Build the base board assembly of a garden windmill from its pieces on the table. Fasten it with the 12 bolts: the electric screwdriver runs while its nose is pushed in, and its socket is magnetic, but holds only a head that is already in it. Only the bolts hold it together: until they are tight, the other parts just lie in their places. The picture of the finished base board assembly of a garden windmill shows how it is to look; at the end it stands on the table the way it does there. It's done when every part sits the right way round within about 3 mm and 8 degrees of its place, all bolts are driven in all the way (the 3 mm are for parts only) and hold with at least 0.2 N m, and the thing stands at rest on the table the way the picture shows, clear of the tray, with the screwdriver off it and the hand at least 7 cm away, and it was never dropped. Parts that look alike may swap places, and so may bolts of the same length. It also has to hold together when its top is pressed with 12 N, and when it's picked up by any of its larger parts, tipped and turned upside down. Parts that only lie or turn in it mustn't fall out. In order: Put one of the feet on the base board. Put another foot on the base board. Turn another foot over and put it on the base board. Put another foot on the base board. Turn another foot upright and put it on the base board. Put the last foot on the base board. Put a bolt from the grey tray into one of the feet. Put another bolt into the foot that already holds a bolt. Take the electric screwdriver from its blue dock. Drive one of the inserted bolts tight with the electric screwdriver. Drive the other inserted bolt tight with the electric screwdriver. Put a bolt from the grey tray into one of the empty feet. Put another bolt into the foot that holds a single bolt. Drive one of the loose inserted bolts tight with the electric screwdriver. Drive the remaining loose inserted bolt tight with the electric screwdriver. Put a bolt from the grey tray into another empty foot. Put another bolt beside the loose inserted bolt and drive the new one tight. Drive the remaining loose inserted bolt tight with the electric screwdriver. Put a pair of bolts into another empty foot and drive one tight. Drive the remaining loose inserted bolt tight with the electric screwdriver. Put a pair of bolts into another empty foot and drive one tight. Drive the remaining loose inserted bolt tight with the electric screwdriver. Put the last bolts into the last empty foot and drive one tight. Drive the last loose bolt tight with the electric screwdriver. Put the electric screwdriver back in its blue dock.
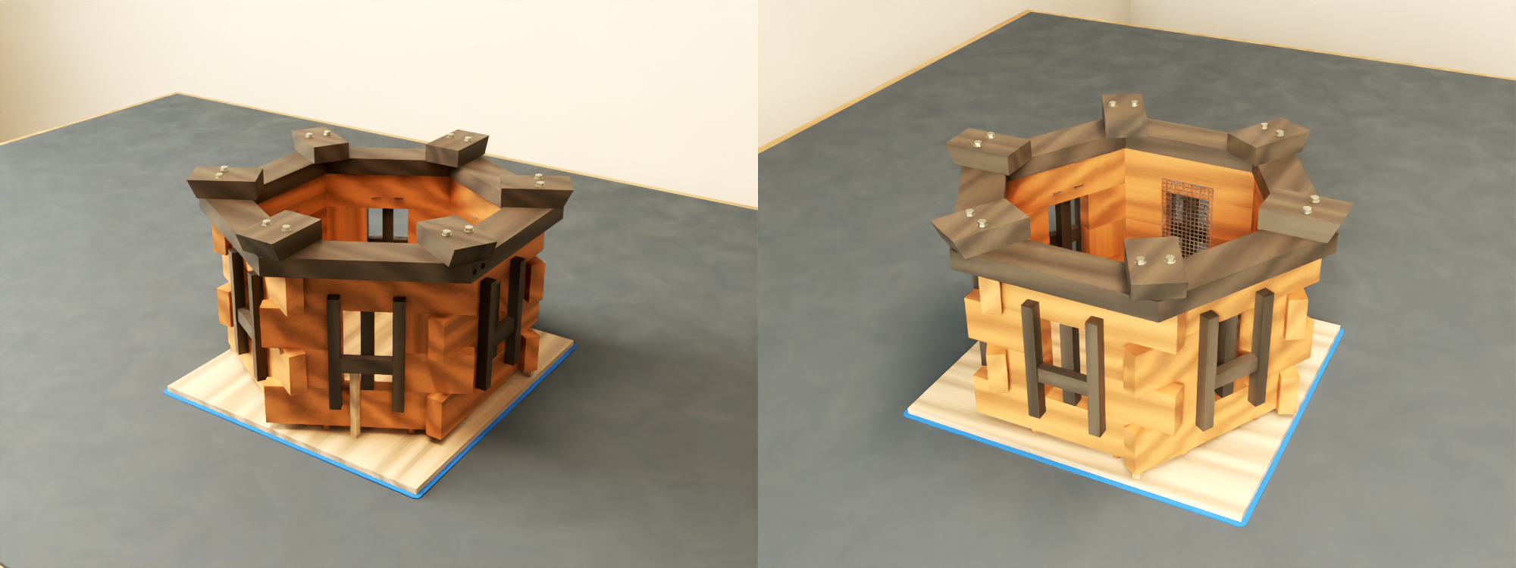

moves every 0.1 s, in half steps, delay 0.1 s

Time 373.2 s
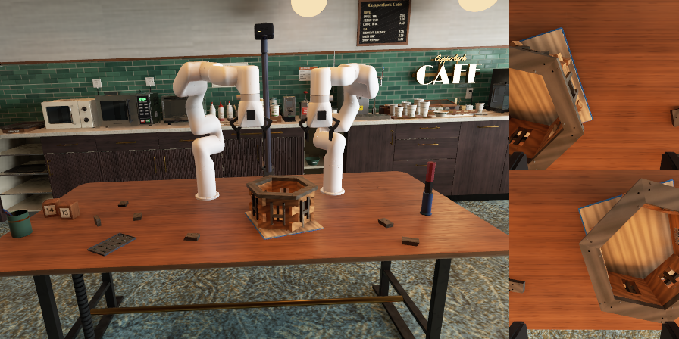C516 R494566587500600499600500502089e427513669 L565571599500600500600500502089e627520684

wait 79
R496502501500502500500 L502500499500496500500
R481504501500506500500 L508498497500488500500
R462508502500510500500 L519496492500480500500
R445510501500516500500 L533492487500470500500
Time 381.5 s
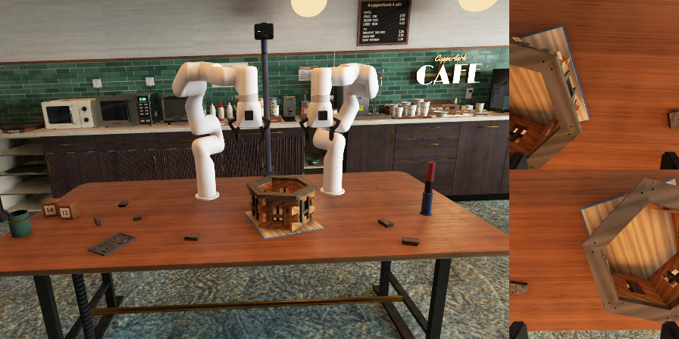C516 R490567587500600499600500498089e425513671 L567570598500600500599500511089e627520685

R430516504500522500500 L545488481500460500500
R413518504500528500500 L560486474500452500500
R407520506500530500500 L569486470500448500500
R399520509500532500500 L575484468500444500500
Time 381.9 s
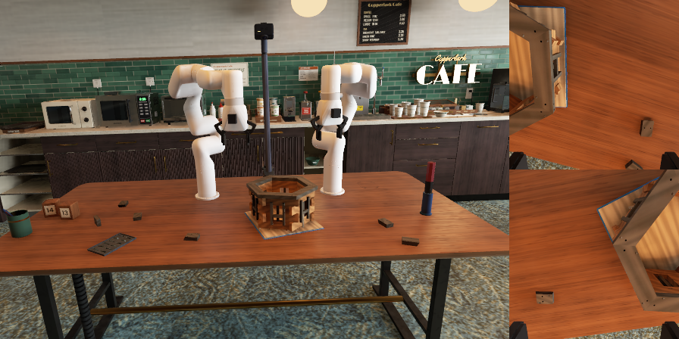C516 R476570588500600499598500482089e420514677 L577568594500600500592500538089e625520687

R399520509500532500500 L574482466500444500500
R400522506500534500500 L575484465500444500500
R404524505501532502500 L575484465500444500500
R401524505501534502500 L578484466501444497500
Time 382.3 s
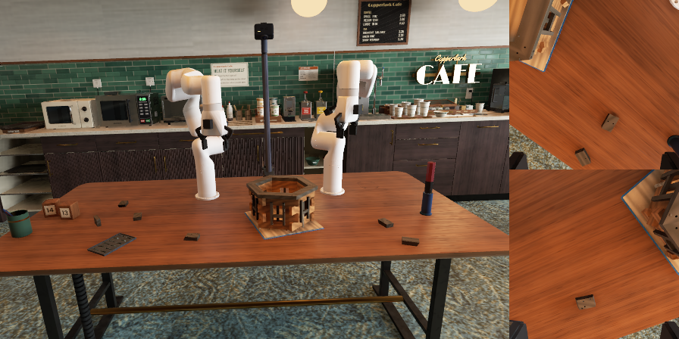C516 R454575589500600499591500459089e414518687 L593565587500600500569500573089e621519688

R401522505501534502500 L574484466501448497500
R400522506500534500500 L566488469500454500500
R400522506500534500500 L558488472500458500500
R400522506500536500500 L550488478499464498500
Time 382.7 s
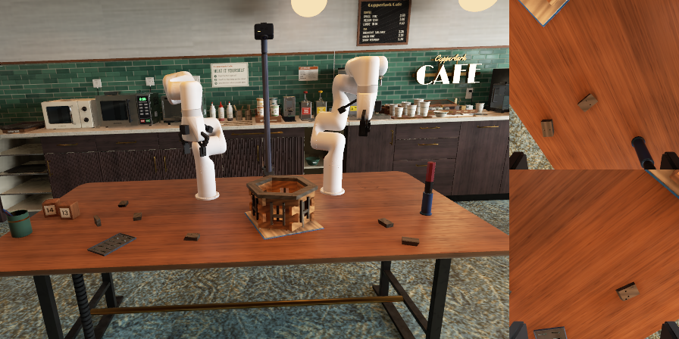C516 R432580590500600500578500437089e413521694 L609561580500600501537499593089e616517685

R400522506499536503500 L539490483499470498500
R398522507499536503500 L531492486500476500500
R400522506500536500500 L518496490500484500500
R401524505500534500500 L509500496
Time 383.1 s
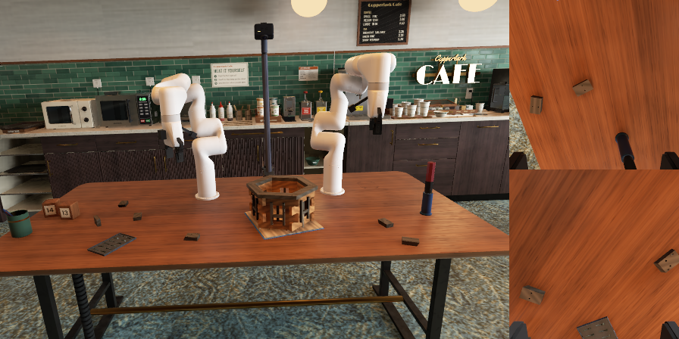C516 R410585591500600500558500418089e415522698 L616560577500600501517499599089e613515681

R410520504499532503500
R415518503499532503500
R426516502500530500500
R439516503500526500500
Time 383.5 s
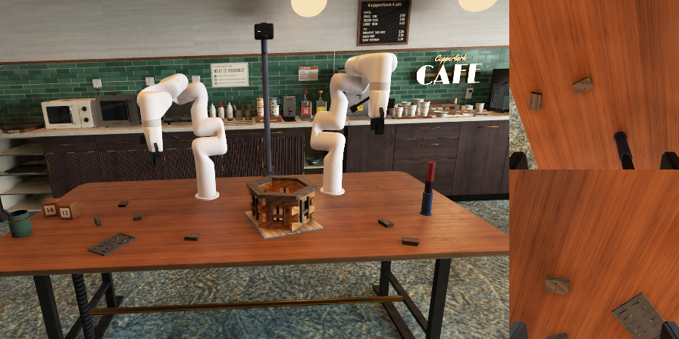C516 R390590592500600500534500406089e419519694 L617560577500600500515500599089e612515681

R448510502498522501500
R460508501499520503500
R474506501501514502500
R487502499
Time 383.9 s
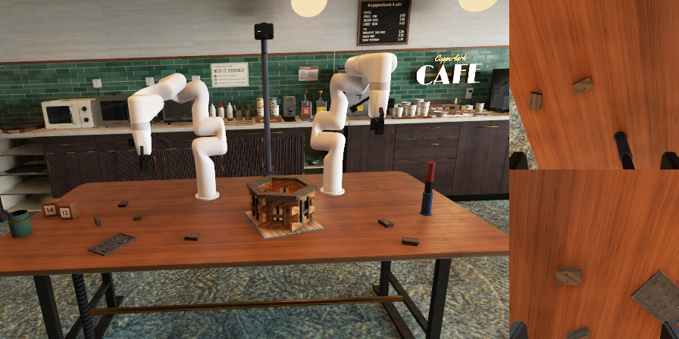C516 R381592592500600501520501402089e420518691 L617560577500600500515500599089e612515681

R496500501
hold
hold
hold
hold
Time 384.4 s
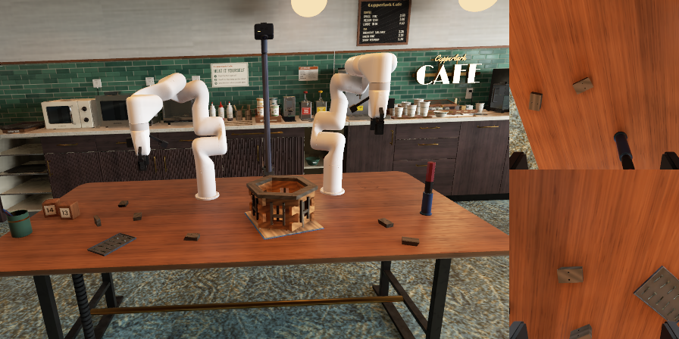C516 R380592592499600500520501402089e420518691 L617560577500600500515500599089e612515681

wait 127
L500498500
L500488500
L499474503500500500467
L498474501
L501486497
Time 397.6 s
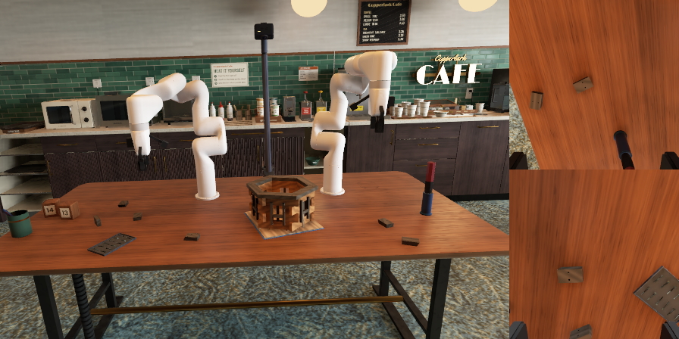C516 R380592592499600500520500402089e420518691 L617556577500600500515500599089e612515680

L506522481500502500500
L514558464500504500500
L517584454502508499500
L516586450500510500500
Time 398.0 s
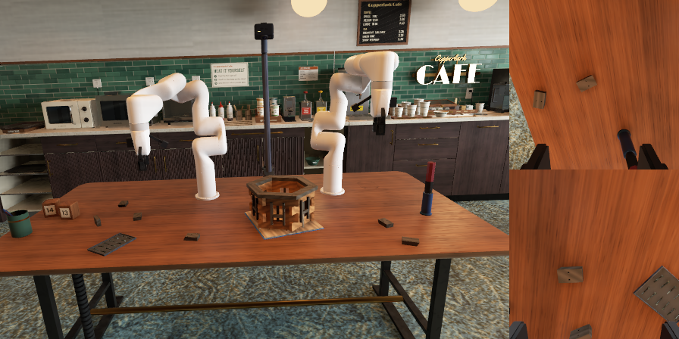C516 R380592592499600500520500402089e420518691 L619561573500600500516500599059e611514677

L521588446498508501500
L520590445498508501500
L522590444497508499500
L522590444499508498500
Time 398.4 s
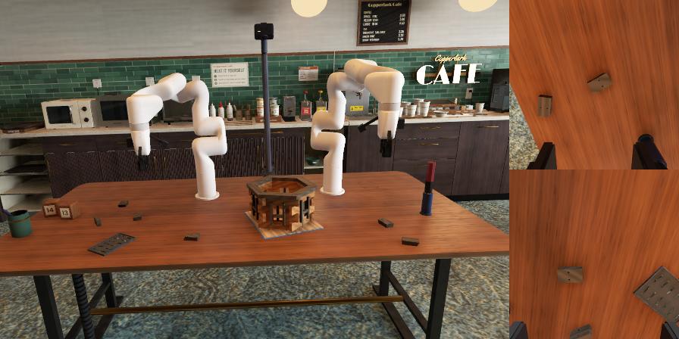C516 R380592592499600500520500402089e420518691 L623579562500600501523499597056e606513667

L523590445500506500500
L522590444498506501500
L525588444497508499500
L521588442497508499500
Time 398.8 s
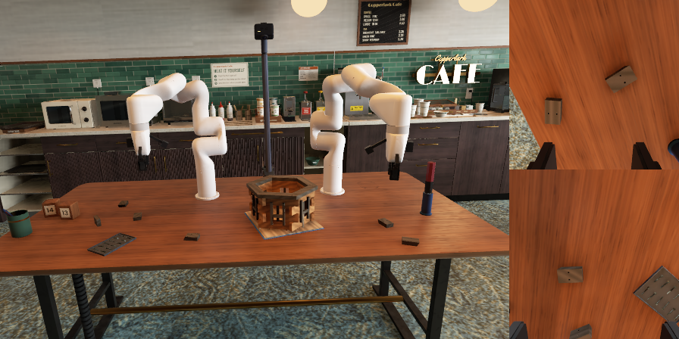C516 R380592592499600500520500402089e420518691 L627598550500600502528498596056e597515649

L520588440497506499500e468540415
L522590444497506499500
L520584448497506499500
L519578453497504499500
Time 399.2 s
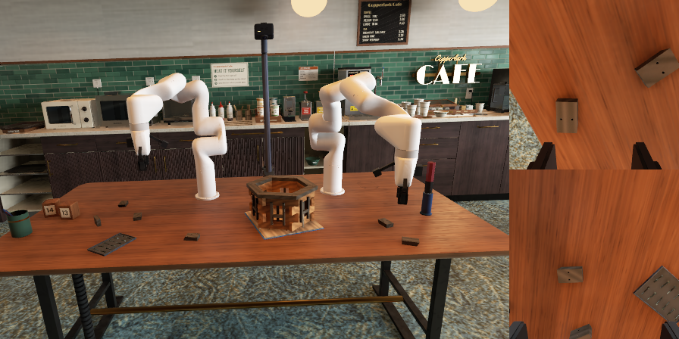C516 R380592592499600500520501402089e420518691 L631617538500600502533498594056e591524631

L510574459498504501500
L512566465
L511554473497502499500
L506540484
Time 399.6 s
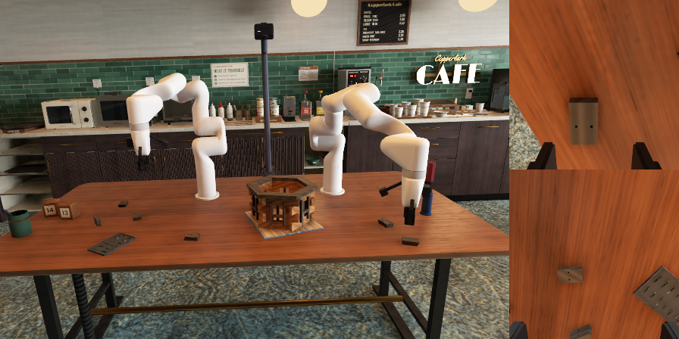C516 R380592592499600500520501402089e420518691 L635634528500600501536499593056e592535616

L504526488e497516485
L501518494
L499510498
hold
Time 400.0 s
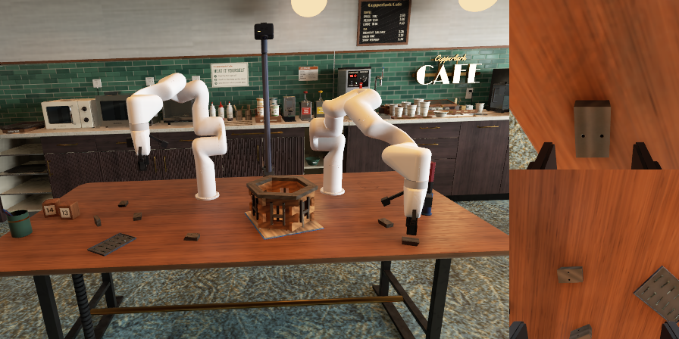C516 R380592592499600500520501402089e420518691 L636640526500600501536499593056e591538614

hold
hold
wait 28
L500502500
L500506500
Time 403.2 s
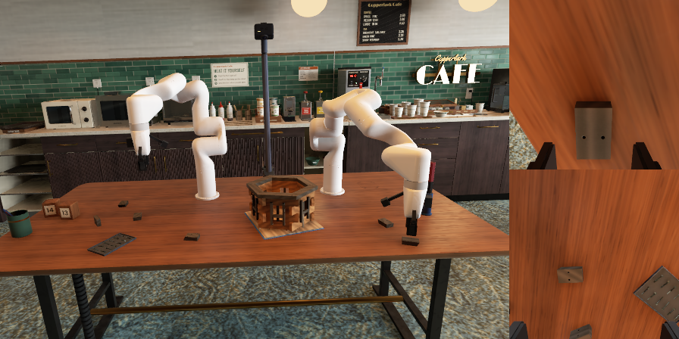C516 R380592592499600500520501402089e420518691 L636640526500600500536500593056e591538614

L498514501
L500524500
L500530500
L501528502
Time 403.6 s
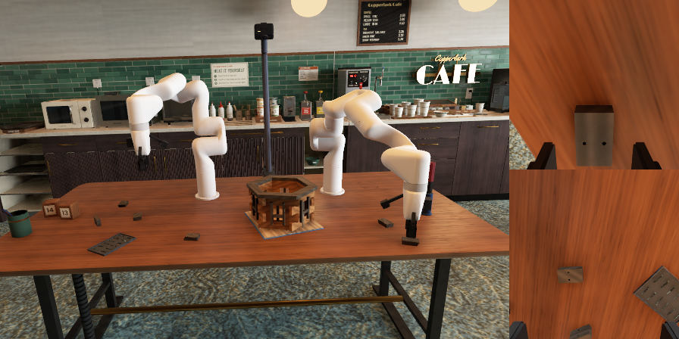C516 R380592592499600500520500402089e420518691 L636642526500600500536500593056e591539613

L500522500
L502518499
L500518500
L499512498
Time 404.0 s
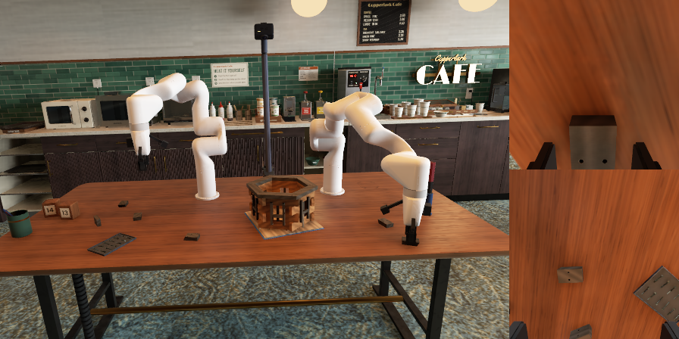C516 R380592592499600500520500402089e420518691 L636648526500600501536499593056e592541611

L500508500
L502506499
hold
L500502500
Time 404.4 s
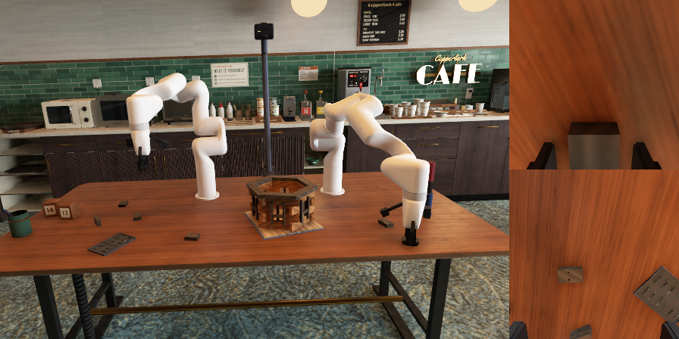C516 R380592592499600500520500402089e420518691 L636650526500600500536499593056e592542611

L500500500500500500460
L500500500500500500460
L500500500500500500460
hold
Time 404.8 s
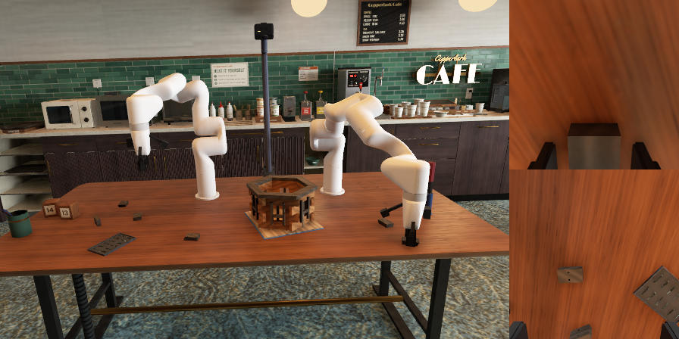C516 R380592592499600500520501402089e420518691 L636650526500600500536500593051e592542611

L500500500500500500460
L500500500500500500462
hold
hold
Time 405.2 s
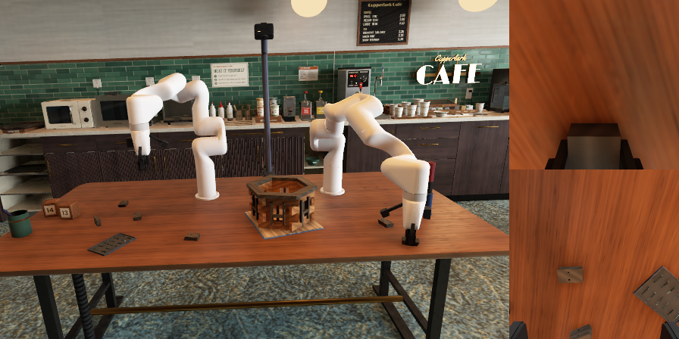C516 R380592592499600500520501402089e420518691 L636650526500600500536500593033e592542611

hold
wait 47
L498494501
L498488501
L491478501
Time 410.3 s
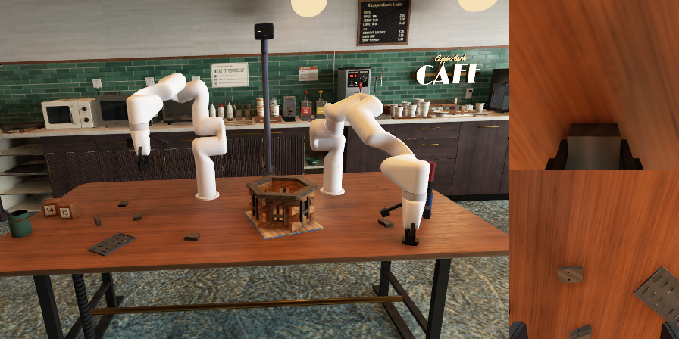C516 R380592592499600500520501402089e420518691 L636649526500600500536500593033e592542611

L482470505
L461460510500504500500e478474525
L441452516500512500500
L422448520500518500500
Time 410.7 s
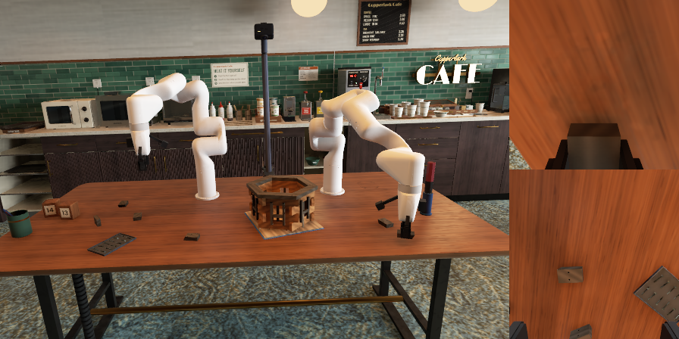C516 R380592592499600500520501402089e420518691 L630642528500600500538500592033e590538615

L414446523502522499500
L413450526503524501500
L410448528503526501500
L411444525500528500500
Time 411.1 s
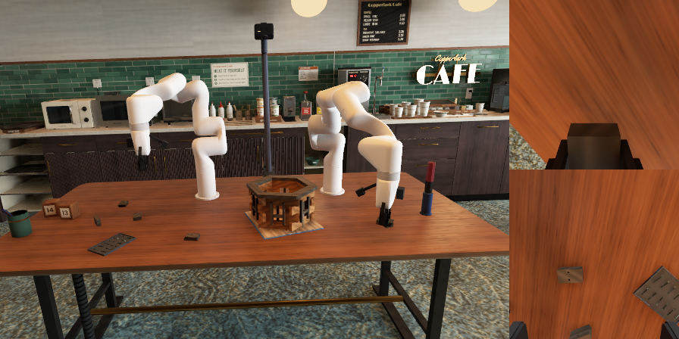C516 R380592592499600500520501402089e420518691 L612631533500600500553500585033e585528625

L412448524502530499500e491472547
L415448525502530499500
L414446523501530502500
L413448526501530502500
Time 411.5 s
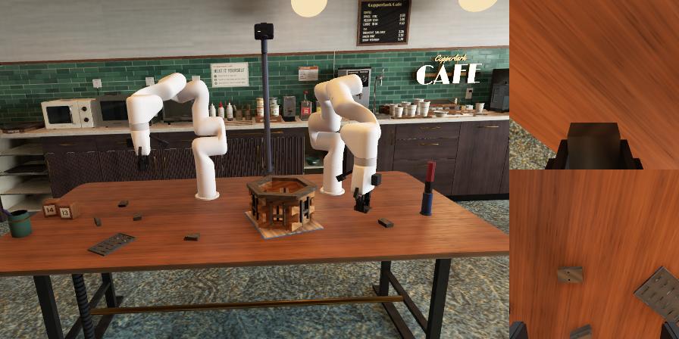C516 R380592592499600500520501402089e420518691 L591618539500600500572500569033e585520639

L409450526500530500500
L411452525502528499500
L408452525500528500500
L406452526500528500500
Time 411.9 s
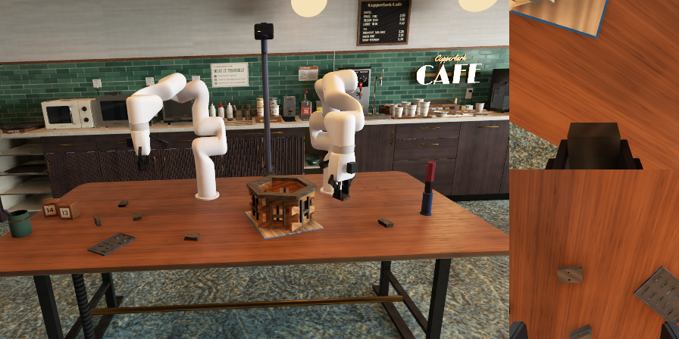C516 R380592592499600500520501402089e420518691 L571608544500600499585500552033e586517646

L407460527502526499500
L404464527500524500500
L404470527500520500500
L407480527501516502500
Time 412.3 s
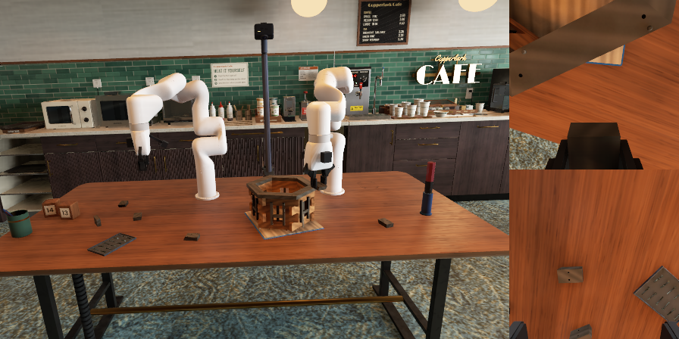C516 R380592592499600500520501402089e420518691 L553601549501600499593499537033e585517649

L418492525503510501500
L433504522502506499500
L451510514
L470512509
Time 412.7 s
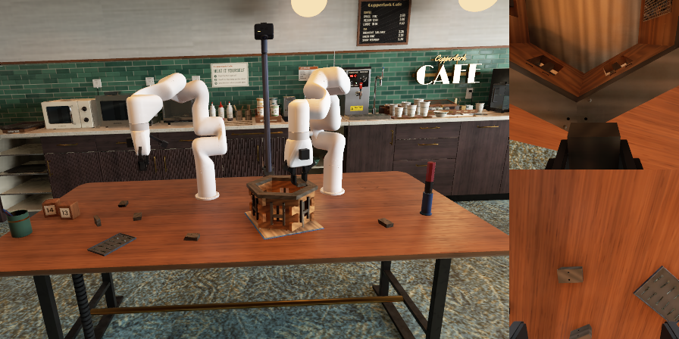C516 R380592592499600500520501402089e420518691 L537599554501600500595499531033e582517649

L485514506499500503500
L492514503e491502504
L494512502
L498508501
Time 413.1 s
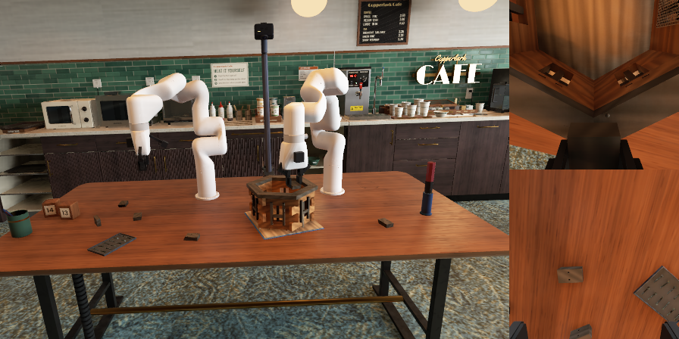C516 R380592592499600500520500402089e420518691 L533602555500600500595500531033e579518649

hold
hold
hold
hold
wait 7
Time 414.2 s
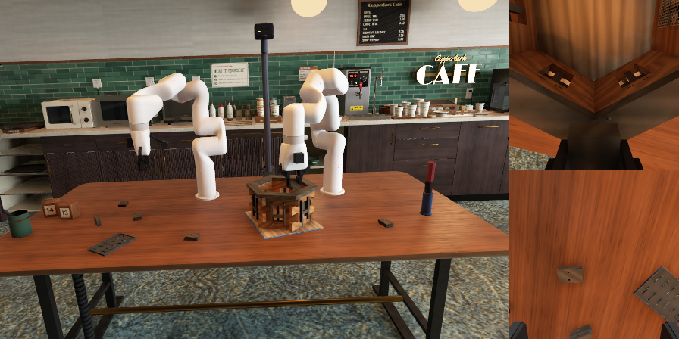C516 R380592592499600500520500402089e420518691 L533603555500600500595500531033e579518649

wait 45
L500502500499500498500
L500506500
L500512500499500498500
L500514500497500499500
L500514500497500499500
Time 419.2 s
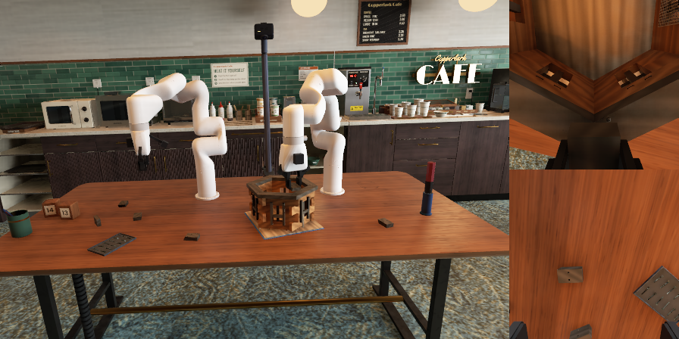C516 R380592592499600500520501402089e420518691 L533604555501600499595499531033e579518649

L500512500497500499500
L501512502497500499500
L500510500497500499500
L499506498497500499500
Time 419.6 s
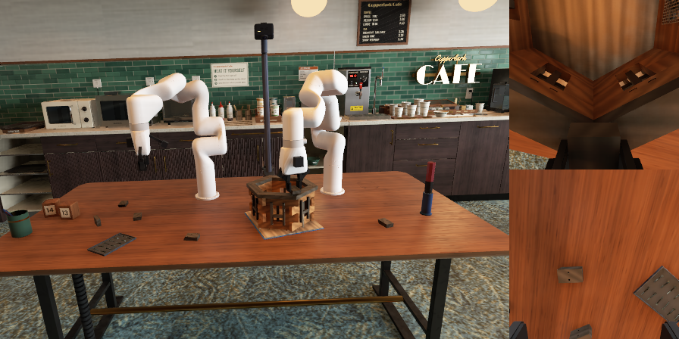C516 R380592592499600500520501402089e420518691 L534607555501600497595499531033e579518649

L500508500
L501508502
L500504500
L500504500
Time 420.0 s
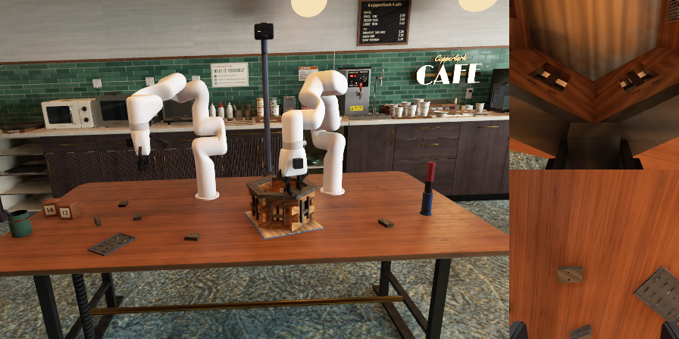C516 R380592592499600500520500402089e420518691 L533609555502600496595499531033e579518649

hold
L500504500
L500502500500500500515
hold
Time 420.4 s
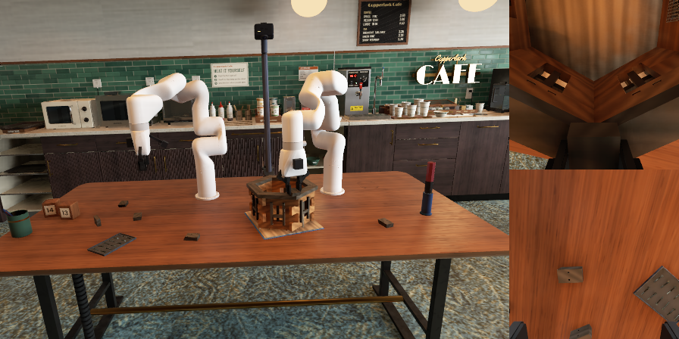C516 R380592592499600500520500402089e420518691 L533609555502600496595500531033e579518649

hold
hold
hold
hold
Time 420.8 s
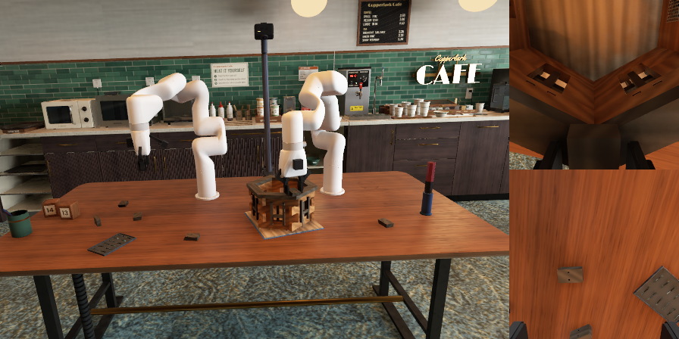C516 R380592592499600500520501402089e420518691 L533609555502600496595500531048e579518649

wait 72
L500496500
L502482499
L502468496500498500508
L507464493500486500500
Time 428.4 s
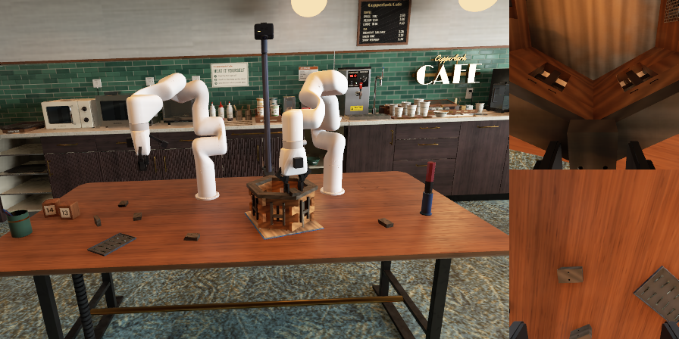C516 R380592592499600500520501402089e420518691 L534607555502600496595500531048e579518649

L514470493502472499500
L525474490500460500500
L533482492501450502500
L540492494503444501500
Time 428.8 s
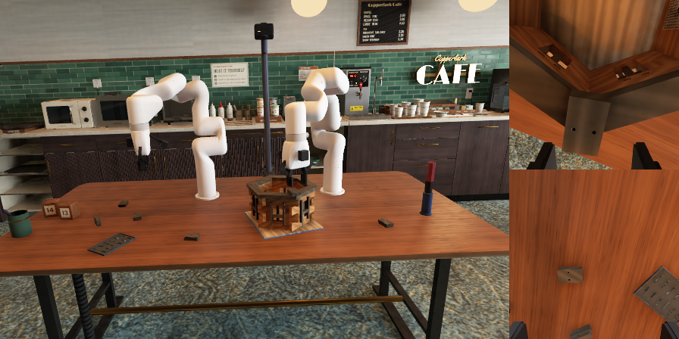C516 R380592592499600500520500402089e420518691 L538600553502600497585500552056e581517650

L540500499503444501500
L544506501500444500500
L547510502500444500500
L548512503501442502500
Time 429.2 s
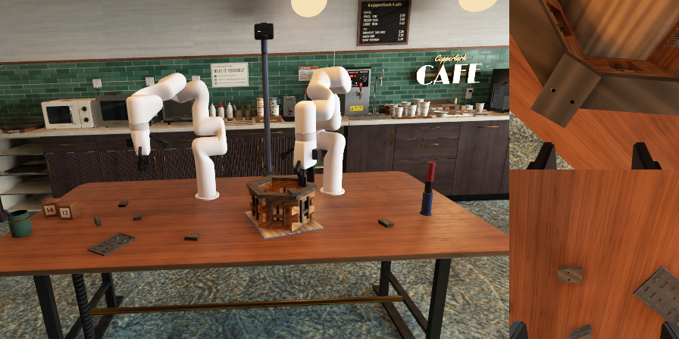C516 R380592592499600500520500402089e420518691 L547601553503600499556499583056e583516651

L550512502501444502500
L554516504500444500500
L552514505500444500500
L553516507500444500500
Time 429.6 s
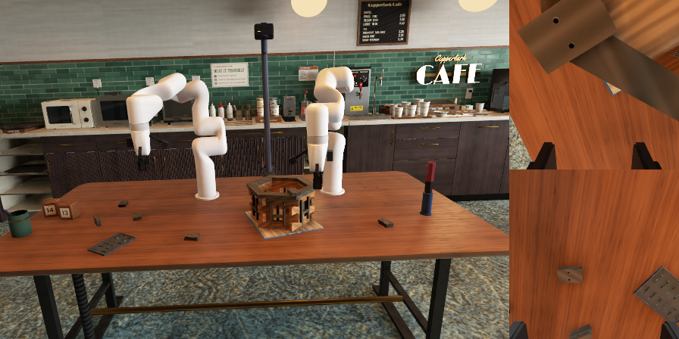C516 R380592592499600500520500402089e420518691 L558604554503600500517499599056e587515652

L556518507501444502500
L558518506498444501500
L556520507498444501500
L559522508500444500500
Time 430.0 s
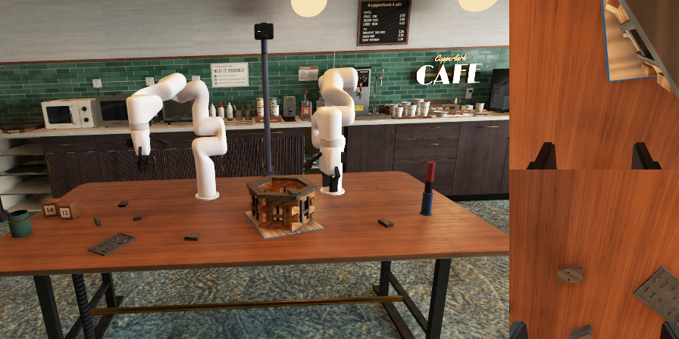C516 R380592592499600500520500402089e420518691 L570608556502600501475500597056e591514654

L562524509500444500500
L558522511500444500500
L563524510500442500500
L566526511498444501500
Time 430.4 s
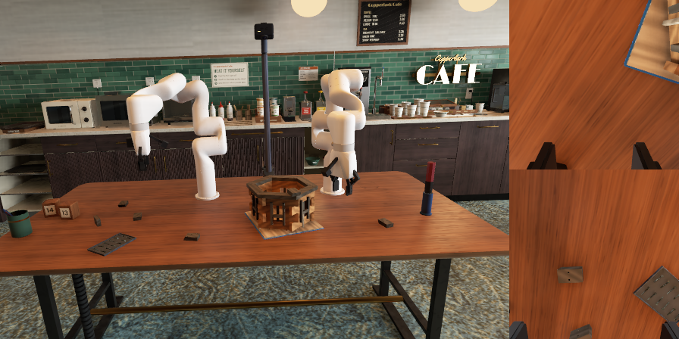C516 R380592592499600500520500402089e420518691 L583612558501600501437500577056e595514656

L563528510498446501500
L566528511500444500500
L568530514500444500500
L571532514500444500500
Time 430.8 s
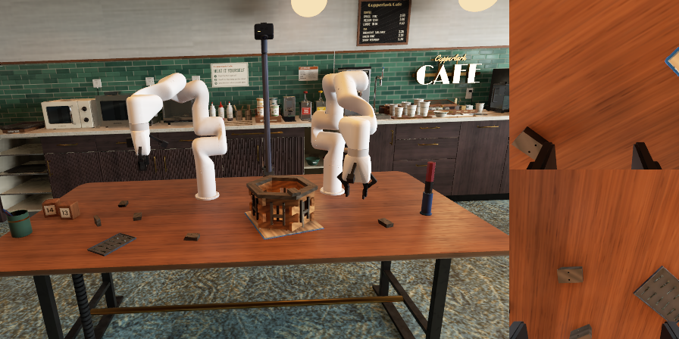C516 R380592592499600500520500402089e420518691 L596619560500600501411499545056e597514657

L572532513500444500500
L570536513497444499500
L576542516497444499500
L573542515500448500500
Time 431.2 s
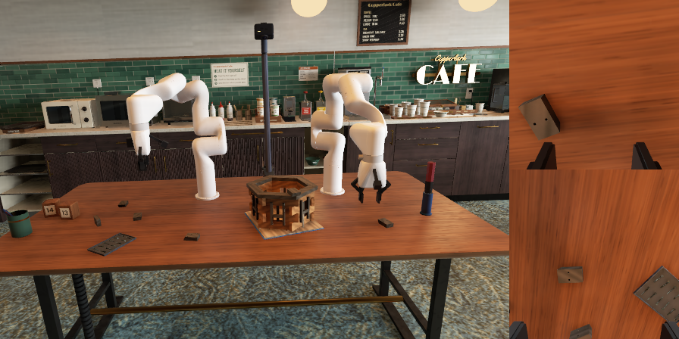C516 R380592592499600500520500402089e420518691 L612626563500600500400500503056e598514655

L567540512500454500500e480508468
L560542510499464498500
L546538507499476498500
L529532504500488500500
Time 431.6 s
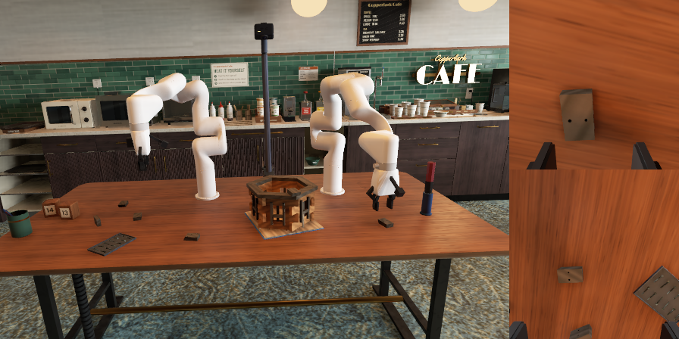C516 R380592592499600500520500402089e420518691 L625635566500600500404500473056e594516649

L517524500
L506516498
L503508501
L498504501
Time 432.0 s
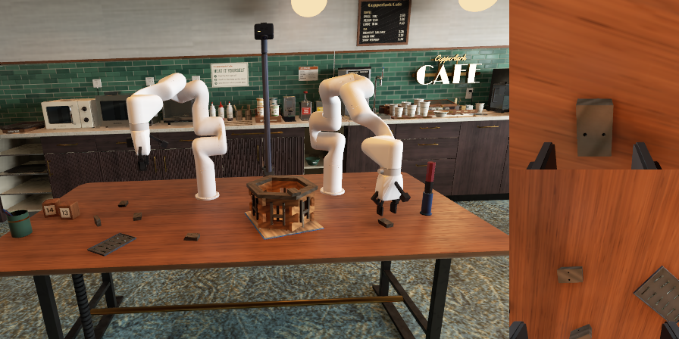C516 R380592592499600500520500402089e420518691 L629639566499600501405500470056e592518643

hold
hold
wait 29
L500504500
L500508500
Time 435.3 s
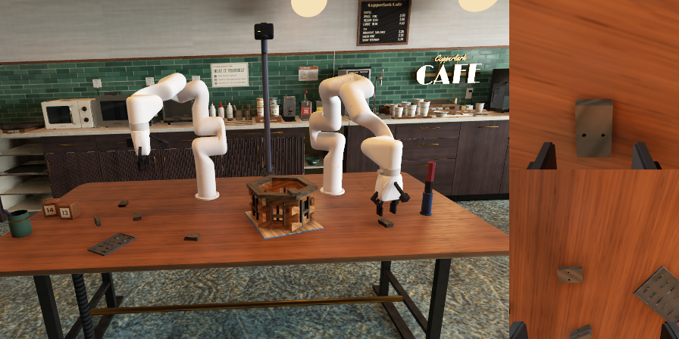C516 R380592592499600500520500402089e420518691 L628640566499600500405500470056e592518643

L502516499
L502524499
L499528498
L499526498
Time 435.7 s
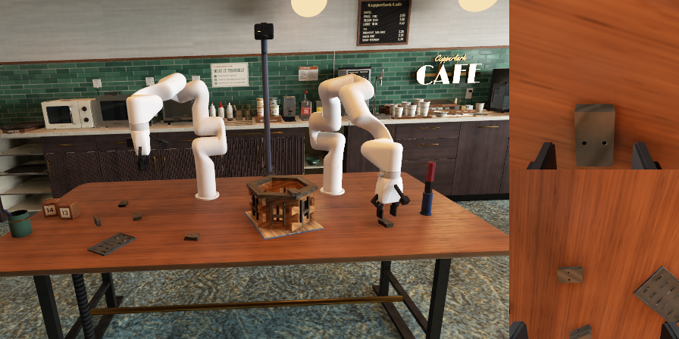C516 R380592592499600500520501402089e420518691 L629643566499600501405500470056e591519640

L501522497
L502518499
L500514500
L500512500
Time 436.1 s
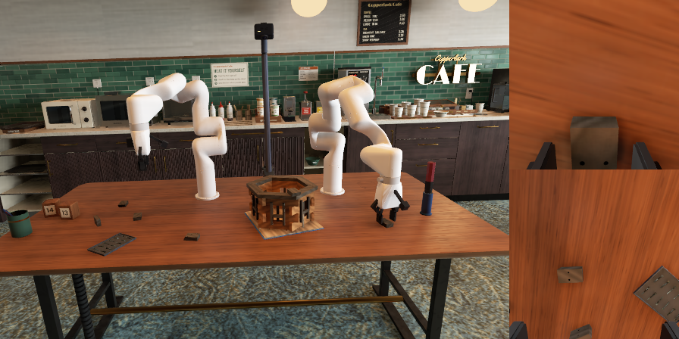C516 R380592592499600500520501402089e420518691 L629648566499600501405500470056e590521636

L502508499
L500506500
hold
hold
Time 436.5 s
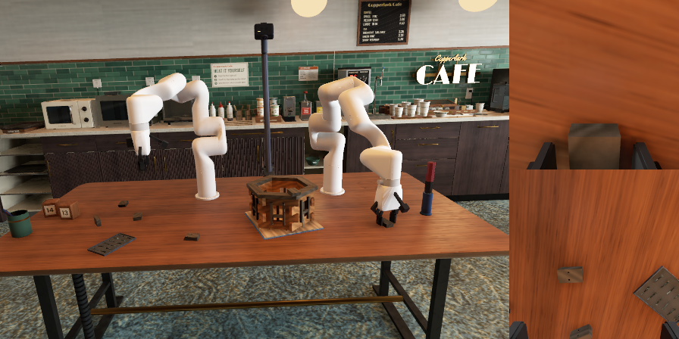C516 R380592592499600500520500402089e420518691 L629650566499600500405500470056e589522634

L500500500500500500460
L499500498500500500460
L499500498500500500460
L500500500500500500460
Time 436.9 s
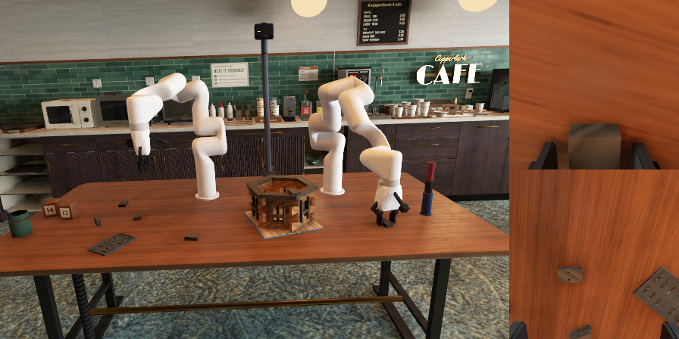C516 R380592592499600500520500402089e420518691 L629650566499600501405500470051e589522634

L501500502500500500460
L500500500500500500490
L500500500500500500490
L500500500500500500490
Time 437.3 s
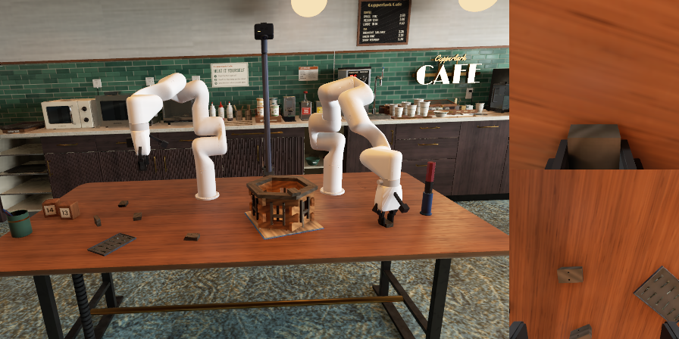C516 R380592592499600500520501402089e420518691 L629650566499600501405500470033e589522634

hold
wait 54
L499492498
L497482499
L489468502499502498500
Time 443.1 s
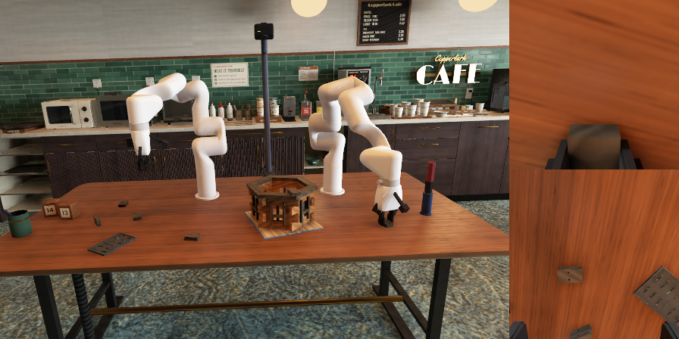C516 R380592592499600500520501402089e420518691 L629649566500600500405500470033e590521636

L481458508500506500500
L465448512500516500500
L447440522500524500500
L430438529502532499500
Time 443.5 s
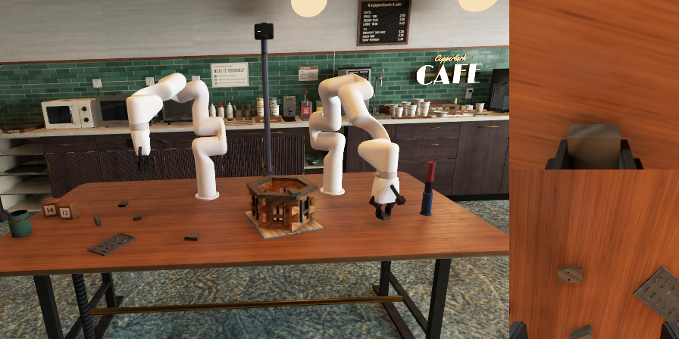C516 R380592592499600500520501402089e420518691 L625641567500600500403500476033e592517644

L427440531503534501500
L420438536501538502500
L421440537503538501500
L420440538503538501500
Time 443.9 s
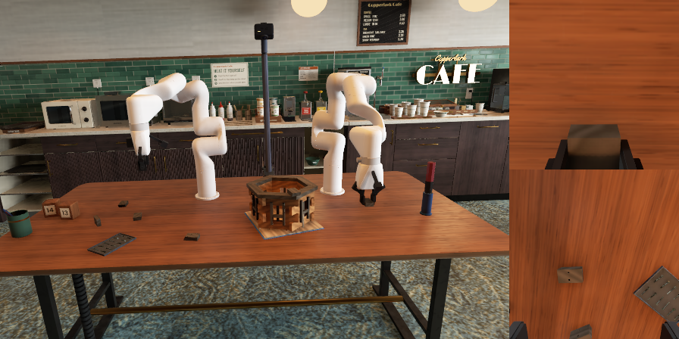C516 R380592592499600500520501402089e420518691 L607626575500600499400500504033e609514669

L416442541503538501500
L415444542502538499500
L415446542502538499500
L415448542503536501500e534514525
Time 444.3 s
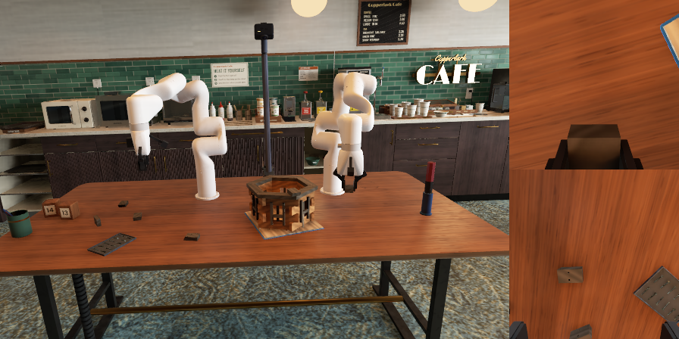C516 R380592592499600500520501402089e420518691 L592616582500600500404500528033e616515678

L414450545503534501500
L412454546503530501500
L411458547501528502500
L410464550501528502500
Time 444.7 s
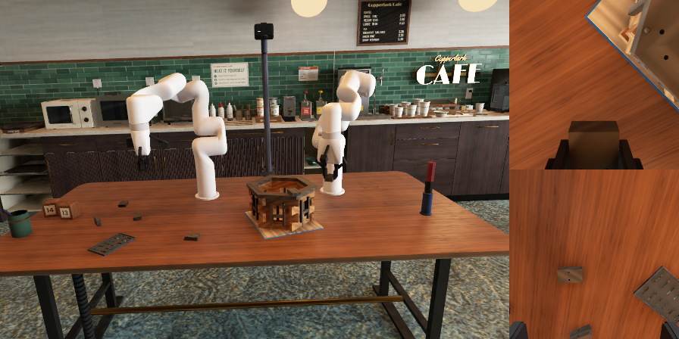C516 R380592592499600500520501402089e420518691 L571604592501600500415500553033e623518682

L413470553503524501500
L417482552503520501500
L426492544500514500500e496496483
L443504534
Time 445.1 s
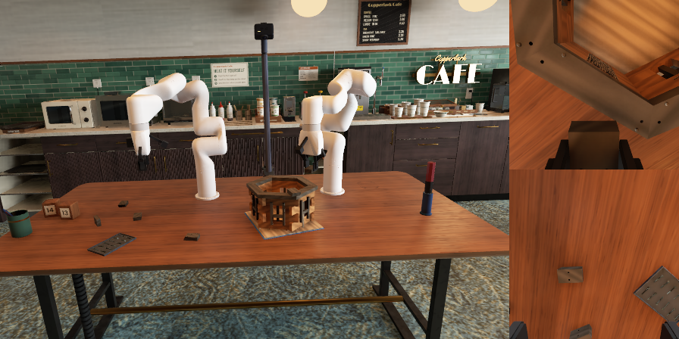C516 R380592592499600500520501402089e420518691 L555599601501600500424500565033e623518681

L459510526
L477514516
L487514509
L492512503
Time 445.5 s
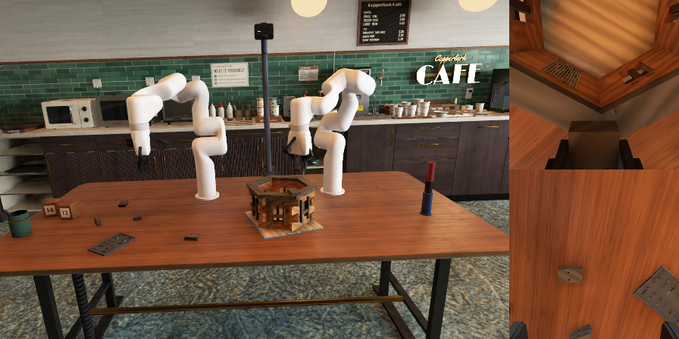C516 R380592592499600500520501402089e420518691 L546601607501600500426500567033e621517679

L497512502
L498508501
hold
hold
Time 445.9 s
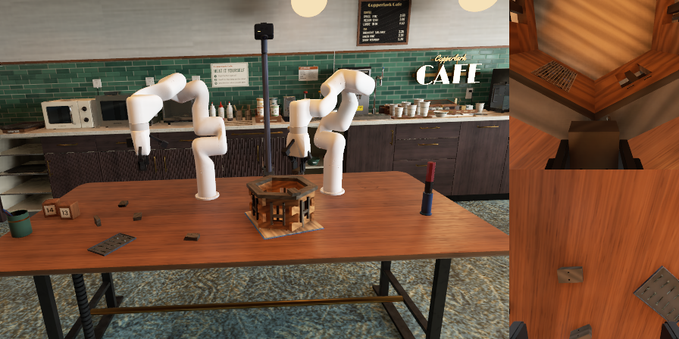C516 R380592592499600500520500402089e420518691 L545603608501600500426500567033e620517678

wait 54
L500502500
L501506502499500503500
L501510502498500504500
L500510500496500505500
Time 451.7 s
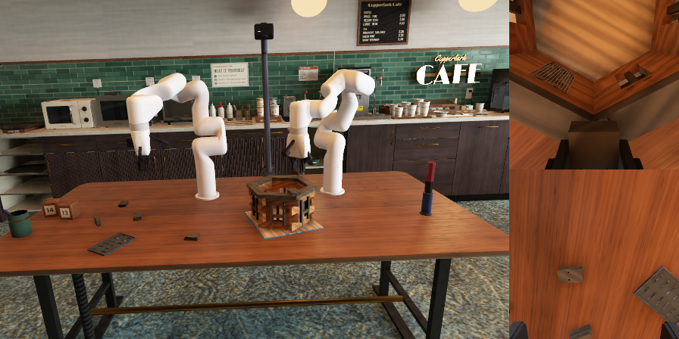C516 R380592592499600500520500402089e420518691 L545604608499600500426499567033e621517679

L500512500
L501514502497500502500
L501512502497500502500
L501510502497500502500
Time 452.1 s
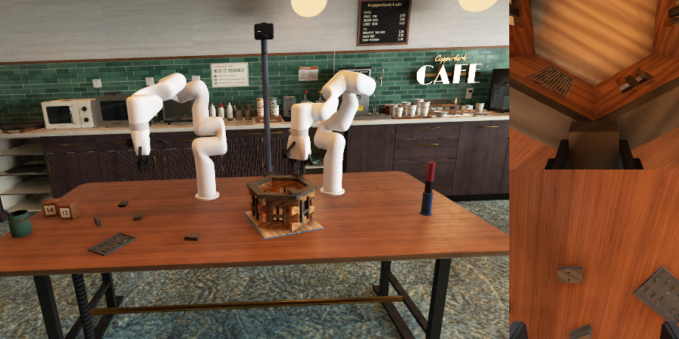C516 R380592592499600500520500402089e420518691 L545607608497600498426500567033e622518680

L500506500
L500506500
L500504500
L500504500
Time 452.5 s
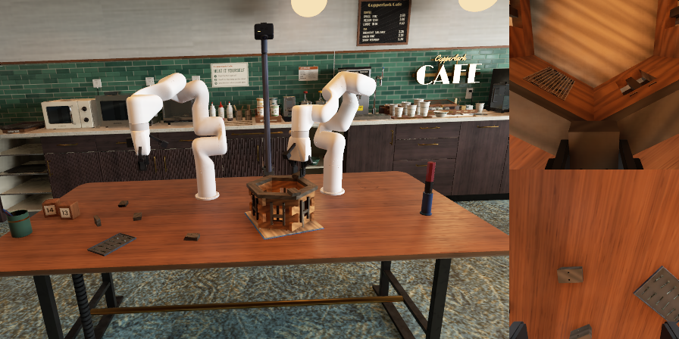C516 R380592592499600500520501402089e420518691 L545608608497600497426500567033e622518680

L500504500
L500504500
hold
L500502500500500500514
hold
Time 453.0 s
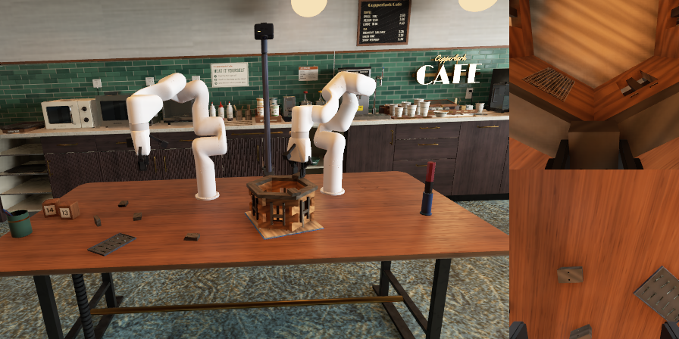C516 R380592592499600500520500402089e420518691 L545609608496600497426500567033e622518680

hold
hold
hold
hold
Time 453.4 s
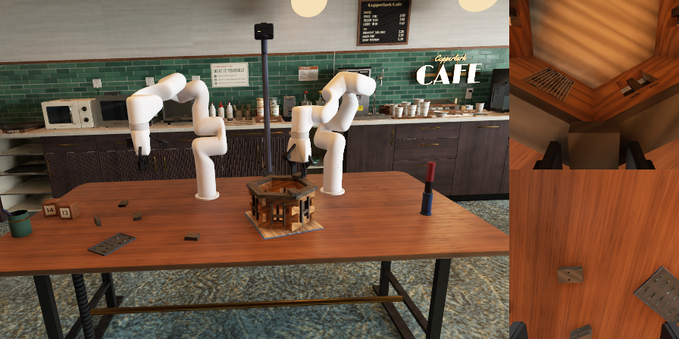C516 R380592592499600500520500402089e420518691 L545609608497600497426500567047e622518680

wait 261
R500498500 L500498500
R501488497 L502484499
R502478496499502498467 L503470498
R504474492 L508462494
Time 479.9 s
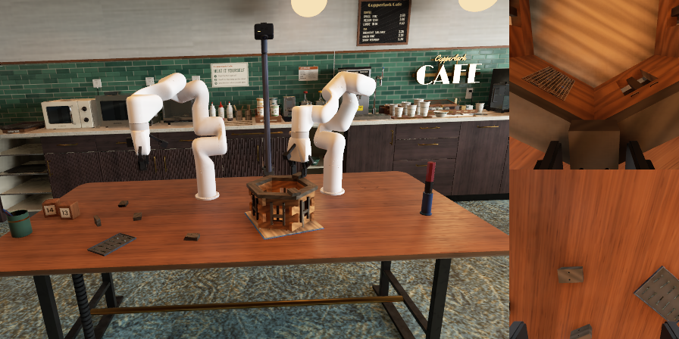C516 R380590592499600500520500402089e420518691 L545607608496600496426500567047e623518681

R511482488501502494500 L518466495502498499505
R522494475503504486500 L535462483500492500500
R533514467504508478500 L556466476502484499500e521512517
R549538454504512471500 L577470467502476499500
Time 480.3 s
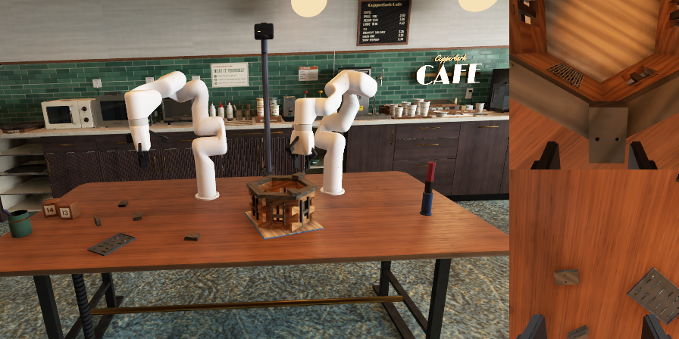C516 R383587589504600501518500402064e420517688 L549600606496600496424500565053e626519683

R559556445503514466500 L591474459503470498500
R564568444503516466500 L596480460503466498500
R561570444501516466500 L598482462502466499500
R560570446501514466500 L598484466503466498500
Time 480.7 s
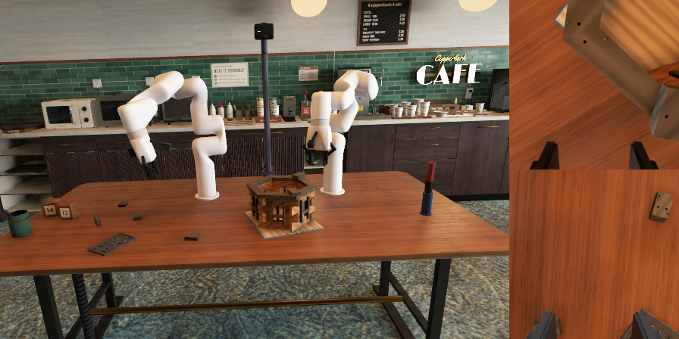C516 R395598578527596503508501400056e421514671 L568594598497600497412499548052e628522689

R559568448499514467500 L598484466502468496500e495502513
R560568446496514466500 L602484469501468497500
R559570448496514466500 L603484473502470499500
R560570449496514466500 L601482477502470499500
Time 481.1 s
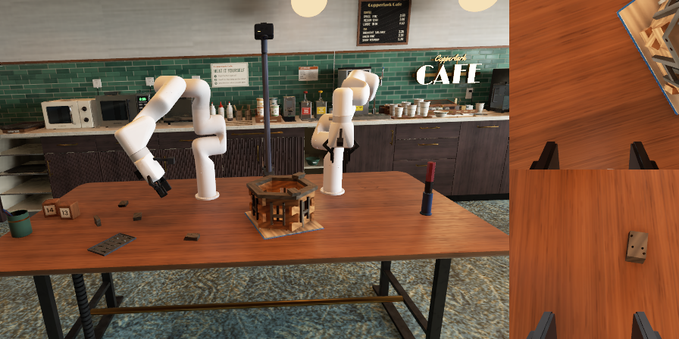C516 R408613567550586500498501400056e428515650 L589591592499600498403499525052e627523693

R561570451495514465500 L603484477501470497500
R556564451495514467500 L604486482501474497500e492496498
R550558456495512472500 L602486486502478499500
R544550462496510476500 L603486487502478499500
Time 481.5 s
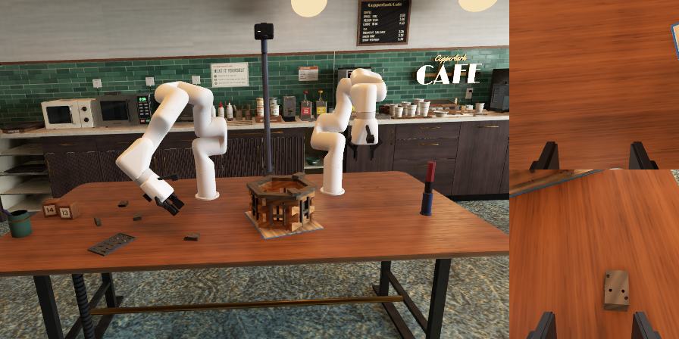C516 R421627556569572493489501401056e433522630 L611587587499600499400500504052e624522694

R532544473495508482500 L600488490502478499500
R521534481 L606488492500478500500e493492486
R512526492 L606488495500482500500
R504516495 L608490498500484500500
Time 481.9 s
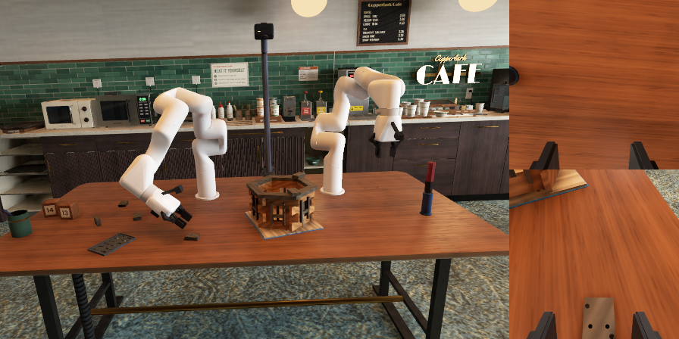C516 R429637550577562488485500401056e433529620 L633584585499600500401499488052e622520692

R502514499 L607494500502486499500
R500506500 L607498504501488497500e498492472
R501502502502500499500 L602500507499490498500
L601502513
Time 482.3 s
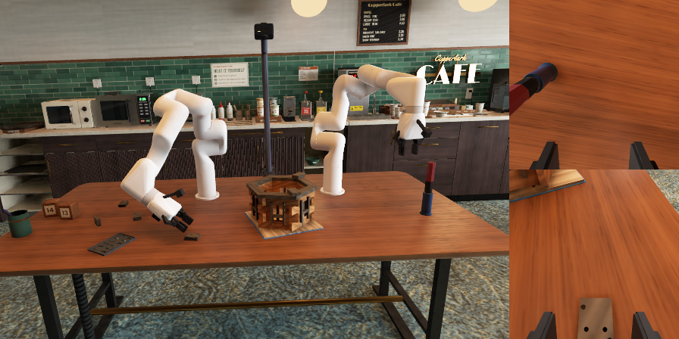C516 R429639549577562488484500401056e433530618 L657583586499600500403500477052e620518686

L591506513
L575510514
L557514512e505498479
L536516507
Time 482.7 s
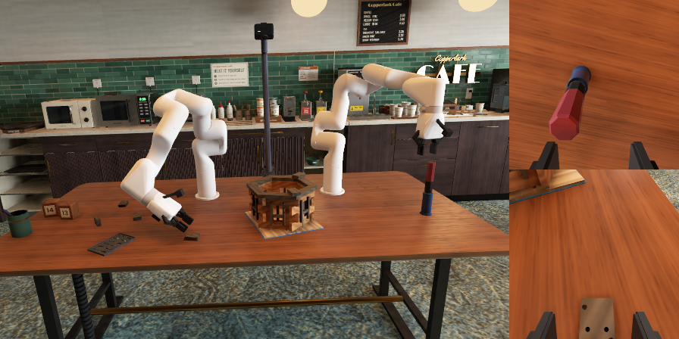C516 R429639550578562488484501401056e433530618 L676584589499600500403499475052e620517680

L521516505
L508512502
L503510501
hold
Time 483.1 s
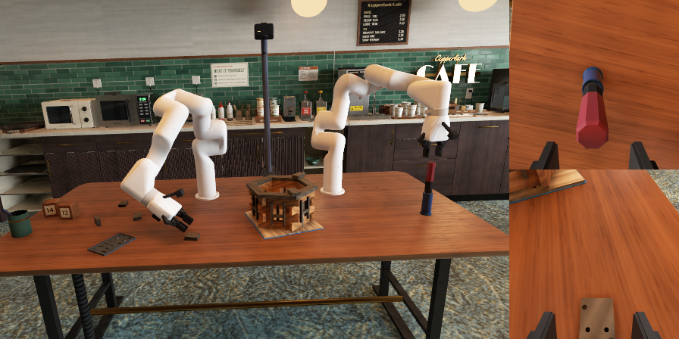C516 R429639550578562488484501401056e433530618 L681587590499600500403499475052e621517678

hold
hold
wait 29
R502502499
R502506499
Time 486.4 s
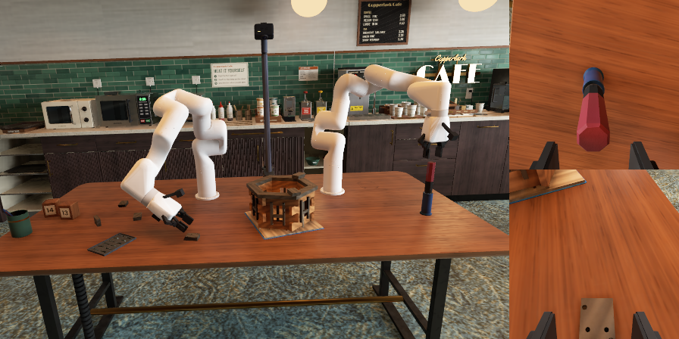C516 R429639550578562488484501401056e433530618 L682588590500600500403500475052e621517678

R506514498
R509520496
R514524495
R512524496
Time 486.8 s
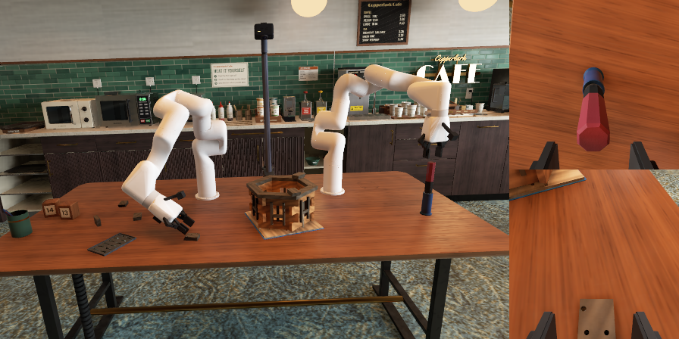C516 R431642549578562488484501401056e433531617 L682588590500600500403500475052e621517678

R511522498
R508516497497502499500
R504512499
R503510501
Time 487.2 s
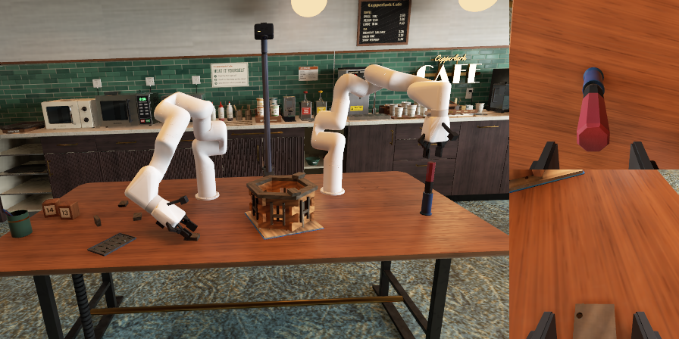C516 R433646548578561487484500401056e434533615 L681588590500600500403500475052e621517678

R503508498
R503506498
R502502499
hold
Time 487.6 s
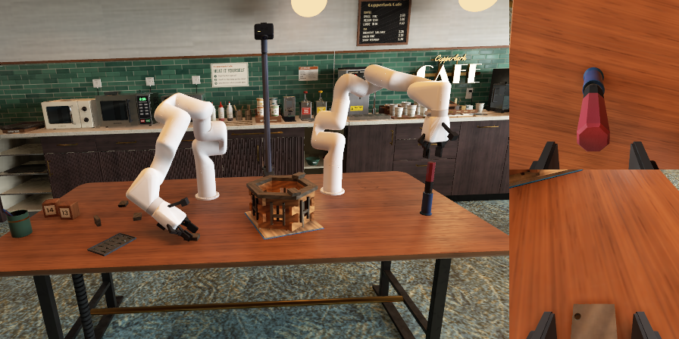C516 R434648548578561487483500401056e434534614 L682588590500600500403500475052e621517678

R500500500500500500460
R500500500500500500460
R500500500500500500460
R500500500500500500460
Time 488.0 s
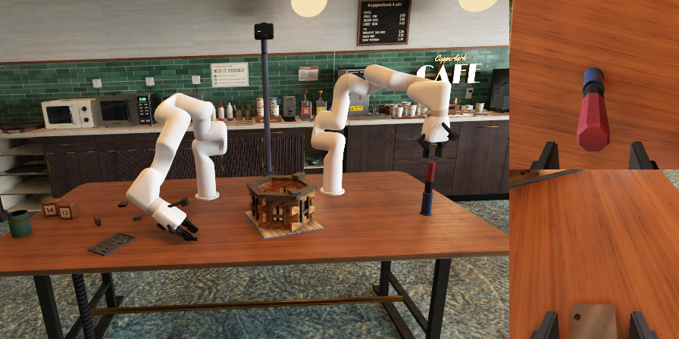C516 R434648548578561487483500401048e434534614 L682588590500600500403500475052e621517678

R500500500500500500461
hold
hold
hold
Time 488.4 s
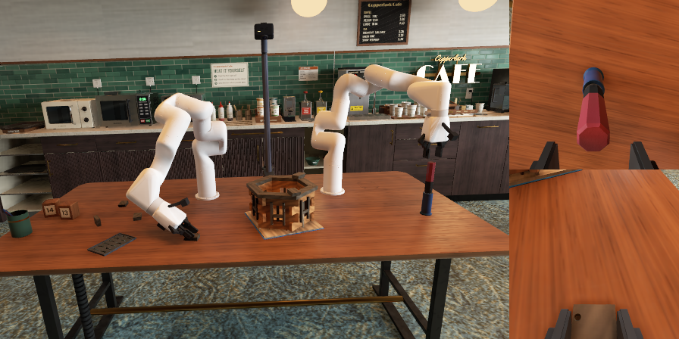C516 R434648548578561487483500401033e434534614 L682588590500600500403500475052e621517678

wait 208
R500496500
R501482502
R502464503501498502500
R506444508504498512500e519462545
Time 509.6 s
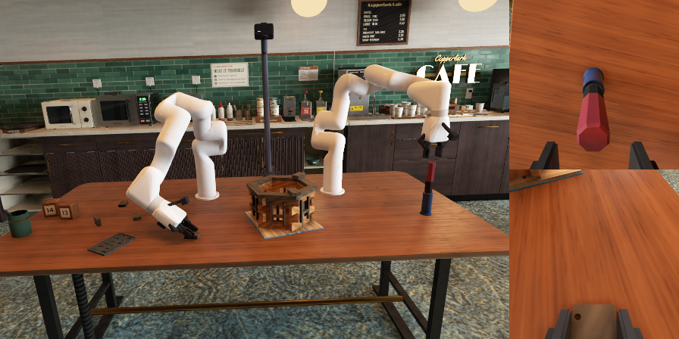C516 R434646548578561487483500401033e434533615 L682588590500600500403500475052e621517678

R510432515504494524500
R513426515504488538500
R507432517508486550500
R506444513507484553500
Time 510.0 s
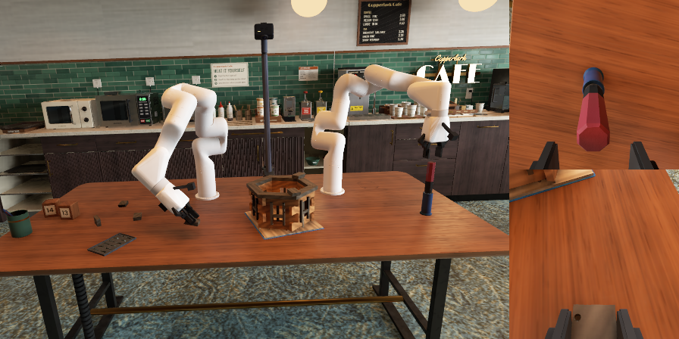C516 R436632551564576492489499401033e438523629 L681588590500600500403500475052e621517678

R501458509506482554500
R500474507503482554500
R498480504500482553500
R498488504499482552500
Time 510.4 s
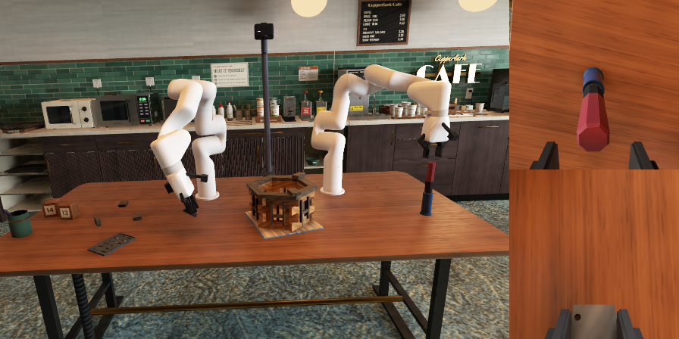C516 R436623553531595500501500400033e437516644 L681588590500600500403500475052e621517678

R497492499498482550500
R497500499497482553500
R496508498495482552500
R498516494490482553500
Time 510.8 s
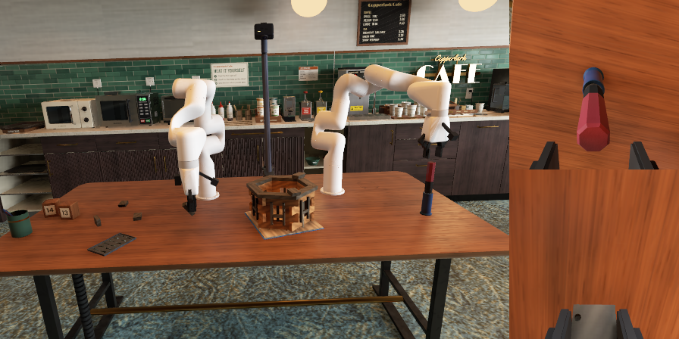C516 R435622554494600499514500401033e437515649 L682588590500600500403500475052e621517678

R499524491490482553500
R502536492489482551500
R500542490487482548500
R502552492488484542500e570522471
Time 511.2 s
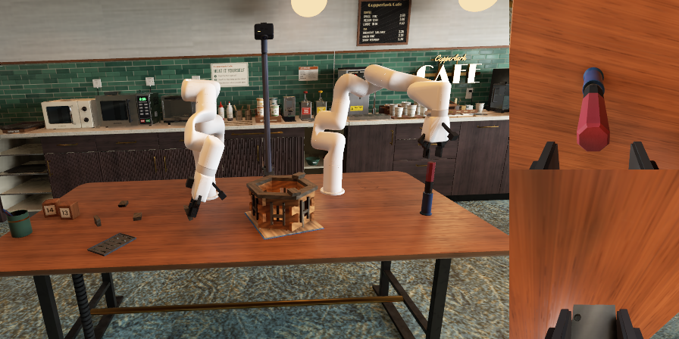C516 R435628552460591489527500404033e443516647 L682588590500600500403500475052e621517678

R503556491489486534500
R503556493493492522500
R501548494496496512500
R502536496
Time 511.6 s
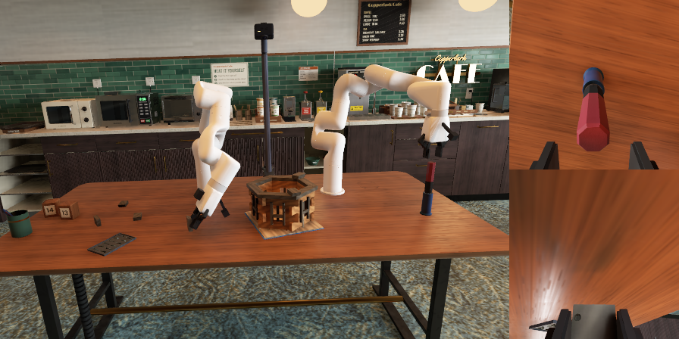C516 R436641550442579479535501406033e459523640 L681588590500600500403500475052e621517678

R502524499
R500512500
hold
hold
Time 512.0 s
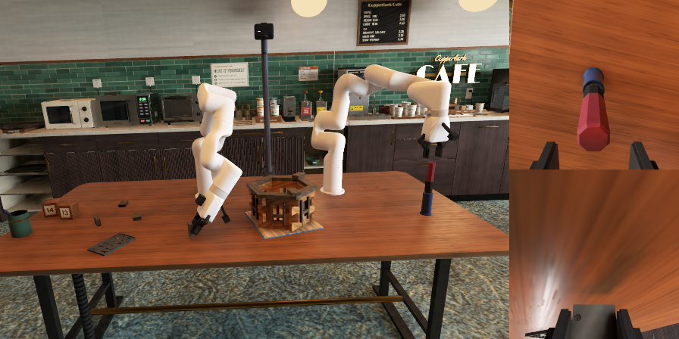C516 R436644550442579479535500406033e461525638 L682588590500600500403500475052e621517678

R500500500
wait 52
R500502500
R500506500
R500510500
R502510499
R502508499
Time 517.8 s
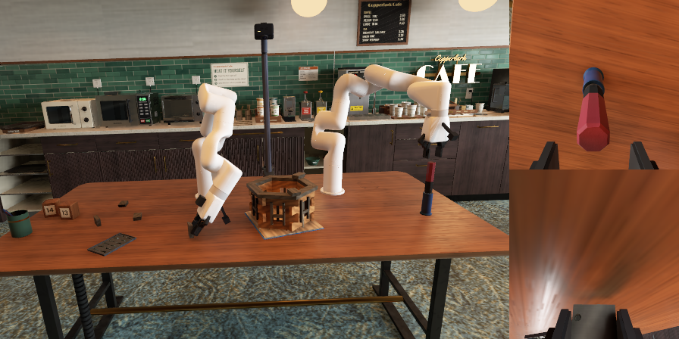C516 R436645550442579479535500406033e462525637 L682588590500600500403500475052e621517678

R500508500
R500508500499500498500
R500506500
R500504500
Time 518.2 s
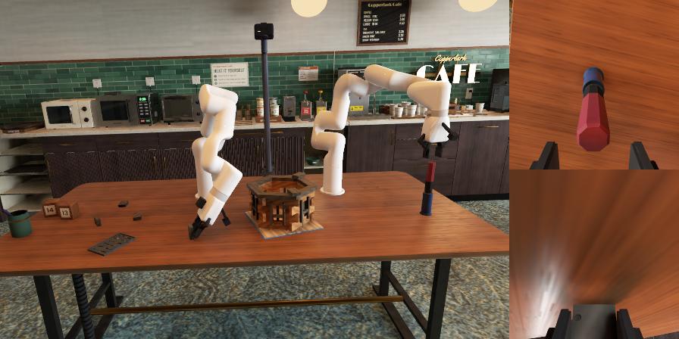C516 R436647550443579479535500406033e463526636 L682588590500600500403500475052e621517678

R500504500
hold
hold
R500502500500500500522
hold
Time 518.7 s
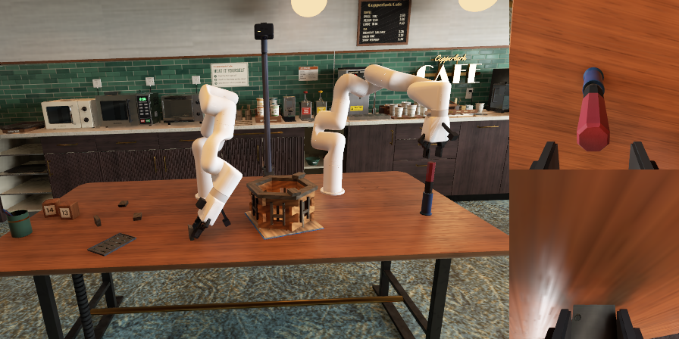C516 R436648550443579479535500406033e463526636 L682588590500600500403500475052e621517678

hold
hold
hold
hold
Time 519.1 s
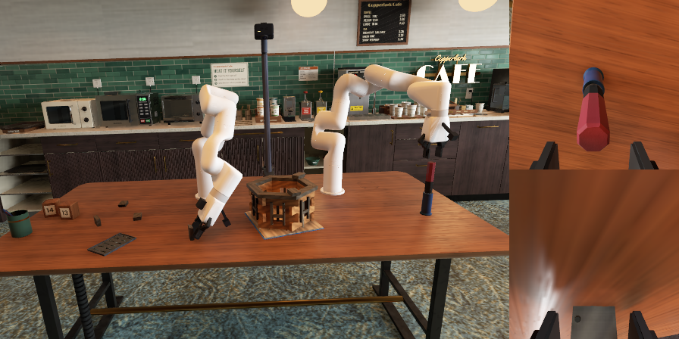C516 R436648550443579479535500406056e463527636 L682588590500600500403500475052e621517678

hold
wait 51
R500500500501498494500
R499500498504498488500
R496498498506500481500
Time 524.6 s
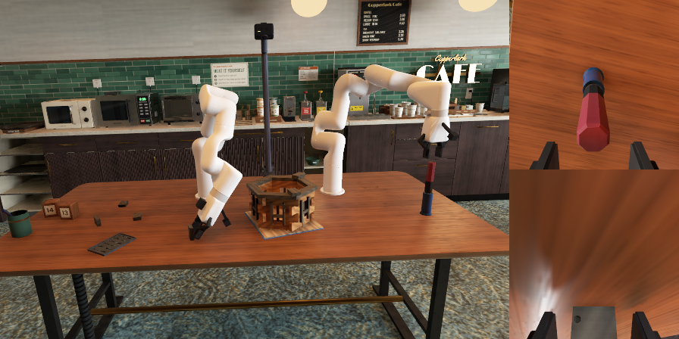C516 R436648550444580479536500407055e463526636 L681588590500600500403500475052e621517678

R500496500509500477500
R497494499510500472500
R497496499512500468500
R496496498512500465500
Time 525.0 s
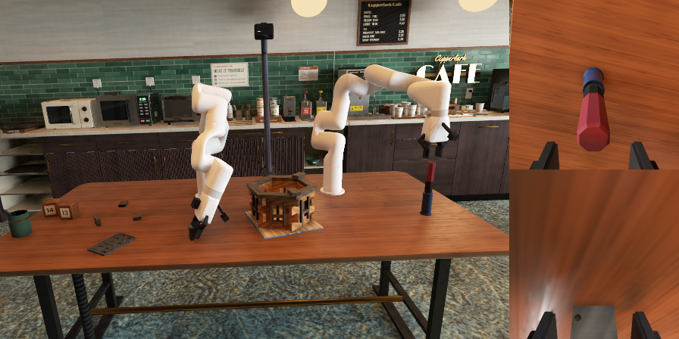C516 R436647549458589484536500407055e454523635 L682588590500600500403500475052e621517678

R496494498514500461500
R493492497515500455500
R494492499516500453500
R496492498518500451500
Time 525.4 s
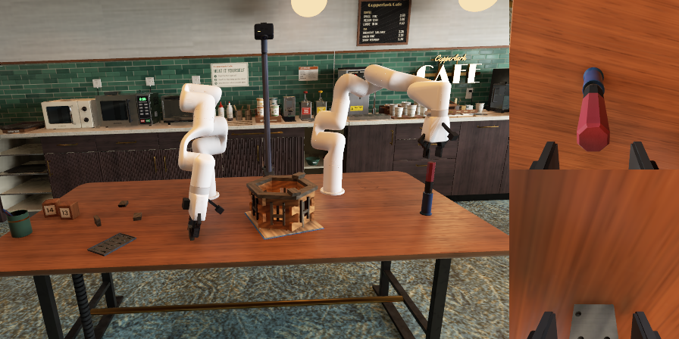C516 R435646549483598494536500407055e443521634 L682588590500600500403500475052e621517678

R498494497518500449500
R497496499519500446500
R494496499519502446500
R498494497519500446500e464532452
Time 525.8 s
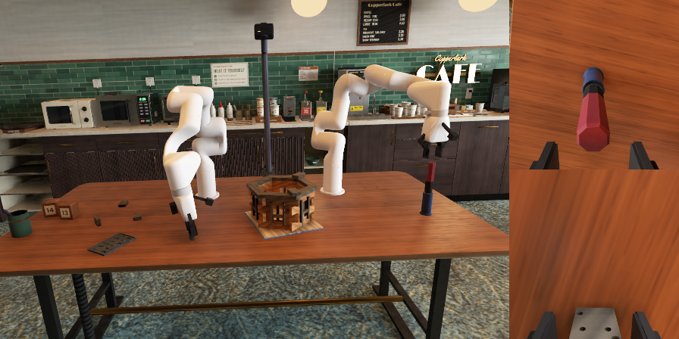C516 R433645549523597509535500407055e433524627 L681588590500600500403500475052e621517678

R496496498519500446500
R496498498520500448500
R494500499519502450500
R496498498516500453500
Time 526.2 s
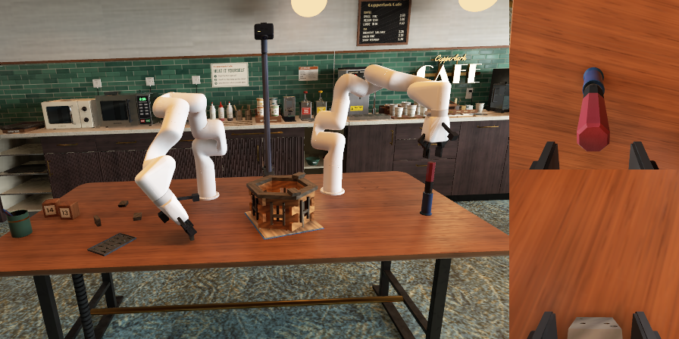C516 R432644548552583520535500406055e427530619 L682588590500600500403500475052e621517678

R493498497515500455500
R496500498514500461500
R497502499514500464500
R496500498512500468500
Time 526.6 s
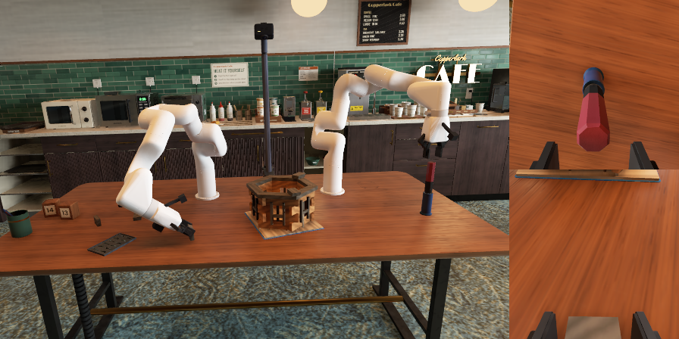C516 R432644548575561528535500406055e416542610 L682588590500600500403500475052e621517678

R496500501511500470500
R497500499509500477500
R497502499508500483500
R499500498505500489500
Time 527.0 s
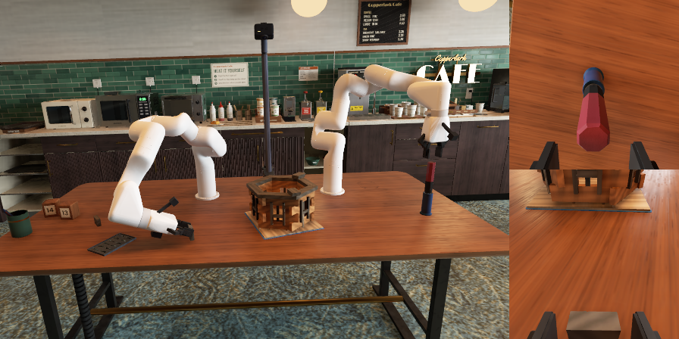C516 R431644548585542532535500406055e409552605 L682588590500600500403500475052e621517678

hold
hold
hold
hold
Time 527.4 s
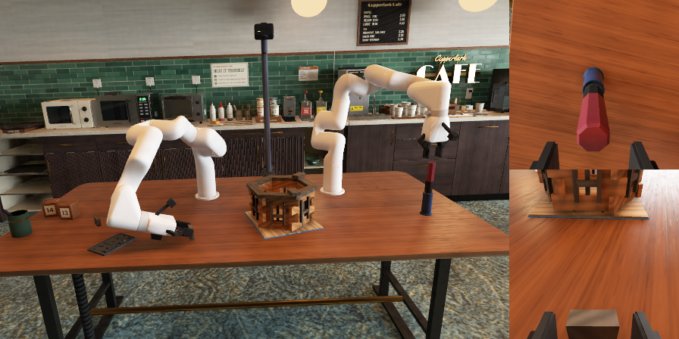C516 R431644547587537533535500406055e407555604 L682588590500600500403500475052e621517678

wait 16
R500500500500500500460
R500500500500500500460
R500500500500500500460
hold
R500500500500500500460
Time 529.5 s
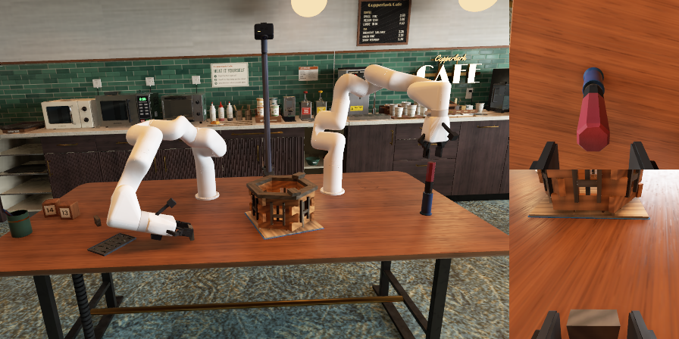C516 R431644548587537533535500406045e407555604 L682588590500600500403500475052e621517678

R500500500500500500460
hold
hold
hold
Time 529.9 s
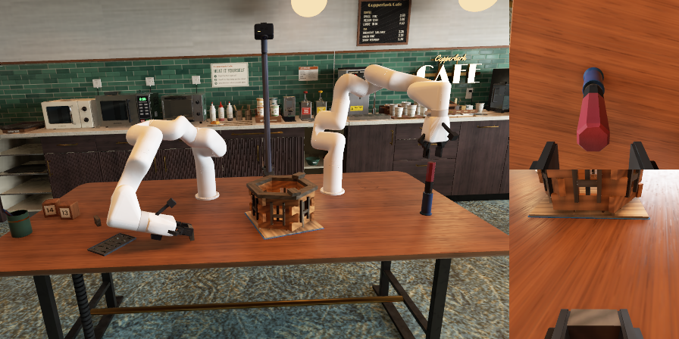C516 R431644548587537533535500406033e407555604 L682588590500600500403500475052e621517678

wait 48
R501490502
R503476501
R512458499498498504500
R521444502497494507500
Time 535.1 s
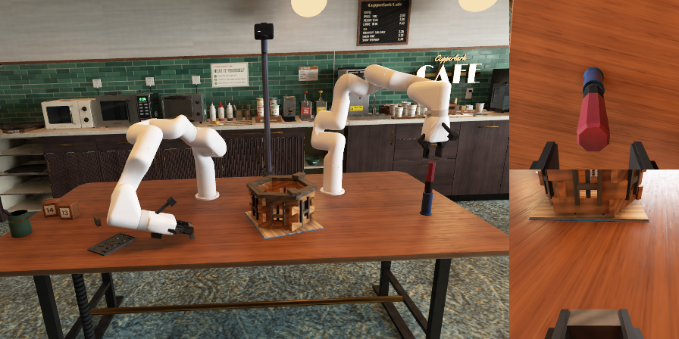C516 R431640548587538532535500406033e408552605 L682588590500600500403500475052e621517678

R537430508495486513500
R547422516490478521500
R560422524485472527500
R565428531481468532500
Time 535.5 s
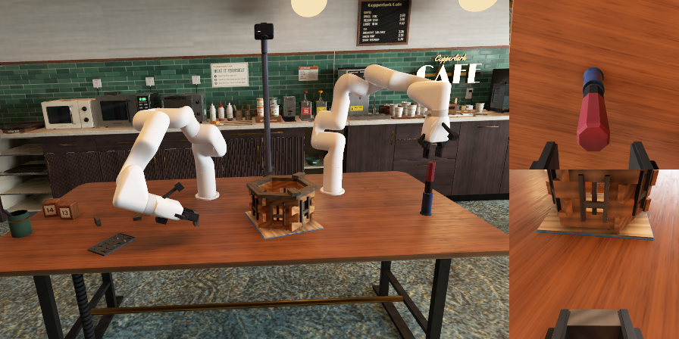C516 R439625550578549539545500411033e418537613 L682588590500600500403500475052e621517678

R567436537479466536500
R567442541476466536500
R567448544474466533500
R569452547471464532500
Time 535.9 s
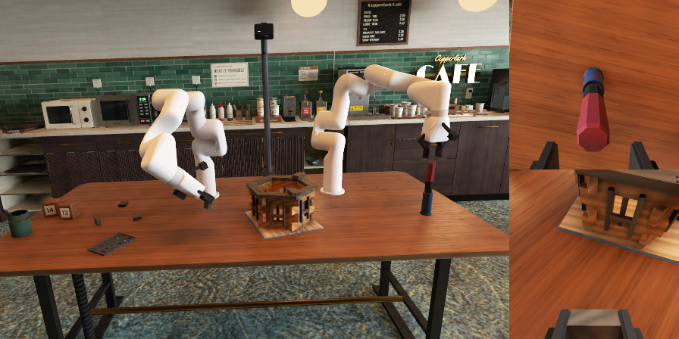C516 R453612559552573545566500425033e430522630 L681588590500600500403500475052e621517678

R568460550470464530500
R571462553468462527500
R573466557467460523500
R572472562468460520500
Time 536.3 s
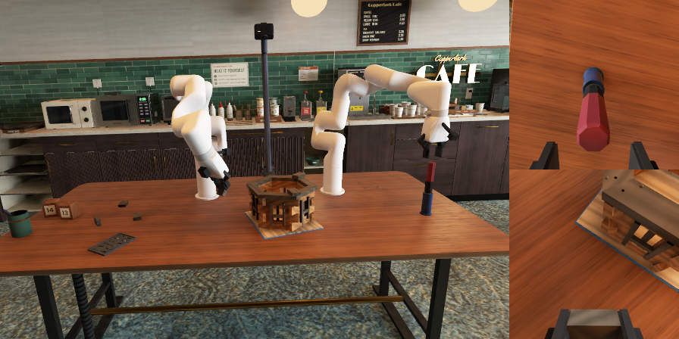C516 R466604568527589538582500442033e435516645 L682588590500600500403500475052e621517678

R574476565466460518500
R574476565464460515500
R571480568465460512500
R569484569462460509500
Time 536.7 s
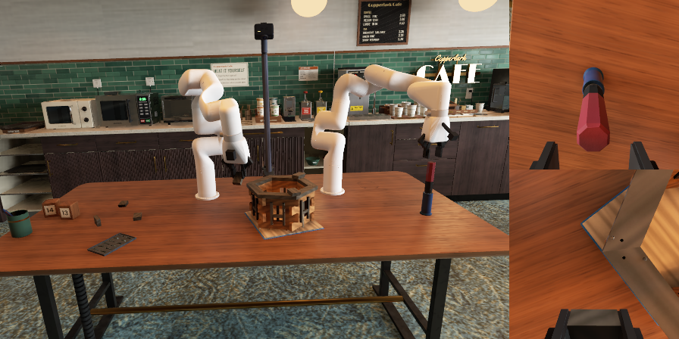C516 R484598584504599516596500473033e435513670 L682588590500600500403499475052e621517678

R570488571462460504500
R569490572461460503500e465516583
R566494571461462500500
R567498573462462497500
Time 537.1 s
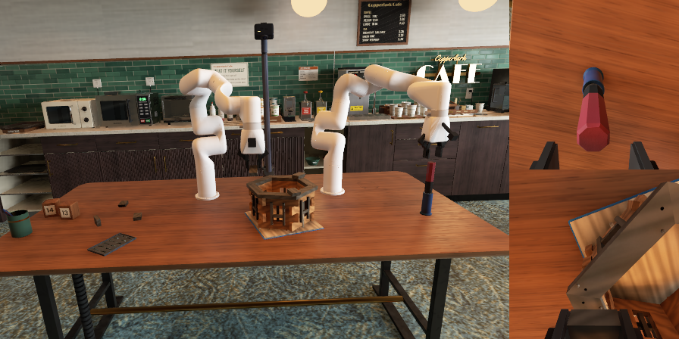C516 R497596597500600491600500499033e430515684 L682588591500600500403499475052e621517678

R559504568465466495500
R549510564472470495500
R536516548482478495500
R524518535492486496500
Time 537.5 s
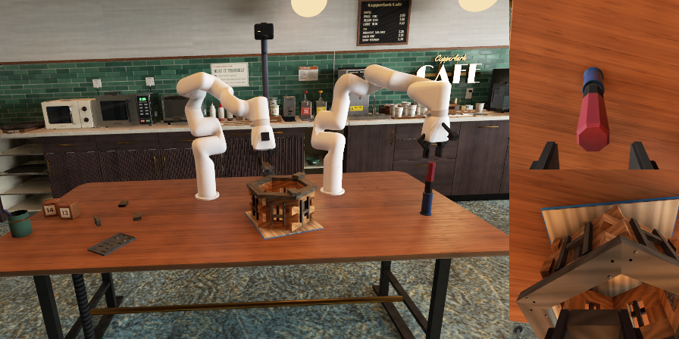C516 R509596612508594467597501524033e422520696 L681588590500600500403499475052e621517678

R511520519
R508518512
R503518505
R502514503
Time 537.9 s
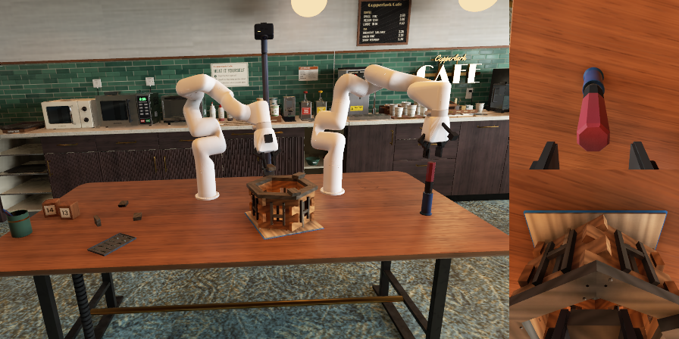C516 R513601618512593464595500530033e421520697 L682588590500600500403500475052e621517678

hold
R500502500
hold
hold
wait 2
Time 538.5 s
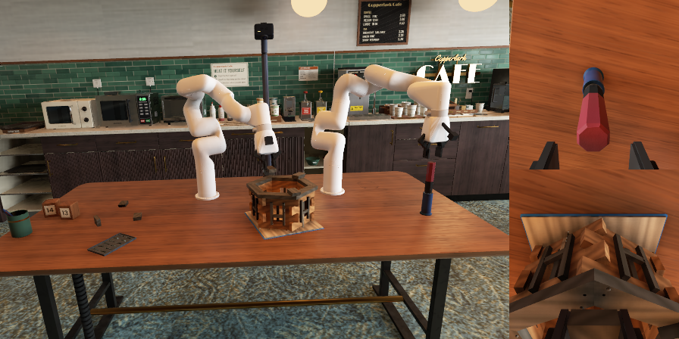C516 R513602618512593465595500530033e421520696 L682588590500600500403500475052e621517678

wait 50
R500502500
R500504500
R500508500
R500512500
R500516500
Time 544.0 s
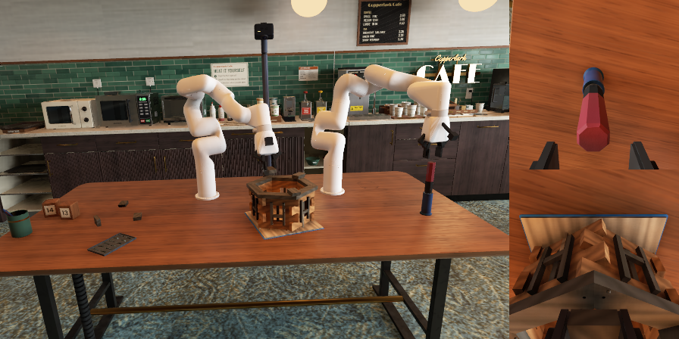C516 R513604618512593465595500530033e422520696 L682588590500600500403500475052e621517678

R500516500
R502514499
R500512500
R498510501
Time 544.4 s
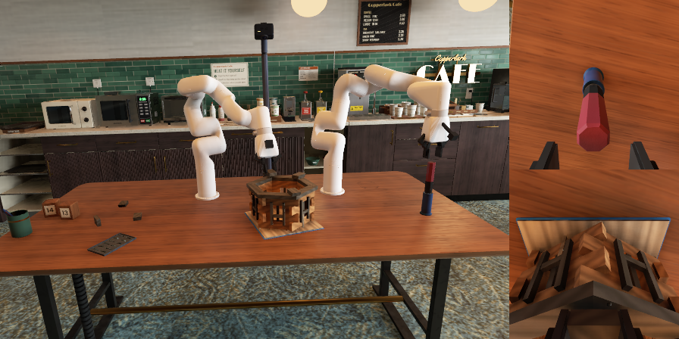C516 R513607618512593465595500530033e423519695 L682588590500600500403500475052e621517678

R500508500
R502506499
R500506500
hold
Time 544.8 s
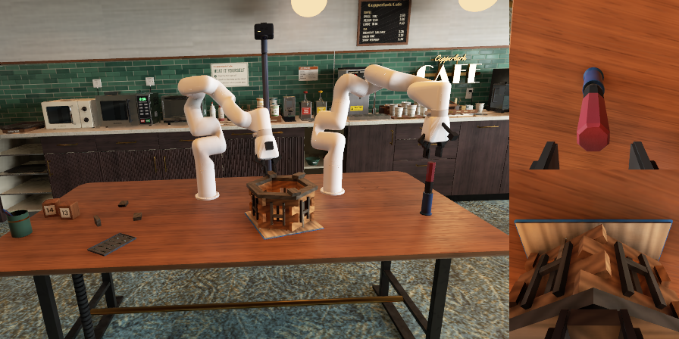C516 R513608618512593464595500530033e423519694 L682588590500600500403500475052e621517678

R498506501
R500506500
hold
R500504500503500501514
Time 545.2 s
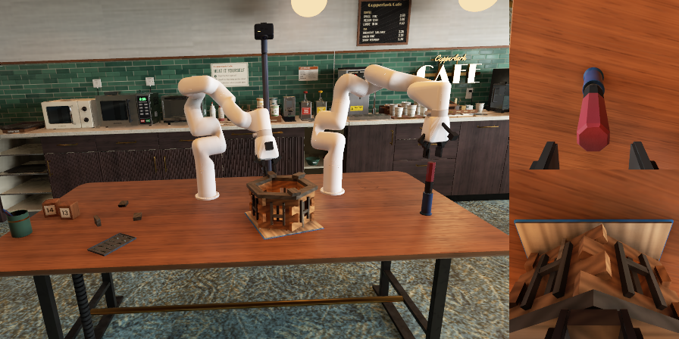C516 R513609618512593464595500530033e423519695 L682588590500600500403500475052e621517678

hold
hold
hold
hold
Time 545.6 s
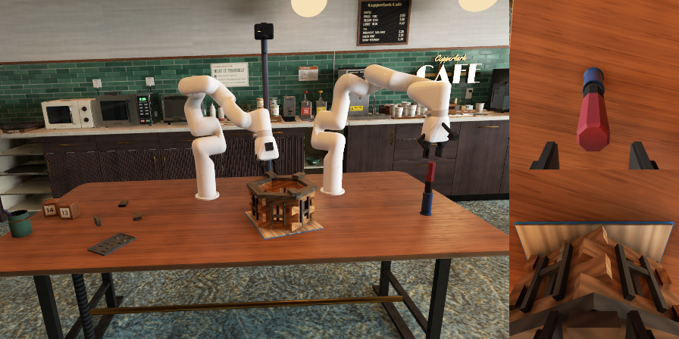C516 R513609618511593465595500530047e424518694 L682588590500600500403500475052e621517678

hold
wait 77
R500492500
R498478501500500500508e493508515
R494464502499506498500
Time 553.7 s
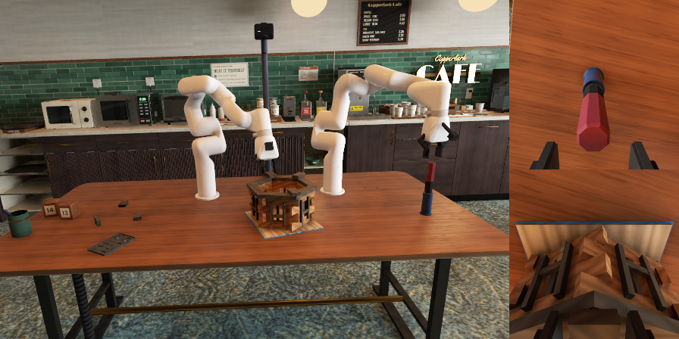C516 R513608618511593465595500530047e423519694 L682588590500600500403500475052e621517678

R487462502500512500500
R471462500500526500500
R454464497501542502500
R439472496504552502500
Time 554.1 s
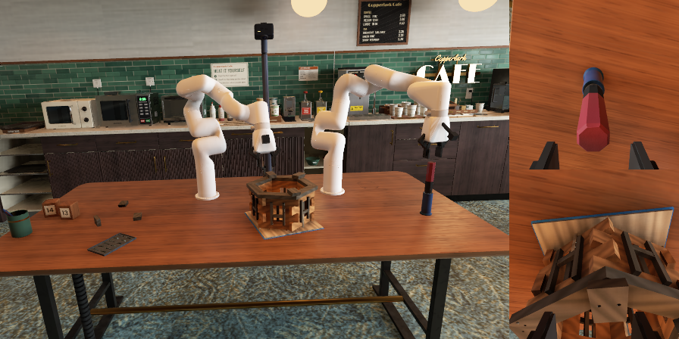C516 R509600618507593463599499517055e420522700 L682588590500600500403500475052e621517678

R426480495506556501500
R420488497506556501500e504528541
R416492495507556500500
R413496494509556499500
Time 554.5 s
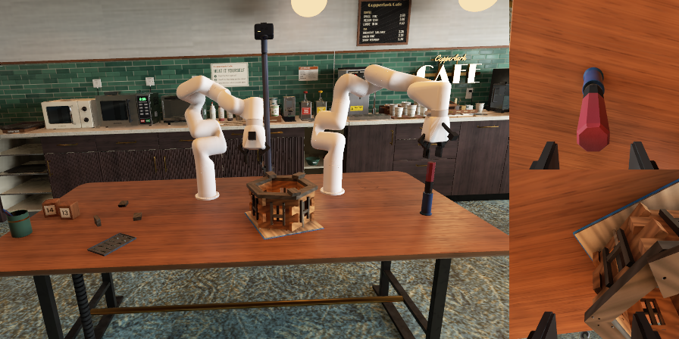C516 R493596617493594467597499476055e419527708 L682588590500600500403500475052e621517678

R409500495511558498500
R409502495509556496500e522520529
R409504492509556496500
R405506493508558494500
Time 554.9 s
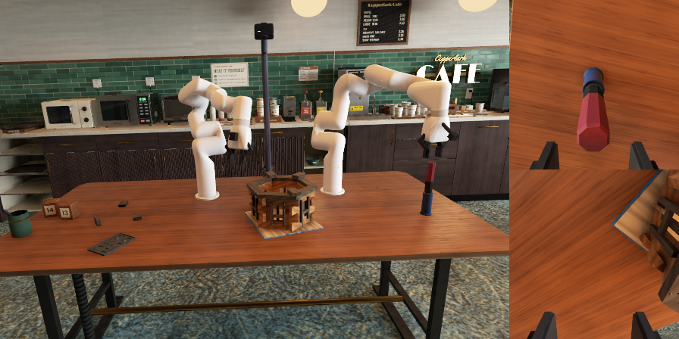C516 R474596615485596478579498439055e421532715 L682588590500600500403500475052e621517678

R406508494508556494500
R406510494507556493500e540512516
R405514493505556494500
R405516493505556494500
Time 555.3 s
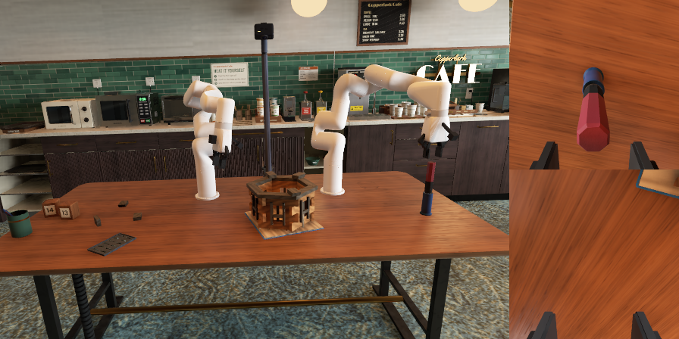C516 R454597613484598490547499412055e428536720 L682588590500600500403500475052e621517678

R407518491503556493500
R402520492501556494500e555494489
R404520491499554496500
R402524492501556497500
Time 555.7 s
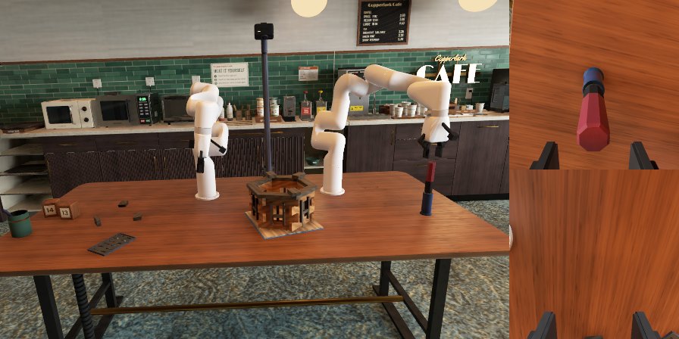C516 R433601611487599499507500400055e438535719 L682588590500600500403500475052e621517678

R404524491501556497500
R403526489499556498500
R402528488497556499500e530460431
R403530486496556498500
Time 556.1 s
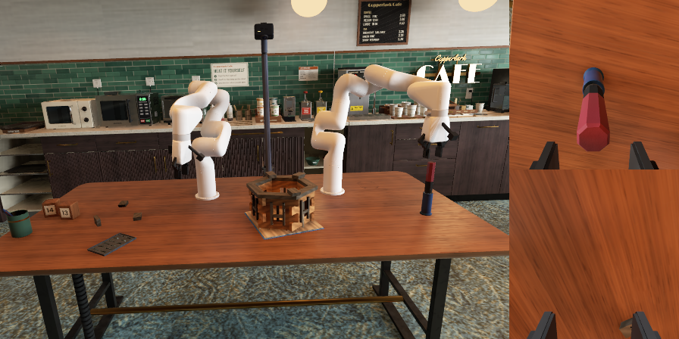C516 R409608609491600504461501408055e449526705 L682588590500600500403500475052e621517678

R403532486496554498500
R399538487496556498500
R400540486496556498500
R405546485494554499500
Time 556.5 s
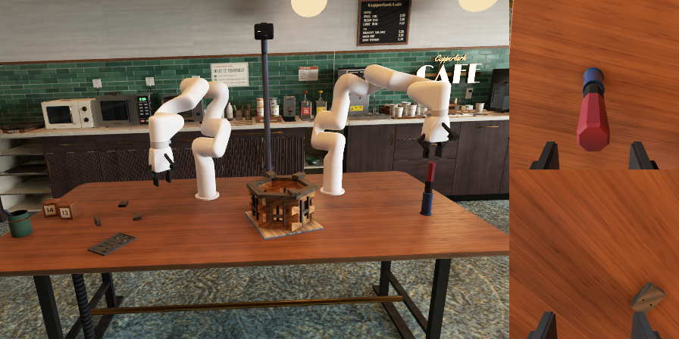C516 R391614607496600505430501428055e447519692 L682588590500600500403500475052e621517678

R408550486494552499500
R414556489494552499500
R424556489493546500500
R438558491494538502500
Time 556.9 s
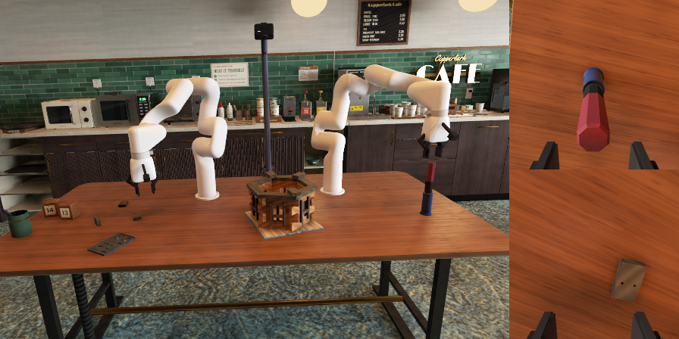C516 R370627604501600502407501464055e433513669 L682588590500600500403500475052e621517678

R455554492497526502500
R470546492497514502500
R482538495
R492528496498500501500
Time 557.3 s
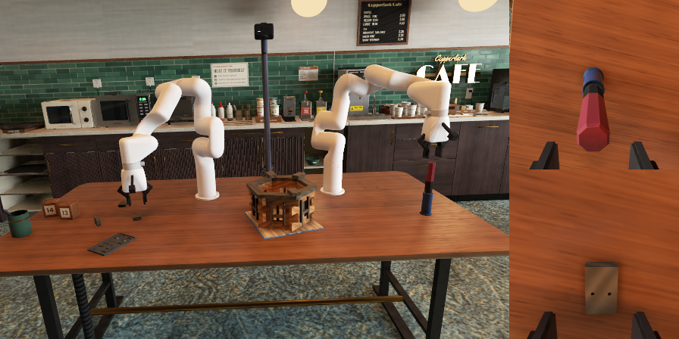C516 R363636603501600500403501477055e426513661 L681588590500600500403500475052e621517678

R498520497
R499512498
hold
hold
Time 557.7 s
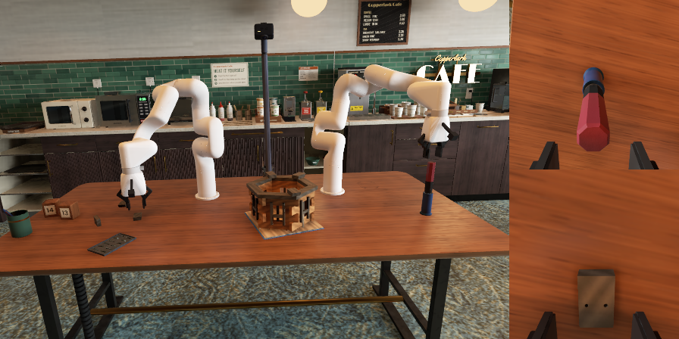C516 R362640603500600500403501477055e423514658 L682588590500600500403500475052e621517678

hold
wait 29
R500504500
R500510500
R500520500
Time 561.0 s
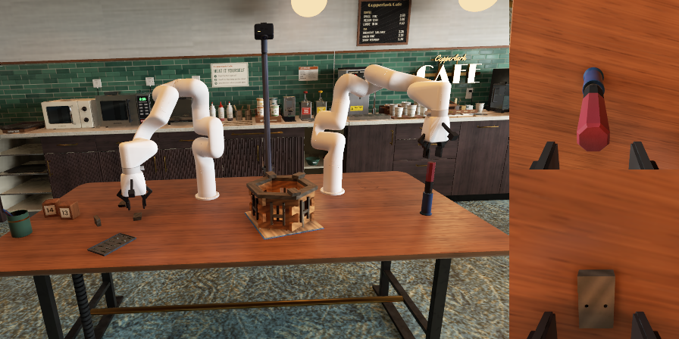C516 R362640602500600500403500476055e423514658 L682588590500600500403500475052e621517678

R499526498
R500530500
R499524498
R500522500
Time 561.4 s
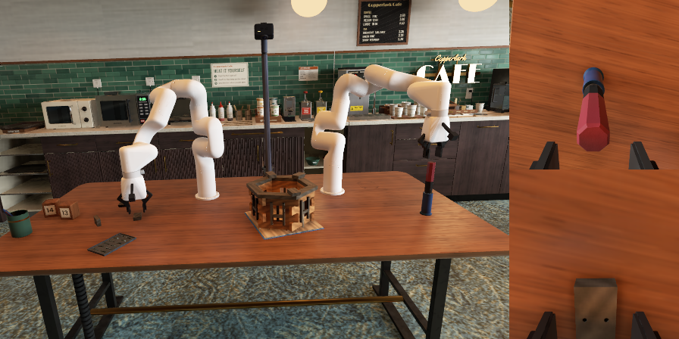C516 R362645602500600500403500476055e420515654 L682588590500600500403500475052e621517678

R499516498
R500514500
R499510498
R500508500
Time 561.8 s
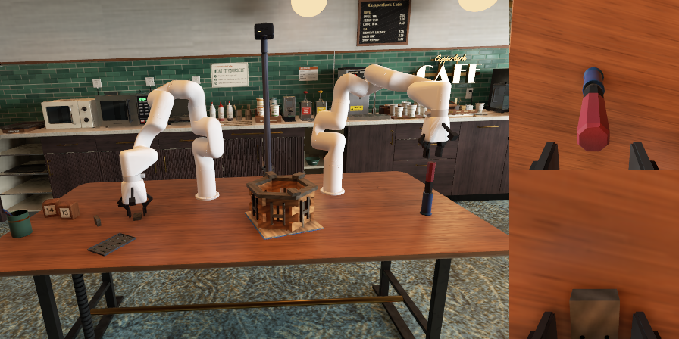C516 R362649602500600500403500476055e417516651 L682588590500600500403500475052e621517678

R499504498
hold
hold
R500500500500500500460
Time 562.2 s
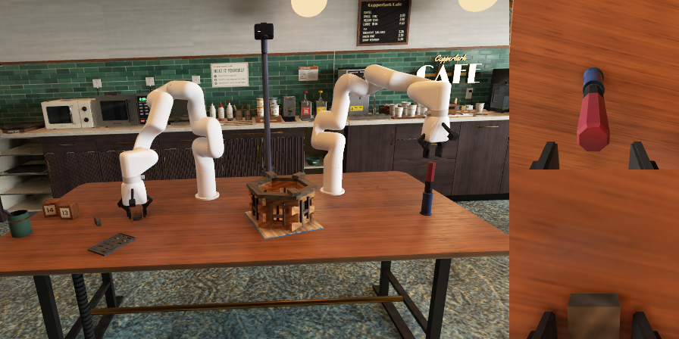C516 R362650602500600500403500476055e417516650 L682588590500600500403500475052e621517678

R500500500500500500460
R500500500500500500460
hold
R500500500500500500460
R500500500500500500460
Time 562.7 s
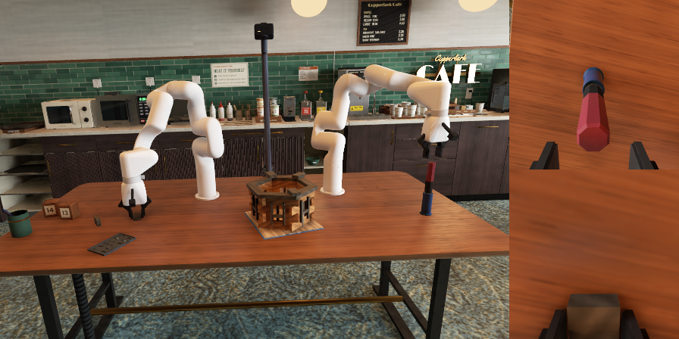C516 R362650602500600500403500476036e417516650 L682588590500600500403500475052e621517678

hold
hold
hold
hold
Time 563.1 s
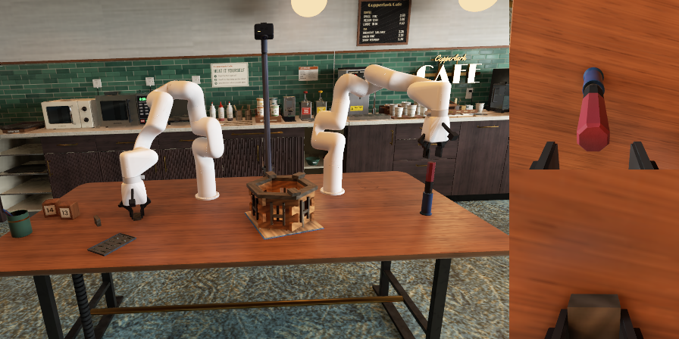C516 R362650602500600500403500476033e417516650 L682588590500600500403500475052e621517678

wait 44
R501498502
R503492501
R507482500
R518472498
R535466495500498500500
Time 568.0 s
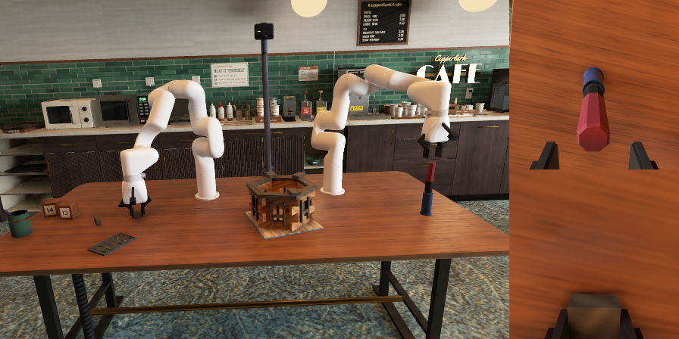C516 R364647602500600500403500476033e420515653 L682588590500600500403500475052e621517678

R560458488500496500500
R580452486502490499500
R587456486502486499500
R592458485500482500500
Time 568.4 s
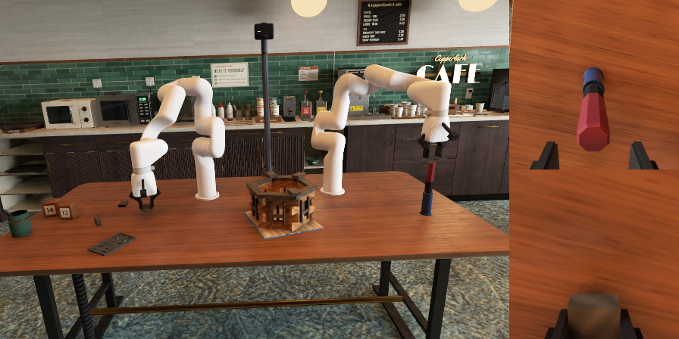C516 R377638600500600500404500472033e428513662 L681588590500600500403500475052e621517678

R596458487502478499500
R596456487502476499500e550508562
R596458487501476497500
R597456486501474497500
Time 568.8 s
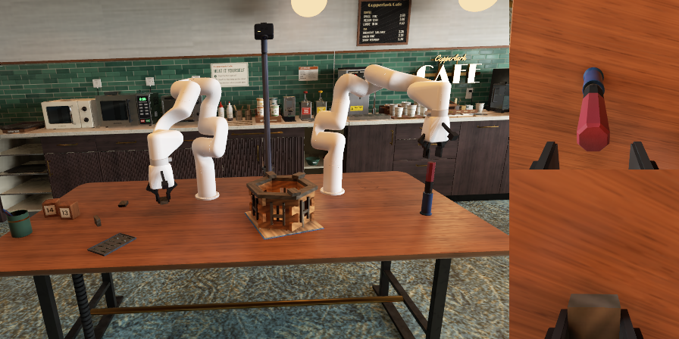C516 R400628597499600500411499455033e441514679 L682588590500600500403500475052e621517678

R597456489501470497500
R594456489501468497500
R595458490501468497500
R597456489501468497500
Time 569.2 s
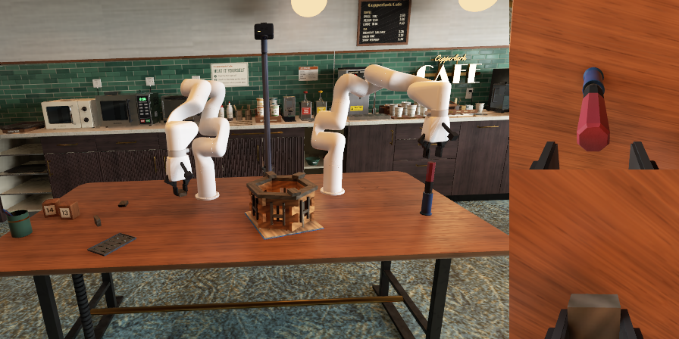C516 R418620595500600500421500438033e444517689 L682588590500600500403500475052e621517678

R597456489502468499500
R600456490502466499500e491506518
R598458491501466497500
R601460491501466497500
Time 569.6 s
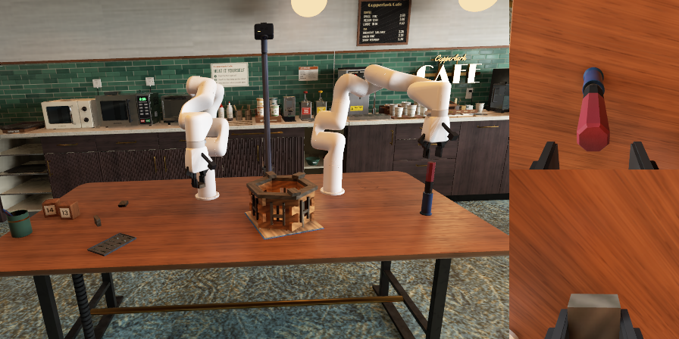C516 R441610594500600500441500419033e442520697 L681588590500600500403500475052e621517678

R601460491501468497500
R604462492502468499500
R602466493502470499500
R600472494502474499500
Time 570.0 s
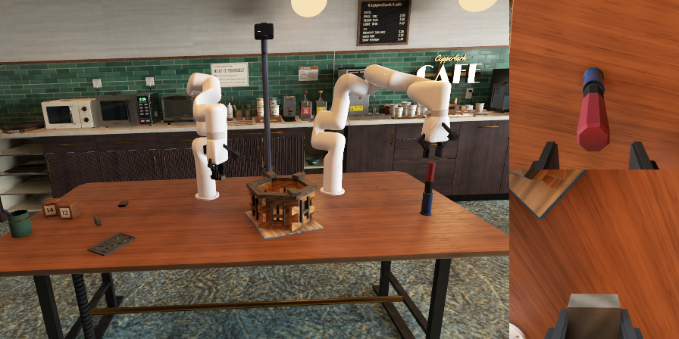C516 R460603593500600500459500409033e439519695 L682588590500600500403500475052e621517678

R604476492499474498500
R601484491499478498500e506486459
R593494494502482499500
R575502497502488499500
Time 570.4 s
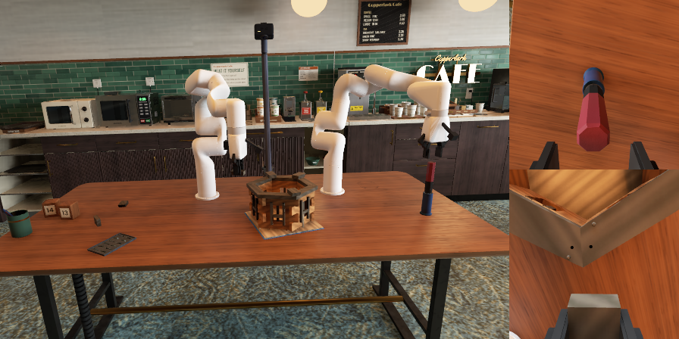C516 R484598591500600501477501403033e439515685 L682588590500600500403500475052e621517678

R557510497
R537514497
R519514496
R512512499
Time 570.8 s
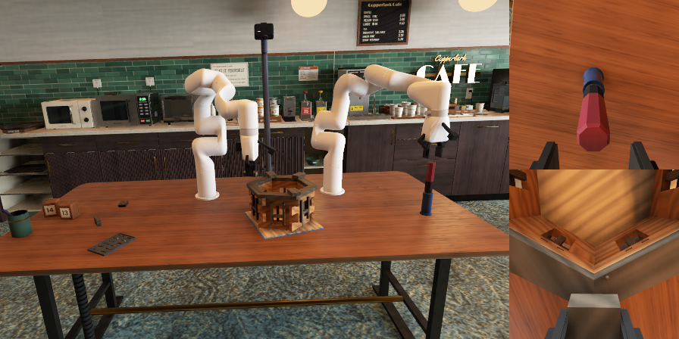C516 R493601591500600501479501402033e439514679 L682588590500600500403500475052e621517678

R504510499
R500510500
hold
hold
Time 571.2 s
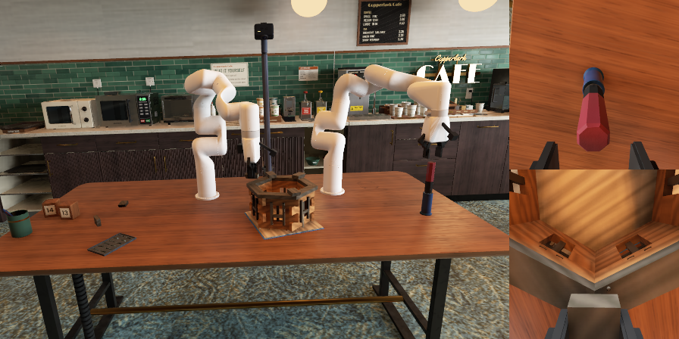C516 R494603591501600501479501402033e439514678 L682588590500600500403500475052e621517678

hold
R500500500
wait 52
R500502500
R500506500
R498512501
R498516501
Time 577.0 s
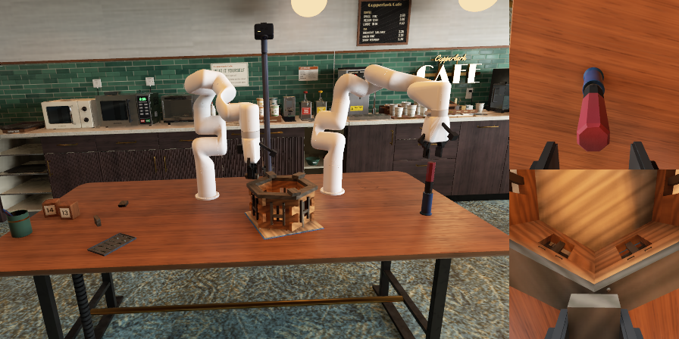C516 R494603591501600501479501402033e439514678 L682588590500600500403500475052e621517678

R500516500
R500516500
R500512500
R500510500
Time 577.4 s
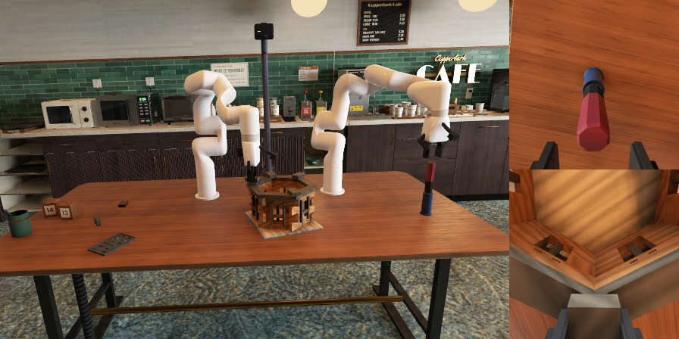C516 R494607591501600501479501402033e440514677 L682588590500600500403500475052e621517678

R500508500
R498508501
R500504500
R500504500
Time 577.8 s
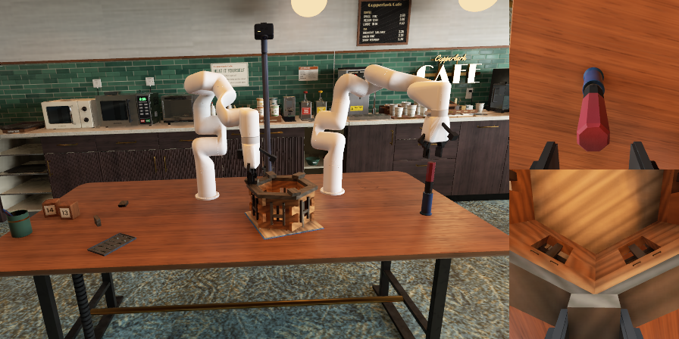C516 R493609591501600501479501402033e440514676 L682588590500600500403500475052e621517678

R500506500
hold
R498504501
hold
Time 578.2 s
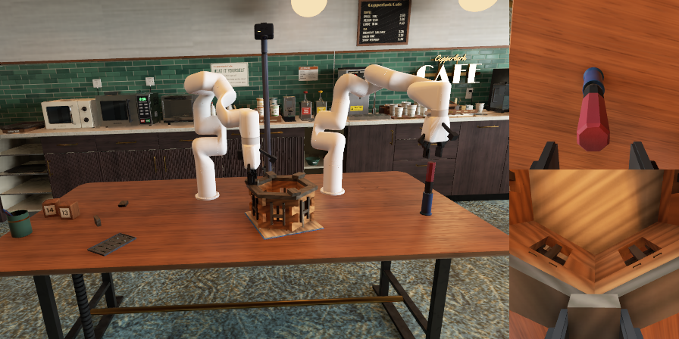C516 R494609591501600501479501402033e440514676 L682588590500600500403500475052e621517678

R498504501500500500514
hold
hold
hold
hold
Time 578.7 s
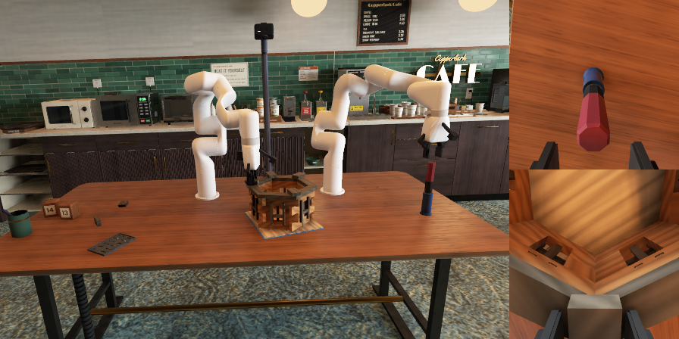C516 R493610591501600501479501402047e440514676 L682588590500600500403500475052e621517678

hold
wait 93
R500498500
R500492500
R498482501
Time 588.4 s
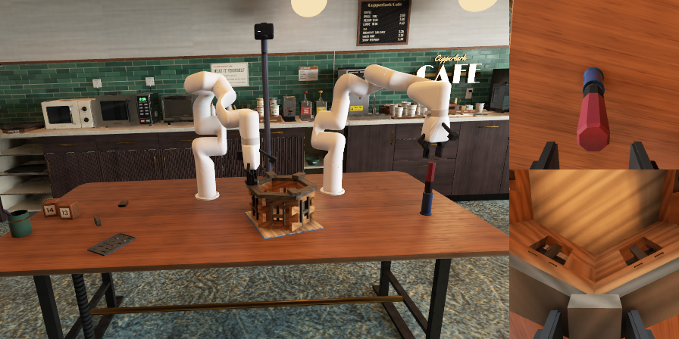C516 R493610591501600501479501402047e440514676 L682588590500600500403500475052e621517678

R488476504
R477472506500500500529
R452472508498502494500
R430474512497500485500
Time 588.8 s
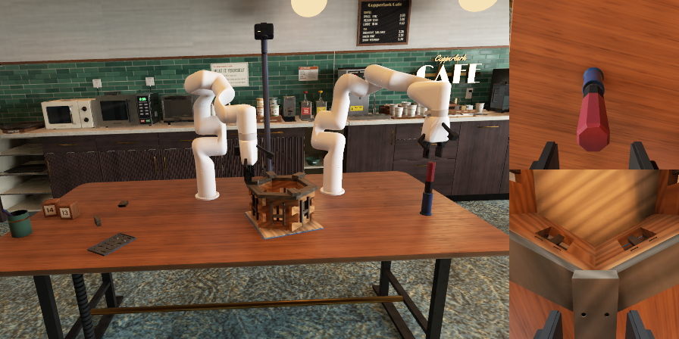C516 R490604592501600500479501402047e439514680 L682588590500600500403500475052e621517678

R409484512496500476500
R398494510493500473500
R395502507493500473500e488526560
R397506505493502473500
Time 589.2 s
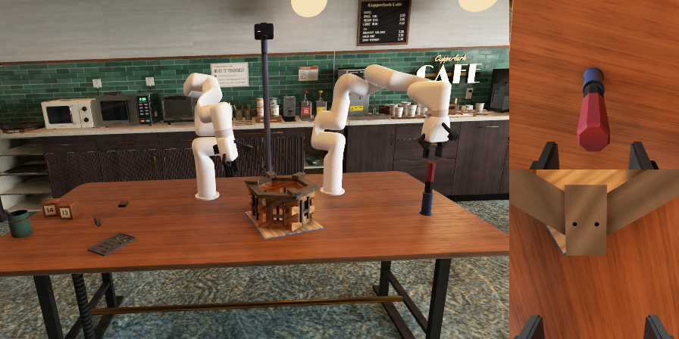C516 R467602594520598496480500402077e434520699 L682588590500600500403499475052e621517678

R395510502494508470500
R396512501493512473500
R396514501492518474500
R394516498491524477500
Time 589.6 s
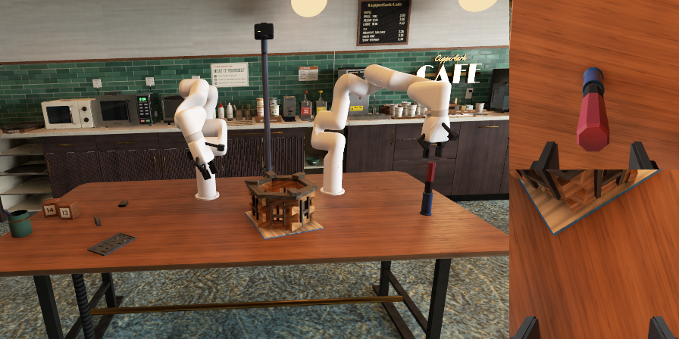C516 R447603594538592490473500404076e433523704 L681588590500600500403499475052e621517678

R397520495491530477500
R399520494490534478500e509490482
R396522494489536481500
R393520493488540482500
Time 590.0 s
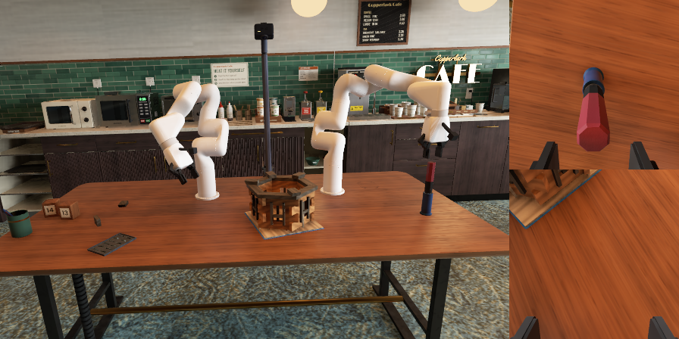C516 R425608593550583473453500412076e434522703 L682588590500600500403500475052e621517678

R393524493486544483500
R397524491485546486500
R394524490486548487500
R394522490486550490500
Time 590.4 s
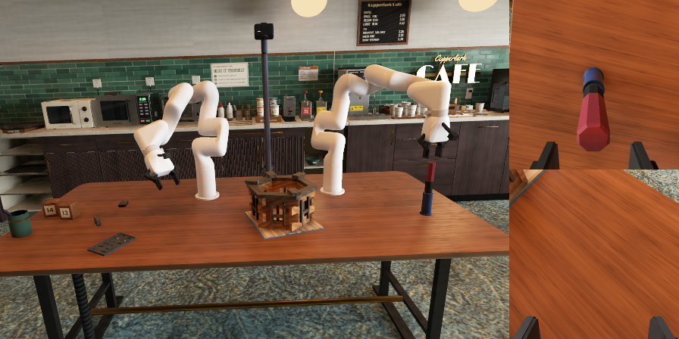C516 R399613591546571447424500435076e431518695 L682588590500600500403500475052e621517678

R398524493488552494500
R396526494489556495500
R403524494489554498500e477492467
R412524495490552500500
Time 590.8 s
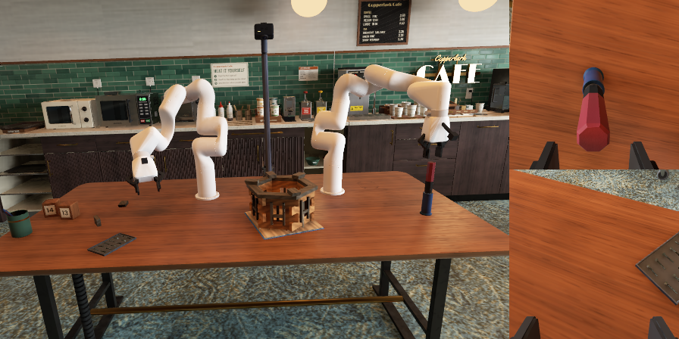C516 R378619590525564427405500468076e426516688 L682588590500600500403500475052e621517678

R416524495496552501500
R426520495498546501500
R433518495498544501500
R433516495498544501500
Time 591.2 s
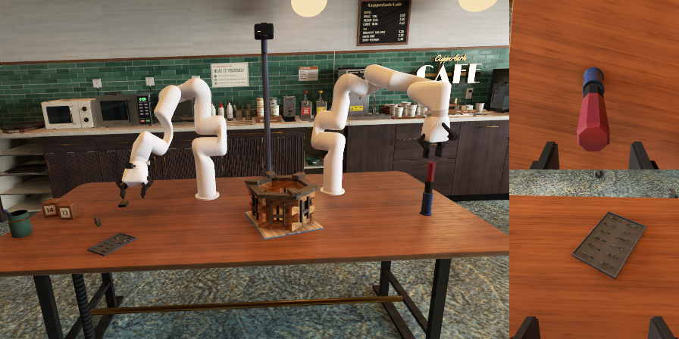C516 R363623590501562421400500499076e422515681 L681588590500600500403500475052e621517678

R436518495501544502500
R437516497501542502500
R440518498500542500500
R440518498498544501500
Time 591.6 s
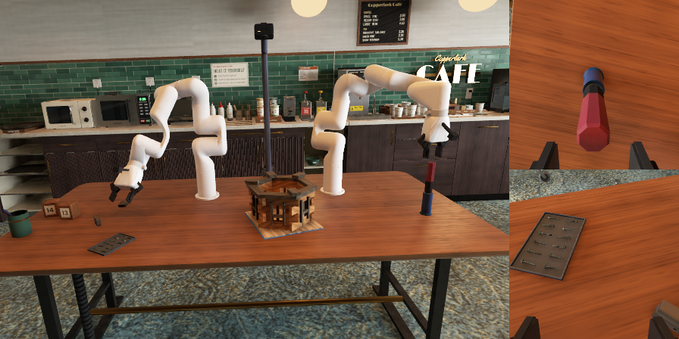C516 R347627589473562426406500534076e422513662 L682588590500600500403500475052e621517678

R440520500500546500500
R440522505500548500500
R441524506500548500500
R447526507501544502500
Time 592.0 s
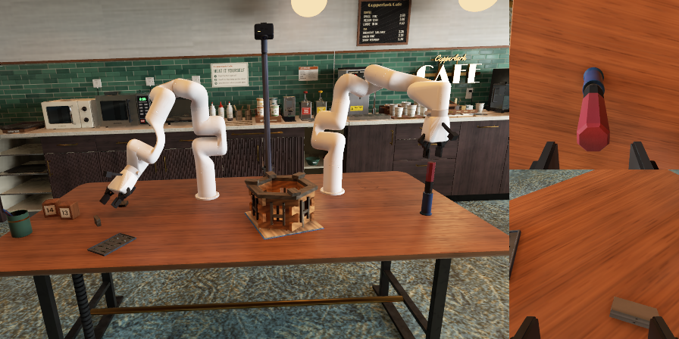C516 R336632590452561437420501561076e422515649 L682588590500600500403500475052e621517678

R457522508501536502500
R468520510500528500500
R478518508500516500500
R488518508
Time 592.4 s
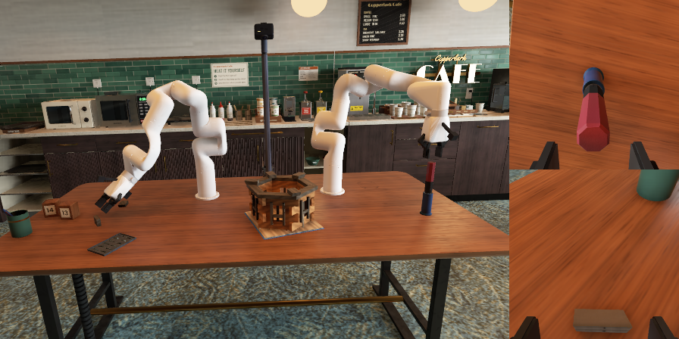C516 R327636591439561450437501578076e423521634 L682588590500600500403500475052e621517678

R496514505
R499510503
R501506502
hold
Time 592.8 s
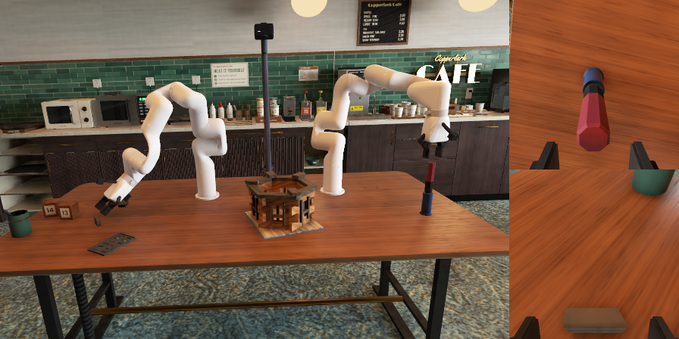C516 R326639592438561451438500578076e423523630 L682588590500600500403500475052e621517678

hold
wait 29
R499502498
R498508497
R494516495
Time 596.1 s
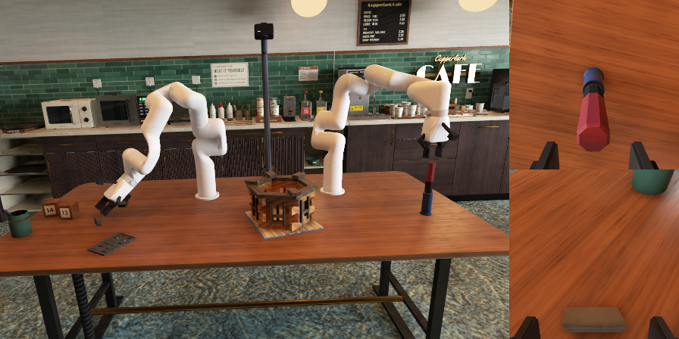C516 R326639592438561451438500578076e423523629 L682588590500600500403500475052e621517678

R491522494
R490524492
R490524492
R491520494
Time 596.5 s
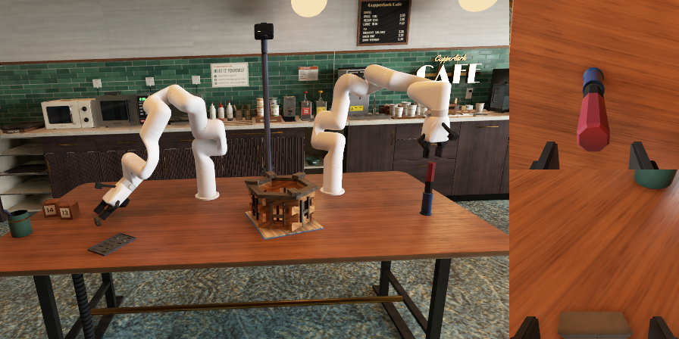C516 R324645591438561451438500578076e421528622 L682588590500600500403500475052e621517678

R492518496
R495514496
R496510498
R496506498
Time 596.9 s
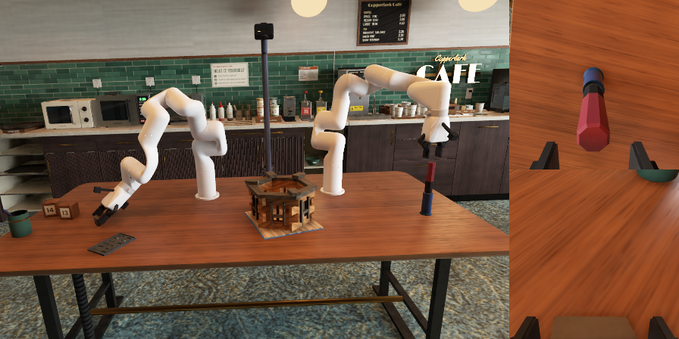C516 R323648590438561451438500578076e420530620 L682588590500600500403500475052e621517678

R497506499
R499504498
hold
hold
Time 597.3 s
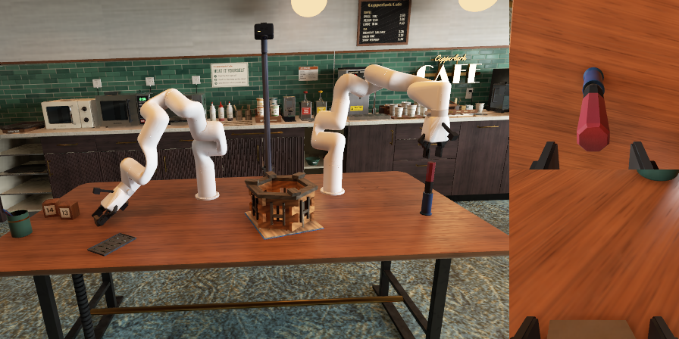C516 R322649590438561451438500578076e420531618 L682588590500600500403500475052e621517678

hold
R500500500500500500460
R500500500500500500460
R500500500500500500460
R500500500500500500460
R500500500500500500460
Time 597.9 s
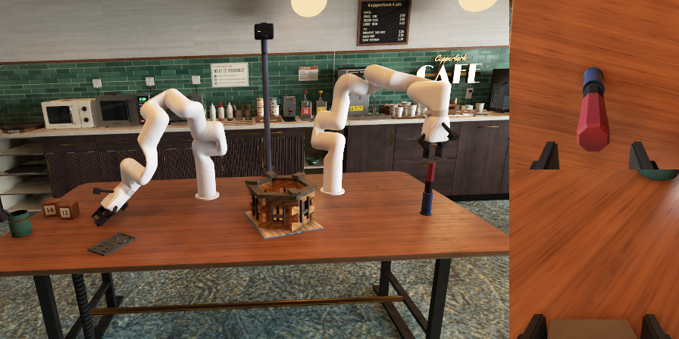C516 R323649590438561451438500578063e420532618 L682588590500600500403500475052e621517678

R500498500500500500460
R500498500500500500490
R500500500500500500490
R500500500500500500490
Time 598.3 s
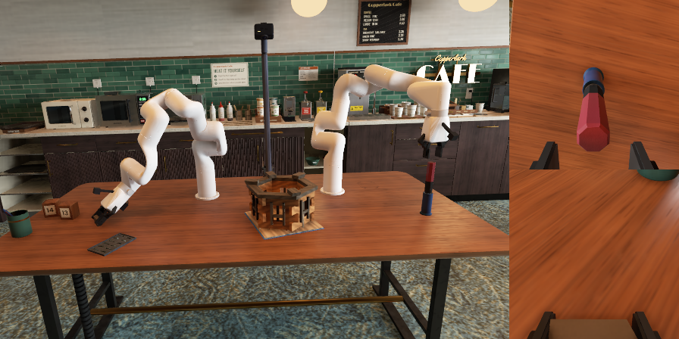C516 R323649590438561451438500578055e420531618 L682588590500600500403500475052e621517678

hold
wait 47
R502496499
R503488498
R510474493
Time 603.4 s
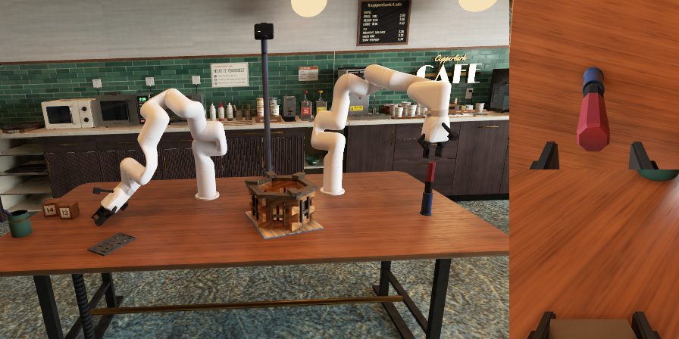C516 R323648589438561451438500578055e420531619 L682588590500600500403500475052e621517678

R518464488500496500500
R538456474500482500500
R560450461500464500500
R574446452500452500500
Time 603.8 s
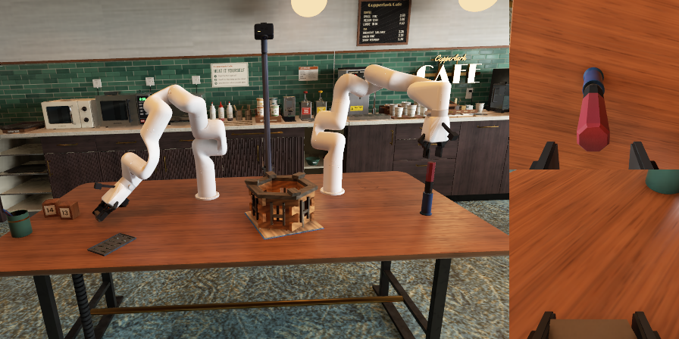C516 R327641587441561447434500575055e423525625 L682588590500600500403500475052e621517678

R580450450500446500500
R584456452500442500500
R586460453500440500500
R589462453500440500500
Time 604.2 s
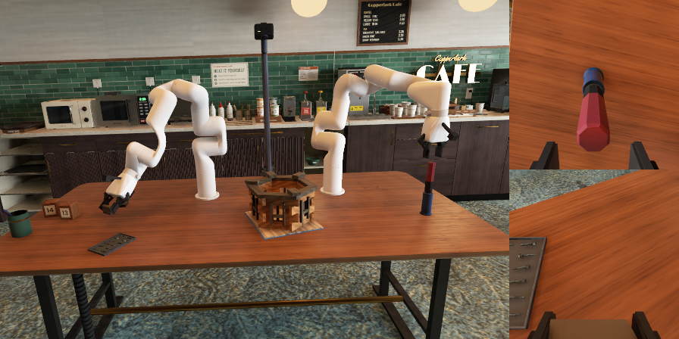C516 R344631576464561430411499545055e424517644 L682588590500600500403500475052e621517678

R591462452501442497500
R592464454501442497500
R596464456500442500500
R598466462506444501500
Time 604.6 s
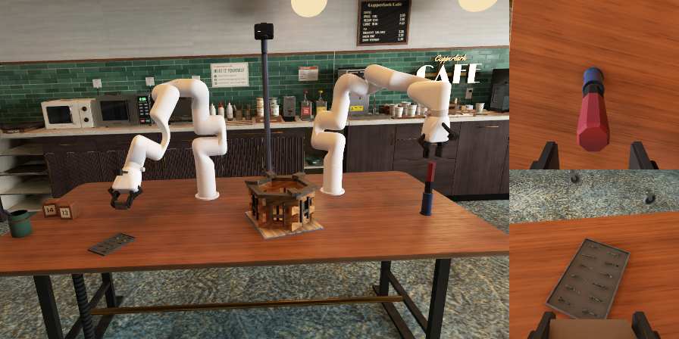C516 R365622566501562421400499499055e423513659 L682588590500600500403500475052e621517678

R596466463511448502500
R593466465517454503500
R597470467521456505500
R594470471521460510500
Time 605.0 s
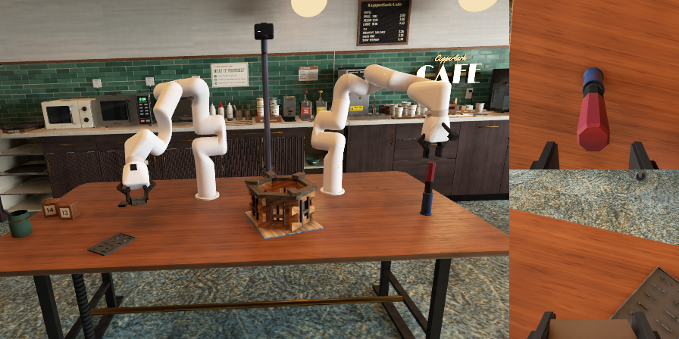C516 R383615559524567430406499467055e423513664 L682588590500600500403500475052e621517678

R592472475523462513500
R595472476527466518500
R596474477531470520500
R597476479530474523500
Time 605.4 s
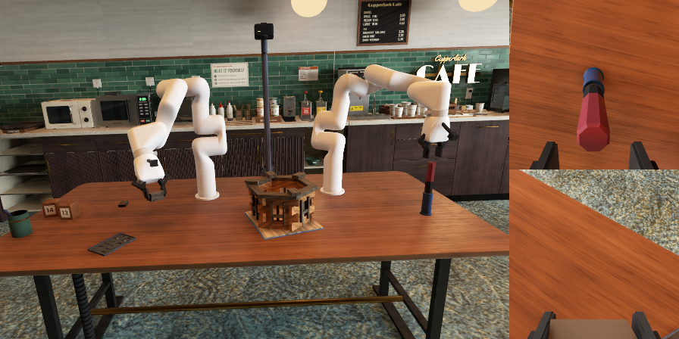C516 R404609554533581452419499442055e425513667 L682588590500600500403500475052e621517678

R600476482533476526500
R600478487533482531500
R604476489535486534500
R605480491537492536500
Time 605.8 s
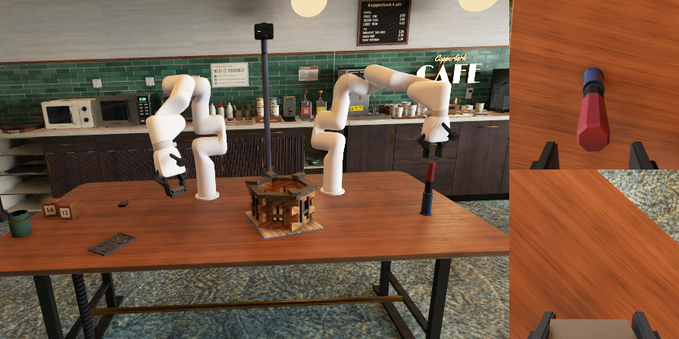C516 R425604550522595476430499429055e428513664 L682588590500600500403500475052e621517678

R606482495537496536500
R610482497536498538500
R608484501536500538500
R604488506537500536500
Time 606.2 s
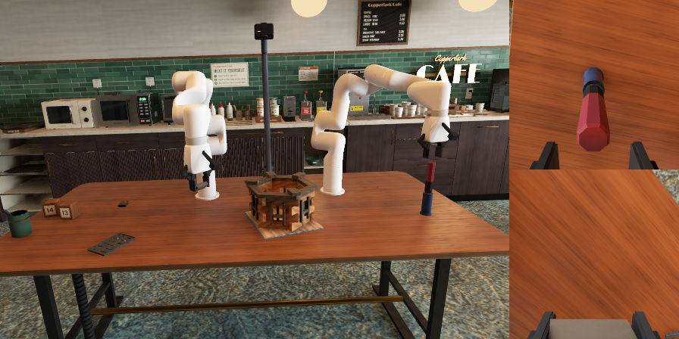C516 R451599549493600505433499426055e437515647 L682588590500600500403500475052e621517678

R602488507535500534500
R603492512533500533500
R602496517530500530500
R597500521528500527500
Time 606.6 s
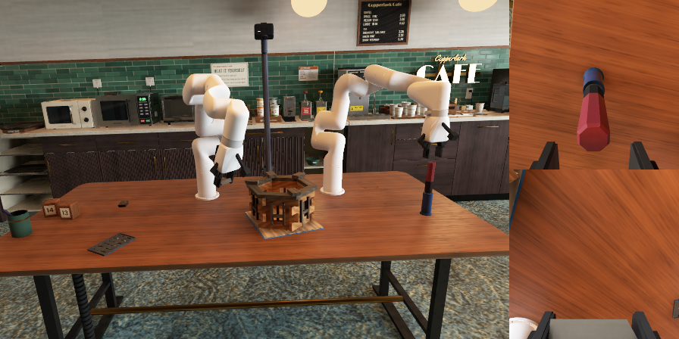C516 R470597551471593525432499426055e448523632 L682588590500600500403500475052e621517678

R591502520523500523500
R588508522520500518500
R584512523514500513500
R571518522509500506500
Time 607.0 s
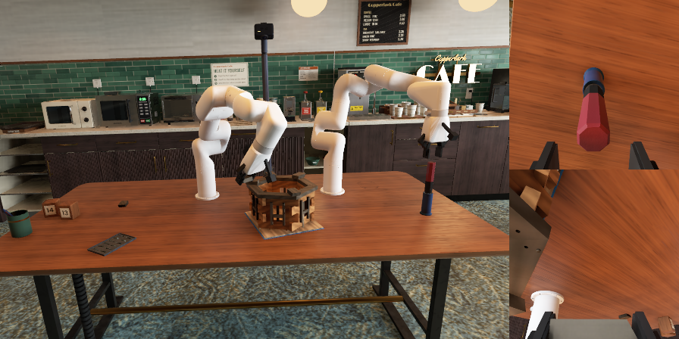C516 R490597556457582538432499426055e463539619 L682588590500600500403500475052e621517678

R555520520
R540520516503500501500
R524518510
R511514505
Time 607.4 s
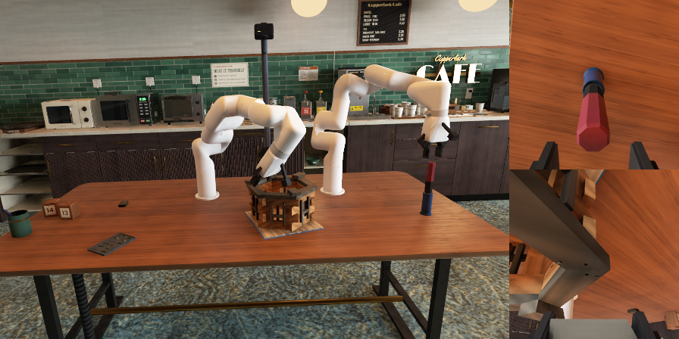C516 R502600560454579541432499426055e471549615 L682588590500600500403500475052e621517678

R504510502
R503506501
hold
hold
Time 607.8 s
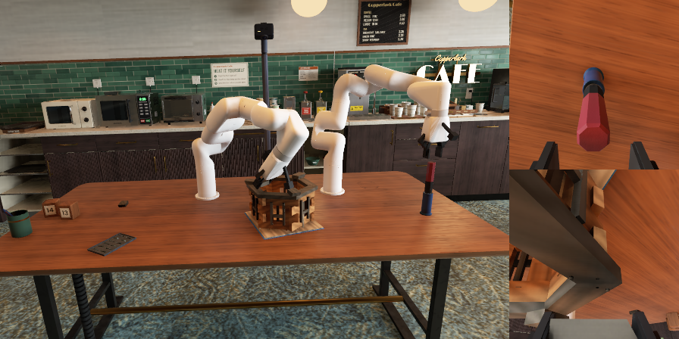C516 R503603561454578542432500426055e471549615 L682588590500600500403500475052e621517678

hold
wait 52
R500502500
R500504500
R500508500
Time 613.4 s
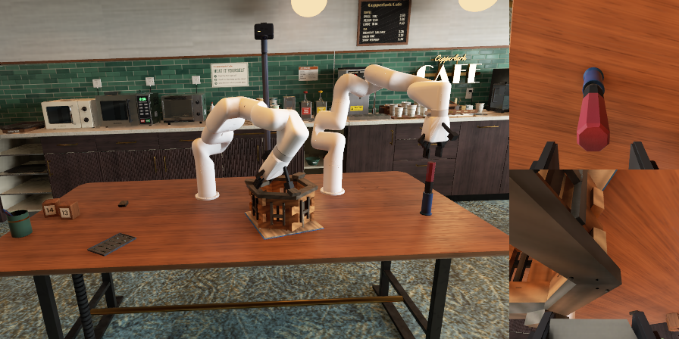C516 R503603561454579542432500426055e471549615 L682588590500600500403500475052e621517678

R500510500
R498512501
R500514500
R500516500502500499500
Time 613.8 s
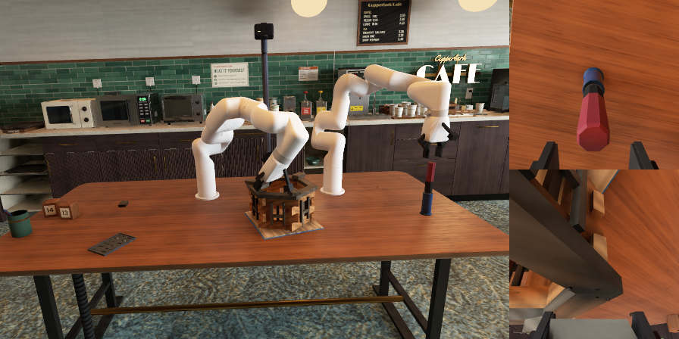C516 R503605561454578542432500426055e471549615 L682588590500600500403500475052e621517678

R500516500
R498516501
R500512500
R500508500501500502500
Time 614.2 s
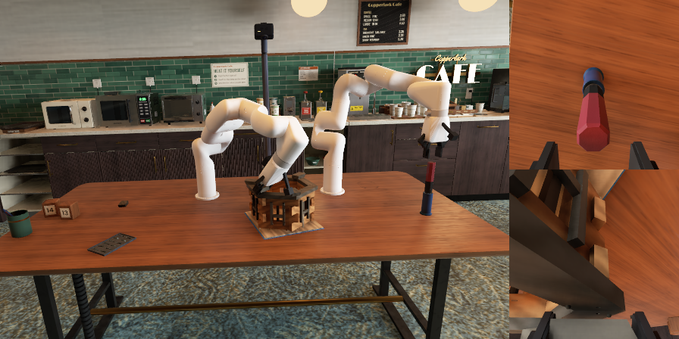C516 R503609561454578542432500426055e471549615 L682588590500600500403500475052e621517678

R500506500
R500508500
R502506499
R500504500
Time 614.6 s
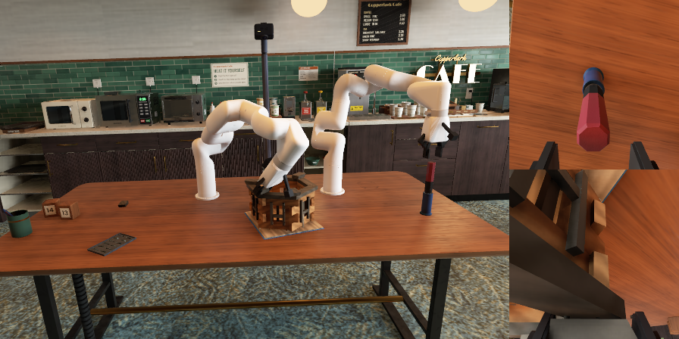C516 R503610561454578543432500426055e471550615 L682588590500600500403500475052e621517678

R501504502
hold
hold
R498502501500500500514
R498502501500500500512
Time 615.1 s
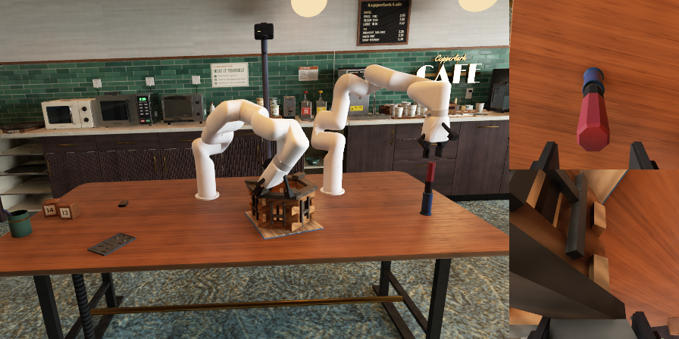C516 R503611561454578543432500426055e471550615 L682588590500600500403500475052e621517678

hold
R500500500
R502500499
hold
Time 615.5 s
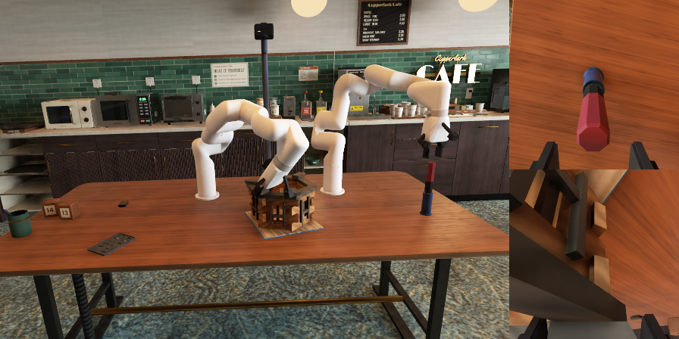C516 R503611561454578543432500426067e471549615 L682588590500600500403500475052e621517678

hold
hold
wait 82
R498492501
R498482501
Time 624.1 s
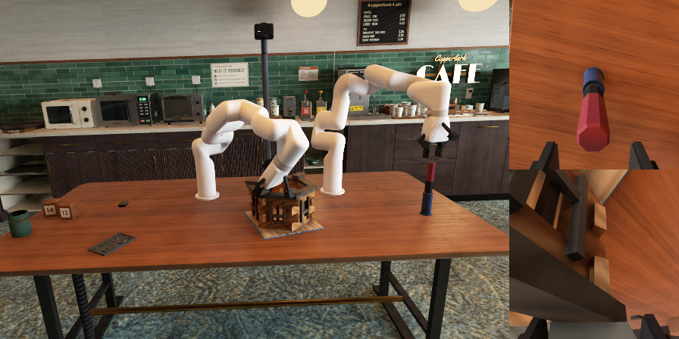C516 R503611561454578543432500426067e471550615 L682588590500600500403500475052e621517678

R493468505
R488460511
R474454518500504500489
R454452532500510500500
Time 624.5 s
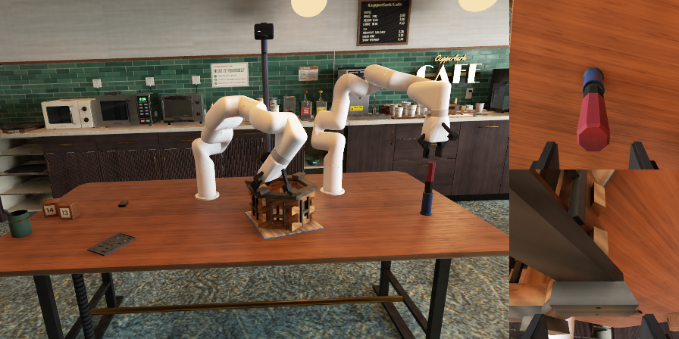C516 R501604562454578543432500426067e470547616 L682588590500600500403500475052e621517678

R433456541500516500500
R422466549500522500500
R410478552500526500500
R405482553499528498500
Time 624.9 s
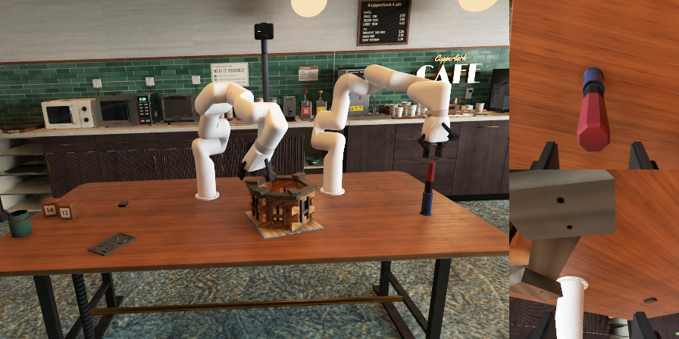C516 R486596572459577548423500436056e460531625 L682588591500600500403499475052e621517678

R407488552502526499500
R405496553502526499500
R406498550499526498500
R405500549496524498500
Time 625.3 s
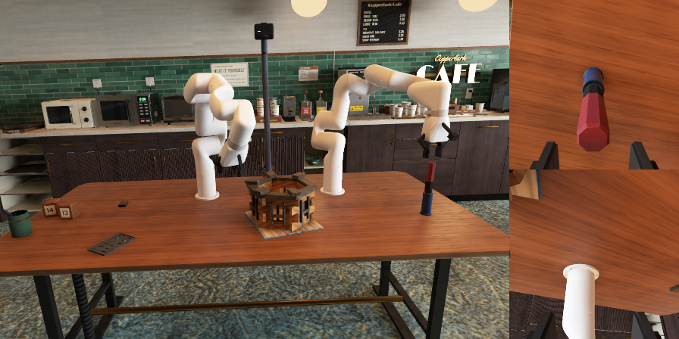C516 R466594583470578555412500452056e446519638 L681588590500600500403499475052e621517678

R406506547493522497500
R406510550491522497500
R402512548488522496500
R405514546485518496500
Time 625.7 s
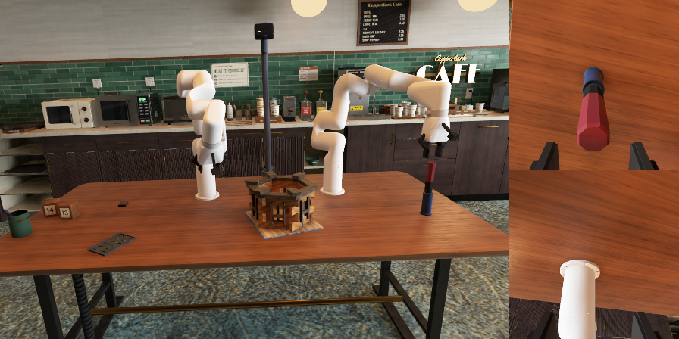C516 R445595593482581555405500468056e435514654 L681588590500600500403499475052e621517678

R406514547482518495500
R405516546481518496500e458506597
R404518544478514496500
R404522544476512497500
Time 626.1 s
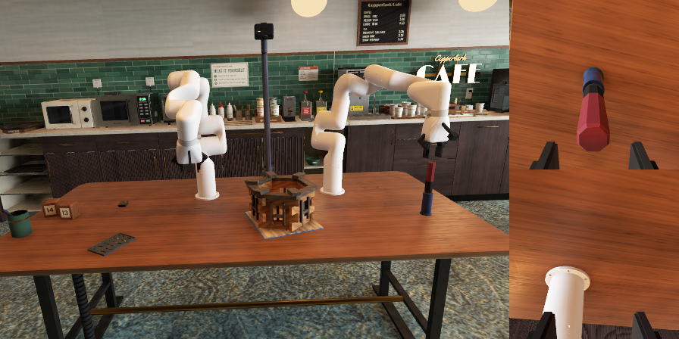C516 R424599602491589546402500481056e427513673 L682588591500600500403499475052e621517678

R403522543476512497500
R403526543477510499500
R405528541480508499500
R406528543483508500500
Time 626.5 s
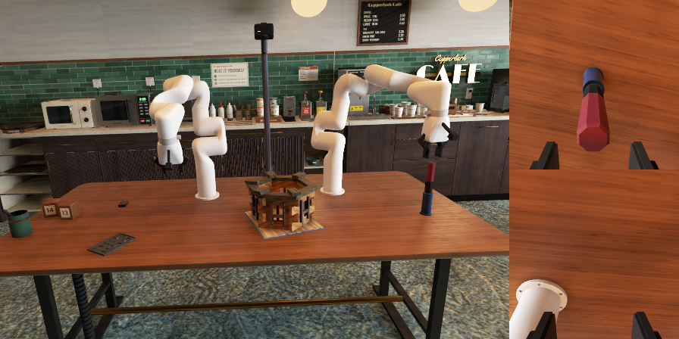C516 R404604611497595531401501489056e422518692 L682588591500600500403499475052e621517678

R402528545483506500500
R406528540484502501500
R405532541487502502500
R406532540488500501500e503508515
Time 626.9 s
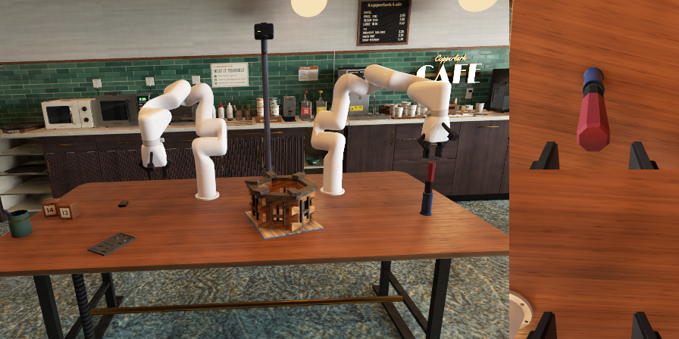C516 R383611620499598520400501492056e424523702 L682588591500600500403500475052e621517678

R404536544487500502500
R405536541485500503500
R407538542487500502500
R408540539486500500500
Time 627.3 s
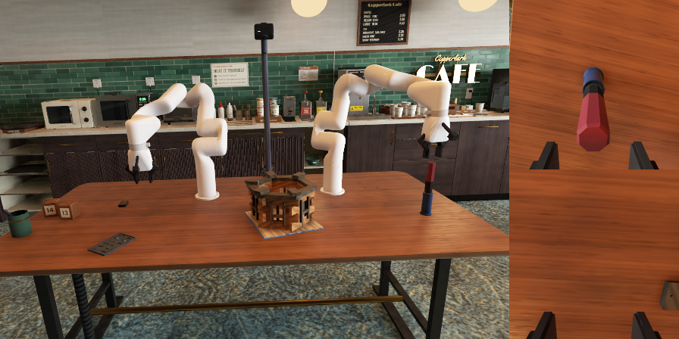C516 R361620630500600509400501492056e424523703 L682588590500600500403500475052e621517678

R409542541486500500500e474494479
R409544541487500502500
R418544537
R428542533e457496469
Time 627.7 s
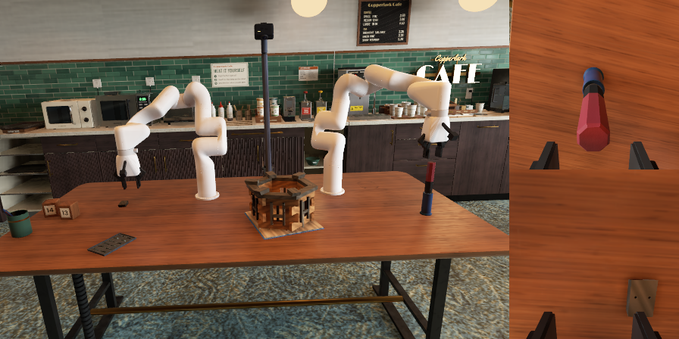C516 R343629638502600501400502492056e416521697 L682588591500600500403500475052e621517678

R442536525
R454530522
R467526513499500503500
R475520510
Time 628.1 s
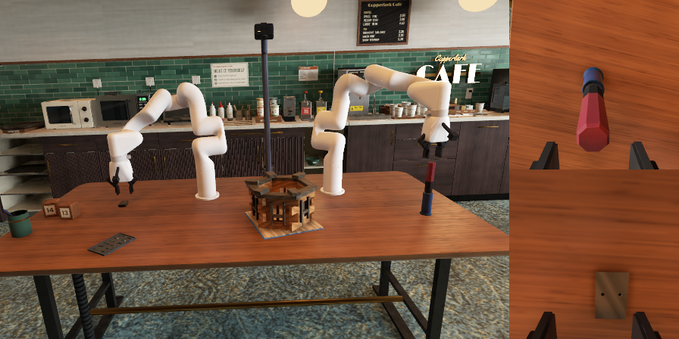C516 R334636643501600500400501492056e409522694 L681588590500600500403499475052e621517678

R486516505
R489508502
R497506502
hold
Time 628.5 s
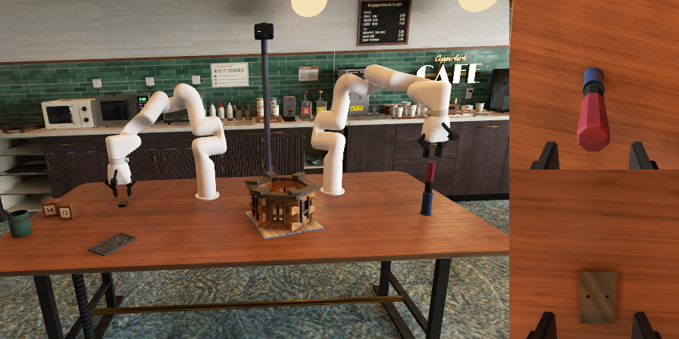C516 R331639644501600500400501492056e405524694 L682588590500600500403500475052e621517678

hold
hold
R500500500
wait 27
R500502500
R500506500
R499512498
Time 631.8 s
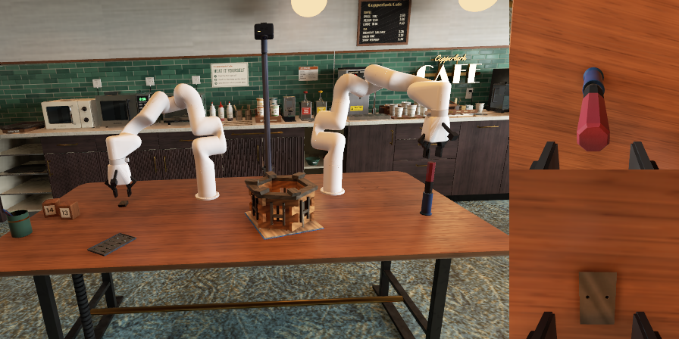C516 R331640644500600500400500492056e405524694 L682588590500600500403500475052e621517678

R499520498
R498526497
R499528498
R499524498
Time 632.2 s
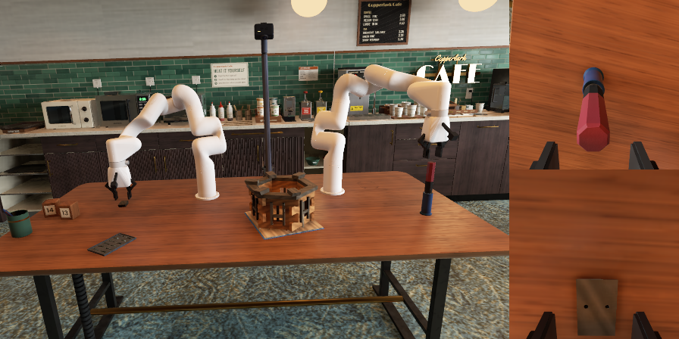C516 R331644643500600500400500492056e402525694 L682588590500600500403500475052e621517678

R499520498
R501518497
R502514499
R500510500
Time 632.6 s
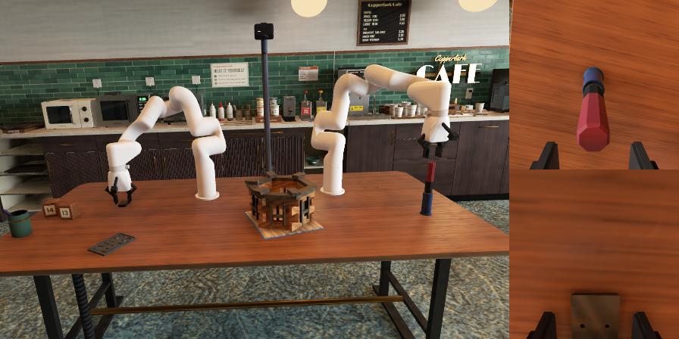C516 R331648643500600500400500492056e399527695 L682588590500600500403500475052e621517678

R498508501
R499504498
hold
hold
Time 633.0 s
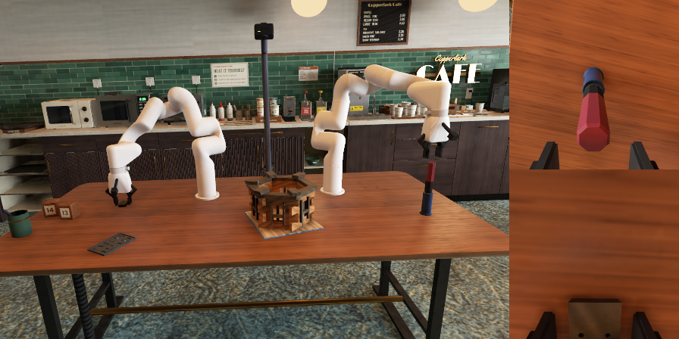C516 R330650643500600500400500492056e397528695 L682588590500600500403500475052e621517678

R498500501500500500460
R498500501500500500460
R500500500500500500460
hold
R500500500500500500460
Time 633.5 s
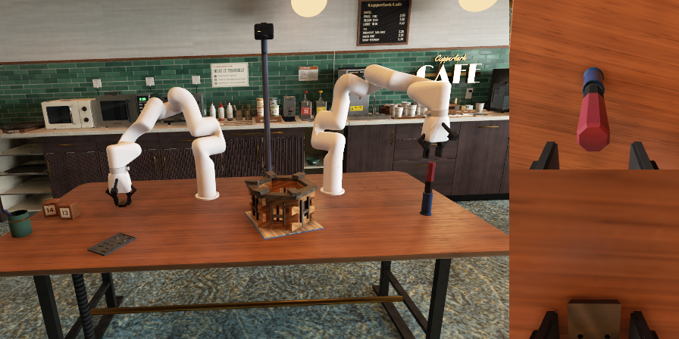C516 R330650643500600500400500492048e397528695 L682588590500600500403500475052e621517678

R500500500500500500461
hold
R500500500
hold
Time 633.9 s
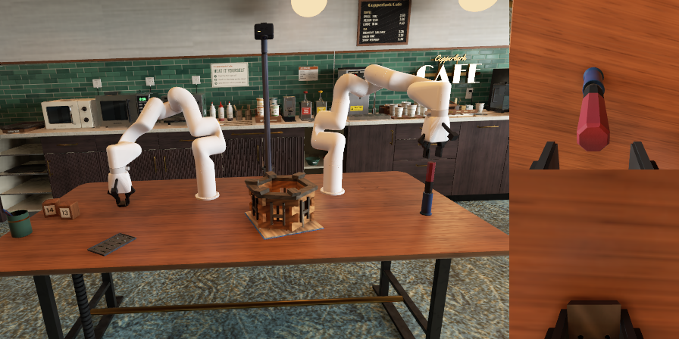C516 R331650643500600500400500492033e397528695 L682588590500600500403500475052e621517678

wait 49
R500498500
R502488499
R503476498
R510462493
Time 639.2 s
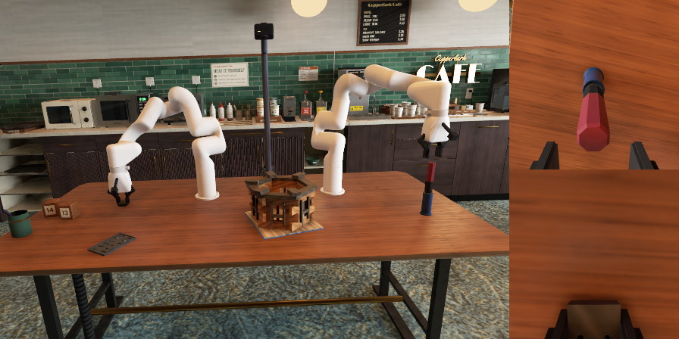C516 R331648642500600500400500492033e399527695 L682588590500600500403500475052e621517678

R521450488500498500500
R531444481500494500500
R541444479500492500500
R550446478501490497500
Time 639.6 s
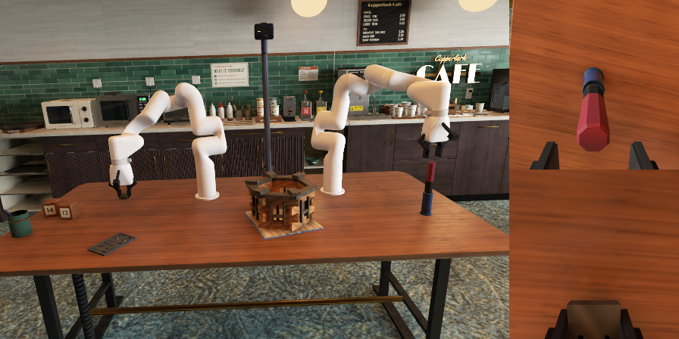C516 R336638640499600500401499489033e407522693 L681588590500600500403500475052e621517678

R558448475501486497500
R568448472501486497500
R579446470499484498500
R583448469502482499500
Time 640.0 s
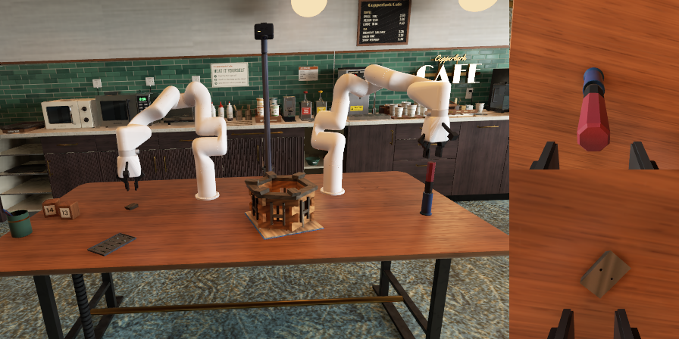C516 R349626634499600500402499480026e419521699 L682588591500600500403500475052e621517678

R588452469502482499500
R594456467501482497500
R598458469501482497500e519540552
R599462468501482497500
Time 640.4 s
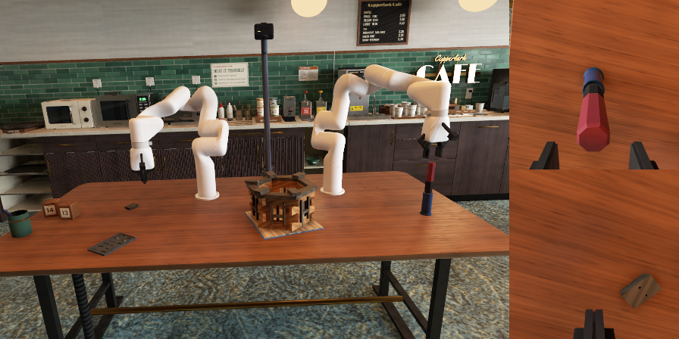C516 R369616628499600500406499467000e428528711 L682588590500600500403500475052e621517678

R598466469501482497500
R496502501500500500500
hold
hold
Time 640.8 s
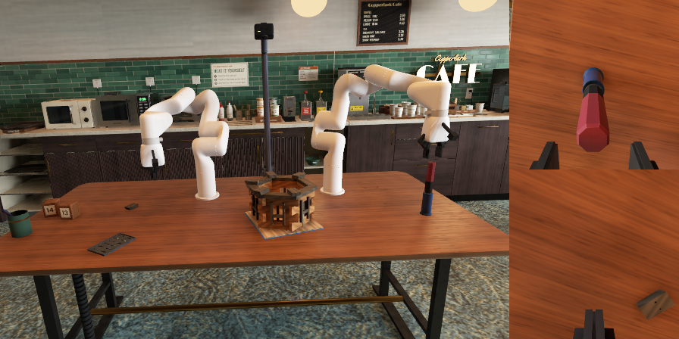C516 R376614626499600500407499463000e430532716 L681588590500600500403500475052e621517678

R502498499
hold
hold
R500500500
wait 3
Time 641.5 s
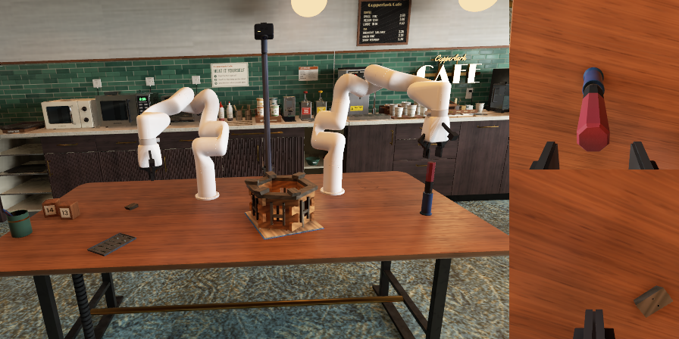C516 R376614626499600500407499463000e430532716 L682588590500600500403500475052e621517678

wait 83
R500490500
R503476501500502500540
R498472501504508502540
R494484502508514502540
R482506505514528503540
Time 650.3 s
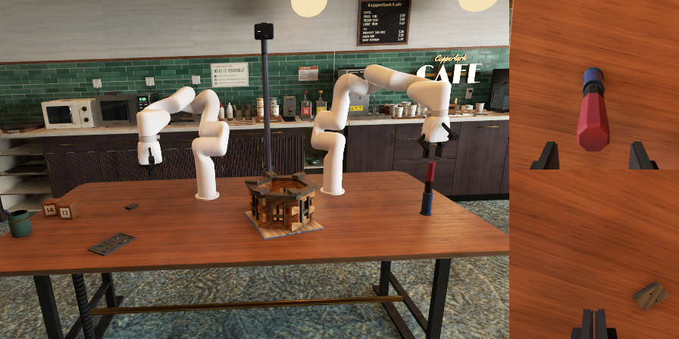C516 R376610626498600501406499465005e431532716 L682588591500600500403500475052e621517678

R464526508518542505540
R450546512521550502532
R437556514523554501500
R434560514520552498500
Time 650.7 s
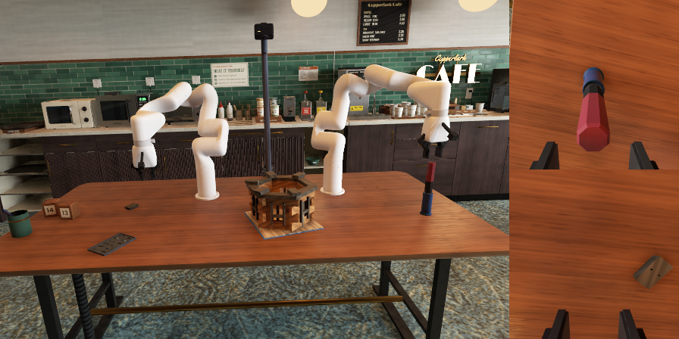C516 R369614627498599514400499493042e429522702 L682588590500600500403500475052e621517678

R430560512518550498500
R431554513513548498500
R439546513511540498500
R447540512506534498500
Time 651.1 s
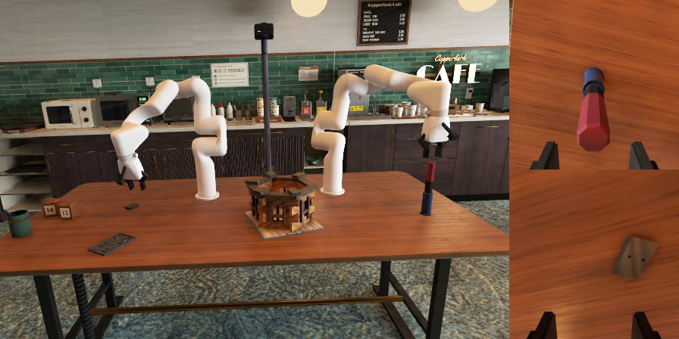C516 R353628630510596527406500533056e421514662 L682588590500600500403500475052e621517678

R455540509503528501500
R466532511499520503500
R480526506498510501500
R491520501
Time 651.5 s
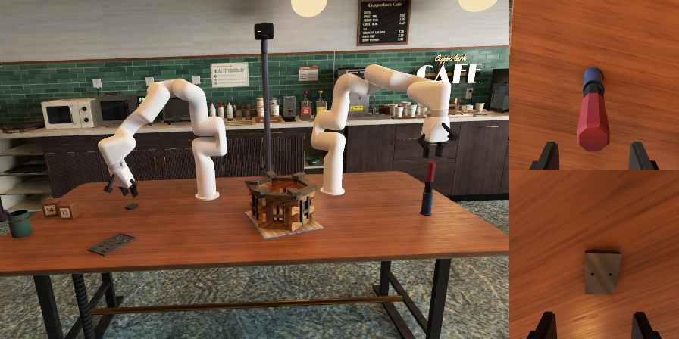C516 R345635632515595528413499549056e419517646 L681588590500600500403500475052e621517678

R497516499
R500508500
R501504502
hold
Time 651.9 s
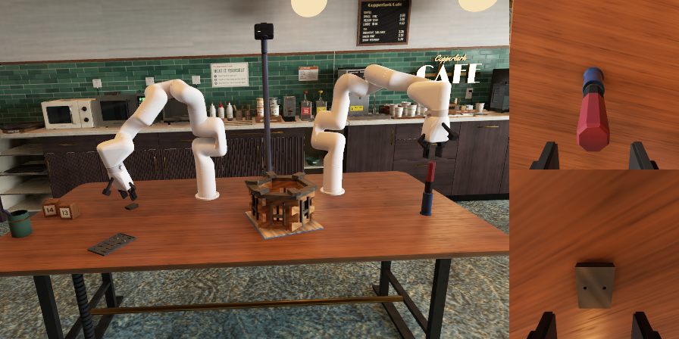C516 R344639632515595527414500550056e417518642 L681588590500600500403500475052e621517678

R500500500
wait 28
R500502500
R500506500
R501514502
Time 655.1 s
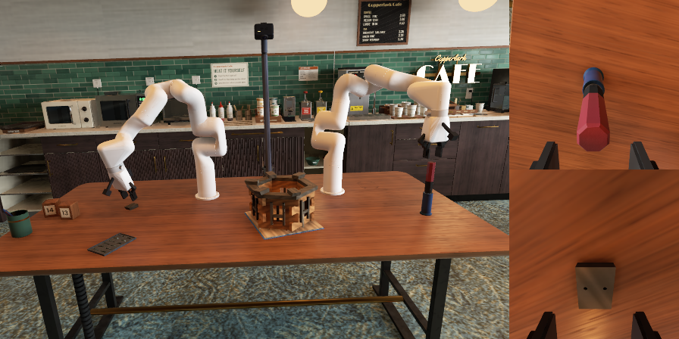C516 R344639632515595527413500550056e417518642 L682588590500600500403500475052e621517678

R502522503500502500500
R502528503
R501528504
R501524504
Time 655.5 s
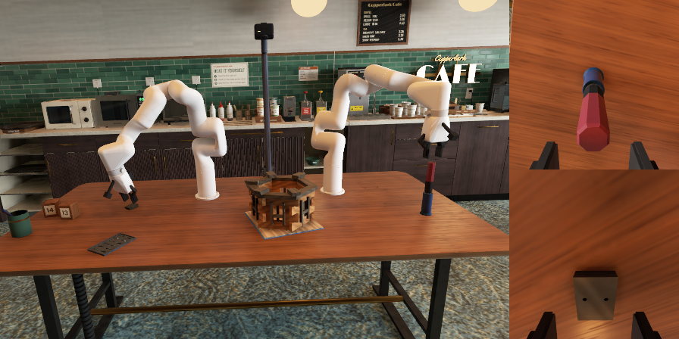C516 R344644633516595527414500551056e416520638 L682588590500600500403500475052e621517678

R499520503
R500516500
R501512502
R501508502
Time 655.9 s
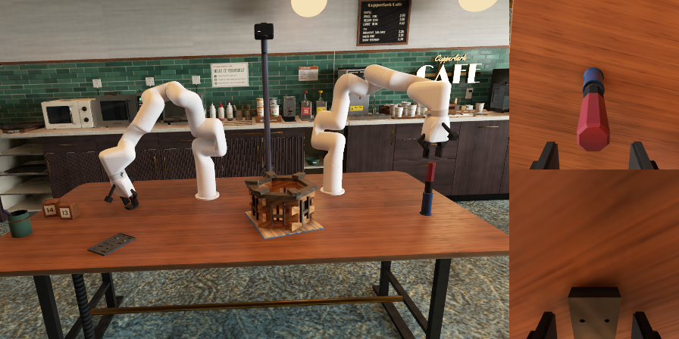C516 R344648633516595527414500551056e414522635 L682588590500600500403500475052e621517678

R500506500
R498504501
R500502500
hold
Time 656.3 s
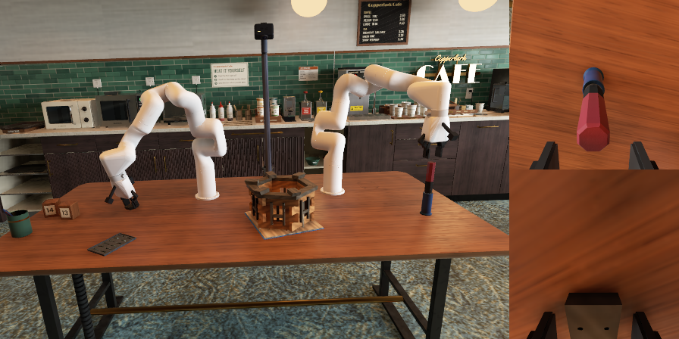C516 R344649634516595527414500551056e414522635 L682588590500600500403500475052e621517678

R500500500500500500460
R500500500500500500460
R500500500500500500460
R500500500500500500460
R500500500500500500460
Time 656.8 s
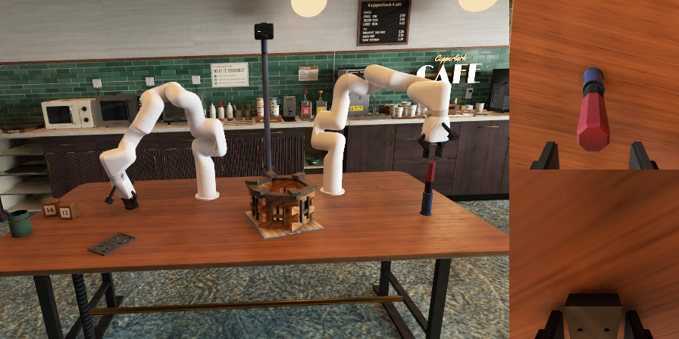C516 R344649634516595527414500551036e414522635 L682588590500600500403500475052e621517678

hold
hold
hold
hold
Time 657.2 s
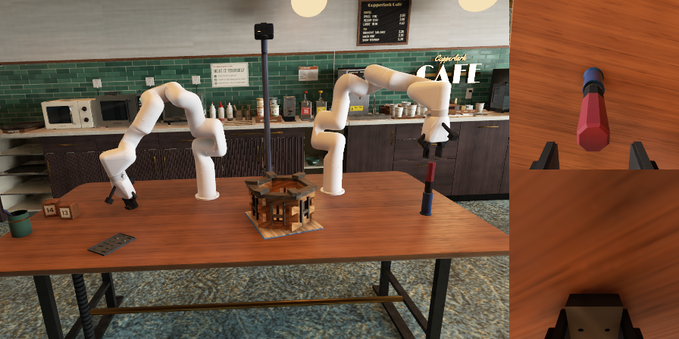C516 R344649634516595527414500551033e414522635 L682588590500600500403500475052e621517678

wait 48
R502496499
R503492501
R511482498
R524474493
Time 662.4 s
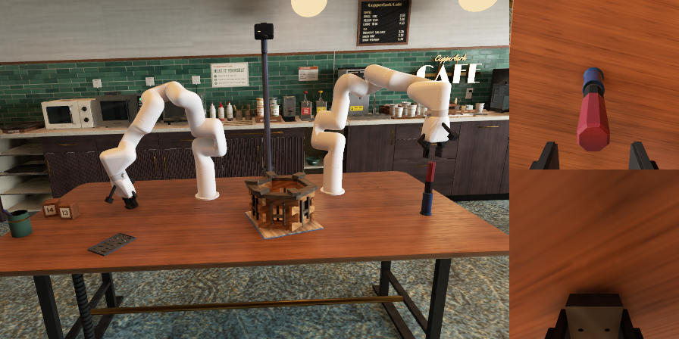C516 R345648634515595527414500551033e414522635 L682588590500600500403500475052e621517678

R543466485
R567462478
R586458473502498499500
R593460470502494499500
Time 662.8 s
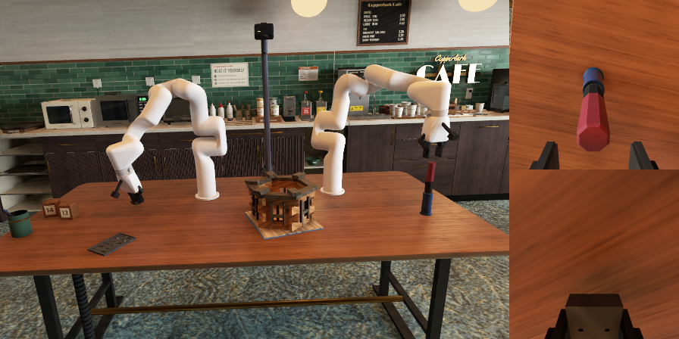C516 R356640630515595526414500551033e420516648 L682588590500600500403500475052e621517678

R596462470502490499500
R598460469502486499500
R599458468502484499500
R595460469501482497500e499516576
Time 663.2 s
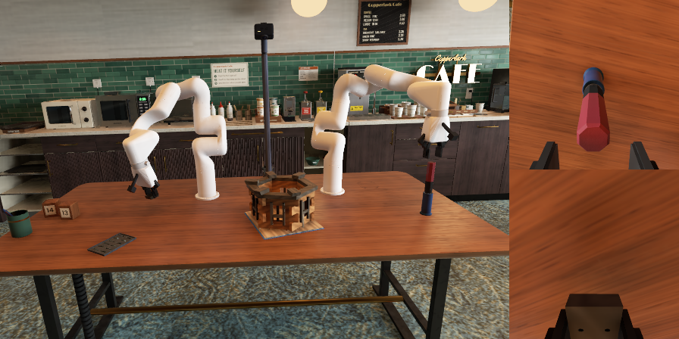C516 R377632624512595528410499544033e422514676 L682588590500600500403499475052e621517678

R595462469499480498500
R595462466500478500500
R595462466502476499500
R597464467501474497500
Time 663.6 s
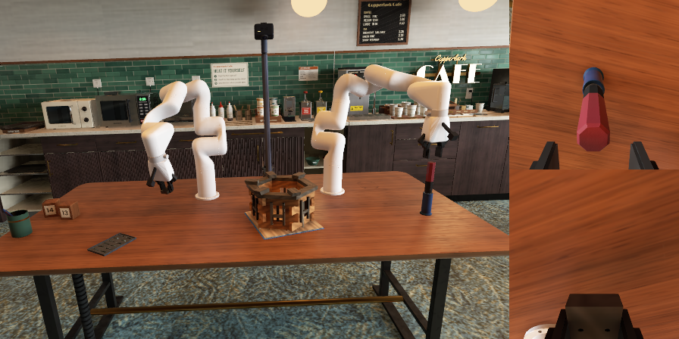C516 R397624617507596529404499529033e421517690 L682588590500600500403500475052e621517678

R595464469501474497500
R597464467500472500500
R599462464499470498500
R600464465501468497500
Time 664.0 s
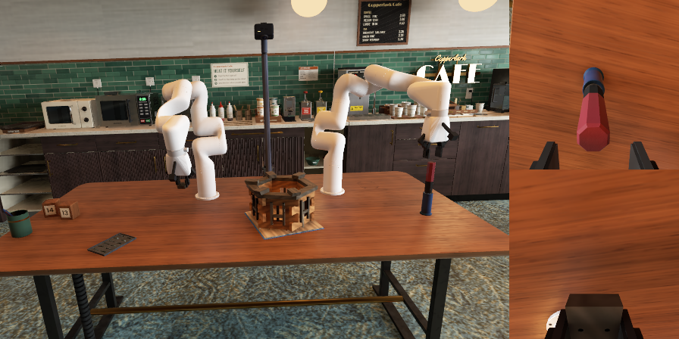C516 R418616610501596529400499509033e419519692 L682588590500600500403500475052e621517678

R597464467501468497500
R601464467500466500500
R597466467500466500500
R599466468502464499500
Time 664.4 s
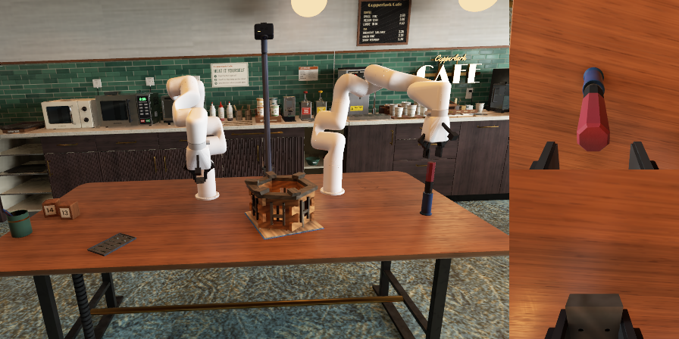C516 R439608604494596529401499485033e419517686 L682588590500600500403500475052e621517678

R596468470502464499500
R601468470502464499500
R599470471500464500500
R596472473502464499500
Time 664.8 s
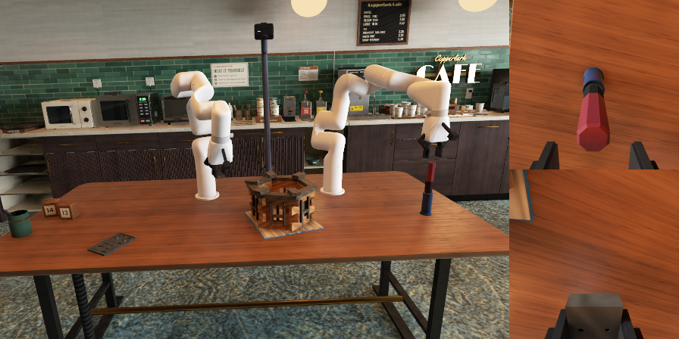C516 R460601597487595527409499459033e424514675 L682588590500600500403500475052e621517678

R597474472502462499500
R599474471500462500500
R603476470500462500500
R600480472500464500500
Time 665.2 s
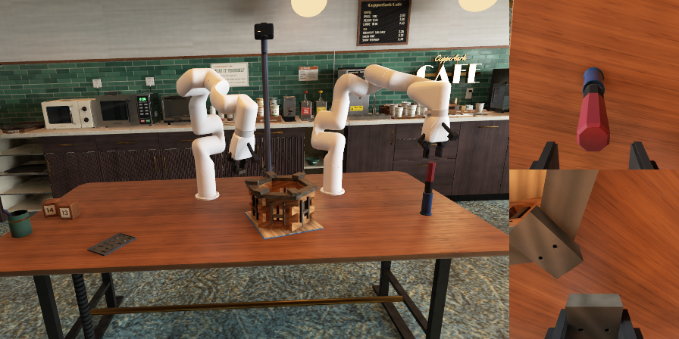C516 R482596592480595523424499435033e433513663 L682588590500600500403500475052e621517678

R601484474500464500500
R599486475500464500500
R604490475500464500500
R602494476500468500500
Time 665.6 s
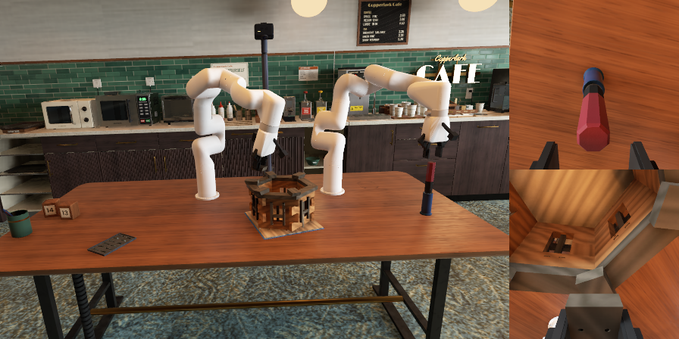C516 R504592587474595517445500417033e445515652 L682588590500600500403500475052e621517678

R603498477500470500500e574534456
R607504480500470500500
R606508481498472501500
R606512478500476500500
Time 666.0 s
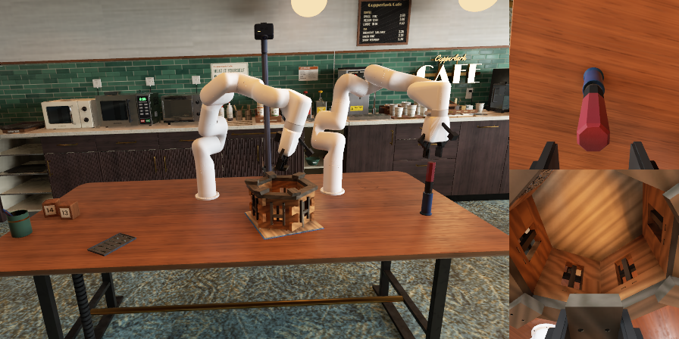C516 R527592582471595511464500407033e461522643 L682588590500600500403500475052e621517678

R598520484500480500500
R585522485500486500500
R570522488499492498500
R552524491
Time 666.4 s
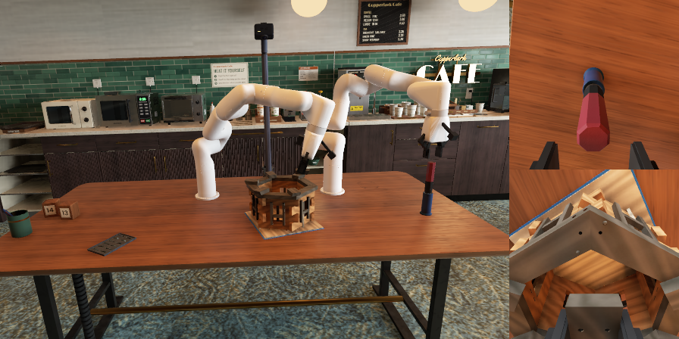C516 R548597579470595507477500403033e480541633 L682588590500600500403500475052e621517678

R537524494500498500500
R523520499
R513514498
R506510498
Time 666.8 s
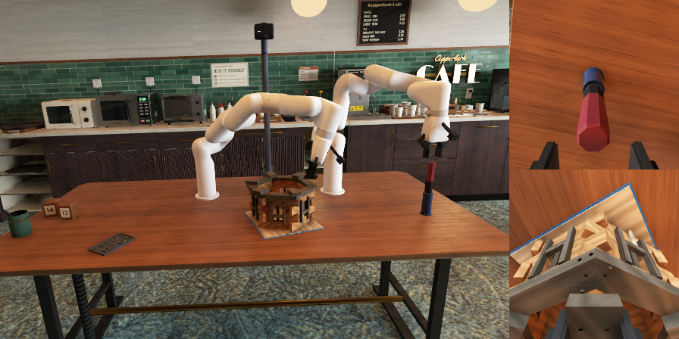C516 R553601578470595507478500402033e485549631 L682588590500600500403500475052e621517678

R502508499
hold
hold
R500500500
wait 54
R500502500
R500506500
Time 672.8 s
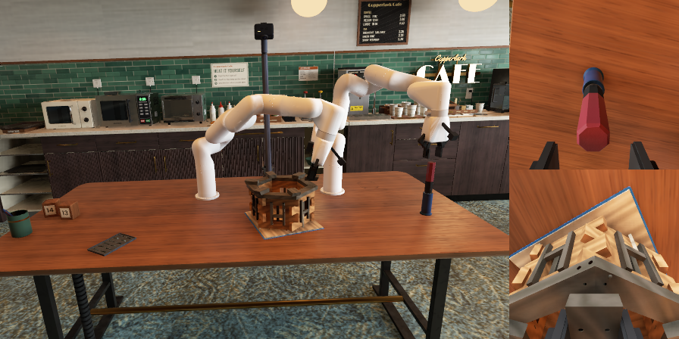C516 R554602578470595507478500402033e486550630 L682588590500600500403500475052e621517678

R500510500
R500516500
R500518500
R500516500
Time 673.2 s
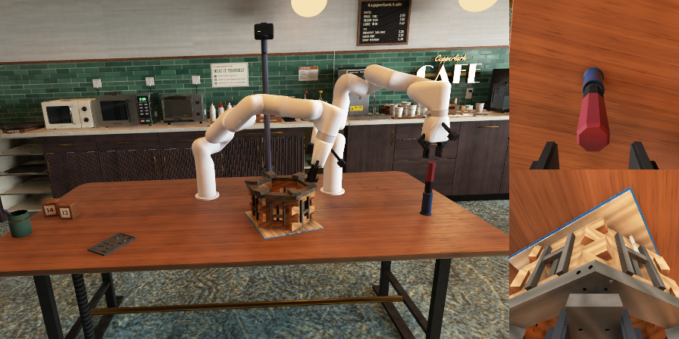C516 R554604578470595507478500402033e486549631 L682588590500600500403500475052e621517678

R500512500
R499510498
R499508498
R500506500
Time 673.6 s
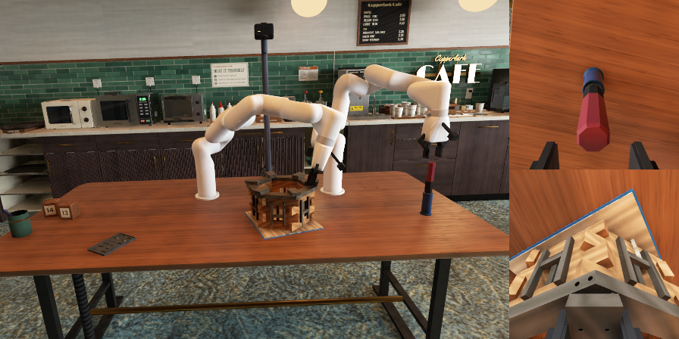C516 R554607578470595507478500402033e485548631 L682588590500600500403500475052e621517678

R500506500
hold
R500504500
R500506500
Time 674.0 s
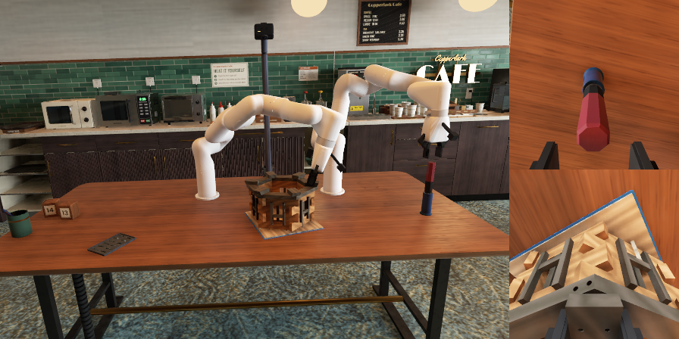C516 R554608578470595507478500402033e485548631 L682588590500600500403500475052e621517678

hold
R500504500498500501514
hold
hold
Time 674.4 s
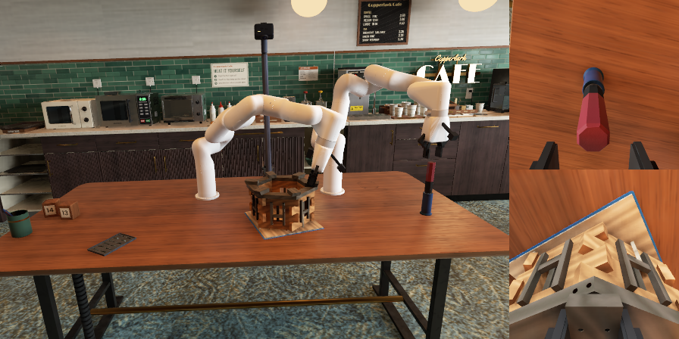C516 R554609578470595506478500402034e485548631 L682588590500600500403500475052e621517678

hold
R500498500
hold
hold
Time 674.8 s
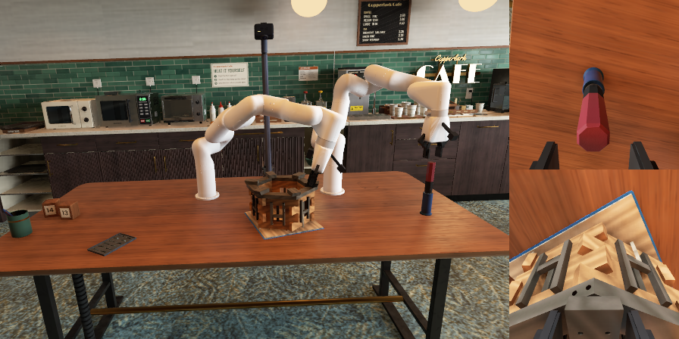C516 R554609578470595506478499402047e485548631 L682588590500600500403500475052e621517678

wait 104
R498494501
R497484499
R491470497502502499500
R479462495501506497464
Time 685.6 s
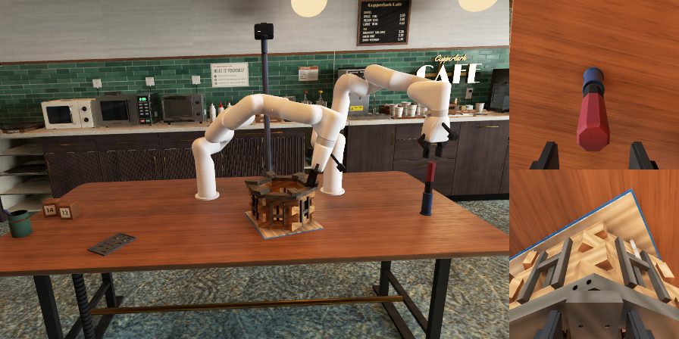C516 R554607578470595506478499402047e485548631 L682588590500600500403500475052e621517678

R463456492498518494500
R446454491496530488500
R430462487494540485500
R419468485491546484500
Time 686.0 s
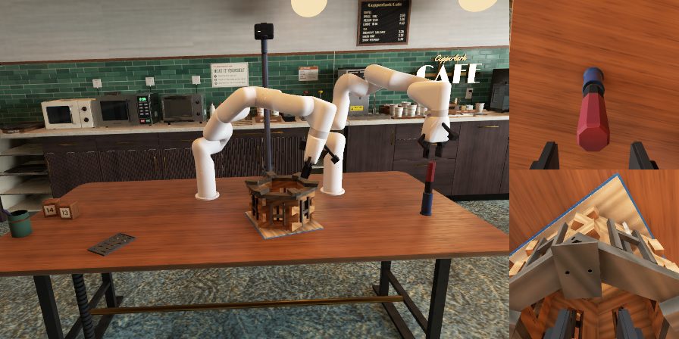C516 R546599576475596509466500406030e477538633 L682588590500600500403500475052e621517678

R417480485491548484500
R409488480489552484500
R408492479486554483500
R411498484484552484500
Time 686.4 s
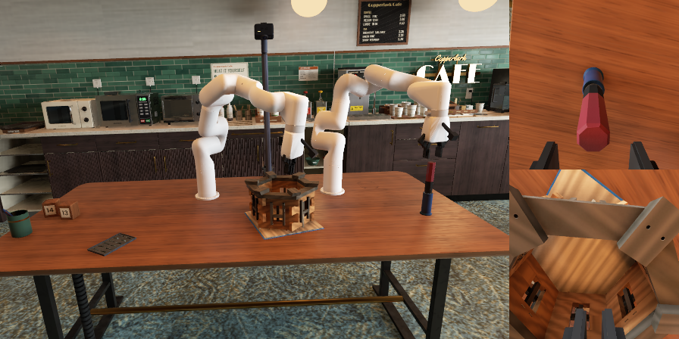C516 R528594572490599508435499424011e459522641 L681588590500600500403499475052e621517678

R409506480484552487500
R406508480483554490500
R408512483483552492500
R407514481481552494500
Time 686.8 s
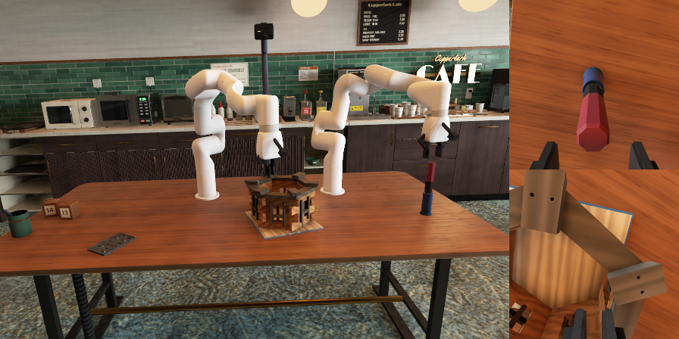C516 R509594568501600497411500455011e444515653 L681588590500600500403499475052e621517678

R407518481481552496500
R404518481479554498500
R407520481480552499500
R406520480481552501500
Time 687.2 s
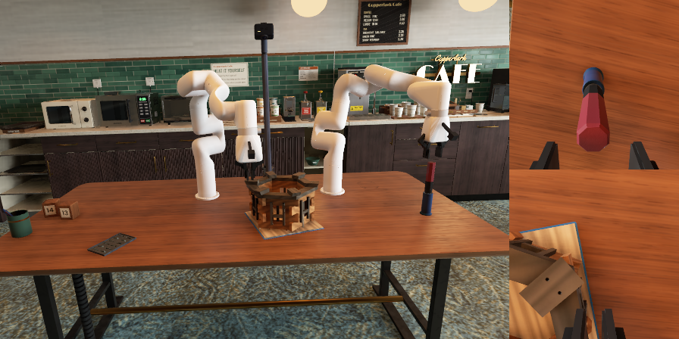C516 R489598564501598483400500492011e433513662 L681588590500600500403500475052e621517678

R407522481481552504500
R407524481480552506500
R410526482481552508500
R408526483482552510500
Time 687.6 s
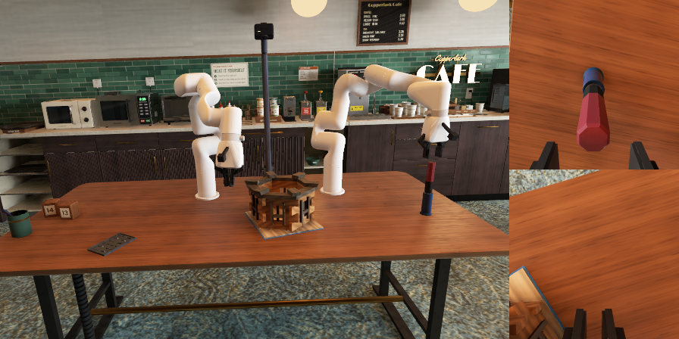C516 R466603559488594469407500536011e430513668 L682588591500600500403500475052e621517678

R409528485484552511500
R407530484485552513500
R407532484484552516500
R405530483485552517500
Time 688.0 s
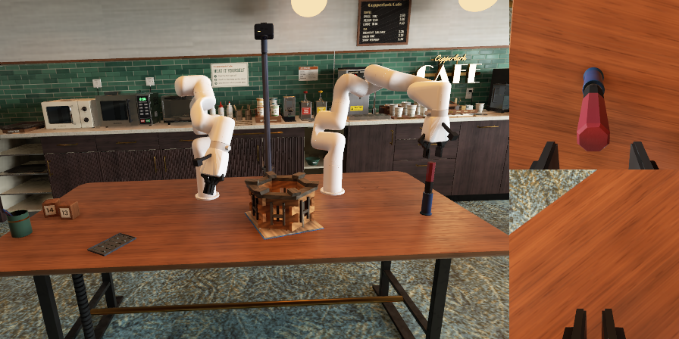C516 R447609555469589467427500569011e432513664 L682588590500600500403500475052e621517678

R408530483488552518500
R407530484489552520500
R407534484491552523500
R408534486491550523500
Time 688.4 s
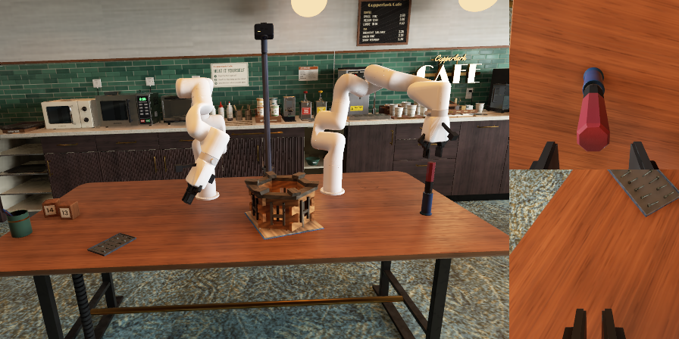C516 R426616551446581476459500591011e435514652 L682588590500600500403500475052e621517678

R409534487494550523500
R404534488497552524500e525532410
R407536489500552524500
R404536488501552526500
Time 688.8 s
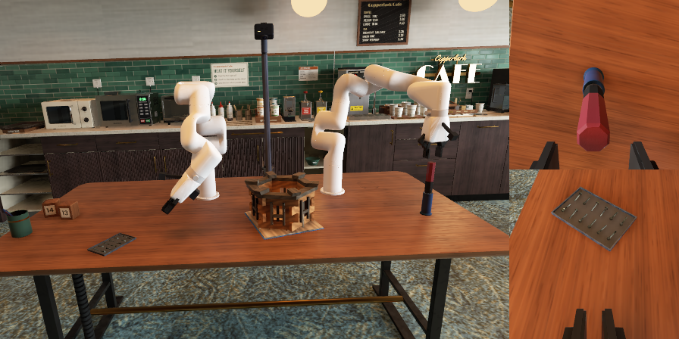C516 R409623549430571493491500600011e438518639 L682588590500600500403500475052e621517678

R407538491504552524500
R407538491505552521500
R414538491506548520500
R419538492507544517500
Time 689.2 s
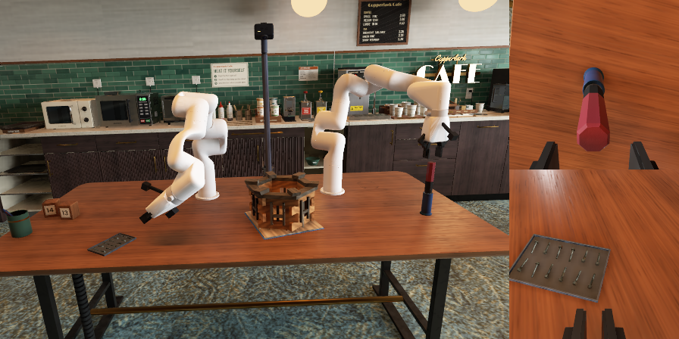C516 R386632546423557528534500594011e441536612 L682588590500600500403500475052e621517678

R435536494505532511500
R448532495503522508500
R469526497
R482520498500502500500
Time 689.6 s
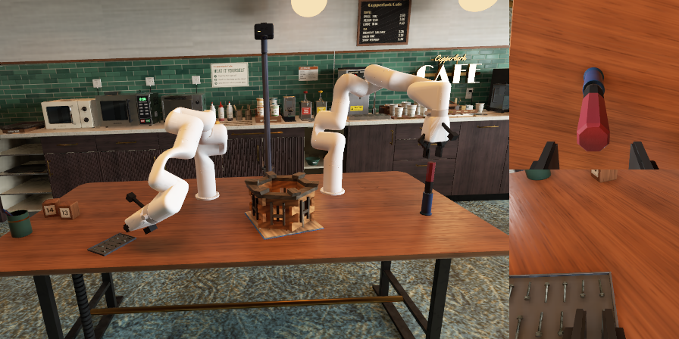C516 R374639545426550546553501585011e439548603 L682588590500600500403500475052e621517678

R490514500
R497512499
R499508498
hold
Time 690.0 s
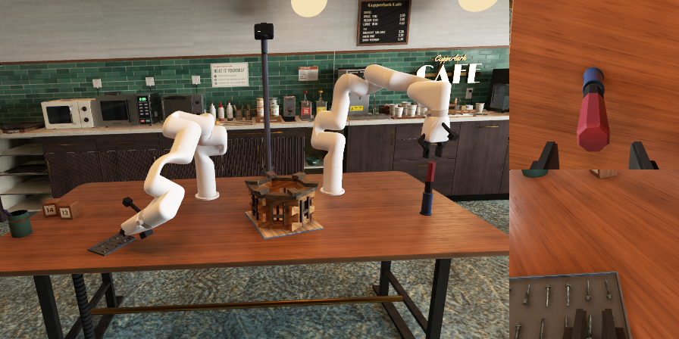C516 R371642545427550547554501584011e438551601 L681588590500600500403500475052e621517678

hold
hold
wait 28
R500502500
R498506501
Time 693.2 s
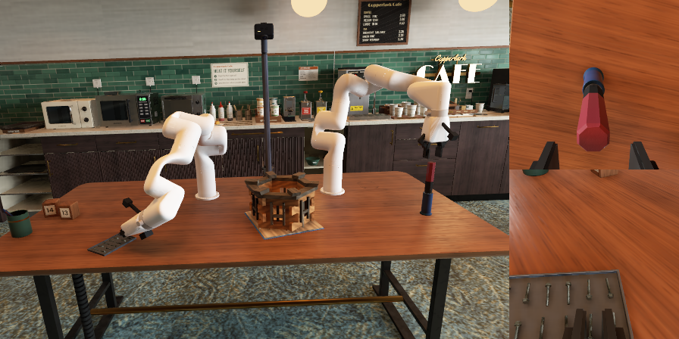C516 R371643545427550546554501584011e438551601 L682588590500600500403500475052e621517678

R498510501
R496514501
R496514501500498500500
R494514502
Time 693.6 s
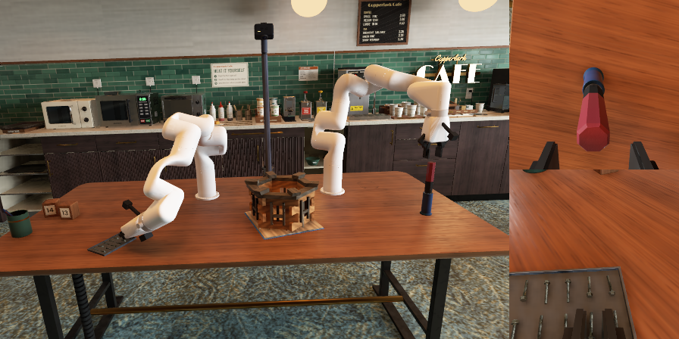C516 R371645545427550546554500584011e437552601 L682588590500600500403500475052e621517678

R496512501
R496512501
R497508499500498500500
R497506499
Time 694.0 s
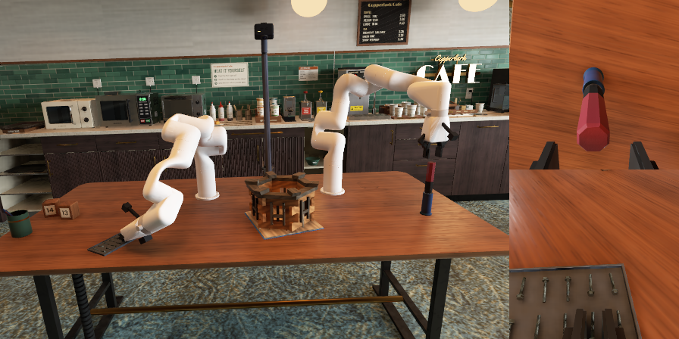C516 R370648545426550546553500585011e437553600 L682588590500600500403500475052e621517678

R500504500
R500504500
hold
hold
R500502500500500500488
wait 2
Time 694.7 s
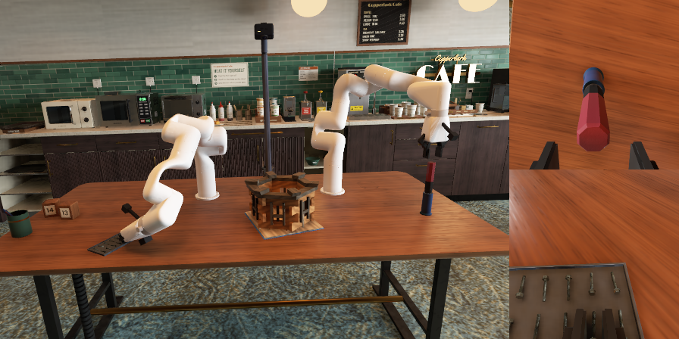C516 R369648545426550545552500585012e437554600 L682588590500600500403500475052e621517678

hold
hold
hold
hold
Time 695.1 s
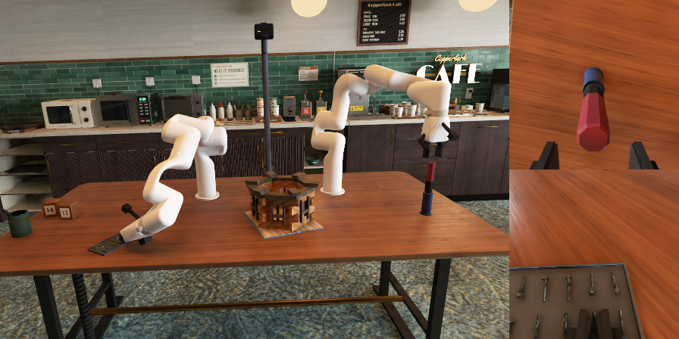C516 R369648545426550545553500585006e437554600 L682588590500600500403500475052e621517678

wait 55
R503496501
R506490501
R517478503
R532470507
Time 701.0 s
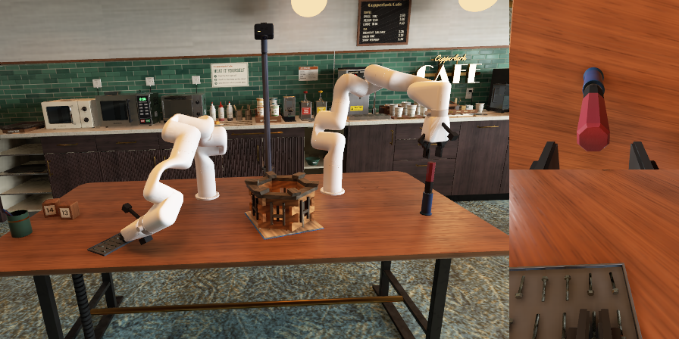C516 R370647545426550545552500585006e438552601 L682588590500600500403500475052e621517678

R555462513498500497500
R576456518494498492500
R590452521493496486500
R594454523491494484500
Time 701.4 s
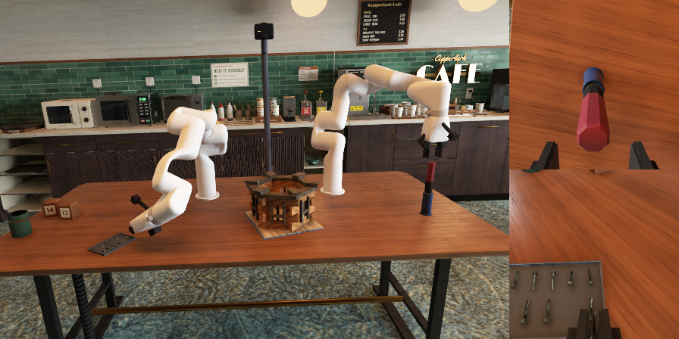C516 R383638548427554542551501586006e442540609 L681588590500600500403500475052e621517678

R594456523490494482500
R597456521490492478500
R598458522490490475500
R597458525489488474500
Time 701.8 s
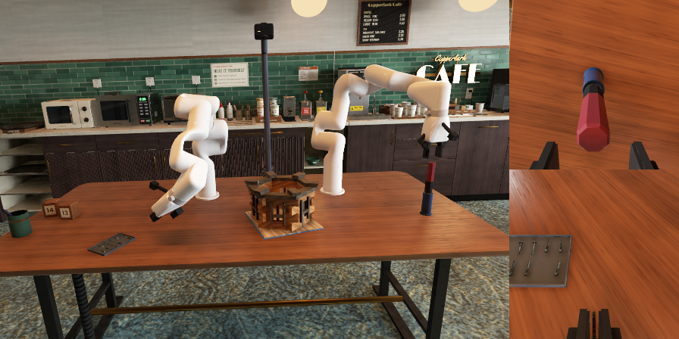C516 R401630553433565535547501588006e443530620 L682588590500600500403499475052e621517678

R598456522489486474500
R595458522488486472500
R594460523488484469500
R598458522489482466500
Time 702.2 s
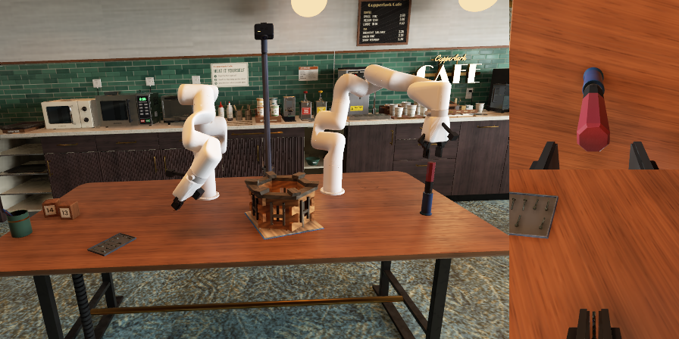C516 R422621558444580523537500593006e441520636 L682588590500600500403499475052e621517678

R597460521491482465500
R597460521492480464500
R598460520492480464500
R598462520495482465500
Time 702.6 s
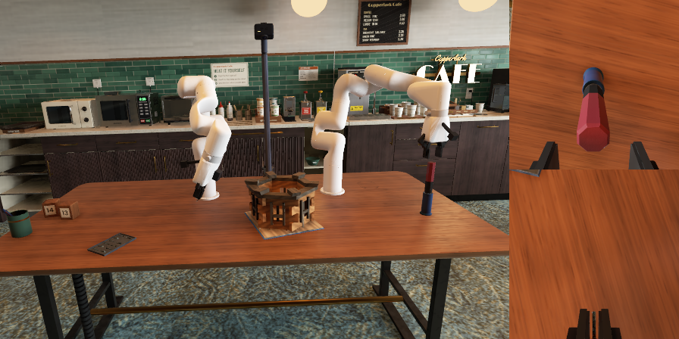C516 R443612563463592509523499597006e437514652 L682588590500600500403499475052e621517678

R603464519497480463500
R599466517498480465500
R602468517498482465500
R605470518499482467500
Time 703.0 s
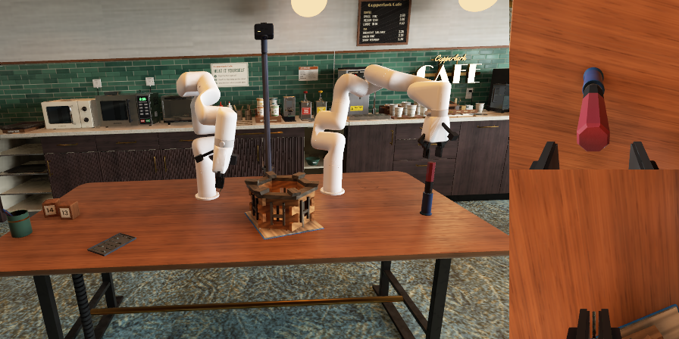C516 R464604568487599503508498600006e434513661 L682588590500600500403500475052e621517678

R609474517502482467500
R607478514501484470500
R604482511502488472500
R607484511503488473500
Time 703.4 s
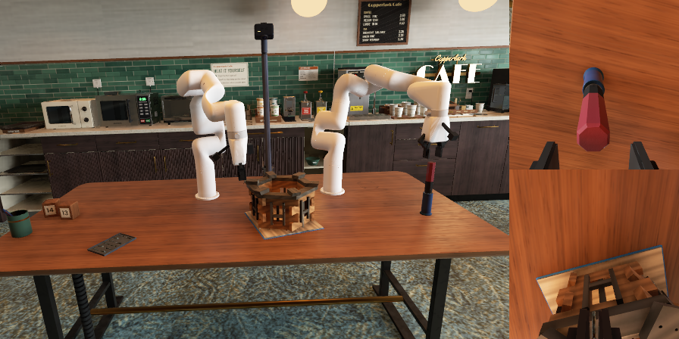C516 R487599572509600503495498600006e434513663 L682588590500600500403500475052e621517678

R607486511505488475500
R607490511503490476500
R607492511502492479500
R608496508502492482500
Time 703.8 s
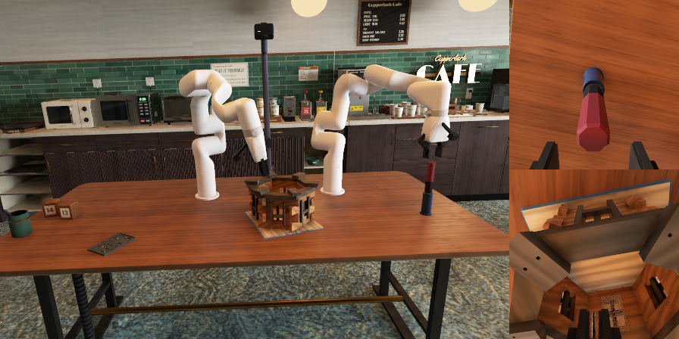C516 R509595575526596507486496599006e437513659 L682588590500600500403500475052e621517678

R607500507503494483500
R608502508503496486500
R601506508502498489500
R592508507500500493500
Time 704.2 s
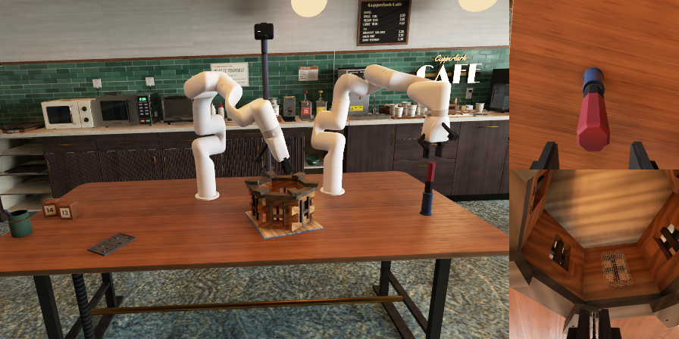C516 R533595578537592511481496598006e444515651 L682588590500600500403500475052e621517678

R574514502
R561514504
R536516499
R522512500
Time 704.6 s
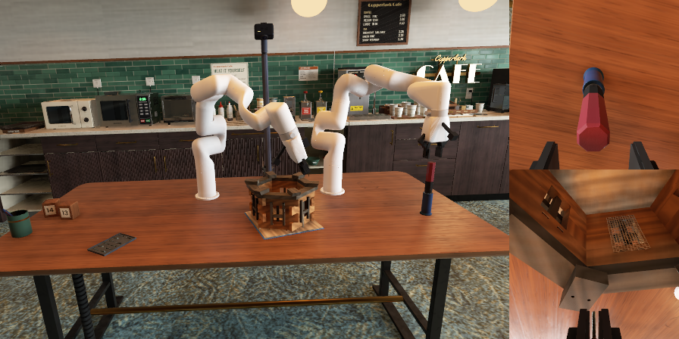C516 R549597579539591511481496598006e452518645 L682588590500600500403500475052e621517678

R509508499
R504508499
hold
hold
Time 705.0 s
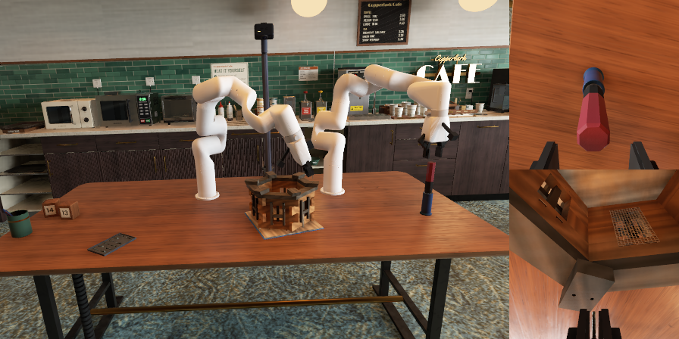C516 R552599579540591511481496598006e453519644 L682588590500600500403500475052e621517678

hold
hold
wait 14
R500504500499500498500
R497506499497500499500
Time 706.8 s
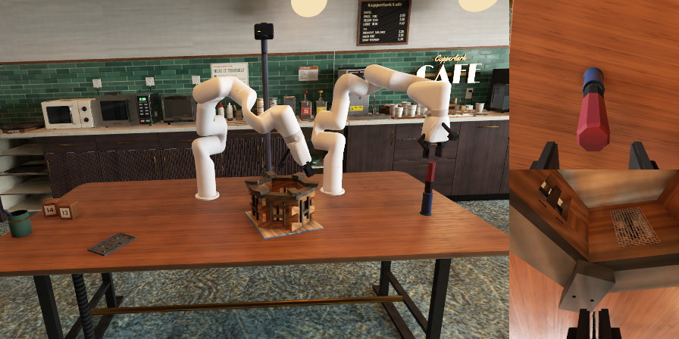C516 R552600579540591511481497598006e453519644 L682588590500600500403500475052e621517678

R497508499496500498500
R500506500496500498500
R500506500
R500504500
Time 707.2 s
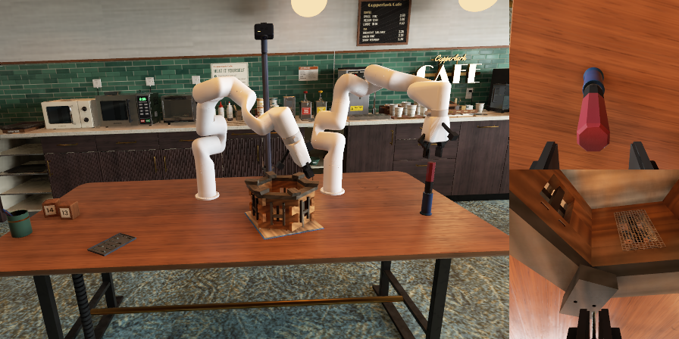C516 R552601579541591509481499598006e453519644 L682588590500600500403500475052e621517678

hold
hold
R500500500
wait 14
R500502500499500498500
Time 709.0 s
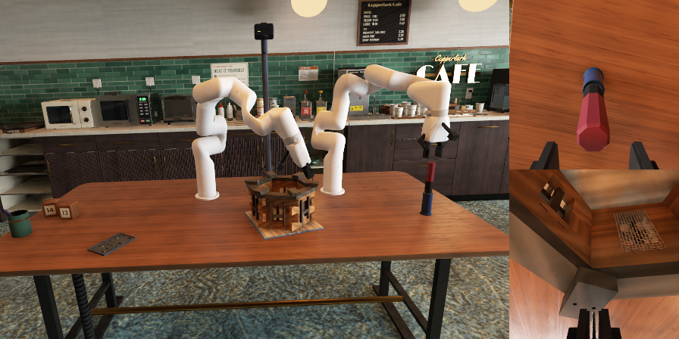C516 R552602579541591509481499598006e453519644 L682588590500600500403500475052e621517678

hold
R500502500
R500502500
hold
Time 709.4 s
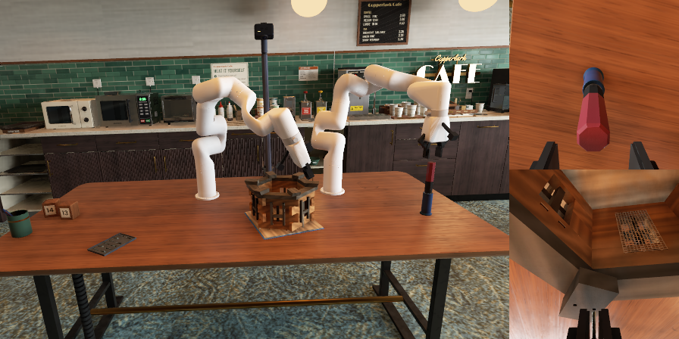C516 R552602579542591508481500598006e453519645 L682588590500600500403500475052e621517678

R500504500
R500504500
R500506500
R500506500
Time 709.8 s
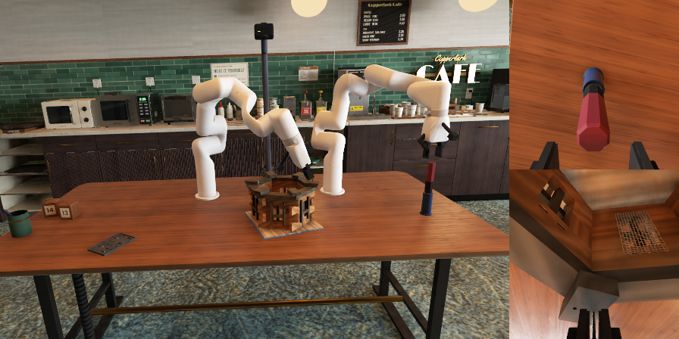C516 R552603579542591508481500598006e453519644 L682588590500600500403500475052e621517678

R500506500
R500506500
R500504500
R500504500
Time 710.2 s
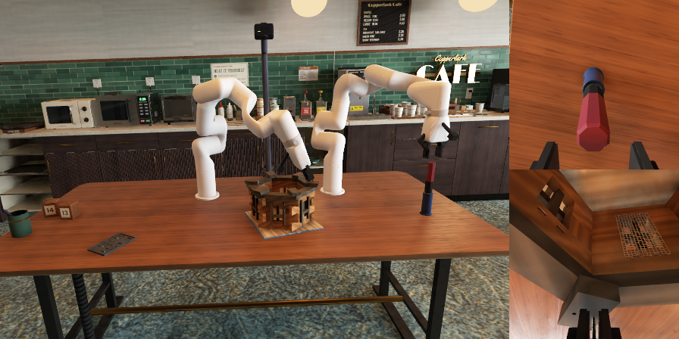C516 R552604579541591509481500598006e453519644 L682588590500600500403500475052e621517678

R500502500
hold
hold
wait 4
R500500500500500500514
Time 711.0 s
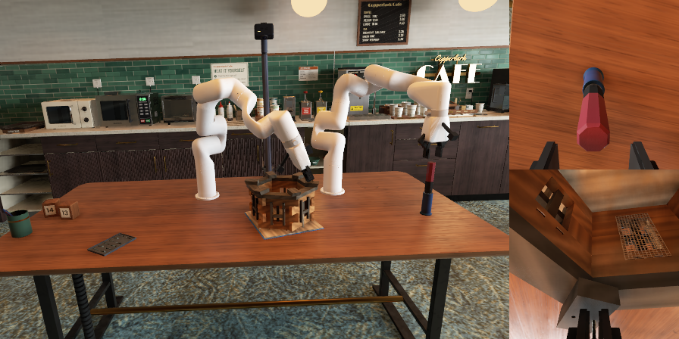C516 R552604579541591509481500598006e453519644 L682588590500600500403500475052e621517678

R500500500500500500505
hold
hold
hold
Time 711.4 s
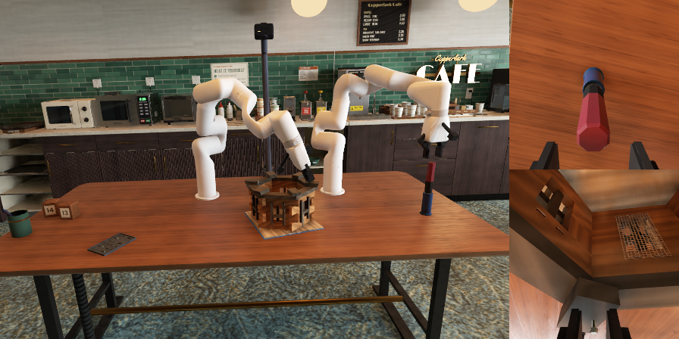C516 R552604579541591509481500598014e453519644 L682588590500600500403500475052e621517678

hold
hold
hold
hold
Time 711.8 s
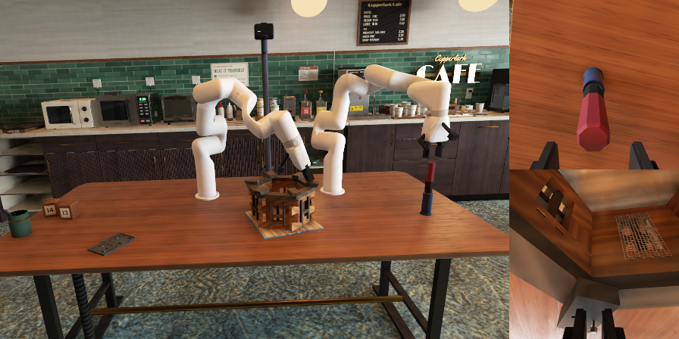C516 R552604579541591509481500598011e453519644 L682588590500600500403500475052e621517678

hold
hold
hold
hold
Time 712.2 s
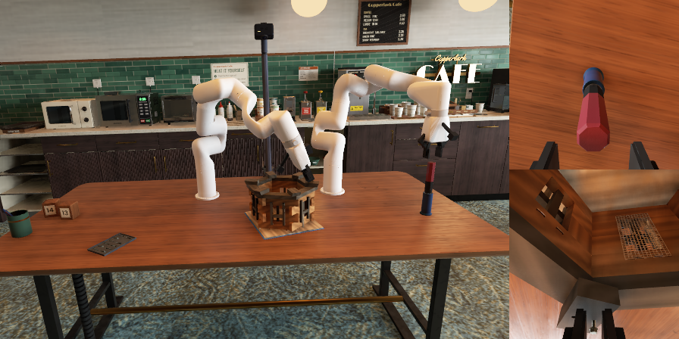C516 R552604579541591509481500598011e453519644 L682588590500600500403500475052e621517678

hold
hold
hold
hold
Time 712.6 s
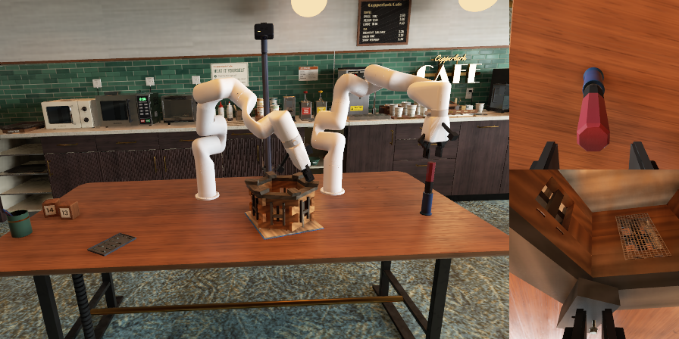C516 R552604579541591509481500598011e453519644 L682588590500600500403500475052e621517678

hold
hold
hold
hold
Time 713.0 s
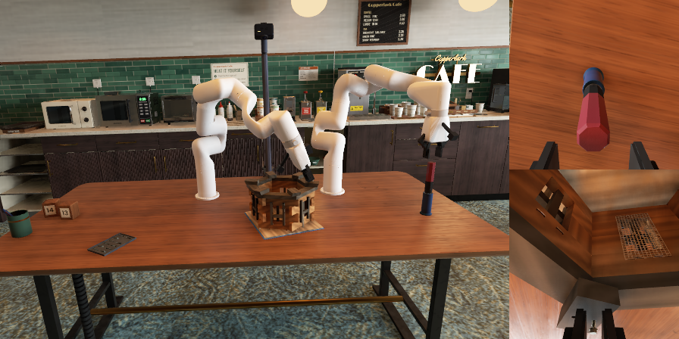C516 R552604579541591509481500598011e453519644 L682588590500600500403500475052e621517678

hold
hold
hold
hold
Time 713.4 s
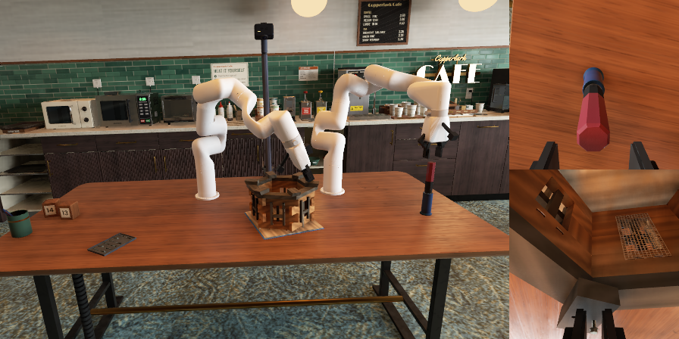C516 R552604579541591509481500598011e453519644 L682588590500600500403500475052e621517678

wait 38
R497496499
R497490499
R488482496
R473478497
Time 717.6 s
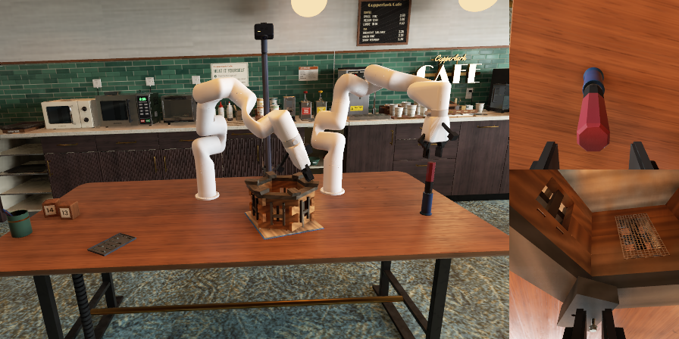C516 R552603579541591509480500598011e452519645 L682588590500600500403500475052e621517678

R448476495
R423476494499500503500
R401478490498502511500
R392486492499504520500
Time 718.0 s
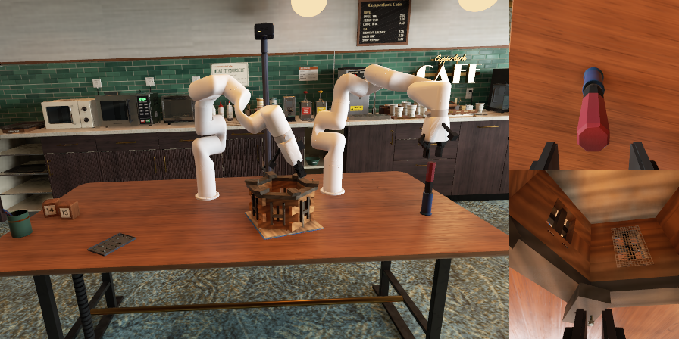C516 R539598577540591507481500598011e445515651 L682588591500600500403500475052e621517678

R388494492498508528500
R387500491495512532500
R388504489496514537500
R387510488497516541500
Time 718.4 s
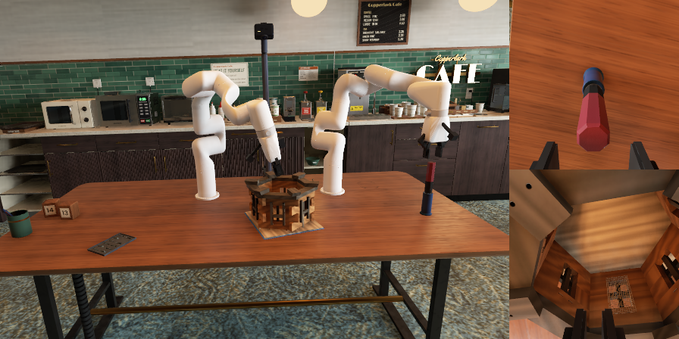C516 R518597575525597503487500599011e440514657 L682588590500600500403500475052e621517678

R388514489500518542500
R388516489501522543500
R392520487502522542500
R390522486502522542500
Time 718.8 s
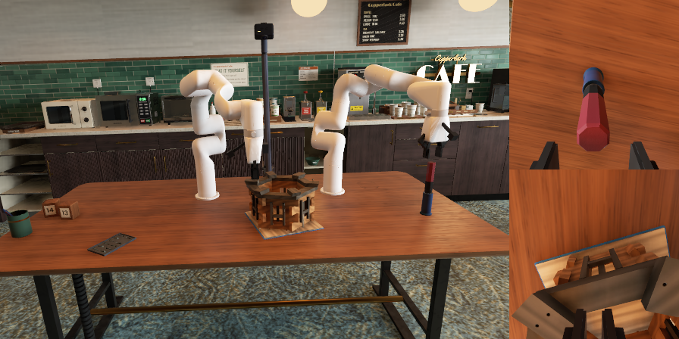C516 R494599573496600500501500600011e438513659 L682588590500600500403500475052e621517678

R389526484504524541500
R392528484506522540500
R392530484508522540500
R394530483508522540500
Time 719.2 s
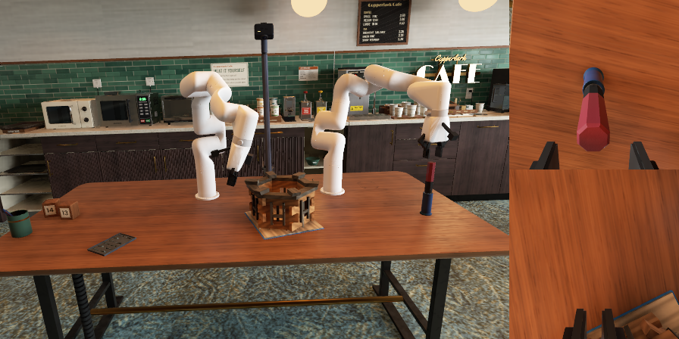C516 R470604569468595506517500599011e439514654 L682588590500600500403500475052e621517678

R393532482511520541500
R393534482514518541500
R394534481513518540500
R397534481512516535500
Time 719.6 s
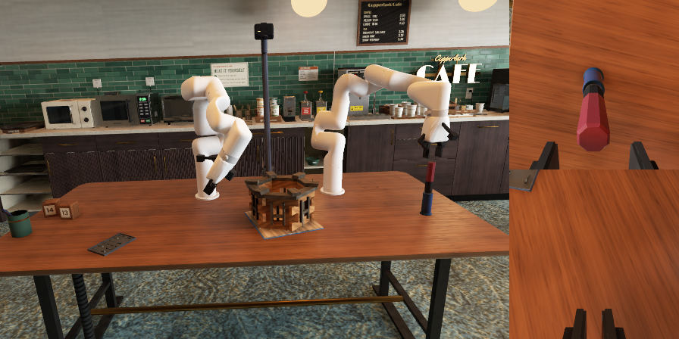C516 R445612565442579521534500594011e444519639 L682588590500600500403500475052e621517678

R397534481512514531500
R396536479512512528500
R400536479511510524500
R399536477509510520500
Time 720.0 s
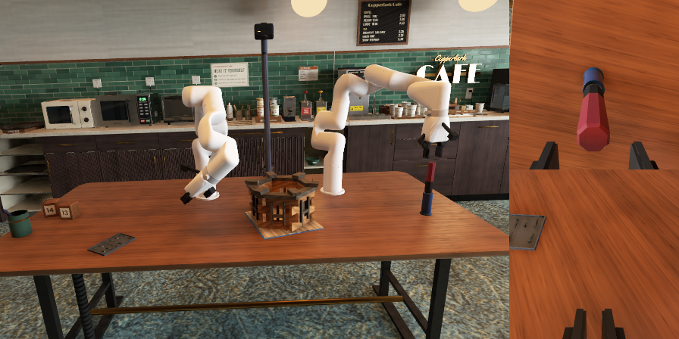C516 R423619560430563534543500590011e446526626 L682588590500600500403500475052e621517678

R400538479507510517500
R402540478507508514500
R403540479505506511500
R402542478502506506500
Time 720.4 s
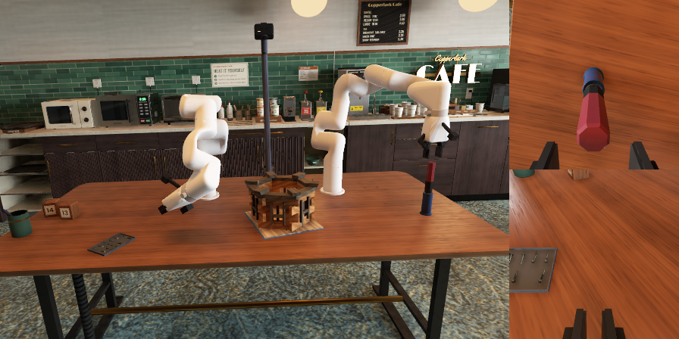C516 R404626556426553542549500587011e445533617 L682588590500600500403500475052e621517678

R408540479499504503500
R412542481
R428538484500500500500
R439534486
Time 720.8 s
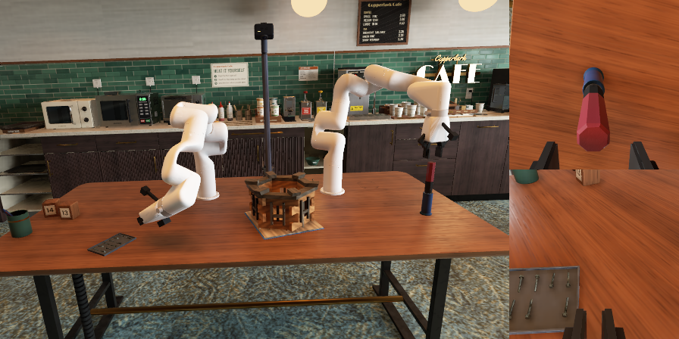C516 R384635551426550545552500585011e441541608 L682588590500600500403500475052e621517678

R459526490
R474522494
R488516496
R493510497
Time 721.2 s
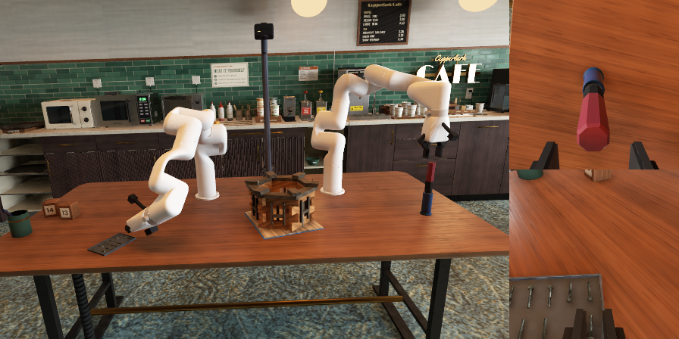C516 R374641549426549546553500585011e438546604 L682588590500600500403500475052e621517678

R497504499
R500502500
hold
hold
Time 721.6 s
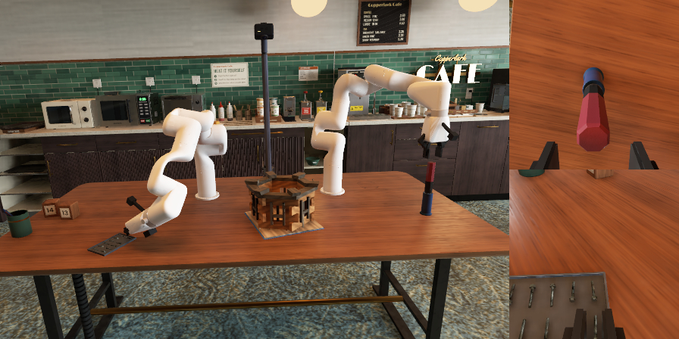C516 R373643549426550545552500585011e437547604 L682588590500600500403500475052e621517678

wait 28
R500502500
R497506502
R495512503
R495514503
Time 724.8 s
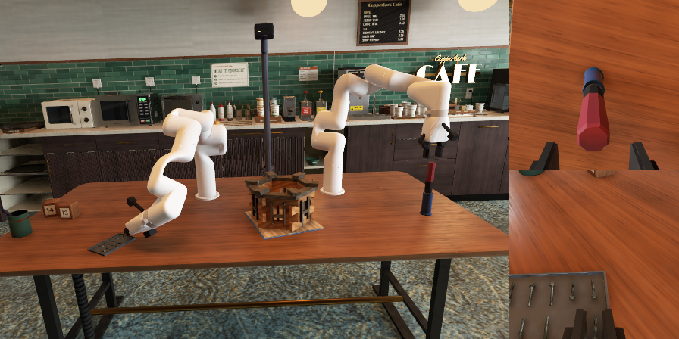C516 R373643549426550545552500585011e437547604 L682588590500600500403500475052e621517678

R497514502500502500500
R497510502
R497508502
R498506501
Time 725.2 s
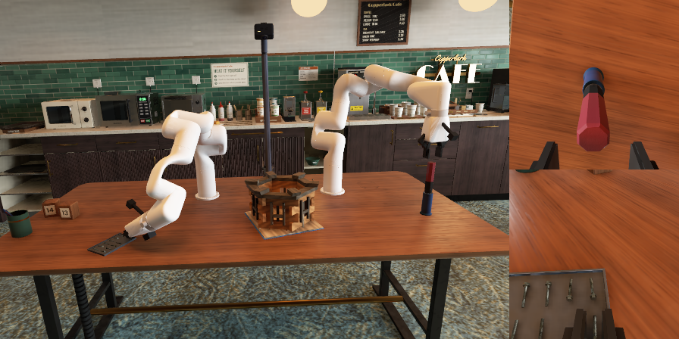C516 R372646550426550546553500585011e437549603 L682588590500600500403500475052e621517678

R498506501500502500500
R499504498500506500500
R499504498500510500500
R499504498499510498500
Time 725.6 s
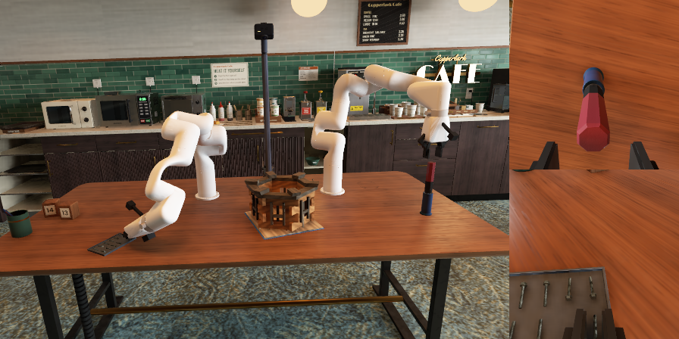C516 R372647550428550548556500583011e437550602 L682588590500600500403500475052e621517678

R499504498500512500500
R498504497500512500500
R499504498502512499500
R499504498502512499500
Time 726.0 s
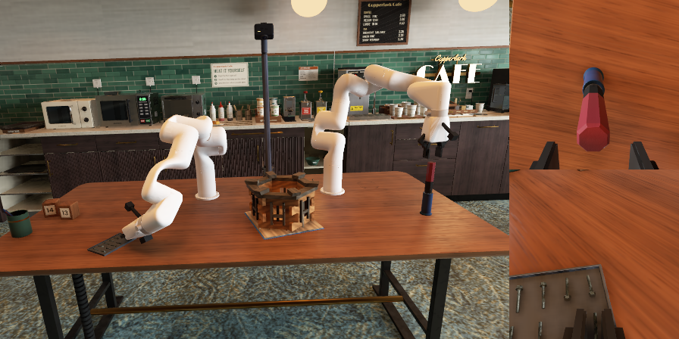C516 R371648549433550555564500577011e435555599 L682588590500600500403500475052e621517678

R499504498500510500500
R499502498
hold
hold
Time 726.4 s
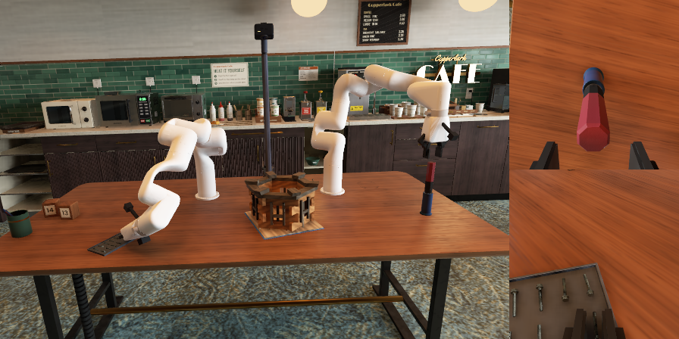C516 R371648549436550558567500574011e434557598 L682588590500600500403500475052e621517678

R500502500500500500494
R500502500500500500494
R500502500500500500494
hold
R500500500
hold
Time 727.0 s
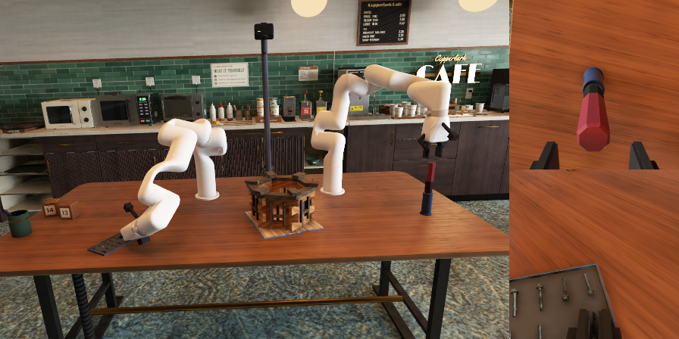C516 R371648549436550558567500574006e434558598 L682588590500600500403500475052e621517678

hold
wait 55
R500496500
R503490501
R512484504
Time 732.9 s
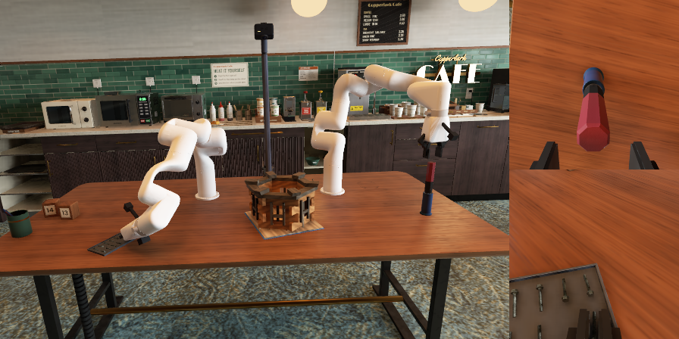C516 R371648549436550558567500574006e434557598 L682588590500600500403500475052e621517678

R528474505
R549460508
R573446511500496500500
R588444515500494500500
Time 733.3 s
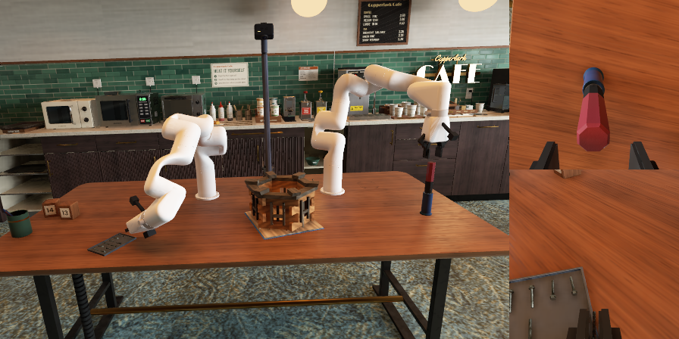C516 R379641550435550558567500574006e437552601 L682588590500600500403500475052e621517678

R595446515499494498500
R593448516498494497500
R596450516495492493500
R599450517494492492500
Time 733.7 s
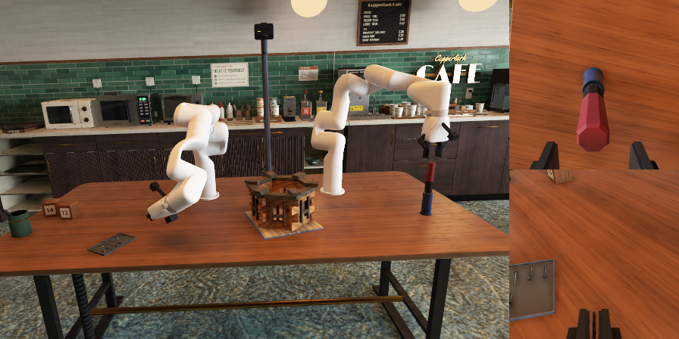C516 R399629554433552553563500578006e444541609 L681588590500600500403500475052e621517678

R597448518493492490500
R594454520492490488500
R596454516491490487500
R597456518491488484500
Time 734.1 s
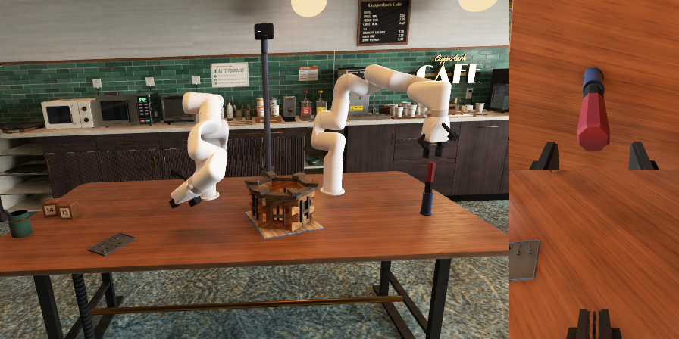C516 R420619558434560544556501583006e448530620 L682588591500600500403500475052e621517678

R596460519490488482500
R600460518489488481500
R603460519488486479500
R602460517489484476500
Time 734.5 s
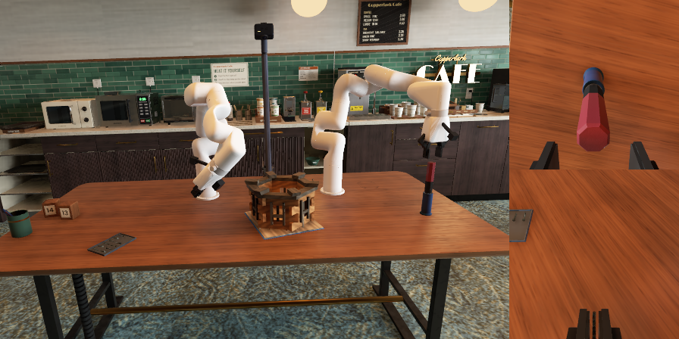C516 R441610563439572533548500588006e448523632 L682588590500600500403499475052e621517678

R605462518488484472500
R602466517490484471500
R604466513488482469500
R607468514487480467500
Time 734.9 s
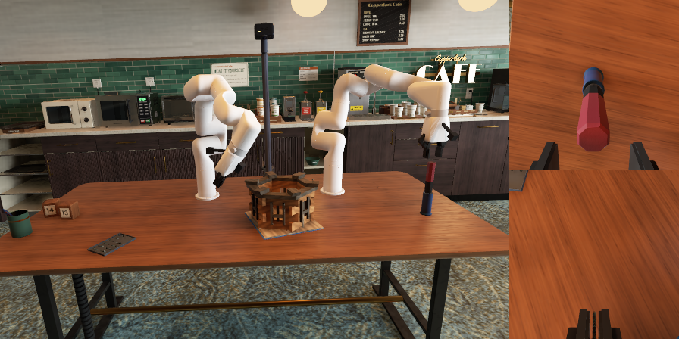C516 R463602566451585519537500593006e446518643 L682588590500600500403500475052e621517678

R606472517489480466500
R605472515492480464500
R607476514493478461500
R608478513492476460500
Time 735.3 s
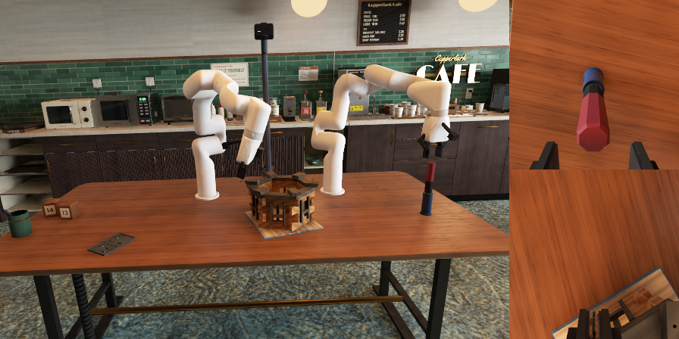C516 R486596570472596507521499598006e443515650 L682588590500600500403500475052e621517678

R611484513495476457500
R610488512498476458500
R609492507498476455500
R615494508500476454500
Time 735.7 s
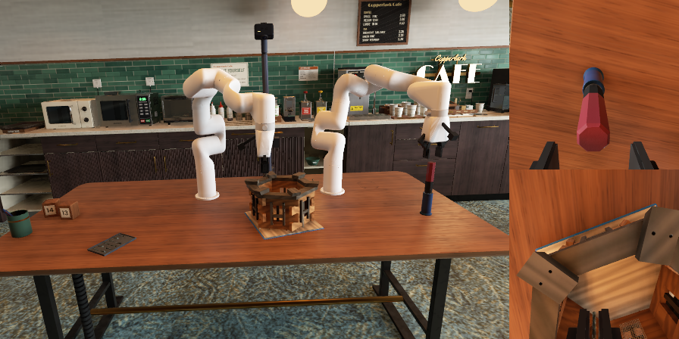C516 R510592573501600502503498600006e442514654 L682588590500600500403500475052e621517678

R611502506501478456500
R609510503503480459500
R605516498505484465500
R595522497505488472500
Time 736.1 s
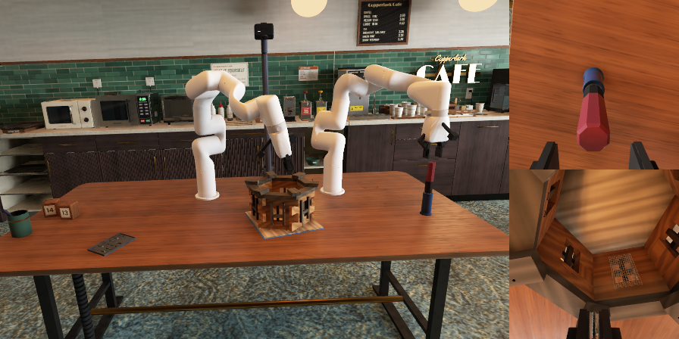C516 R534593575530595507486498599006e445515651 L682588590500600500403500475052e621517678

R580524496502492482500
R556524493
R538522496
R518520498
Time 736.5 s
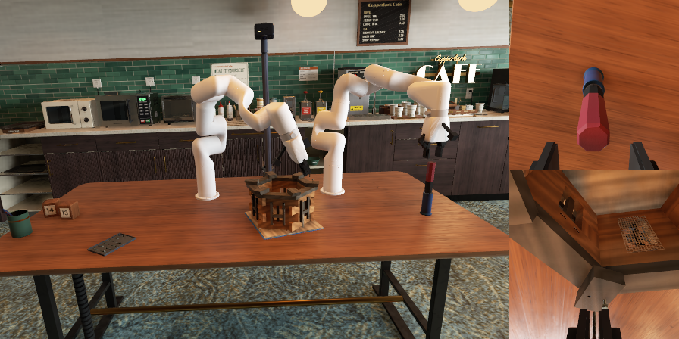C516 R549597575540591510480498598006e452519644 L682588590500600500403500475052e621517678

R508512497
R502512499502500499500
R500512500
R499510498
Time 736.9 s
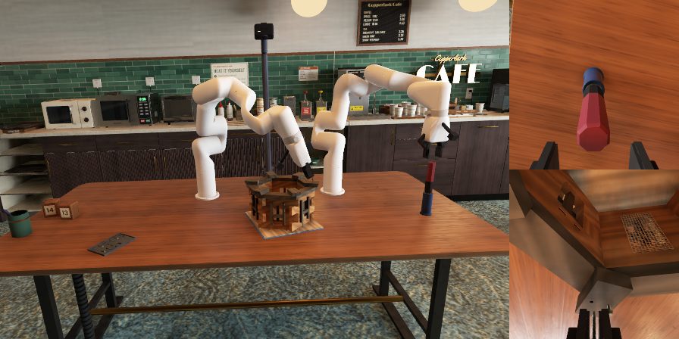C516 R551600575540591511481497598006e454520642 L682588590500600500403500475052e621517678

R500508500
hold
hold
hold
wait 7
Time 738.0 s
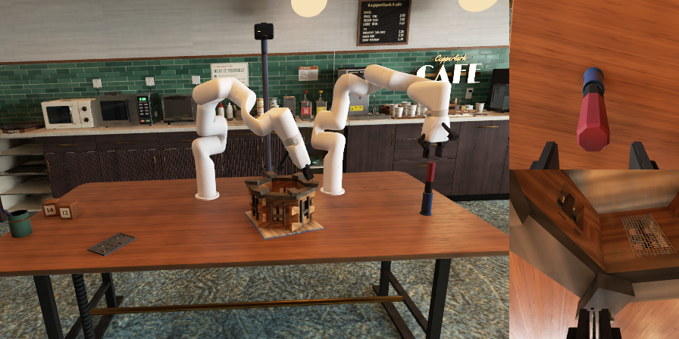C516 R551601575540591511481497598006e454520641 L682588590500600500403500475052e621517678

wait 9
R500502500497500499500
R500502500494500499500
R500500500494500499500
R500500500494500499500
R500502500
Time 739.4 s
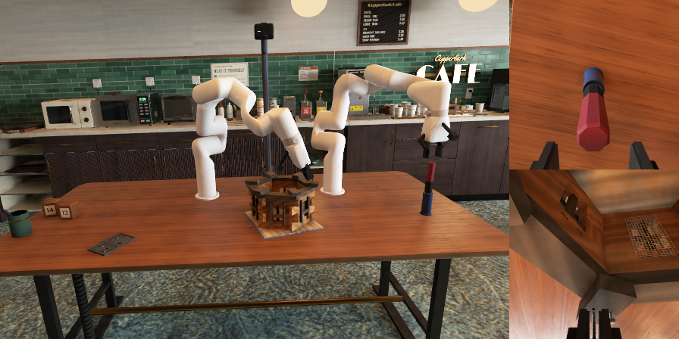C516 R551601575541591508481500598006e453520642 L682588590500600500403500475052e621517678

hold
hold
hold
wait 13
R500502500501500497500
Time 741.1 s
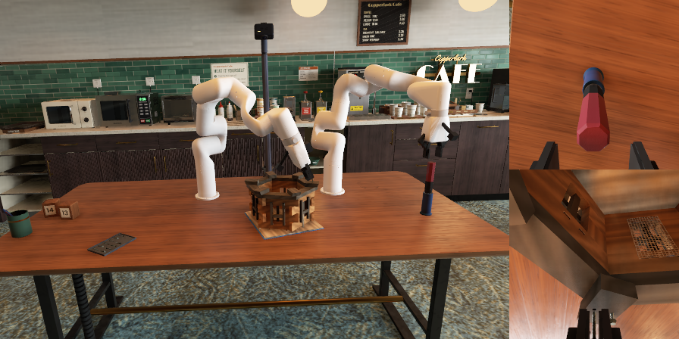C516 R551602575541591507481502598006e453519643 L682588590500600500403500475052e621517678

hold
R498504501
hold
R500502500
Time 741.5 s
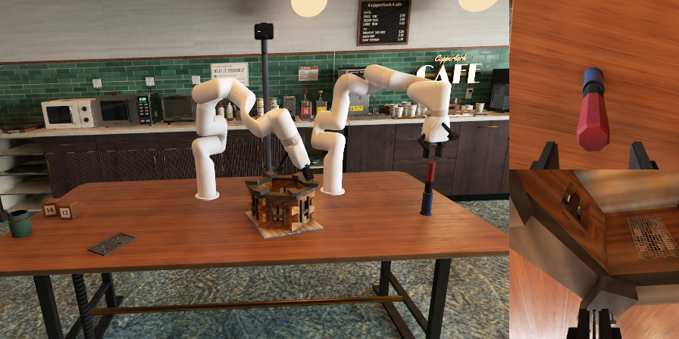C516 R551602575542590507481501598006e453519643 L682588590500600500403500475052e621517678

R502502499
R500504500
R500506500
R500506500
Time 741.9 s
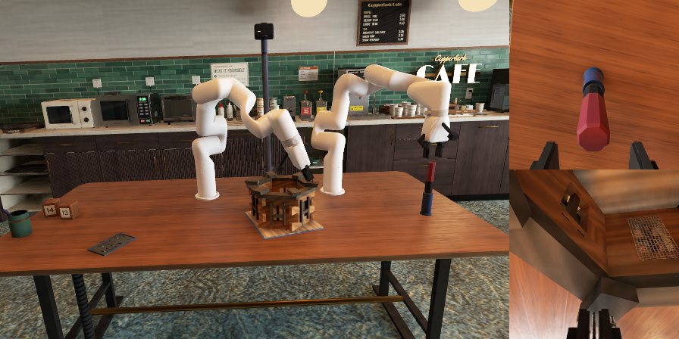C516 R551603575542590507481502598006e453520643 L682588590500600500403500475052e621517678

R500506500
R500506500
hold
R500504500
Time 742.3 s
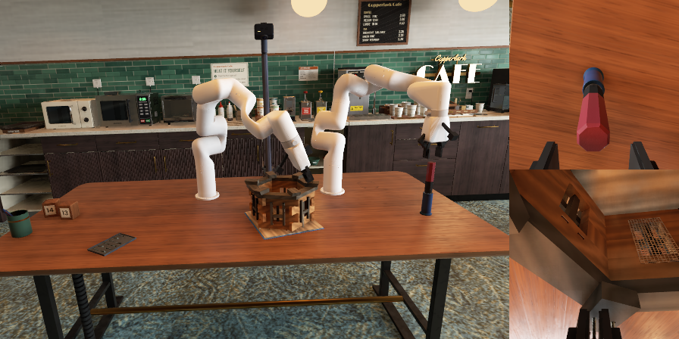C516 R551604575542590507481501598006e453520642 L682588590500600500403500475052e621517678

hold
hold
hold
R500500500
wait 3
R500500500500500500505
hold
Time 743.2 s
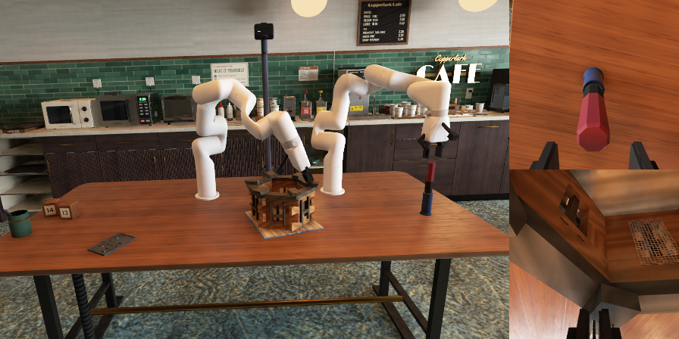C516 R551604575542590507481501598006e453520642 L682588590500600500403500475052e621517678

hold
hold
hold
hold
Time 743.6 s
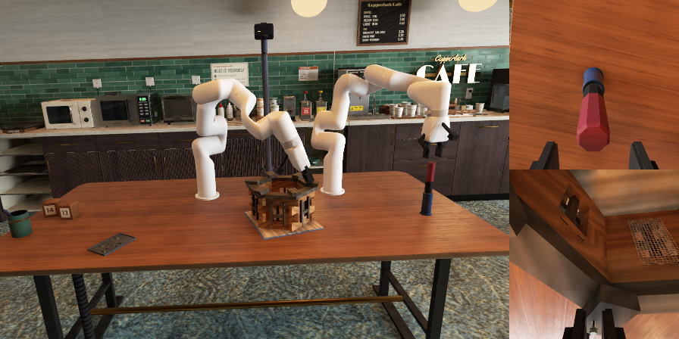C516 R551605575542590507481501598011e453520642 L682588590500600500403500475052e621517678

hold
hold
hold
hold
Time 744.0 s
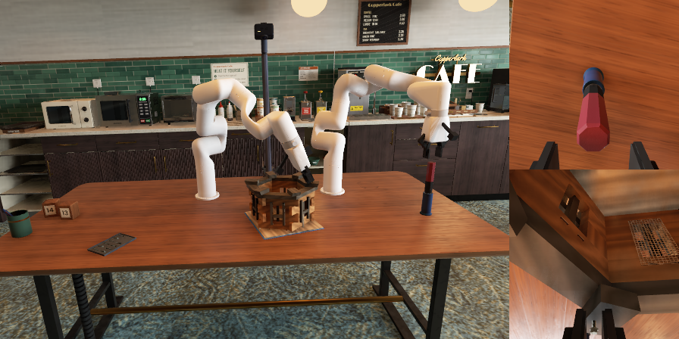C516 R551604575542590507481502598011e453520642 L682588590500600500403500475052e621517678

hold
hold
hold
hold
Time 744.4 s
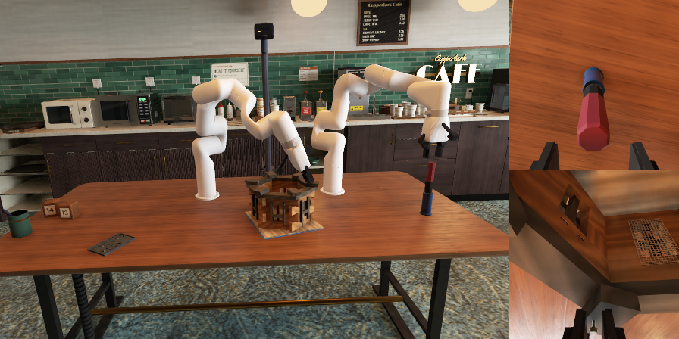C516 R551604575542590507481502598011e453520642 L682588590500600500403500475052e621517678

hold
hold
hold
hold
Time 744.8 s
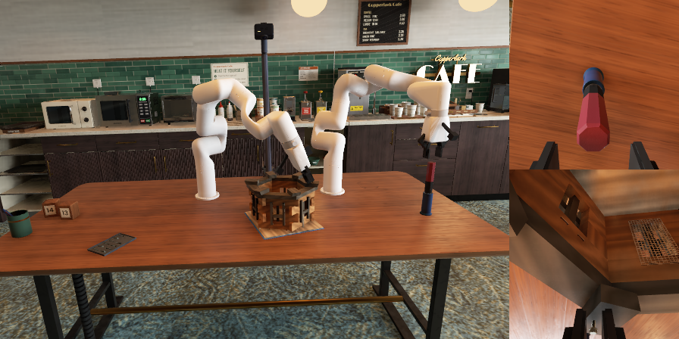C516 R551604575542590507481502598011e453520642 L682588590500600500403500475052e621517678

hold
hold
hold
hold
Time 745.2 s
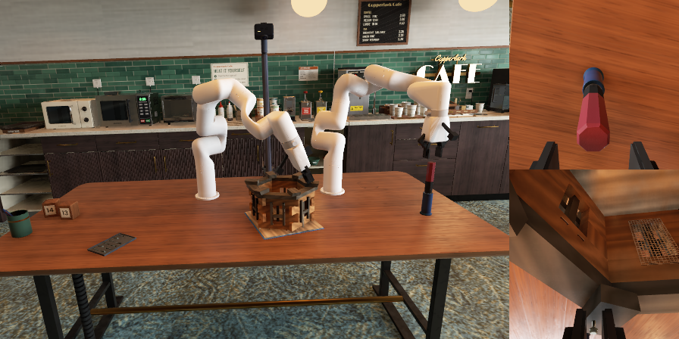C516 R551604575542590507481502598011e453520642 L682588590500600500403500475052e621517678

hold
hold
hold
hold
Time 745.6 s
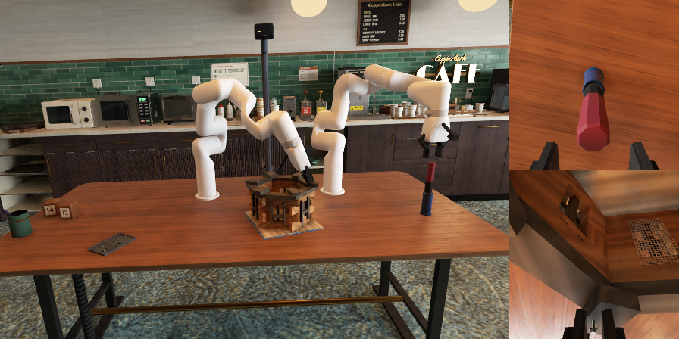C516 R551604575542590507481502598011e453520642 L682588590500600500403500475052e621517678

hold
hold
hold
hold
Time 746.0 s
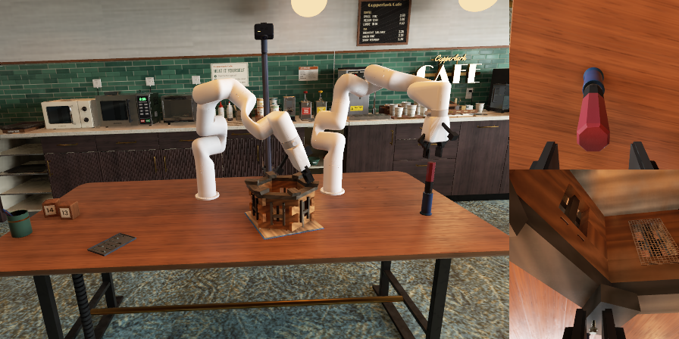C516 R551604575542590507481502598011e453520642 L682588590500600500403500475052e621517678

hold
hold
hold
hold
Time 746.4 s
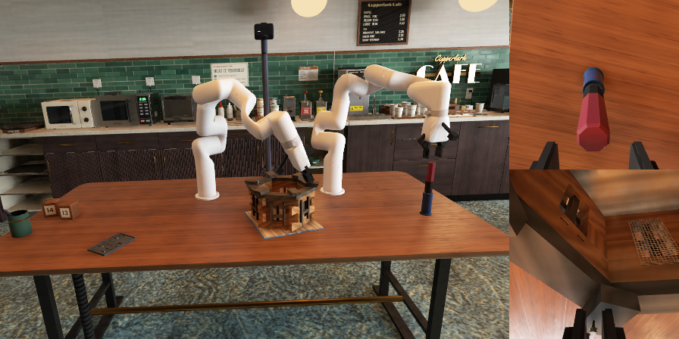C516 R551604575542590507481502598011e453520642 L682588590500600500403500475052e621517678

hold
hold
hold
hold
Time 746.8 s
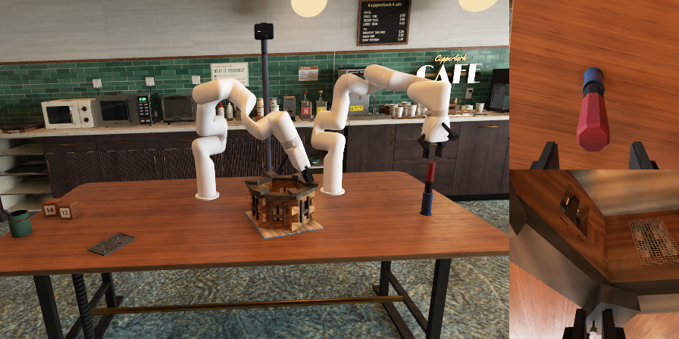C516 R551604575542590507481502598011e453520642 L682588590500600500403500475052e621517678

hold
hold
hold
hold
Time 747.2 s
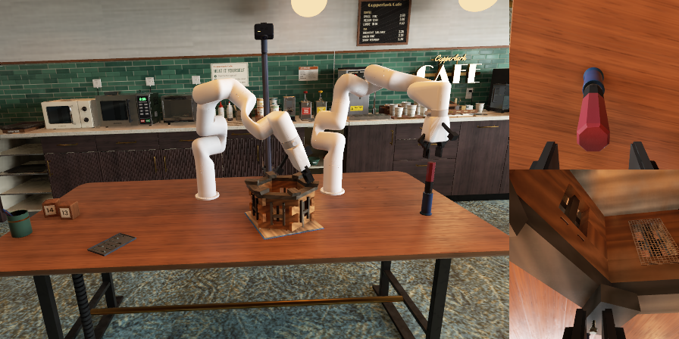C516 R551604575542590507481502598011e453520642 L682588590500600500403500475052e621517678

hold
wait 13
R500498500
R497492499
R493484497
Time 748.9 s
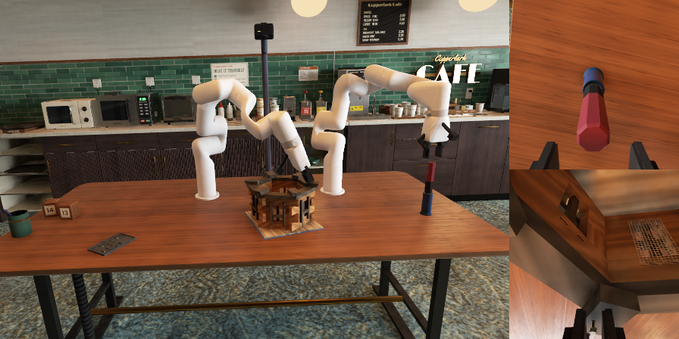C516 R551604575542590507481501598011e453520642 L682588590500600500403500475052e621517678

R484478494
R467476494
R440472490
R418472486499502503500
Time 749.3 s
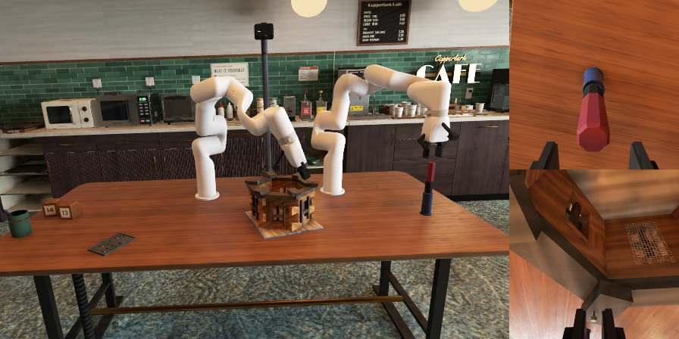C516 R543599573542590507481502598011e449517646 L681588590500600500403500475052e621517678

R404480481500506510500
R399488484500508517500
R393494482498510526500
R389498479497512531500
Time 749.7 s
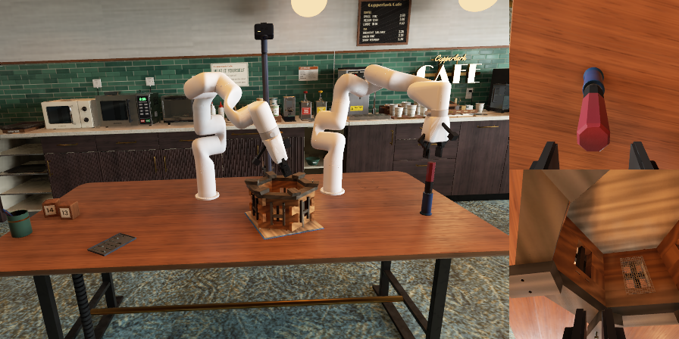C516 R525596570535594504485501599011e444515651 L682588591500600500403500475052e621517678

R390504481498512536500
R391508483498514540500
R393510482500514542500
R390514481500516542500
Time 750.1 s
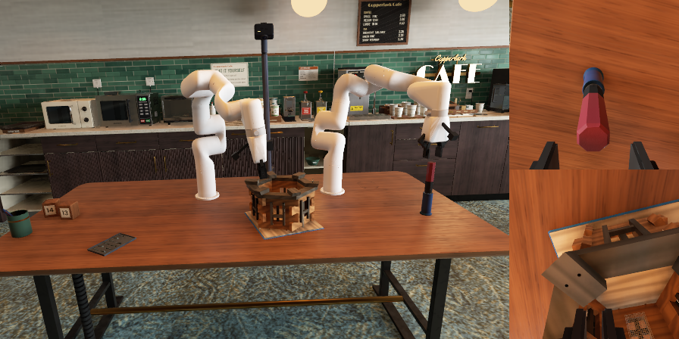C516 R502596566510600499495501600011e440514654 L682588590500600500403500475052e621517678

R388518482501516543500
R396520487502514542500
R394522483502516542500
R390522481504516541500
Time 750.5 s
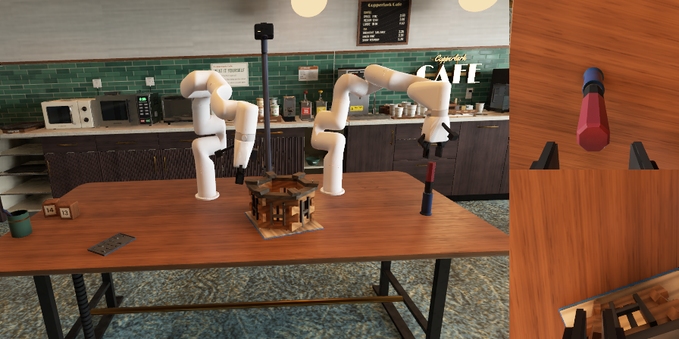C516 R479600562480598500506501600011e440514653 L682588590500600500403500475052e621517678

R397524484506516540500
R397526484506516540500
R394530481508514540500
R397530481509514538500
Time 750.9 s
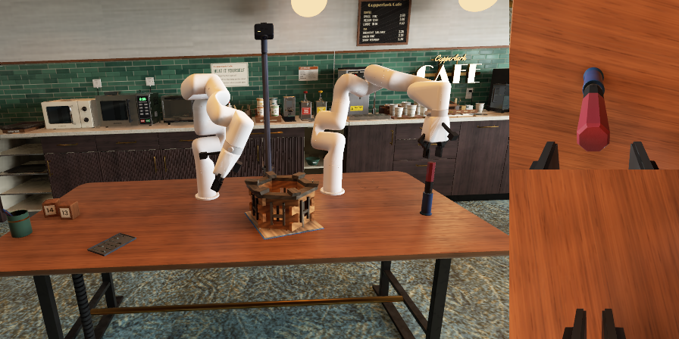C516 R456605558454588508518501598011e442516646 L682588590500600500403500475052e621517678

R400532482508512536500
R397532481507512534500
R398534483510512532500
R400532482508510529500
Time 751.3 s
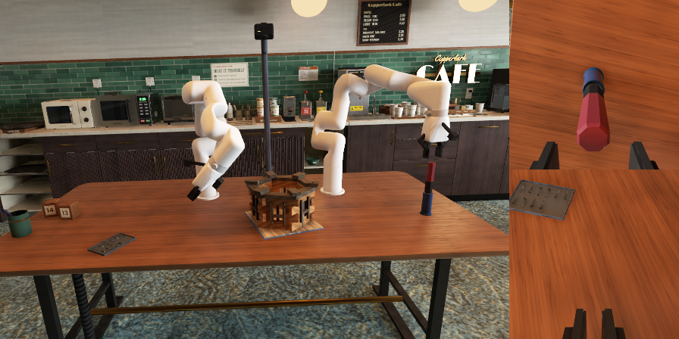C516 R434612554435574518527500596011e445520636 L682588590500600500403500475052e621517678

R401534483508510526500
R398536483507510524500
R401538483506508520500
R403536479506508515500
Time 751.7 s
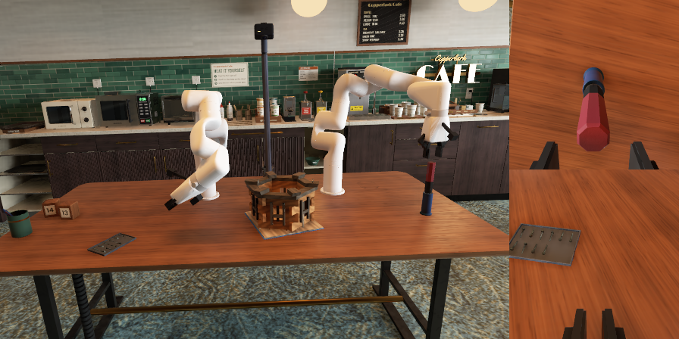C516 R413619550424559528535500594011e446527624 L682588590500600500403500475052e621517678

R403538479505508514500
R404542481505506511500
R406544480503504508500
R407544481501504504500
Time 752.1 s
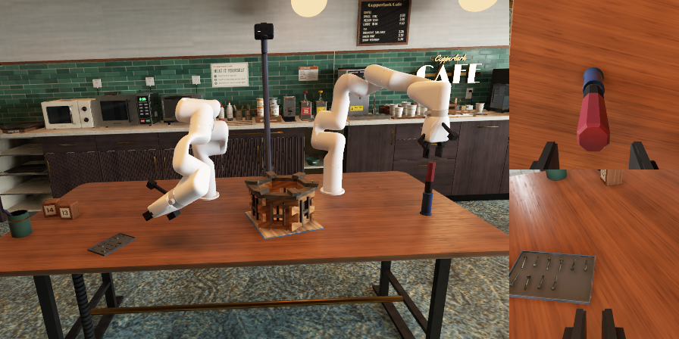C516 R390629545421550535540500592011e444538611 L682588590500600500403500475052e621517678

R413544482499504503500
R423542483
R438536484
R452530487
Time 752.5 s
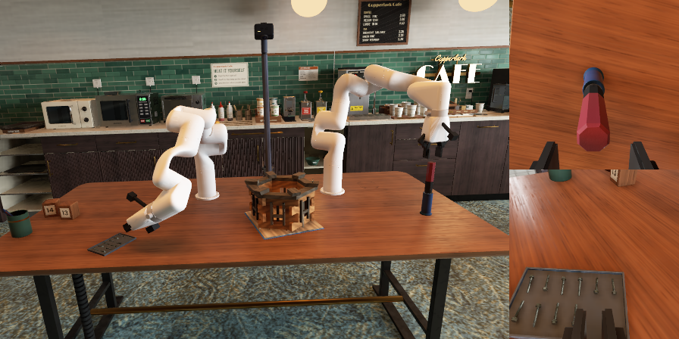C516 R373638541421549537542500591011e439546604 L682588590500600500403500475052e621517678

R468524493
R484520494
R493512497
R499508498
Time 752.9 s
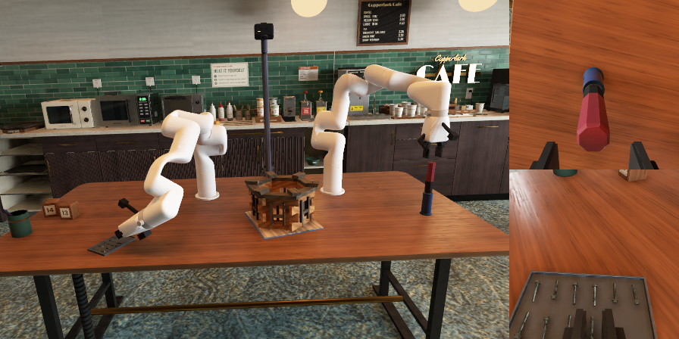C516 R368642540421549537542500591011e437549602 L681588590500600500403500475052e621517678

hold
hold
R500500500
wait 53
L500502500
L500506500
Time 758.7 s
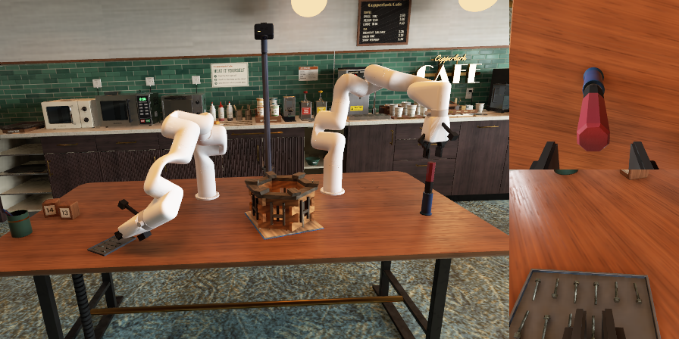C516 R368643540421550536542500591011e437550602 L682588590500600500403500475052e621517678

L500516500
L500532500
L500544500
L500546500
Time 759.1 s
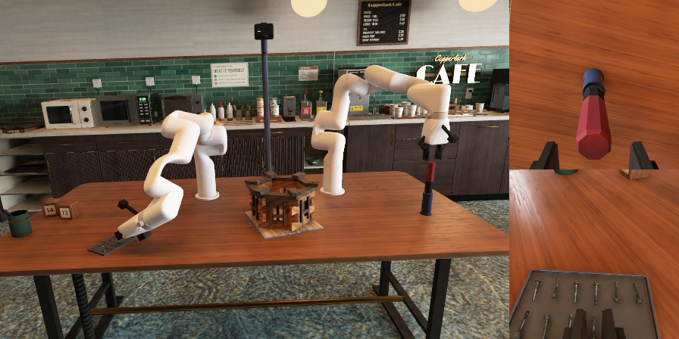C516 R368643540421550536542500591011e437550602 L682591590500600500403499475052e621517677

L500544500
L500542500
L502536499
L502528499
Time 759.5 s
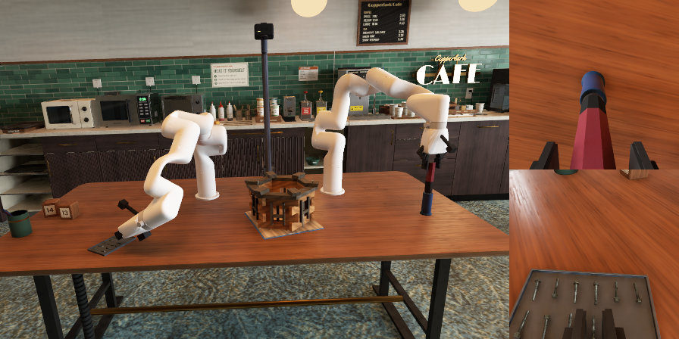C516 R368643540421550536542500591011e437550602 L682601591499600500403499475052e621517676

L500522500
L500518500
L499512498
L500506500
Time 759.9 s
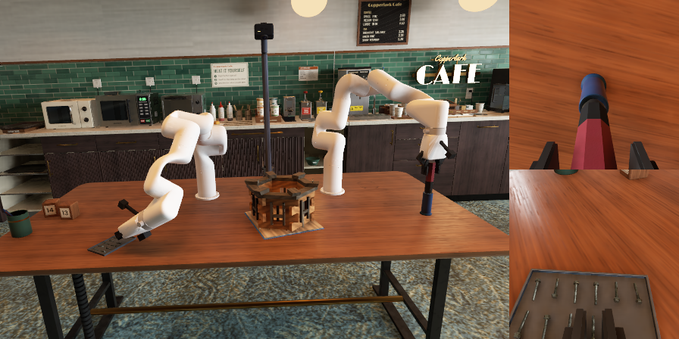C516 R368643540421550536542500591011e437550602 L682606590499600500403499475052e622517675

L500504500
hold
hold
L500500500500502500460
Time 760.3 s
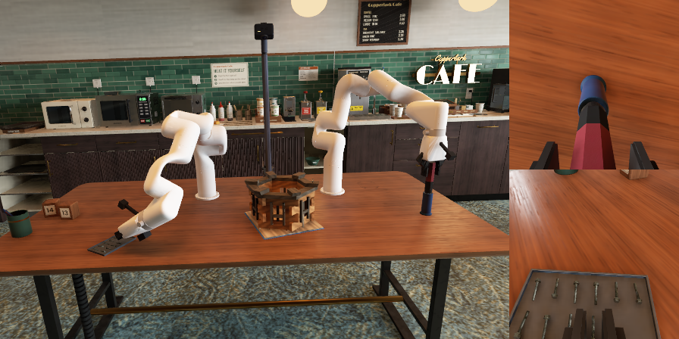C516 R368643540421550536542500591011e437550602 L682607590500600500403500475052e623517675

L500500500500502500460
L500500500500500500460
L500500500500500500460
L500500500500500500463
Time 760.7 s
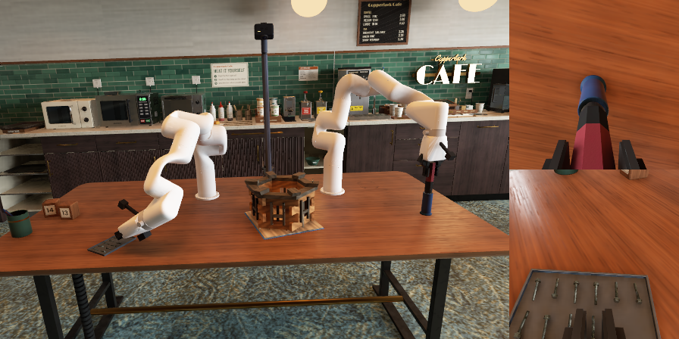C516 R368643540421550536542500591011e437550602 L682607590500600500403500476029e623517675

L500500500
hold
hold
hold
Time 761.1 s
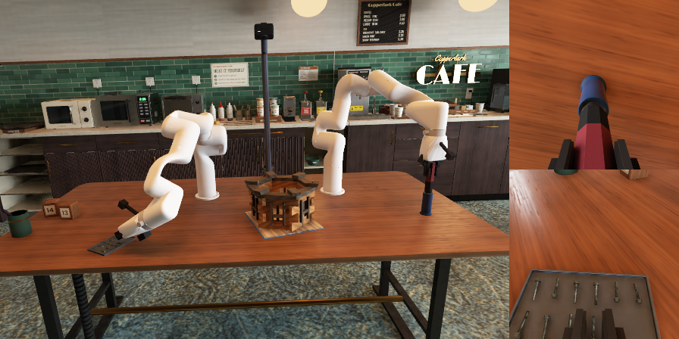C516 R368643540421550536542500591011e437550602 L682607590500600500403500476029e623517675

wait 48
L500496500
L500490500
L500482500
L502474499
L502464499
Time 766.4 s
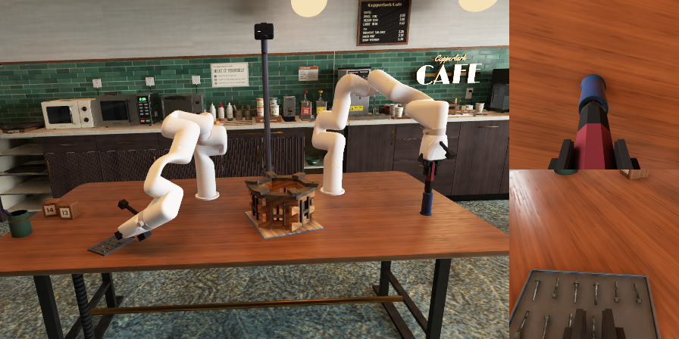C516 R368643540421550536542500591011e437550602 L681605590500600500403499476029e622517675

L500456500
L500450500e498500511
L500446500
L500444500
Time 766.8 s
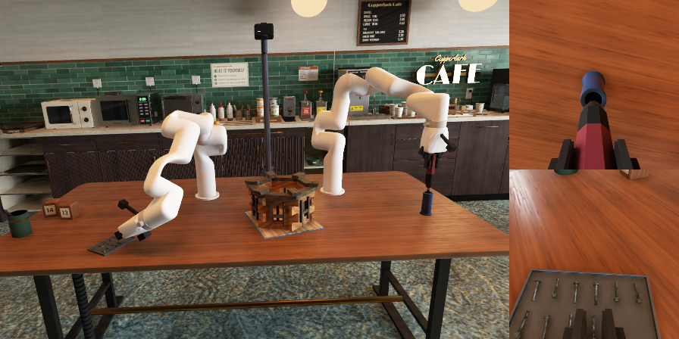C516 R368643540421550536542500591011e437550602 L682597590500600499403500476029e621517677

L499440498
L502438499
L500444500
L496456501
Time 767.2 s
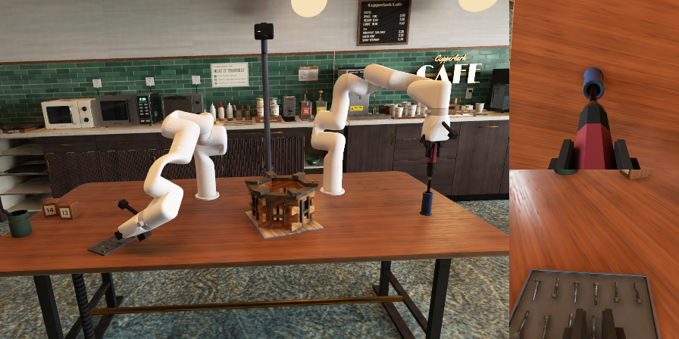C516 R368643540421550536542500591011e437550602 L682585590500600499403499476029e620517678

L488466501
L467468498
L446464496
L423466494e503506537
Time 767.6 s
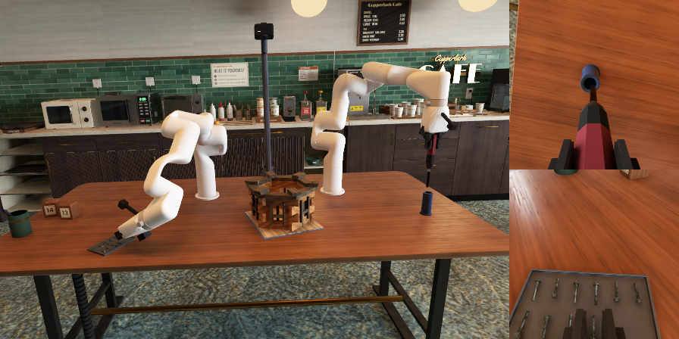C516 R368643540421550536542500591011e437550602 L677576590500600499403500475029e619517681

L412470495
L403474494
L401476493
L403478494
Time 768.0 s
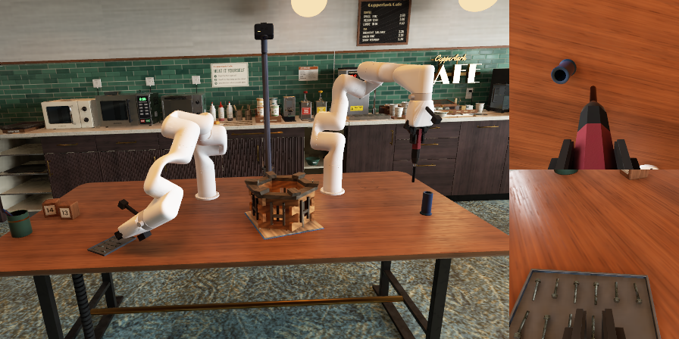C516 R368643540421550536542500591011e437550602 L660571589500600499403500476029e619518687

L405480493e501504516
L402482492
L399480492
L401482490
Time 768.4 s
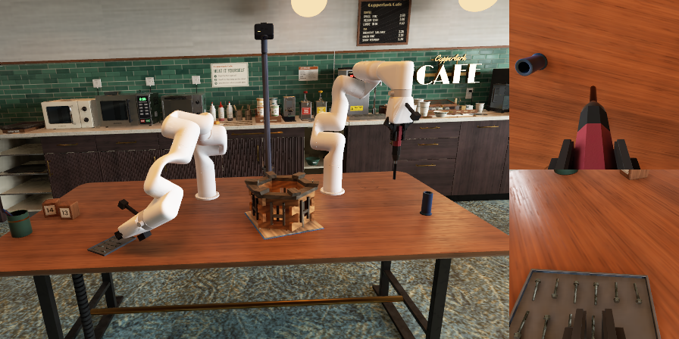C516 R368643540421550536542500591011e437550602 L637566587500600500403500475029e618519690

L404482491
L404482491e499498491
L404480491
L405478493
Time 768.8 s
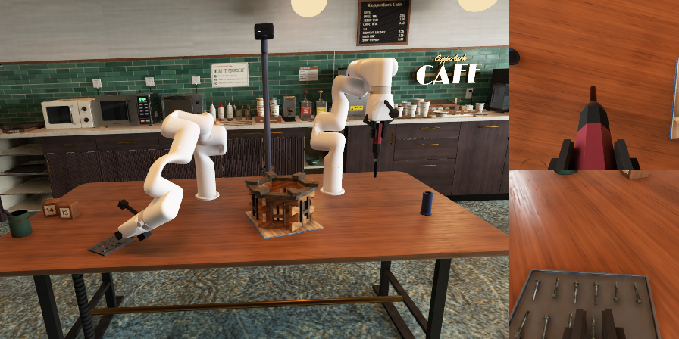C516 R368643540421550536542500591011e437550602 L619563585500600500403500476029e617518690

L401478490
L406478490
L402478492
L405482493
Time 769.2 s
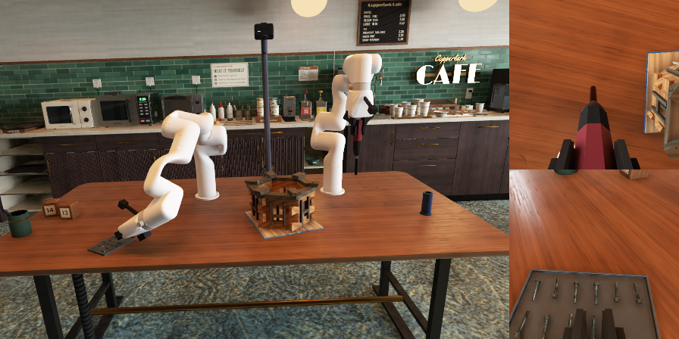C516 R368643540421550536542500591011e437550602 L595558582500600500403500475029e613516684

L404484491
L402488492
L409492495
L410496496
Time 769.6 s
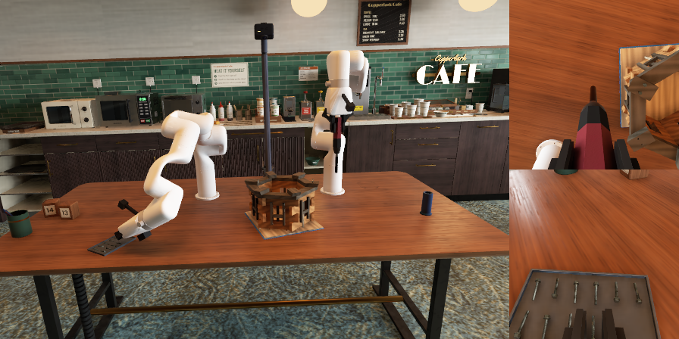C516 R368643540421550536542500591011e437550602 L577556581500600500403500475029e609514679

L417500496
L436506498
L453512498
L474512498
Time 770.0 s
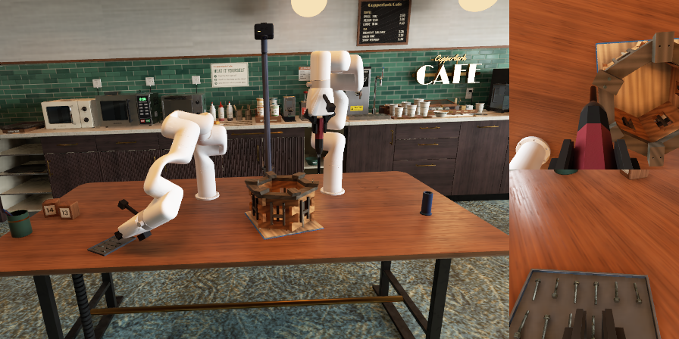C516 R368643540421550536542500591011e437550602 L560556580500600500403500476029e604513674

L484512499
L493510500
L497508499
L500502500
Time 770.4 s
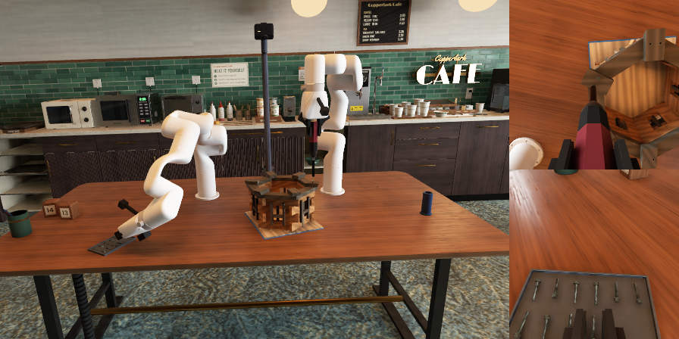C516 R368643540421550536542500591011e437550602 L556559580500600500403500476029e603513673

hold
hold
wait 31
L500500500
L498504501
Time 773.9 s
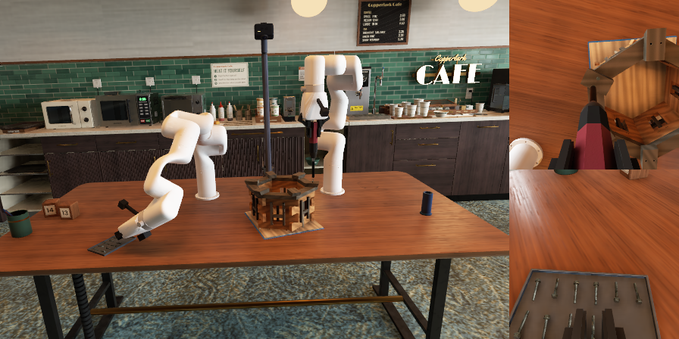C516 R368643540421550536542500591011e437550602 L556560580500600500403500475029e604513673

L498504501
hold
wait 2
L500500500
hold
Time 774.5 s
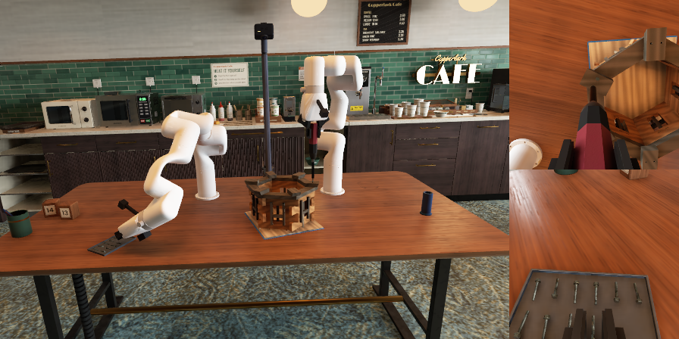C516 R368643540421550536542500591011e437550602 L556561580500600500403500475029e604513674

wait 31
L500500500
L500502500
L500504500
L500502500
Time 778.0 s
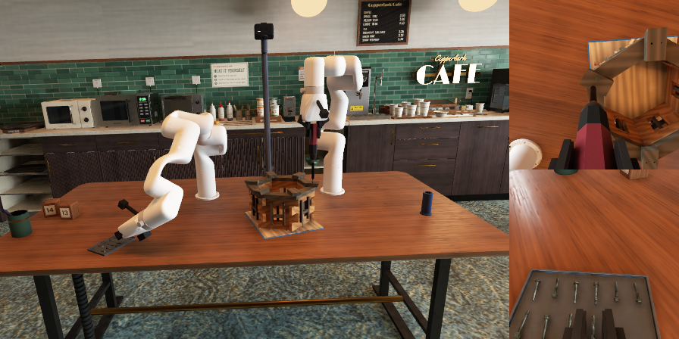C516 R368643540421550536542500591011e437550602 L556561580500600500403500475029e604513674

L500502500
L500502500
L500504500
hold
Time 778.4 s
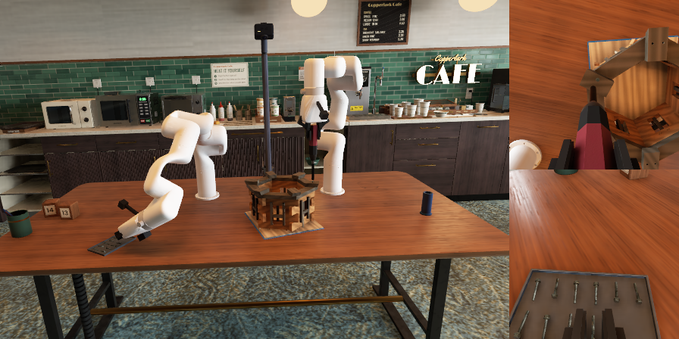C516 R368643540421550536542500591011e437550602 L556562580500600500403500475029e604513674

hold
hold
hold
hold
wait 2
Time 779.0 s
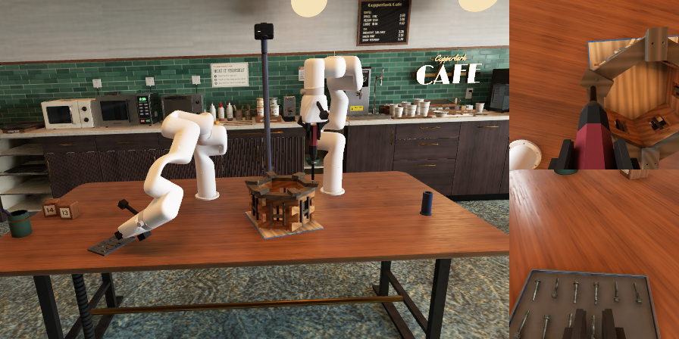C516 R368643540421550536542500591011e437550602 L556562580500600500403500475029e604513674

hold
hold
hold
hold
hold
hold
hold
hold
hold
hold
hold
hold
hold
hold
hold
hold
hold
hold
hold
hold
hold
hold
hold
hold
hold
hold
hold
hold
L500502500
hold
L500504500
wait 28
L500504500
hold
hold
hold
hold
hold
hold
hold
hold
hold
hold
hold
hold
hold
hold
hold
hold
hold
L501502502
hold
hold
L500504500
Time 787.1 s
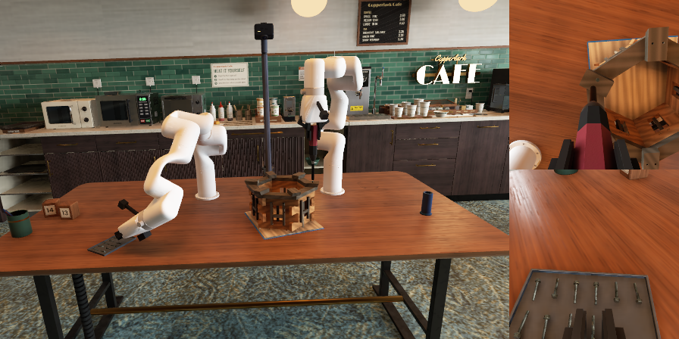C516 R368643540421550536542500591011e437550602 L556562580500600499403499475029e604513674

hold
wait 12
Le450500527
hold
hold
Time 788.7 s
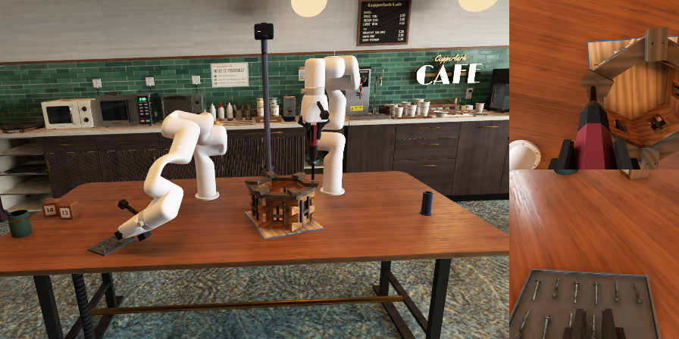C516 R368643540421550536542500591011e437550602 L556562580499600499403499475029e601513676

hold
L502504499
L502506499
hold
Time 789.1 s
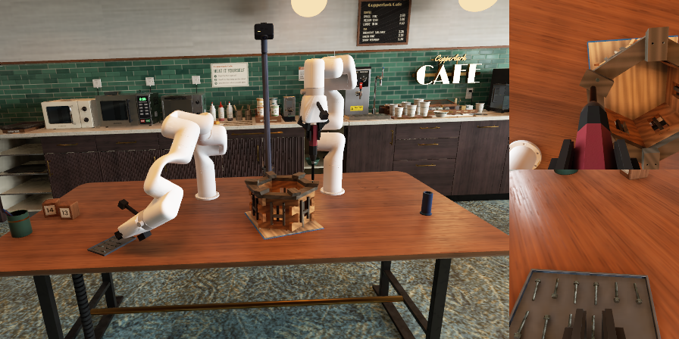C516 R368643540421550536542500591011e437550602 L556563580500600500403500476029e598513677

L500506500
hold
L500508500
hold
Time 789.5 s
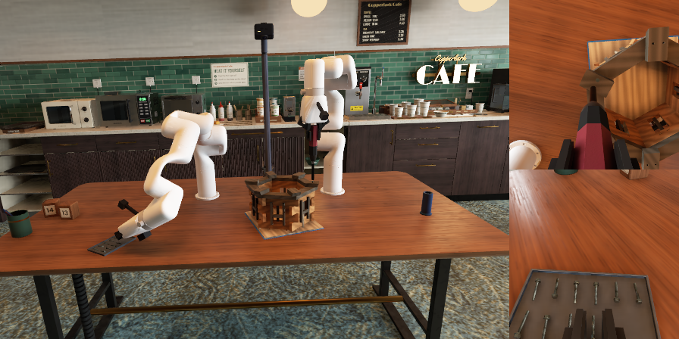C516 R368643540421550536542500591011e437550602 L556563580500600500403500476029e597513677

hold
hold
hold
hold
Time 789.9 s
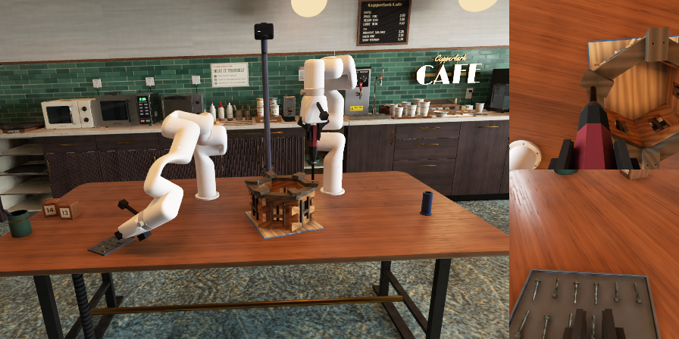C516 R368643540421550536542500591011e437550602 L556563580500600500403500476029e597513677

L501508502
hold
hold
hold
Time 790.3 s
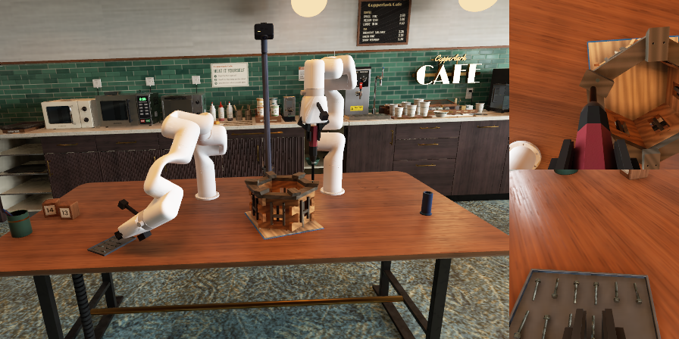C516 R368643540421550536542500591011e437550602 L556563580500600500403500476029e598513677

hold
L500508500
hold
hold
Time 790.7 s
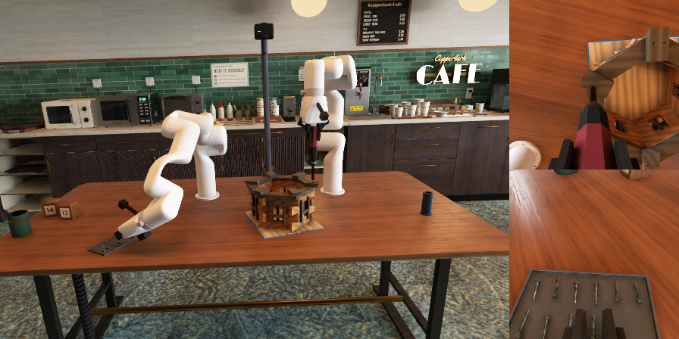C516 R368643540421550536542500591011e437550602 L556563580500600500403500475029e598513677

hold
hold
hold
hold
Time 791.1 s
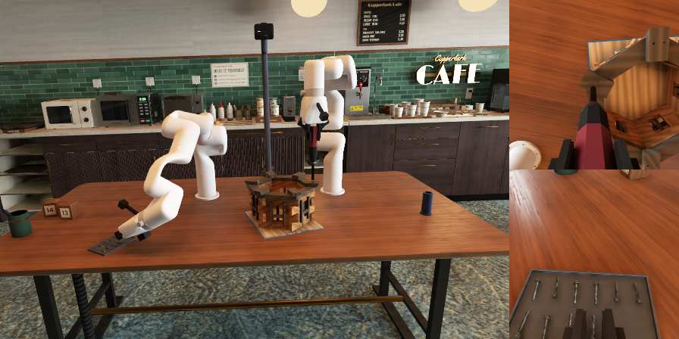C516 R368643540421550536542500591011e437550602 L556563580500600500403500476029e598513677

hold
hold
L500508500
hold
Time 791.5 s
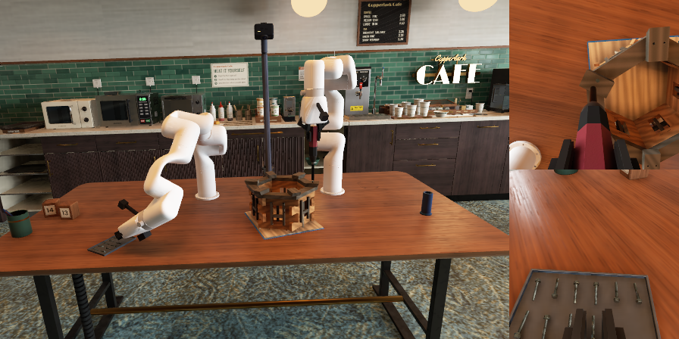C516 R368643540421550536542500591011e437550602 L556564580500600500403500475029e598513677

hold
hold
hold
hold
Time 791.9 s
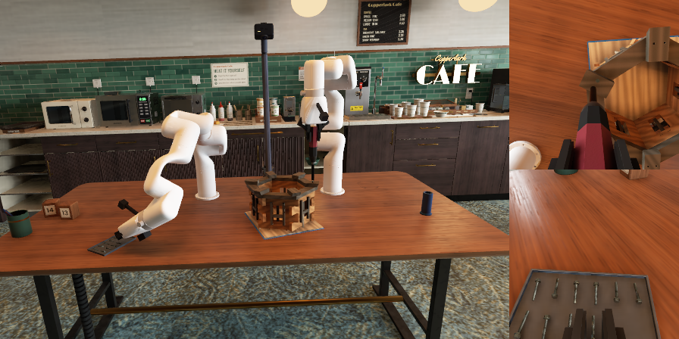C516 R368643540421550536542500591011e437550602 L556564580500600500403500475029e597513677

hold
hold
hold
hold
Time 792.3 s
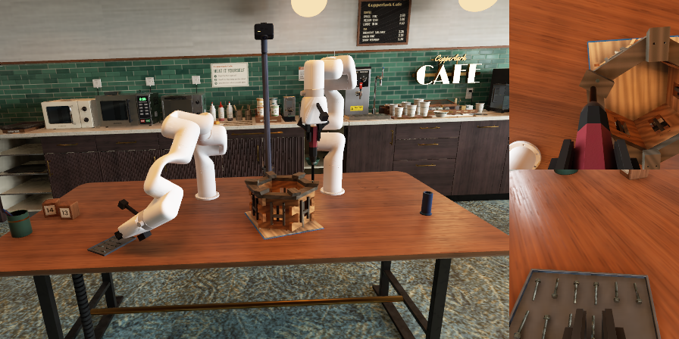C516 R368643540421550536542500591011e437550602 L556564580500600500403500475029e597513677

hold
hold
L500508500
hold
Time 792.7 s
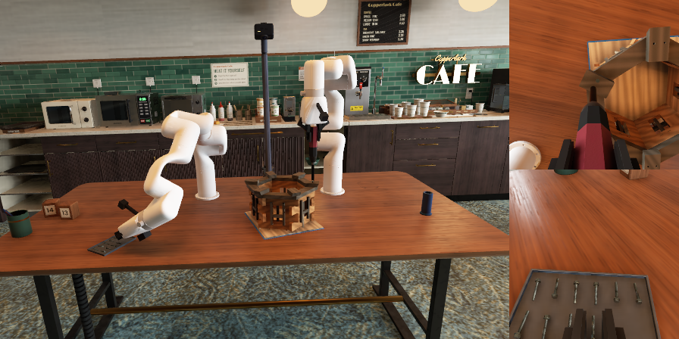C516 R368643540421550536542500591011e437550602 L556564580500600500403500475029e598513677

hold
hold
hold
hold
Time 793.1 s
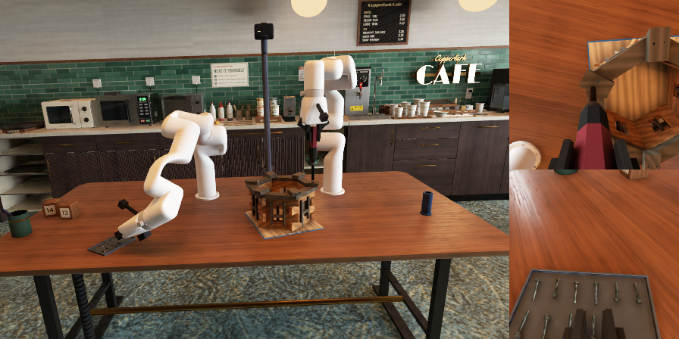C516 R368643540421550536542500591011e437550602 L556564580500600500403500475029e597513677

hold
hold
hold
hold
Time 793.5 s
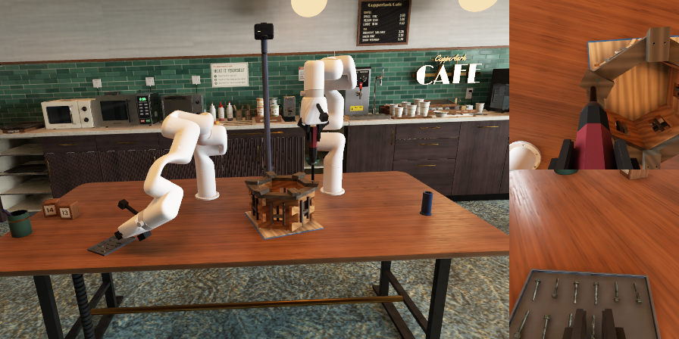C516 R368643540421550536542500591011e437550602 L556564580500600500403500475029e598513677

hold
L501508502
hold
L500506500
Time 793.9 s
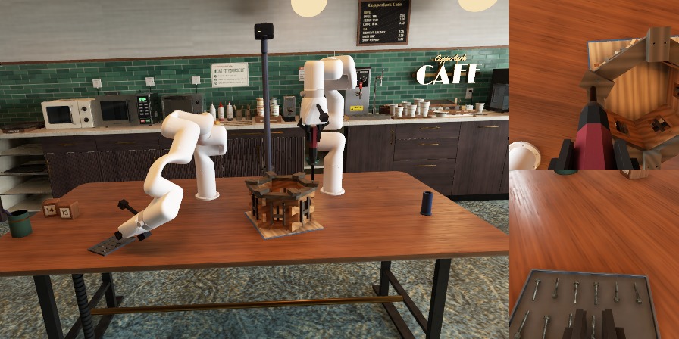C516 R368643540421550536542500591011e437550602 L556564580500600499403500476029e598513677

hold
hold
hold
L500508500
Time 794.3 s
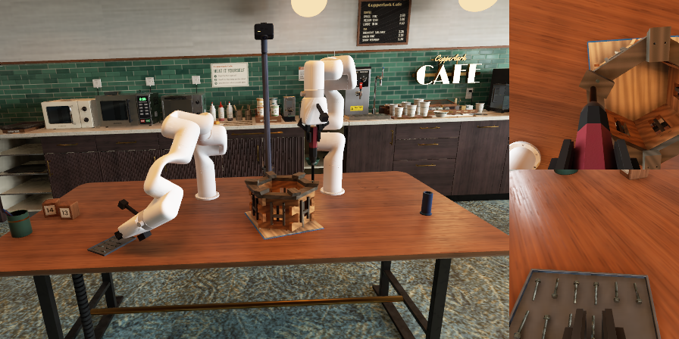C516 R368643540421550536542500591011e437550602 L556564580500600500403500475029e598513677

hold
hold
hold
hold
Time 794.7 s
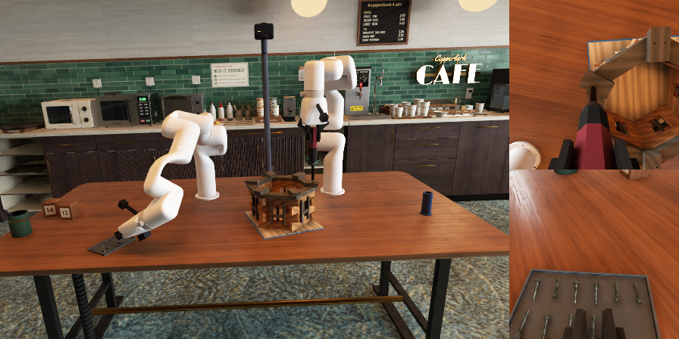C516 R368643540421550536542500591011e437550602 L556565580500600500403500475029e598513677

hold
hold
hold
hold
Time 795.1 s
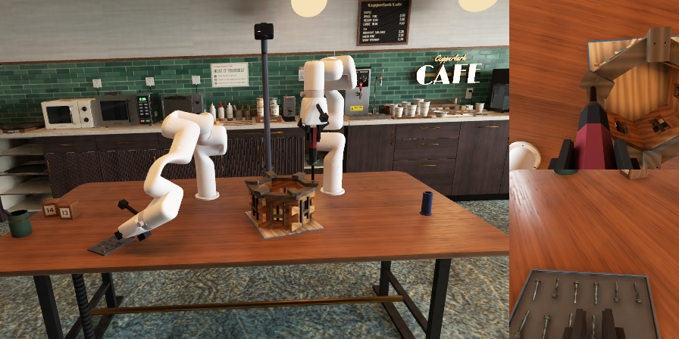C516 R368643540421550536542500591011e437550602 L556565580500600500403500475030e598513677

hold
Le487502509
hold
L500506500
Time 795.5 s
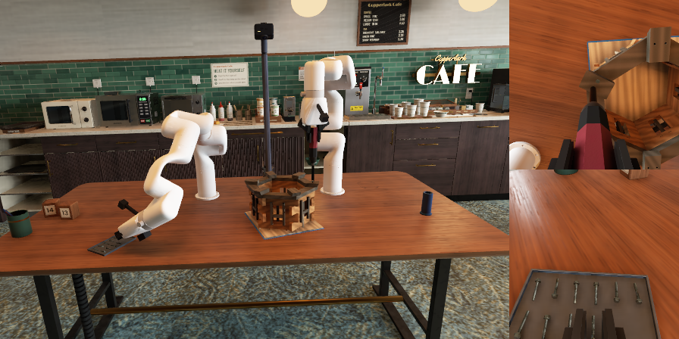C516 R368643540421550536542500591011e437550602 L556565580500600500403500475030e596513678

hold
hold
hold
hold
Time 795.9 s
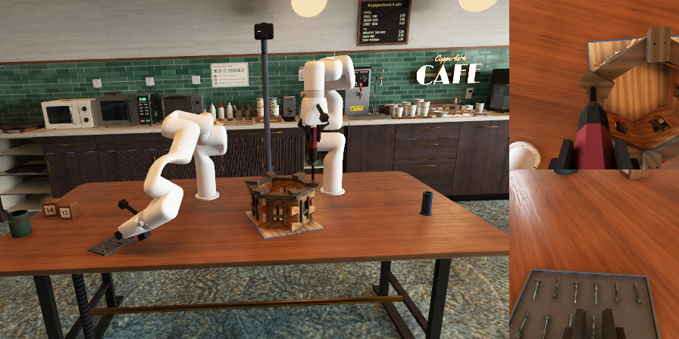C516 R368643540421550536542500591011e437550602 L556565580500600500403500475030e596513678

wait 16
L501502502
L501494502
L500486500
L500478500
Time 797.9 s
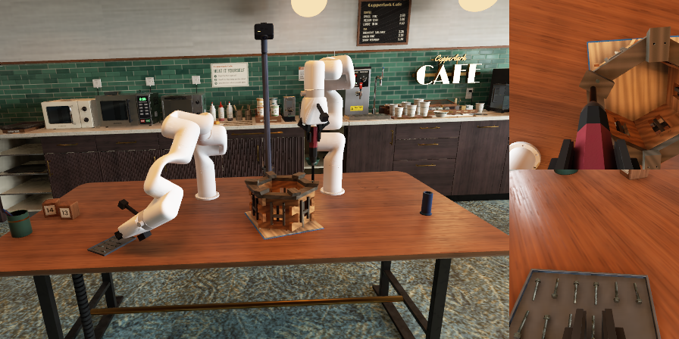C516 R368643540421550536542500591011e437550602 L556564580499600499403499476030e596513678

L500468500
L499466498
L499478491500500500500
L498480482
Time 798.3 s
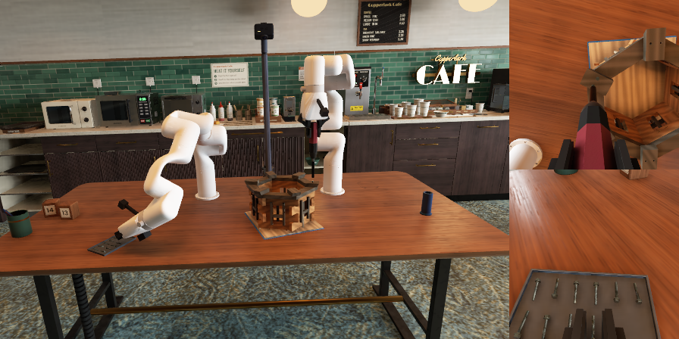C516 R368643540421550536542500591011e437550602 L556559580500600500403500475030e596513677

L498488480
L498500482
L498506489498500501500
L499506496
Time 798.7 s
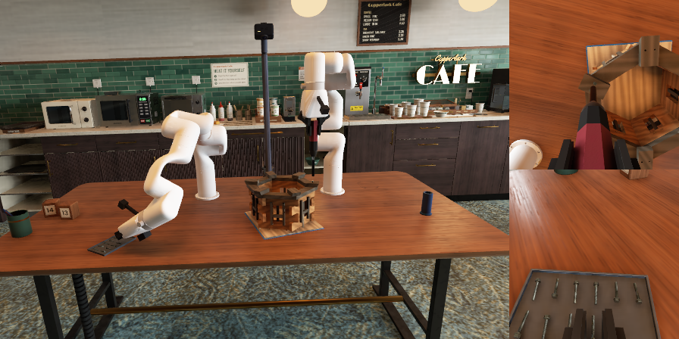C516 R368643540421550536542500591011e437550602 L555558576500600500403500475030e595513673

hold
hold
hold
hold
hold
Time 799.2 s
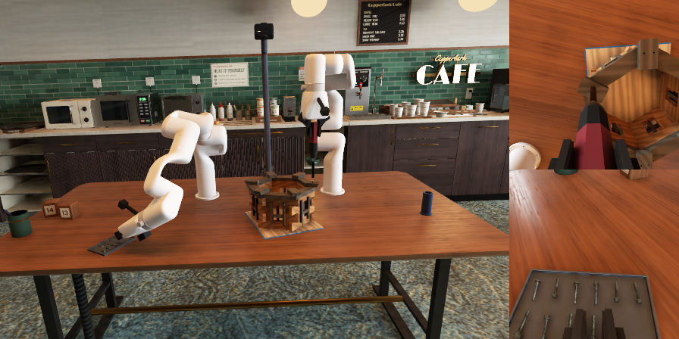C516 R368643540421550536542500591011e437550602 L555559575499600499403499476030e595513673

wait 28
L498502501
L498506501
L498510501
L500508500
L500504500
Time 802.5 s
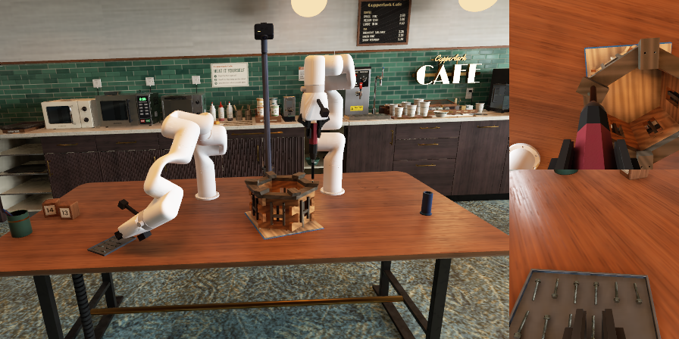C516 R368643540421550536542500591011e437550602 L555560576499600499403499475030e595513674

L500502500
L500504500
L500506500
L500504500
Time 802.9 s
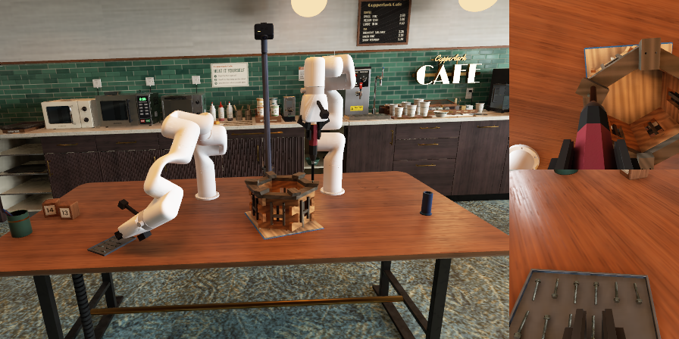C516 R368643540421550536542500591011e437550602 L555562576499600499403499476030e595513674

hold
L500504500
L500502500
hold
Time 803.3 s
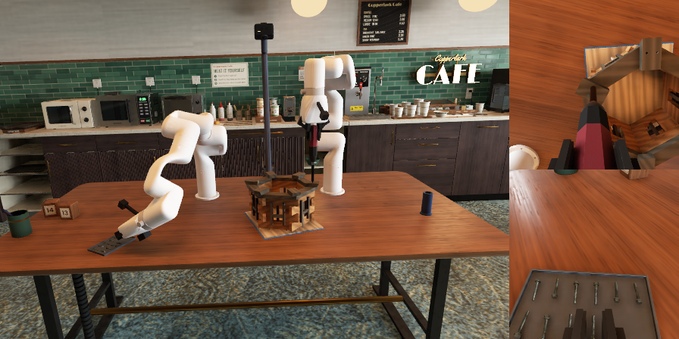C516 R368643540421550536542500591011e437550602 L555562576499600499403499476030e595513674

hold
hold
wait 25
L502504499
L502506499
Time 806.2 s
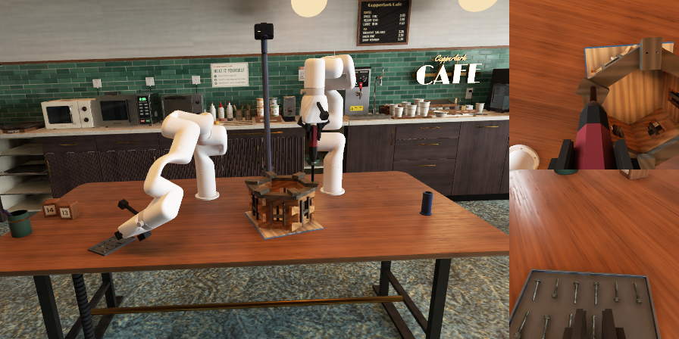C516 R368643540421550536542500591011e437550602 L555562576499600499403499476030e595513674

hold
L500506500
hold
L500506500
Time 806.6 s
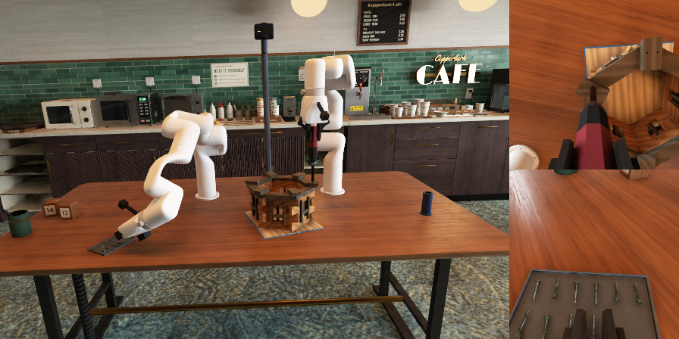C516 R368643540421550536542500591011e437550602 L555563576499600499403499475030e595513674

L500508500
hold
hold
hold
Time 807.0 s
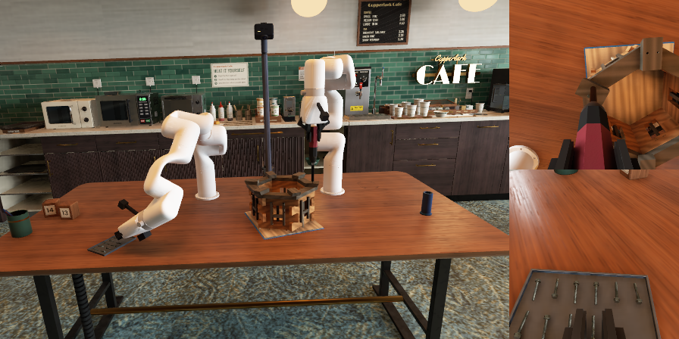C516 R368643540421550536542500591011e437550602 L555563576499600499403499476030e595513674

hold
L500508500
hold
hold
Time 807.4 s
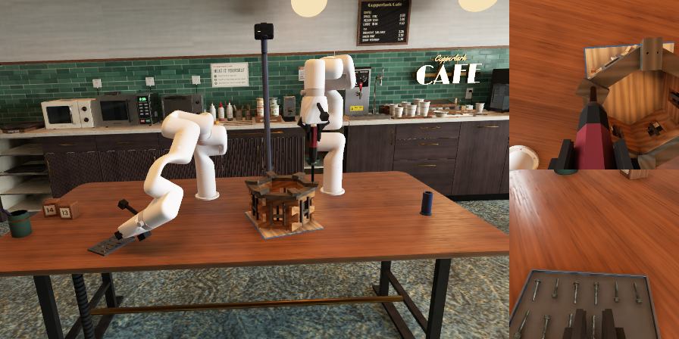C516 R368643540421550536542500591011e437550602 L555563576499600499403499475030e595513674

hold
L500508500
hold
hold
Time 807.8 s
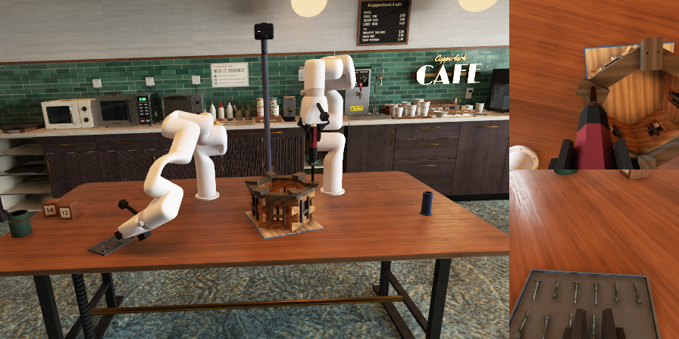C516 R368643540421550536542500591011e437550602 L555563576499600499403499475030e595513674

hold
L500508500
hold
hold
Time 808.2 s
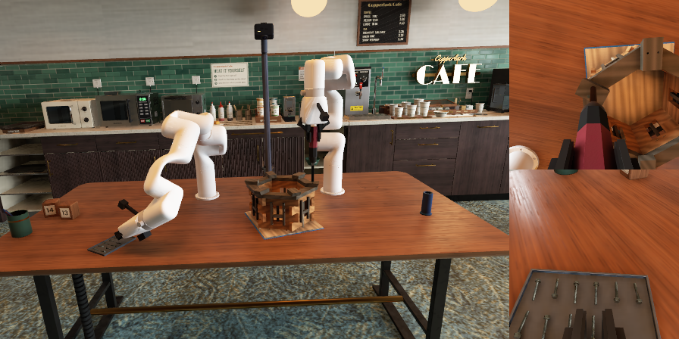C516 R368643540421550536542500591011e437550602 L555563576499600499403499475030e595513674

hold
L502508499
hold
hold
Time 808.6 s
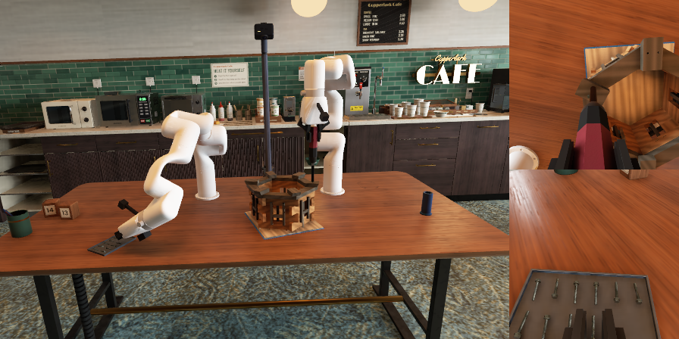C516 R368643540421550536542500591011e437550602 L555564576499600499403499476030e595513674

L500508500
hold
L500508500
hold
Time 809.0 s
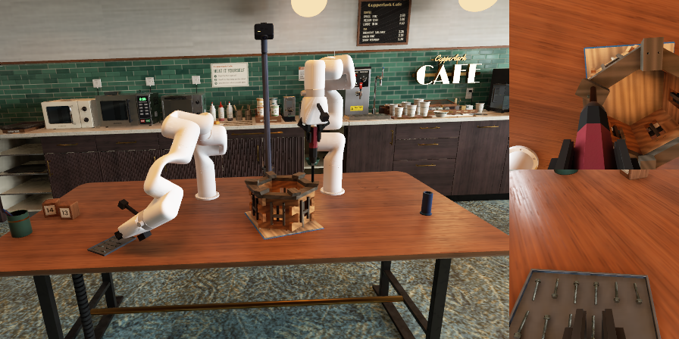C516 R368643540421550536542500591011e437550602 L555564576499600499403499475030e595513674

L500508500
hold
hold
hold
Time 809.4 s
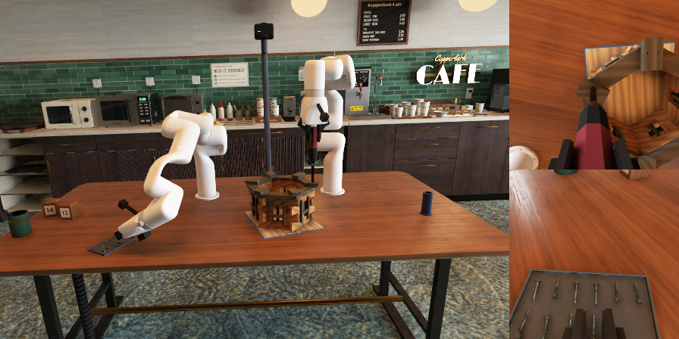C516 R368643540421550536542500591011e437550602 L555564576499600499403499475030e595513674

L500508500
hold
hold
hold
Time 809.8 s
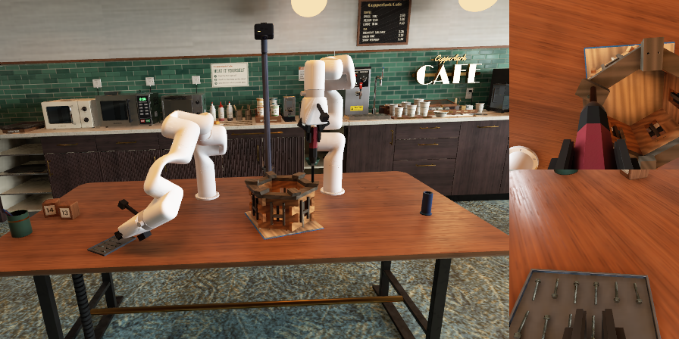C516 R368643540421550536542500591011e437550602 L555564576499600499403499475030e595513674

L500508500
hold
hold
L500508500
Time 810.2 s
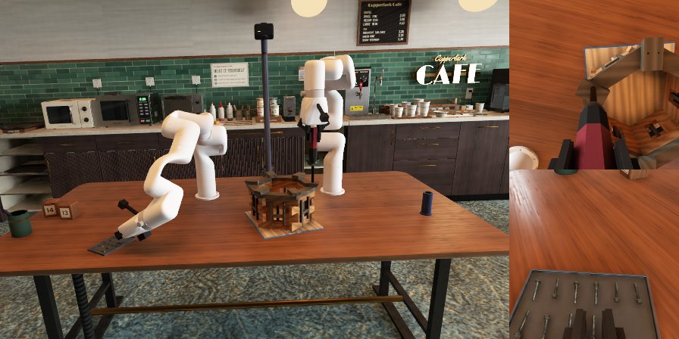C516 R368643540421550536542500591011e437550602 L555564576499600499403499475030e595513674

hold
hold
hold
L500508500
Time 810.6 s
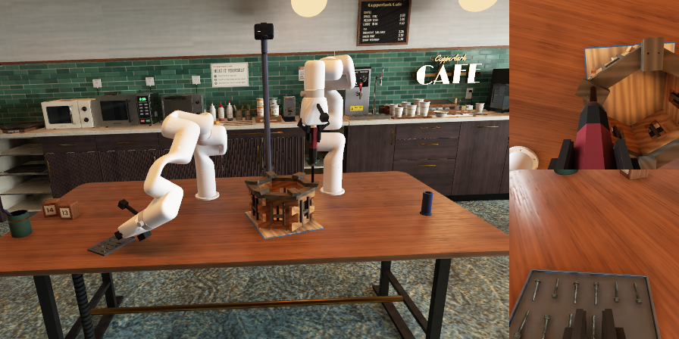C516 R368643540421550536542500591011e437550602 L555564576499600499403499475030e595513674

hold
hold
hold
L500508500
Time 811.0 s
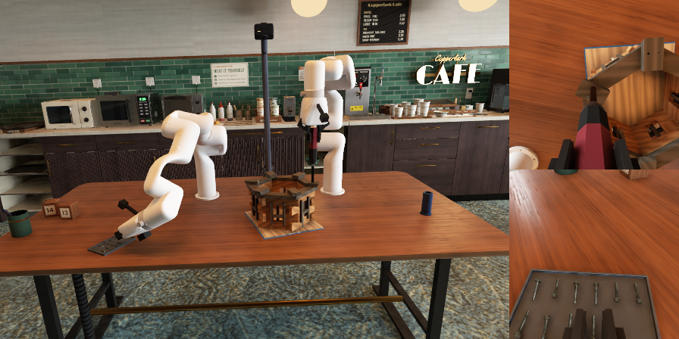C516 R368643540421550536542500591011e437550602 L555564576499600499403499475030e595513674

hold
hold
hold
L500508500
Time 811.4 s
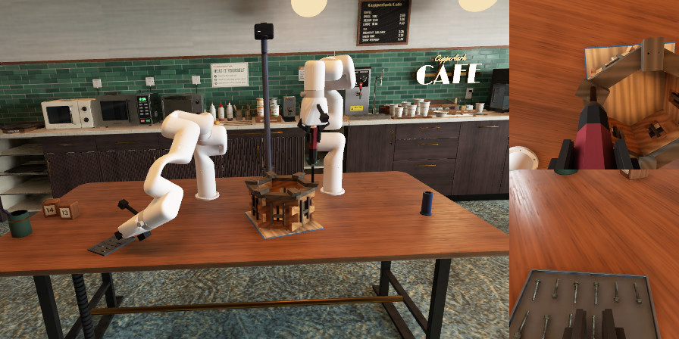C516 R368643540421550536542500591011e437550602 L555564576499600499403499475030e595513674

hold
hold
hold
hold
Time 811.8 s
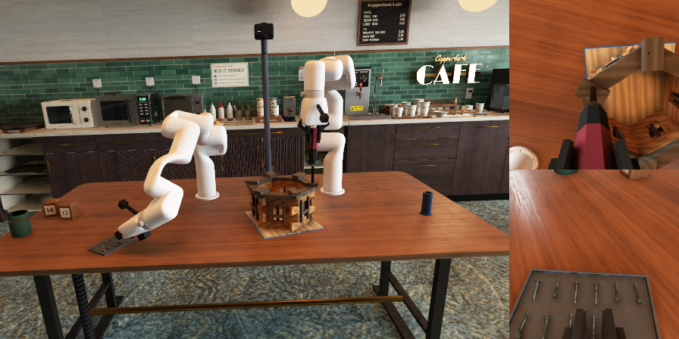C516 R368643540421550536542500591011e437550602 L555565576499600499403499475030e595513674

L500508500
hold
hold
hold
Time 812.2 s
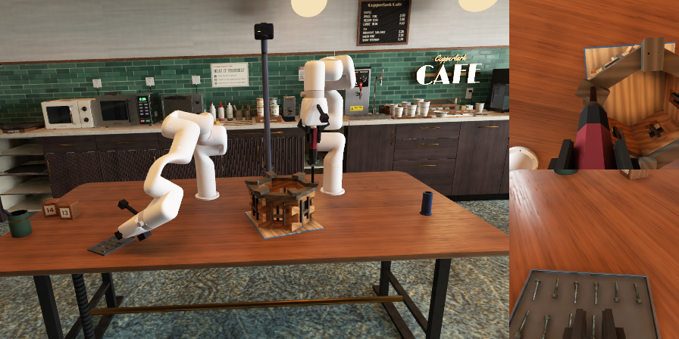C516 R368643540421550536542500591011e437550602 L555565576499600499403499475030e595513674

L500508500
hold
hold
hold
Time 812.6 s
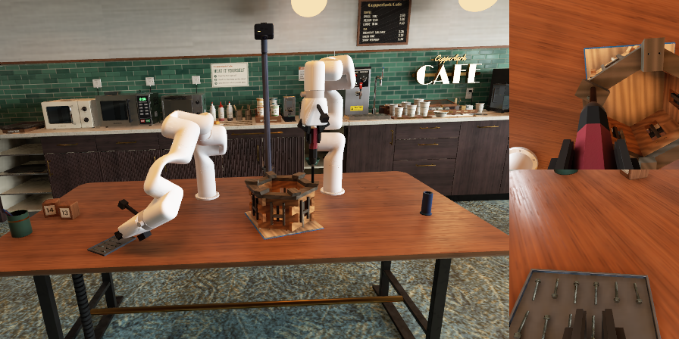C516 R368643540421550536542500591011e437550602 L555565576499600499403499475030e595513674

hold
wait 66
L500504500
L500500500
L500492500
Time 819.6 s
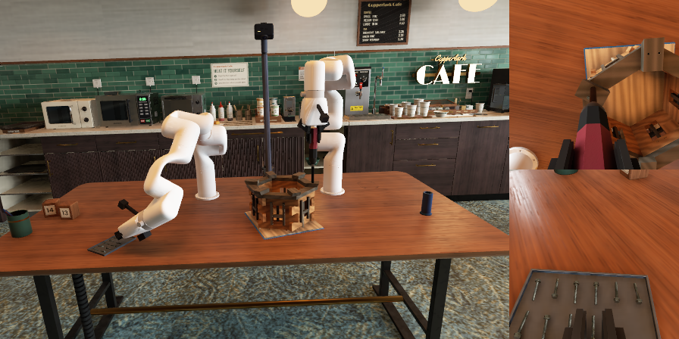C516 R368643540421550536542500591011e437550602 L555564576499600499403499475030e595513674

L500484500
L504476499
L509466499
L524470496
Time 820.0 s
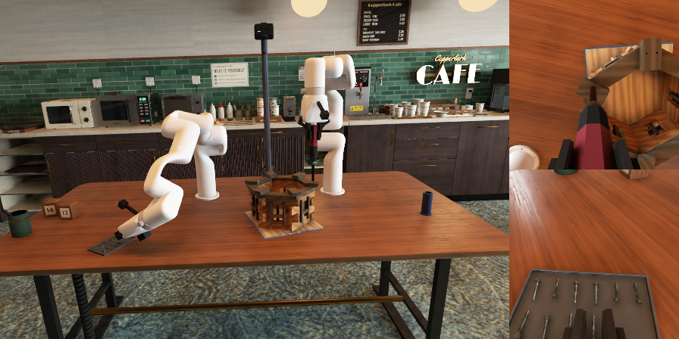C516 R368643540421550536542500591011e437550602 L556560576499600499403499476030e595513674

L544472494
L571476490
L586482487
L597490486
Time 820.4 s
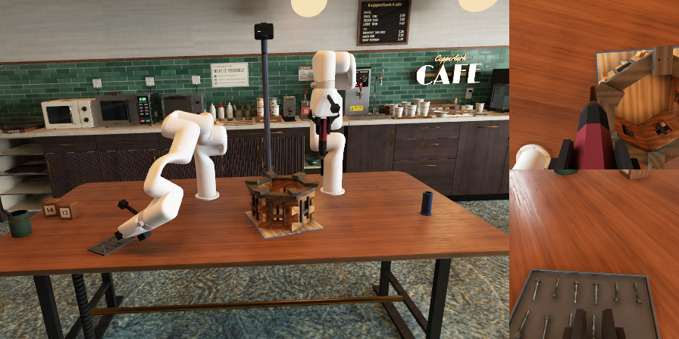C516 R368643540421550536542500591011e437550602 L567556574499600499403499476030e596513675

L596494487
L591498488
L589500488
L580500489
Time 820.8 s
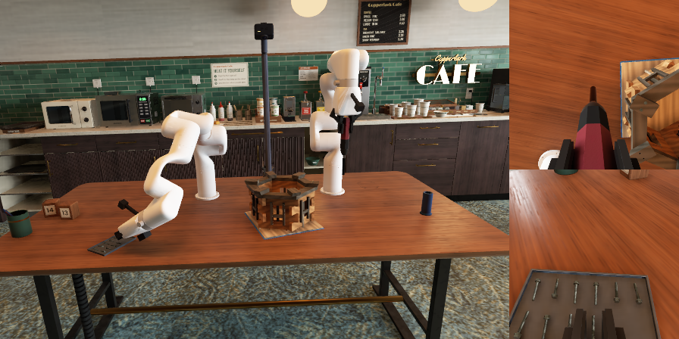C516 R368643540421550536542500591011e437550602 L589556571499600499403499476030e597513676

L570500488
L556498490
L548498492
L540498494
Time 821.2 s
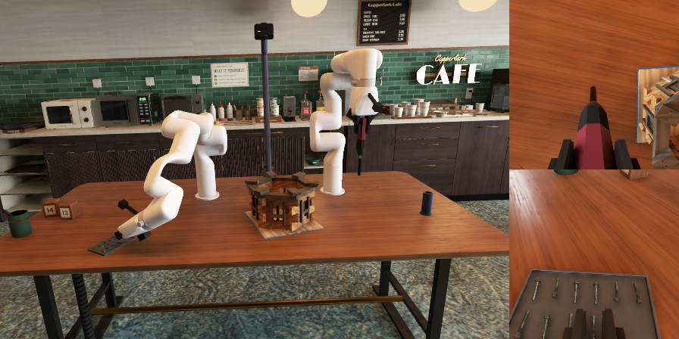C516 R368643540421550536542500591011e437550602 L601556570499600499403499476030e598513675

L528498495
L517498496
hold
hold
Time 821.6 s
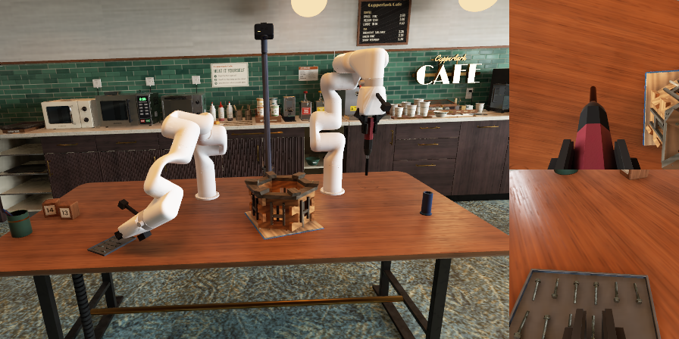C516 R368643540421550536542500591011e437550602 L607556569499600499403499475030e598513673

hold
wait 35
R498504501
R496508501
R496514501500502500500
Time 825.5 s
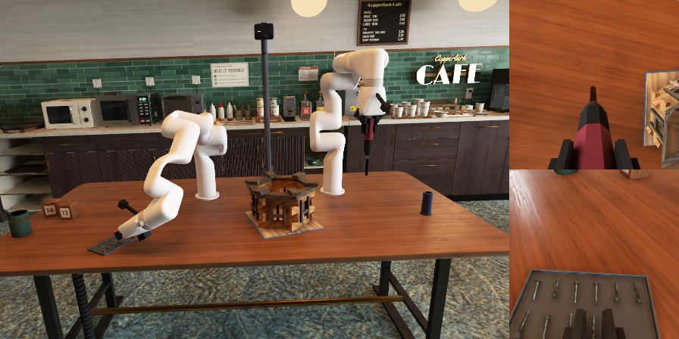C516 R368643540421550536542500591011e437550602 L607556569499600499403499476030e598513673

R496514501
R497514502
R495514503
R497512502
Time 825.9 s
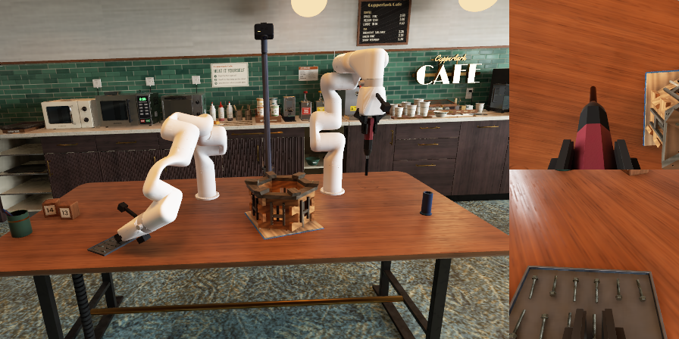C516 R367646540421550537543501590011e436552601 L607556569499600499403499476030e598513673

R498510501
R500508500
R498506501
R499504498
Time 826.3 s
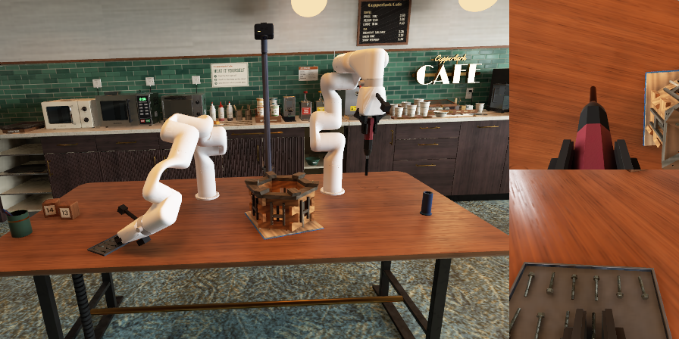C516 R367648540421550537543501590011e436553600 L607556569499600499403499476030e598513673

hold
hold
R500502500499500498488
hold
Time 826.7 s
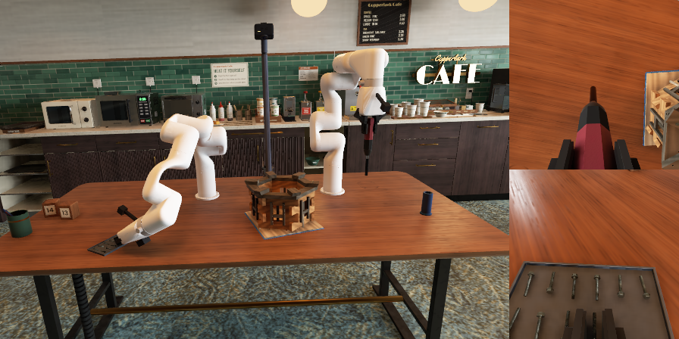C516 R367648540421550537543501590012e436553600 L607556569499600499403499476030e598513673

hold
hold
R502502499500500500500
hold
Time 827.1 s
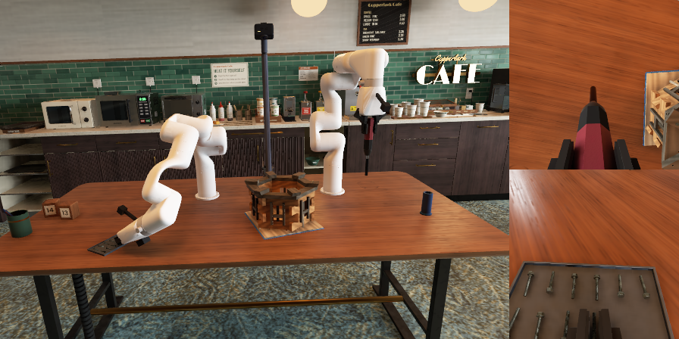C516 R367648540422550537543501590006e436553600 L607556569499600499403499476030e598513673

hold
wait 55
R503496501
R506490501
R517480500
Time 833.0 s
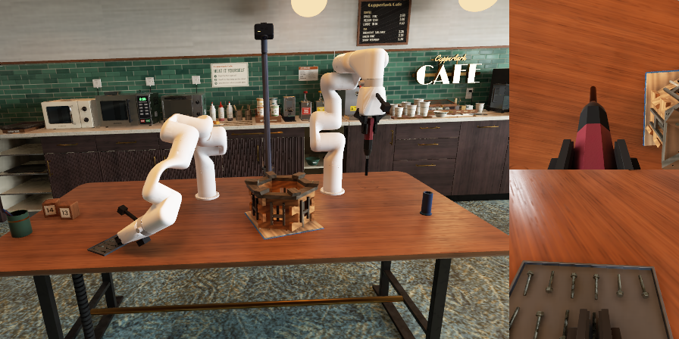C516 R367648540422550537543500590006e436553600 L607556569499600499403499476030e598513673

R533472502
R562462501499498498500
R584456498499494496500e522458529
R595456497496492491500
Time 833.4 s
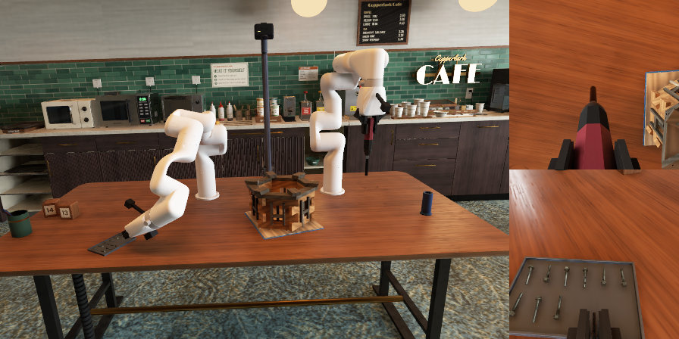C516 R376641540422551535541501591006e439548603 L607556569499600499403499476030e598513673

R598460501495494486500
R598464501493494483500
R601464498494490480500
R601464498492490478500
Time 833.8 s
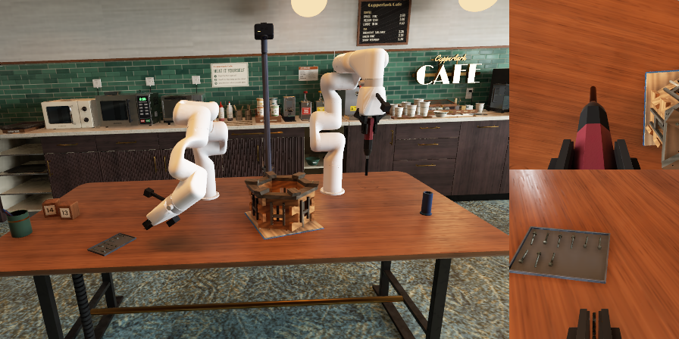C516 R398633541426561528536501593006e443538611 L607556569499600499403499476030e598513673

R599466500493490476500
R601466498491488472500
R601464498491488470500
R604464499493488468500
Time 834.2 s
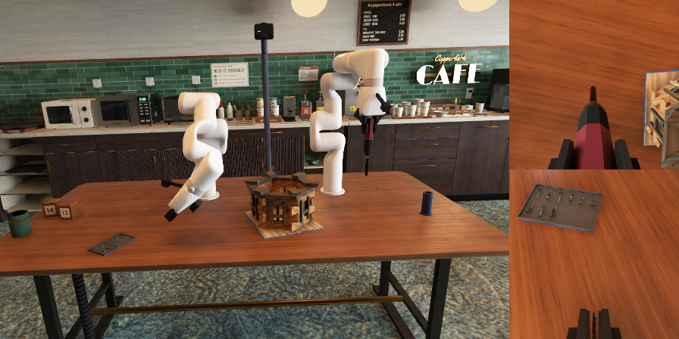C516 R422624541438577516526500597006e444527624 L607556569499600499403499476030e598513673

R605464498492488467500
R603464497492486467500
R601462498493484466500
R600462501495484465500
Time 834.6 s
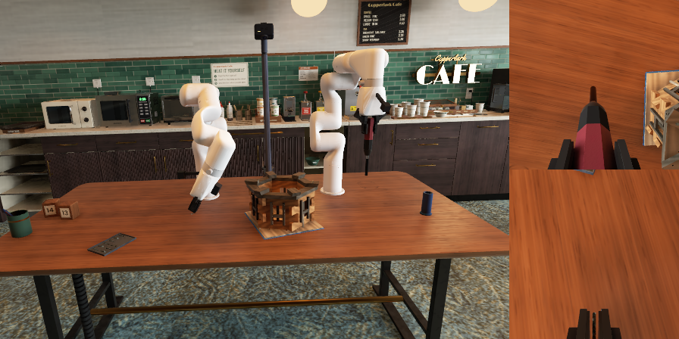C516 R442617541454589507517501599006e443523630 L607556569499600499403499476030e598513673

R602462500494486463500
R600464501497486463500
R602466503497484463500
R603462502498484462500
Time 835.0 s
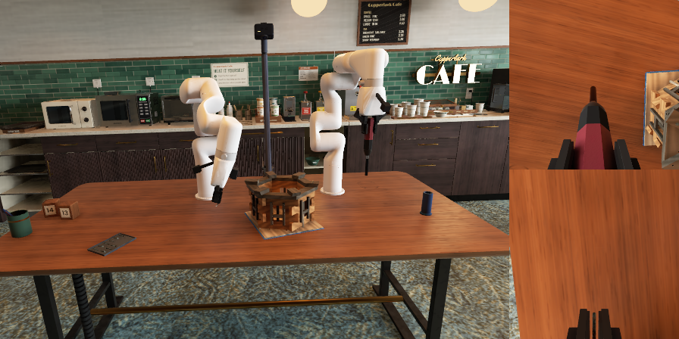C516 R467608542482598500504501600006e442519638 L607556569499600499403499476030e598513673

R602464503499484464500
R601468506501486463500
R607470511500486461500
R603474512502486464500
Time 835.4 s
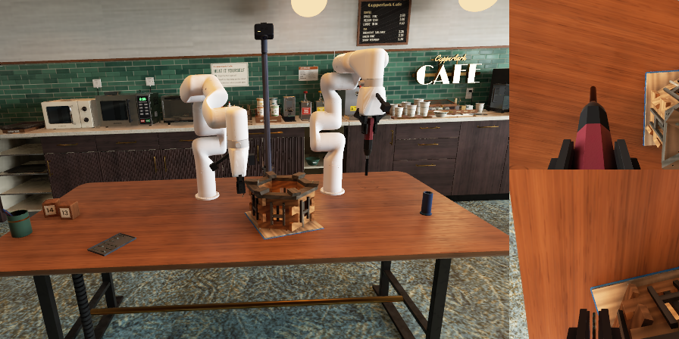C516 R486602543505600500494501600006e442518640 L607556569499600499403499476030e598513673

R605474515502486464500
R606478517503488466500
R603484519503490469500
R602492522503492473500
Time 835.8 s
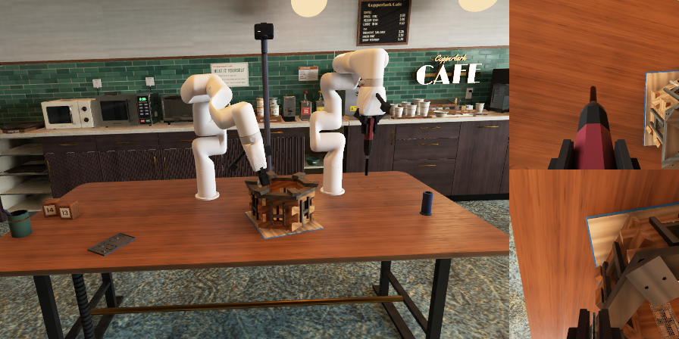C516 R508597547529596503485501599006e443518639 L607556569499600499403499476030e598513673

R598500522504494478500
R581508519503496486500
R559510515
R538514510
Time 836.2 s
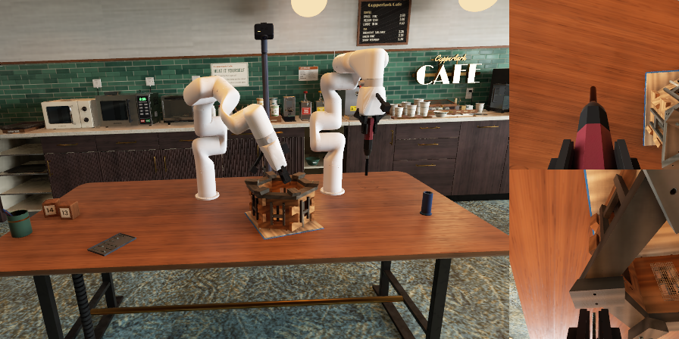C516 R527597552541591507481501598006e446520636 L607556569499600499403499476030e598513673

R523516506
R510512500
R506508501
R500510500
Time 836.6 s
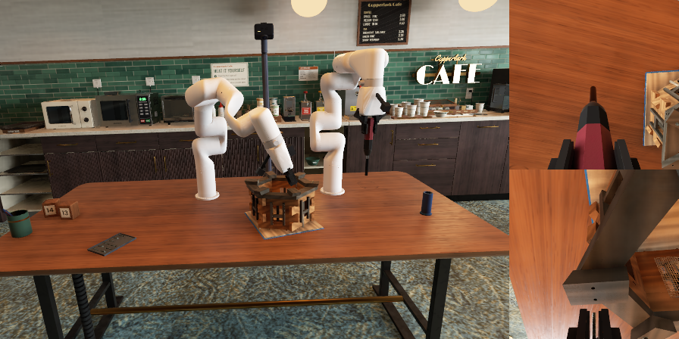C516 R532599553541591507481501598006e448521635 L607556569499600499403499476030e598513673

R498512501
R500508500
R500504500
R500502500
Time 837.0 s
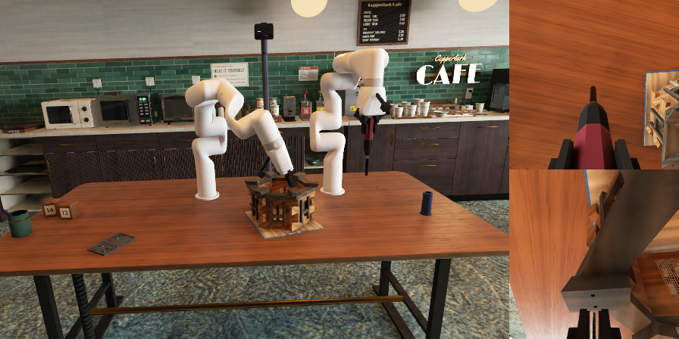C516 R532601553541591507481501598006e448521635 L607556569499600499403499476030e598513673

hold
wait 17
R500502500503498501500
R500504500
hold
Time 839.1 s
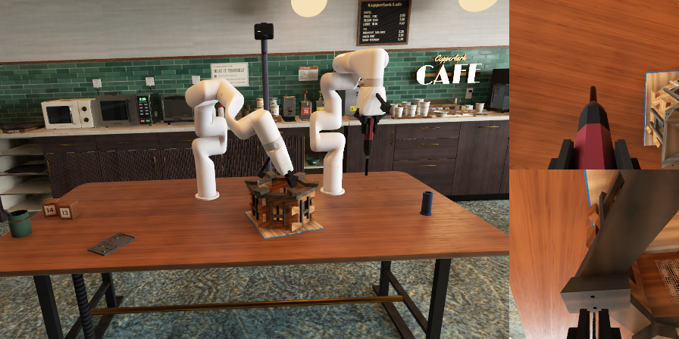C516 R532602553541591507480501598006e448522634 L607556569499600499403499476030e598513673

hold
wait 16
R500500500503500501500
hold
R500502500
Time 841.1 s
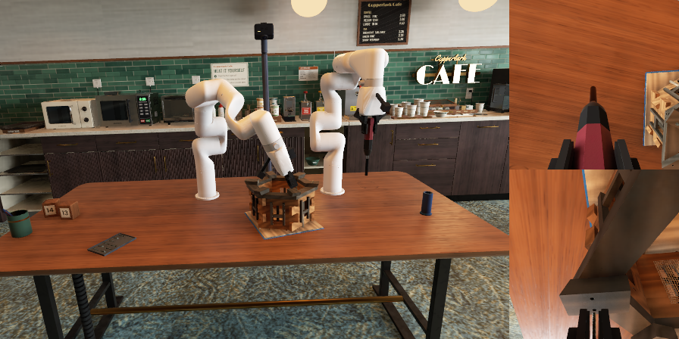C516 R532602553540591509480499598006e449522633 L607556569499600499403499476030e598513673

hold
R500502500
R500502500
R500504500
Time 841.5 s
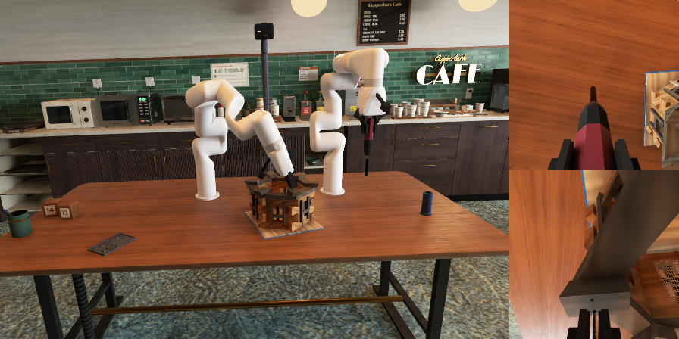C516 R532603553540591509480499598006e449522633 L607556569499600499403499476030e598513673

hold
R500504500
R500504500
R500506500
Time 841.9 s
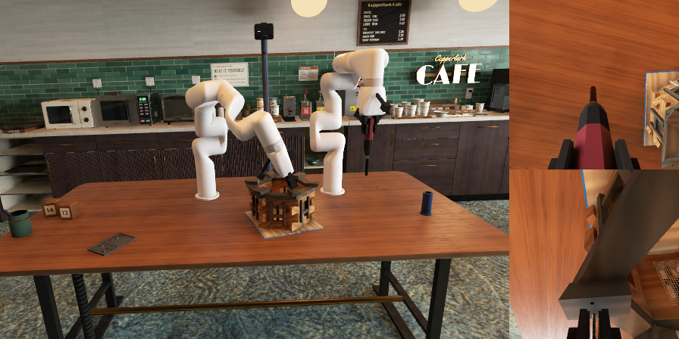C516 R532603553540591509480499598006e449522633 L607556569499600499403499476030e598513673

R500506500
R500506500
hold
hold
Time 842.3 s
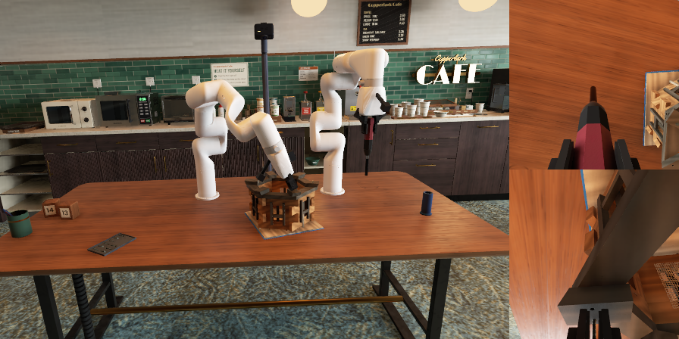C516 R532604553540591509480499598006e449523633 L607556569499600499403499476030e598513673

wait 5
R500500500500500500515
R500500500500500500505
hold
hold
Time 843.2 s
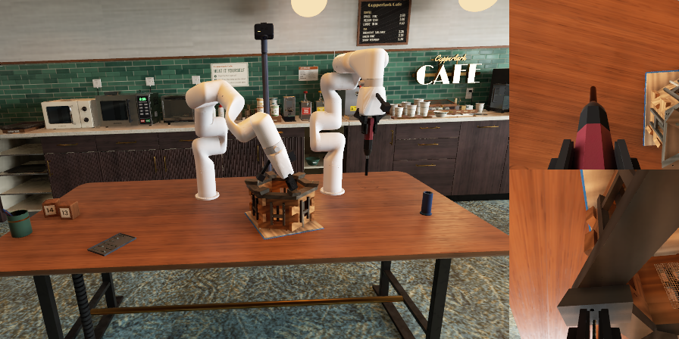C516 R532604553540591509480499598008e449523633 L607556569499600499403499476030e598513673

hold
hold
hold
hold
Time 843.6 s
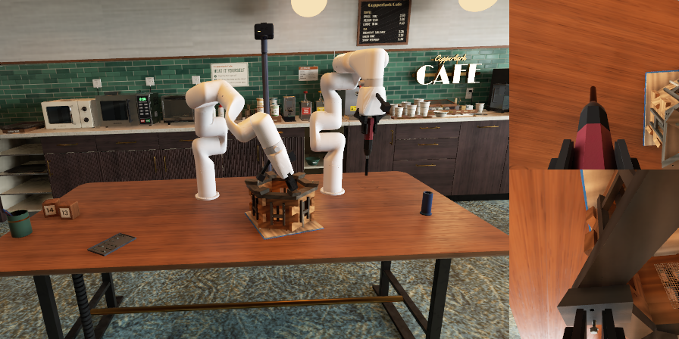C516 R532604553540591509480499598011e449523633 L607556569499600499403499476030e598513673

hold
hold
hold
hold
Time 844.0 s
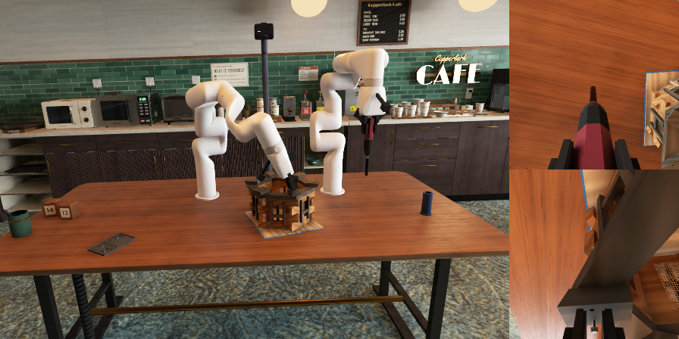C516 R532604553540591509480499598011e449523633 L607556569499600499403499476030e598513673

hold
hold
hold
hold
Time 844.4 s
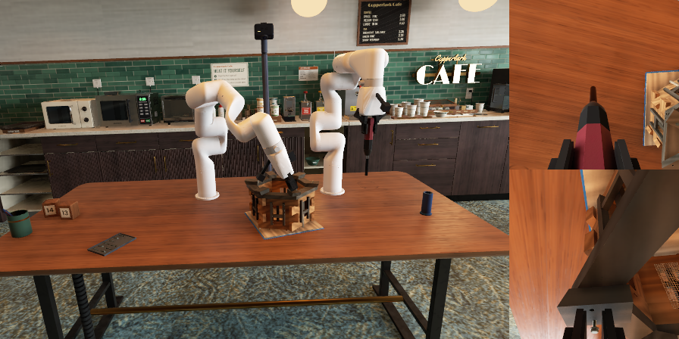C516 R532604553540591509480499598011e449523633 L607556569499600499403499476030e598513673

hold
hold
hold
hold
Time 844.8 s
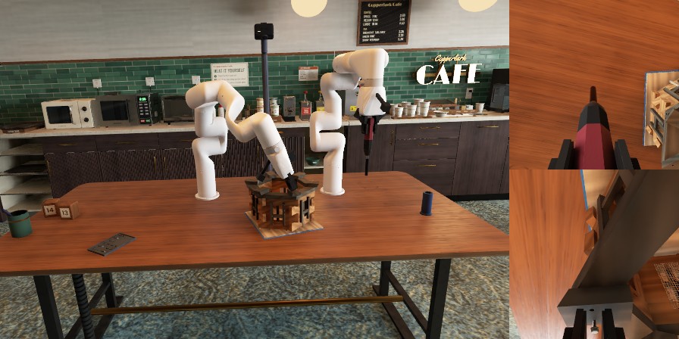C516 R532604553540591509480499598011e449523633 L607556569499600499403499476030e598513673

hold
hold
hold
hold
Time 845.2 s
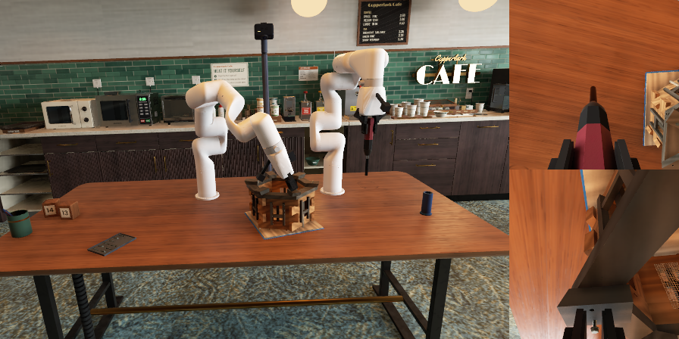C516 R532604553540591509480499598011e449523633 L607556569499600499403499476030e598513673

hold
hold
hold
hold
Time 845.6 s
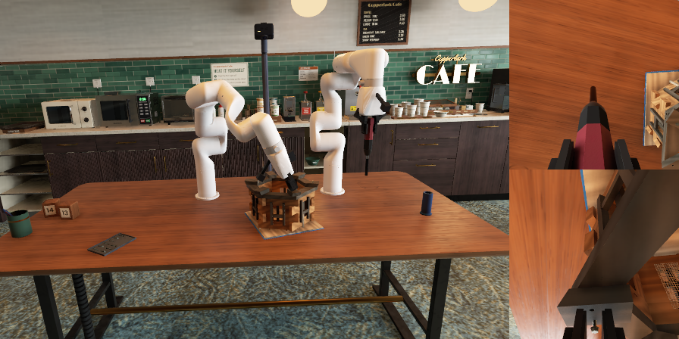C516 R532604553540591509480499598011e449523633 L607556569499600499403499476030e598513673

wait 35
R500498500
R497492499
R492486498
R482478498
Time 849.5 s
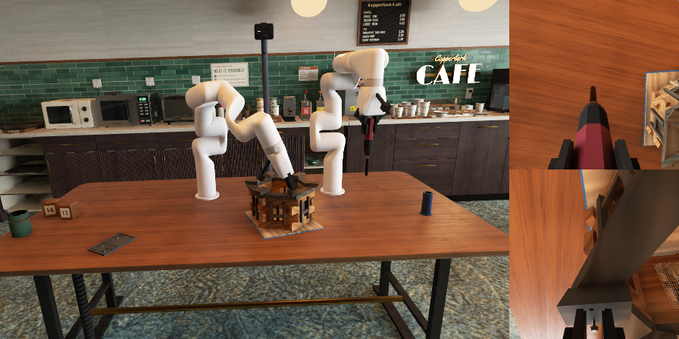C516 R532604554540591510480499598011e449522633 L607556569499600499403499476030e598513673

R463476496499500503500
R436474495498502508500
R409478492497504514500
R394486490496508519500
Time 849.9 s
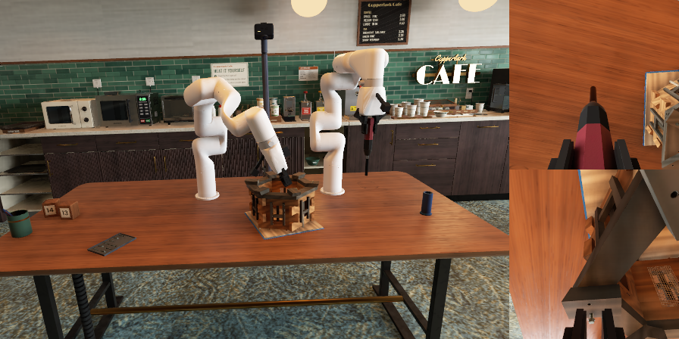C516 R524599553538592508481499598011e446520636 L607556569499600499403499476030e598513673

R392498494498510526500
R387506495499514530500
R386512493497516531500
R386520493498516533500
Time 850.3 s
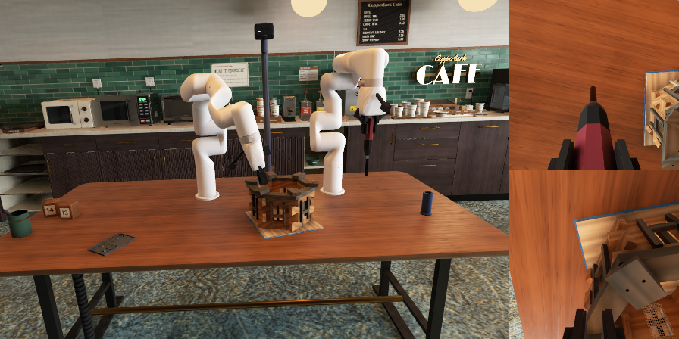C516 R498598551520598503490499600011e441516644 L607556569499600499403499476030e598513673

R390524496499516534500
R386528496499518537500
R391530497501518536500
R391530497502518538500
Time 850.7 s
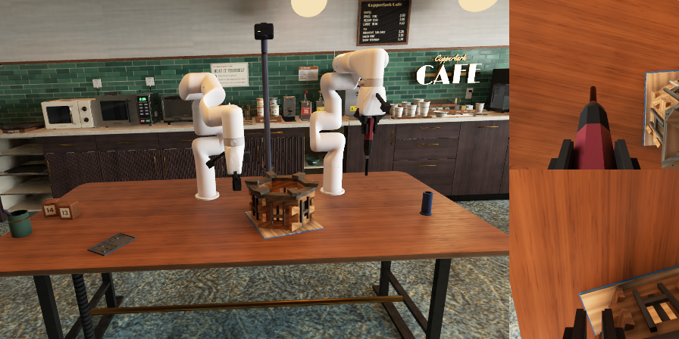C516 R477603549499600501501499600011e440516646 L607556569499600499403499476030e598513673

R392534499503518537500
R393536500504520538500
R393536500506520537500
R399536502508518536500
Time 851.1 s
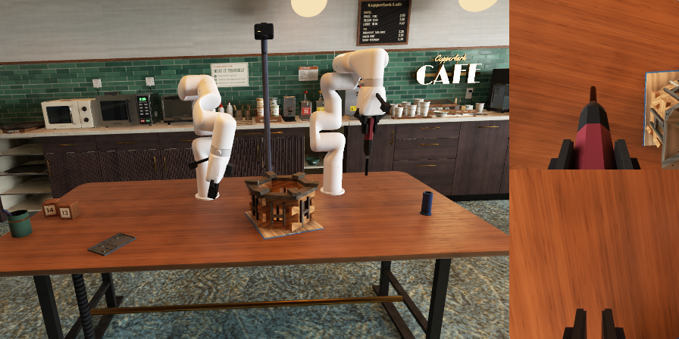C516 R453609549473596505516500599011e439517643 L607556569499600499403499476030e598513673

R395536502508518536500
R397538503509518535500
R395536499510518532500
R393536500512516531500
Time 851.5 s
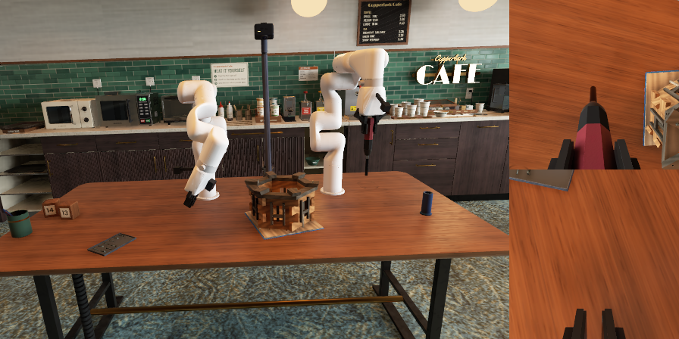C516 R431617549451586515529500596011e440520635 L607556569499600499403499476030e598513673

R392536502510514529500e494530449
R396536501510512529500
R395536502511512526500
R399534502511512524500
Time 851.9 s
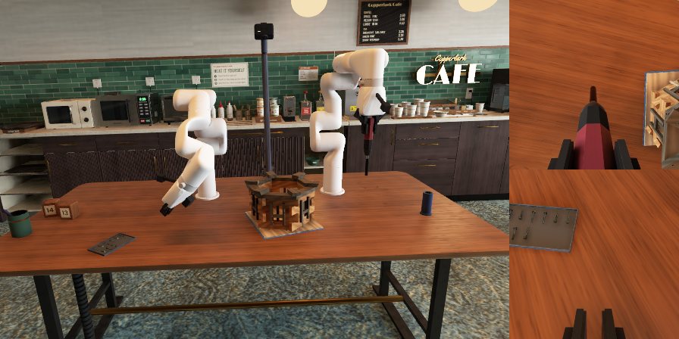C516 R405626549435570530541500591011e439529621 L607556569499600499403499476030e598513673

R396532504510512522500
R400534503509508520500
R399534502510506518500
R402532502507504514500
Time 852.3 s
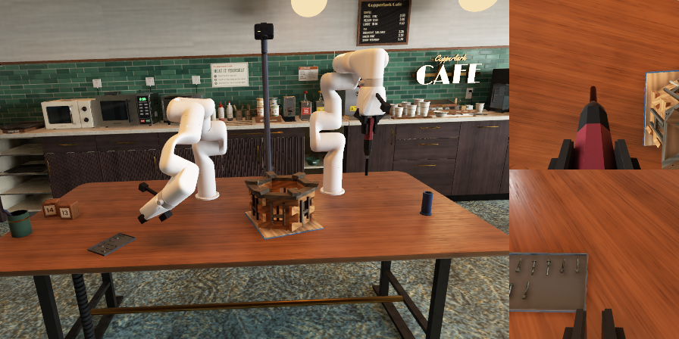C516 R386632549428558539548500588011e438536613 L607556569499600499403499476030e598513673

R412528500505502511500
R430530500
R448528502
R466518499
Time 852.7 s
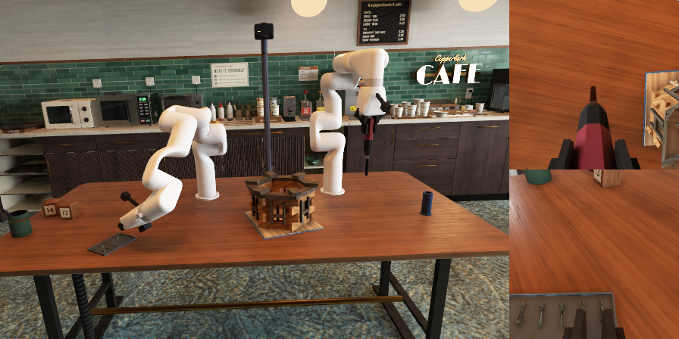C516 R365640549425550544550500587011e433545605 L607556569499600499403499476030e598513673

R483514500
R494512499
hold
R500502500
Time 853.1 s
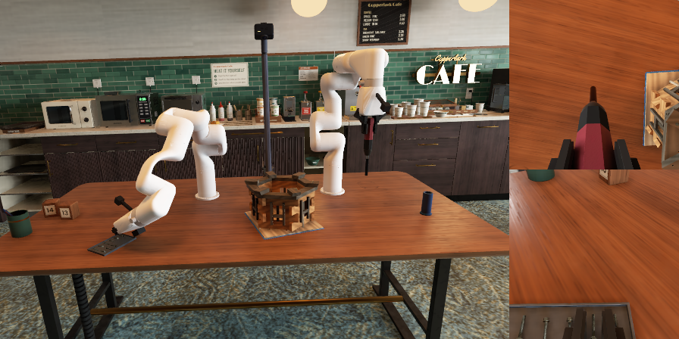C516 R362642549425550543550500587011e432546604 L607556569499600499403499476030e598513673

R500502500
hold
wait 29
R500504500
R498508501500498500500
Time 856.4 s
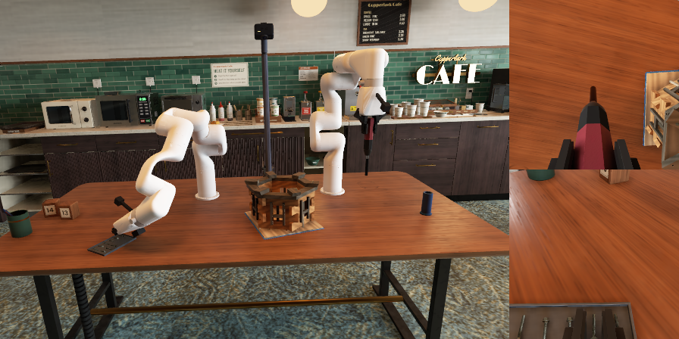C516 R362643549425550543550500587011e432546604 L607556569499600499403499476030e598513673

R497512502
R495512503
R495514503
R497514502500498500500e492504498
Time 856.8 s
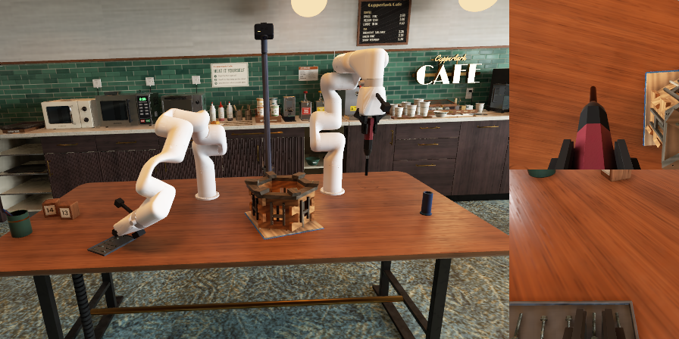C516 R361645549425550542549500587011e432547603 L607556569499600499403499476030e598513673

R497512502
R497508499
R500508500
R499508503
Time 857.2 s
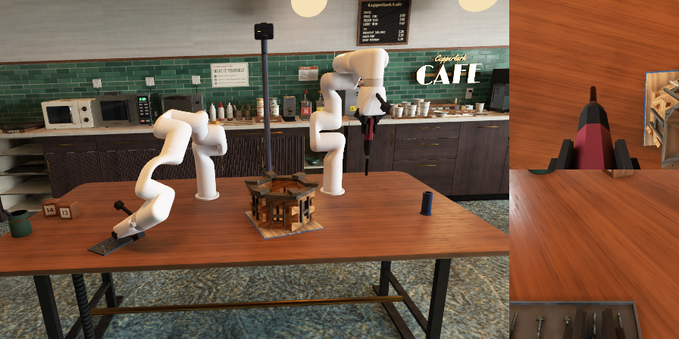C516 R360648550424550542548500588011e431548603 L607556569499600499403499476030e598513673

R500504500
R500504500
R500502500
R500502500500500500494
R500502500500500500494
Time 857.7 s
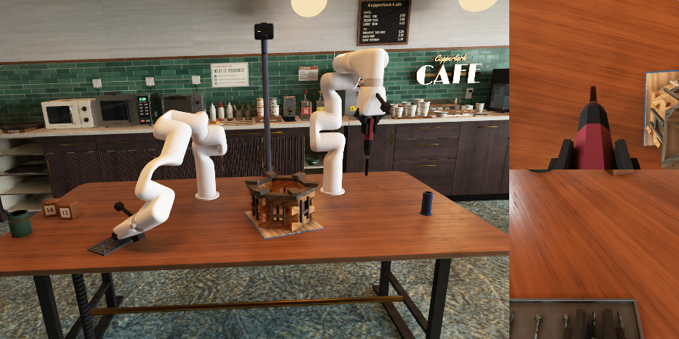C516 R360648550424550542548500588011e431548603 L607556569499600499403499476030e598513673

R500502500500500500494
hold
hold
hold
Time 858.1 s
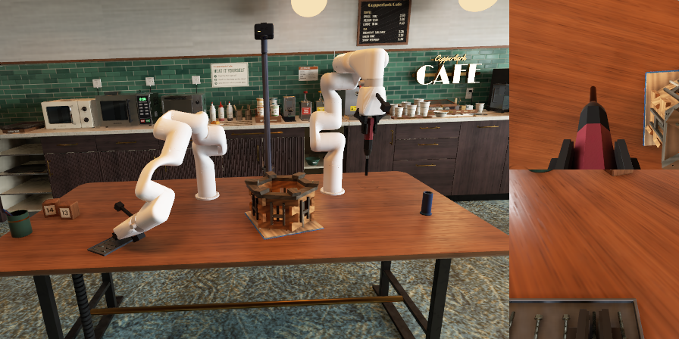C516 R360648550424550542548500588006e431549602 L607556569499600499403499476030e598513673

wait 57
R501498502
R503494501
R512482499
R526470499
R548462499498500497500
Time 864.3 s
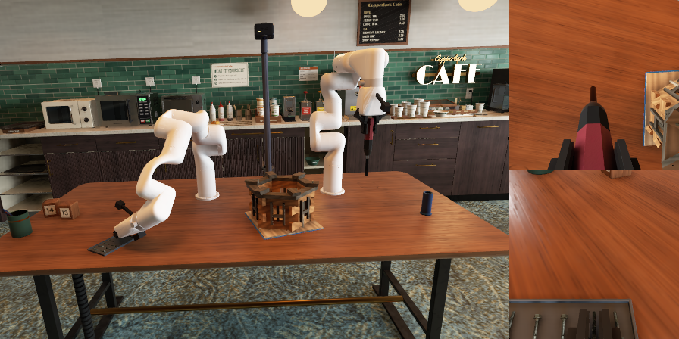C516 R362646550424550542548500588006e431548603 L607556569499600499403499476030e598513673

R572456502497500492500
R587448499492498488500
R597448499490498485500
R597452504490500482500
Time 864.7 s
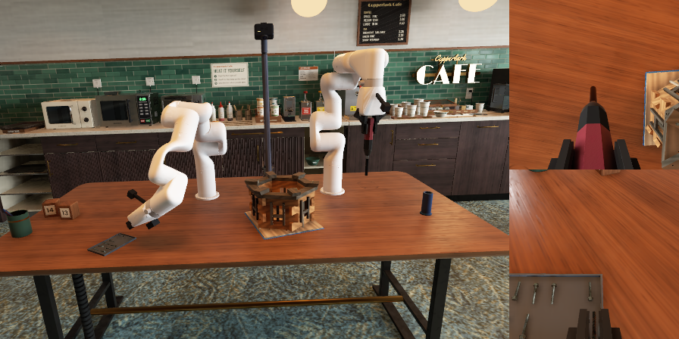C516 R378636550427556538547501588006e435539610 L607556569499600499403499476030e598513673

R599454500490498478500
R597458499489498476500
R600458501486498473500
R602462500487496470500
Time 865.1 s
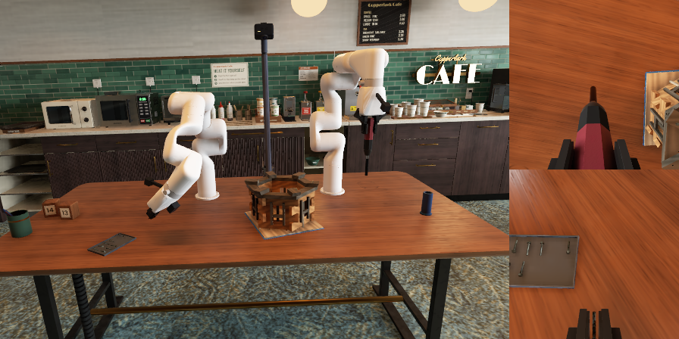C516 R399626551436570532545501589006e438528621 L607556569499600499403499476030e598513673

R600460497487494470500
R603460497486494469500
R601460498485494467500
R601460498485494467500
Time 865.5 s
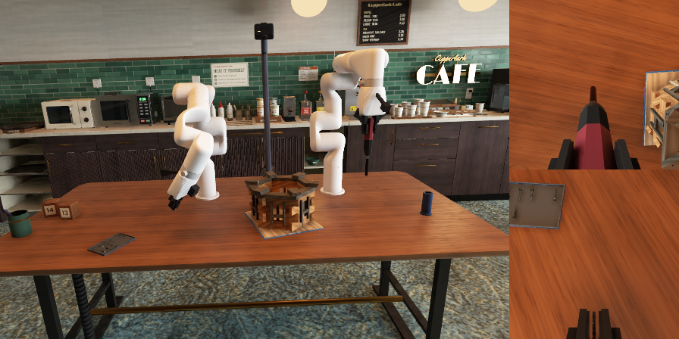C516 R423617551455587519541501591006e438519636 L607556569499600499403499476030e598513673

R603460497486494469500
R603460497487494470500
R601460498488492469500
R605462498488490469500
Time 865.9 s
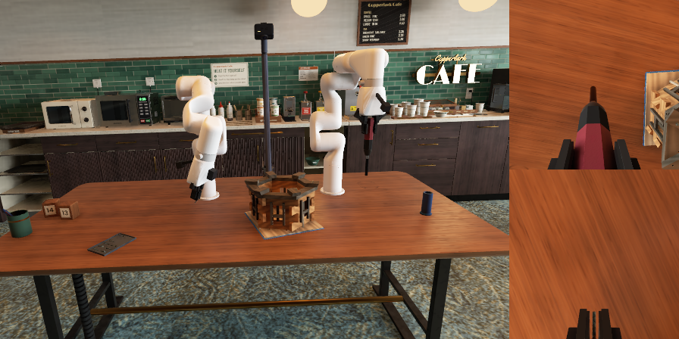C516 R443609551472596510537501593006e437516643 L607556569499600499403499476030e598513673

R603464497488490469500
R607466497487490467500
R603468497489492466500
R608470498491490465500
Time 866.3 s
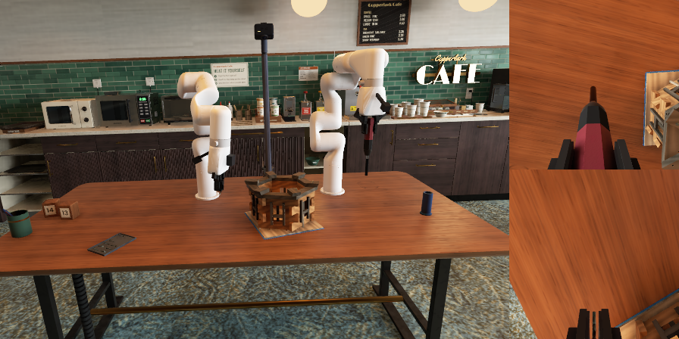C516 R465601551495600500530502595006e437515649 L607556569499600499403499476030e598513673

R607470500489490466500
R609472500488490465500
R609476500491490465500
R607484500493490468500
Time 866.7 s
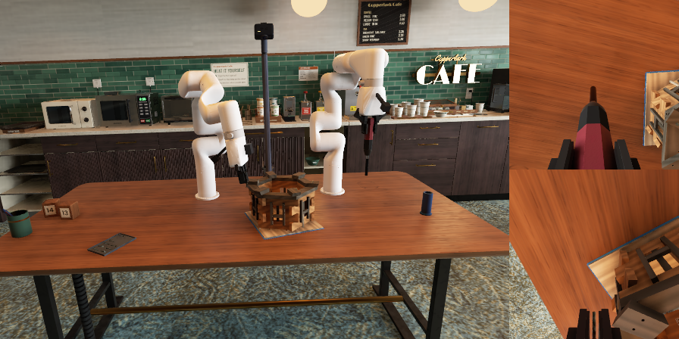C516 R489595552519598493523502597006e438514653 L607556569499600499403499476030e598513673

R612488501493490468500
R608496501493492476500
R600504501496494483500
R594514506499496491500
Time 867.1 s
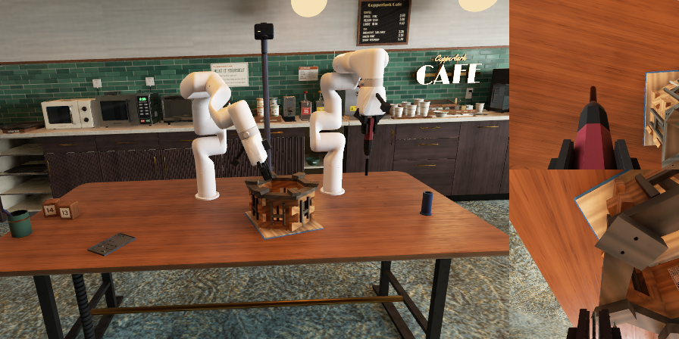C516 R512593552538592492517502599006e440515650 L607556569499600499403499476030e598513673

R574520502
R554522501499500498500
R534520503
R517516500
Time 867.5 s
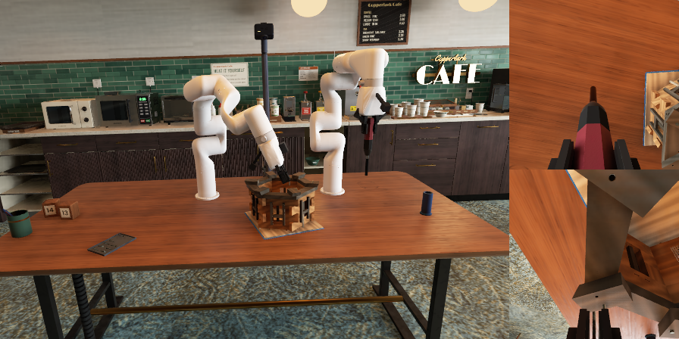C516 R526597554541591492516502599006e445517644 L607556569499600499403499476030e598513673

R506514498
R503514501
R500508500
R498510501
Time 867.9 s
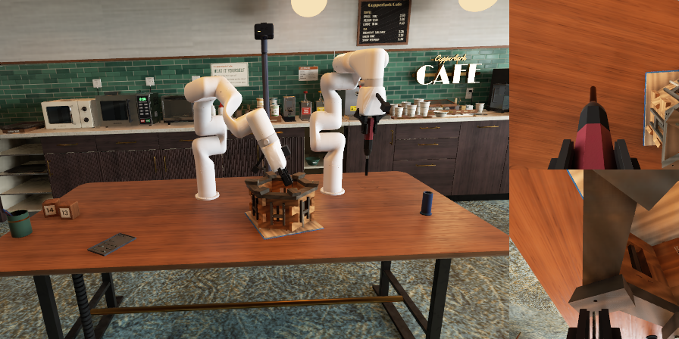C516 R528600553541591492516502599006e446518643 L607556569499600499403499476030e598513673

R500506500
hold
R500502500
hold
hold
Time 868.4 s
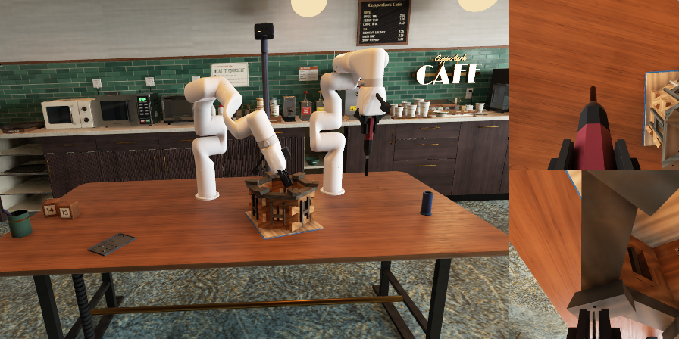C516 R528601554541591492516502599006e446518643 L607556569499600499403499476030e598513673

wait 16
R500502500503500501500
hold
R500504500
hold
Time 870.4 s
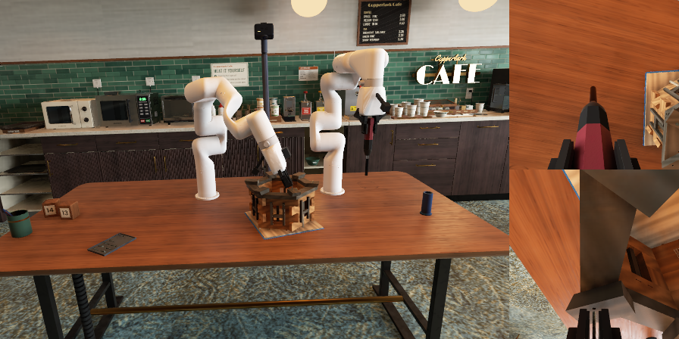C516 R528602554541591493516501599006e446518642 L607556569499600499403499476030e598513673

R500504500
R500502500
R500502500
R500502500
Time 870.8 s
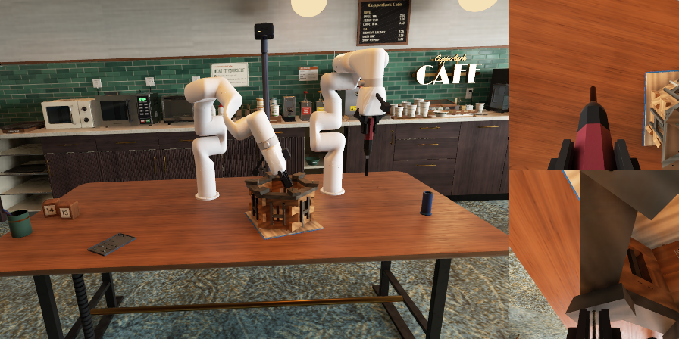C516 R528602554541591493516501599006e446518642 L607556569499600499403499476030e598513673

R500504500
R500506500
R500506500
R500504500
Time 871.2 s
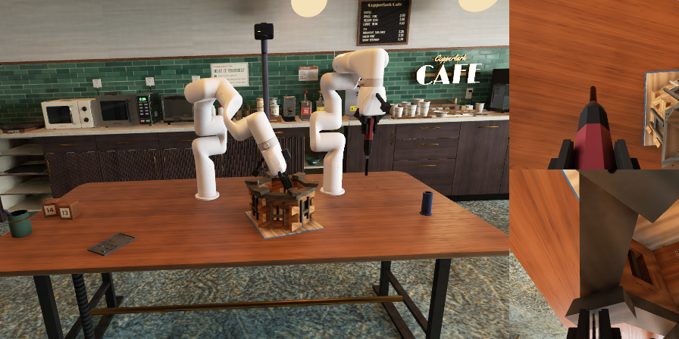C516 R528603554541591493516501599006e446518642 L607556569499600499403499476030e598513673

R500506500
R500506500
R500506500
hold
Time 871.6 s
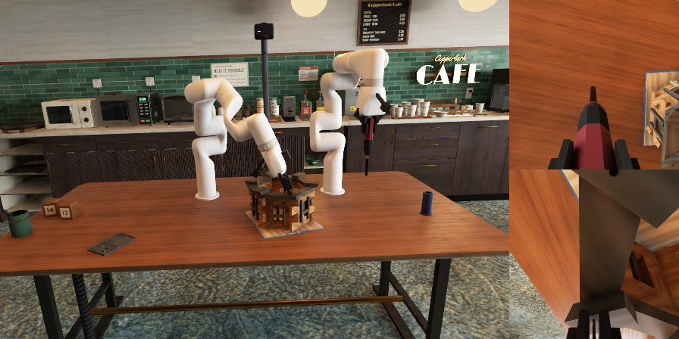C516 R528604554541591493516501599006e446518641 L607556569499600499403499476030e598513673

hold
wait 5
R500500500500500500505
hold
hold
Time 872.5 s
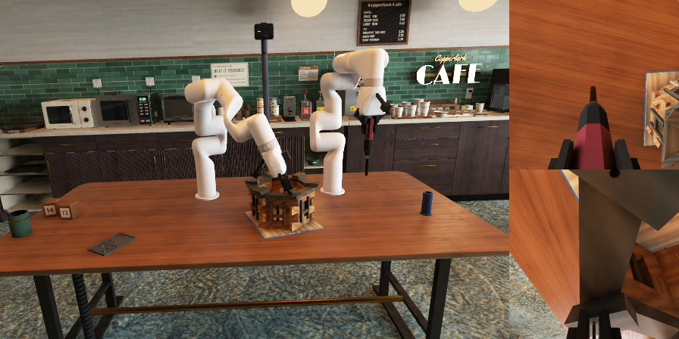C516 R528605554541591493516501599008e446518641 L607556569499600499403499476030e598513673

hold
hold
hold
hold
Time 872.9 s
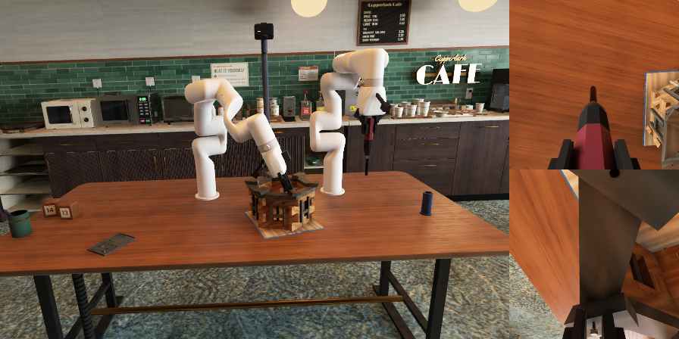C516 R528605554541591493516501599011e446518641 L607556569499600499403499476030e598513673

hold
hold
hold
hold
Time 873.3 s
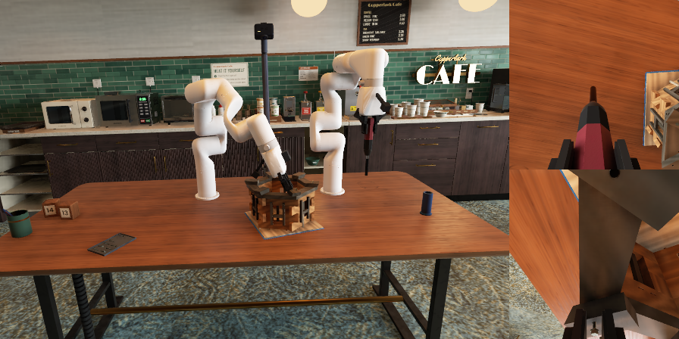C516 R528605554541591493516501599011e446518641 L607556569499600499403499476030e598513673

hold
hold
hold
hold
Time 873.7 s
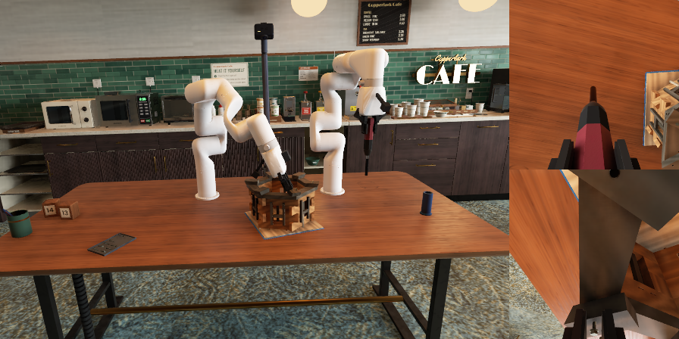C516 R528605554541591493516501599011e446518641 L607556569499600499403499476030e598513673

hold
hold
hold
hold
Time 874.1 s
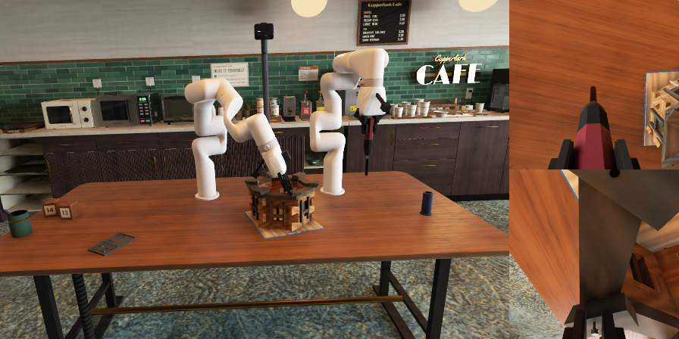C516 R528605554541591493516501599011e446518641 L607556569499600499403499476030e598513673

hold
hold
hold
hold
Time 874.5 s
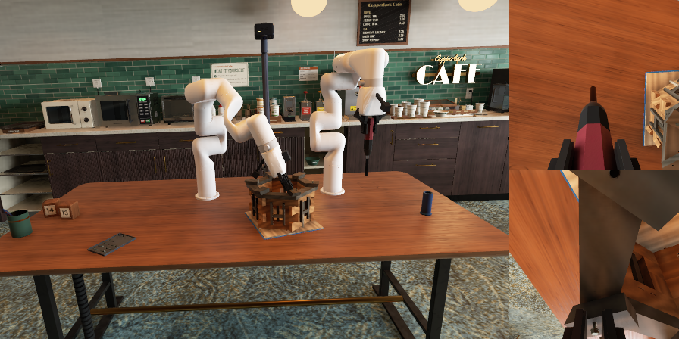C516 R528605554541591493516501599011e446518641 L607556569499600499403499476030e598513673

hold
hold
hold
hold
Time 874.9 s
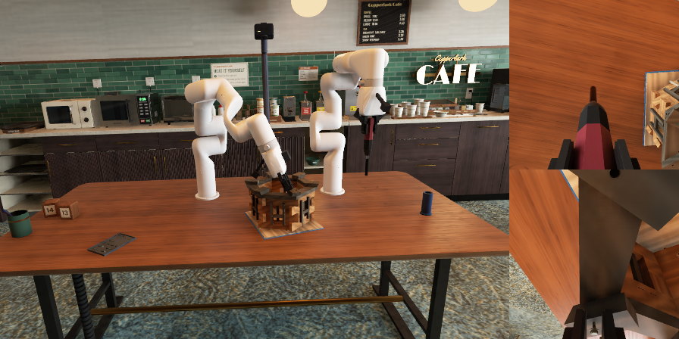C516 R528605554541591493516501599011e446518641 L607556569499600499403499476030e598513673

hold
hold
hold
hold
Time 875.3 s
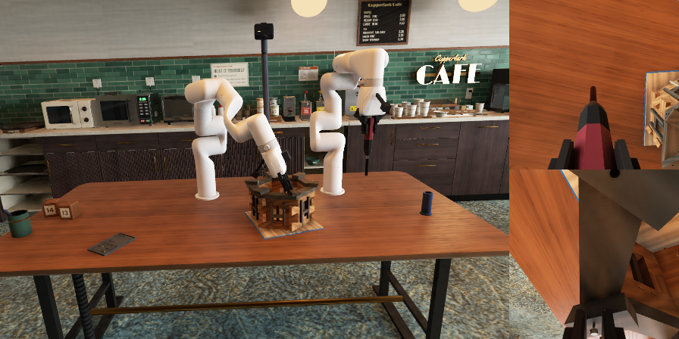C516 R528605554541591493516501599011e446518641 L607556569499600499403499476030e598513673

hold
hold
hold
hold
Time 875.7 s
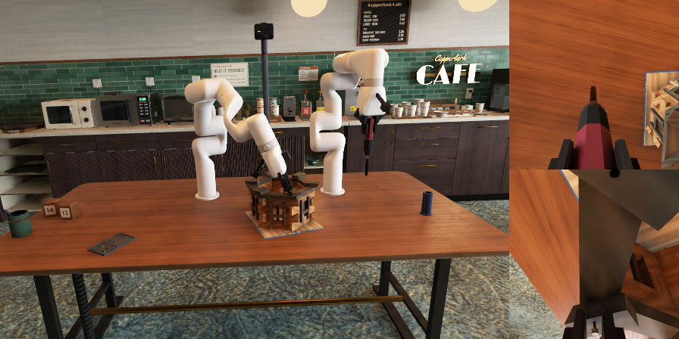C516 R528605554541591493516501599011e446518641 L607556569499600499403499476030e598513673

hold
hold
hold
hold
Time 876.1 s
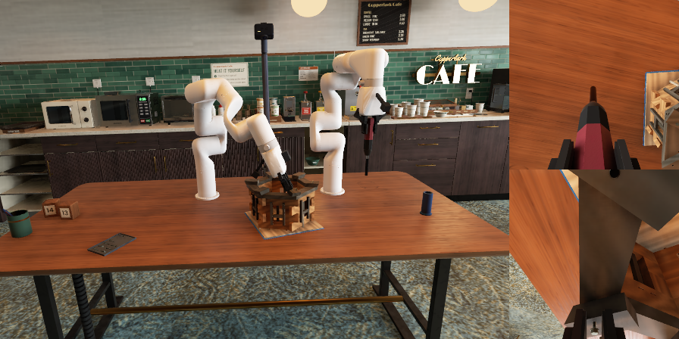C516 R528605554541591493516501599011e446518641 L607556569499600499403499476030e598513673

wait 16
R498496501
R498490501
R492482498
R482478498
R461474496501502504500
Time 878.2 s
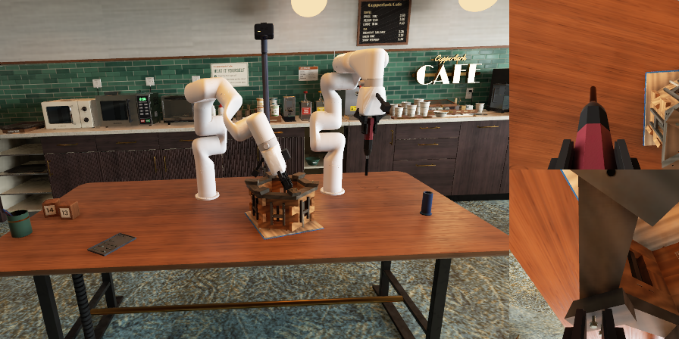C516 R527603554541591493516501599011e446518642 L607556569499600499403499476030e598513673

R436476498502502511500
R413480497504504517500
R397488498505506525500
R393496500507506532500
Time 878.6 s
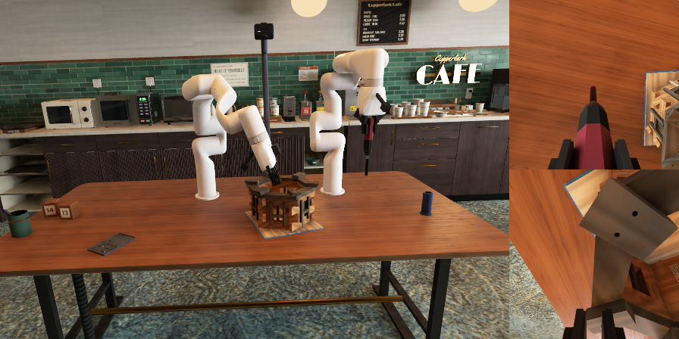C516 R514598553534594493518501598011e442516647 L607556569499600499403499476030e598513673

R391502500508506533500
R388506499511508536500
R392512502512508538500
R390516503511508541500
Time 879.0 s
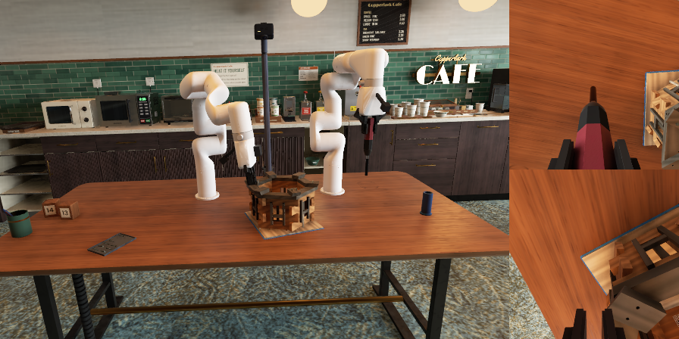C516 R488598553507600498523501597011e440515649 L607556569499600499403499476030e598513673

R390518503511508541500
R394520505513508540500
R391526504513508540500
R391528504513508540500
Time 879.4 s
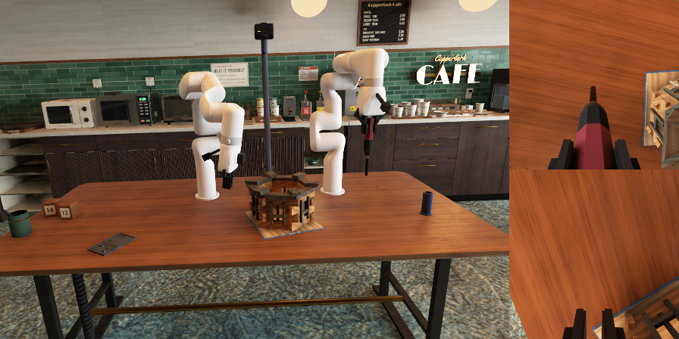C516 R468601553483598505528500596011e440516647 L607556569499600499403499476030e598513673

R394530505514506539500
R396530504513506537500
R396530504512508535500
R399532504513506533500
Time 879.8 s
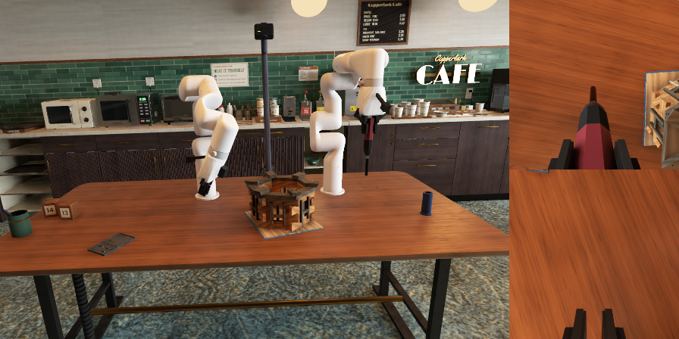C516 R444607554457589515533500594011e440518641 L607556569499600499403499476030e598513673

R399536504512506531500
R399536504510506529500
R399536504512504528500
R399536504513504525500
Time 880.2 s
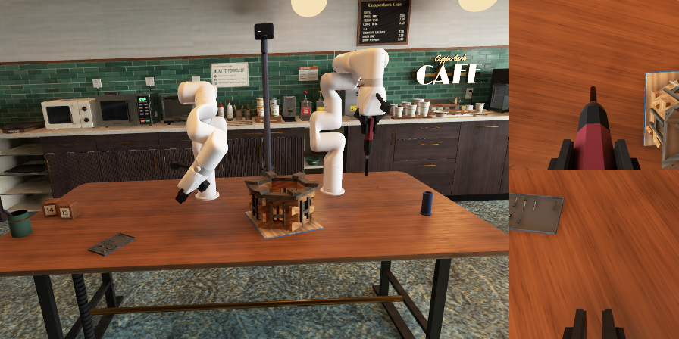C516 R423614554440576524538501592011e441521633 L607556569499600499403499476030e598513673

R401538505510504522500
R405538503508502522500
R402540502509502520500e486528459
R405540503507502517500
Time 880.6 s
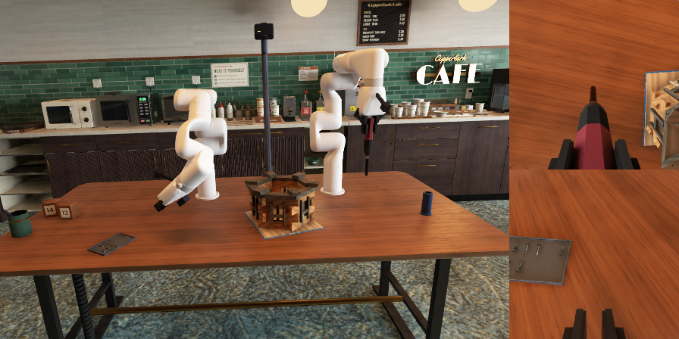C516 R401623555428562532541500591011e440526624 L607556569499600499403499476030e598513673

R405540500505502514500
R406546501506502513500
R414542499504500509500
R428540498
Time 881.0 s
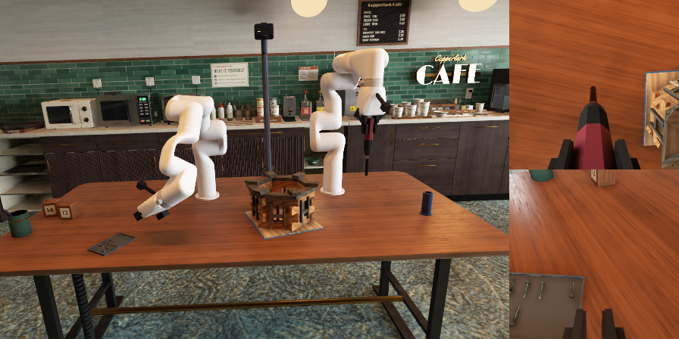C516 R380631555423552537543500590011e437533615 L607556569499600499403499476030e598513673

R440538498
R456534499
R474526498
R484518499
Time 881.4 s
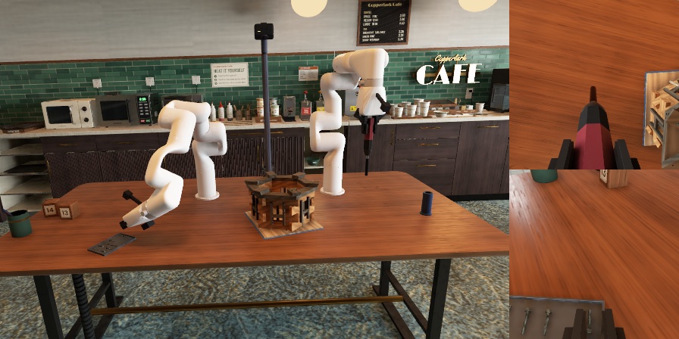C516 R367640554422550537543500590011e433538610 L607556569499600499403499476030e598513673

R493512500
R498508501
hold
R500500500
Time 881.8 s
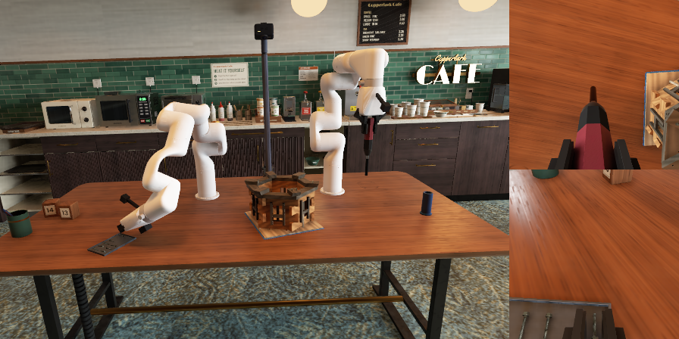C516 R365642554422550537543500590011e433540609 L607556569499600499403499476030e598513673

hold
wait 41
L489498498
L475498495
L455496492
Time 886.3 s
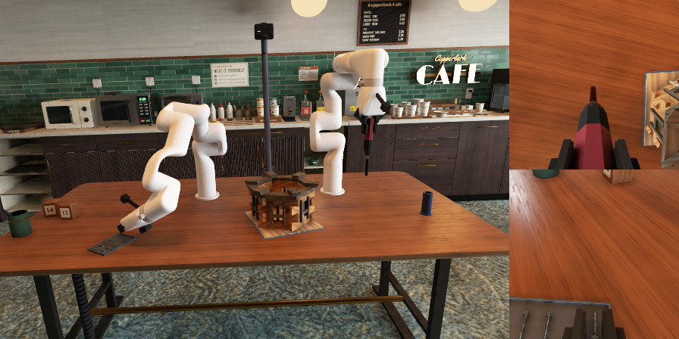C516 R365642554422550537543500590011e432540609 L606556569499600499403499475030e598513673

L446496491
L429496488
L418496486
L411494484
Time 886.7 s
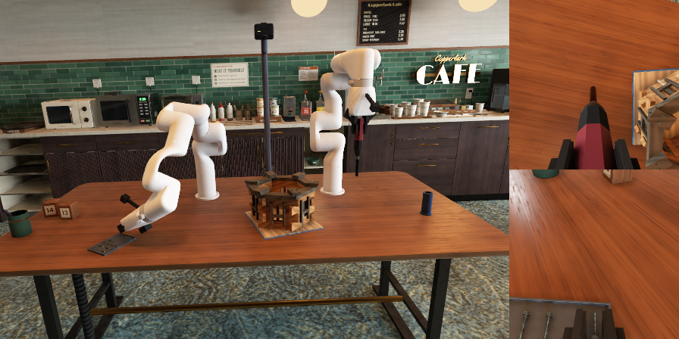C516 R365642554422550537543500590011e433540609 L592556566499600499403499475030e597513670

L411494484
R500500500501500502500 L411494484
L407492484
L407492484
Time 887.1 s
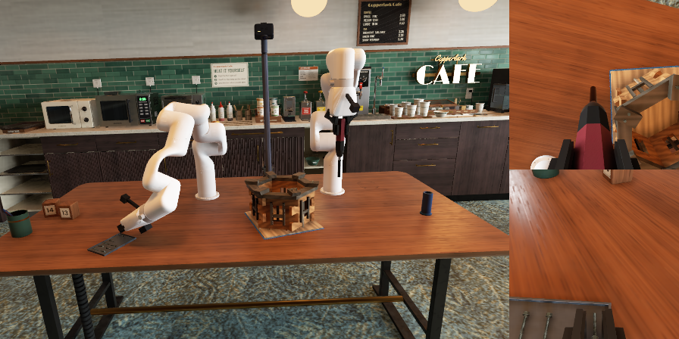C516 R365642554422550537543500590011e433540608 L576555563499600499403499475030e596513665

L411496484
L412498481501500502500
L407500481
L415504483
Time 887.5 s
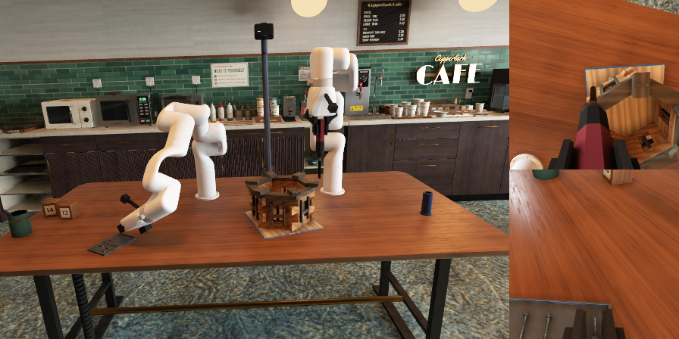C516 R365642554422550537543500590011e433540608 L556554559499600499403499475030e592514656

L424508484
L443510488
L455512492
L477512494
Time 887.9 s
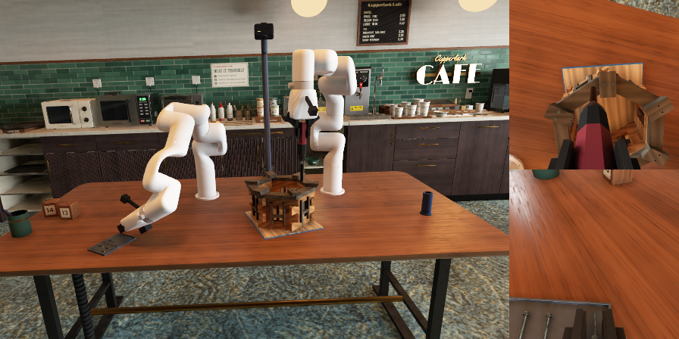C516 R365642554422550537543500590011e433540608 L540556555499600500403499476030e588517647

L486514497
L494510499
L497508499
hold
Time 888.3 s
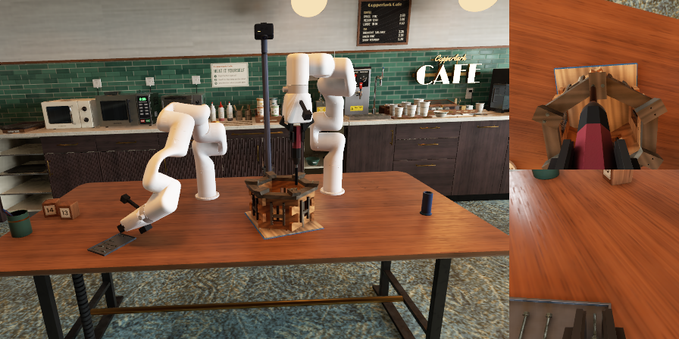C516 R365642554422550537543500590011e433540608 L536559554499600499403499475030e587517645

L500500500
hold
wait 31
L500500500
L498502501
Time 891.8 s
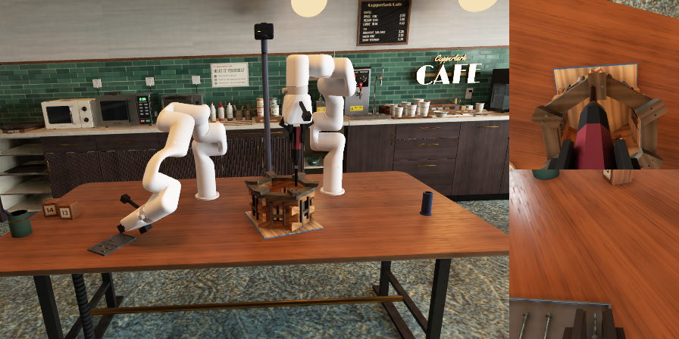C516 R365642554421550537543500590011e433540608 L536560554499600499403499475030e587517646

L498504501499500498500
hold
L500500500
hold
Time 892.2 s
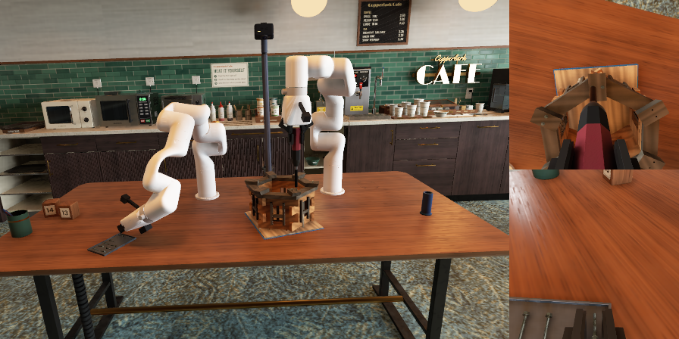C516 R365642554422550537543500590011e433540608 L536561554499600499403499476030e587517646

hold
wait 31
L499498498502500499500
L499500498
L498504501
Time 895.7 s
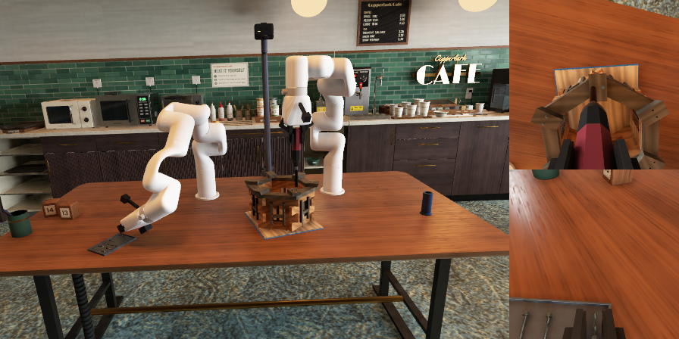C516 R365642554422550537543500590011e433540608 L536561554500600499403500475030e587517646

L498502501
L500502500
L502502499
L502502499
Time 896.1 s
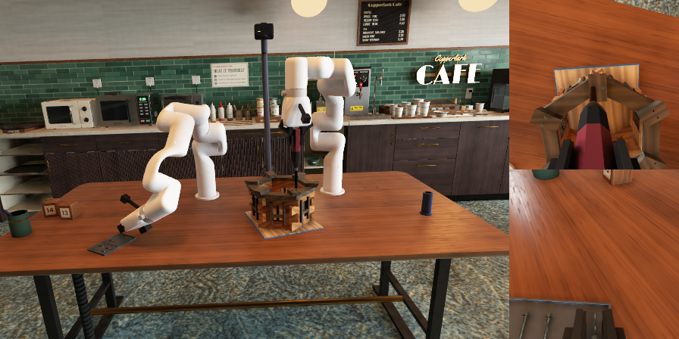C516 R365642554422550537543500590011e433540608 L535562554500600499403500476030e587517645

L500502500
L500504500
hold
hold
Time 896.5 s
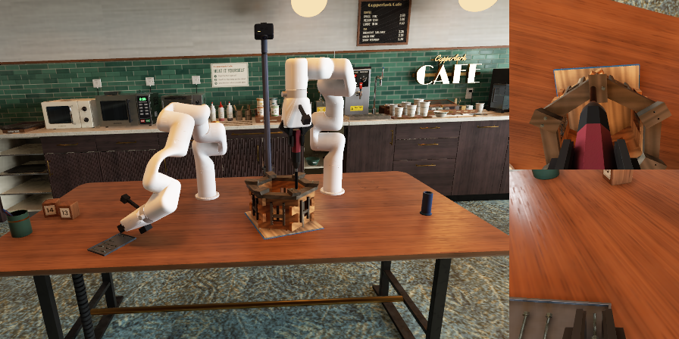C516 R365642554422550537543500590011e433540608 L535563554500600500403500475030e587517646

hold
hold
hold
hold
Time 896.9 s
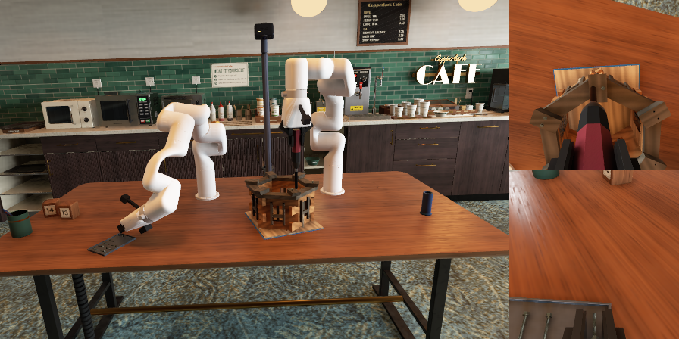C516 R365642554422550537543500590011e433540608 L535563554500600500403500475030e587517646

hold
hold
hold
hold
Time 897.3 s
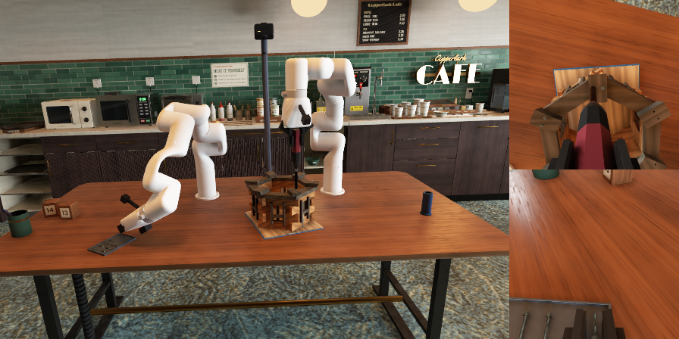C516 R365642554422550537543500590011e433540608 L535563554500600500403500475030e587517646

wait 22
L500502500
L500504500
L500506500
L500508500
hold
hold
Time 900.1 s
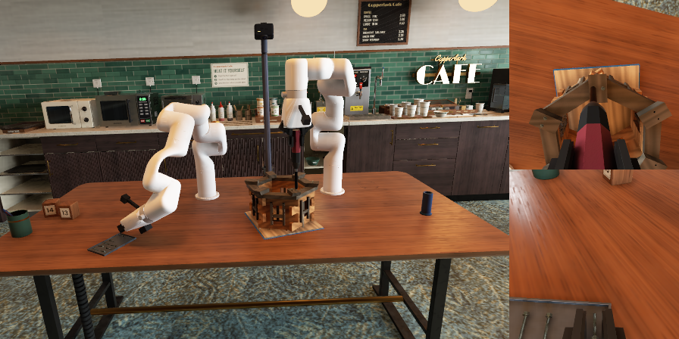C516 R365642554422550537543500590011e433540608 L535563554500600499403500475030e587517646

L500506500
L500508500
hold
hold
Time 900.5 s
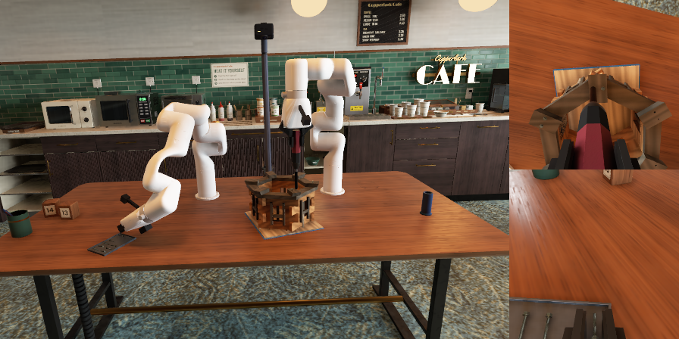C516 R365642554421550537543500590011e433540608 L535563554500600499403500475030e587517646

L500508500
hold
hold
L500508500
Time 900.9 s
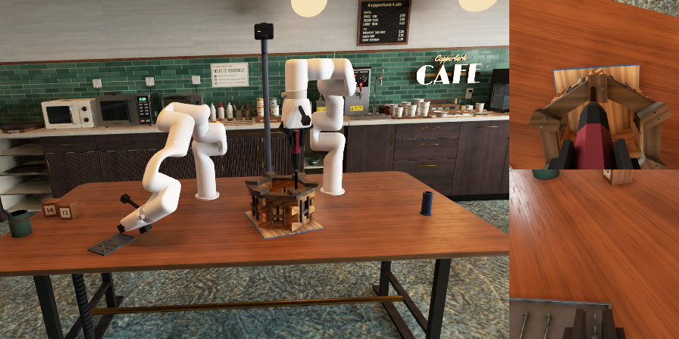C516 R365642554422550537543500590011e433540608 L535563554500600499403500475030e587517646

hold
hold
L500508500
hold
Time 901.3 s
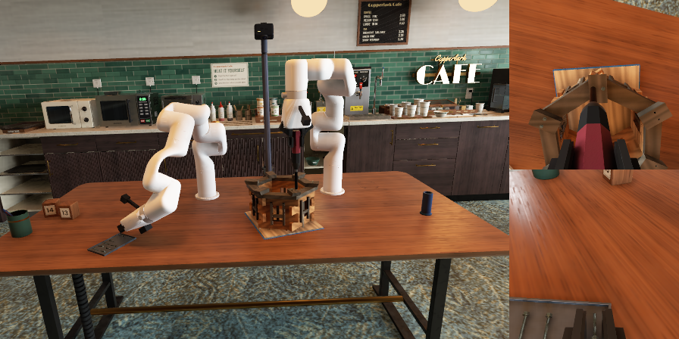C516 R365642554422550537543500590011e433540608 L535563554500600499403500475030e587517646

hold
L500508500
hold
hold
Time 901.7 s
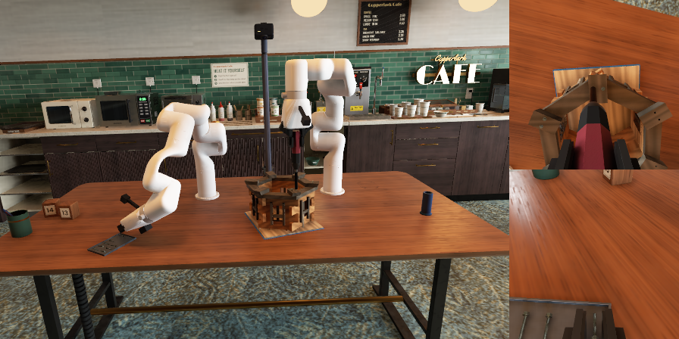C516 R365642554422550537543500590011e433540608 L535564554500600499403500475030e587517646

L500508500
hold
L500510500
hold
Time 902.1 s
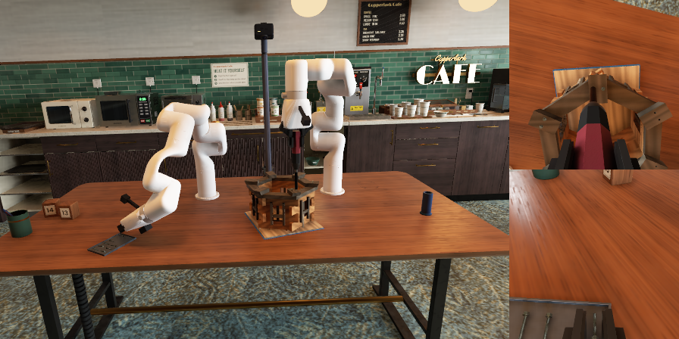C516 R365642554422550537543500590011e433540608 L535564554500600499403500475030e587517646

L500508500
hold
hold
hold
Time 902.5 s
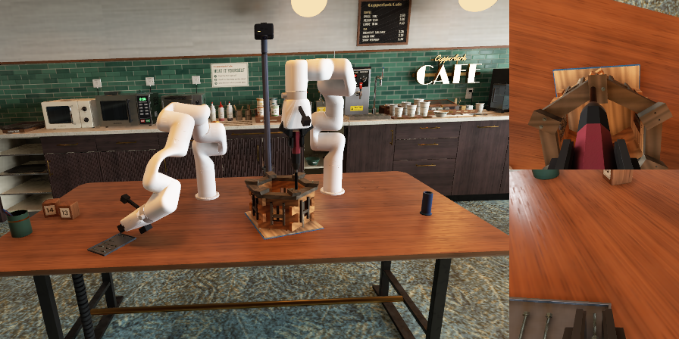C516 R365642554422550537543500590011e433540608 L535564554500600499403500475030e587517646

L500508500
L500510500
hold
L500508500
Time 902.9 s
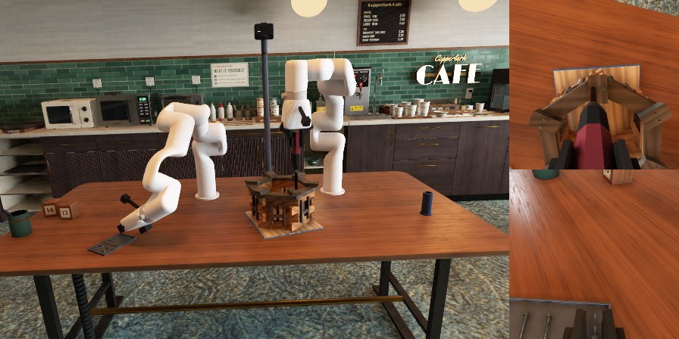C516 R365642554422550537543500590011e433540608 L535564554500600499403500475030e587517646

hold
hold
hold
hold
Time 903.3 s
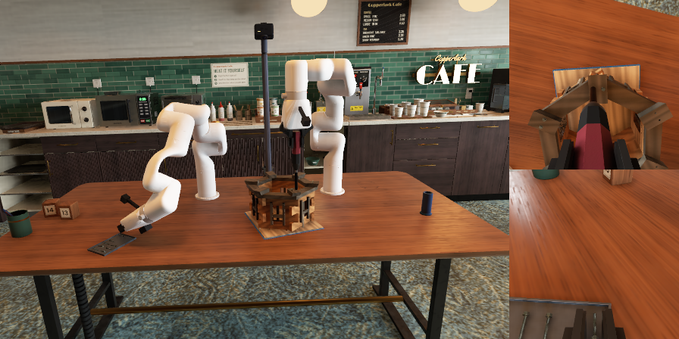C516 R365642554422550537543500590011e433540608 L535564554500600499403500475030e587517646

L500510500
hold
hold
hold
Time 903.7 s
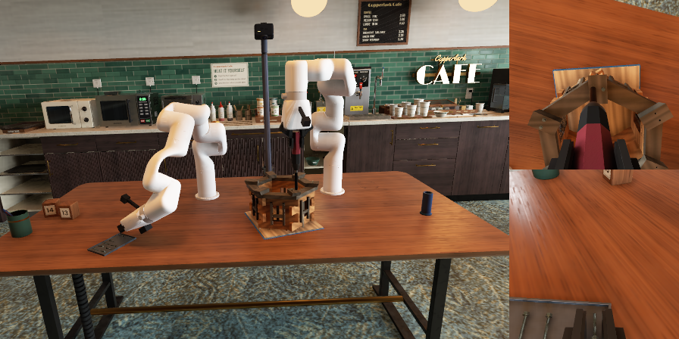C516 R365642554422550537543500590011e433540608 L535564554500600499403500475030e587517646

hold
hold
hold
hold
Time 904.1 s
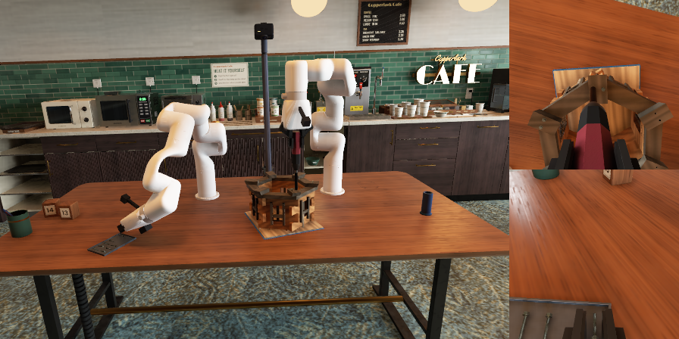C516 R365642554422550537543500590011e433540608 L535564554500600499403500475030e587517646

hold
L500510500
hold
L500508500
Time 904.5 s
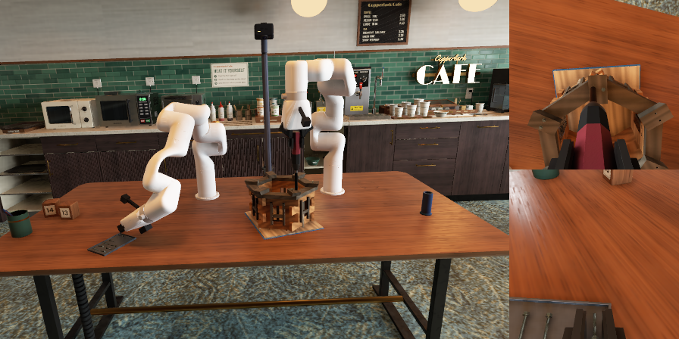C516 R365642554422550537543500590011e433540608 L535565554500600499403500475030e587517646

hold
hold
hold
hold
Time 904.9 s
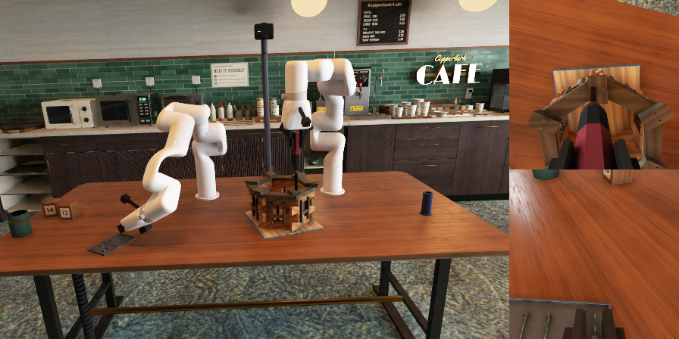C516 R365642554422550537543500590011e433540608 L535565554500600499403500475030e587517646

L500510500
hold
L500508500
hold
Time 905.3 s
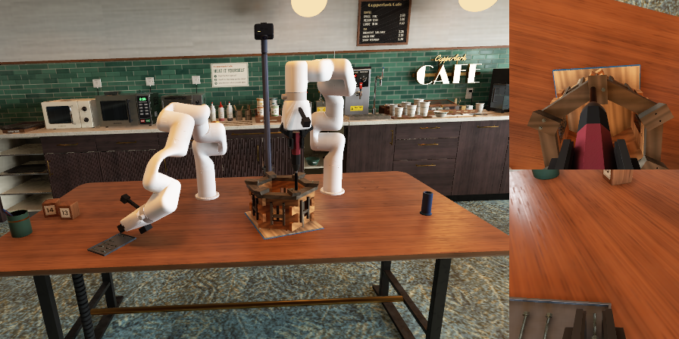C516 R365642554422550537543500590011e433540608 L535565554500600499403500475030e587517646

hold
hold
hold
hold
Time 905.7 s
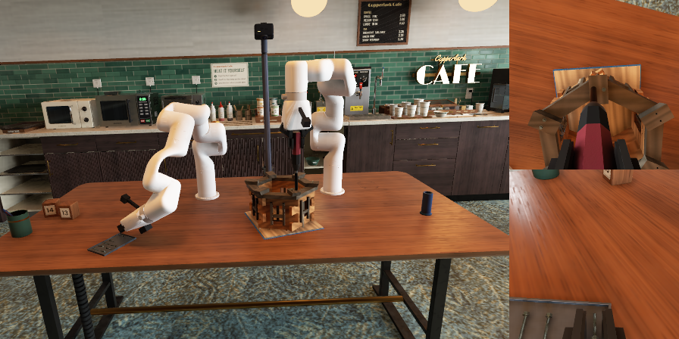C516 R365642554422550537543500590011e433540608 L536565554500600500403500475030e587517646

hold
L500510500
hold
L500508500
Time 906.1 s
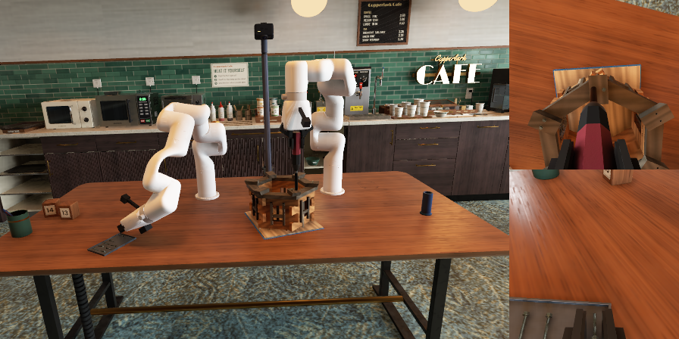C516 R365642554421550537543500590011e433540608 L536565554500600499403500475030e587517646

hold
hold
hold
hold
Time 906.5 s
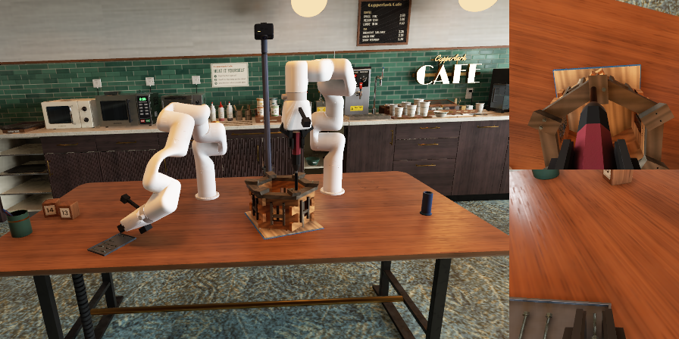C516 R365642554422550537543500590011e433540608 L536565554500600499403500475030e587517646

hold
hold
hold
hold
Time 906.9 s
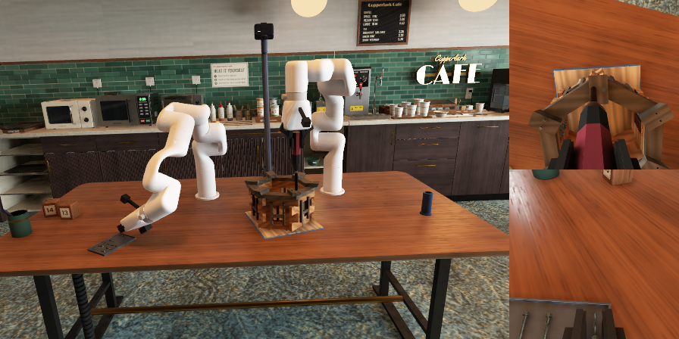C516 R365642554422550537543500590011e433540608 L536565554500600499403500475030e587517646

hold
hold
hold
hold
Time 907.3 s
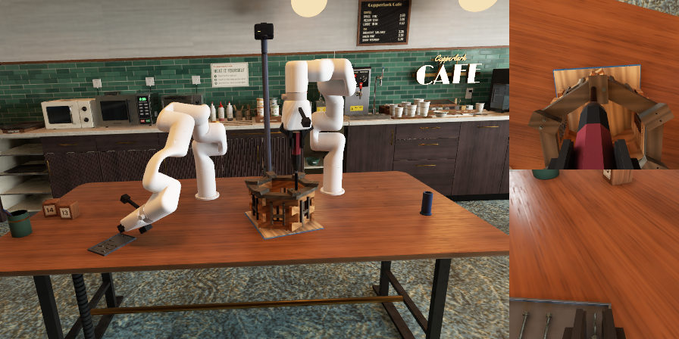C516 R365642554422550537543500590011e433540608 L536565554500600499403500475030e587517646

hold
hold
hold
hold
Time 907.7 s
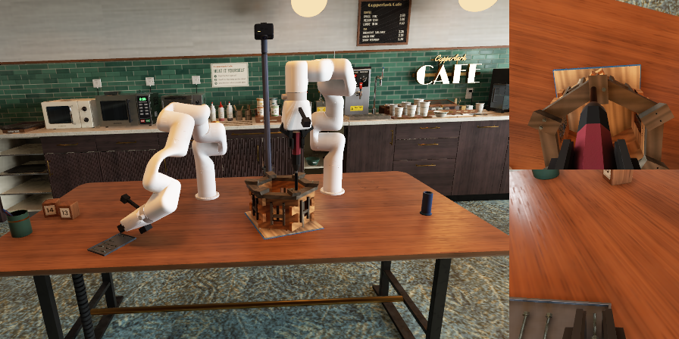C516 R365642554422550537543500590011e433540608 L536565554500600499403500475030e587517646

hold
hold
hold
hold
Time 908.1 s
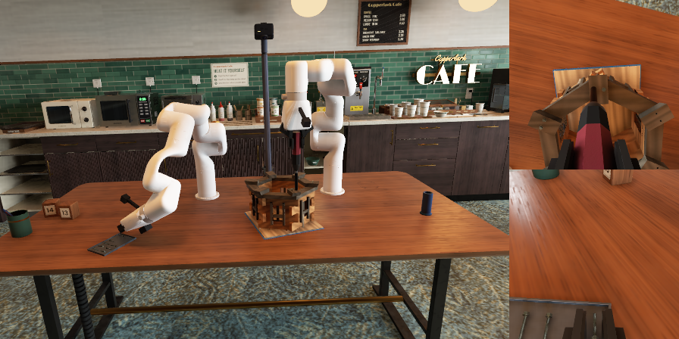C516 R365642554422550537543500590011e433540608 L536565554500600499403500475030e587517646

hold
hold
hold
hold
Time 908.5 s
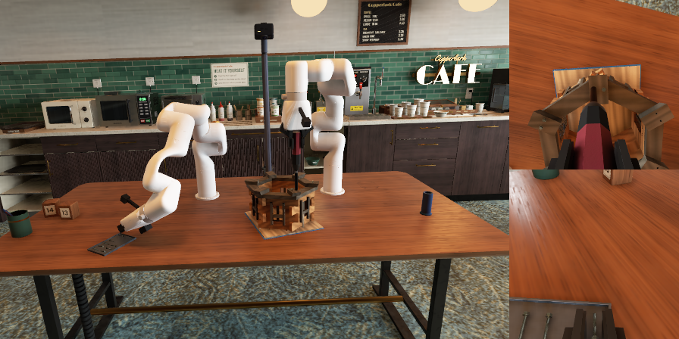C516 R365642554422550537543500590011e433540608 L536565554500600499403500475030e587517646

hold
hold
hold
hold
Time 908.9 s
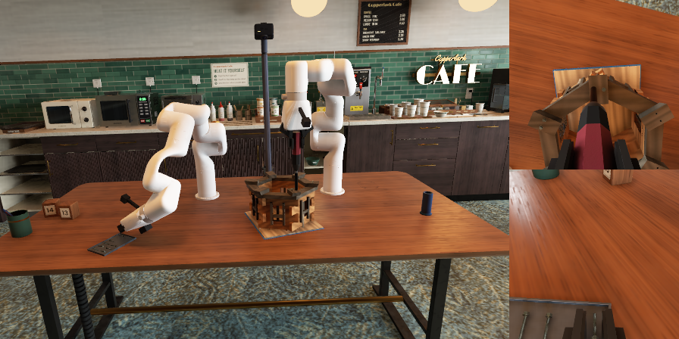C516 R365642554422550537543500590011e433540608 L536565554500600499403500475030e587517646

hold
hold
hold
hold
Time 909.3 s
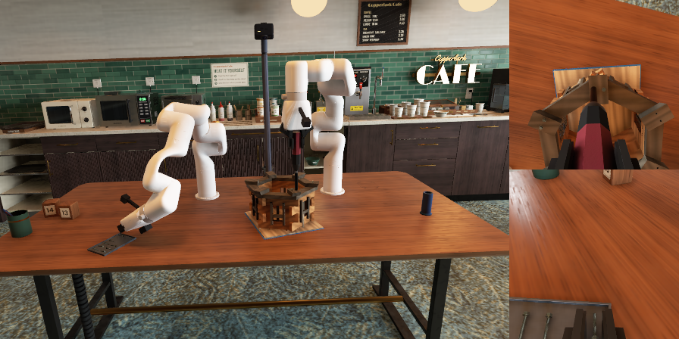C516 R365642554422550537543500590011e433540608 L536565554500600499403500475030e587517646

hold
hold
hold
hold
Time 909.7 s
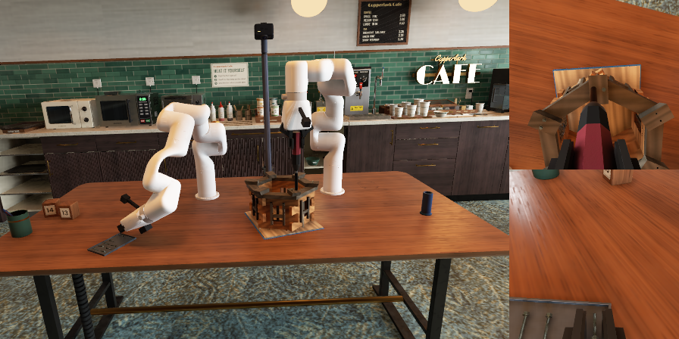C516 R365642554422550537543500590011e433540608 L536565554500600499403500475030e587517646

hold
L500500500
L500492500
L500482500
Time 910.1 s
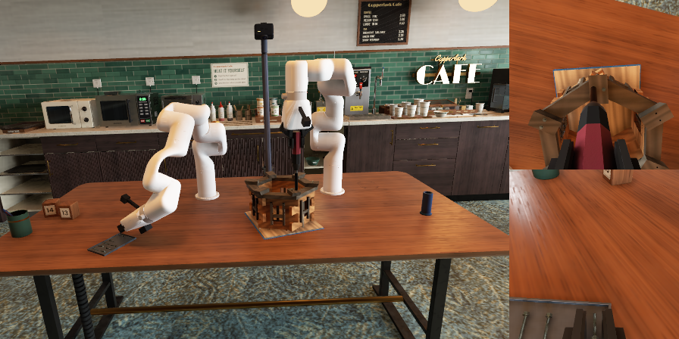C516 R365642554422550537543500590011e433540608 L536564554500600499403500475030e587517646

L498472501
L489464498
L481470494
L478490493
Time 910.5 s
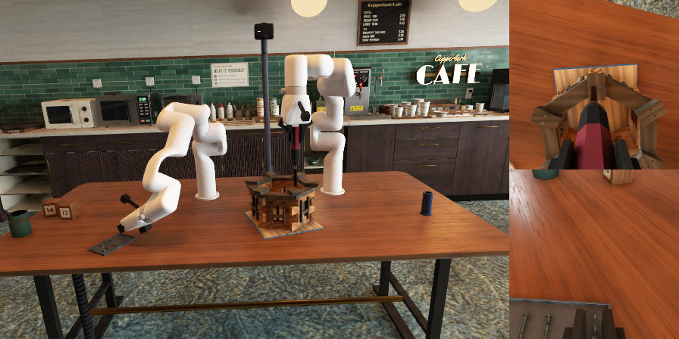C516 R365642554422550537543500590011e433540608 L534559554500600500403500476030e586518643

L481500494
L486506497
L496504498
hold
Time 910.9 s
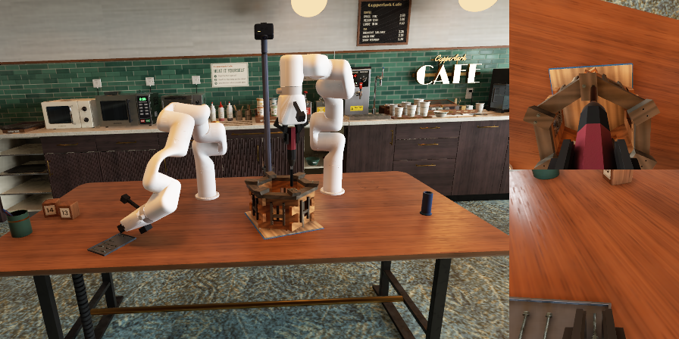C516 R365642554422550537543500590011e433540608 L531560553500600500403500476030e585519641

hold
L500498500
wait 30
L503502501501500502500
L503504501
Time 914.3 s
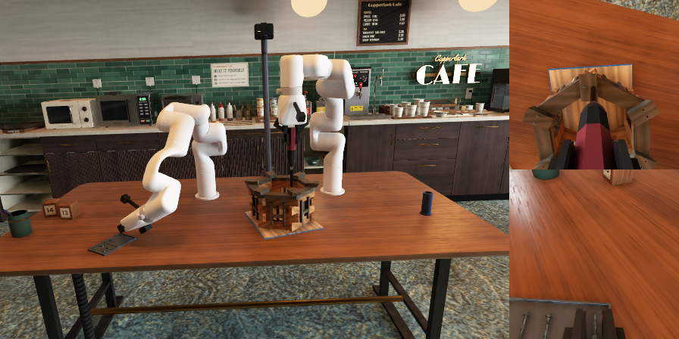C516 R365642554422550537543500590011e433540608 L531560553500600500403500476030e585519642

L504504499
L500502500
L500504500
L500506500
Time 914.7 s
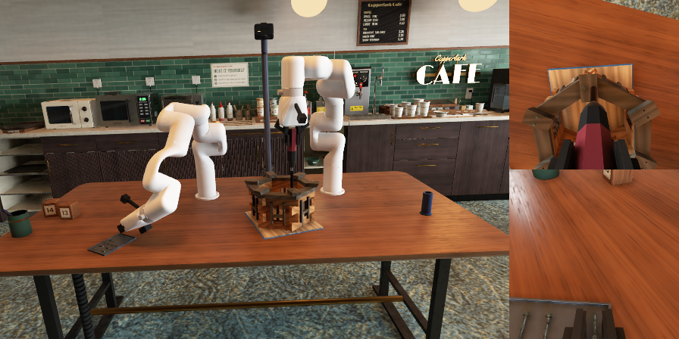C516 R365642554421550537543500590011e433540608 L532561553499600500403499475030e585519642

L500504500
L500500500
L500502500
L500502500
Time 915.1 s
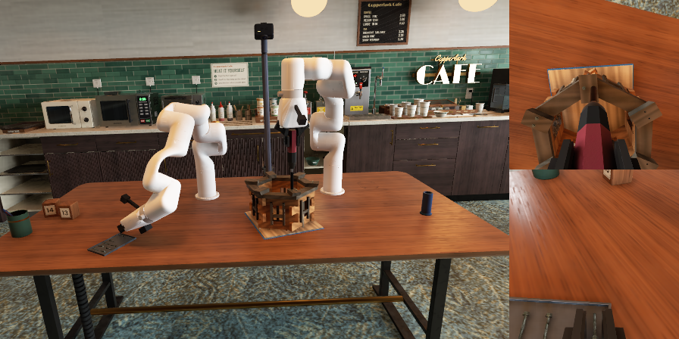C516 R365642554421550537543500590011e433540608 L532563553499600500403499475030e585519642

L498502501
hold
hold
hold
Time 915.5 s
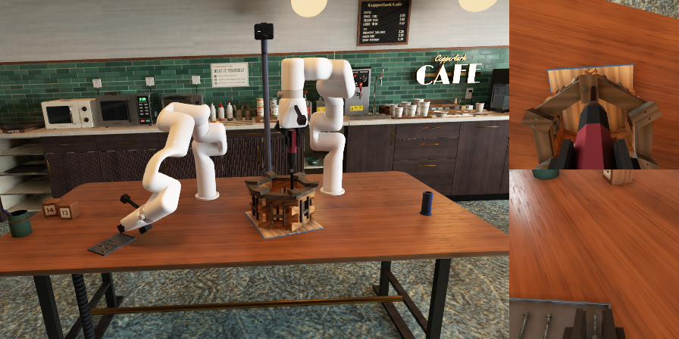C516 R365642554422550537543500590011e433540608 L532563553499600500403499475030e586519642

hold
hold
hold
hold
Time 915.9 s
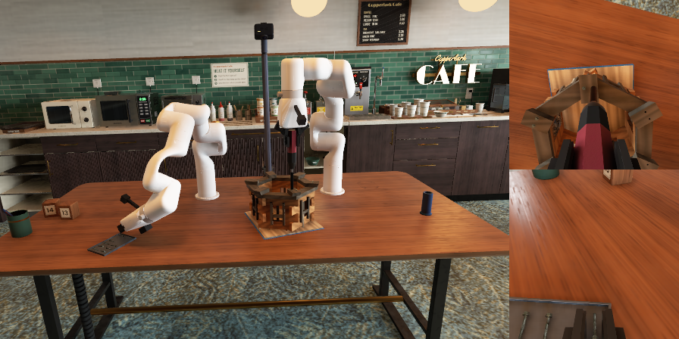C516 R365642554422550537543500590011e433540608 L531563553500600500403499475030e585519642

hold
hold
hold
hold
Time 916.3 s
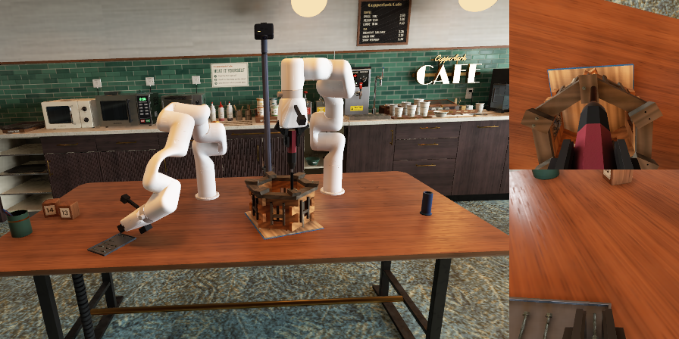C516 R365642554422550537543500590011e433540608 L531563553500600500403499475030e585519642

hold
hold
hold
hold
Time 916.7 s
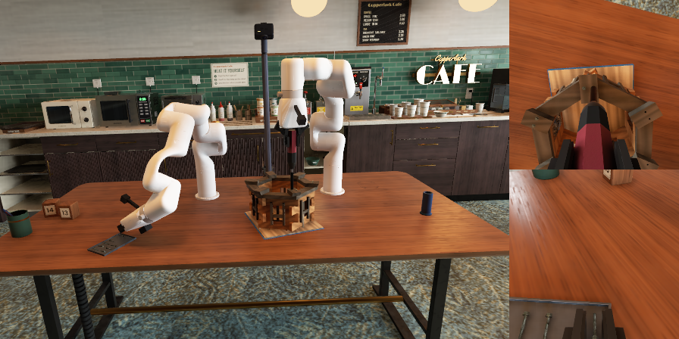C516 R365642554422550537543500590011e433540608 L531563553500600500403499475030e585519642

hold
hold
hold
hold
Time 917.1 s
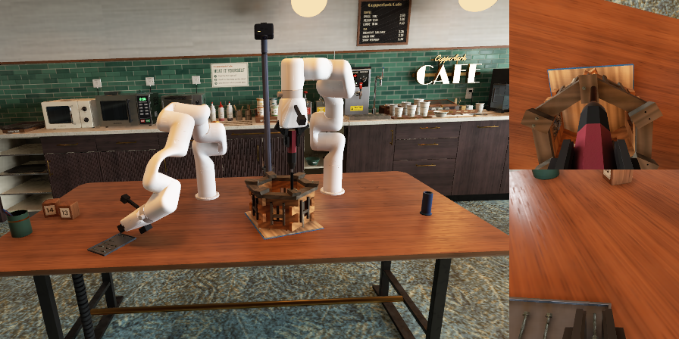C516 R365642554421550537543500590011e433540608 L531563553500600500403499475030e585519642

hold
hold
hold
hold
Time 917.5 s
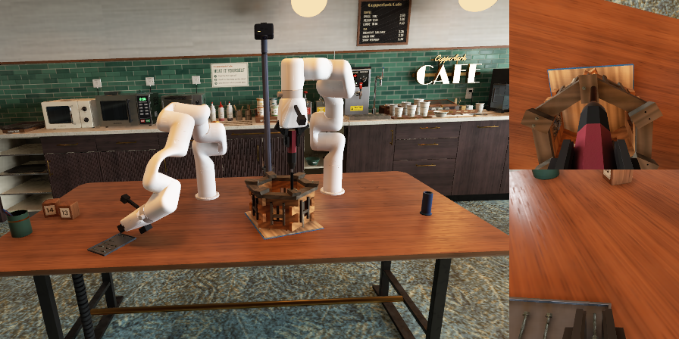C516 R365642554421550537543500590011e433540608 L531563553500600500403499475030e585519642

hold
hold
hold
hold
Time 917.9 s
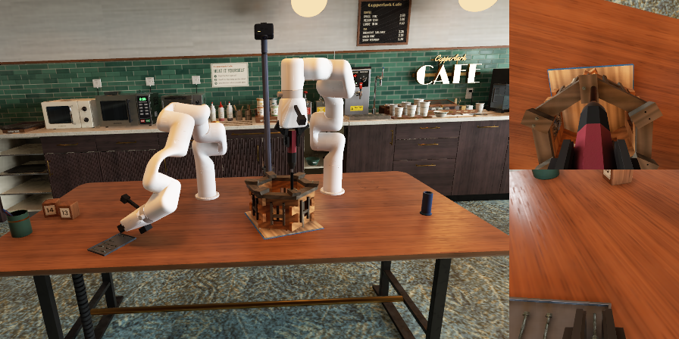C516 R365642554422550537543500590011e433540608 L531563553500600500403499475030e585519642

hold
hold
hold
hold
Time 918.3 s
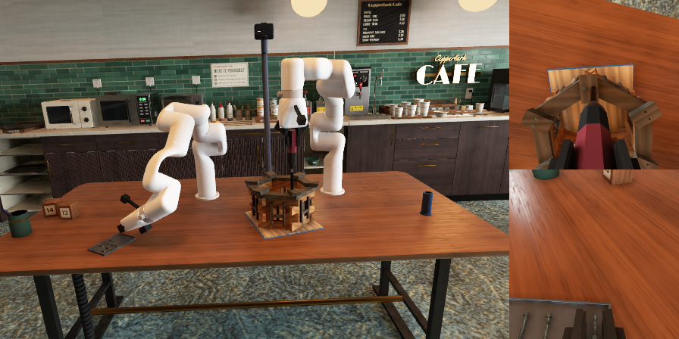C516 R365642554422550537543500590011e433540608 L531563553500600500403499475030e585519642

L500504500
hold
L500506500
L500506500
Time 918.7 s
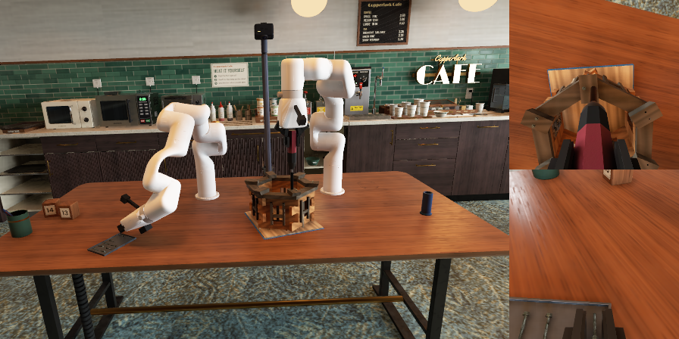C516 R365642554422550537543500590011e433540608 L531563553499600500403499475030e586519642

L500508500
hold
hold
L500506500
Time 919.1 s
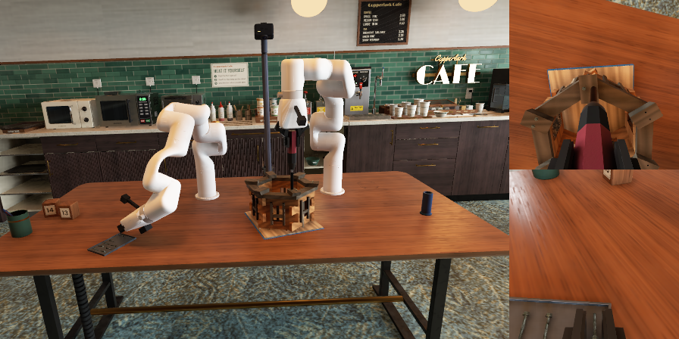C516 R365642554422550537543500590011e433540608 L531563553499600500403499475030e586519643

L500508500
hold
L500508500
hold
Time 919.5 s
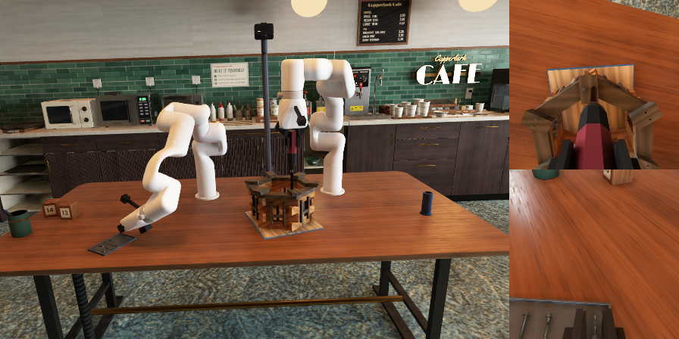C516 R365642554422550537543500590011e433540608 L531563553499600500403499475030e586519643

L500508500
hold
hold
L500508500
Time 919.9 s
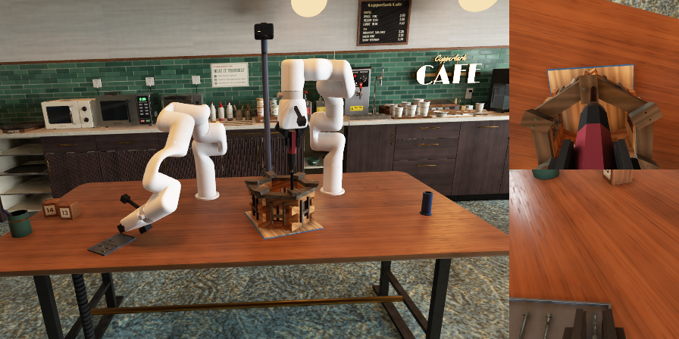C516 R365642554422550537543500590011e433540608 L532563553499600500403499475030e586519643

hold
hold
L500508500
hold
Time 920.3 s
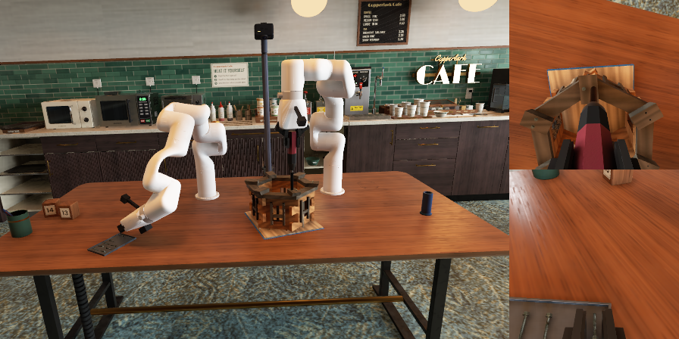C516 R365642554422550537543500590011e433540608 L532564553499600500403499475030e586519643

hold
hold
L500508500
hold
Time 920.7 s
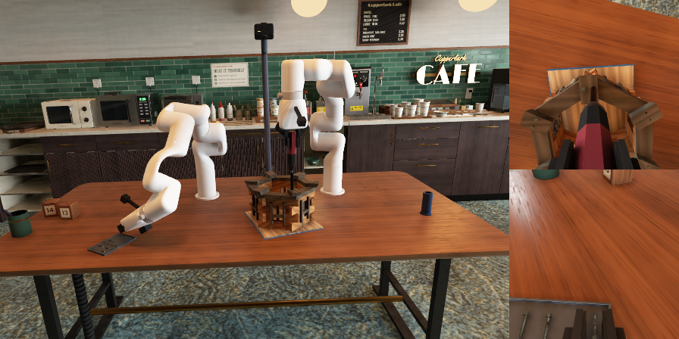C516 R365642554422550537543500590011e433540608 L532564553499600500403499475030e586519643

hold
L500508500
hold
hold
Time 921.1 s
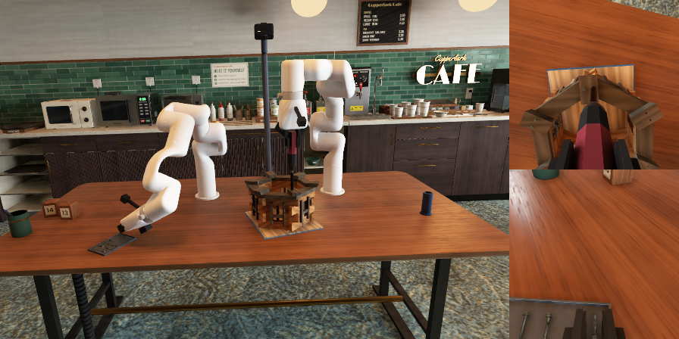C516 R365642554422550537543500590011e433540608 L532564553499600500403499475030e586519643

hold
hold
L500508500
hold
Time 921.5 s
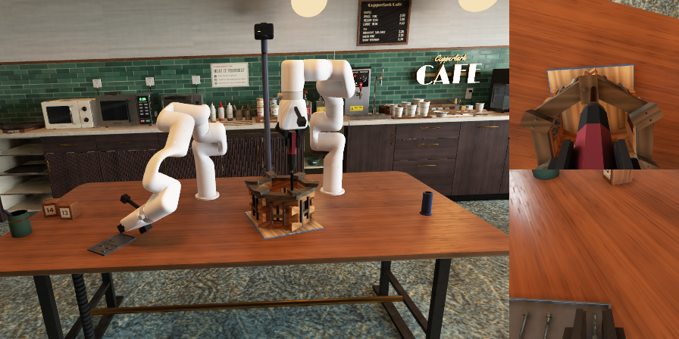C516 R365642554422550537543500590011e433540608 L532564553499600500403499475030e586519643

hold
hold
hold
L500508500
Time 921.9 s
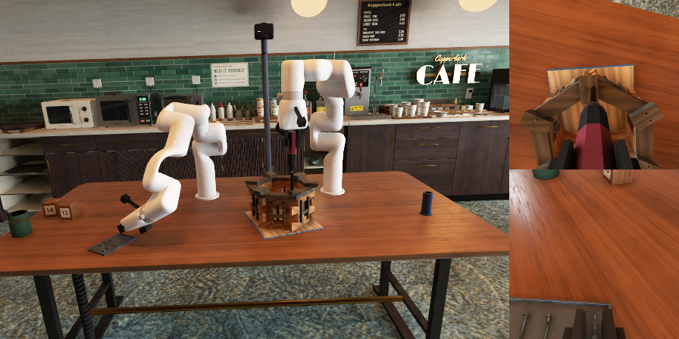C516 R365642554422550537543500590011e433540608 L532564553499600500403499475030e586519643

hold
hold
hold
hold
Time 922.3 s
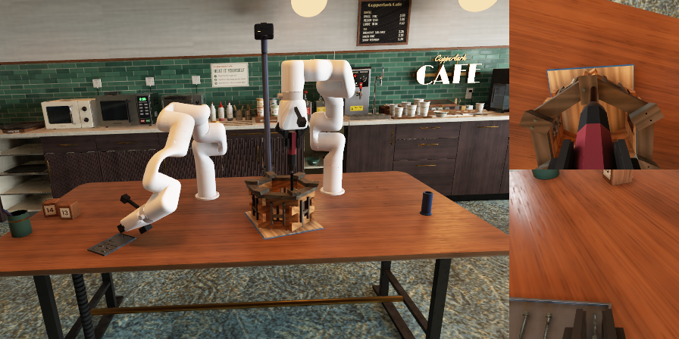C516 R365642554422550537543500590011e433540608 L532564553499600500403499475030e586519643

L500508500
hold
hold
hold
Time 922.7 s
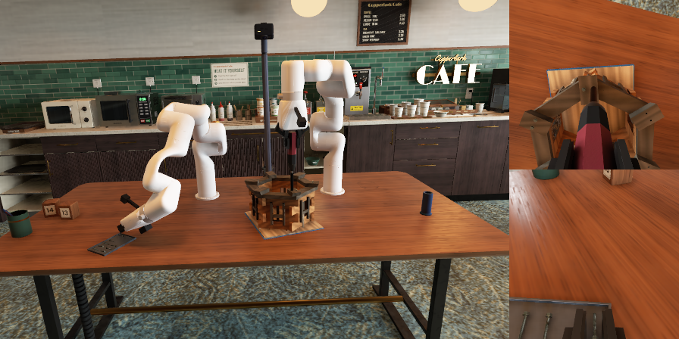C516 R365642554422550537543500590011e433540608 L532564553499600500403499475030e586519643

L500508500
hold
hold
hold
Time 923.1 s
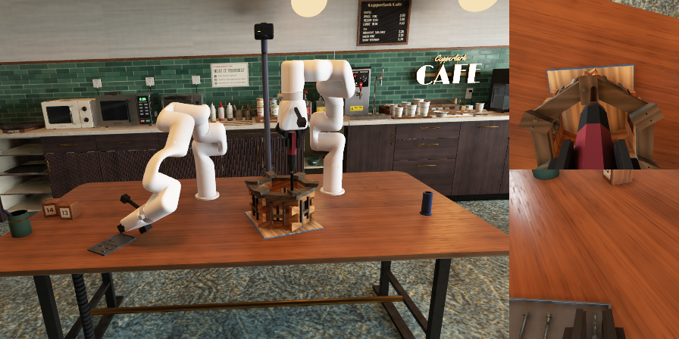C516 R365642554422550537543500590011e433540608 L532564553499600500403499475030e586519643

L500508500
hold
hold
L500508500
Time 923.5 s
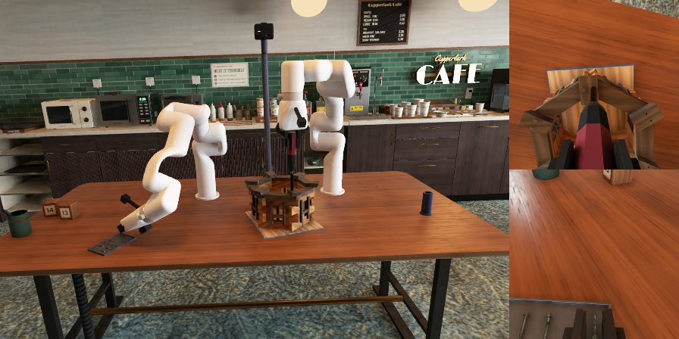C516 R365642554422550537543500590011e433540608 L532564553499600500403499475030e586519643

hold
hold
hold
L500508500
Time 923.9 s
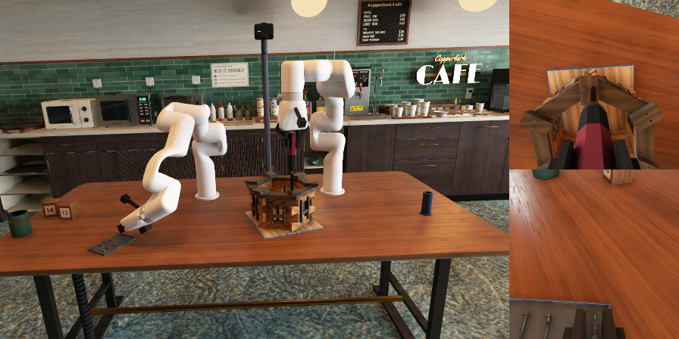C516 R365642554422550537543500590011e433540608 L532565553499600500403499475030e586519643

hold
hold
L500508500
hold
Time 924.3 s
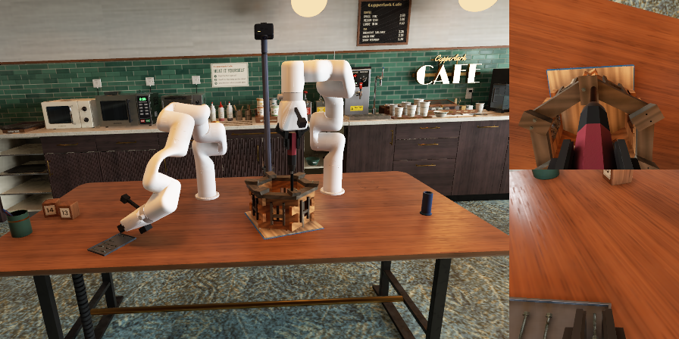C516 R365642554422550537543500590011e433540608 L532565553499600500403499475030e586519643

hold
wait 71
L500506500
L500502500
L500492500
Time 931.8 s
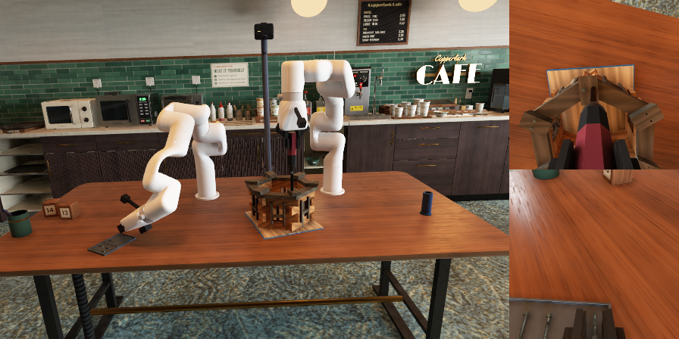C516 R365642554422550537543500590011e433540608 L532565553499600500403499475030e586518643

L500484500
L503476501
L507468503
L525468505
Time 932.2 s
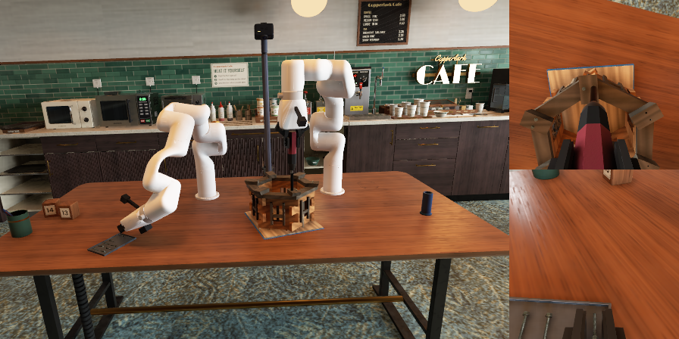C516 R365643554421550537543500590011e433540608 L532563553499600500403499476030e586519643

L549476508
L574476509
L589480516
L600490518
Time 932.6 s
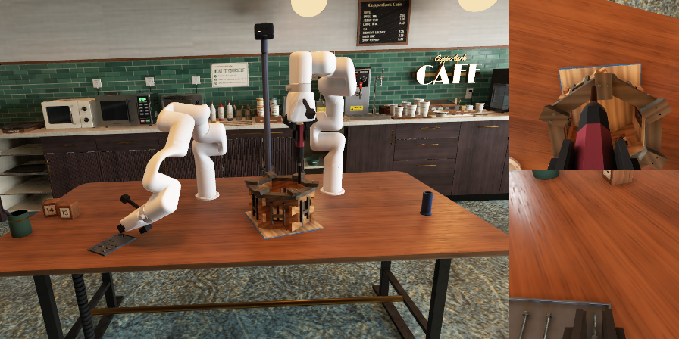C516 R365643554421550537543500590011e433540608 L541557555499600500403499476030e589517647

L600492518
L600496518
L601498520
L600500521
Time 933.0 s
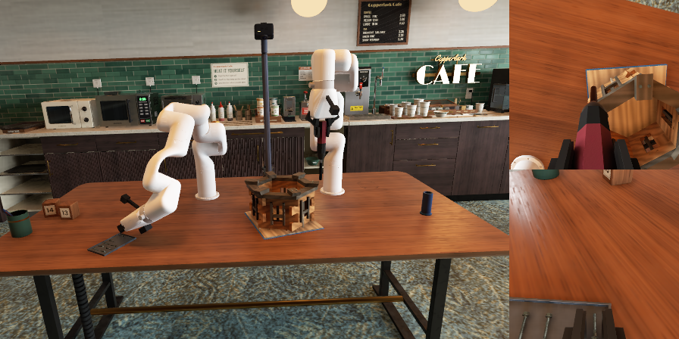C516 R365642554421550537543500590011e433540608 L565556560499600500403499475030e594513661

L601498520
L597498518
L591498520
L580498518
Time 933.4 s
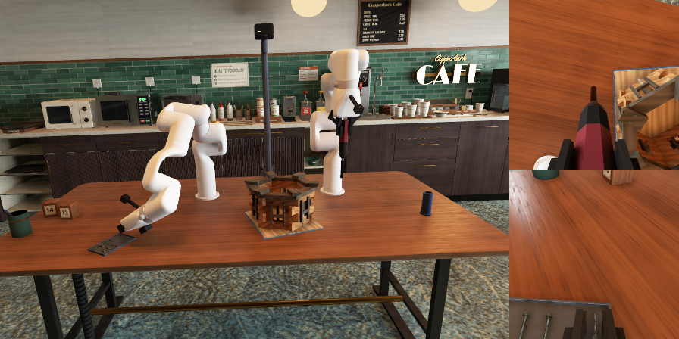C516 R365642554421550537543500590011e433540608 L584556564499600500403499475030e596513667

L572498516
L561498514
L553496510e511500512
L541498506
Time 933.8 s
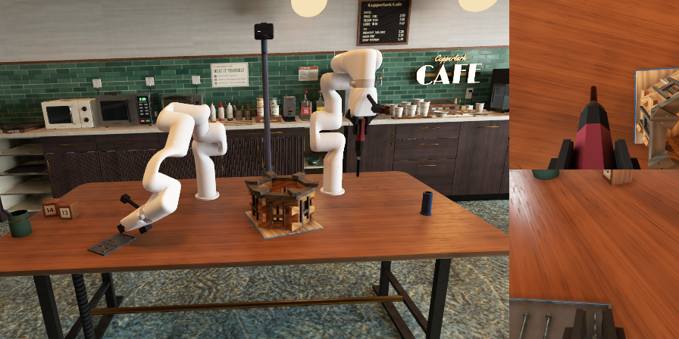C516 R365643554421550537543500590011e433540608 L601556568499600500403499476030e598513672

L529498507
L518498505
hold
hold
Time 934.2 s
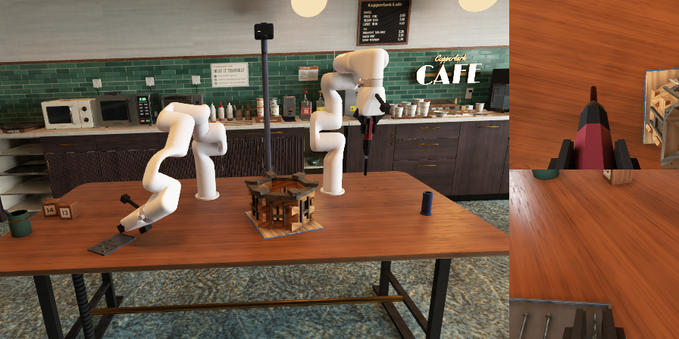C516 R365642554421550537543500590011e433540608 L607556569499600500403499475030e599513673

hold
hold
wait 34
R498506501
R495510503
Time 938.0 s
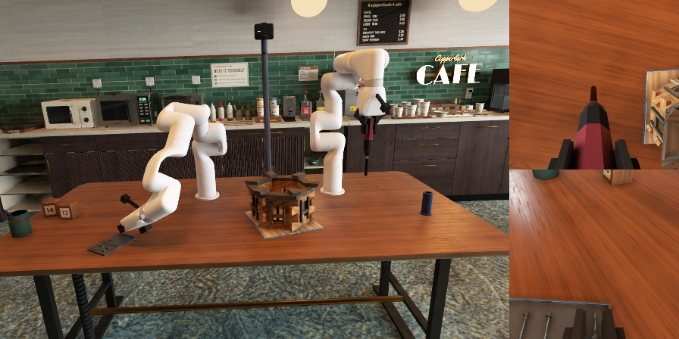C516 R365642554421550537543500590011e433540608 L607556569499600500403499475030e599513673

R493514505
R492512503500498500500
R494512502
R495510503
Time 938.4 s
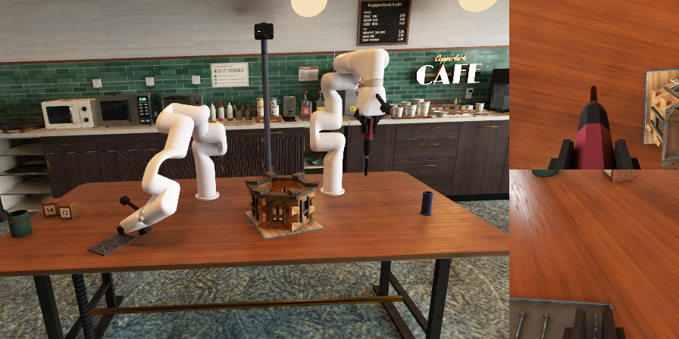C516 R364645555421550537542500591011e432541608 L607556569499600500403499475030e599513673

hold
R500506500
R499504498500504500500
R499504498500510500500
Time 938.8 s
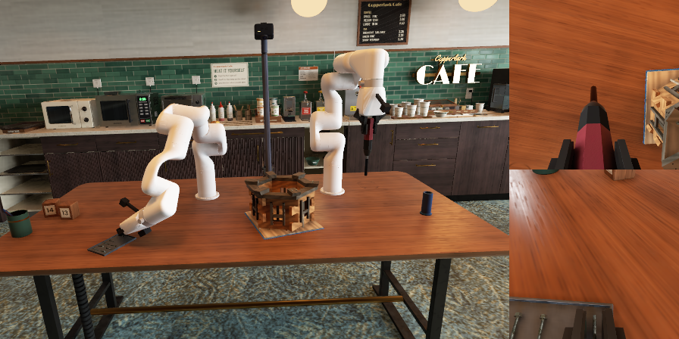C516 R363646555421550536542500591011e432542607 L607556569499600500403499475030e599513673

R498502497497512499500
R499504498499512498500
R499504498500512500500
R499502496500512500500
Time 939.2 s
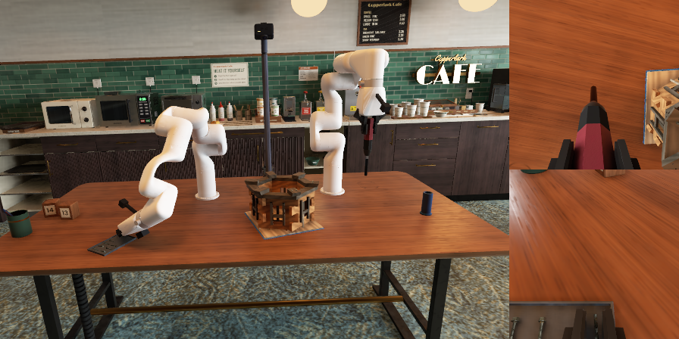C516 R363647555425550542549500587011e431545605 L607556569499600500403499475030e599513673

R499504496500512500500
R499502498500514500500
R499504498500512500500
R499502498500510500500
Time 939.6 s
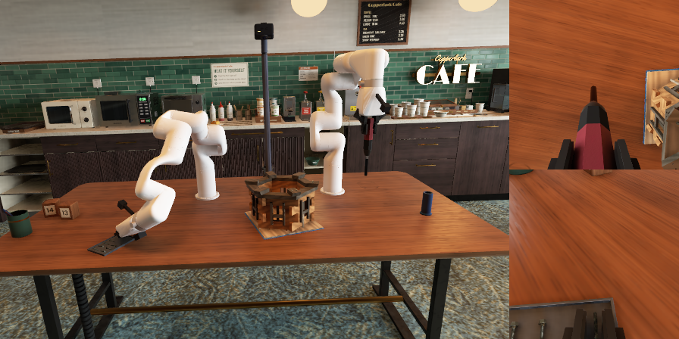C516 R362648554429550549557500582011e430549603 L607556569499600500403499475030e599513673

R499504498500508500500
hold
hold
hold
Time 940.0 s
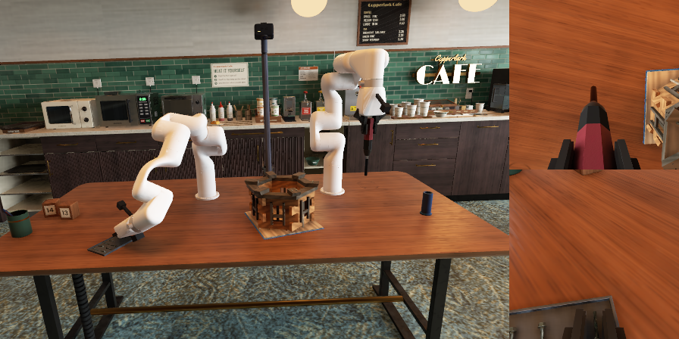C516 R362648554432550553561500579011e429551601 L607556569499600500403499475030e599513673

R500502500500500500494
R500502500500500500494
R500502500500498500494
R500502500500498500493
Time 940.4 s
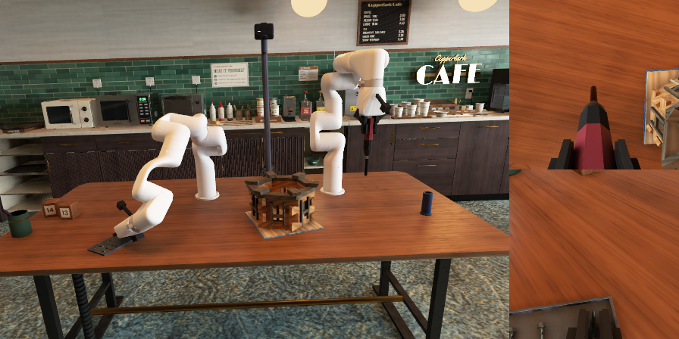C516 R362648554432550553561500579007e429551601 L607556569499600500403499475030e599513673

hold
hold
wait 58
R501498502
R504492502
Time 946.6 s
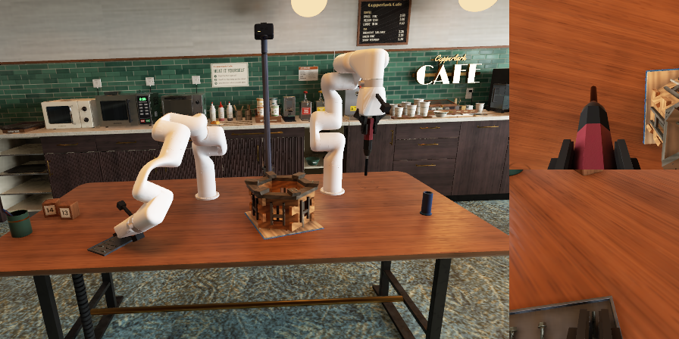C516 R362648554431550553561500579006e430551601 L607556569499600500403499475030e599513673

R516482501
R530470501
R554460504
R574454509499500498500
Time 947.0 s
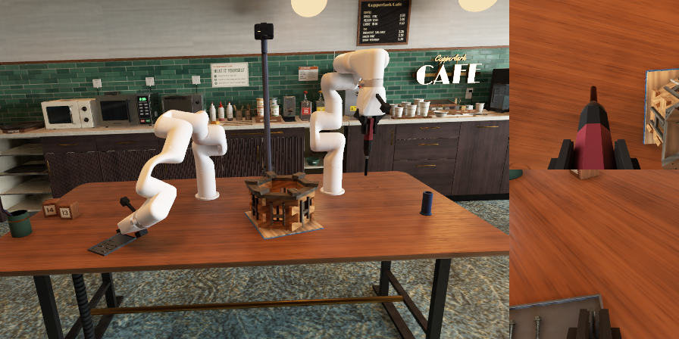C516 R367644554431550552561500579006e431548603 L607556569499600500403499475030e599513673

R591452513497496495500e524448539
R592452514495494493500
R595454515494492492500
R600454511493490490500
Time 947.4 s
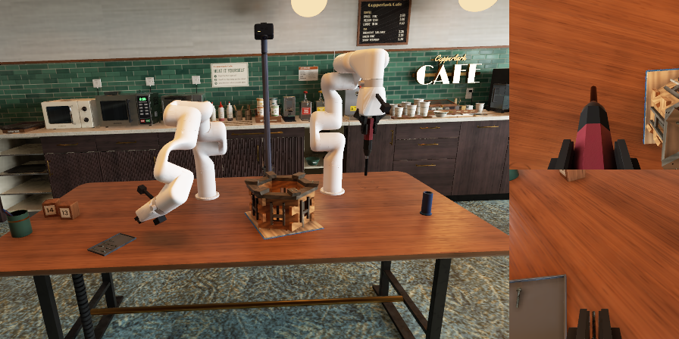C516 R386634557431554548558501581006e436537611 L607556569499600500403499475030e599513673

R597458514495490489500
R595460515494490487500
R598462512493490486500
R600460514491488484500
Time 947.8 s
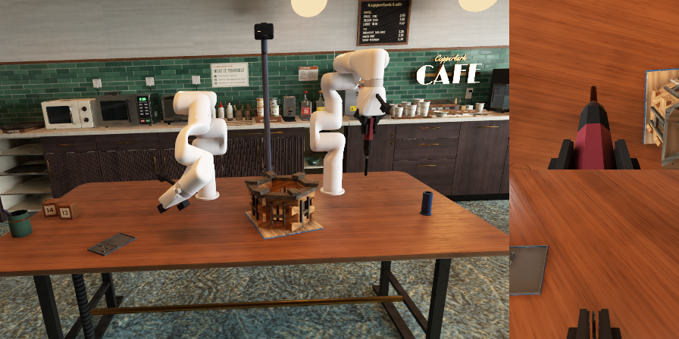C516 R407624560433563539551500586006e440527623 L607556569499600500403499475030e599513673

R601460513492486481500
R601458513492484481500
R599462517492484481500
R602462517491482480500
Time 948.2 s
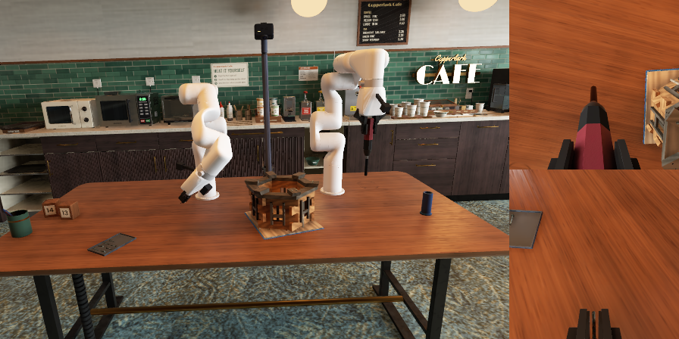C516 R431615564439574526539500592006e441519638 L607556569499600500403499475030e599513673

R602462517491480477500
R597464518493480473500
R598464520494478470500
R597466521494478470500
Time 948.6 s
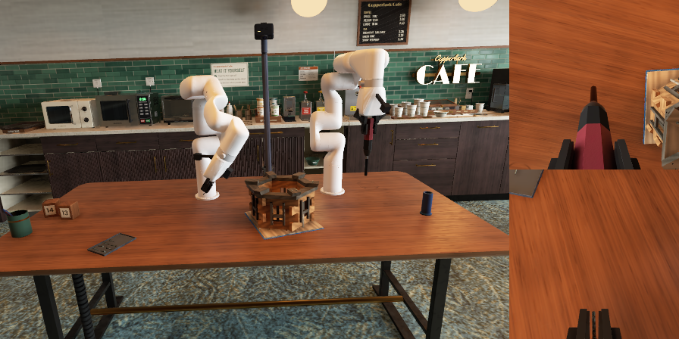C516 R453607569451586513524499597006e440515650 L607556569499600500403499475030e599513673

R600466521496476469500
R604466523497474468500
R599470524498474465500
R601470527499472464500
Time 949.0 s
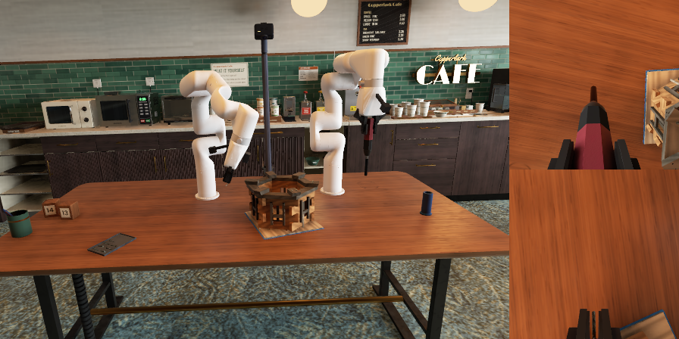C516 R471601573467594504508498600006e438513657 L607556569499600500403499475030e599513673

R604472531503470462500
R600476533504468461500
R601478535506468459500
R603480536509468460500
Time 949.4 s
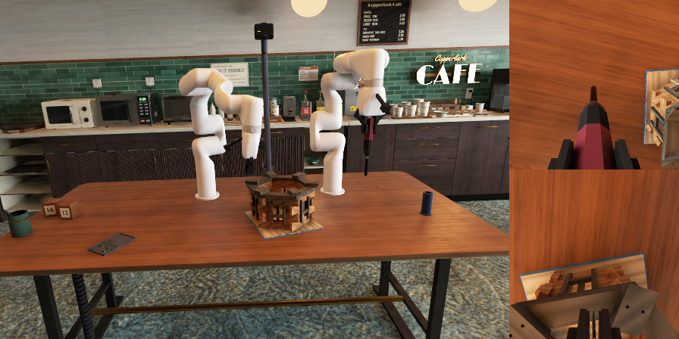C516 R493595581494600502484497599006e436513664 L607556569499600500403499475030e599513673

R602484539513470462500
R600488543514470461500
R601498547517472464500
R599504546516476467500
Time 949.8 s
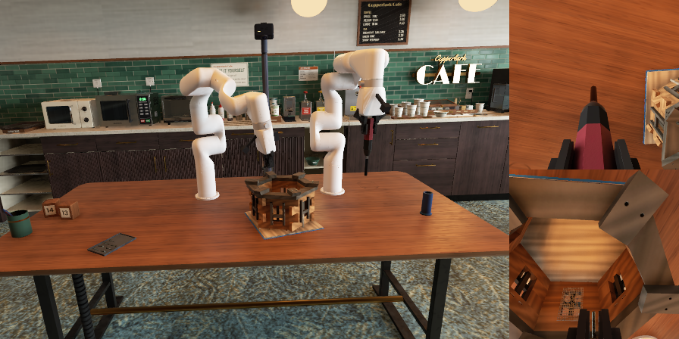C516 R515592590519597512461496592006e436513664 L607556569499600500403499475030e599513673

R596510544513482474500
R590516542511486480500
R580524539508492487500
R565528531
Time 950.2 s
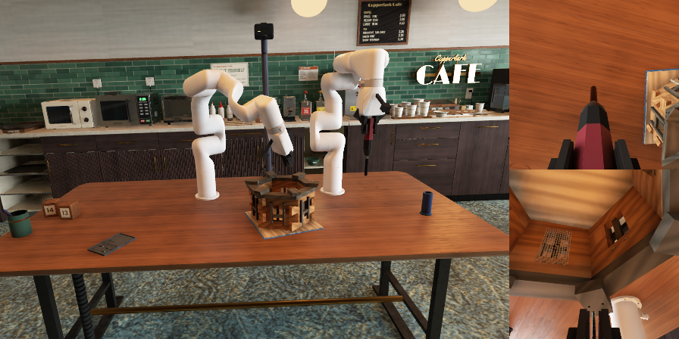C516 R537595601533591525448495585006e442514658 L607556569499600500403499475030e599513673

R545526520
R528524512
R513516505
R507512503
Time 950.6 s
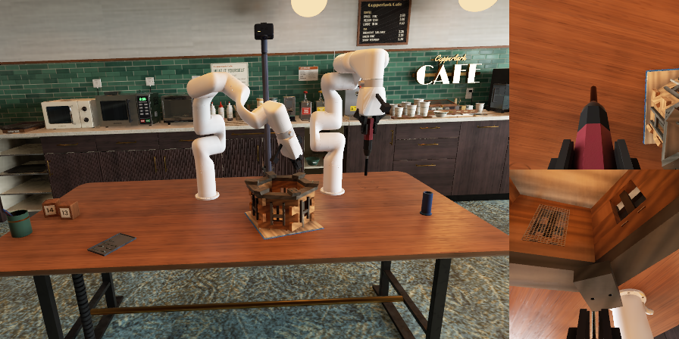C516 R544599604534591526449495586006e445514655 L607556569499600500403499475030e599513673

R503512501
R500510500
R500508500
R500506500
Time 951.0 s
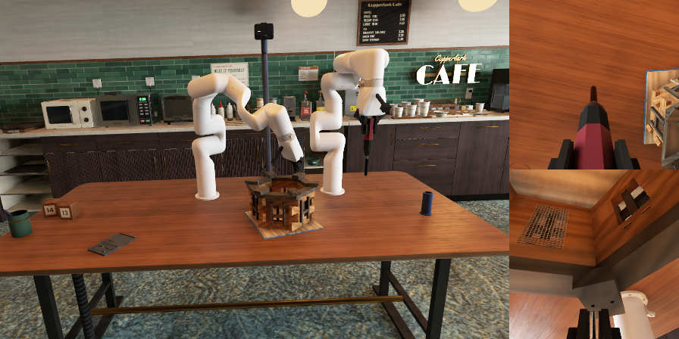C516 R544601605534591526449495586006e445515655 L607556569499600500403499475030e599513673

hold
hold
hold
hold
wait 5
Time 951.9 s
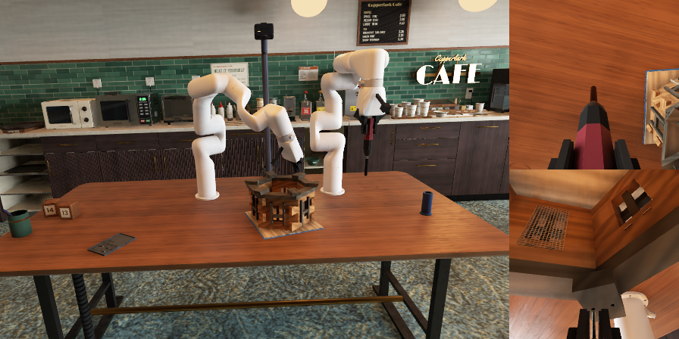C516 R544602605534591525449495586006e445515655 L607556569499600500403499475030e599513673

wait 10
R500500500498502501500
R500502500
hold
R500504500
hold
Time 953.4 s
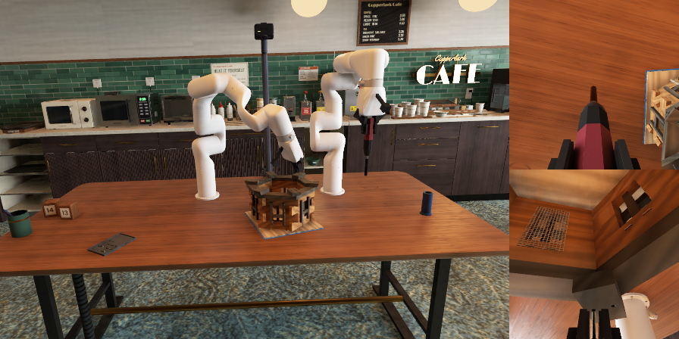C516 R544602605534591525449495586006e445515655 L607556569499600500403499475030e599513673

R500504500
R500502500
R500504500
R500504500
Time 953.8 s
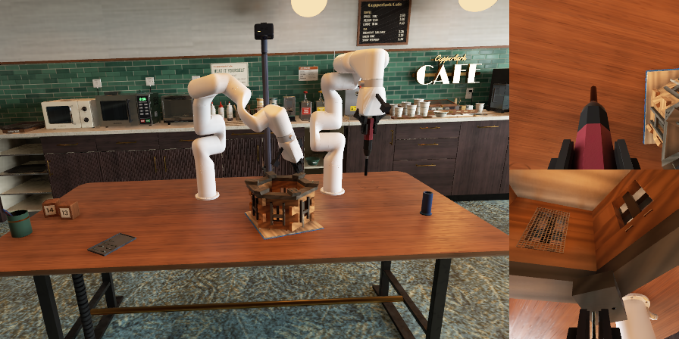C516 R544603605534591525449495586006e446515655 L607556569499600500403499475030e599513673

R500504500
hold
R500504500
R500504500
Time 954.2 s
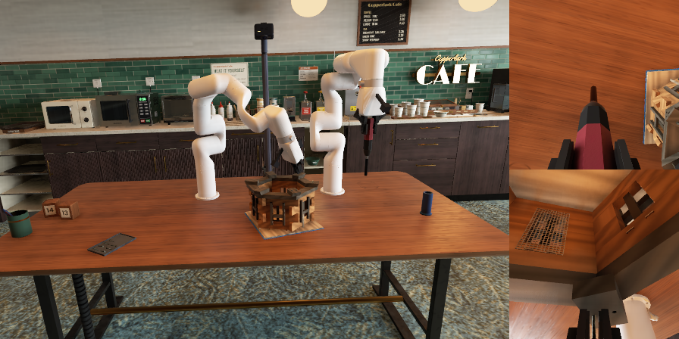C516 R544603605534591525449495586006e446515654 L607556569499600500403499475030e599513673

hold
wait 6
R500500500500500500514
R500500500500500500505
hold
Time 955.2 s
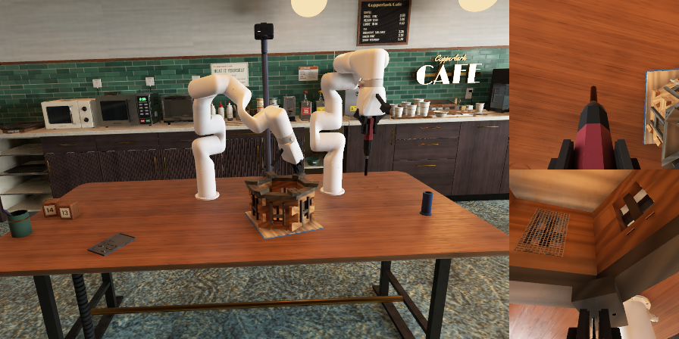C516 R544604605534591525449495586006e446515654 L607556569499600500403499475030e599513673

hold
hold
hold
hold
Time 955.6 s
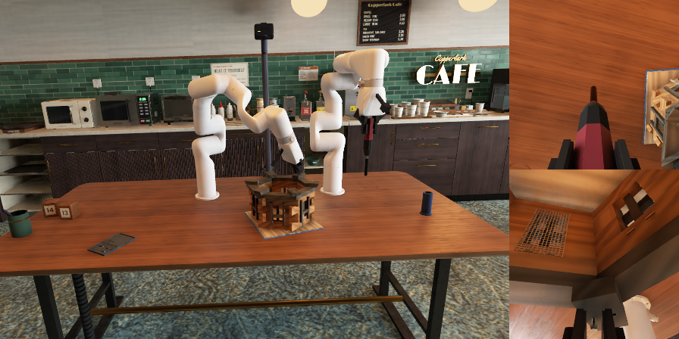C516 R544604605534591525449495586011e446515654 L607556569499600500403499475030e599513673

hold
hold
hold
hold
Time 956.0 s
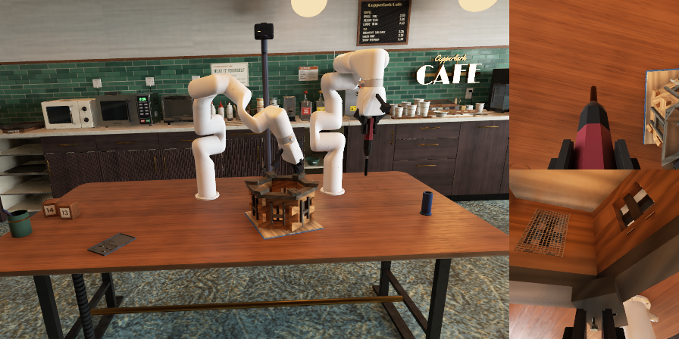C516 R544604605534591525449495586011e446515654 L607556569499600500403499475030e599513673

hold
hold
hold
hold
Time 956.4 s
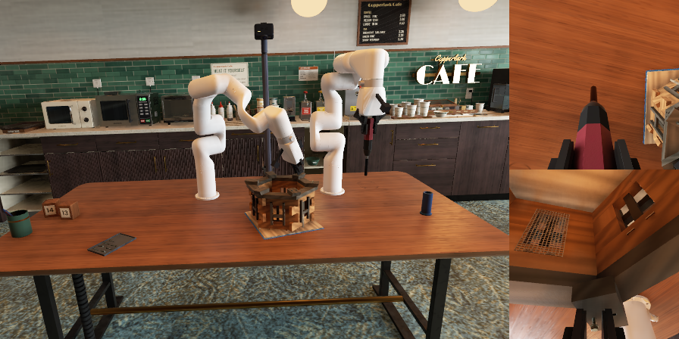C516 R544604605534591525449495586011e446515654 L607556569499600500403499475030e599513673

hold
hold
hold
hold
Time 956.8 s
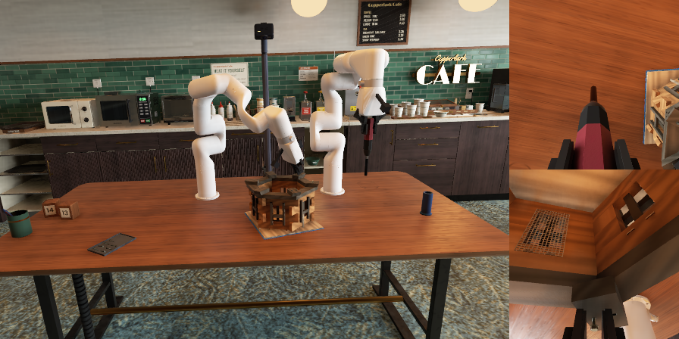C516 R544604605534591525449495586011e446515654 L607556569499600500403499475030e599513673

hold
hold
hold
hold
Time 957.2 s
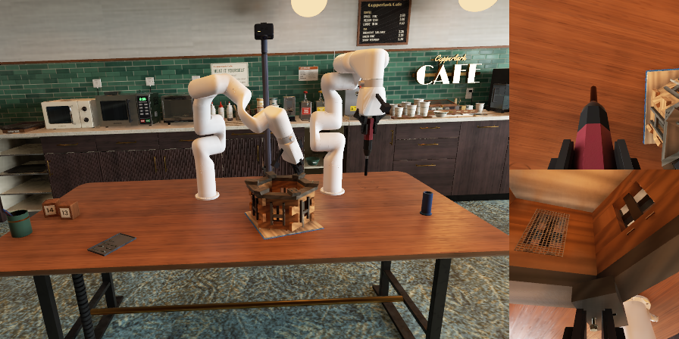C516 R544604605534591525449495586011e446515654 L607556569499600500403499475030e599513673

hold
hold
hold
hold
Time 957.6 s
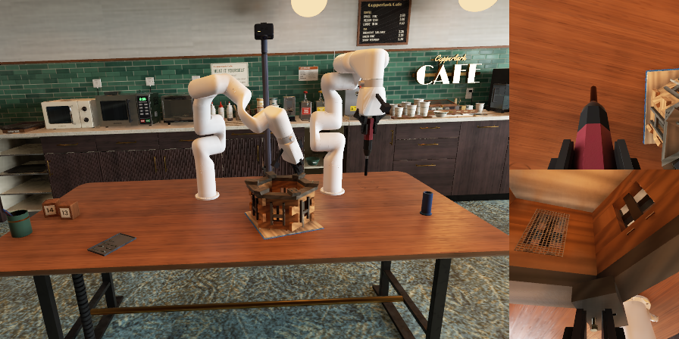C516 R544604605534591525449495586011e446515654 L607556569499600500403499475030e599513673

hold
hold
hold
hold
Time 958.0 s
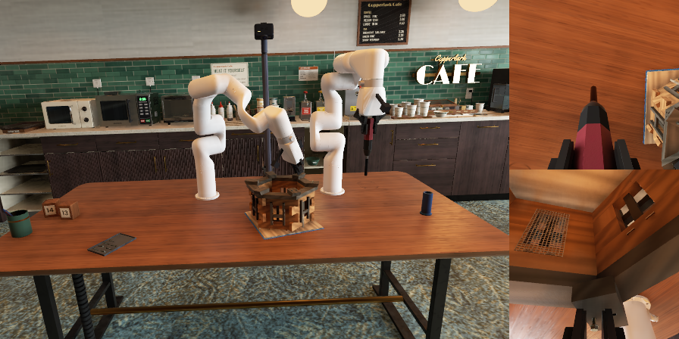C516 R544604605534591525449495586011e446515654 L607556569499600500403499475030e599513673

hold
hold
hold
hold
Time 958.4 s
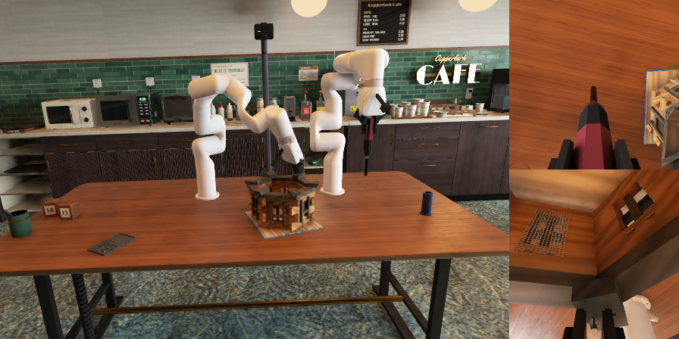C516 R544604605534591525449495586011e446515654 L607556569499600500403499475030e599513673

hold
hold
hold
hold
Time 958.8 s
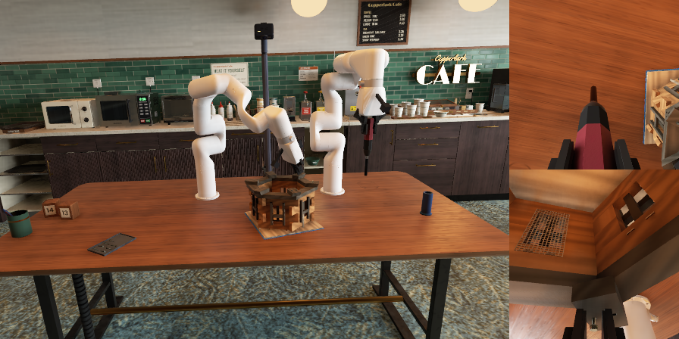C516 R544604605534591525449495586011e446515654 L607556569499600500403499475030e599513673

hold
hold
hold
hold
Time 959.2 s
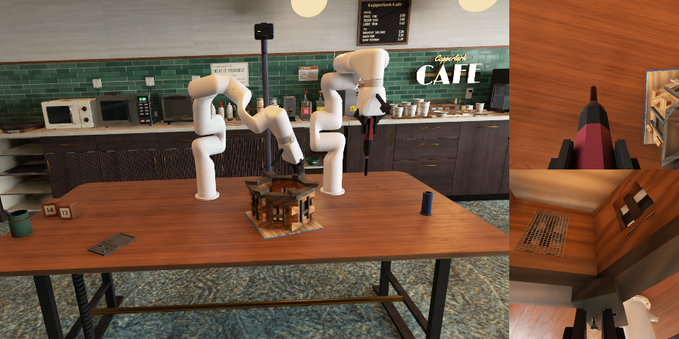C516 R544604605534591525449495586011e446515654 L607556569499600500403499475030e599513673

hold
hold
hold
hold
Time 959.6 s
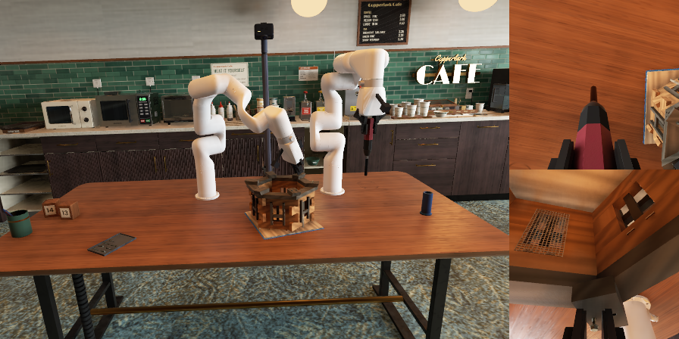C516 R544604605534591525449495586011e446515654 L607556569499600500403499475030e599513673

hold
hold
hold
hold
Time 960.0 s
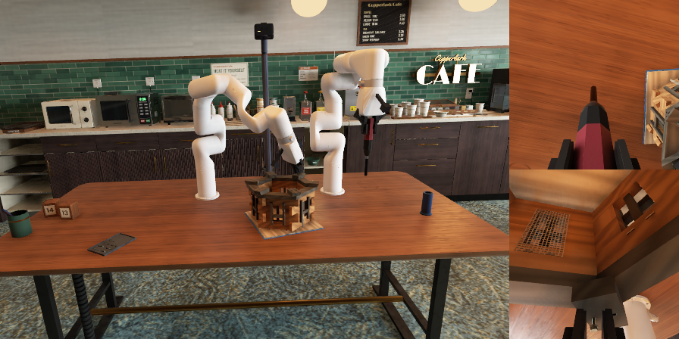C516 R544604605534591525449495586011e446515654 L607556569499600500403499475030e599513673

hold
hold
hold
hold
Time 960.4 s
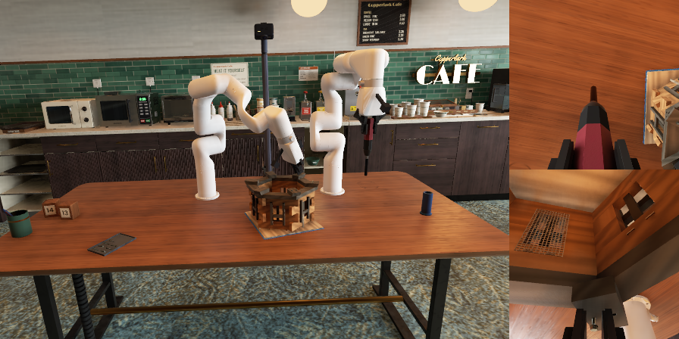C516 R544604605534591525449495586011e446515654 L607556569499600500403499475030e599513673

hold
hold
hold
hold
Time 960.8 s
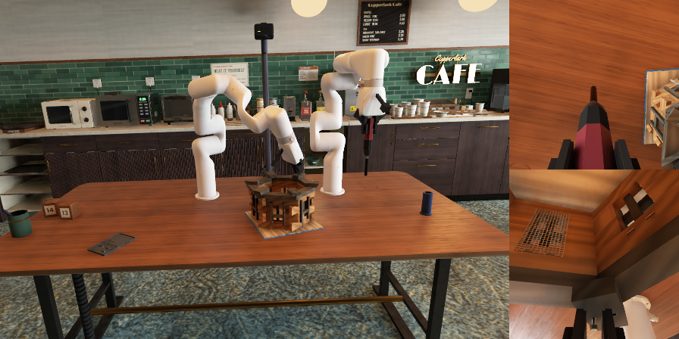C516 R544604605534591525449495586011e446515654 L607556569499600500403499475030e599513673

hold
R498498501
R497492499
R491484497
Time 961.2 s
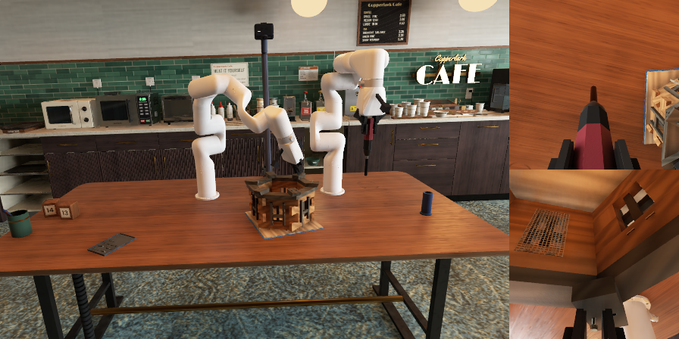C516 R544604605534591525449495586011e446515655 L607556569499600500403499475030e599513673

R480476492
R461472486500502500500
R435472477500504500500
R414474467498508501500
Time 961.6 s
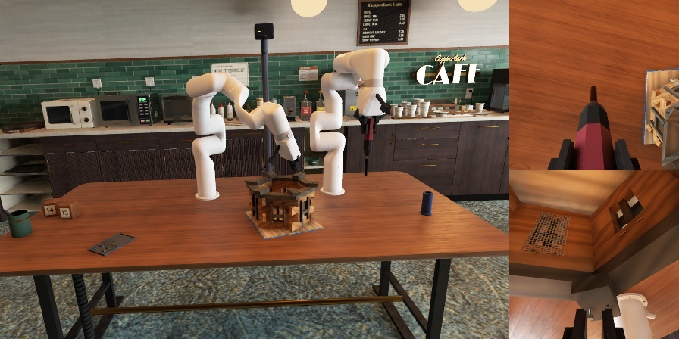C516 R540599603534591524450496586011e443514657 L607556569499600500403499475030e599513673

R405480464498510504500
R400490464498510508500
R394496459495514513500
R395506463492516517500
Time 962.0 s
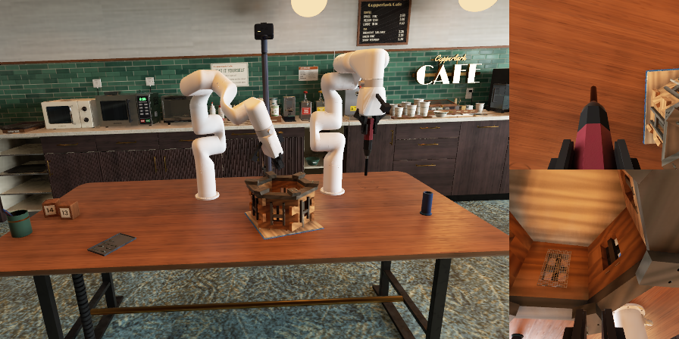C516 R517595594532593519457496590011e434513666 L607556569499600500403499475030e599513673

R395510463491516523500
R394514459491518526500
R398518461490518528500
R397520459490518531500
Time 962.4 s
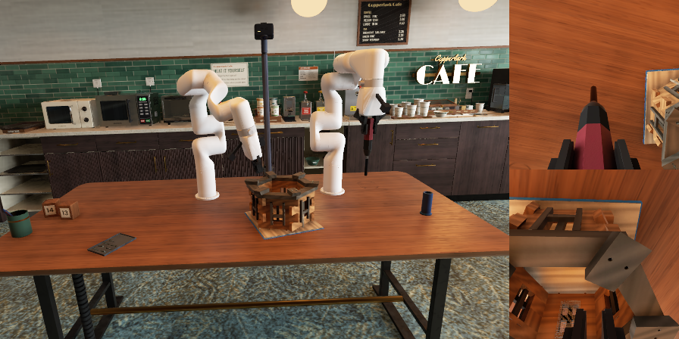C516 R497597587521597511468496595011e432513670 L607556569499600500403499475030e599513673

R398524461491518533500
R398526461492520535500
R402528463494520533500
R400530460495520535500
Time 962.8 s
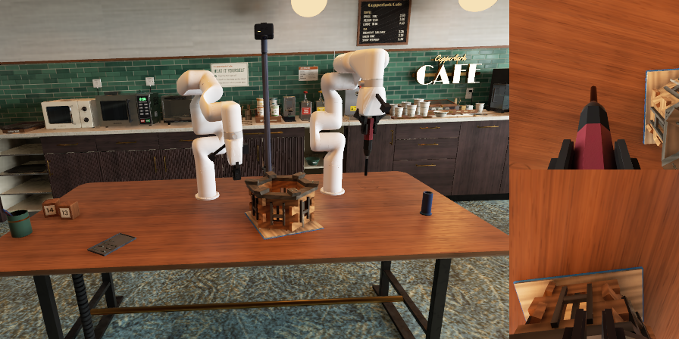C516 R475601578500600503483497598011e432513671 L607556569499600500403499475030e599513673

R396530458496520537500
R402530460496518537500
R400534460497520538500
R402534460499520537500
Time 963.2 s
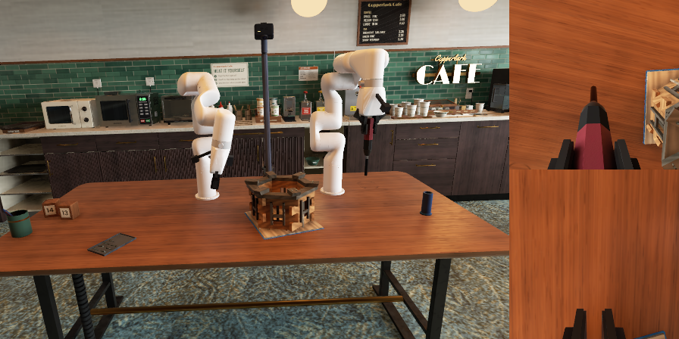C516 R454608569476597502498498600011e434513664 L607556569499600500403499475030e599513673

R401536462502518538500
R402534460503518539500
R402534460504518538500
R402534460504518538500
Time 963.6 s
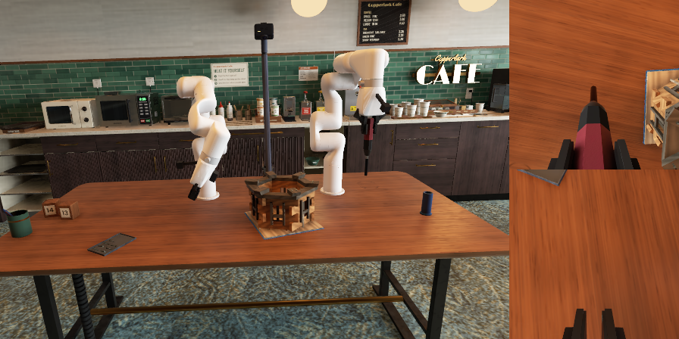C516 R433615561452587508513498599011e436515649 L607556569499600500403499475030e599513673

R405536461505516535500
R403538462508516536500
R405534461508516533500
R407536460509514530500
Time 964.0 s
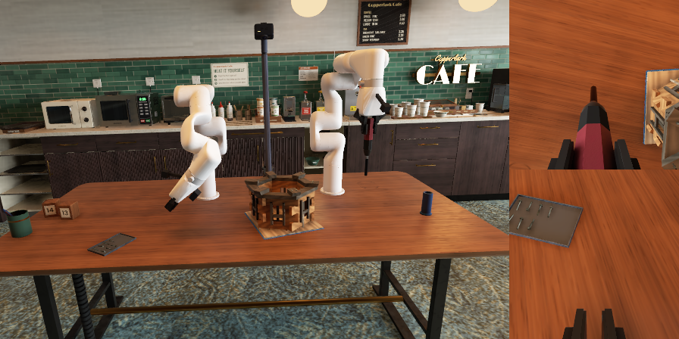C516 R409623552431570520528499596011e438524626 L607556569499600500403499475030e599513673

R403538462508512529500
R406536463507510524500
R407538460506510520500
R409536466505510514500
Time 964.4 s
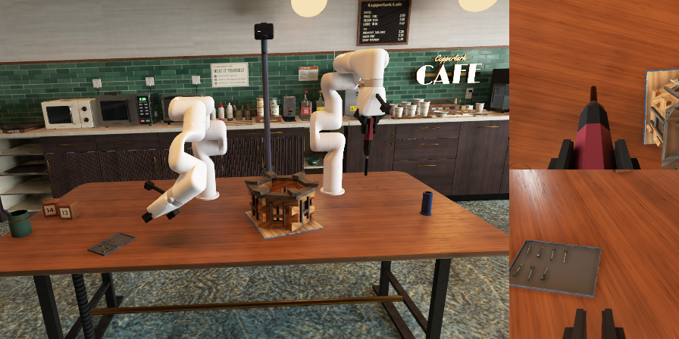C516 R391630544423556530536500593011e438535614 L607556569499600500403499475030e599513673

R413534465502506506500
R424534470499502503500
R436532474
R459528482
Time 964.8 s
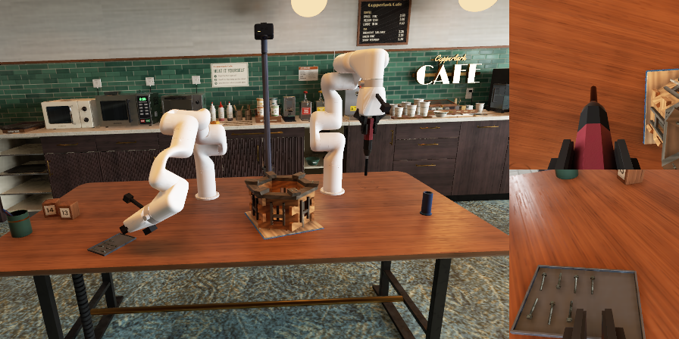C516 R372637537421550536542500591011e434547603 L607556569499600500403499475030e599513673

R477520487
R487516492
R492512498
R497506499
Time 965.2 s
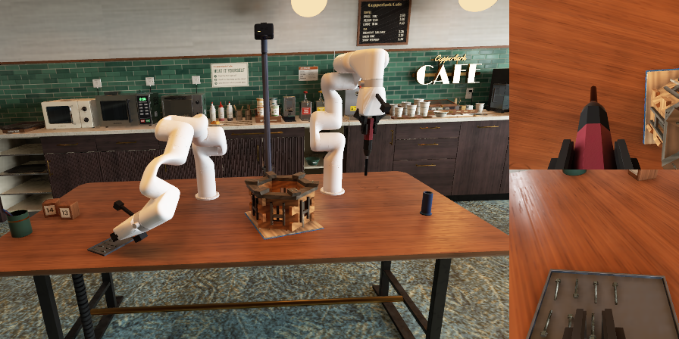C516 R366642534421550536541500591011e431553600 L607556569499600500403499475030e599513673

hold
hold
hold
hold
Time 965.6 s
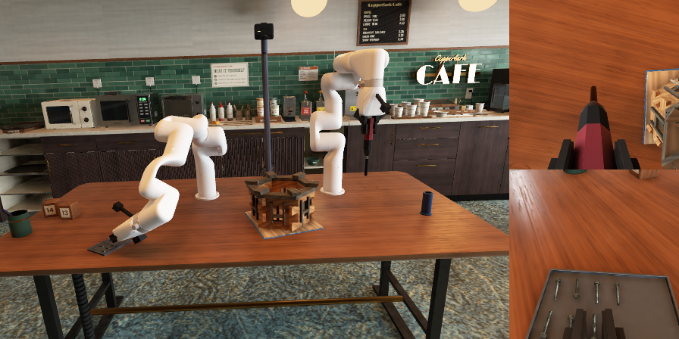C516 R365643534421550535541501591011e431553600 L607556569499600500403499475030e599513673

hold
hold
hold
hold
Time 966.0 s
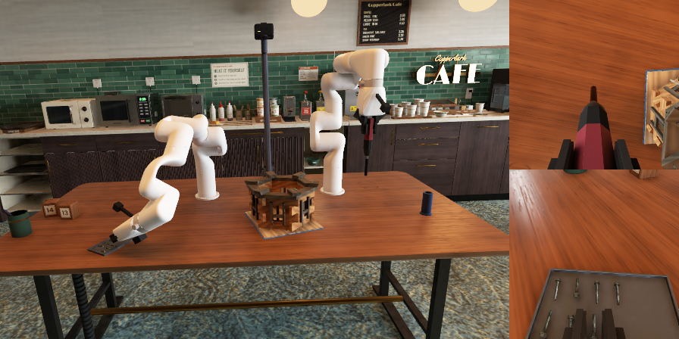C516 R366643534421550535541501591011e431553600 L607556569499600500403499475030e599513673

hold
hold
hold
hold
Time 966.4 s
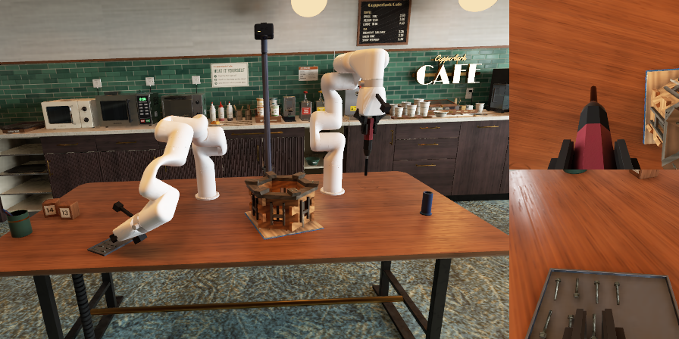C516 R366643534421550535541501591011e431553600 L607556569499600500403499475030e599513673

hold
hold
hold
hold
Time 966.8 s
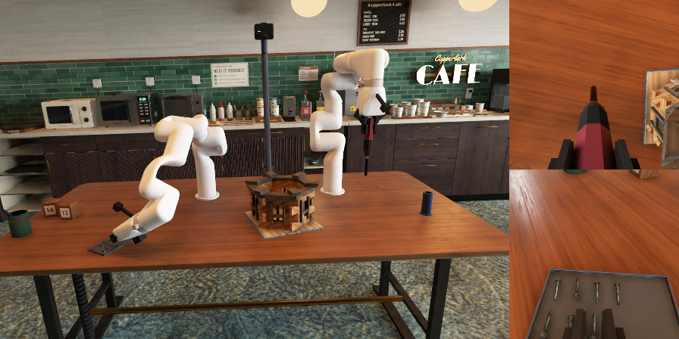C516 R366643534421550535541501591011e431553600 L607556569499600500403499475030e599513673

hold
hold
hold
hold
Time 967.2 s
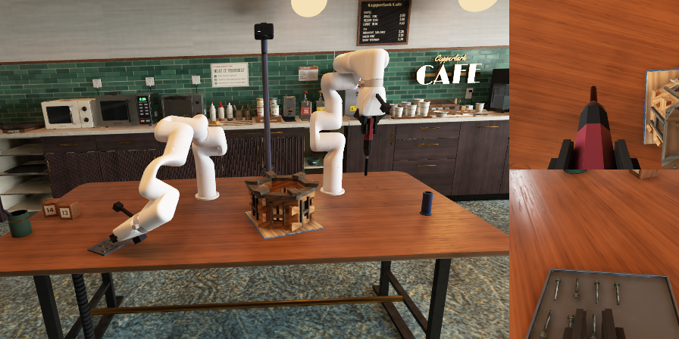C516 R366643534421550535541501591011e431553600 L607556569499600500403499475030e599513673

hold
hold
hold
hold
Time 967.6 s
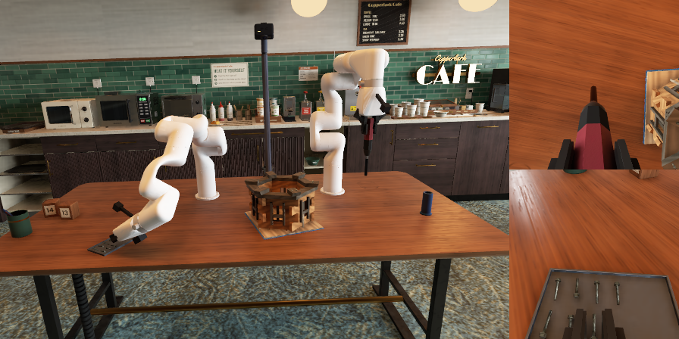C516 R366643534421550535541501591011e431553600 L607556569499600500403499475030e599513673

hold
hold
hold
hold
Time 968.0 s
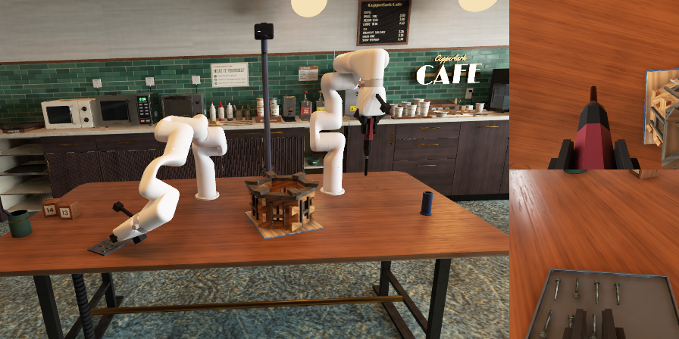C516 R366643534421550535541501591011e431553600 L607556569499600500403499475030e599513673

hold
hold
hold
hold
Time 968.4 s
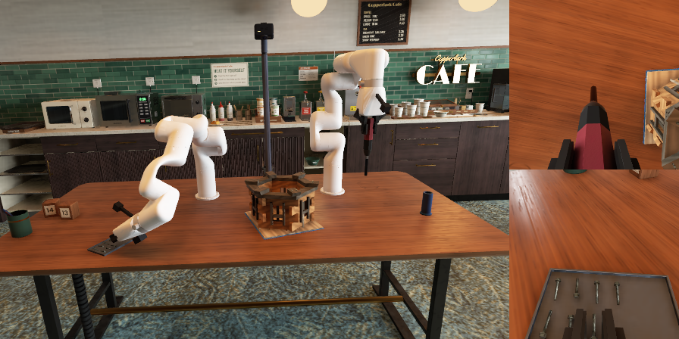C516 R366643534421550535541501591011e431553600 L607556569499600500403499475030e599513673

R500502500
R498506501
R497512502
R495514503
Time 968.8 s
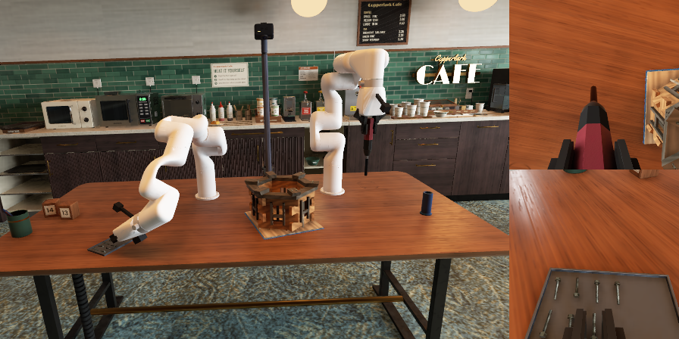C516 R365644534421550535541501591011e431553600 L607556569499600500403499475030e599513673

R494514502500502500500
R494512502
R496512501
R497510502
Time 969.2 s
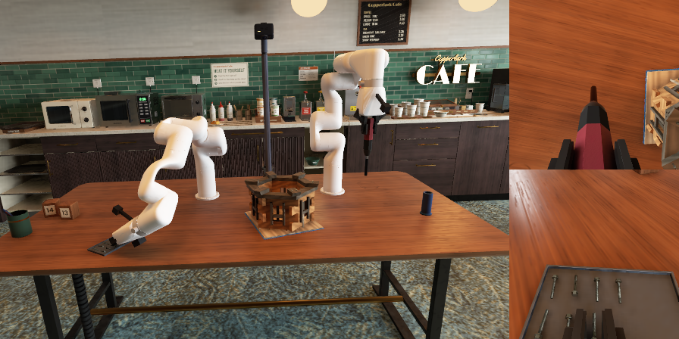C516 R364646535421550536542500591011e430555599 L607556569499600500403499475030e599513673

R498510501
R498506501
R500506500
hold
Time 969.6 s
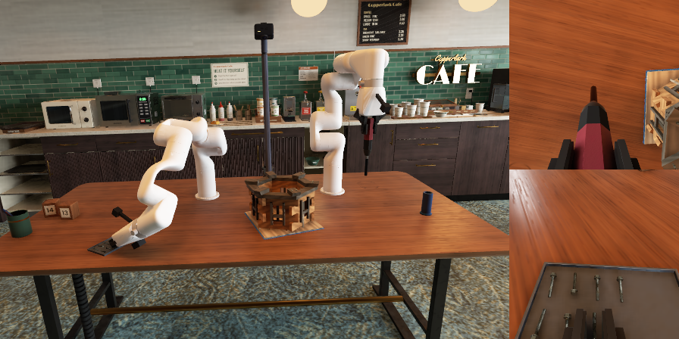C516 R364648535421550536542500591011e430556599 L607556569499600500403499475030e599513673

hold
R500502500500500500488
hold
hold
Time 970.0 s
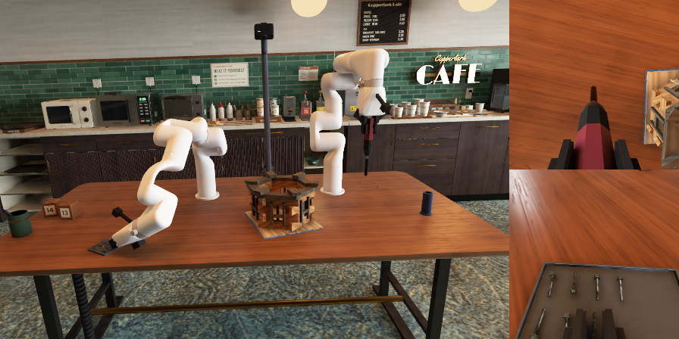C516 R364648535421550536542500591007e430556598 L607556569499600500403499475030e599513673

hold
hold
hold
hold
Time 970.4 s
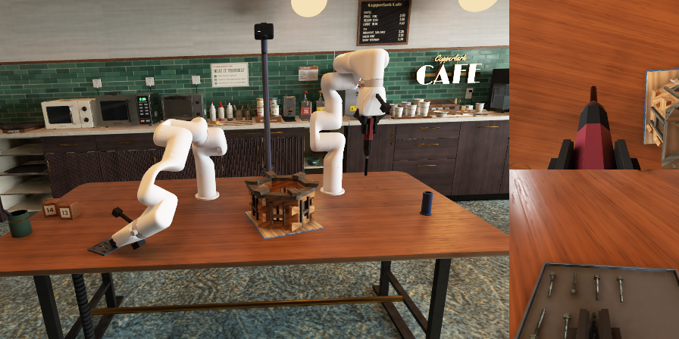C516 R364648535421550536542501591006e430556598 L607556569499600500403499475030e599513673

hold
hold
hold
hold
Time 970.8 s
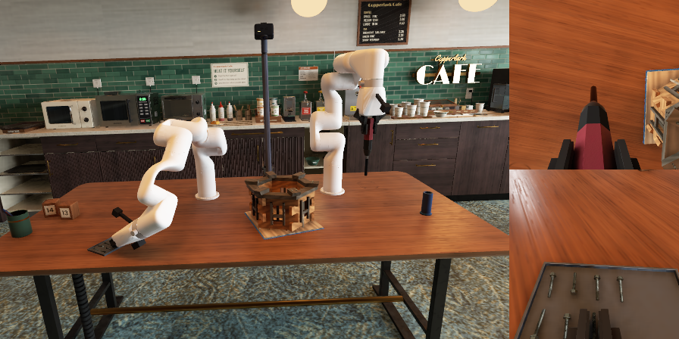C516 R364648535421550536542501591006e430556598 L607556569499600500403499475030e599513673

hold
hold
hold
hold
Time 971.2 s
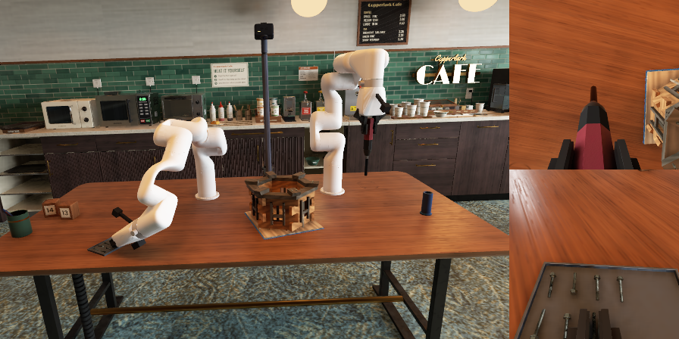C516 R364648535421550536542501591006e430556598 L607556569499600500403499475030e599513673

hold
hold
hold
hold
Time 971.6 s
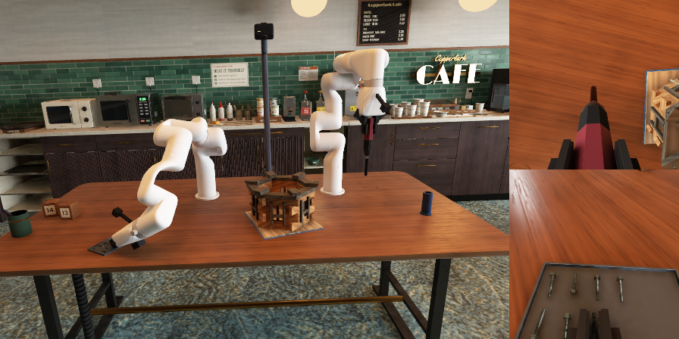C516 R364648535421550536542501591006e430556598 L607556569499600500403499475030e599513673

hold
hold
hold
hold
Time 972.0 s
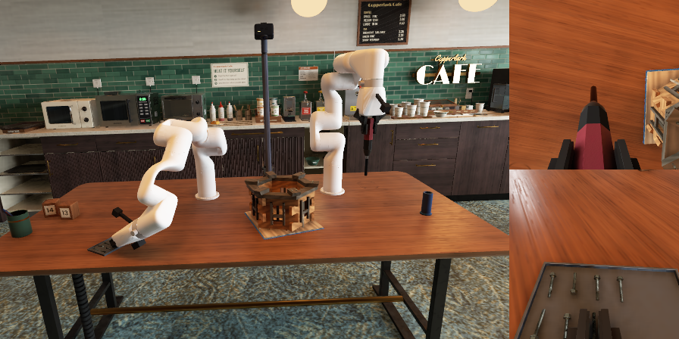C516 R364648535421550536542501591006e430556598 L607556569499600500403499475030e599513673

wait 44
R503496501
R508488502
R522472504
R538462510
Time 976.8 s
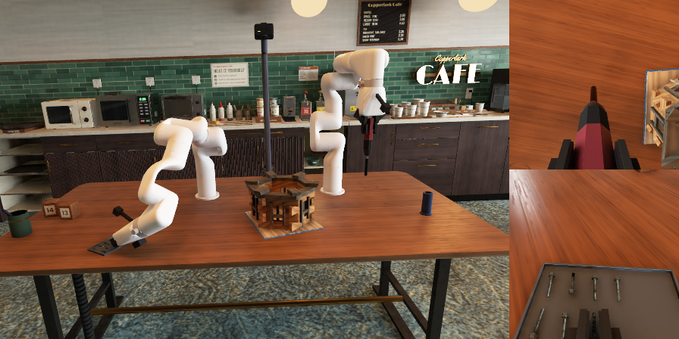C516 R365647535421550536542501591006e430555599 L607556569499600500403499475030e599513673

R560452517499498496500
R575446524498494494500
R587442525496492491500
R593448529496492488500
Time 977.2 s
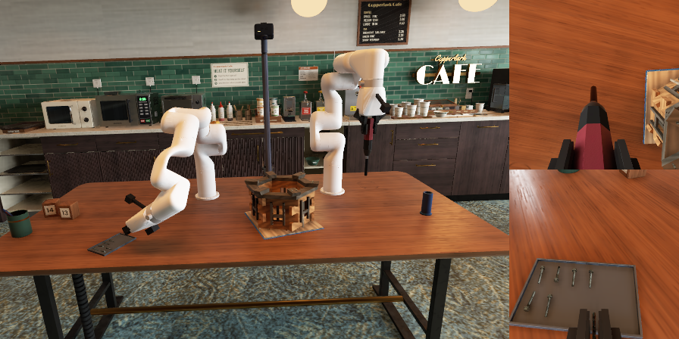C516 R378636539422553532539501592006e435544605 L607556569499600500403499475030e599513673

R589450531496492488500
R591452530494492485500
R594454527495490482500
R594454530495490479500
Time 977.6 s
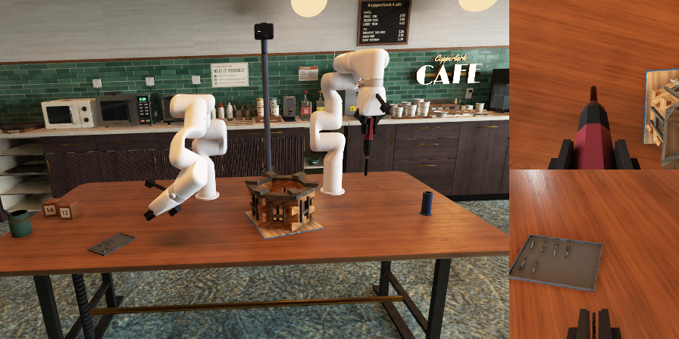C516 R398625546426562525532501595006e439530618 L607556569499600500403499475030e599513673

R595458532495488479500
R596460531494488477500
R597462528495486475500
R594458530496486473500
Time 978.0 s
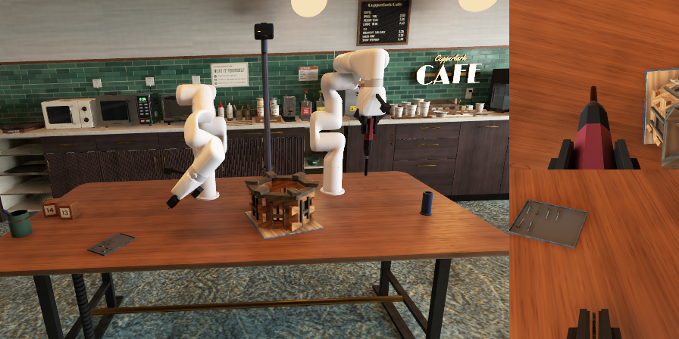C516 R419616553434574515523500597006e439520634 L607556569499600500403499475030e599513673

R598460532497486471500
R597464535497486471500
R596464534498484472500
R598464532500482471500
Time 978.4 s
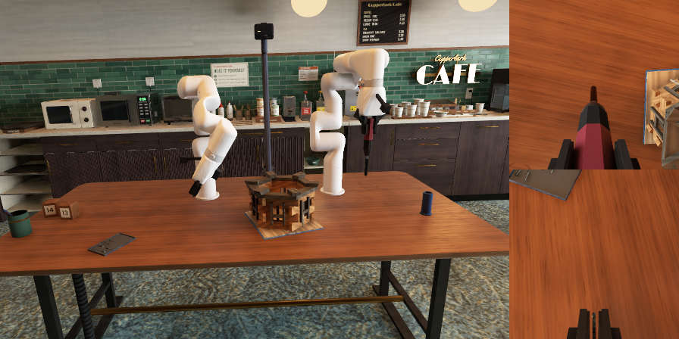C516 R439608560449586506511500599006e438515649 L607556569499600500403499475030e599513673

R599466534500482471500
R597468535500482471500
R600470540502480472500
R600470540503480473500
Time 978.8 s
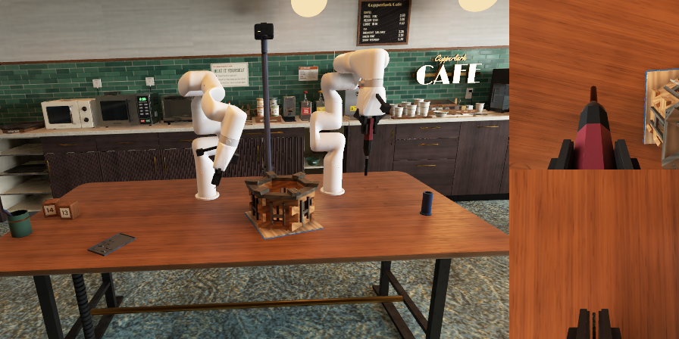C516 R463600570470595499495499600006e436513662 L607556569499600500403499475030e599513673

R598472540503480473500
R598476540505478472500
R598478540506478474500
R602482542508478473500
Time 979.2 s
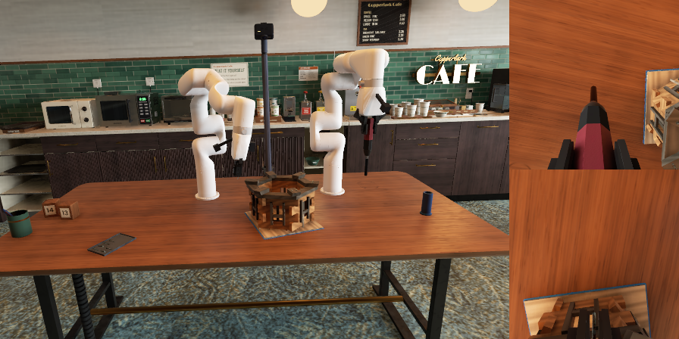C516 R481595578486599499481498598006e434513667 L607556569499600500403499475030e599513673

R600484543510480472500
R598488544511480470500
R601490545513480469500
R602496546513480469500
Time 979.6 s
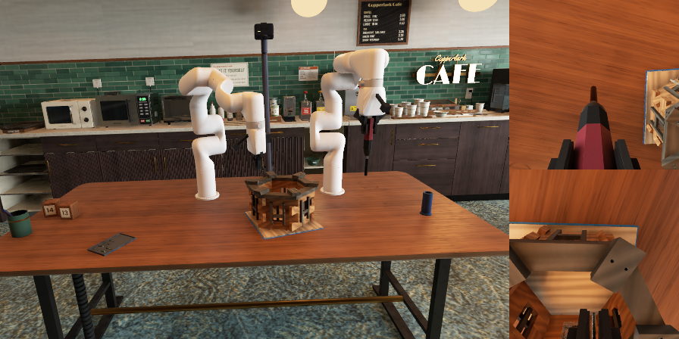C516 R503592588506600506465497593006e434513668 L607556569499600500403499475030e599513673

R602500549515482468500
R600504550516484470500
R595510546515486473500
R588516544512490479500
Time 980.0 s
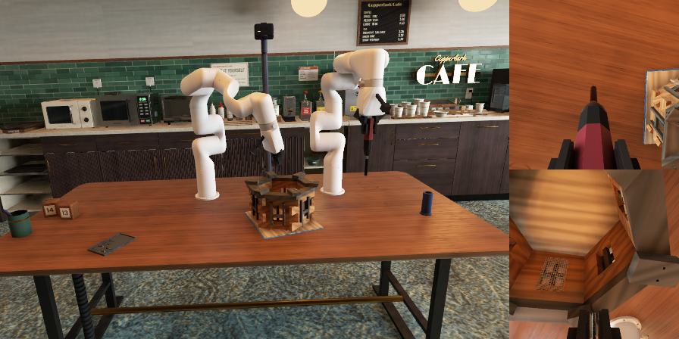C516 R527593600527594520451495587006e438513663 L607556569499600500403499475030e599513673

R575520538509496484500
R555522527505500489500
R536524517
R521522510
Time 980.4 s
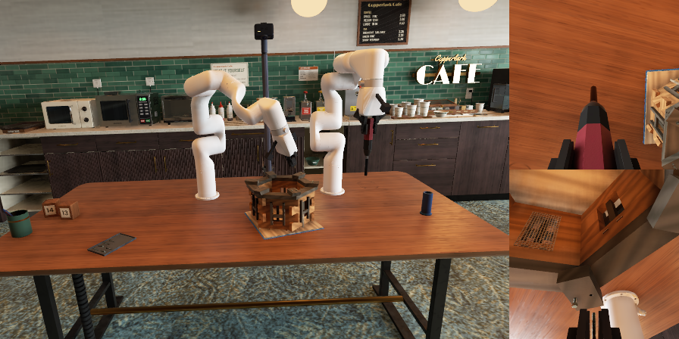C516 R539597607533591525448495585006e441513659 L607556569499600500403499475030e599513673

R511516505
R504512502
R501512502
R500510500
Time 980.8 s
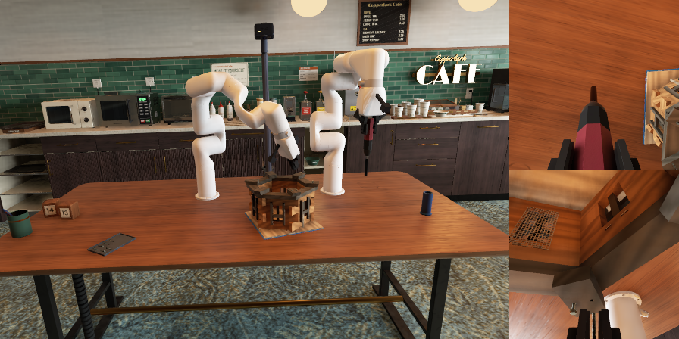C516 R541600608534591525449495586006e442514659 L607556569499600500403499475030e599513673

R500508500
hold
R500502500
hold
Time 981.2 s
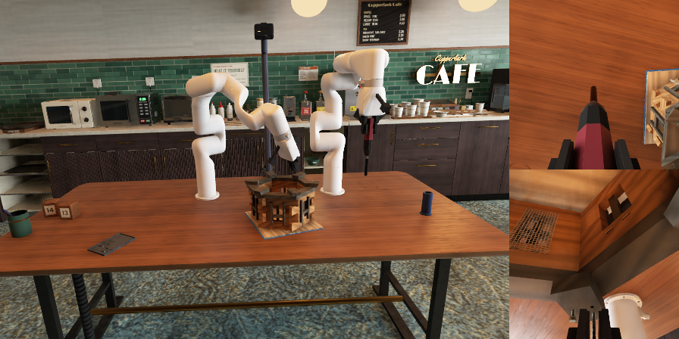C516 R541601608534591525449495586006e443514658 L607556569499600500403499475030e599513673

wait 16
R502502499498500501500
R502504499497500502500
hold
hold
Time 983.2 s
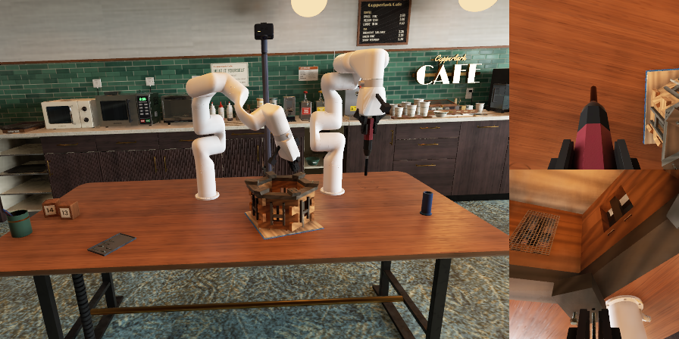C516 R541602608533592524449496586006e443514658 L607556569499600500403499475030e599513673

hold
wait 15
R500500500498500501500
hold
R500502500
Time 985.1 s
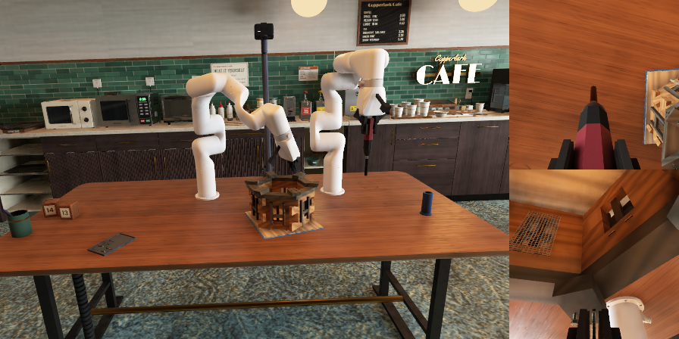C516 R541602608532592523449497586006e443514658 L607556569499600500403499475030e599513673

hold
R500504500
hold
R498504501
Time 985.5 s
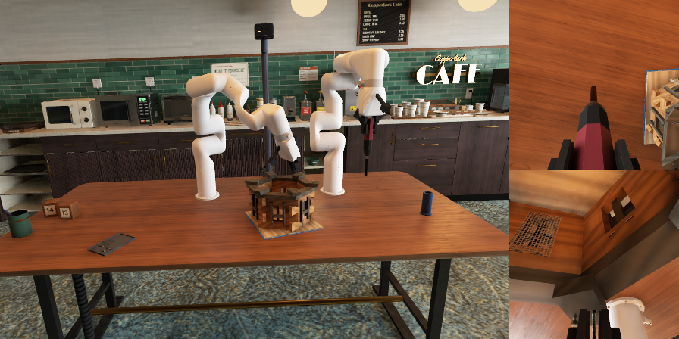C516 R541602608532592523449497586006e443514658 L607556569499600500403499475030e599513673

R500504500
R500504500
R500506500
R500506500
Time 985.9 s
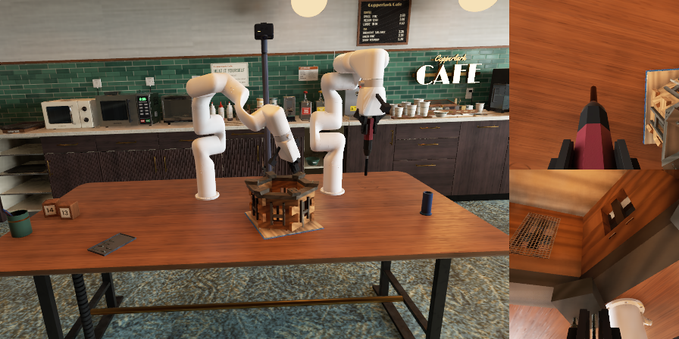C516 R541603608532592523449497586006e443514658 L607556569499600500403499475030e599513673

R500506500
R500504500
R500504500
hold
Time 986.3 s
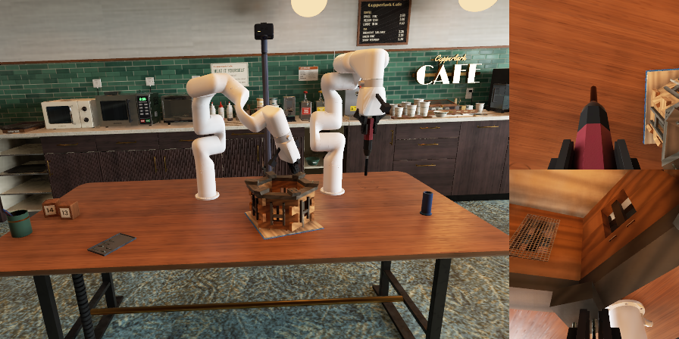C516 R541604608532592523449497586006e443514658 L607556569499600500403499475030e599513673

hold
hold
hold
hold
hold
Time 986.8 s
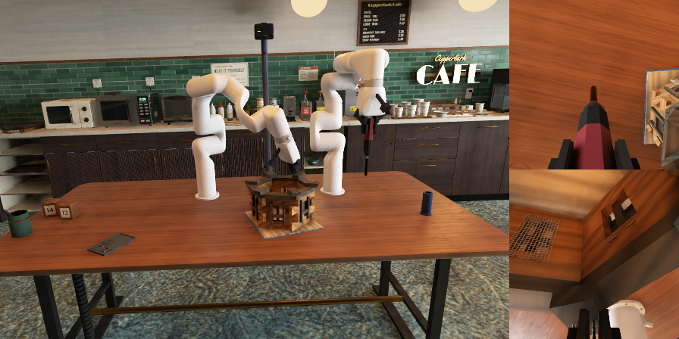C516 R541604608532592523449497586006e443514658 L607556569499600500403499475030e599513673

R500500500500500500515
R500500500500500500505
hold
hold
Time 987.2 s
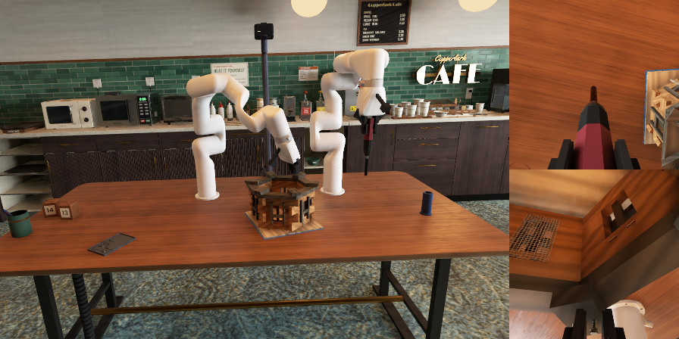C516 R541604608532592523449497586011e443514658 L607556569499600500403499475030e599513673

hold
hold
hold
hold
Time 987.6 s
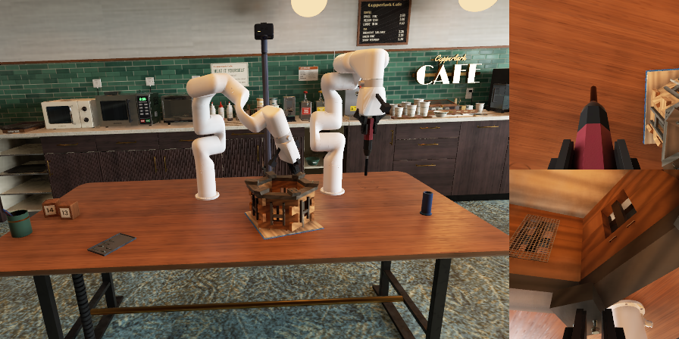C516 R541604608532592523449497586011e443514658 L607556569499600500403499475030e599513673

hold
hold
hold
hold
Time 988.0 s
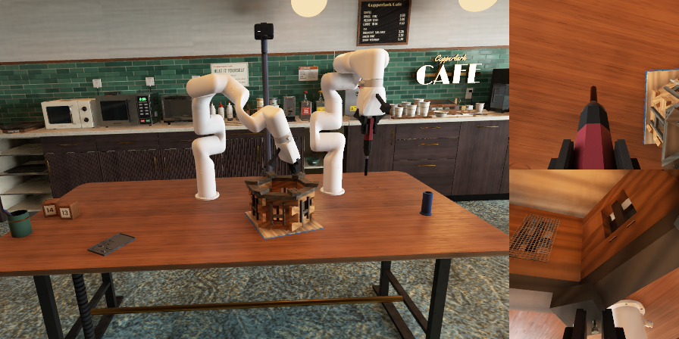C516 R541604608532592523449497586011e443514658 L607556569499600500403499475030e599513673

hold
hold
hold
hold
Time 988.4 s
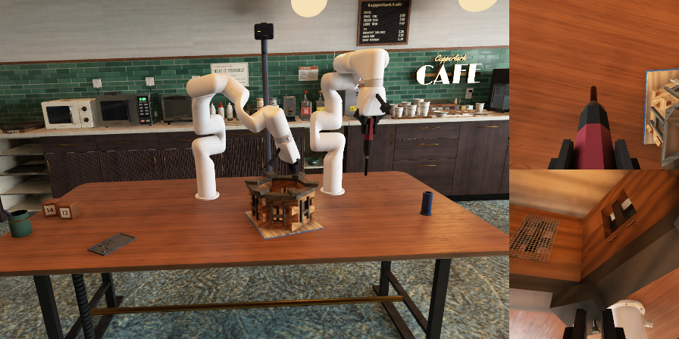C516 R541604608532592523449497586011e443514658 L607556569499600500403499475030e599513673

hold
hold
hold
hold
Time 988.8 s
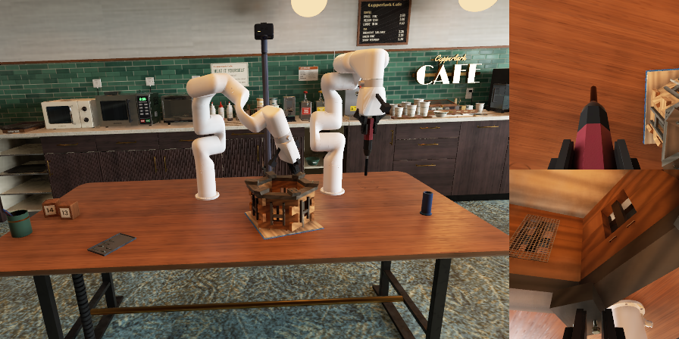C516 R541604608532592523449497586011e443514658 L607556569499600500403499475030e599513673

hold
hold
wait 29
R499496498
R496490498
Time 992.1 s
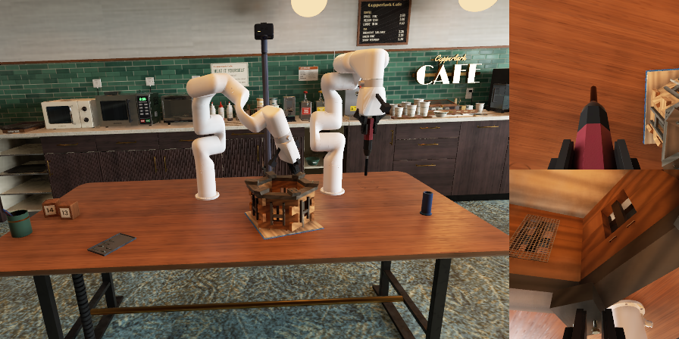C516 R541604608532592523449497586011e443514658 L607556569499600500403499475030e599513673

R487482492
R475476488
R451474478499502503500
R430474468496504505500
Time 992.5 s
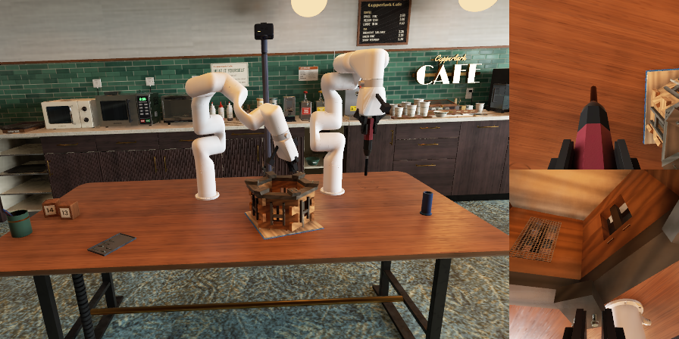C516 R538601606532592523449497586011e442513659 L607556569499600500403499475030e599513673

R412478456494506509500
R406484455493508515500
R399494455490512521500
R399496455490514524500
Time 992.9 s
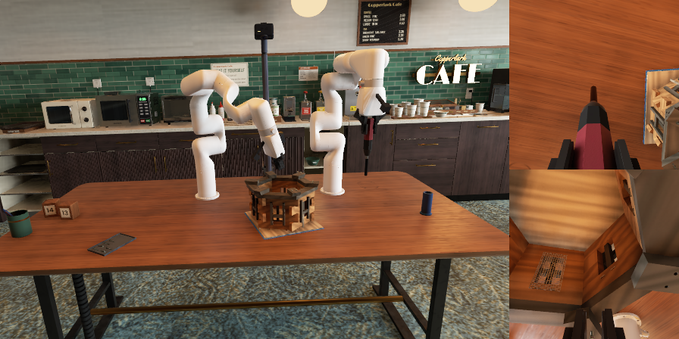C516 R521597598527595517453497588011e436513665 L607556569499600500403499475030e599513673

R399498455489516527500
R396504455489518530500
R400506457488518532500
R398512458489520534500
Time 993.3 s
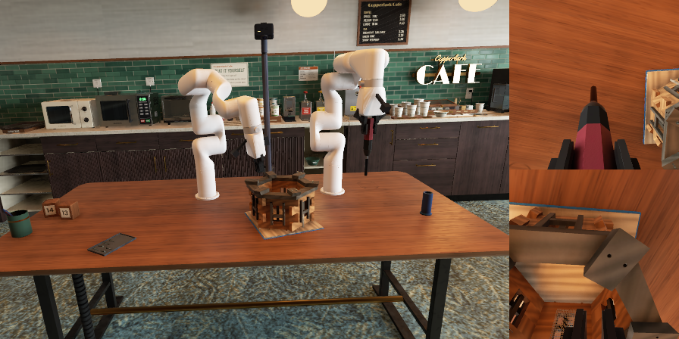C516 R499596588511599507464498593011e433513670 L607556569499600500403499475030e599513673

R401516462490520531500
R398520461491522533500
R399524465492522535500
R396526465494524533500
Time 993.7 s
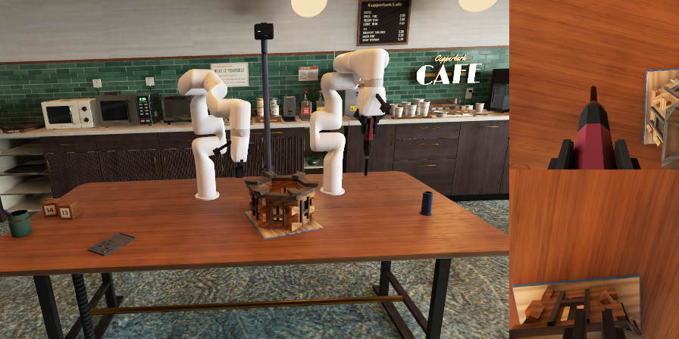C516 R478599579489599500479498598011e434513670 L607556569499600500403499475030e599513673

R399528465495522532500
R400528464497522534500
R403528465498522536500
R403528465499520537500
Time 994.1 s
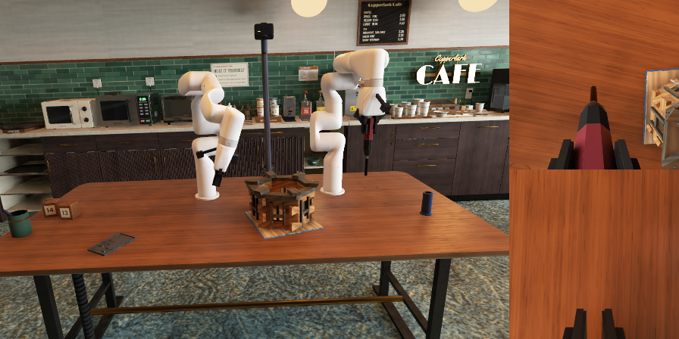C516 R455605571466594501497498600011e435513664 L607556569499600500403499475030e599513673

R400532467502520538500
R401532466502518535500
R400532467502518535500
R400534467504516534500
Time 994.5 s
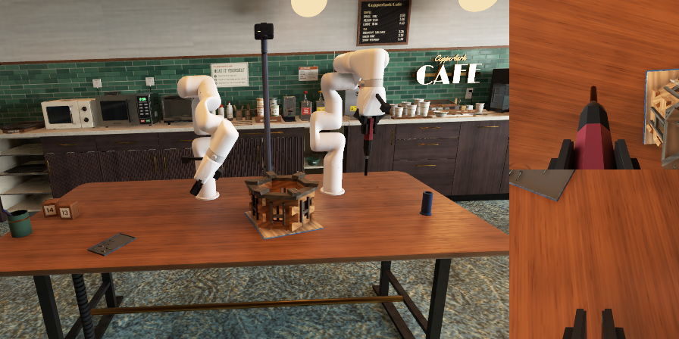C516 R434611564444582508512499599011e437514650 L607556569499600500403499475030e599513673

R404534466505514533500
R404534466505514528500
R403534465505514525500
R402536468506512523500
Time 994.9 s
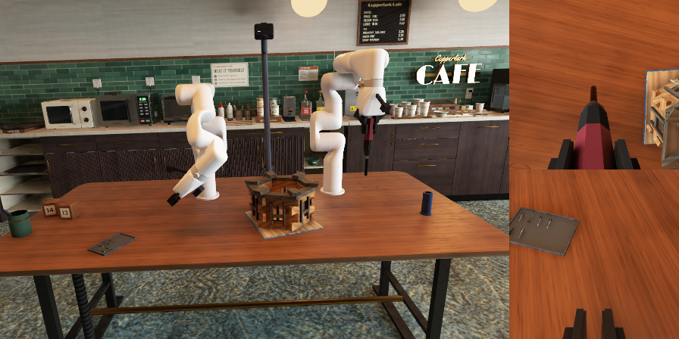C516 R413618557428567518524500597011e438520634 L607556569499600500403499475030e599513673

R407536467506510520500
R404534466504510517500
R405532464502508513500
R405534464502506511500
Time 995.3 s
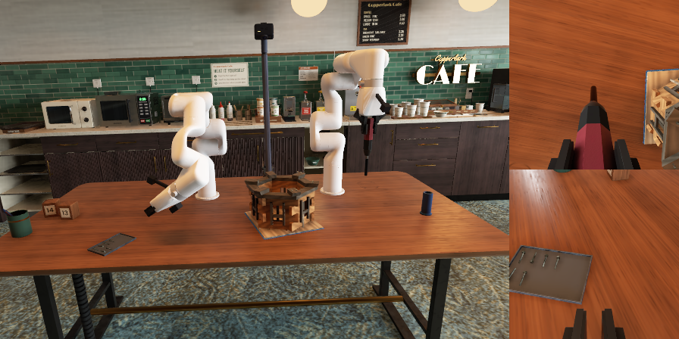C516 R392625550422555528533499594011e436529619 L607556569499600500403499475030e599513673

R406538465503506508500
R409538466501506504500
R411538466
R420536468
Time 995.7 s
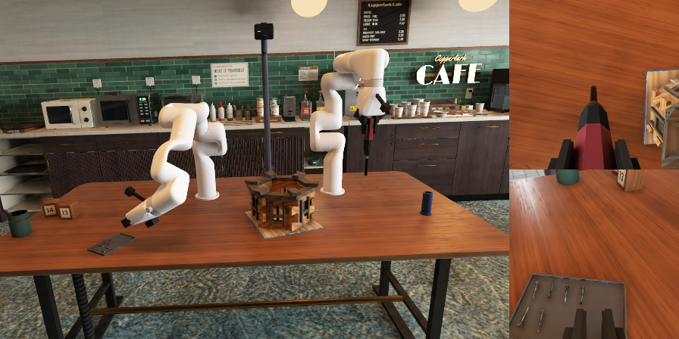C516 R372633542420550534539500592011e432540608 L607556569499600500403499475030e599513673

R434532470
R447528476
R461522483
R478518489
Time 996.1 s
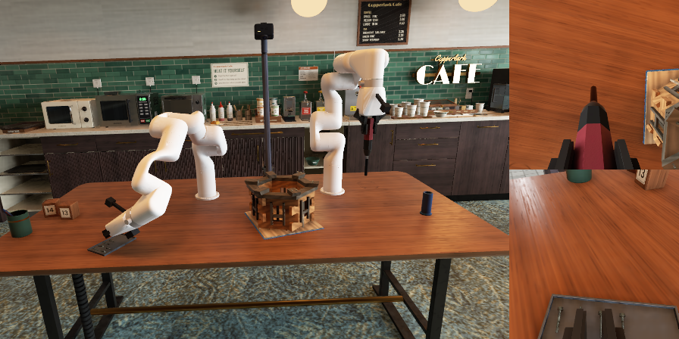C516 R356640535420550534539500592011e426551601 L607556569499600500403499475030e599513673

R488512494500500500500
R496508498
R499504498
hold
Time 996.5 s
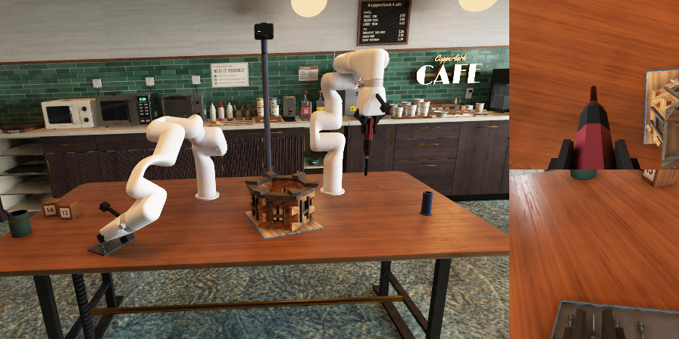C516 R354642534420550534539500592011e425553600 L607556569499600500403499475030e599513673

hold
hold
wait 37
L495498503
L485498510
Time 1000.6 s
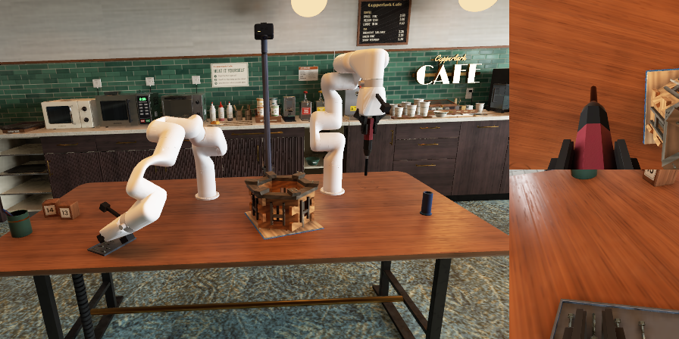C516 R354643534420550534539500592011e425553600 L606556569499600500403499475030e599513673

L469496519
L454496529
L443494537
L433494544
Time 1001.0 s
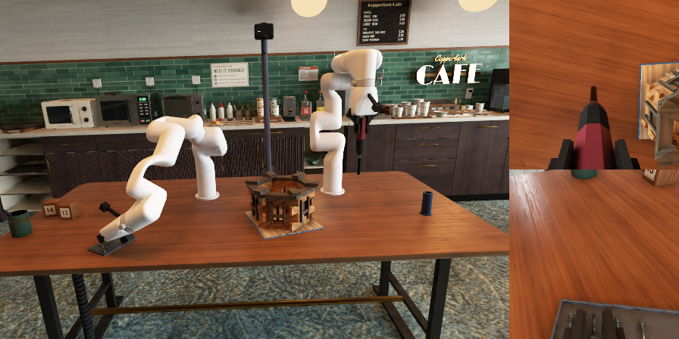C516 R354643534420550534539500592011e425553600 L599556574499600500403499475030e599513677

L423494551
L418496554500500500500
L420494553
L423494553
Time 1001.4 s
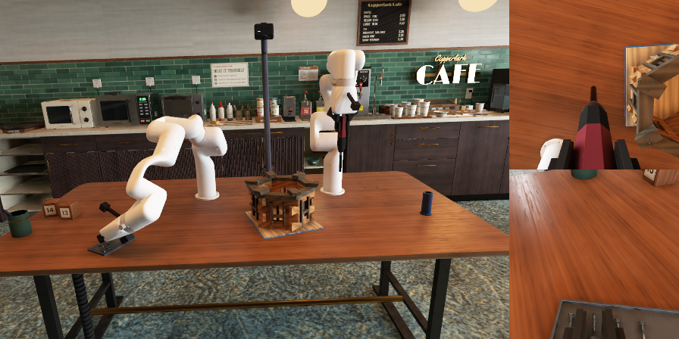C516 R354643534420550534539500592011e425553600 L582555584499600500403499475030e599514686

L421492554
L421492554
L421496554
L420496553
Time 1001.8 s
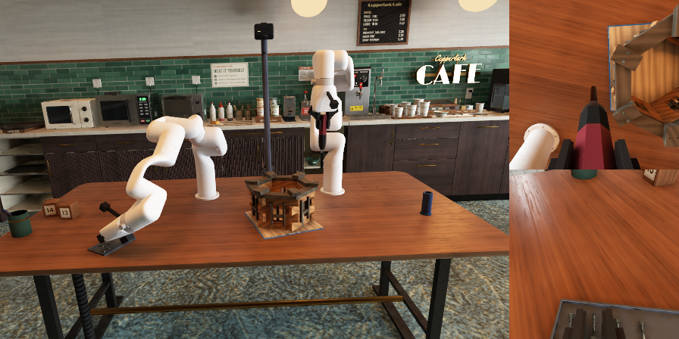C516 R354643534420550534539500592011e425553600 L563554597499600500403499475030e599517694

L426498551
L432502549
L442508542
L460512530
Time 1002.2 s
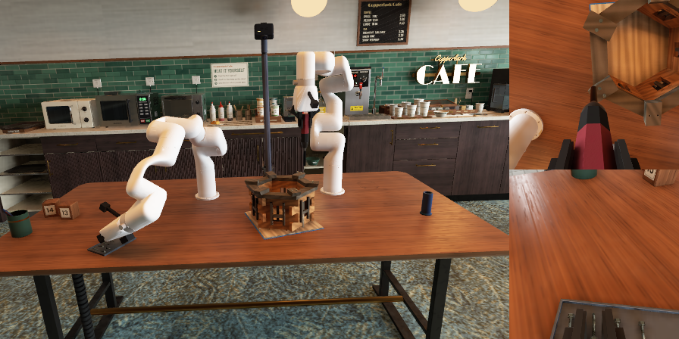C516 R354643534420550534539500592011e425553600 L549555606499600500403499475030e599517696

L475514517
L485514510
L492512506
L497510502
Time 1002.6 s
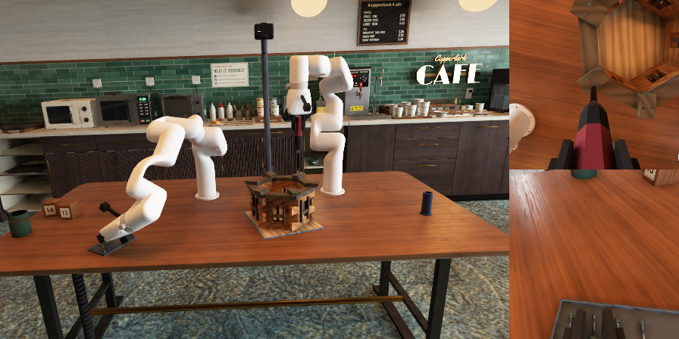C516 R354643534420550534539500592011e425553600 L544558610499600500403499475030e599518698

L497506499
L500502500
L500500500
hold
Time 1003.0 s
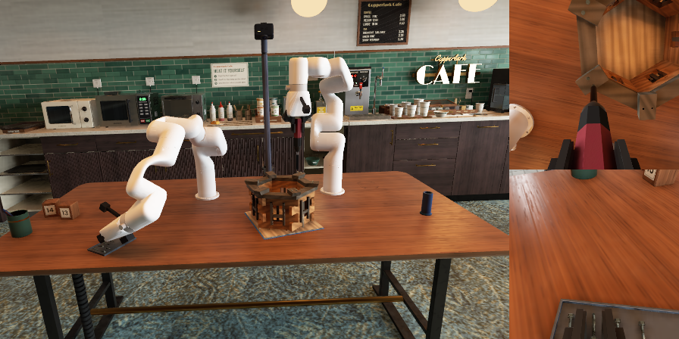C516 R354643534420550534539500592011e425553600 L544560610499600500403499475030e599518698

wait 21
L498500501
L498502501499500498500
L498504501
hold
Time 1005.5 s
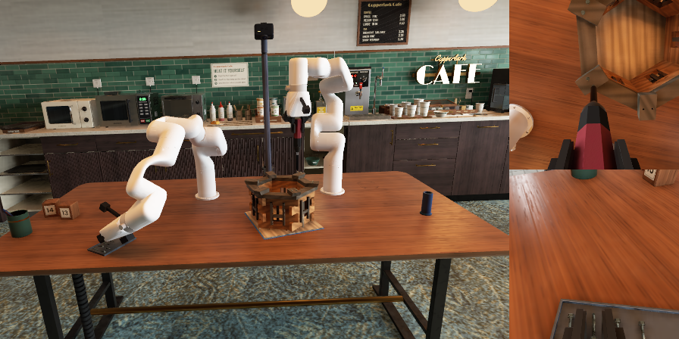C516 R354643534420550534539500592011e425553600 L544560610500600499403500475030e599518698

hold
hold
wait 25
L500502500
L500504500
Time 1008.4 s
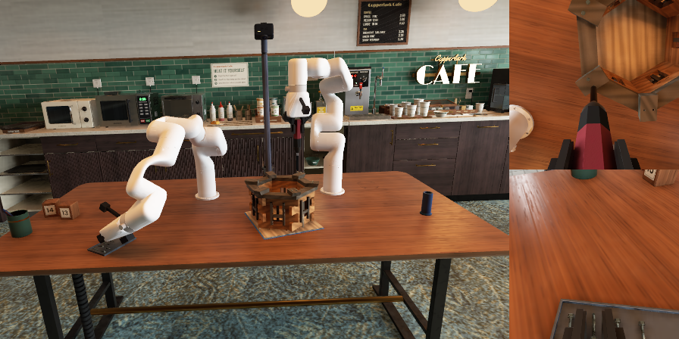C516 R354643534420550534539500592011e425553600 L544561610500600499403500475030e599518698

L500506500
hold
L500504500
L500504500
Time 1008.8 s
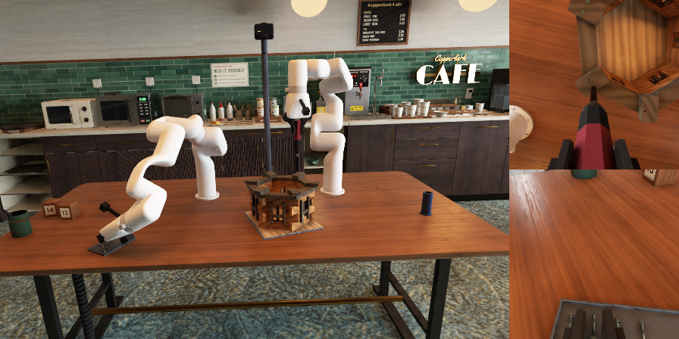C516 R354643534420550534539500592011e425553600 L544562610500600499403500475030e599518699

L500504500
L500506500
hold
hold
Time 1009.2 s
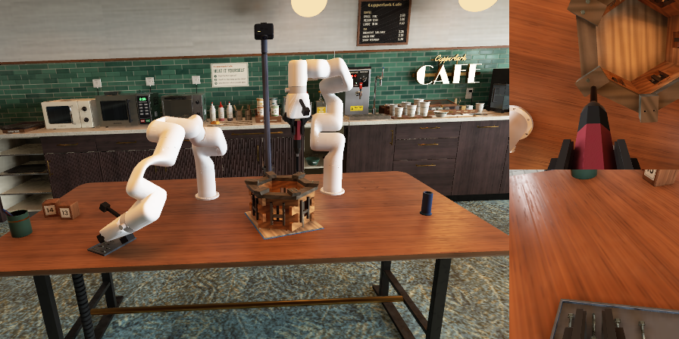C516 R354643534420550534539500592011e425553600 L544562610500600499403500475030e599518698

hold
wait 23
L500506500
L500508500
hold
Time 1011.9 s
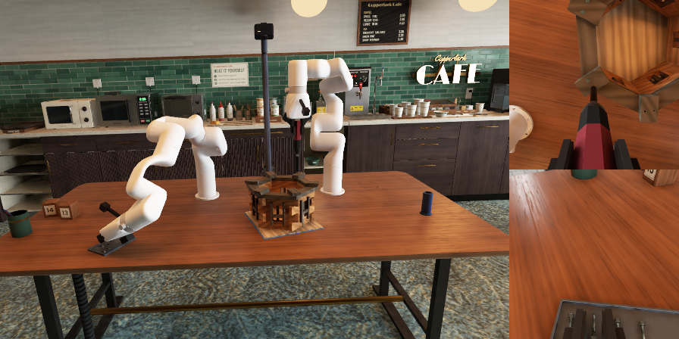C516 R354643534420550534539500592011e425553600 L544562610500600499403500475030e599518699

L500508500
hold
hold
L501510502
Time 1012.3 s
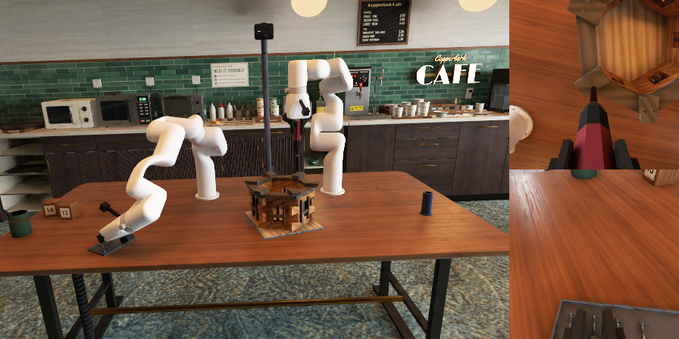C516 R354643534420550534539500592011e425553600 L544562610500600499403500475030e599518699

hold
hold
hold
hold
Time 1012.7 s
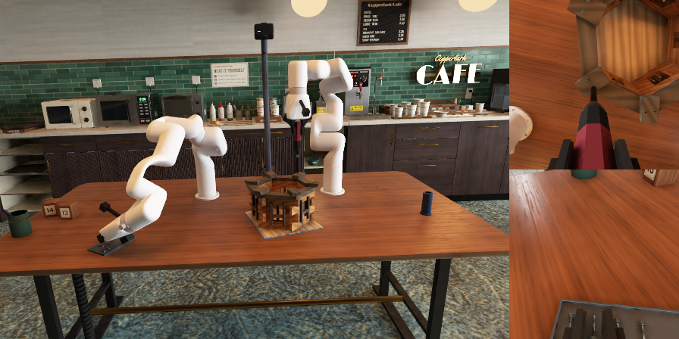C516 R354643534420550534539500592011e425553600 L544563610500600499403500475030e599519699

L500508500
hold
L500508500
L500508500
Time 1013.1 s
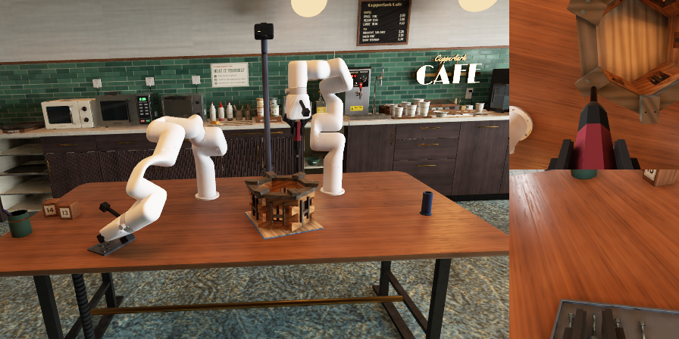C516 R354643534420550534539500592011e425553600 L544563610500600499403500475030e599519699

hold
hold
L500508500
L500510500
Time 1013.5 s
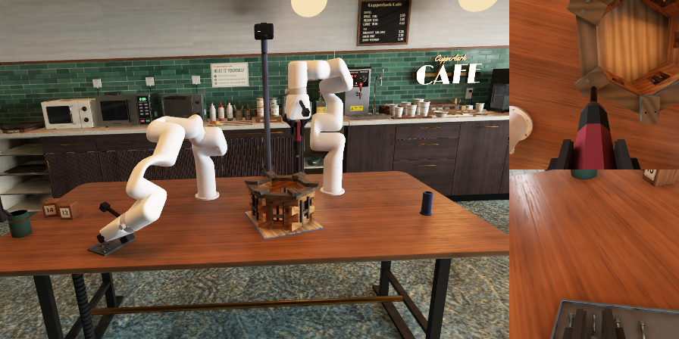C516 R354643534420550534539500592011e425553600 L544563610500600499403500475030e599519699

hold
hold
hold
hold
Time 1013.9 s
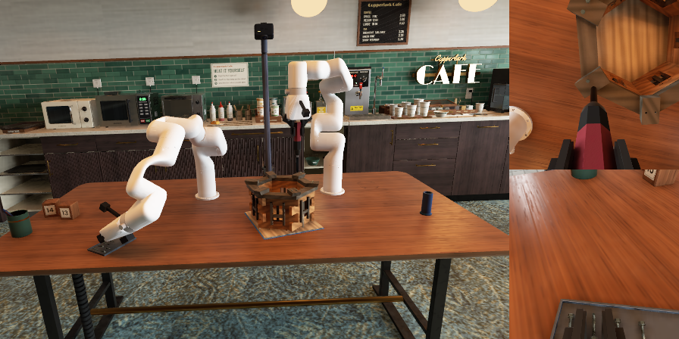C516 R354643534420550534539500592011e425553600 L544563610500600499403500475030e599519699

hold
hold
hold
hold
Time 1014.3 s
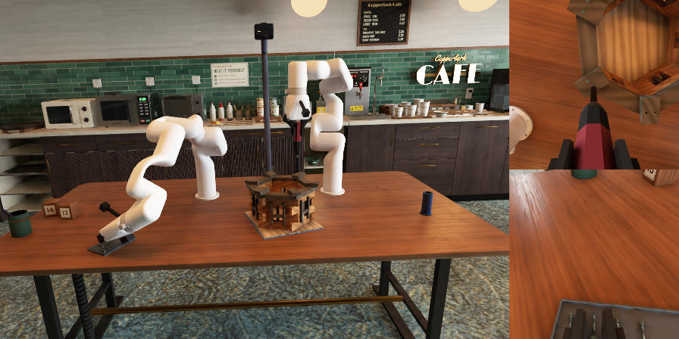C516 R354643534420550534539500592011e425553600 L544563610500600499403500475030e599519699

hold
L500510500
hold
L501508502
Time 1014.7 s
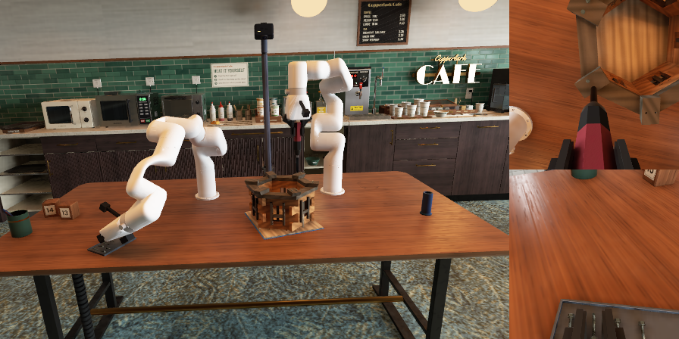C516 R354643534420550534539500592011e425553600 L544564610500600499403500475030e599519699

hold
hold
hold
L500510500
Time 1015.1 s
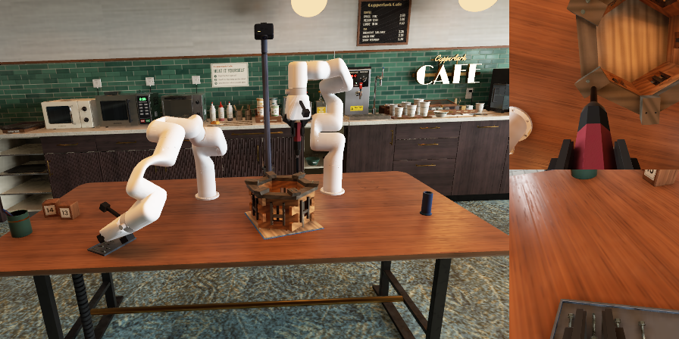C516 R354643534420550534539500592011e425553600 L544564610500600499403500475030e599519699

hold
hold
hold
hold
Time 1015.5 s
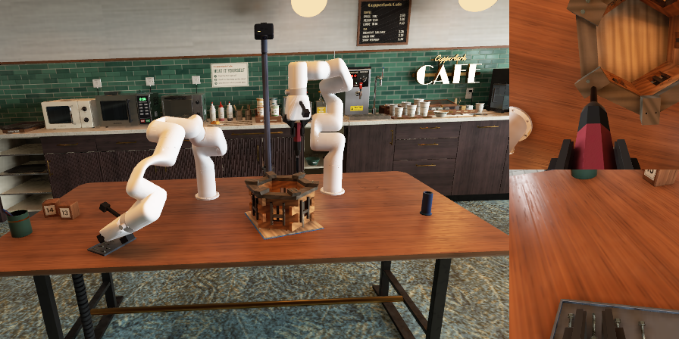C516 R354643534420550534539500592011e425553600 L544564610500600499403500475030e599519699

hold
hold
hold
L500510500
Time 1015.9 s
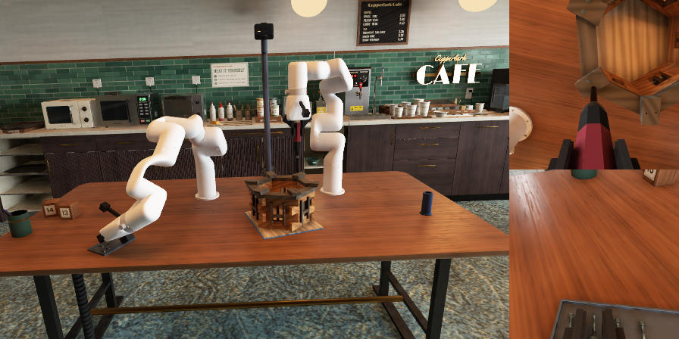C516 R354643534420550534539500592011e425553600 L544564610500600499403500475030e599519699

hold
hold
hold
hold
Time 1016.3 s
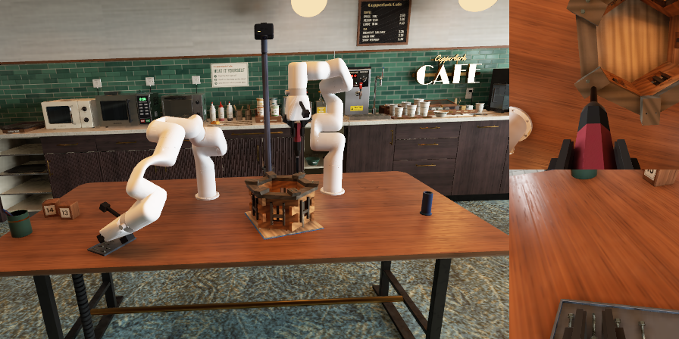C516 R354643534420550534539500592011e425553600 L544564610500600499403500475030e599519699

hold
hold
hold
hold
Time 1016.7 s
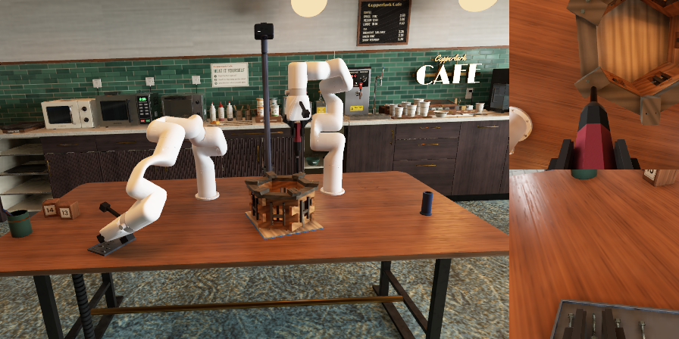C516 R354643534420550534539500592011e425553600 L544564610500600499403500475030e599519699

hold
L501510502
hold
hold
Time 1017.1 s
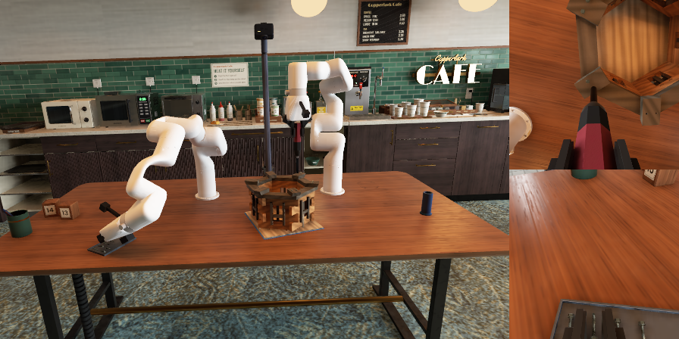C516 R354643534420550534539500592011e425553600 L544564610500600499403500475030e599519699

L500508500
hold
L500510500
hold
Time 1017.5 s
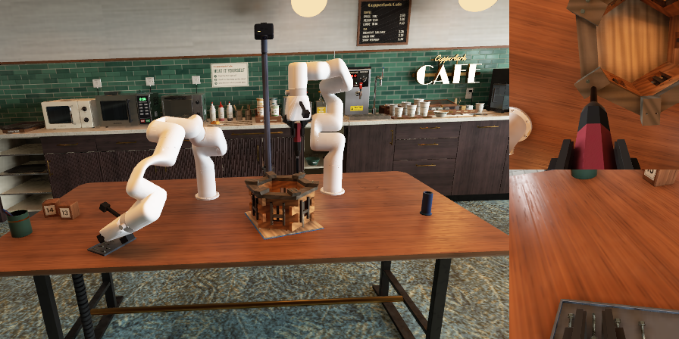C516 R354643534420550534539500592011e425553600 L544564610500600499403500475030e599519699

hold
hold
hold
hold
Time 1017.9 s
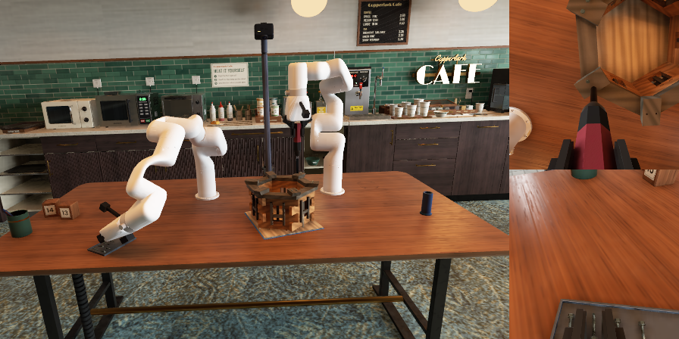C516 R354643534420550534539500592011e425553600 L544565610500600499403500475030e599519699

hold
hold
hold
L500510500
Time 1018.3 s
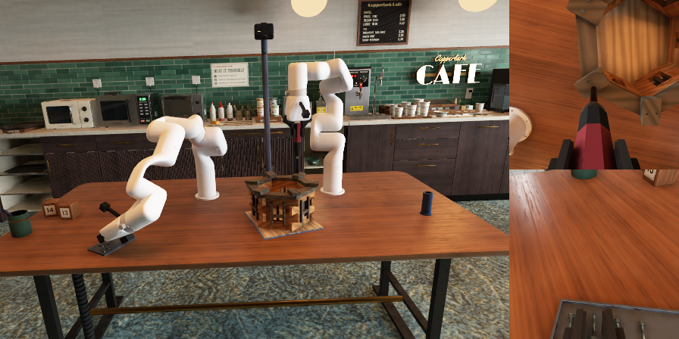C516 R354643534420550534539500592011e425553600 L544565610500600499403500475030e599519699

hold
hold
hold
hold
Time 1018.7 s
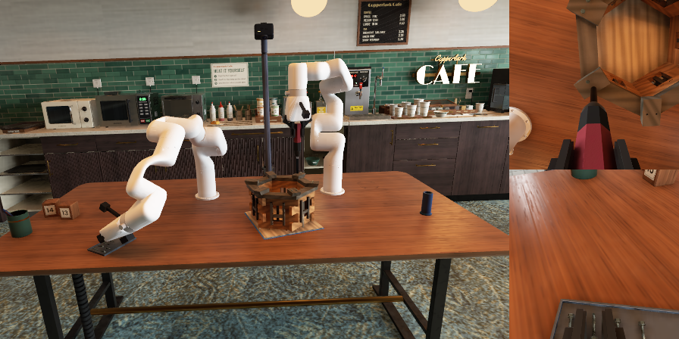C516 R354643534420550534539500592011e425553600 L544565610500600499403500475030e599519699

hold
hold
hold
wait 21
L500502500
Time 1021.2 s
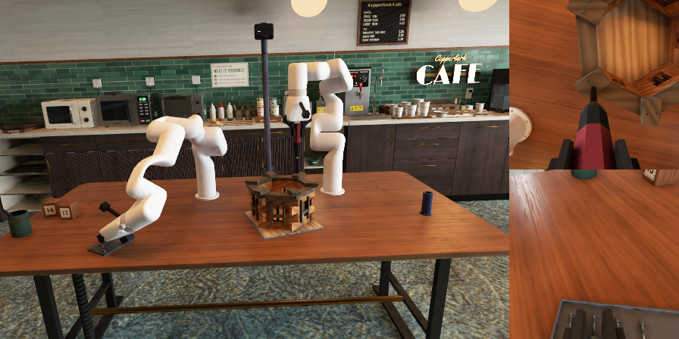C516 R354643534420550534539500592011e425553600 L544565610500600499403500475030e599519699

L500494500
L500486500
L500478500
L500470500
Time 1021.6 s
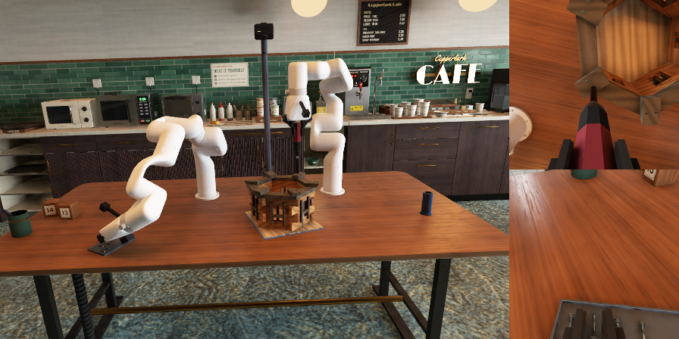C516 R354643534420550534539500592011e425553600 L544562610500600499403500475030e599519699

L503474498
L512482489
L517486483
L516498484
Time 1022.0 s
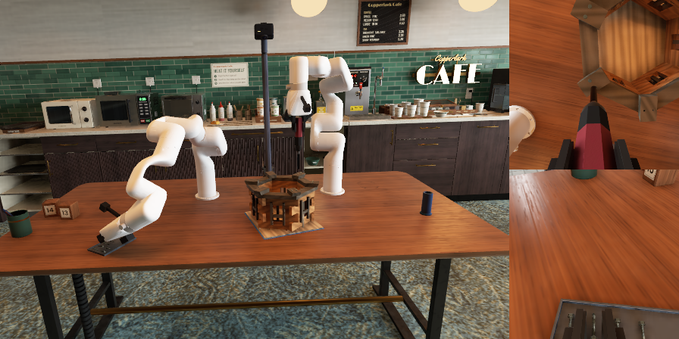C516 R354643534420550534539500592011e425553600 L546558608500600499403500475030e599518697

L509504492
L505508497
L502504499
hold
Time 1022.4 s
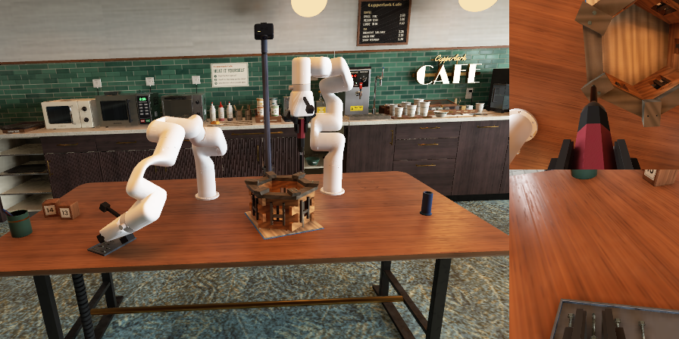C516 R354643534420550534539500592011e425553600 L547560607500600499403500475030e599518697

hold
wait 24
L500502500
L500504500
L500506500
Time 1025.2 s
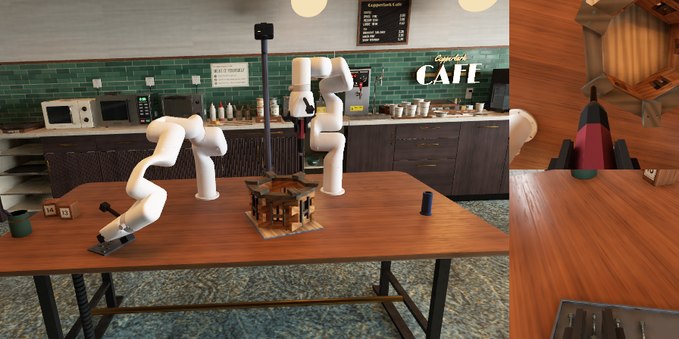C516 R354643534420550534539500592011e425553600 L547560607500600499403500475030e599518697

L500504500
L500504500
L500502500
L500502500
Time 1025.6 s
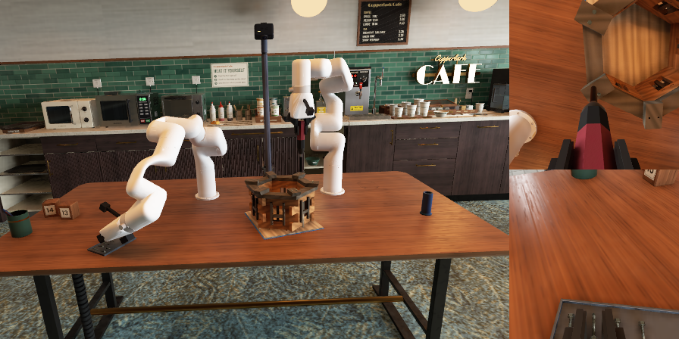C516 R354643534420550534539500592011e425553600 L547562607500600499403500475030e599518698

L500502500
L500504500
L500504500
L500502500
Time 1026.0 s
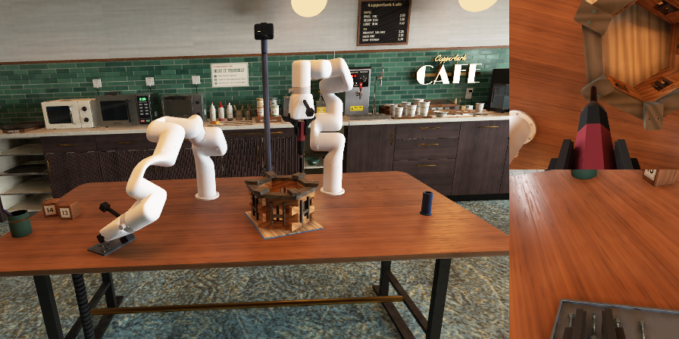C516 R354643534420550534539500592011e425553600 L547562607500600499403500475030e599518698

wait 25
L500504500
hold
L500506500
L500506500
L500506500
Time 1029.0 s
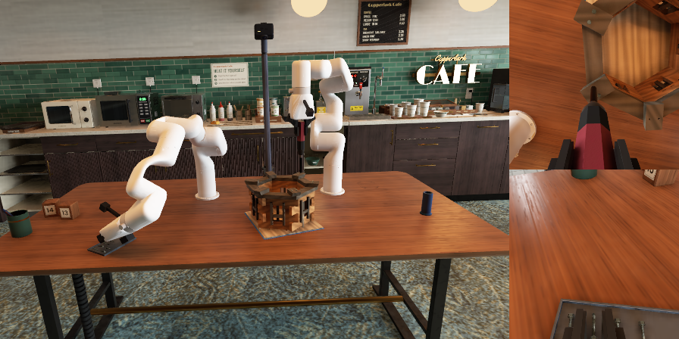C516 R354643534420550534539500592011e425553600 L547563607500600499403500475030e599518698

L500506500
L500508500
hold
hold
hold
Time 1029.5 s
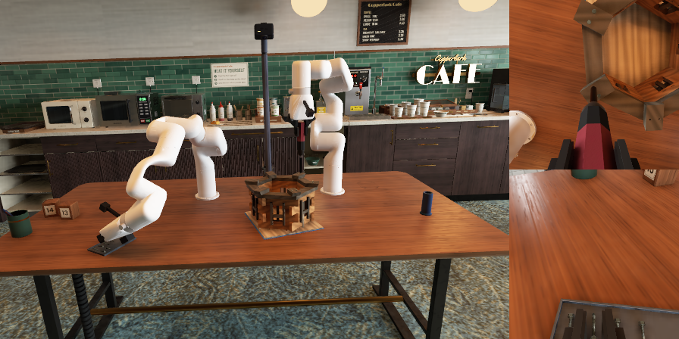C516 R354643534420550534539500592011e425553600 L547563607500600499403500475030e599518698

hold
hold
L500508500
hold
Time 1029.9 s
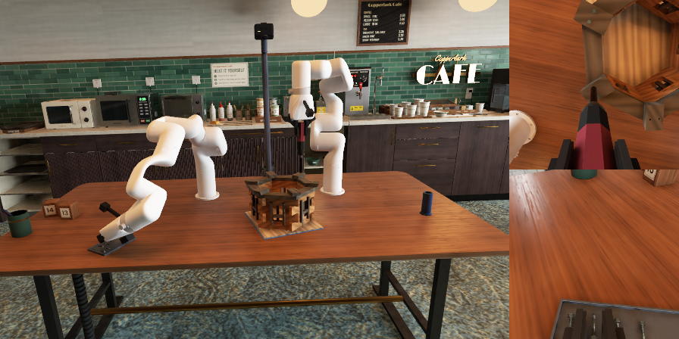C516 R354643534420550534539500592011e425553600 L547563607500600499403500475030e599518698

hold
hold
hold
hold
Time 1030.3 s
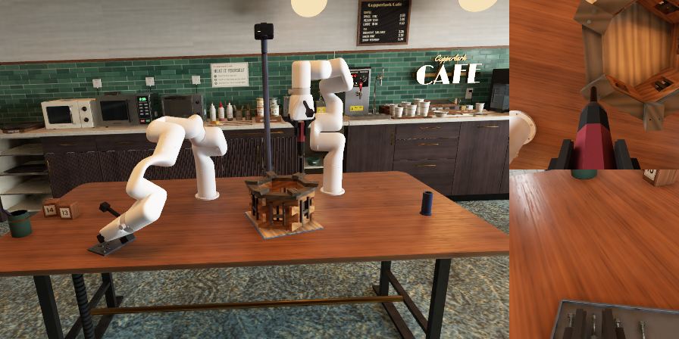C516 R354643534420550534539500592011e425553600 L547563607500600499403500475030e599518698

hold
hold
hold
L500508500
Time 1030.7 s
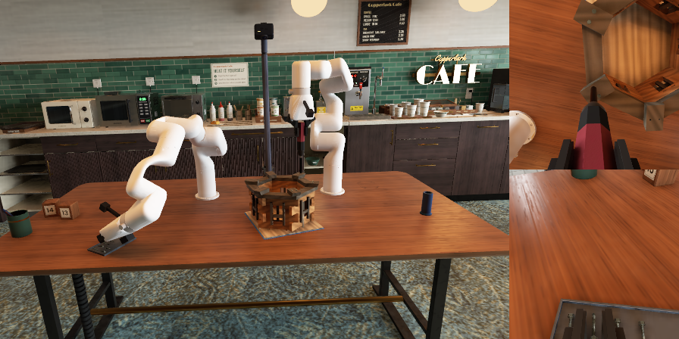C516 R354643534420550534539500592011e425553600 L547563607500600499403500475030e599518698

hold
hold
hold
hold
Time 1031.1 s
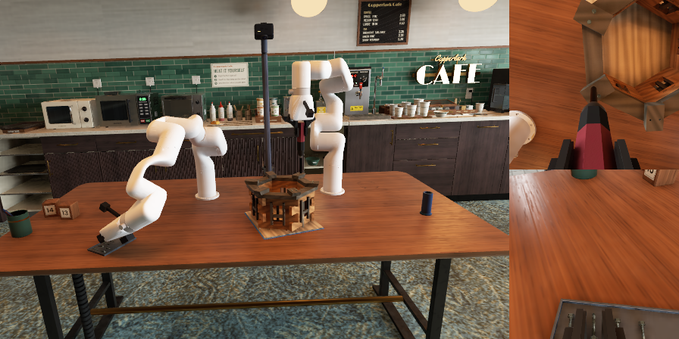C516 R354643534420550534539500592011e425553600 L547564607500600500403500475030e599518698

hold
hold
hold
hold
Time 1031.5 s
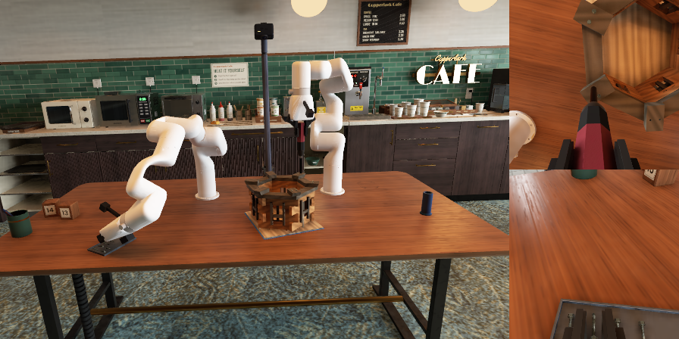C516 R354643534420550534539500592011e425553600 L547564607500600500403500475030e599518698

hold
L500508500
hold
hold
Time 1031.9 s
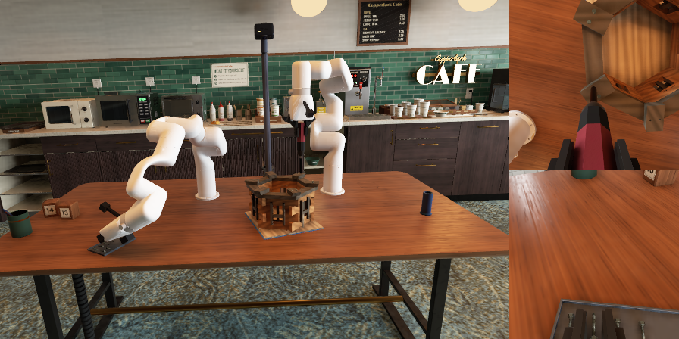C516 R354643534420550534539500592011e425553600 L547564607500600500403500475030e599518698

hold
hold
hold
hold
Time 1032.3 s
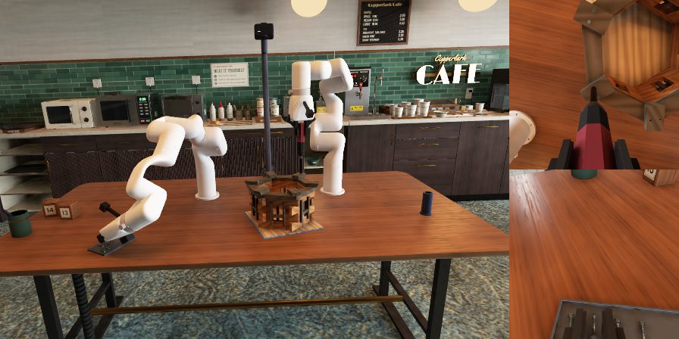C516 R354643534420550534539500592011e425553600 L547564607500600500403500475030e599518698

hold
hold
L500508500
hold
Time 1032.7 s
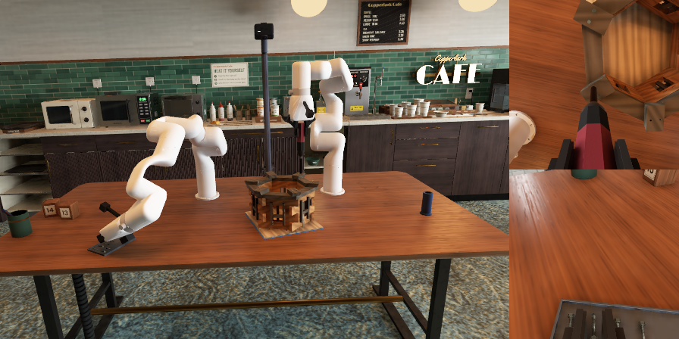C516 R354643534420550534539500592011e425553600 L547564607500600500403500475030e599518698

hold
hold
hold
hold
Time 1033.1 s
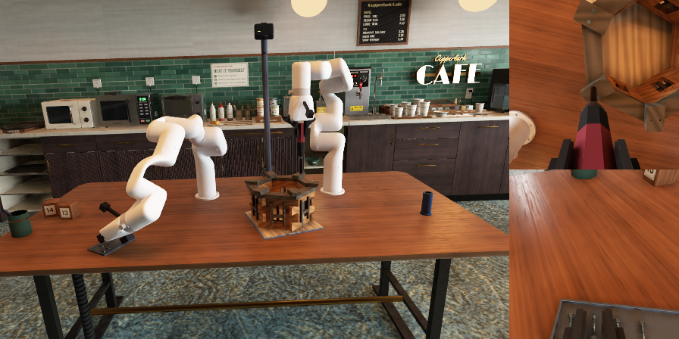C516 R354643534420550534539500592011e425553600 L547564607500600500403500475030e599518698

hold
hold
L500508500
hold
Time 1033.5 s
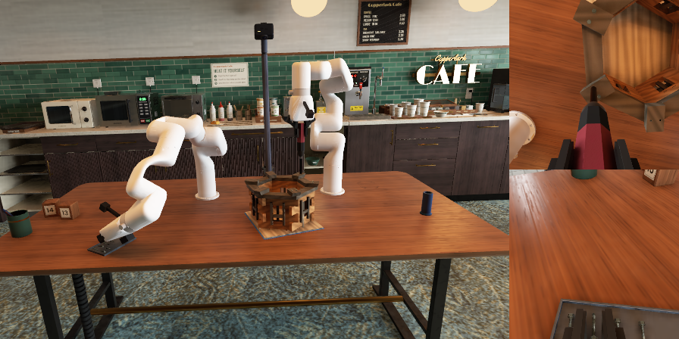C516 R354643534420550534539500592011e425553600 L547564607500600500403500475030e599518698

hold
hold
hold
hold
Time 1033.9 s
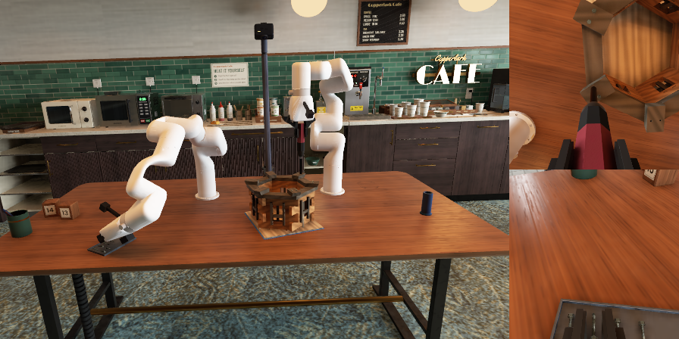C516 R354643534420550534539500592011e425553600 L547564607500600500403500475030e599518698

hold
L501508502
hold
hold
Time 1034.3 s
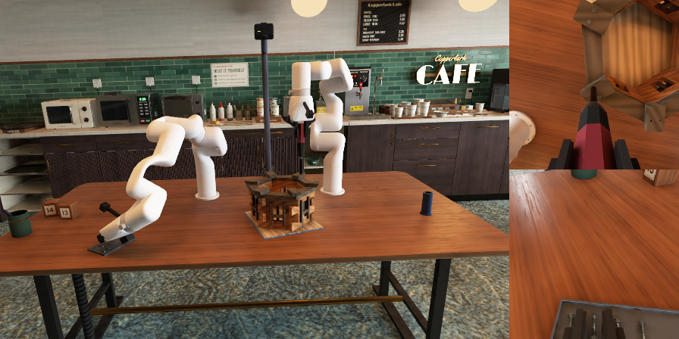C516 R354643534420550534539500592011e425553600 L547564607500600499403500475030e599518698

hold
hold
hold
L500508500
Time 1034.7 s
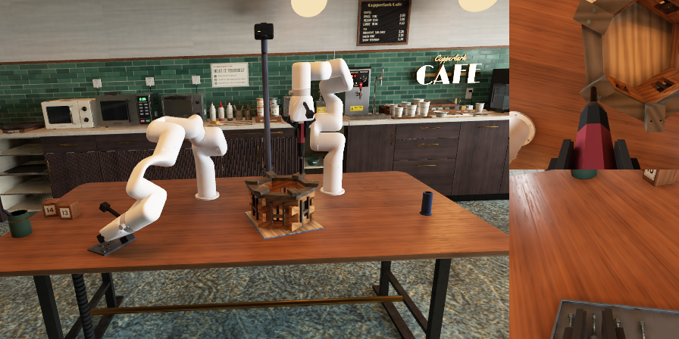C516 R354643534420550534539500592011e425553600 L547565607500600499403500475030e599518698

hold
hold
hold
hold
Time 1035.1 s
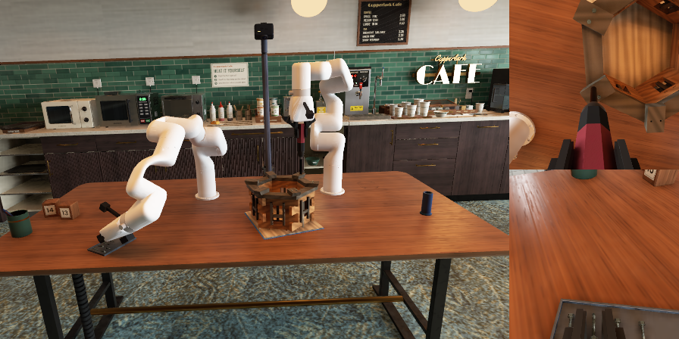C516 R354643534420550534539500592011e425553600 L547565607500600499403500475030e599518698

hold
hold
L500508500
hold
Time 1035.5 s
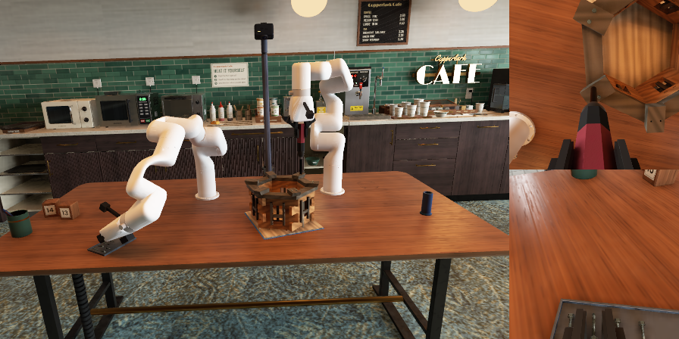C516 R354643534420550534539500592011e425553600 L547565607500600499403500475030e599518698

hold
hold
hold
Le493502507
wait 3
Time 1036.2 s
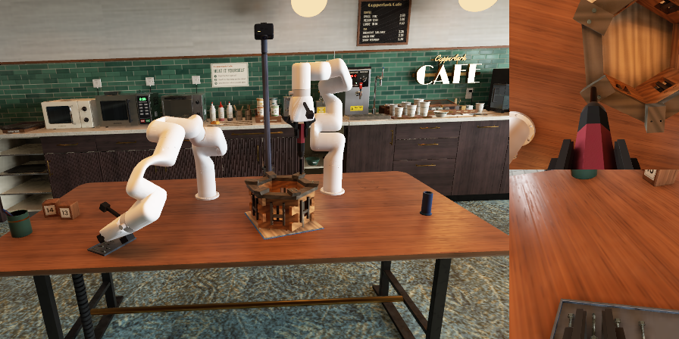C516 R354643534420550534539500592011e425553600 L547565607500600499403500475030e598519699

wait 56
L500506500
L500502500
L500498500
L500490500
L500480500
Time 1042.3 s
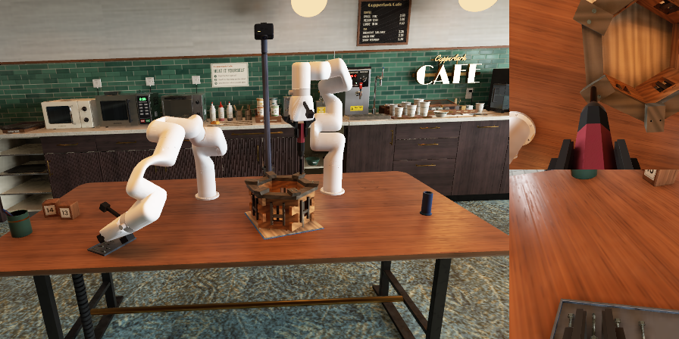C516 R354643534420550534539500592011e425553600 L547564607500600499403500475030e598518699

L503472501
L509468499
L529476500
L546474500
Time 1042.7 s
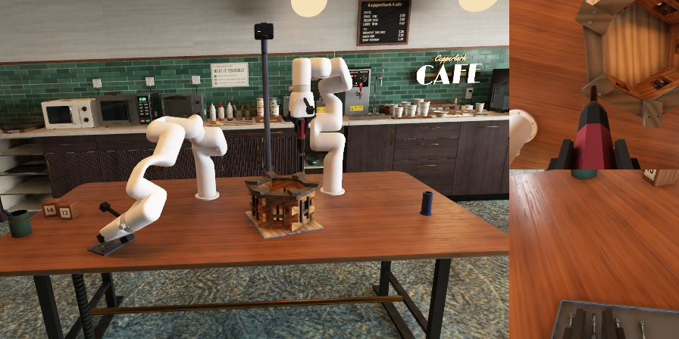C516 R354643534420550534539500592011e425553600 L549560607500600499403500475030e598518699

L569478501
L585486500
L595490500
L593494501
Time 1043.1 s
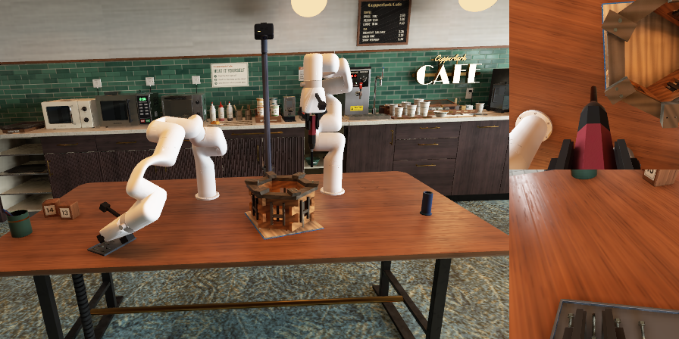C516 R354643534420550534539500592011e425553600 L562556607500600499403499475030e600520702

L593498501
L595498500
L588498500
L578498500
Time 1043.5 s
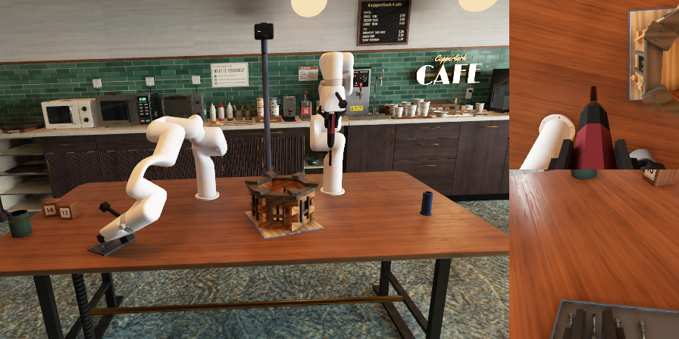C516 R354643534420550534539500592011e425553600 L582556608499600499403499475030e601523707

L569498501
L564498502
L554500501
L543500499
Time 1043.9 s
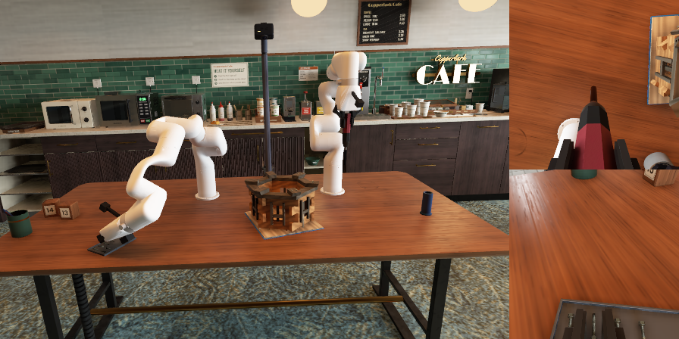C516 R354643534420550534539500592011e425553600 L598556608500600499403499475030e602524709

L532498500
L524496500
hold
L504498499
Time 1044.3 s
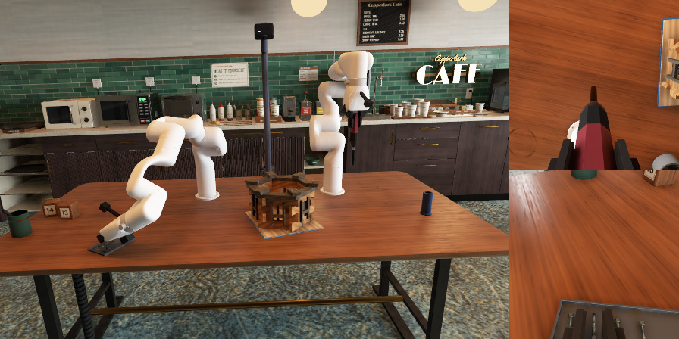C516 R354643534420550534539500592011e425553600 L605556608500600499403500475030e602524709

hold
hold
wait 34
R500502500
R498506501
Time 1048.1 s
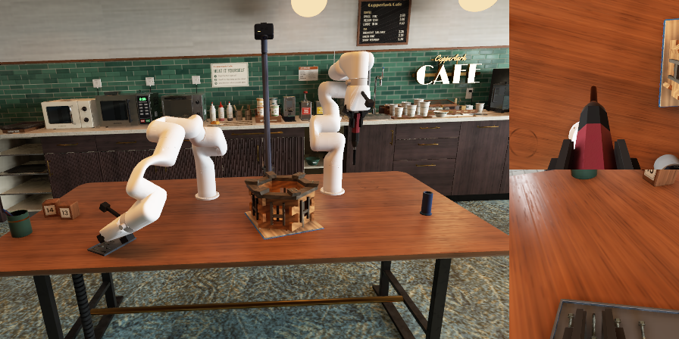C516 R354643534420550534539500592011e425553600 L606556608500600499403500475030e602524709

R497510502
R494512502
R496512501
R496514501
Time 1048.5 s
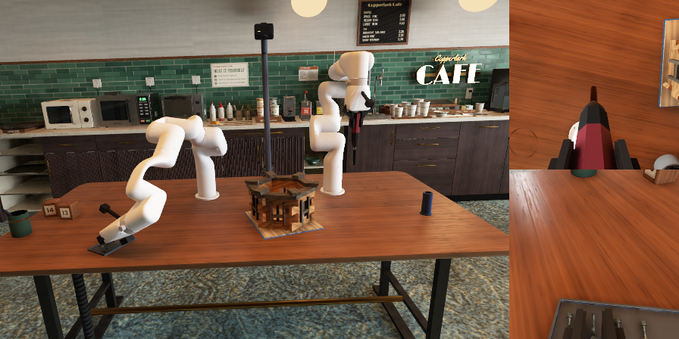C516 R353645535420550534539500592011e424555600 L606556608500600499403500475030e602524709

R497512502
R495512503
R497510502
R498508501
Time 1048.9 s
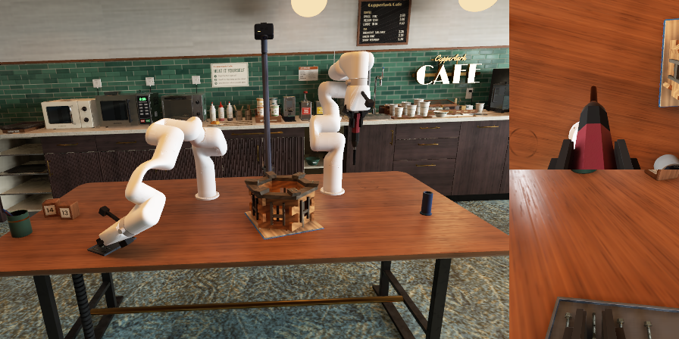C516 R352647535420550534539500592011e424556599 L606556608500600499403500475030e602524709

R500504500
R500504500
R500504500
hold
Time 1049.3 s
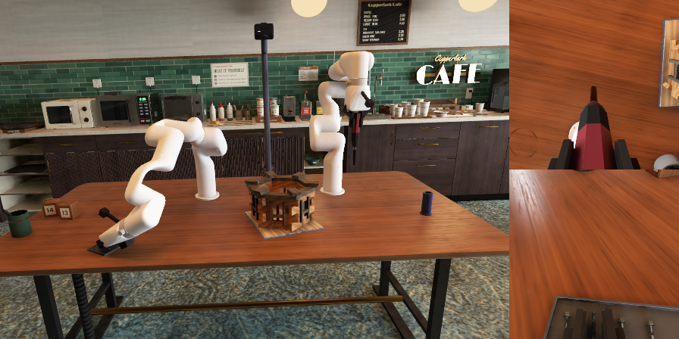C516 R352648535420550534539500592011e424556599 L606556608500600499403500475030e602524709

R500504500500500500494
R500504500500500500494
R500504500500500500494
R500504500500500500495
R503500501
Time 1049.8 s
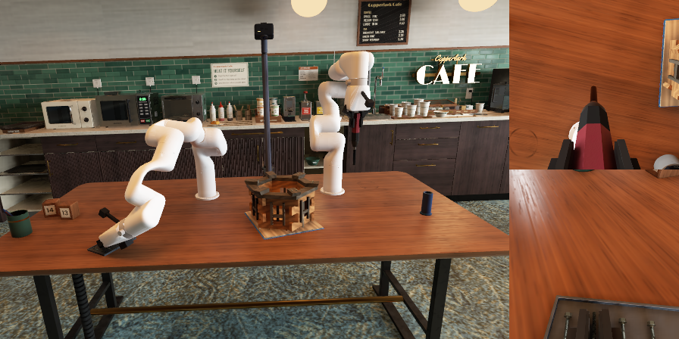C516 R352648535420550534539500592006e424557599 L606556608500600499403500475030e602524709

hold
hold
R500502500
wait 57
R500496500
R504488499
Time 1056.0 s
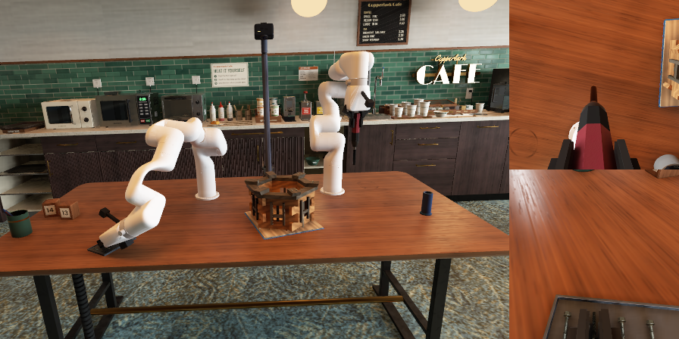C516 R352648535420550534539500592006e424557599 L606556608500600499403500475030e602524709

R516478501
R529468504499500498500
R554464509496500491500
R574458509494500485500
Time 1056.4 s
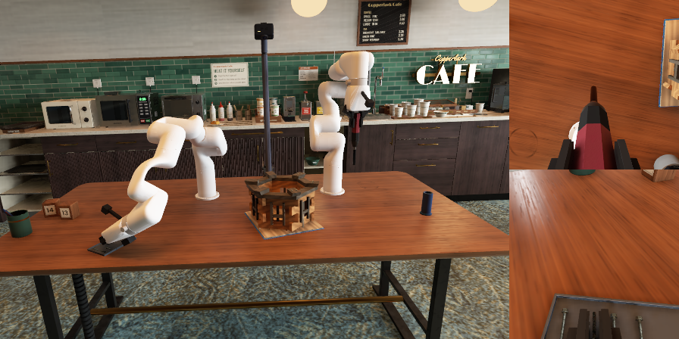C516 R356644536420550534539500592006e426553600 L606556608500600499403500475030e602524709

R592458510491498480500
R598464515491498477500e510434549
R596462516491498477500
R596464516490498475500
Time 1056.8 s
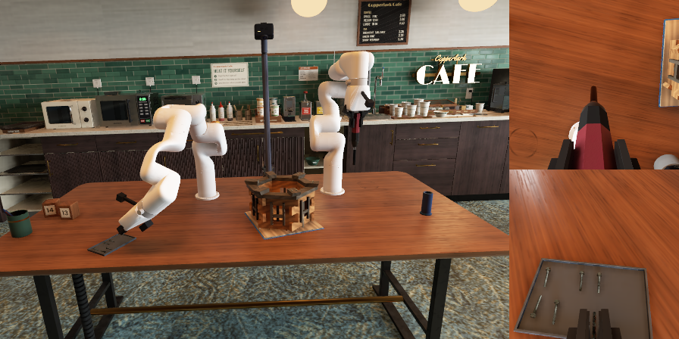C516 R374636538428563529537500593006e429539610 L606556608500600499403500475030e602524709

R600466514489496474500
R598466512491496472500
R600466514491496472500
R601464516490496471500
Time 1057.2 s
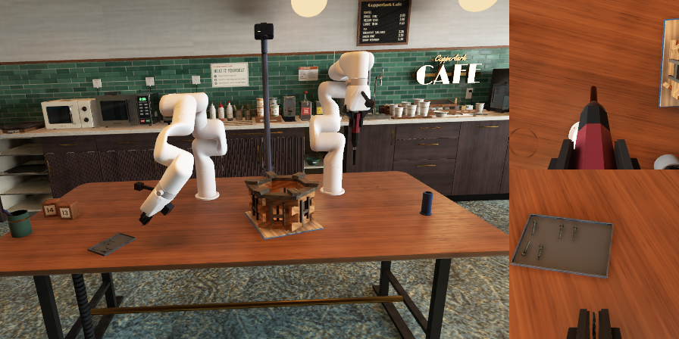C516 R395628542440577522534500594006e431528621 L606556608500600499403500475030e602524709

R601464516491496470500
R597466518491496470500
R601464516490494468500
R600464514490494468500
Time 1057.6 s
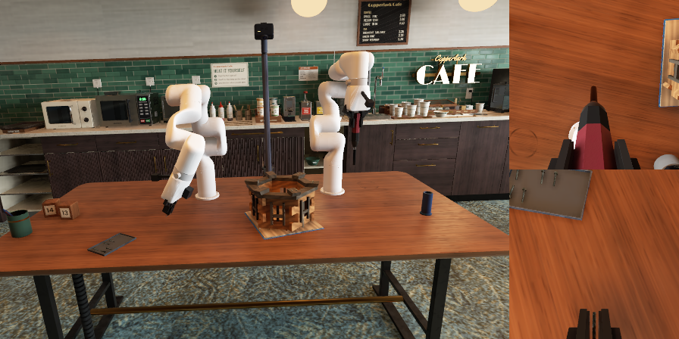C516 R416620546457589514531500595006e433520634 L606556608500600499403500475030e602524709

R602464515492494467500
R601466516492494467500
R600464514492496467500
R601462513491494465500
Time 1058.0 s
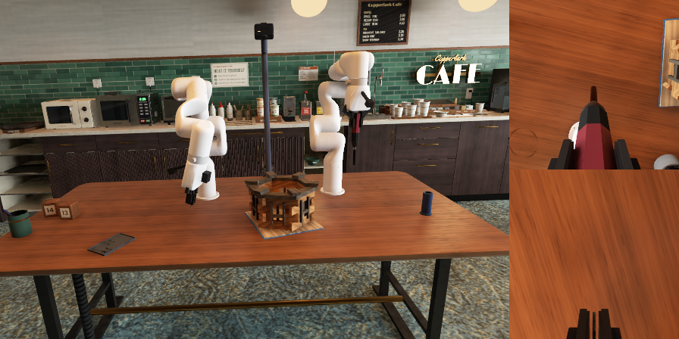C516 R440612550481598505526500597006e434515647 L606556608500600499403500475030e602524709

R601464513491494465500
R600466514492494464500
R605464515492494464500
R601466516493494466500
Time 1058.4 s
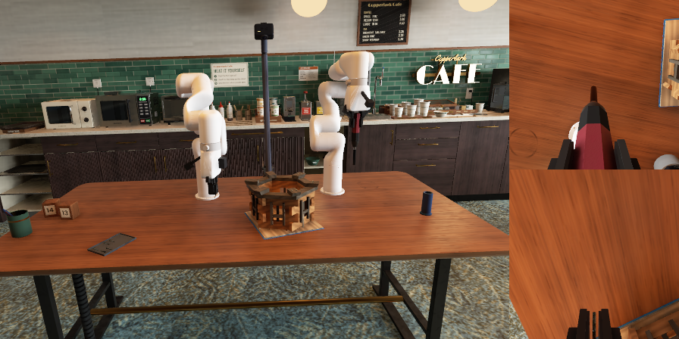C516 R462604553506600499521500598006e436513655 L606556608500600499403500475030e602524709

R605468515495494467500
R603470516495494467500
R602476515495494467500
R591486513495496472500
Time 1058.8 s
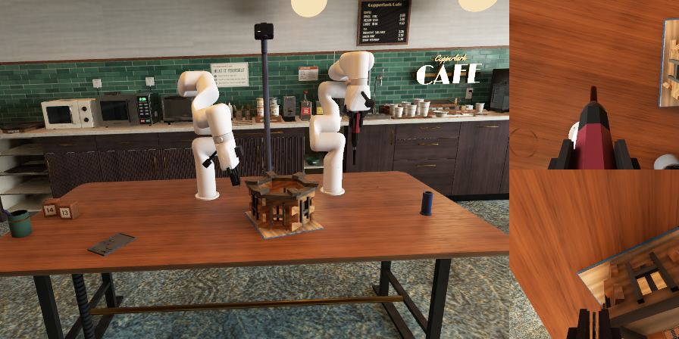C516 R481598557526597496518499598006e436513659 L606556608500600499403500475030e602524709

R573498511495498479500
R553504507498500487500
R528510502
R518512502
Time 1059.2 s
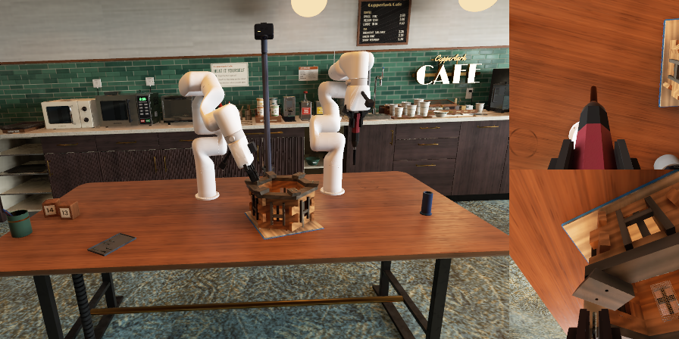C516 R498597559541591494516499599006e437513659 L606556608500600499403500475030e602524709

R507512500499500498500
R504512499
R500514500
R500510500
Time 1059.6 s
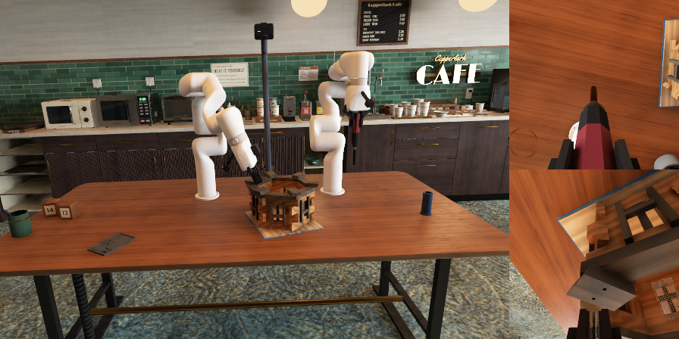C516 R500600560541591494516499599006e437513657 L606556608500600499403500475030e602524709

R499508498
hold
R500502500
R500500500
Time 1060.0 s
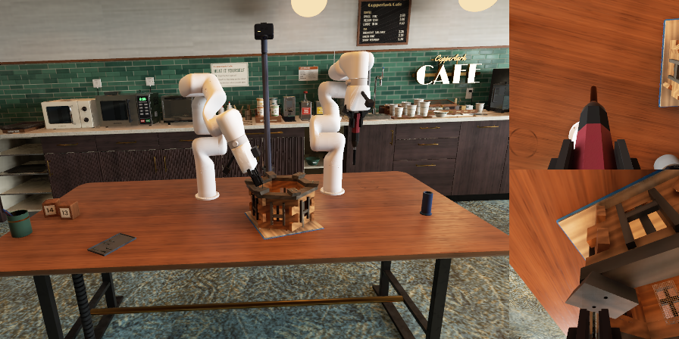C516 R500601560541591494516499599006e438513657 L606556608500600499403500475030e602524709

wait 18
R500502500
R500504500497502499500
hold
hold
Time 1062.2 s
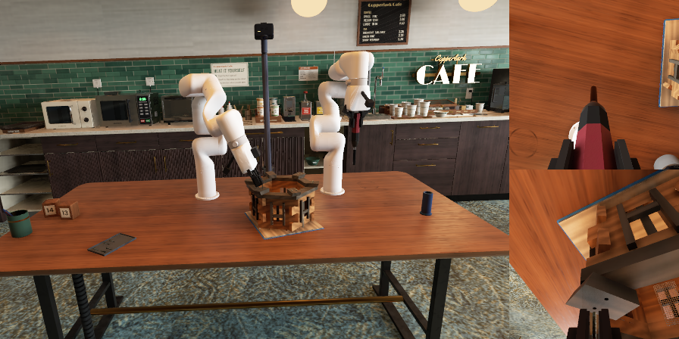C516 R500602560542591493516500599006e438513657 L606556608500600499403500475030e602524709

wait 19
R500502500
hold
R500504500
hold
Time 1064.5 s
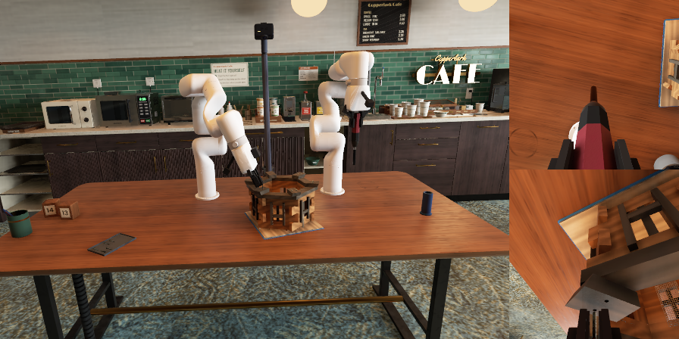C516 R500602560542591493517500599006e438513657 L606556608500600499403500475030e602524709

R500504500
R500504500
R500506500
R502504499
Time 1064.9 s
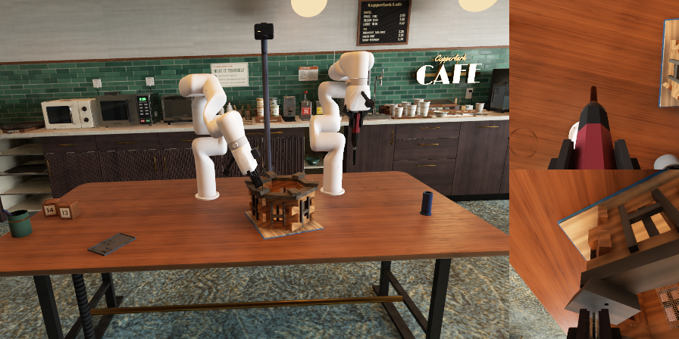C516 R500603560542591493517500599006e438513657 L606556608500600499403500475030e602524709

R500506500
R500506500
hold
R500502500
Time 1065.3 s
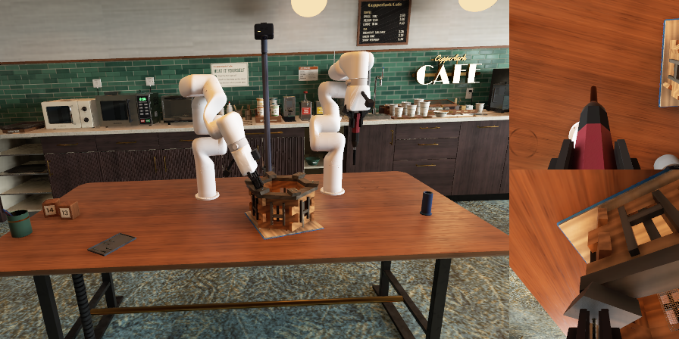C516 R500604560542591493517500599006e438513656 L606556608500600499403500475030e602524709

hold
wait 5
R500500500500500500505
hold
hold
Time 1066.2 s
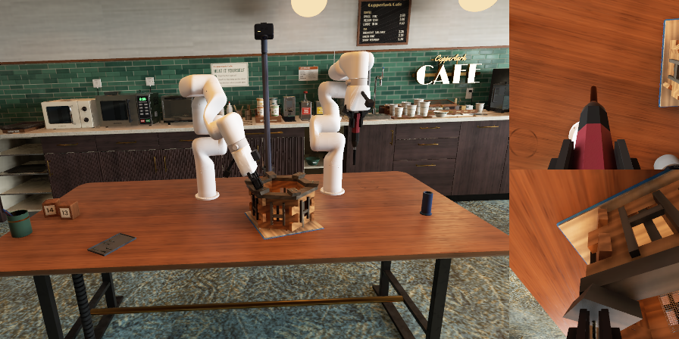C516 R500605560542591493517500599007e438513656 L606556608500600499403500475030e602524709

hold
hold
hold
hold
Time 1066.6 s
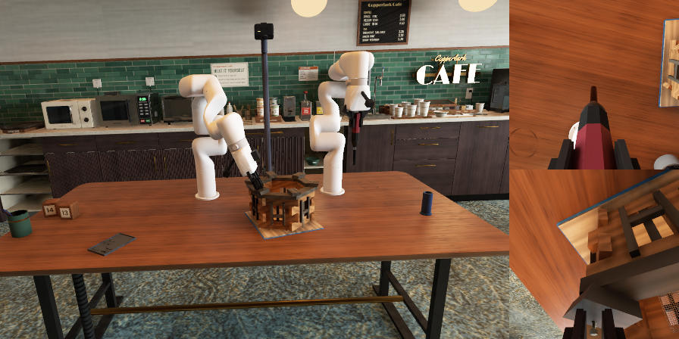C516 R500605560542591493517500599011e438513656 L606556608500600499403500475030e602524709

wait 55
R500498500
R498492501
R494484499
R483480497
R469480497500494500500
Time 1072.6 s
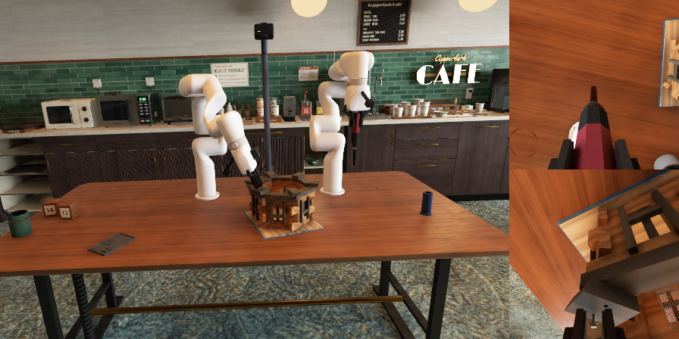C516 R498602560542591492517501599011e437513658 L606556608500600499403500475030e602524709

R446482496500478500500
R423486494500464500500
R406496494502456499500
R402506495502450499500
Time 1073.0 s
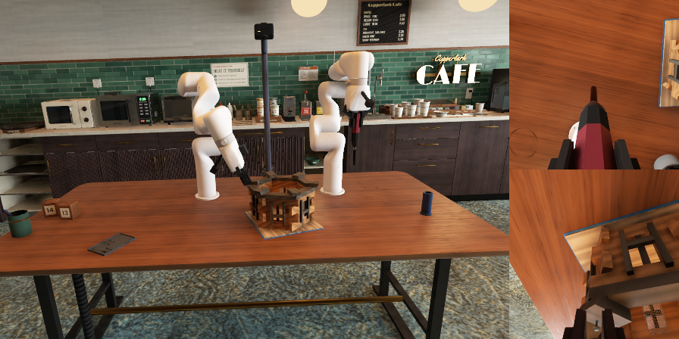C516 R486599558542591499498501600011e436513658 L606556608500600499403500475030e602524709

R396512494502446499500
R396514494501444502500
R397516495501444502500
R399518494499444503500
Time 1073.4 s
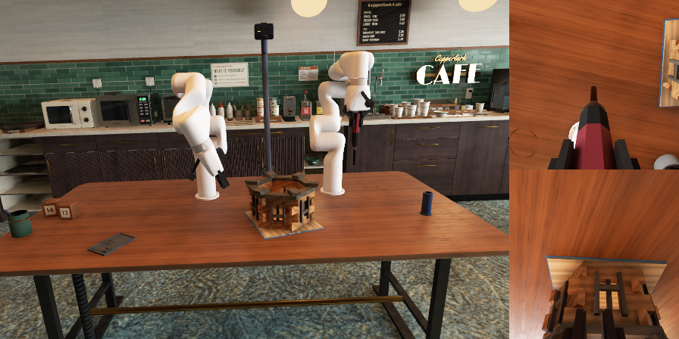C516 R464601557539591516460501592011e434514651 L606556608500600499403500475030e602524709

R398520493497444507500
R403522494496444508500
R405524493492444510500
R409524492489446512500
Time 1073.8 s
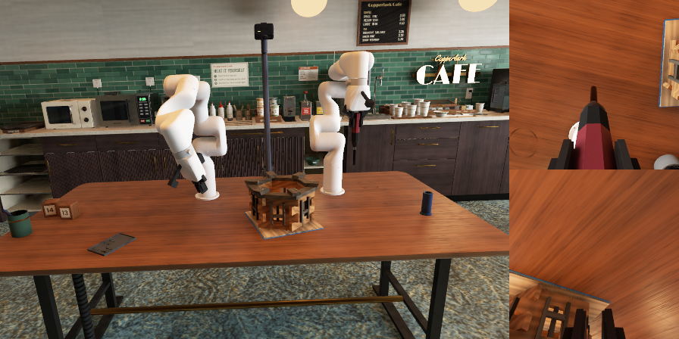C516 R443606555526593526427501568011e431517642 L606556608500600499403500475030e602524709

R411524491485446513500
R411524491482446510500
R414524491481448508500
R417524492477448509500
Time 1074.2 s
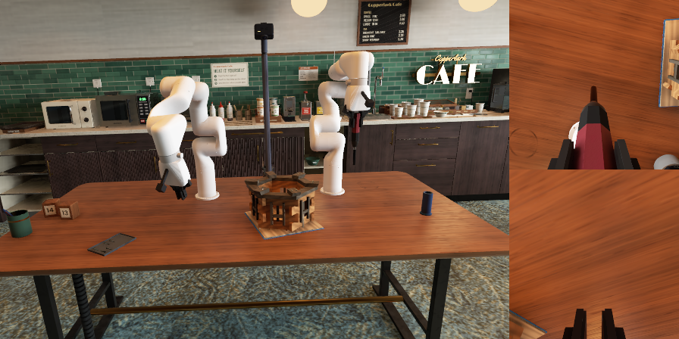C516 R422611553508597522404501529011e429517640 L606556608500600499403500475030e602524709

R417524492476450507500
R424524492475454503500
R427524492474456501500
R434522492476458500500
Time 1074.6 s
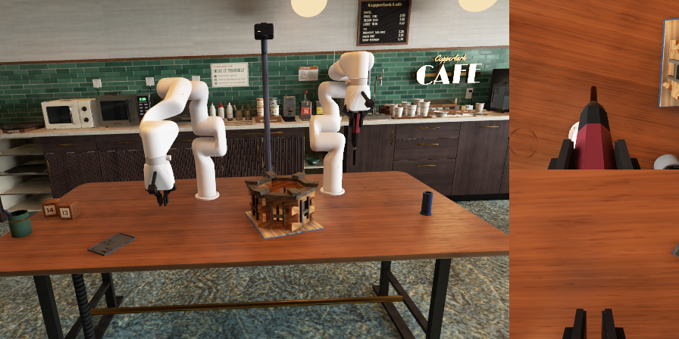C516 R405616551501600505400501494011e427516644 L606556608500600499403500475030e602524709

R438520494477460499500
R441518495478464496500
R448516495477468494500
R452518494478470493500
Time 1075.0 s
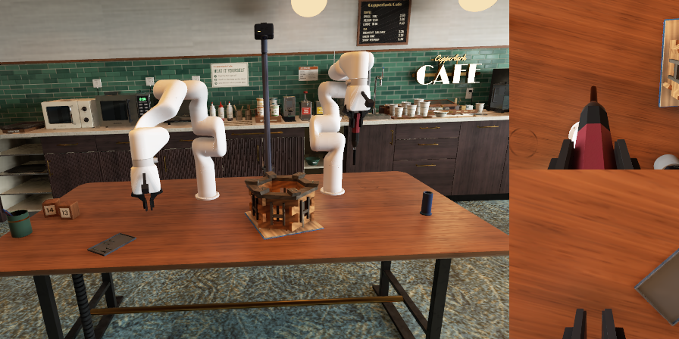C516 R393620549503600492405501469011e425516645 L606556608500600499403500475030e602524709

R453516496481470494500
R453516496483472492500
R455516495482474491500
R456516496483472490500
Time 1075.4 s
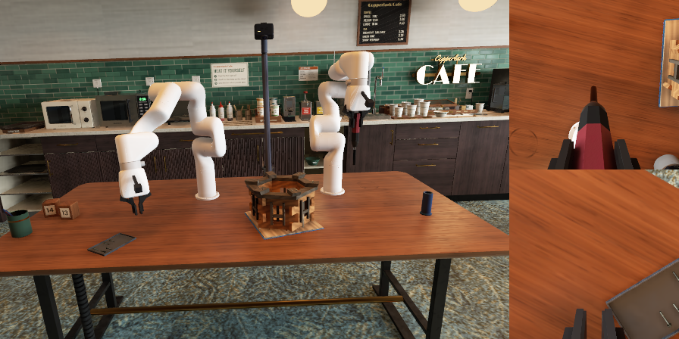C516 R382624548514597479415500447011e421517643 L606556608500600499403500475030e602524709

R456516496482472488500
R456516496481472486500
R453518498480472482500e446522481
R452518497479470480500
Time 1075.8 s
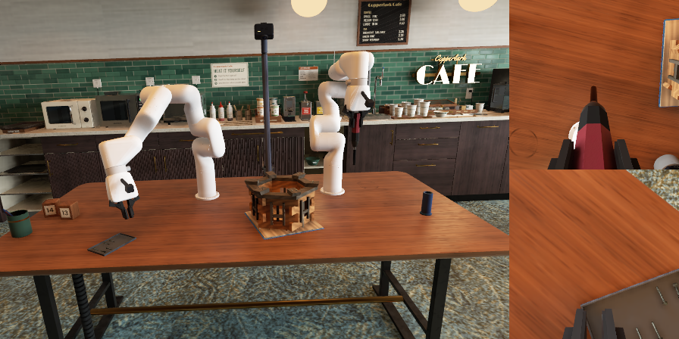C516 R374627548526592472426500432011e415520639 L606556608500600499403500475030e602524709

R446522499477468474500
R450522498474468469500
R445522501476470465500
R448522502476472461500
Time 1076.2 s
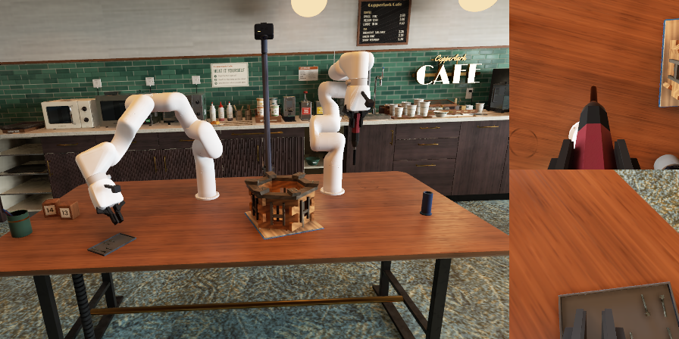C516 R363631547550579466444500417011e400528634 L606556608500600499403500475030e602524709

R453524503477480460500
R456526503479488463500
R467524505483496468500
R479522505487500477500
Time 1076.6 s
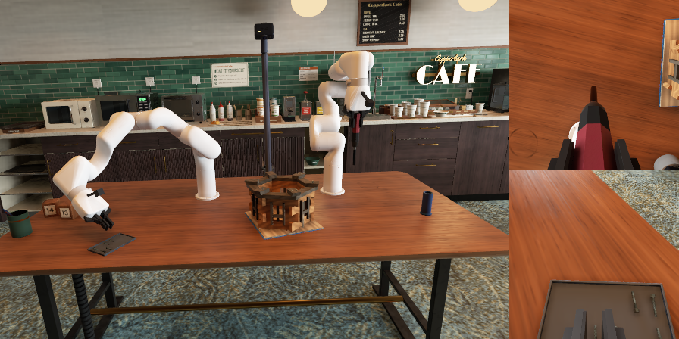C516 R353636547573558464455500411011e381547631 L606556608500600499403500475030e602524709

R489522505494500487500
R497522502
R498520501
R500516500
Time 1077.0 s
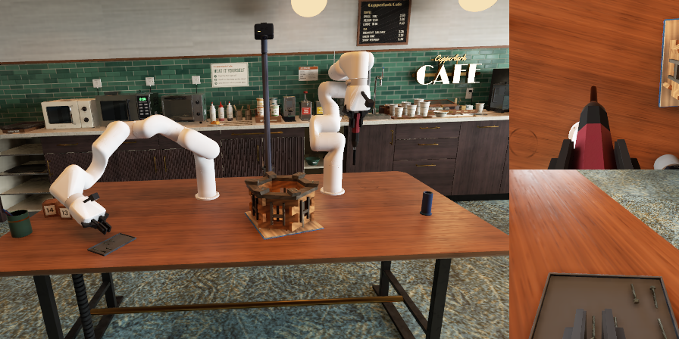C516 R350641548577550461455500411011e374557631 L606556608500600499403500475030e602524709

R503510501
hold
hold
hold
hold
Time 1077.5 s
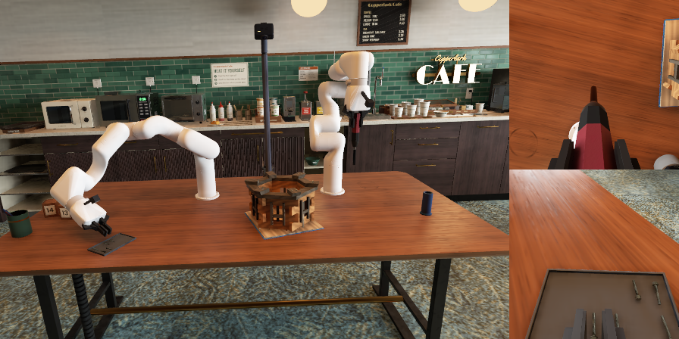C516 R351643548577550461455500411011e374558631 L606556608500600499403500475030e602524709

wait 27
R502504499
R503508498
R505512497
R506514498
R503514498
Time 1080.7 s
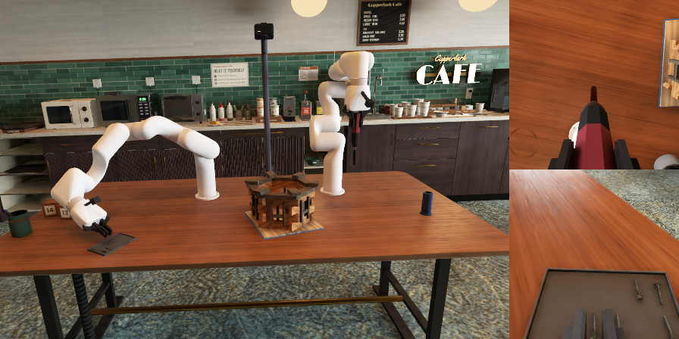C516 R351644548578550461455500411011e374558630 L606556608500600499403500475030e602524709

R503512498500498500500
R503510498
R505510497
R503510498
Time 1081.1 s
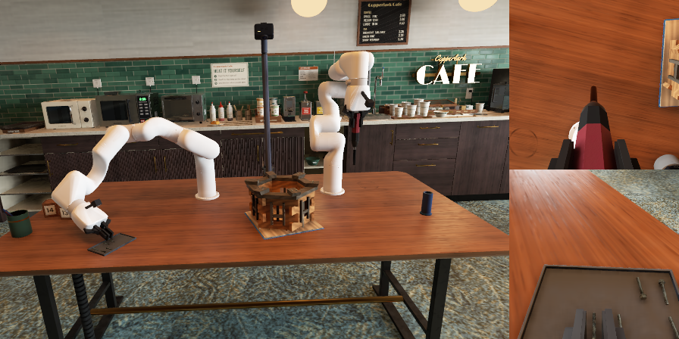C516 R352647548578550462456500410011e373560630 L606556608500600499403500475030e602524709

R502506499
R500502500
R498502501
hold
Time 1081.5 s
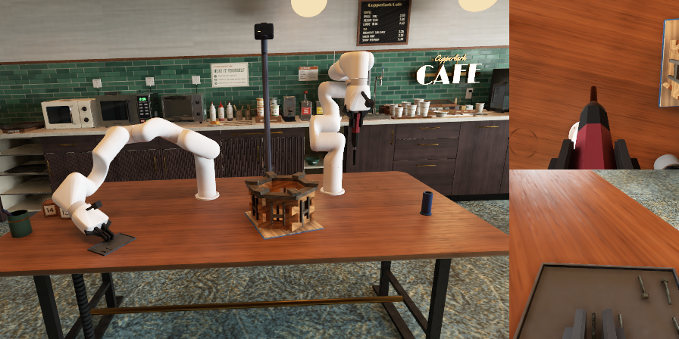C516 R353648547578550462456500410011e373561629 L606556608500600499403500475030e602524709

R500502500500500500494
R500502500500500500494
R500502500500500500494
hold
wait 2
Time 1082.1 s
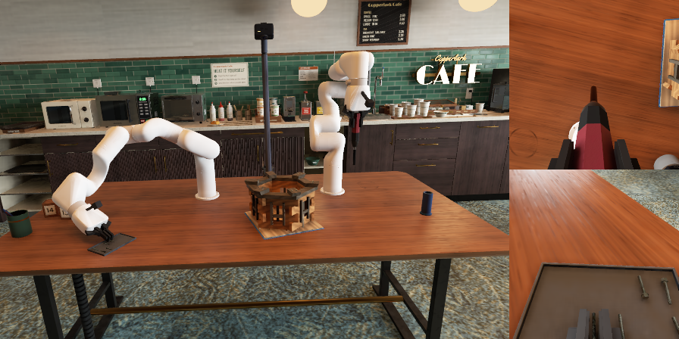C516 R353648547578550462456500410006e373561629 L606556608500600499403500475030e602524709

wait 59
R503496501
R506488501
R517478500
R533470502
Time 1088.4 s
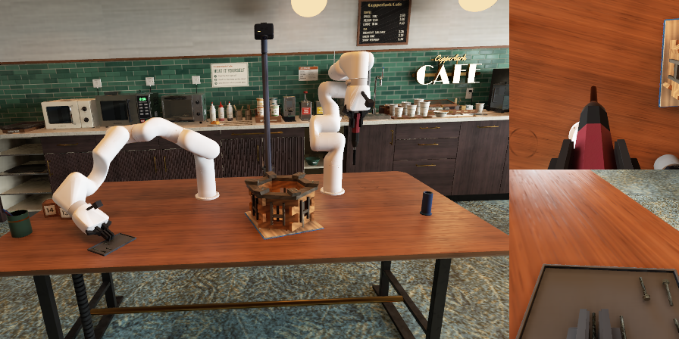C516 R354647547578550462456500410006e374558630 L606556608500600499403500475030e602524709

R561464507501494502500
R582460509502486506500
R598458508504480512500
R600464511507478517500
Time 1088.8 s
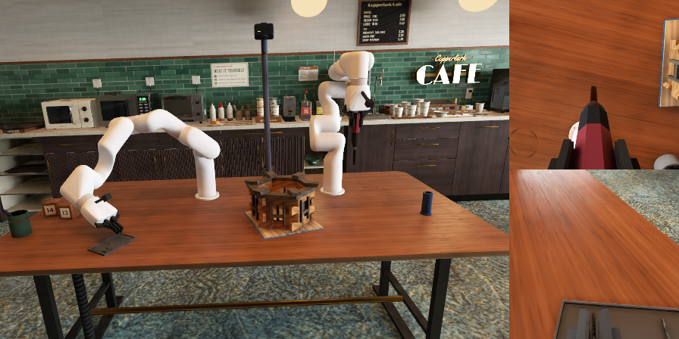C516 R365640549579551466460500408006e380548631 L606556608500600499403500475030e602524709

R601466513509476520500
R600466511509474523500
R600466511507474527500
R600464514506472530500
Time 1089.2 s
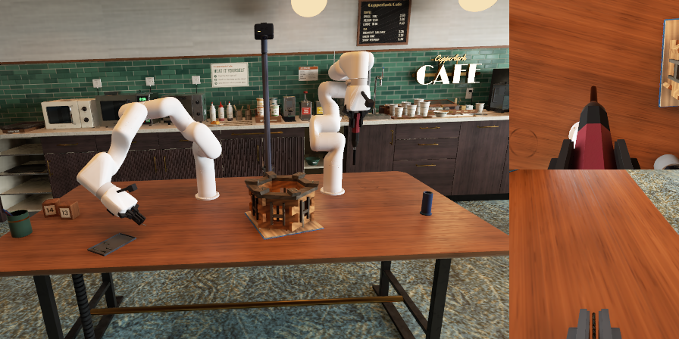C516 R387632551575564482477500403006e394533632 L606556608500600499403500475030e602524709

R601466513504470531500
R602466510504468534500
R597466511502468535500
R598462512501468536500
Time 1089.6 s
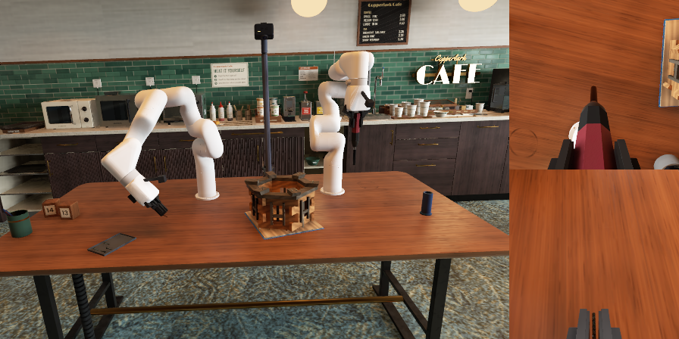C516 R408625554560580498498500400006e411521638 L606556608500600499403500475030e602524709

R597462514498468536500
R597460511495468535500
R597462511494468533500
R598462512493466532500
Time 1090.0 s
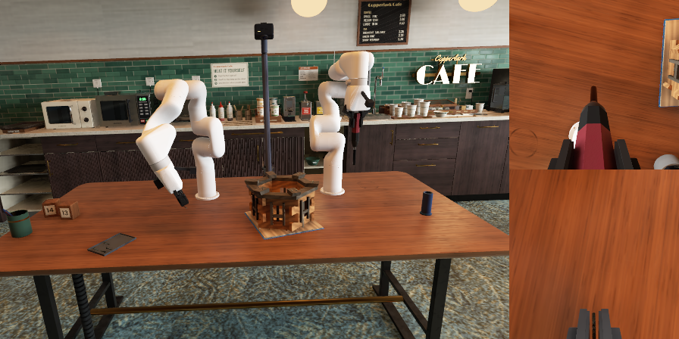C516 R429617557537593508522500402006e426515647 L606556608500600499403500475030e602524709

R597462511490466531500
R599460510488468532500
R600462511485468532500
R597464511483468531500
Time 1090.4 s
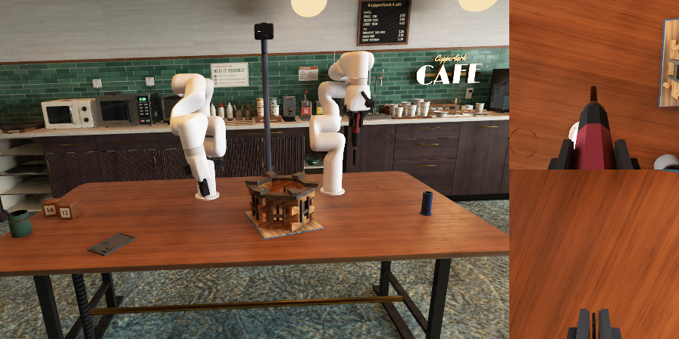C516 R450609560512599507545501411006e435513656 L606556608500600499403500475030e602524709

R597468511482468530500
R603468509479468529500
R602468507476472529500
R602474510477474526500
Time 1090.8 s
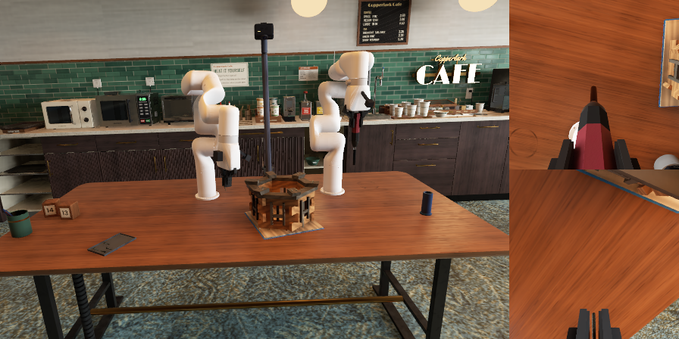C516 R475600562487599490567501425006e440513663 L606556608500600499403500475030e602524709

R598480508477476523500
R595488507479480519500
R579496506485488513500
R558504504491496508500
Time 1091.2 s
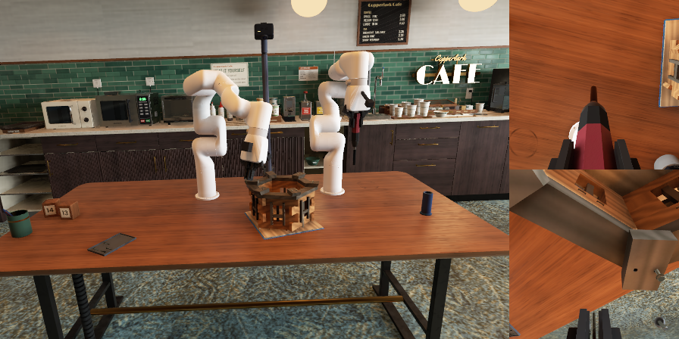C516 R493597564476593473577501436006e441513660 L606556608500600499403500475030e602524709

R536512502496500505500
R524514503
R510514500
R504512499
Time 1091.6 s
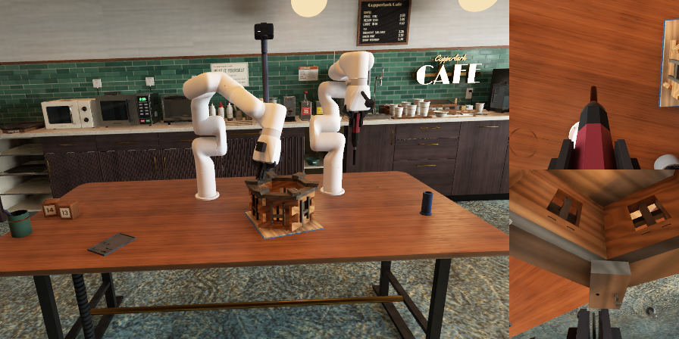C516 R502599565473591468578501437006e441514652 L606556608500600499403500475030e602524709

R500512500
R499510498
R501508502
R501506502
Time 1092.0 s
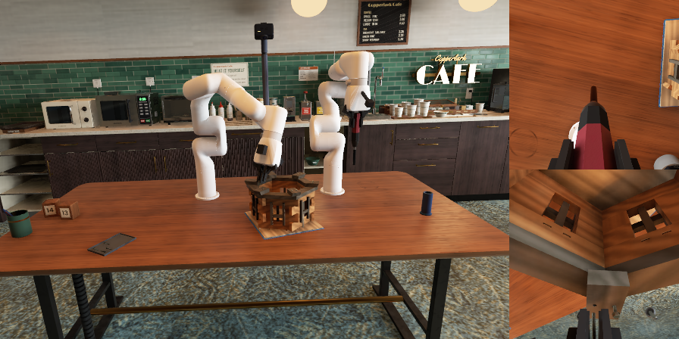C516 R503601565473591468578501437006e441515650 L606556608500600499403500475030e602524709

hold
hold
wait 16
R499500498
R499502498497500499500
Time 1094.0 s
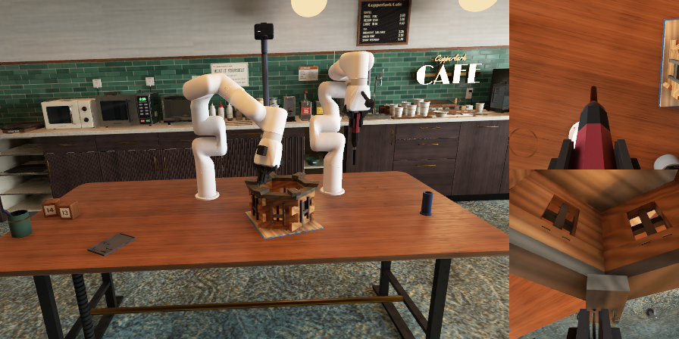C516 R503602565473591469578501437006e441515650 L606556608500600499403500475030e602524709

hold
hold
hold
hold
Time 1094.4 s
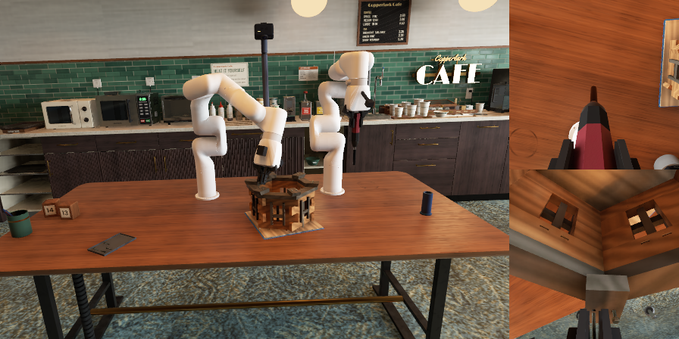C516 R503602565473591467578500437006e442515651 L606556608500600499403500475030e602524709

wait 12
R500502500500498500500
hold
R500502500
hold
R500502500
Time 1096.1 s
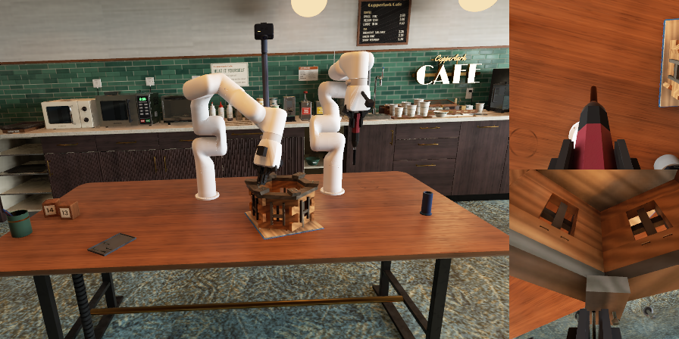C516 R503602565474591467578500438006e441515651 L606556608500600499403500475030e602524709

R500502500
R500504500
hold
R500504500
R499504498
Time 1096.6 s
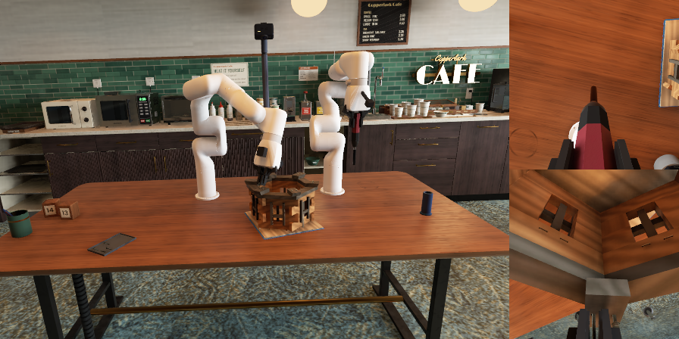C516 R503603565474591467578500438006e441515650 L606556608500600499403500475030e602524709

R500506500
R500504500
R500504500
R500504500
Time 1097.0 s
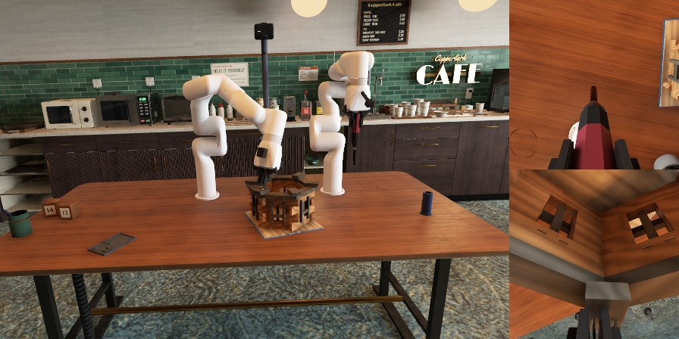C516 R503604565474591467578500438006e441515650 L606556608500600499403500475030e602524709

hold
hold
hold
hold
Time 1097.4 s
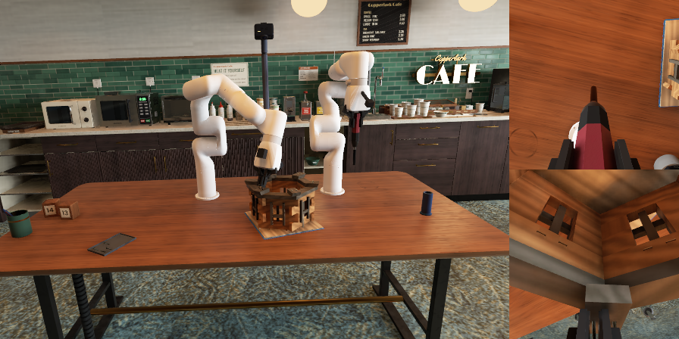C516 R503605565474591467578500438006e441515650 L606556608500600499403500475030e602524709

hold
hold
hold
R500500500500500500505
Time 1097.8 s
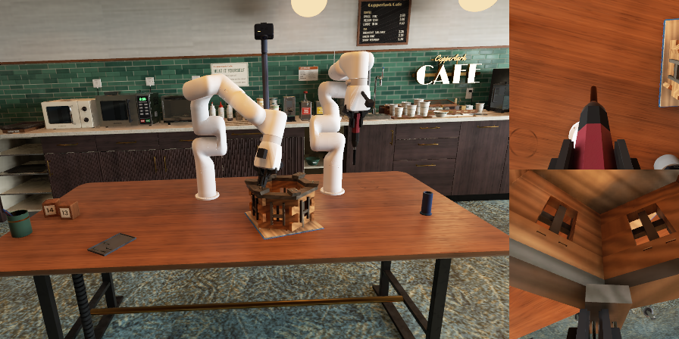C516 R503605565474591467578500438006e441515650 L606556608500600499403500475030e602524709

hold
hold
hold
hold
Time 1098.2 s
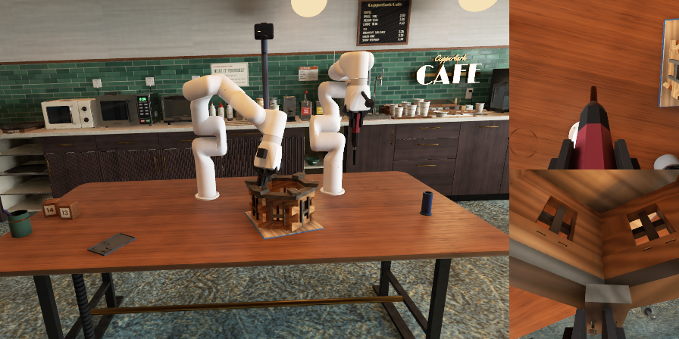C516 R503605565474591467578500438011e441515650 L606556608500600499403500475030e602524709

hold
hold
hold
hold
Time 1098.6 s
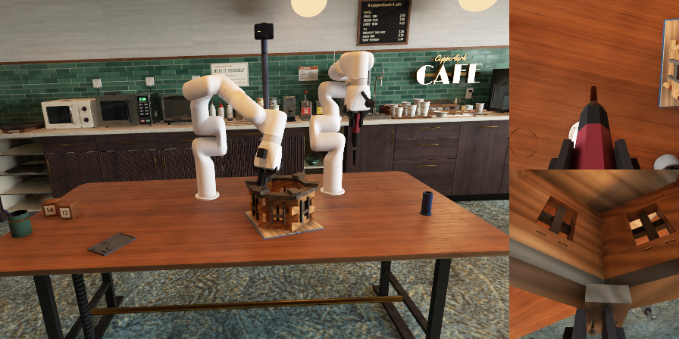C516 R503605565474591467578500438011e441515650 L606556608500600499403500475030e602524709

hold
hold
hold
hold
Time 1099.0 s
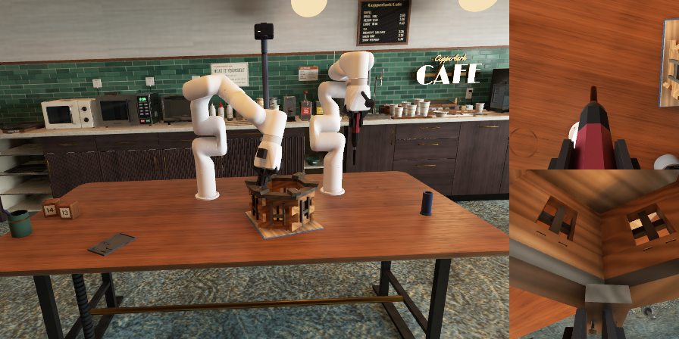C516 R503605565474591467578500438011e441515650 L606556608500600499403500475030e602524709

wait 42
R500498500
R497492499
R493484500
R483480497
R465480495503504498500
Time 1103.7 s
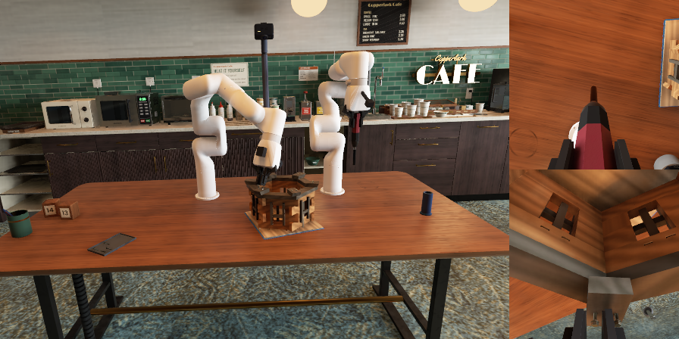C516 R502602565474591467578500438011e441515651 L606556608500600499403500475030e602524709

R436482491510510490500
R413486487516516484500
R400496482520522479500
R397506484523524477500
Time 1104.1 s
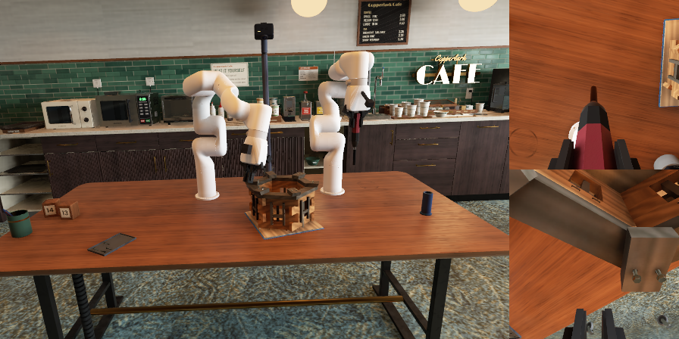C516 R485599562480596479571500430011e441513661 L606556608500600499403500475030e602524709

R394514483523526474500
R394520483524526471500
R395526482523528467500
R401526483521528466500
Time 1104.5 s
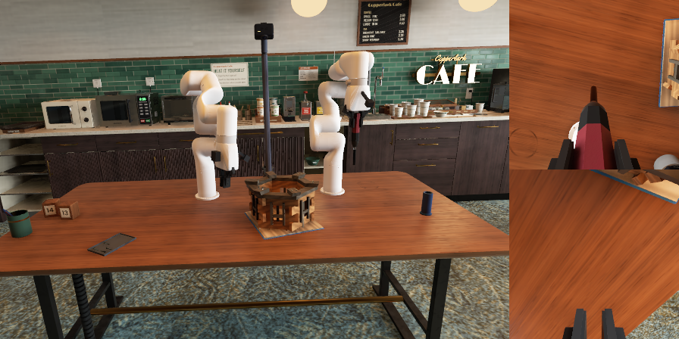C516 R465602559494600496559500419011e438513660 L606556608500600499403500475030e602524709

R397528481521530466500
R400528482519530465500
R399530480516532463500
R402532480513532462500
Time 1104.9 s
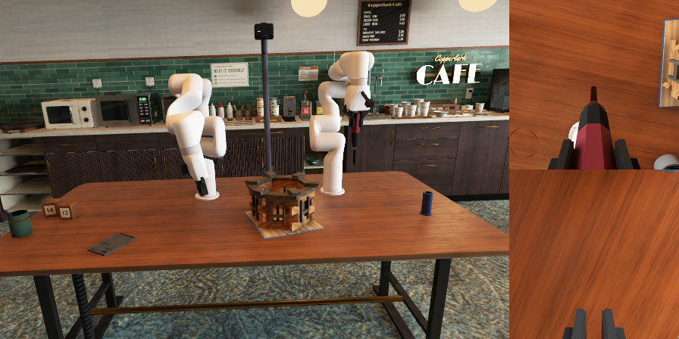C516 R441609554525596510536500407011e430515649 L606556608500600499403500475030e602524709

R406534480510530462500e435522448
R402536478510530462500
R401534476507532461500
R405532478504532463500
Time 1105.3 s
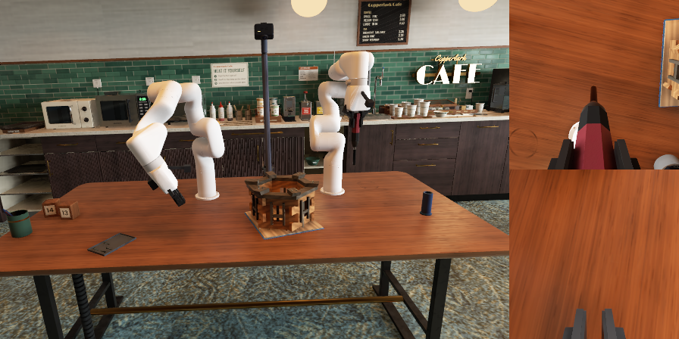C516 R420616549552585508515500401011e416520638 L606556608500600499403500475030e602524709

R399534477501532463500
R401534476499530464500
R401534473499530467500
R400534474497530471500
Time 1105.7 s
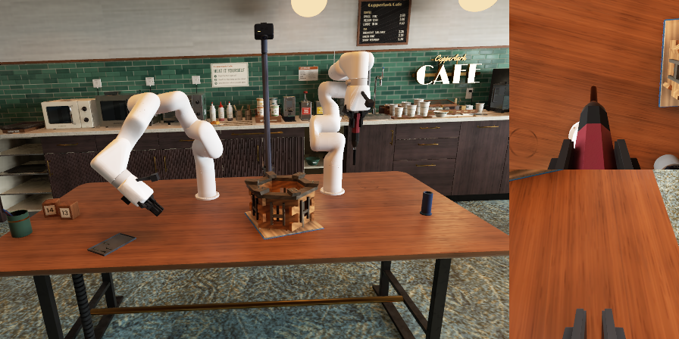C516 R402623544571571496495500400011e403528632 L606556608500600499403500475030e602524709

R398536475495530472500
R398536475495528475500
R398536475492526478500
R400534474493524483500
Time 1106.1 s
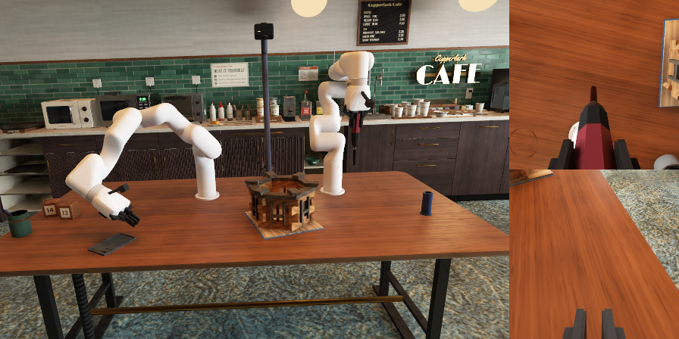C516 R380630539581555479474500403011e387542628 L606556608500600499403500475030e602524709

R405534478496522491500
R416534480498518497500
R431530484500512500500
R452528490
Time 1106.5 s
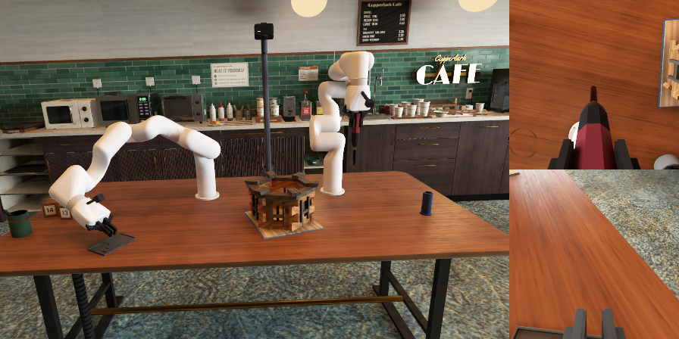C516 R361637534580550466460500408011e377558626 L606556608500600499403500475030e602524709

R473524492500502500500
R483518497
R493512497
R498508497
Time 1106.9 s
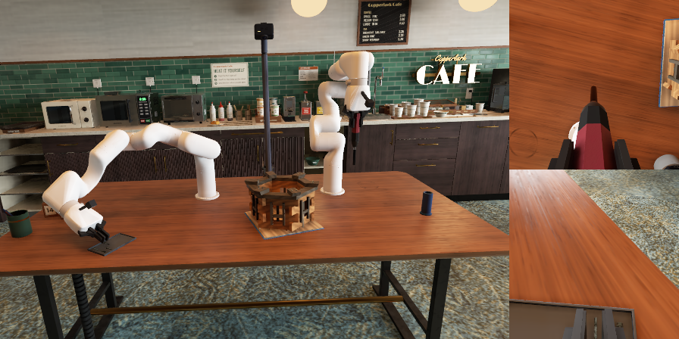C516 R355642533579550465459500409011e374568624 L606556608500600499403500475030e602524709

hold
hold
hold
hold
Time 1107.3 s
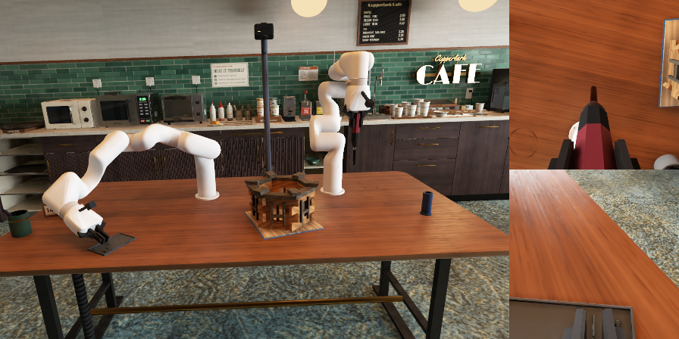C516 R355643532579550465459500409011e374569624 L606556608500600499403500475030e602524709

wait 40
L493498497
L480498492
L461498483
L447496473
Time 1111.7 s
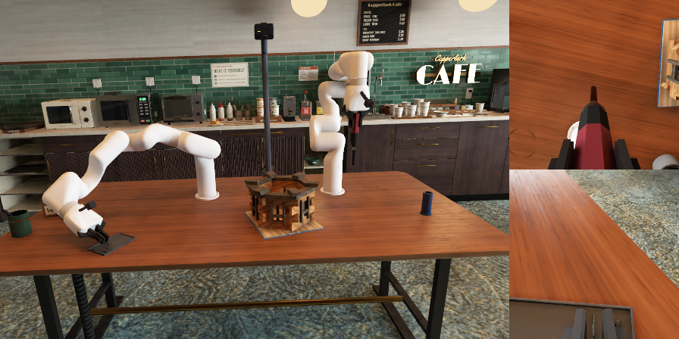C516 R355643533579550465459500409011e374569624 L603556607500600499403500475030e602523708

L434496468
L420496461
L414496457
L413494455
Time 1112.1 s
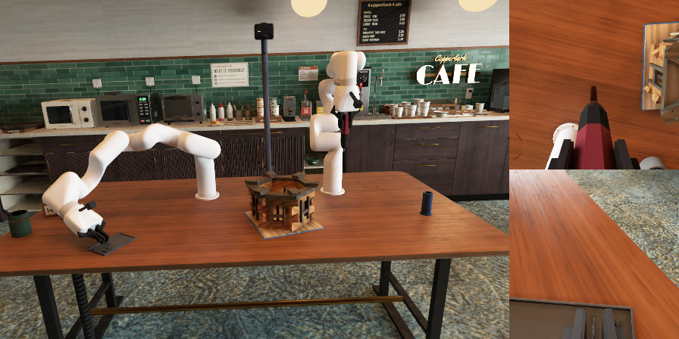C516 R355643533579550465459500409011e374569624 L590556601500600500403500475030e601520702

L412494456
L409494456
L406494455
L412496456
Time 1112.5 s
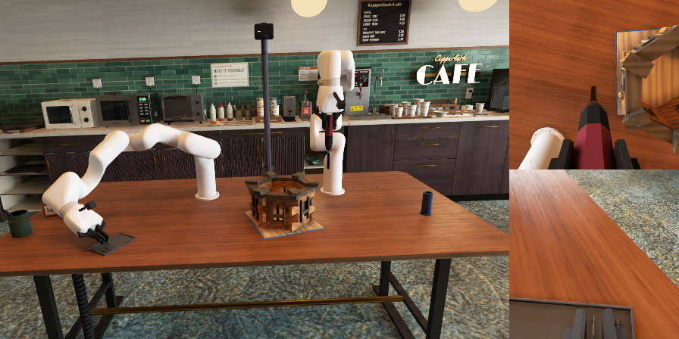C516 R355643533579550465459500409011e374568624 L571555591500600500403500475030e598515690

L412496456
L409496456
L410496458
L410498458
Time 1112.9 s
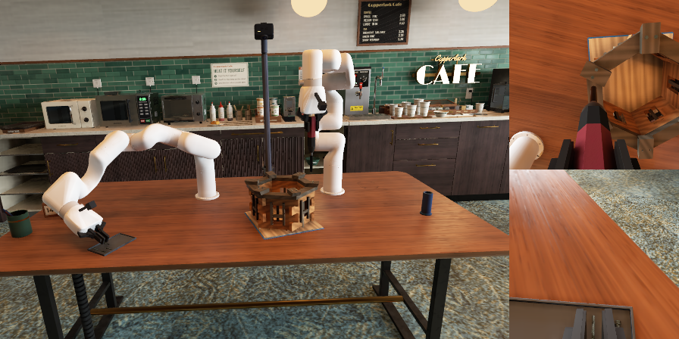C516 R355643533579550465459500409011e374568624 L549554580500600500403500475030e594513671

L414498460
L410498460499500503500
L408500459
L408502459
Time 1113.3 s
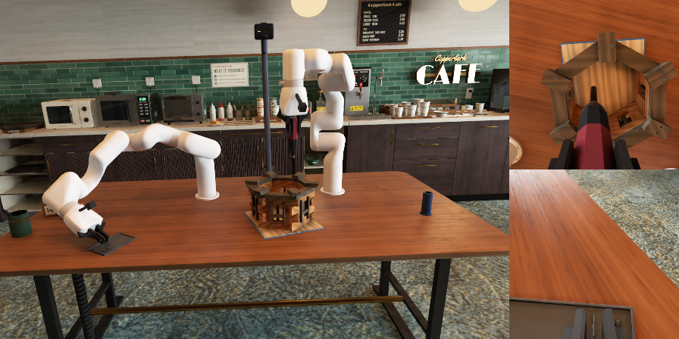C516 R355643533579550465459500409011e374568624 L533554572500600500403500475030e590514658

L411506462
L415506464
L426510471
L445510477
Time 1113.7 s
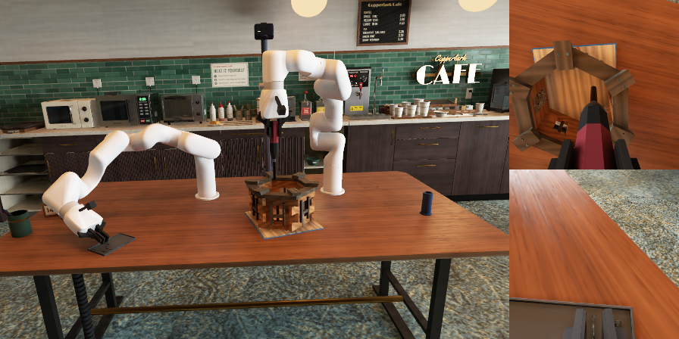C516 R355643532579550465459500409011e374568624 L512556562500600500403500475030e578523637

L460512484
L476512490
L487510495
L496506498
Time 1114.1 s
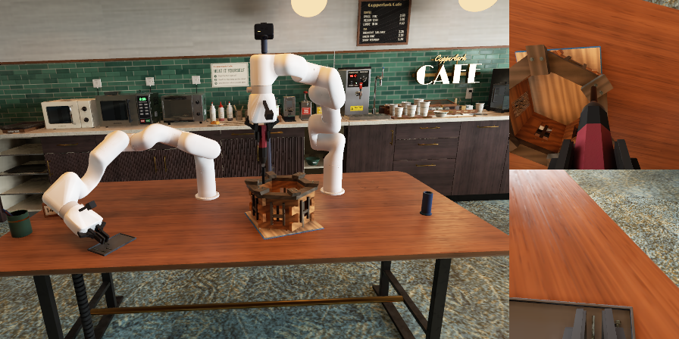C516 R355643533579550465459500409011e374569624 L504559559500600500403499475030e574527633

hold
L500500500
hold
hold
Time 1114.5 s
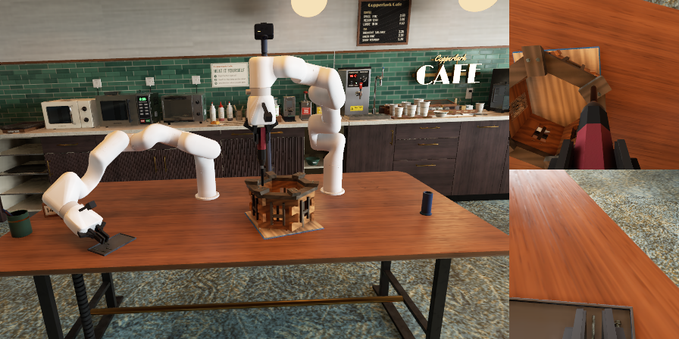C516 R355643533579550465459500409011e374569624 L504560559499600499403499475030e574527633

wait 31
L500500500
L499502498502500499500
L499502498
L500502500
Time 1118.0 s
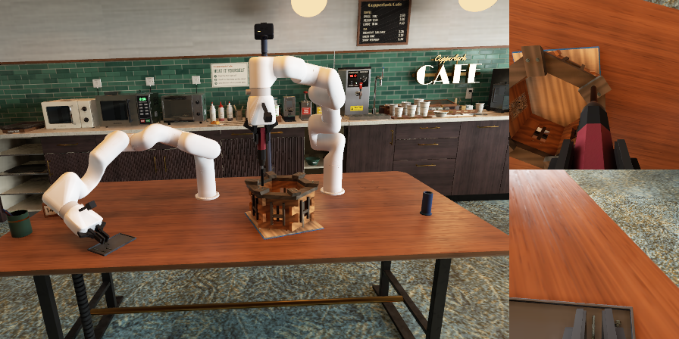C516 R355643533579550465459500409011e374569624 L504560559499600500403499475030e573527632

hold
hold
hold
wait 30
L501498502498500501500
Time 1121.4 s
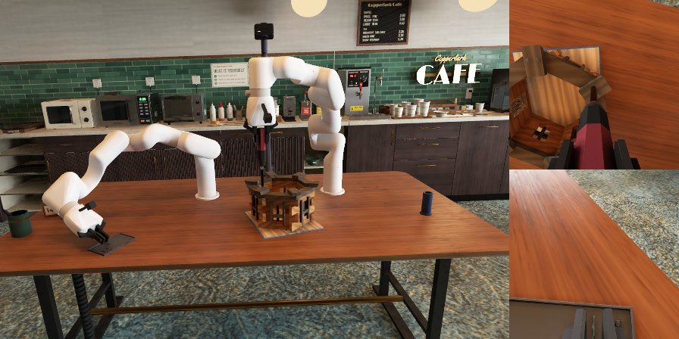C516 R355643533579550465459500409011e374569624 L504561559500600500403500475030e573527632

L501500502
L500500500
L500504500
L501506502
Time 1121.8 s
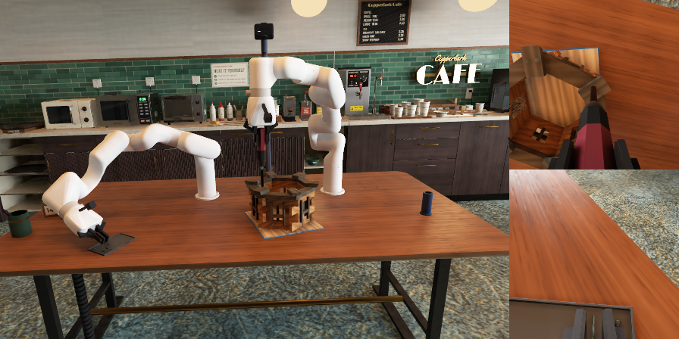C516 R355643533579550465459500409011e374569624 L504561559499600499403499475030e574527633

L501504502
L500504500
hold
hold
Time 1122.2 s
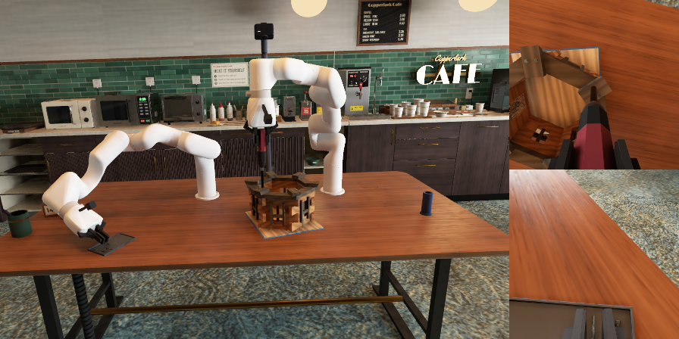C516 R355643533579550465459500409011e374569624 L504562559499600499403499475030e575526633

L498506501
hold
hold
hold
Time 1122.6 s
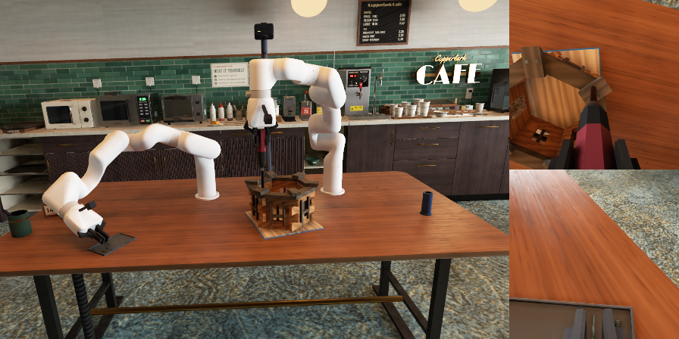C516 R355643533579550465459500409011e374569624 L504562559500600499403499475030e575526633

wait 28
L500502500
L500496500500500500500
L500492500
L500490500
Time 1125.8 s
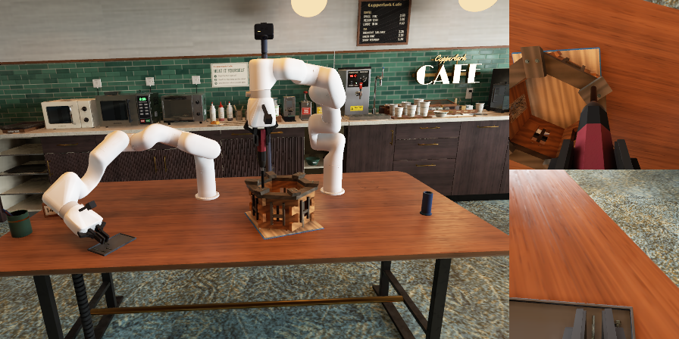C516 R355643533579550465459500409011e374569624 L504562559500600499403500475030e575526633

hold
hold
hold
L500496500
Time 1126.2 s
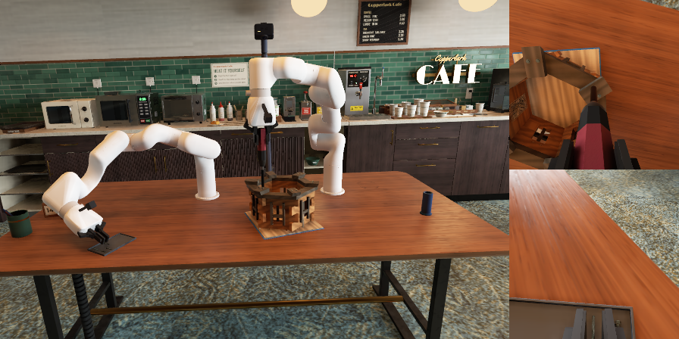C516 R355643533579550465459500409011e374569624 L504561559500600499403499475030e574526633

hold
hold
hold
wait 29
L499498498503500501500
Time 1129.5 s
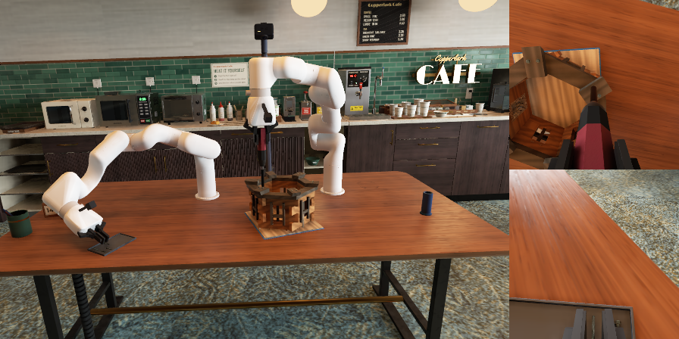C516 R355643533579550465459500409011e374569624 L504561559500600499403499475030e574526633

L499500498
L500504500
L498502501
L500502500
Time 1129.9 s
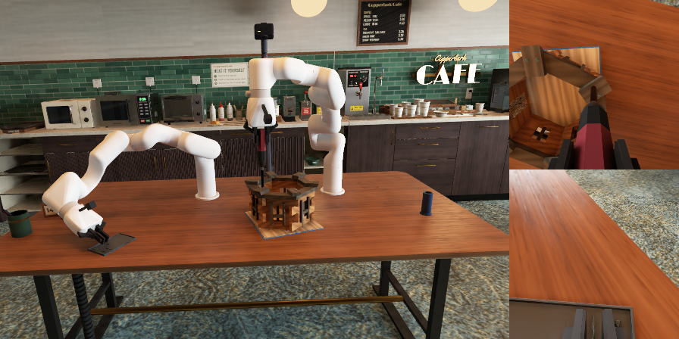C516 R355643533579550465459500409011e374569624 L504562559500600500403500475030e574527632

L500504500
L500504500
hold
L500504500
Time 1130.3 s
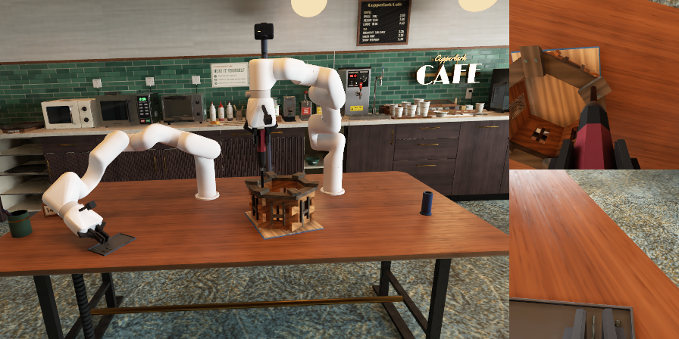C516 R355643533579550465459500409011e374569624 L504562559499600500403499475030e574527633

hold
hold
hold
hold
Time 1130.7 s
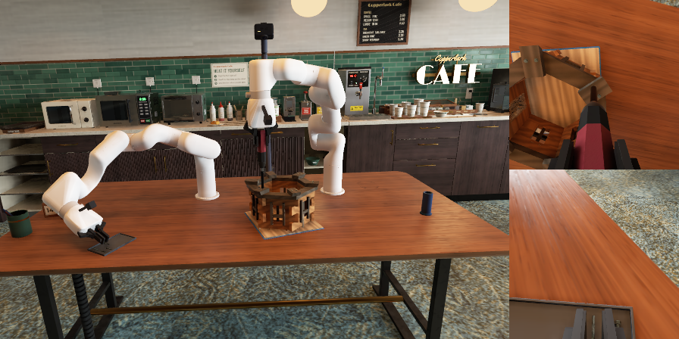C516 R355643533579550465459500409011e374569624 L504562559500600500403500475030e574527633

hold
hold
hold
hold
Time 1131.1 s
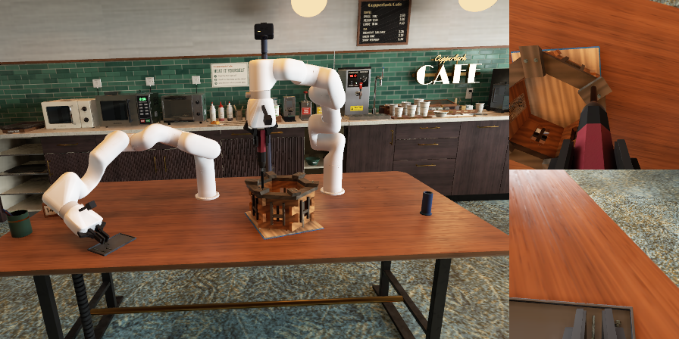C516 R355643533579550465459500409011e374569624 L504562559500600500403500475030e574527633

hold
hold
hold
hold
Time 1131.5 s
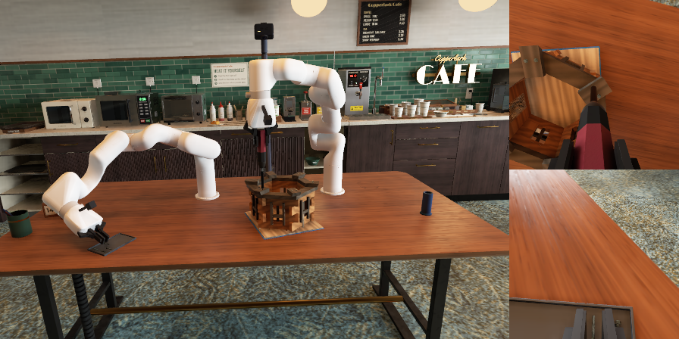C516 R355643533579550465459500409011e374569624 L504562559500600500403500475030e574527633

hold
hold
hold
hold
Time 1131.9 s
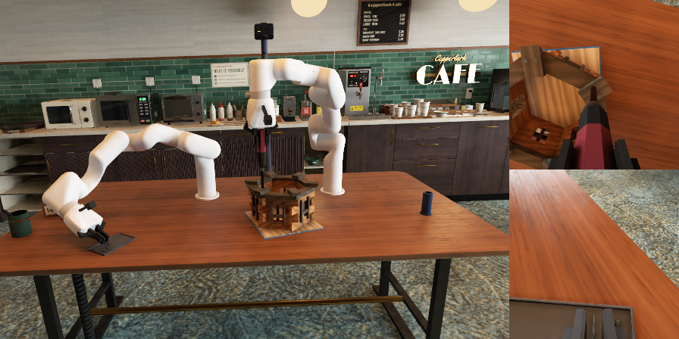C516 R355643533579550465459500409011e374569624 L504562559500600500403500475030e574527633

hold
hold
hold
hold
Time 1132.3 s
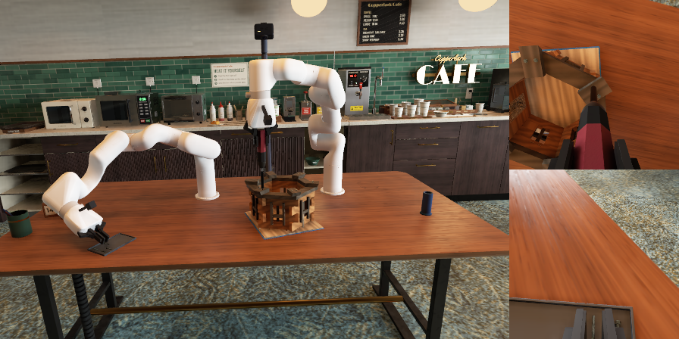C516 R355643533579550465459500409011e374569624 L504562559500600500403500475030e574527633

hold
hold
hold
hold
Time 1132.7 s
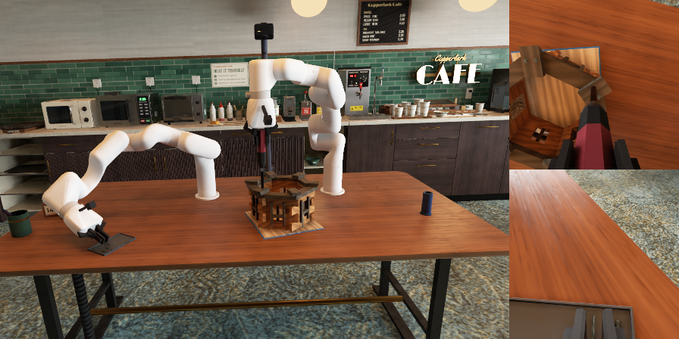C516 R355643533579550465459500409011e374569624 L504562559500600500403500475030e574527633

hold
hold
hold
hold
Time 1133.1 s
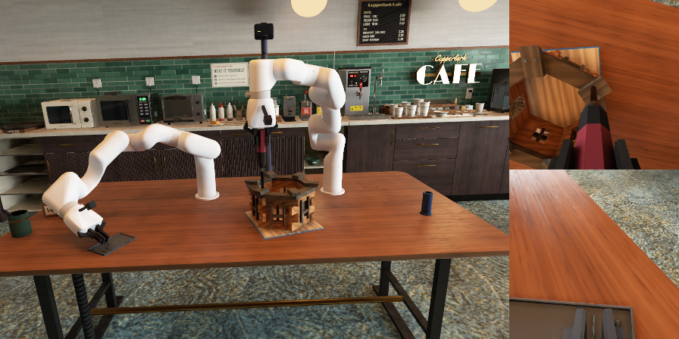C516 R355643533579550465459500409011e374569624 L504562559500600500403500475030e574527633

hold
hold
hold
hold
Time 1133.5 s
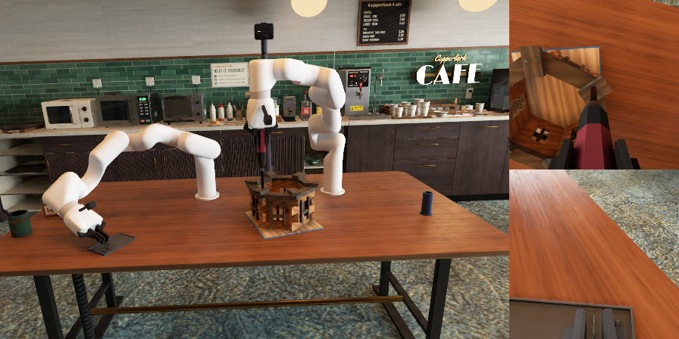C516 R355643533579550465459500409011e374569624 L504562559500600500403500475030e574527633

L500504500
hold
L500506500
L500508500
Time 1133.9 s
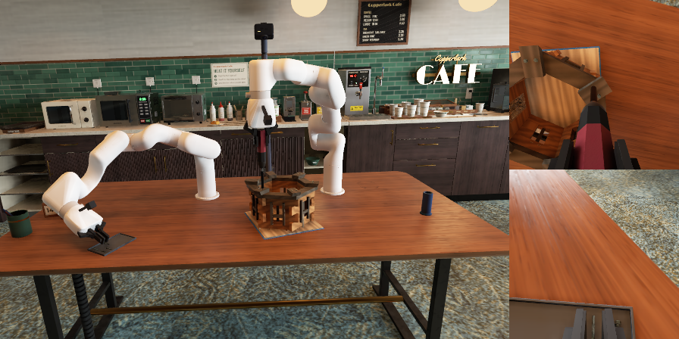C516 R355643533579550465459500409011e374569624 L504563559500600500403500475030e574527633

hold
hold
L500508500
hold
L500508500
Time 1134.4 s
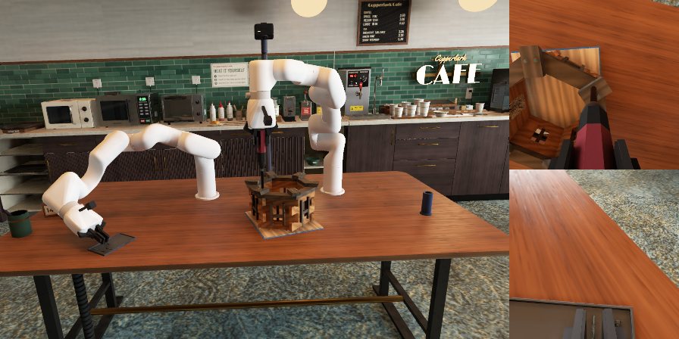C516 R355643533579550465459500409011e374569624 L504563559500600500403500475030e574526633

hold
hold
hold
L500510500
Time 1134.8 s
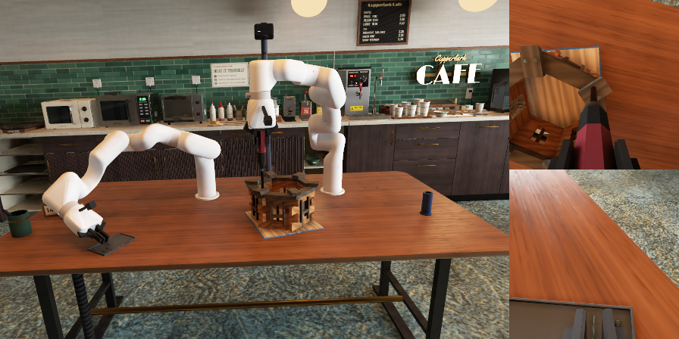C516 R355643533579550465459500409011e374569624 L504563559500600500403500475030e574526633

hold
hold
hold
hold
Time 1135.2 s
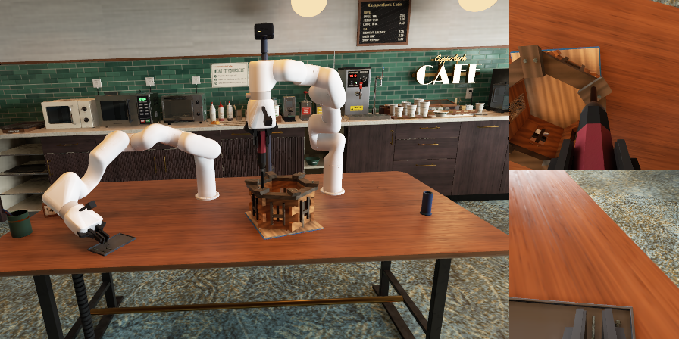C516 R355643533579550465459500409011e374569624 L504563559500600500403499475030e575526633

hold
hold
hold
hold
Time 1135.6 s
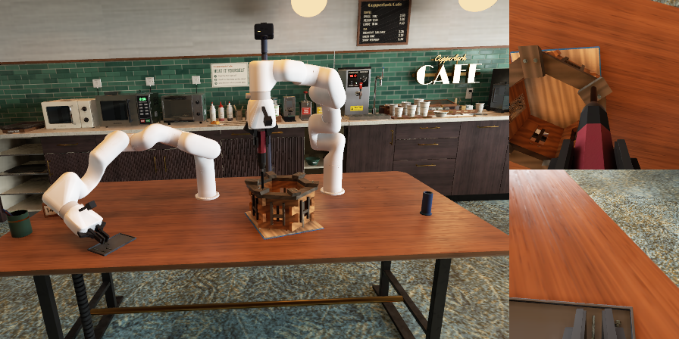C516 R355643533579550465459500409011e374569624 L504563559500600500403499475030e575526633

L499510498
hold
hold
L500508500
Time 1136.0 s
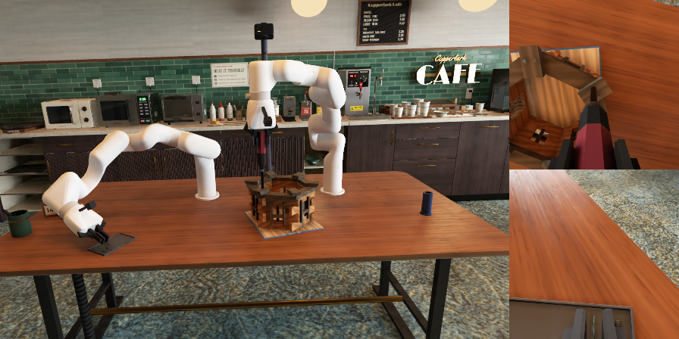C516 R355643533579550465459500409011e374569624 L504564559500600500403500475030e574526633

hold
hold
hold
hold
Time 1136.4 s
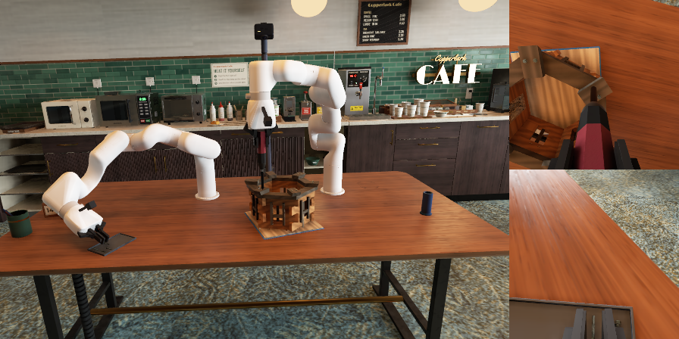C516 R355643533579550465459500409011e374569624 L504564559500600500403500475030e575526633

hold
hold
L500508500
hold
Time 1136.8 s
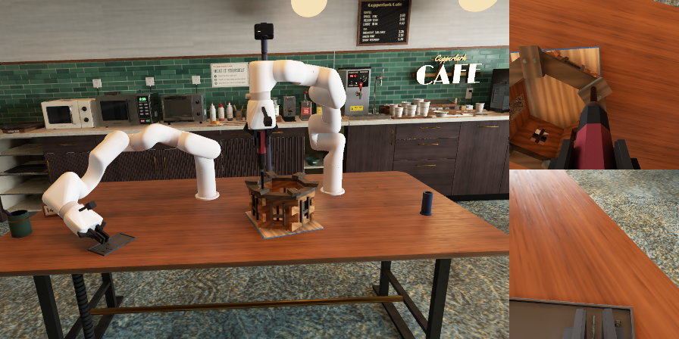C516 R355643533579550465459500409011e374569624 L504564559500600500403500475030e575526633

hold
hold
L500510500
hold
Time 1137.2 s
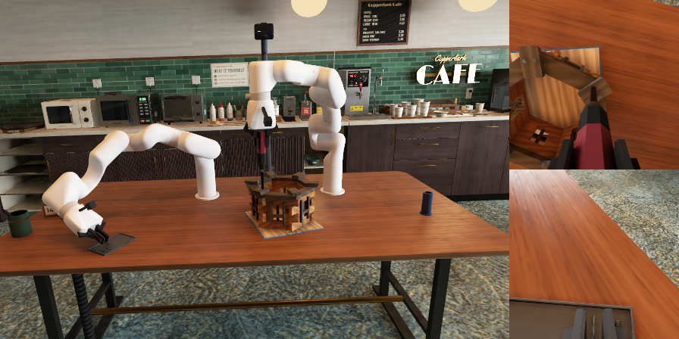C516 R355643533579550465459500409011e374569624 L504564559500600500403500475030e575526633

hold
hold
hold
hold
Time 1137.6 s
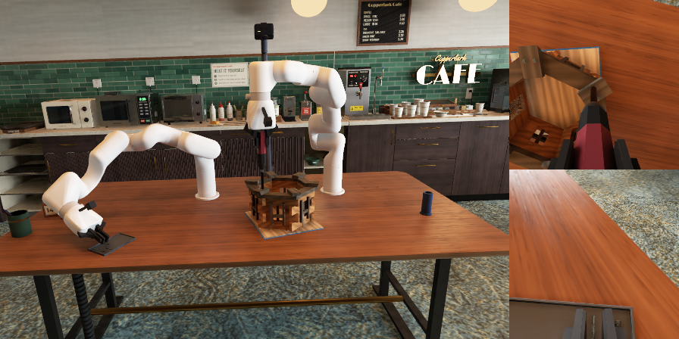C516 R355643533579550465459500409011e374569624 L504564559500600500403500475030e575526633

hold
hold
hold
hold
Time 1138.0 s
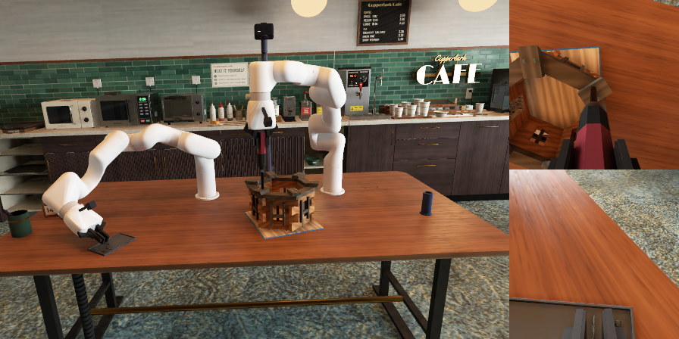C516 R355643533579550465459500409011e374569624 L504564559500600500403500475030e575526633

hold
L500508500
hold
hold
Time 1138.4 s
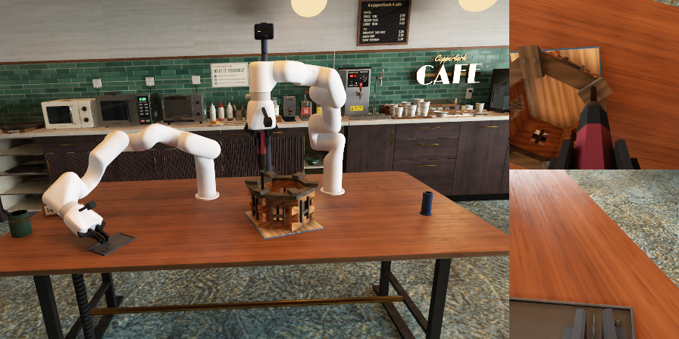C516 R355643533579550465459500409011e374569624 L504564559500600500403500475030e575526633

L499510498
hold
hold
hold
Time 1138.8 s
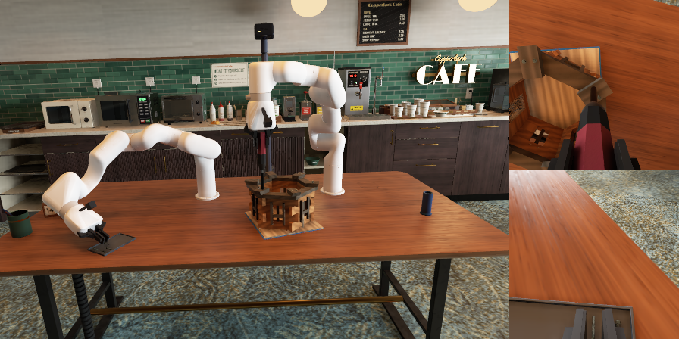C516 R355643533579550465459500409011e374569624 L504564559500600500403500475030e575526633

hold
L500508500
hold
hold
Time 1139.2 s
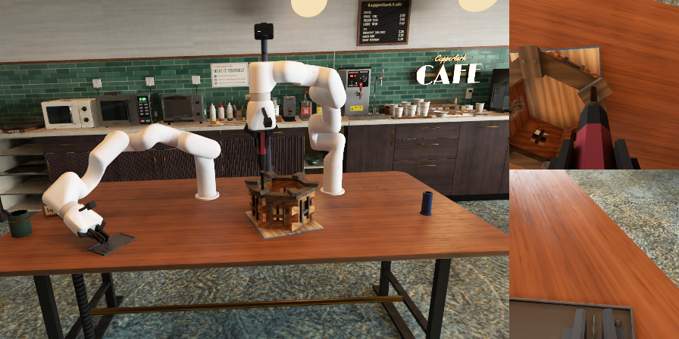C516 R355643533579550465459500409011e374569624 L504564559500600500403500475030e575526633

hold
hold
hold
L500510500
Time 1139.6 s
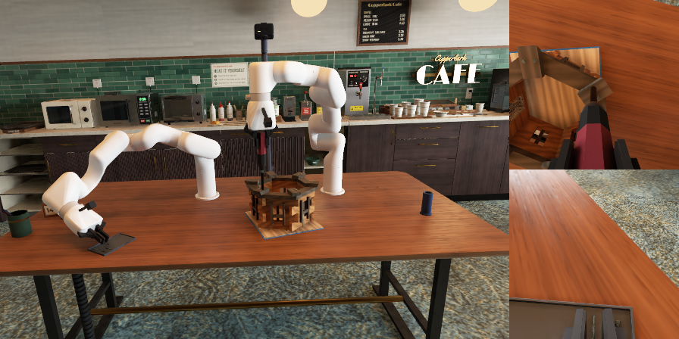C516 R355643533579550465459500409011e374569624 L504564559500600500403500475030e575526633

hold
hold
hold
hold
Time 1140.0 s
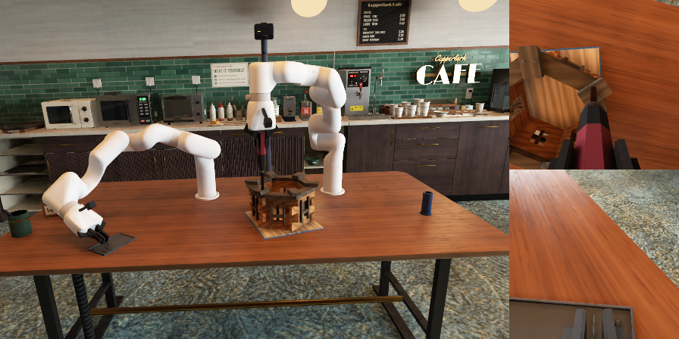C516 R355643533579550465459500409011e374569624 L504565559500600500403500475030e575526634

hold
hold
hold
hold
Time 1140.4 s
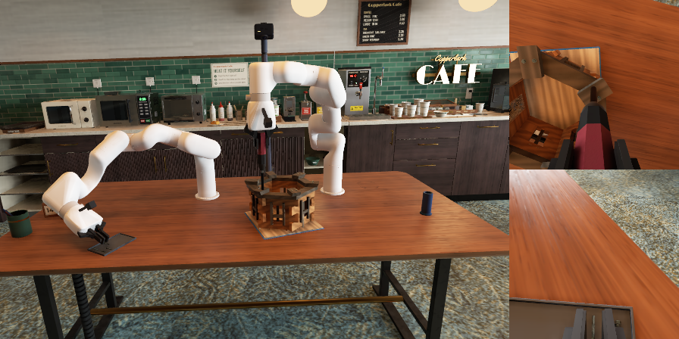C516 R355643533579550465459500409011e374569624 L504565559500600500403500475030e575526634

hold
hold
hold
Le485494520
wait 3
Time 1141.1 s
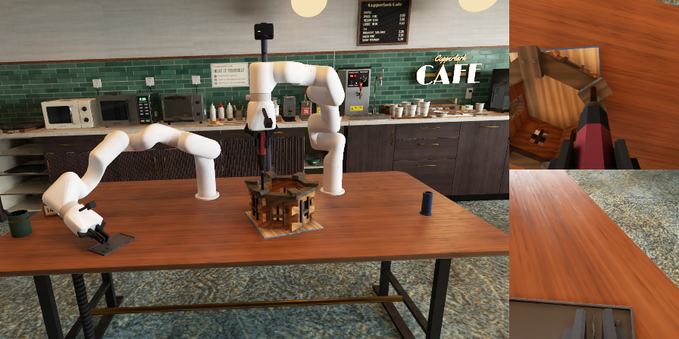C516 R355643533579550465459500409011e374569624 L504565559499600500403499475030e573525636

hold
hold
hold
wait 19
L499500498
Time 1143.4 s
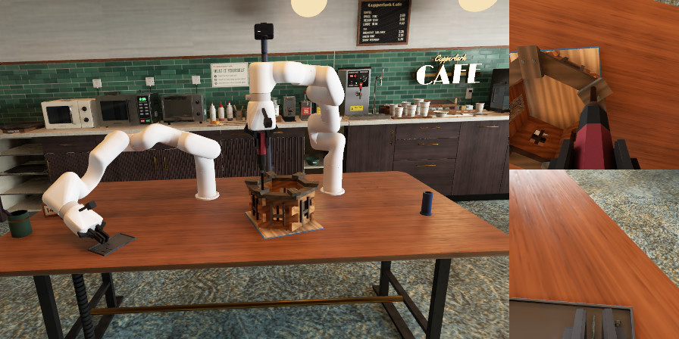C516 R355643533579550465459500409011e374569624 L504565559499600500403499475030e573525636

L499492498
L500484500
L501472502
L495462506
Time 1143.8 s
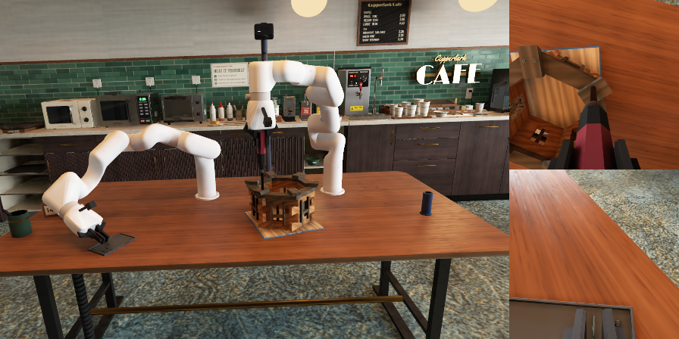C516 R355643533579550465459500409011e374569624 L504562559500600500403500475030e572526635

L486468512
L483492517
L487504514
L493504507
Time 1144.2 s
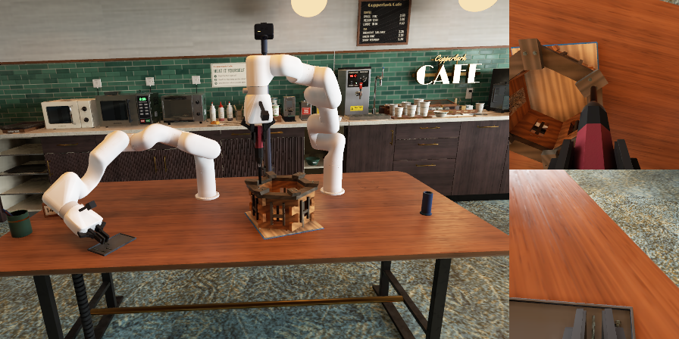C516 R355643532579550465459500409011e374569624 L501559561500600500403500475030e570528634

L497504502
L500502500
hold
hold
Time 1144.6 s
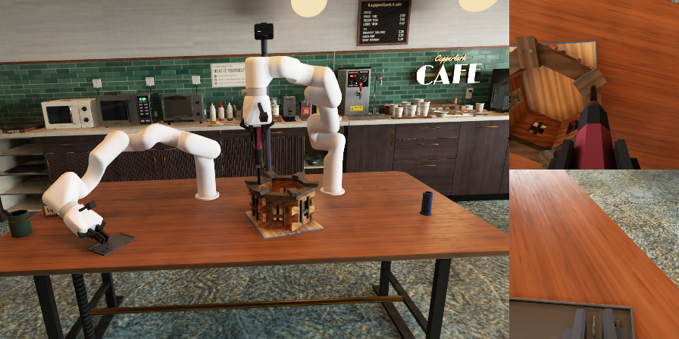C516 R355643533579550465459500409011e374569624 L500560562500600500403500475030e570527635

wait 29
L500500500
L500504500
L500504500
L500504500
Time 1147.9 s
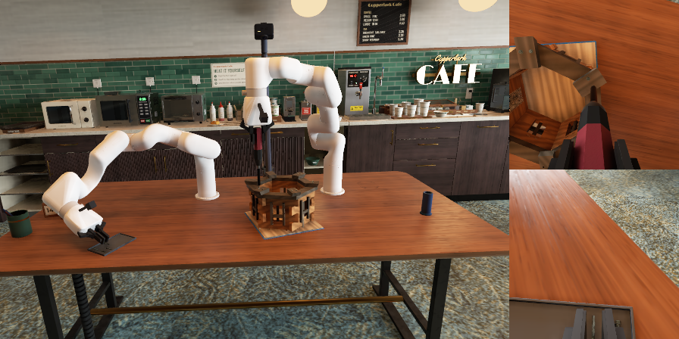C516 R355643533579550465459500409011e374569624 L500561562500600500403500475030e570527635

L500502500
L500502500
L500502500
L501502502
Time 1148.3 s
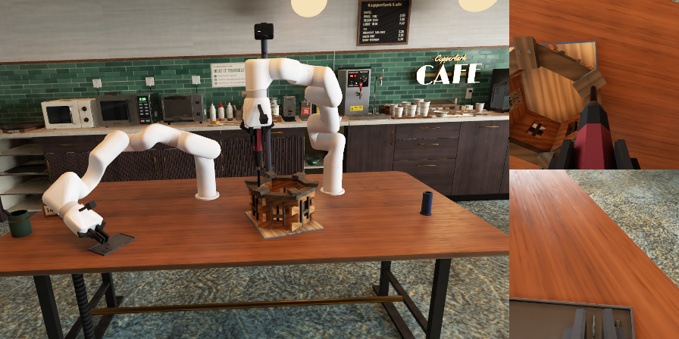C516 R355643533579550465459500409011e374569624 L500562562500600500403500475030e571527635

L500504500
L500506500
hold
hold
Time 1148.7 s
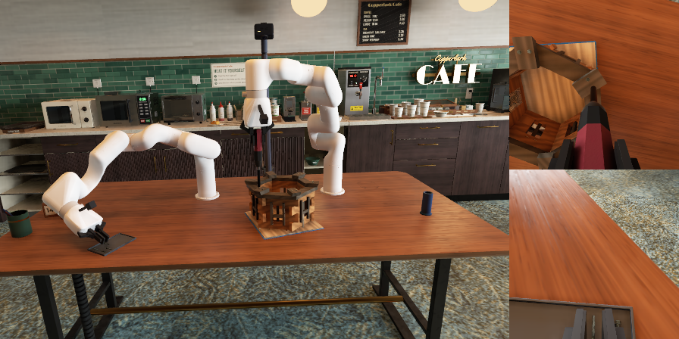C516 R355643533579550465459500409011e374569624 L500562562499600500403499475030e571526636

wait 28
L500508500
hold
L500508500
L500510500
hold
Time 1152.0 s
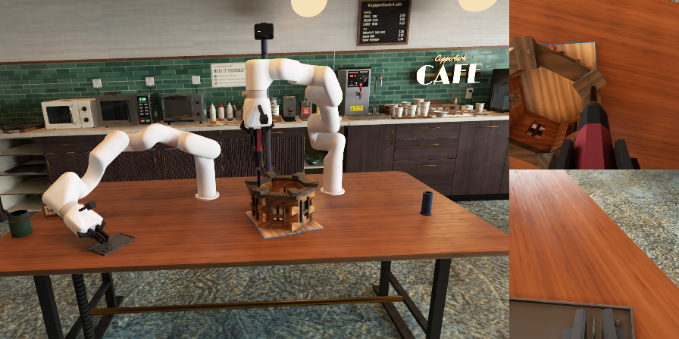C516 R355643533579550465459500409011e374569624 L500562562499600500403499475030e571526636

hold
L500510500
hold
L500508500
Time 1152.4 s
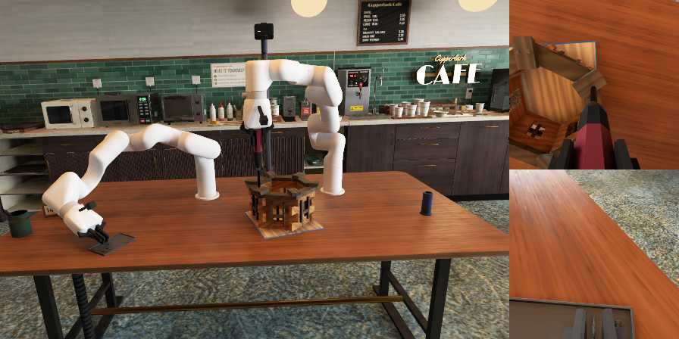C516 R355643533579550465459500409011e374569624 L500563562499600500403499475029e571526636

hold
hold
L500510500
hold
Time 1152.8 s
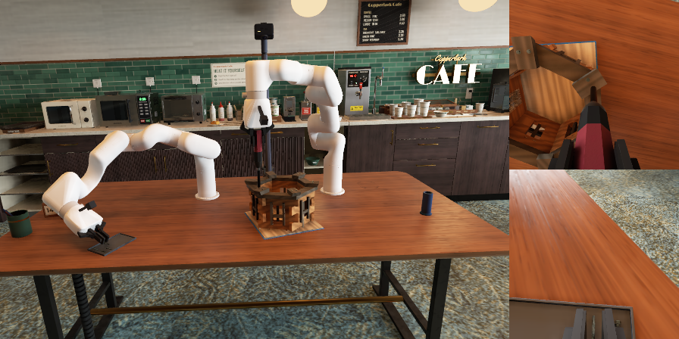C516 R355643533579550465459500409011e374569624 L500563562499600500403499475029e571526636

hold
hold
L499510498
hold
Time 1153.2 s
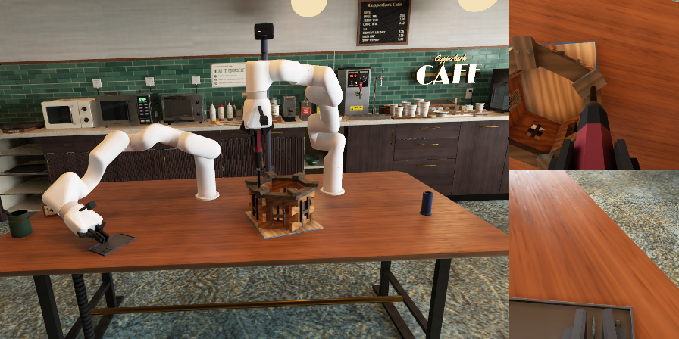C516 R355643533579550465459500409011e374569624 L500563562499600500403499475029e571526636

L500512500
hold
hold
hold
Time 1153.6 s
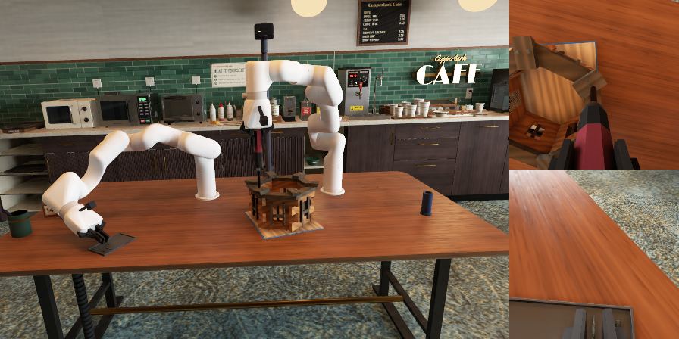C516 R355643533579550465459500409011e374569624 L500563562499600500403499475029e572525637

hold
hold
L499512498
hold
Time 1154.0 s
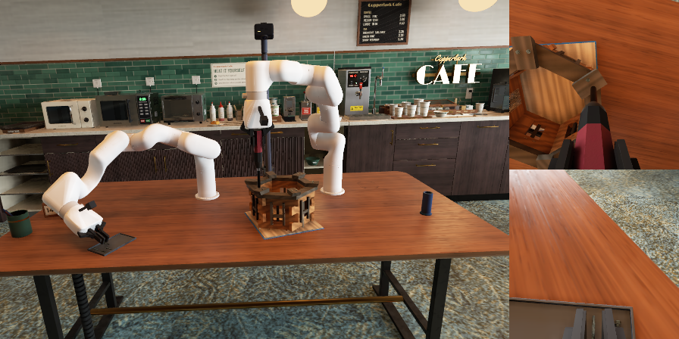C516 R355643533579550465459500409011e374569624 L500563562499600500403499475029e572526636

hold
hold
hold
hold
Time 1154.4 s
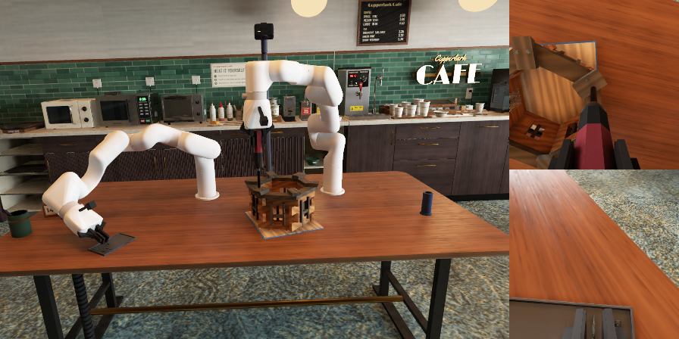C516 R355643533579550465459500409011e374569624 L500564562499600500403499475029e572526636

hold
hold
L500512500
hold
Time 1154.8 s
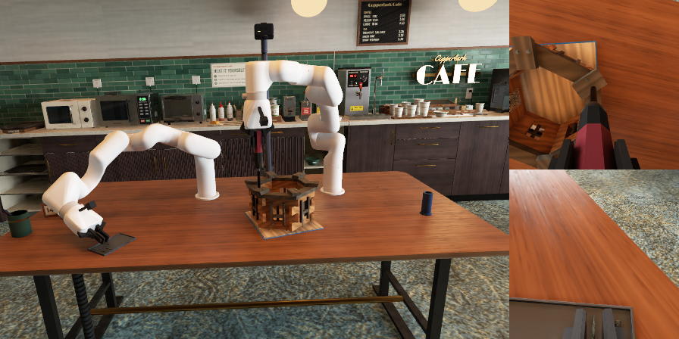C516 R355643533579550465459500409011e374569624 L500564562499600500403499475029e572526636

hold
hold
hold
hold
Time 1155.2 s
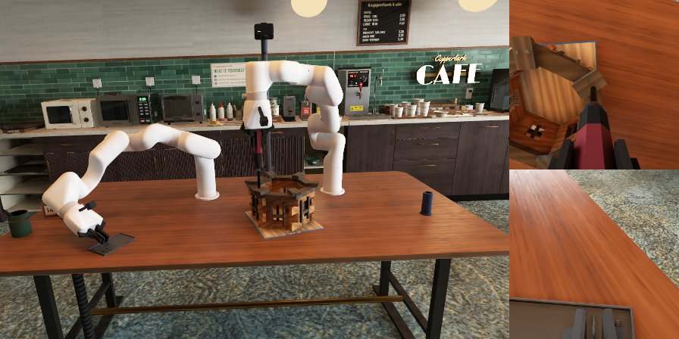C516 R355643533579550465459500409011e374569624 L500564562499600500403499475029e572525637

hold
hold
L499512498
hold
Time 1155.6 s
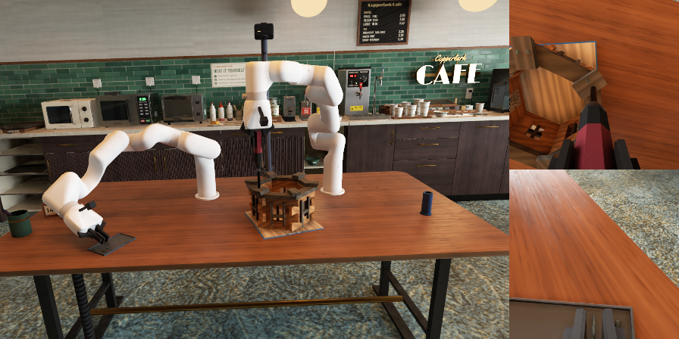C516 R355643533579550465459500409011e374569624 L500564562499600500403499475029e572525637

hold
hold
L500512500
hold
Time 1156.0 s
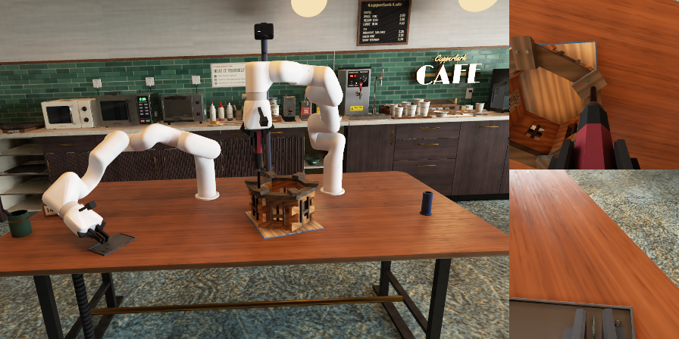C516 R355643533579550465459500409011e374569624 L500564562499600500403499475029e572526636

hold
hold
hold
hold
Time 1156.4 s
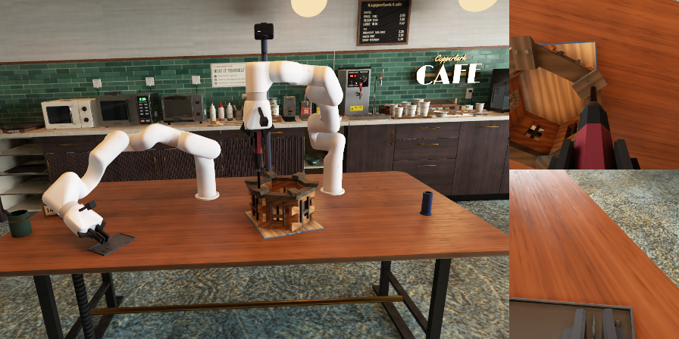C516 R355643533579550465459500409011e374569624 L500564562499600500403499475029e572525637

hold
hold
hold
L500512500
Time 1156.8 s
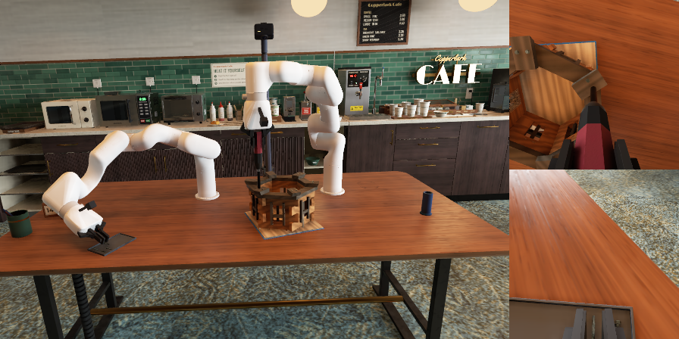C516 R355643533579550465459500409011e374569624 L500564562499600500403499475029e572525637

hold
hold
hold
hold
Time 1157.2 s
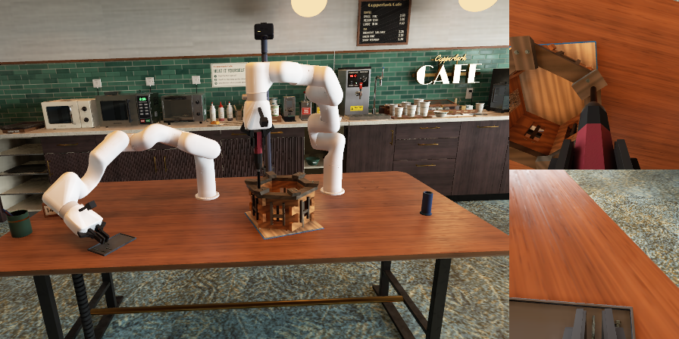C516 R355643533579550465459500409011e374569624 L500564562499600500403499475029e572525637

hold
hold
L499512498
hold
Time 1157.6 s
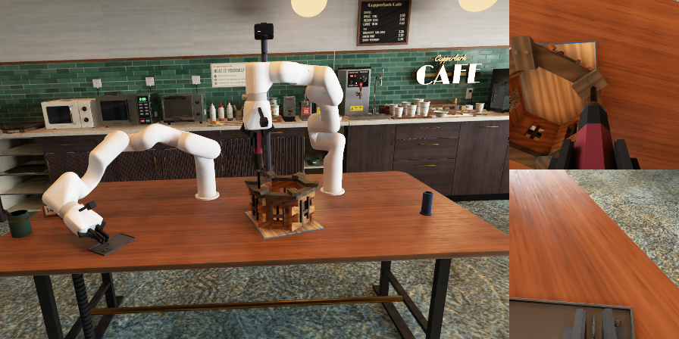C516 R355643533579550465459500409011e374569624 L500564562499600500403499475029e572525637

hold
L500510500
hold
hold
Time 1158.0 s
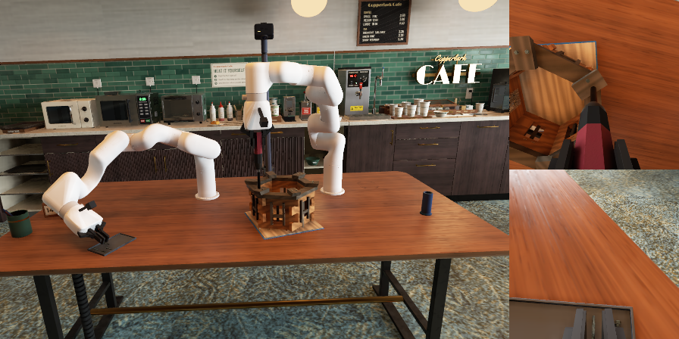C516 R355643533579550465459500409011e374569624 L500565562499600500403499475029e572525637

L500512500
hold
hold
hold
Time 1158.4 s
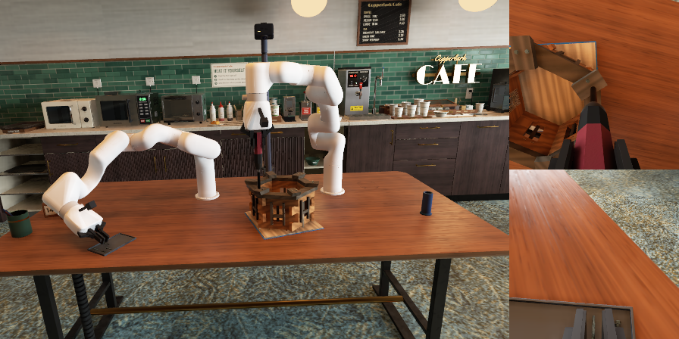C516 R355643533579550465459500409011e374569624 L500565562499600500403499475029e572525637

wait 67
L500510500
L500506500
L500498500
L500490500
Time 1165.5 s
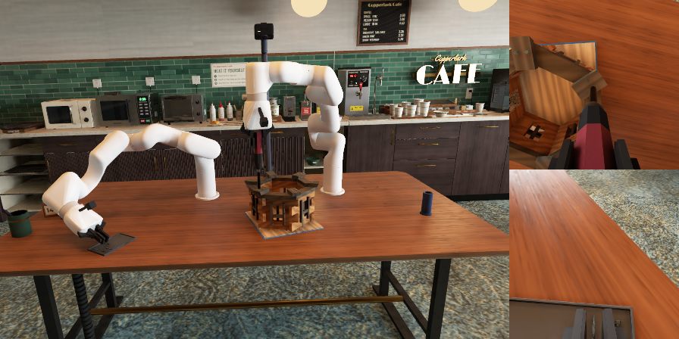C516 R355643533579550465459500409011e374569624 L500564562499600500403499475029e572525637

L500484500
L504474502
L516468501
L537474501
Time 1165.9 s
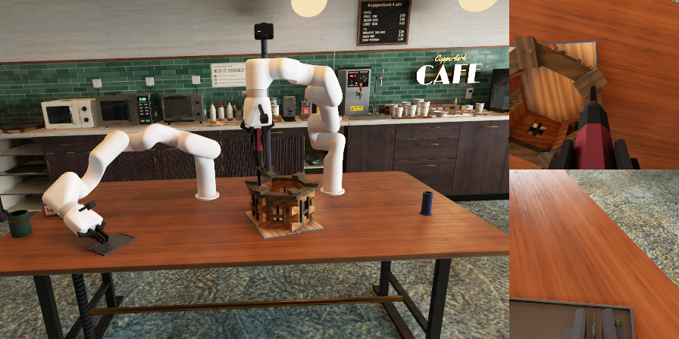C516 R355643532579550465459500409011e374569624 L501561562499600500403499475029e571526636

L562476501
L582478502
L595486505
L600494504
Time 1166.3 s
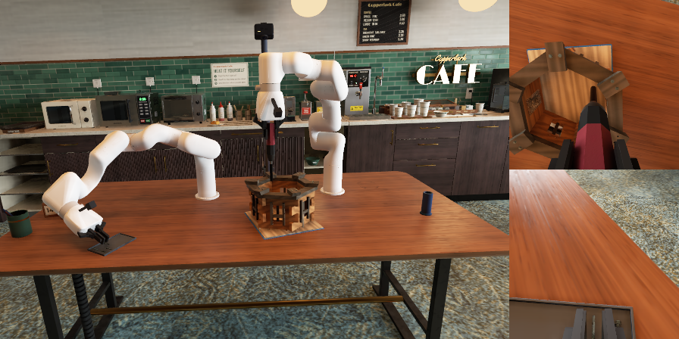C516 R355643533579550465459500409011e374569624 L515557563499600500403499475029e578521641

L598494505
L600494504
L600498504
L603498505
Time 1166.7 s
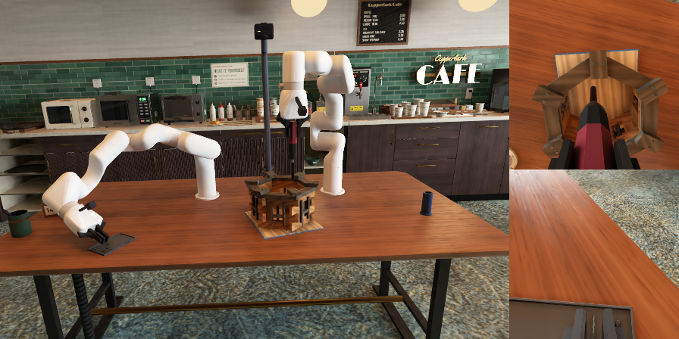C516 R355643532579550465459500409011e374569624 L536556564499600500403499475029e588515652

L598496505
L600498504
L600498504
L598500505
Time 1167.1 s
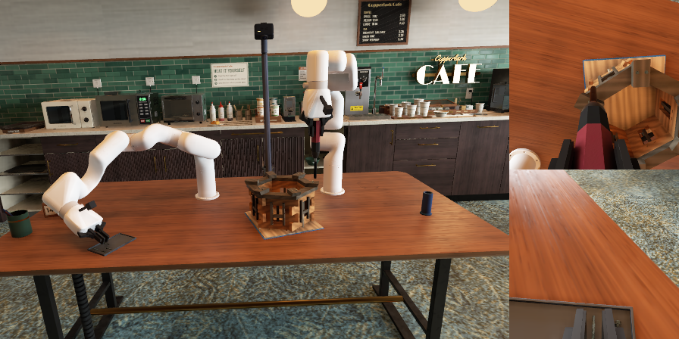C516 R355643533579550465459500409011e374569624 L558556565499600500403499475029e594513662

L598498505
L600500504
L595498505
L591496505
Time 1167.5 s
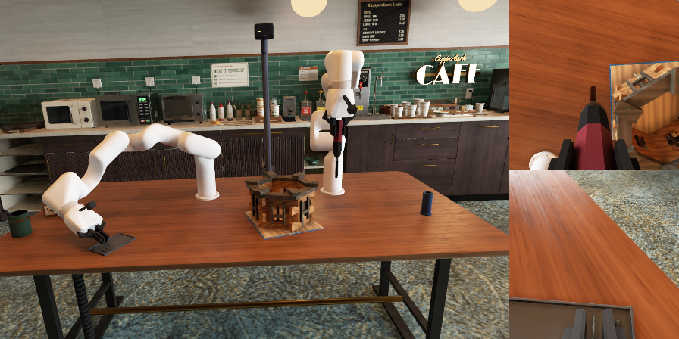C516 R355643533579550465459500409011e374569624 L579557567499600500403499475029e598513669

L587498506
L577498506
L567498502
L553496503
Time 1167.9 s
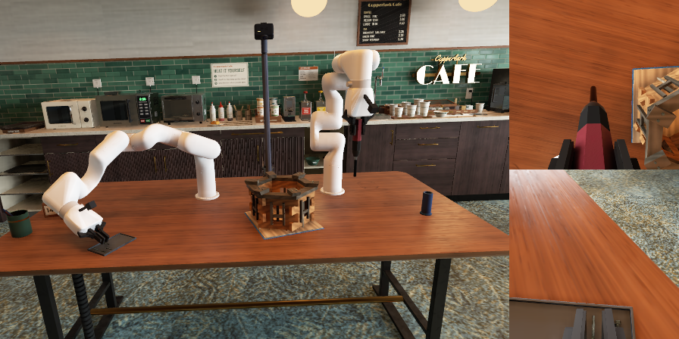C516 R355643533579550465459500409011e374569624 L599557568499600500403499475029e600513672

L544496504
L534496503
L523498501e509500503
L512500499
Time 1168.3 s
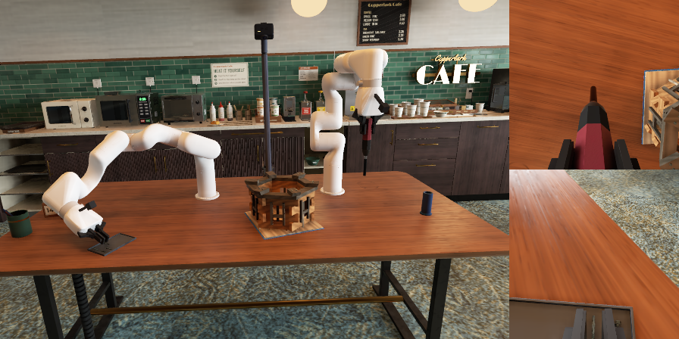C516 R355643533579550465459500409011e374569624 L606556569499600500403499475029e600513673

hold
hold
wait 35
R500502500
R501504502
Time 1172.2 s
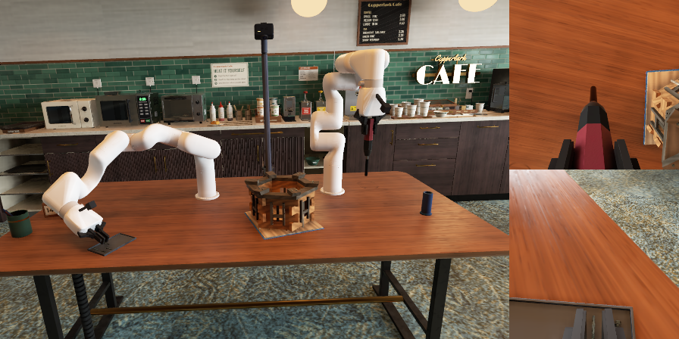C516 R355643533579550465459500409011e374569624 L607556569499600500403499475029e601513673

R503508501
R503512498500502500500
R503514498
R504514499
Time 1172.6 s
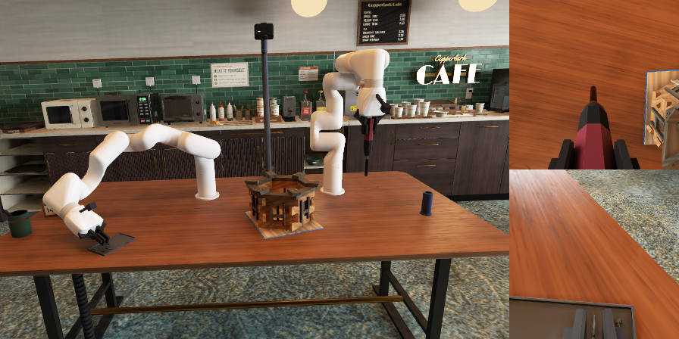C516 R355644532579550464459500409011e374569624 L607556569499600500403499475029e601513673

R503512501
R504512499500502500500
R503510498
R502506499
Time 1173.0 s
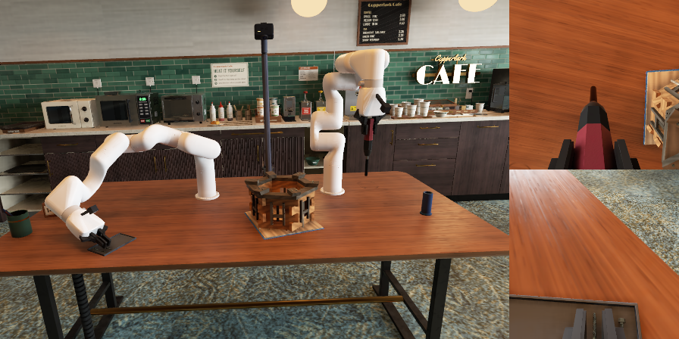C516 R356647532579550464458500409011e374569624 L607556569499600500403499475029e601513673

R500504500
R500506500
hold
hold
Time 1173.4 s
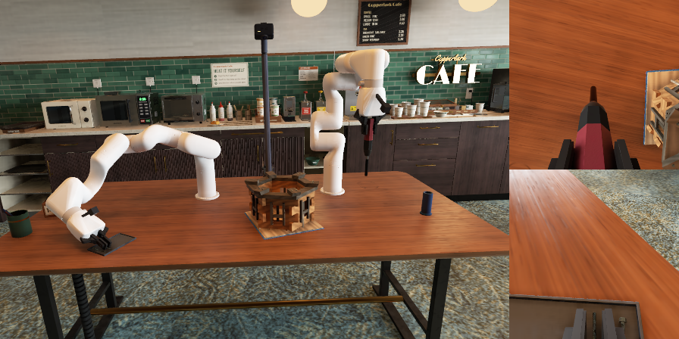C516 R356648532579550463458500409011e374570624 L607556569499600500403499475029e601513673

R500502500500500500489
hold
hold
hold
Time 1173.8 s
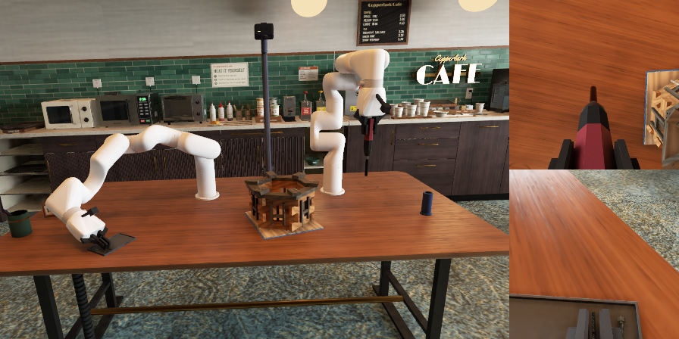C516 R356648532579550463458500409007e374570624 L607556569499600500403499475029e601513673

hold
hold
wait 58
R501496502
R504488502
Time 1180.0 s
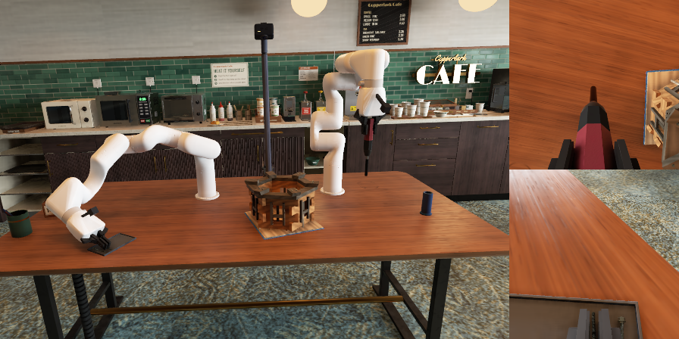C516 R356648532579550463458500409006e374570624 L607556569499600500403499475029e601513673

R516470501
R528454502499500503500
R548444506505500511500
R565442516509500520500
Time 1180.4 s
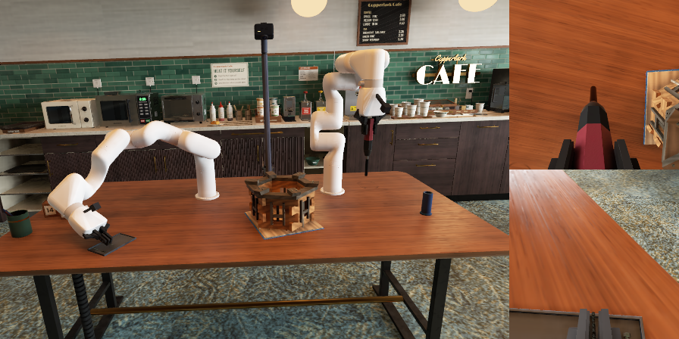C516 R359643533578550463458500409006e375563625 L607556569499600500403499475029e601513673

R580440520514500531500
R582446531520500540500
R586450533523500545500
R587452538524500549500
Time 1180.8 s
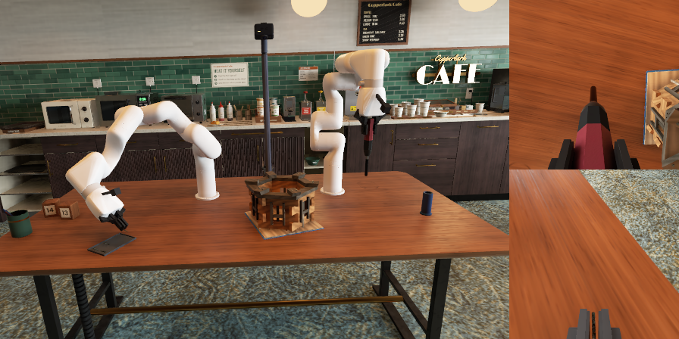C516 R375630537566568468457499410006e392536630 L607556569499600500403499475029e601513673

R590454540524500549500
R590458540523500547500 L500498500497500499500
R591460544523500545500
R591460544522500543500 L500496500500500500500
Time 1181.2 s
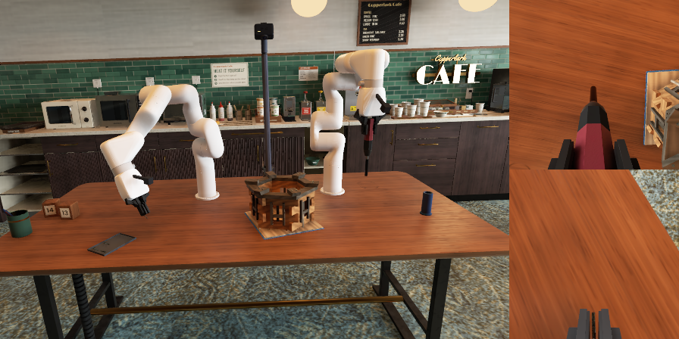C516 R394621545538591481457499410006e416519642 L607557569499600500403499475029e601513673

R591464544520500540500
R592466546519500538500 L500498500
R590466550519500538500
R588468551518502536500
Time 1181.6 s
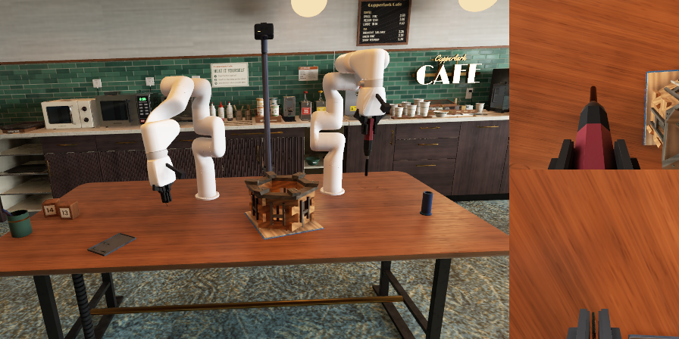C516 R414612555509599494457498410006e431513656 L607556569499600500403499475029e601513673

R590468552518502534500
R590468552518502534500
R590472552516502530500
R595472553515502529500
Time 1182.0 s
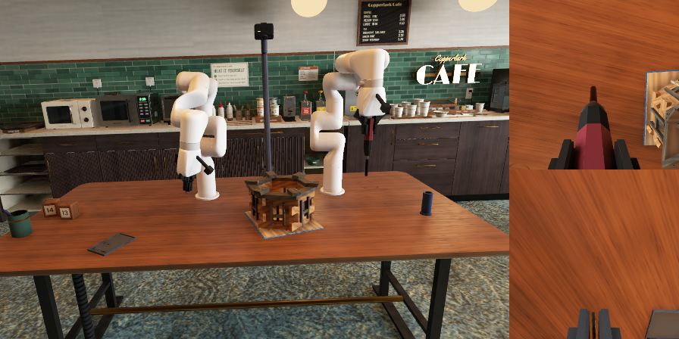C516 R432606567483598505456497410006e438513666 L607556569499600500403499475029e601513673

R595474553514502524500
R595478553514502520500
R597482552510502515500
R597480552507502510500
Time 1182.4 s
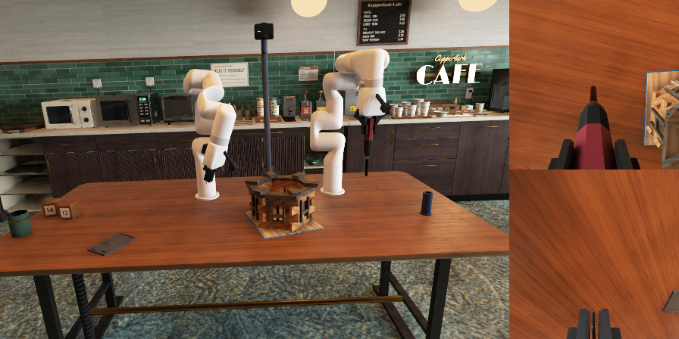C516 R452601579466593513456497410006e441513668 L607556569499600500403499475029e601513673

R601482555505504507500
R600484553
R600488553
R600488553502502499500
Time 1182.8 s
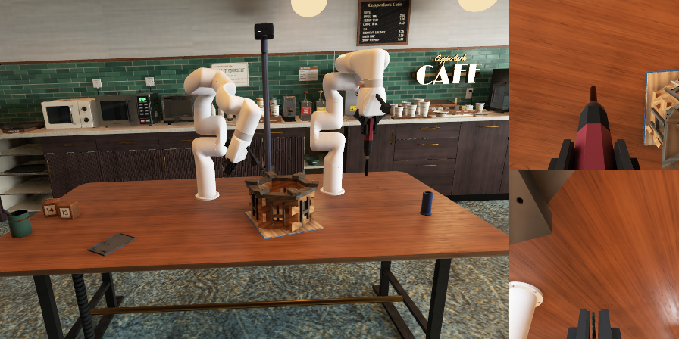C516 R475597592461591516454496411006e442513667 L607556569499600500403499475029e601513673

R600490553500504500500
R600492553
R597498550
R594504545502502499500
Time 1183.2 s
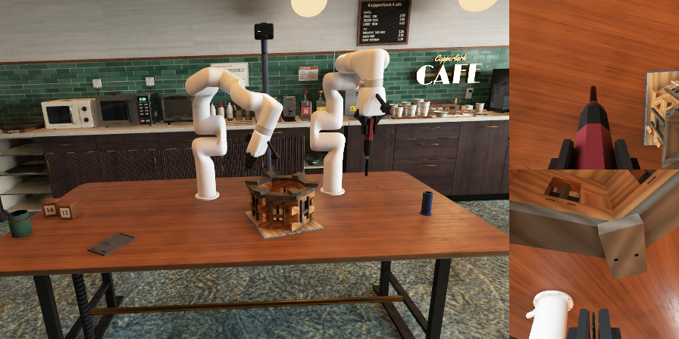C516 R494595602461591516453496412006e442513662 L607556569499600500403499475029e601513673

R580508539
R568514531e509514438
R546516521
R527516511
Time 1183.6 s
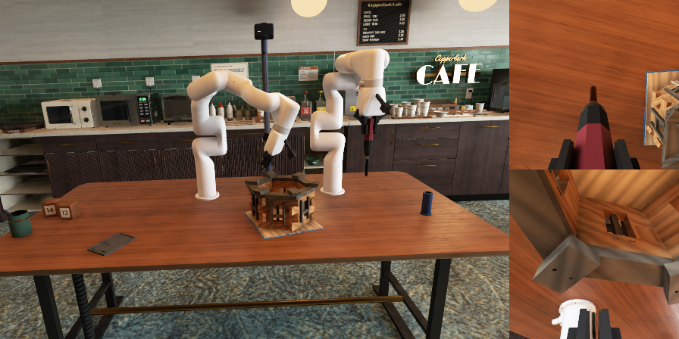C516 R511597611462591517452496412006e444516649 L607556569499600500403499475029e601513673

R515512504
R507512503
R503510501
R500512500
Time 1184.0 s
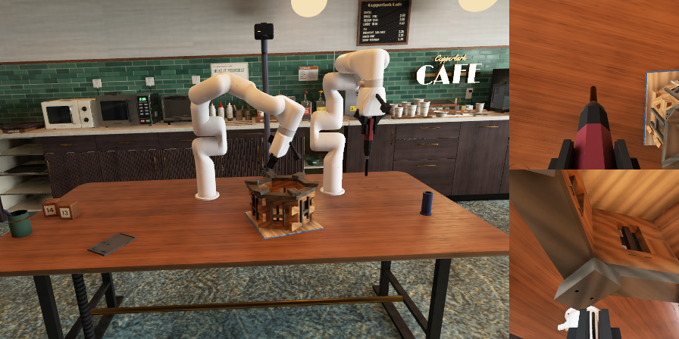C516 R515599613462591517452497412006e445517644 L607556569499600500403499475029e601513673

R499510498
hold
R500502500
hold
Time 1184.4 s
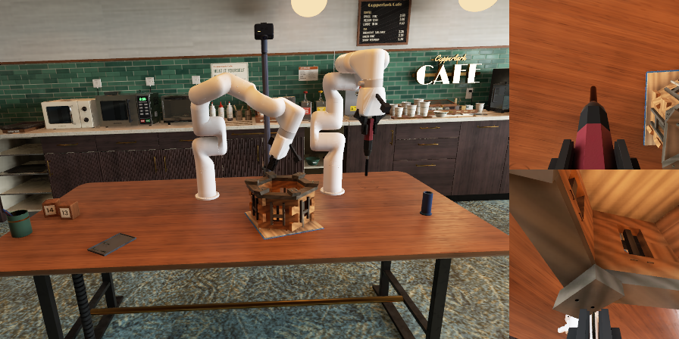C516 R515601613462591517452497412006e446517644 L607556569499600500403499475029e601513673

hold
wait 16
R500502500
R500504500502500499500
hold
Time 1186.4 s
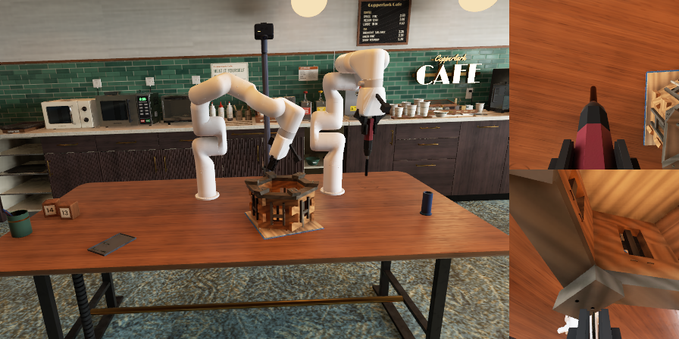C516 R515602613462591517452497412006e446517644 L607556569499600500403499475029e601513673

R500502500
R500502500
R500504500
hold
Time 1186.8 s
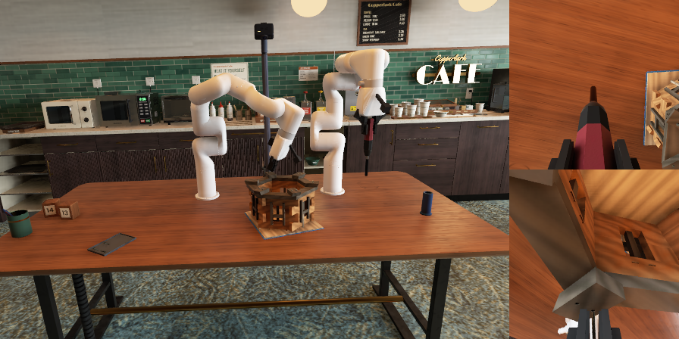C516 R515602613463591518452497412006e446517643 L607556569499600500403499475029e601513673

hold
R500502500
R500504500
R500506500
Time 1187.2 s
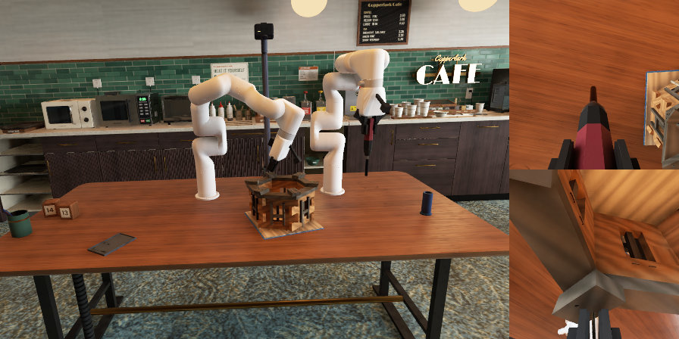C516 R515603613463591518452497412006e446517643 L607556569499600500403499475029e601513673

R500506500
R500506500
R500506500
hold
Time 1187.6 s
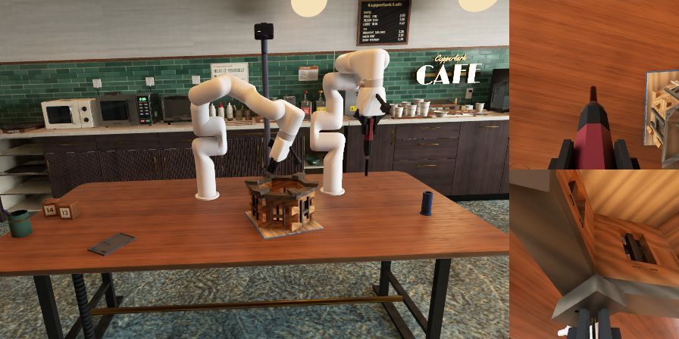C516 R515604613463591518452497412006e446518643 L607556569499600500403499475029e601513673

hold
R500500500
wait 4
R500500500500500500514
R500500500500500500505
hold
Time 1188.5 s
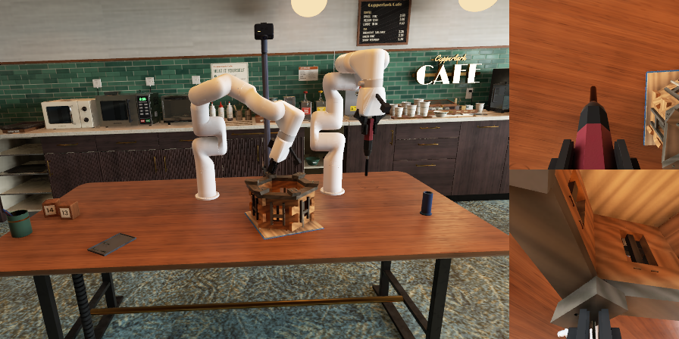C516 R515605613463591518452497412006e446518643 L607556569499600500403499475029e601513673

hold
hold
hold
hold
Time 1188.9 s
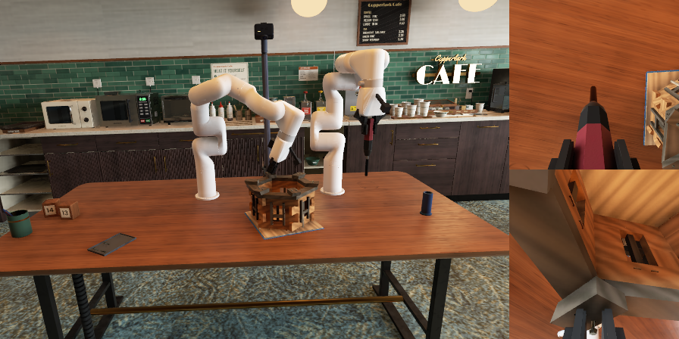C516 R515605613463591518452497412011e446518643 L607556569499600500403499475029e601513673

hold
hold
hold
hold
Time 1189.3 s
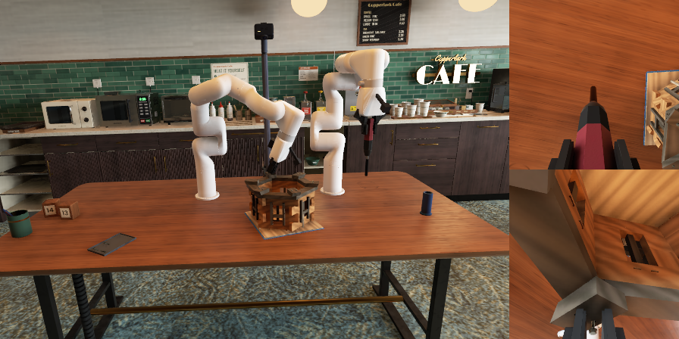C516 R515605613463591518452497412011e446518643 L607556569499600500403499475029e601513673

hold
hold
hold
hold
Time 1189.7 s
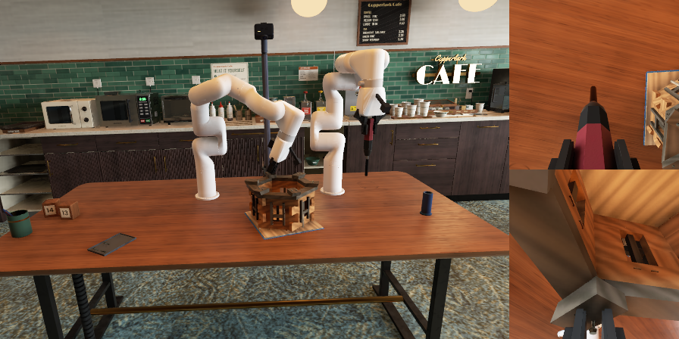C516 R515605613463591518452497412011e446518643 L607556569499600500403499475029e601513673

hold
hold
hold
hold
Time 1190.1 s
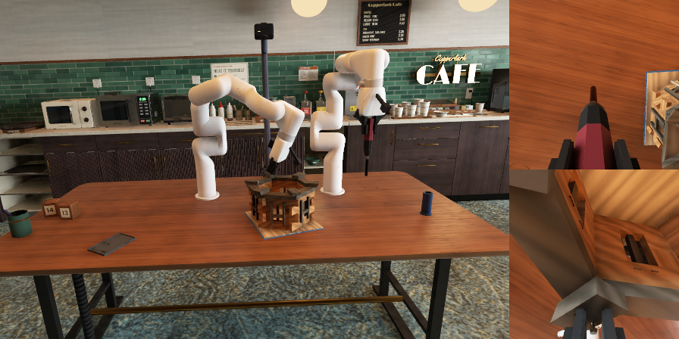C516 R515605613463591518452497412011e446518643 L607556569499600500403499475029e601513673

hold
hold
hold
hold
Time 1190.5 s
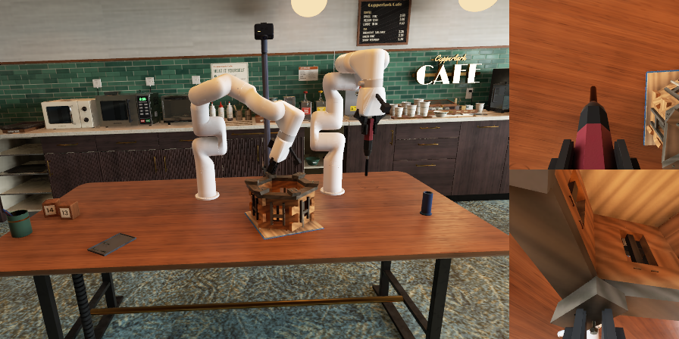C516 R515605613463591518452497412011e446518643 L607556569499600500403499475029e601513673

hold
hold
hold
hold
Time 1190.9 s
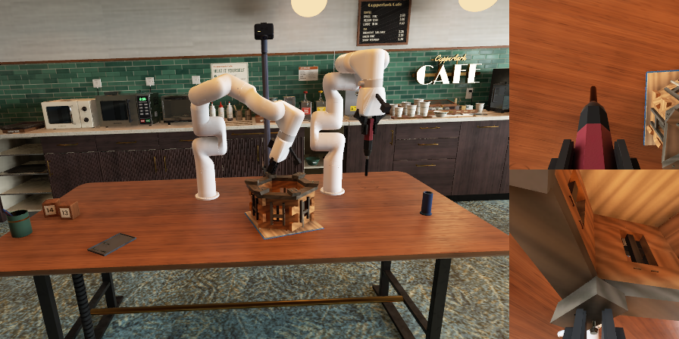C516 R515605613463591518452497412011e446518643 L607556569499600500403499475029e601513673

hold
hold
hold
hold
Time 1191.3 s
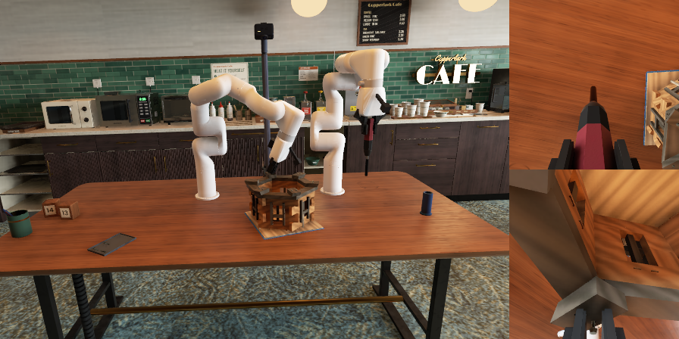C516 R515605613463591518452497412011e446518643 L607556569499600500403499475029e601513673

hold
hold
hold
hold
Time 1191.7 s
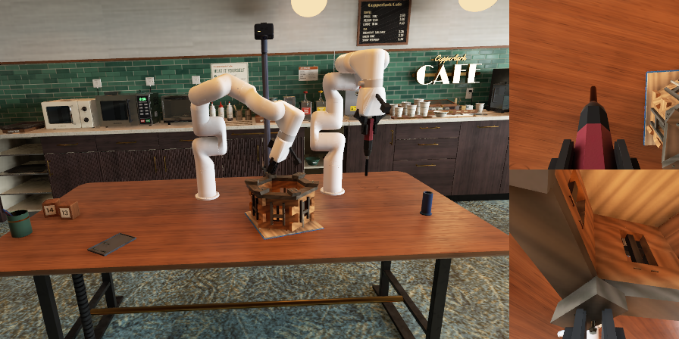C516 R515605613463591518452497412011e446518643 L607556569499600500403499475029e601513673

hold
hold
hold
hold
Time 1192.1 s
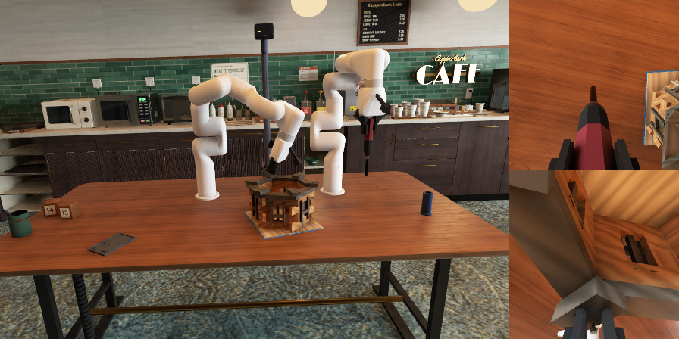C516 R515605613463591518452497412011e446518643 L607556569499600500403499475029e601513673

hold
hold
hold
hold
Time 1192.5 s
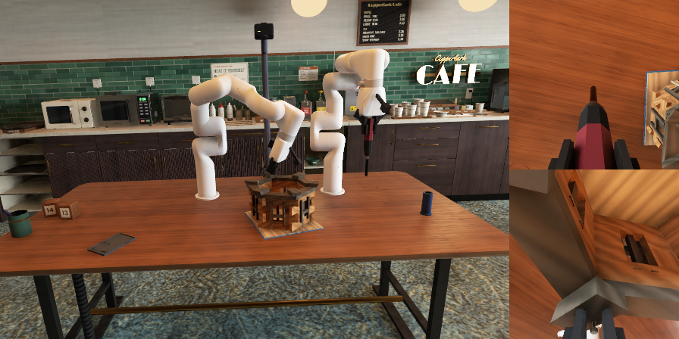C516 R515605613463591518452497412011e446518643 L607556569499600500403499475029e601513673

hold
hold
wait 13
R500494500
R497486499
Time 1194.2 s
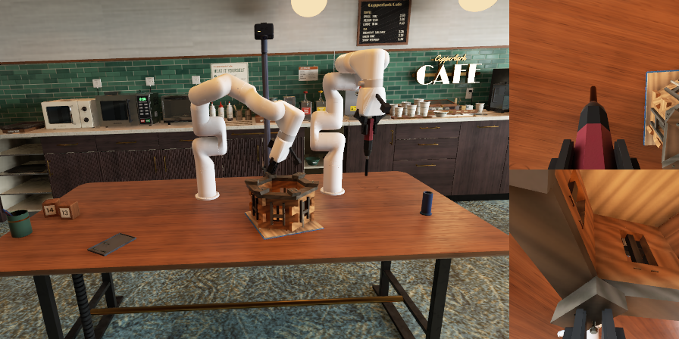C516 R515605613463591518452497412011e446518643 L607556569499600500403499475029e601513673

R491476494
R479474490
R458472478
R434476468500498500500
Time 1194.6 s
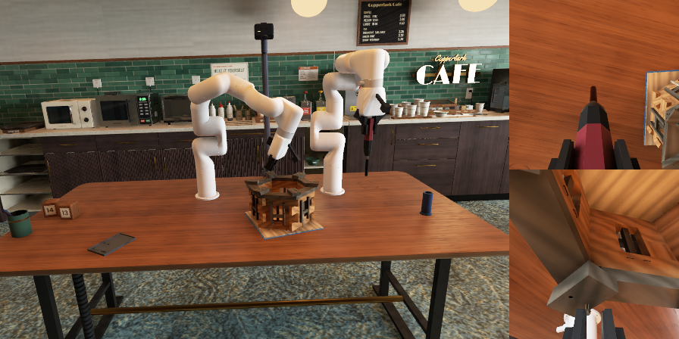C516 R513600612463591518452497412011e445516646 L607556569499600500403499475029e601513673

R416482459
R410490458502498499500
R405496454500498500500
R403502455501498502500
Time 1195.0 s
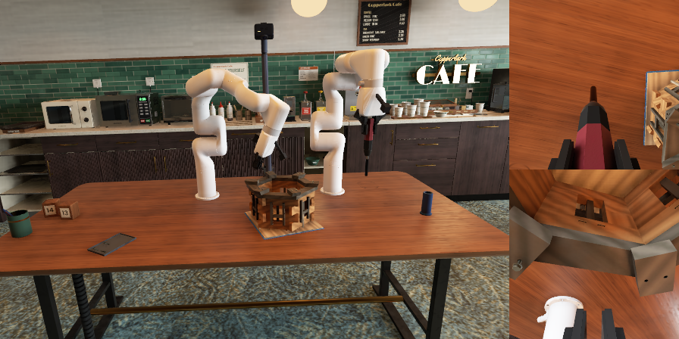C516 R497596603463591517453498412011e443514660 L607556569499600500403499475029e601513673

R403504455501496502500
R401508454500498500500
R404510456499498498500
R403512455498498497500
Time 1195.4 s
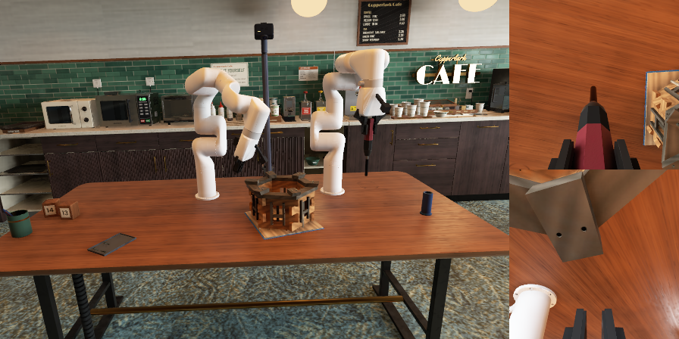C516 R473598592462591517455498411011e442513668 L607556569499600500403499475029e601513673

R404514456494498492500
R406514458491498487500
R401518459489498481500e507502527
R403520458489498476500
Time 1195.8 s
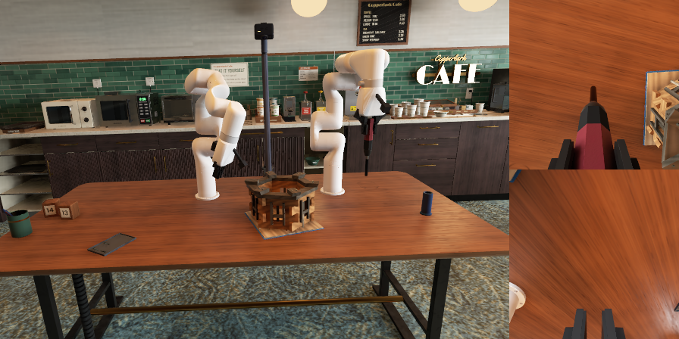C516 R455600583468594514456498410011e442513671 L607556569499600500403499475029e601513673

R406520458487498475500
R403522458485498471500
R406522458483498468500
R410524460482498466500
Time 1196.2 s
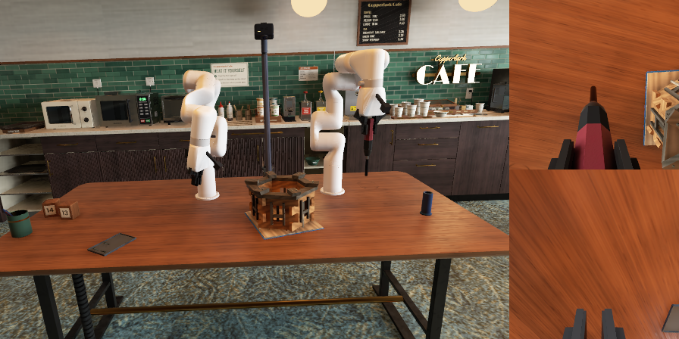C516 R434605574486599506457500410011e440513673 L607556569499600500403499475029e601513673

R407526460481500465500
R405528461482500464500
R407528460482500464500
R408530461481500462500
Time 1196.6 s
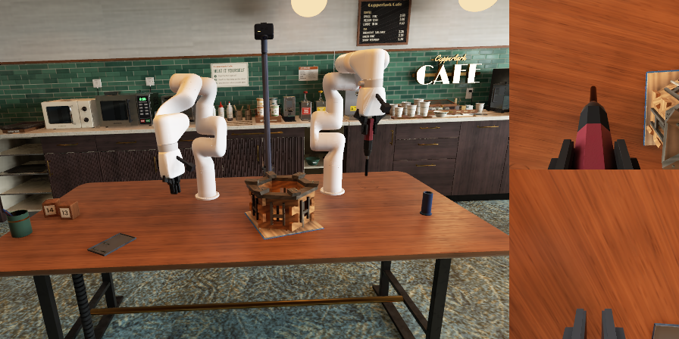C516 R412611564514599493458500409011e432513662 L607556569499600500403499475029e601513673

R406532463480500460500
R406532463479500459500
R406532463479500459500
R403534465478502457500
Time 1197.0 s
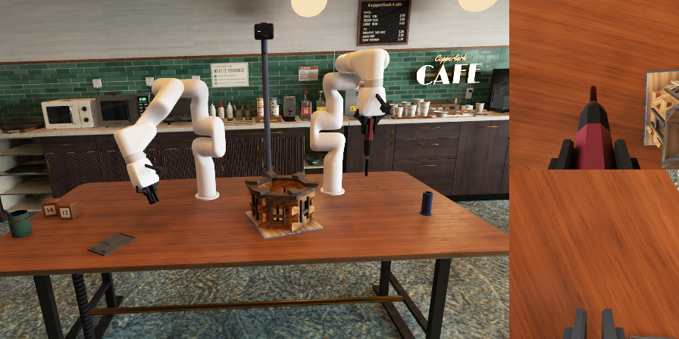C516 R395616557539591482459500409011e423515650 L607556569499600500403499475029e601513673

R406536465478502454500e391562427
R410540468479500456500
R410542472481500458500
R410544472481500462500
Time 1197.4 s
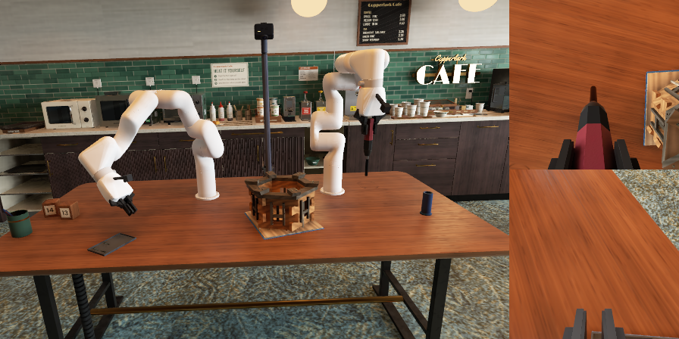C516 R375624550564571471458500409011e402528633 L607556569499600500403499475029e601513673

R418546479487500470500
R425544479490500478500
R438544484494500487500
R452538490
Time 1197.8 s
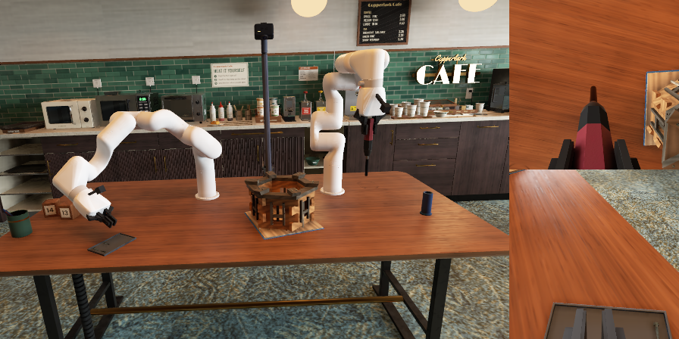C516 R354635545578551464458500409011e378556626 L607556569499600500403499475029e601513673

R469530490
R481526496
R491520497
R494512499
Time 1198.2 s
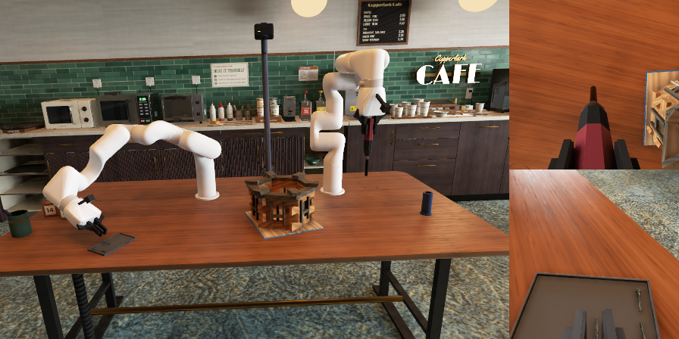C516 R349641543579550464459500409011e375564625 L607556569499600500403499475029e601513673

R497506499
hold
hold
hold
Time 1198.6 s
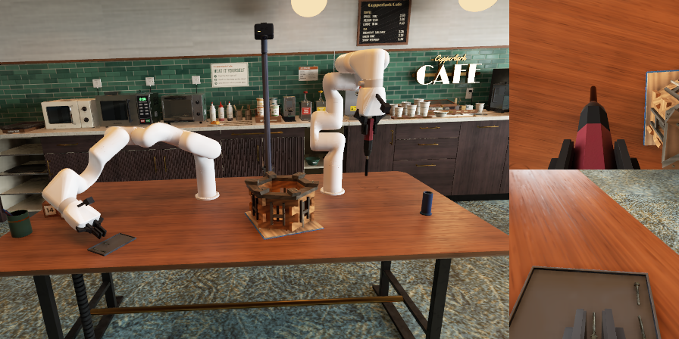C516 R348643543579550464458500409011e374566625 L607556569499600500403499475029e601513673

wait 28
R502502499
R503506498
R506512498
R504516499
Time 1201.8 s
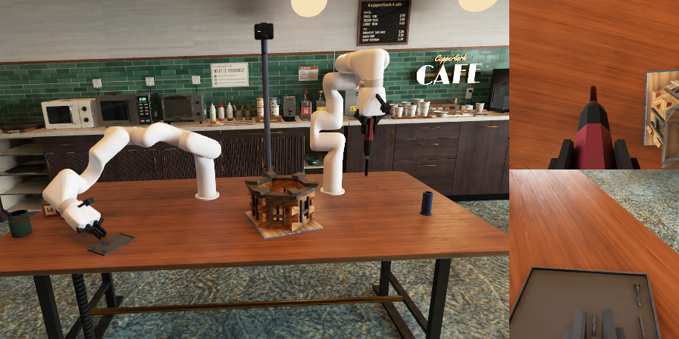C516 R348643543579550464458500409011e375566624 L607556569499600500403499475029e601513673

R503516498500502500500
R503514498
R505510497
R505508497
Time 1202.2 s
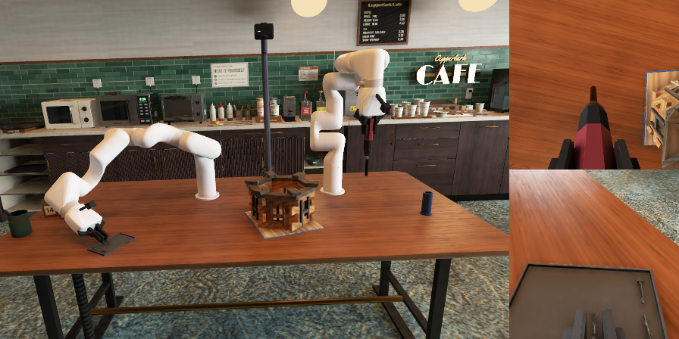C516 R349647543578550463458500409011e375567624 L607556569499600500403499475029e601513673

R503508498
R503508501
R500506500
R499504498
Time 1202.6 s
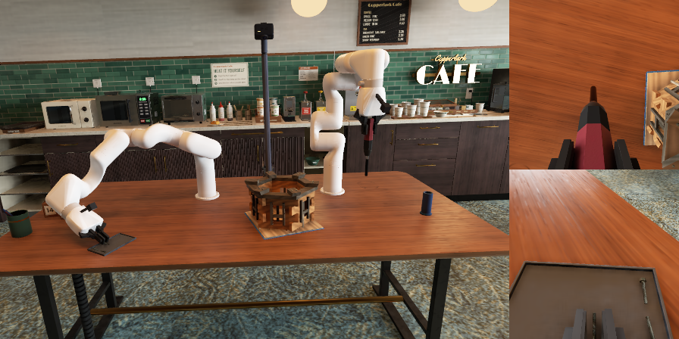C516 R350648542578550463458500409011e375567624 L607556569499600500403499475029e601513673

hold
R500502500
R500502500500500500494
R500502500500500500494
R500502500500500500494
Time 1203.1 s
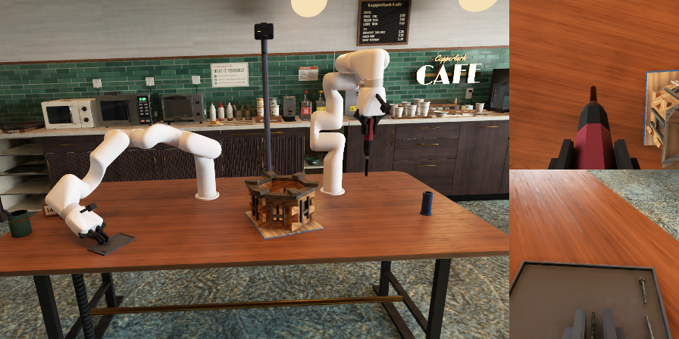C516 R350648542579550463458500409011e375568624 L607556569499600500403499475029e601513673

R500502500500500500491
hold
hold
hold
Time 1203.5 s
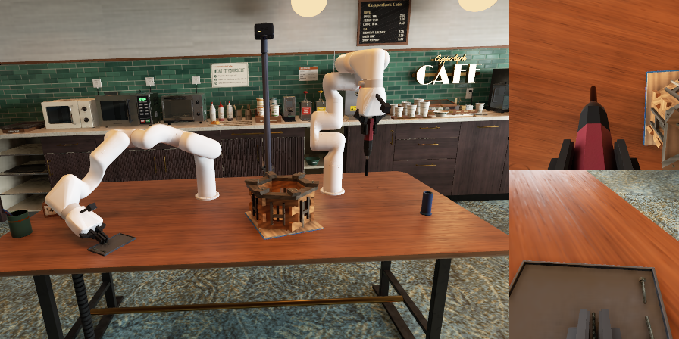C516 R350648542579550464458500409006e374568624 L607556569499600500403499475029e601513673

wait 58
R501498502
R503492501
R511482502
R524470503
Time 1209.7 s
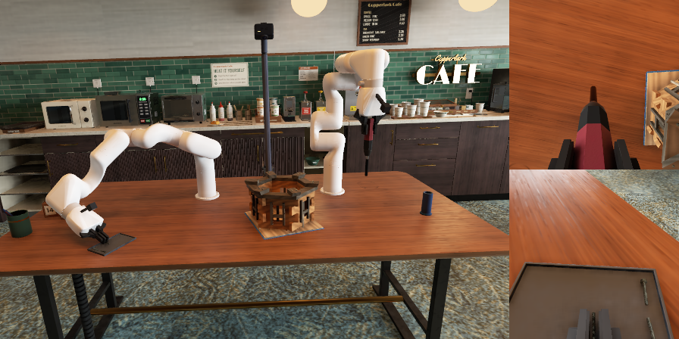C516 R350647542579550463458500409006e375567624 L607556569499600500403499475029e601513673

R543462507501500504500
R561458511505500511500
R575456517511500519500
R582458524514500527500
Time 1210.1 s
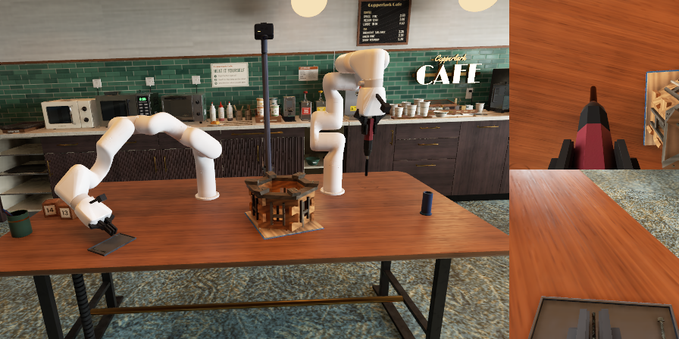C516 R363638545575557465457500410006e385546626 L607556569499600500403499475029e601513673

R590458528517498535500
R595458529521498541500
R592462531522500543500
R593462533522500543500
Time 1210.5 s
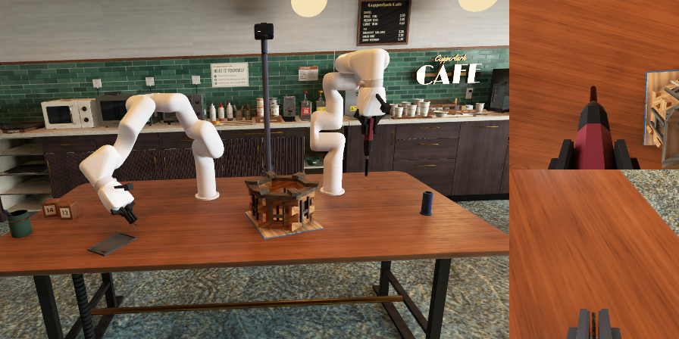C516 R380631550559576472458500409006e402529632 L607556569499600500403499475029e601513673

R594462535522500543500
R595464536521500541500
R594464535520500540500
R595466536518498536500
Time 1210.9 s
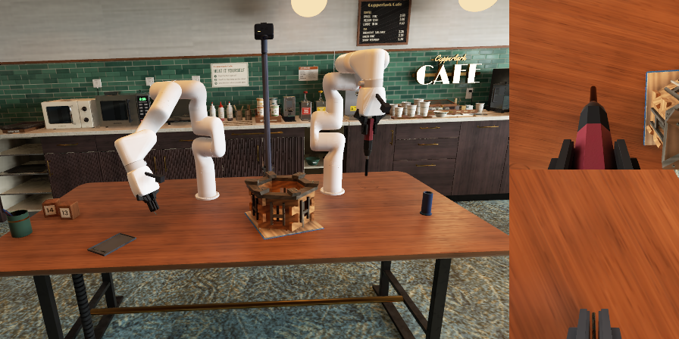C516 R402621559529594485457499410006e426514652 L607556569499600500403499475029e601513673

R598466540517498535500
R593466540517500532500
R595466539517500532500
R593466540516502530500
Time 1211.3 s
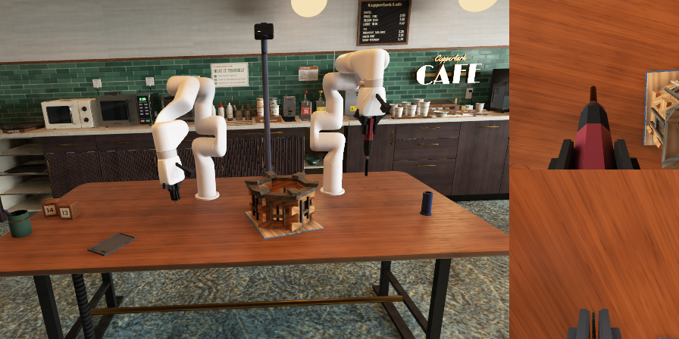C516 R419615567508600495458499409006e433513664 L607556569499600500403499475029e601513673

R593468543516502530500
R593468543516502530500
R593468543518502529500
R596468544516502527500
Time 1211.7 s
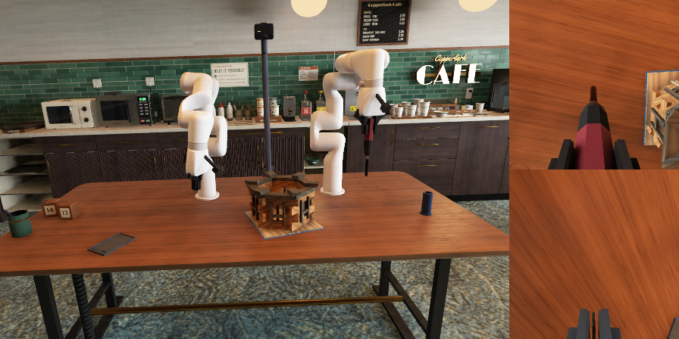C516 R441607577483598506456498410006e439513674 L607556569499600500403499475029e601513673

R597468542515502526500
R596470544513502523500
R595472546512502518500
R599474546511502516500
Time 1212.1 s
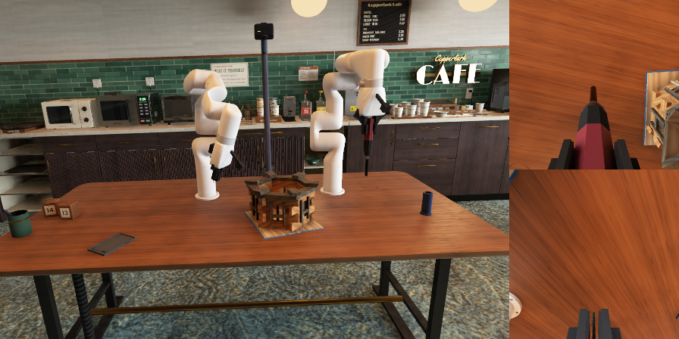C516 R459602586468594513455498411006e440513673 L607556569499600500403499475029e601513673

R598476544510504510500
R601478545
R601478545503502501500
R599482546
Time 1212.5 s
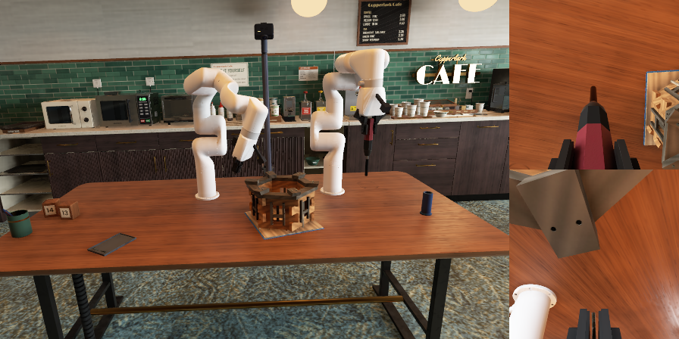C516 R480597596463591518454498411006e441513667 L607556569499600500403499475029e601513673

R596484544503504501500
R599488546
R596494544500502500500
R597502542
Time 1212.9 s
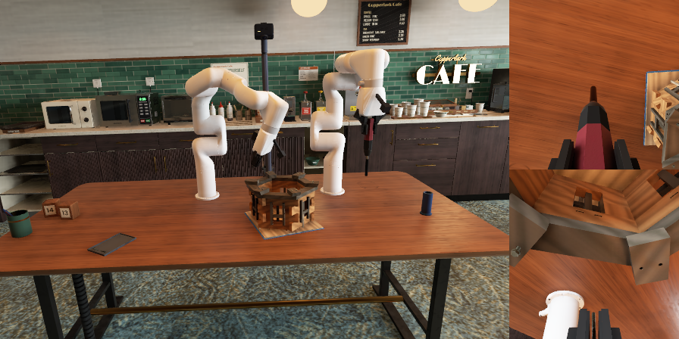C516 R500594606463591519452499412006e442514659 L607556569499600500403499475029e601513673

R584510537
R565518528
R544520518
R527522511
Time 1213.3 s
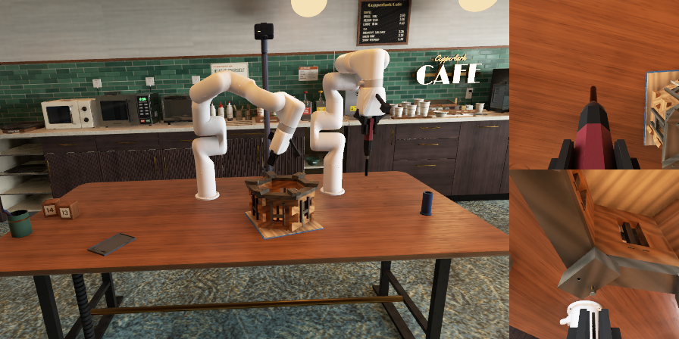C516 R518597614462591519452498412006e448517645 L607556569499600500403499475029e601513673

R515518504
R508516502
R502512499
R499510498
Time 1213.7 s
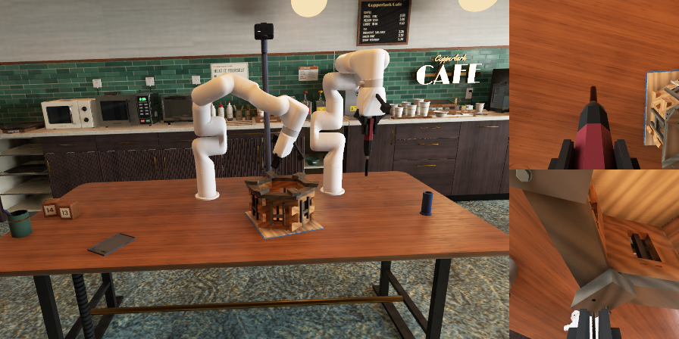C516 R520600614463591519452499412006e449518643 L607556569499600500403499475029e601513673

R499508498
R500506500
R498504501
hold
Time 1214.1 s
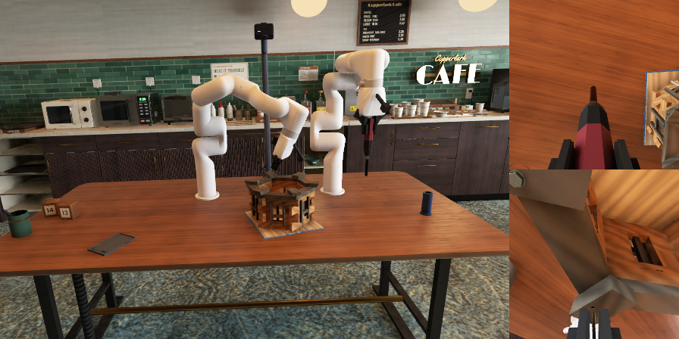C516 R520601614463591519452499412006e449518642 L607556569499600500403499475029e601513673

R500500500
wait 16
R500502500
R500504500497500499500
R500504500
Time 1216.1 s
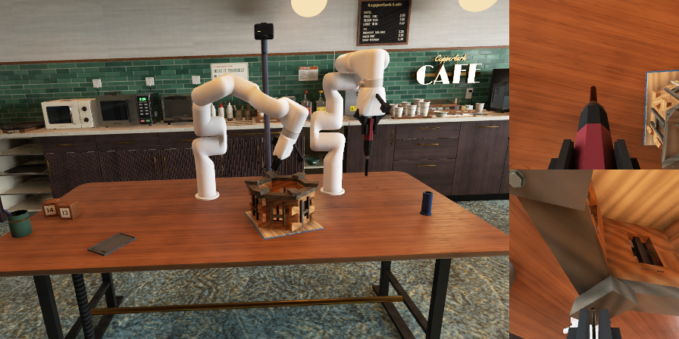C516 R520602614463591518452498412006e449518643 L607556569499600500403499475029e601513673

R500502500
hold
R500502500
R502502499
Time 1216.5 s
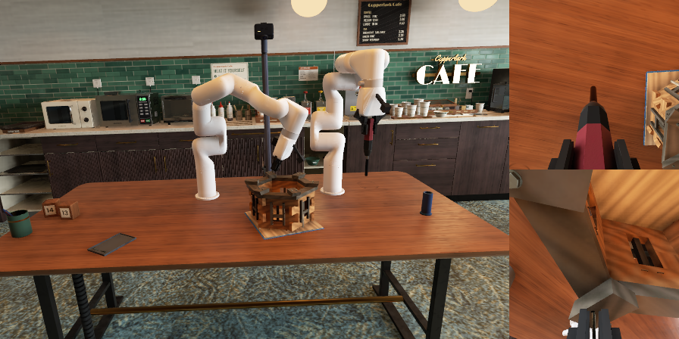C516 R520602614463591518452498412006e449518643 L607556569499600500403499475029e601513673

R500504500
R500504500
R500504500
R500506500
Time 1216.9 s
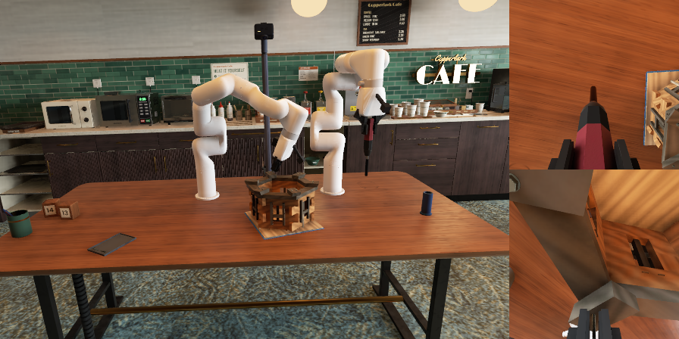C516 R520603614463591518452498412006e449518643 L607556569499600500403499475029e601513673

R500506500
R500506500
R500506500
hold
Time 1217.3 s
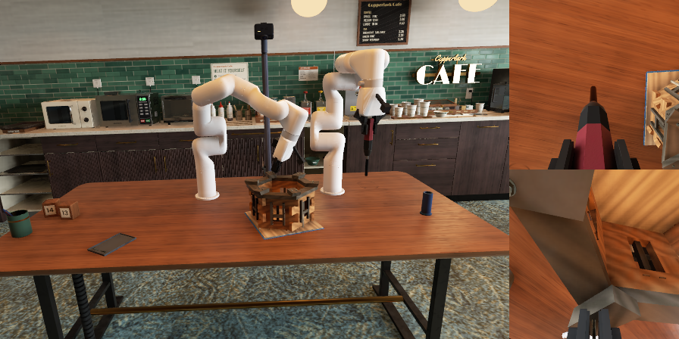C516 R520605614463591518452498412006e449518642 L607556569499600500403499475029e601513673

R500502500
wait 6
R500500500500500500515
R500500500500500500505
hold
hold
hold
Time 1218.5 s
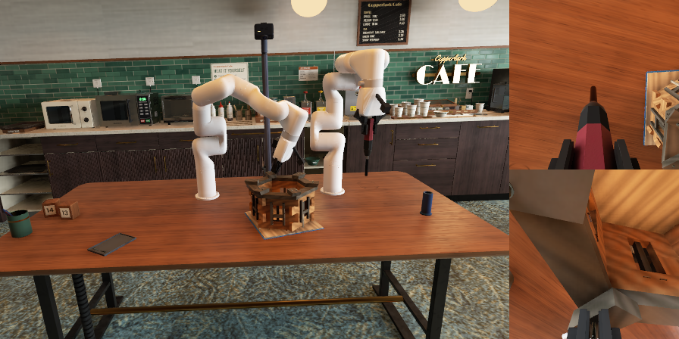C516 R520605614463591518452498412006e449518642 L607556569499600500403499475029e601513673

hold
hold
hold
hold
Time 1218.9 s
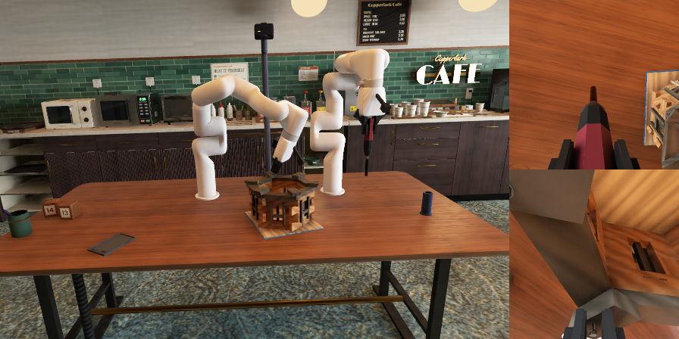C516 R520605614463591518452498412011e449518642 L607556569499600500403499475029e601513673

hold
hold
hold
hold
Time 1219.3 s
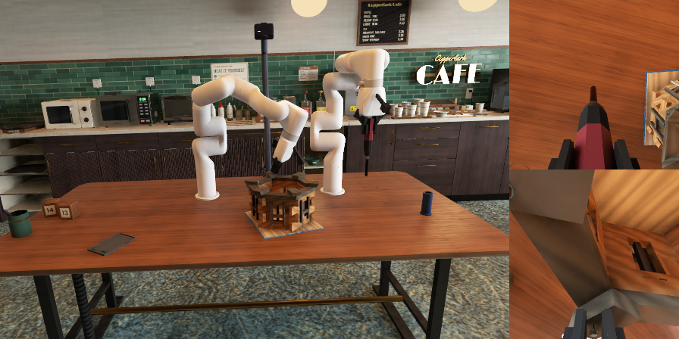C516 R520605614463591518452498412011e449518642 L607556569499600500403499475029e601513673

hold
hold
hold
hold
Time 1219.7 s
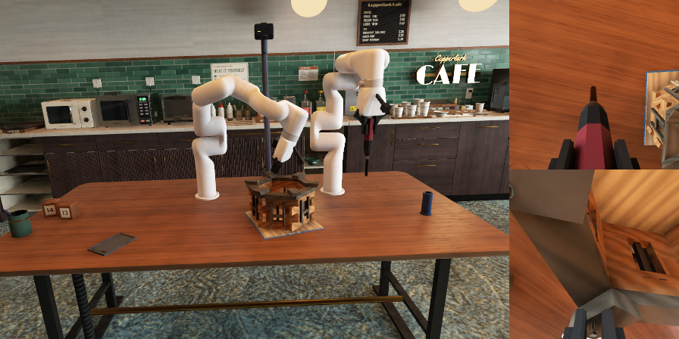C516 R520605614463591518452498412011e449518642 L607556569499600500403499475029e601513673

hold
hold
hold
hold
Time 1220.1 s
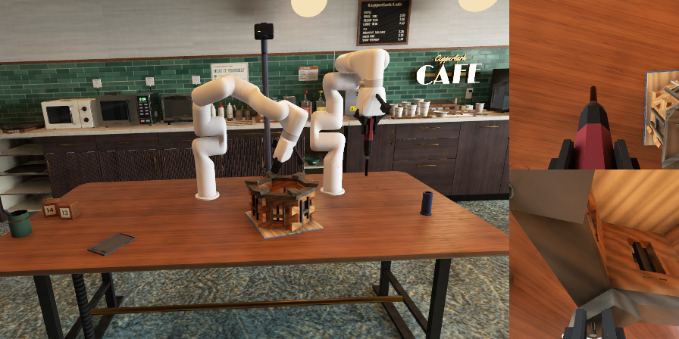C516 R520605614463591518452498412011e449518642 L607556569499600500403499475029e601513673

hold
hold
hold
hold
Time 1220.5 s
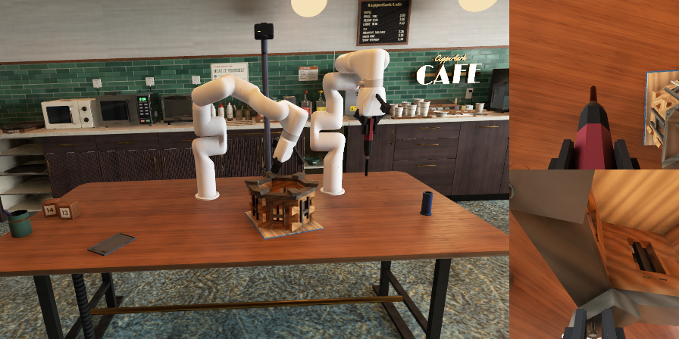C516 R520605614463591518452498412011e449518642 L607556569499600500403499475029e601513673

hold
hold
hold
hold
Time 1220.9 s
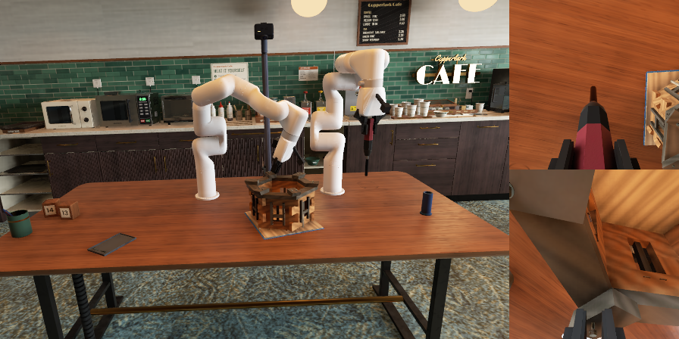C516 R520605614463591518452498412011e449518642 L607556569499600500403499475029e601513673

hold
hold
hold
hold
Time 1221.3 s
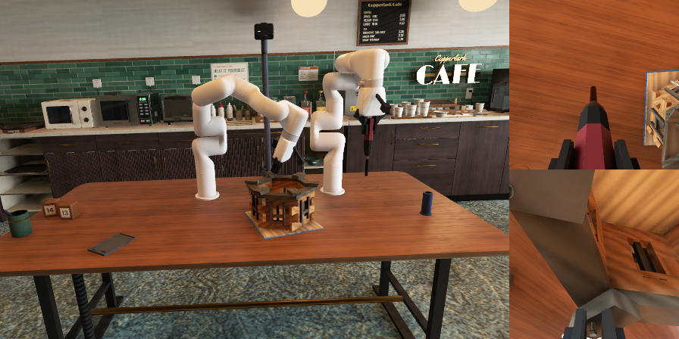C516 R520605614463591518452498412011e449518642 L607556569499600500403499475029e601513673

hold
hold
hold
hold
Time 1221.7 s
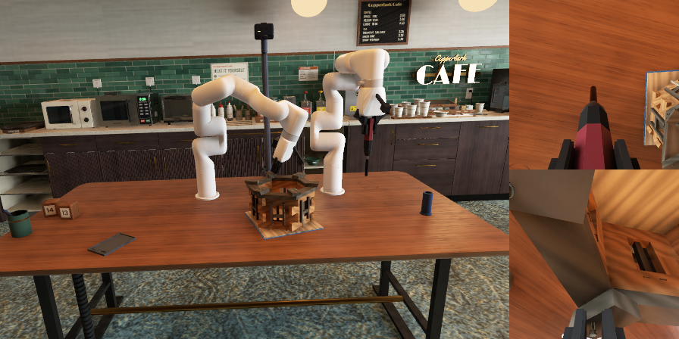C516 R520605614463591518452498412011e449518642 L607556569499600500403499475029e601513673

hold
hold
hold
hold
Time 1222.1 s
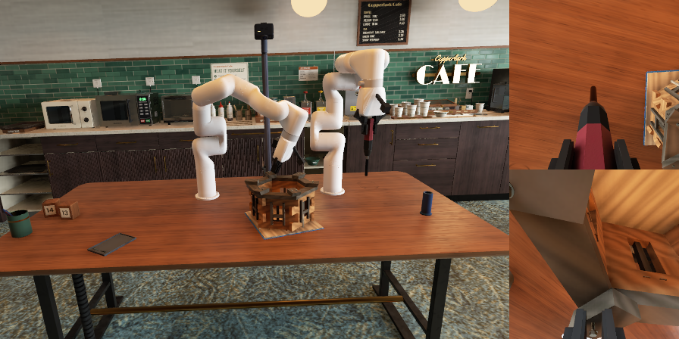C516 R520605614463591518452498412011e449518642 L607556569499600500403499475029e601513673

hold
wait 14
R500498500
R499490498
R495482493
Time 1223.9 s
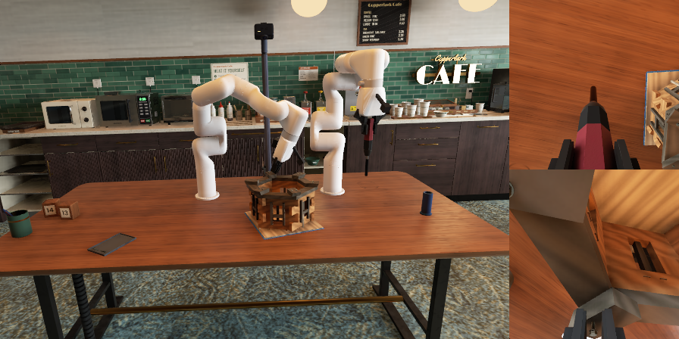C516 R520605614463591518452498412011e449518642 L607556569499600500403499475029e601513673

R488474486
R475470478
R455470463
R433474452500498500500
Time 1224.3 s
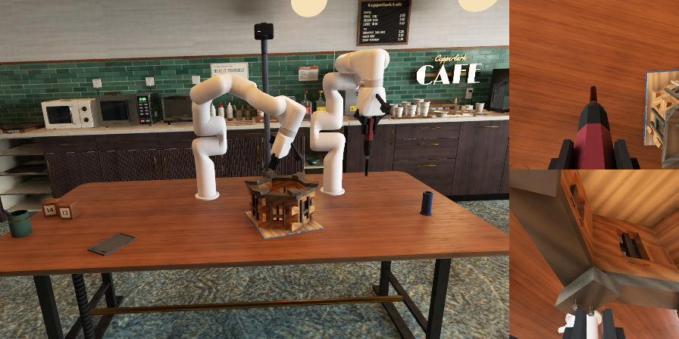C516 R516599610463591518452498412011e447517645 L607556569499600500403499475029e601513673

R418484445
R411490445500498500500
R403498443501498502500
R403502443500496500500
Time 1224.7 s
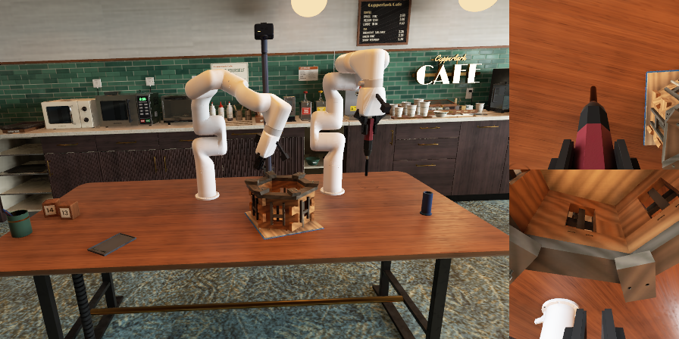C516 R496596597463591517453498412011e442514655 L607556569499600500403499475029e601513673

R402508446499496496500
R400510447496498491500
R406514451494498487500
R404516452490498485500
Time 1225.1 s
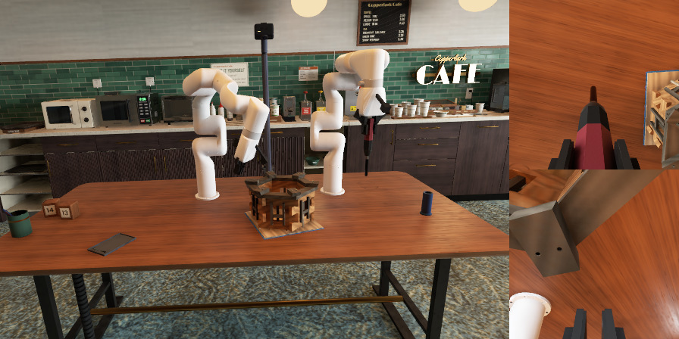C516 R477598587467593515455499411011e440513661 L607556569499600500403499475029e601513673

R405518454490498482500e502500542
R405516454488498479500
R405518454488498479500
R402518453487498477500
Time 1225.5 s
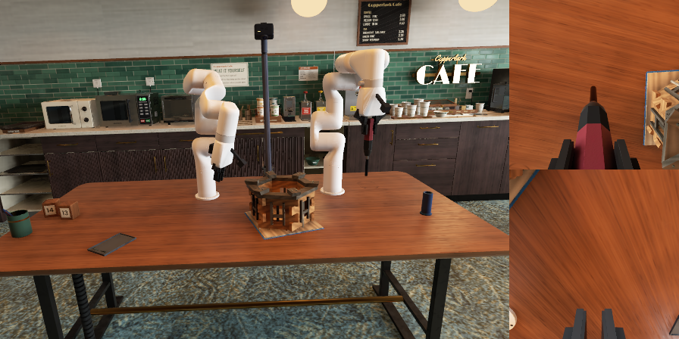C516 R454602574481598507457499410011e440513670 L607556569499600500403499475029e601513673

R404522459487498475500
R400522457486500473500
R403524458487500475500
R406524458487500475500
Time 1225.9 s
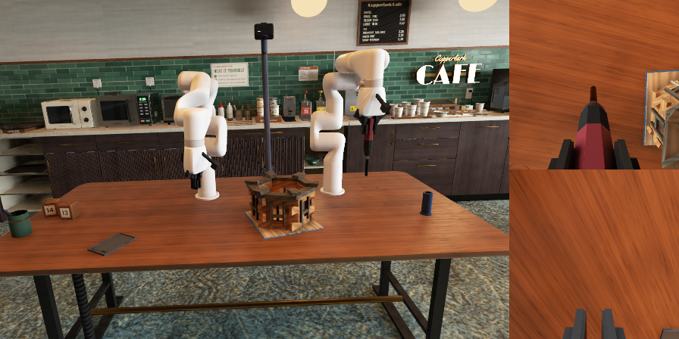C516 R433606565500600500457499410011e437513667 L607556569499600500403499475029e601513673

R402526456486500476500
R401526459486500476500
R406526458486500473500
R402528460486500473500
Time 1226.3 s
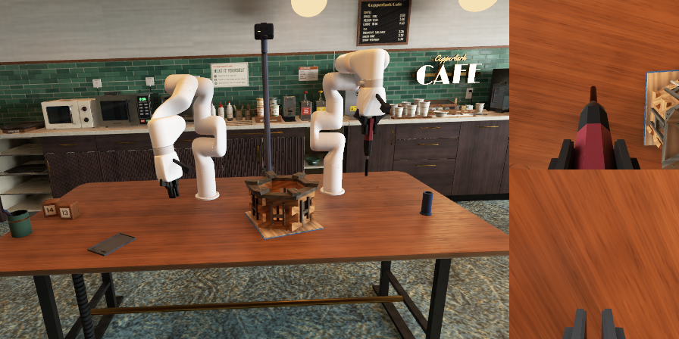C516 R415611557516598492458499409011e432513660 L607556569499600500403499475029e601513673

R405530464485500471500
R402530463484500470500
R401532466485500467500
R402532463483500465500
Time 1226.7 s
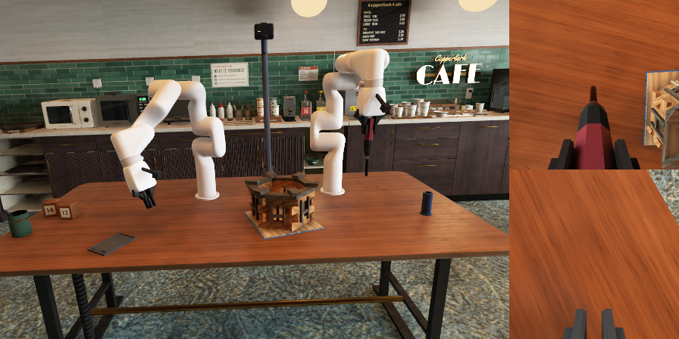C516 R394617549537591482458499409011e422516646 L607556569499600500403499475029e601513673

R403532465483500465500
R406532465483500465500e399568445
R405536468483500465500
R406536470485500467500
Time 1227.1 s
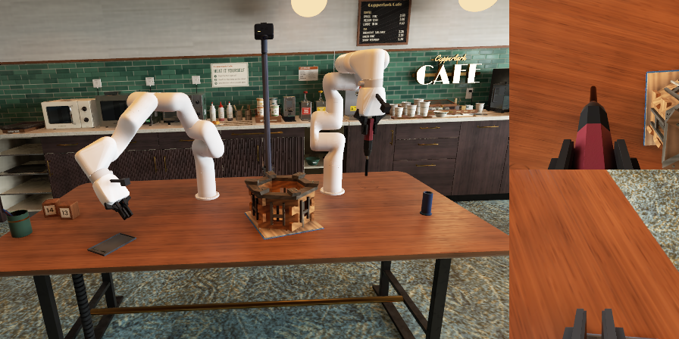C516 R373625541558577473458500409011e404528631 L607556569499600500403499475029e601513673

R412536471485500471500
R420536475489500476500
R426538478490502482500
R440538483495500489500
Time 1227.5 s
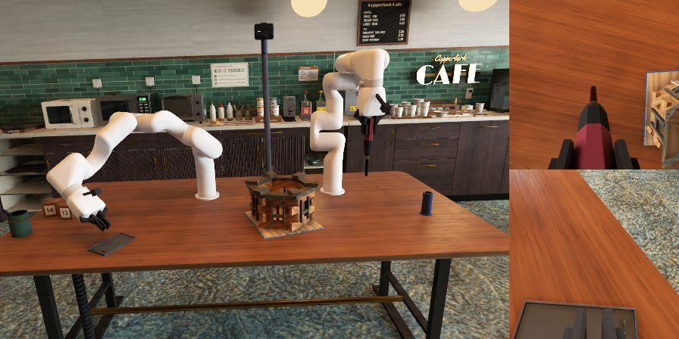C516 R354632536571562467458500409011e384550624 L607556569499600500403499475029e601513673

R453532484
R464530491
R475528493499502498500
R485522496
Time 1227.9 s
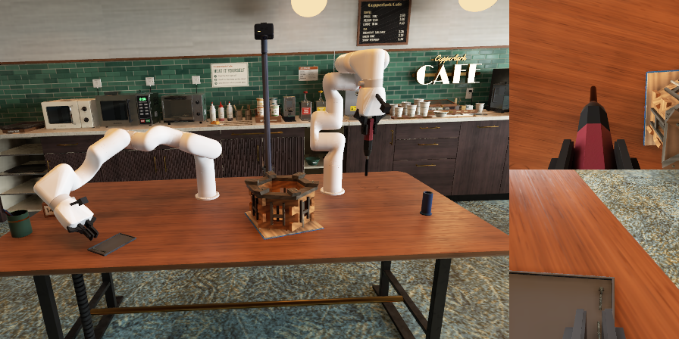C516 R345639533573559466458500409011e376570621 L607556569499600500403499475029e601513673

R493514497
R499508498500500500500
hold
R500504500
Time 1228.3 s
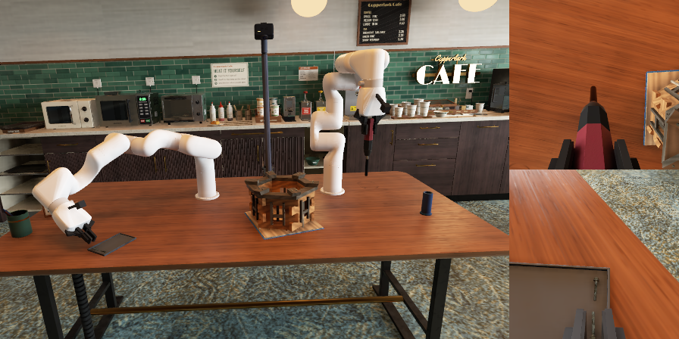C516 R343642533573559465457500410011e374576621 L607556569499600500403499475029e601513673

R500500500
hold
hold
hold
hold
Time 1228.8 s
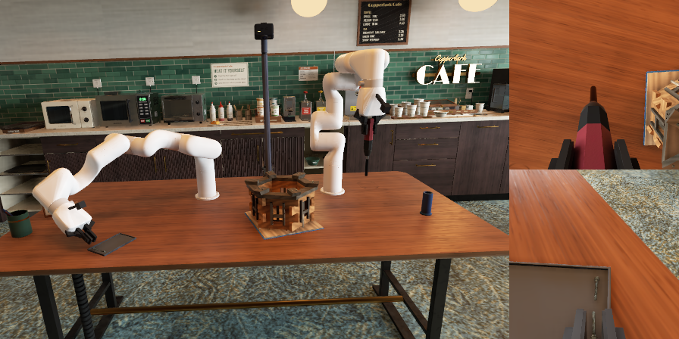C516 R343642533573559466457500409011e374576621 L607556569499600500403499475029e601513673

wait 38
L492498503
L480498509
L464496518
L451496524
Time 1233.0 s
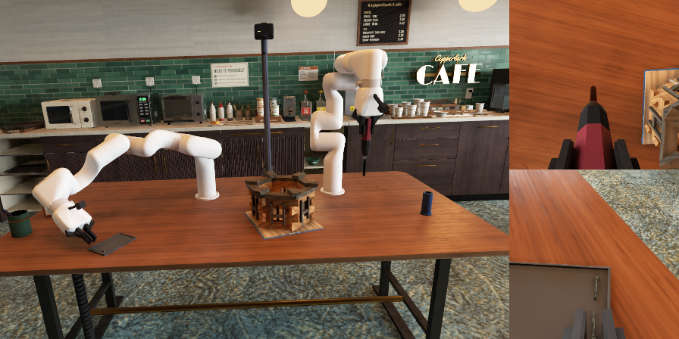C516 R343642533573559466457500410011e374576621 L604556570499600500403499475029e601513674

L437494529
L423496533
L415494539
L414494540
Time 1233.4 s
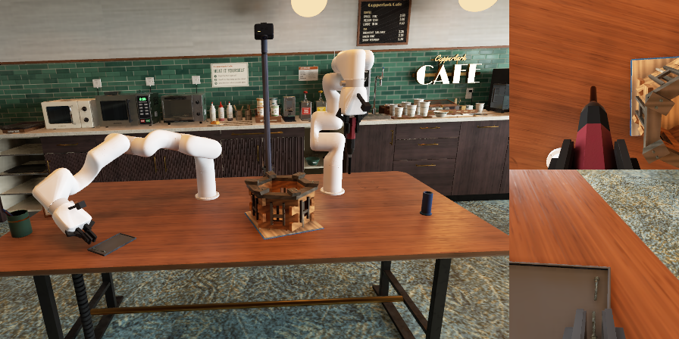C516 R343642533573559466457500410011e374576621 L589556576500600499403499475029e601513679

L412494541
L416494541
L413494543
L415494542
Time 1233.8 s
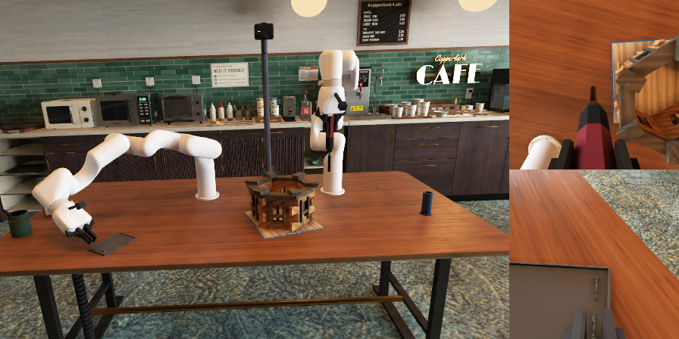C516 R343642533573559466457500410011e374576621 L571555585500600499403500475029e601514684

L412494541
L415494542
L415494542
L415496542
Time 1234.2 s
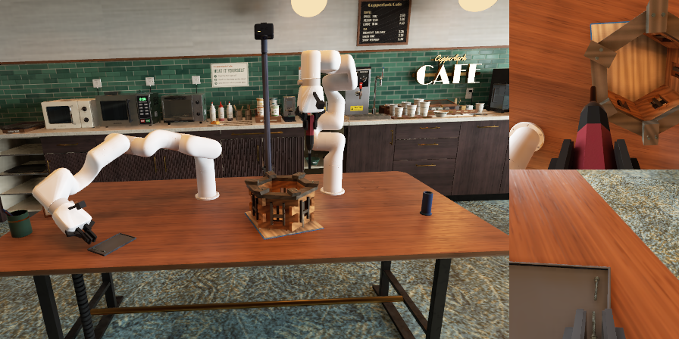C516 R343642533573559466457500410011e374576621 L552554594500600499403499475029e601514685

L415498542501500502500
L413498543
L419498541
L417502545
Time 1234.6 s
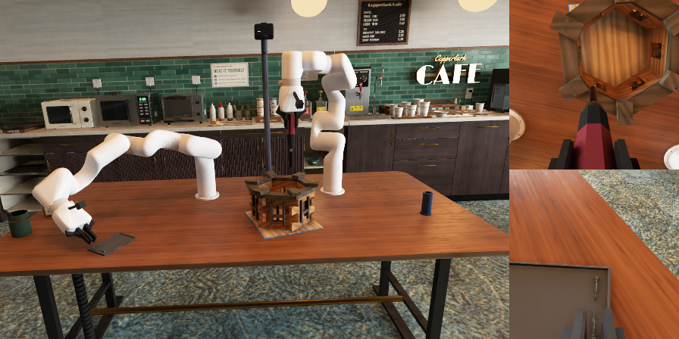C516 R343642533573559466457500410011e374576621 L534554602499600500403499475029e599514684

L421502544
L428506540
L442508532
L457512525
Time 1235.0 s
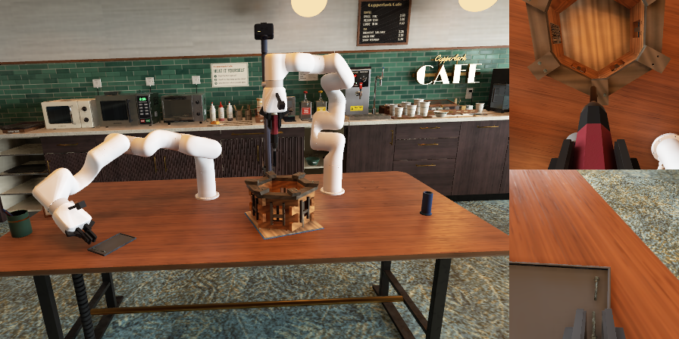C516 R343642533573559466457500410011e374576621 L517555611499600500403499475029e596513680

L473514516
L485514510
L492512506
L498508501
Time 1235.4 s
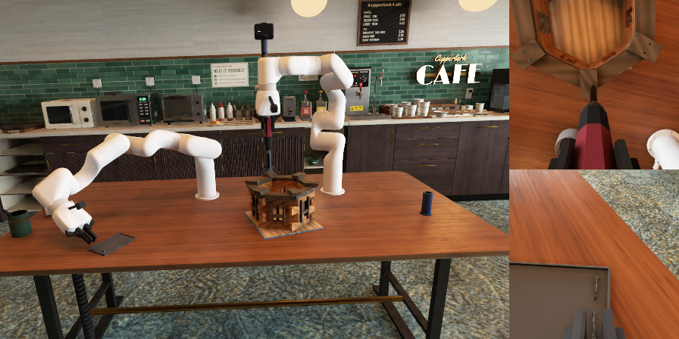C516 R343642533573559466457500410011e374576621 L512559615499600500403499475029e595513679

L500504500
hold
hold
hold
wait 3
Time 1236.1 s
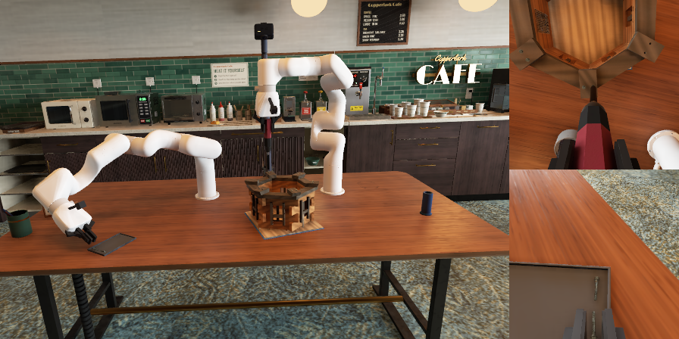C516 R343642533573559466457500410011e374576621 L512560615499600500403499475029e595513679

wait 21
L498502501499500498500
L498504501
hold
L500500500
hold
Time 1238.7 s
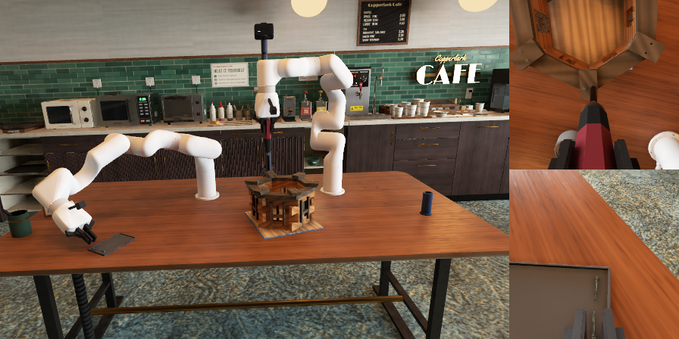C516 R343642533573559466457500410011e374576621 L511560615500600499403500475029e595513679

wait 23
L502498499
L503498498501500502500
L503500498
L502502499
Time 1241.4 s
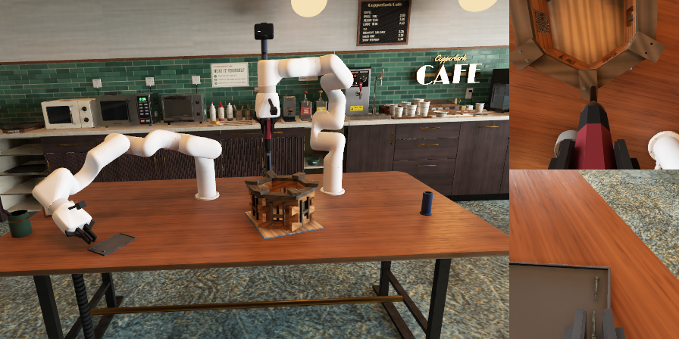C516 R343642533573559466457500410011e374576621 L512561614499600500403499475029e595513679

L498504501
L498502501
L498502501
L500502500
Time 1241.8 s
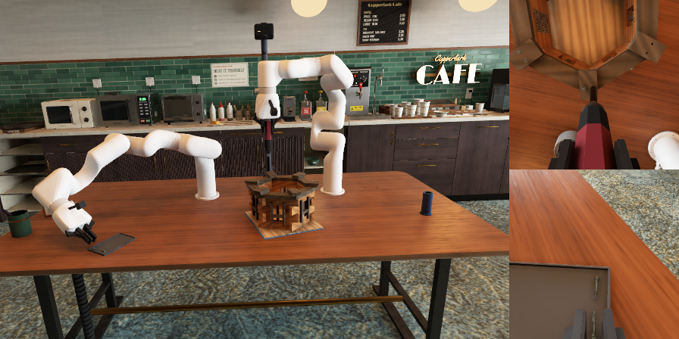C516 R343642533573559466457500410011e374576621 L512562615499600500403499475029e595513679

L500502500
L500502500
hold
L500500500
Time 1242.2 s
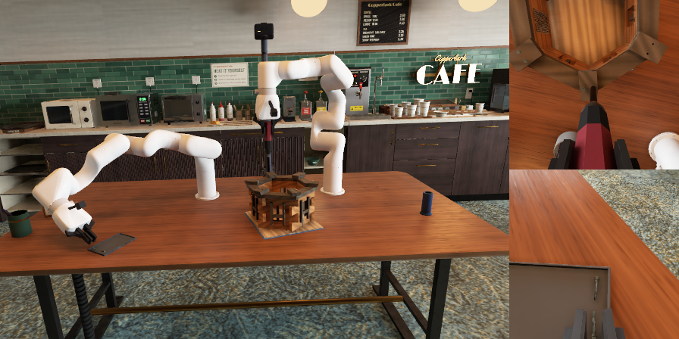C516 R343642533573559466457500410011e374576621 L512563615499600500403499475029e596513680

hold
hold
hold
hold
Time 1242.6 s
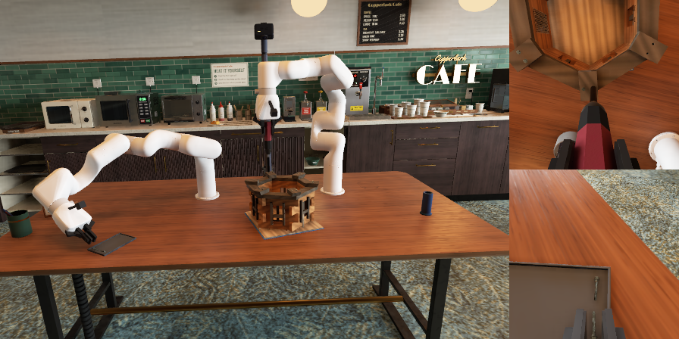C516 R343642533573559466457500410011e374576621 L512563615499600500403499475029e596513680

hold
hold
hold
hold
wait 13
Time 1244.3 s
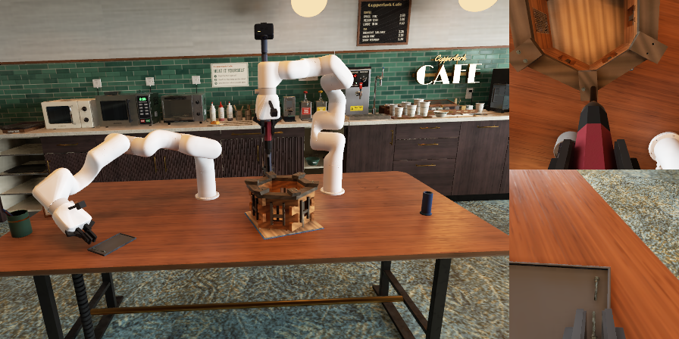C516 R343642533573559466457500410011e374576621 L512563615499600500403499475029e596513680

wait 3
L500502500
L500504500
L500506500
L500508500
hold
hold
L500508500
hold
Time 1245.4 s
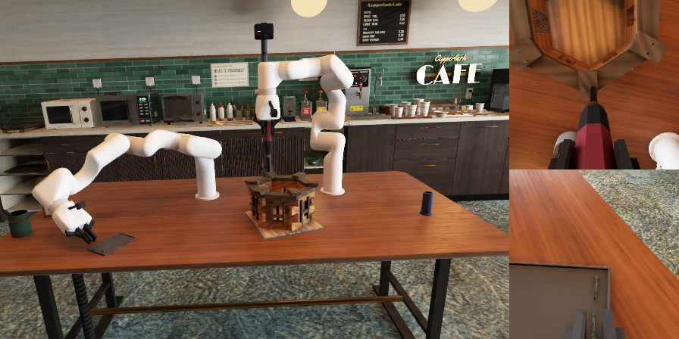C516 R343642533573559466457500410011e374576621 L512563615499600500403499475029e596513680

hold
L500508500
hold
hold
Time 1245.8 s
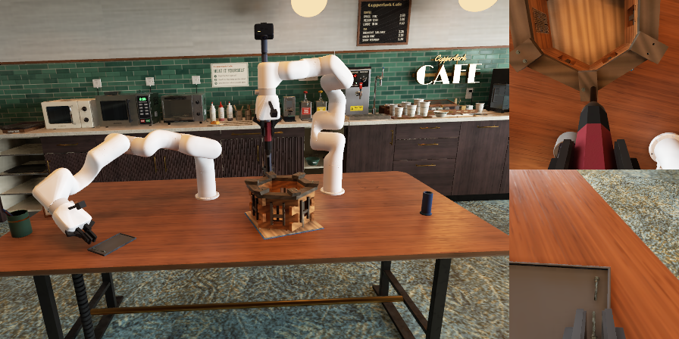C516 R343642533573559466457500410011e374576621 L512563615499600500403499475029e596513679

L501508502
hold
L500508500
hold
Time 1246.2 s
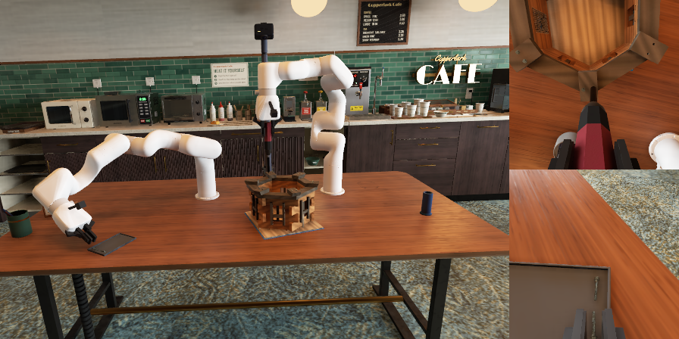C516 R343642533573559466457500410011e374576621 L512563615499600500403499475029e596513680

L500508500
hold
hold
L500508500
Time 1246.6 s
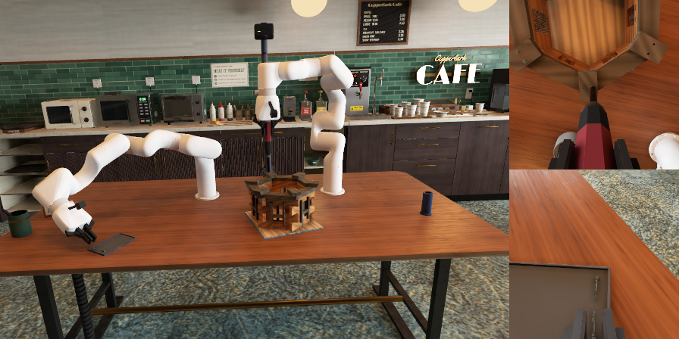C516 R343642533573559466457500410011e374576621 L512563615499600500403499475029e596513680

hold
hold
hold
L500508500
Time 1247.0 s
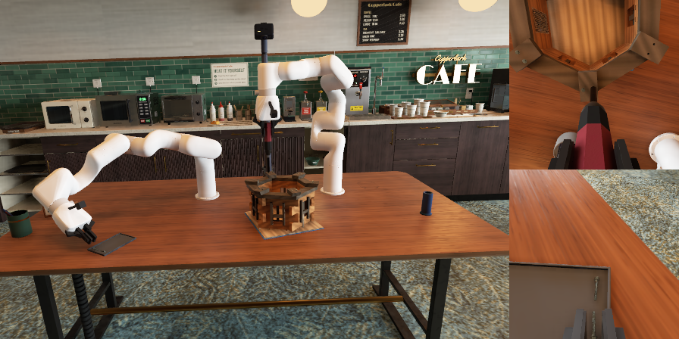C516 R343642533573559466457500410011e374576621 L512564615499600500403499475029e596513680

hold
hold
hold
L501508502
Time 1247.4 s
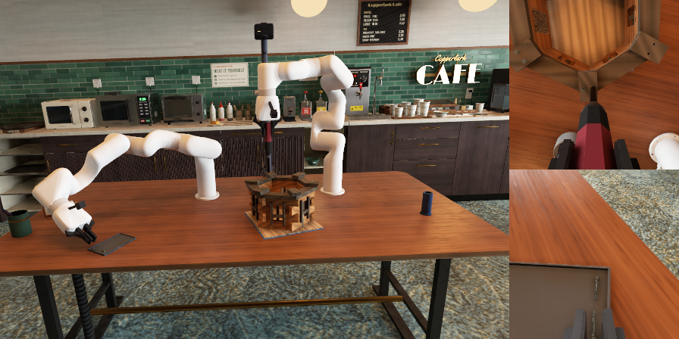C516 R343642533573559466457500410011e374576621 L512564615499600500403499475029e596513680

hold
L500508500
hold
L500508500
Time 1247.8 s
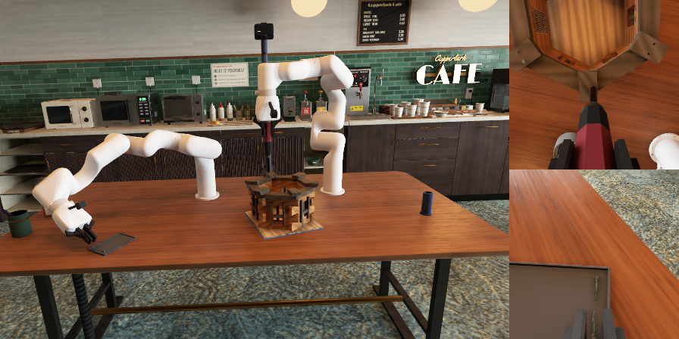C516 R343642533573559466457500410011e374576621 L512564615499600500403499475029e596513680

hold
hold
hold
hold
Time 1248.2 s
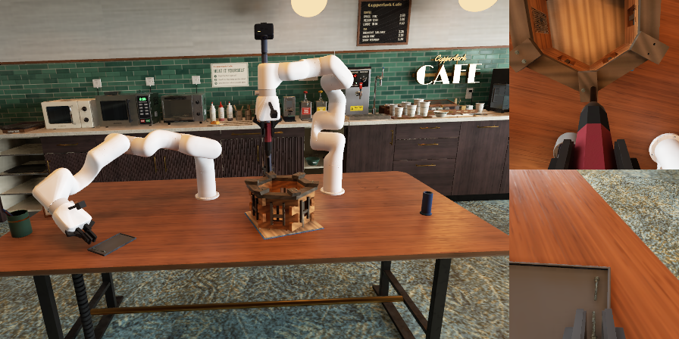C516 R343642533573559466457500410011e374576621 L512564615499600500403499475029e596513680

hold
L500508500
hold
hold
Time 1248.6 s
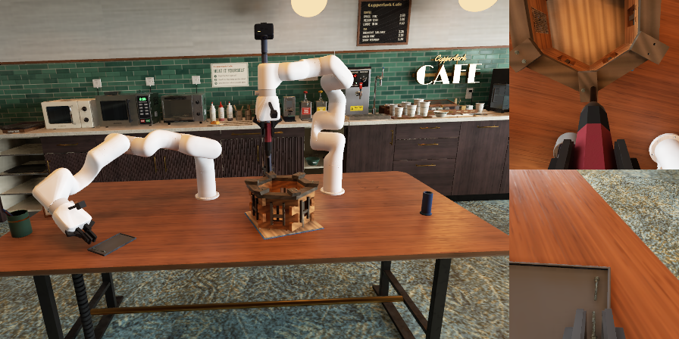C516 R343642533573559466457500410011e374576621 L512564615499600500403499475029e596513680

hold
L500508500
hold
hold
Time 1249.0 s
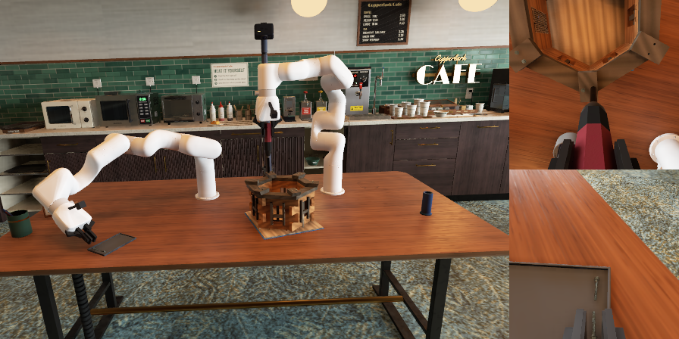C516 R343642533573559466457500410011e374576621 L512564615499600500403499475029e596513680

hold
L500508500
hold
hold
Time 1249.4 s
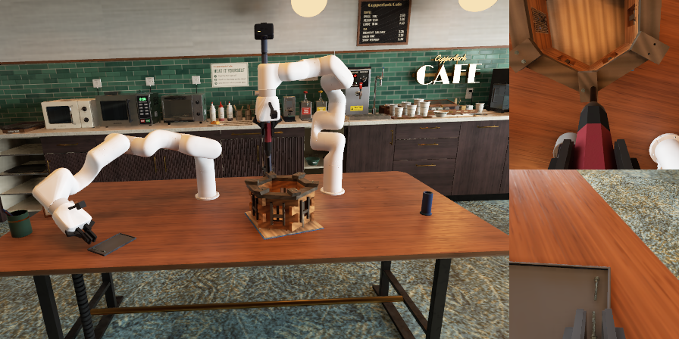C516 R343642533573559466457500410011e374576621 L512564615499600500403499475029e596513680

L500508500
hold
hold
L500508500
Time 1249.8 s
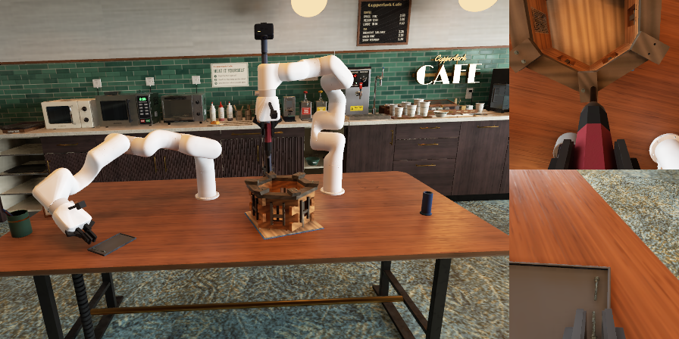C516 R343642533573559466457500410011e374576621 L512564615499600500403499475029e596513680

hold
hold
L500508500
hold
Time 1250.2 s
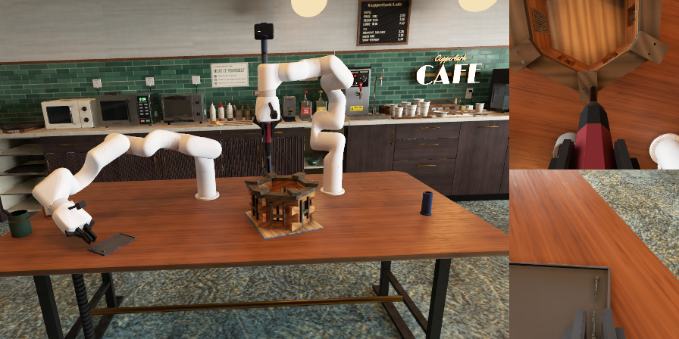C516 R343642533573559466457500410011e374576621 L512565615499600500403499475029e596513680

hold
L501508502
hold
L500508500
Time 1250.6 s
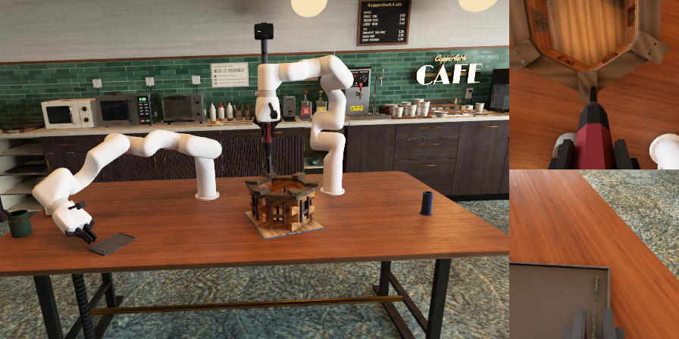C516 R343642533573559466457500410011e374576621 L512565615499600499403499475029e596513680

hold
hold
hold
hold
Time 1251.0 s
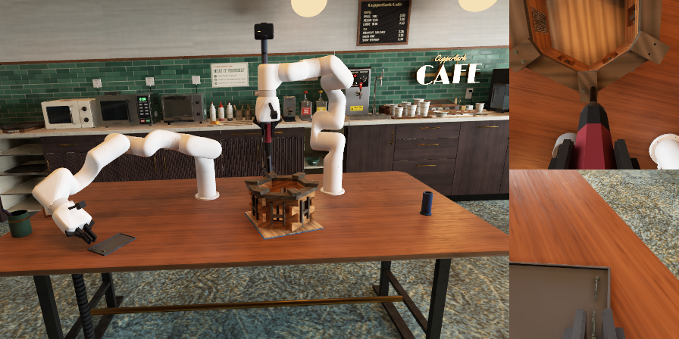C516 R343642533573559466457500410011e374576621 L512565615499600500403499475029e596513680

L500510500
hold
L500508500
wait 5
Le491502516
hold
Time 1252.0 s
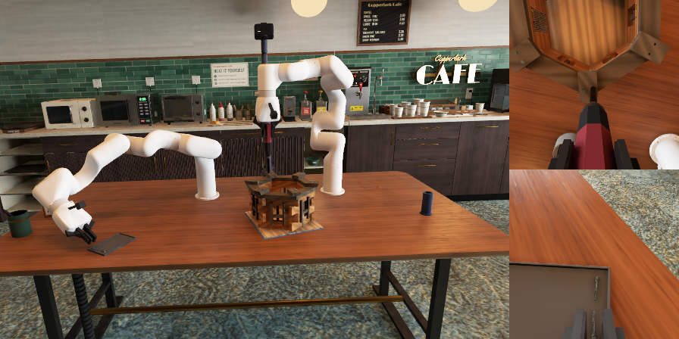C516 R343642533573559466457500410011e374576621 L512565615499600500403499475029e596513680

hold
hold
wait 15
L500504500
L500498500
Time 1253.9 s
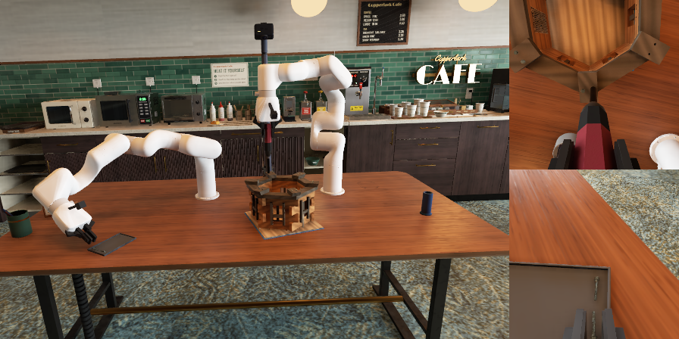C516 R343642533573559466457500410011e374576621 L512565615499600500403499475029e594514681

L500490500
L501484502
L501474502
L501468502
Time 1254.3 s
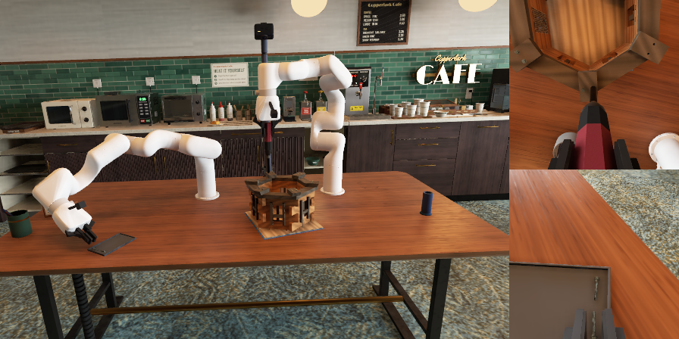C516 R343642533573559466457500410011e374576621 L512562615499600499403499475029e594514682

L507476500
L517482503
L521486505
L518500505
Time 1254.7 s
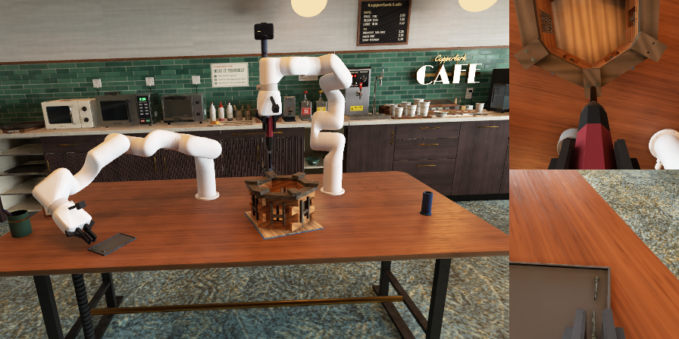C516 R343642533573559466457500409011e374576621 L514558615499600499403499475029e595514682

L512508504
L504506502
hold
hold
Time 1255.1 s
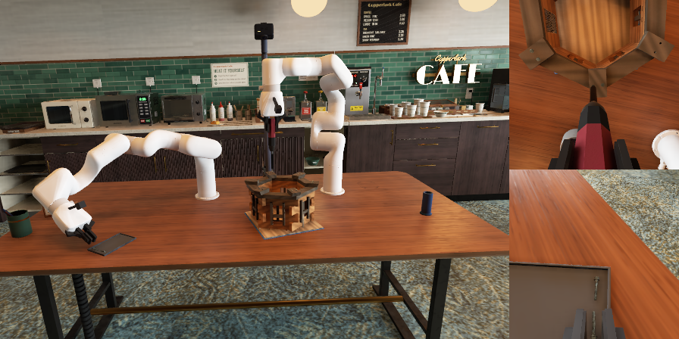C516 R343642533573559466457500410011e374576621 L516559616499600500403499475029e596514685

hold
hold
L500498500
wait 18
L500500500
L500504500
L500506500
L500506500
L500504500
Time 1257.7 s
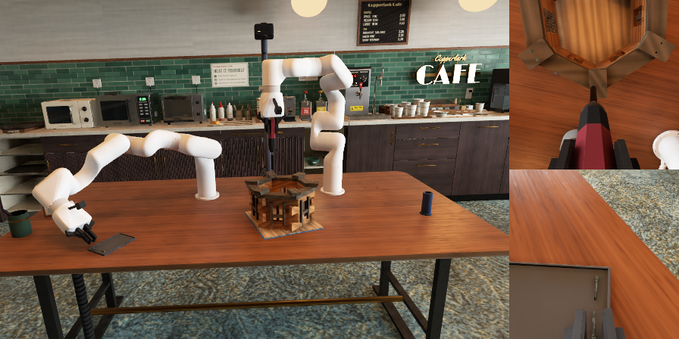C516 R343642533573559466457500410011e374576621 L516561616499600500403499475029e596514685

L500504500
L500504500
L501504502
hold
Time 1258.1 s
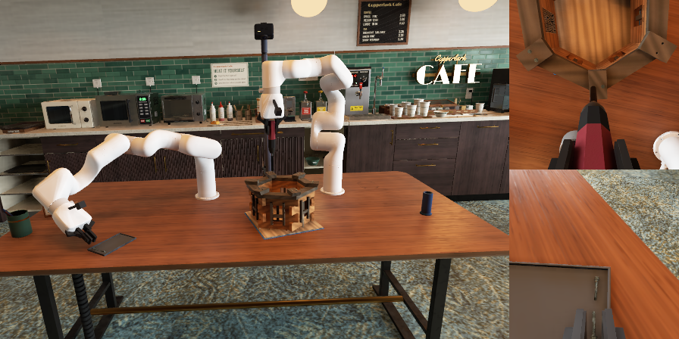C516 R343642533573559466457500410011e374576621 L516562616499600500403499475029e596514685

L500500500
hold
hold
hold
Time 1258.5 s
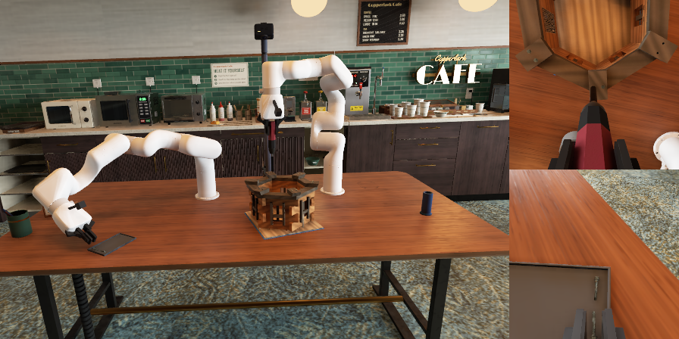C516 R343642533573559466457500410011e374576621 L516562616499600500403499475029e596514685

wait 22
L500502500
L500506500
hold
L500508500
hold
L500508500
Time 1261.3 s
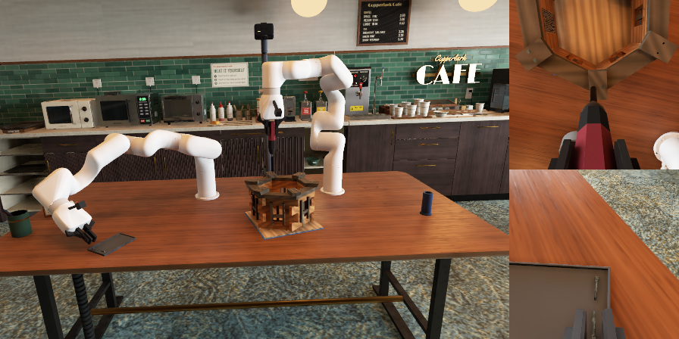C516 R343642533573559466457500410011e374576621 L516563616499600500403499475029e596514685

hold
L500508500
hold
L501508502
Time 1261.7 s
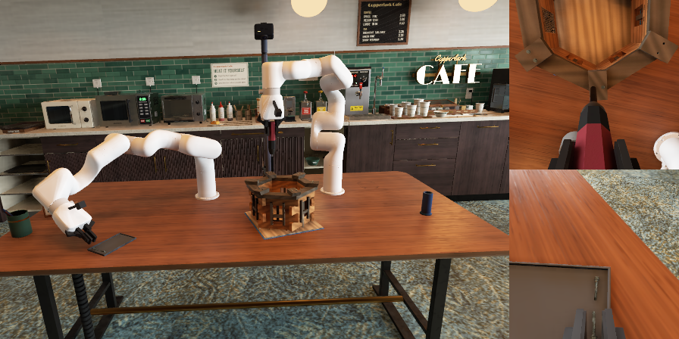C516 R343642533573559466457500410011e374576621 L516563616499600500403499475029e596514685

hold
L500508500
L500510500
hold
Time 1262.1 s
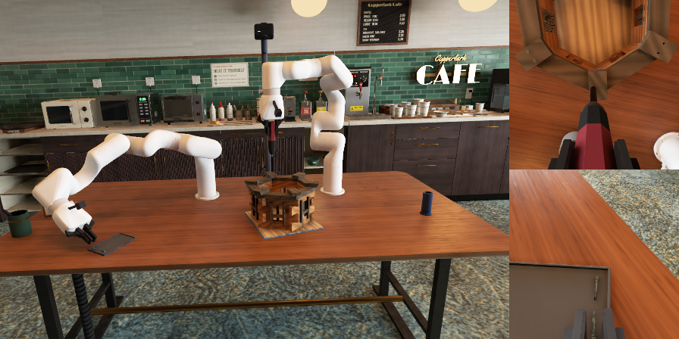C516 R343642533573559466457500410011e374576621 L516563616499600500403499475029e596514685

hold
hold
hold
hold
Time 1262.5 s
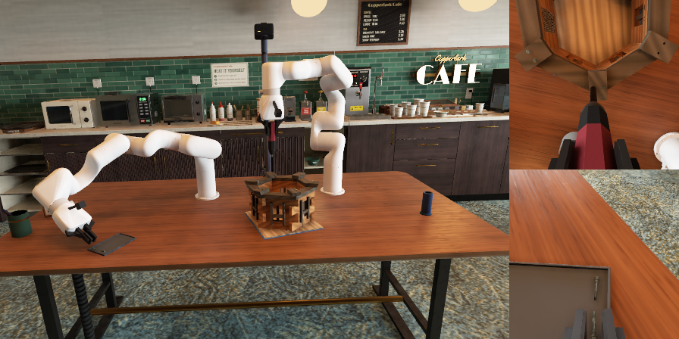C516 R343642533573559466457500410011e374576621 L516563616499600500403499475029e596514685

hold
hold
hold
L500510500
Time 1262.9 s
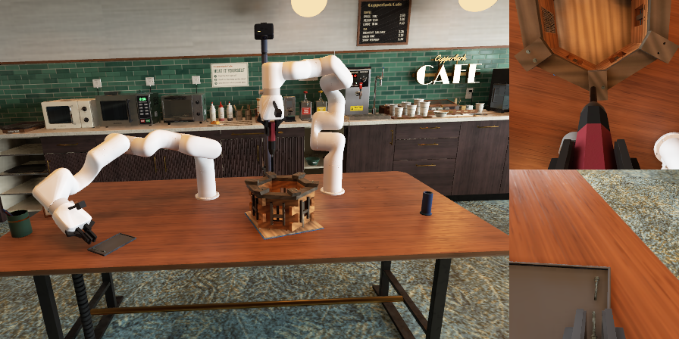C516 R343642533573559466457500410011e374576621 L516563616499600500403499475029e596514685

hold
hold
hold
hold
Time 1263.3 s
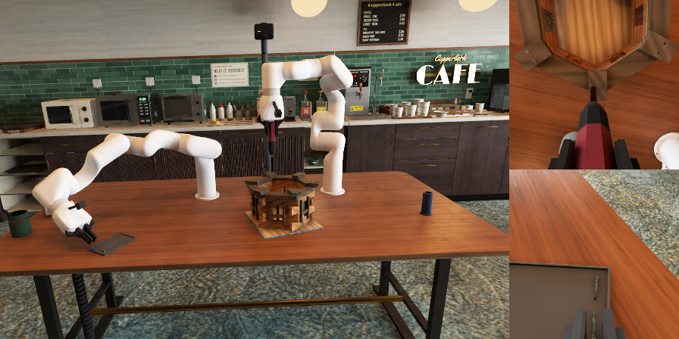C516 R343642533573559466457500410011e374576621 L516564616499600500403499475029e596514685

hold
hold
hold
hold
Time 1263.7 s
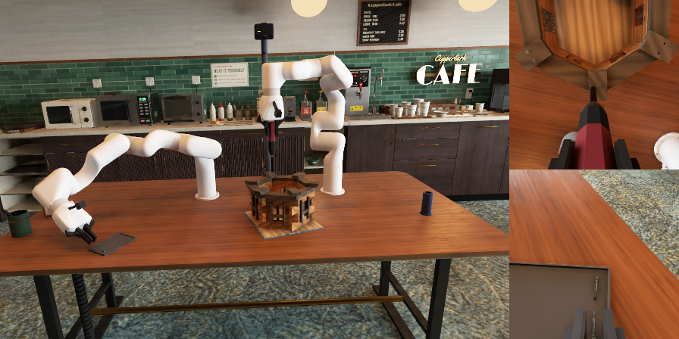C516 R343642533573559466457500410011e374576621 L516564616499600500403499475029e596514685

L501508502
hold
hold
L500510500
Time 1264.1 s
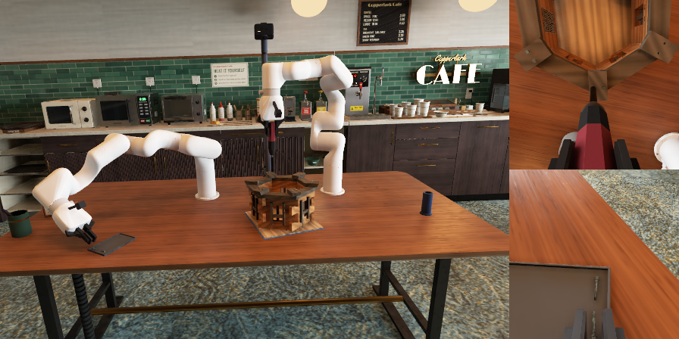C516 R343642533573559466457500410011e374576621 L516564616499600499403499475029e596514686

hold
hold
hold
hold
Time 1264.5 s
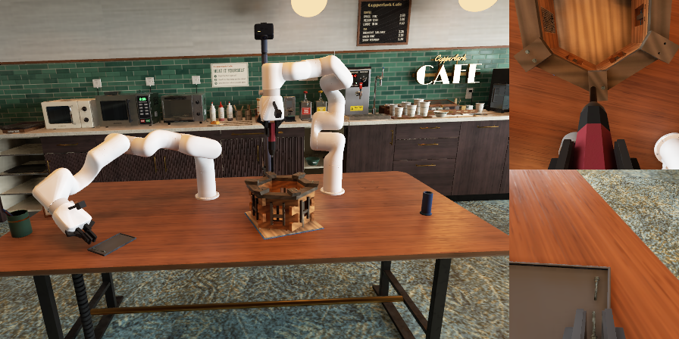C516 R343642533573559466457500410011e374576621 L516564616499600500403499475029e596514685

hold
hold
hold
hold
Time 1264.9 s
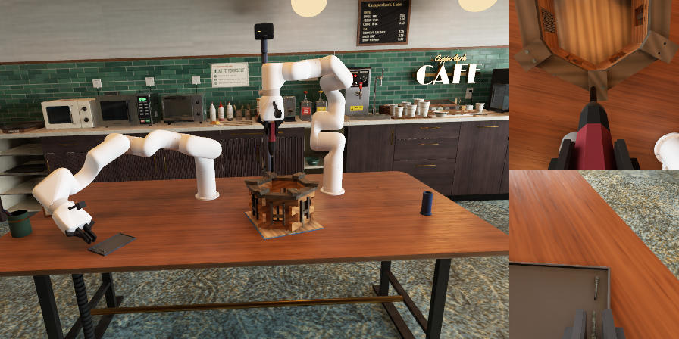C516 R343642533573559466457500410011e374576621 L516564616499600500403499475029e596514685

L501510502
hold
hold
L500508500
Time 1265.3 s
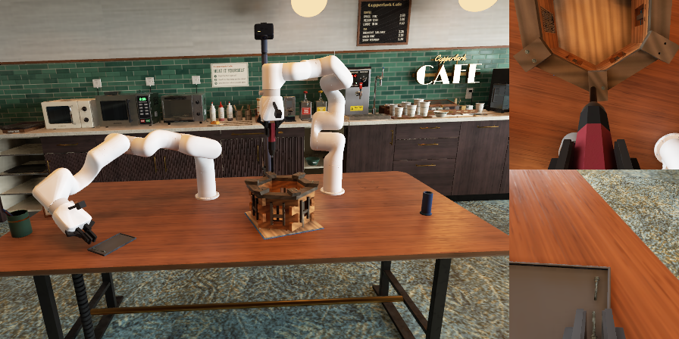C516 R343642533573559466457500410011e374576621 L516564616499600499403499475029e596514686

hold
hold
hold
hold
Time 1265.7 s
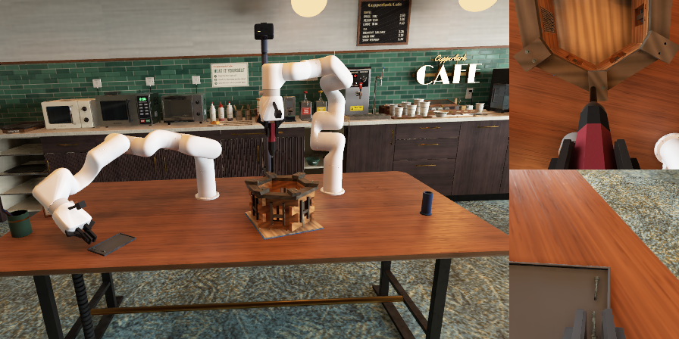C516 R343642533573559466457500410011e374576621 L516564616499600500403499475029e596514685

hold
L501510502
hold
L500508500
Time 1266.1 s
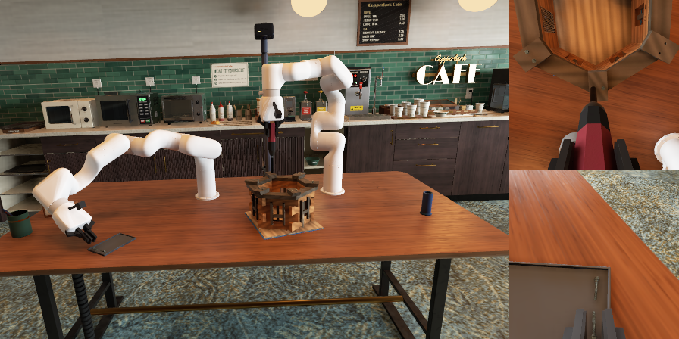C516 R343642533573559466457500410011e374576621 L516564616499600499403499475029e596514686

hold
hold
L501508502
hold
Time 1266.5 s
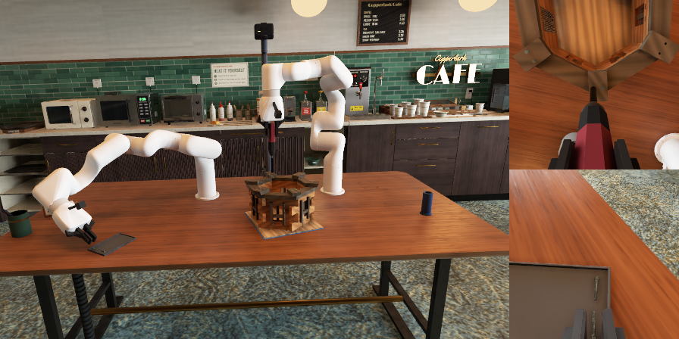C516 R343642533573559466457500410011e374576621 L516564616499600500403499475029e596514685

hold
hold
L500510500
hold
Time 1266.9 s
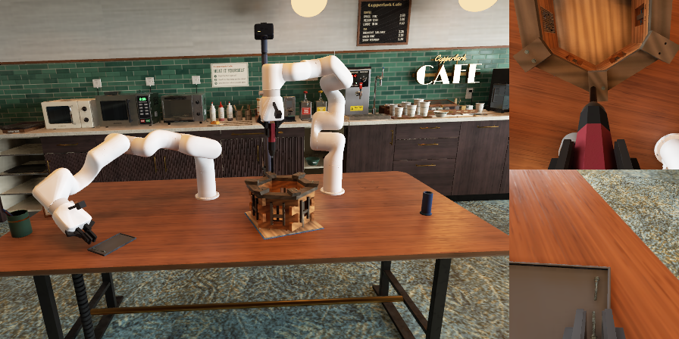C516 R343642533573559466457500410011e374576621 L516565616499600500403499475029e596514686

hold
hold
hold
hold
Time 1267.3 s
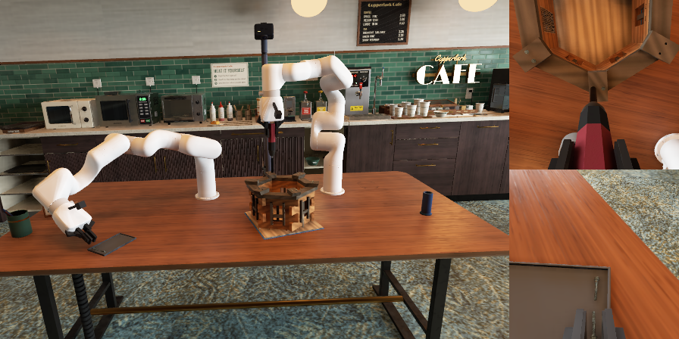C516 R343642533573559466457500410011e374576621 L516565616499600500403499475029e596514685

hold
hold
hold
hold
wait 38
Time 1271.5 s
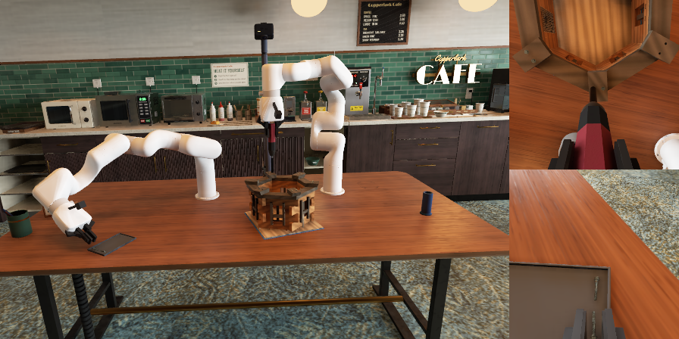C516 R343642533573559466457500410011e374576621 L516565616499600500403499475029e596514686

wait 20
L501506502
L501502502
L500494500
L500484500
L503476501
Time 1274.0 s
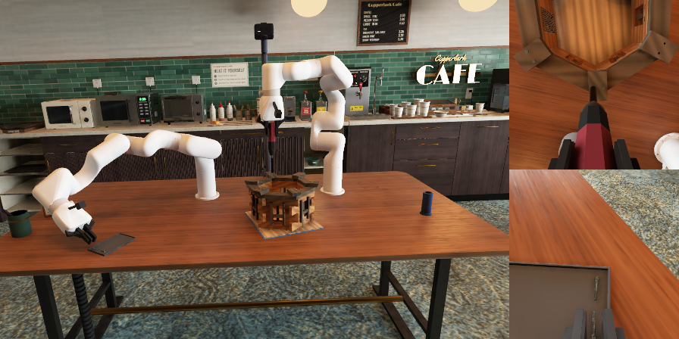C516 R343642533573559466457500410011e374576621 L516564616499600500403499475029e596514685

L504470499
L517474496
L537476494
L559472494
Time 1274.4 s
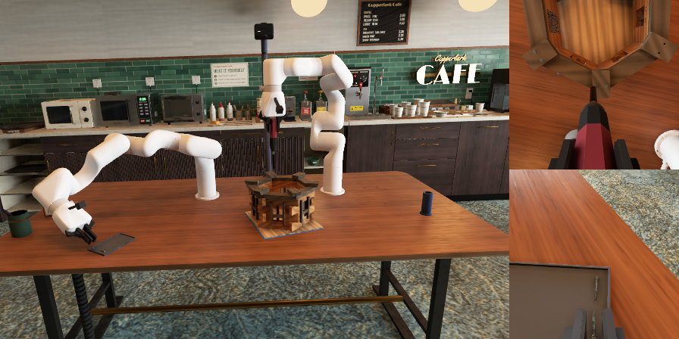C516 R343642533573559466457500409011e374576621 L519559616499600500403499475029e596514685

L578480493
L591486488e515514546
L594490489
L595494490
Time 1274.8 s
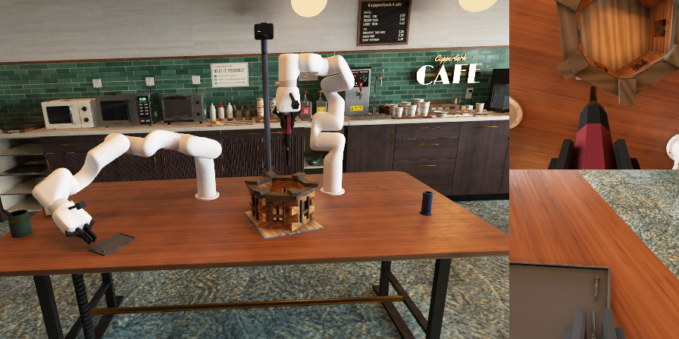C516 R343642533573559466457500409011e374576621 L538555614499600500403499475029e601518696

L594494489
L594496491
L594498491
L594498491
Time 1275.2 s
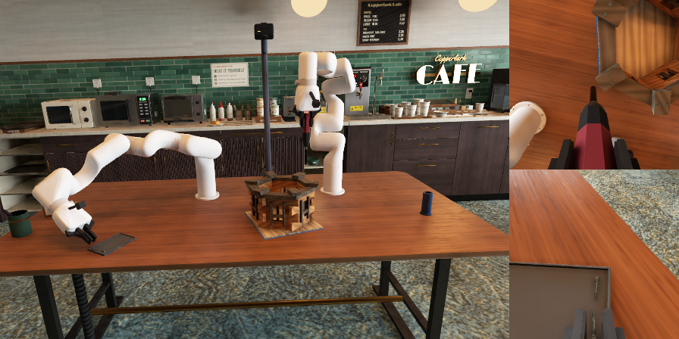C516 R343642533573559466458500409011e374576621 L556555612499600500403499475029e603520702

L592500493
L593500494
L596502492
L592500490
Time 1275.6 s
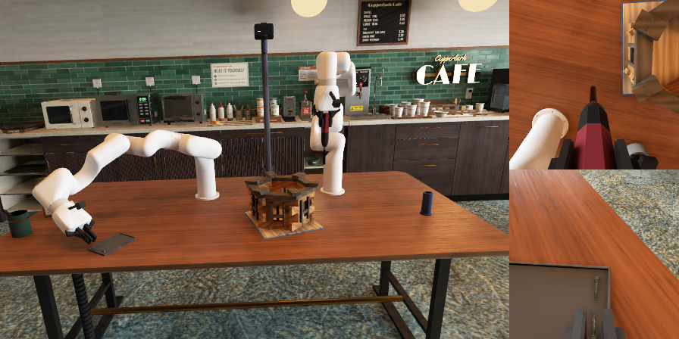C516 R343642533573559466457500409011e374576621 L577555611499600500403499475029e605523707

L582500492
L576500494
L567500495
L557500495
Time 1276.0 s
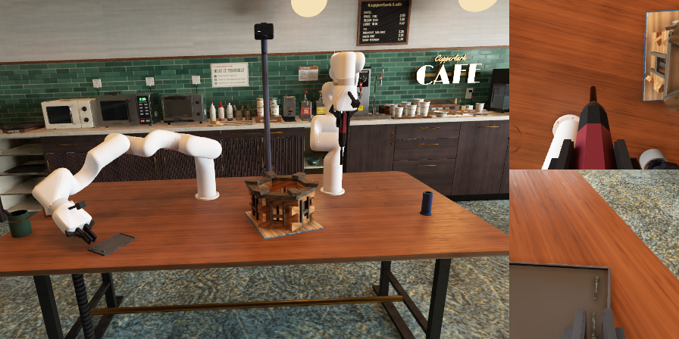C516 R343642533573559466457500409011e374576621 L594556610499600500403499475029e606524709

L547500497
L538500498e508502502
L530498498
L518498498
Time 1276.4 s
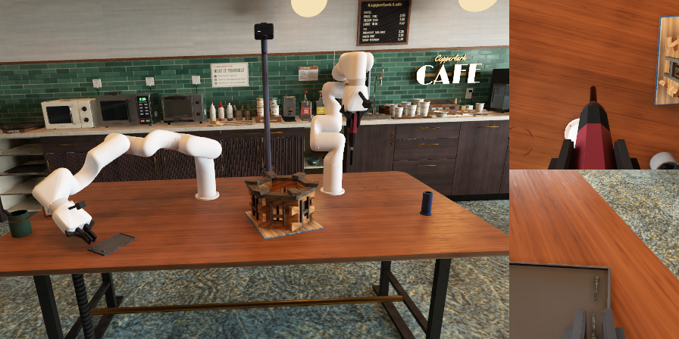C516 R343642533573559466457500409011e374576621 L605556609499600500403499475029e608525709

hold
L502498499
hold
hold
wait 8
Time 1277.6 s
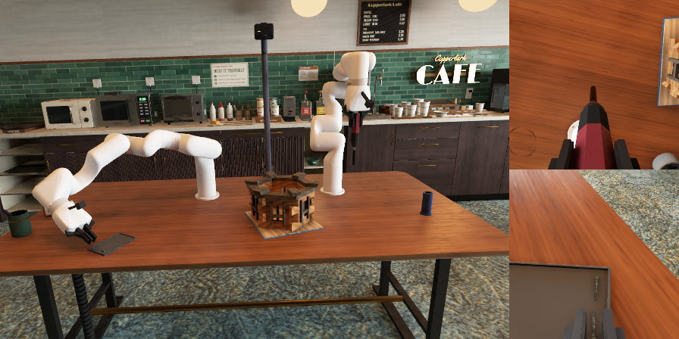C516 R343642533573559466457500410011e374576621 L606556609499600500403499475029e608525709

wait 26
R502504499
R504508499
R506514498
R506514498
R504512499
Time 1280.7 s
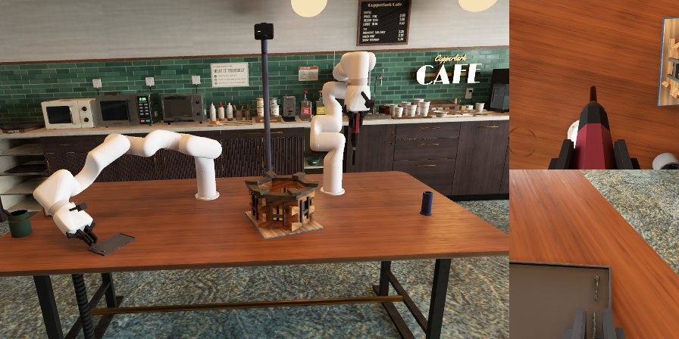C516 R344644532573559465457500410011e375576621 L606556609499600500403499475029e608525709

R504510499500498500500
R502508499
hold
R502504499500504500500
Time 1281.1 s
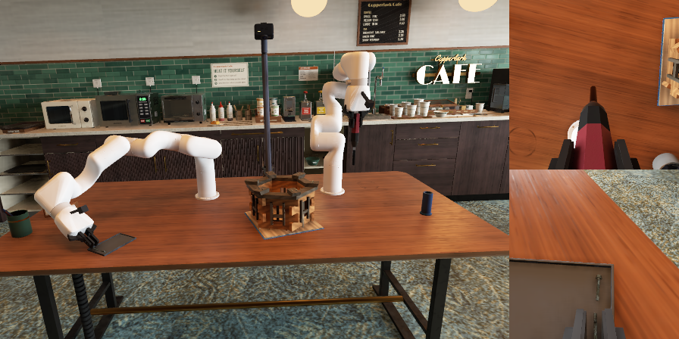C516 R345647532574559466458500409011e375577620 L606556609499600500403499475029e608525709

R500502500500508500500
R501502502500512500500
R501502504500514500500
R501502502500514500500
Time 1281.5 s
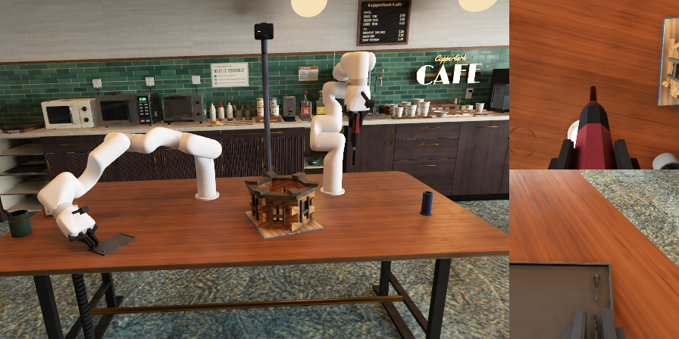C516 R345647532571558461451500413011e375570622 L606556609499600500403499475029e608525709

R501504504501512502500
R501502504501512502500
R499502503500514500500
R501504502500514500500
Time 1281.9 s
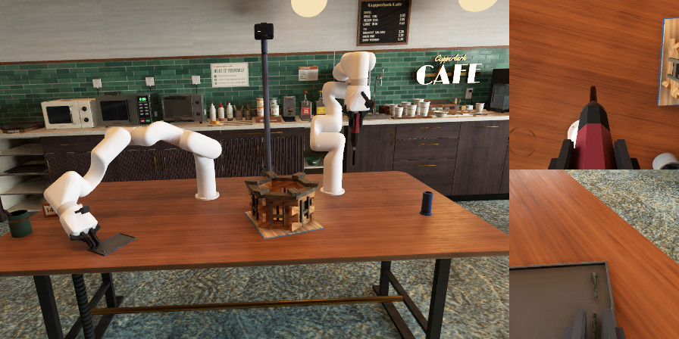C516 R345648533567559455444500417011e376564623 L606556609499600500403499475029e608525709

R503504501500512500500
R503502501500510500500
hold
R499502503
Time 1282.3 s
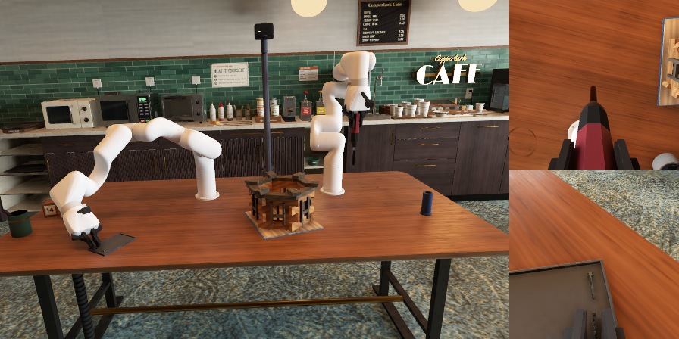C516 R346648533564558450438500422011e378559624 L606556609499600500403499475029e608525709

hold
R500502500500500500494
R500502500500500500494
R500502500500500500494
hold
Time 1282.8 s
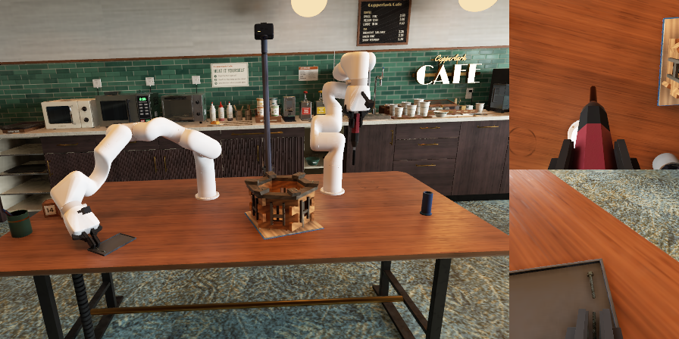C516 R346648533563558449438500422007e378559624 L606556609499600500403499475029e608525709

hold
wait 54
R501496502
R504490502
R509478503502500503500
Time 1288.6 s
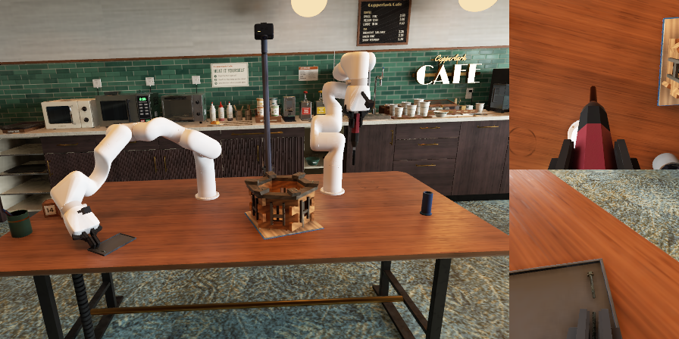C516 R346648534564558449438500422006e378559624 L606556609499600500403499475029e608525709

R522470507505500507500
R545466513510500515500
R570466524521500524500
R589460526529498536500
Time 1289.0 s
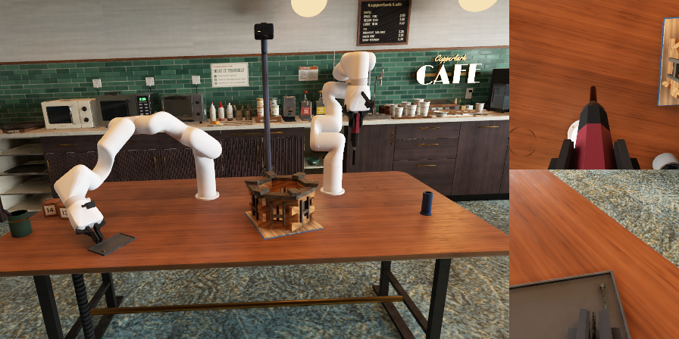C516 R351643536560564452437500422006e383549626 L606556609499600500403499475029e608525709

R595464532534498542500
R599466534534500542500
R599462534533500541500
R596462534533500538500
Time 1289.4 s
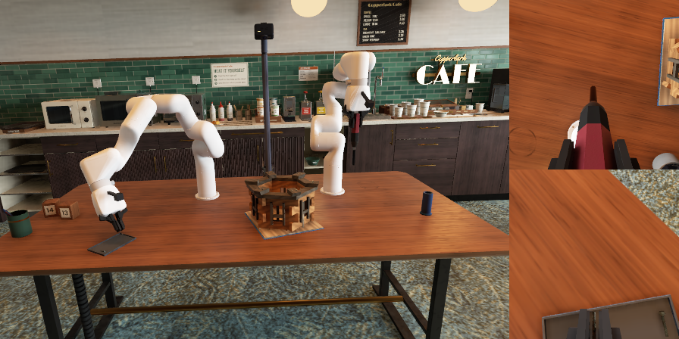C516 R370635542540586468438499422006e406527630 L606556609499600500403499475029e608525709

R598464532528500534500
R602464532526500531500
R593466533524500527500
R600462533523500526500
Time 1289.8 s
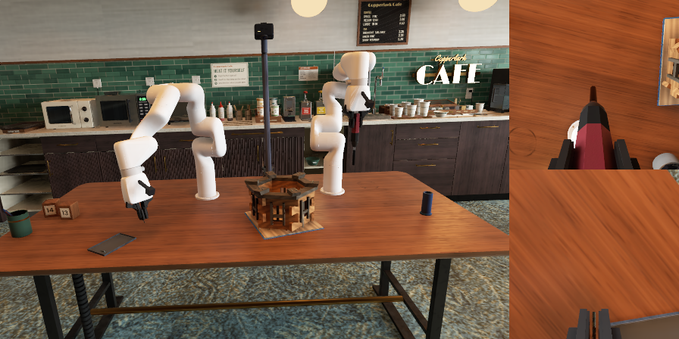C516 R393626550514598488437499422006e425516644 L606556609499600500403499475029e608525709

R600462533521504524500
R599462531521508524500
R598464530521510524500
R601462530523512523500
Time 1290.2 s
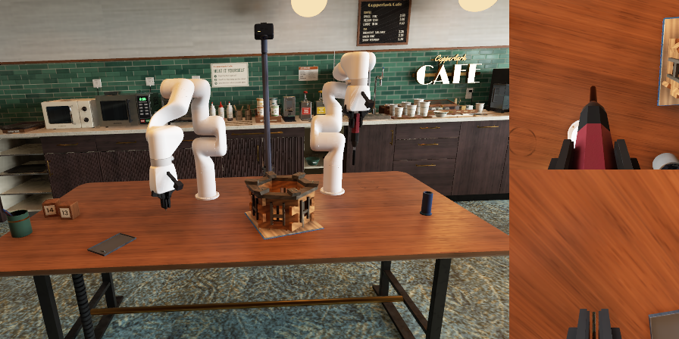C516 R414619557496600502434499424006e431514653 L606556609499600500403499475029e608525709

R602460532523516523500
R600462533525518522500
R603462533526520521500
R603464533525524519500
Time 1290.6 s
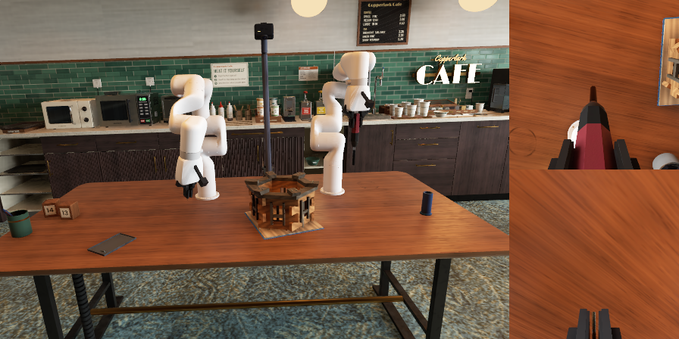C516 R433611564483597517427499431006e434514653 L606556609499600500403499475029e608525709

R603464533524524517500
R606464534522524514500
R604466535520526511500
R602472532515526507500
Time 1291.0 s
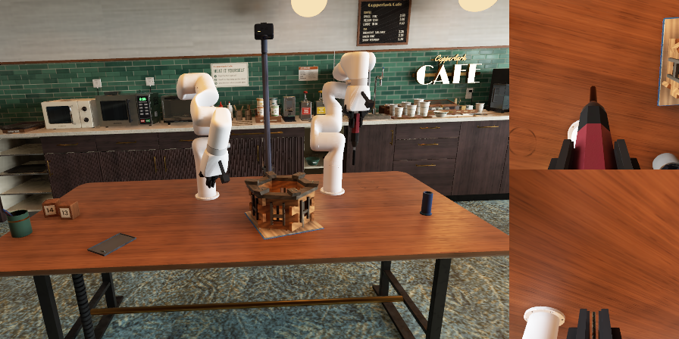C516 R455604571475590535417499445006e437516645 L606556609499600500403499475029e608525709

R608474533509524503500
R606476534506520501500
R601482535504516499500
R585494531
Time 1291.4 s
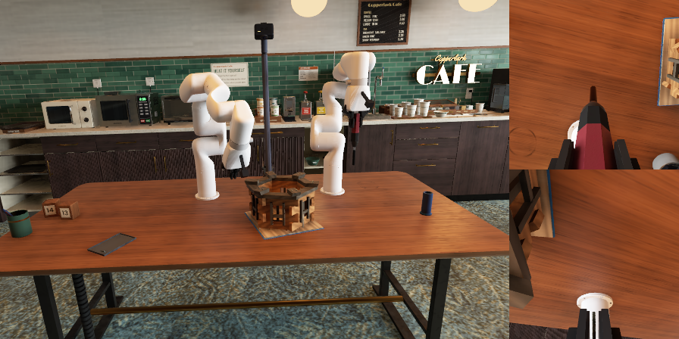C516 R479598580480587545408499461006e442518640 L606556609499600500403499475029e608525709

R571504526
R545510515
R526514509
R513514505500502500500
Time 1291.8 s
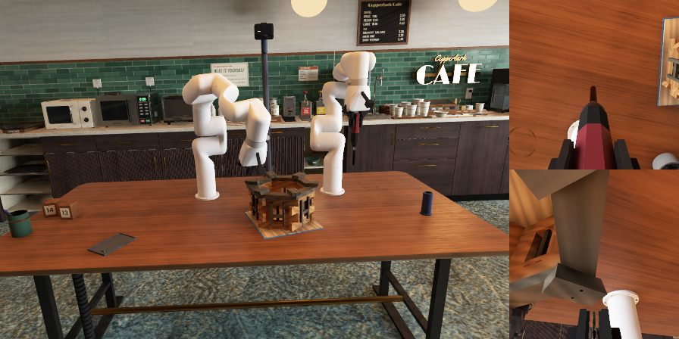C516 R491598585481586547407499463006e445519639 L606556609499600500403499475029e608525709

R507510503
R503510501
R499510498
R499510498
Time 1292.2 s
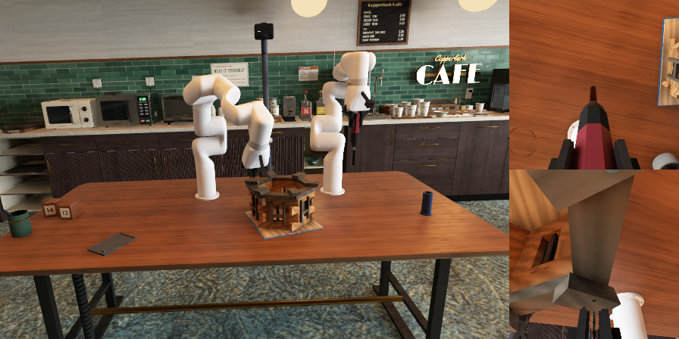C516 R493601585481586547407499464006e445519638 L606556609499600500403499475029e608525709

R500506500
hold
hold
hold
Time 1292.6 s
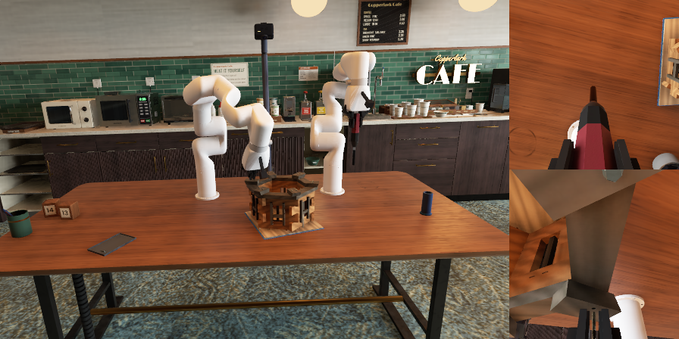C516 R493602585481586547407499464006e445519638 L606556609499600500403499475029e608525709

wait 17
R500502500503500501500
R500504500506500501500
hold
hold
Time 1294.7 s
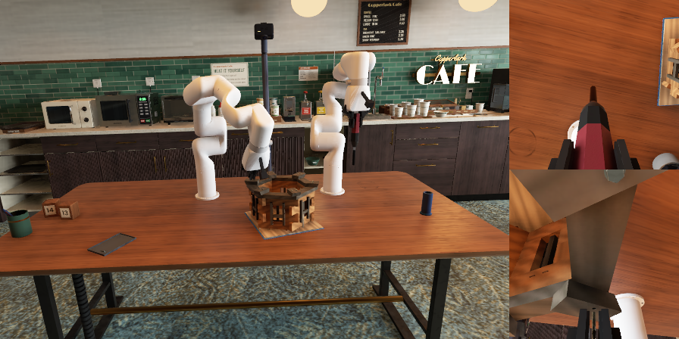C516 R493603585481585549407500464006e446520637 L606556609499600500403499475029e608525709

hold
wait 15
R499500498503500501500
hold
hold
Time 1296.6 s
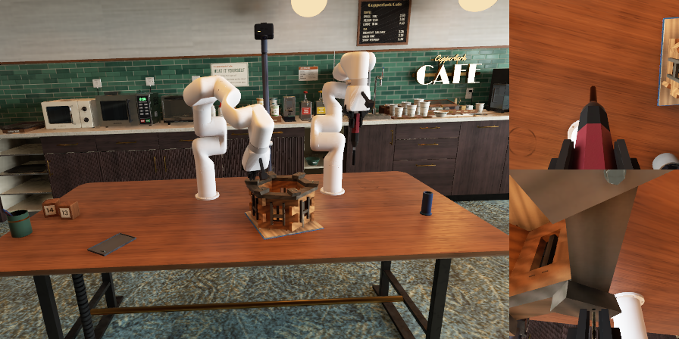C516 R493603585481584550407500464006e446521636 L606556609499600500403499475029e608525709

hold
hold
hold
hold
hold
hold
hold
hold
hold
hold
hold
hold
hold
hold
hold
hold
R501500502
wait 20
R500502500
hold
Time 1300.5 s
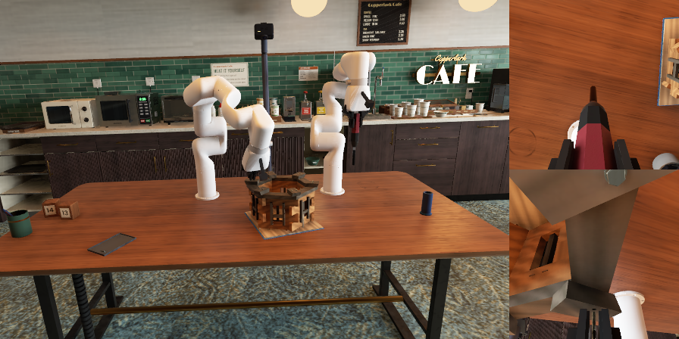C516 R493603585481584550407500464006e446521636 L606556609499600500403499475029e608525709

R500504500
hold
hold
R500502500
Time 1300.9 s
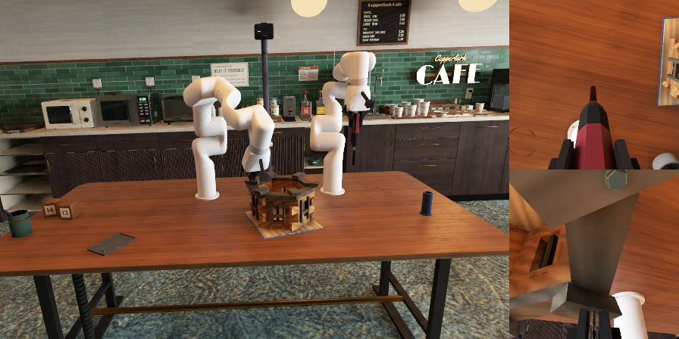C516 R493603585481584550407500464006e446521635 L606556609499600500403499475029e608525709

R500504500
R500506500
hold
R500504500
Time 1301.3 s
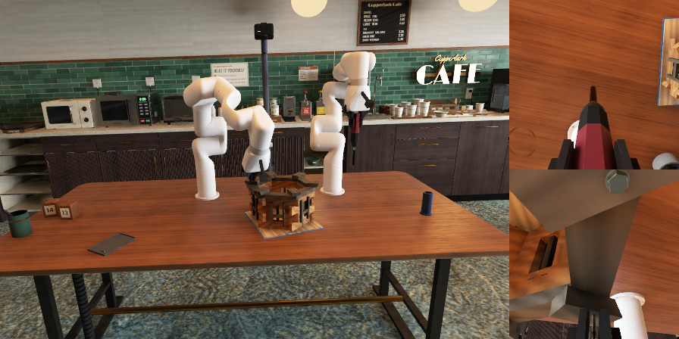C516 R493604585481584550407500464006e446521635 L606556609499600500403499475029e608525709

R500504500
R500506500
R500504500
R500504500
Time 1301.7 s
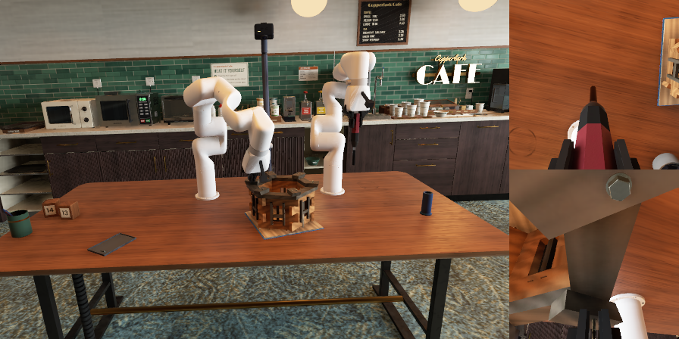C516 R493605585481584550407500464006e446521635 L606556609499600500403499475029e608525709

hold
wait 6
R500500500500500500505
hold
hold
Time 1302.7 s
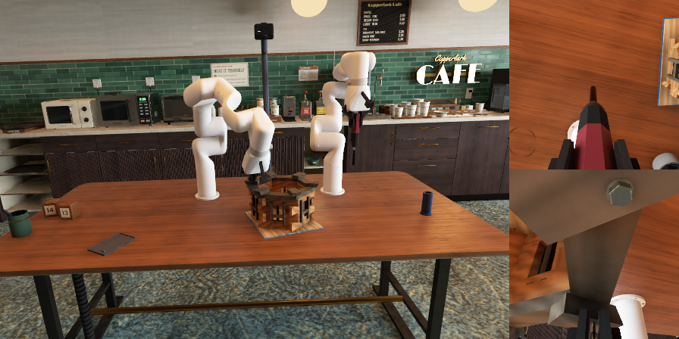C516 R493605585481584550407500464006e446521635 L606556609499600500403499475029e608525709

hold
hold
hold
hold
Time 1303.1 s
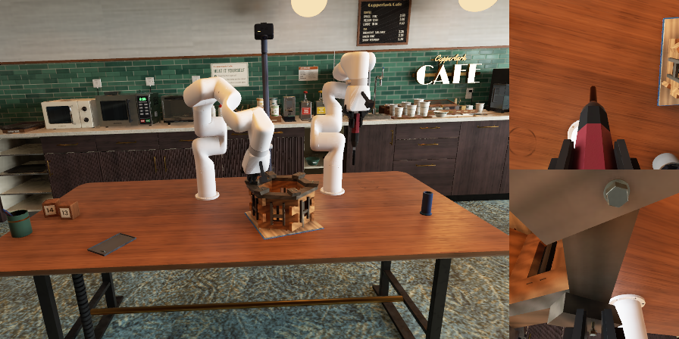C516 R493605585481584550407500464011e446521635 L606556609499600500403499475029e608525709

hold
hold
R499500503
hold
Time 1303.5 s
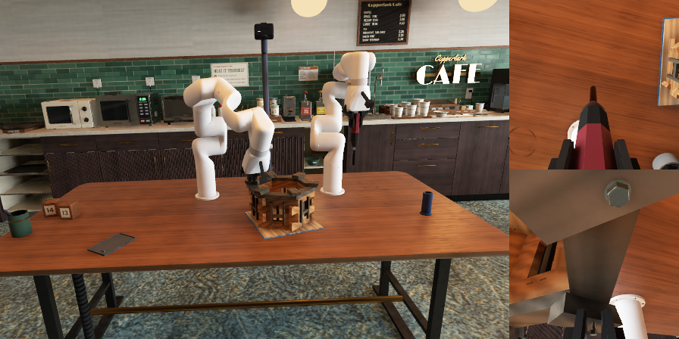C516 R493605585481584550407500464011e446521635 L606556609499600500403499475029e608525709

hold
hold
hold
hold
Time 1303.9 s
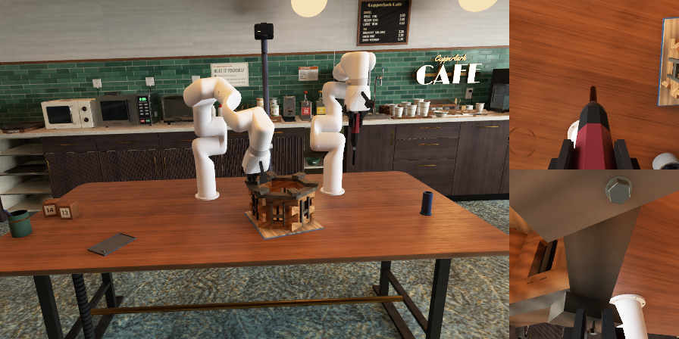C516 R493605585481585550407500464011e446521635 L606556609499600500403499475029e608525709

hold
hold
hold
hold
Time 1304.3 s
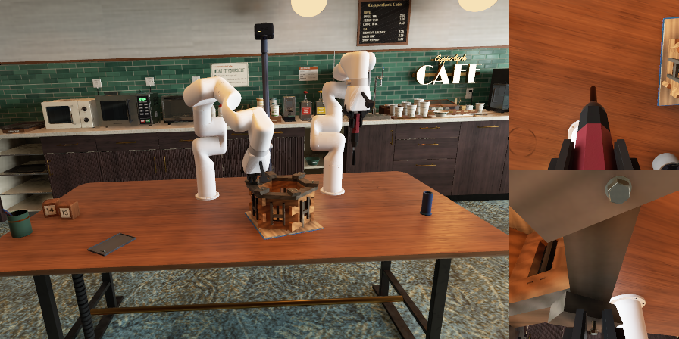C516 R493605585481585550407500464011e446521635 L606556609499600500403499475029e608525709

hold
hold
hold
hold
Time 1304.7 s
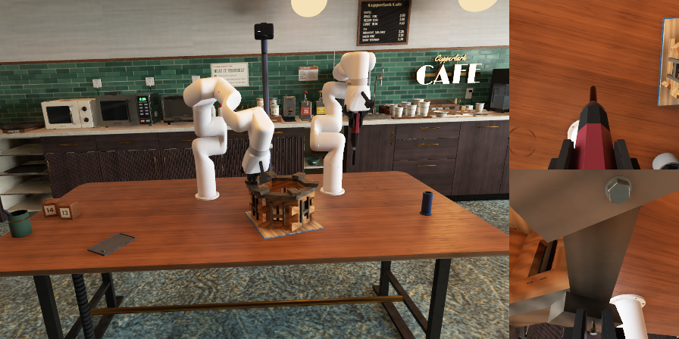C516 R493605585481585550407500464011e446521635 L606556609499600500403499475029e608525709

hold
hold
hold
hold
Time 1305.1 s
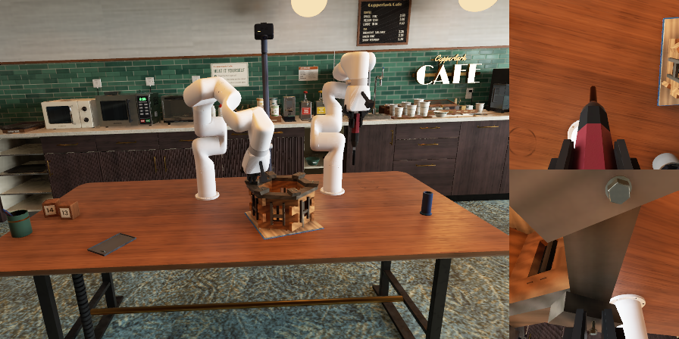C516 R493605585481585550407500464011e446521635 L606556609499600500403499475029e608525709

hold
hold
hold
hold
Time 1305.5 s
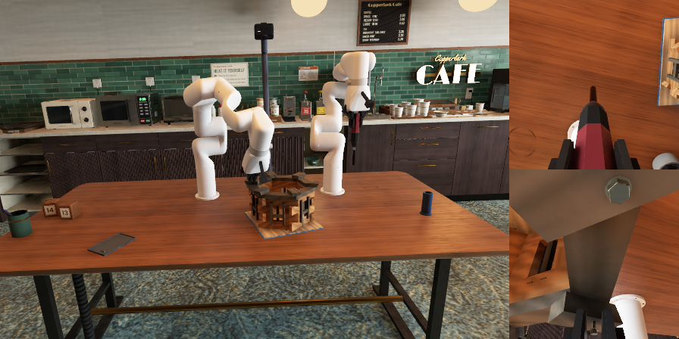C516 R493605585481585550407500464011e446521635 L606556609499600500403499475029e608525709

hold
hold
hold
hold
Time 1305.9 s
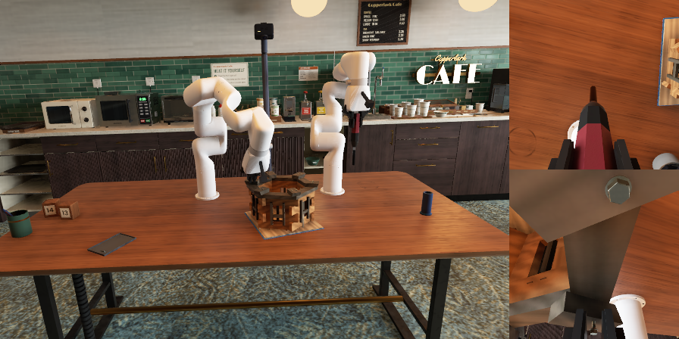C516 R493605585481585550407500464011e446521635 L606556609499600500403499475029e608525709

hold
hold
hold
hold
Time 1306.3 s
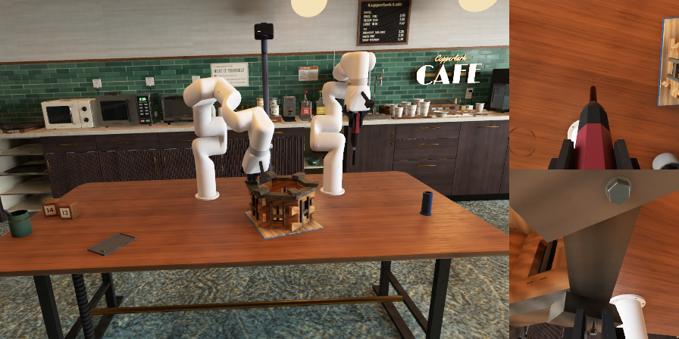C516 R493605585481585550407500464011e446521635 L606556609499600500403499475029e608525709

hold
hold
hold
hold
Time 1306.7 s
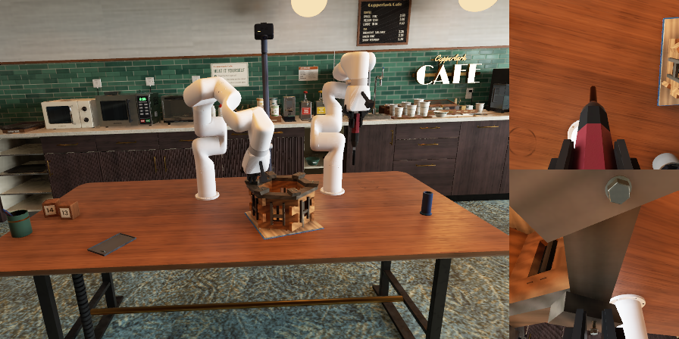C516 R493605585481585550407500464011e446521635 L606556609499600500403499475029e608525709

hold
hold
hold
hold
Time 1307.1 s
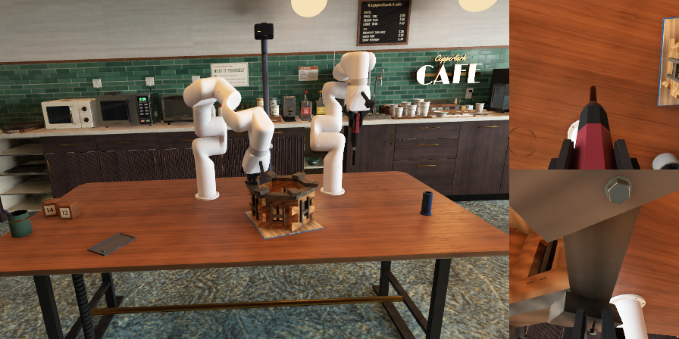C516 R493605585481585550407500464011e446521635 L606556609499600500403499475029e608525709

hold
hold
hold
hold
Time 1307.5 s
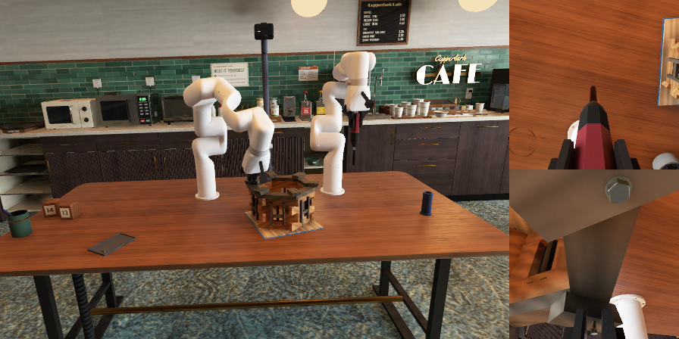C516 R493605585481585550407500464011e446521635 L606556609499600500403499475029e608525709

hold
hold
hold
hold
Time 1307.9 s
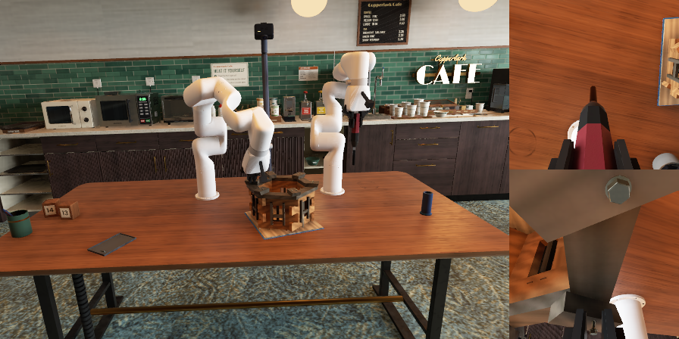C516 R493605585481585550407500464011e446521635 L606556609499600500403499475029e608525709

hold
R498490501
R498478501
R498474497494506499500
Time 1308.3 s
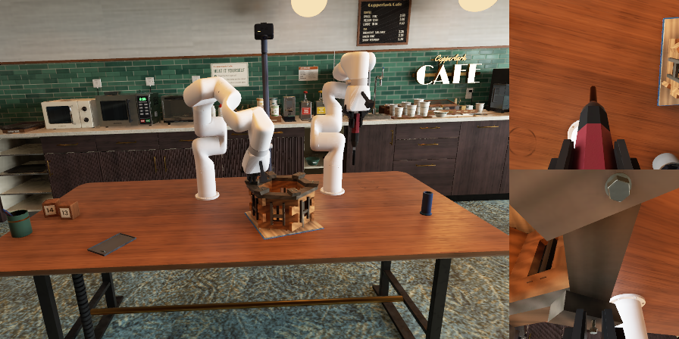C516 R493605586481584550407500464011e446521635 L606556609499600500403499475029e608525709

R491478494491514497500
R478488489482526495500
R465496481475538495500
R454506476471544496500
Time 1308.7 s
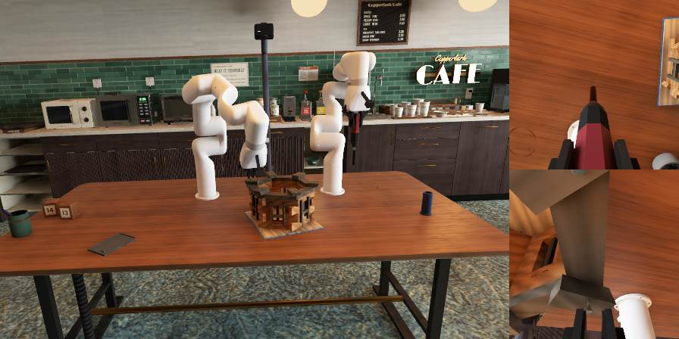C516 R491600584487588545403499474011e443518641 L606556609499600500403499475029e608525709

R446512471466546497500
R440518469466546499500
R434520468468546503500
R427522465470548506500
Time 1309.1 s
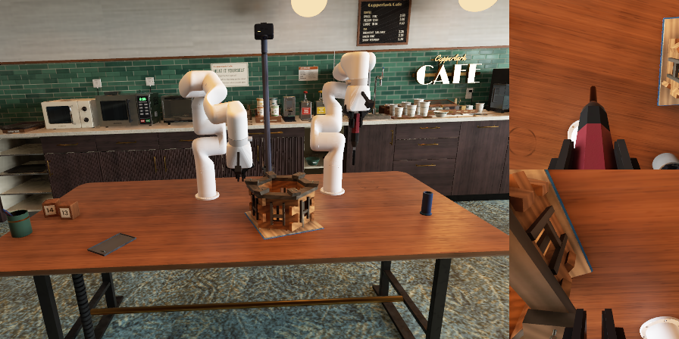C516 R480602578501597526400499507011e437513656 L606556609499600500403499475029e608525709

R425522462468548507500
R421526460471548510500
R413528458473550514500
R410528458476550514500
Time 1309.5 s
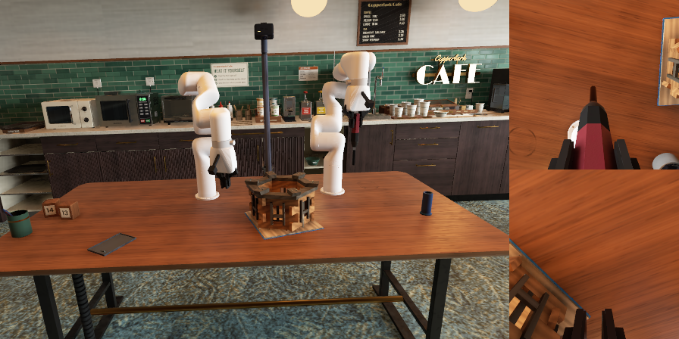C516 R465607570501600504409499541011e435513665 L606556609499600500403499475029e608525709

R409526456479550515500
R403528455481552518500
R404528456482550520500
R404530456483548521500
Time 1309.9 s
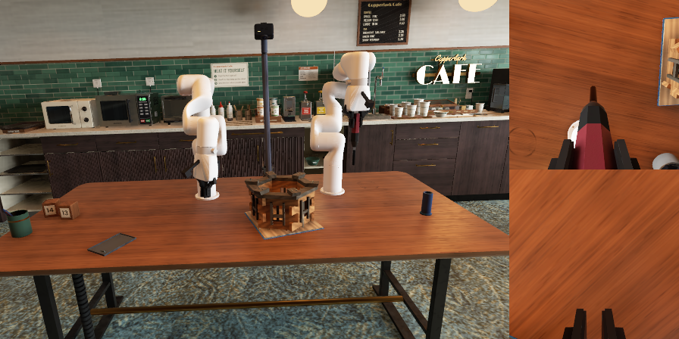C516 R443614559487599490434499575011e434513661 L606556609499600500403499475029e608525709

R404528456486548522500
R407528457488546525500
R409526456488544528500
R407528457490544531500
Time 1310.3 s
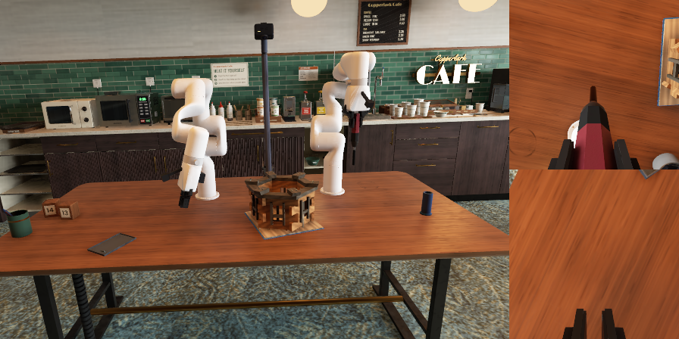C516 R425619551470595488460499592011e433514652 L606556609499600500403499475029e608525709

R403528458493544532500
R403528458495544535500
R404526456497544538500
R406526458502542538500
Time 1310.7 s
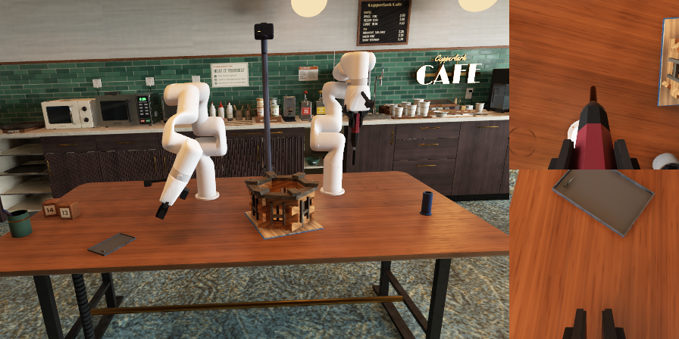C516 R405625542447585496492500600011e431519635 L606556609499600500403499475029e608525709

R403526458503542537500
R406526458505540535500
R410528460508538533500
R417524467510532529500
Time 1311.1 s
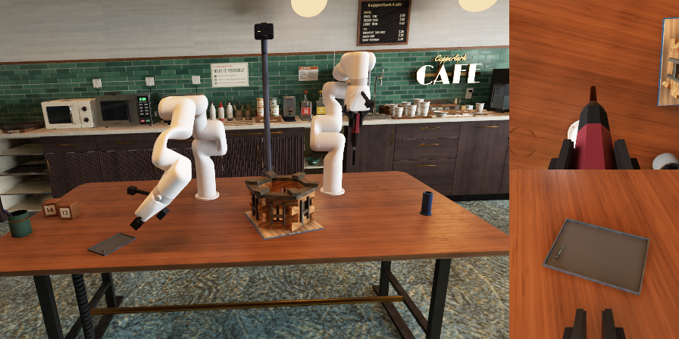C516 R385631533430569517523500597011e431534614 L606556609499600500403499475029e608525709

R424524470510530525500
R441524478508524519500
R448522480506520515500
R460522484505512511500
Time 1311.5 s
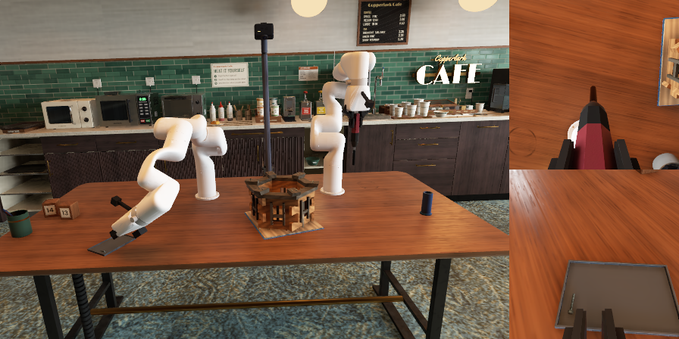C516 R368636527425555538545500589011e429556599 L606556609499600500403499475029e608525709

R468520488
R475520493502502503500
R482516495
R493516497
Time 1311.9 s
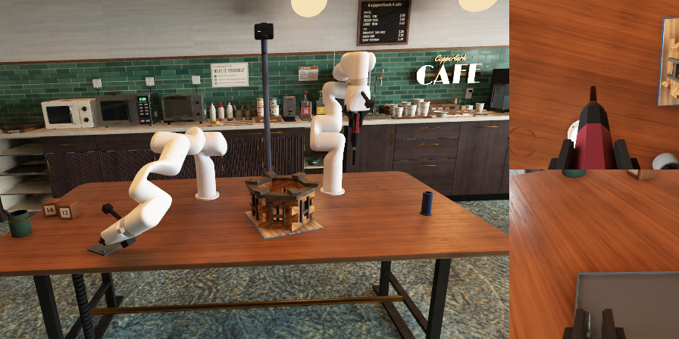C516 R361640524425550544550500586011e427570594 L606556609499600500403499475029e608525709

R496510498
R499504498
hold
hold
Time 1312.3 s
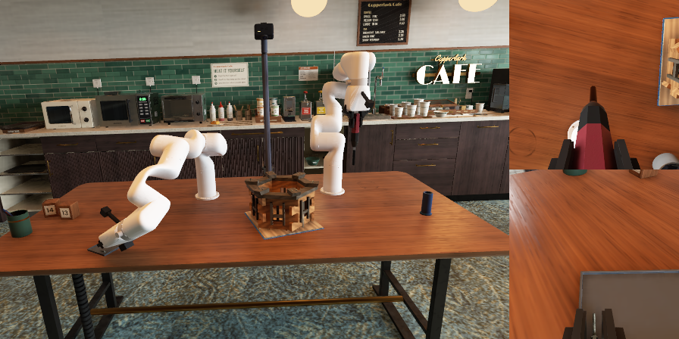C516 R360642523425550544550500586011e426573593 L606556609499600500403499475029e608525709

hold
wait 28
R500502500
R497508502
R496514505
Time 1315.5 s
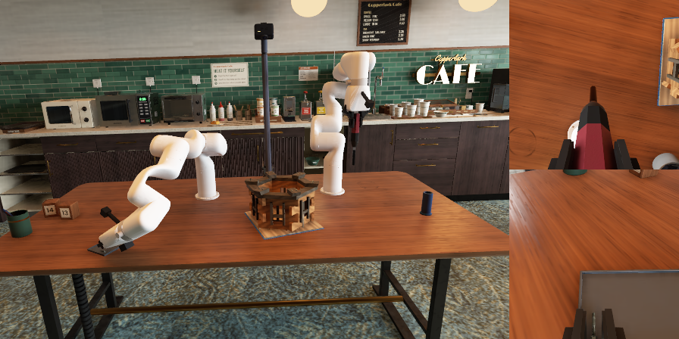C516 R360643523425550544550500586011e426573593 L606556609499600500403499475029e608525709

R493514507500498500500
R495512503
R497508502
R498508504
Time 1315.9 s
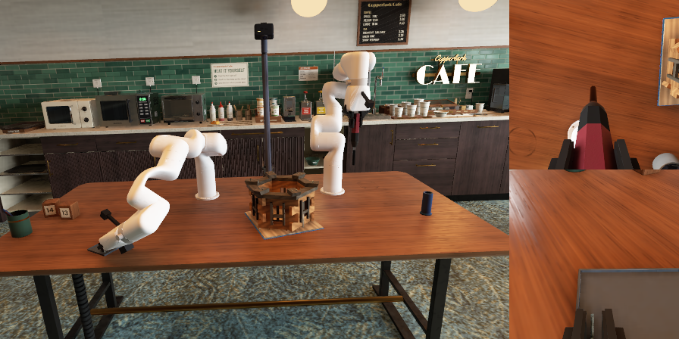C516 R359645524424550543549500587011e426572594 L606556609499600500403499475029e608525709

R497506502
R497504499499496498500
R500504500500492500500
R501502502500490500500
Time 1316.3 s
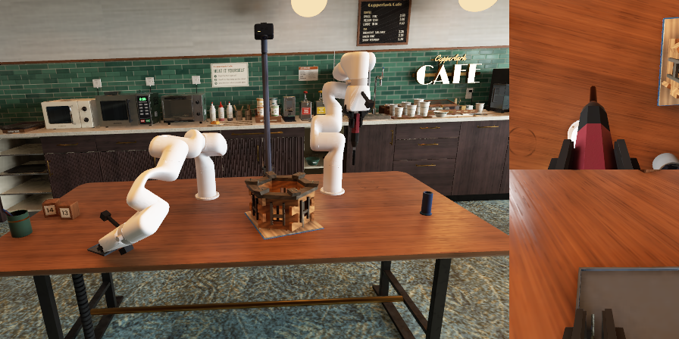C516 R358647525424550542549500587011e426572594 L606556609499600500403499475029e608525709

R504502502500490500500
R501502504500490500500
R502504503500488500500
R501502502500488500500
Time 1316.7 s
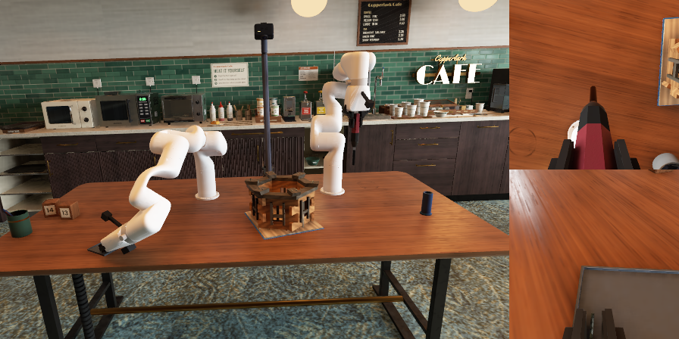C516 R359648526421550536541500591011e427565595 L606556609499600500403499475029e608525709

R501502502499488498500
R501504502499488498500
R499502503500490500500
R502502503500492500500
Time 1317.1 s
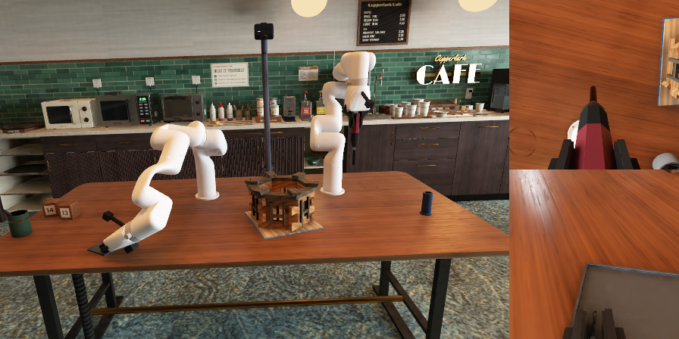C516 R359648526418550528533500594011e428560597 L606556609499600500403499475029e608525709

R501502502500494500500
hold
hold
R501502502500500500494
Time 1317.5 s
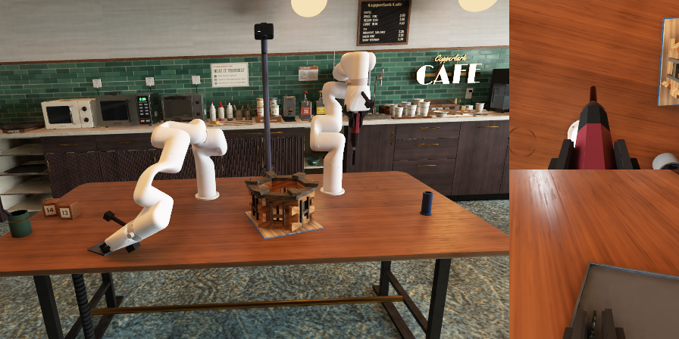C516 R359648526417550526529500596011e428558598 L606556609499600500403499475029e608525709

R501502502500500500494
R500502500500500500494
hold
R502500499
hold
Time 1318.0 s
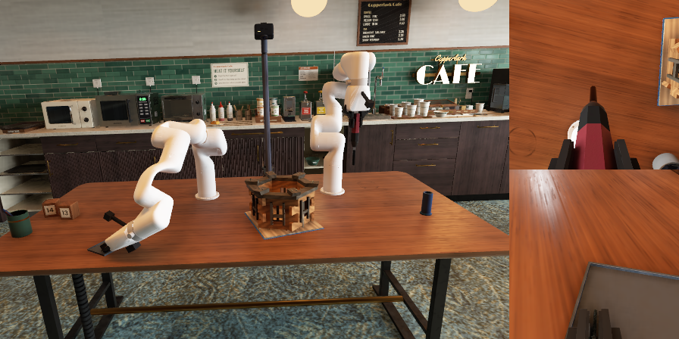C516 R359648526417550525529500596006e428558598 L606556609499600500403499475029e608525709

R500502500
hold
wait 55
R501496502
R505486504
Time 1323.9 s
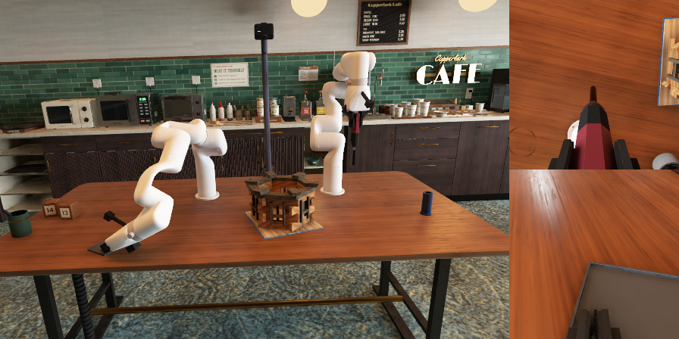C516 R359648526417550526529500596006e429558598 L606556609499600500403499475029e608525709

R517474508
R532464515499500498500
R556462529497498492500
R575456538496496488500
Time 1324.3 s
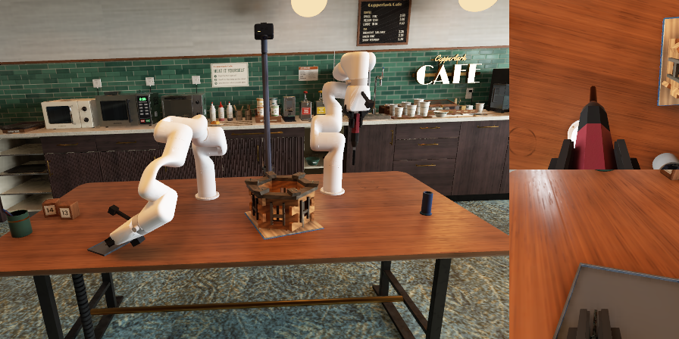C516 R365643529418551525529500596006e430553600 L606556609499600500403499475029e608525709

R590454542495494482500
R591460547495494479500e506418569
R591462547494492477500
R592464549495492475500
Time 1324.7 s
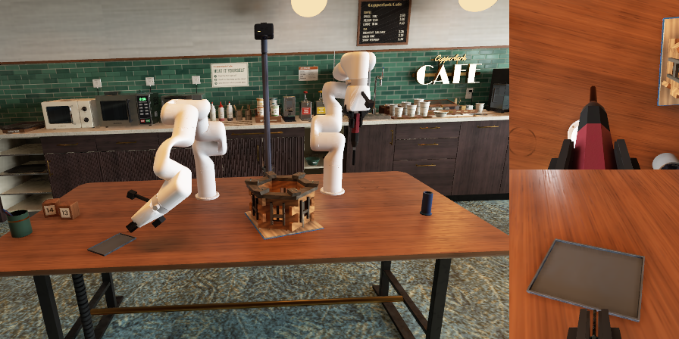C516 R386632540425564517523501597006e434532616 L606556609499600500403499475029e608525709

R595464546492490471500
R593462547494490470500
R593464547494490470500
R594462545495488467500
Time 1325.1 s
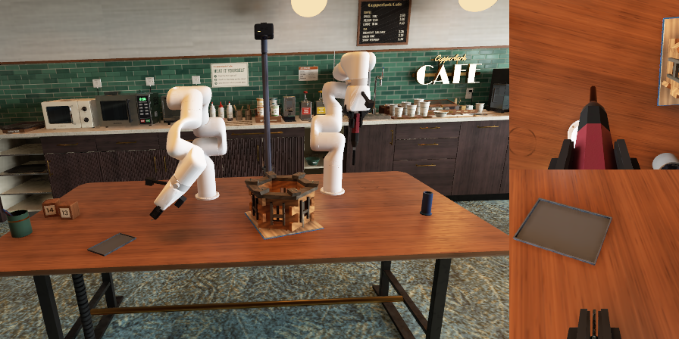C516 R403625549437577509516501599006e434522630 L606556609499600500403499475029e608525709

R594464545493488466500
R595464546493488466500
R596462548495488465500
R593462547497486463500
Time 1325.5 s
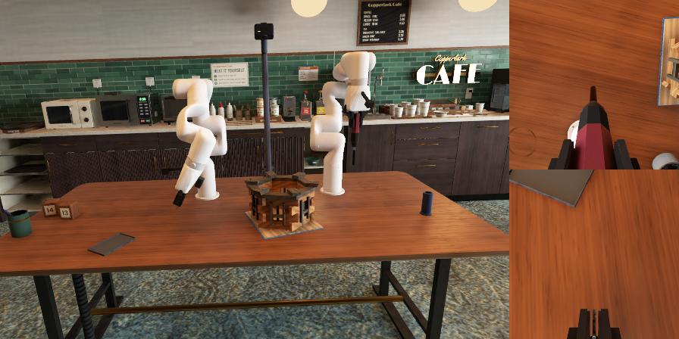C516 R424618559456590500507503600006e434514650 L606556609499600500403499475029e608525709

R592462546497486461500
R595462546497486461500
R595460546497486461500
R595460546497486461500
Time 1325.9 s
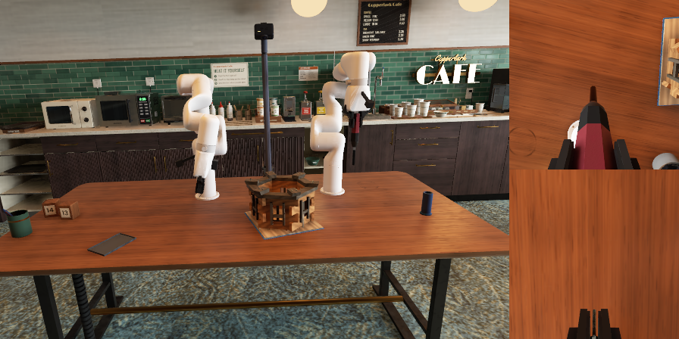C516 R443609570482598494497506600006e433513669 L606556609499600500403499475029e608525709

R596460548500486458500
R598460547500486458500
R597462545502486457500
R597466545502486457500
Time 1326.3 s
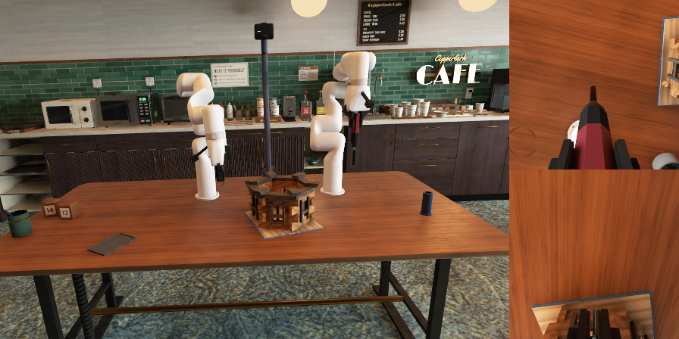C516 R466600582515599494488508599006e427515685 L606556609499600500403499475029e608525709

R594472545503486459500
R587480542502488464500
R569492533503492473500
R550500524502494482500
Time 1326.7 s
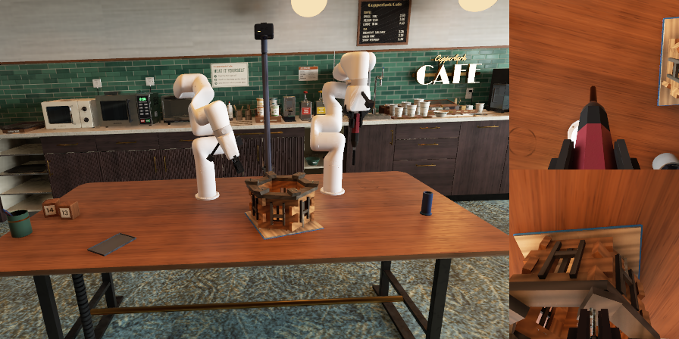C516 R483596590537593497482510598006e423517689 L606556609499600500403499475029e608525709

R529510514
R516512506
R507514503
R504512502
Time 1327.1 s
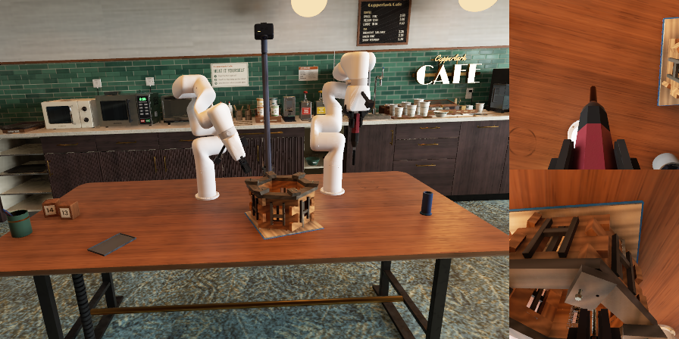C516 R488599593542591499481510598006e422517688 L606556609499600500403499475029e608525709

R503512501
R502510499
R502508499
R500504500
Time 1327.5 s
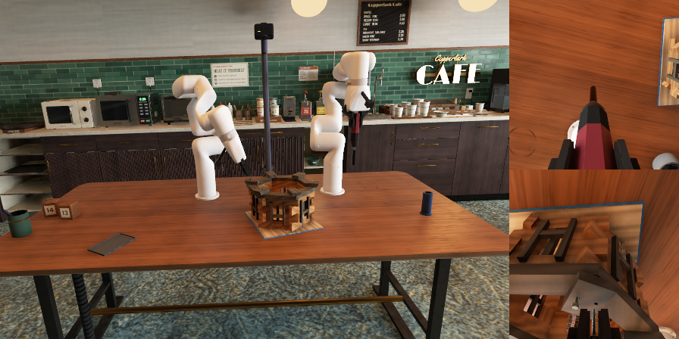C516 R489601593542591499481510598006e422516688 L606556609499600500403499475029e608525709

R500504500
hold
hold
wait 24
R500500500503500501500
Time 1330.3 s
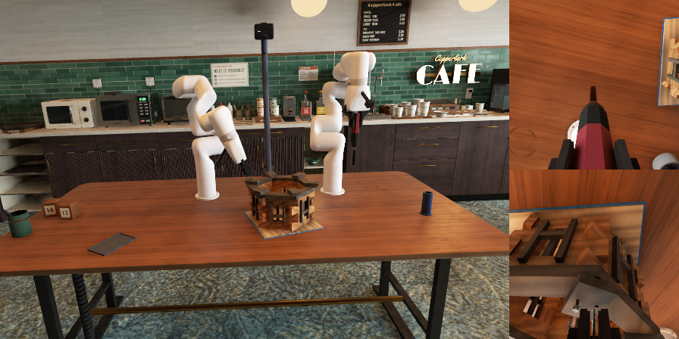C516 R489601593542591499481510598006e422516687 L606556609499600500403499475029e608525709

R500500500506500501500
R499500498510500500500
R499500498513500501500
R499500498511500502500
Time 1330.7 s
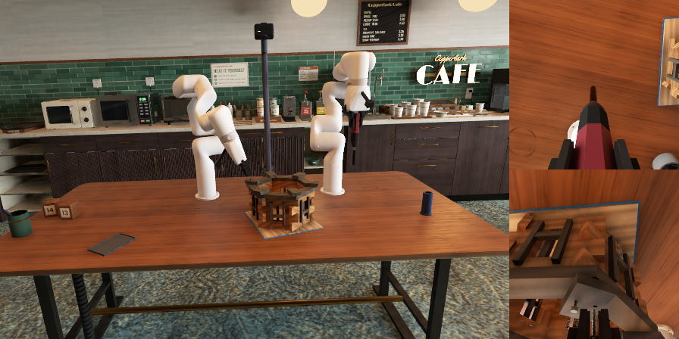C516 R489601593542591504481505598006e423516685 L606556609499600500403499475029e608525709

hold
hold
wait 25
R500502500
hold
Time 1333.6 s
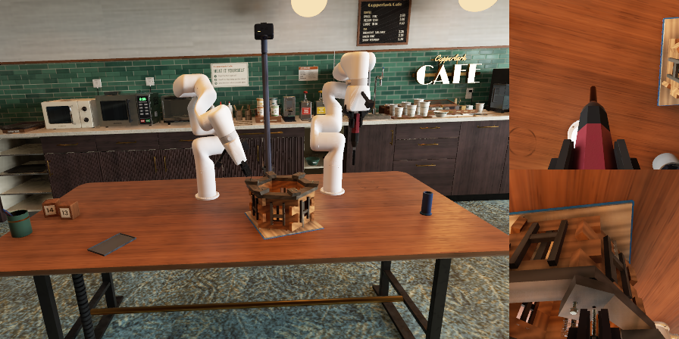C516 R489601593541591507481501598006e425515683 L606556609499600500403499475029e608525709

hold
R500502500
hold
R501504502
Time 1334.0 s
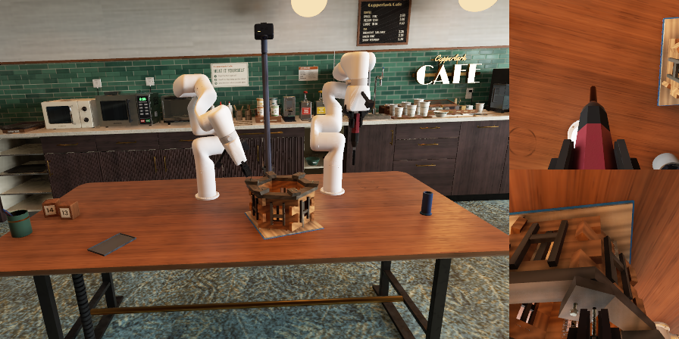C516 R489602593541591507481501598006e425515683 L606556609499600500403499475029e608525709

R500504500
R500504500
R500504500
R500504500
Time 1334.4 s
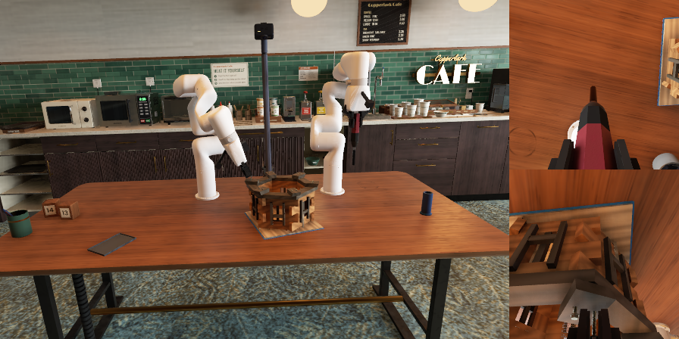C516 R489602593541591507481501598006e425515682 L606556609499600500403499475029e608525709

R500506500
R500506500
hold
hold
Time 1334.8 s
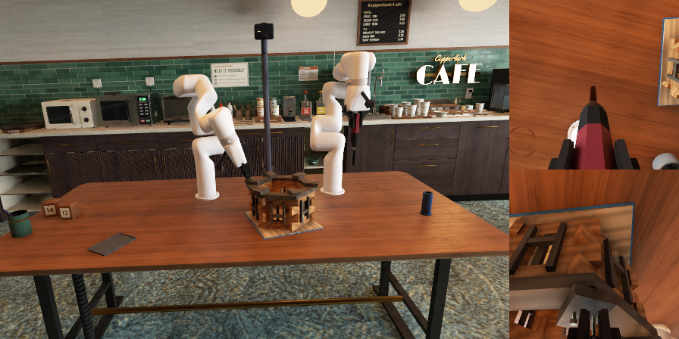C516 R489604593541591507481501598006e425515682 L606556609499600500403499475029e608525709

R500498500
hold
hold
hold
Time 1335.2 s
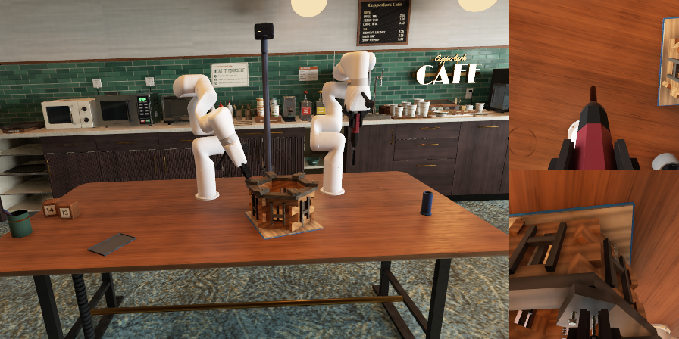C516 R489603593541591507481501598006e425515682 L606556609499600500403499475029e608525709

hold
R500500500500500500505
hold
hold
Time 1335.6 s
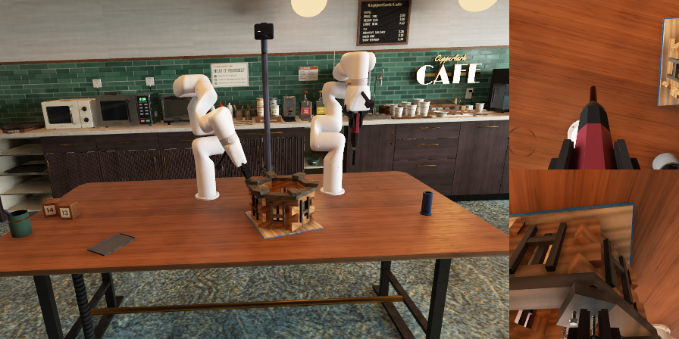C516 R489603593541591507481501598006e425515682 L606556609499600500403499475029e608525709

hold
hold
hold
hold
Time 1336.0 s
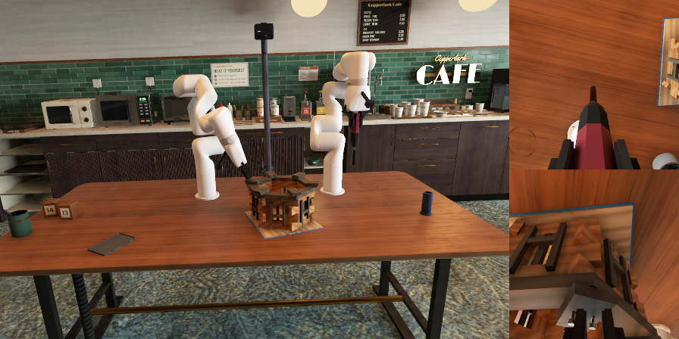C516 R489603593541591507481501598011e425515682 L606556609499600500403499475029e608525709

hold
hold
hold
hold
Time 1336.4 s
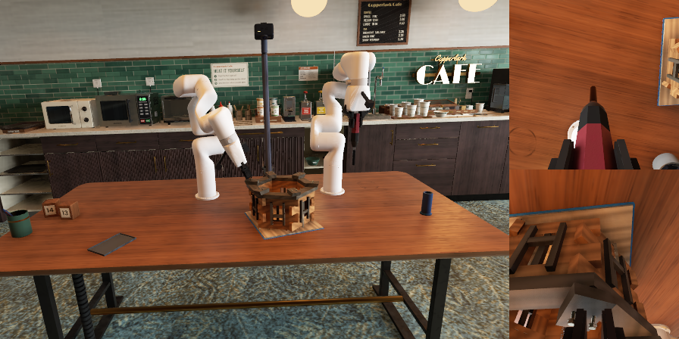C516 R489603593541591507481501598011e425515682 L606556609499600500403499475029e608525709

hold
hold
hold
hold
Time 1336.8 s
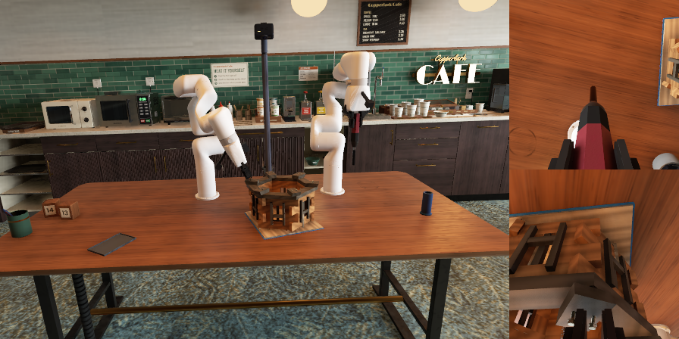C516 R489603593541591507481501598011e425515682 L606556609499600500403499475029e608525709

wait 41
R499494498
R497486499
R489474498
R476468497
R453460491
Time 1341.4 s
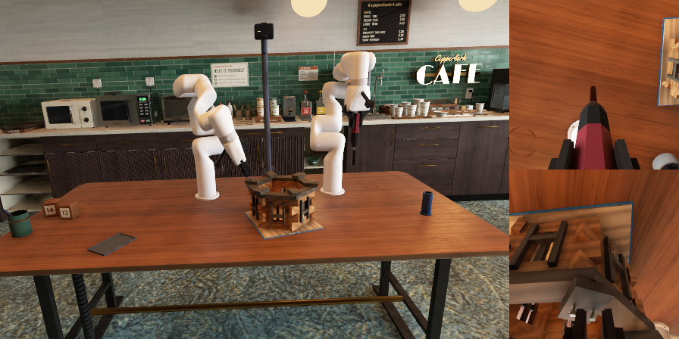C516 R488601593541591507480501598011e424515684 L606556609499600500403499475029e608525709

R432454489
R416456487501500502500e488506518
R409460487500500507500
R403466486500500510500
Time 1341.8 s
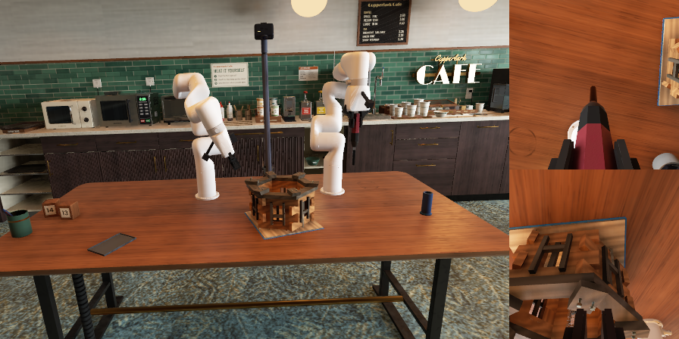C516 R475592591541591506481502598011e422517688 L606556609499600500403499475029e608525709

R403470486501498512500
R402476488500498514500
R398476485500500517500
R398476485499500520500
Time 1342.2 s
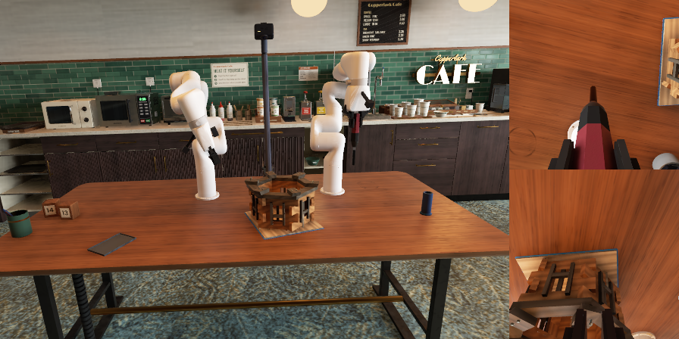C516 R454585588534594506480501598011e423517690 L606556609499600500403499475029e608525709

R398476485498500521500
R404478488496500522500
R407480489497500524500
R417482489499500523500e500496490
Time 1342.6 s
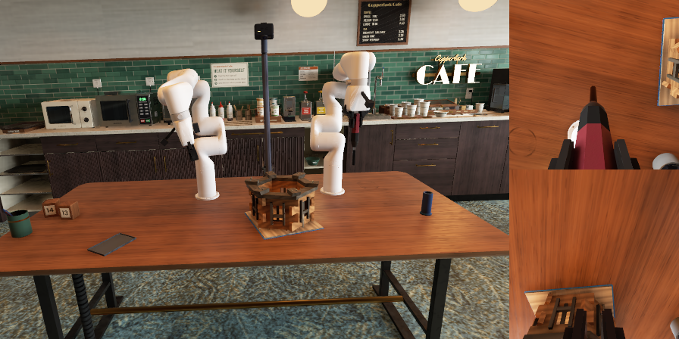C516 R430579584518598502481501598011e425517689 L606556609499600500403499475029e608525709

R423484490498500521500
R436486491497500517500
R448488492497500514500
R458490495501500512500
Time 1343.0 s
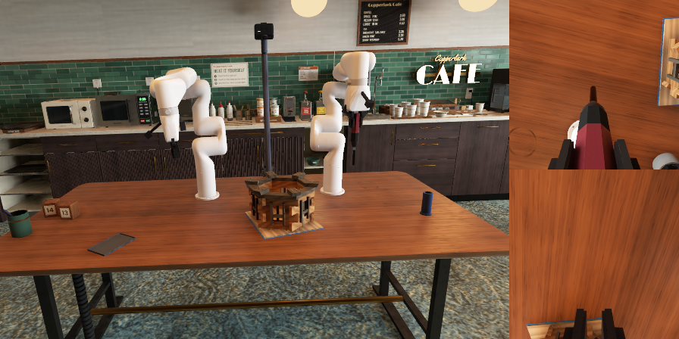C516 R416576582506600501481501598011e425516688 L606556609499600500403499475029e608525709

R465492495498500508500
R479496498
hold
R502500499501500502500
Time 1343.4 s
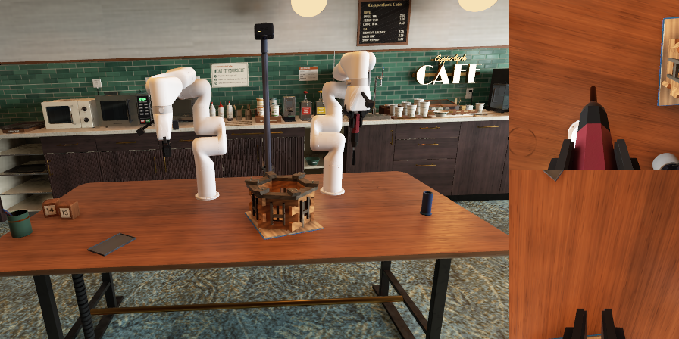C516 R409575581501600500481500598011e425516687 L606556609499600500403499475029e608525709

hold
hold
hold
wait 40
L493498500
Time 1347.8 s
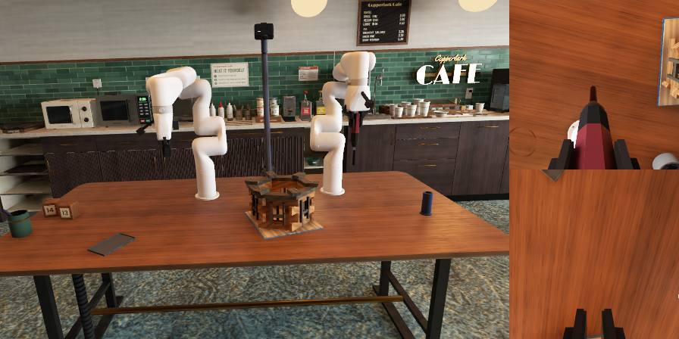C516 R409575581500600500481500598011e426516686 L606556609499600500403499475029e608525709

L479498498
L460496491
L442494489
L425494486
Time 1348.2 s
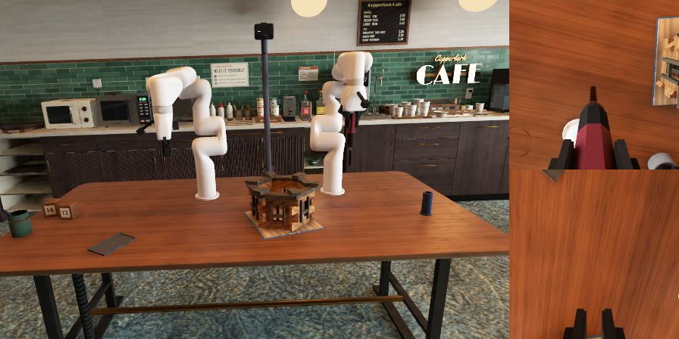C516 R409575581500600500481500598011e426516686 L598556607499600500403499475029e607524707

L411494484
L404494484
L399494484
L402496485
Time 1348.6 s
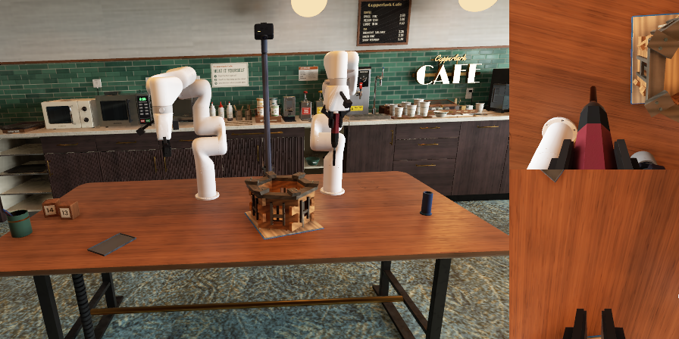C516 R409575581500600500481500598011e426516686 L578555604499600500403499475029e605520702

L400494486
L399494484
L399494484
L399494484
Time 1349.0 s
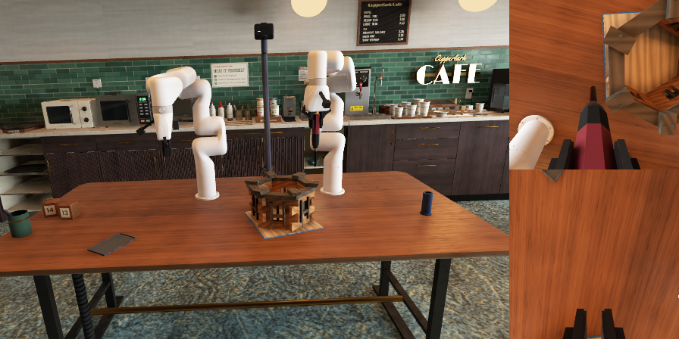C516 R409575581500600500481500598011e426516686 L559554600499600500403499475029e602517695

L397494484498500501500
L399496484
L402498485
L402498485
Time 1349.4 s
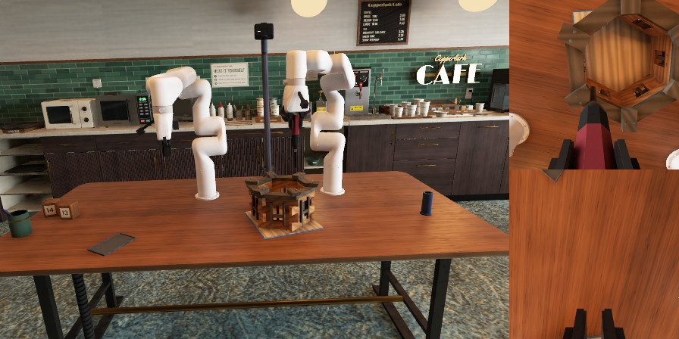C516 R409575581500600500481500598011e426516686 L537554597499600500403499475029e597514684

L402500485
L399500484
L399502484
L403506486
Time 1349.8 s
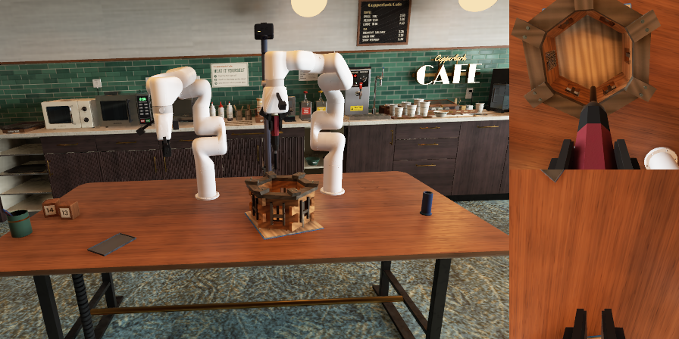C516 R409575581500600500481500598011e426516686 L516554593499600500403499475029e591513668

L409508487
L420510490
L436512491
L453514491
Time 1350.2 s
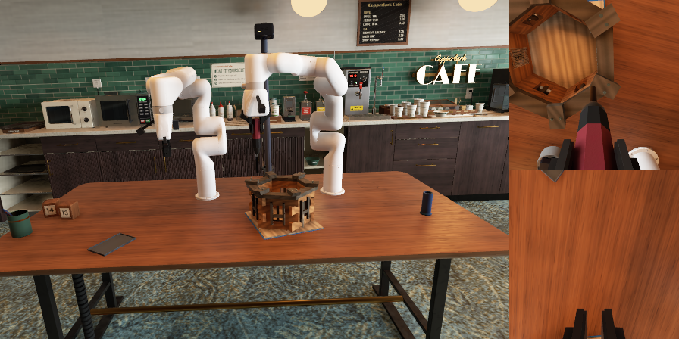C516 R409575581500600500481500598011e426516686 L497556590499600499403499475029e582516653

L472512495
L484510499
L494506499
L497506499
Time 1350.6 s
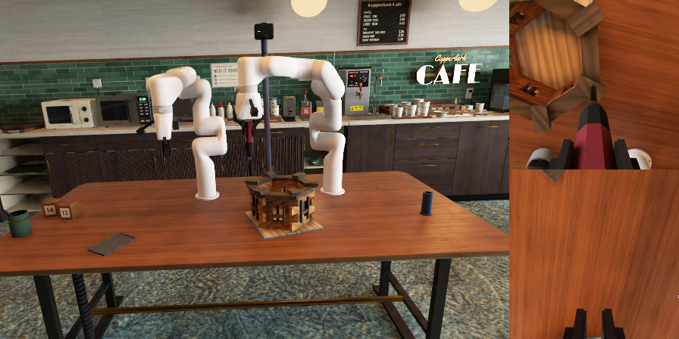C516 R409575581500600500481500598011e426516686 L492559589499600499403499475029e578519647

hold
hold
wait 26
L501500502
L501502502
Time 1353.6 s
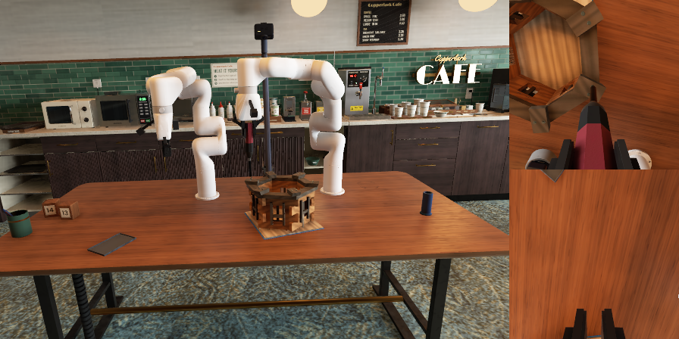C516 R409575581500600500481500598011e426516686 L492560589499600499403499475029e578518648

L500502500
L500502500
L500502500
hold
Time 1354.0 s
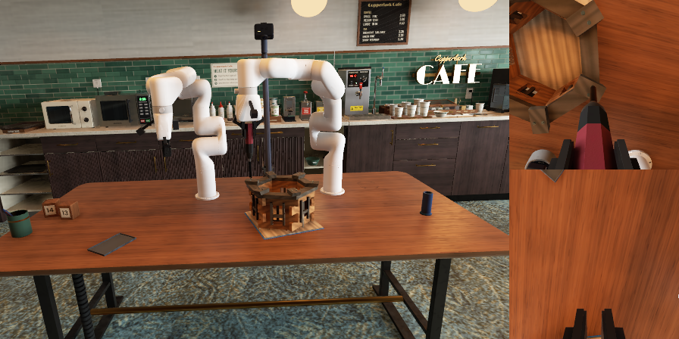C516 R409575581500600500481500598011e426516686 L492561589499600499403499475029e579518648

hold
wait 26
L500500500
L500504500
L502504499
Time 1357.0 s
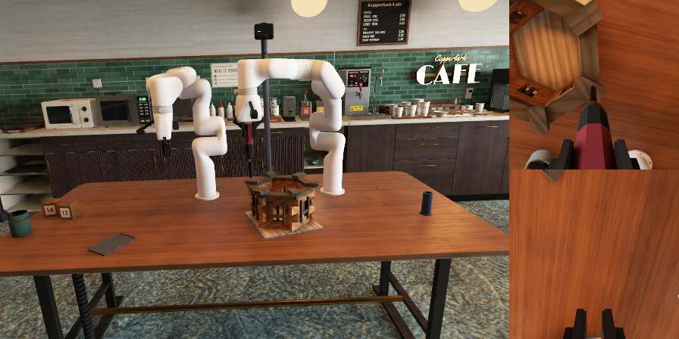C516 R409575581500600500481500598011e426516686 L492561589499600499403499475029e579518648

L502502499
L500502500
L500504500
L500504500
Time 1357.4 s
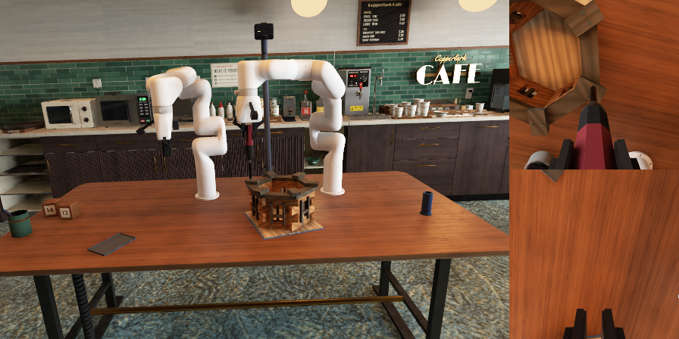C516 R409575581500600500481500598011e426516686 L492562589499600499403499475029e579518648

hold
L500500500
hold
hold
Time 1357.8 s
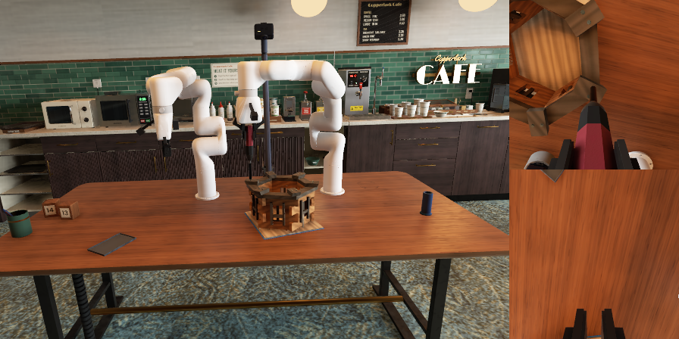C516 R409575581500600500481500598011e426516686 L492562589499600499403499475029e579518648

hold
hold
hold
hold
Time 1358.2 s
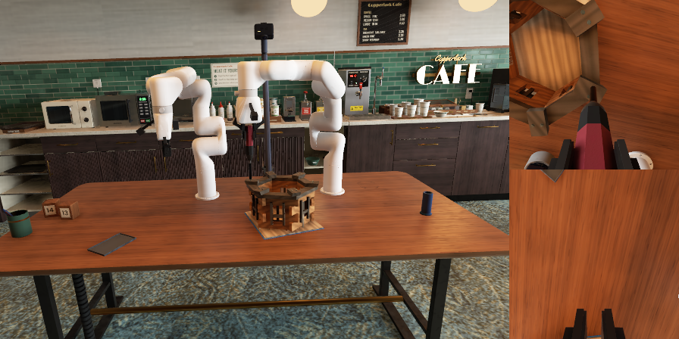C516 R409575581500600500481500598011e426516686 L492562589499600499403499475029e579518648

hold
hold
hold
hold
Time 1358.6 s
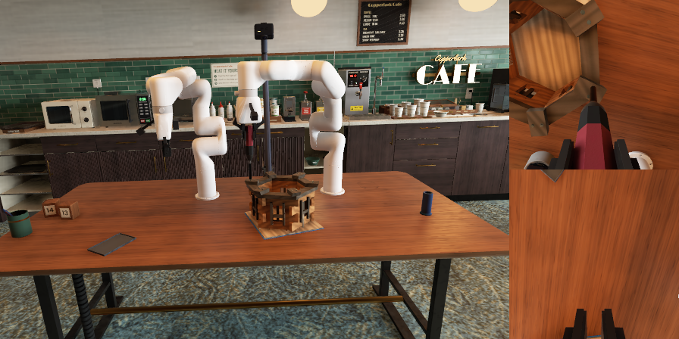C516 R409575581500600500481500598011e426516686 L492562589499600499403499475029e579518648

hold
hold
hold
hold
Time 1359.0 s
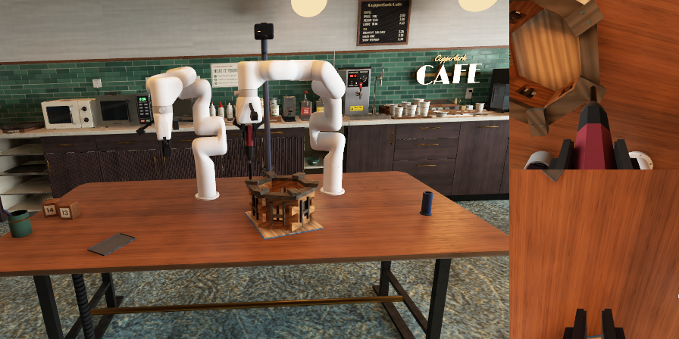C516 R409575581500600500481500598011e426516686 L492562589499600499403499475029e579518648

hold
hold
hold
hold
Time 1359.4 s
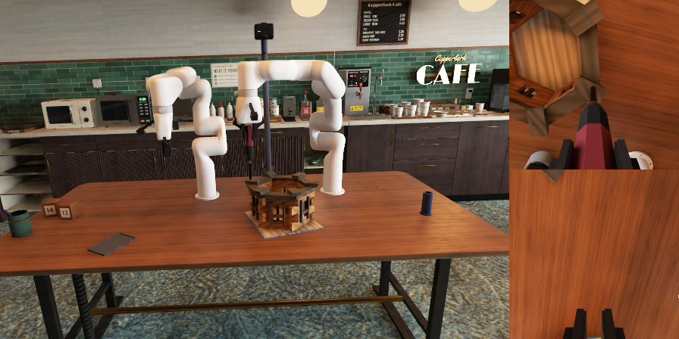C516 R409575581500600500481500598011e426516686 L492562589499600499403499475029e579518648

hold
hold
hold
hold
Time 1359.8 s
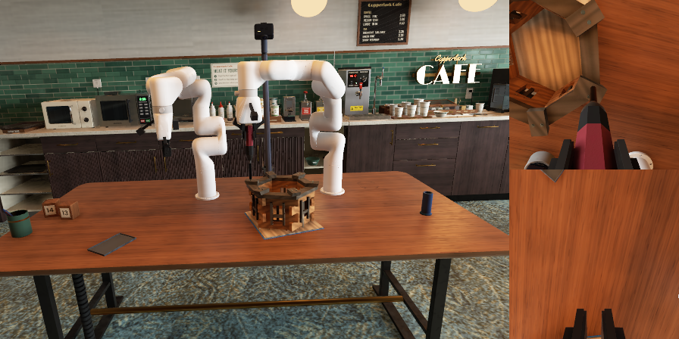C516 R409575581500600500481500598011e426516686 L492562589499600499403499475029e579518648

hold
hold
L500500500
L500502500
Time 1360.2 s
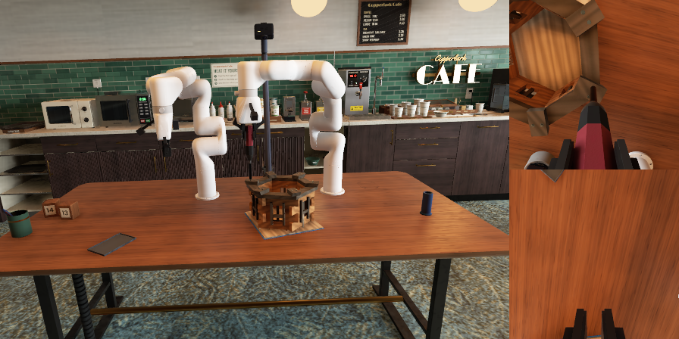C516 R409575581500600500481500598011e426516686 L492562589499600499403499475029e579518648

L500506500
L500508500
L500508500
L500508500
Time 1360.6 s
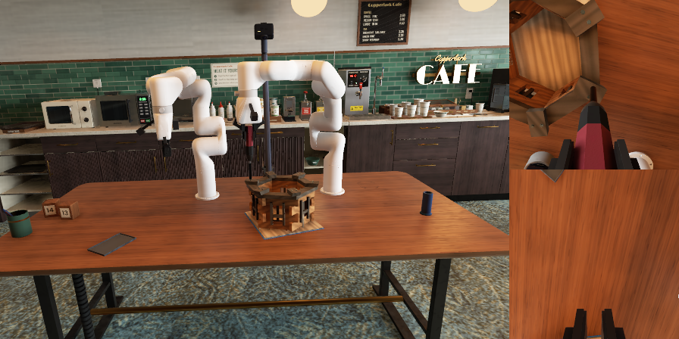C516 R409575581500600500481500598011e426516686 L492563589499600499403499475029e579518648

hold
L500508500
L500508500
hold
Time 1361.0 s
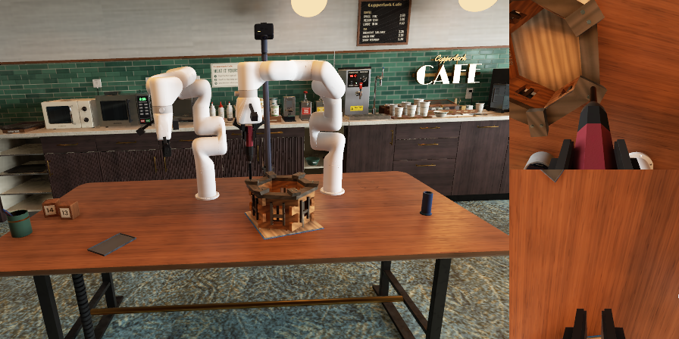C516 R409575581500600500481500598011e426516686 L492563589499600499403499475029e579518648

L500510500
hold
hold
hold
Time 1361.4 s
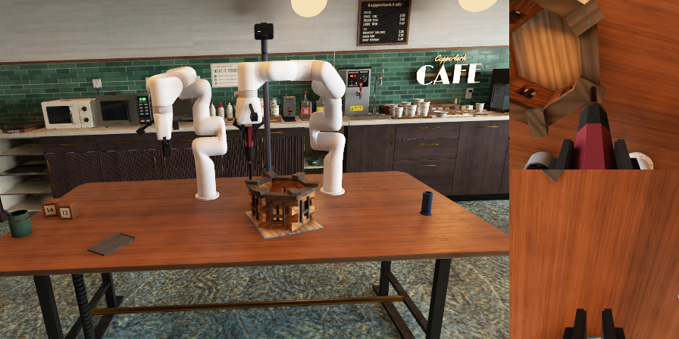C516 R409575581500600500481500598011e426516686 L492563589499600499403499475029e579518648

hold
hold
L500510500
hold
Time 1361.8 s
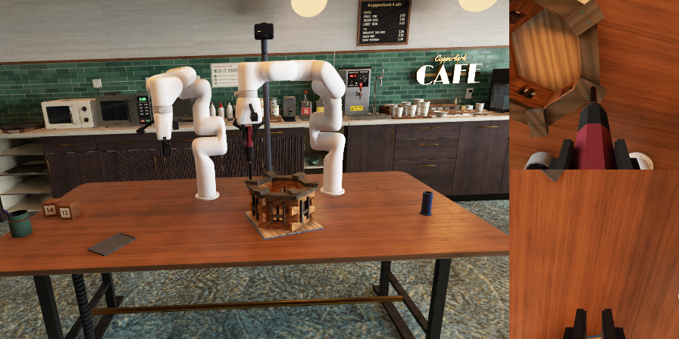C516 R409575581500600500481500598011e426516686 L492563589499600499403499475029e579518648

hold
hold
L500510500
hold
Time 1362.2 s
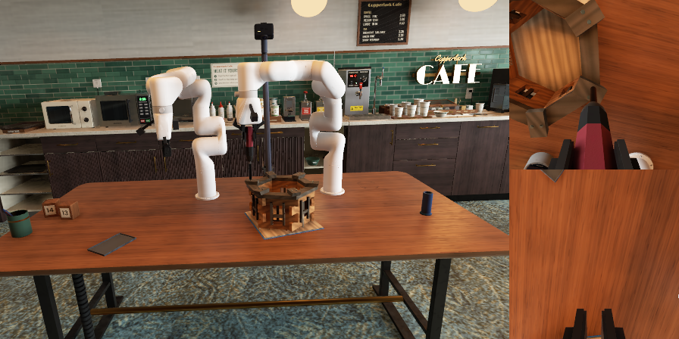C516 R409575581500600500481500598011e426516686 L492563589499600499403499475029e579518649

hold
hold
hold
L500510500
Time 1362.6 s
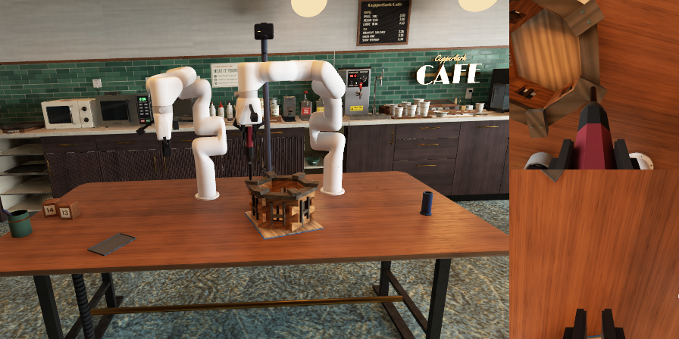C516 R409575581500600500481500598011e426516686 L492564589499600499403499475029e579518649

hold
hold
hold
L500510500
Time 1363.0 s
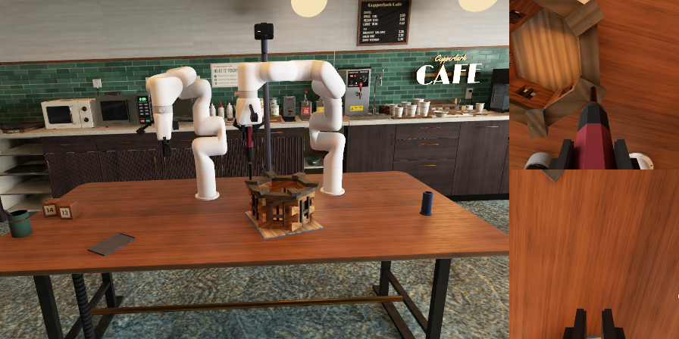C516 R409575581500600500481500598011e426516686 L492564589499600499403499475029e579518649

hold
hold
hold
hold
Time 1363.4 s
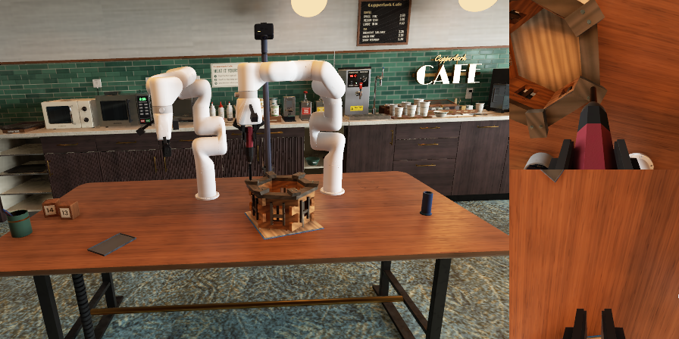C516 R409575581500600500481500598011e426516686 L492564589499600499403499475029e579518649

L500510500
hold
hold
L500510500
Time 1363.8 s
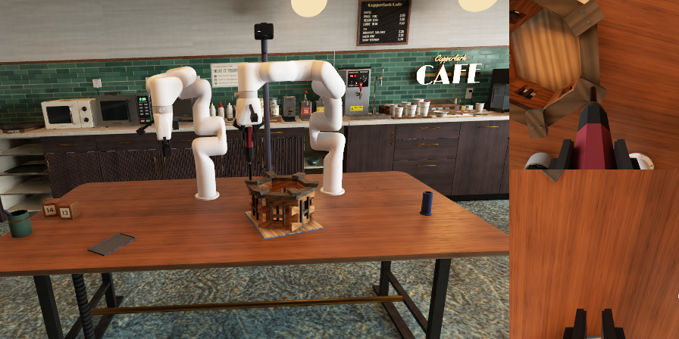C516 R409575581500600500481500598011e426516686 L492564589499600499403499475029e579518649

hold
L500510500
hold
hold
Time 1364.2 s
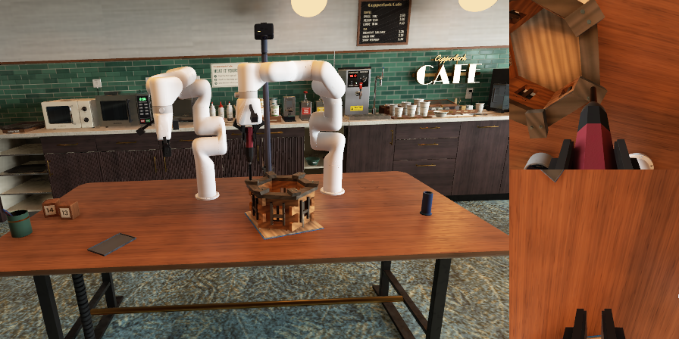C516 R409575581500600500481500598011e426516686 L492564589499600499403499475029e579518649

L500510500
hold
hold
L500510500
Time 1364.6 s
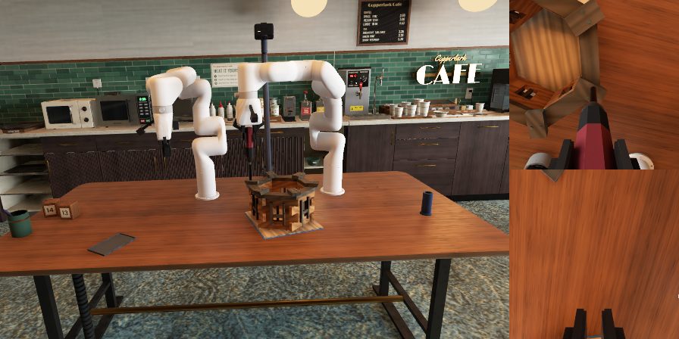C516 R409575581500600500481500598011e426516686 L492564589499600499403499475029e579518649

hold
hold
L500510500
hold
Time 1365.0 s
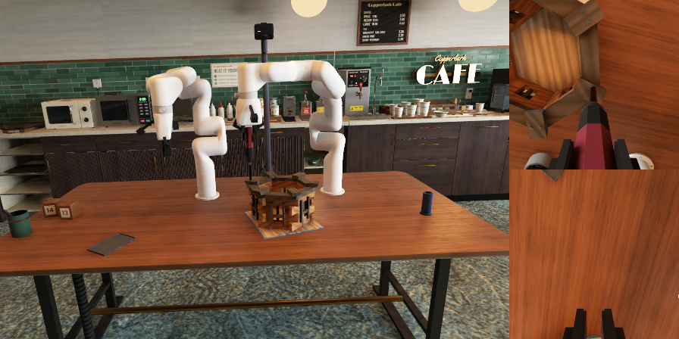C516 R409575581500600500481500598011e426516686 L492564589499600499403499475029e579518649

hold
hold
L500510500
hold
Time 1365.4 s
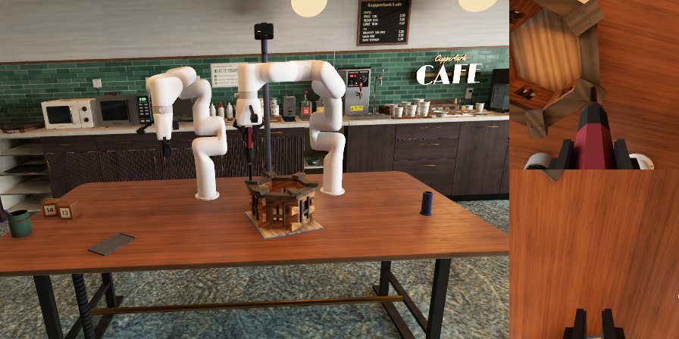C516 R409575581500600500481500598011e426516686 L492564589499600499403499475029e579518649

hold
L500510500
hold
hold
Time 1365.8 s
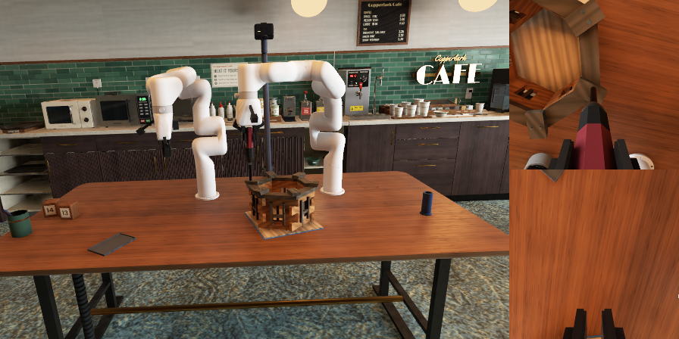C516 R409575581500600500481500598011e426516686 L492565589499600499403499475029e579518649

hold
hold
L500510500
hold
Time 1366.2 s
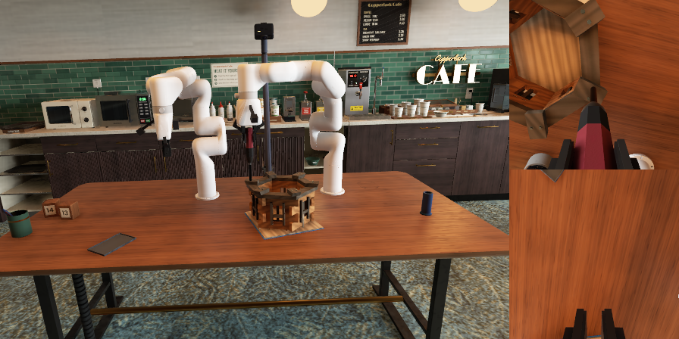C516 R409575581500600500481500598011e426516686 L492565589499600499403499475029e579518649

hold
hold
hold
hold
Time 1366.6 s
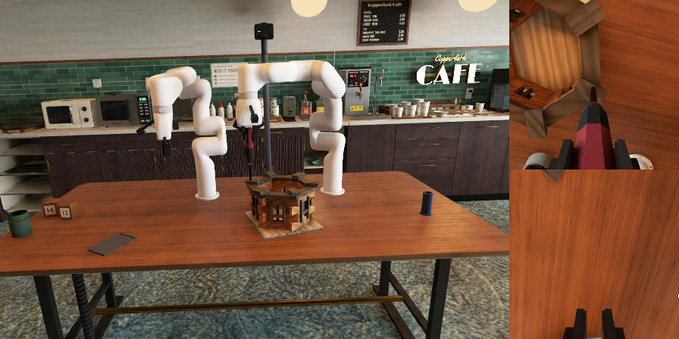C516 R409575581500600500481500598011e426516686 L492565589499600499403499474029e579518649

hold
L500510500
hold
hold
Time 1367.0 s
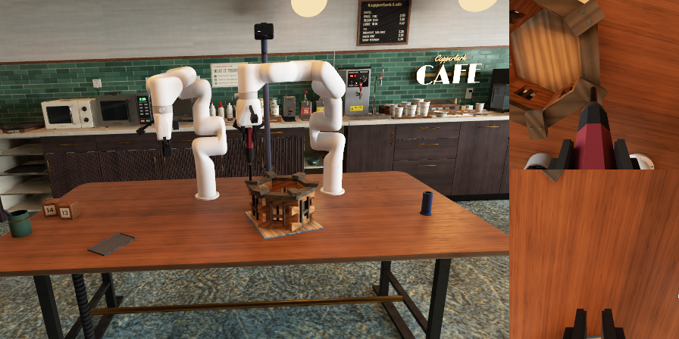C516 R409575581500600500481500598011e426516686 L492565589499600499403499475029e579518649

hold
hold
hold
Le493498515
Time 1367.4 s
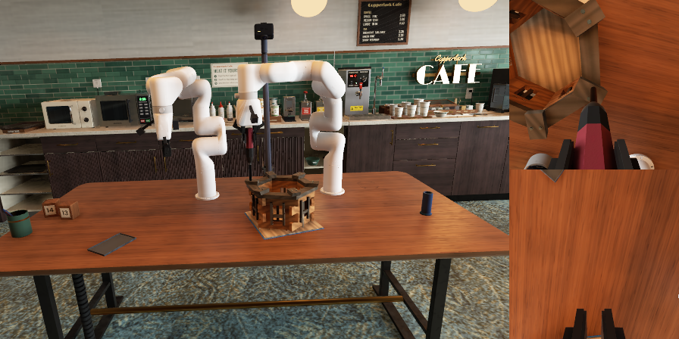C516 R409575581500600500481500598011e426516686 L492565589499600499403499475029e579518649

hold
hold
hold
hold
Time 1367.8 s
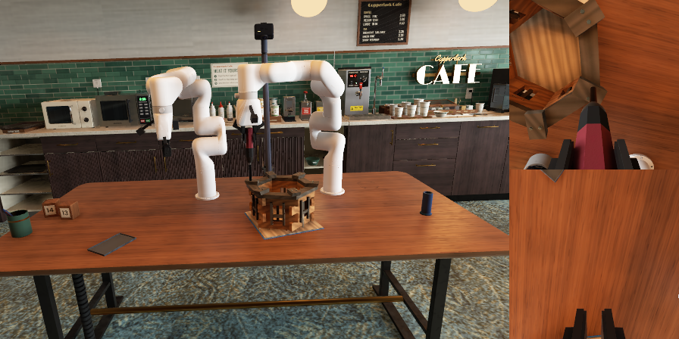C516 R409575581500600500481500598011e426516686 L492565589499600499403499475029e578518650

hold
hold
hold
hold
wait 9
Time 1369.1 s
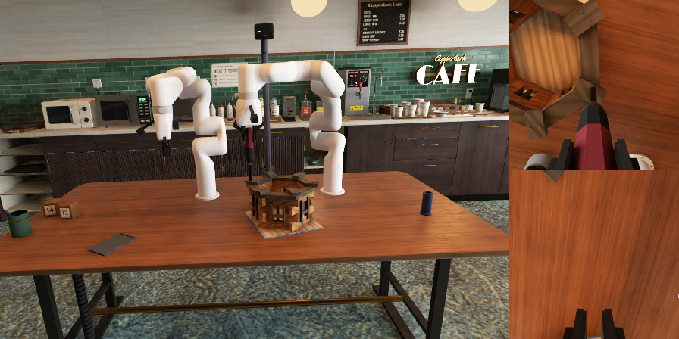C516 R409575581500600500481500598011e426516686 L492565589499600499403499475029e578518650

L500508500
L500502500
L500494500
L500488500
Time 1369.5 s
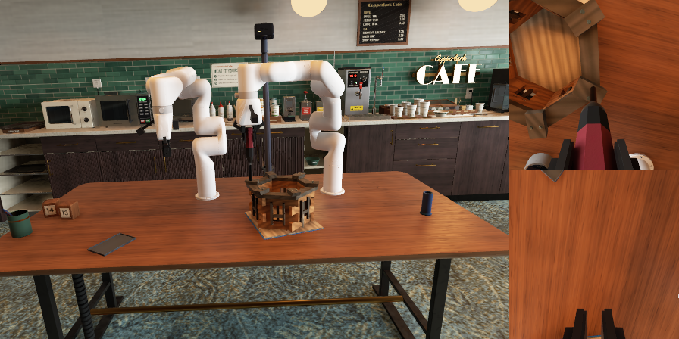C516 R409575581500600500481500598011e426516686 L492564589499600499403499475029e578518650

L500480500
L501470502
L501470504
L502480513
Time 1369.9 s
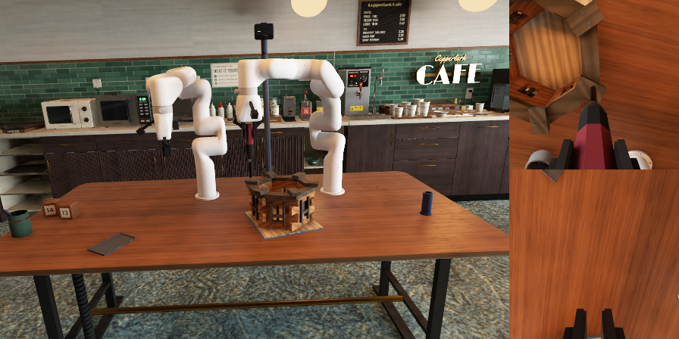C516 R409575581500600500481500598011e426516686 L492560590499600499403499475029e578518650

L502486520
L505494521
L505506514
L503506505
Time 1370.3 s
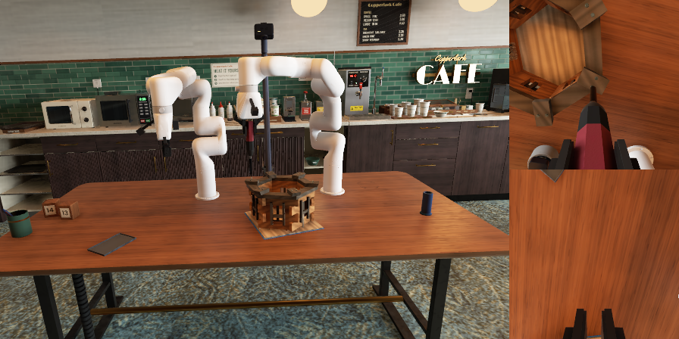C516 R409575581500600500481500598011e426516686 L493559593499600499403499475029e579517652

L501504502
hold
hold
hold
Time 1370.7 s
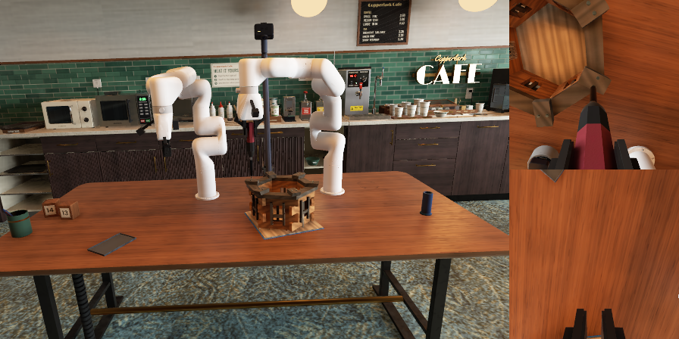C516 R409575581500600500481500598011e426516686 L493560594499600499403499475029e580517653

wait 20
L500500500
L500504500
L502506499501500502500
L502504499
L502502499
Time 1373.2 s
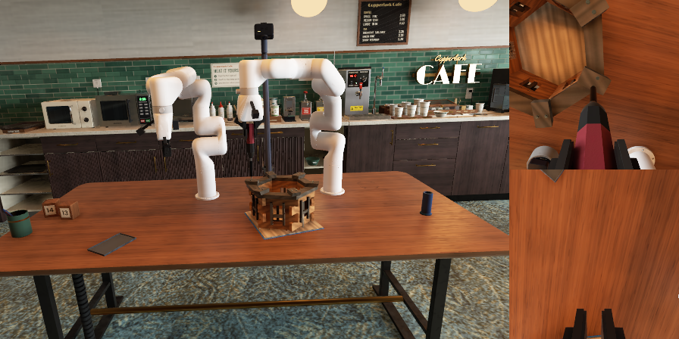C516 R409575581500600500481500598011e426516686 L493561593498600500403498475029e580517653

L500504500
hold
L500502500
L500504500
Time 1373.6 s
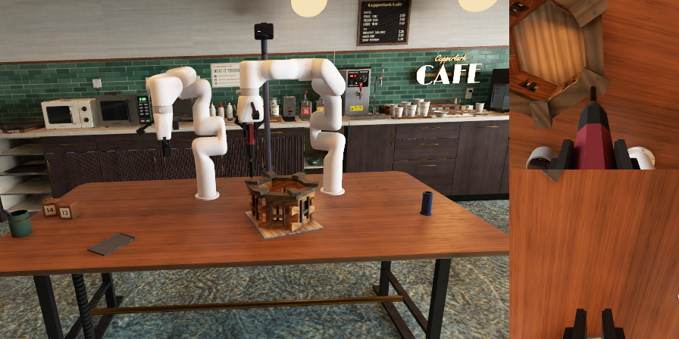C516 R409575581500600500481500598011e426516686 L493562593498600500403498475029e580516653

L500504500
hold
hold
L501500502
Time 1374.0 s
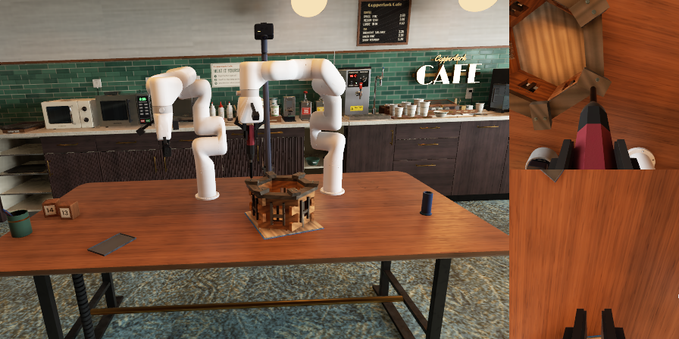C516 R409575581500600500481500598011e426516686 L493562593498600500403498475029e580516653

hold
hold
hold
hold
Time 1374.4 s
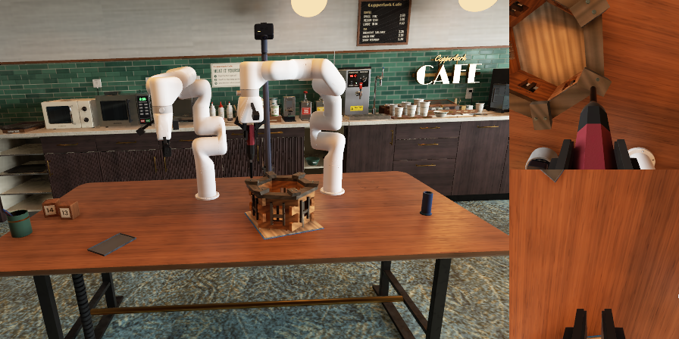C516 R409575581500600500481500598011e426516686 L493563593498600499403498475029e581516654

hold
hold
hold
hold
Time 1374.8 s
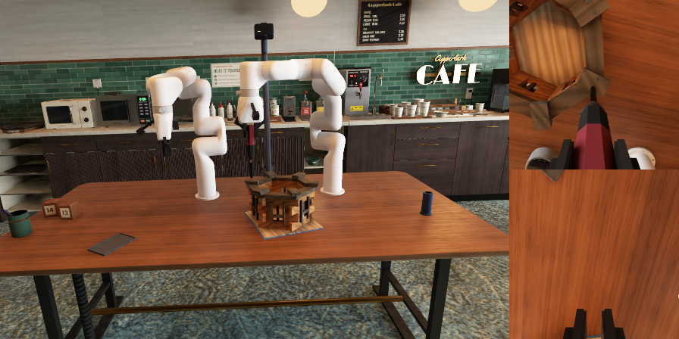C516 R409575581500600500481500598011e426516686 L493563593498600499403498475029e581516654

hold
hold
hold
hold
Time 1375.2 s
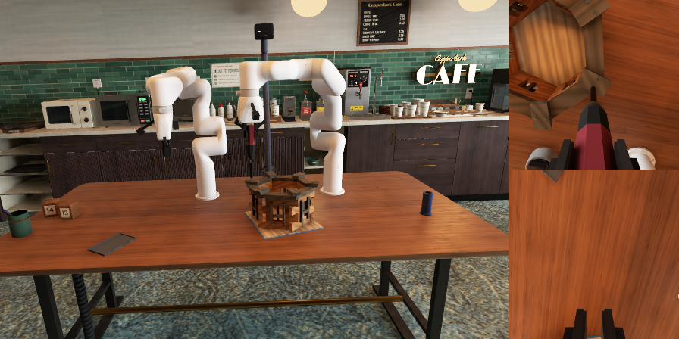C516 R409575581500600500481500598011e426516686 L493563593498600499403498475029e581516654

hold
hold
hold
hold
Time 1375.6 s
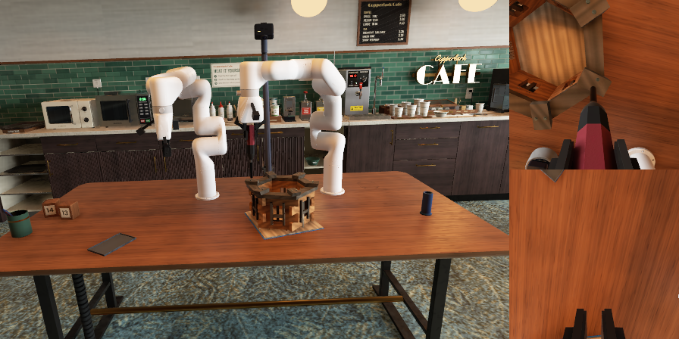C516 R409575581500600500481500598011e426516686 L493563593498600499403498475029e581516654

hold
hold
hold
hold
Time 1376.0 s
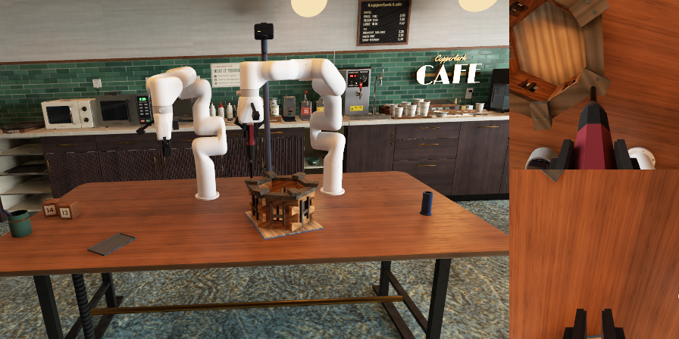C516 R409575581500600500481500598011e426516686 L493563593498600499403498475029e581516654

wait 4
L500504500
hold
L500506500
L500508500
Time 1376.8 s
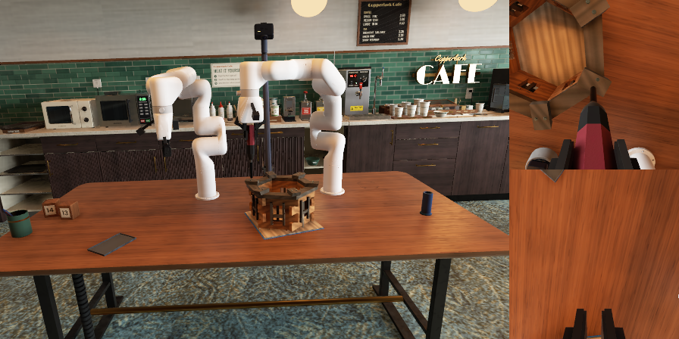C516 R409575581500600500481500598011e426516686 L493563593498600499403498475029e581516654

hold
L500506500
L500508500
hold
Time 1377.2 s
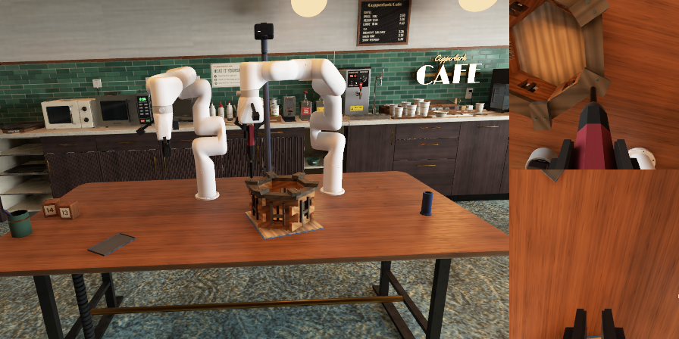C516 R409575581500600500481500598011e426516686 L493563593498600499403498475029e581516654

L500508500
hold
L500508500
hold
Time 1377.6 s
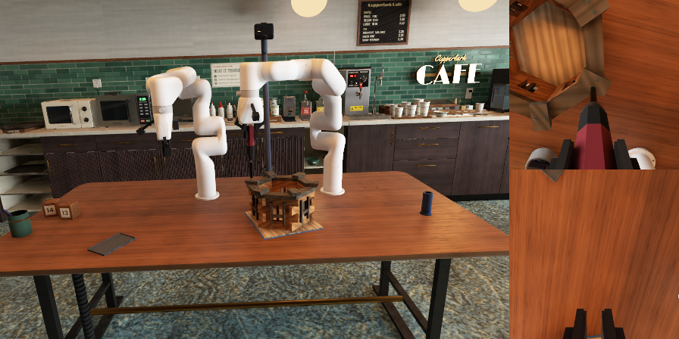C516 R409575581500600500481500598011e426516686 L493563593498600499403498475029e581516654

L500508500
L500508500
hold
L500508500
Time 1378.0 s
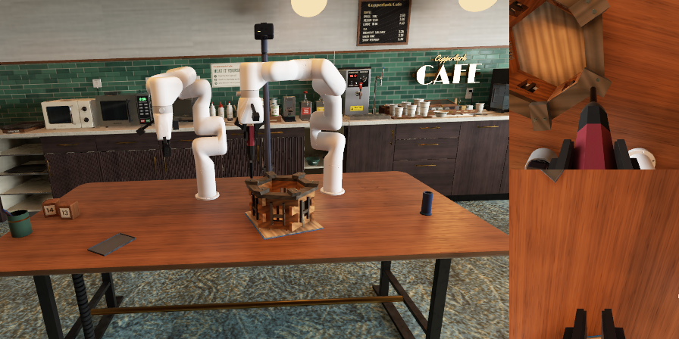C516 R409575581500600500481500598011e426516686 L493563593498600499403498475029e581516654

hold
L500508500
hold
L500508500
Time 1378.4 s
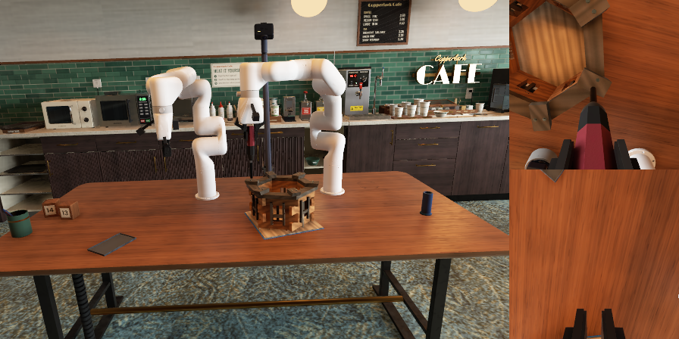C516 R409575581500600500481500598011e426516686 L493564594498600499403498475029e581516654

hold
hold
L500508500
hold
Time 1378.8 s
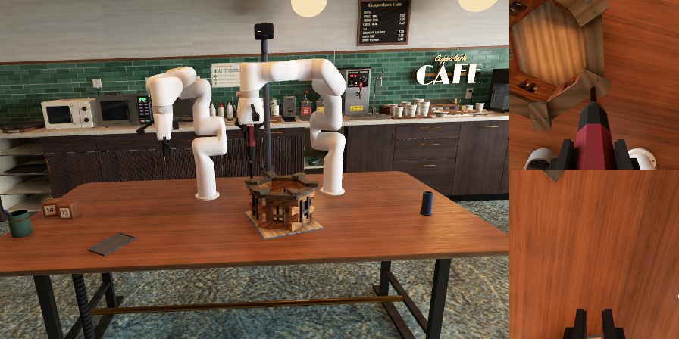C516 R409575581500600500481500598011e426516686 L493564594498600499403498475029e581516654

hold
L500508500
hold
hold
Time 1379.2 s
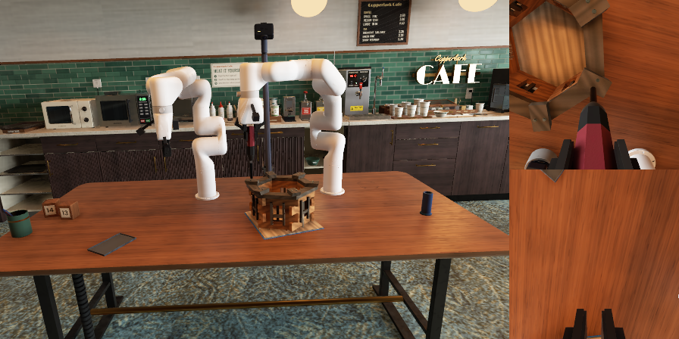C516 R409575581500600500481500598011e426516686 L493564594498600499403498475029e581516654

L500508500
hold
hold
L500508500
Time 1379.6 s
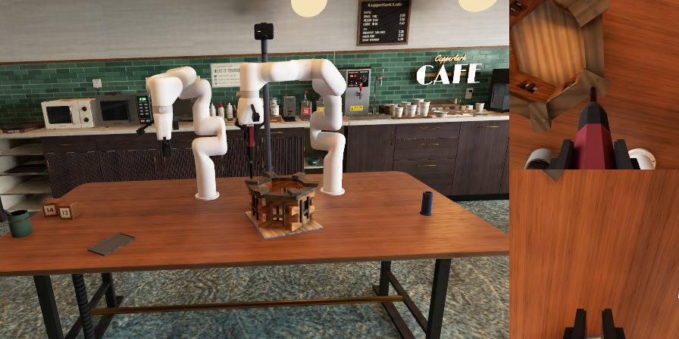C516 R409575581500600500481500598011e426516686 L493564594498600499403498475029e581516654

hold
L500508500
hold
L500510500
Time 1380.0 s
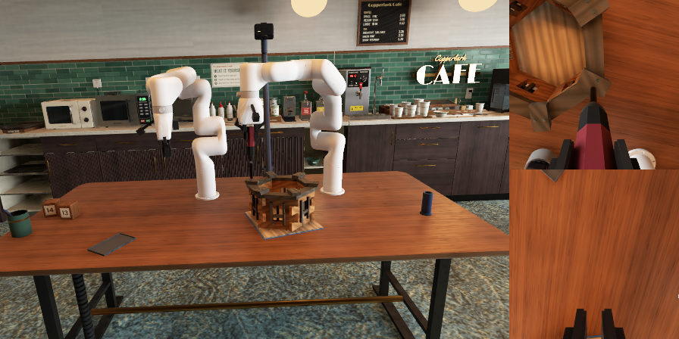C516 R409575581500600500481500598011e426516686 L493564594498600499403498475029e581516654

hold
L500508500
hold
hold
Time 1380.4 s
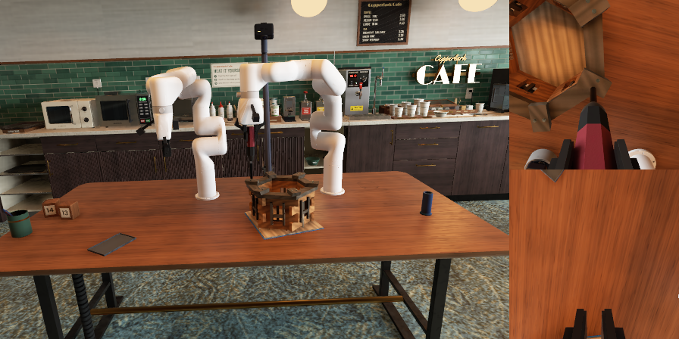C516 R409575581500600500481500598011e426516686 L493564594498600499403498475029e581516654

hold
hold
L500508500
hold
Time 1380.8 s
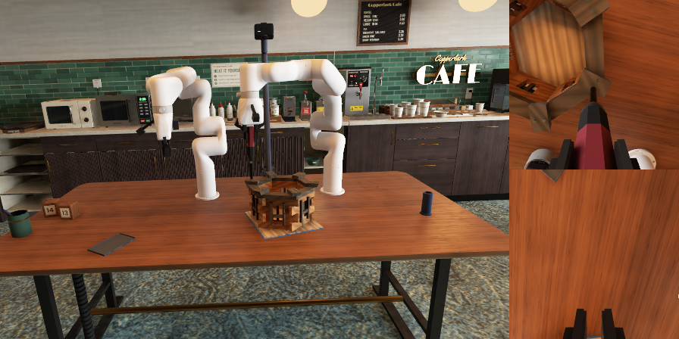C516 R409575581500600500481500598011e426516686 L493564594498600499403498475029e581516654

hold
L500508500
hold
L500510500
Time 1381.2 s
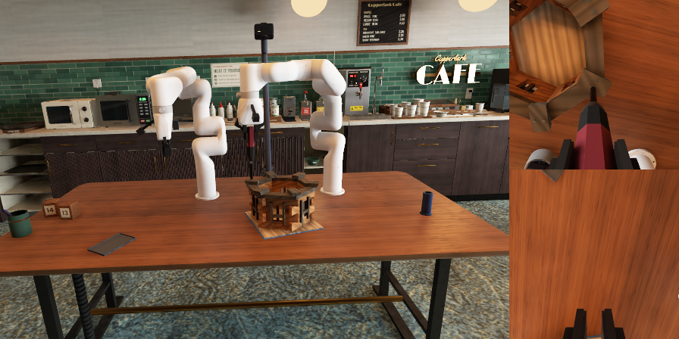C516 R409575581500600500481500598011e426516686 L493564594498600499403498475029e581516654

hold
L500508500
hold
hold
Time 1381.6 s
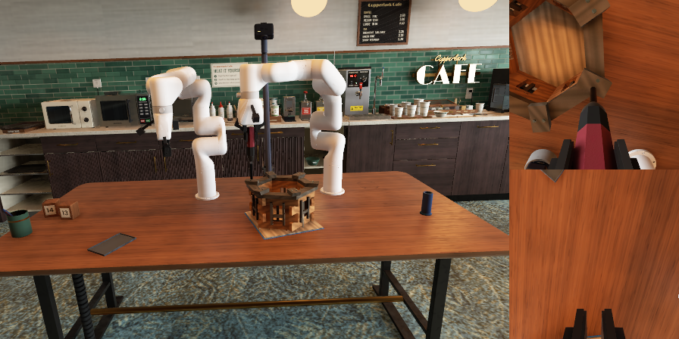C516 R409575581500600500481500598011e426516686 L493565594498600499403498475029e581516654

hold
L500508500
hold
L500510500
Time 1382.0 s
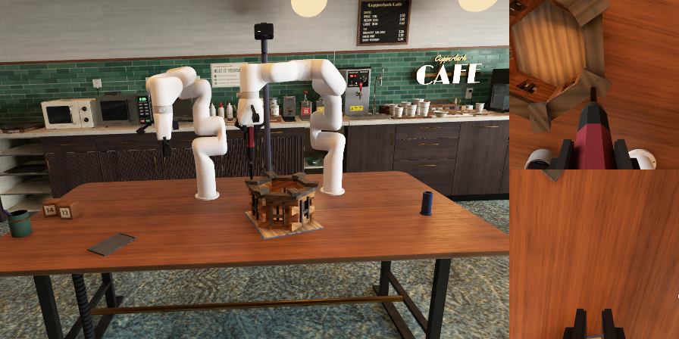C516 R409575581500600500481500598011e426516686 L493565594498600499403498475029e581516654

hold
L500508500
hold
L500508500
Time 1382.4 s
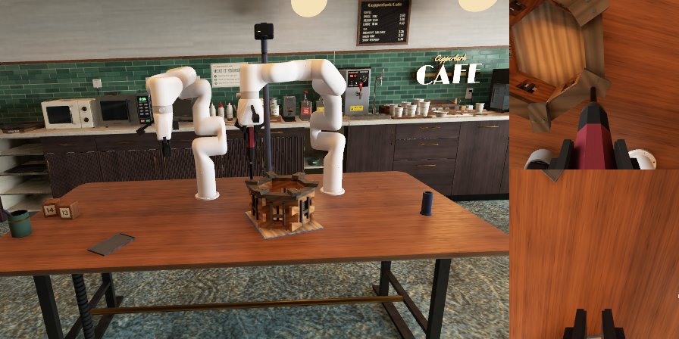C516 R409575581500600500481500598011e426516686 L493565593498600499403498475029e581516654

hold
hold
hold
hold
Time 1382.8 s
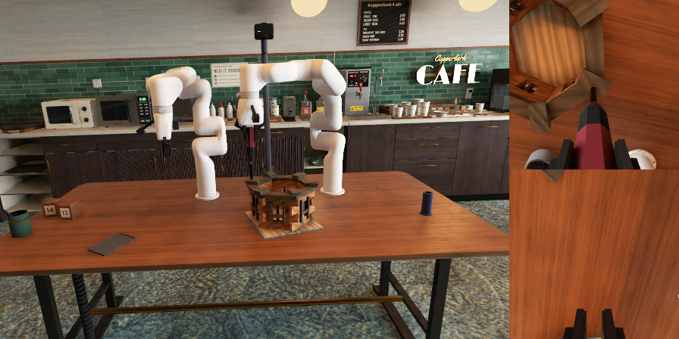C516 R409575581500600500481500598011e426516686 L493565593498600499403498475029e581516654

L500510500
hold
L500508500
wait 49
L500504500
L500496500
L500488500
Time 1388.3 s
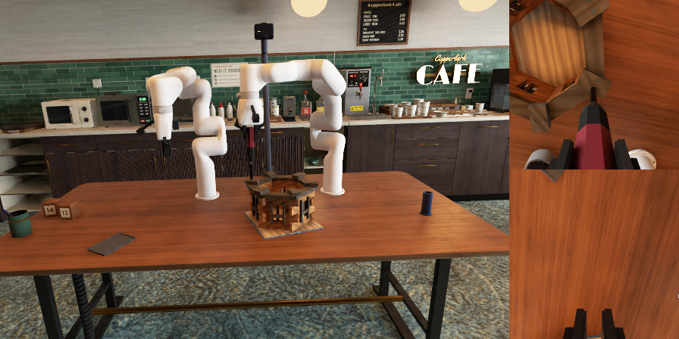C516 R409575581500600500481500598011e426516686 L493564593498600499403498475029e581516654

L501480502
L506472501
L516468499
L541480496
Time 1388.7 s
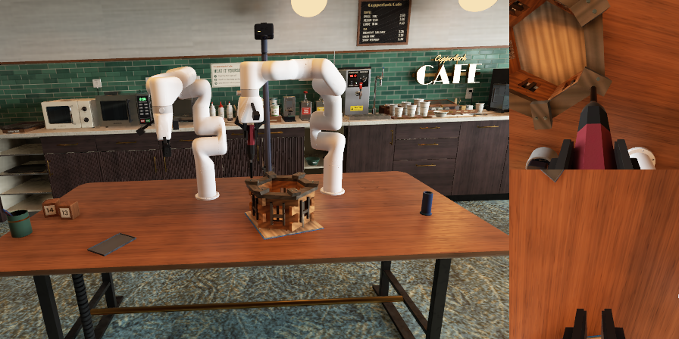C516 R409575581500600500481500598011e426516686 L493561594498600499403498475029e581516654

L566480493
L586476494
L597486496
L604494496
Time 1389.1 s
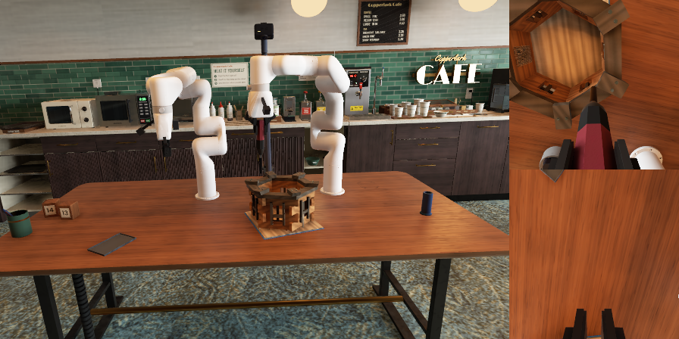C516 R409575581500600500481500598011e426516686 L506557593498600500403498475029e587514661

L603496497
L601498496
L600500494
L603504495
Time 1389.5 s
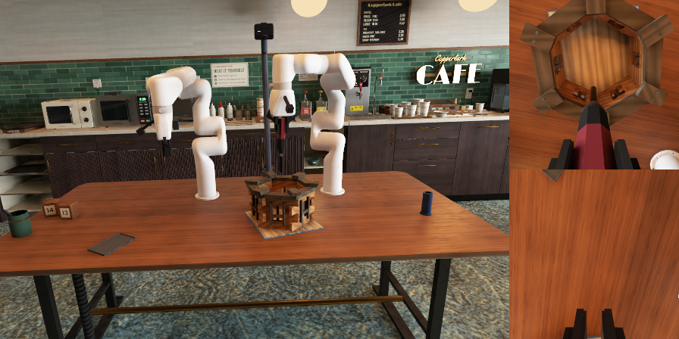C516 R409575581500600500481500598011e426516686 L531557592498600500403498475029e597513676

L603506497
L601506496
L601508496
L603506495
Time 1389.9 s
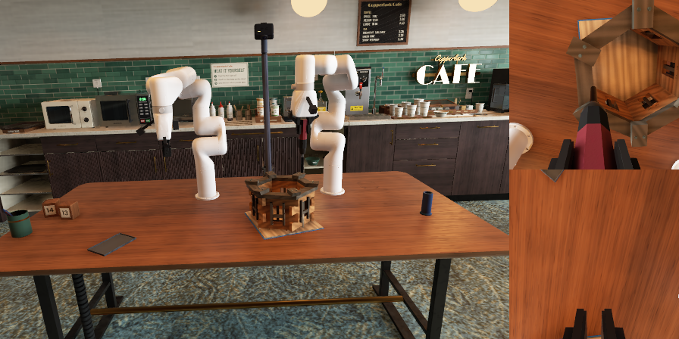C516 R409575581500600500481500598011e426516686 L550558592498600500403498475029e601514684

L601506496
L600506497
L601508498499500498500
L604510496
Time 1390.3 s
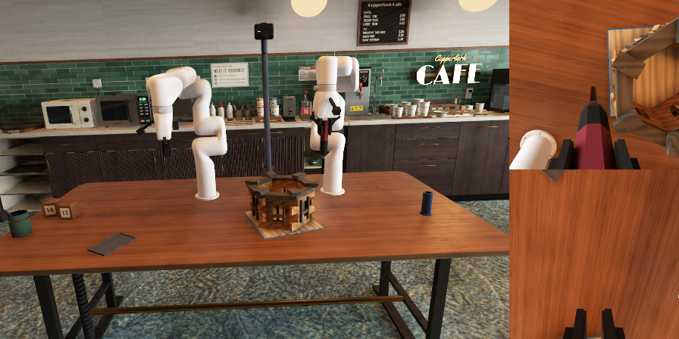C516 R409575581500600500481500598011e426516686 L574561591498600500403498475029e605517693

L603510497
L600512497
L600510497
L601512498
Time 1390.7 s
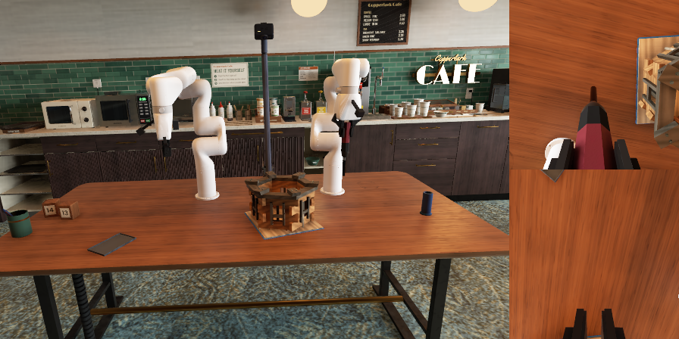C516 R409575581500600500481500598011e426516686 L594563591498600499403498475029e606518696

L598510498
L603510497e509500499
L600510497
L600510497
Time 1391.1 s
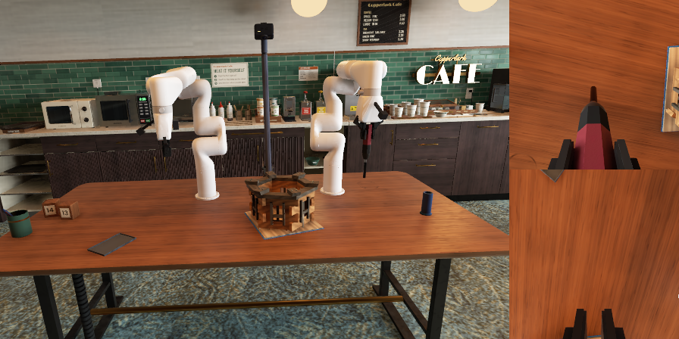C516 R409575581500600500481500598011e426516686 L618566591498600499403498475029e607518695

L600510497
L601510498
L601508498
L598510498
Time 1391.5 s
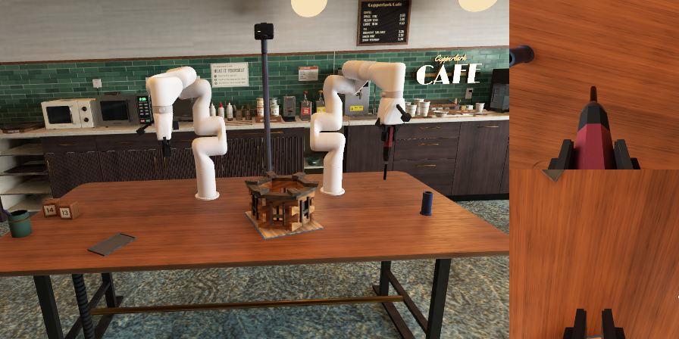C516 R409575581500600500481500598011e426516686 L637569591498600500403498475029e607517692

L599512500
L602514500
L600514497499500498500
L595516497
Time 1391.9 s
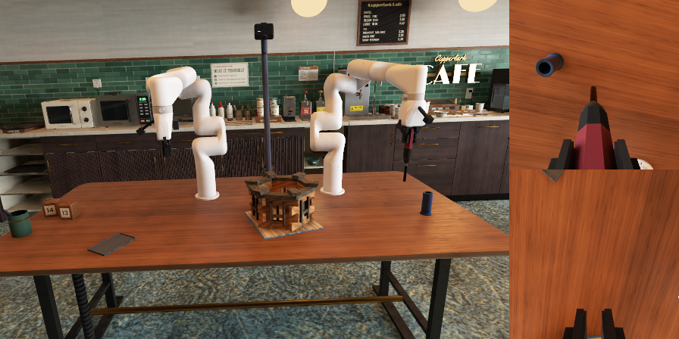C516 R409575581500600500481500598011e426516686 L662572591498600499403498475029e607514680

L584518498
L568518500
L549518498
L530516498
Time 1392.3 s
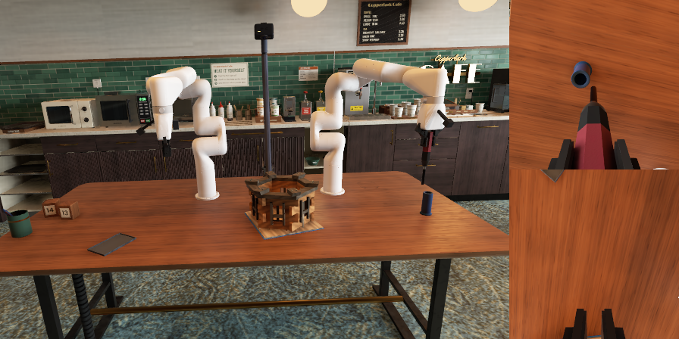C516 R409575581500600500481500598011e426516686 L678576591498600499403498475029e607513669

L517516500
L509512499
L502508499
hold
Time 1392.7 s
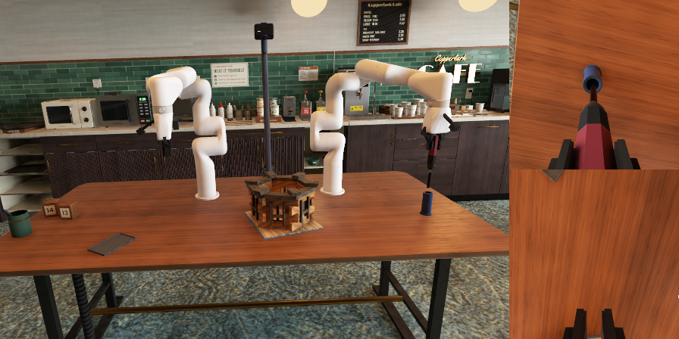C516 R409575581500600500481500598011e426516686 L682579591498600499403498475029e607513666

hold
hold
hold
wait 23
L500502500
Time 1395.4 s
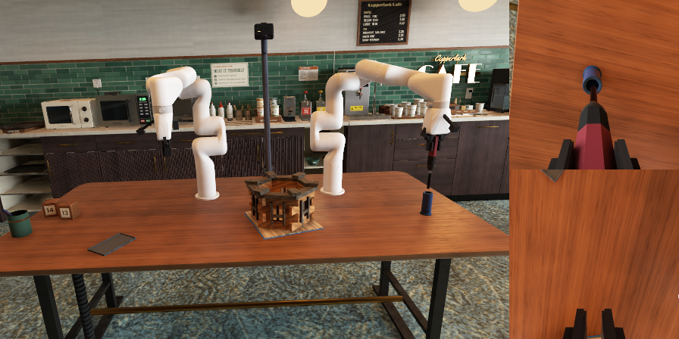C516 R409575581500600500481500598011e426516686 L682580590499600499403498475029e607513667

L500506500
L500512500
L502514499499498498500
L500520500
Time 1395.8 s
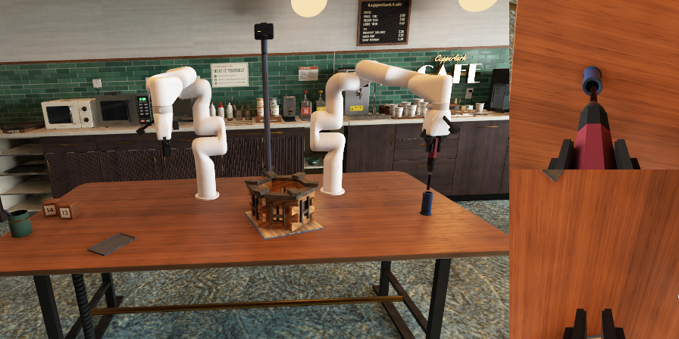C516 R409575581500600500481500598011e426516686 L682582590499600499403498475029e607513666

L500528500
L500534500
L500536500
L501534502
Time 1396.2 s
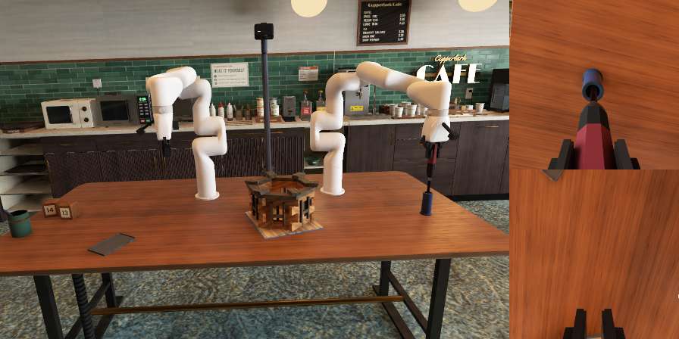C516 R409575581500600500481500598011e426516686 L682590590499600499403499474029e607513666

L501534502
L501534502
L499536498
L499532498
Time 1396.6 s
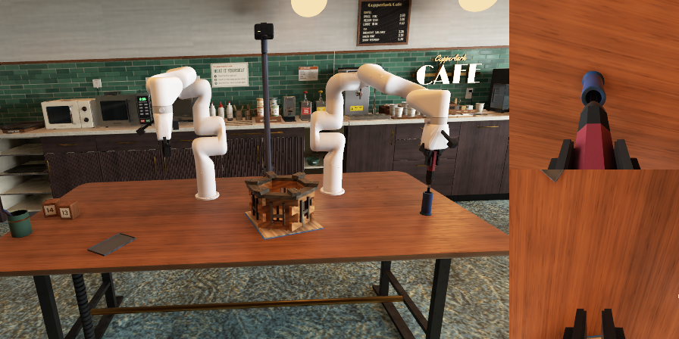C516 R409575581500600500481500598011e426516686 L682597590499600499403499475029e607513664

L500532500
L501528502
L500522500
L500516500
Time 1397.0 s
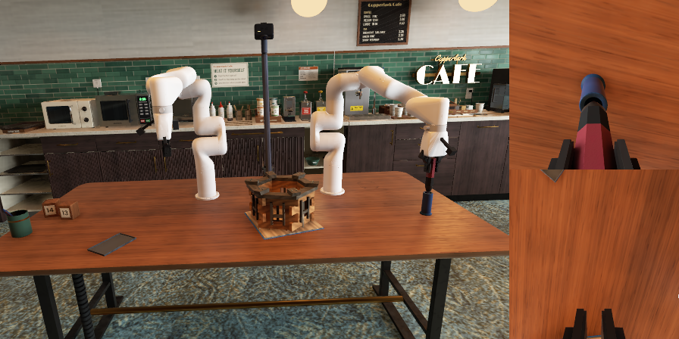C516 R409575581500600500481500598011e426516686 L682604590499600499403499474029e607514661

L500512500
L500508500
L500506500
L500504500
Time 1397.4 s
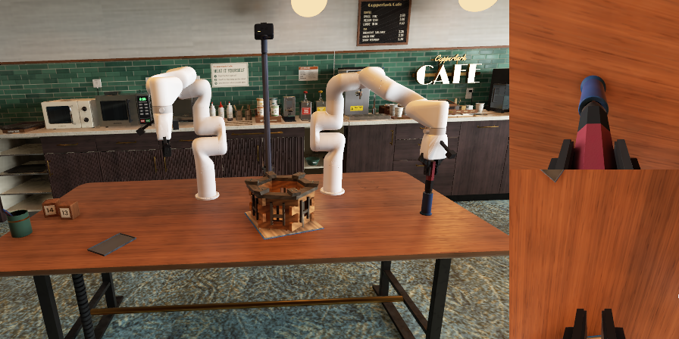C516 R409575581500600500481500598011e426516686 L682607590499600499403499474029e607514660

L500502500
hold
L499500498500500500522
L499500498
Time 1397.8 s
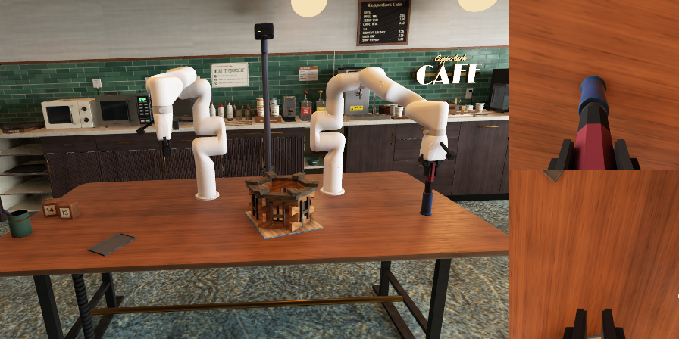C516 R409575581500600500481500598011e426516686 L682607590499600499403499474029e607514660

hold
hold
hold
hold
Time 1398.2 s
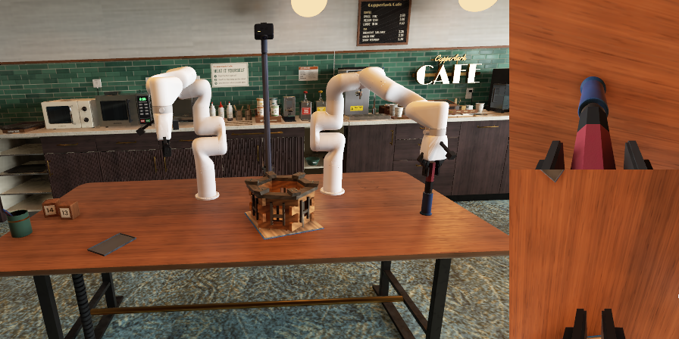C516 R409575581500600500481500598011e426516686 L682607590499600499403499474050e607514660

hold
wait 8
L500498500
L500494500
L501486502
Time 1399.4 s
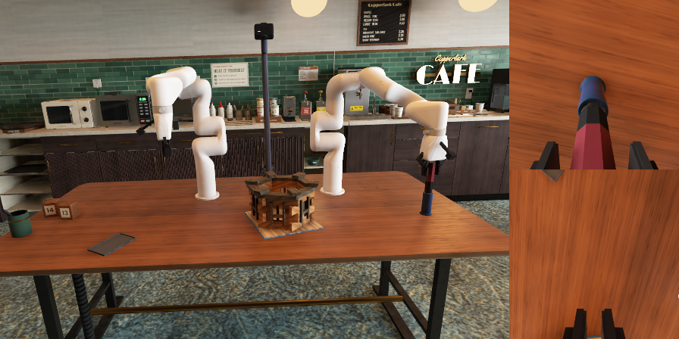C516 R409575581500600500481500598011e426516686 L682607590499600499403499474052e607514660

L501478502
L500468500
L499460498
L501454497
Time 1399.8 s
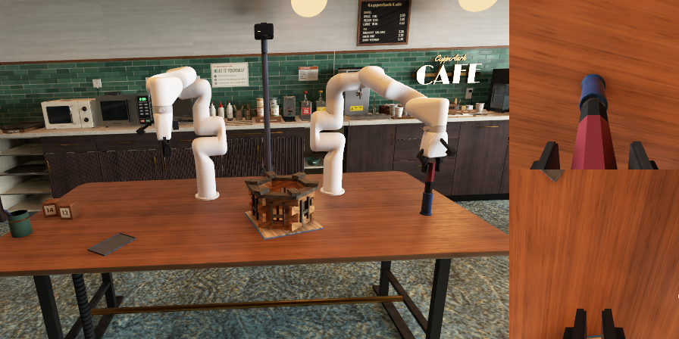C516 R409575581500600500481500598011e426516686 L682603590499600499403499474052e607514662

L500450500
L502446499
L501450502
L500458500
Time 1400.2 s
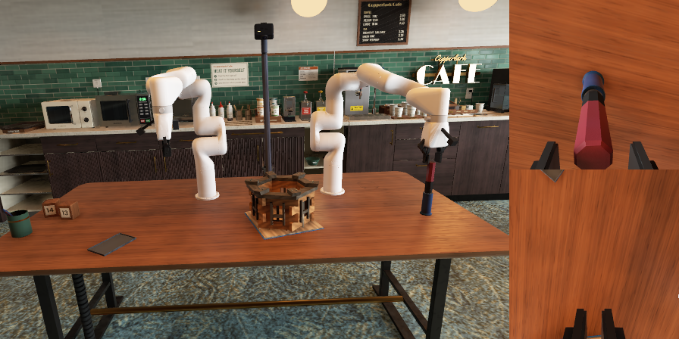C516 R409575581500600500481500598011e426516686 L682592590500600498403499474052e607513665

L501466502
L500476500
L500482500
L499492498
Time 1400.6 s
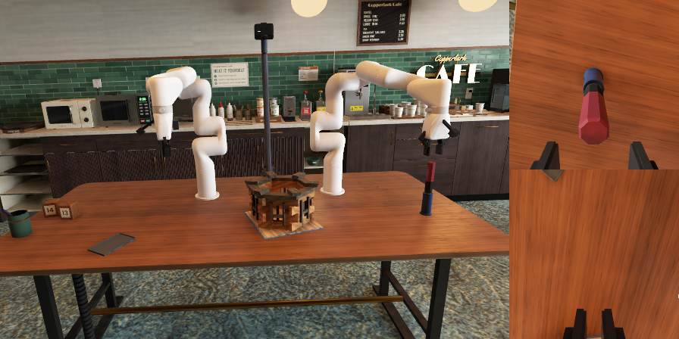C516 R409575581500600500481500598011e426516686 L682584590500600498403499474052e607513667

hold
L500500500
hold
hold
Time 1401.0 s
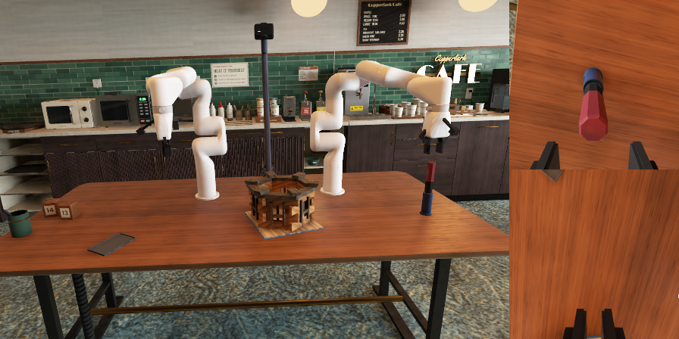C516 R409575581500600500481500598011e426516686 L682583590499600499403499474052e607513667

hold
hold
hold
hold
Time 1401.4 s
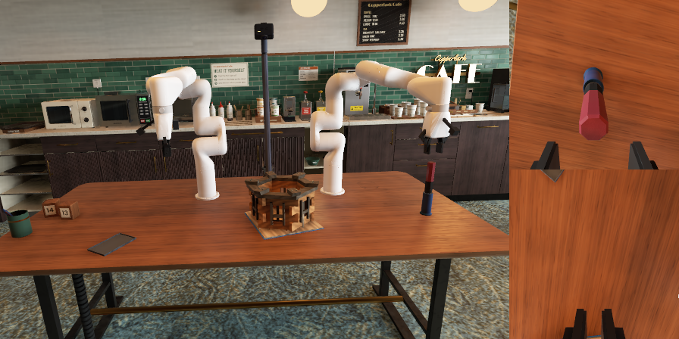C516 R409575581500600500481500598011e426516686 L682583590499600499403499474052e607513667

hold
hold
hold
hold
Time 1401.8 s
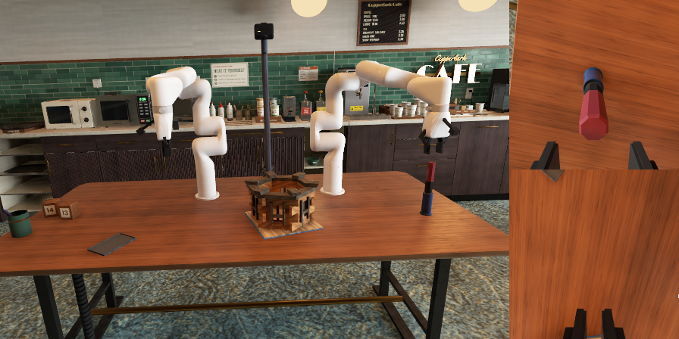C516 R409575581500600500481500598011e426516686 L682583590499600499403499474052e607513667

done
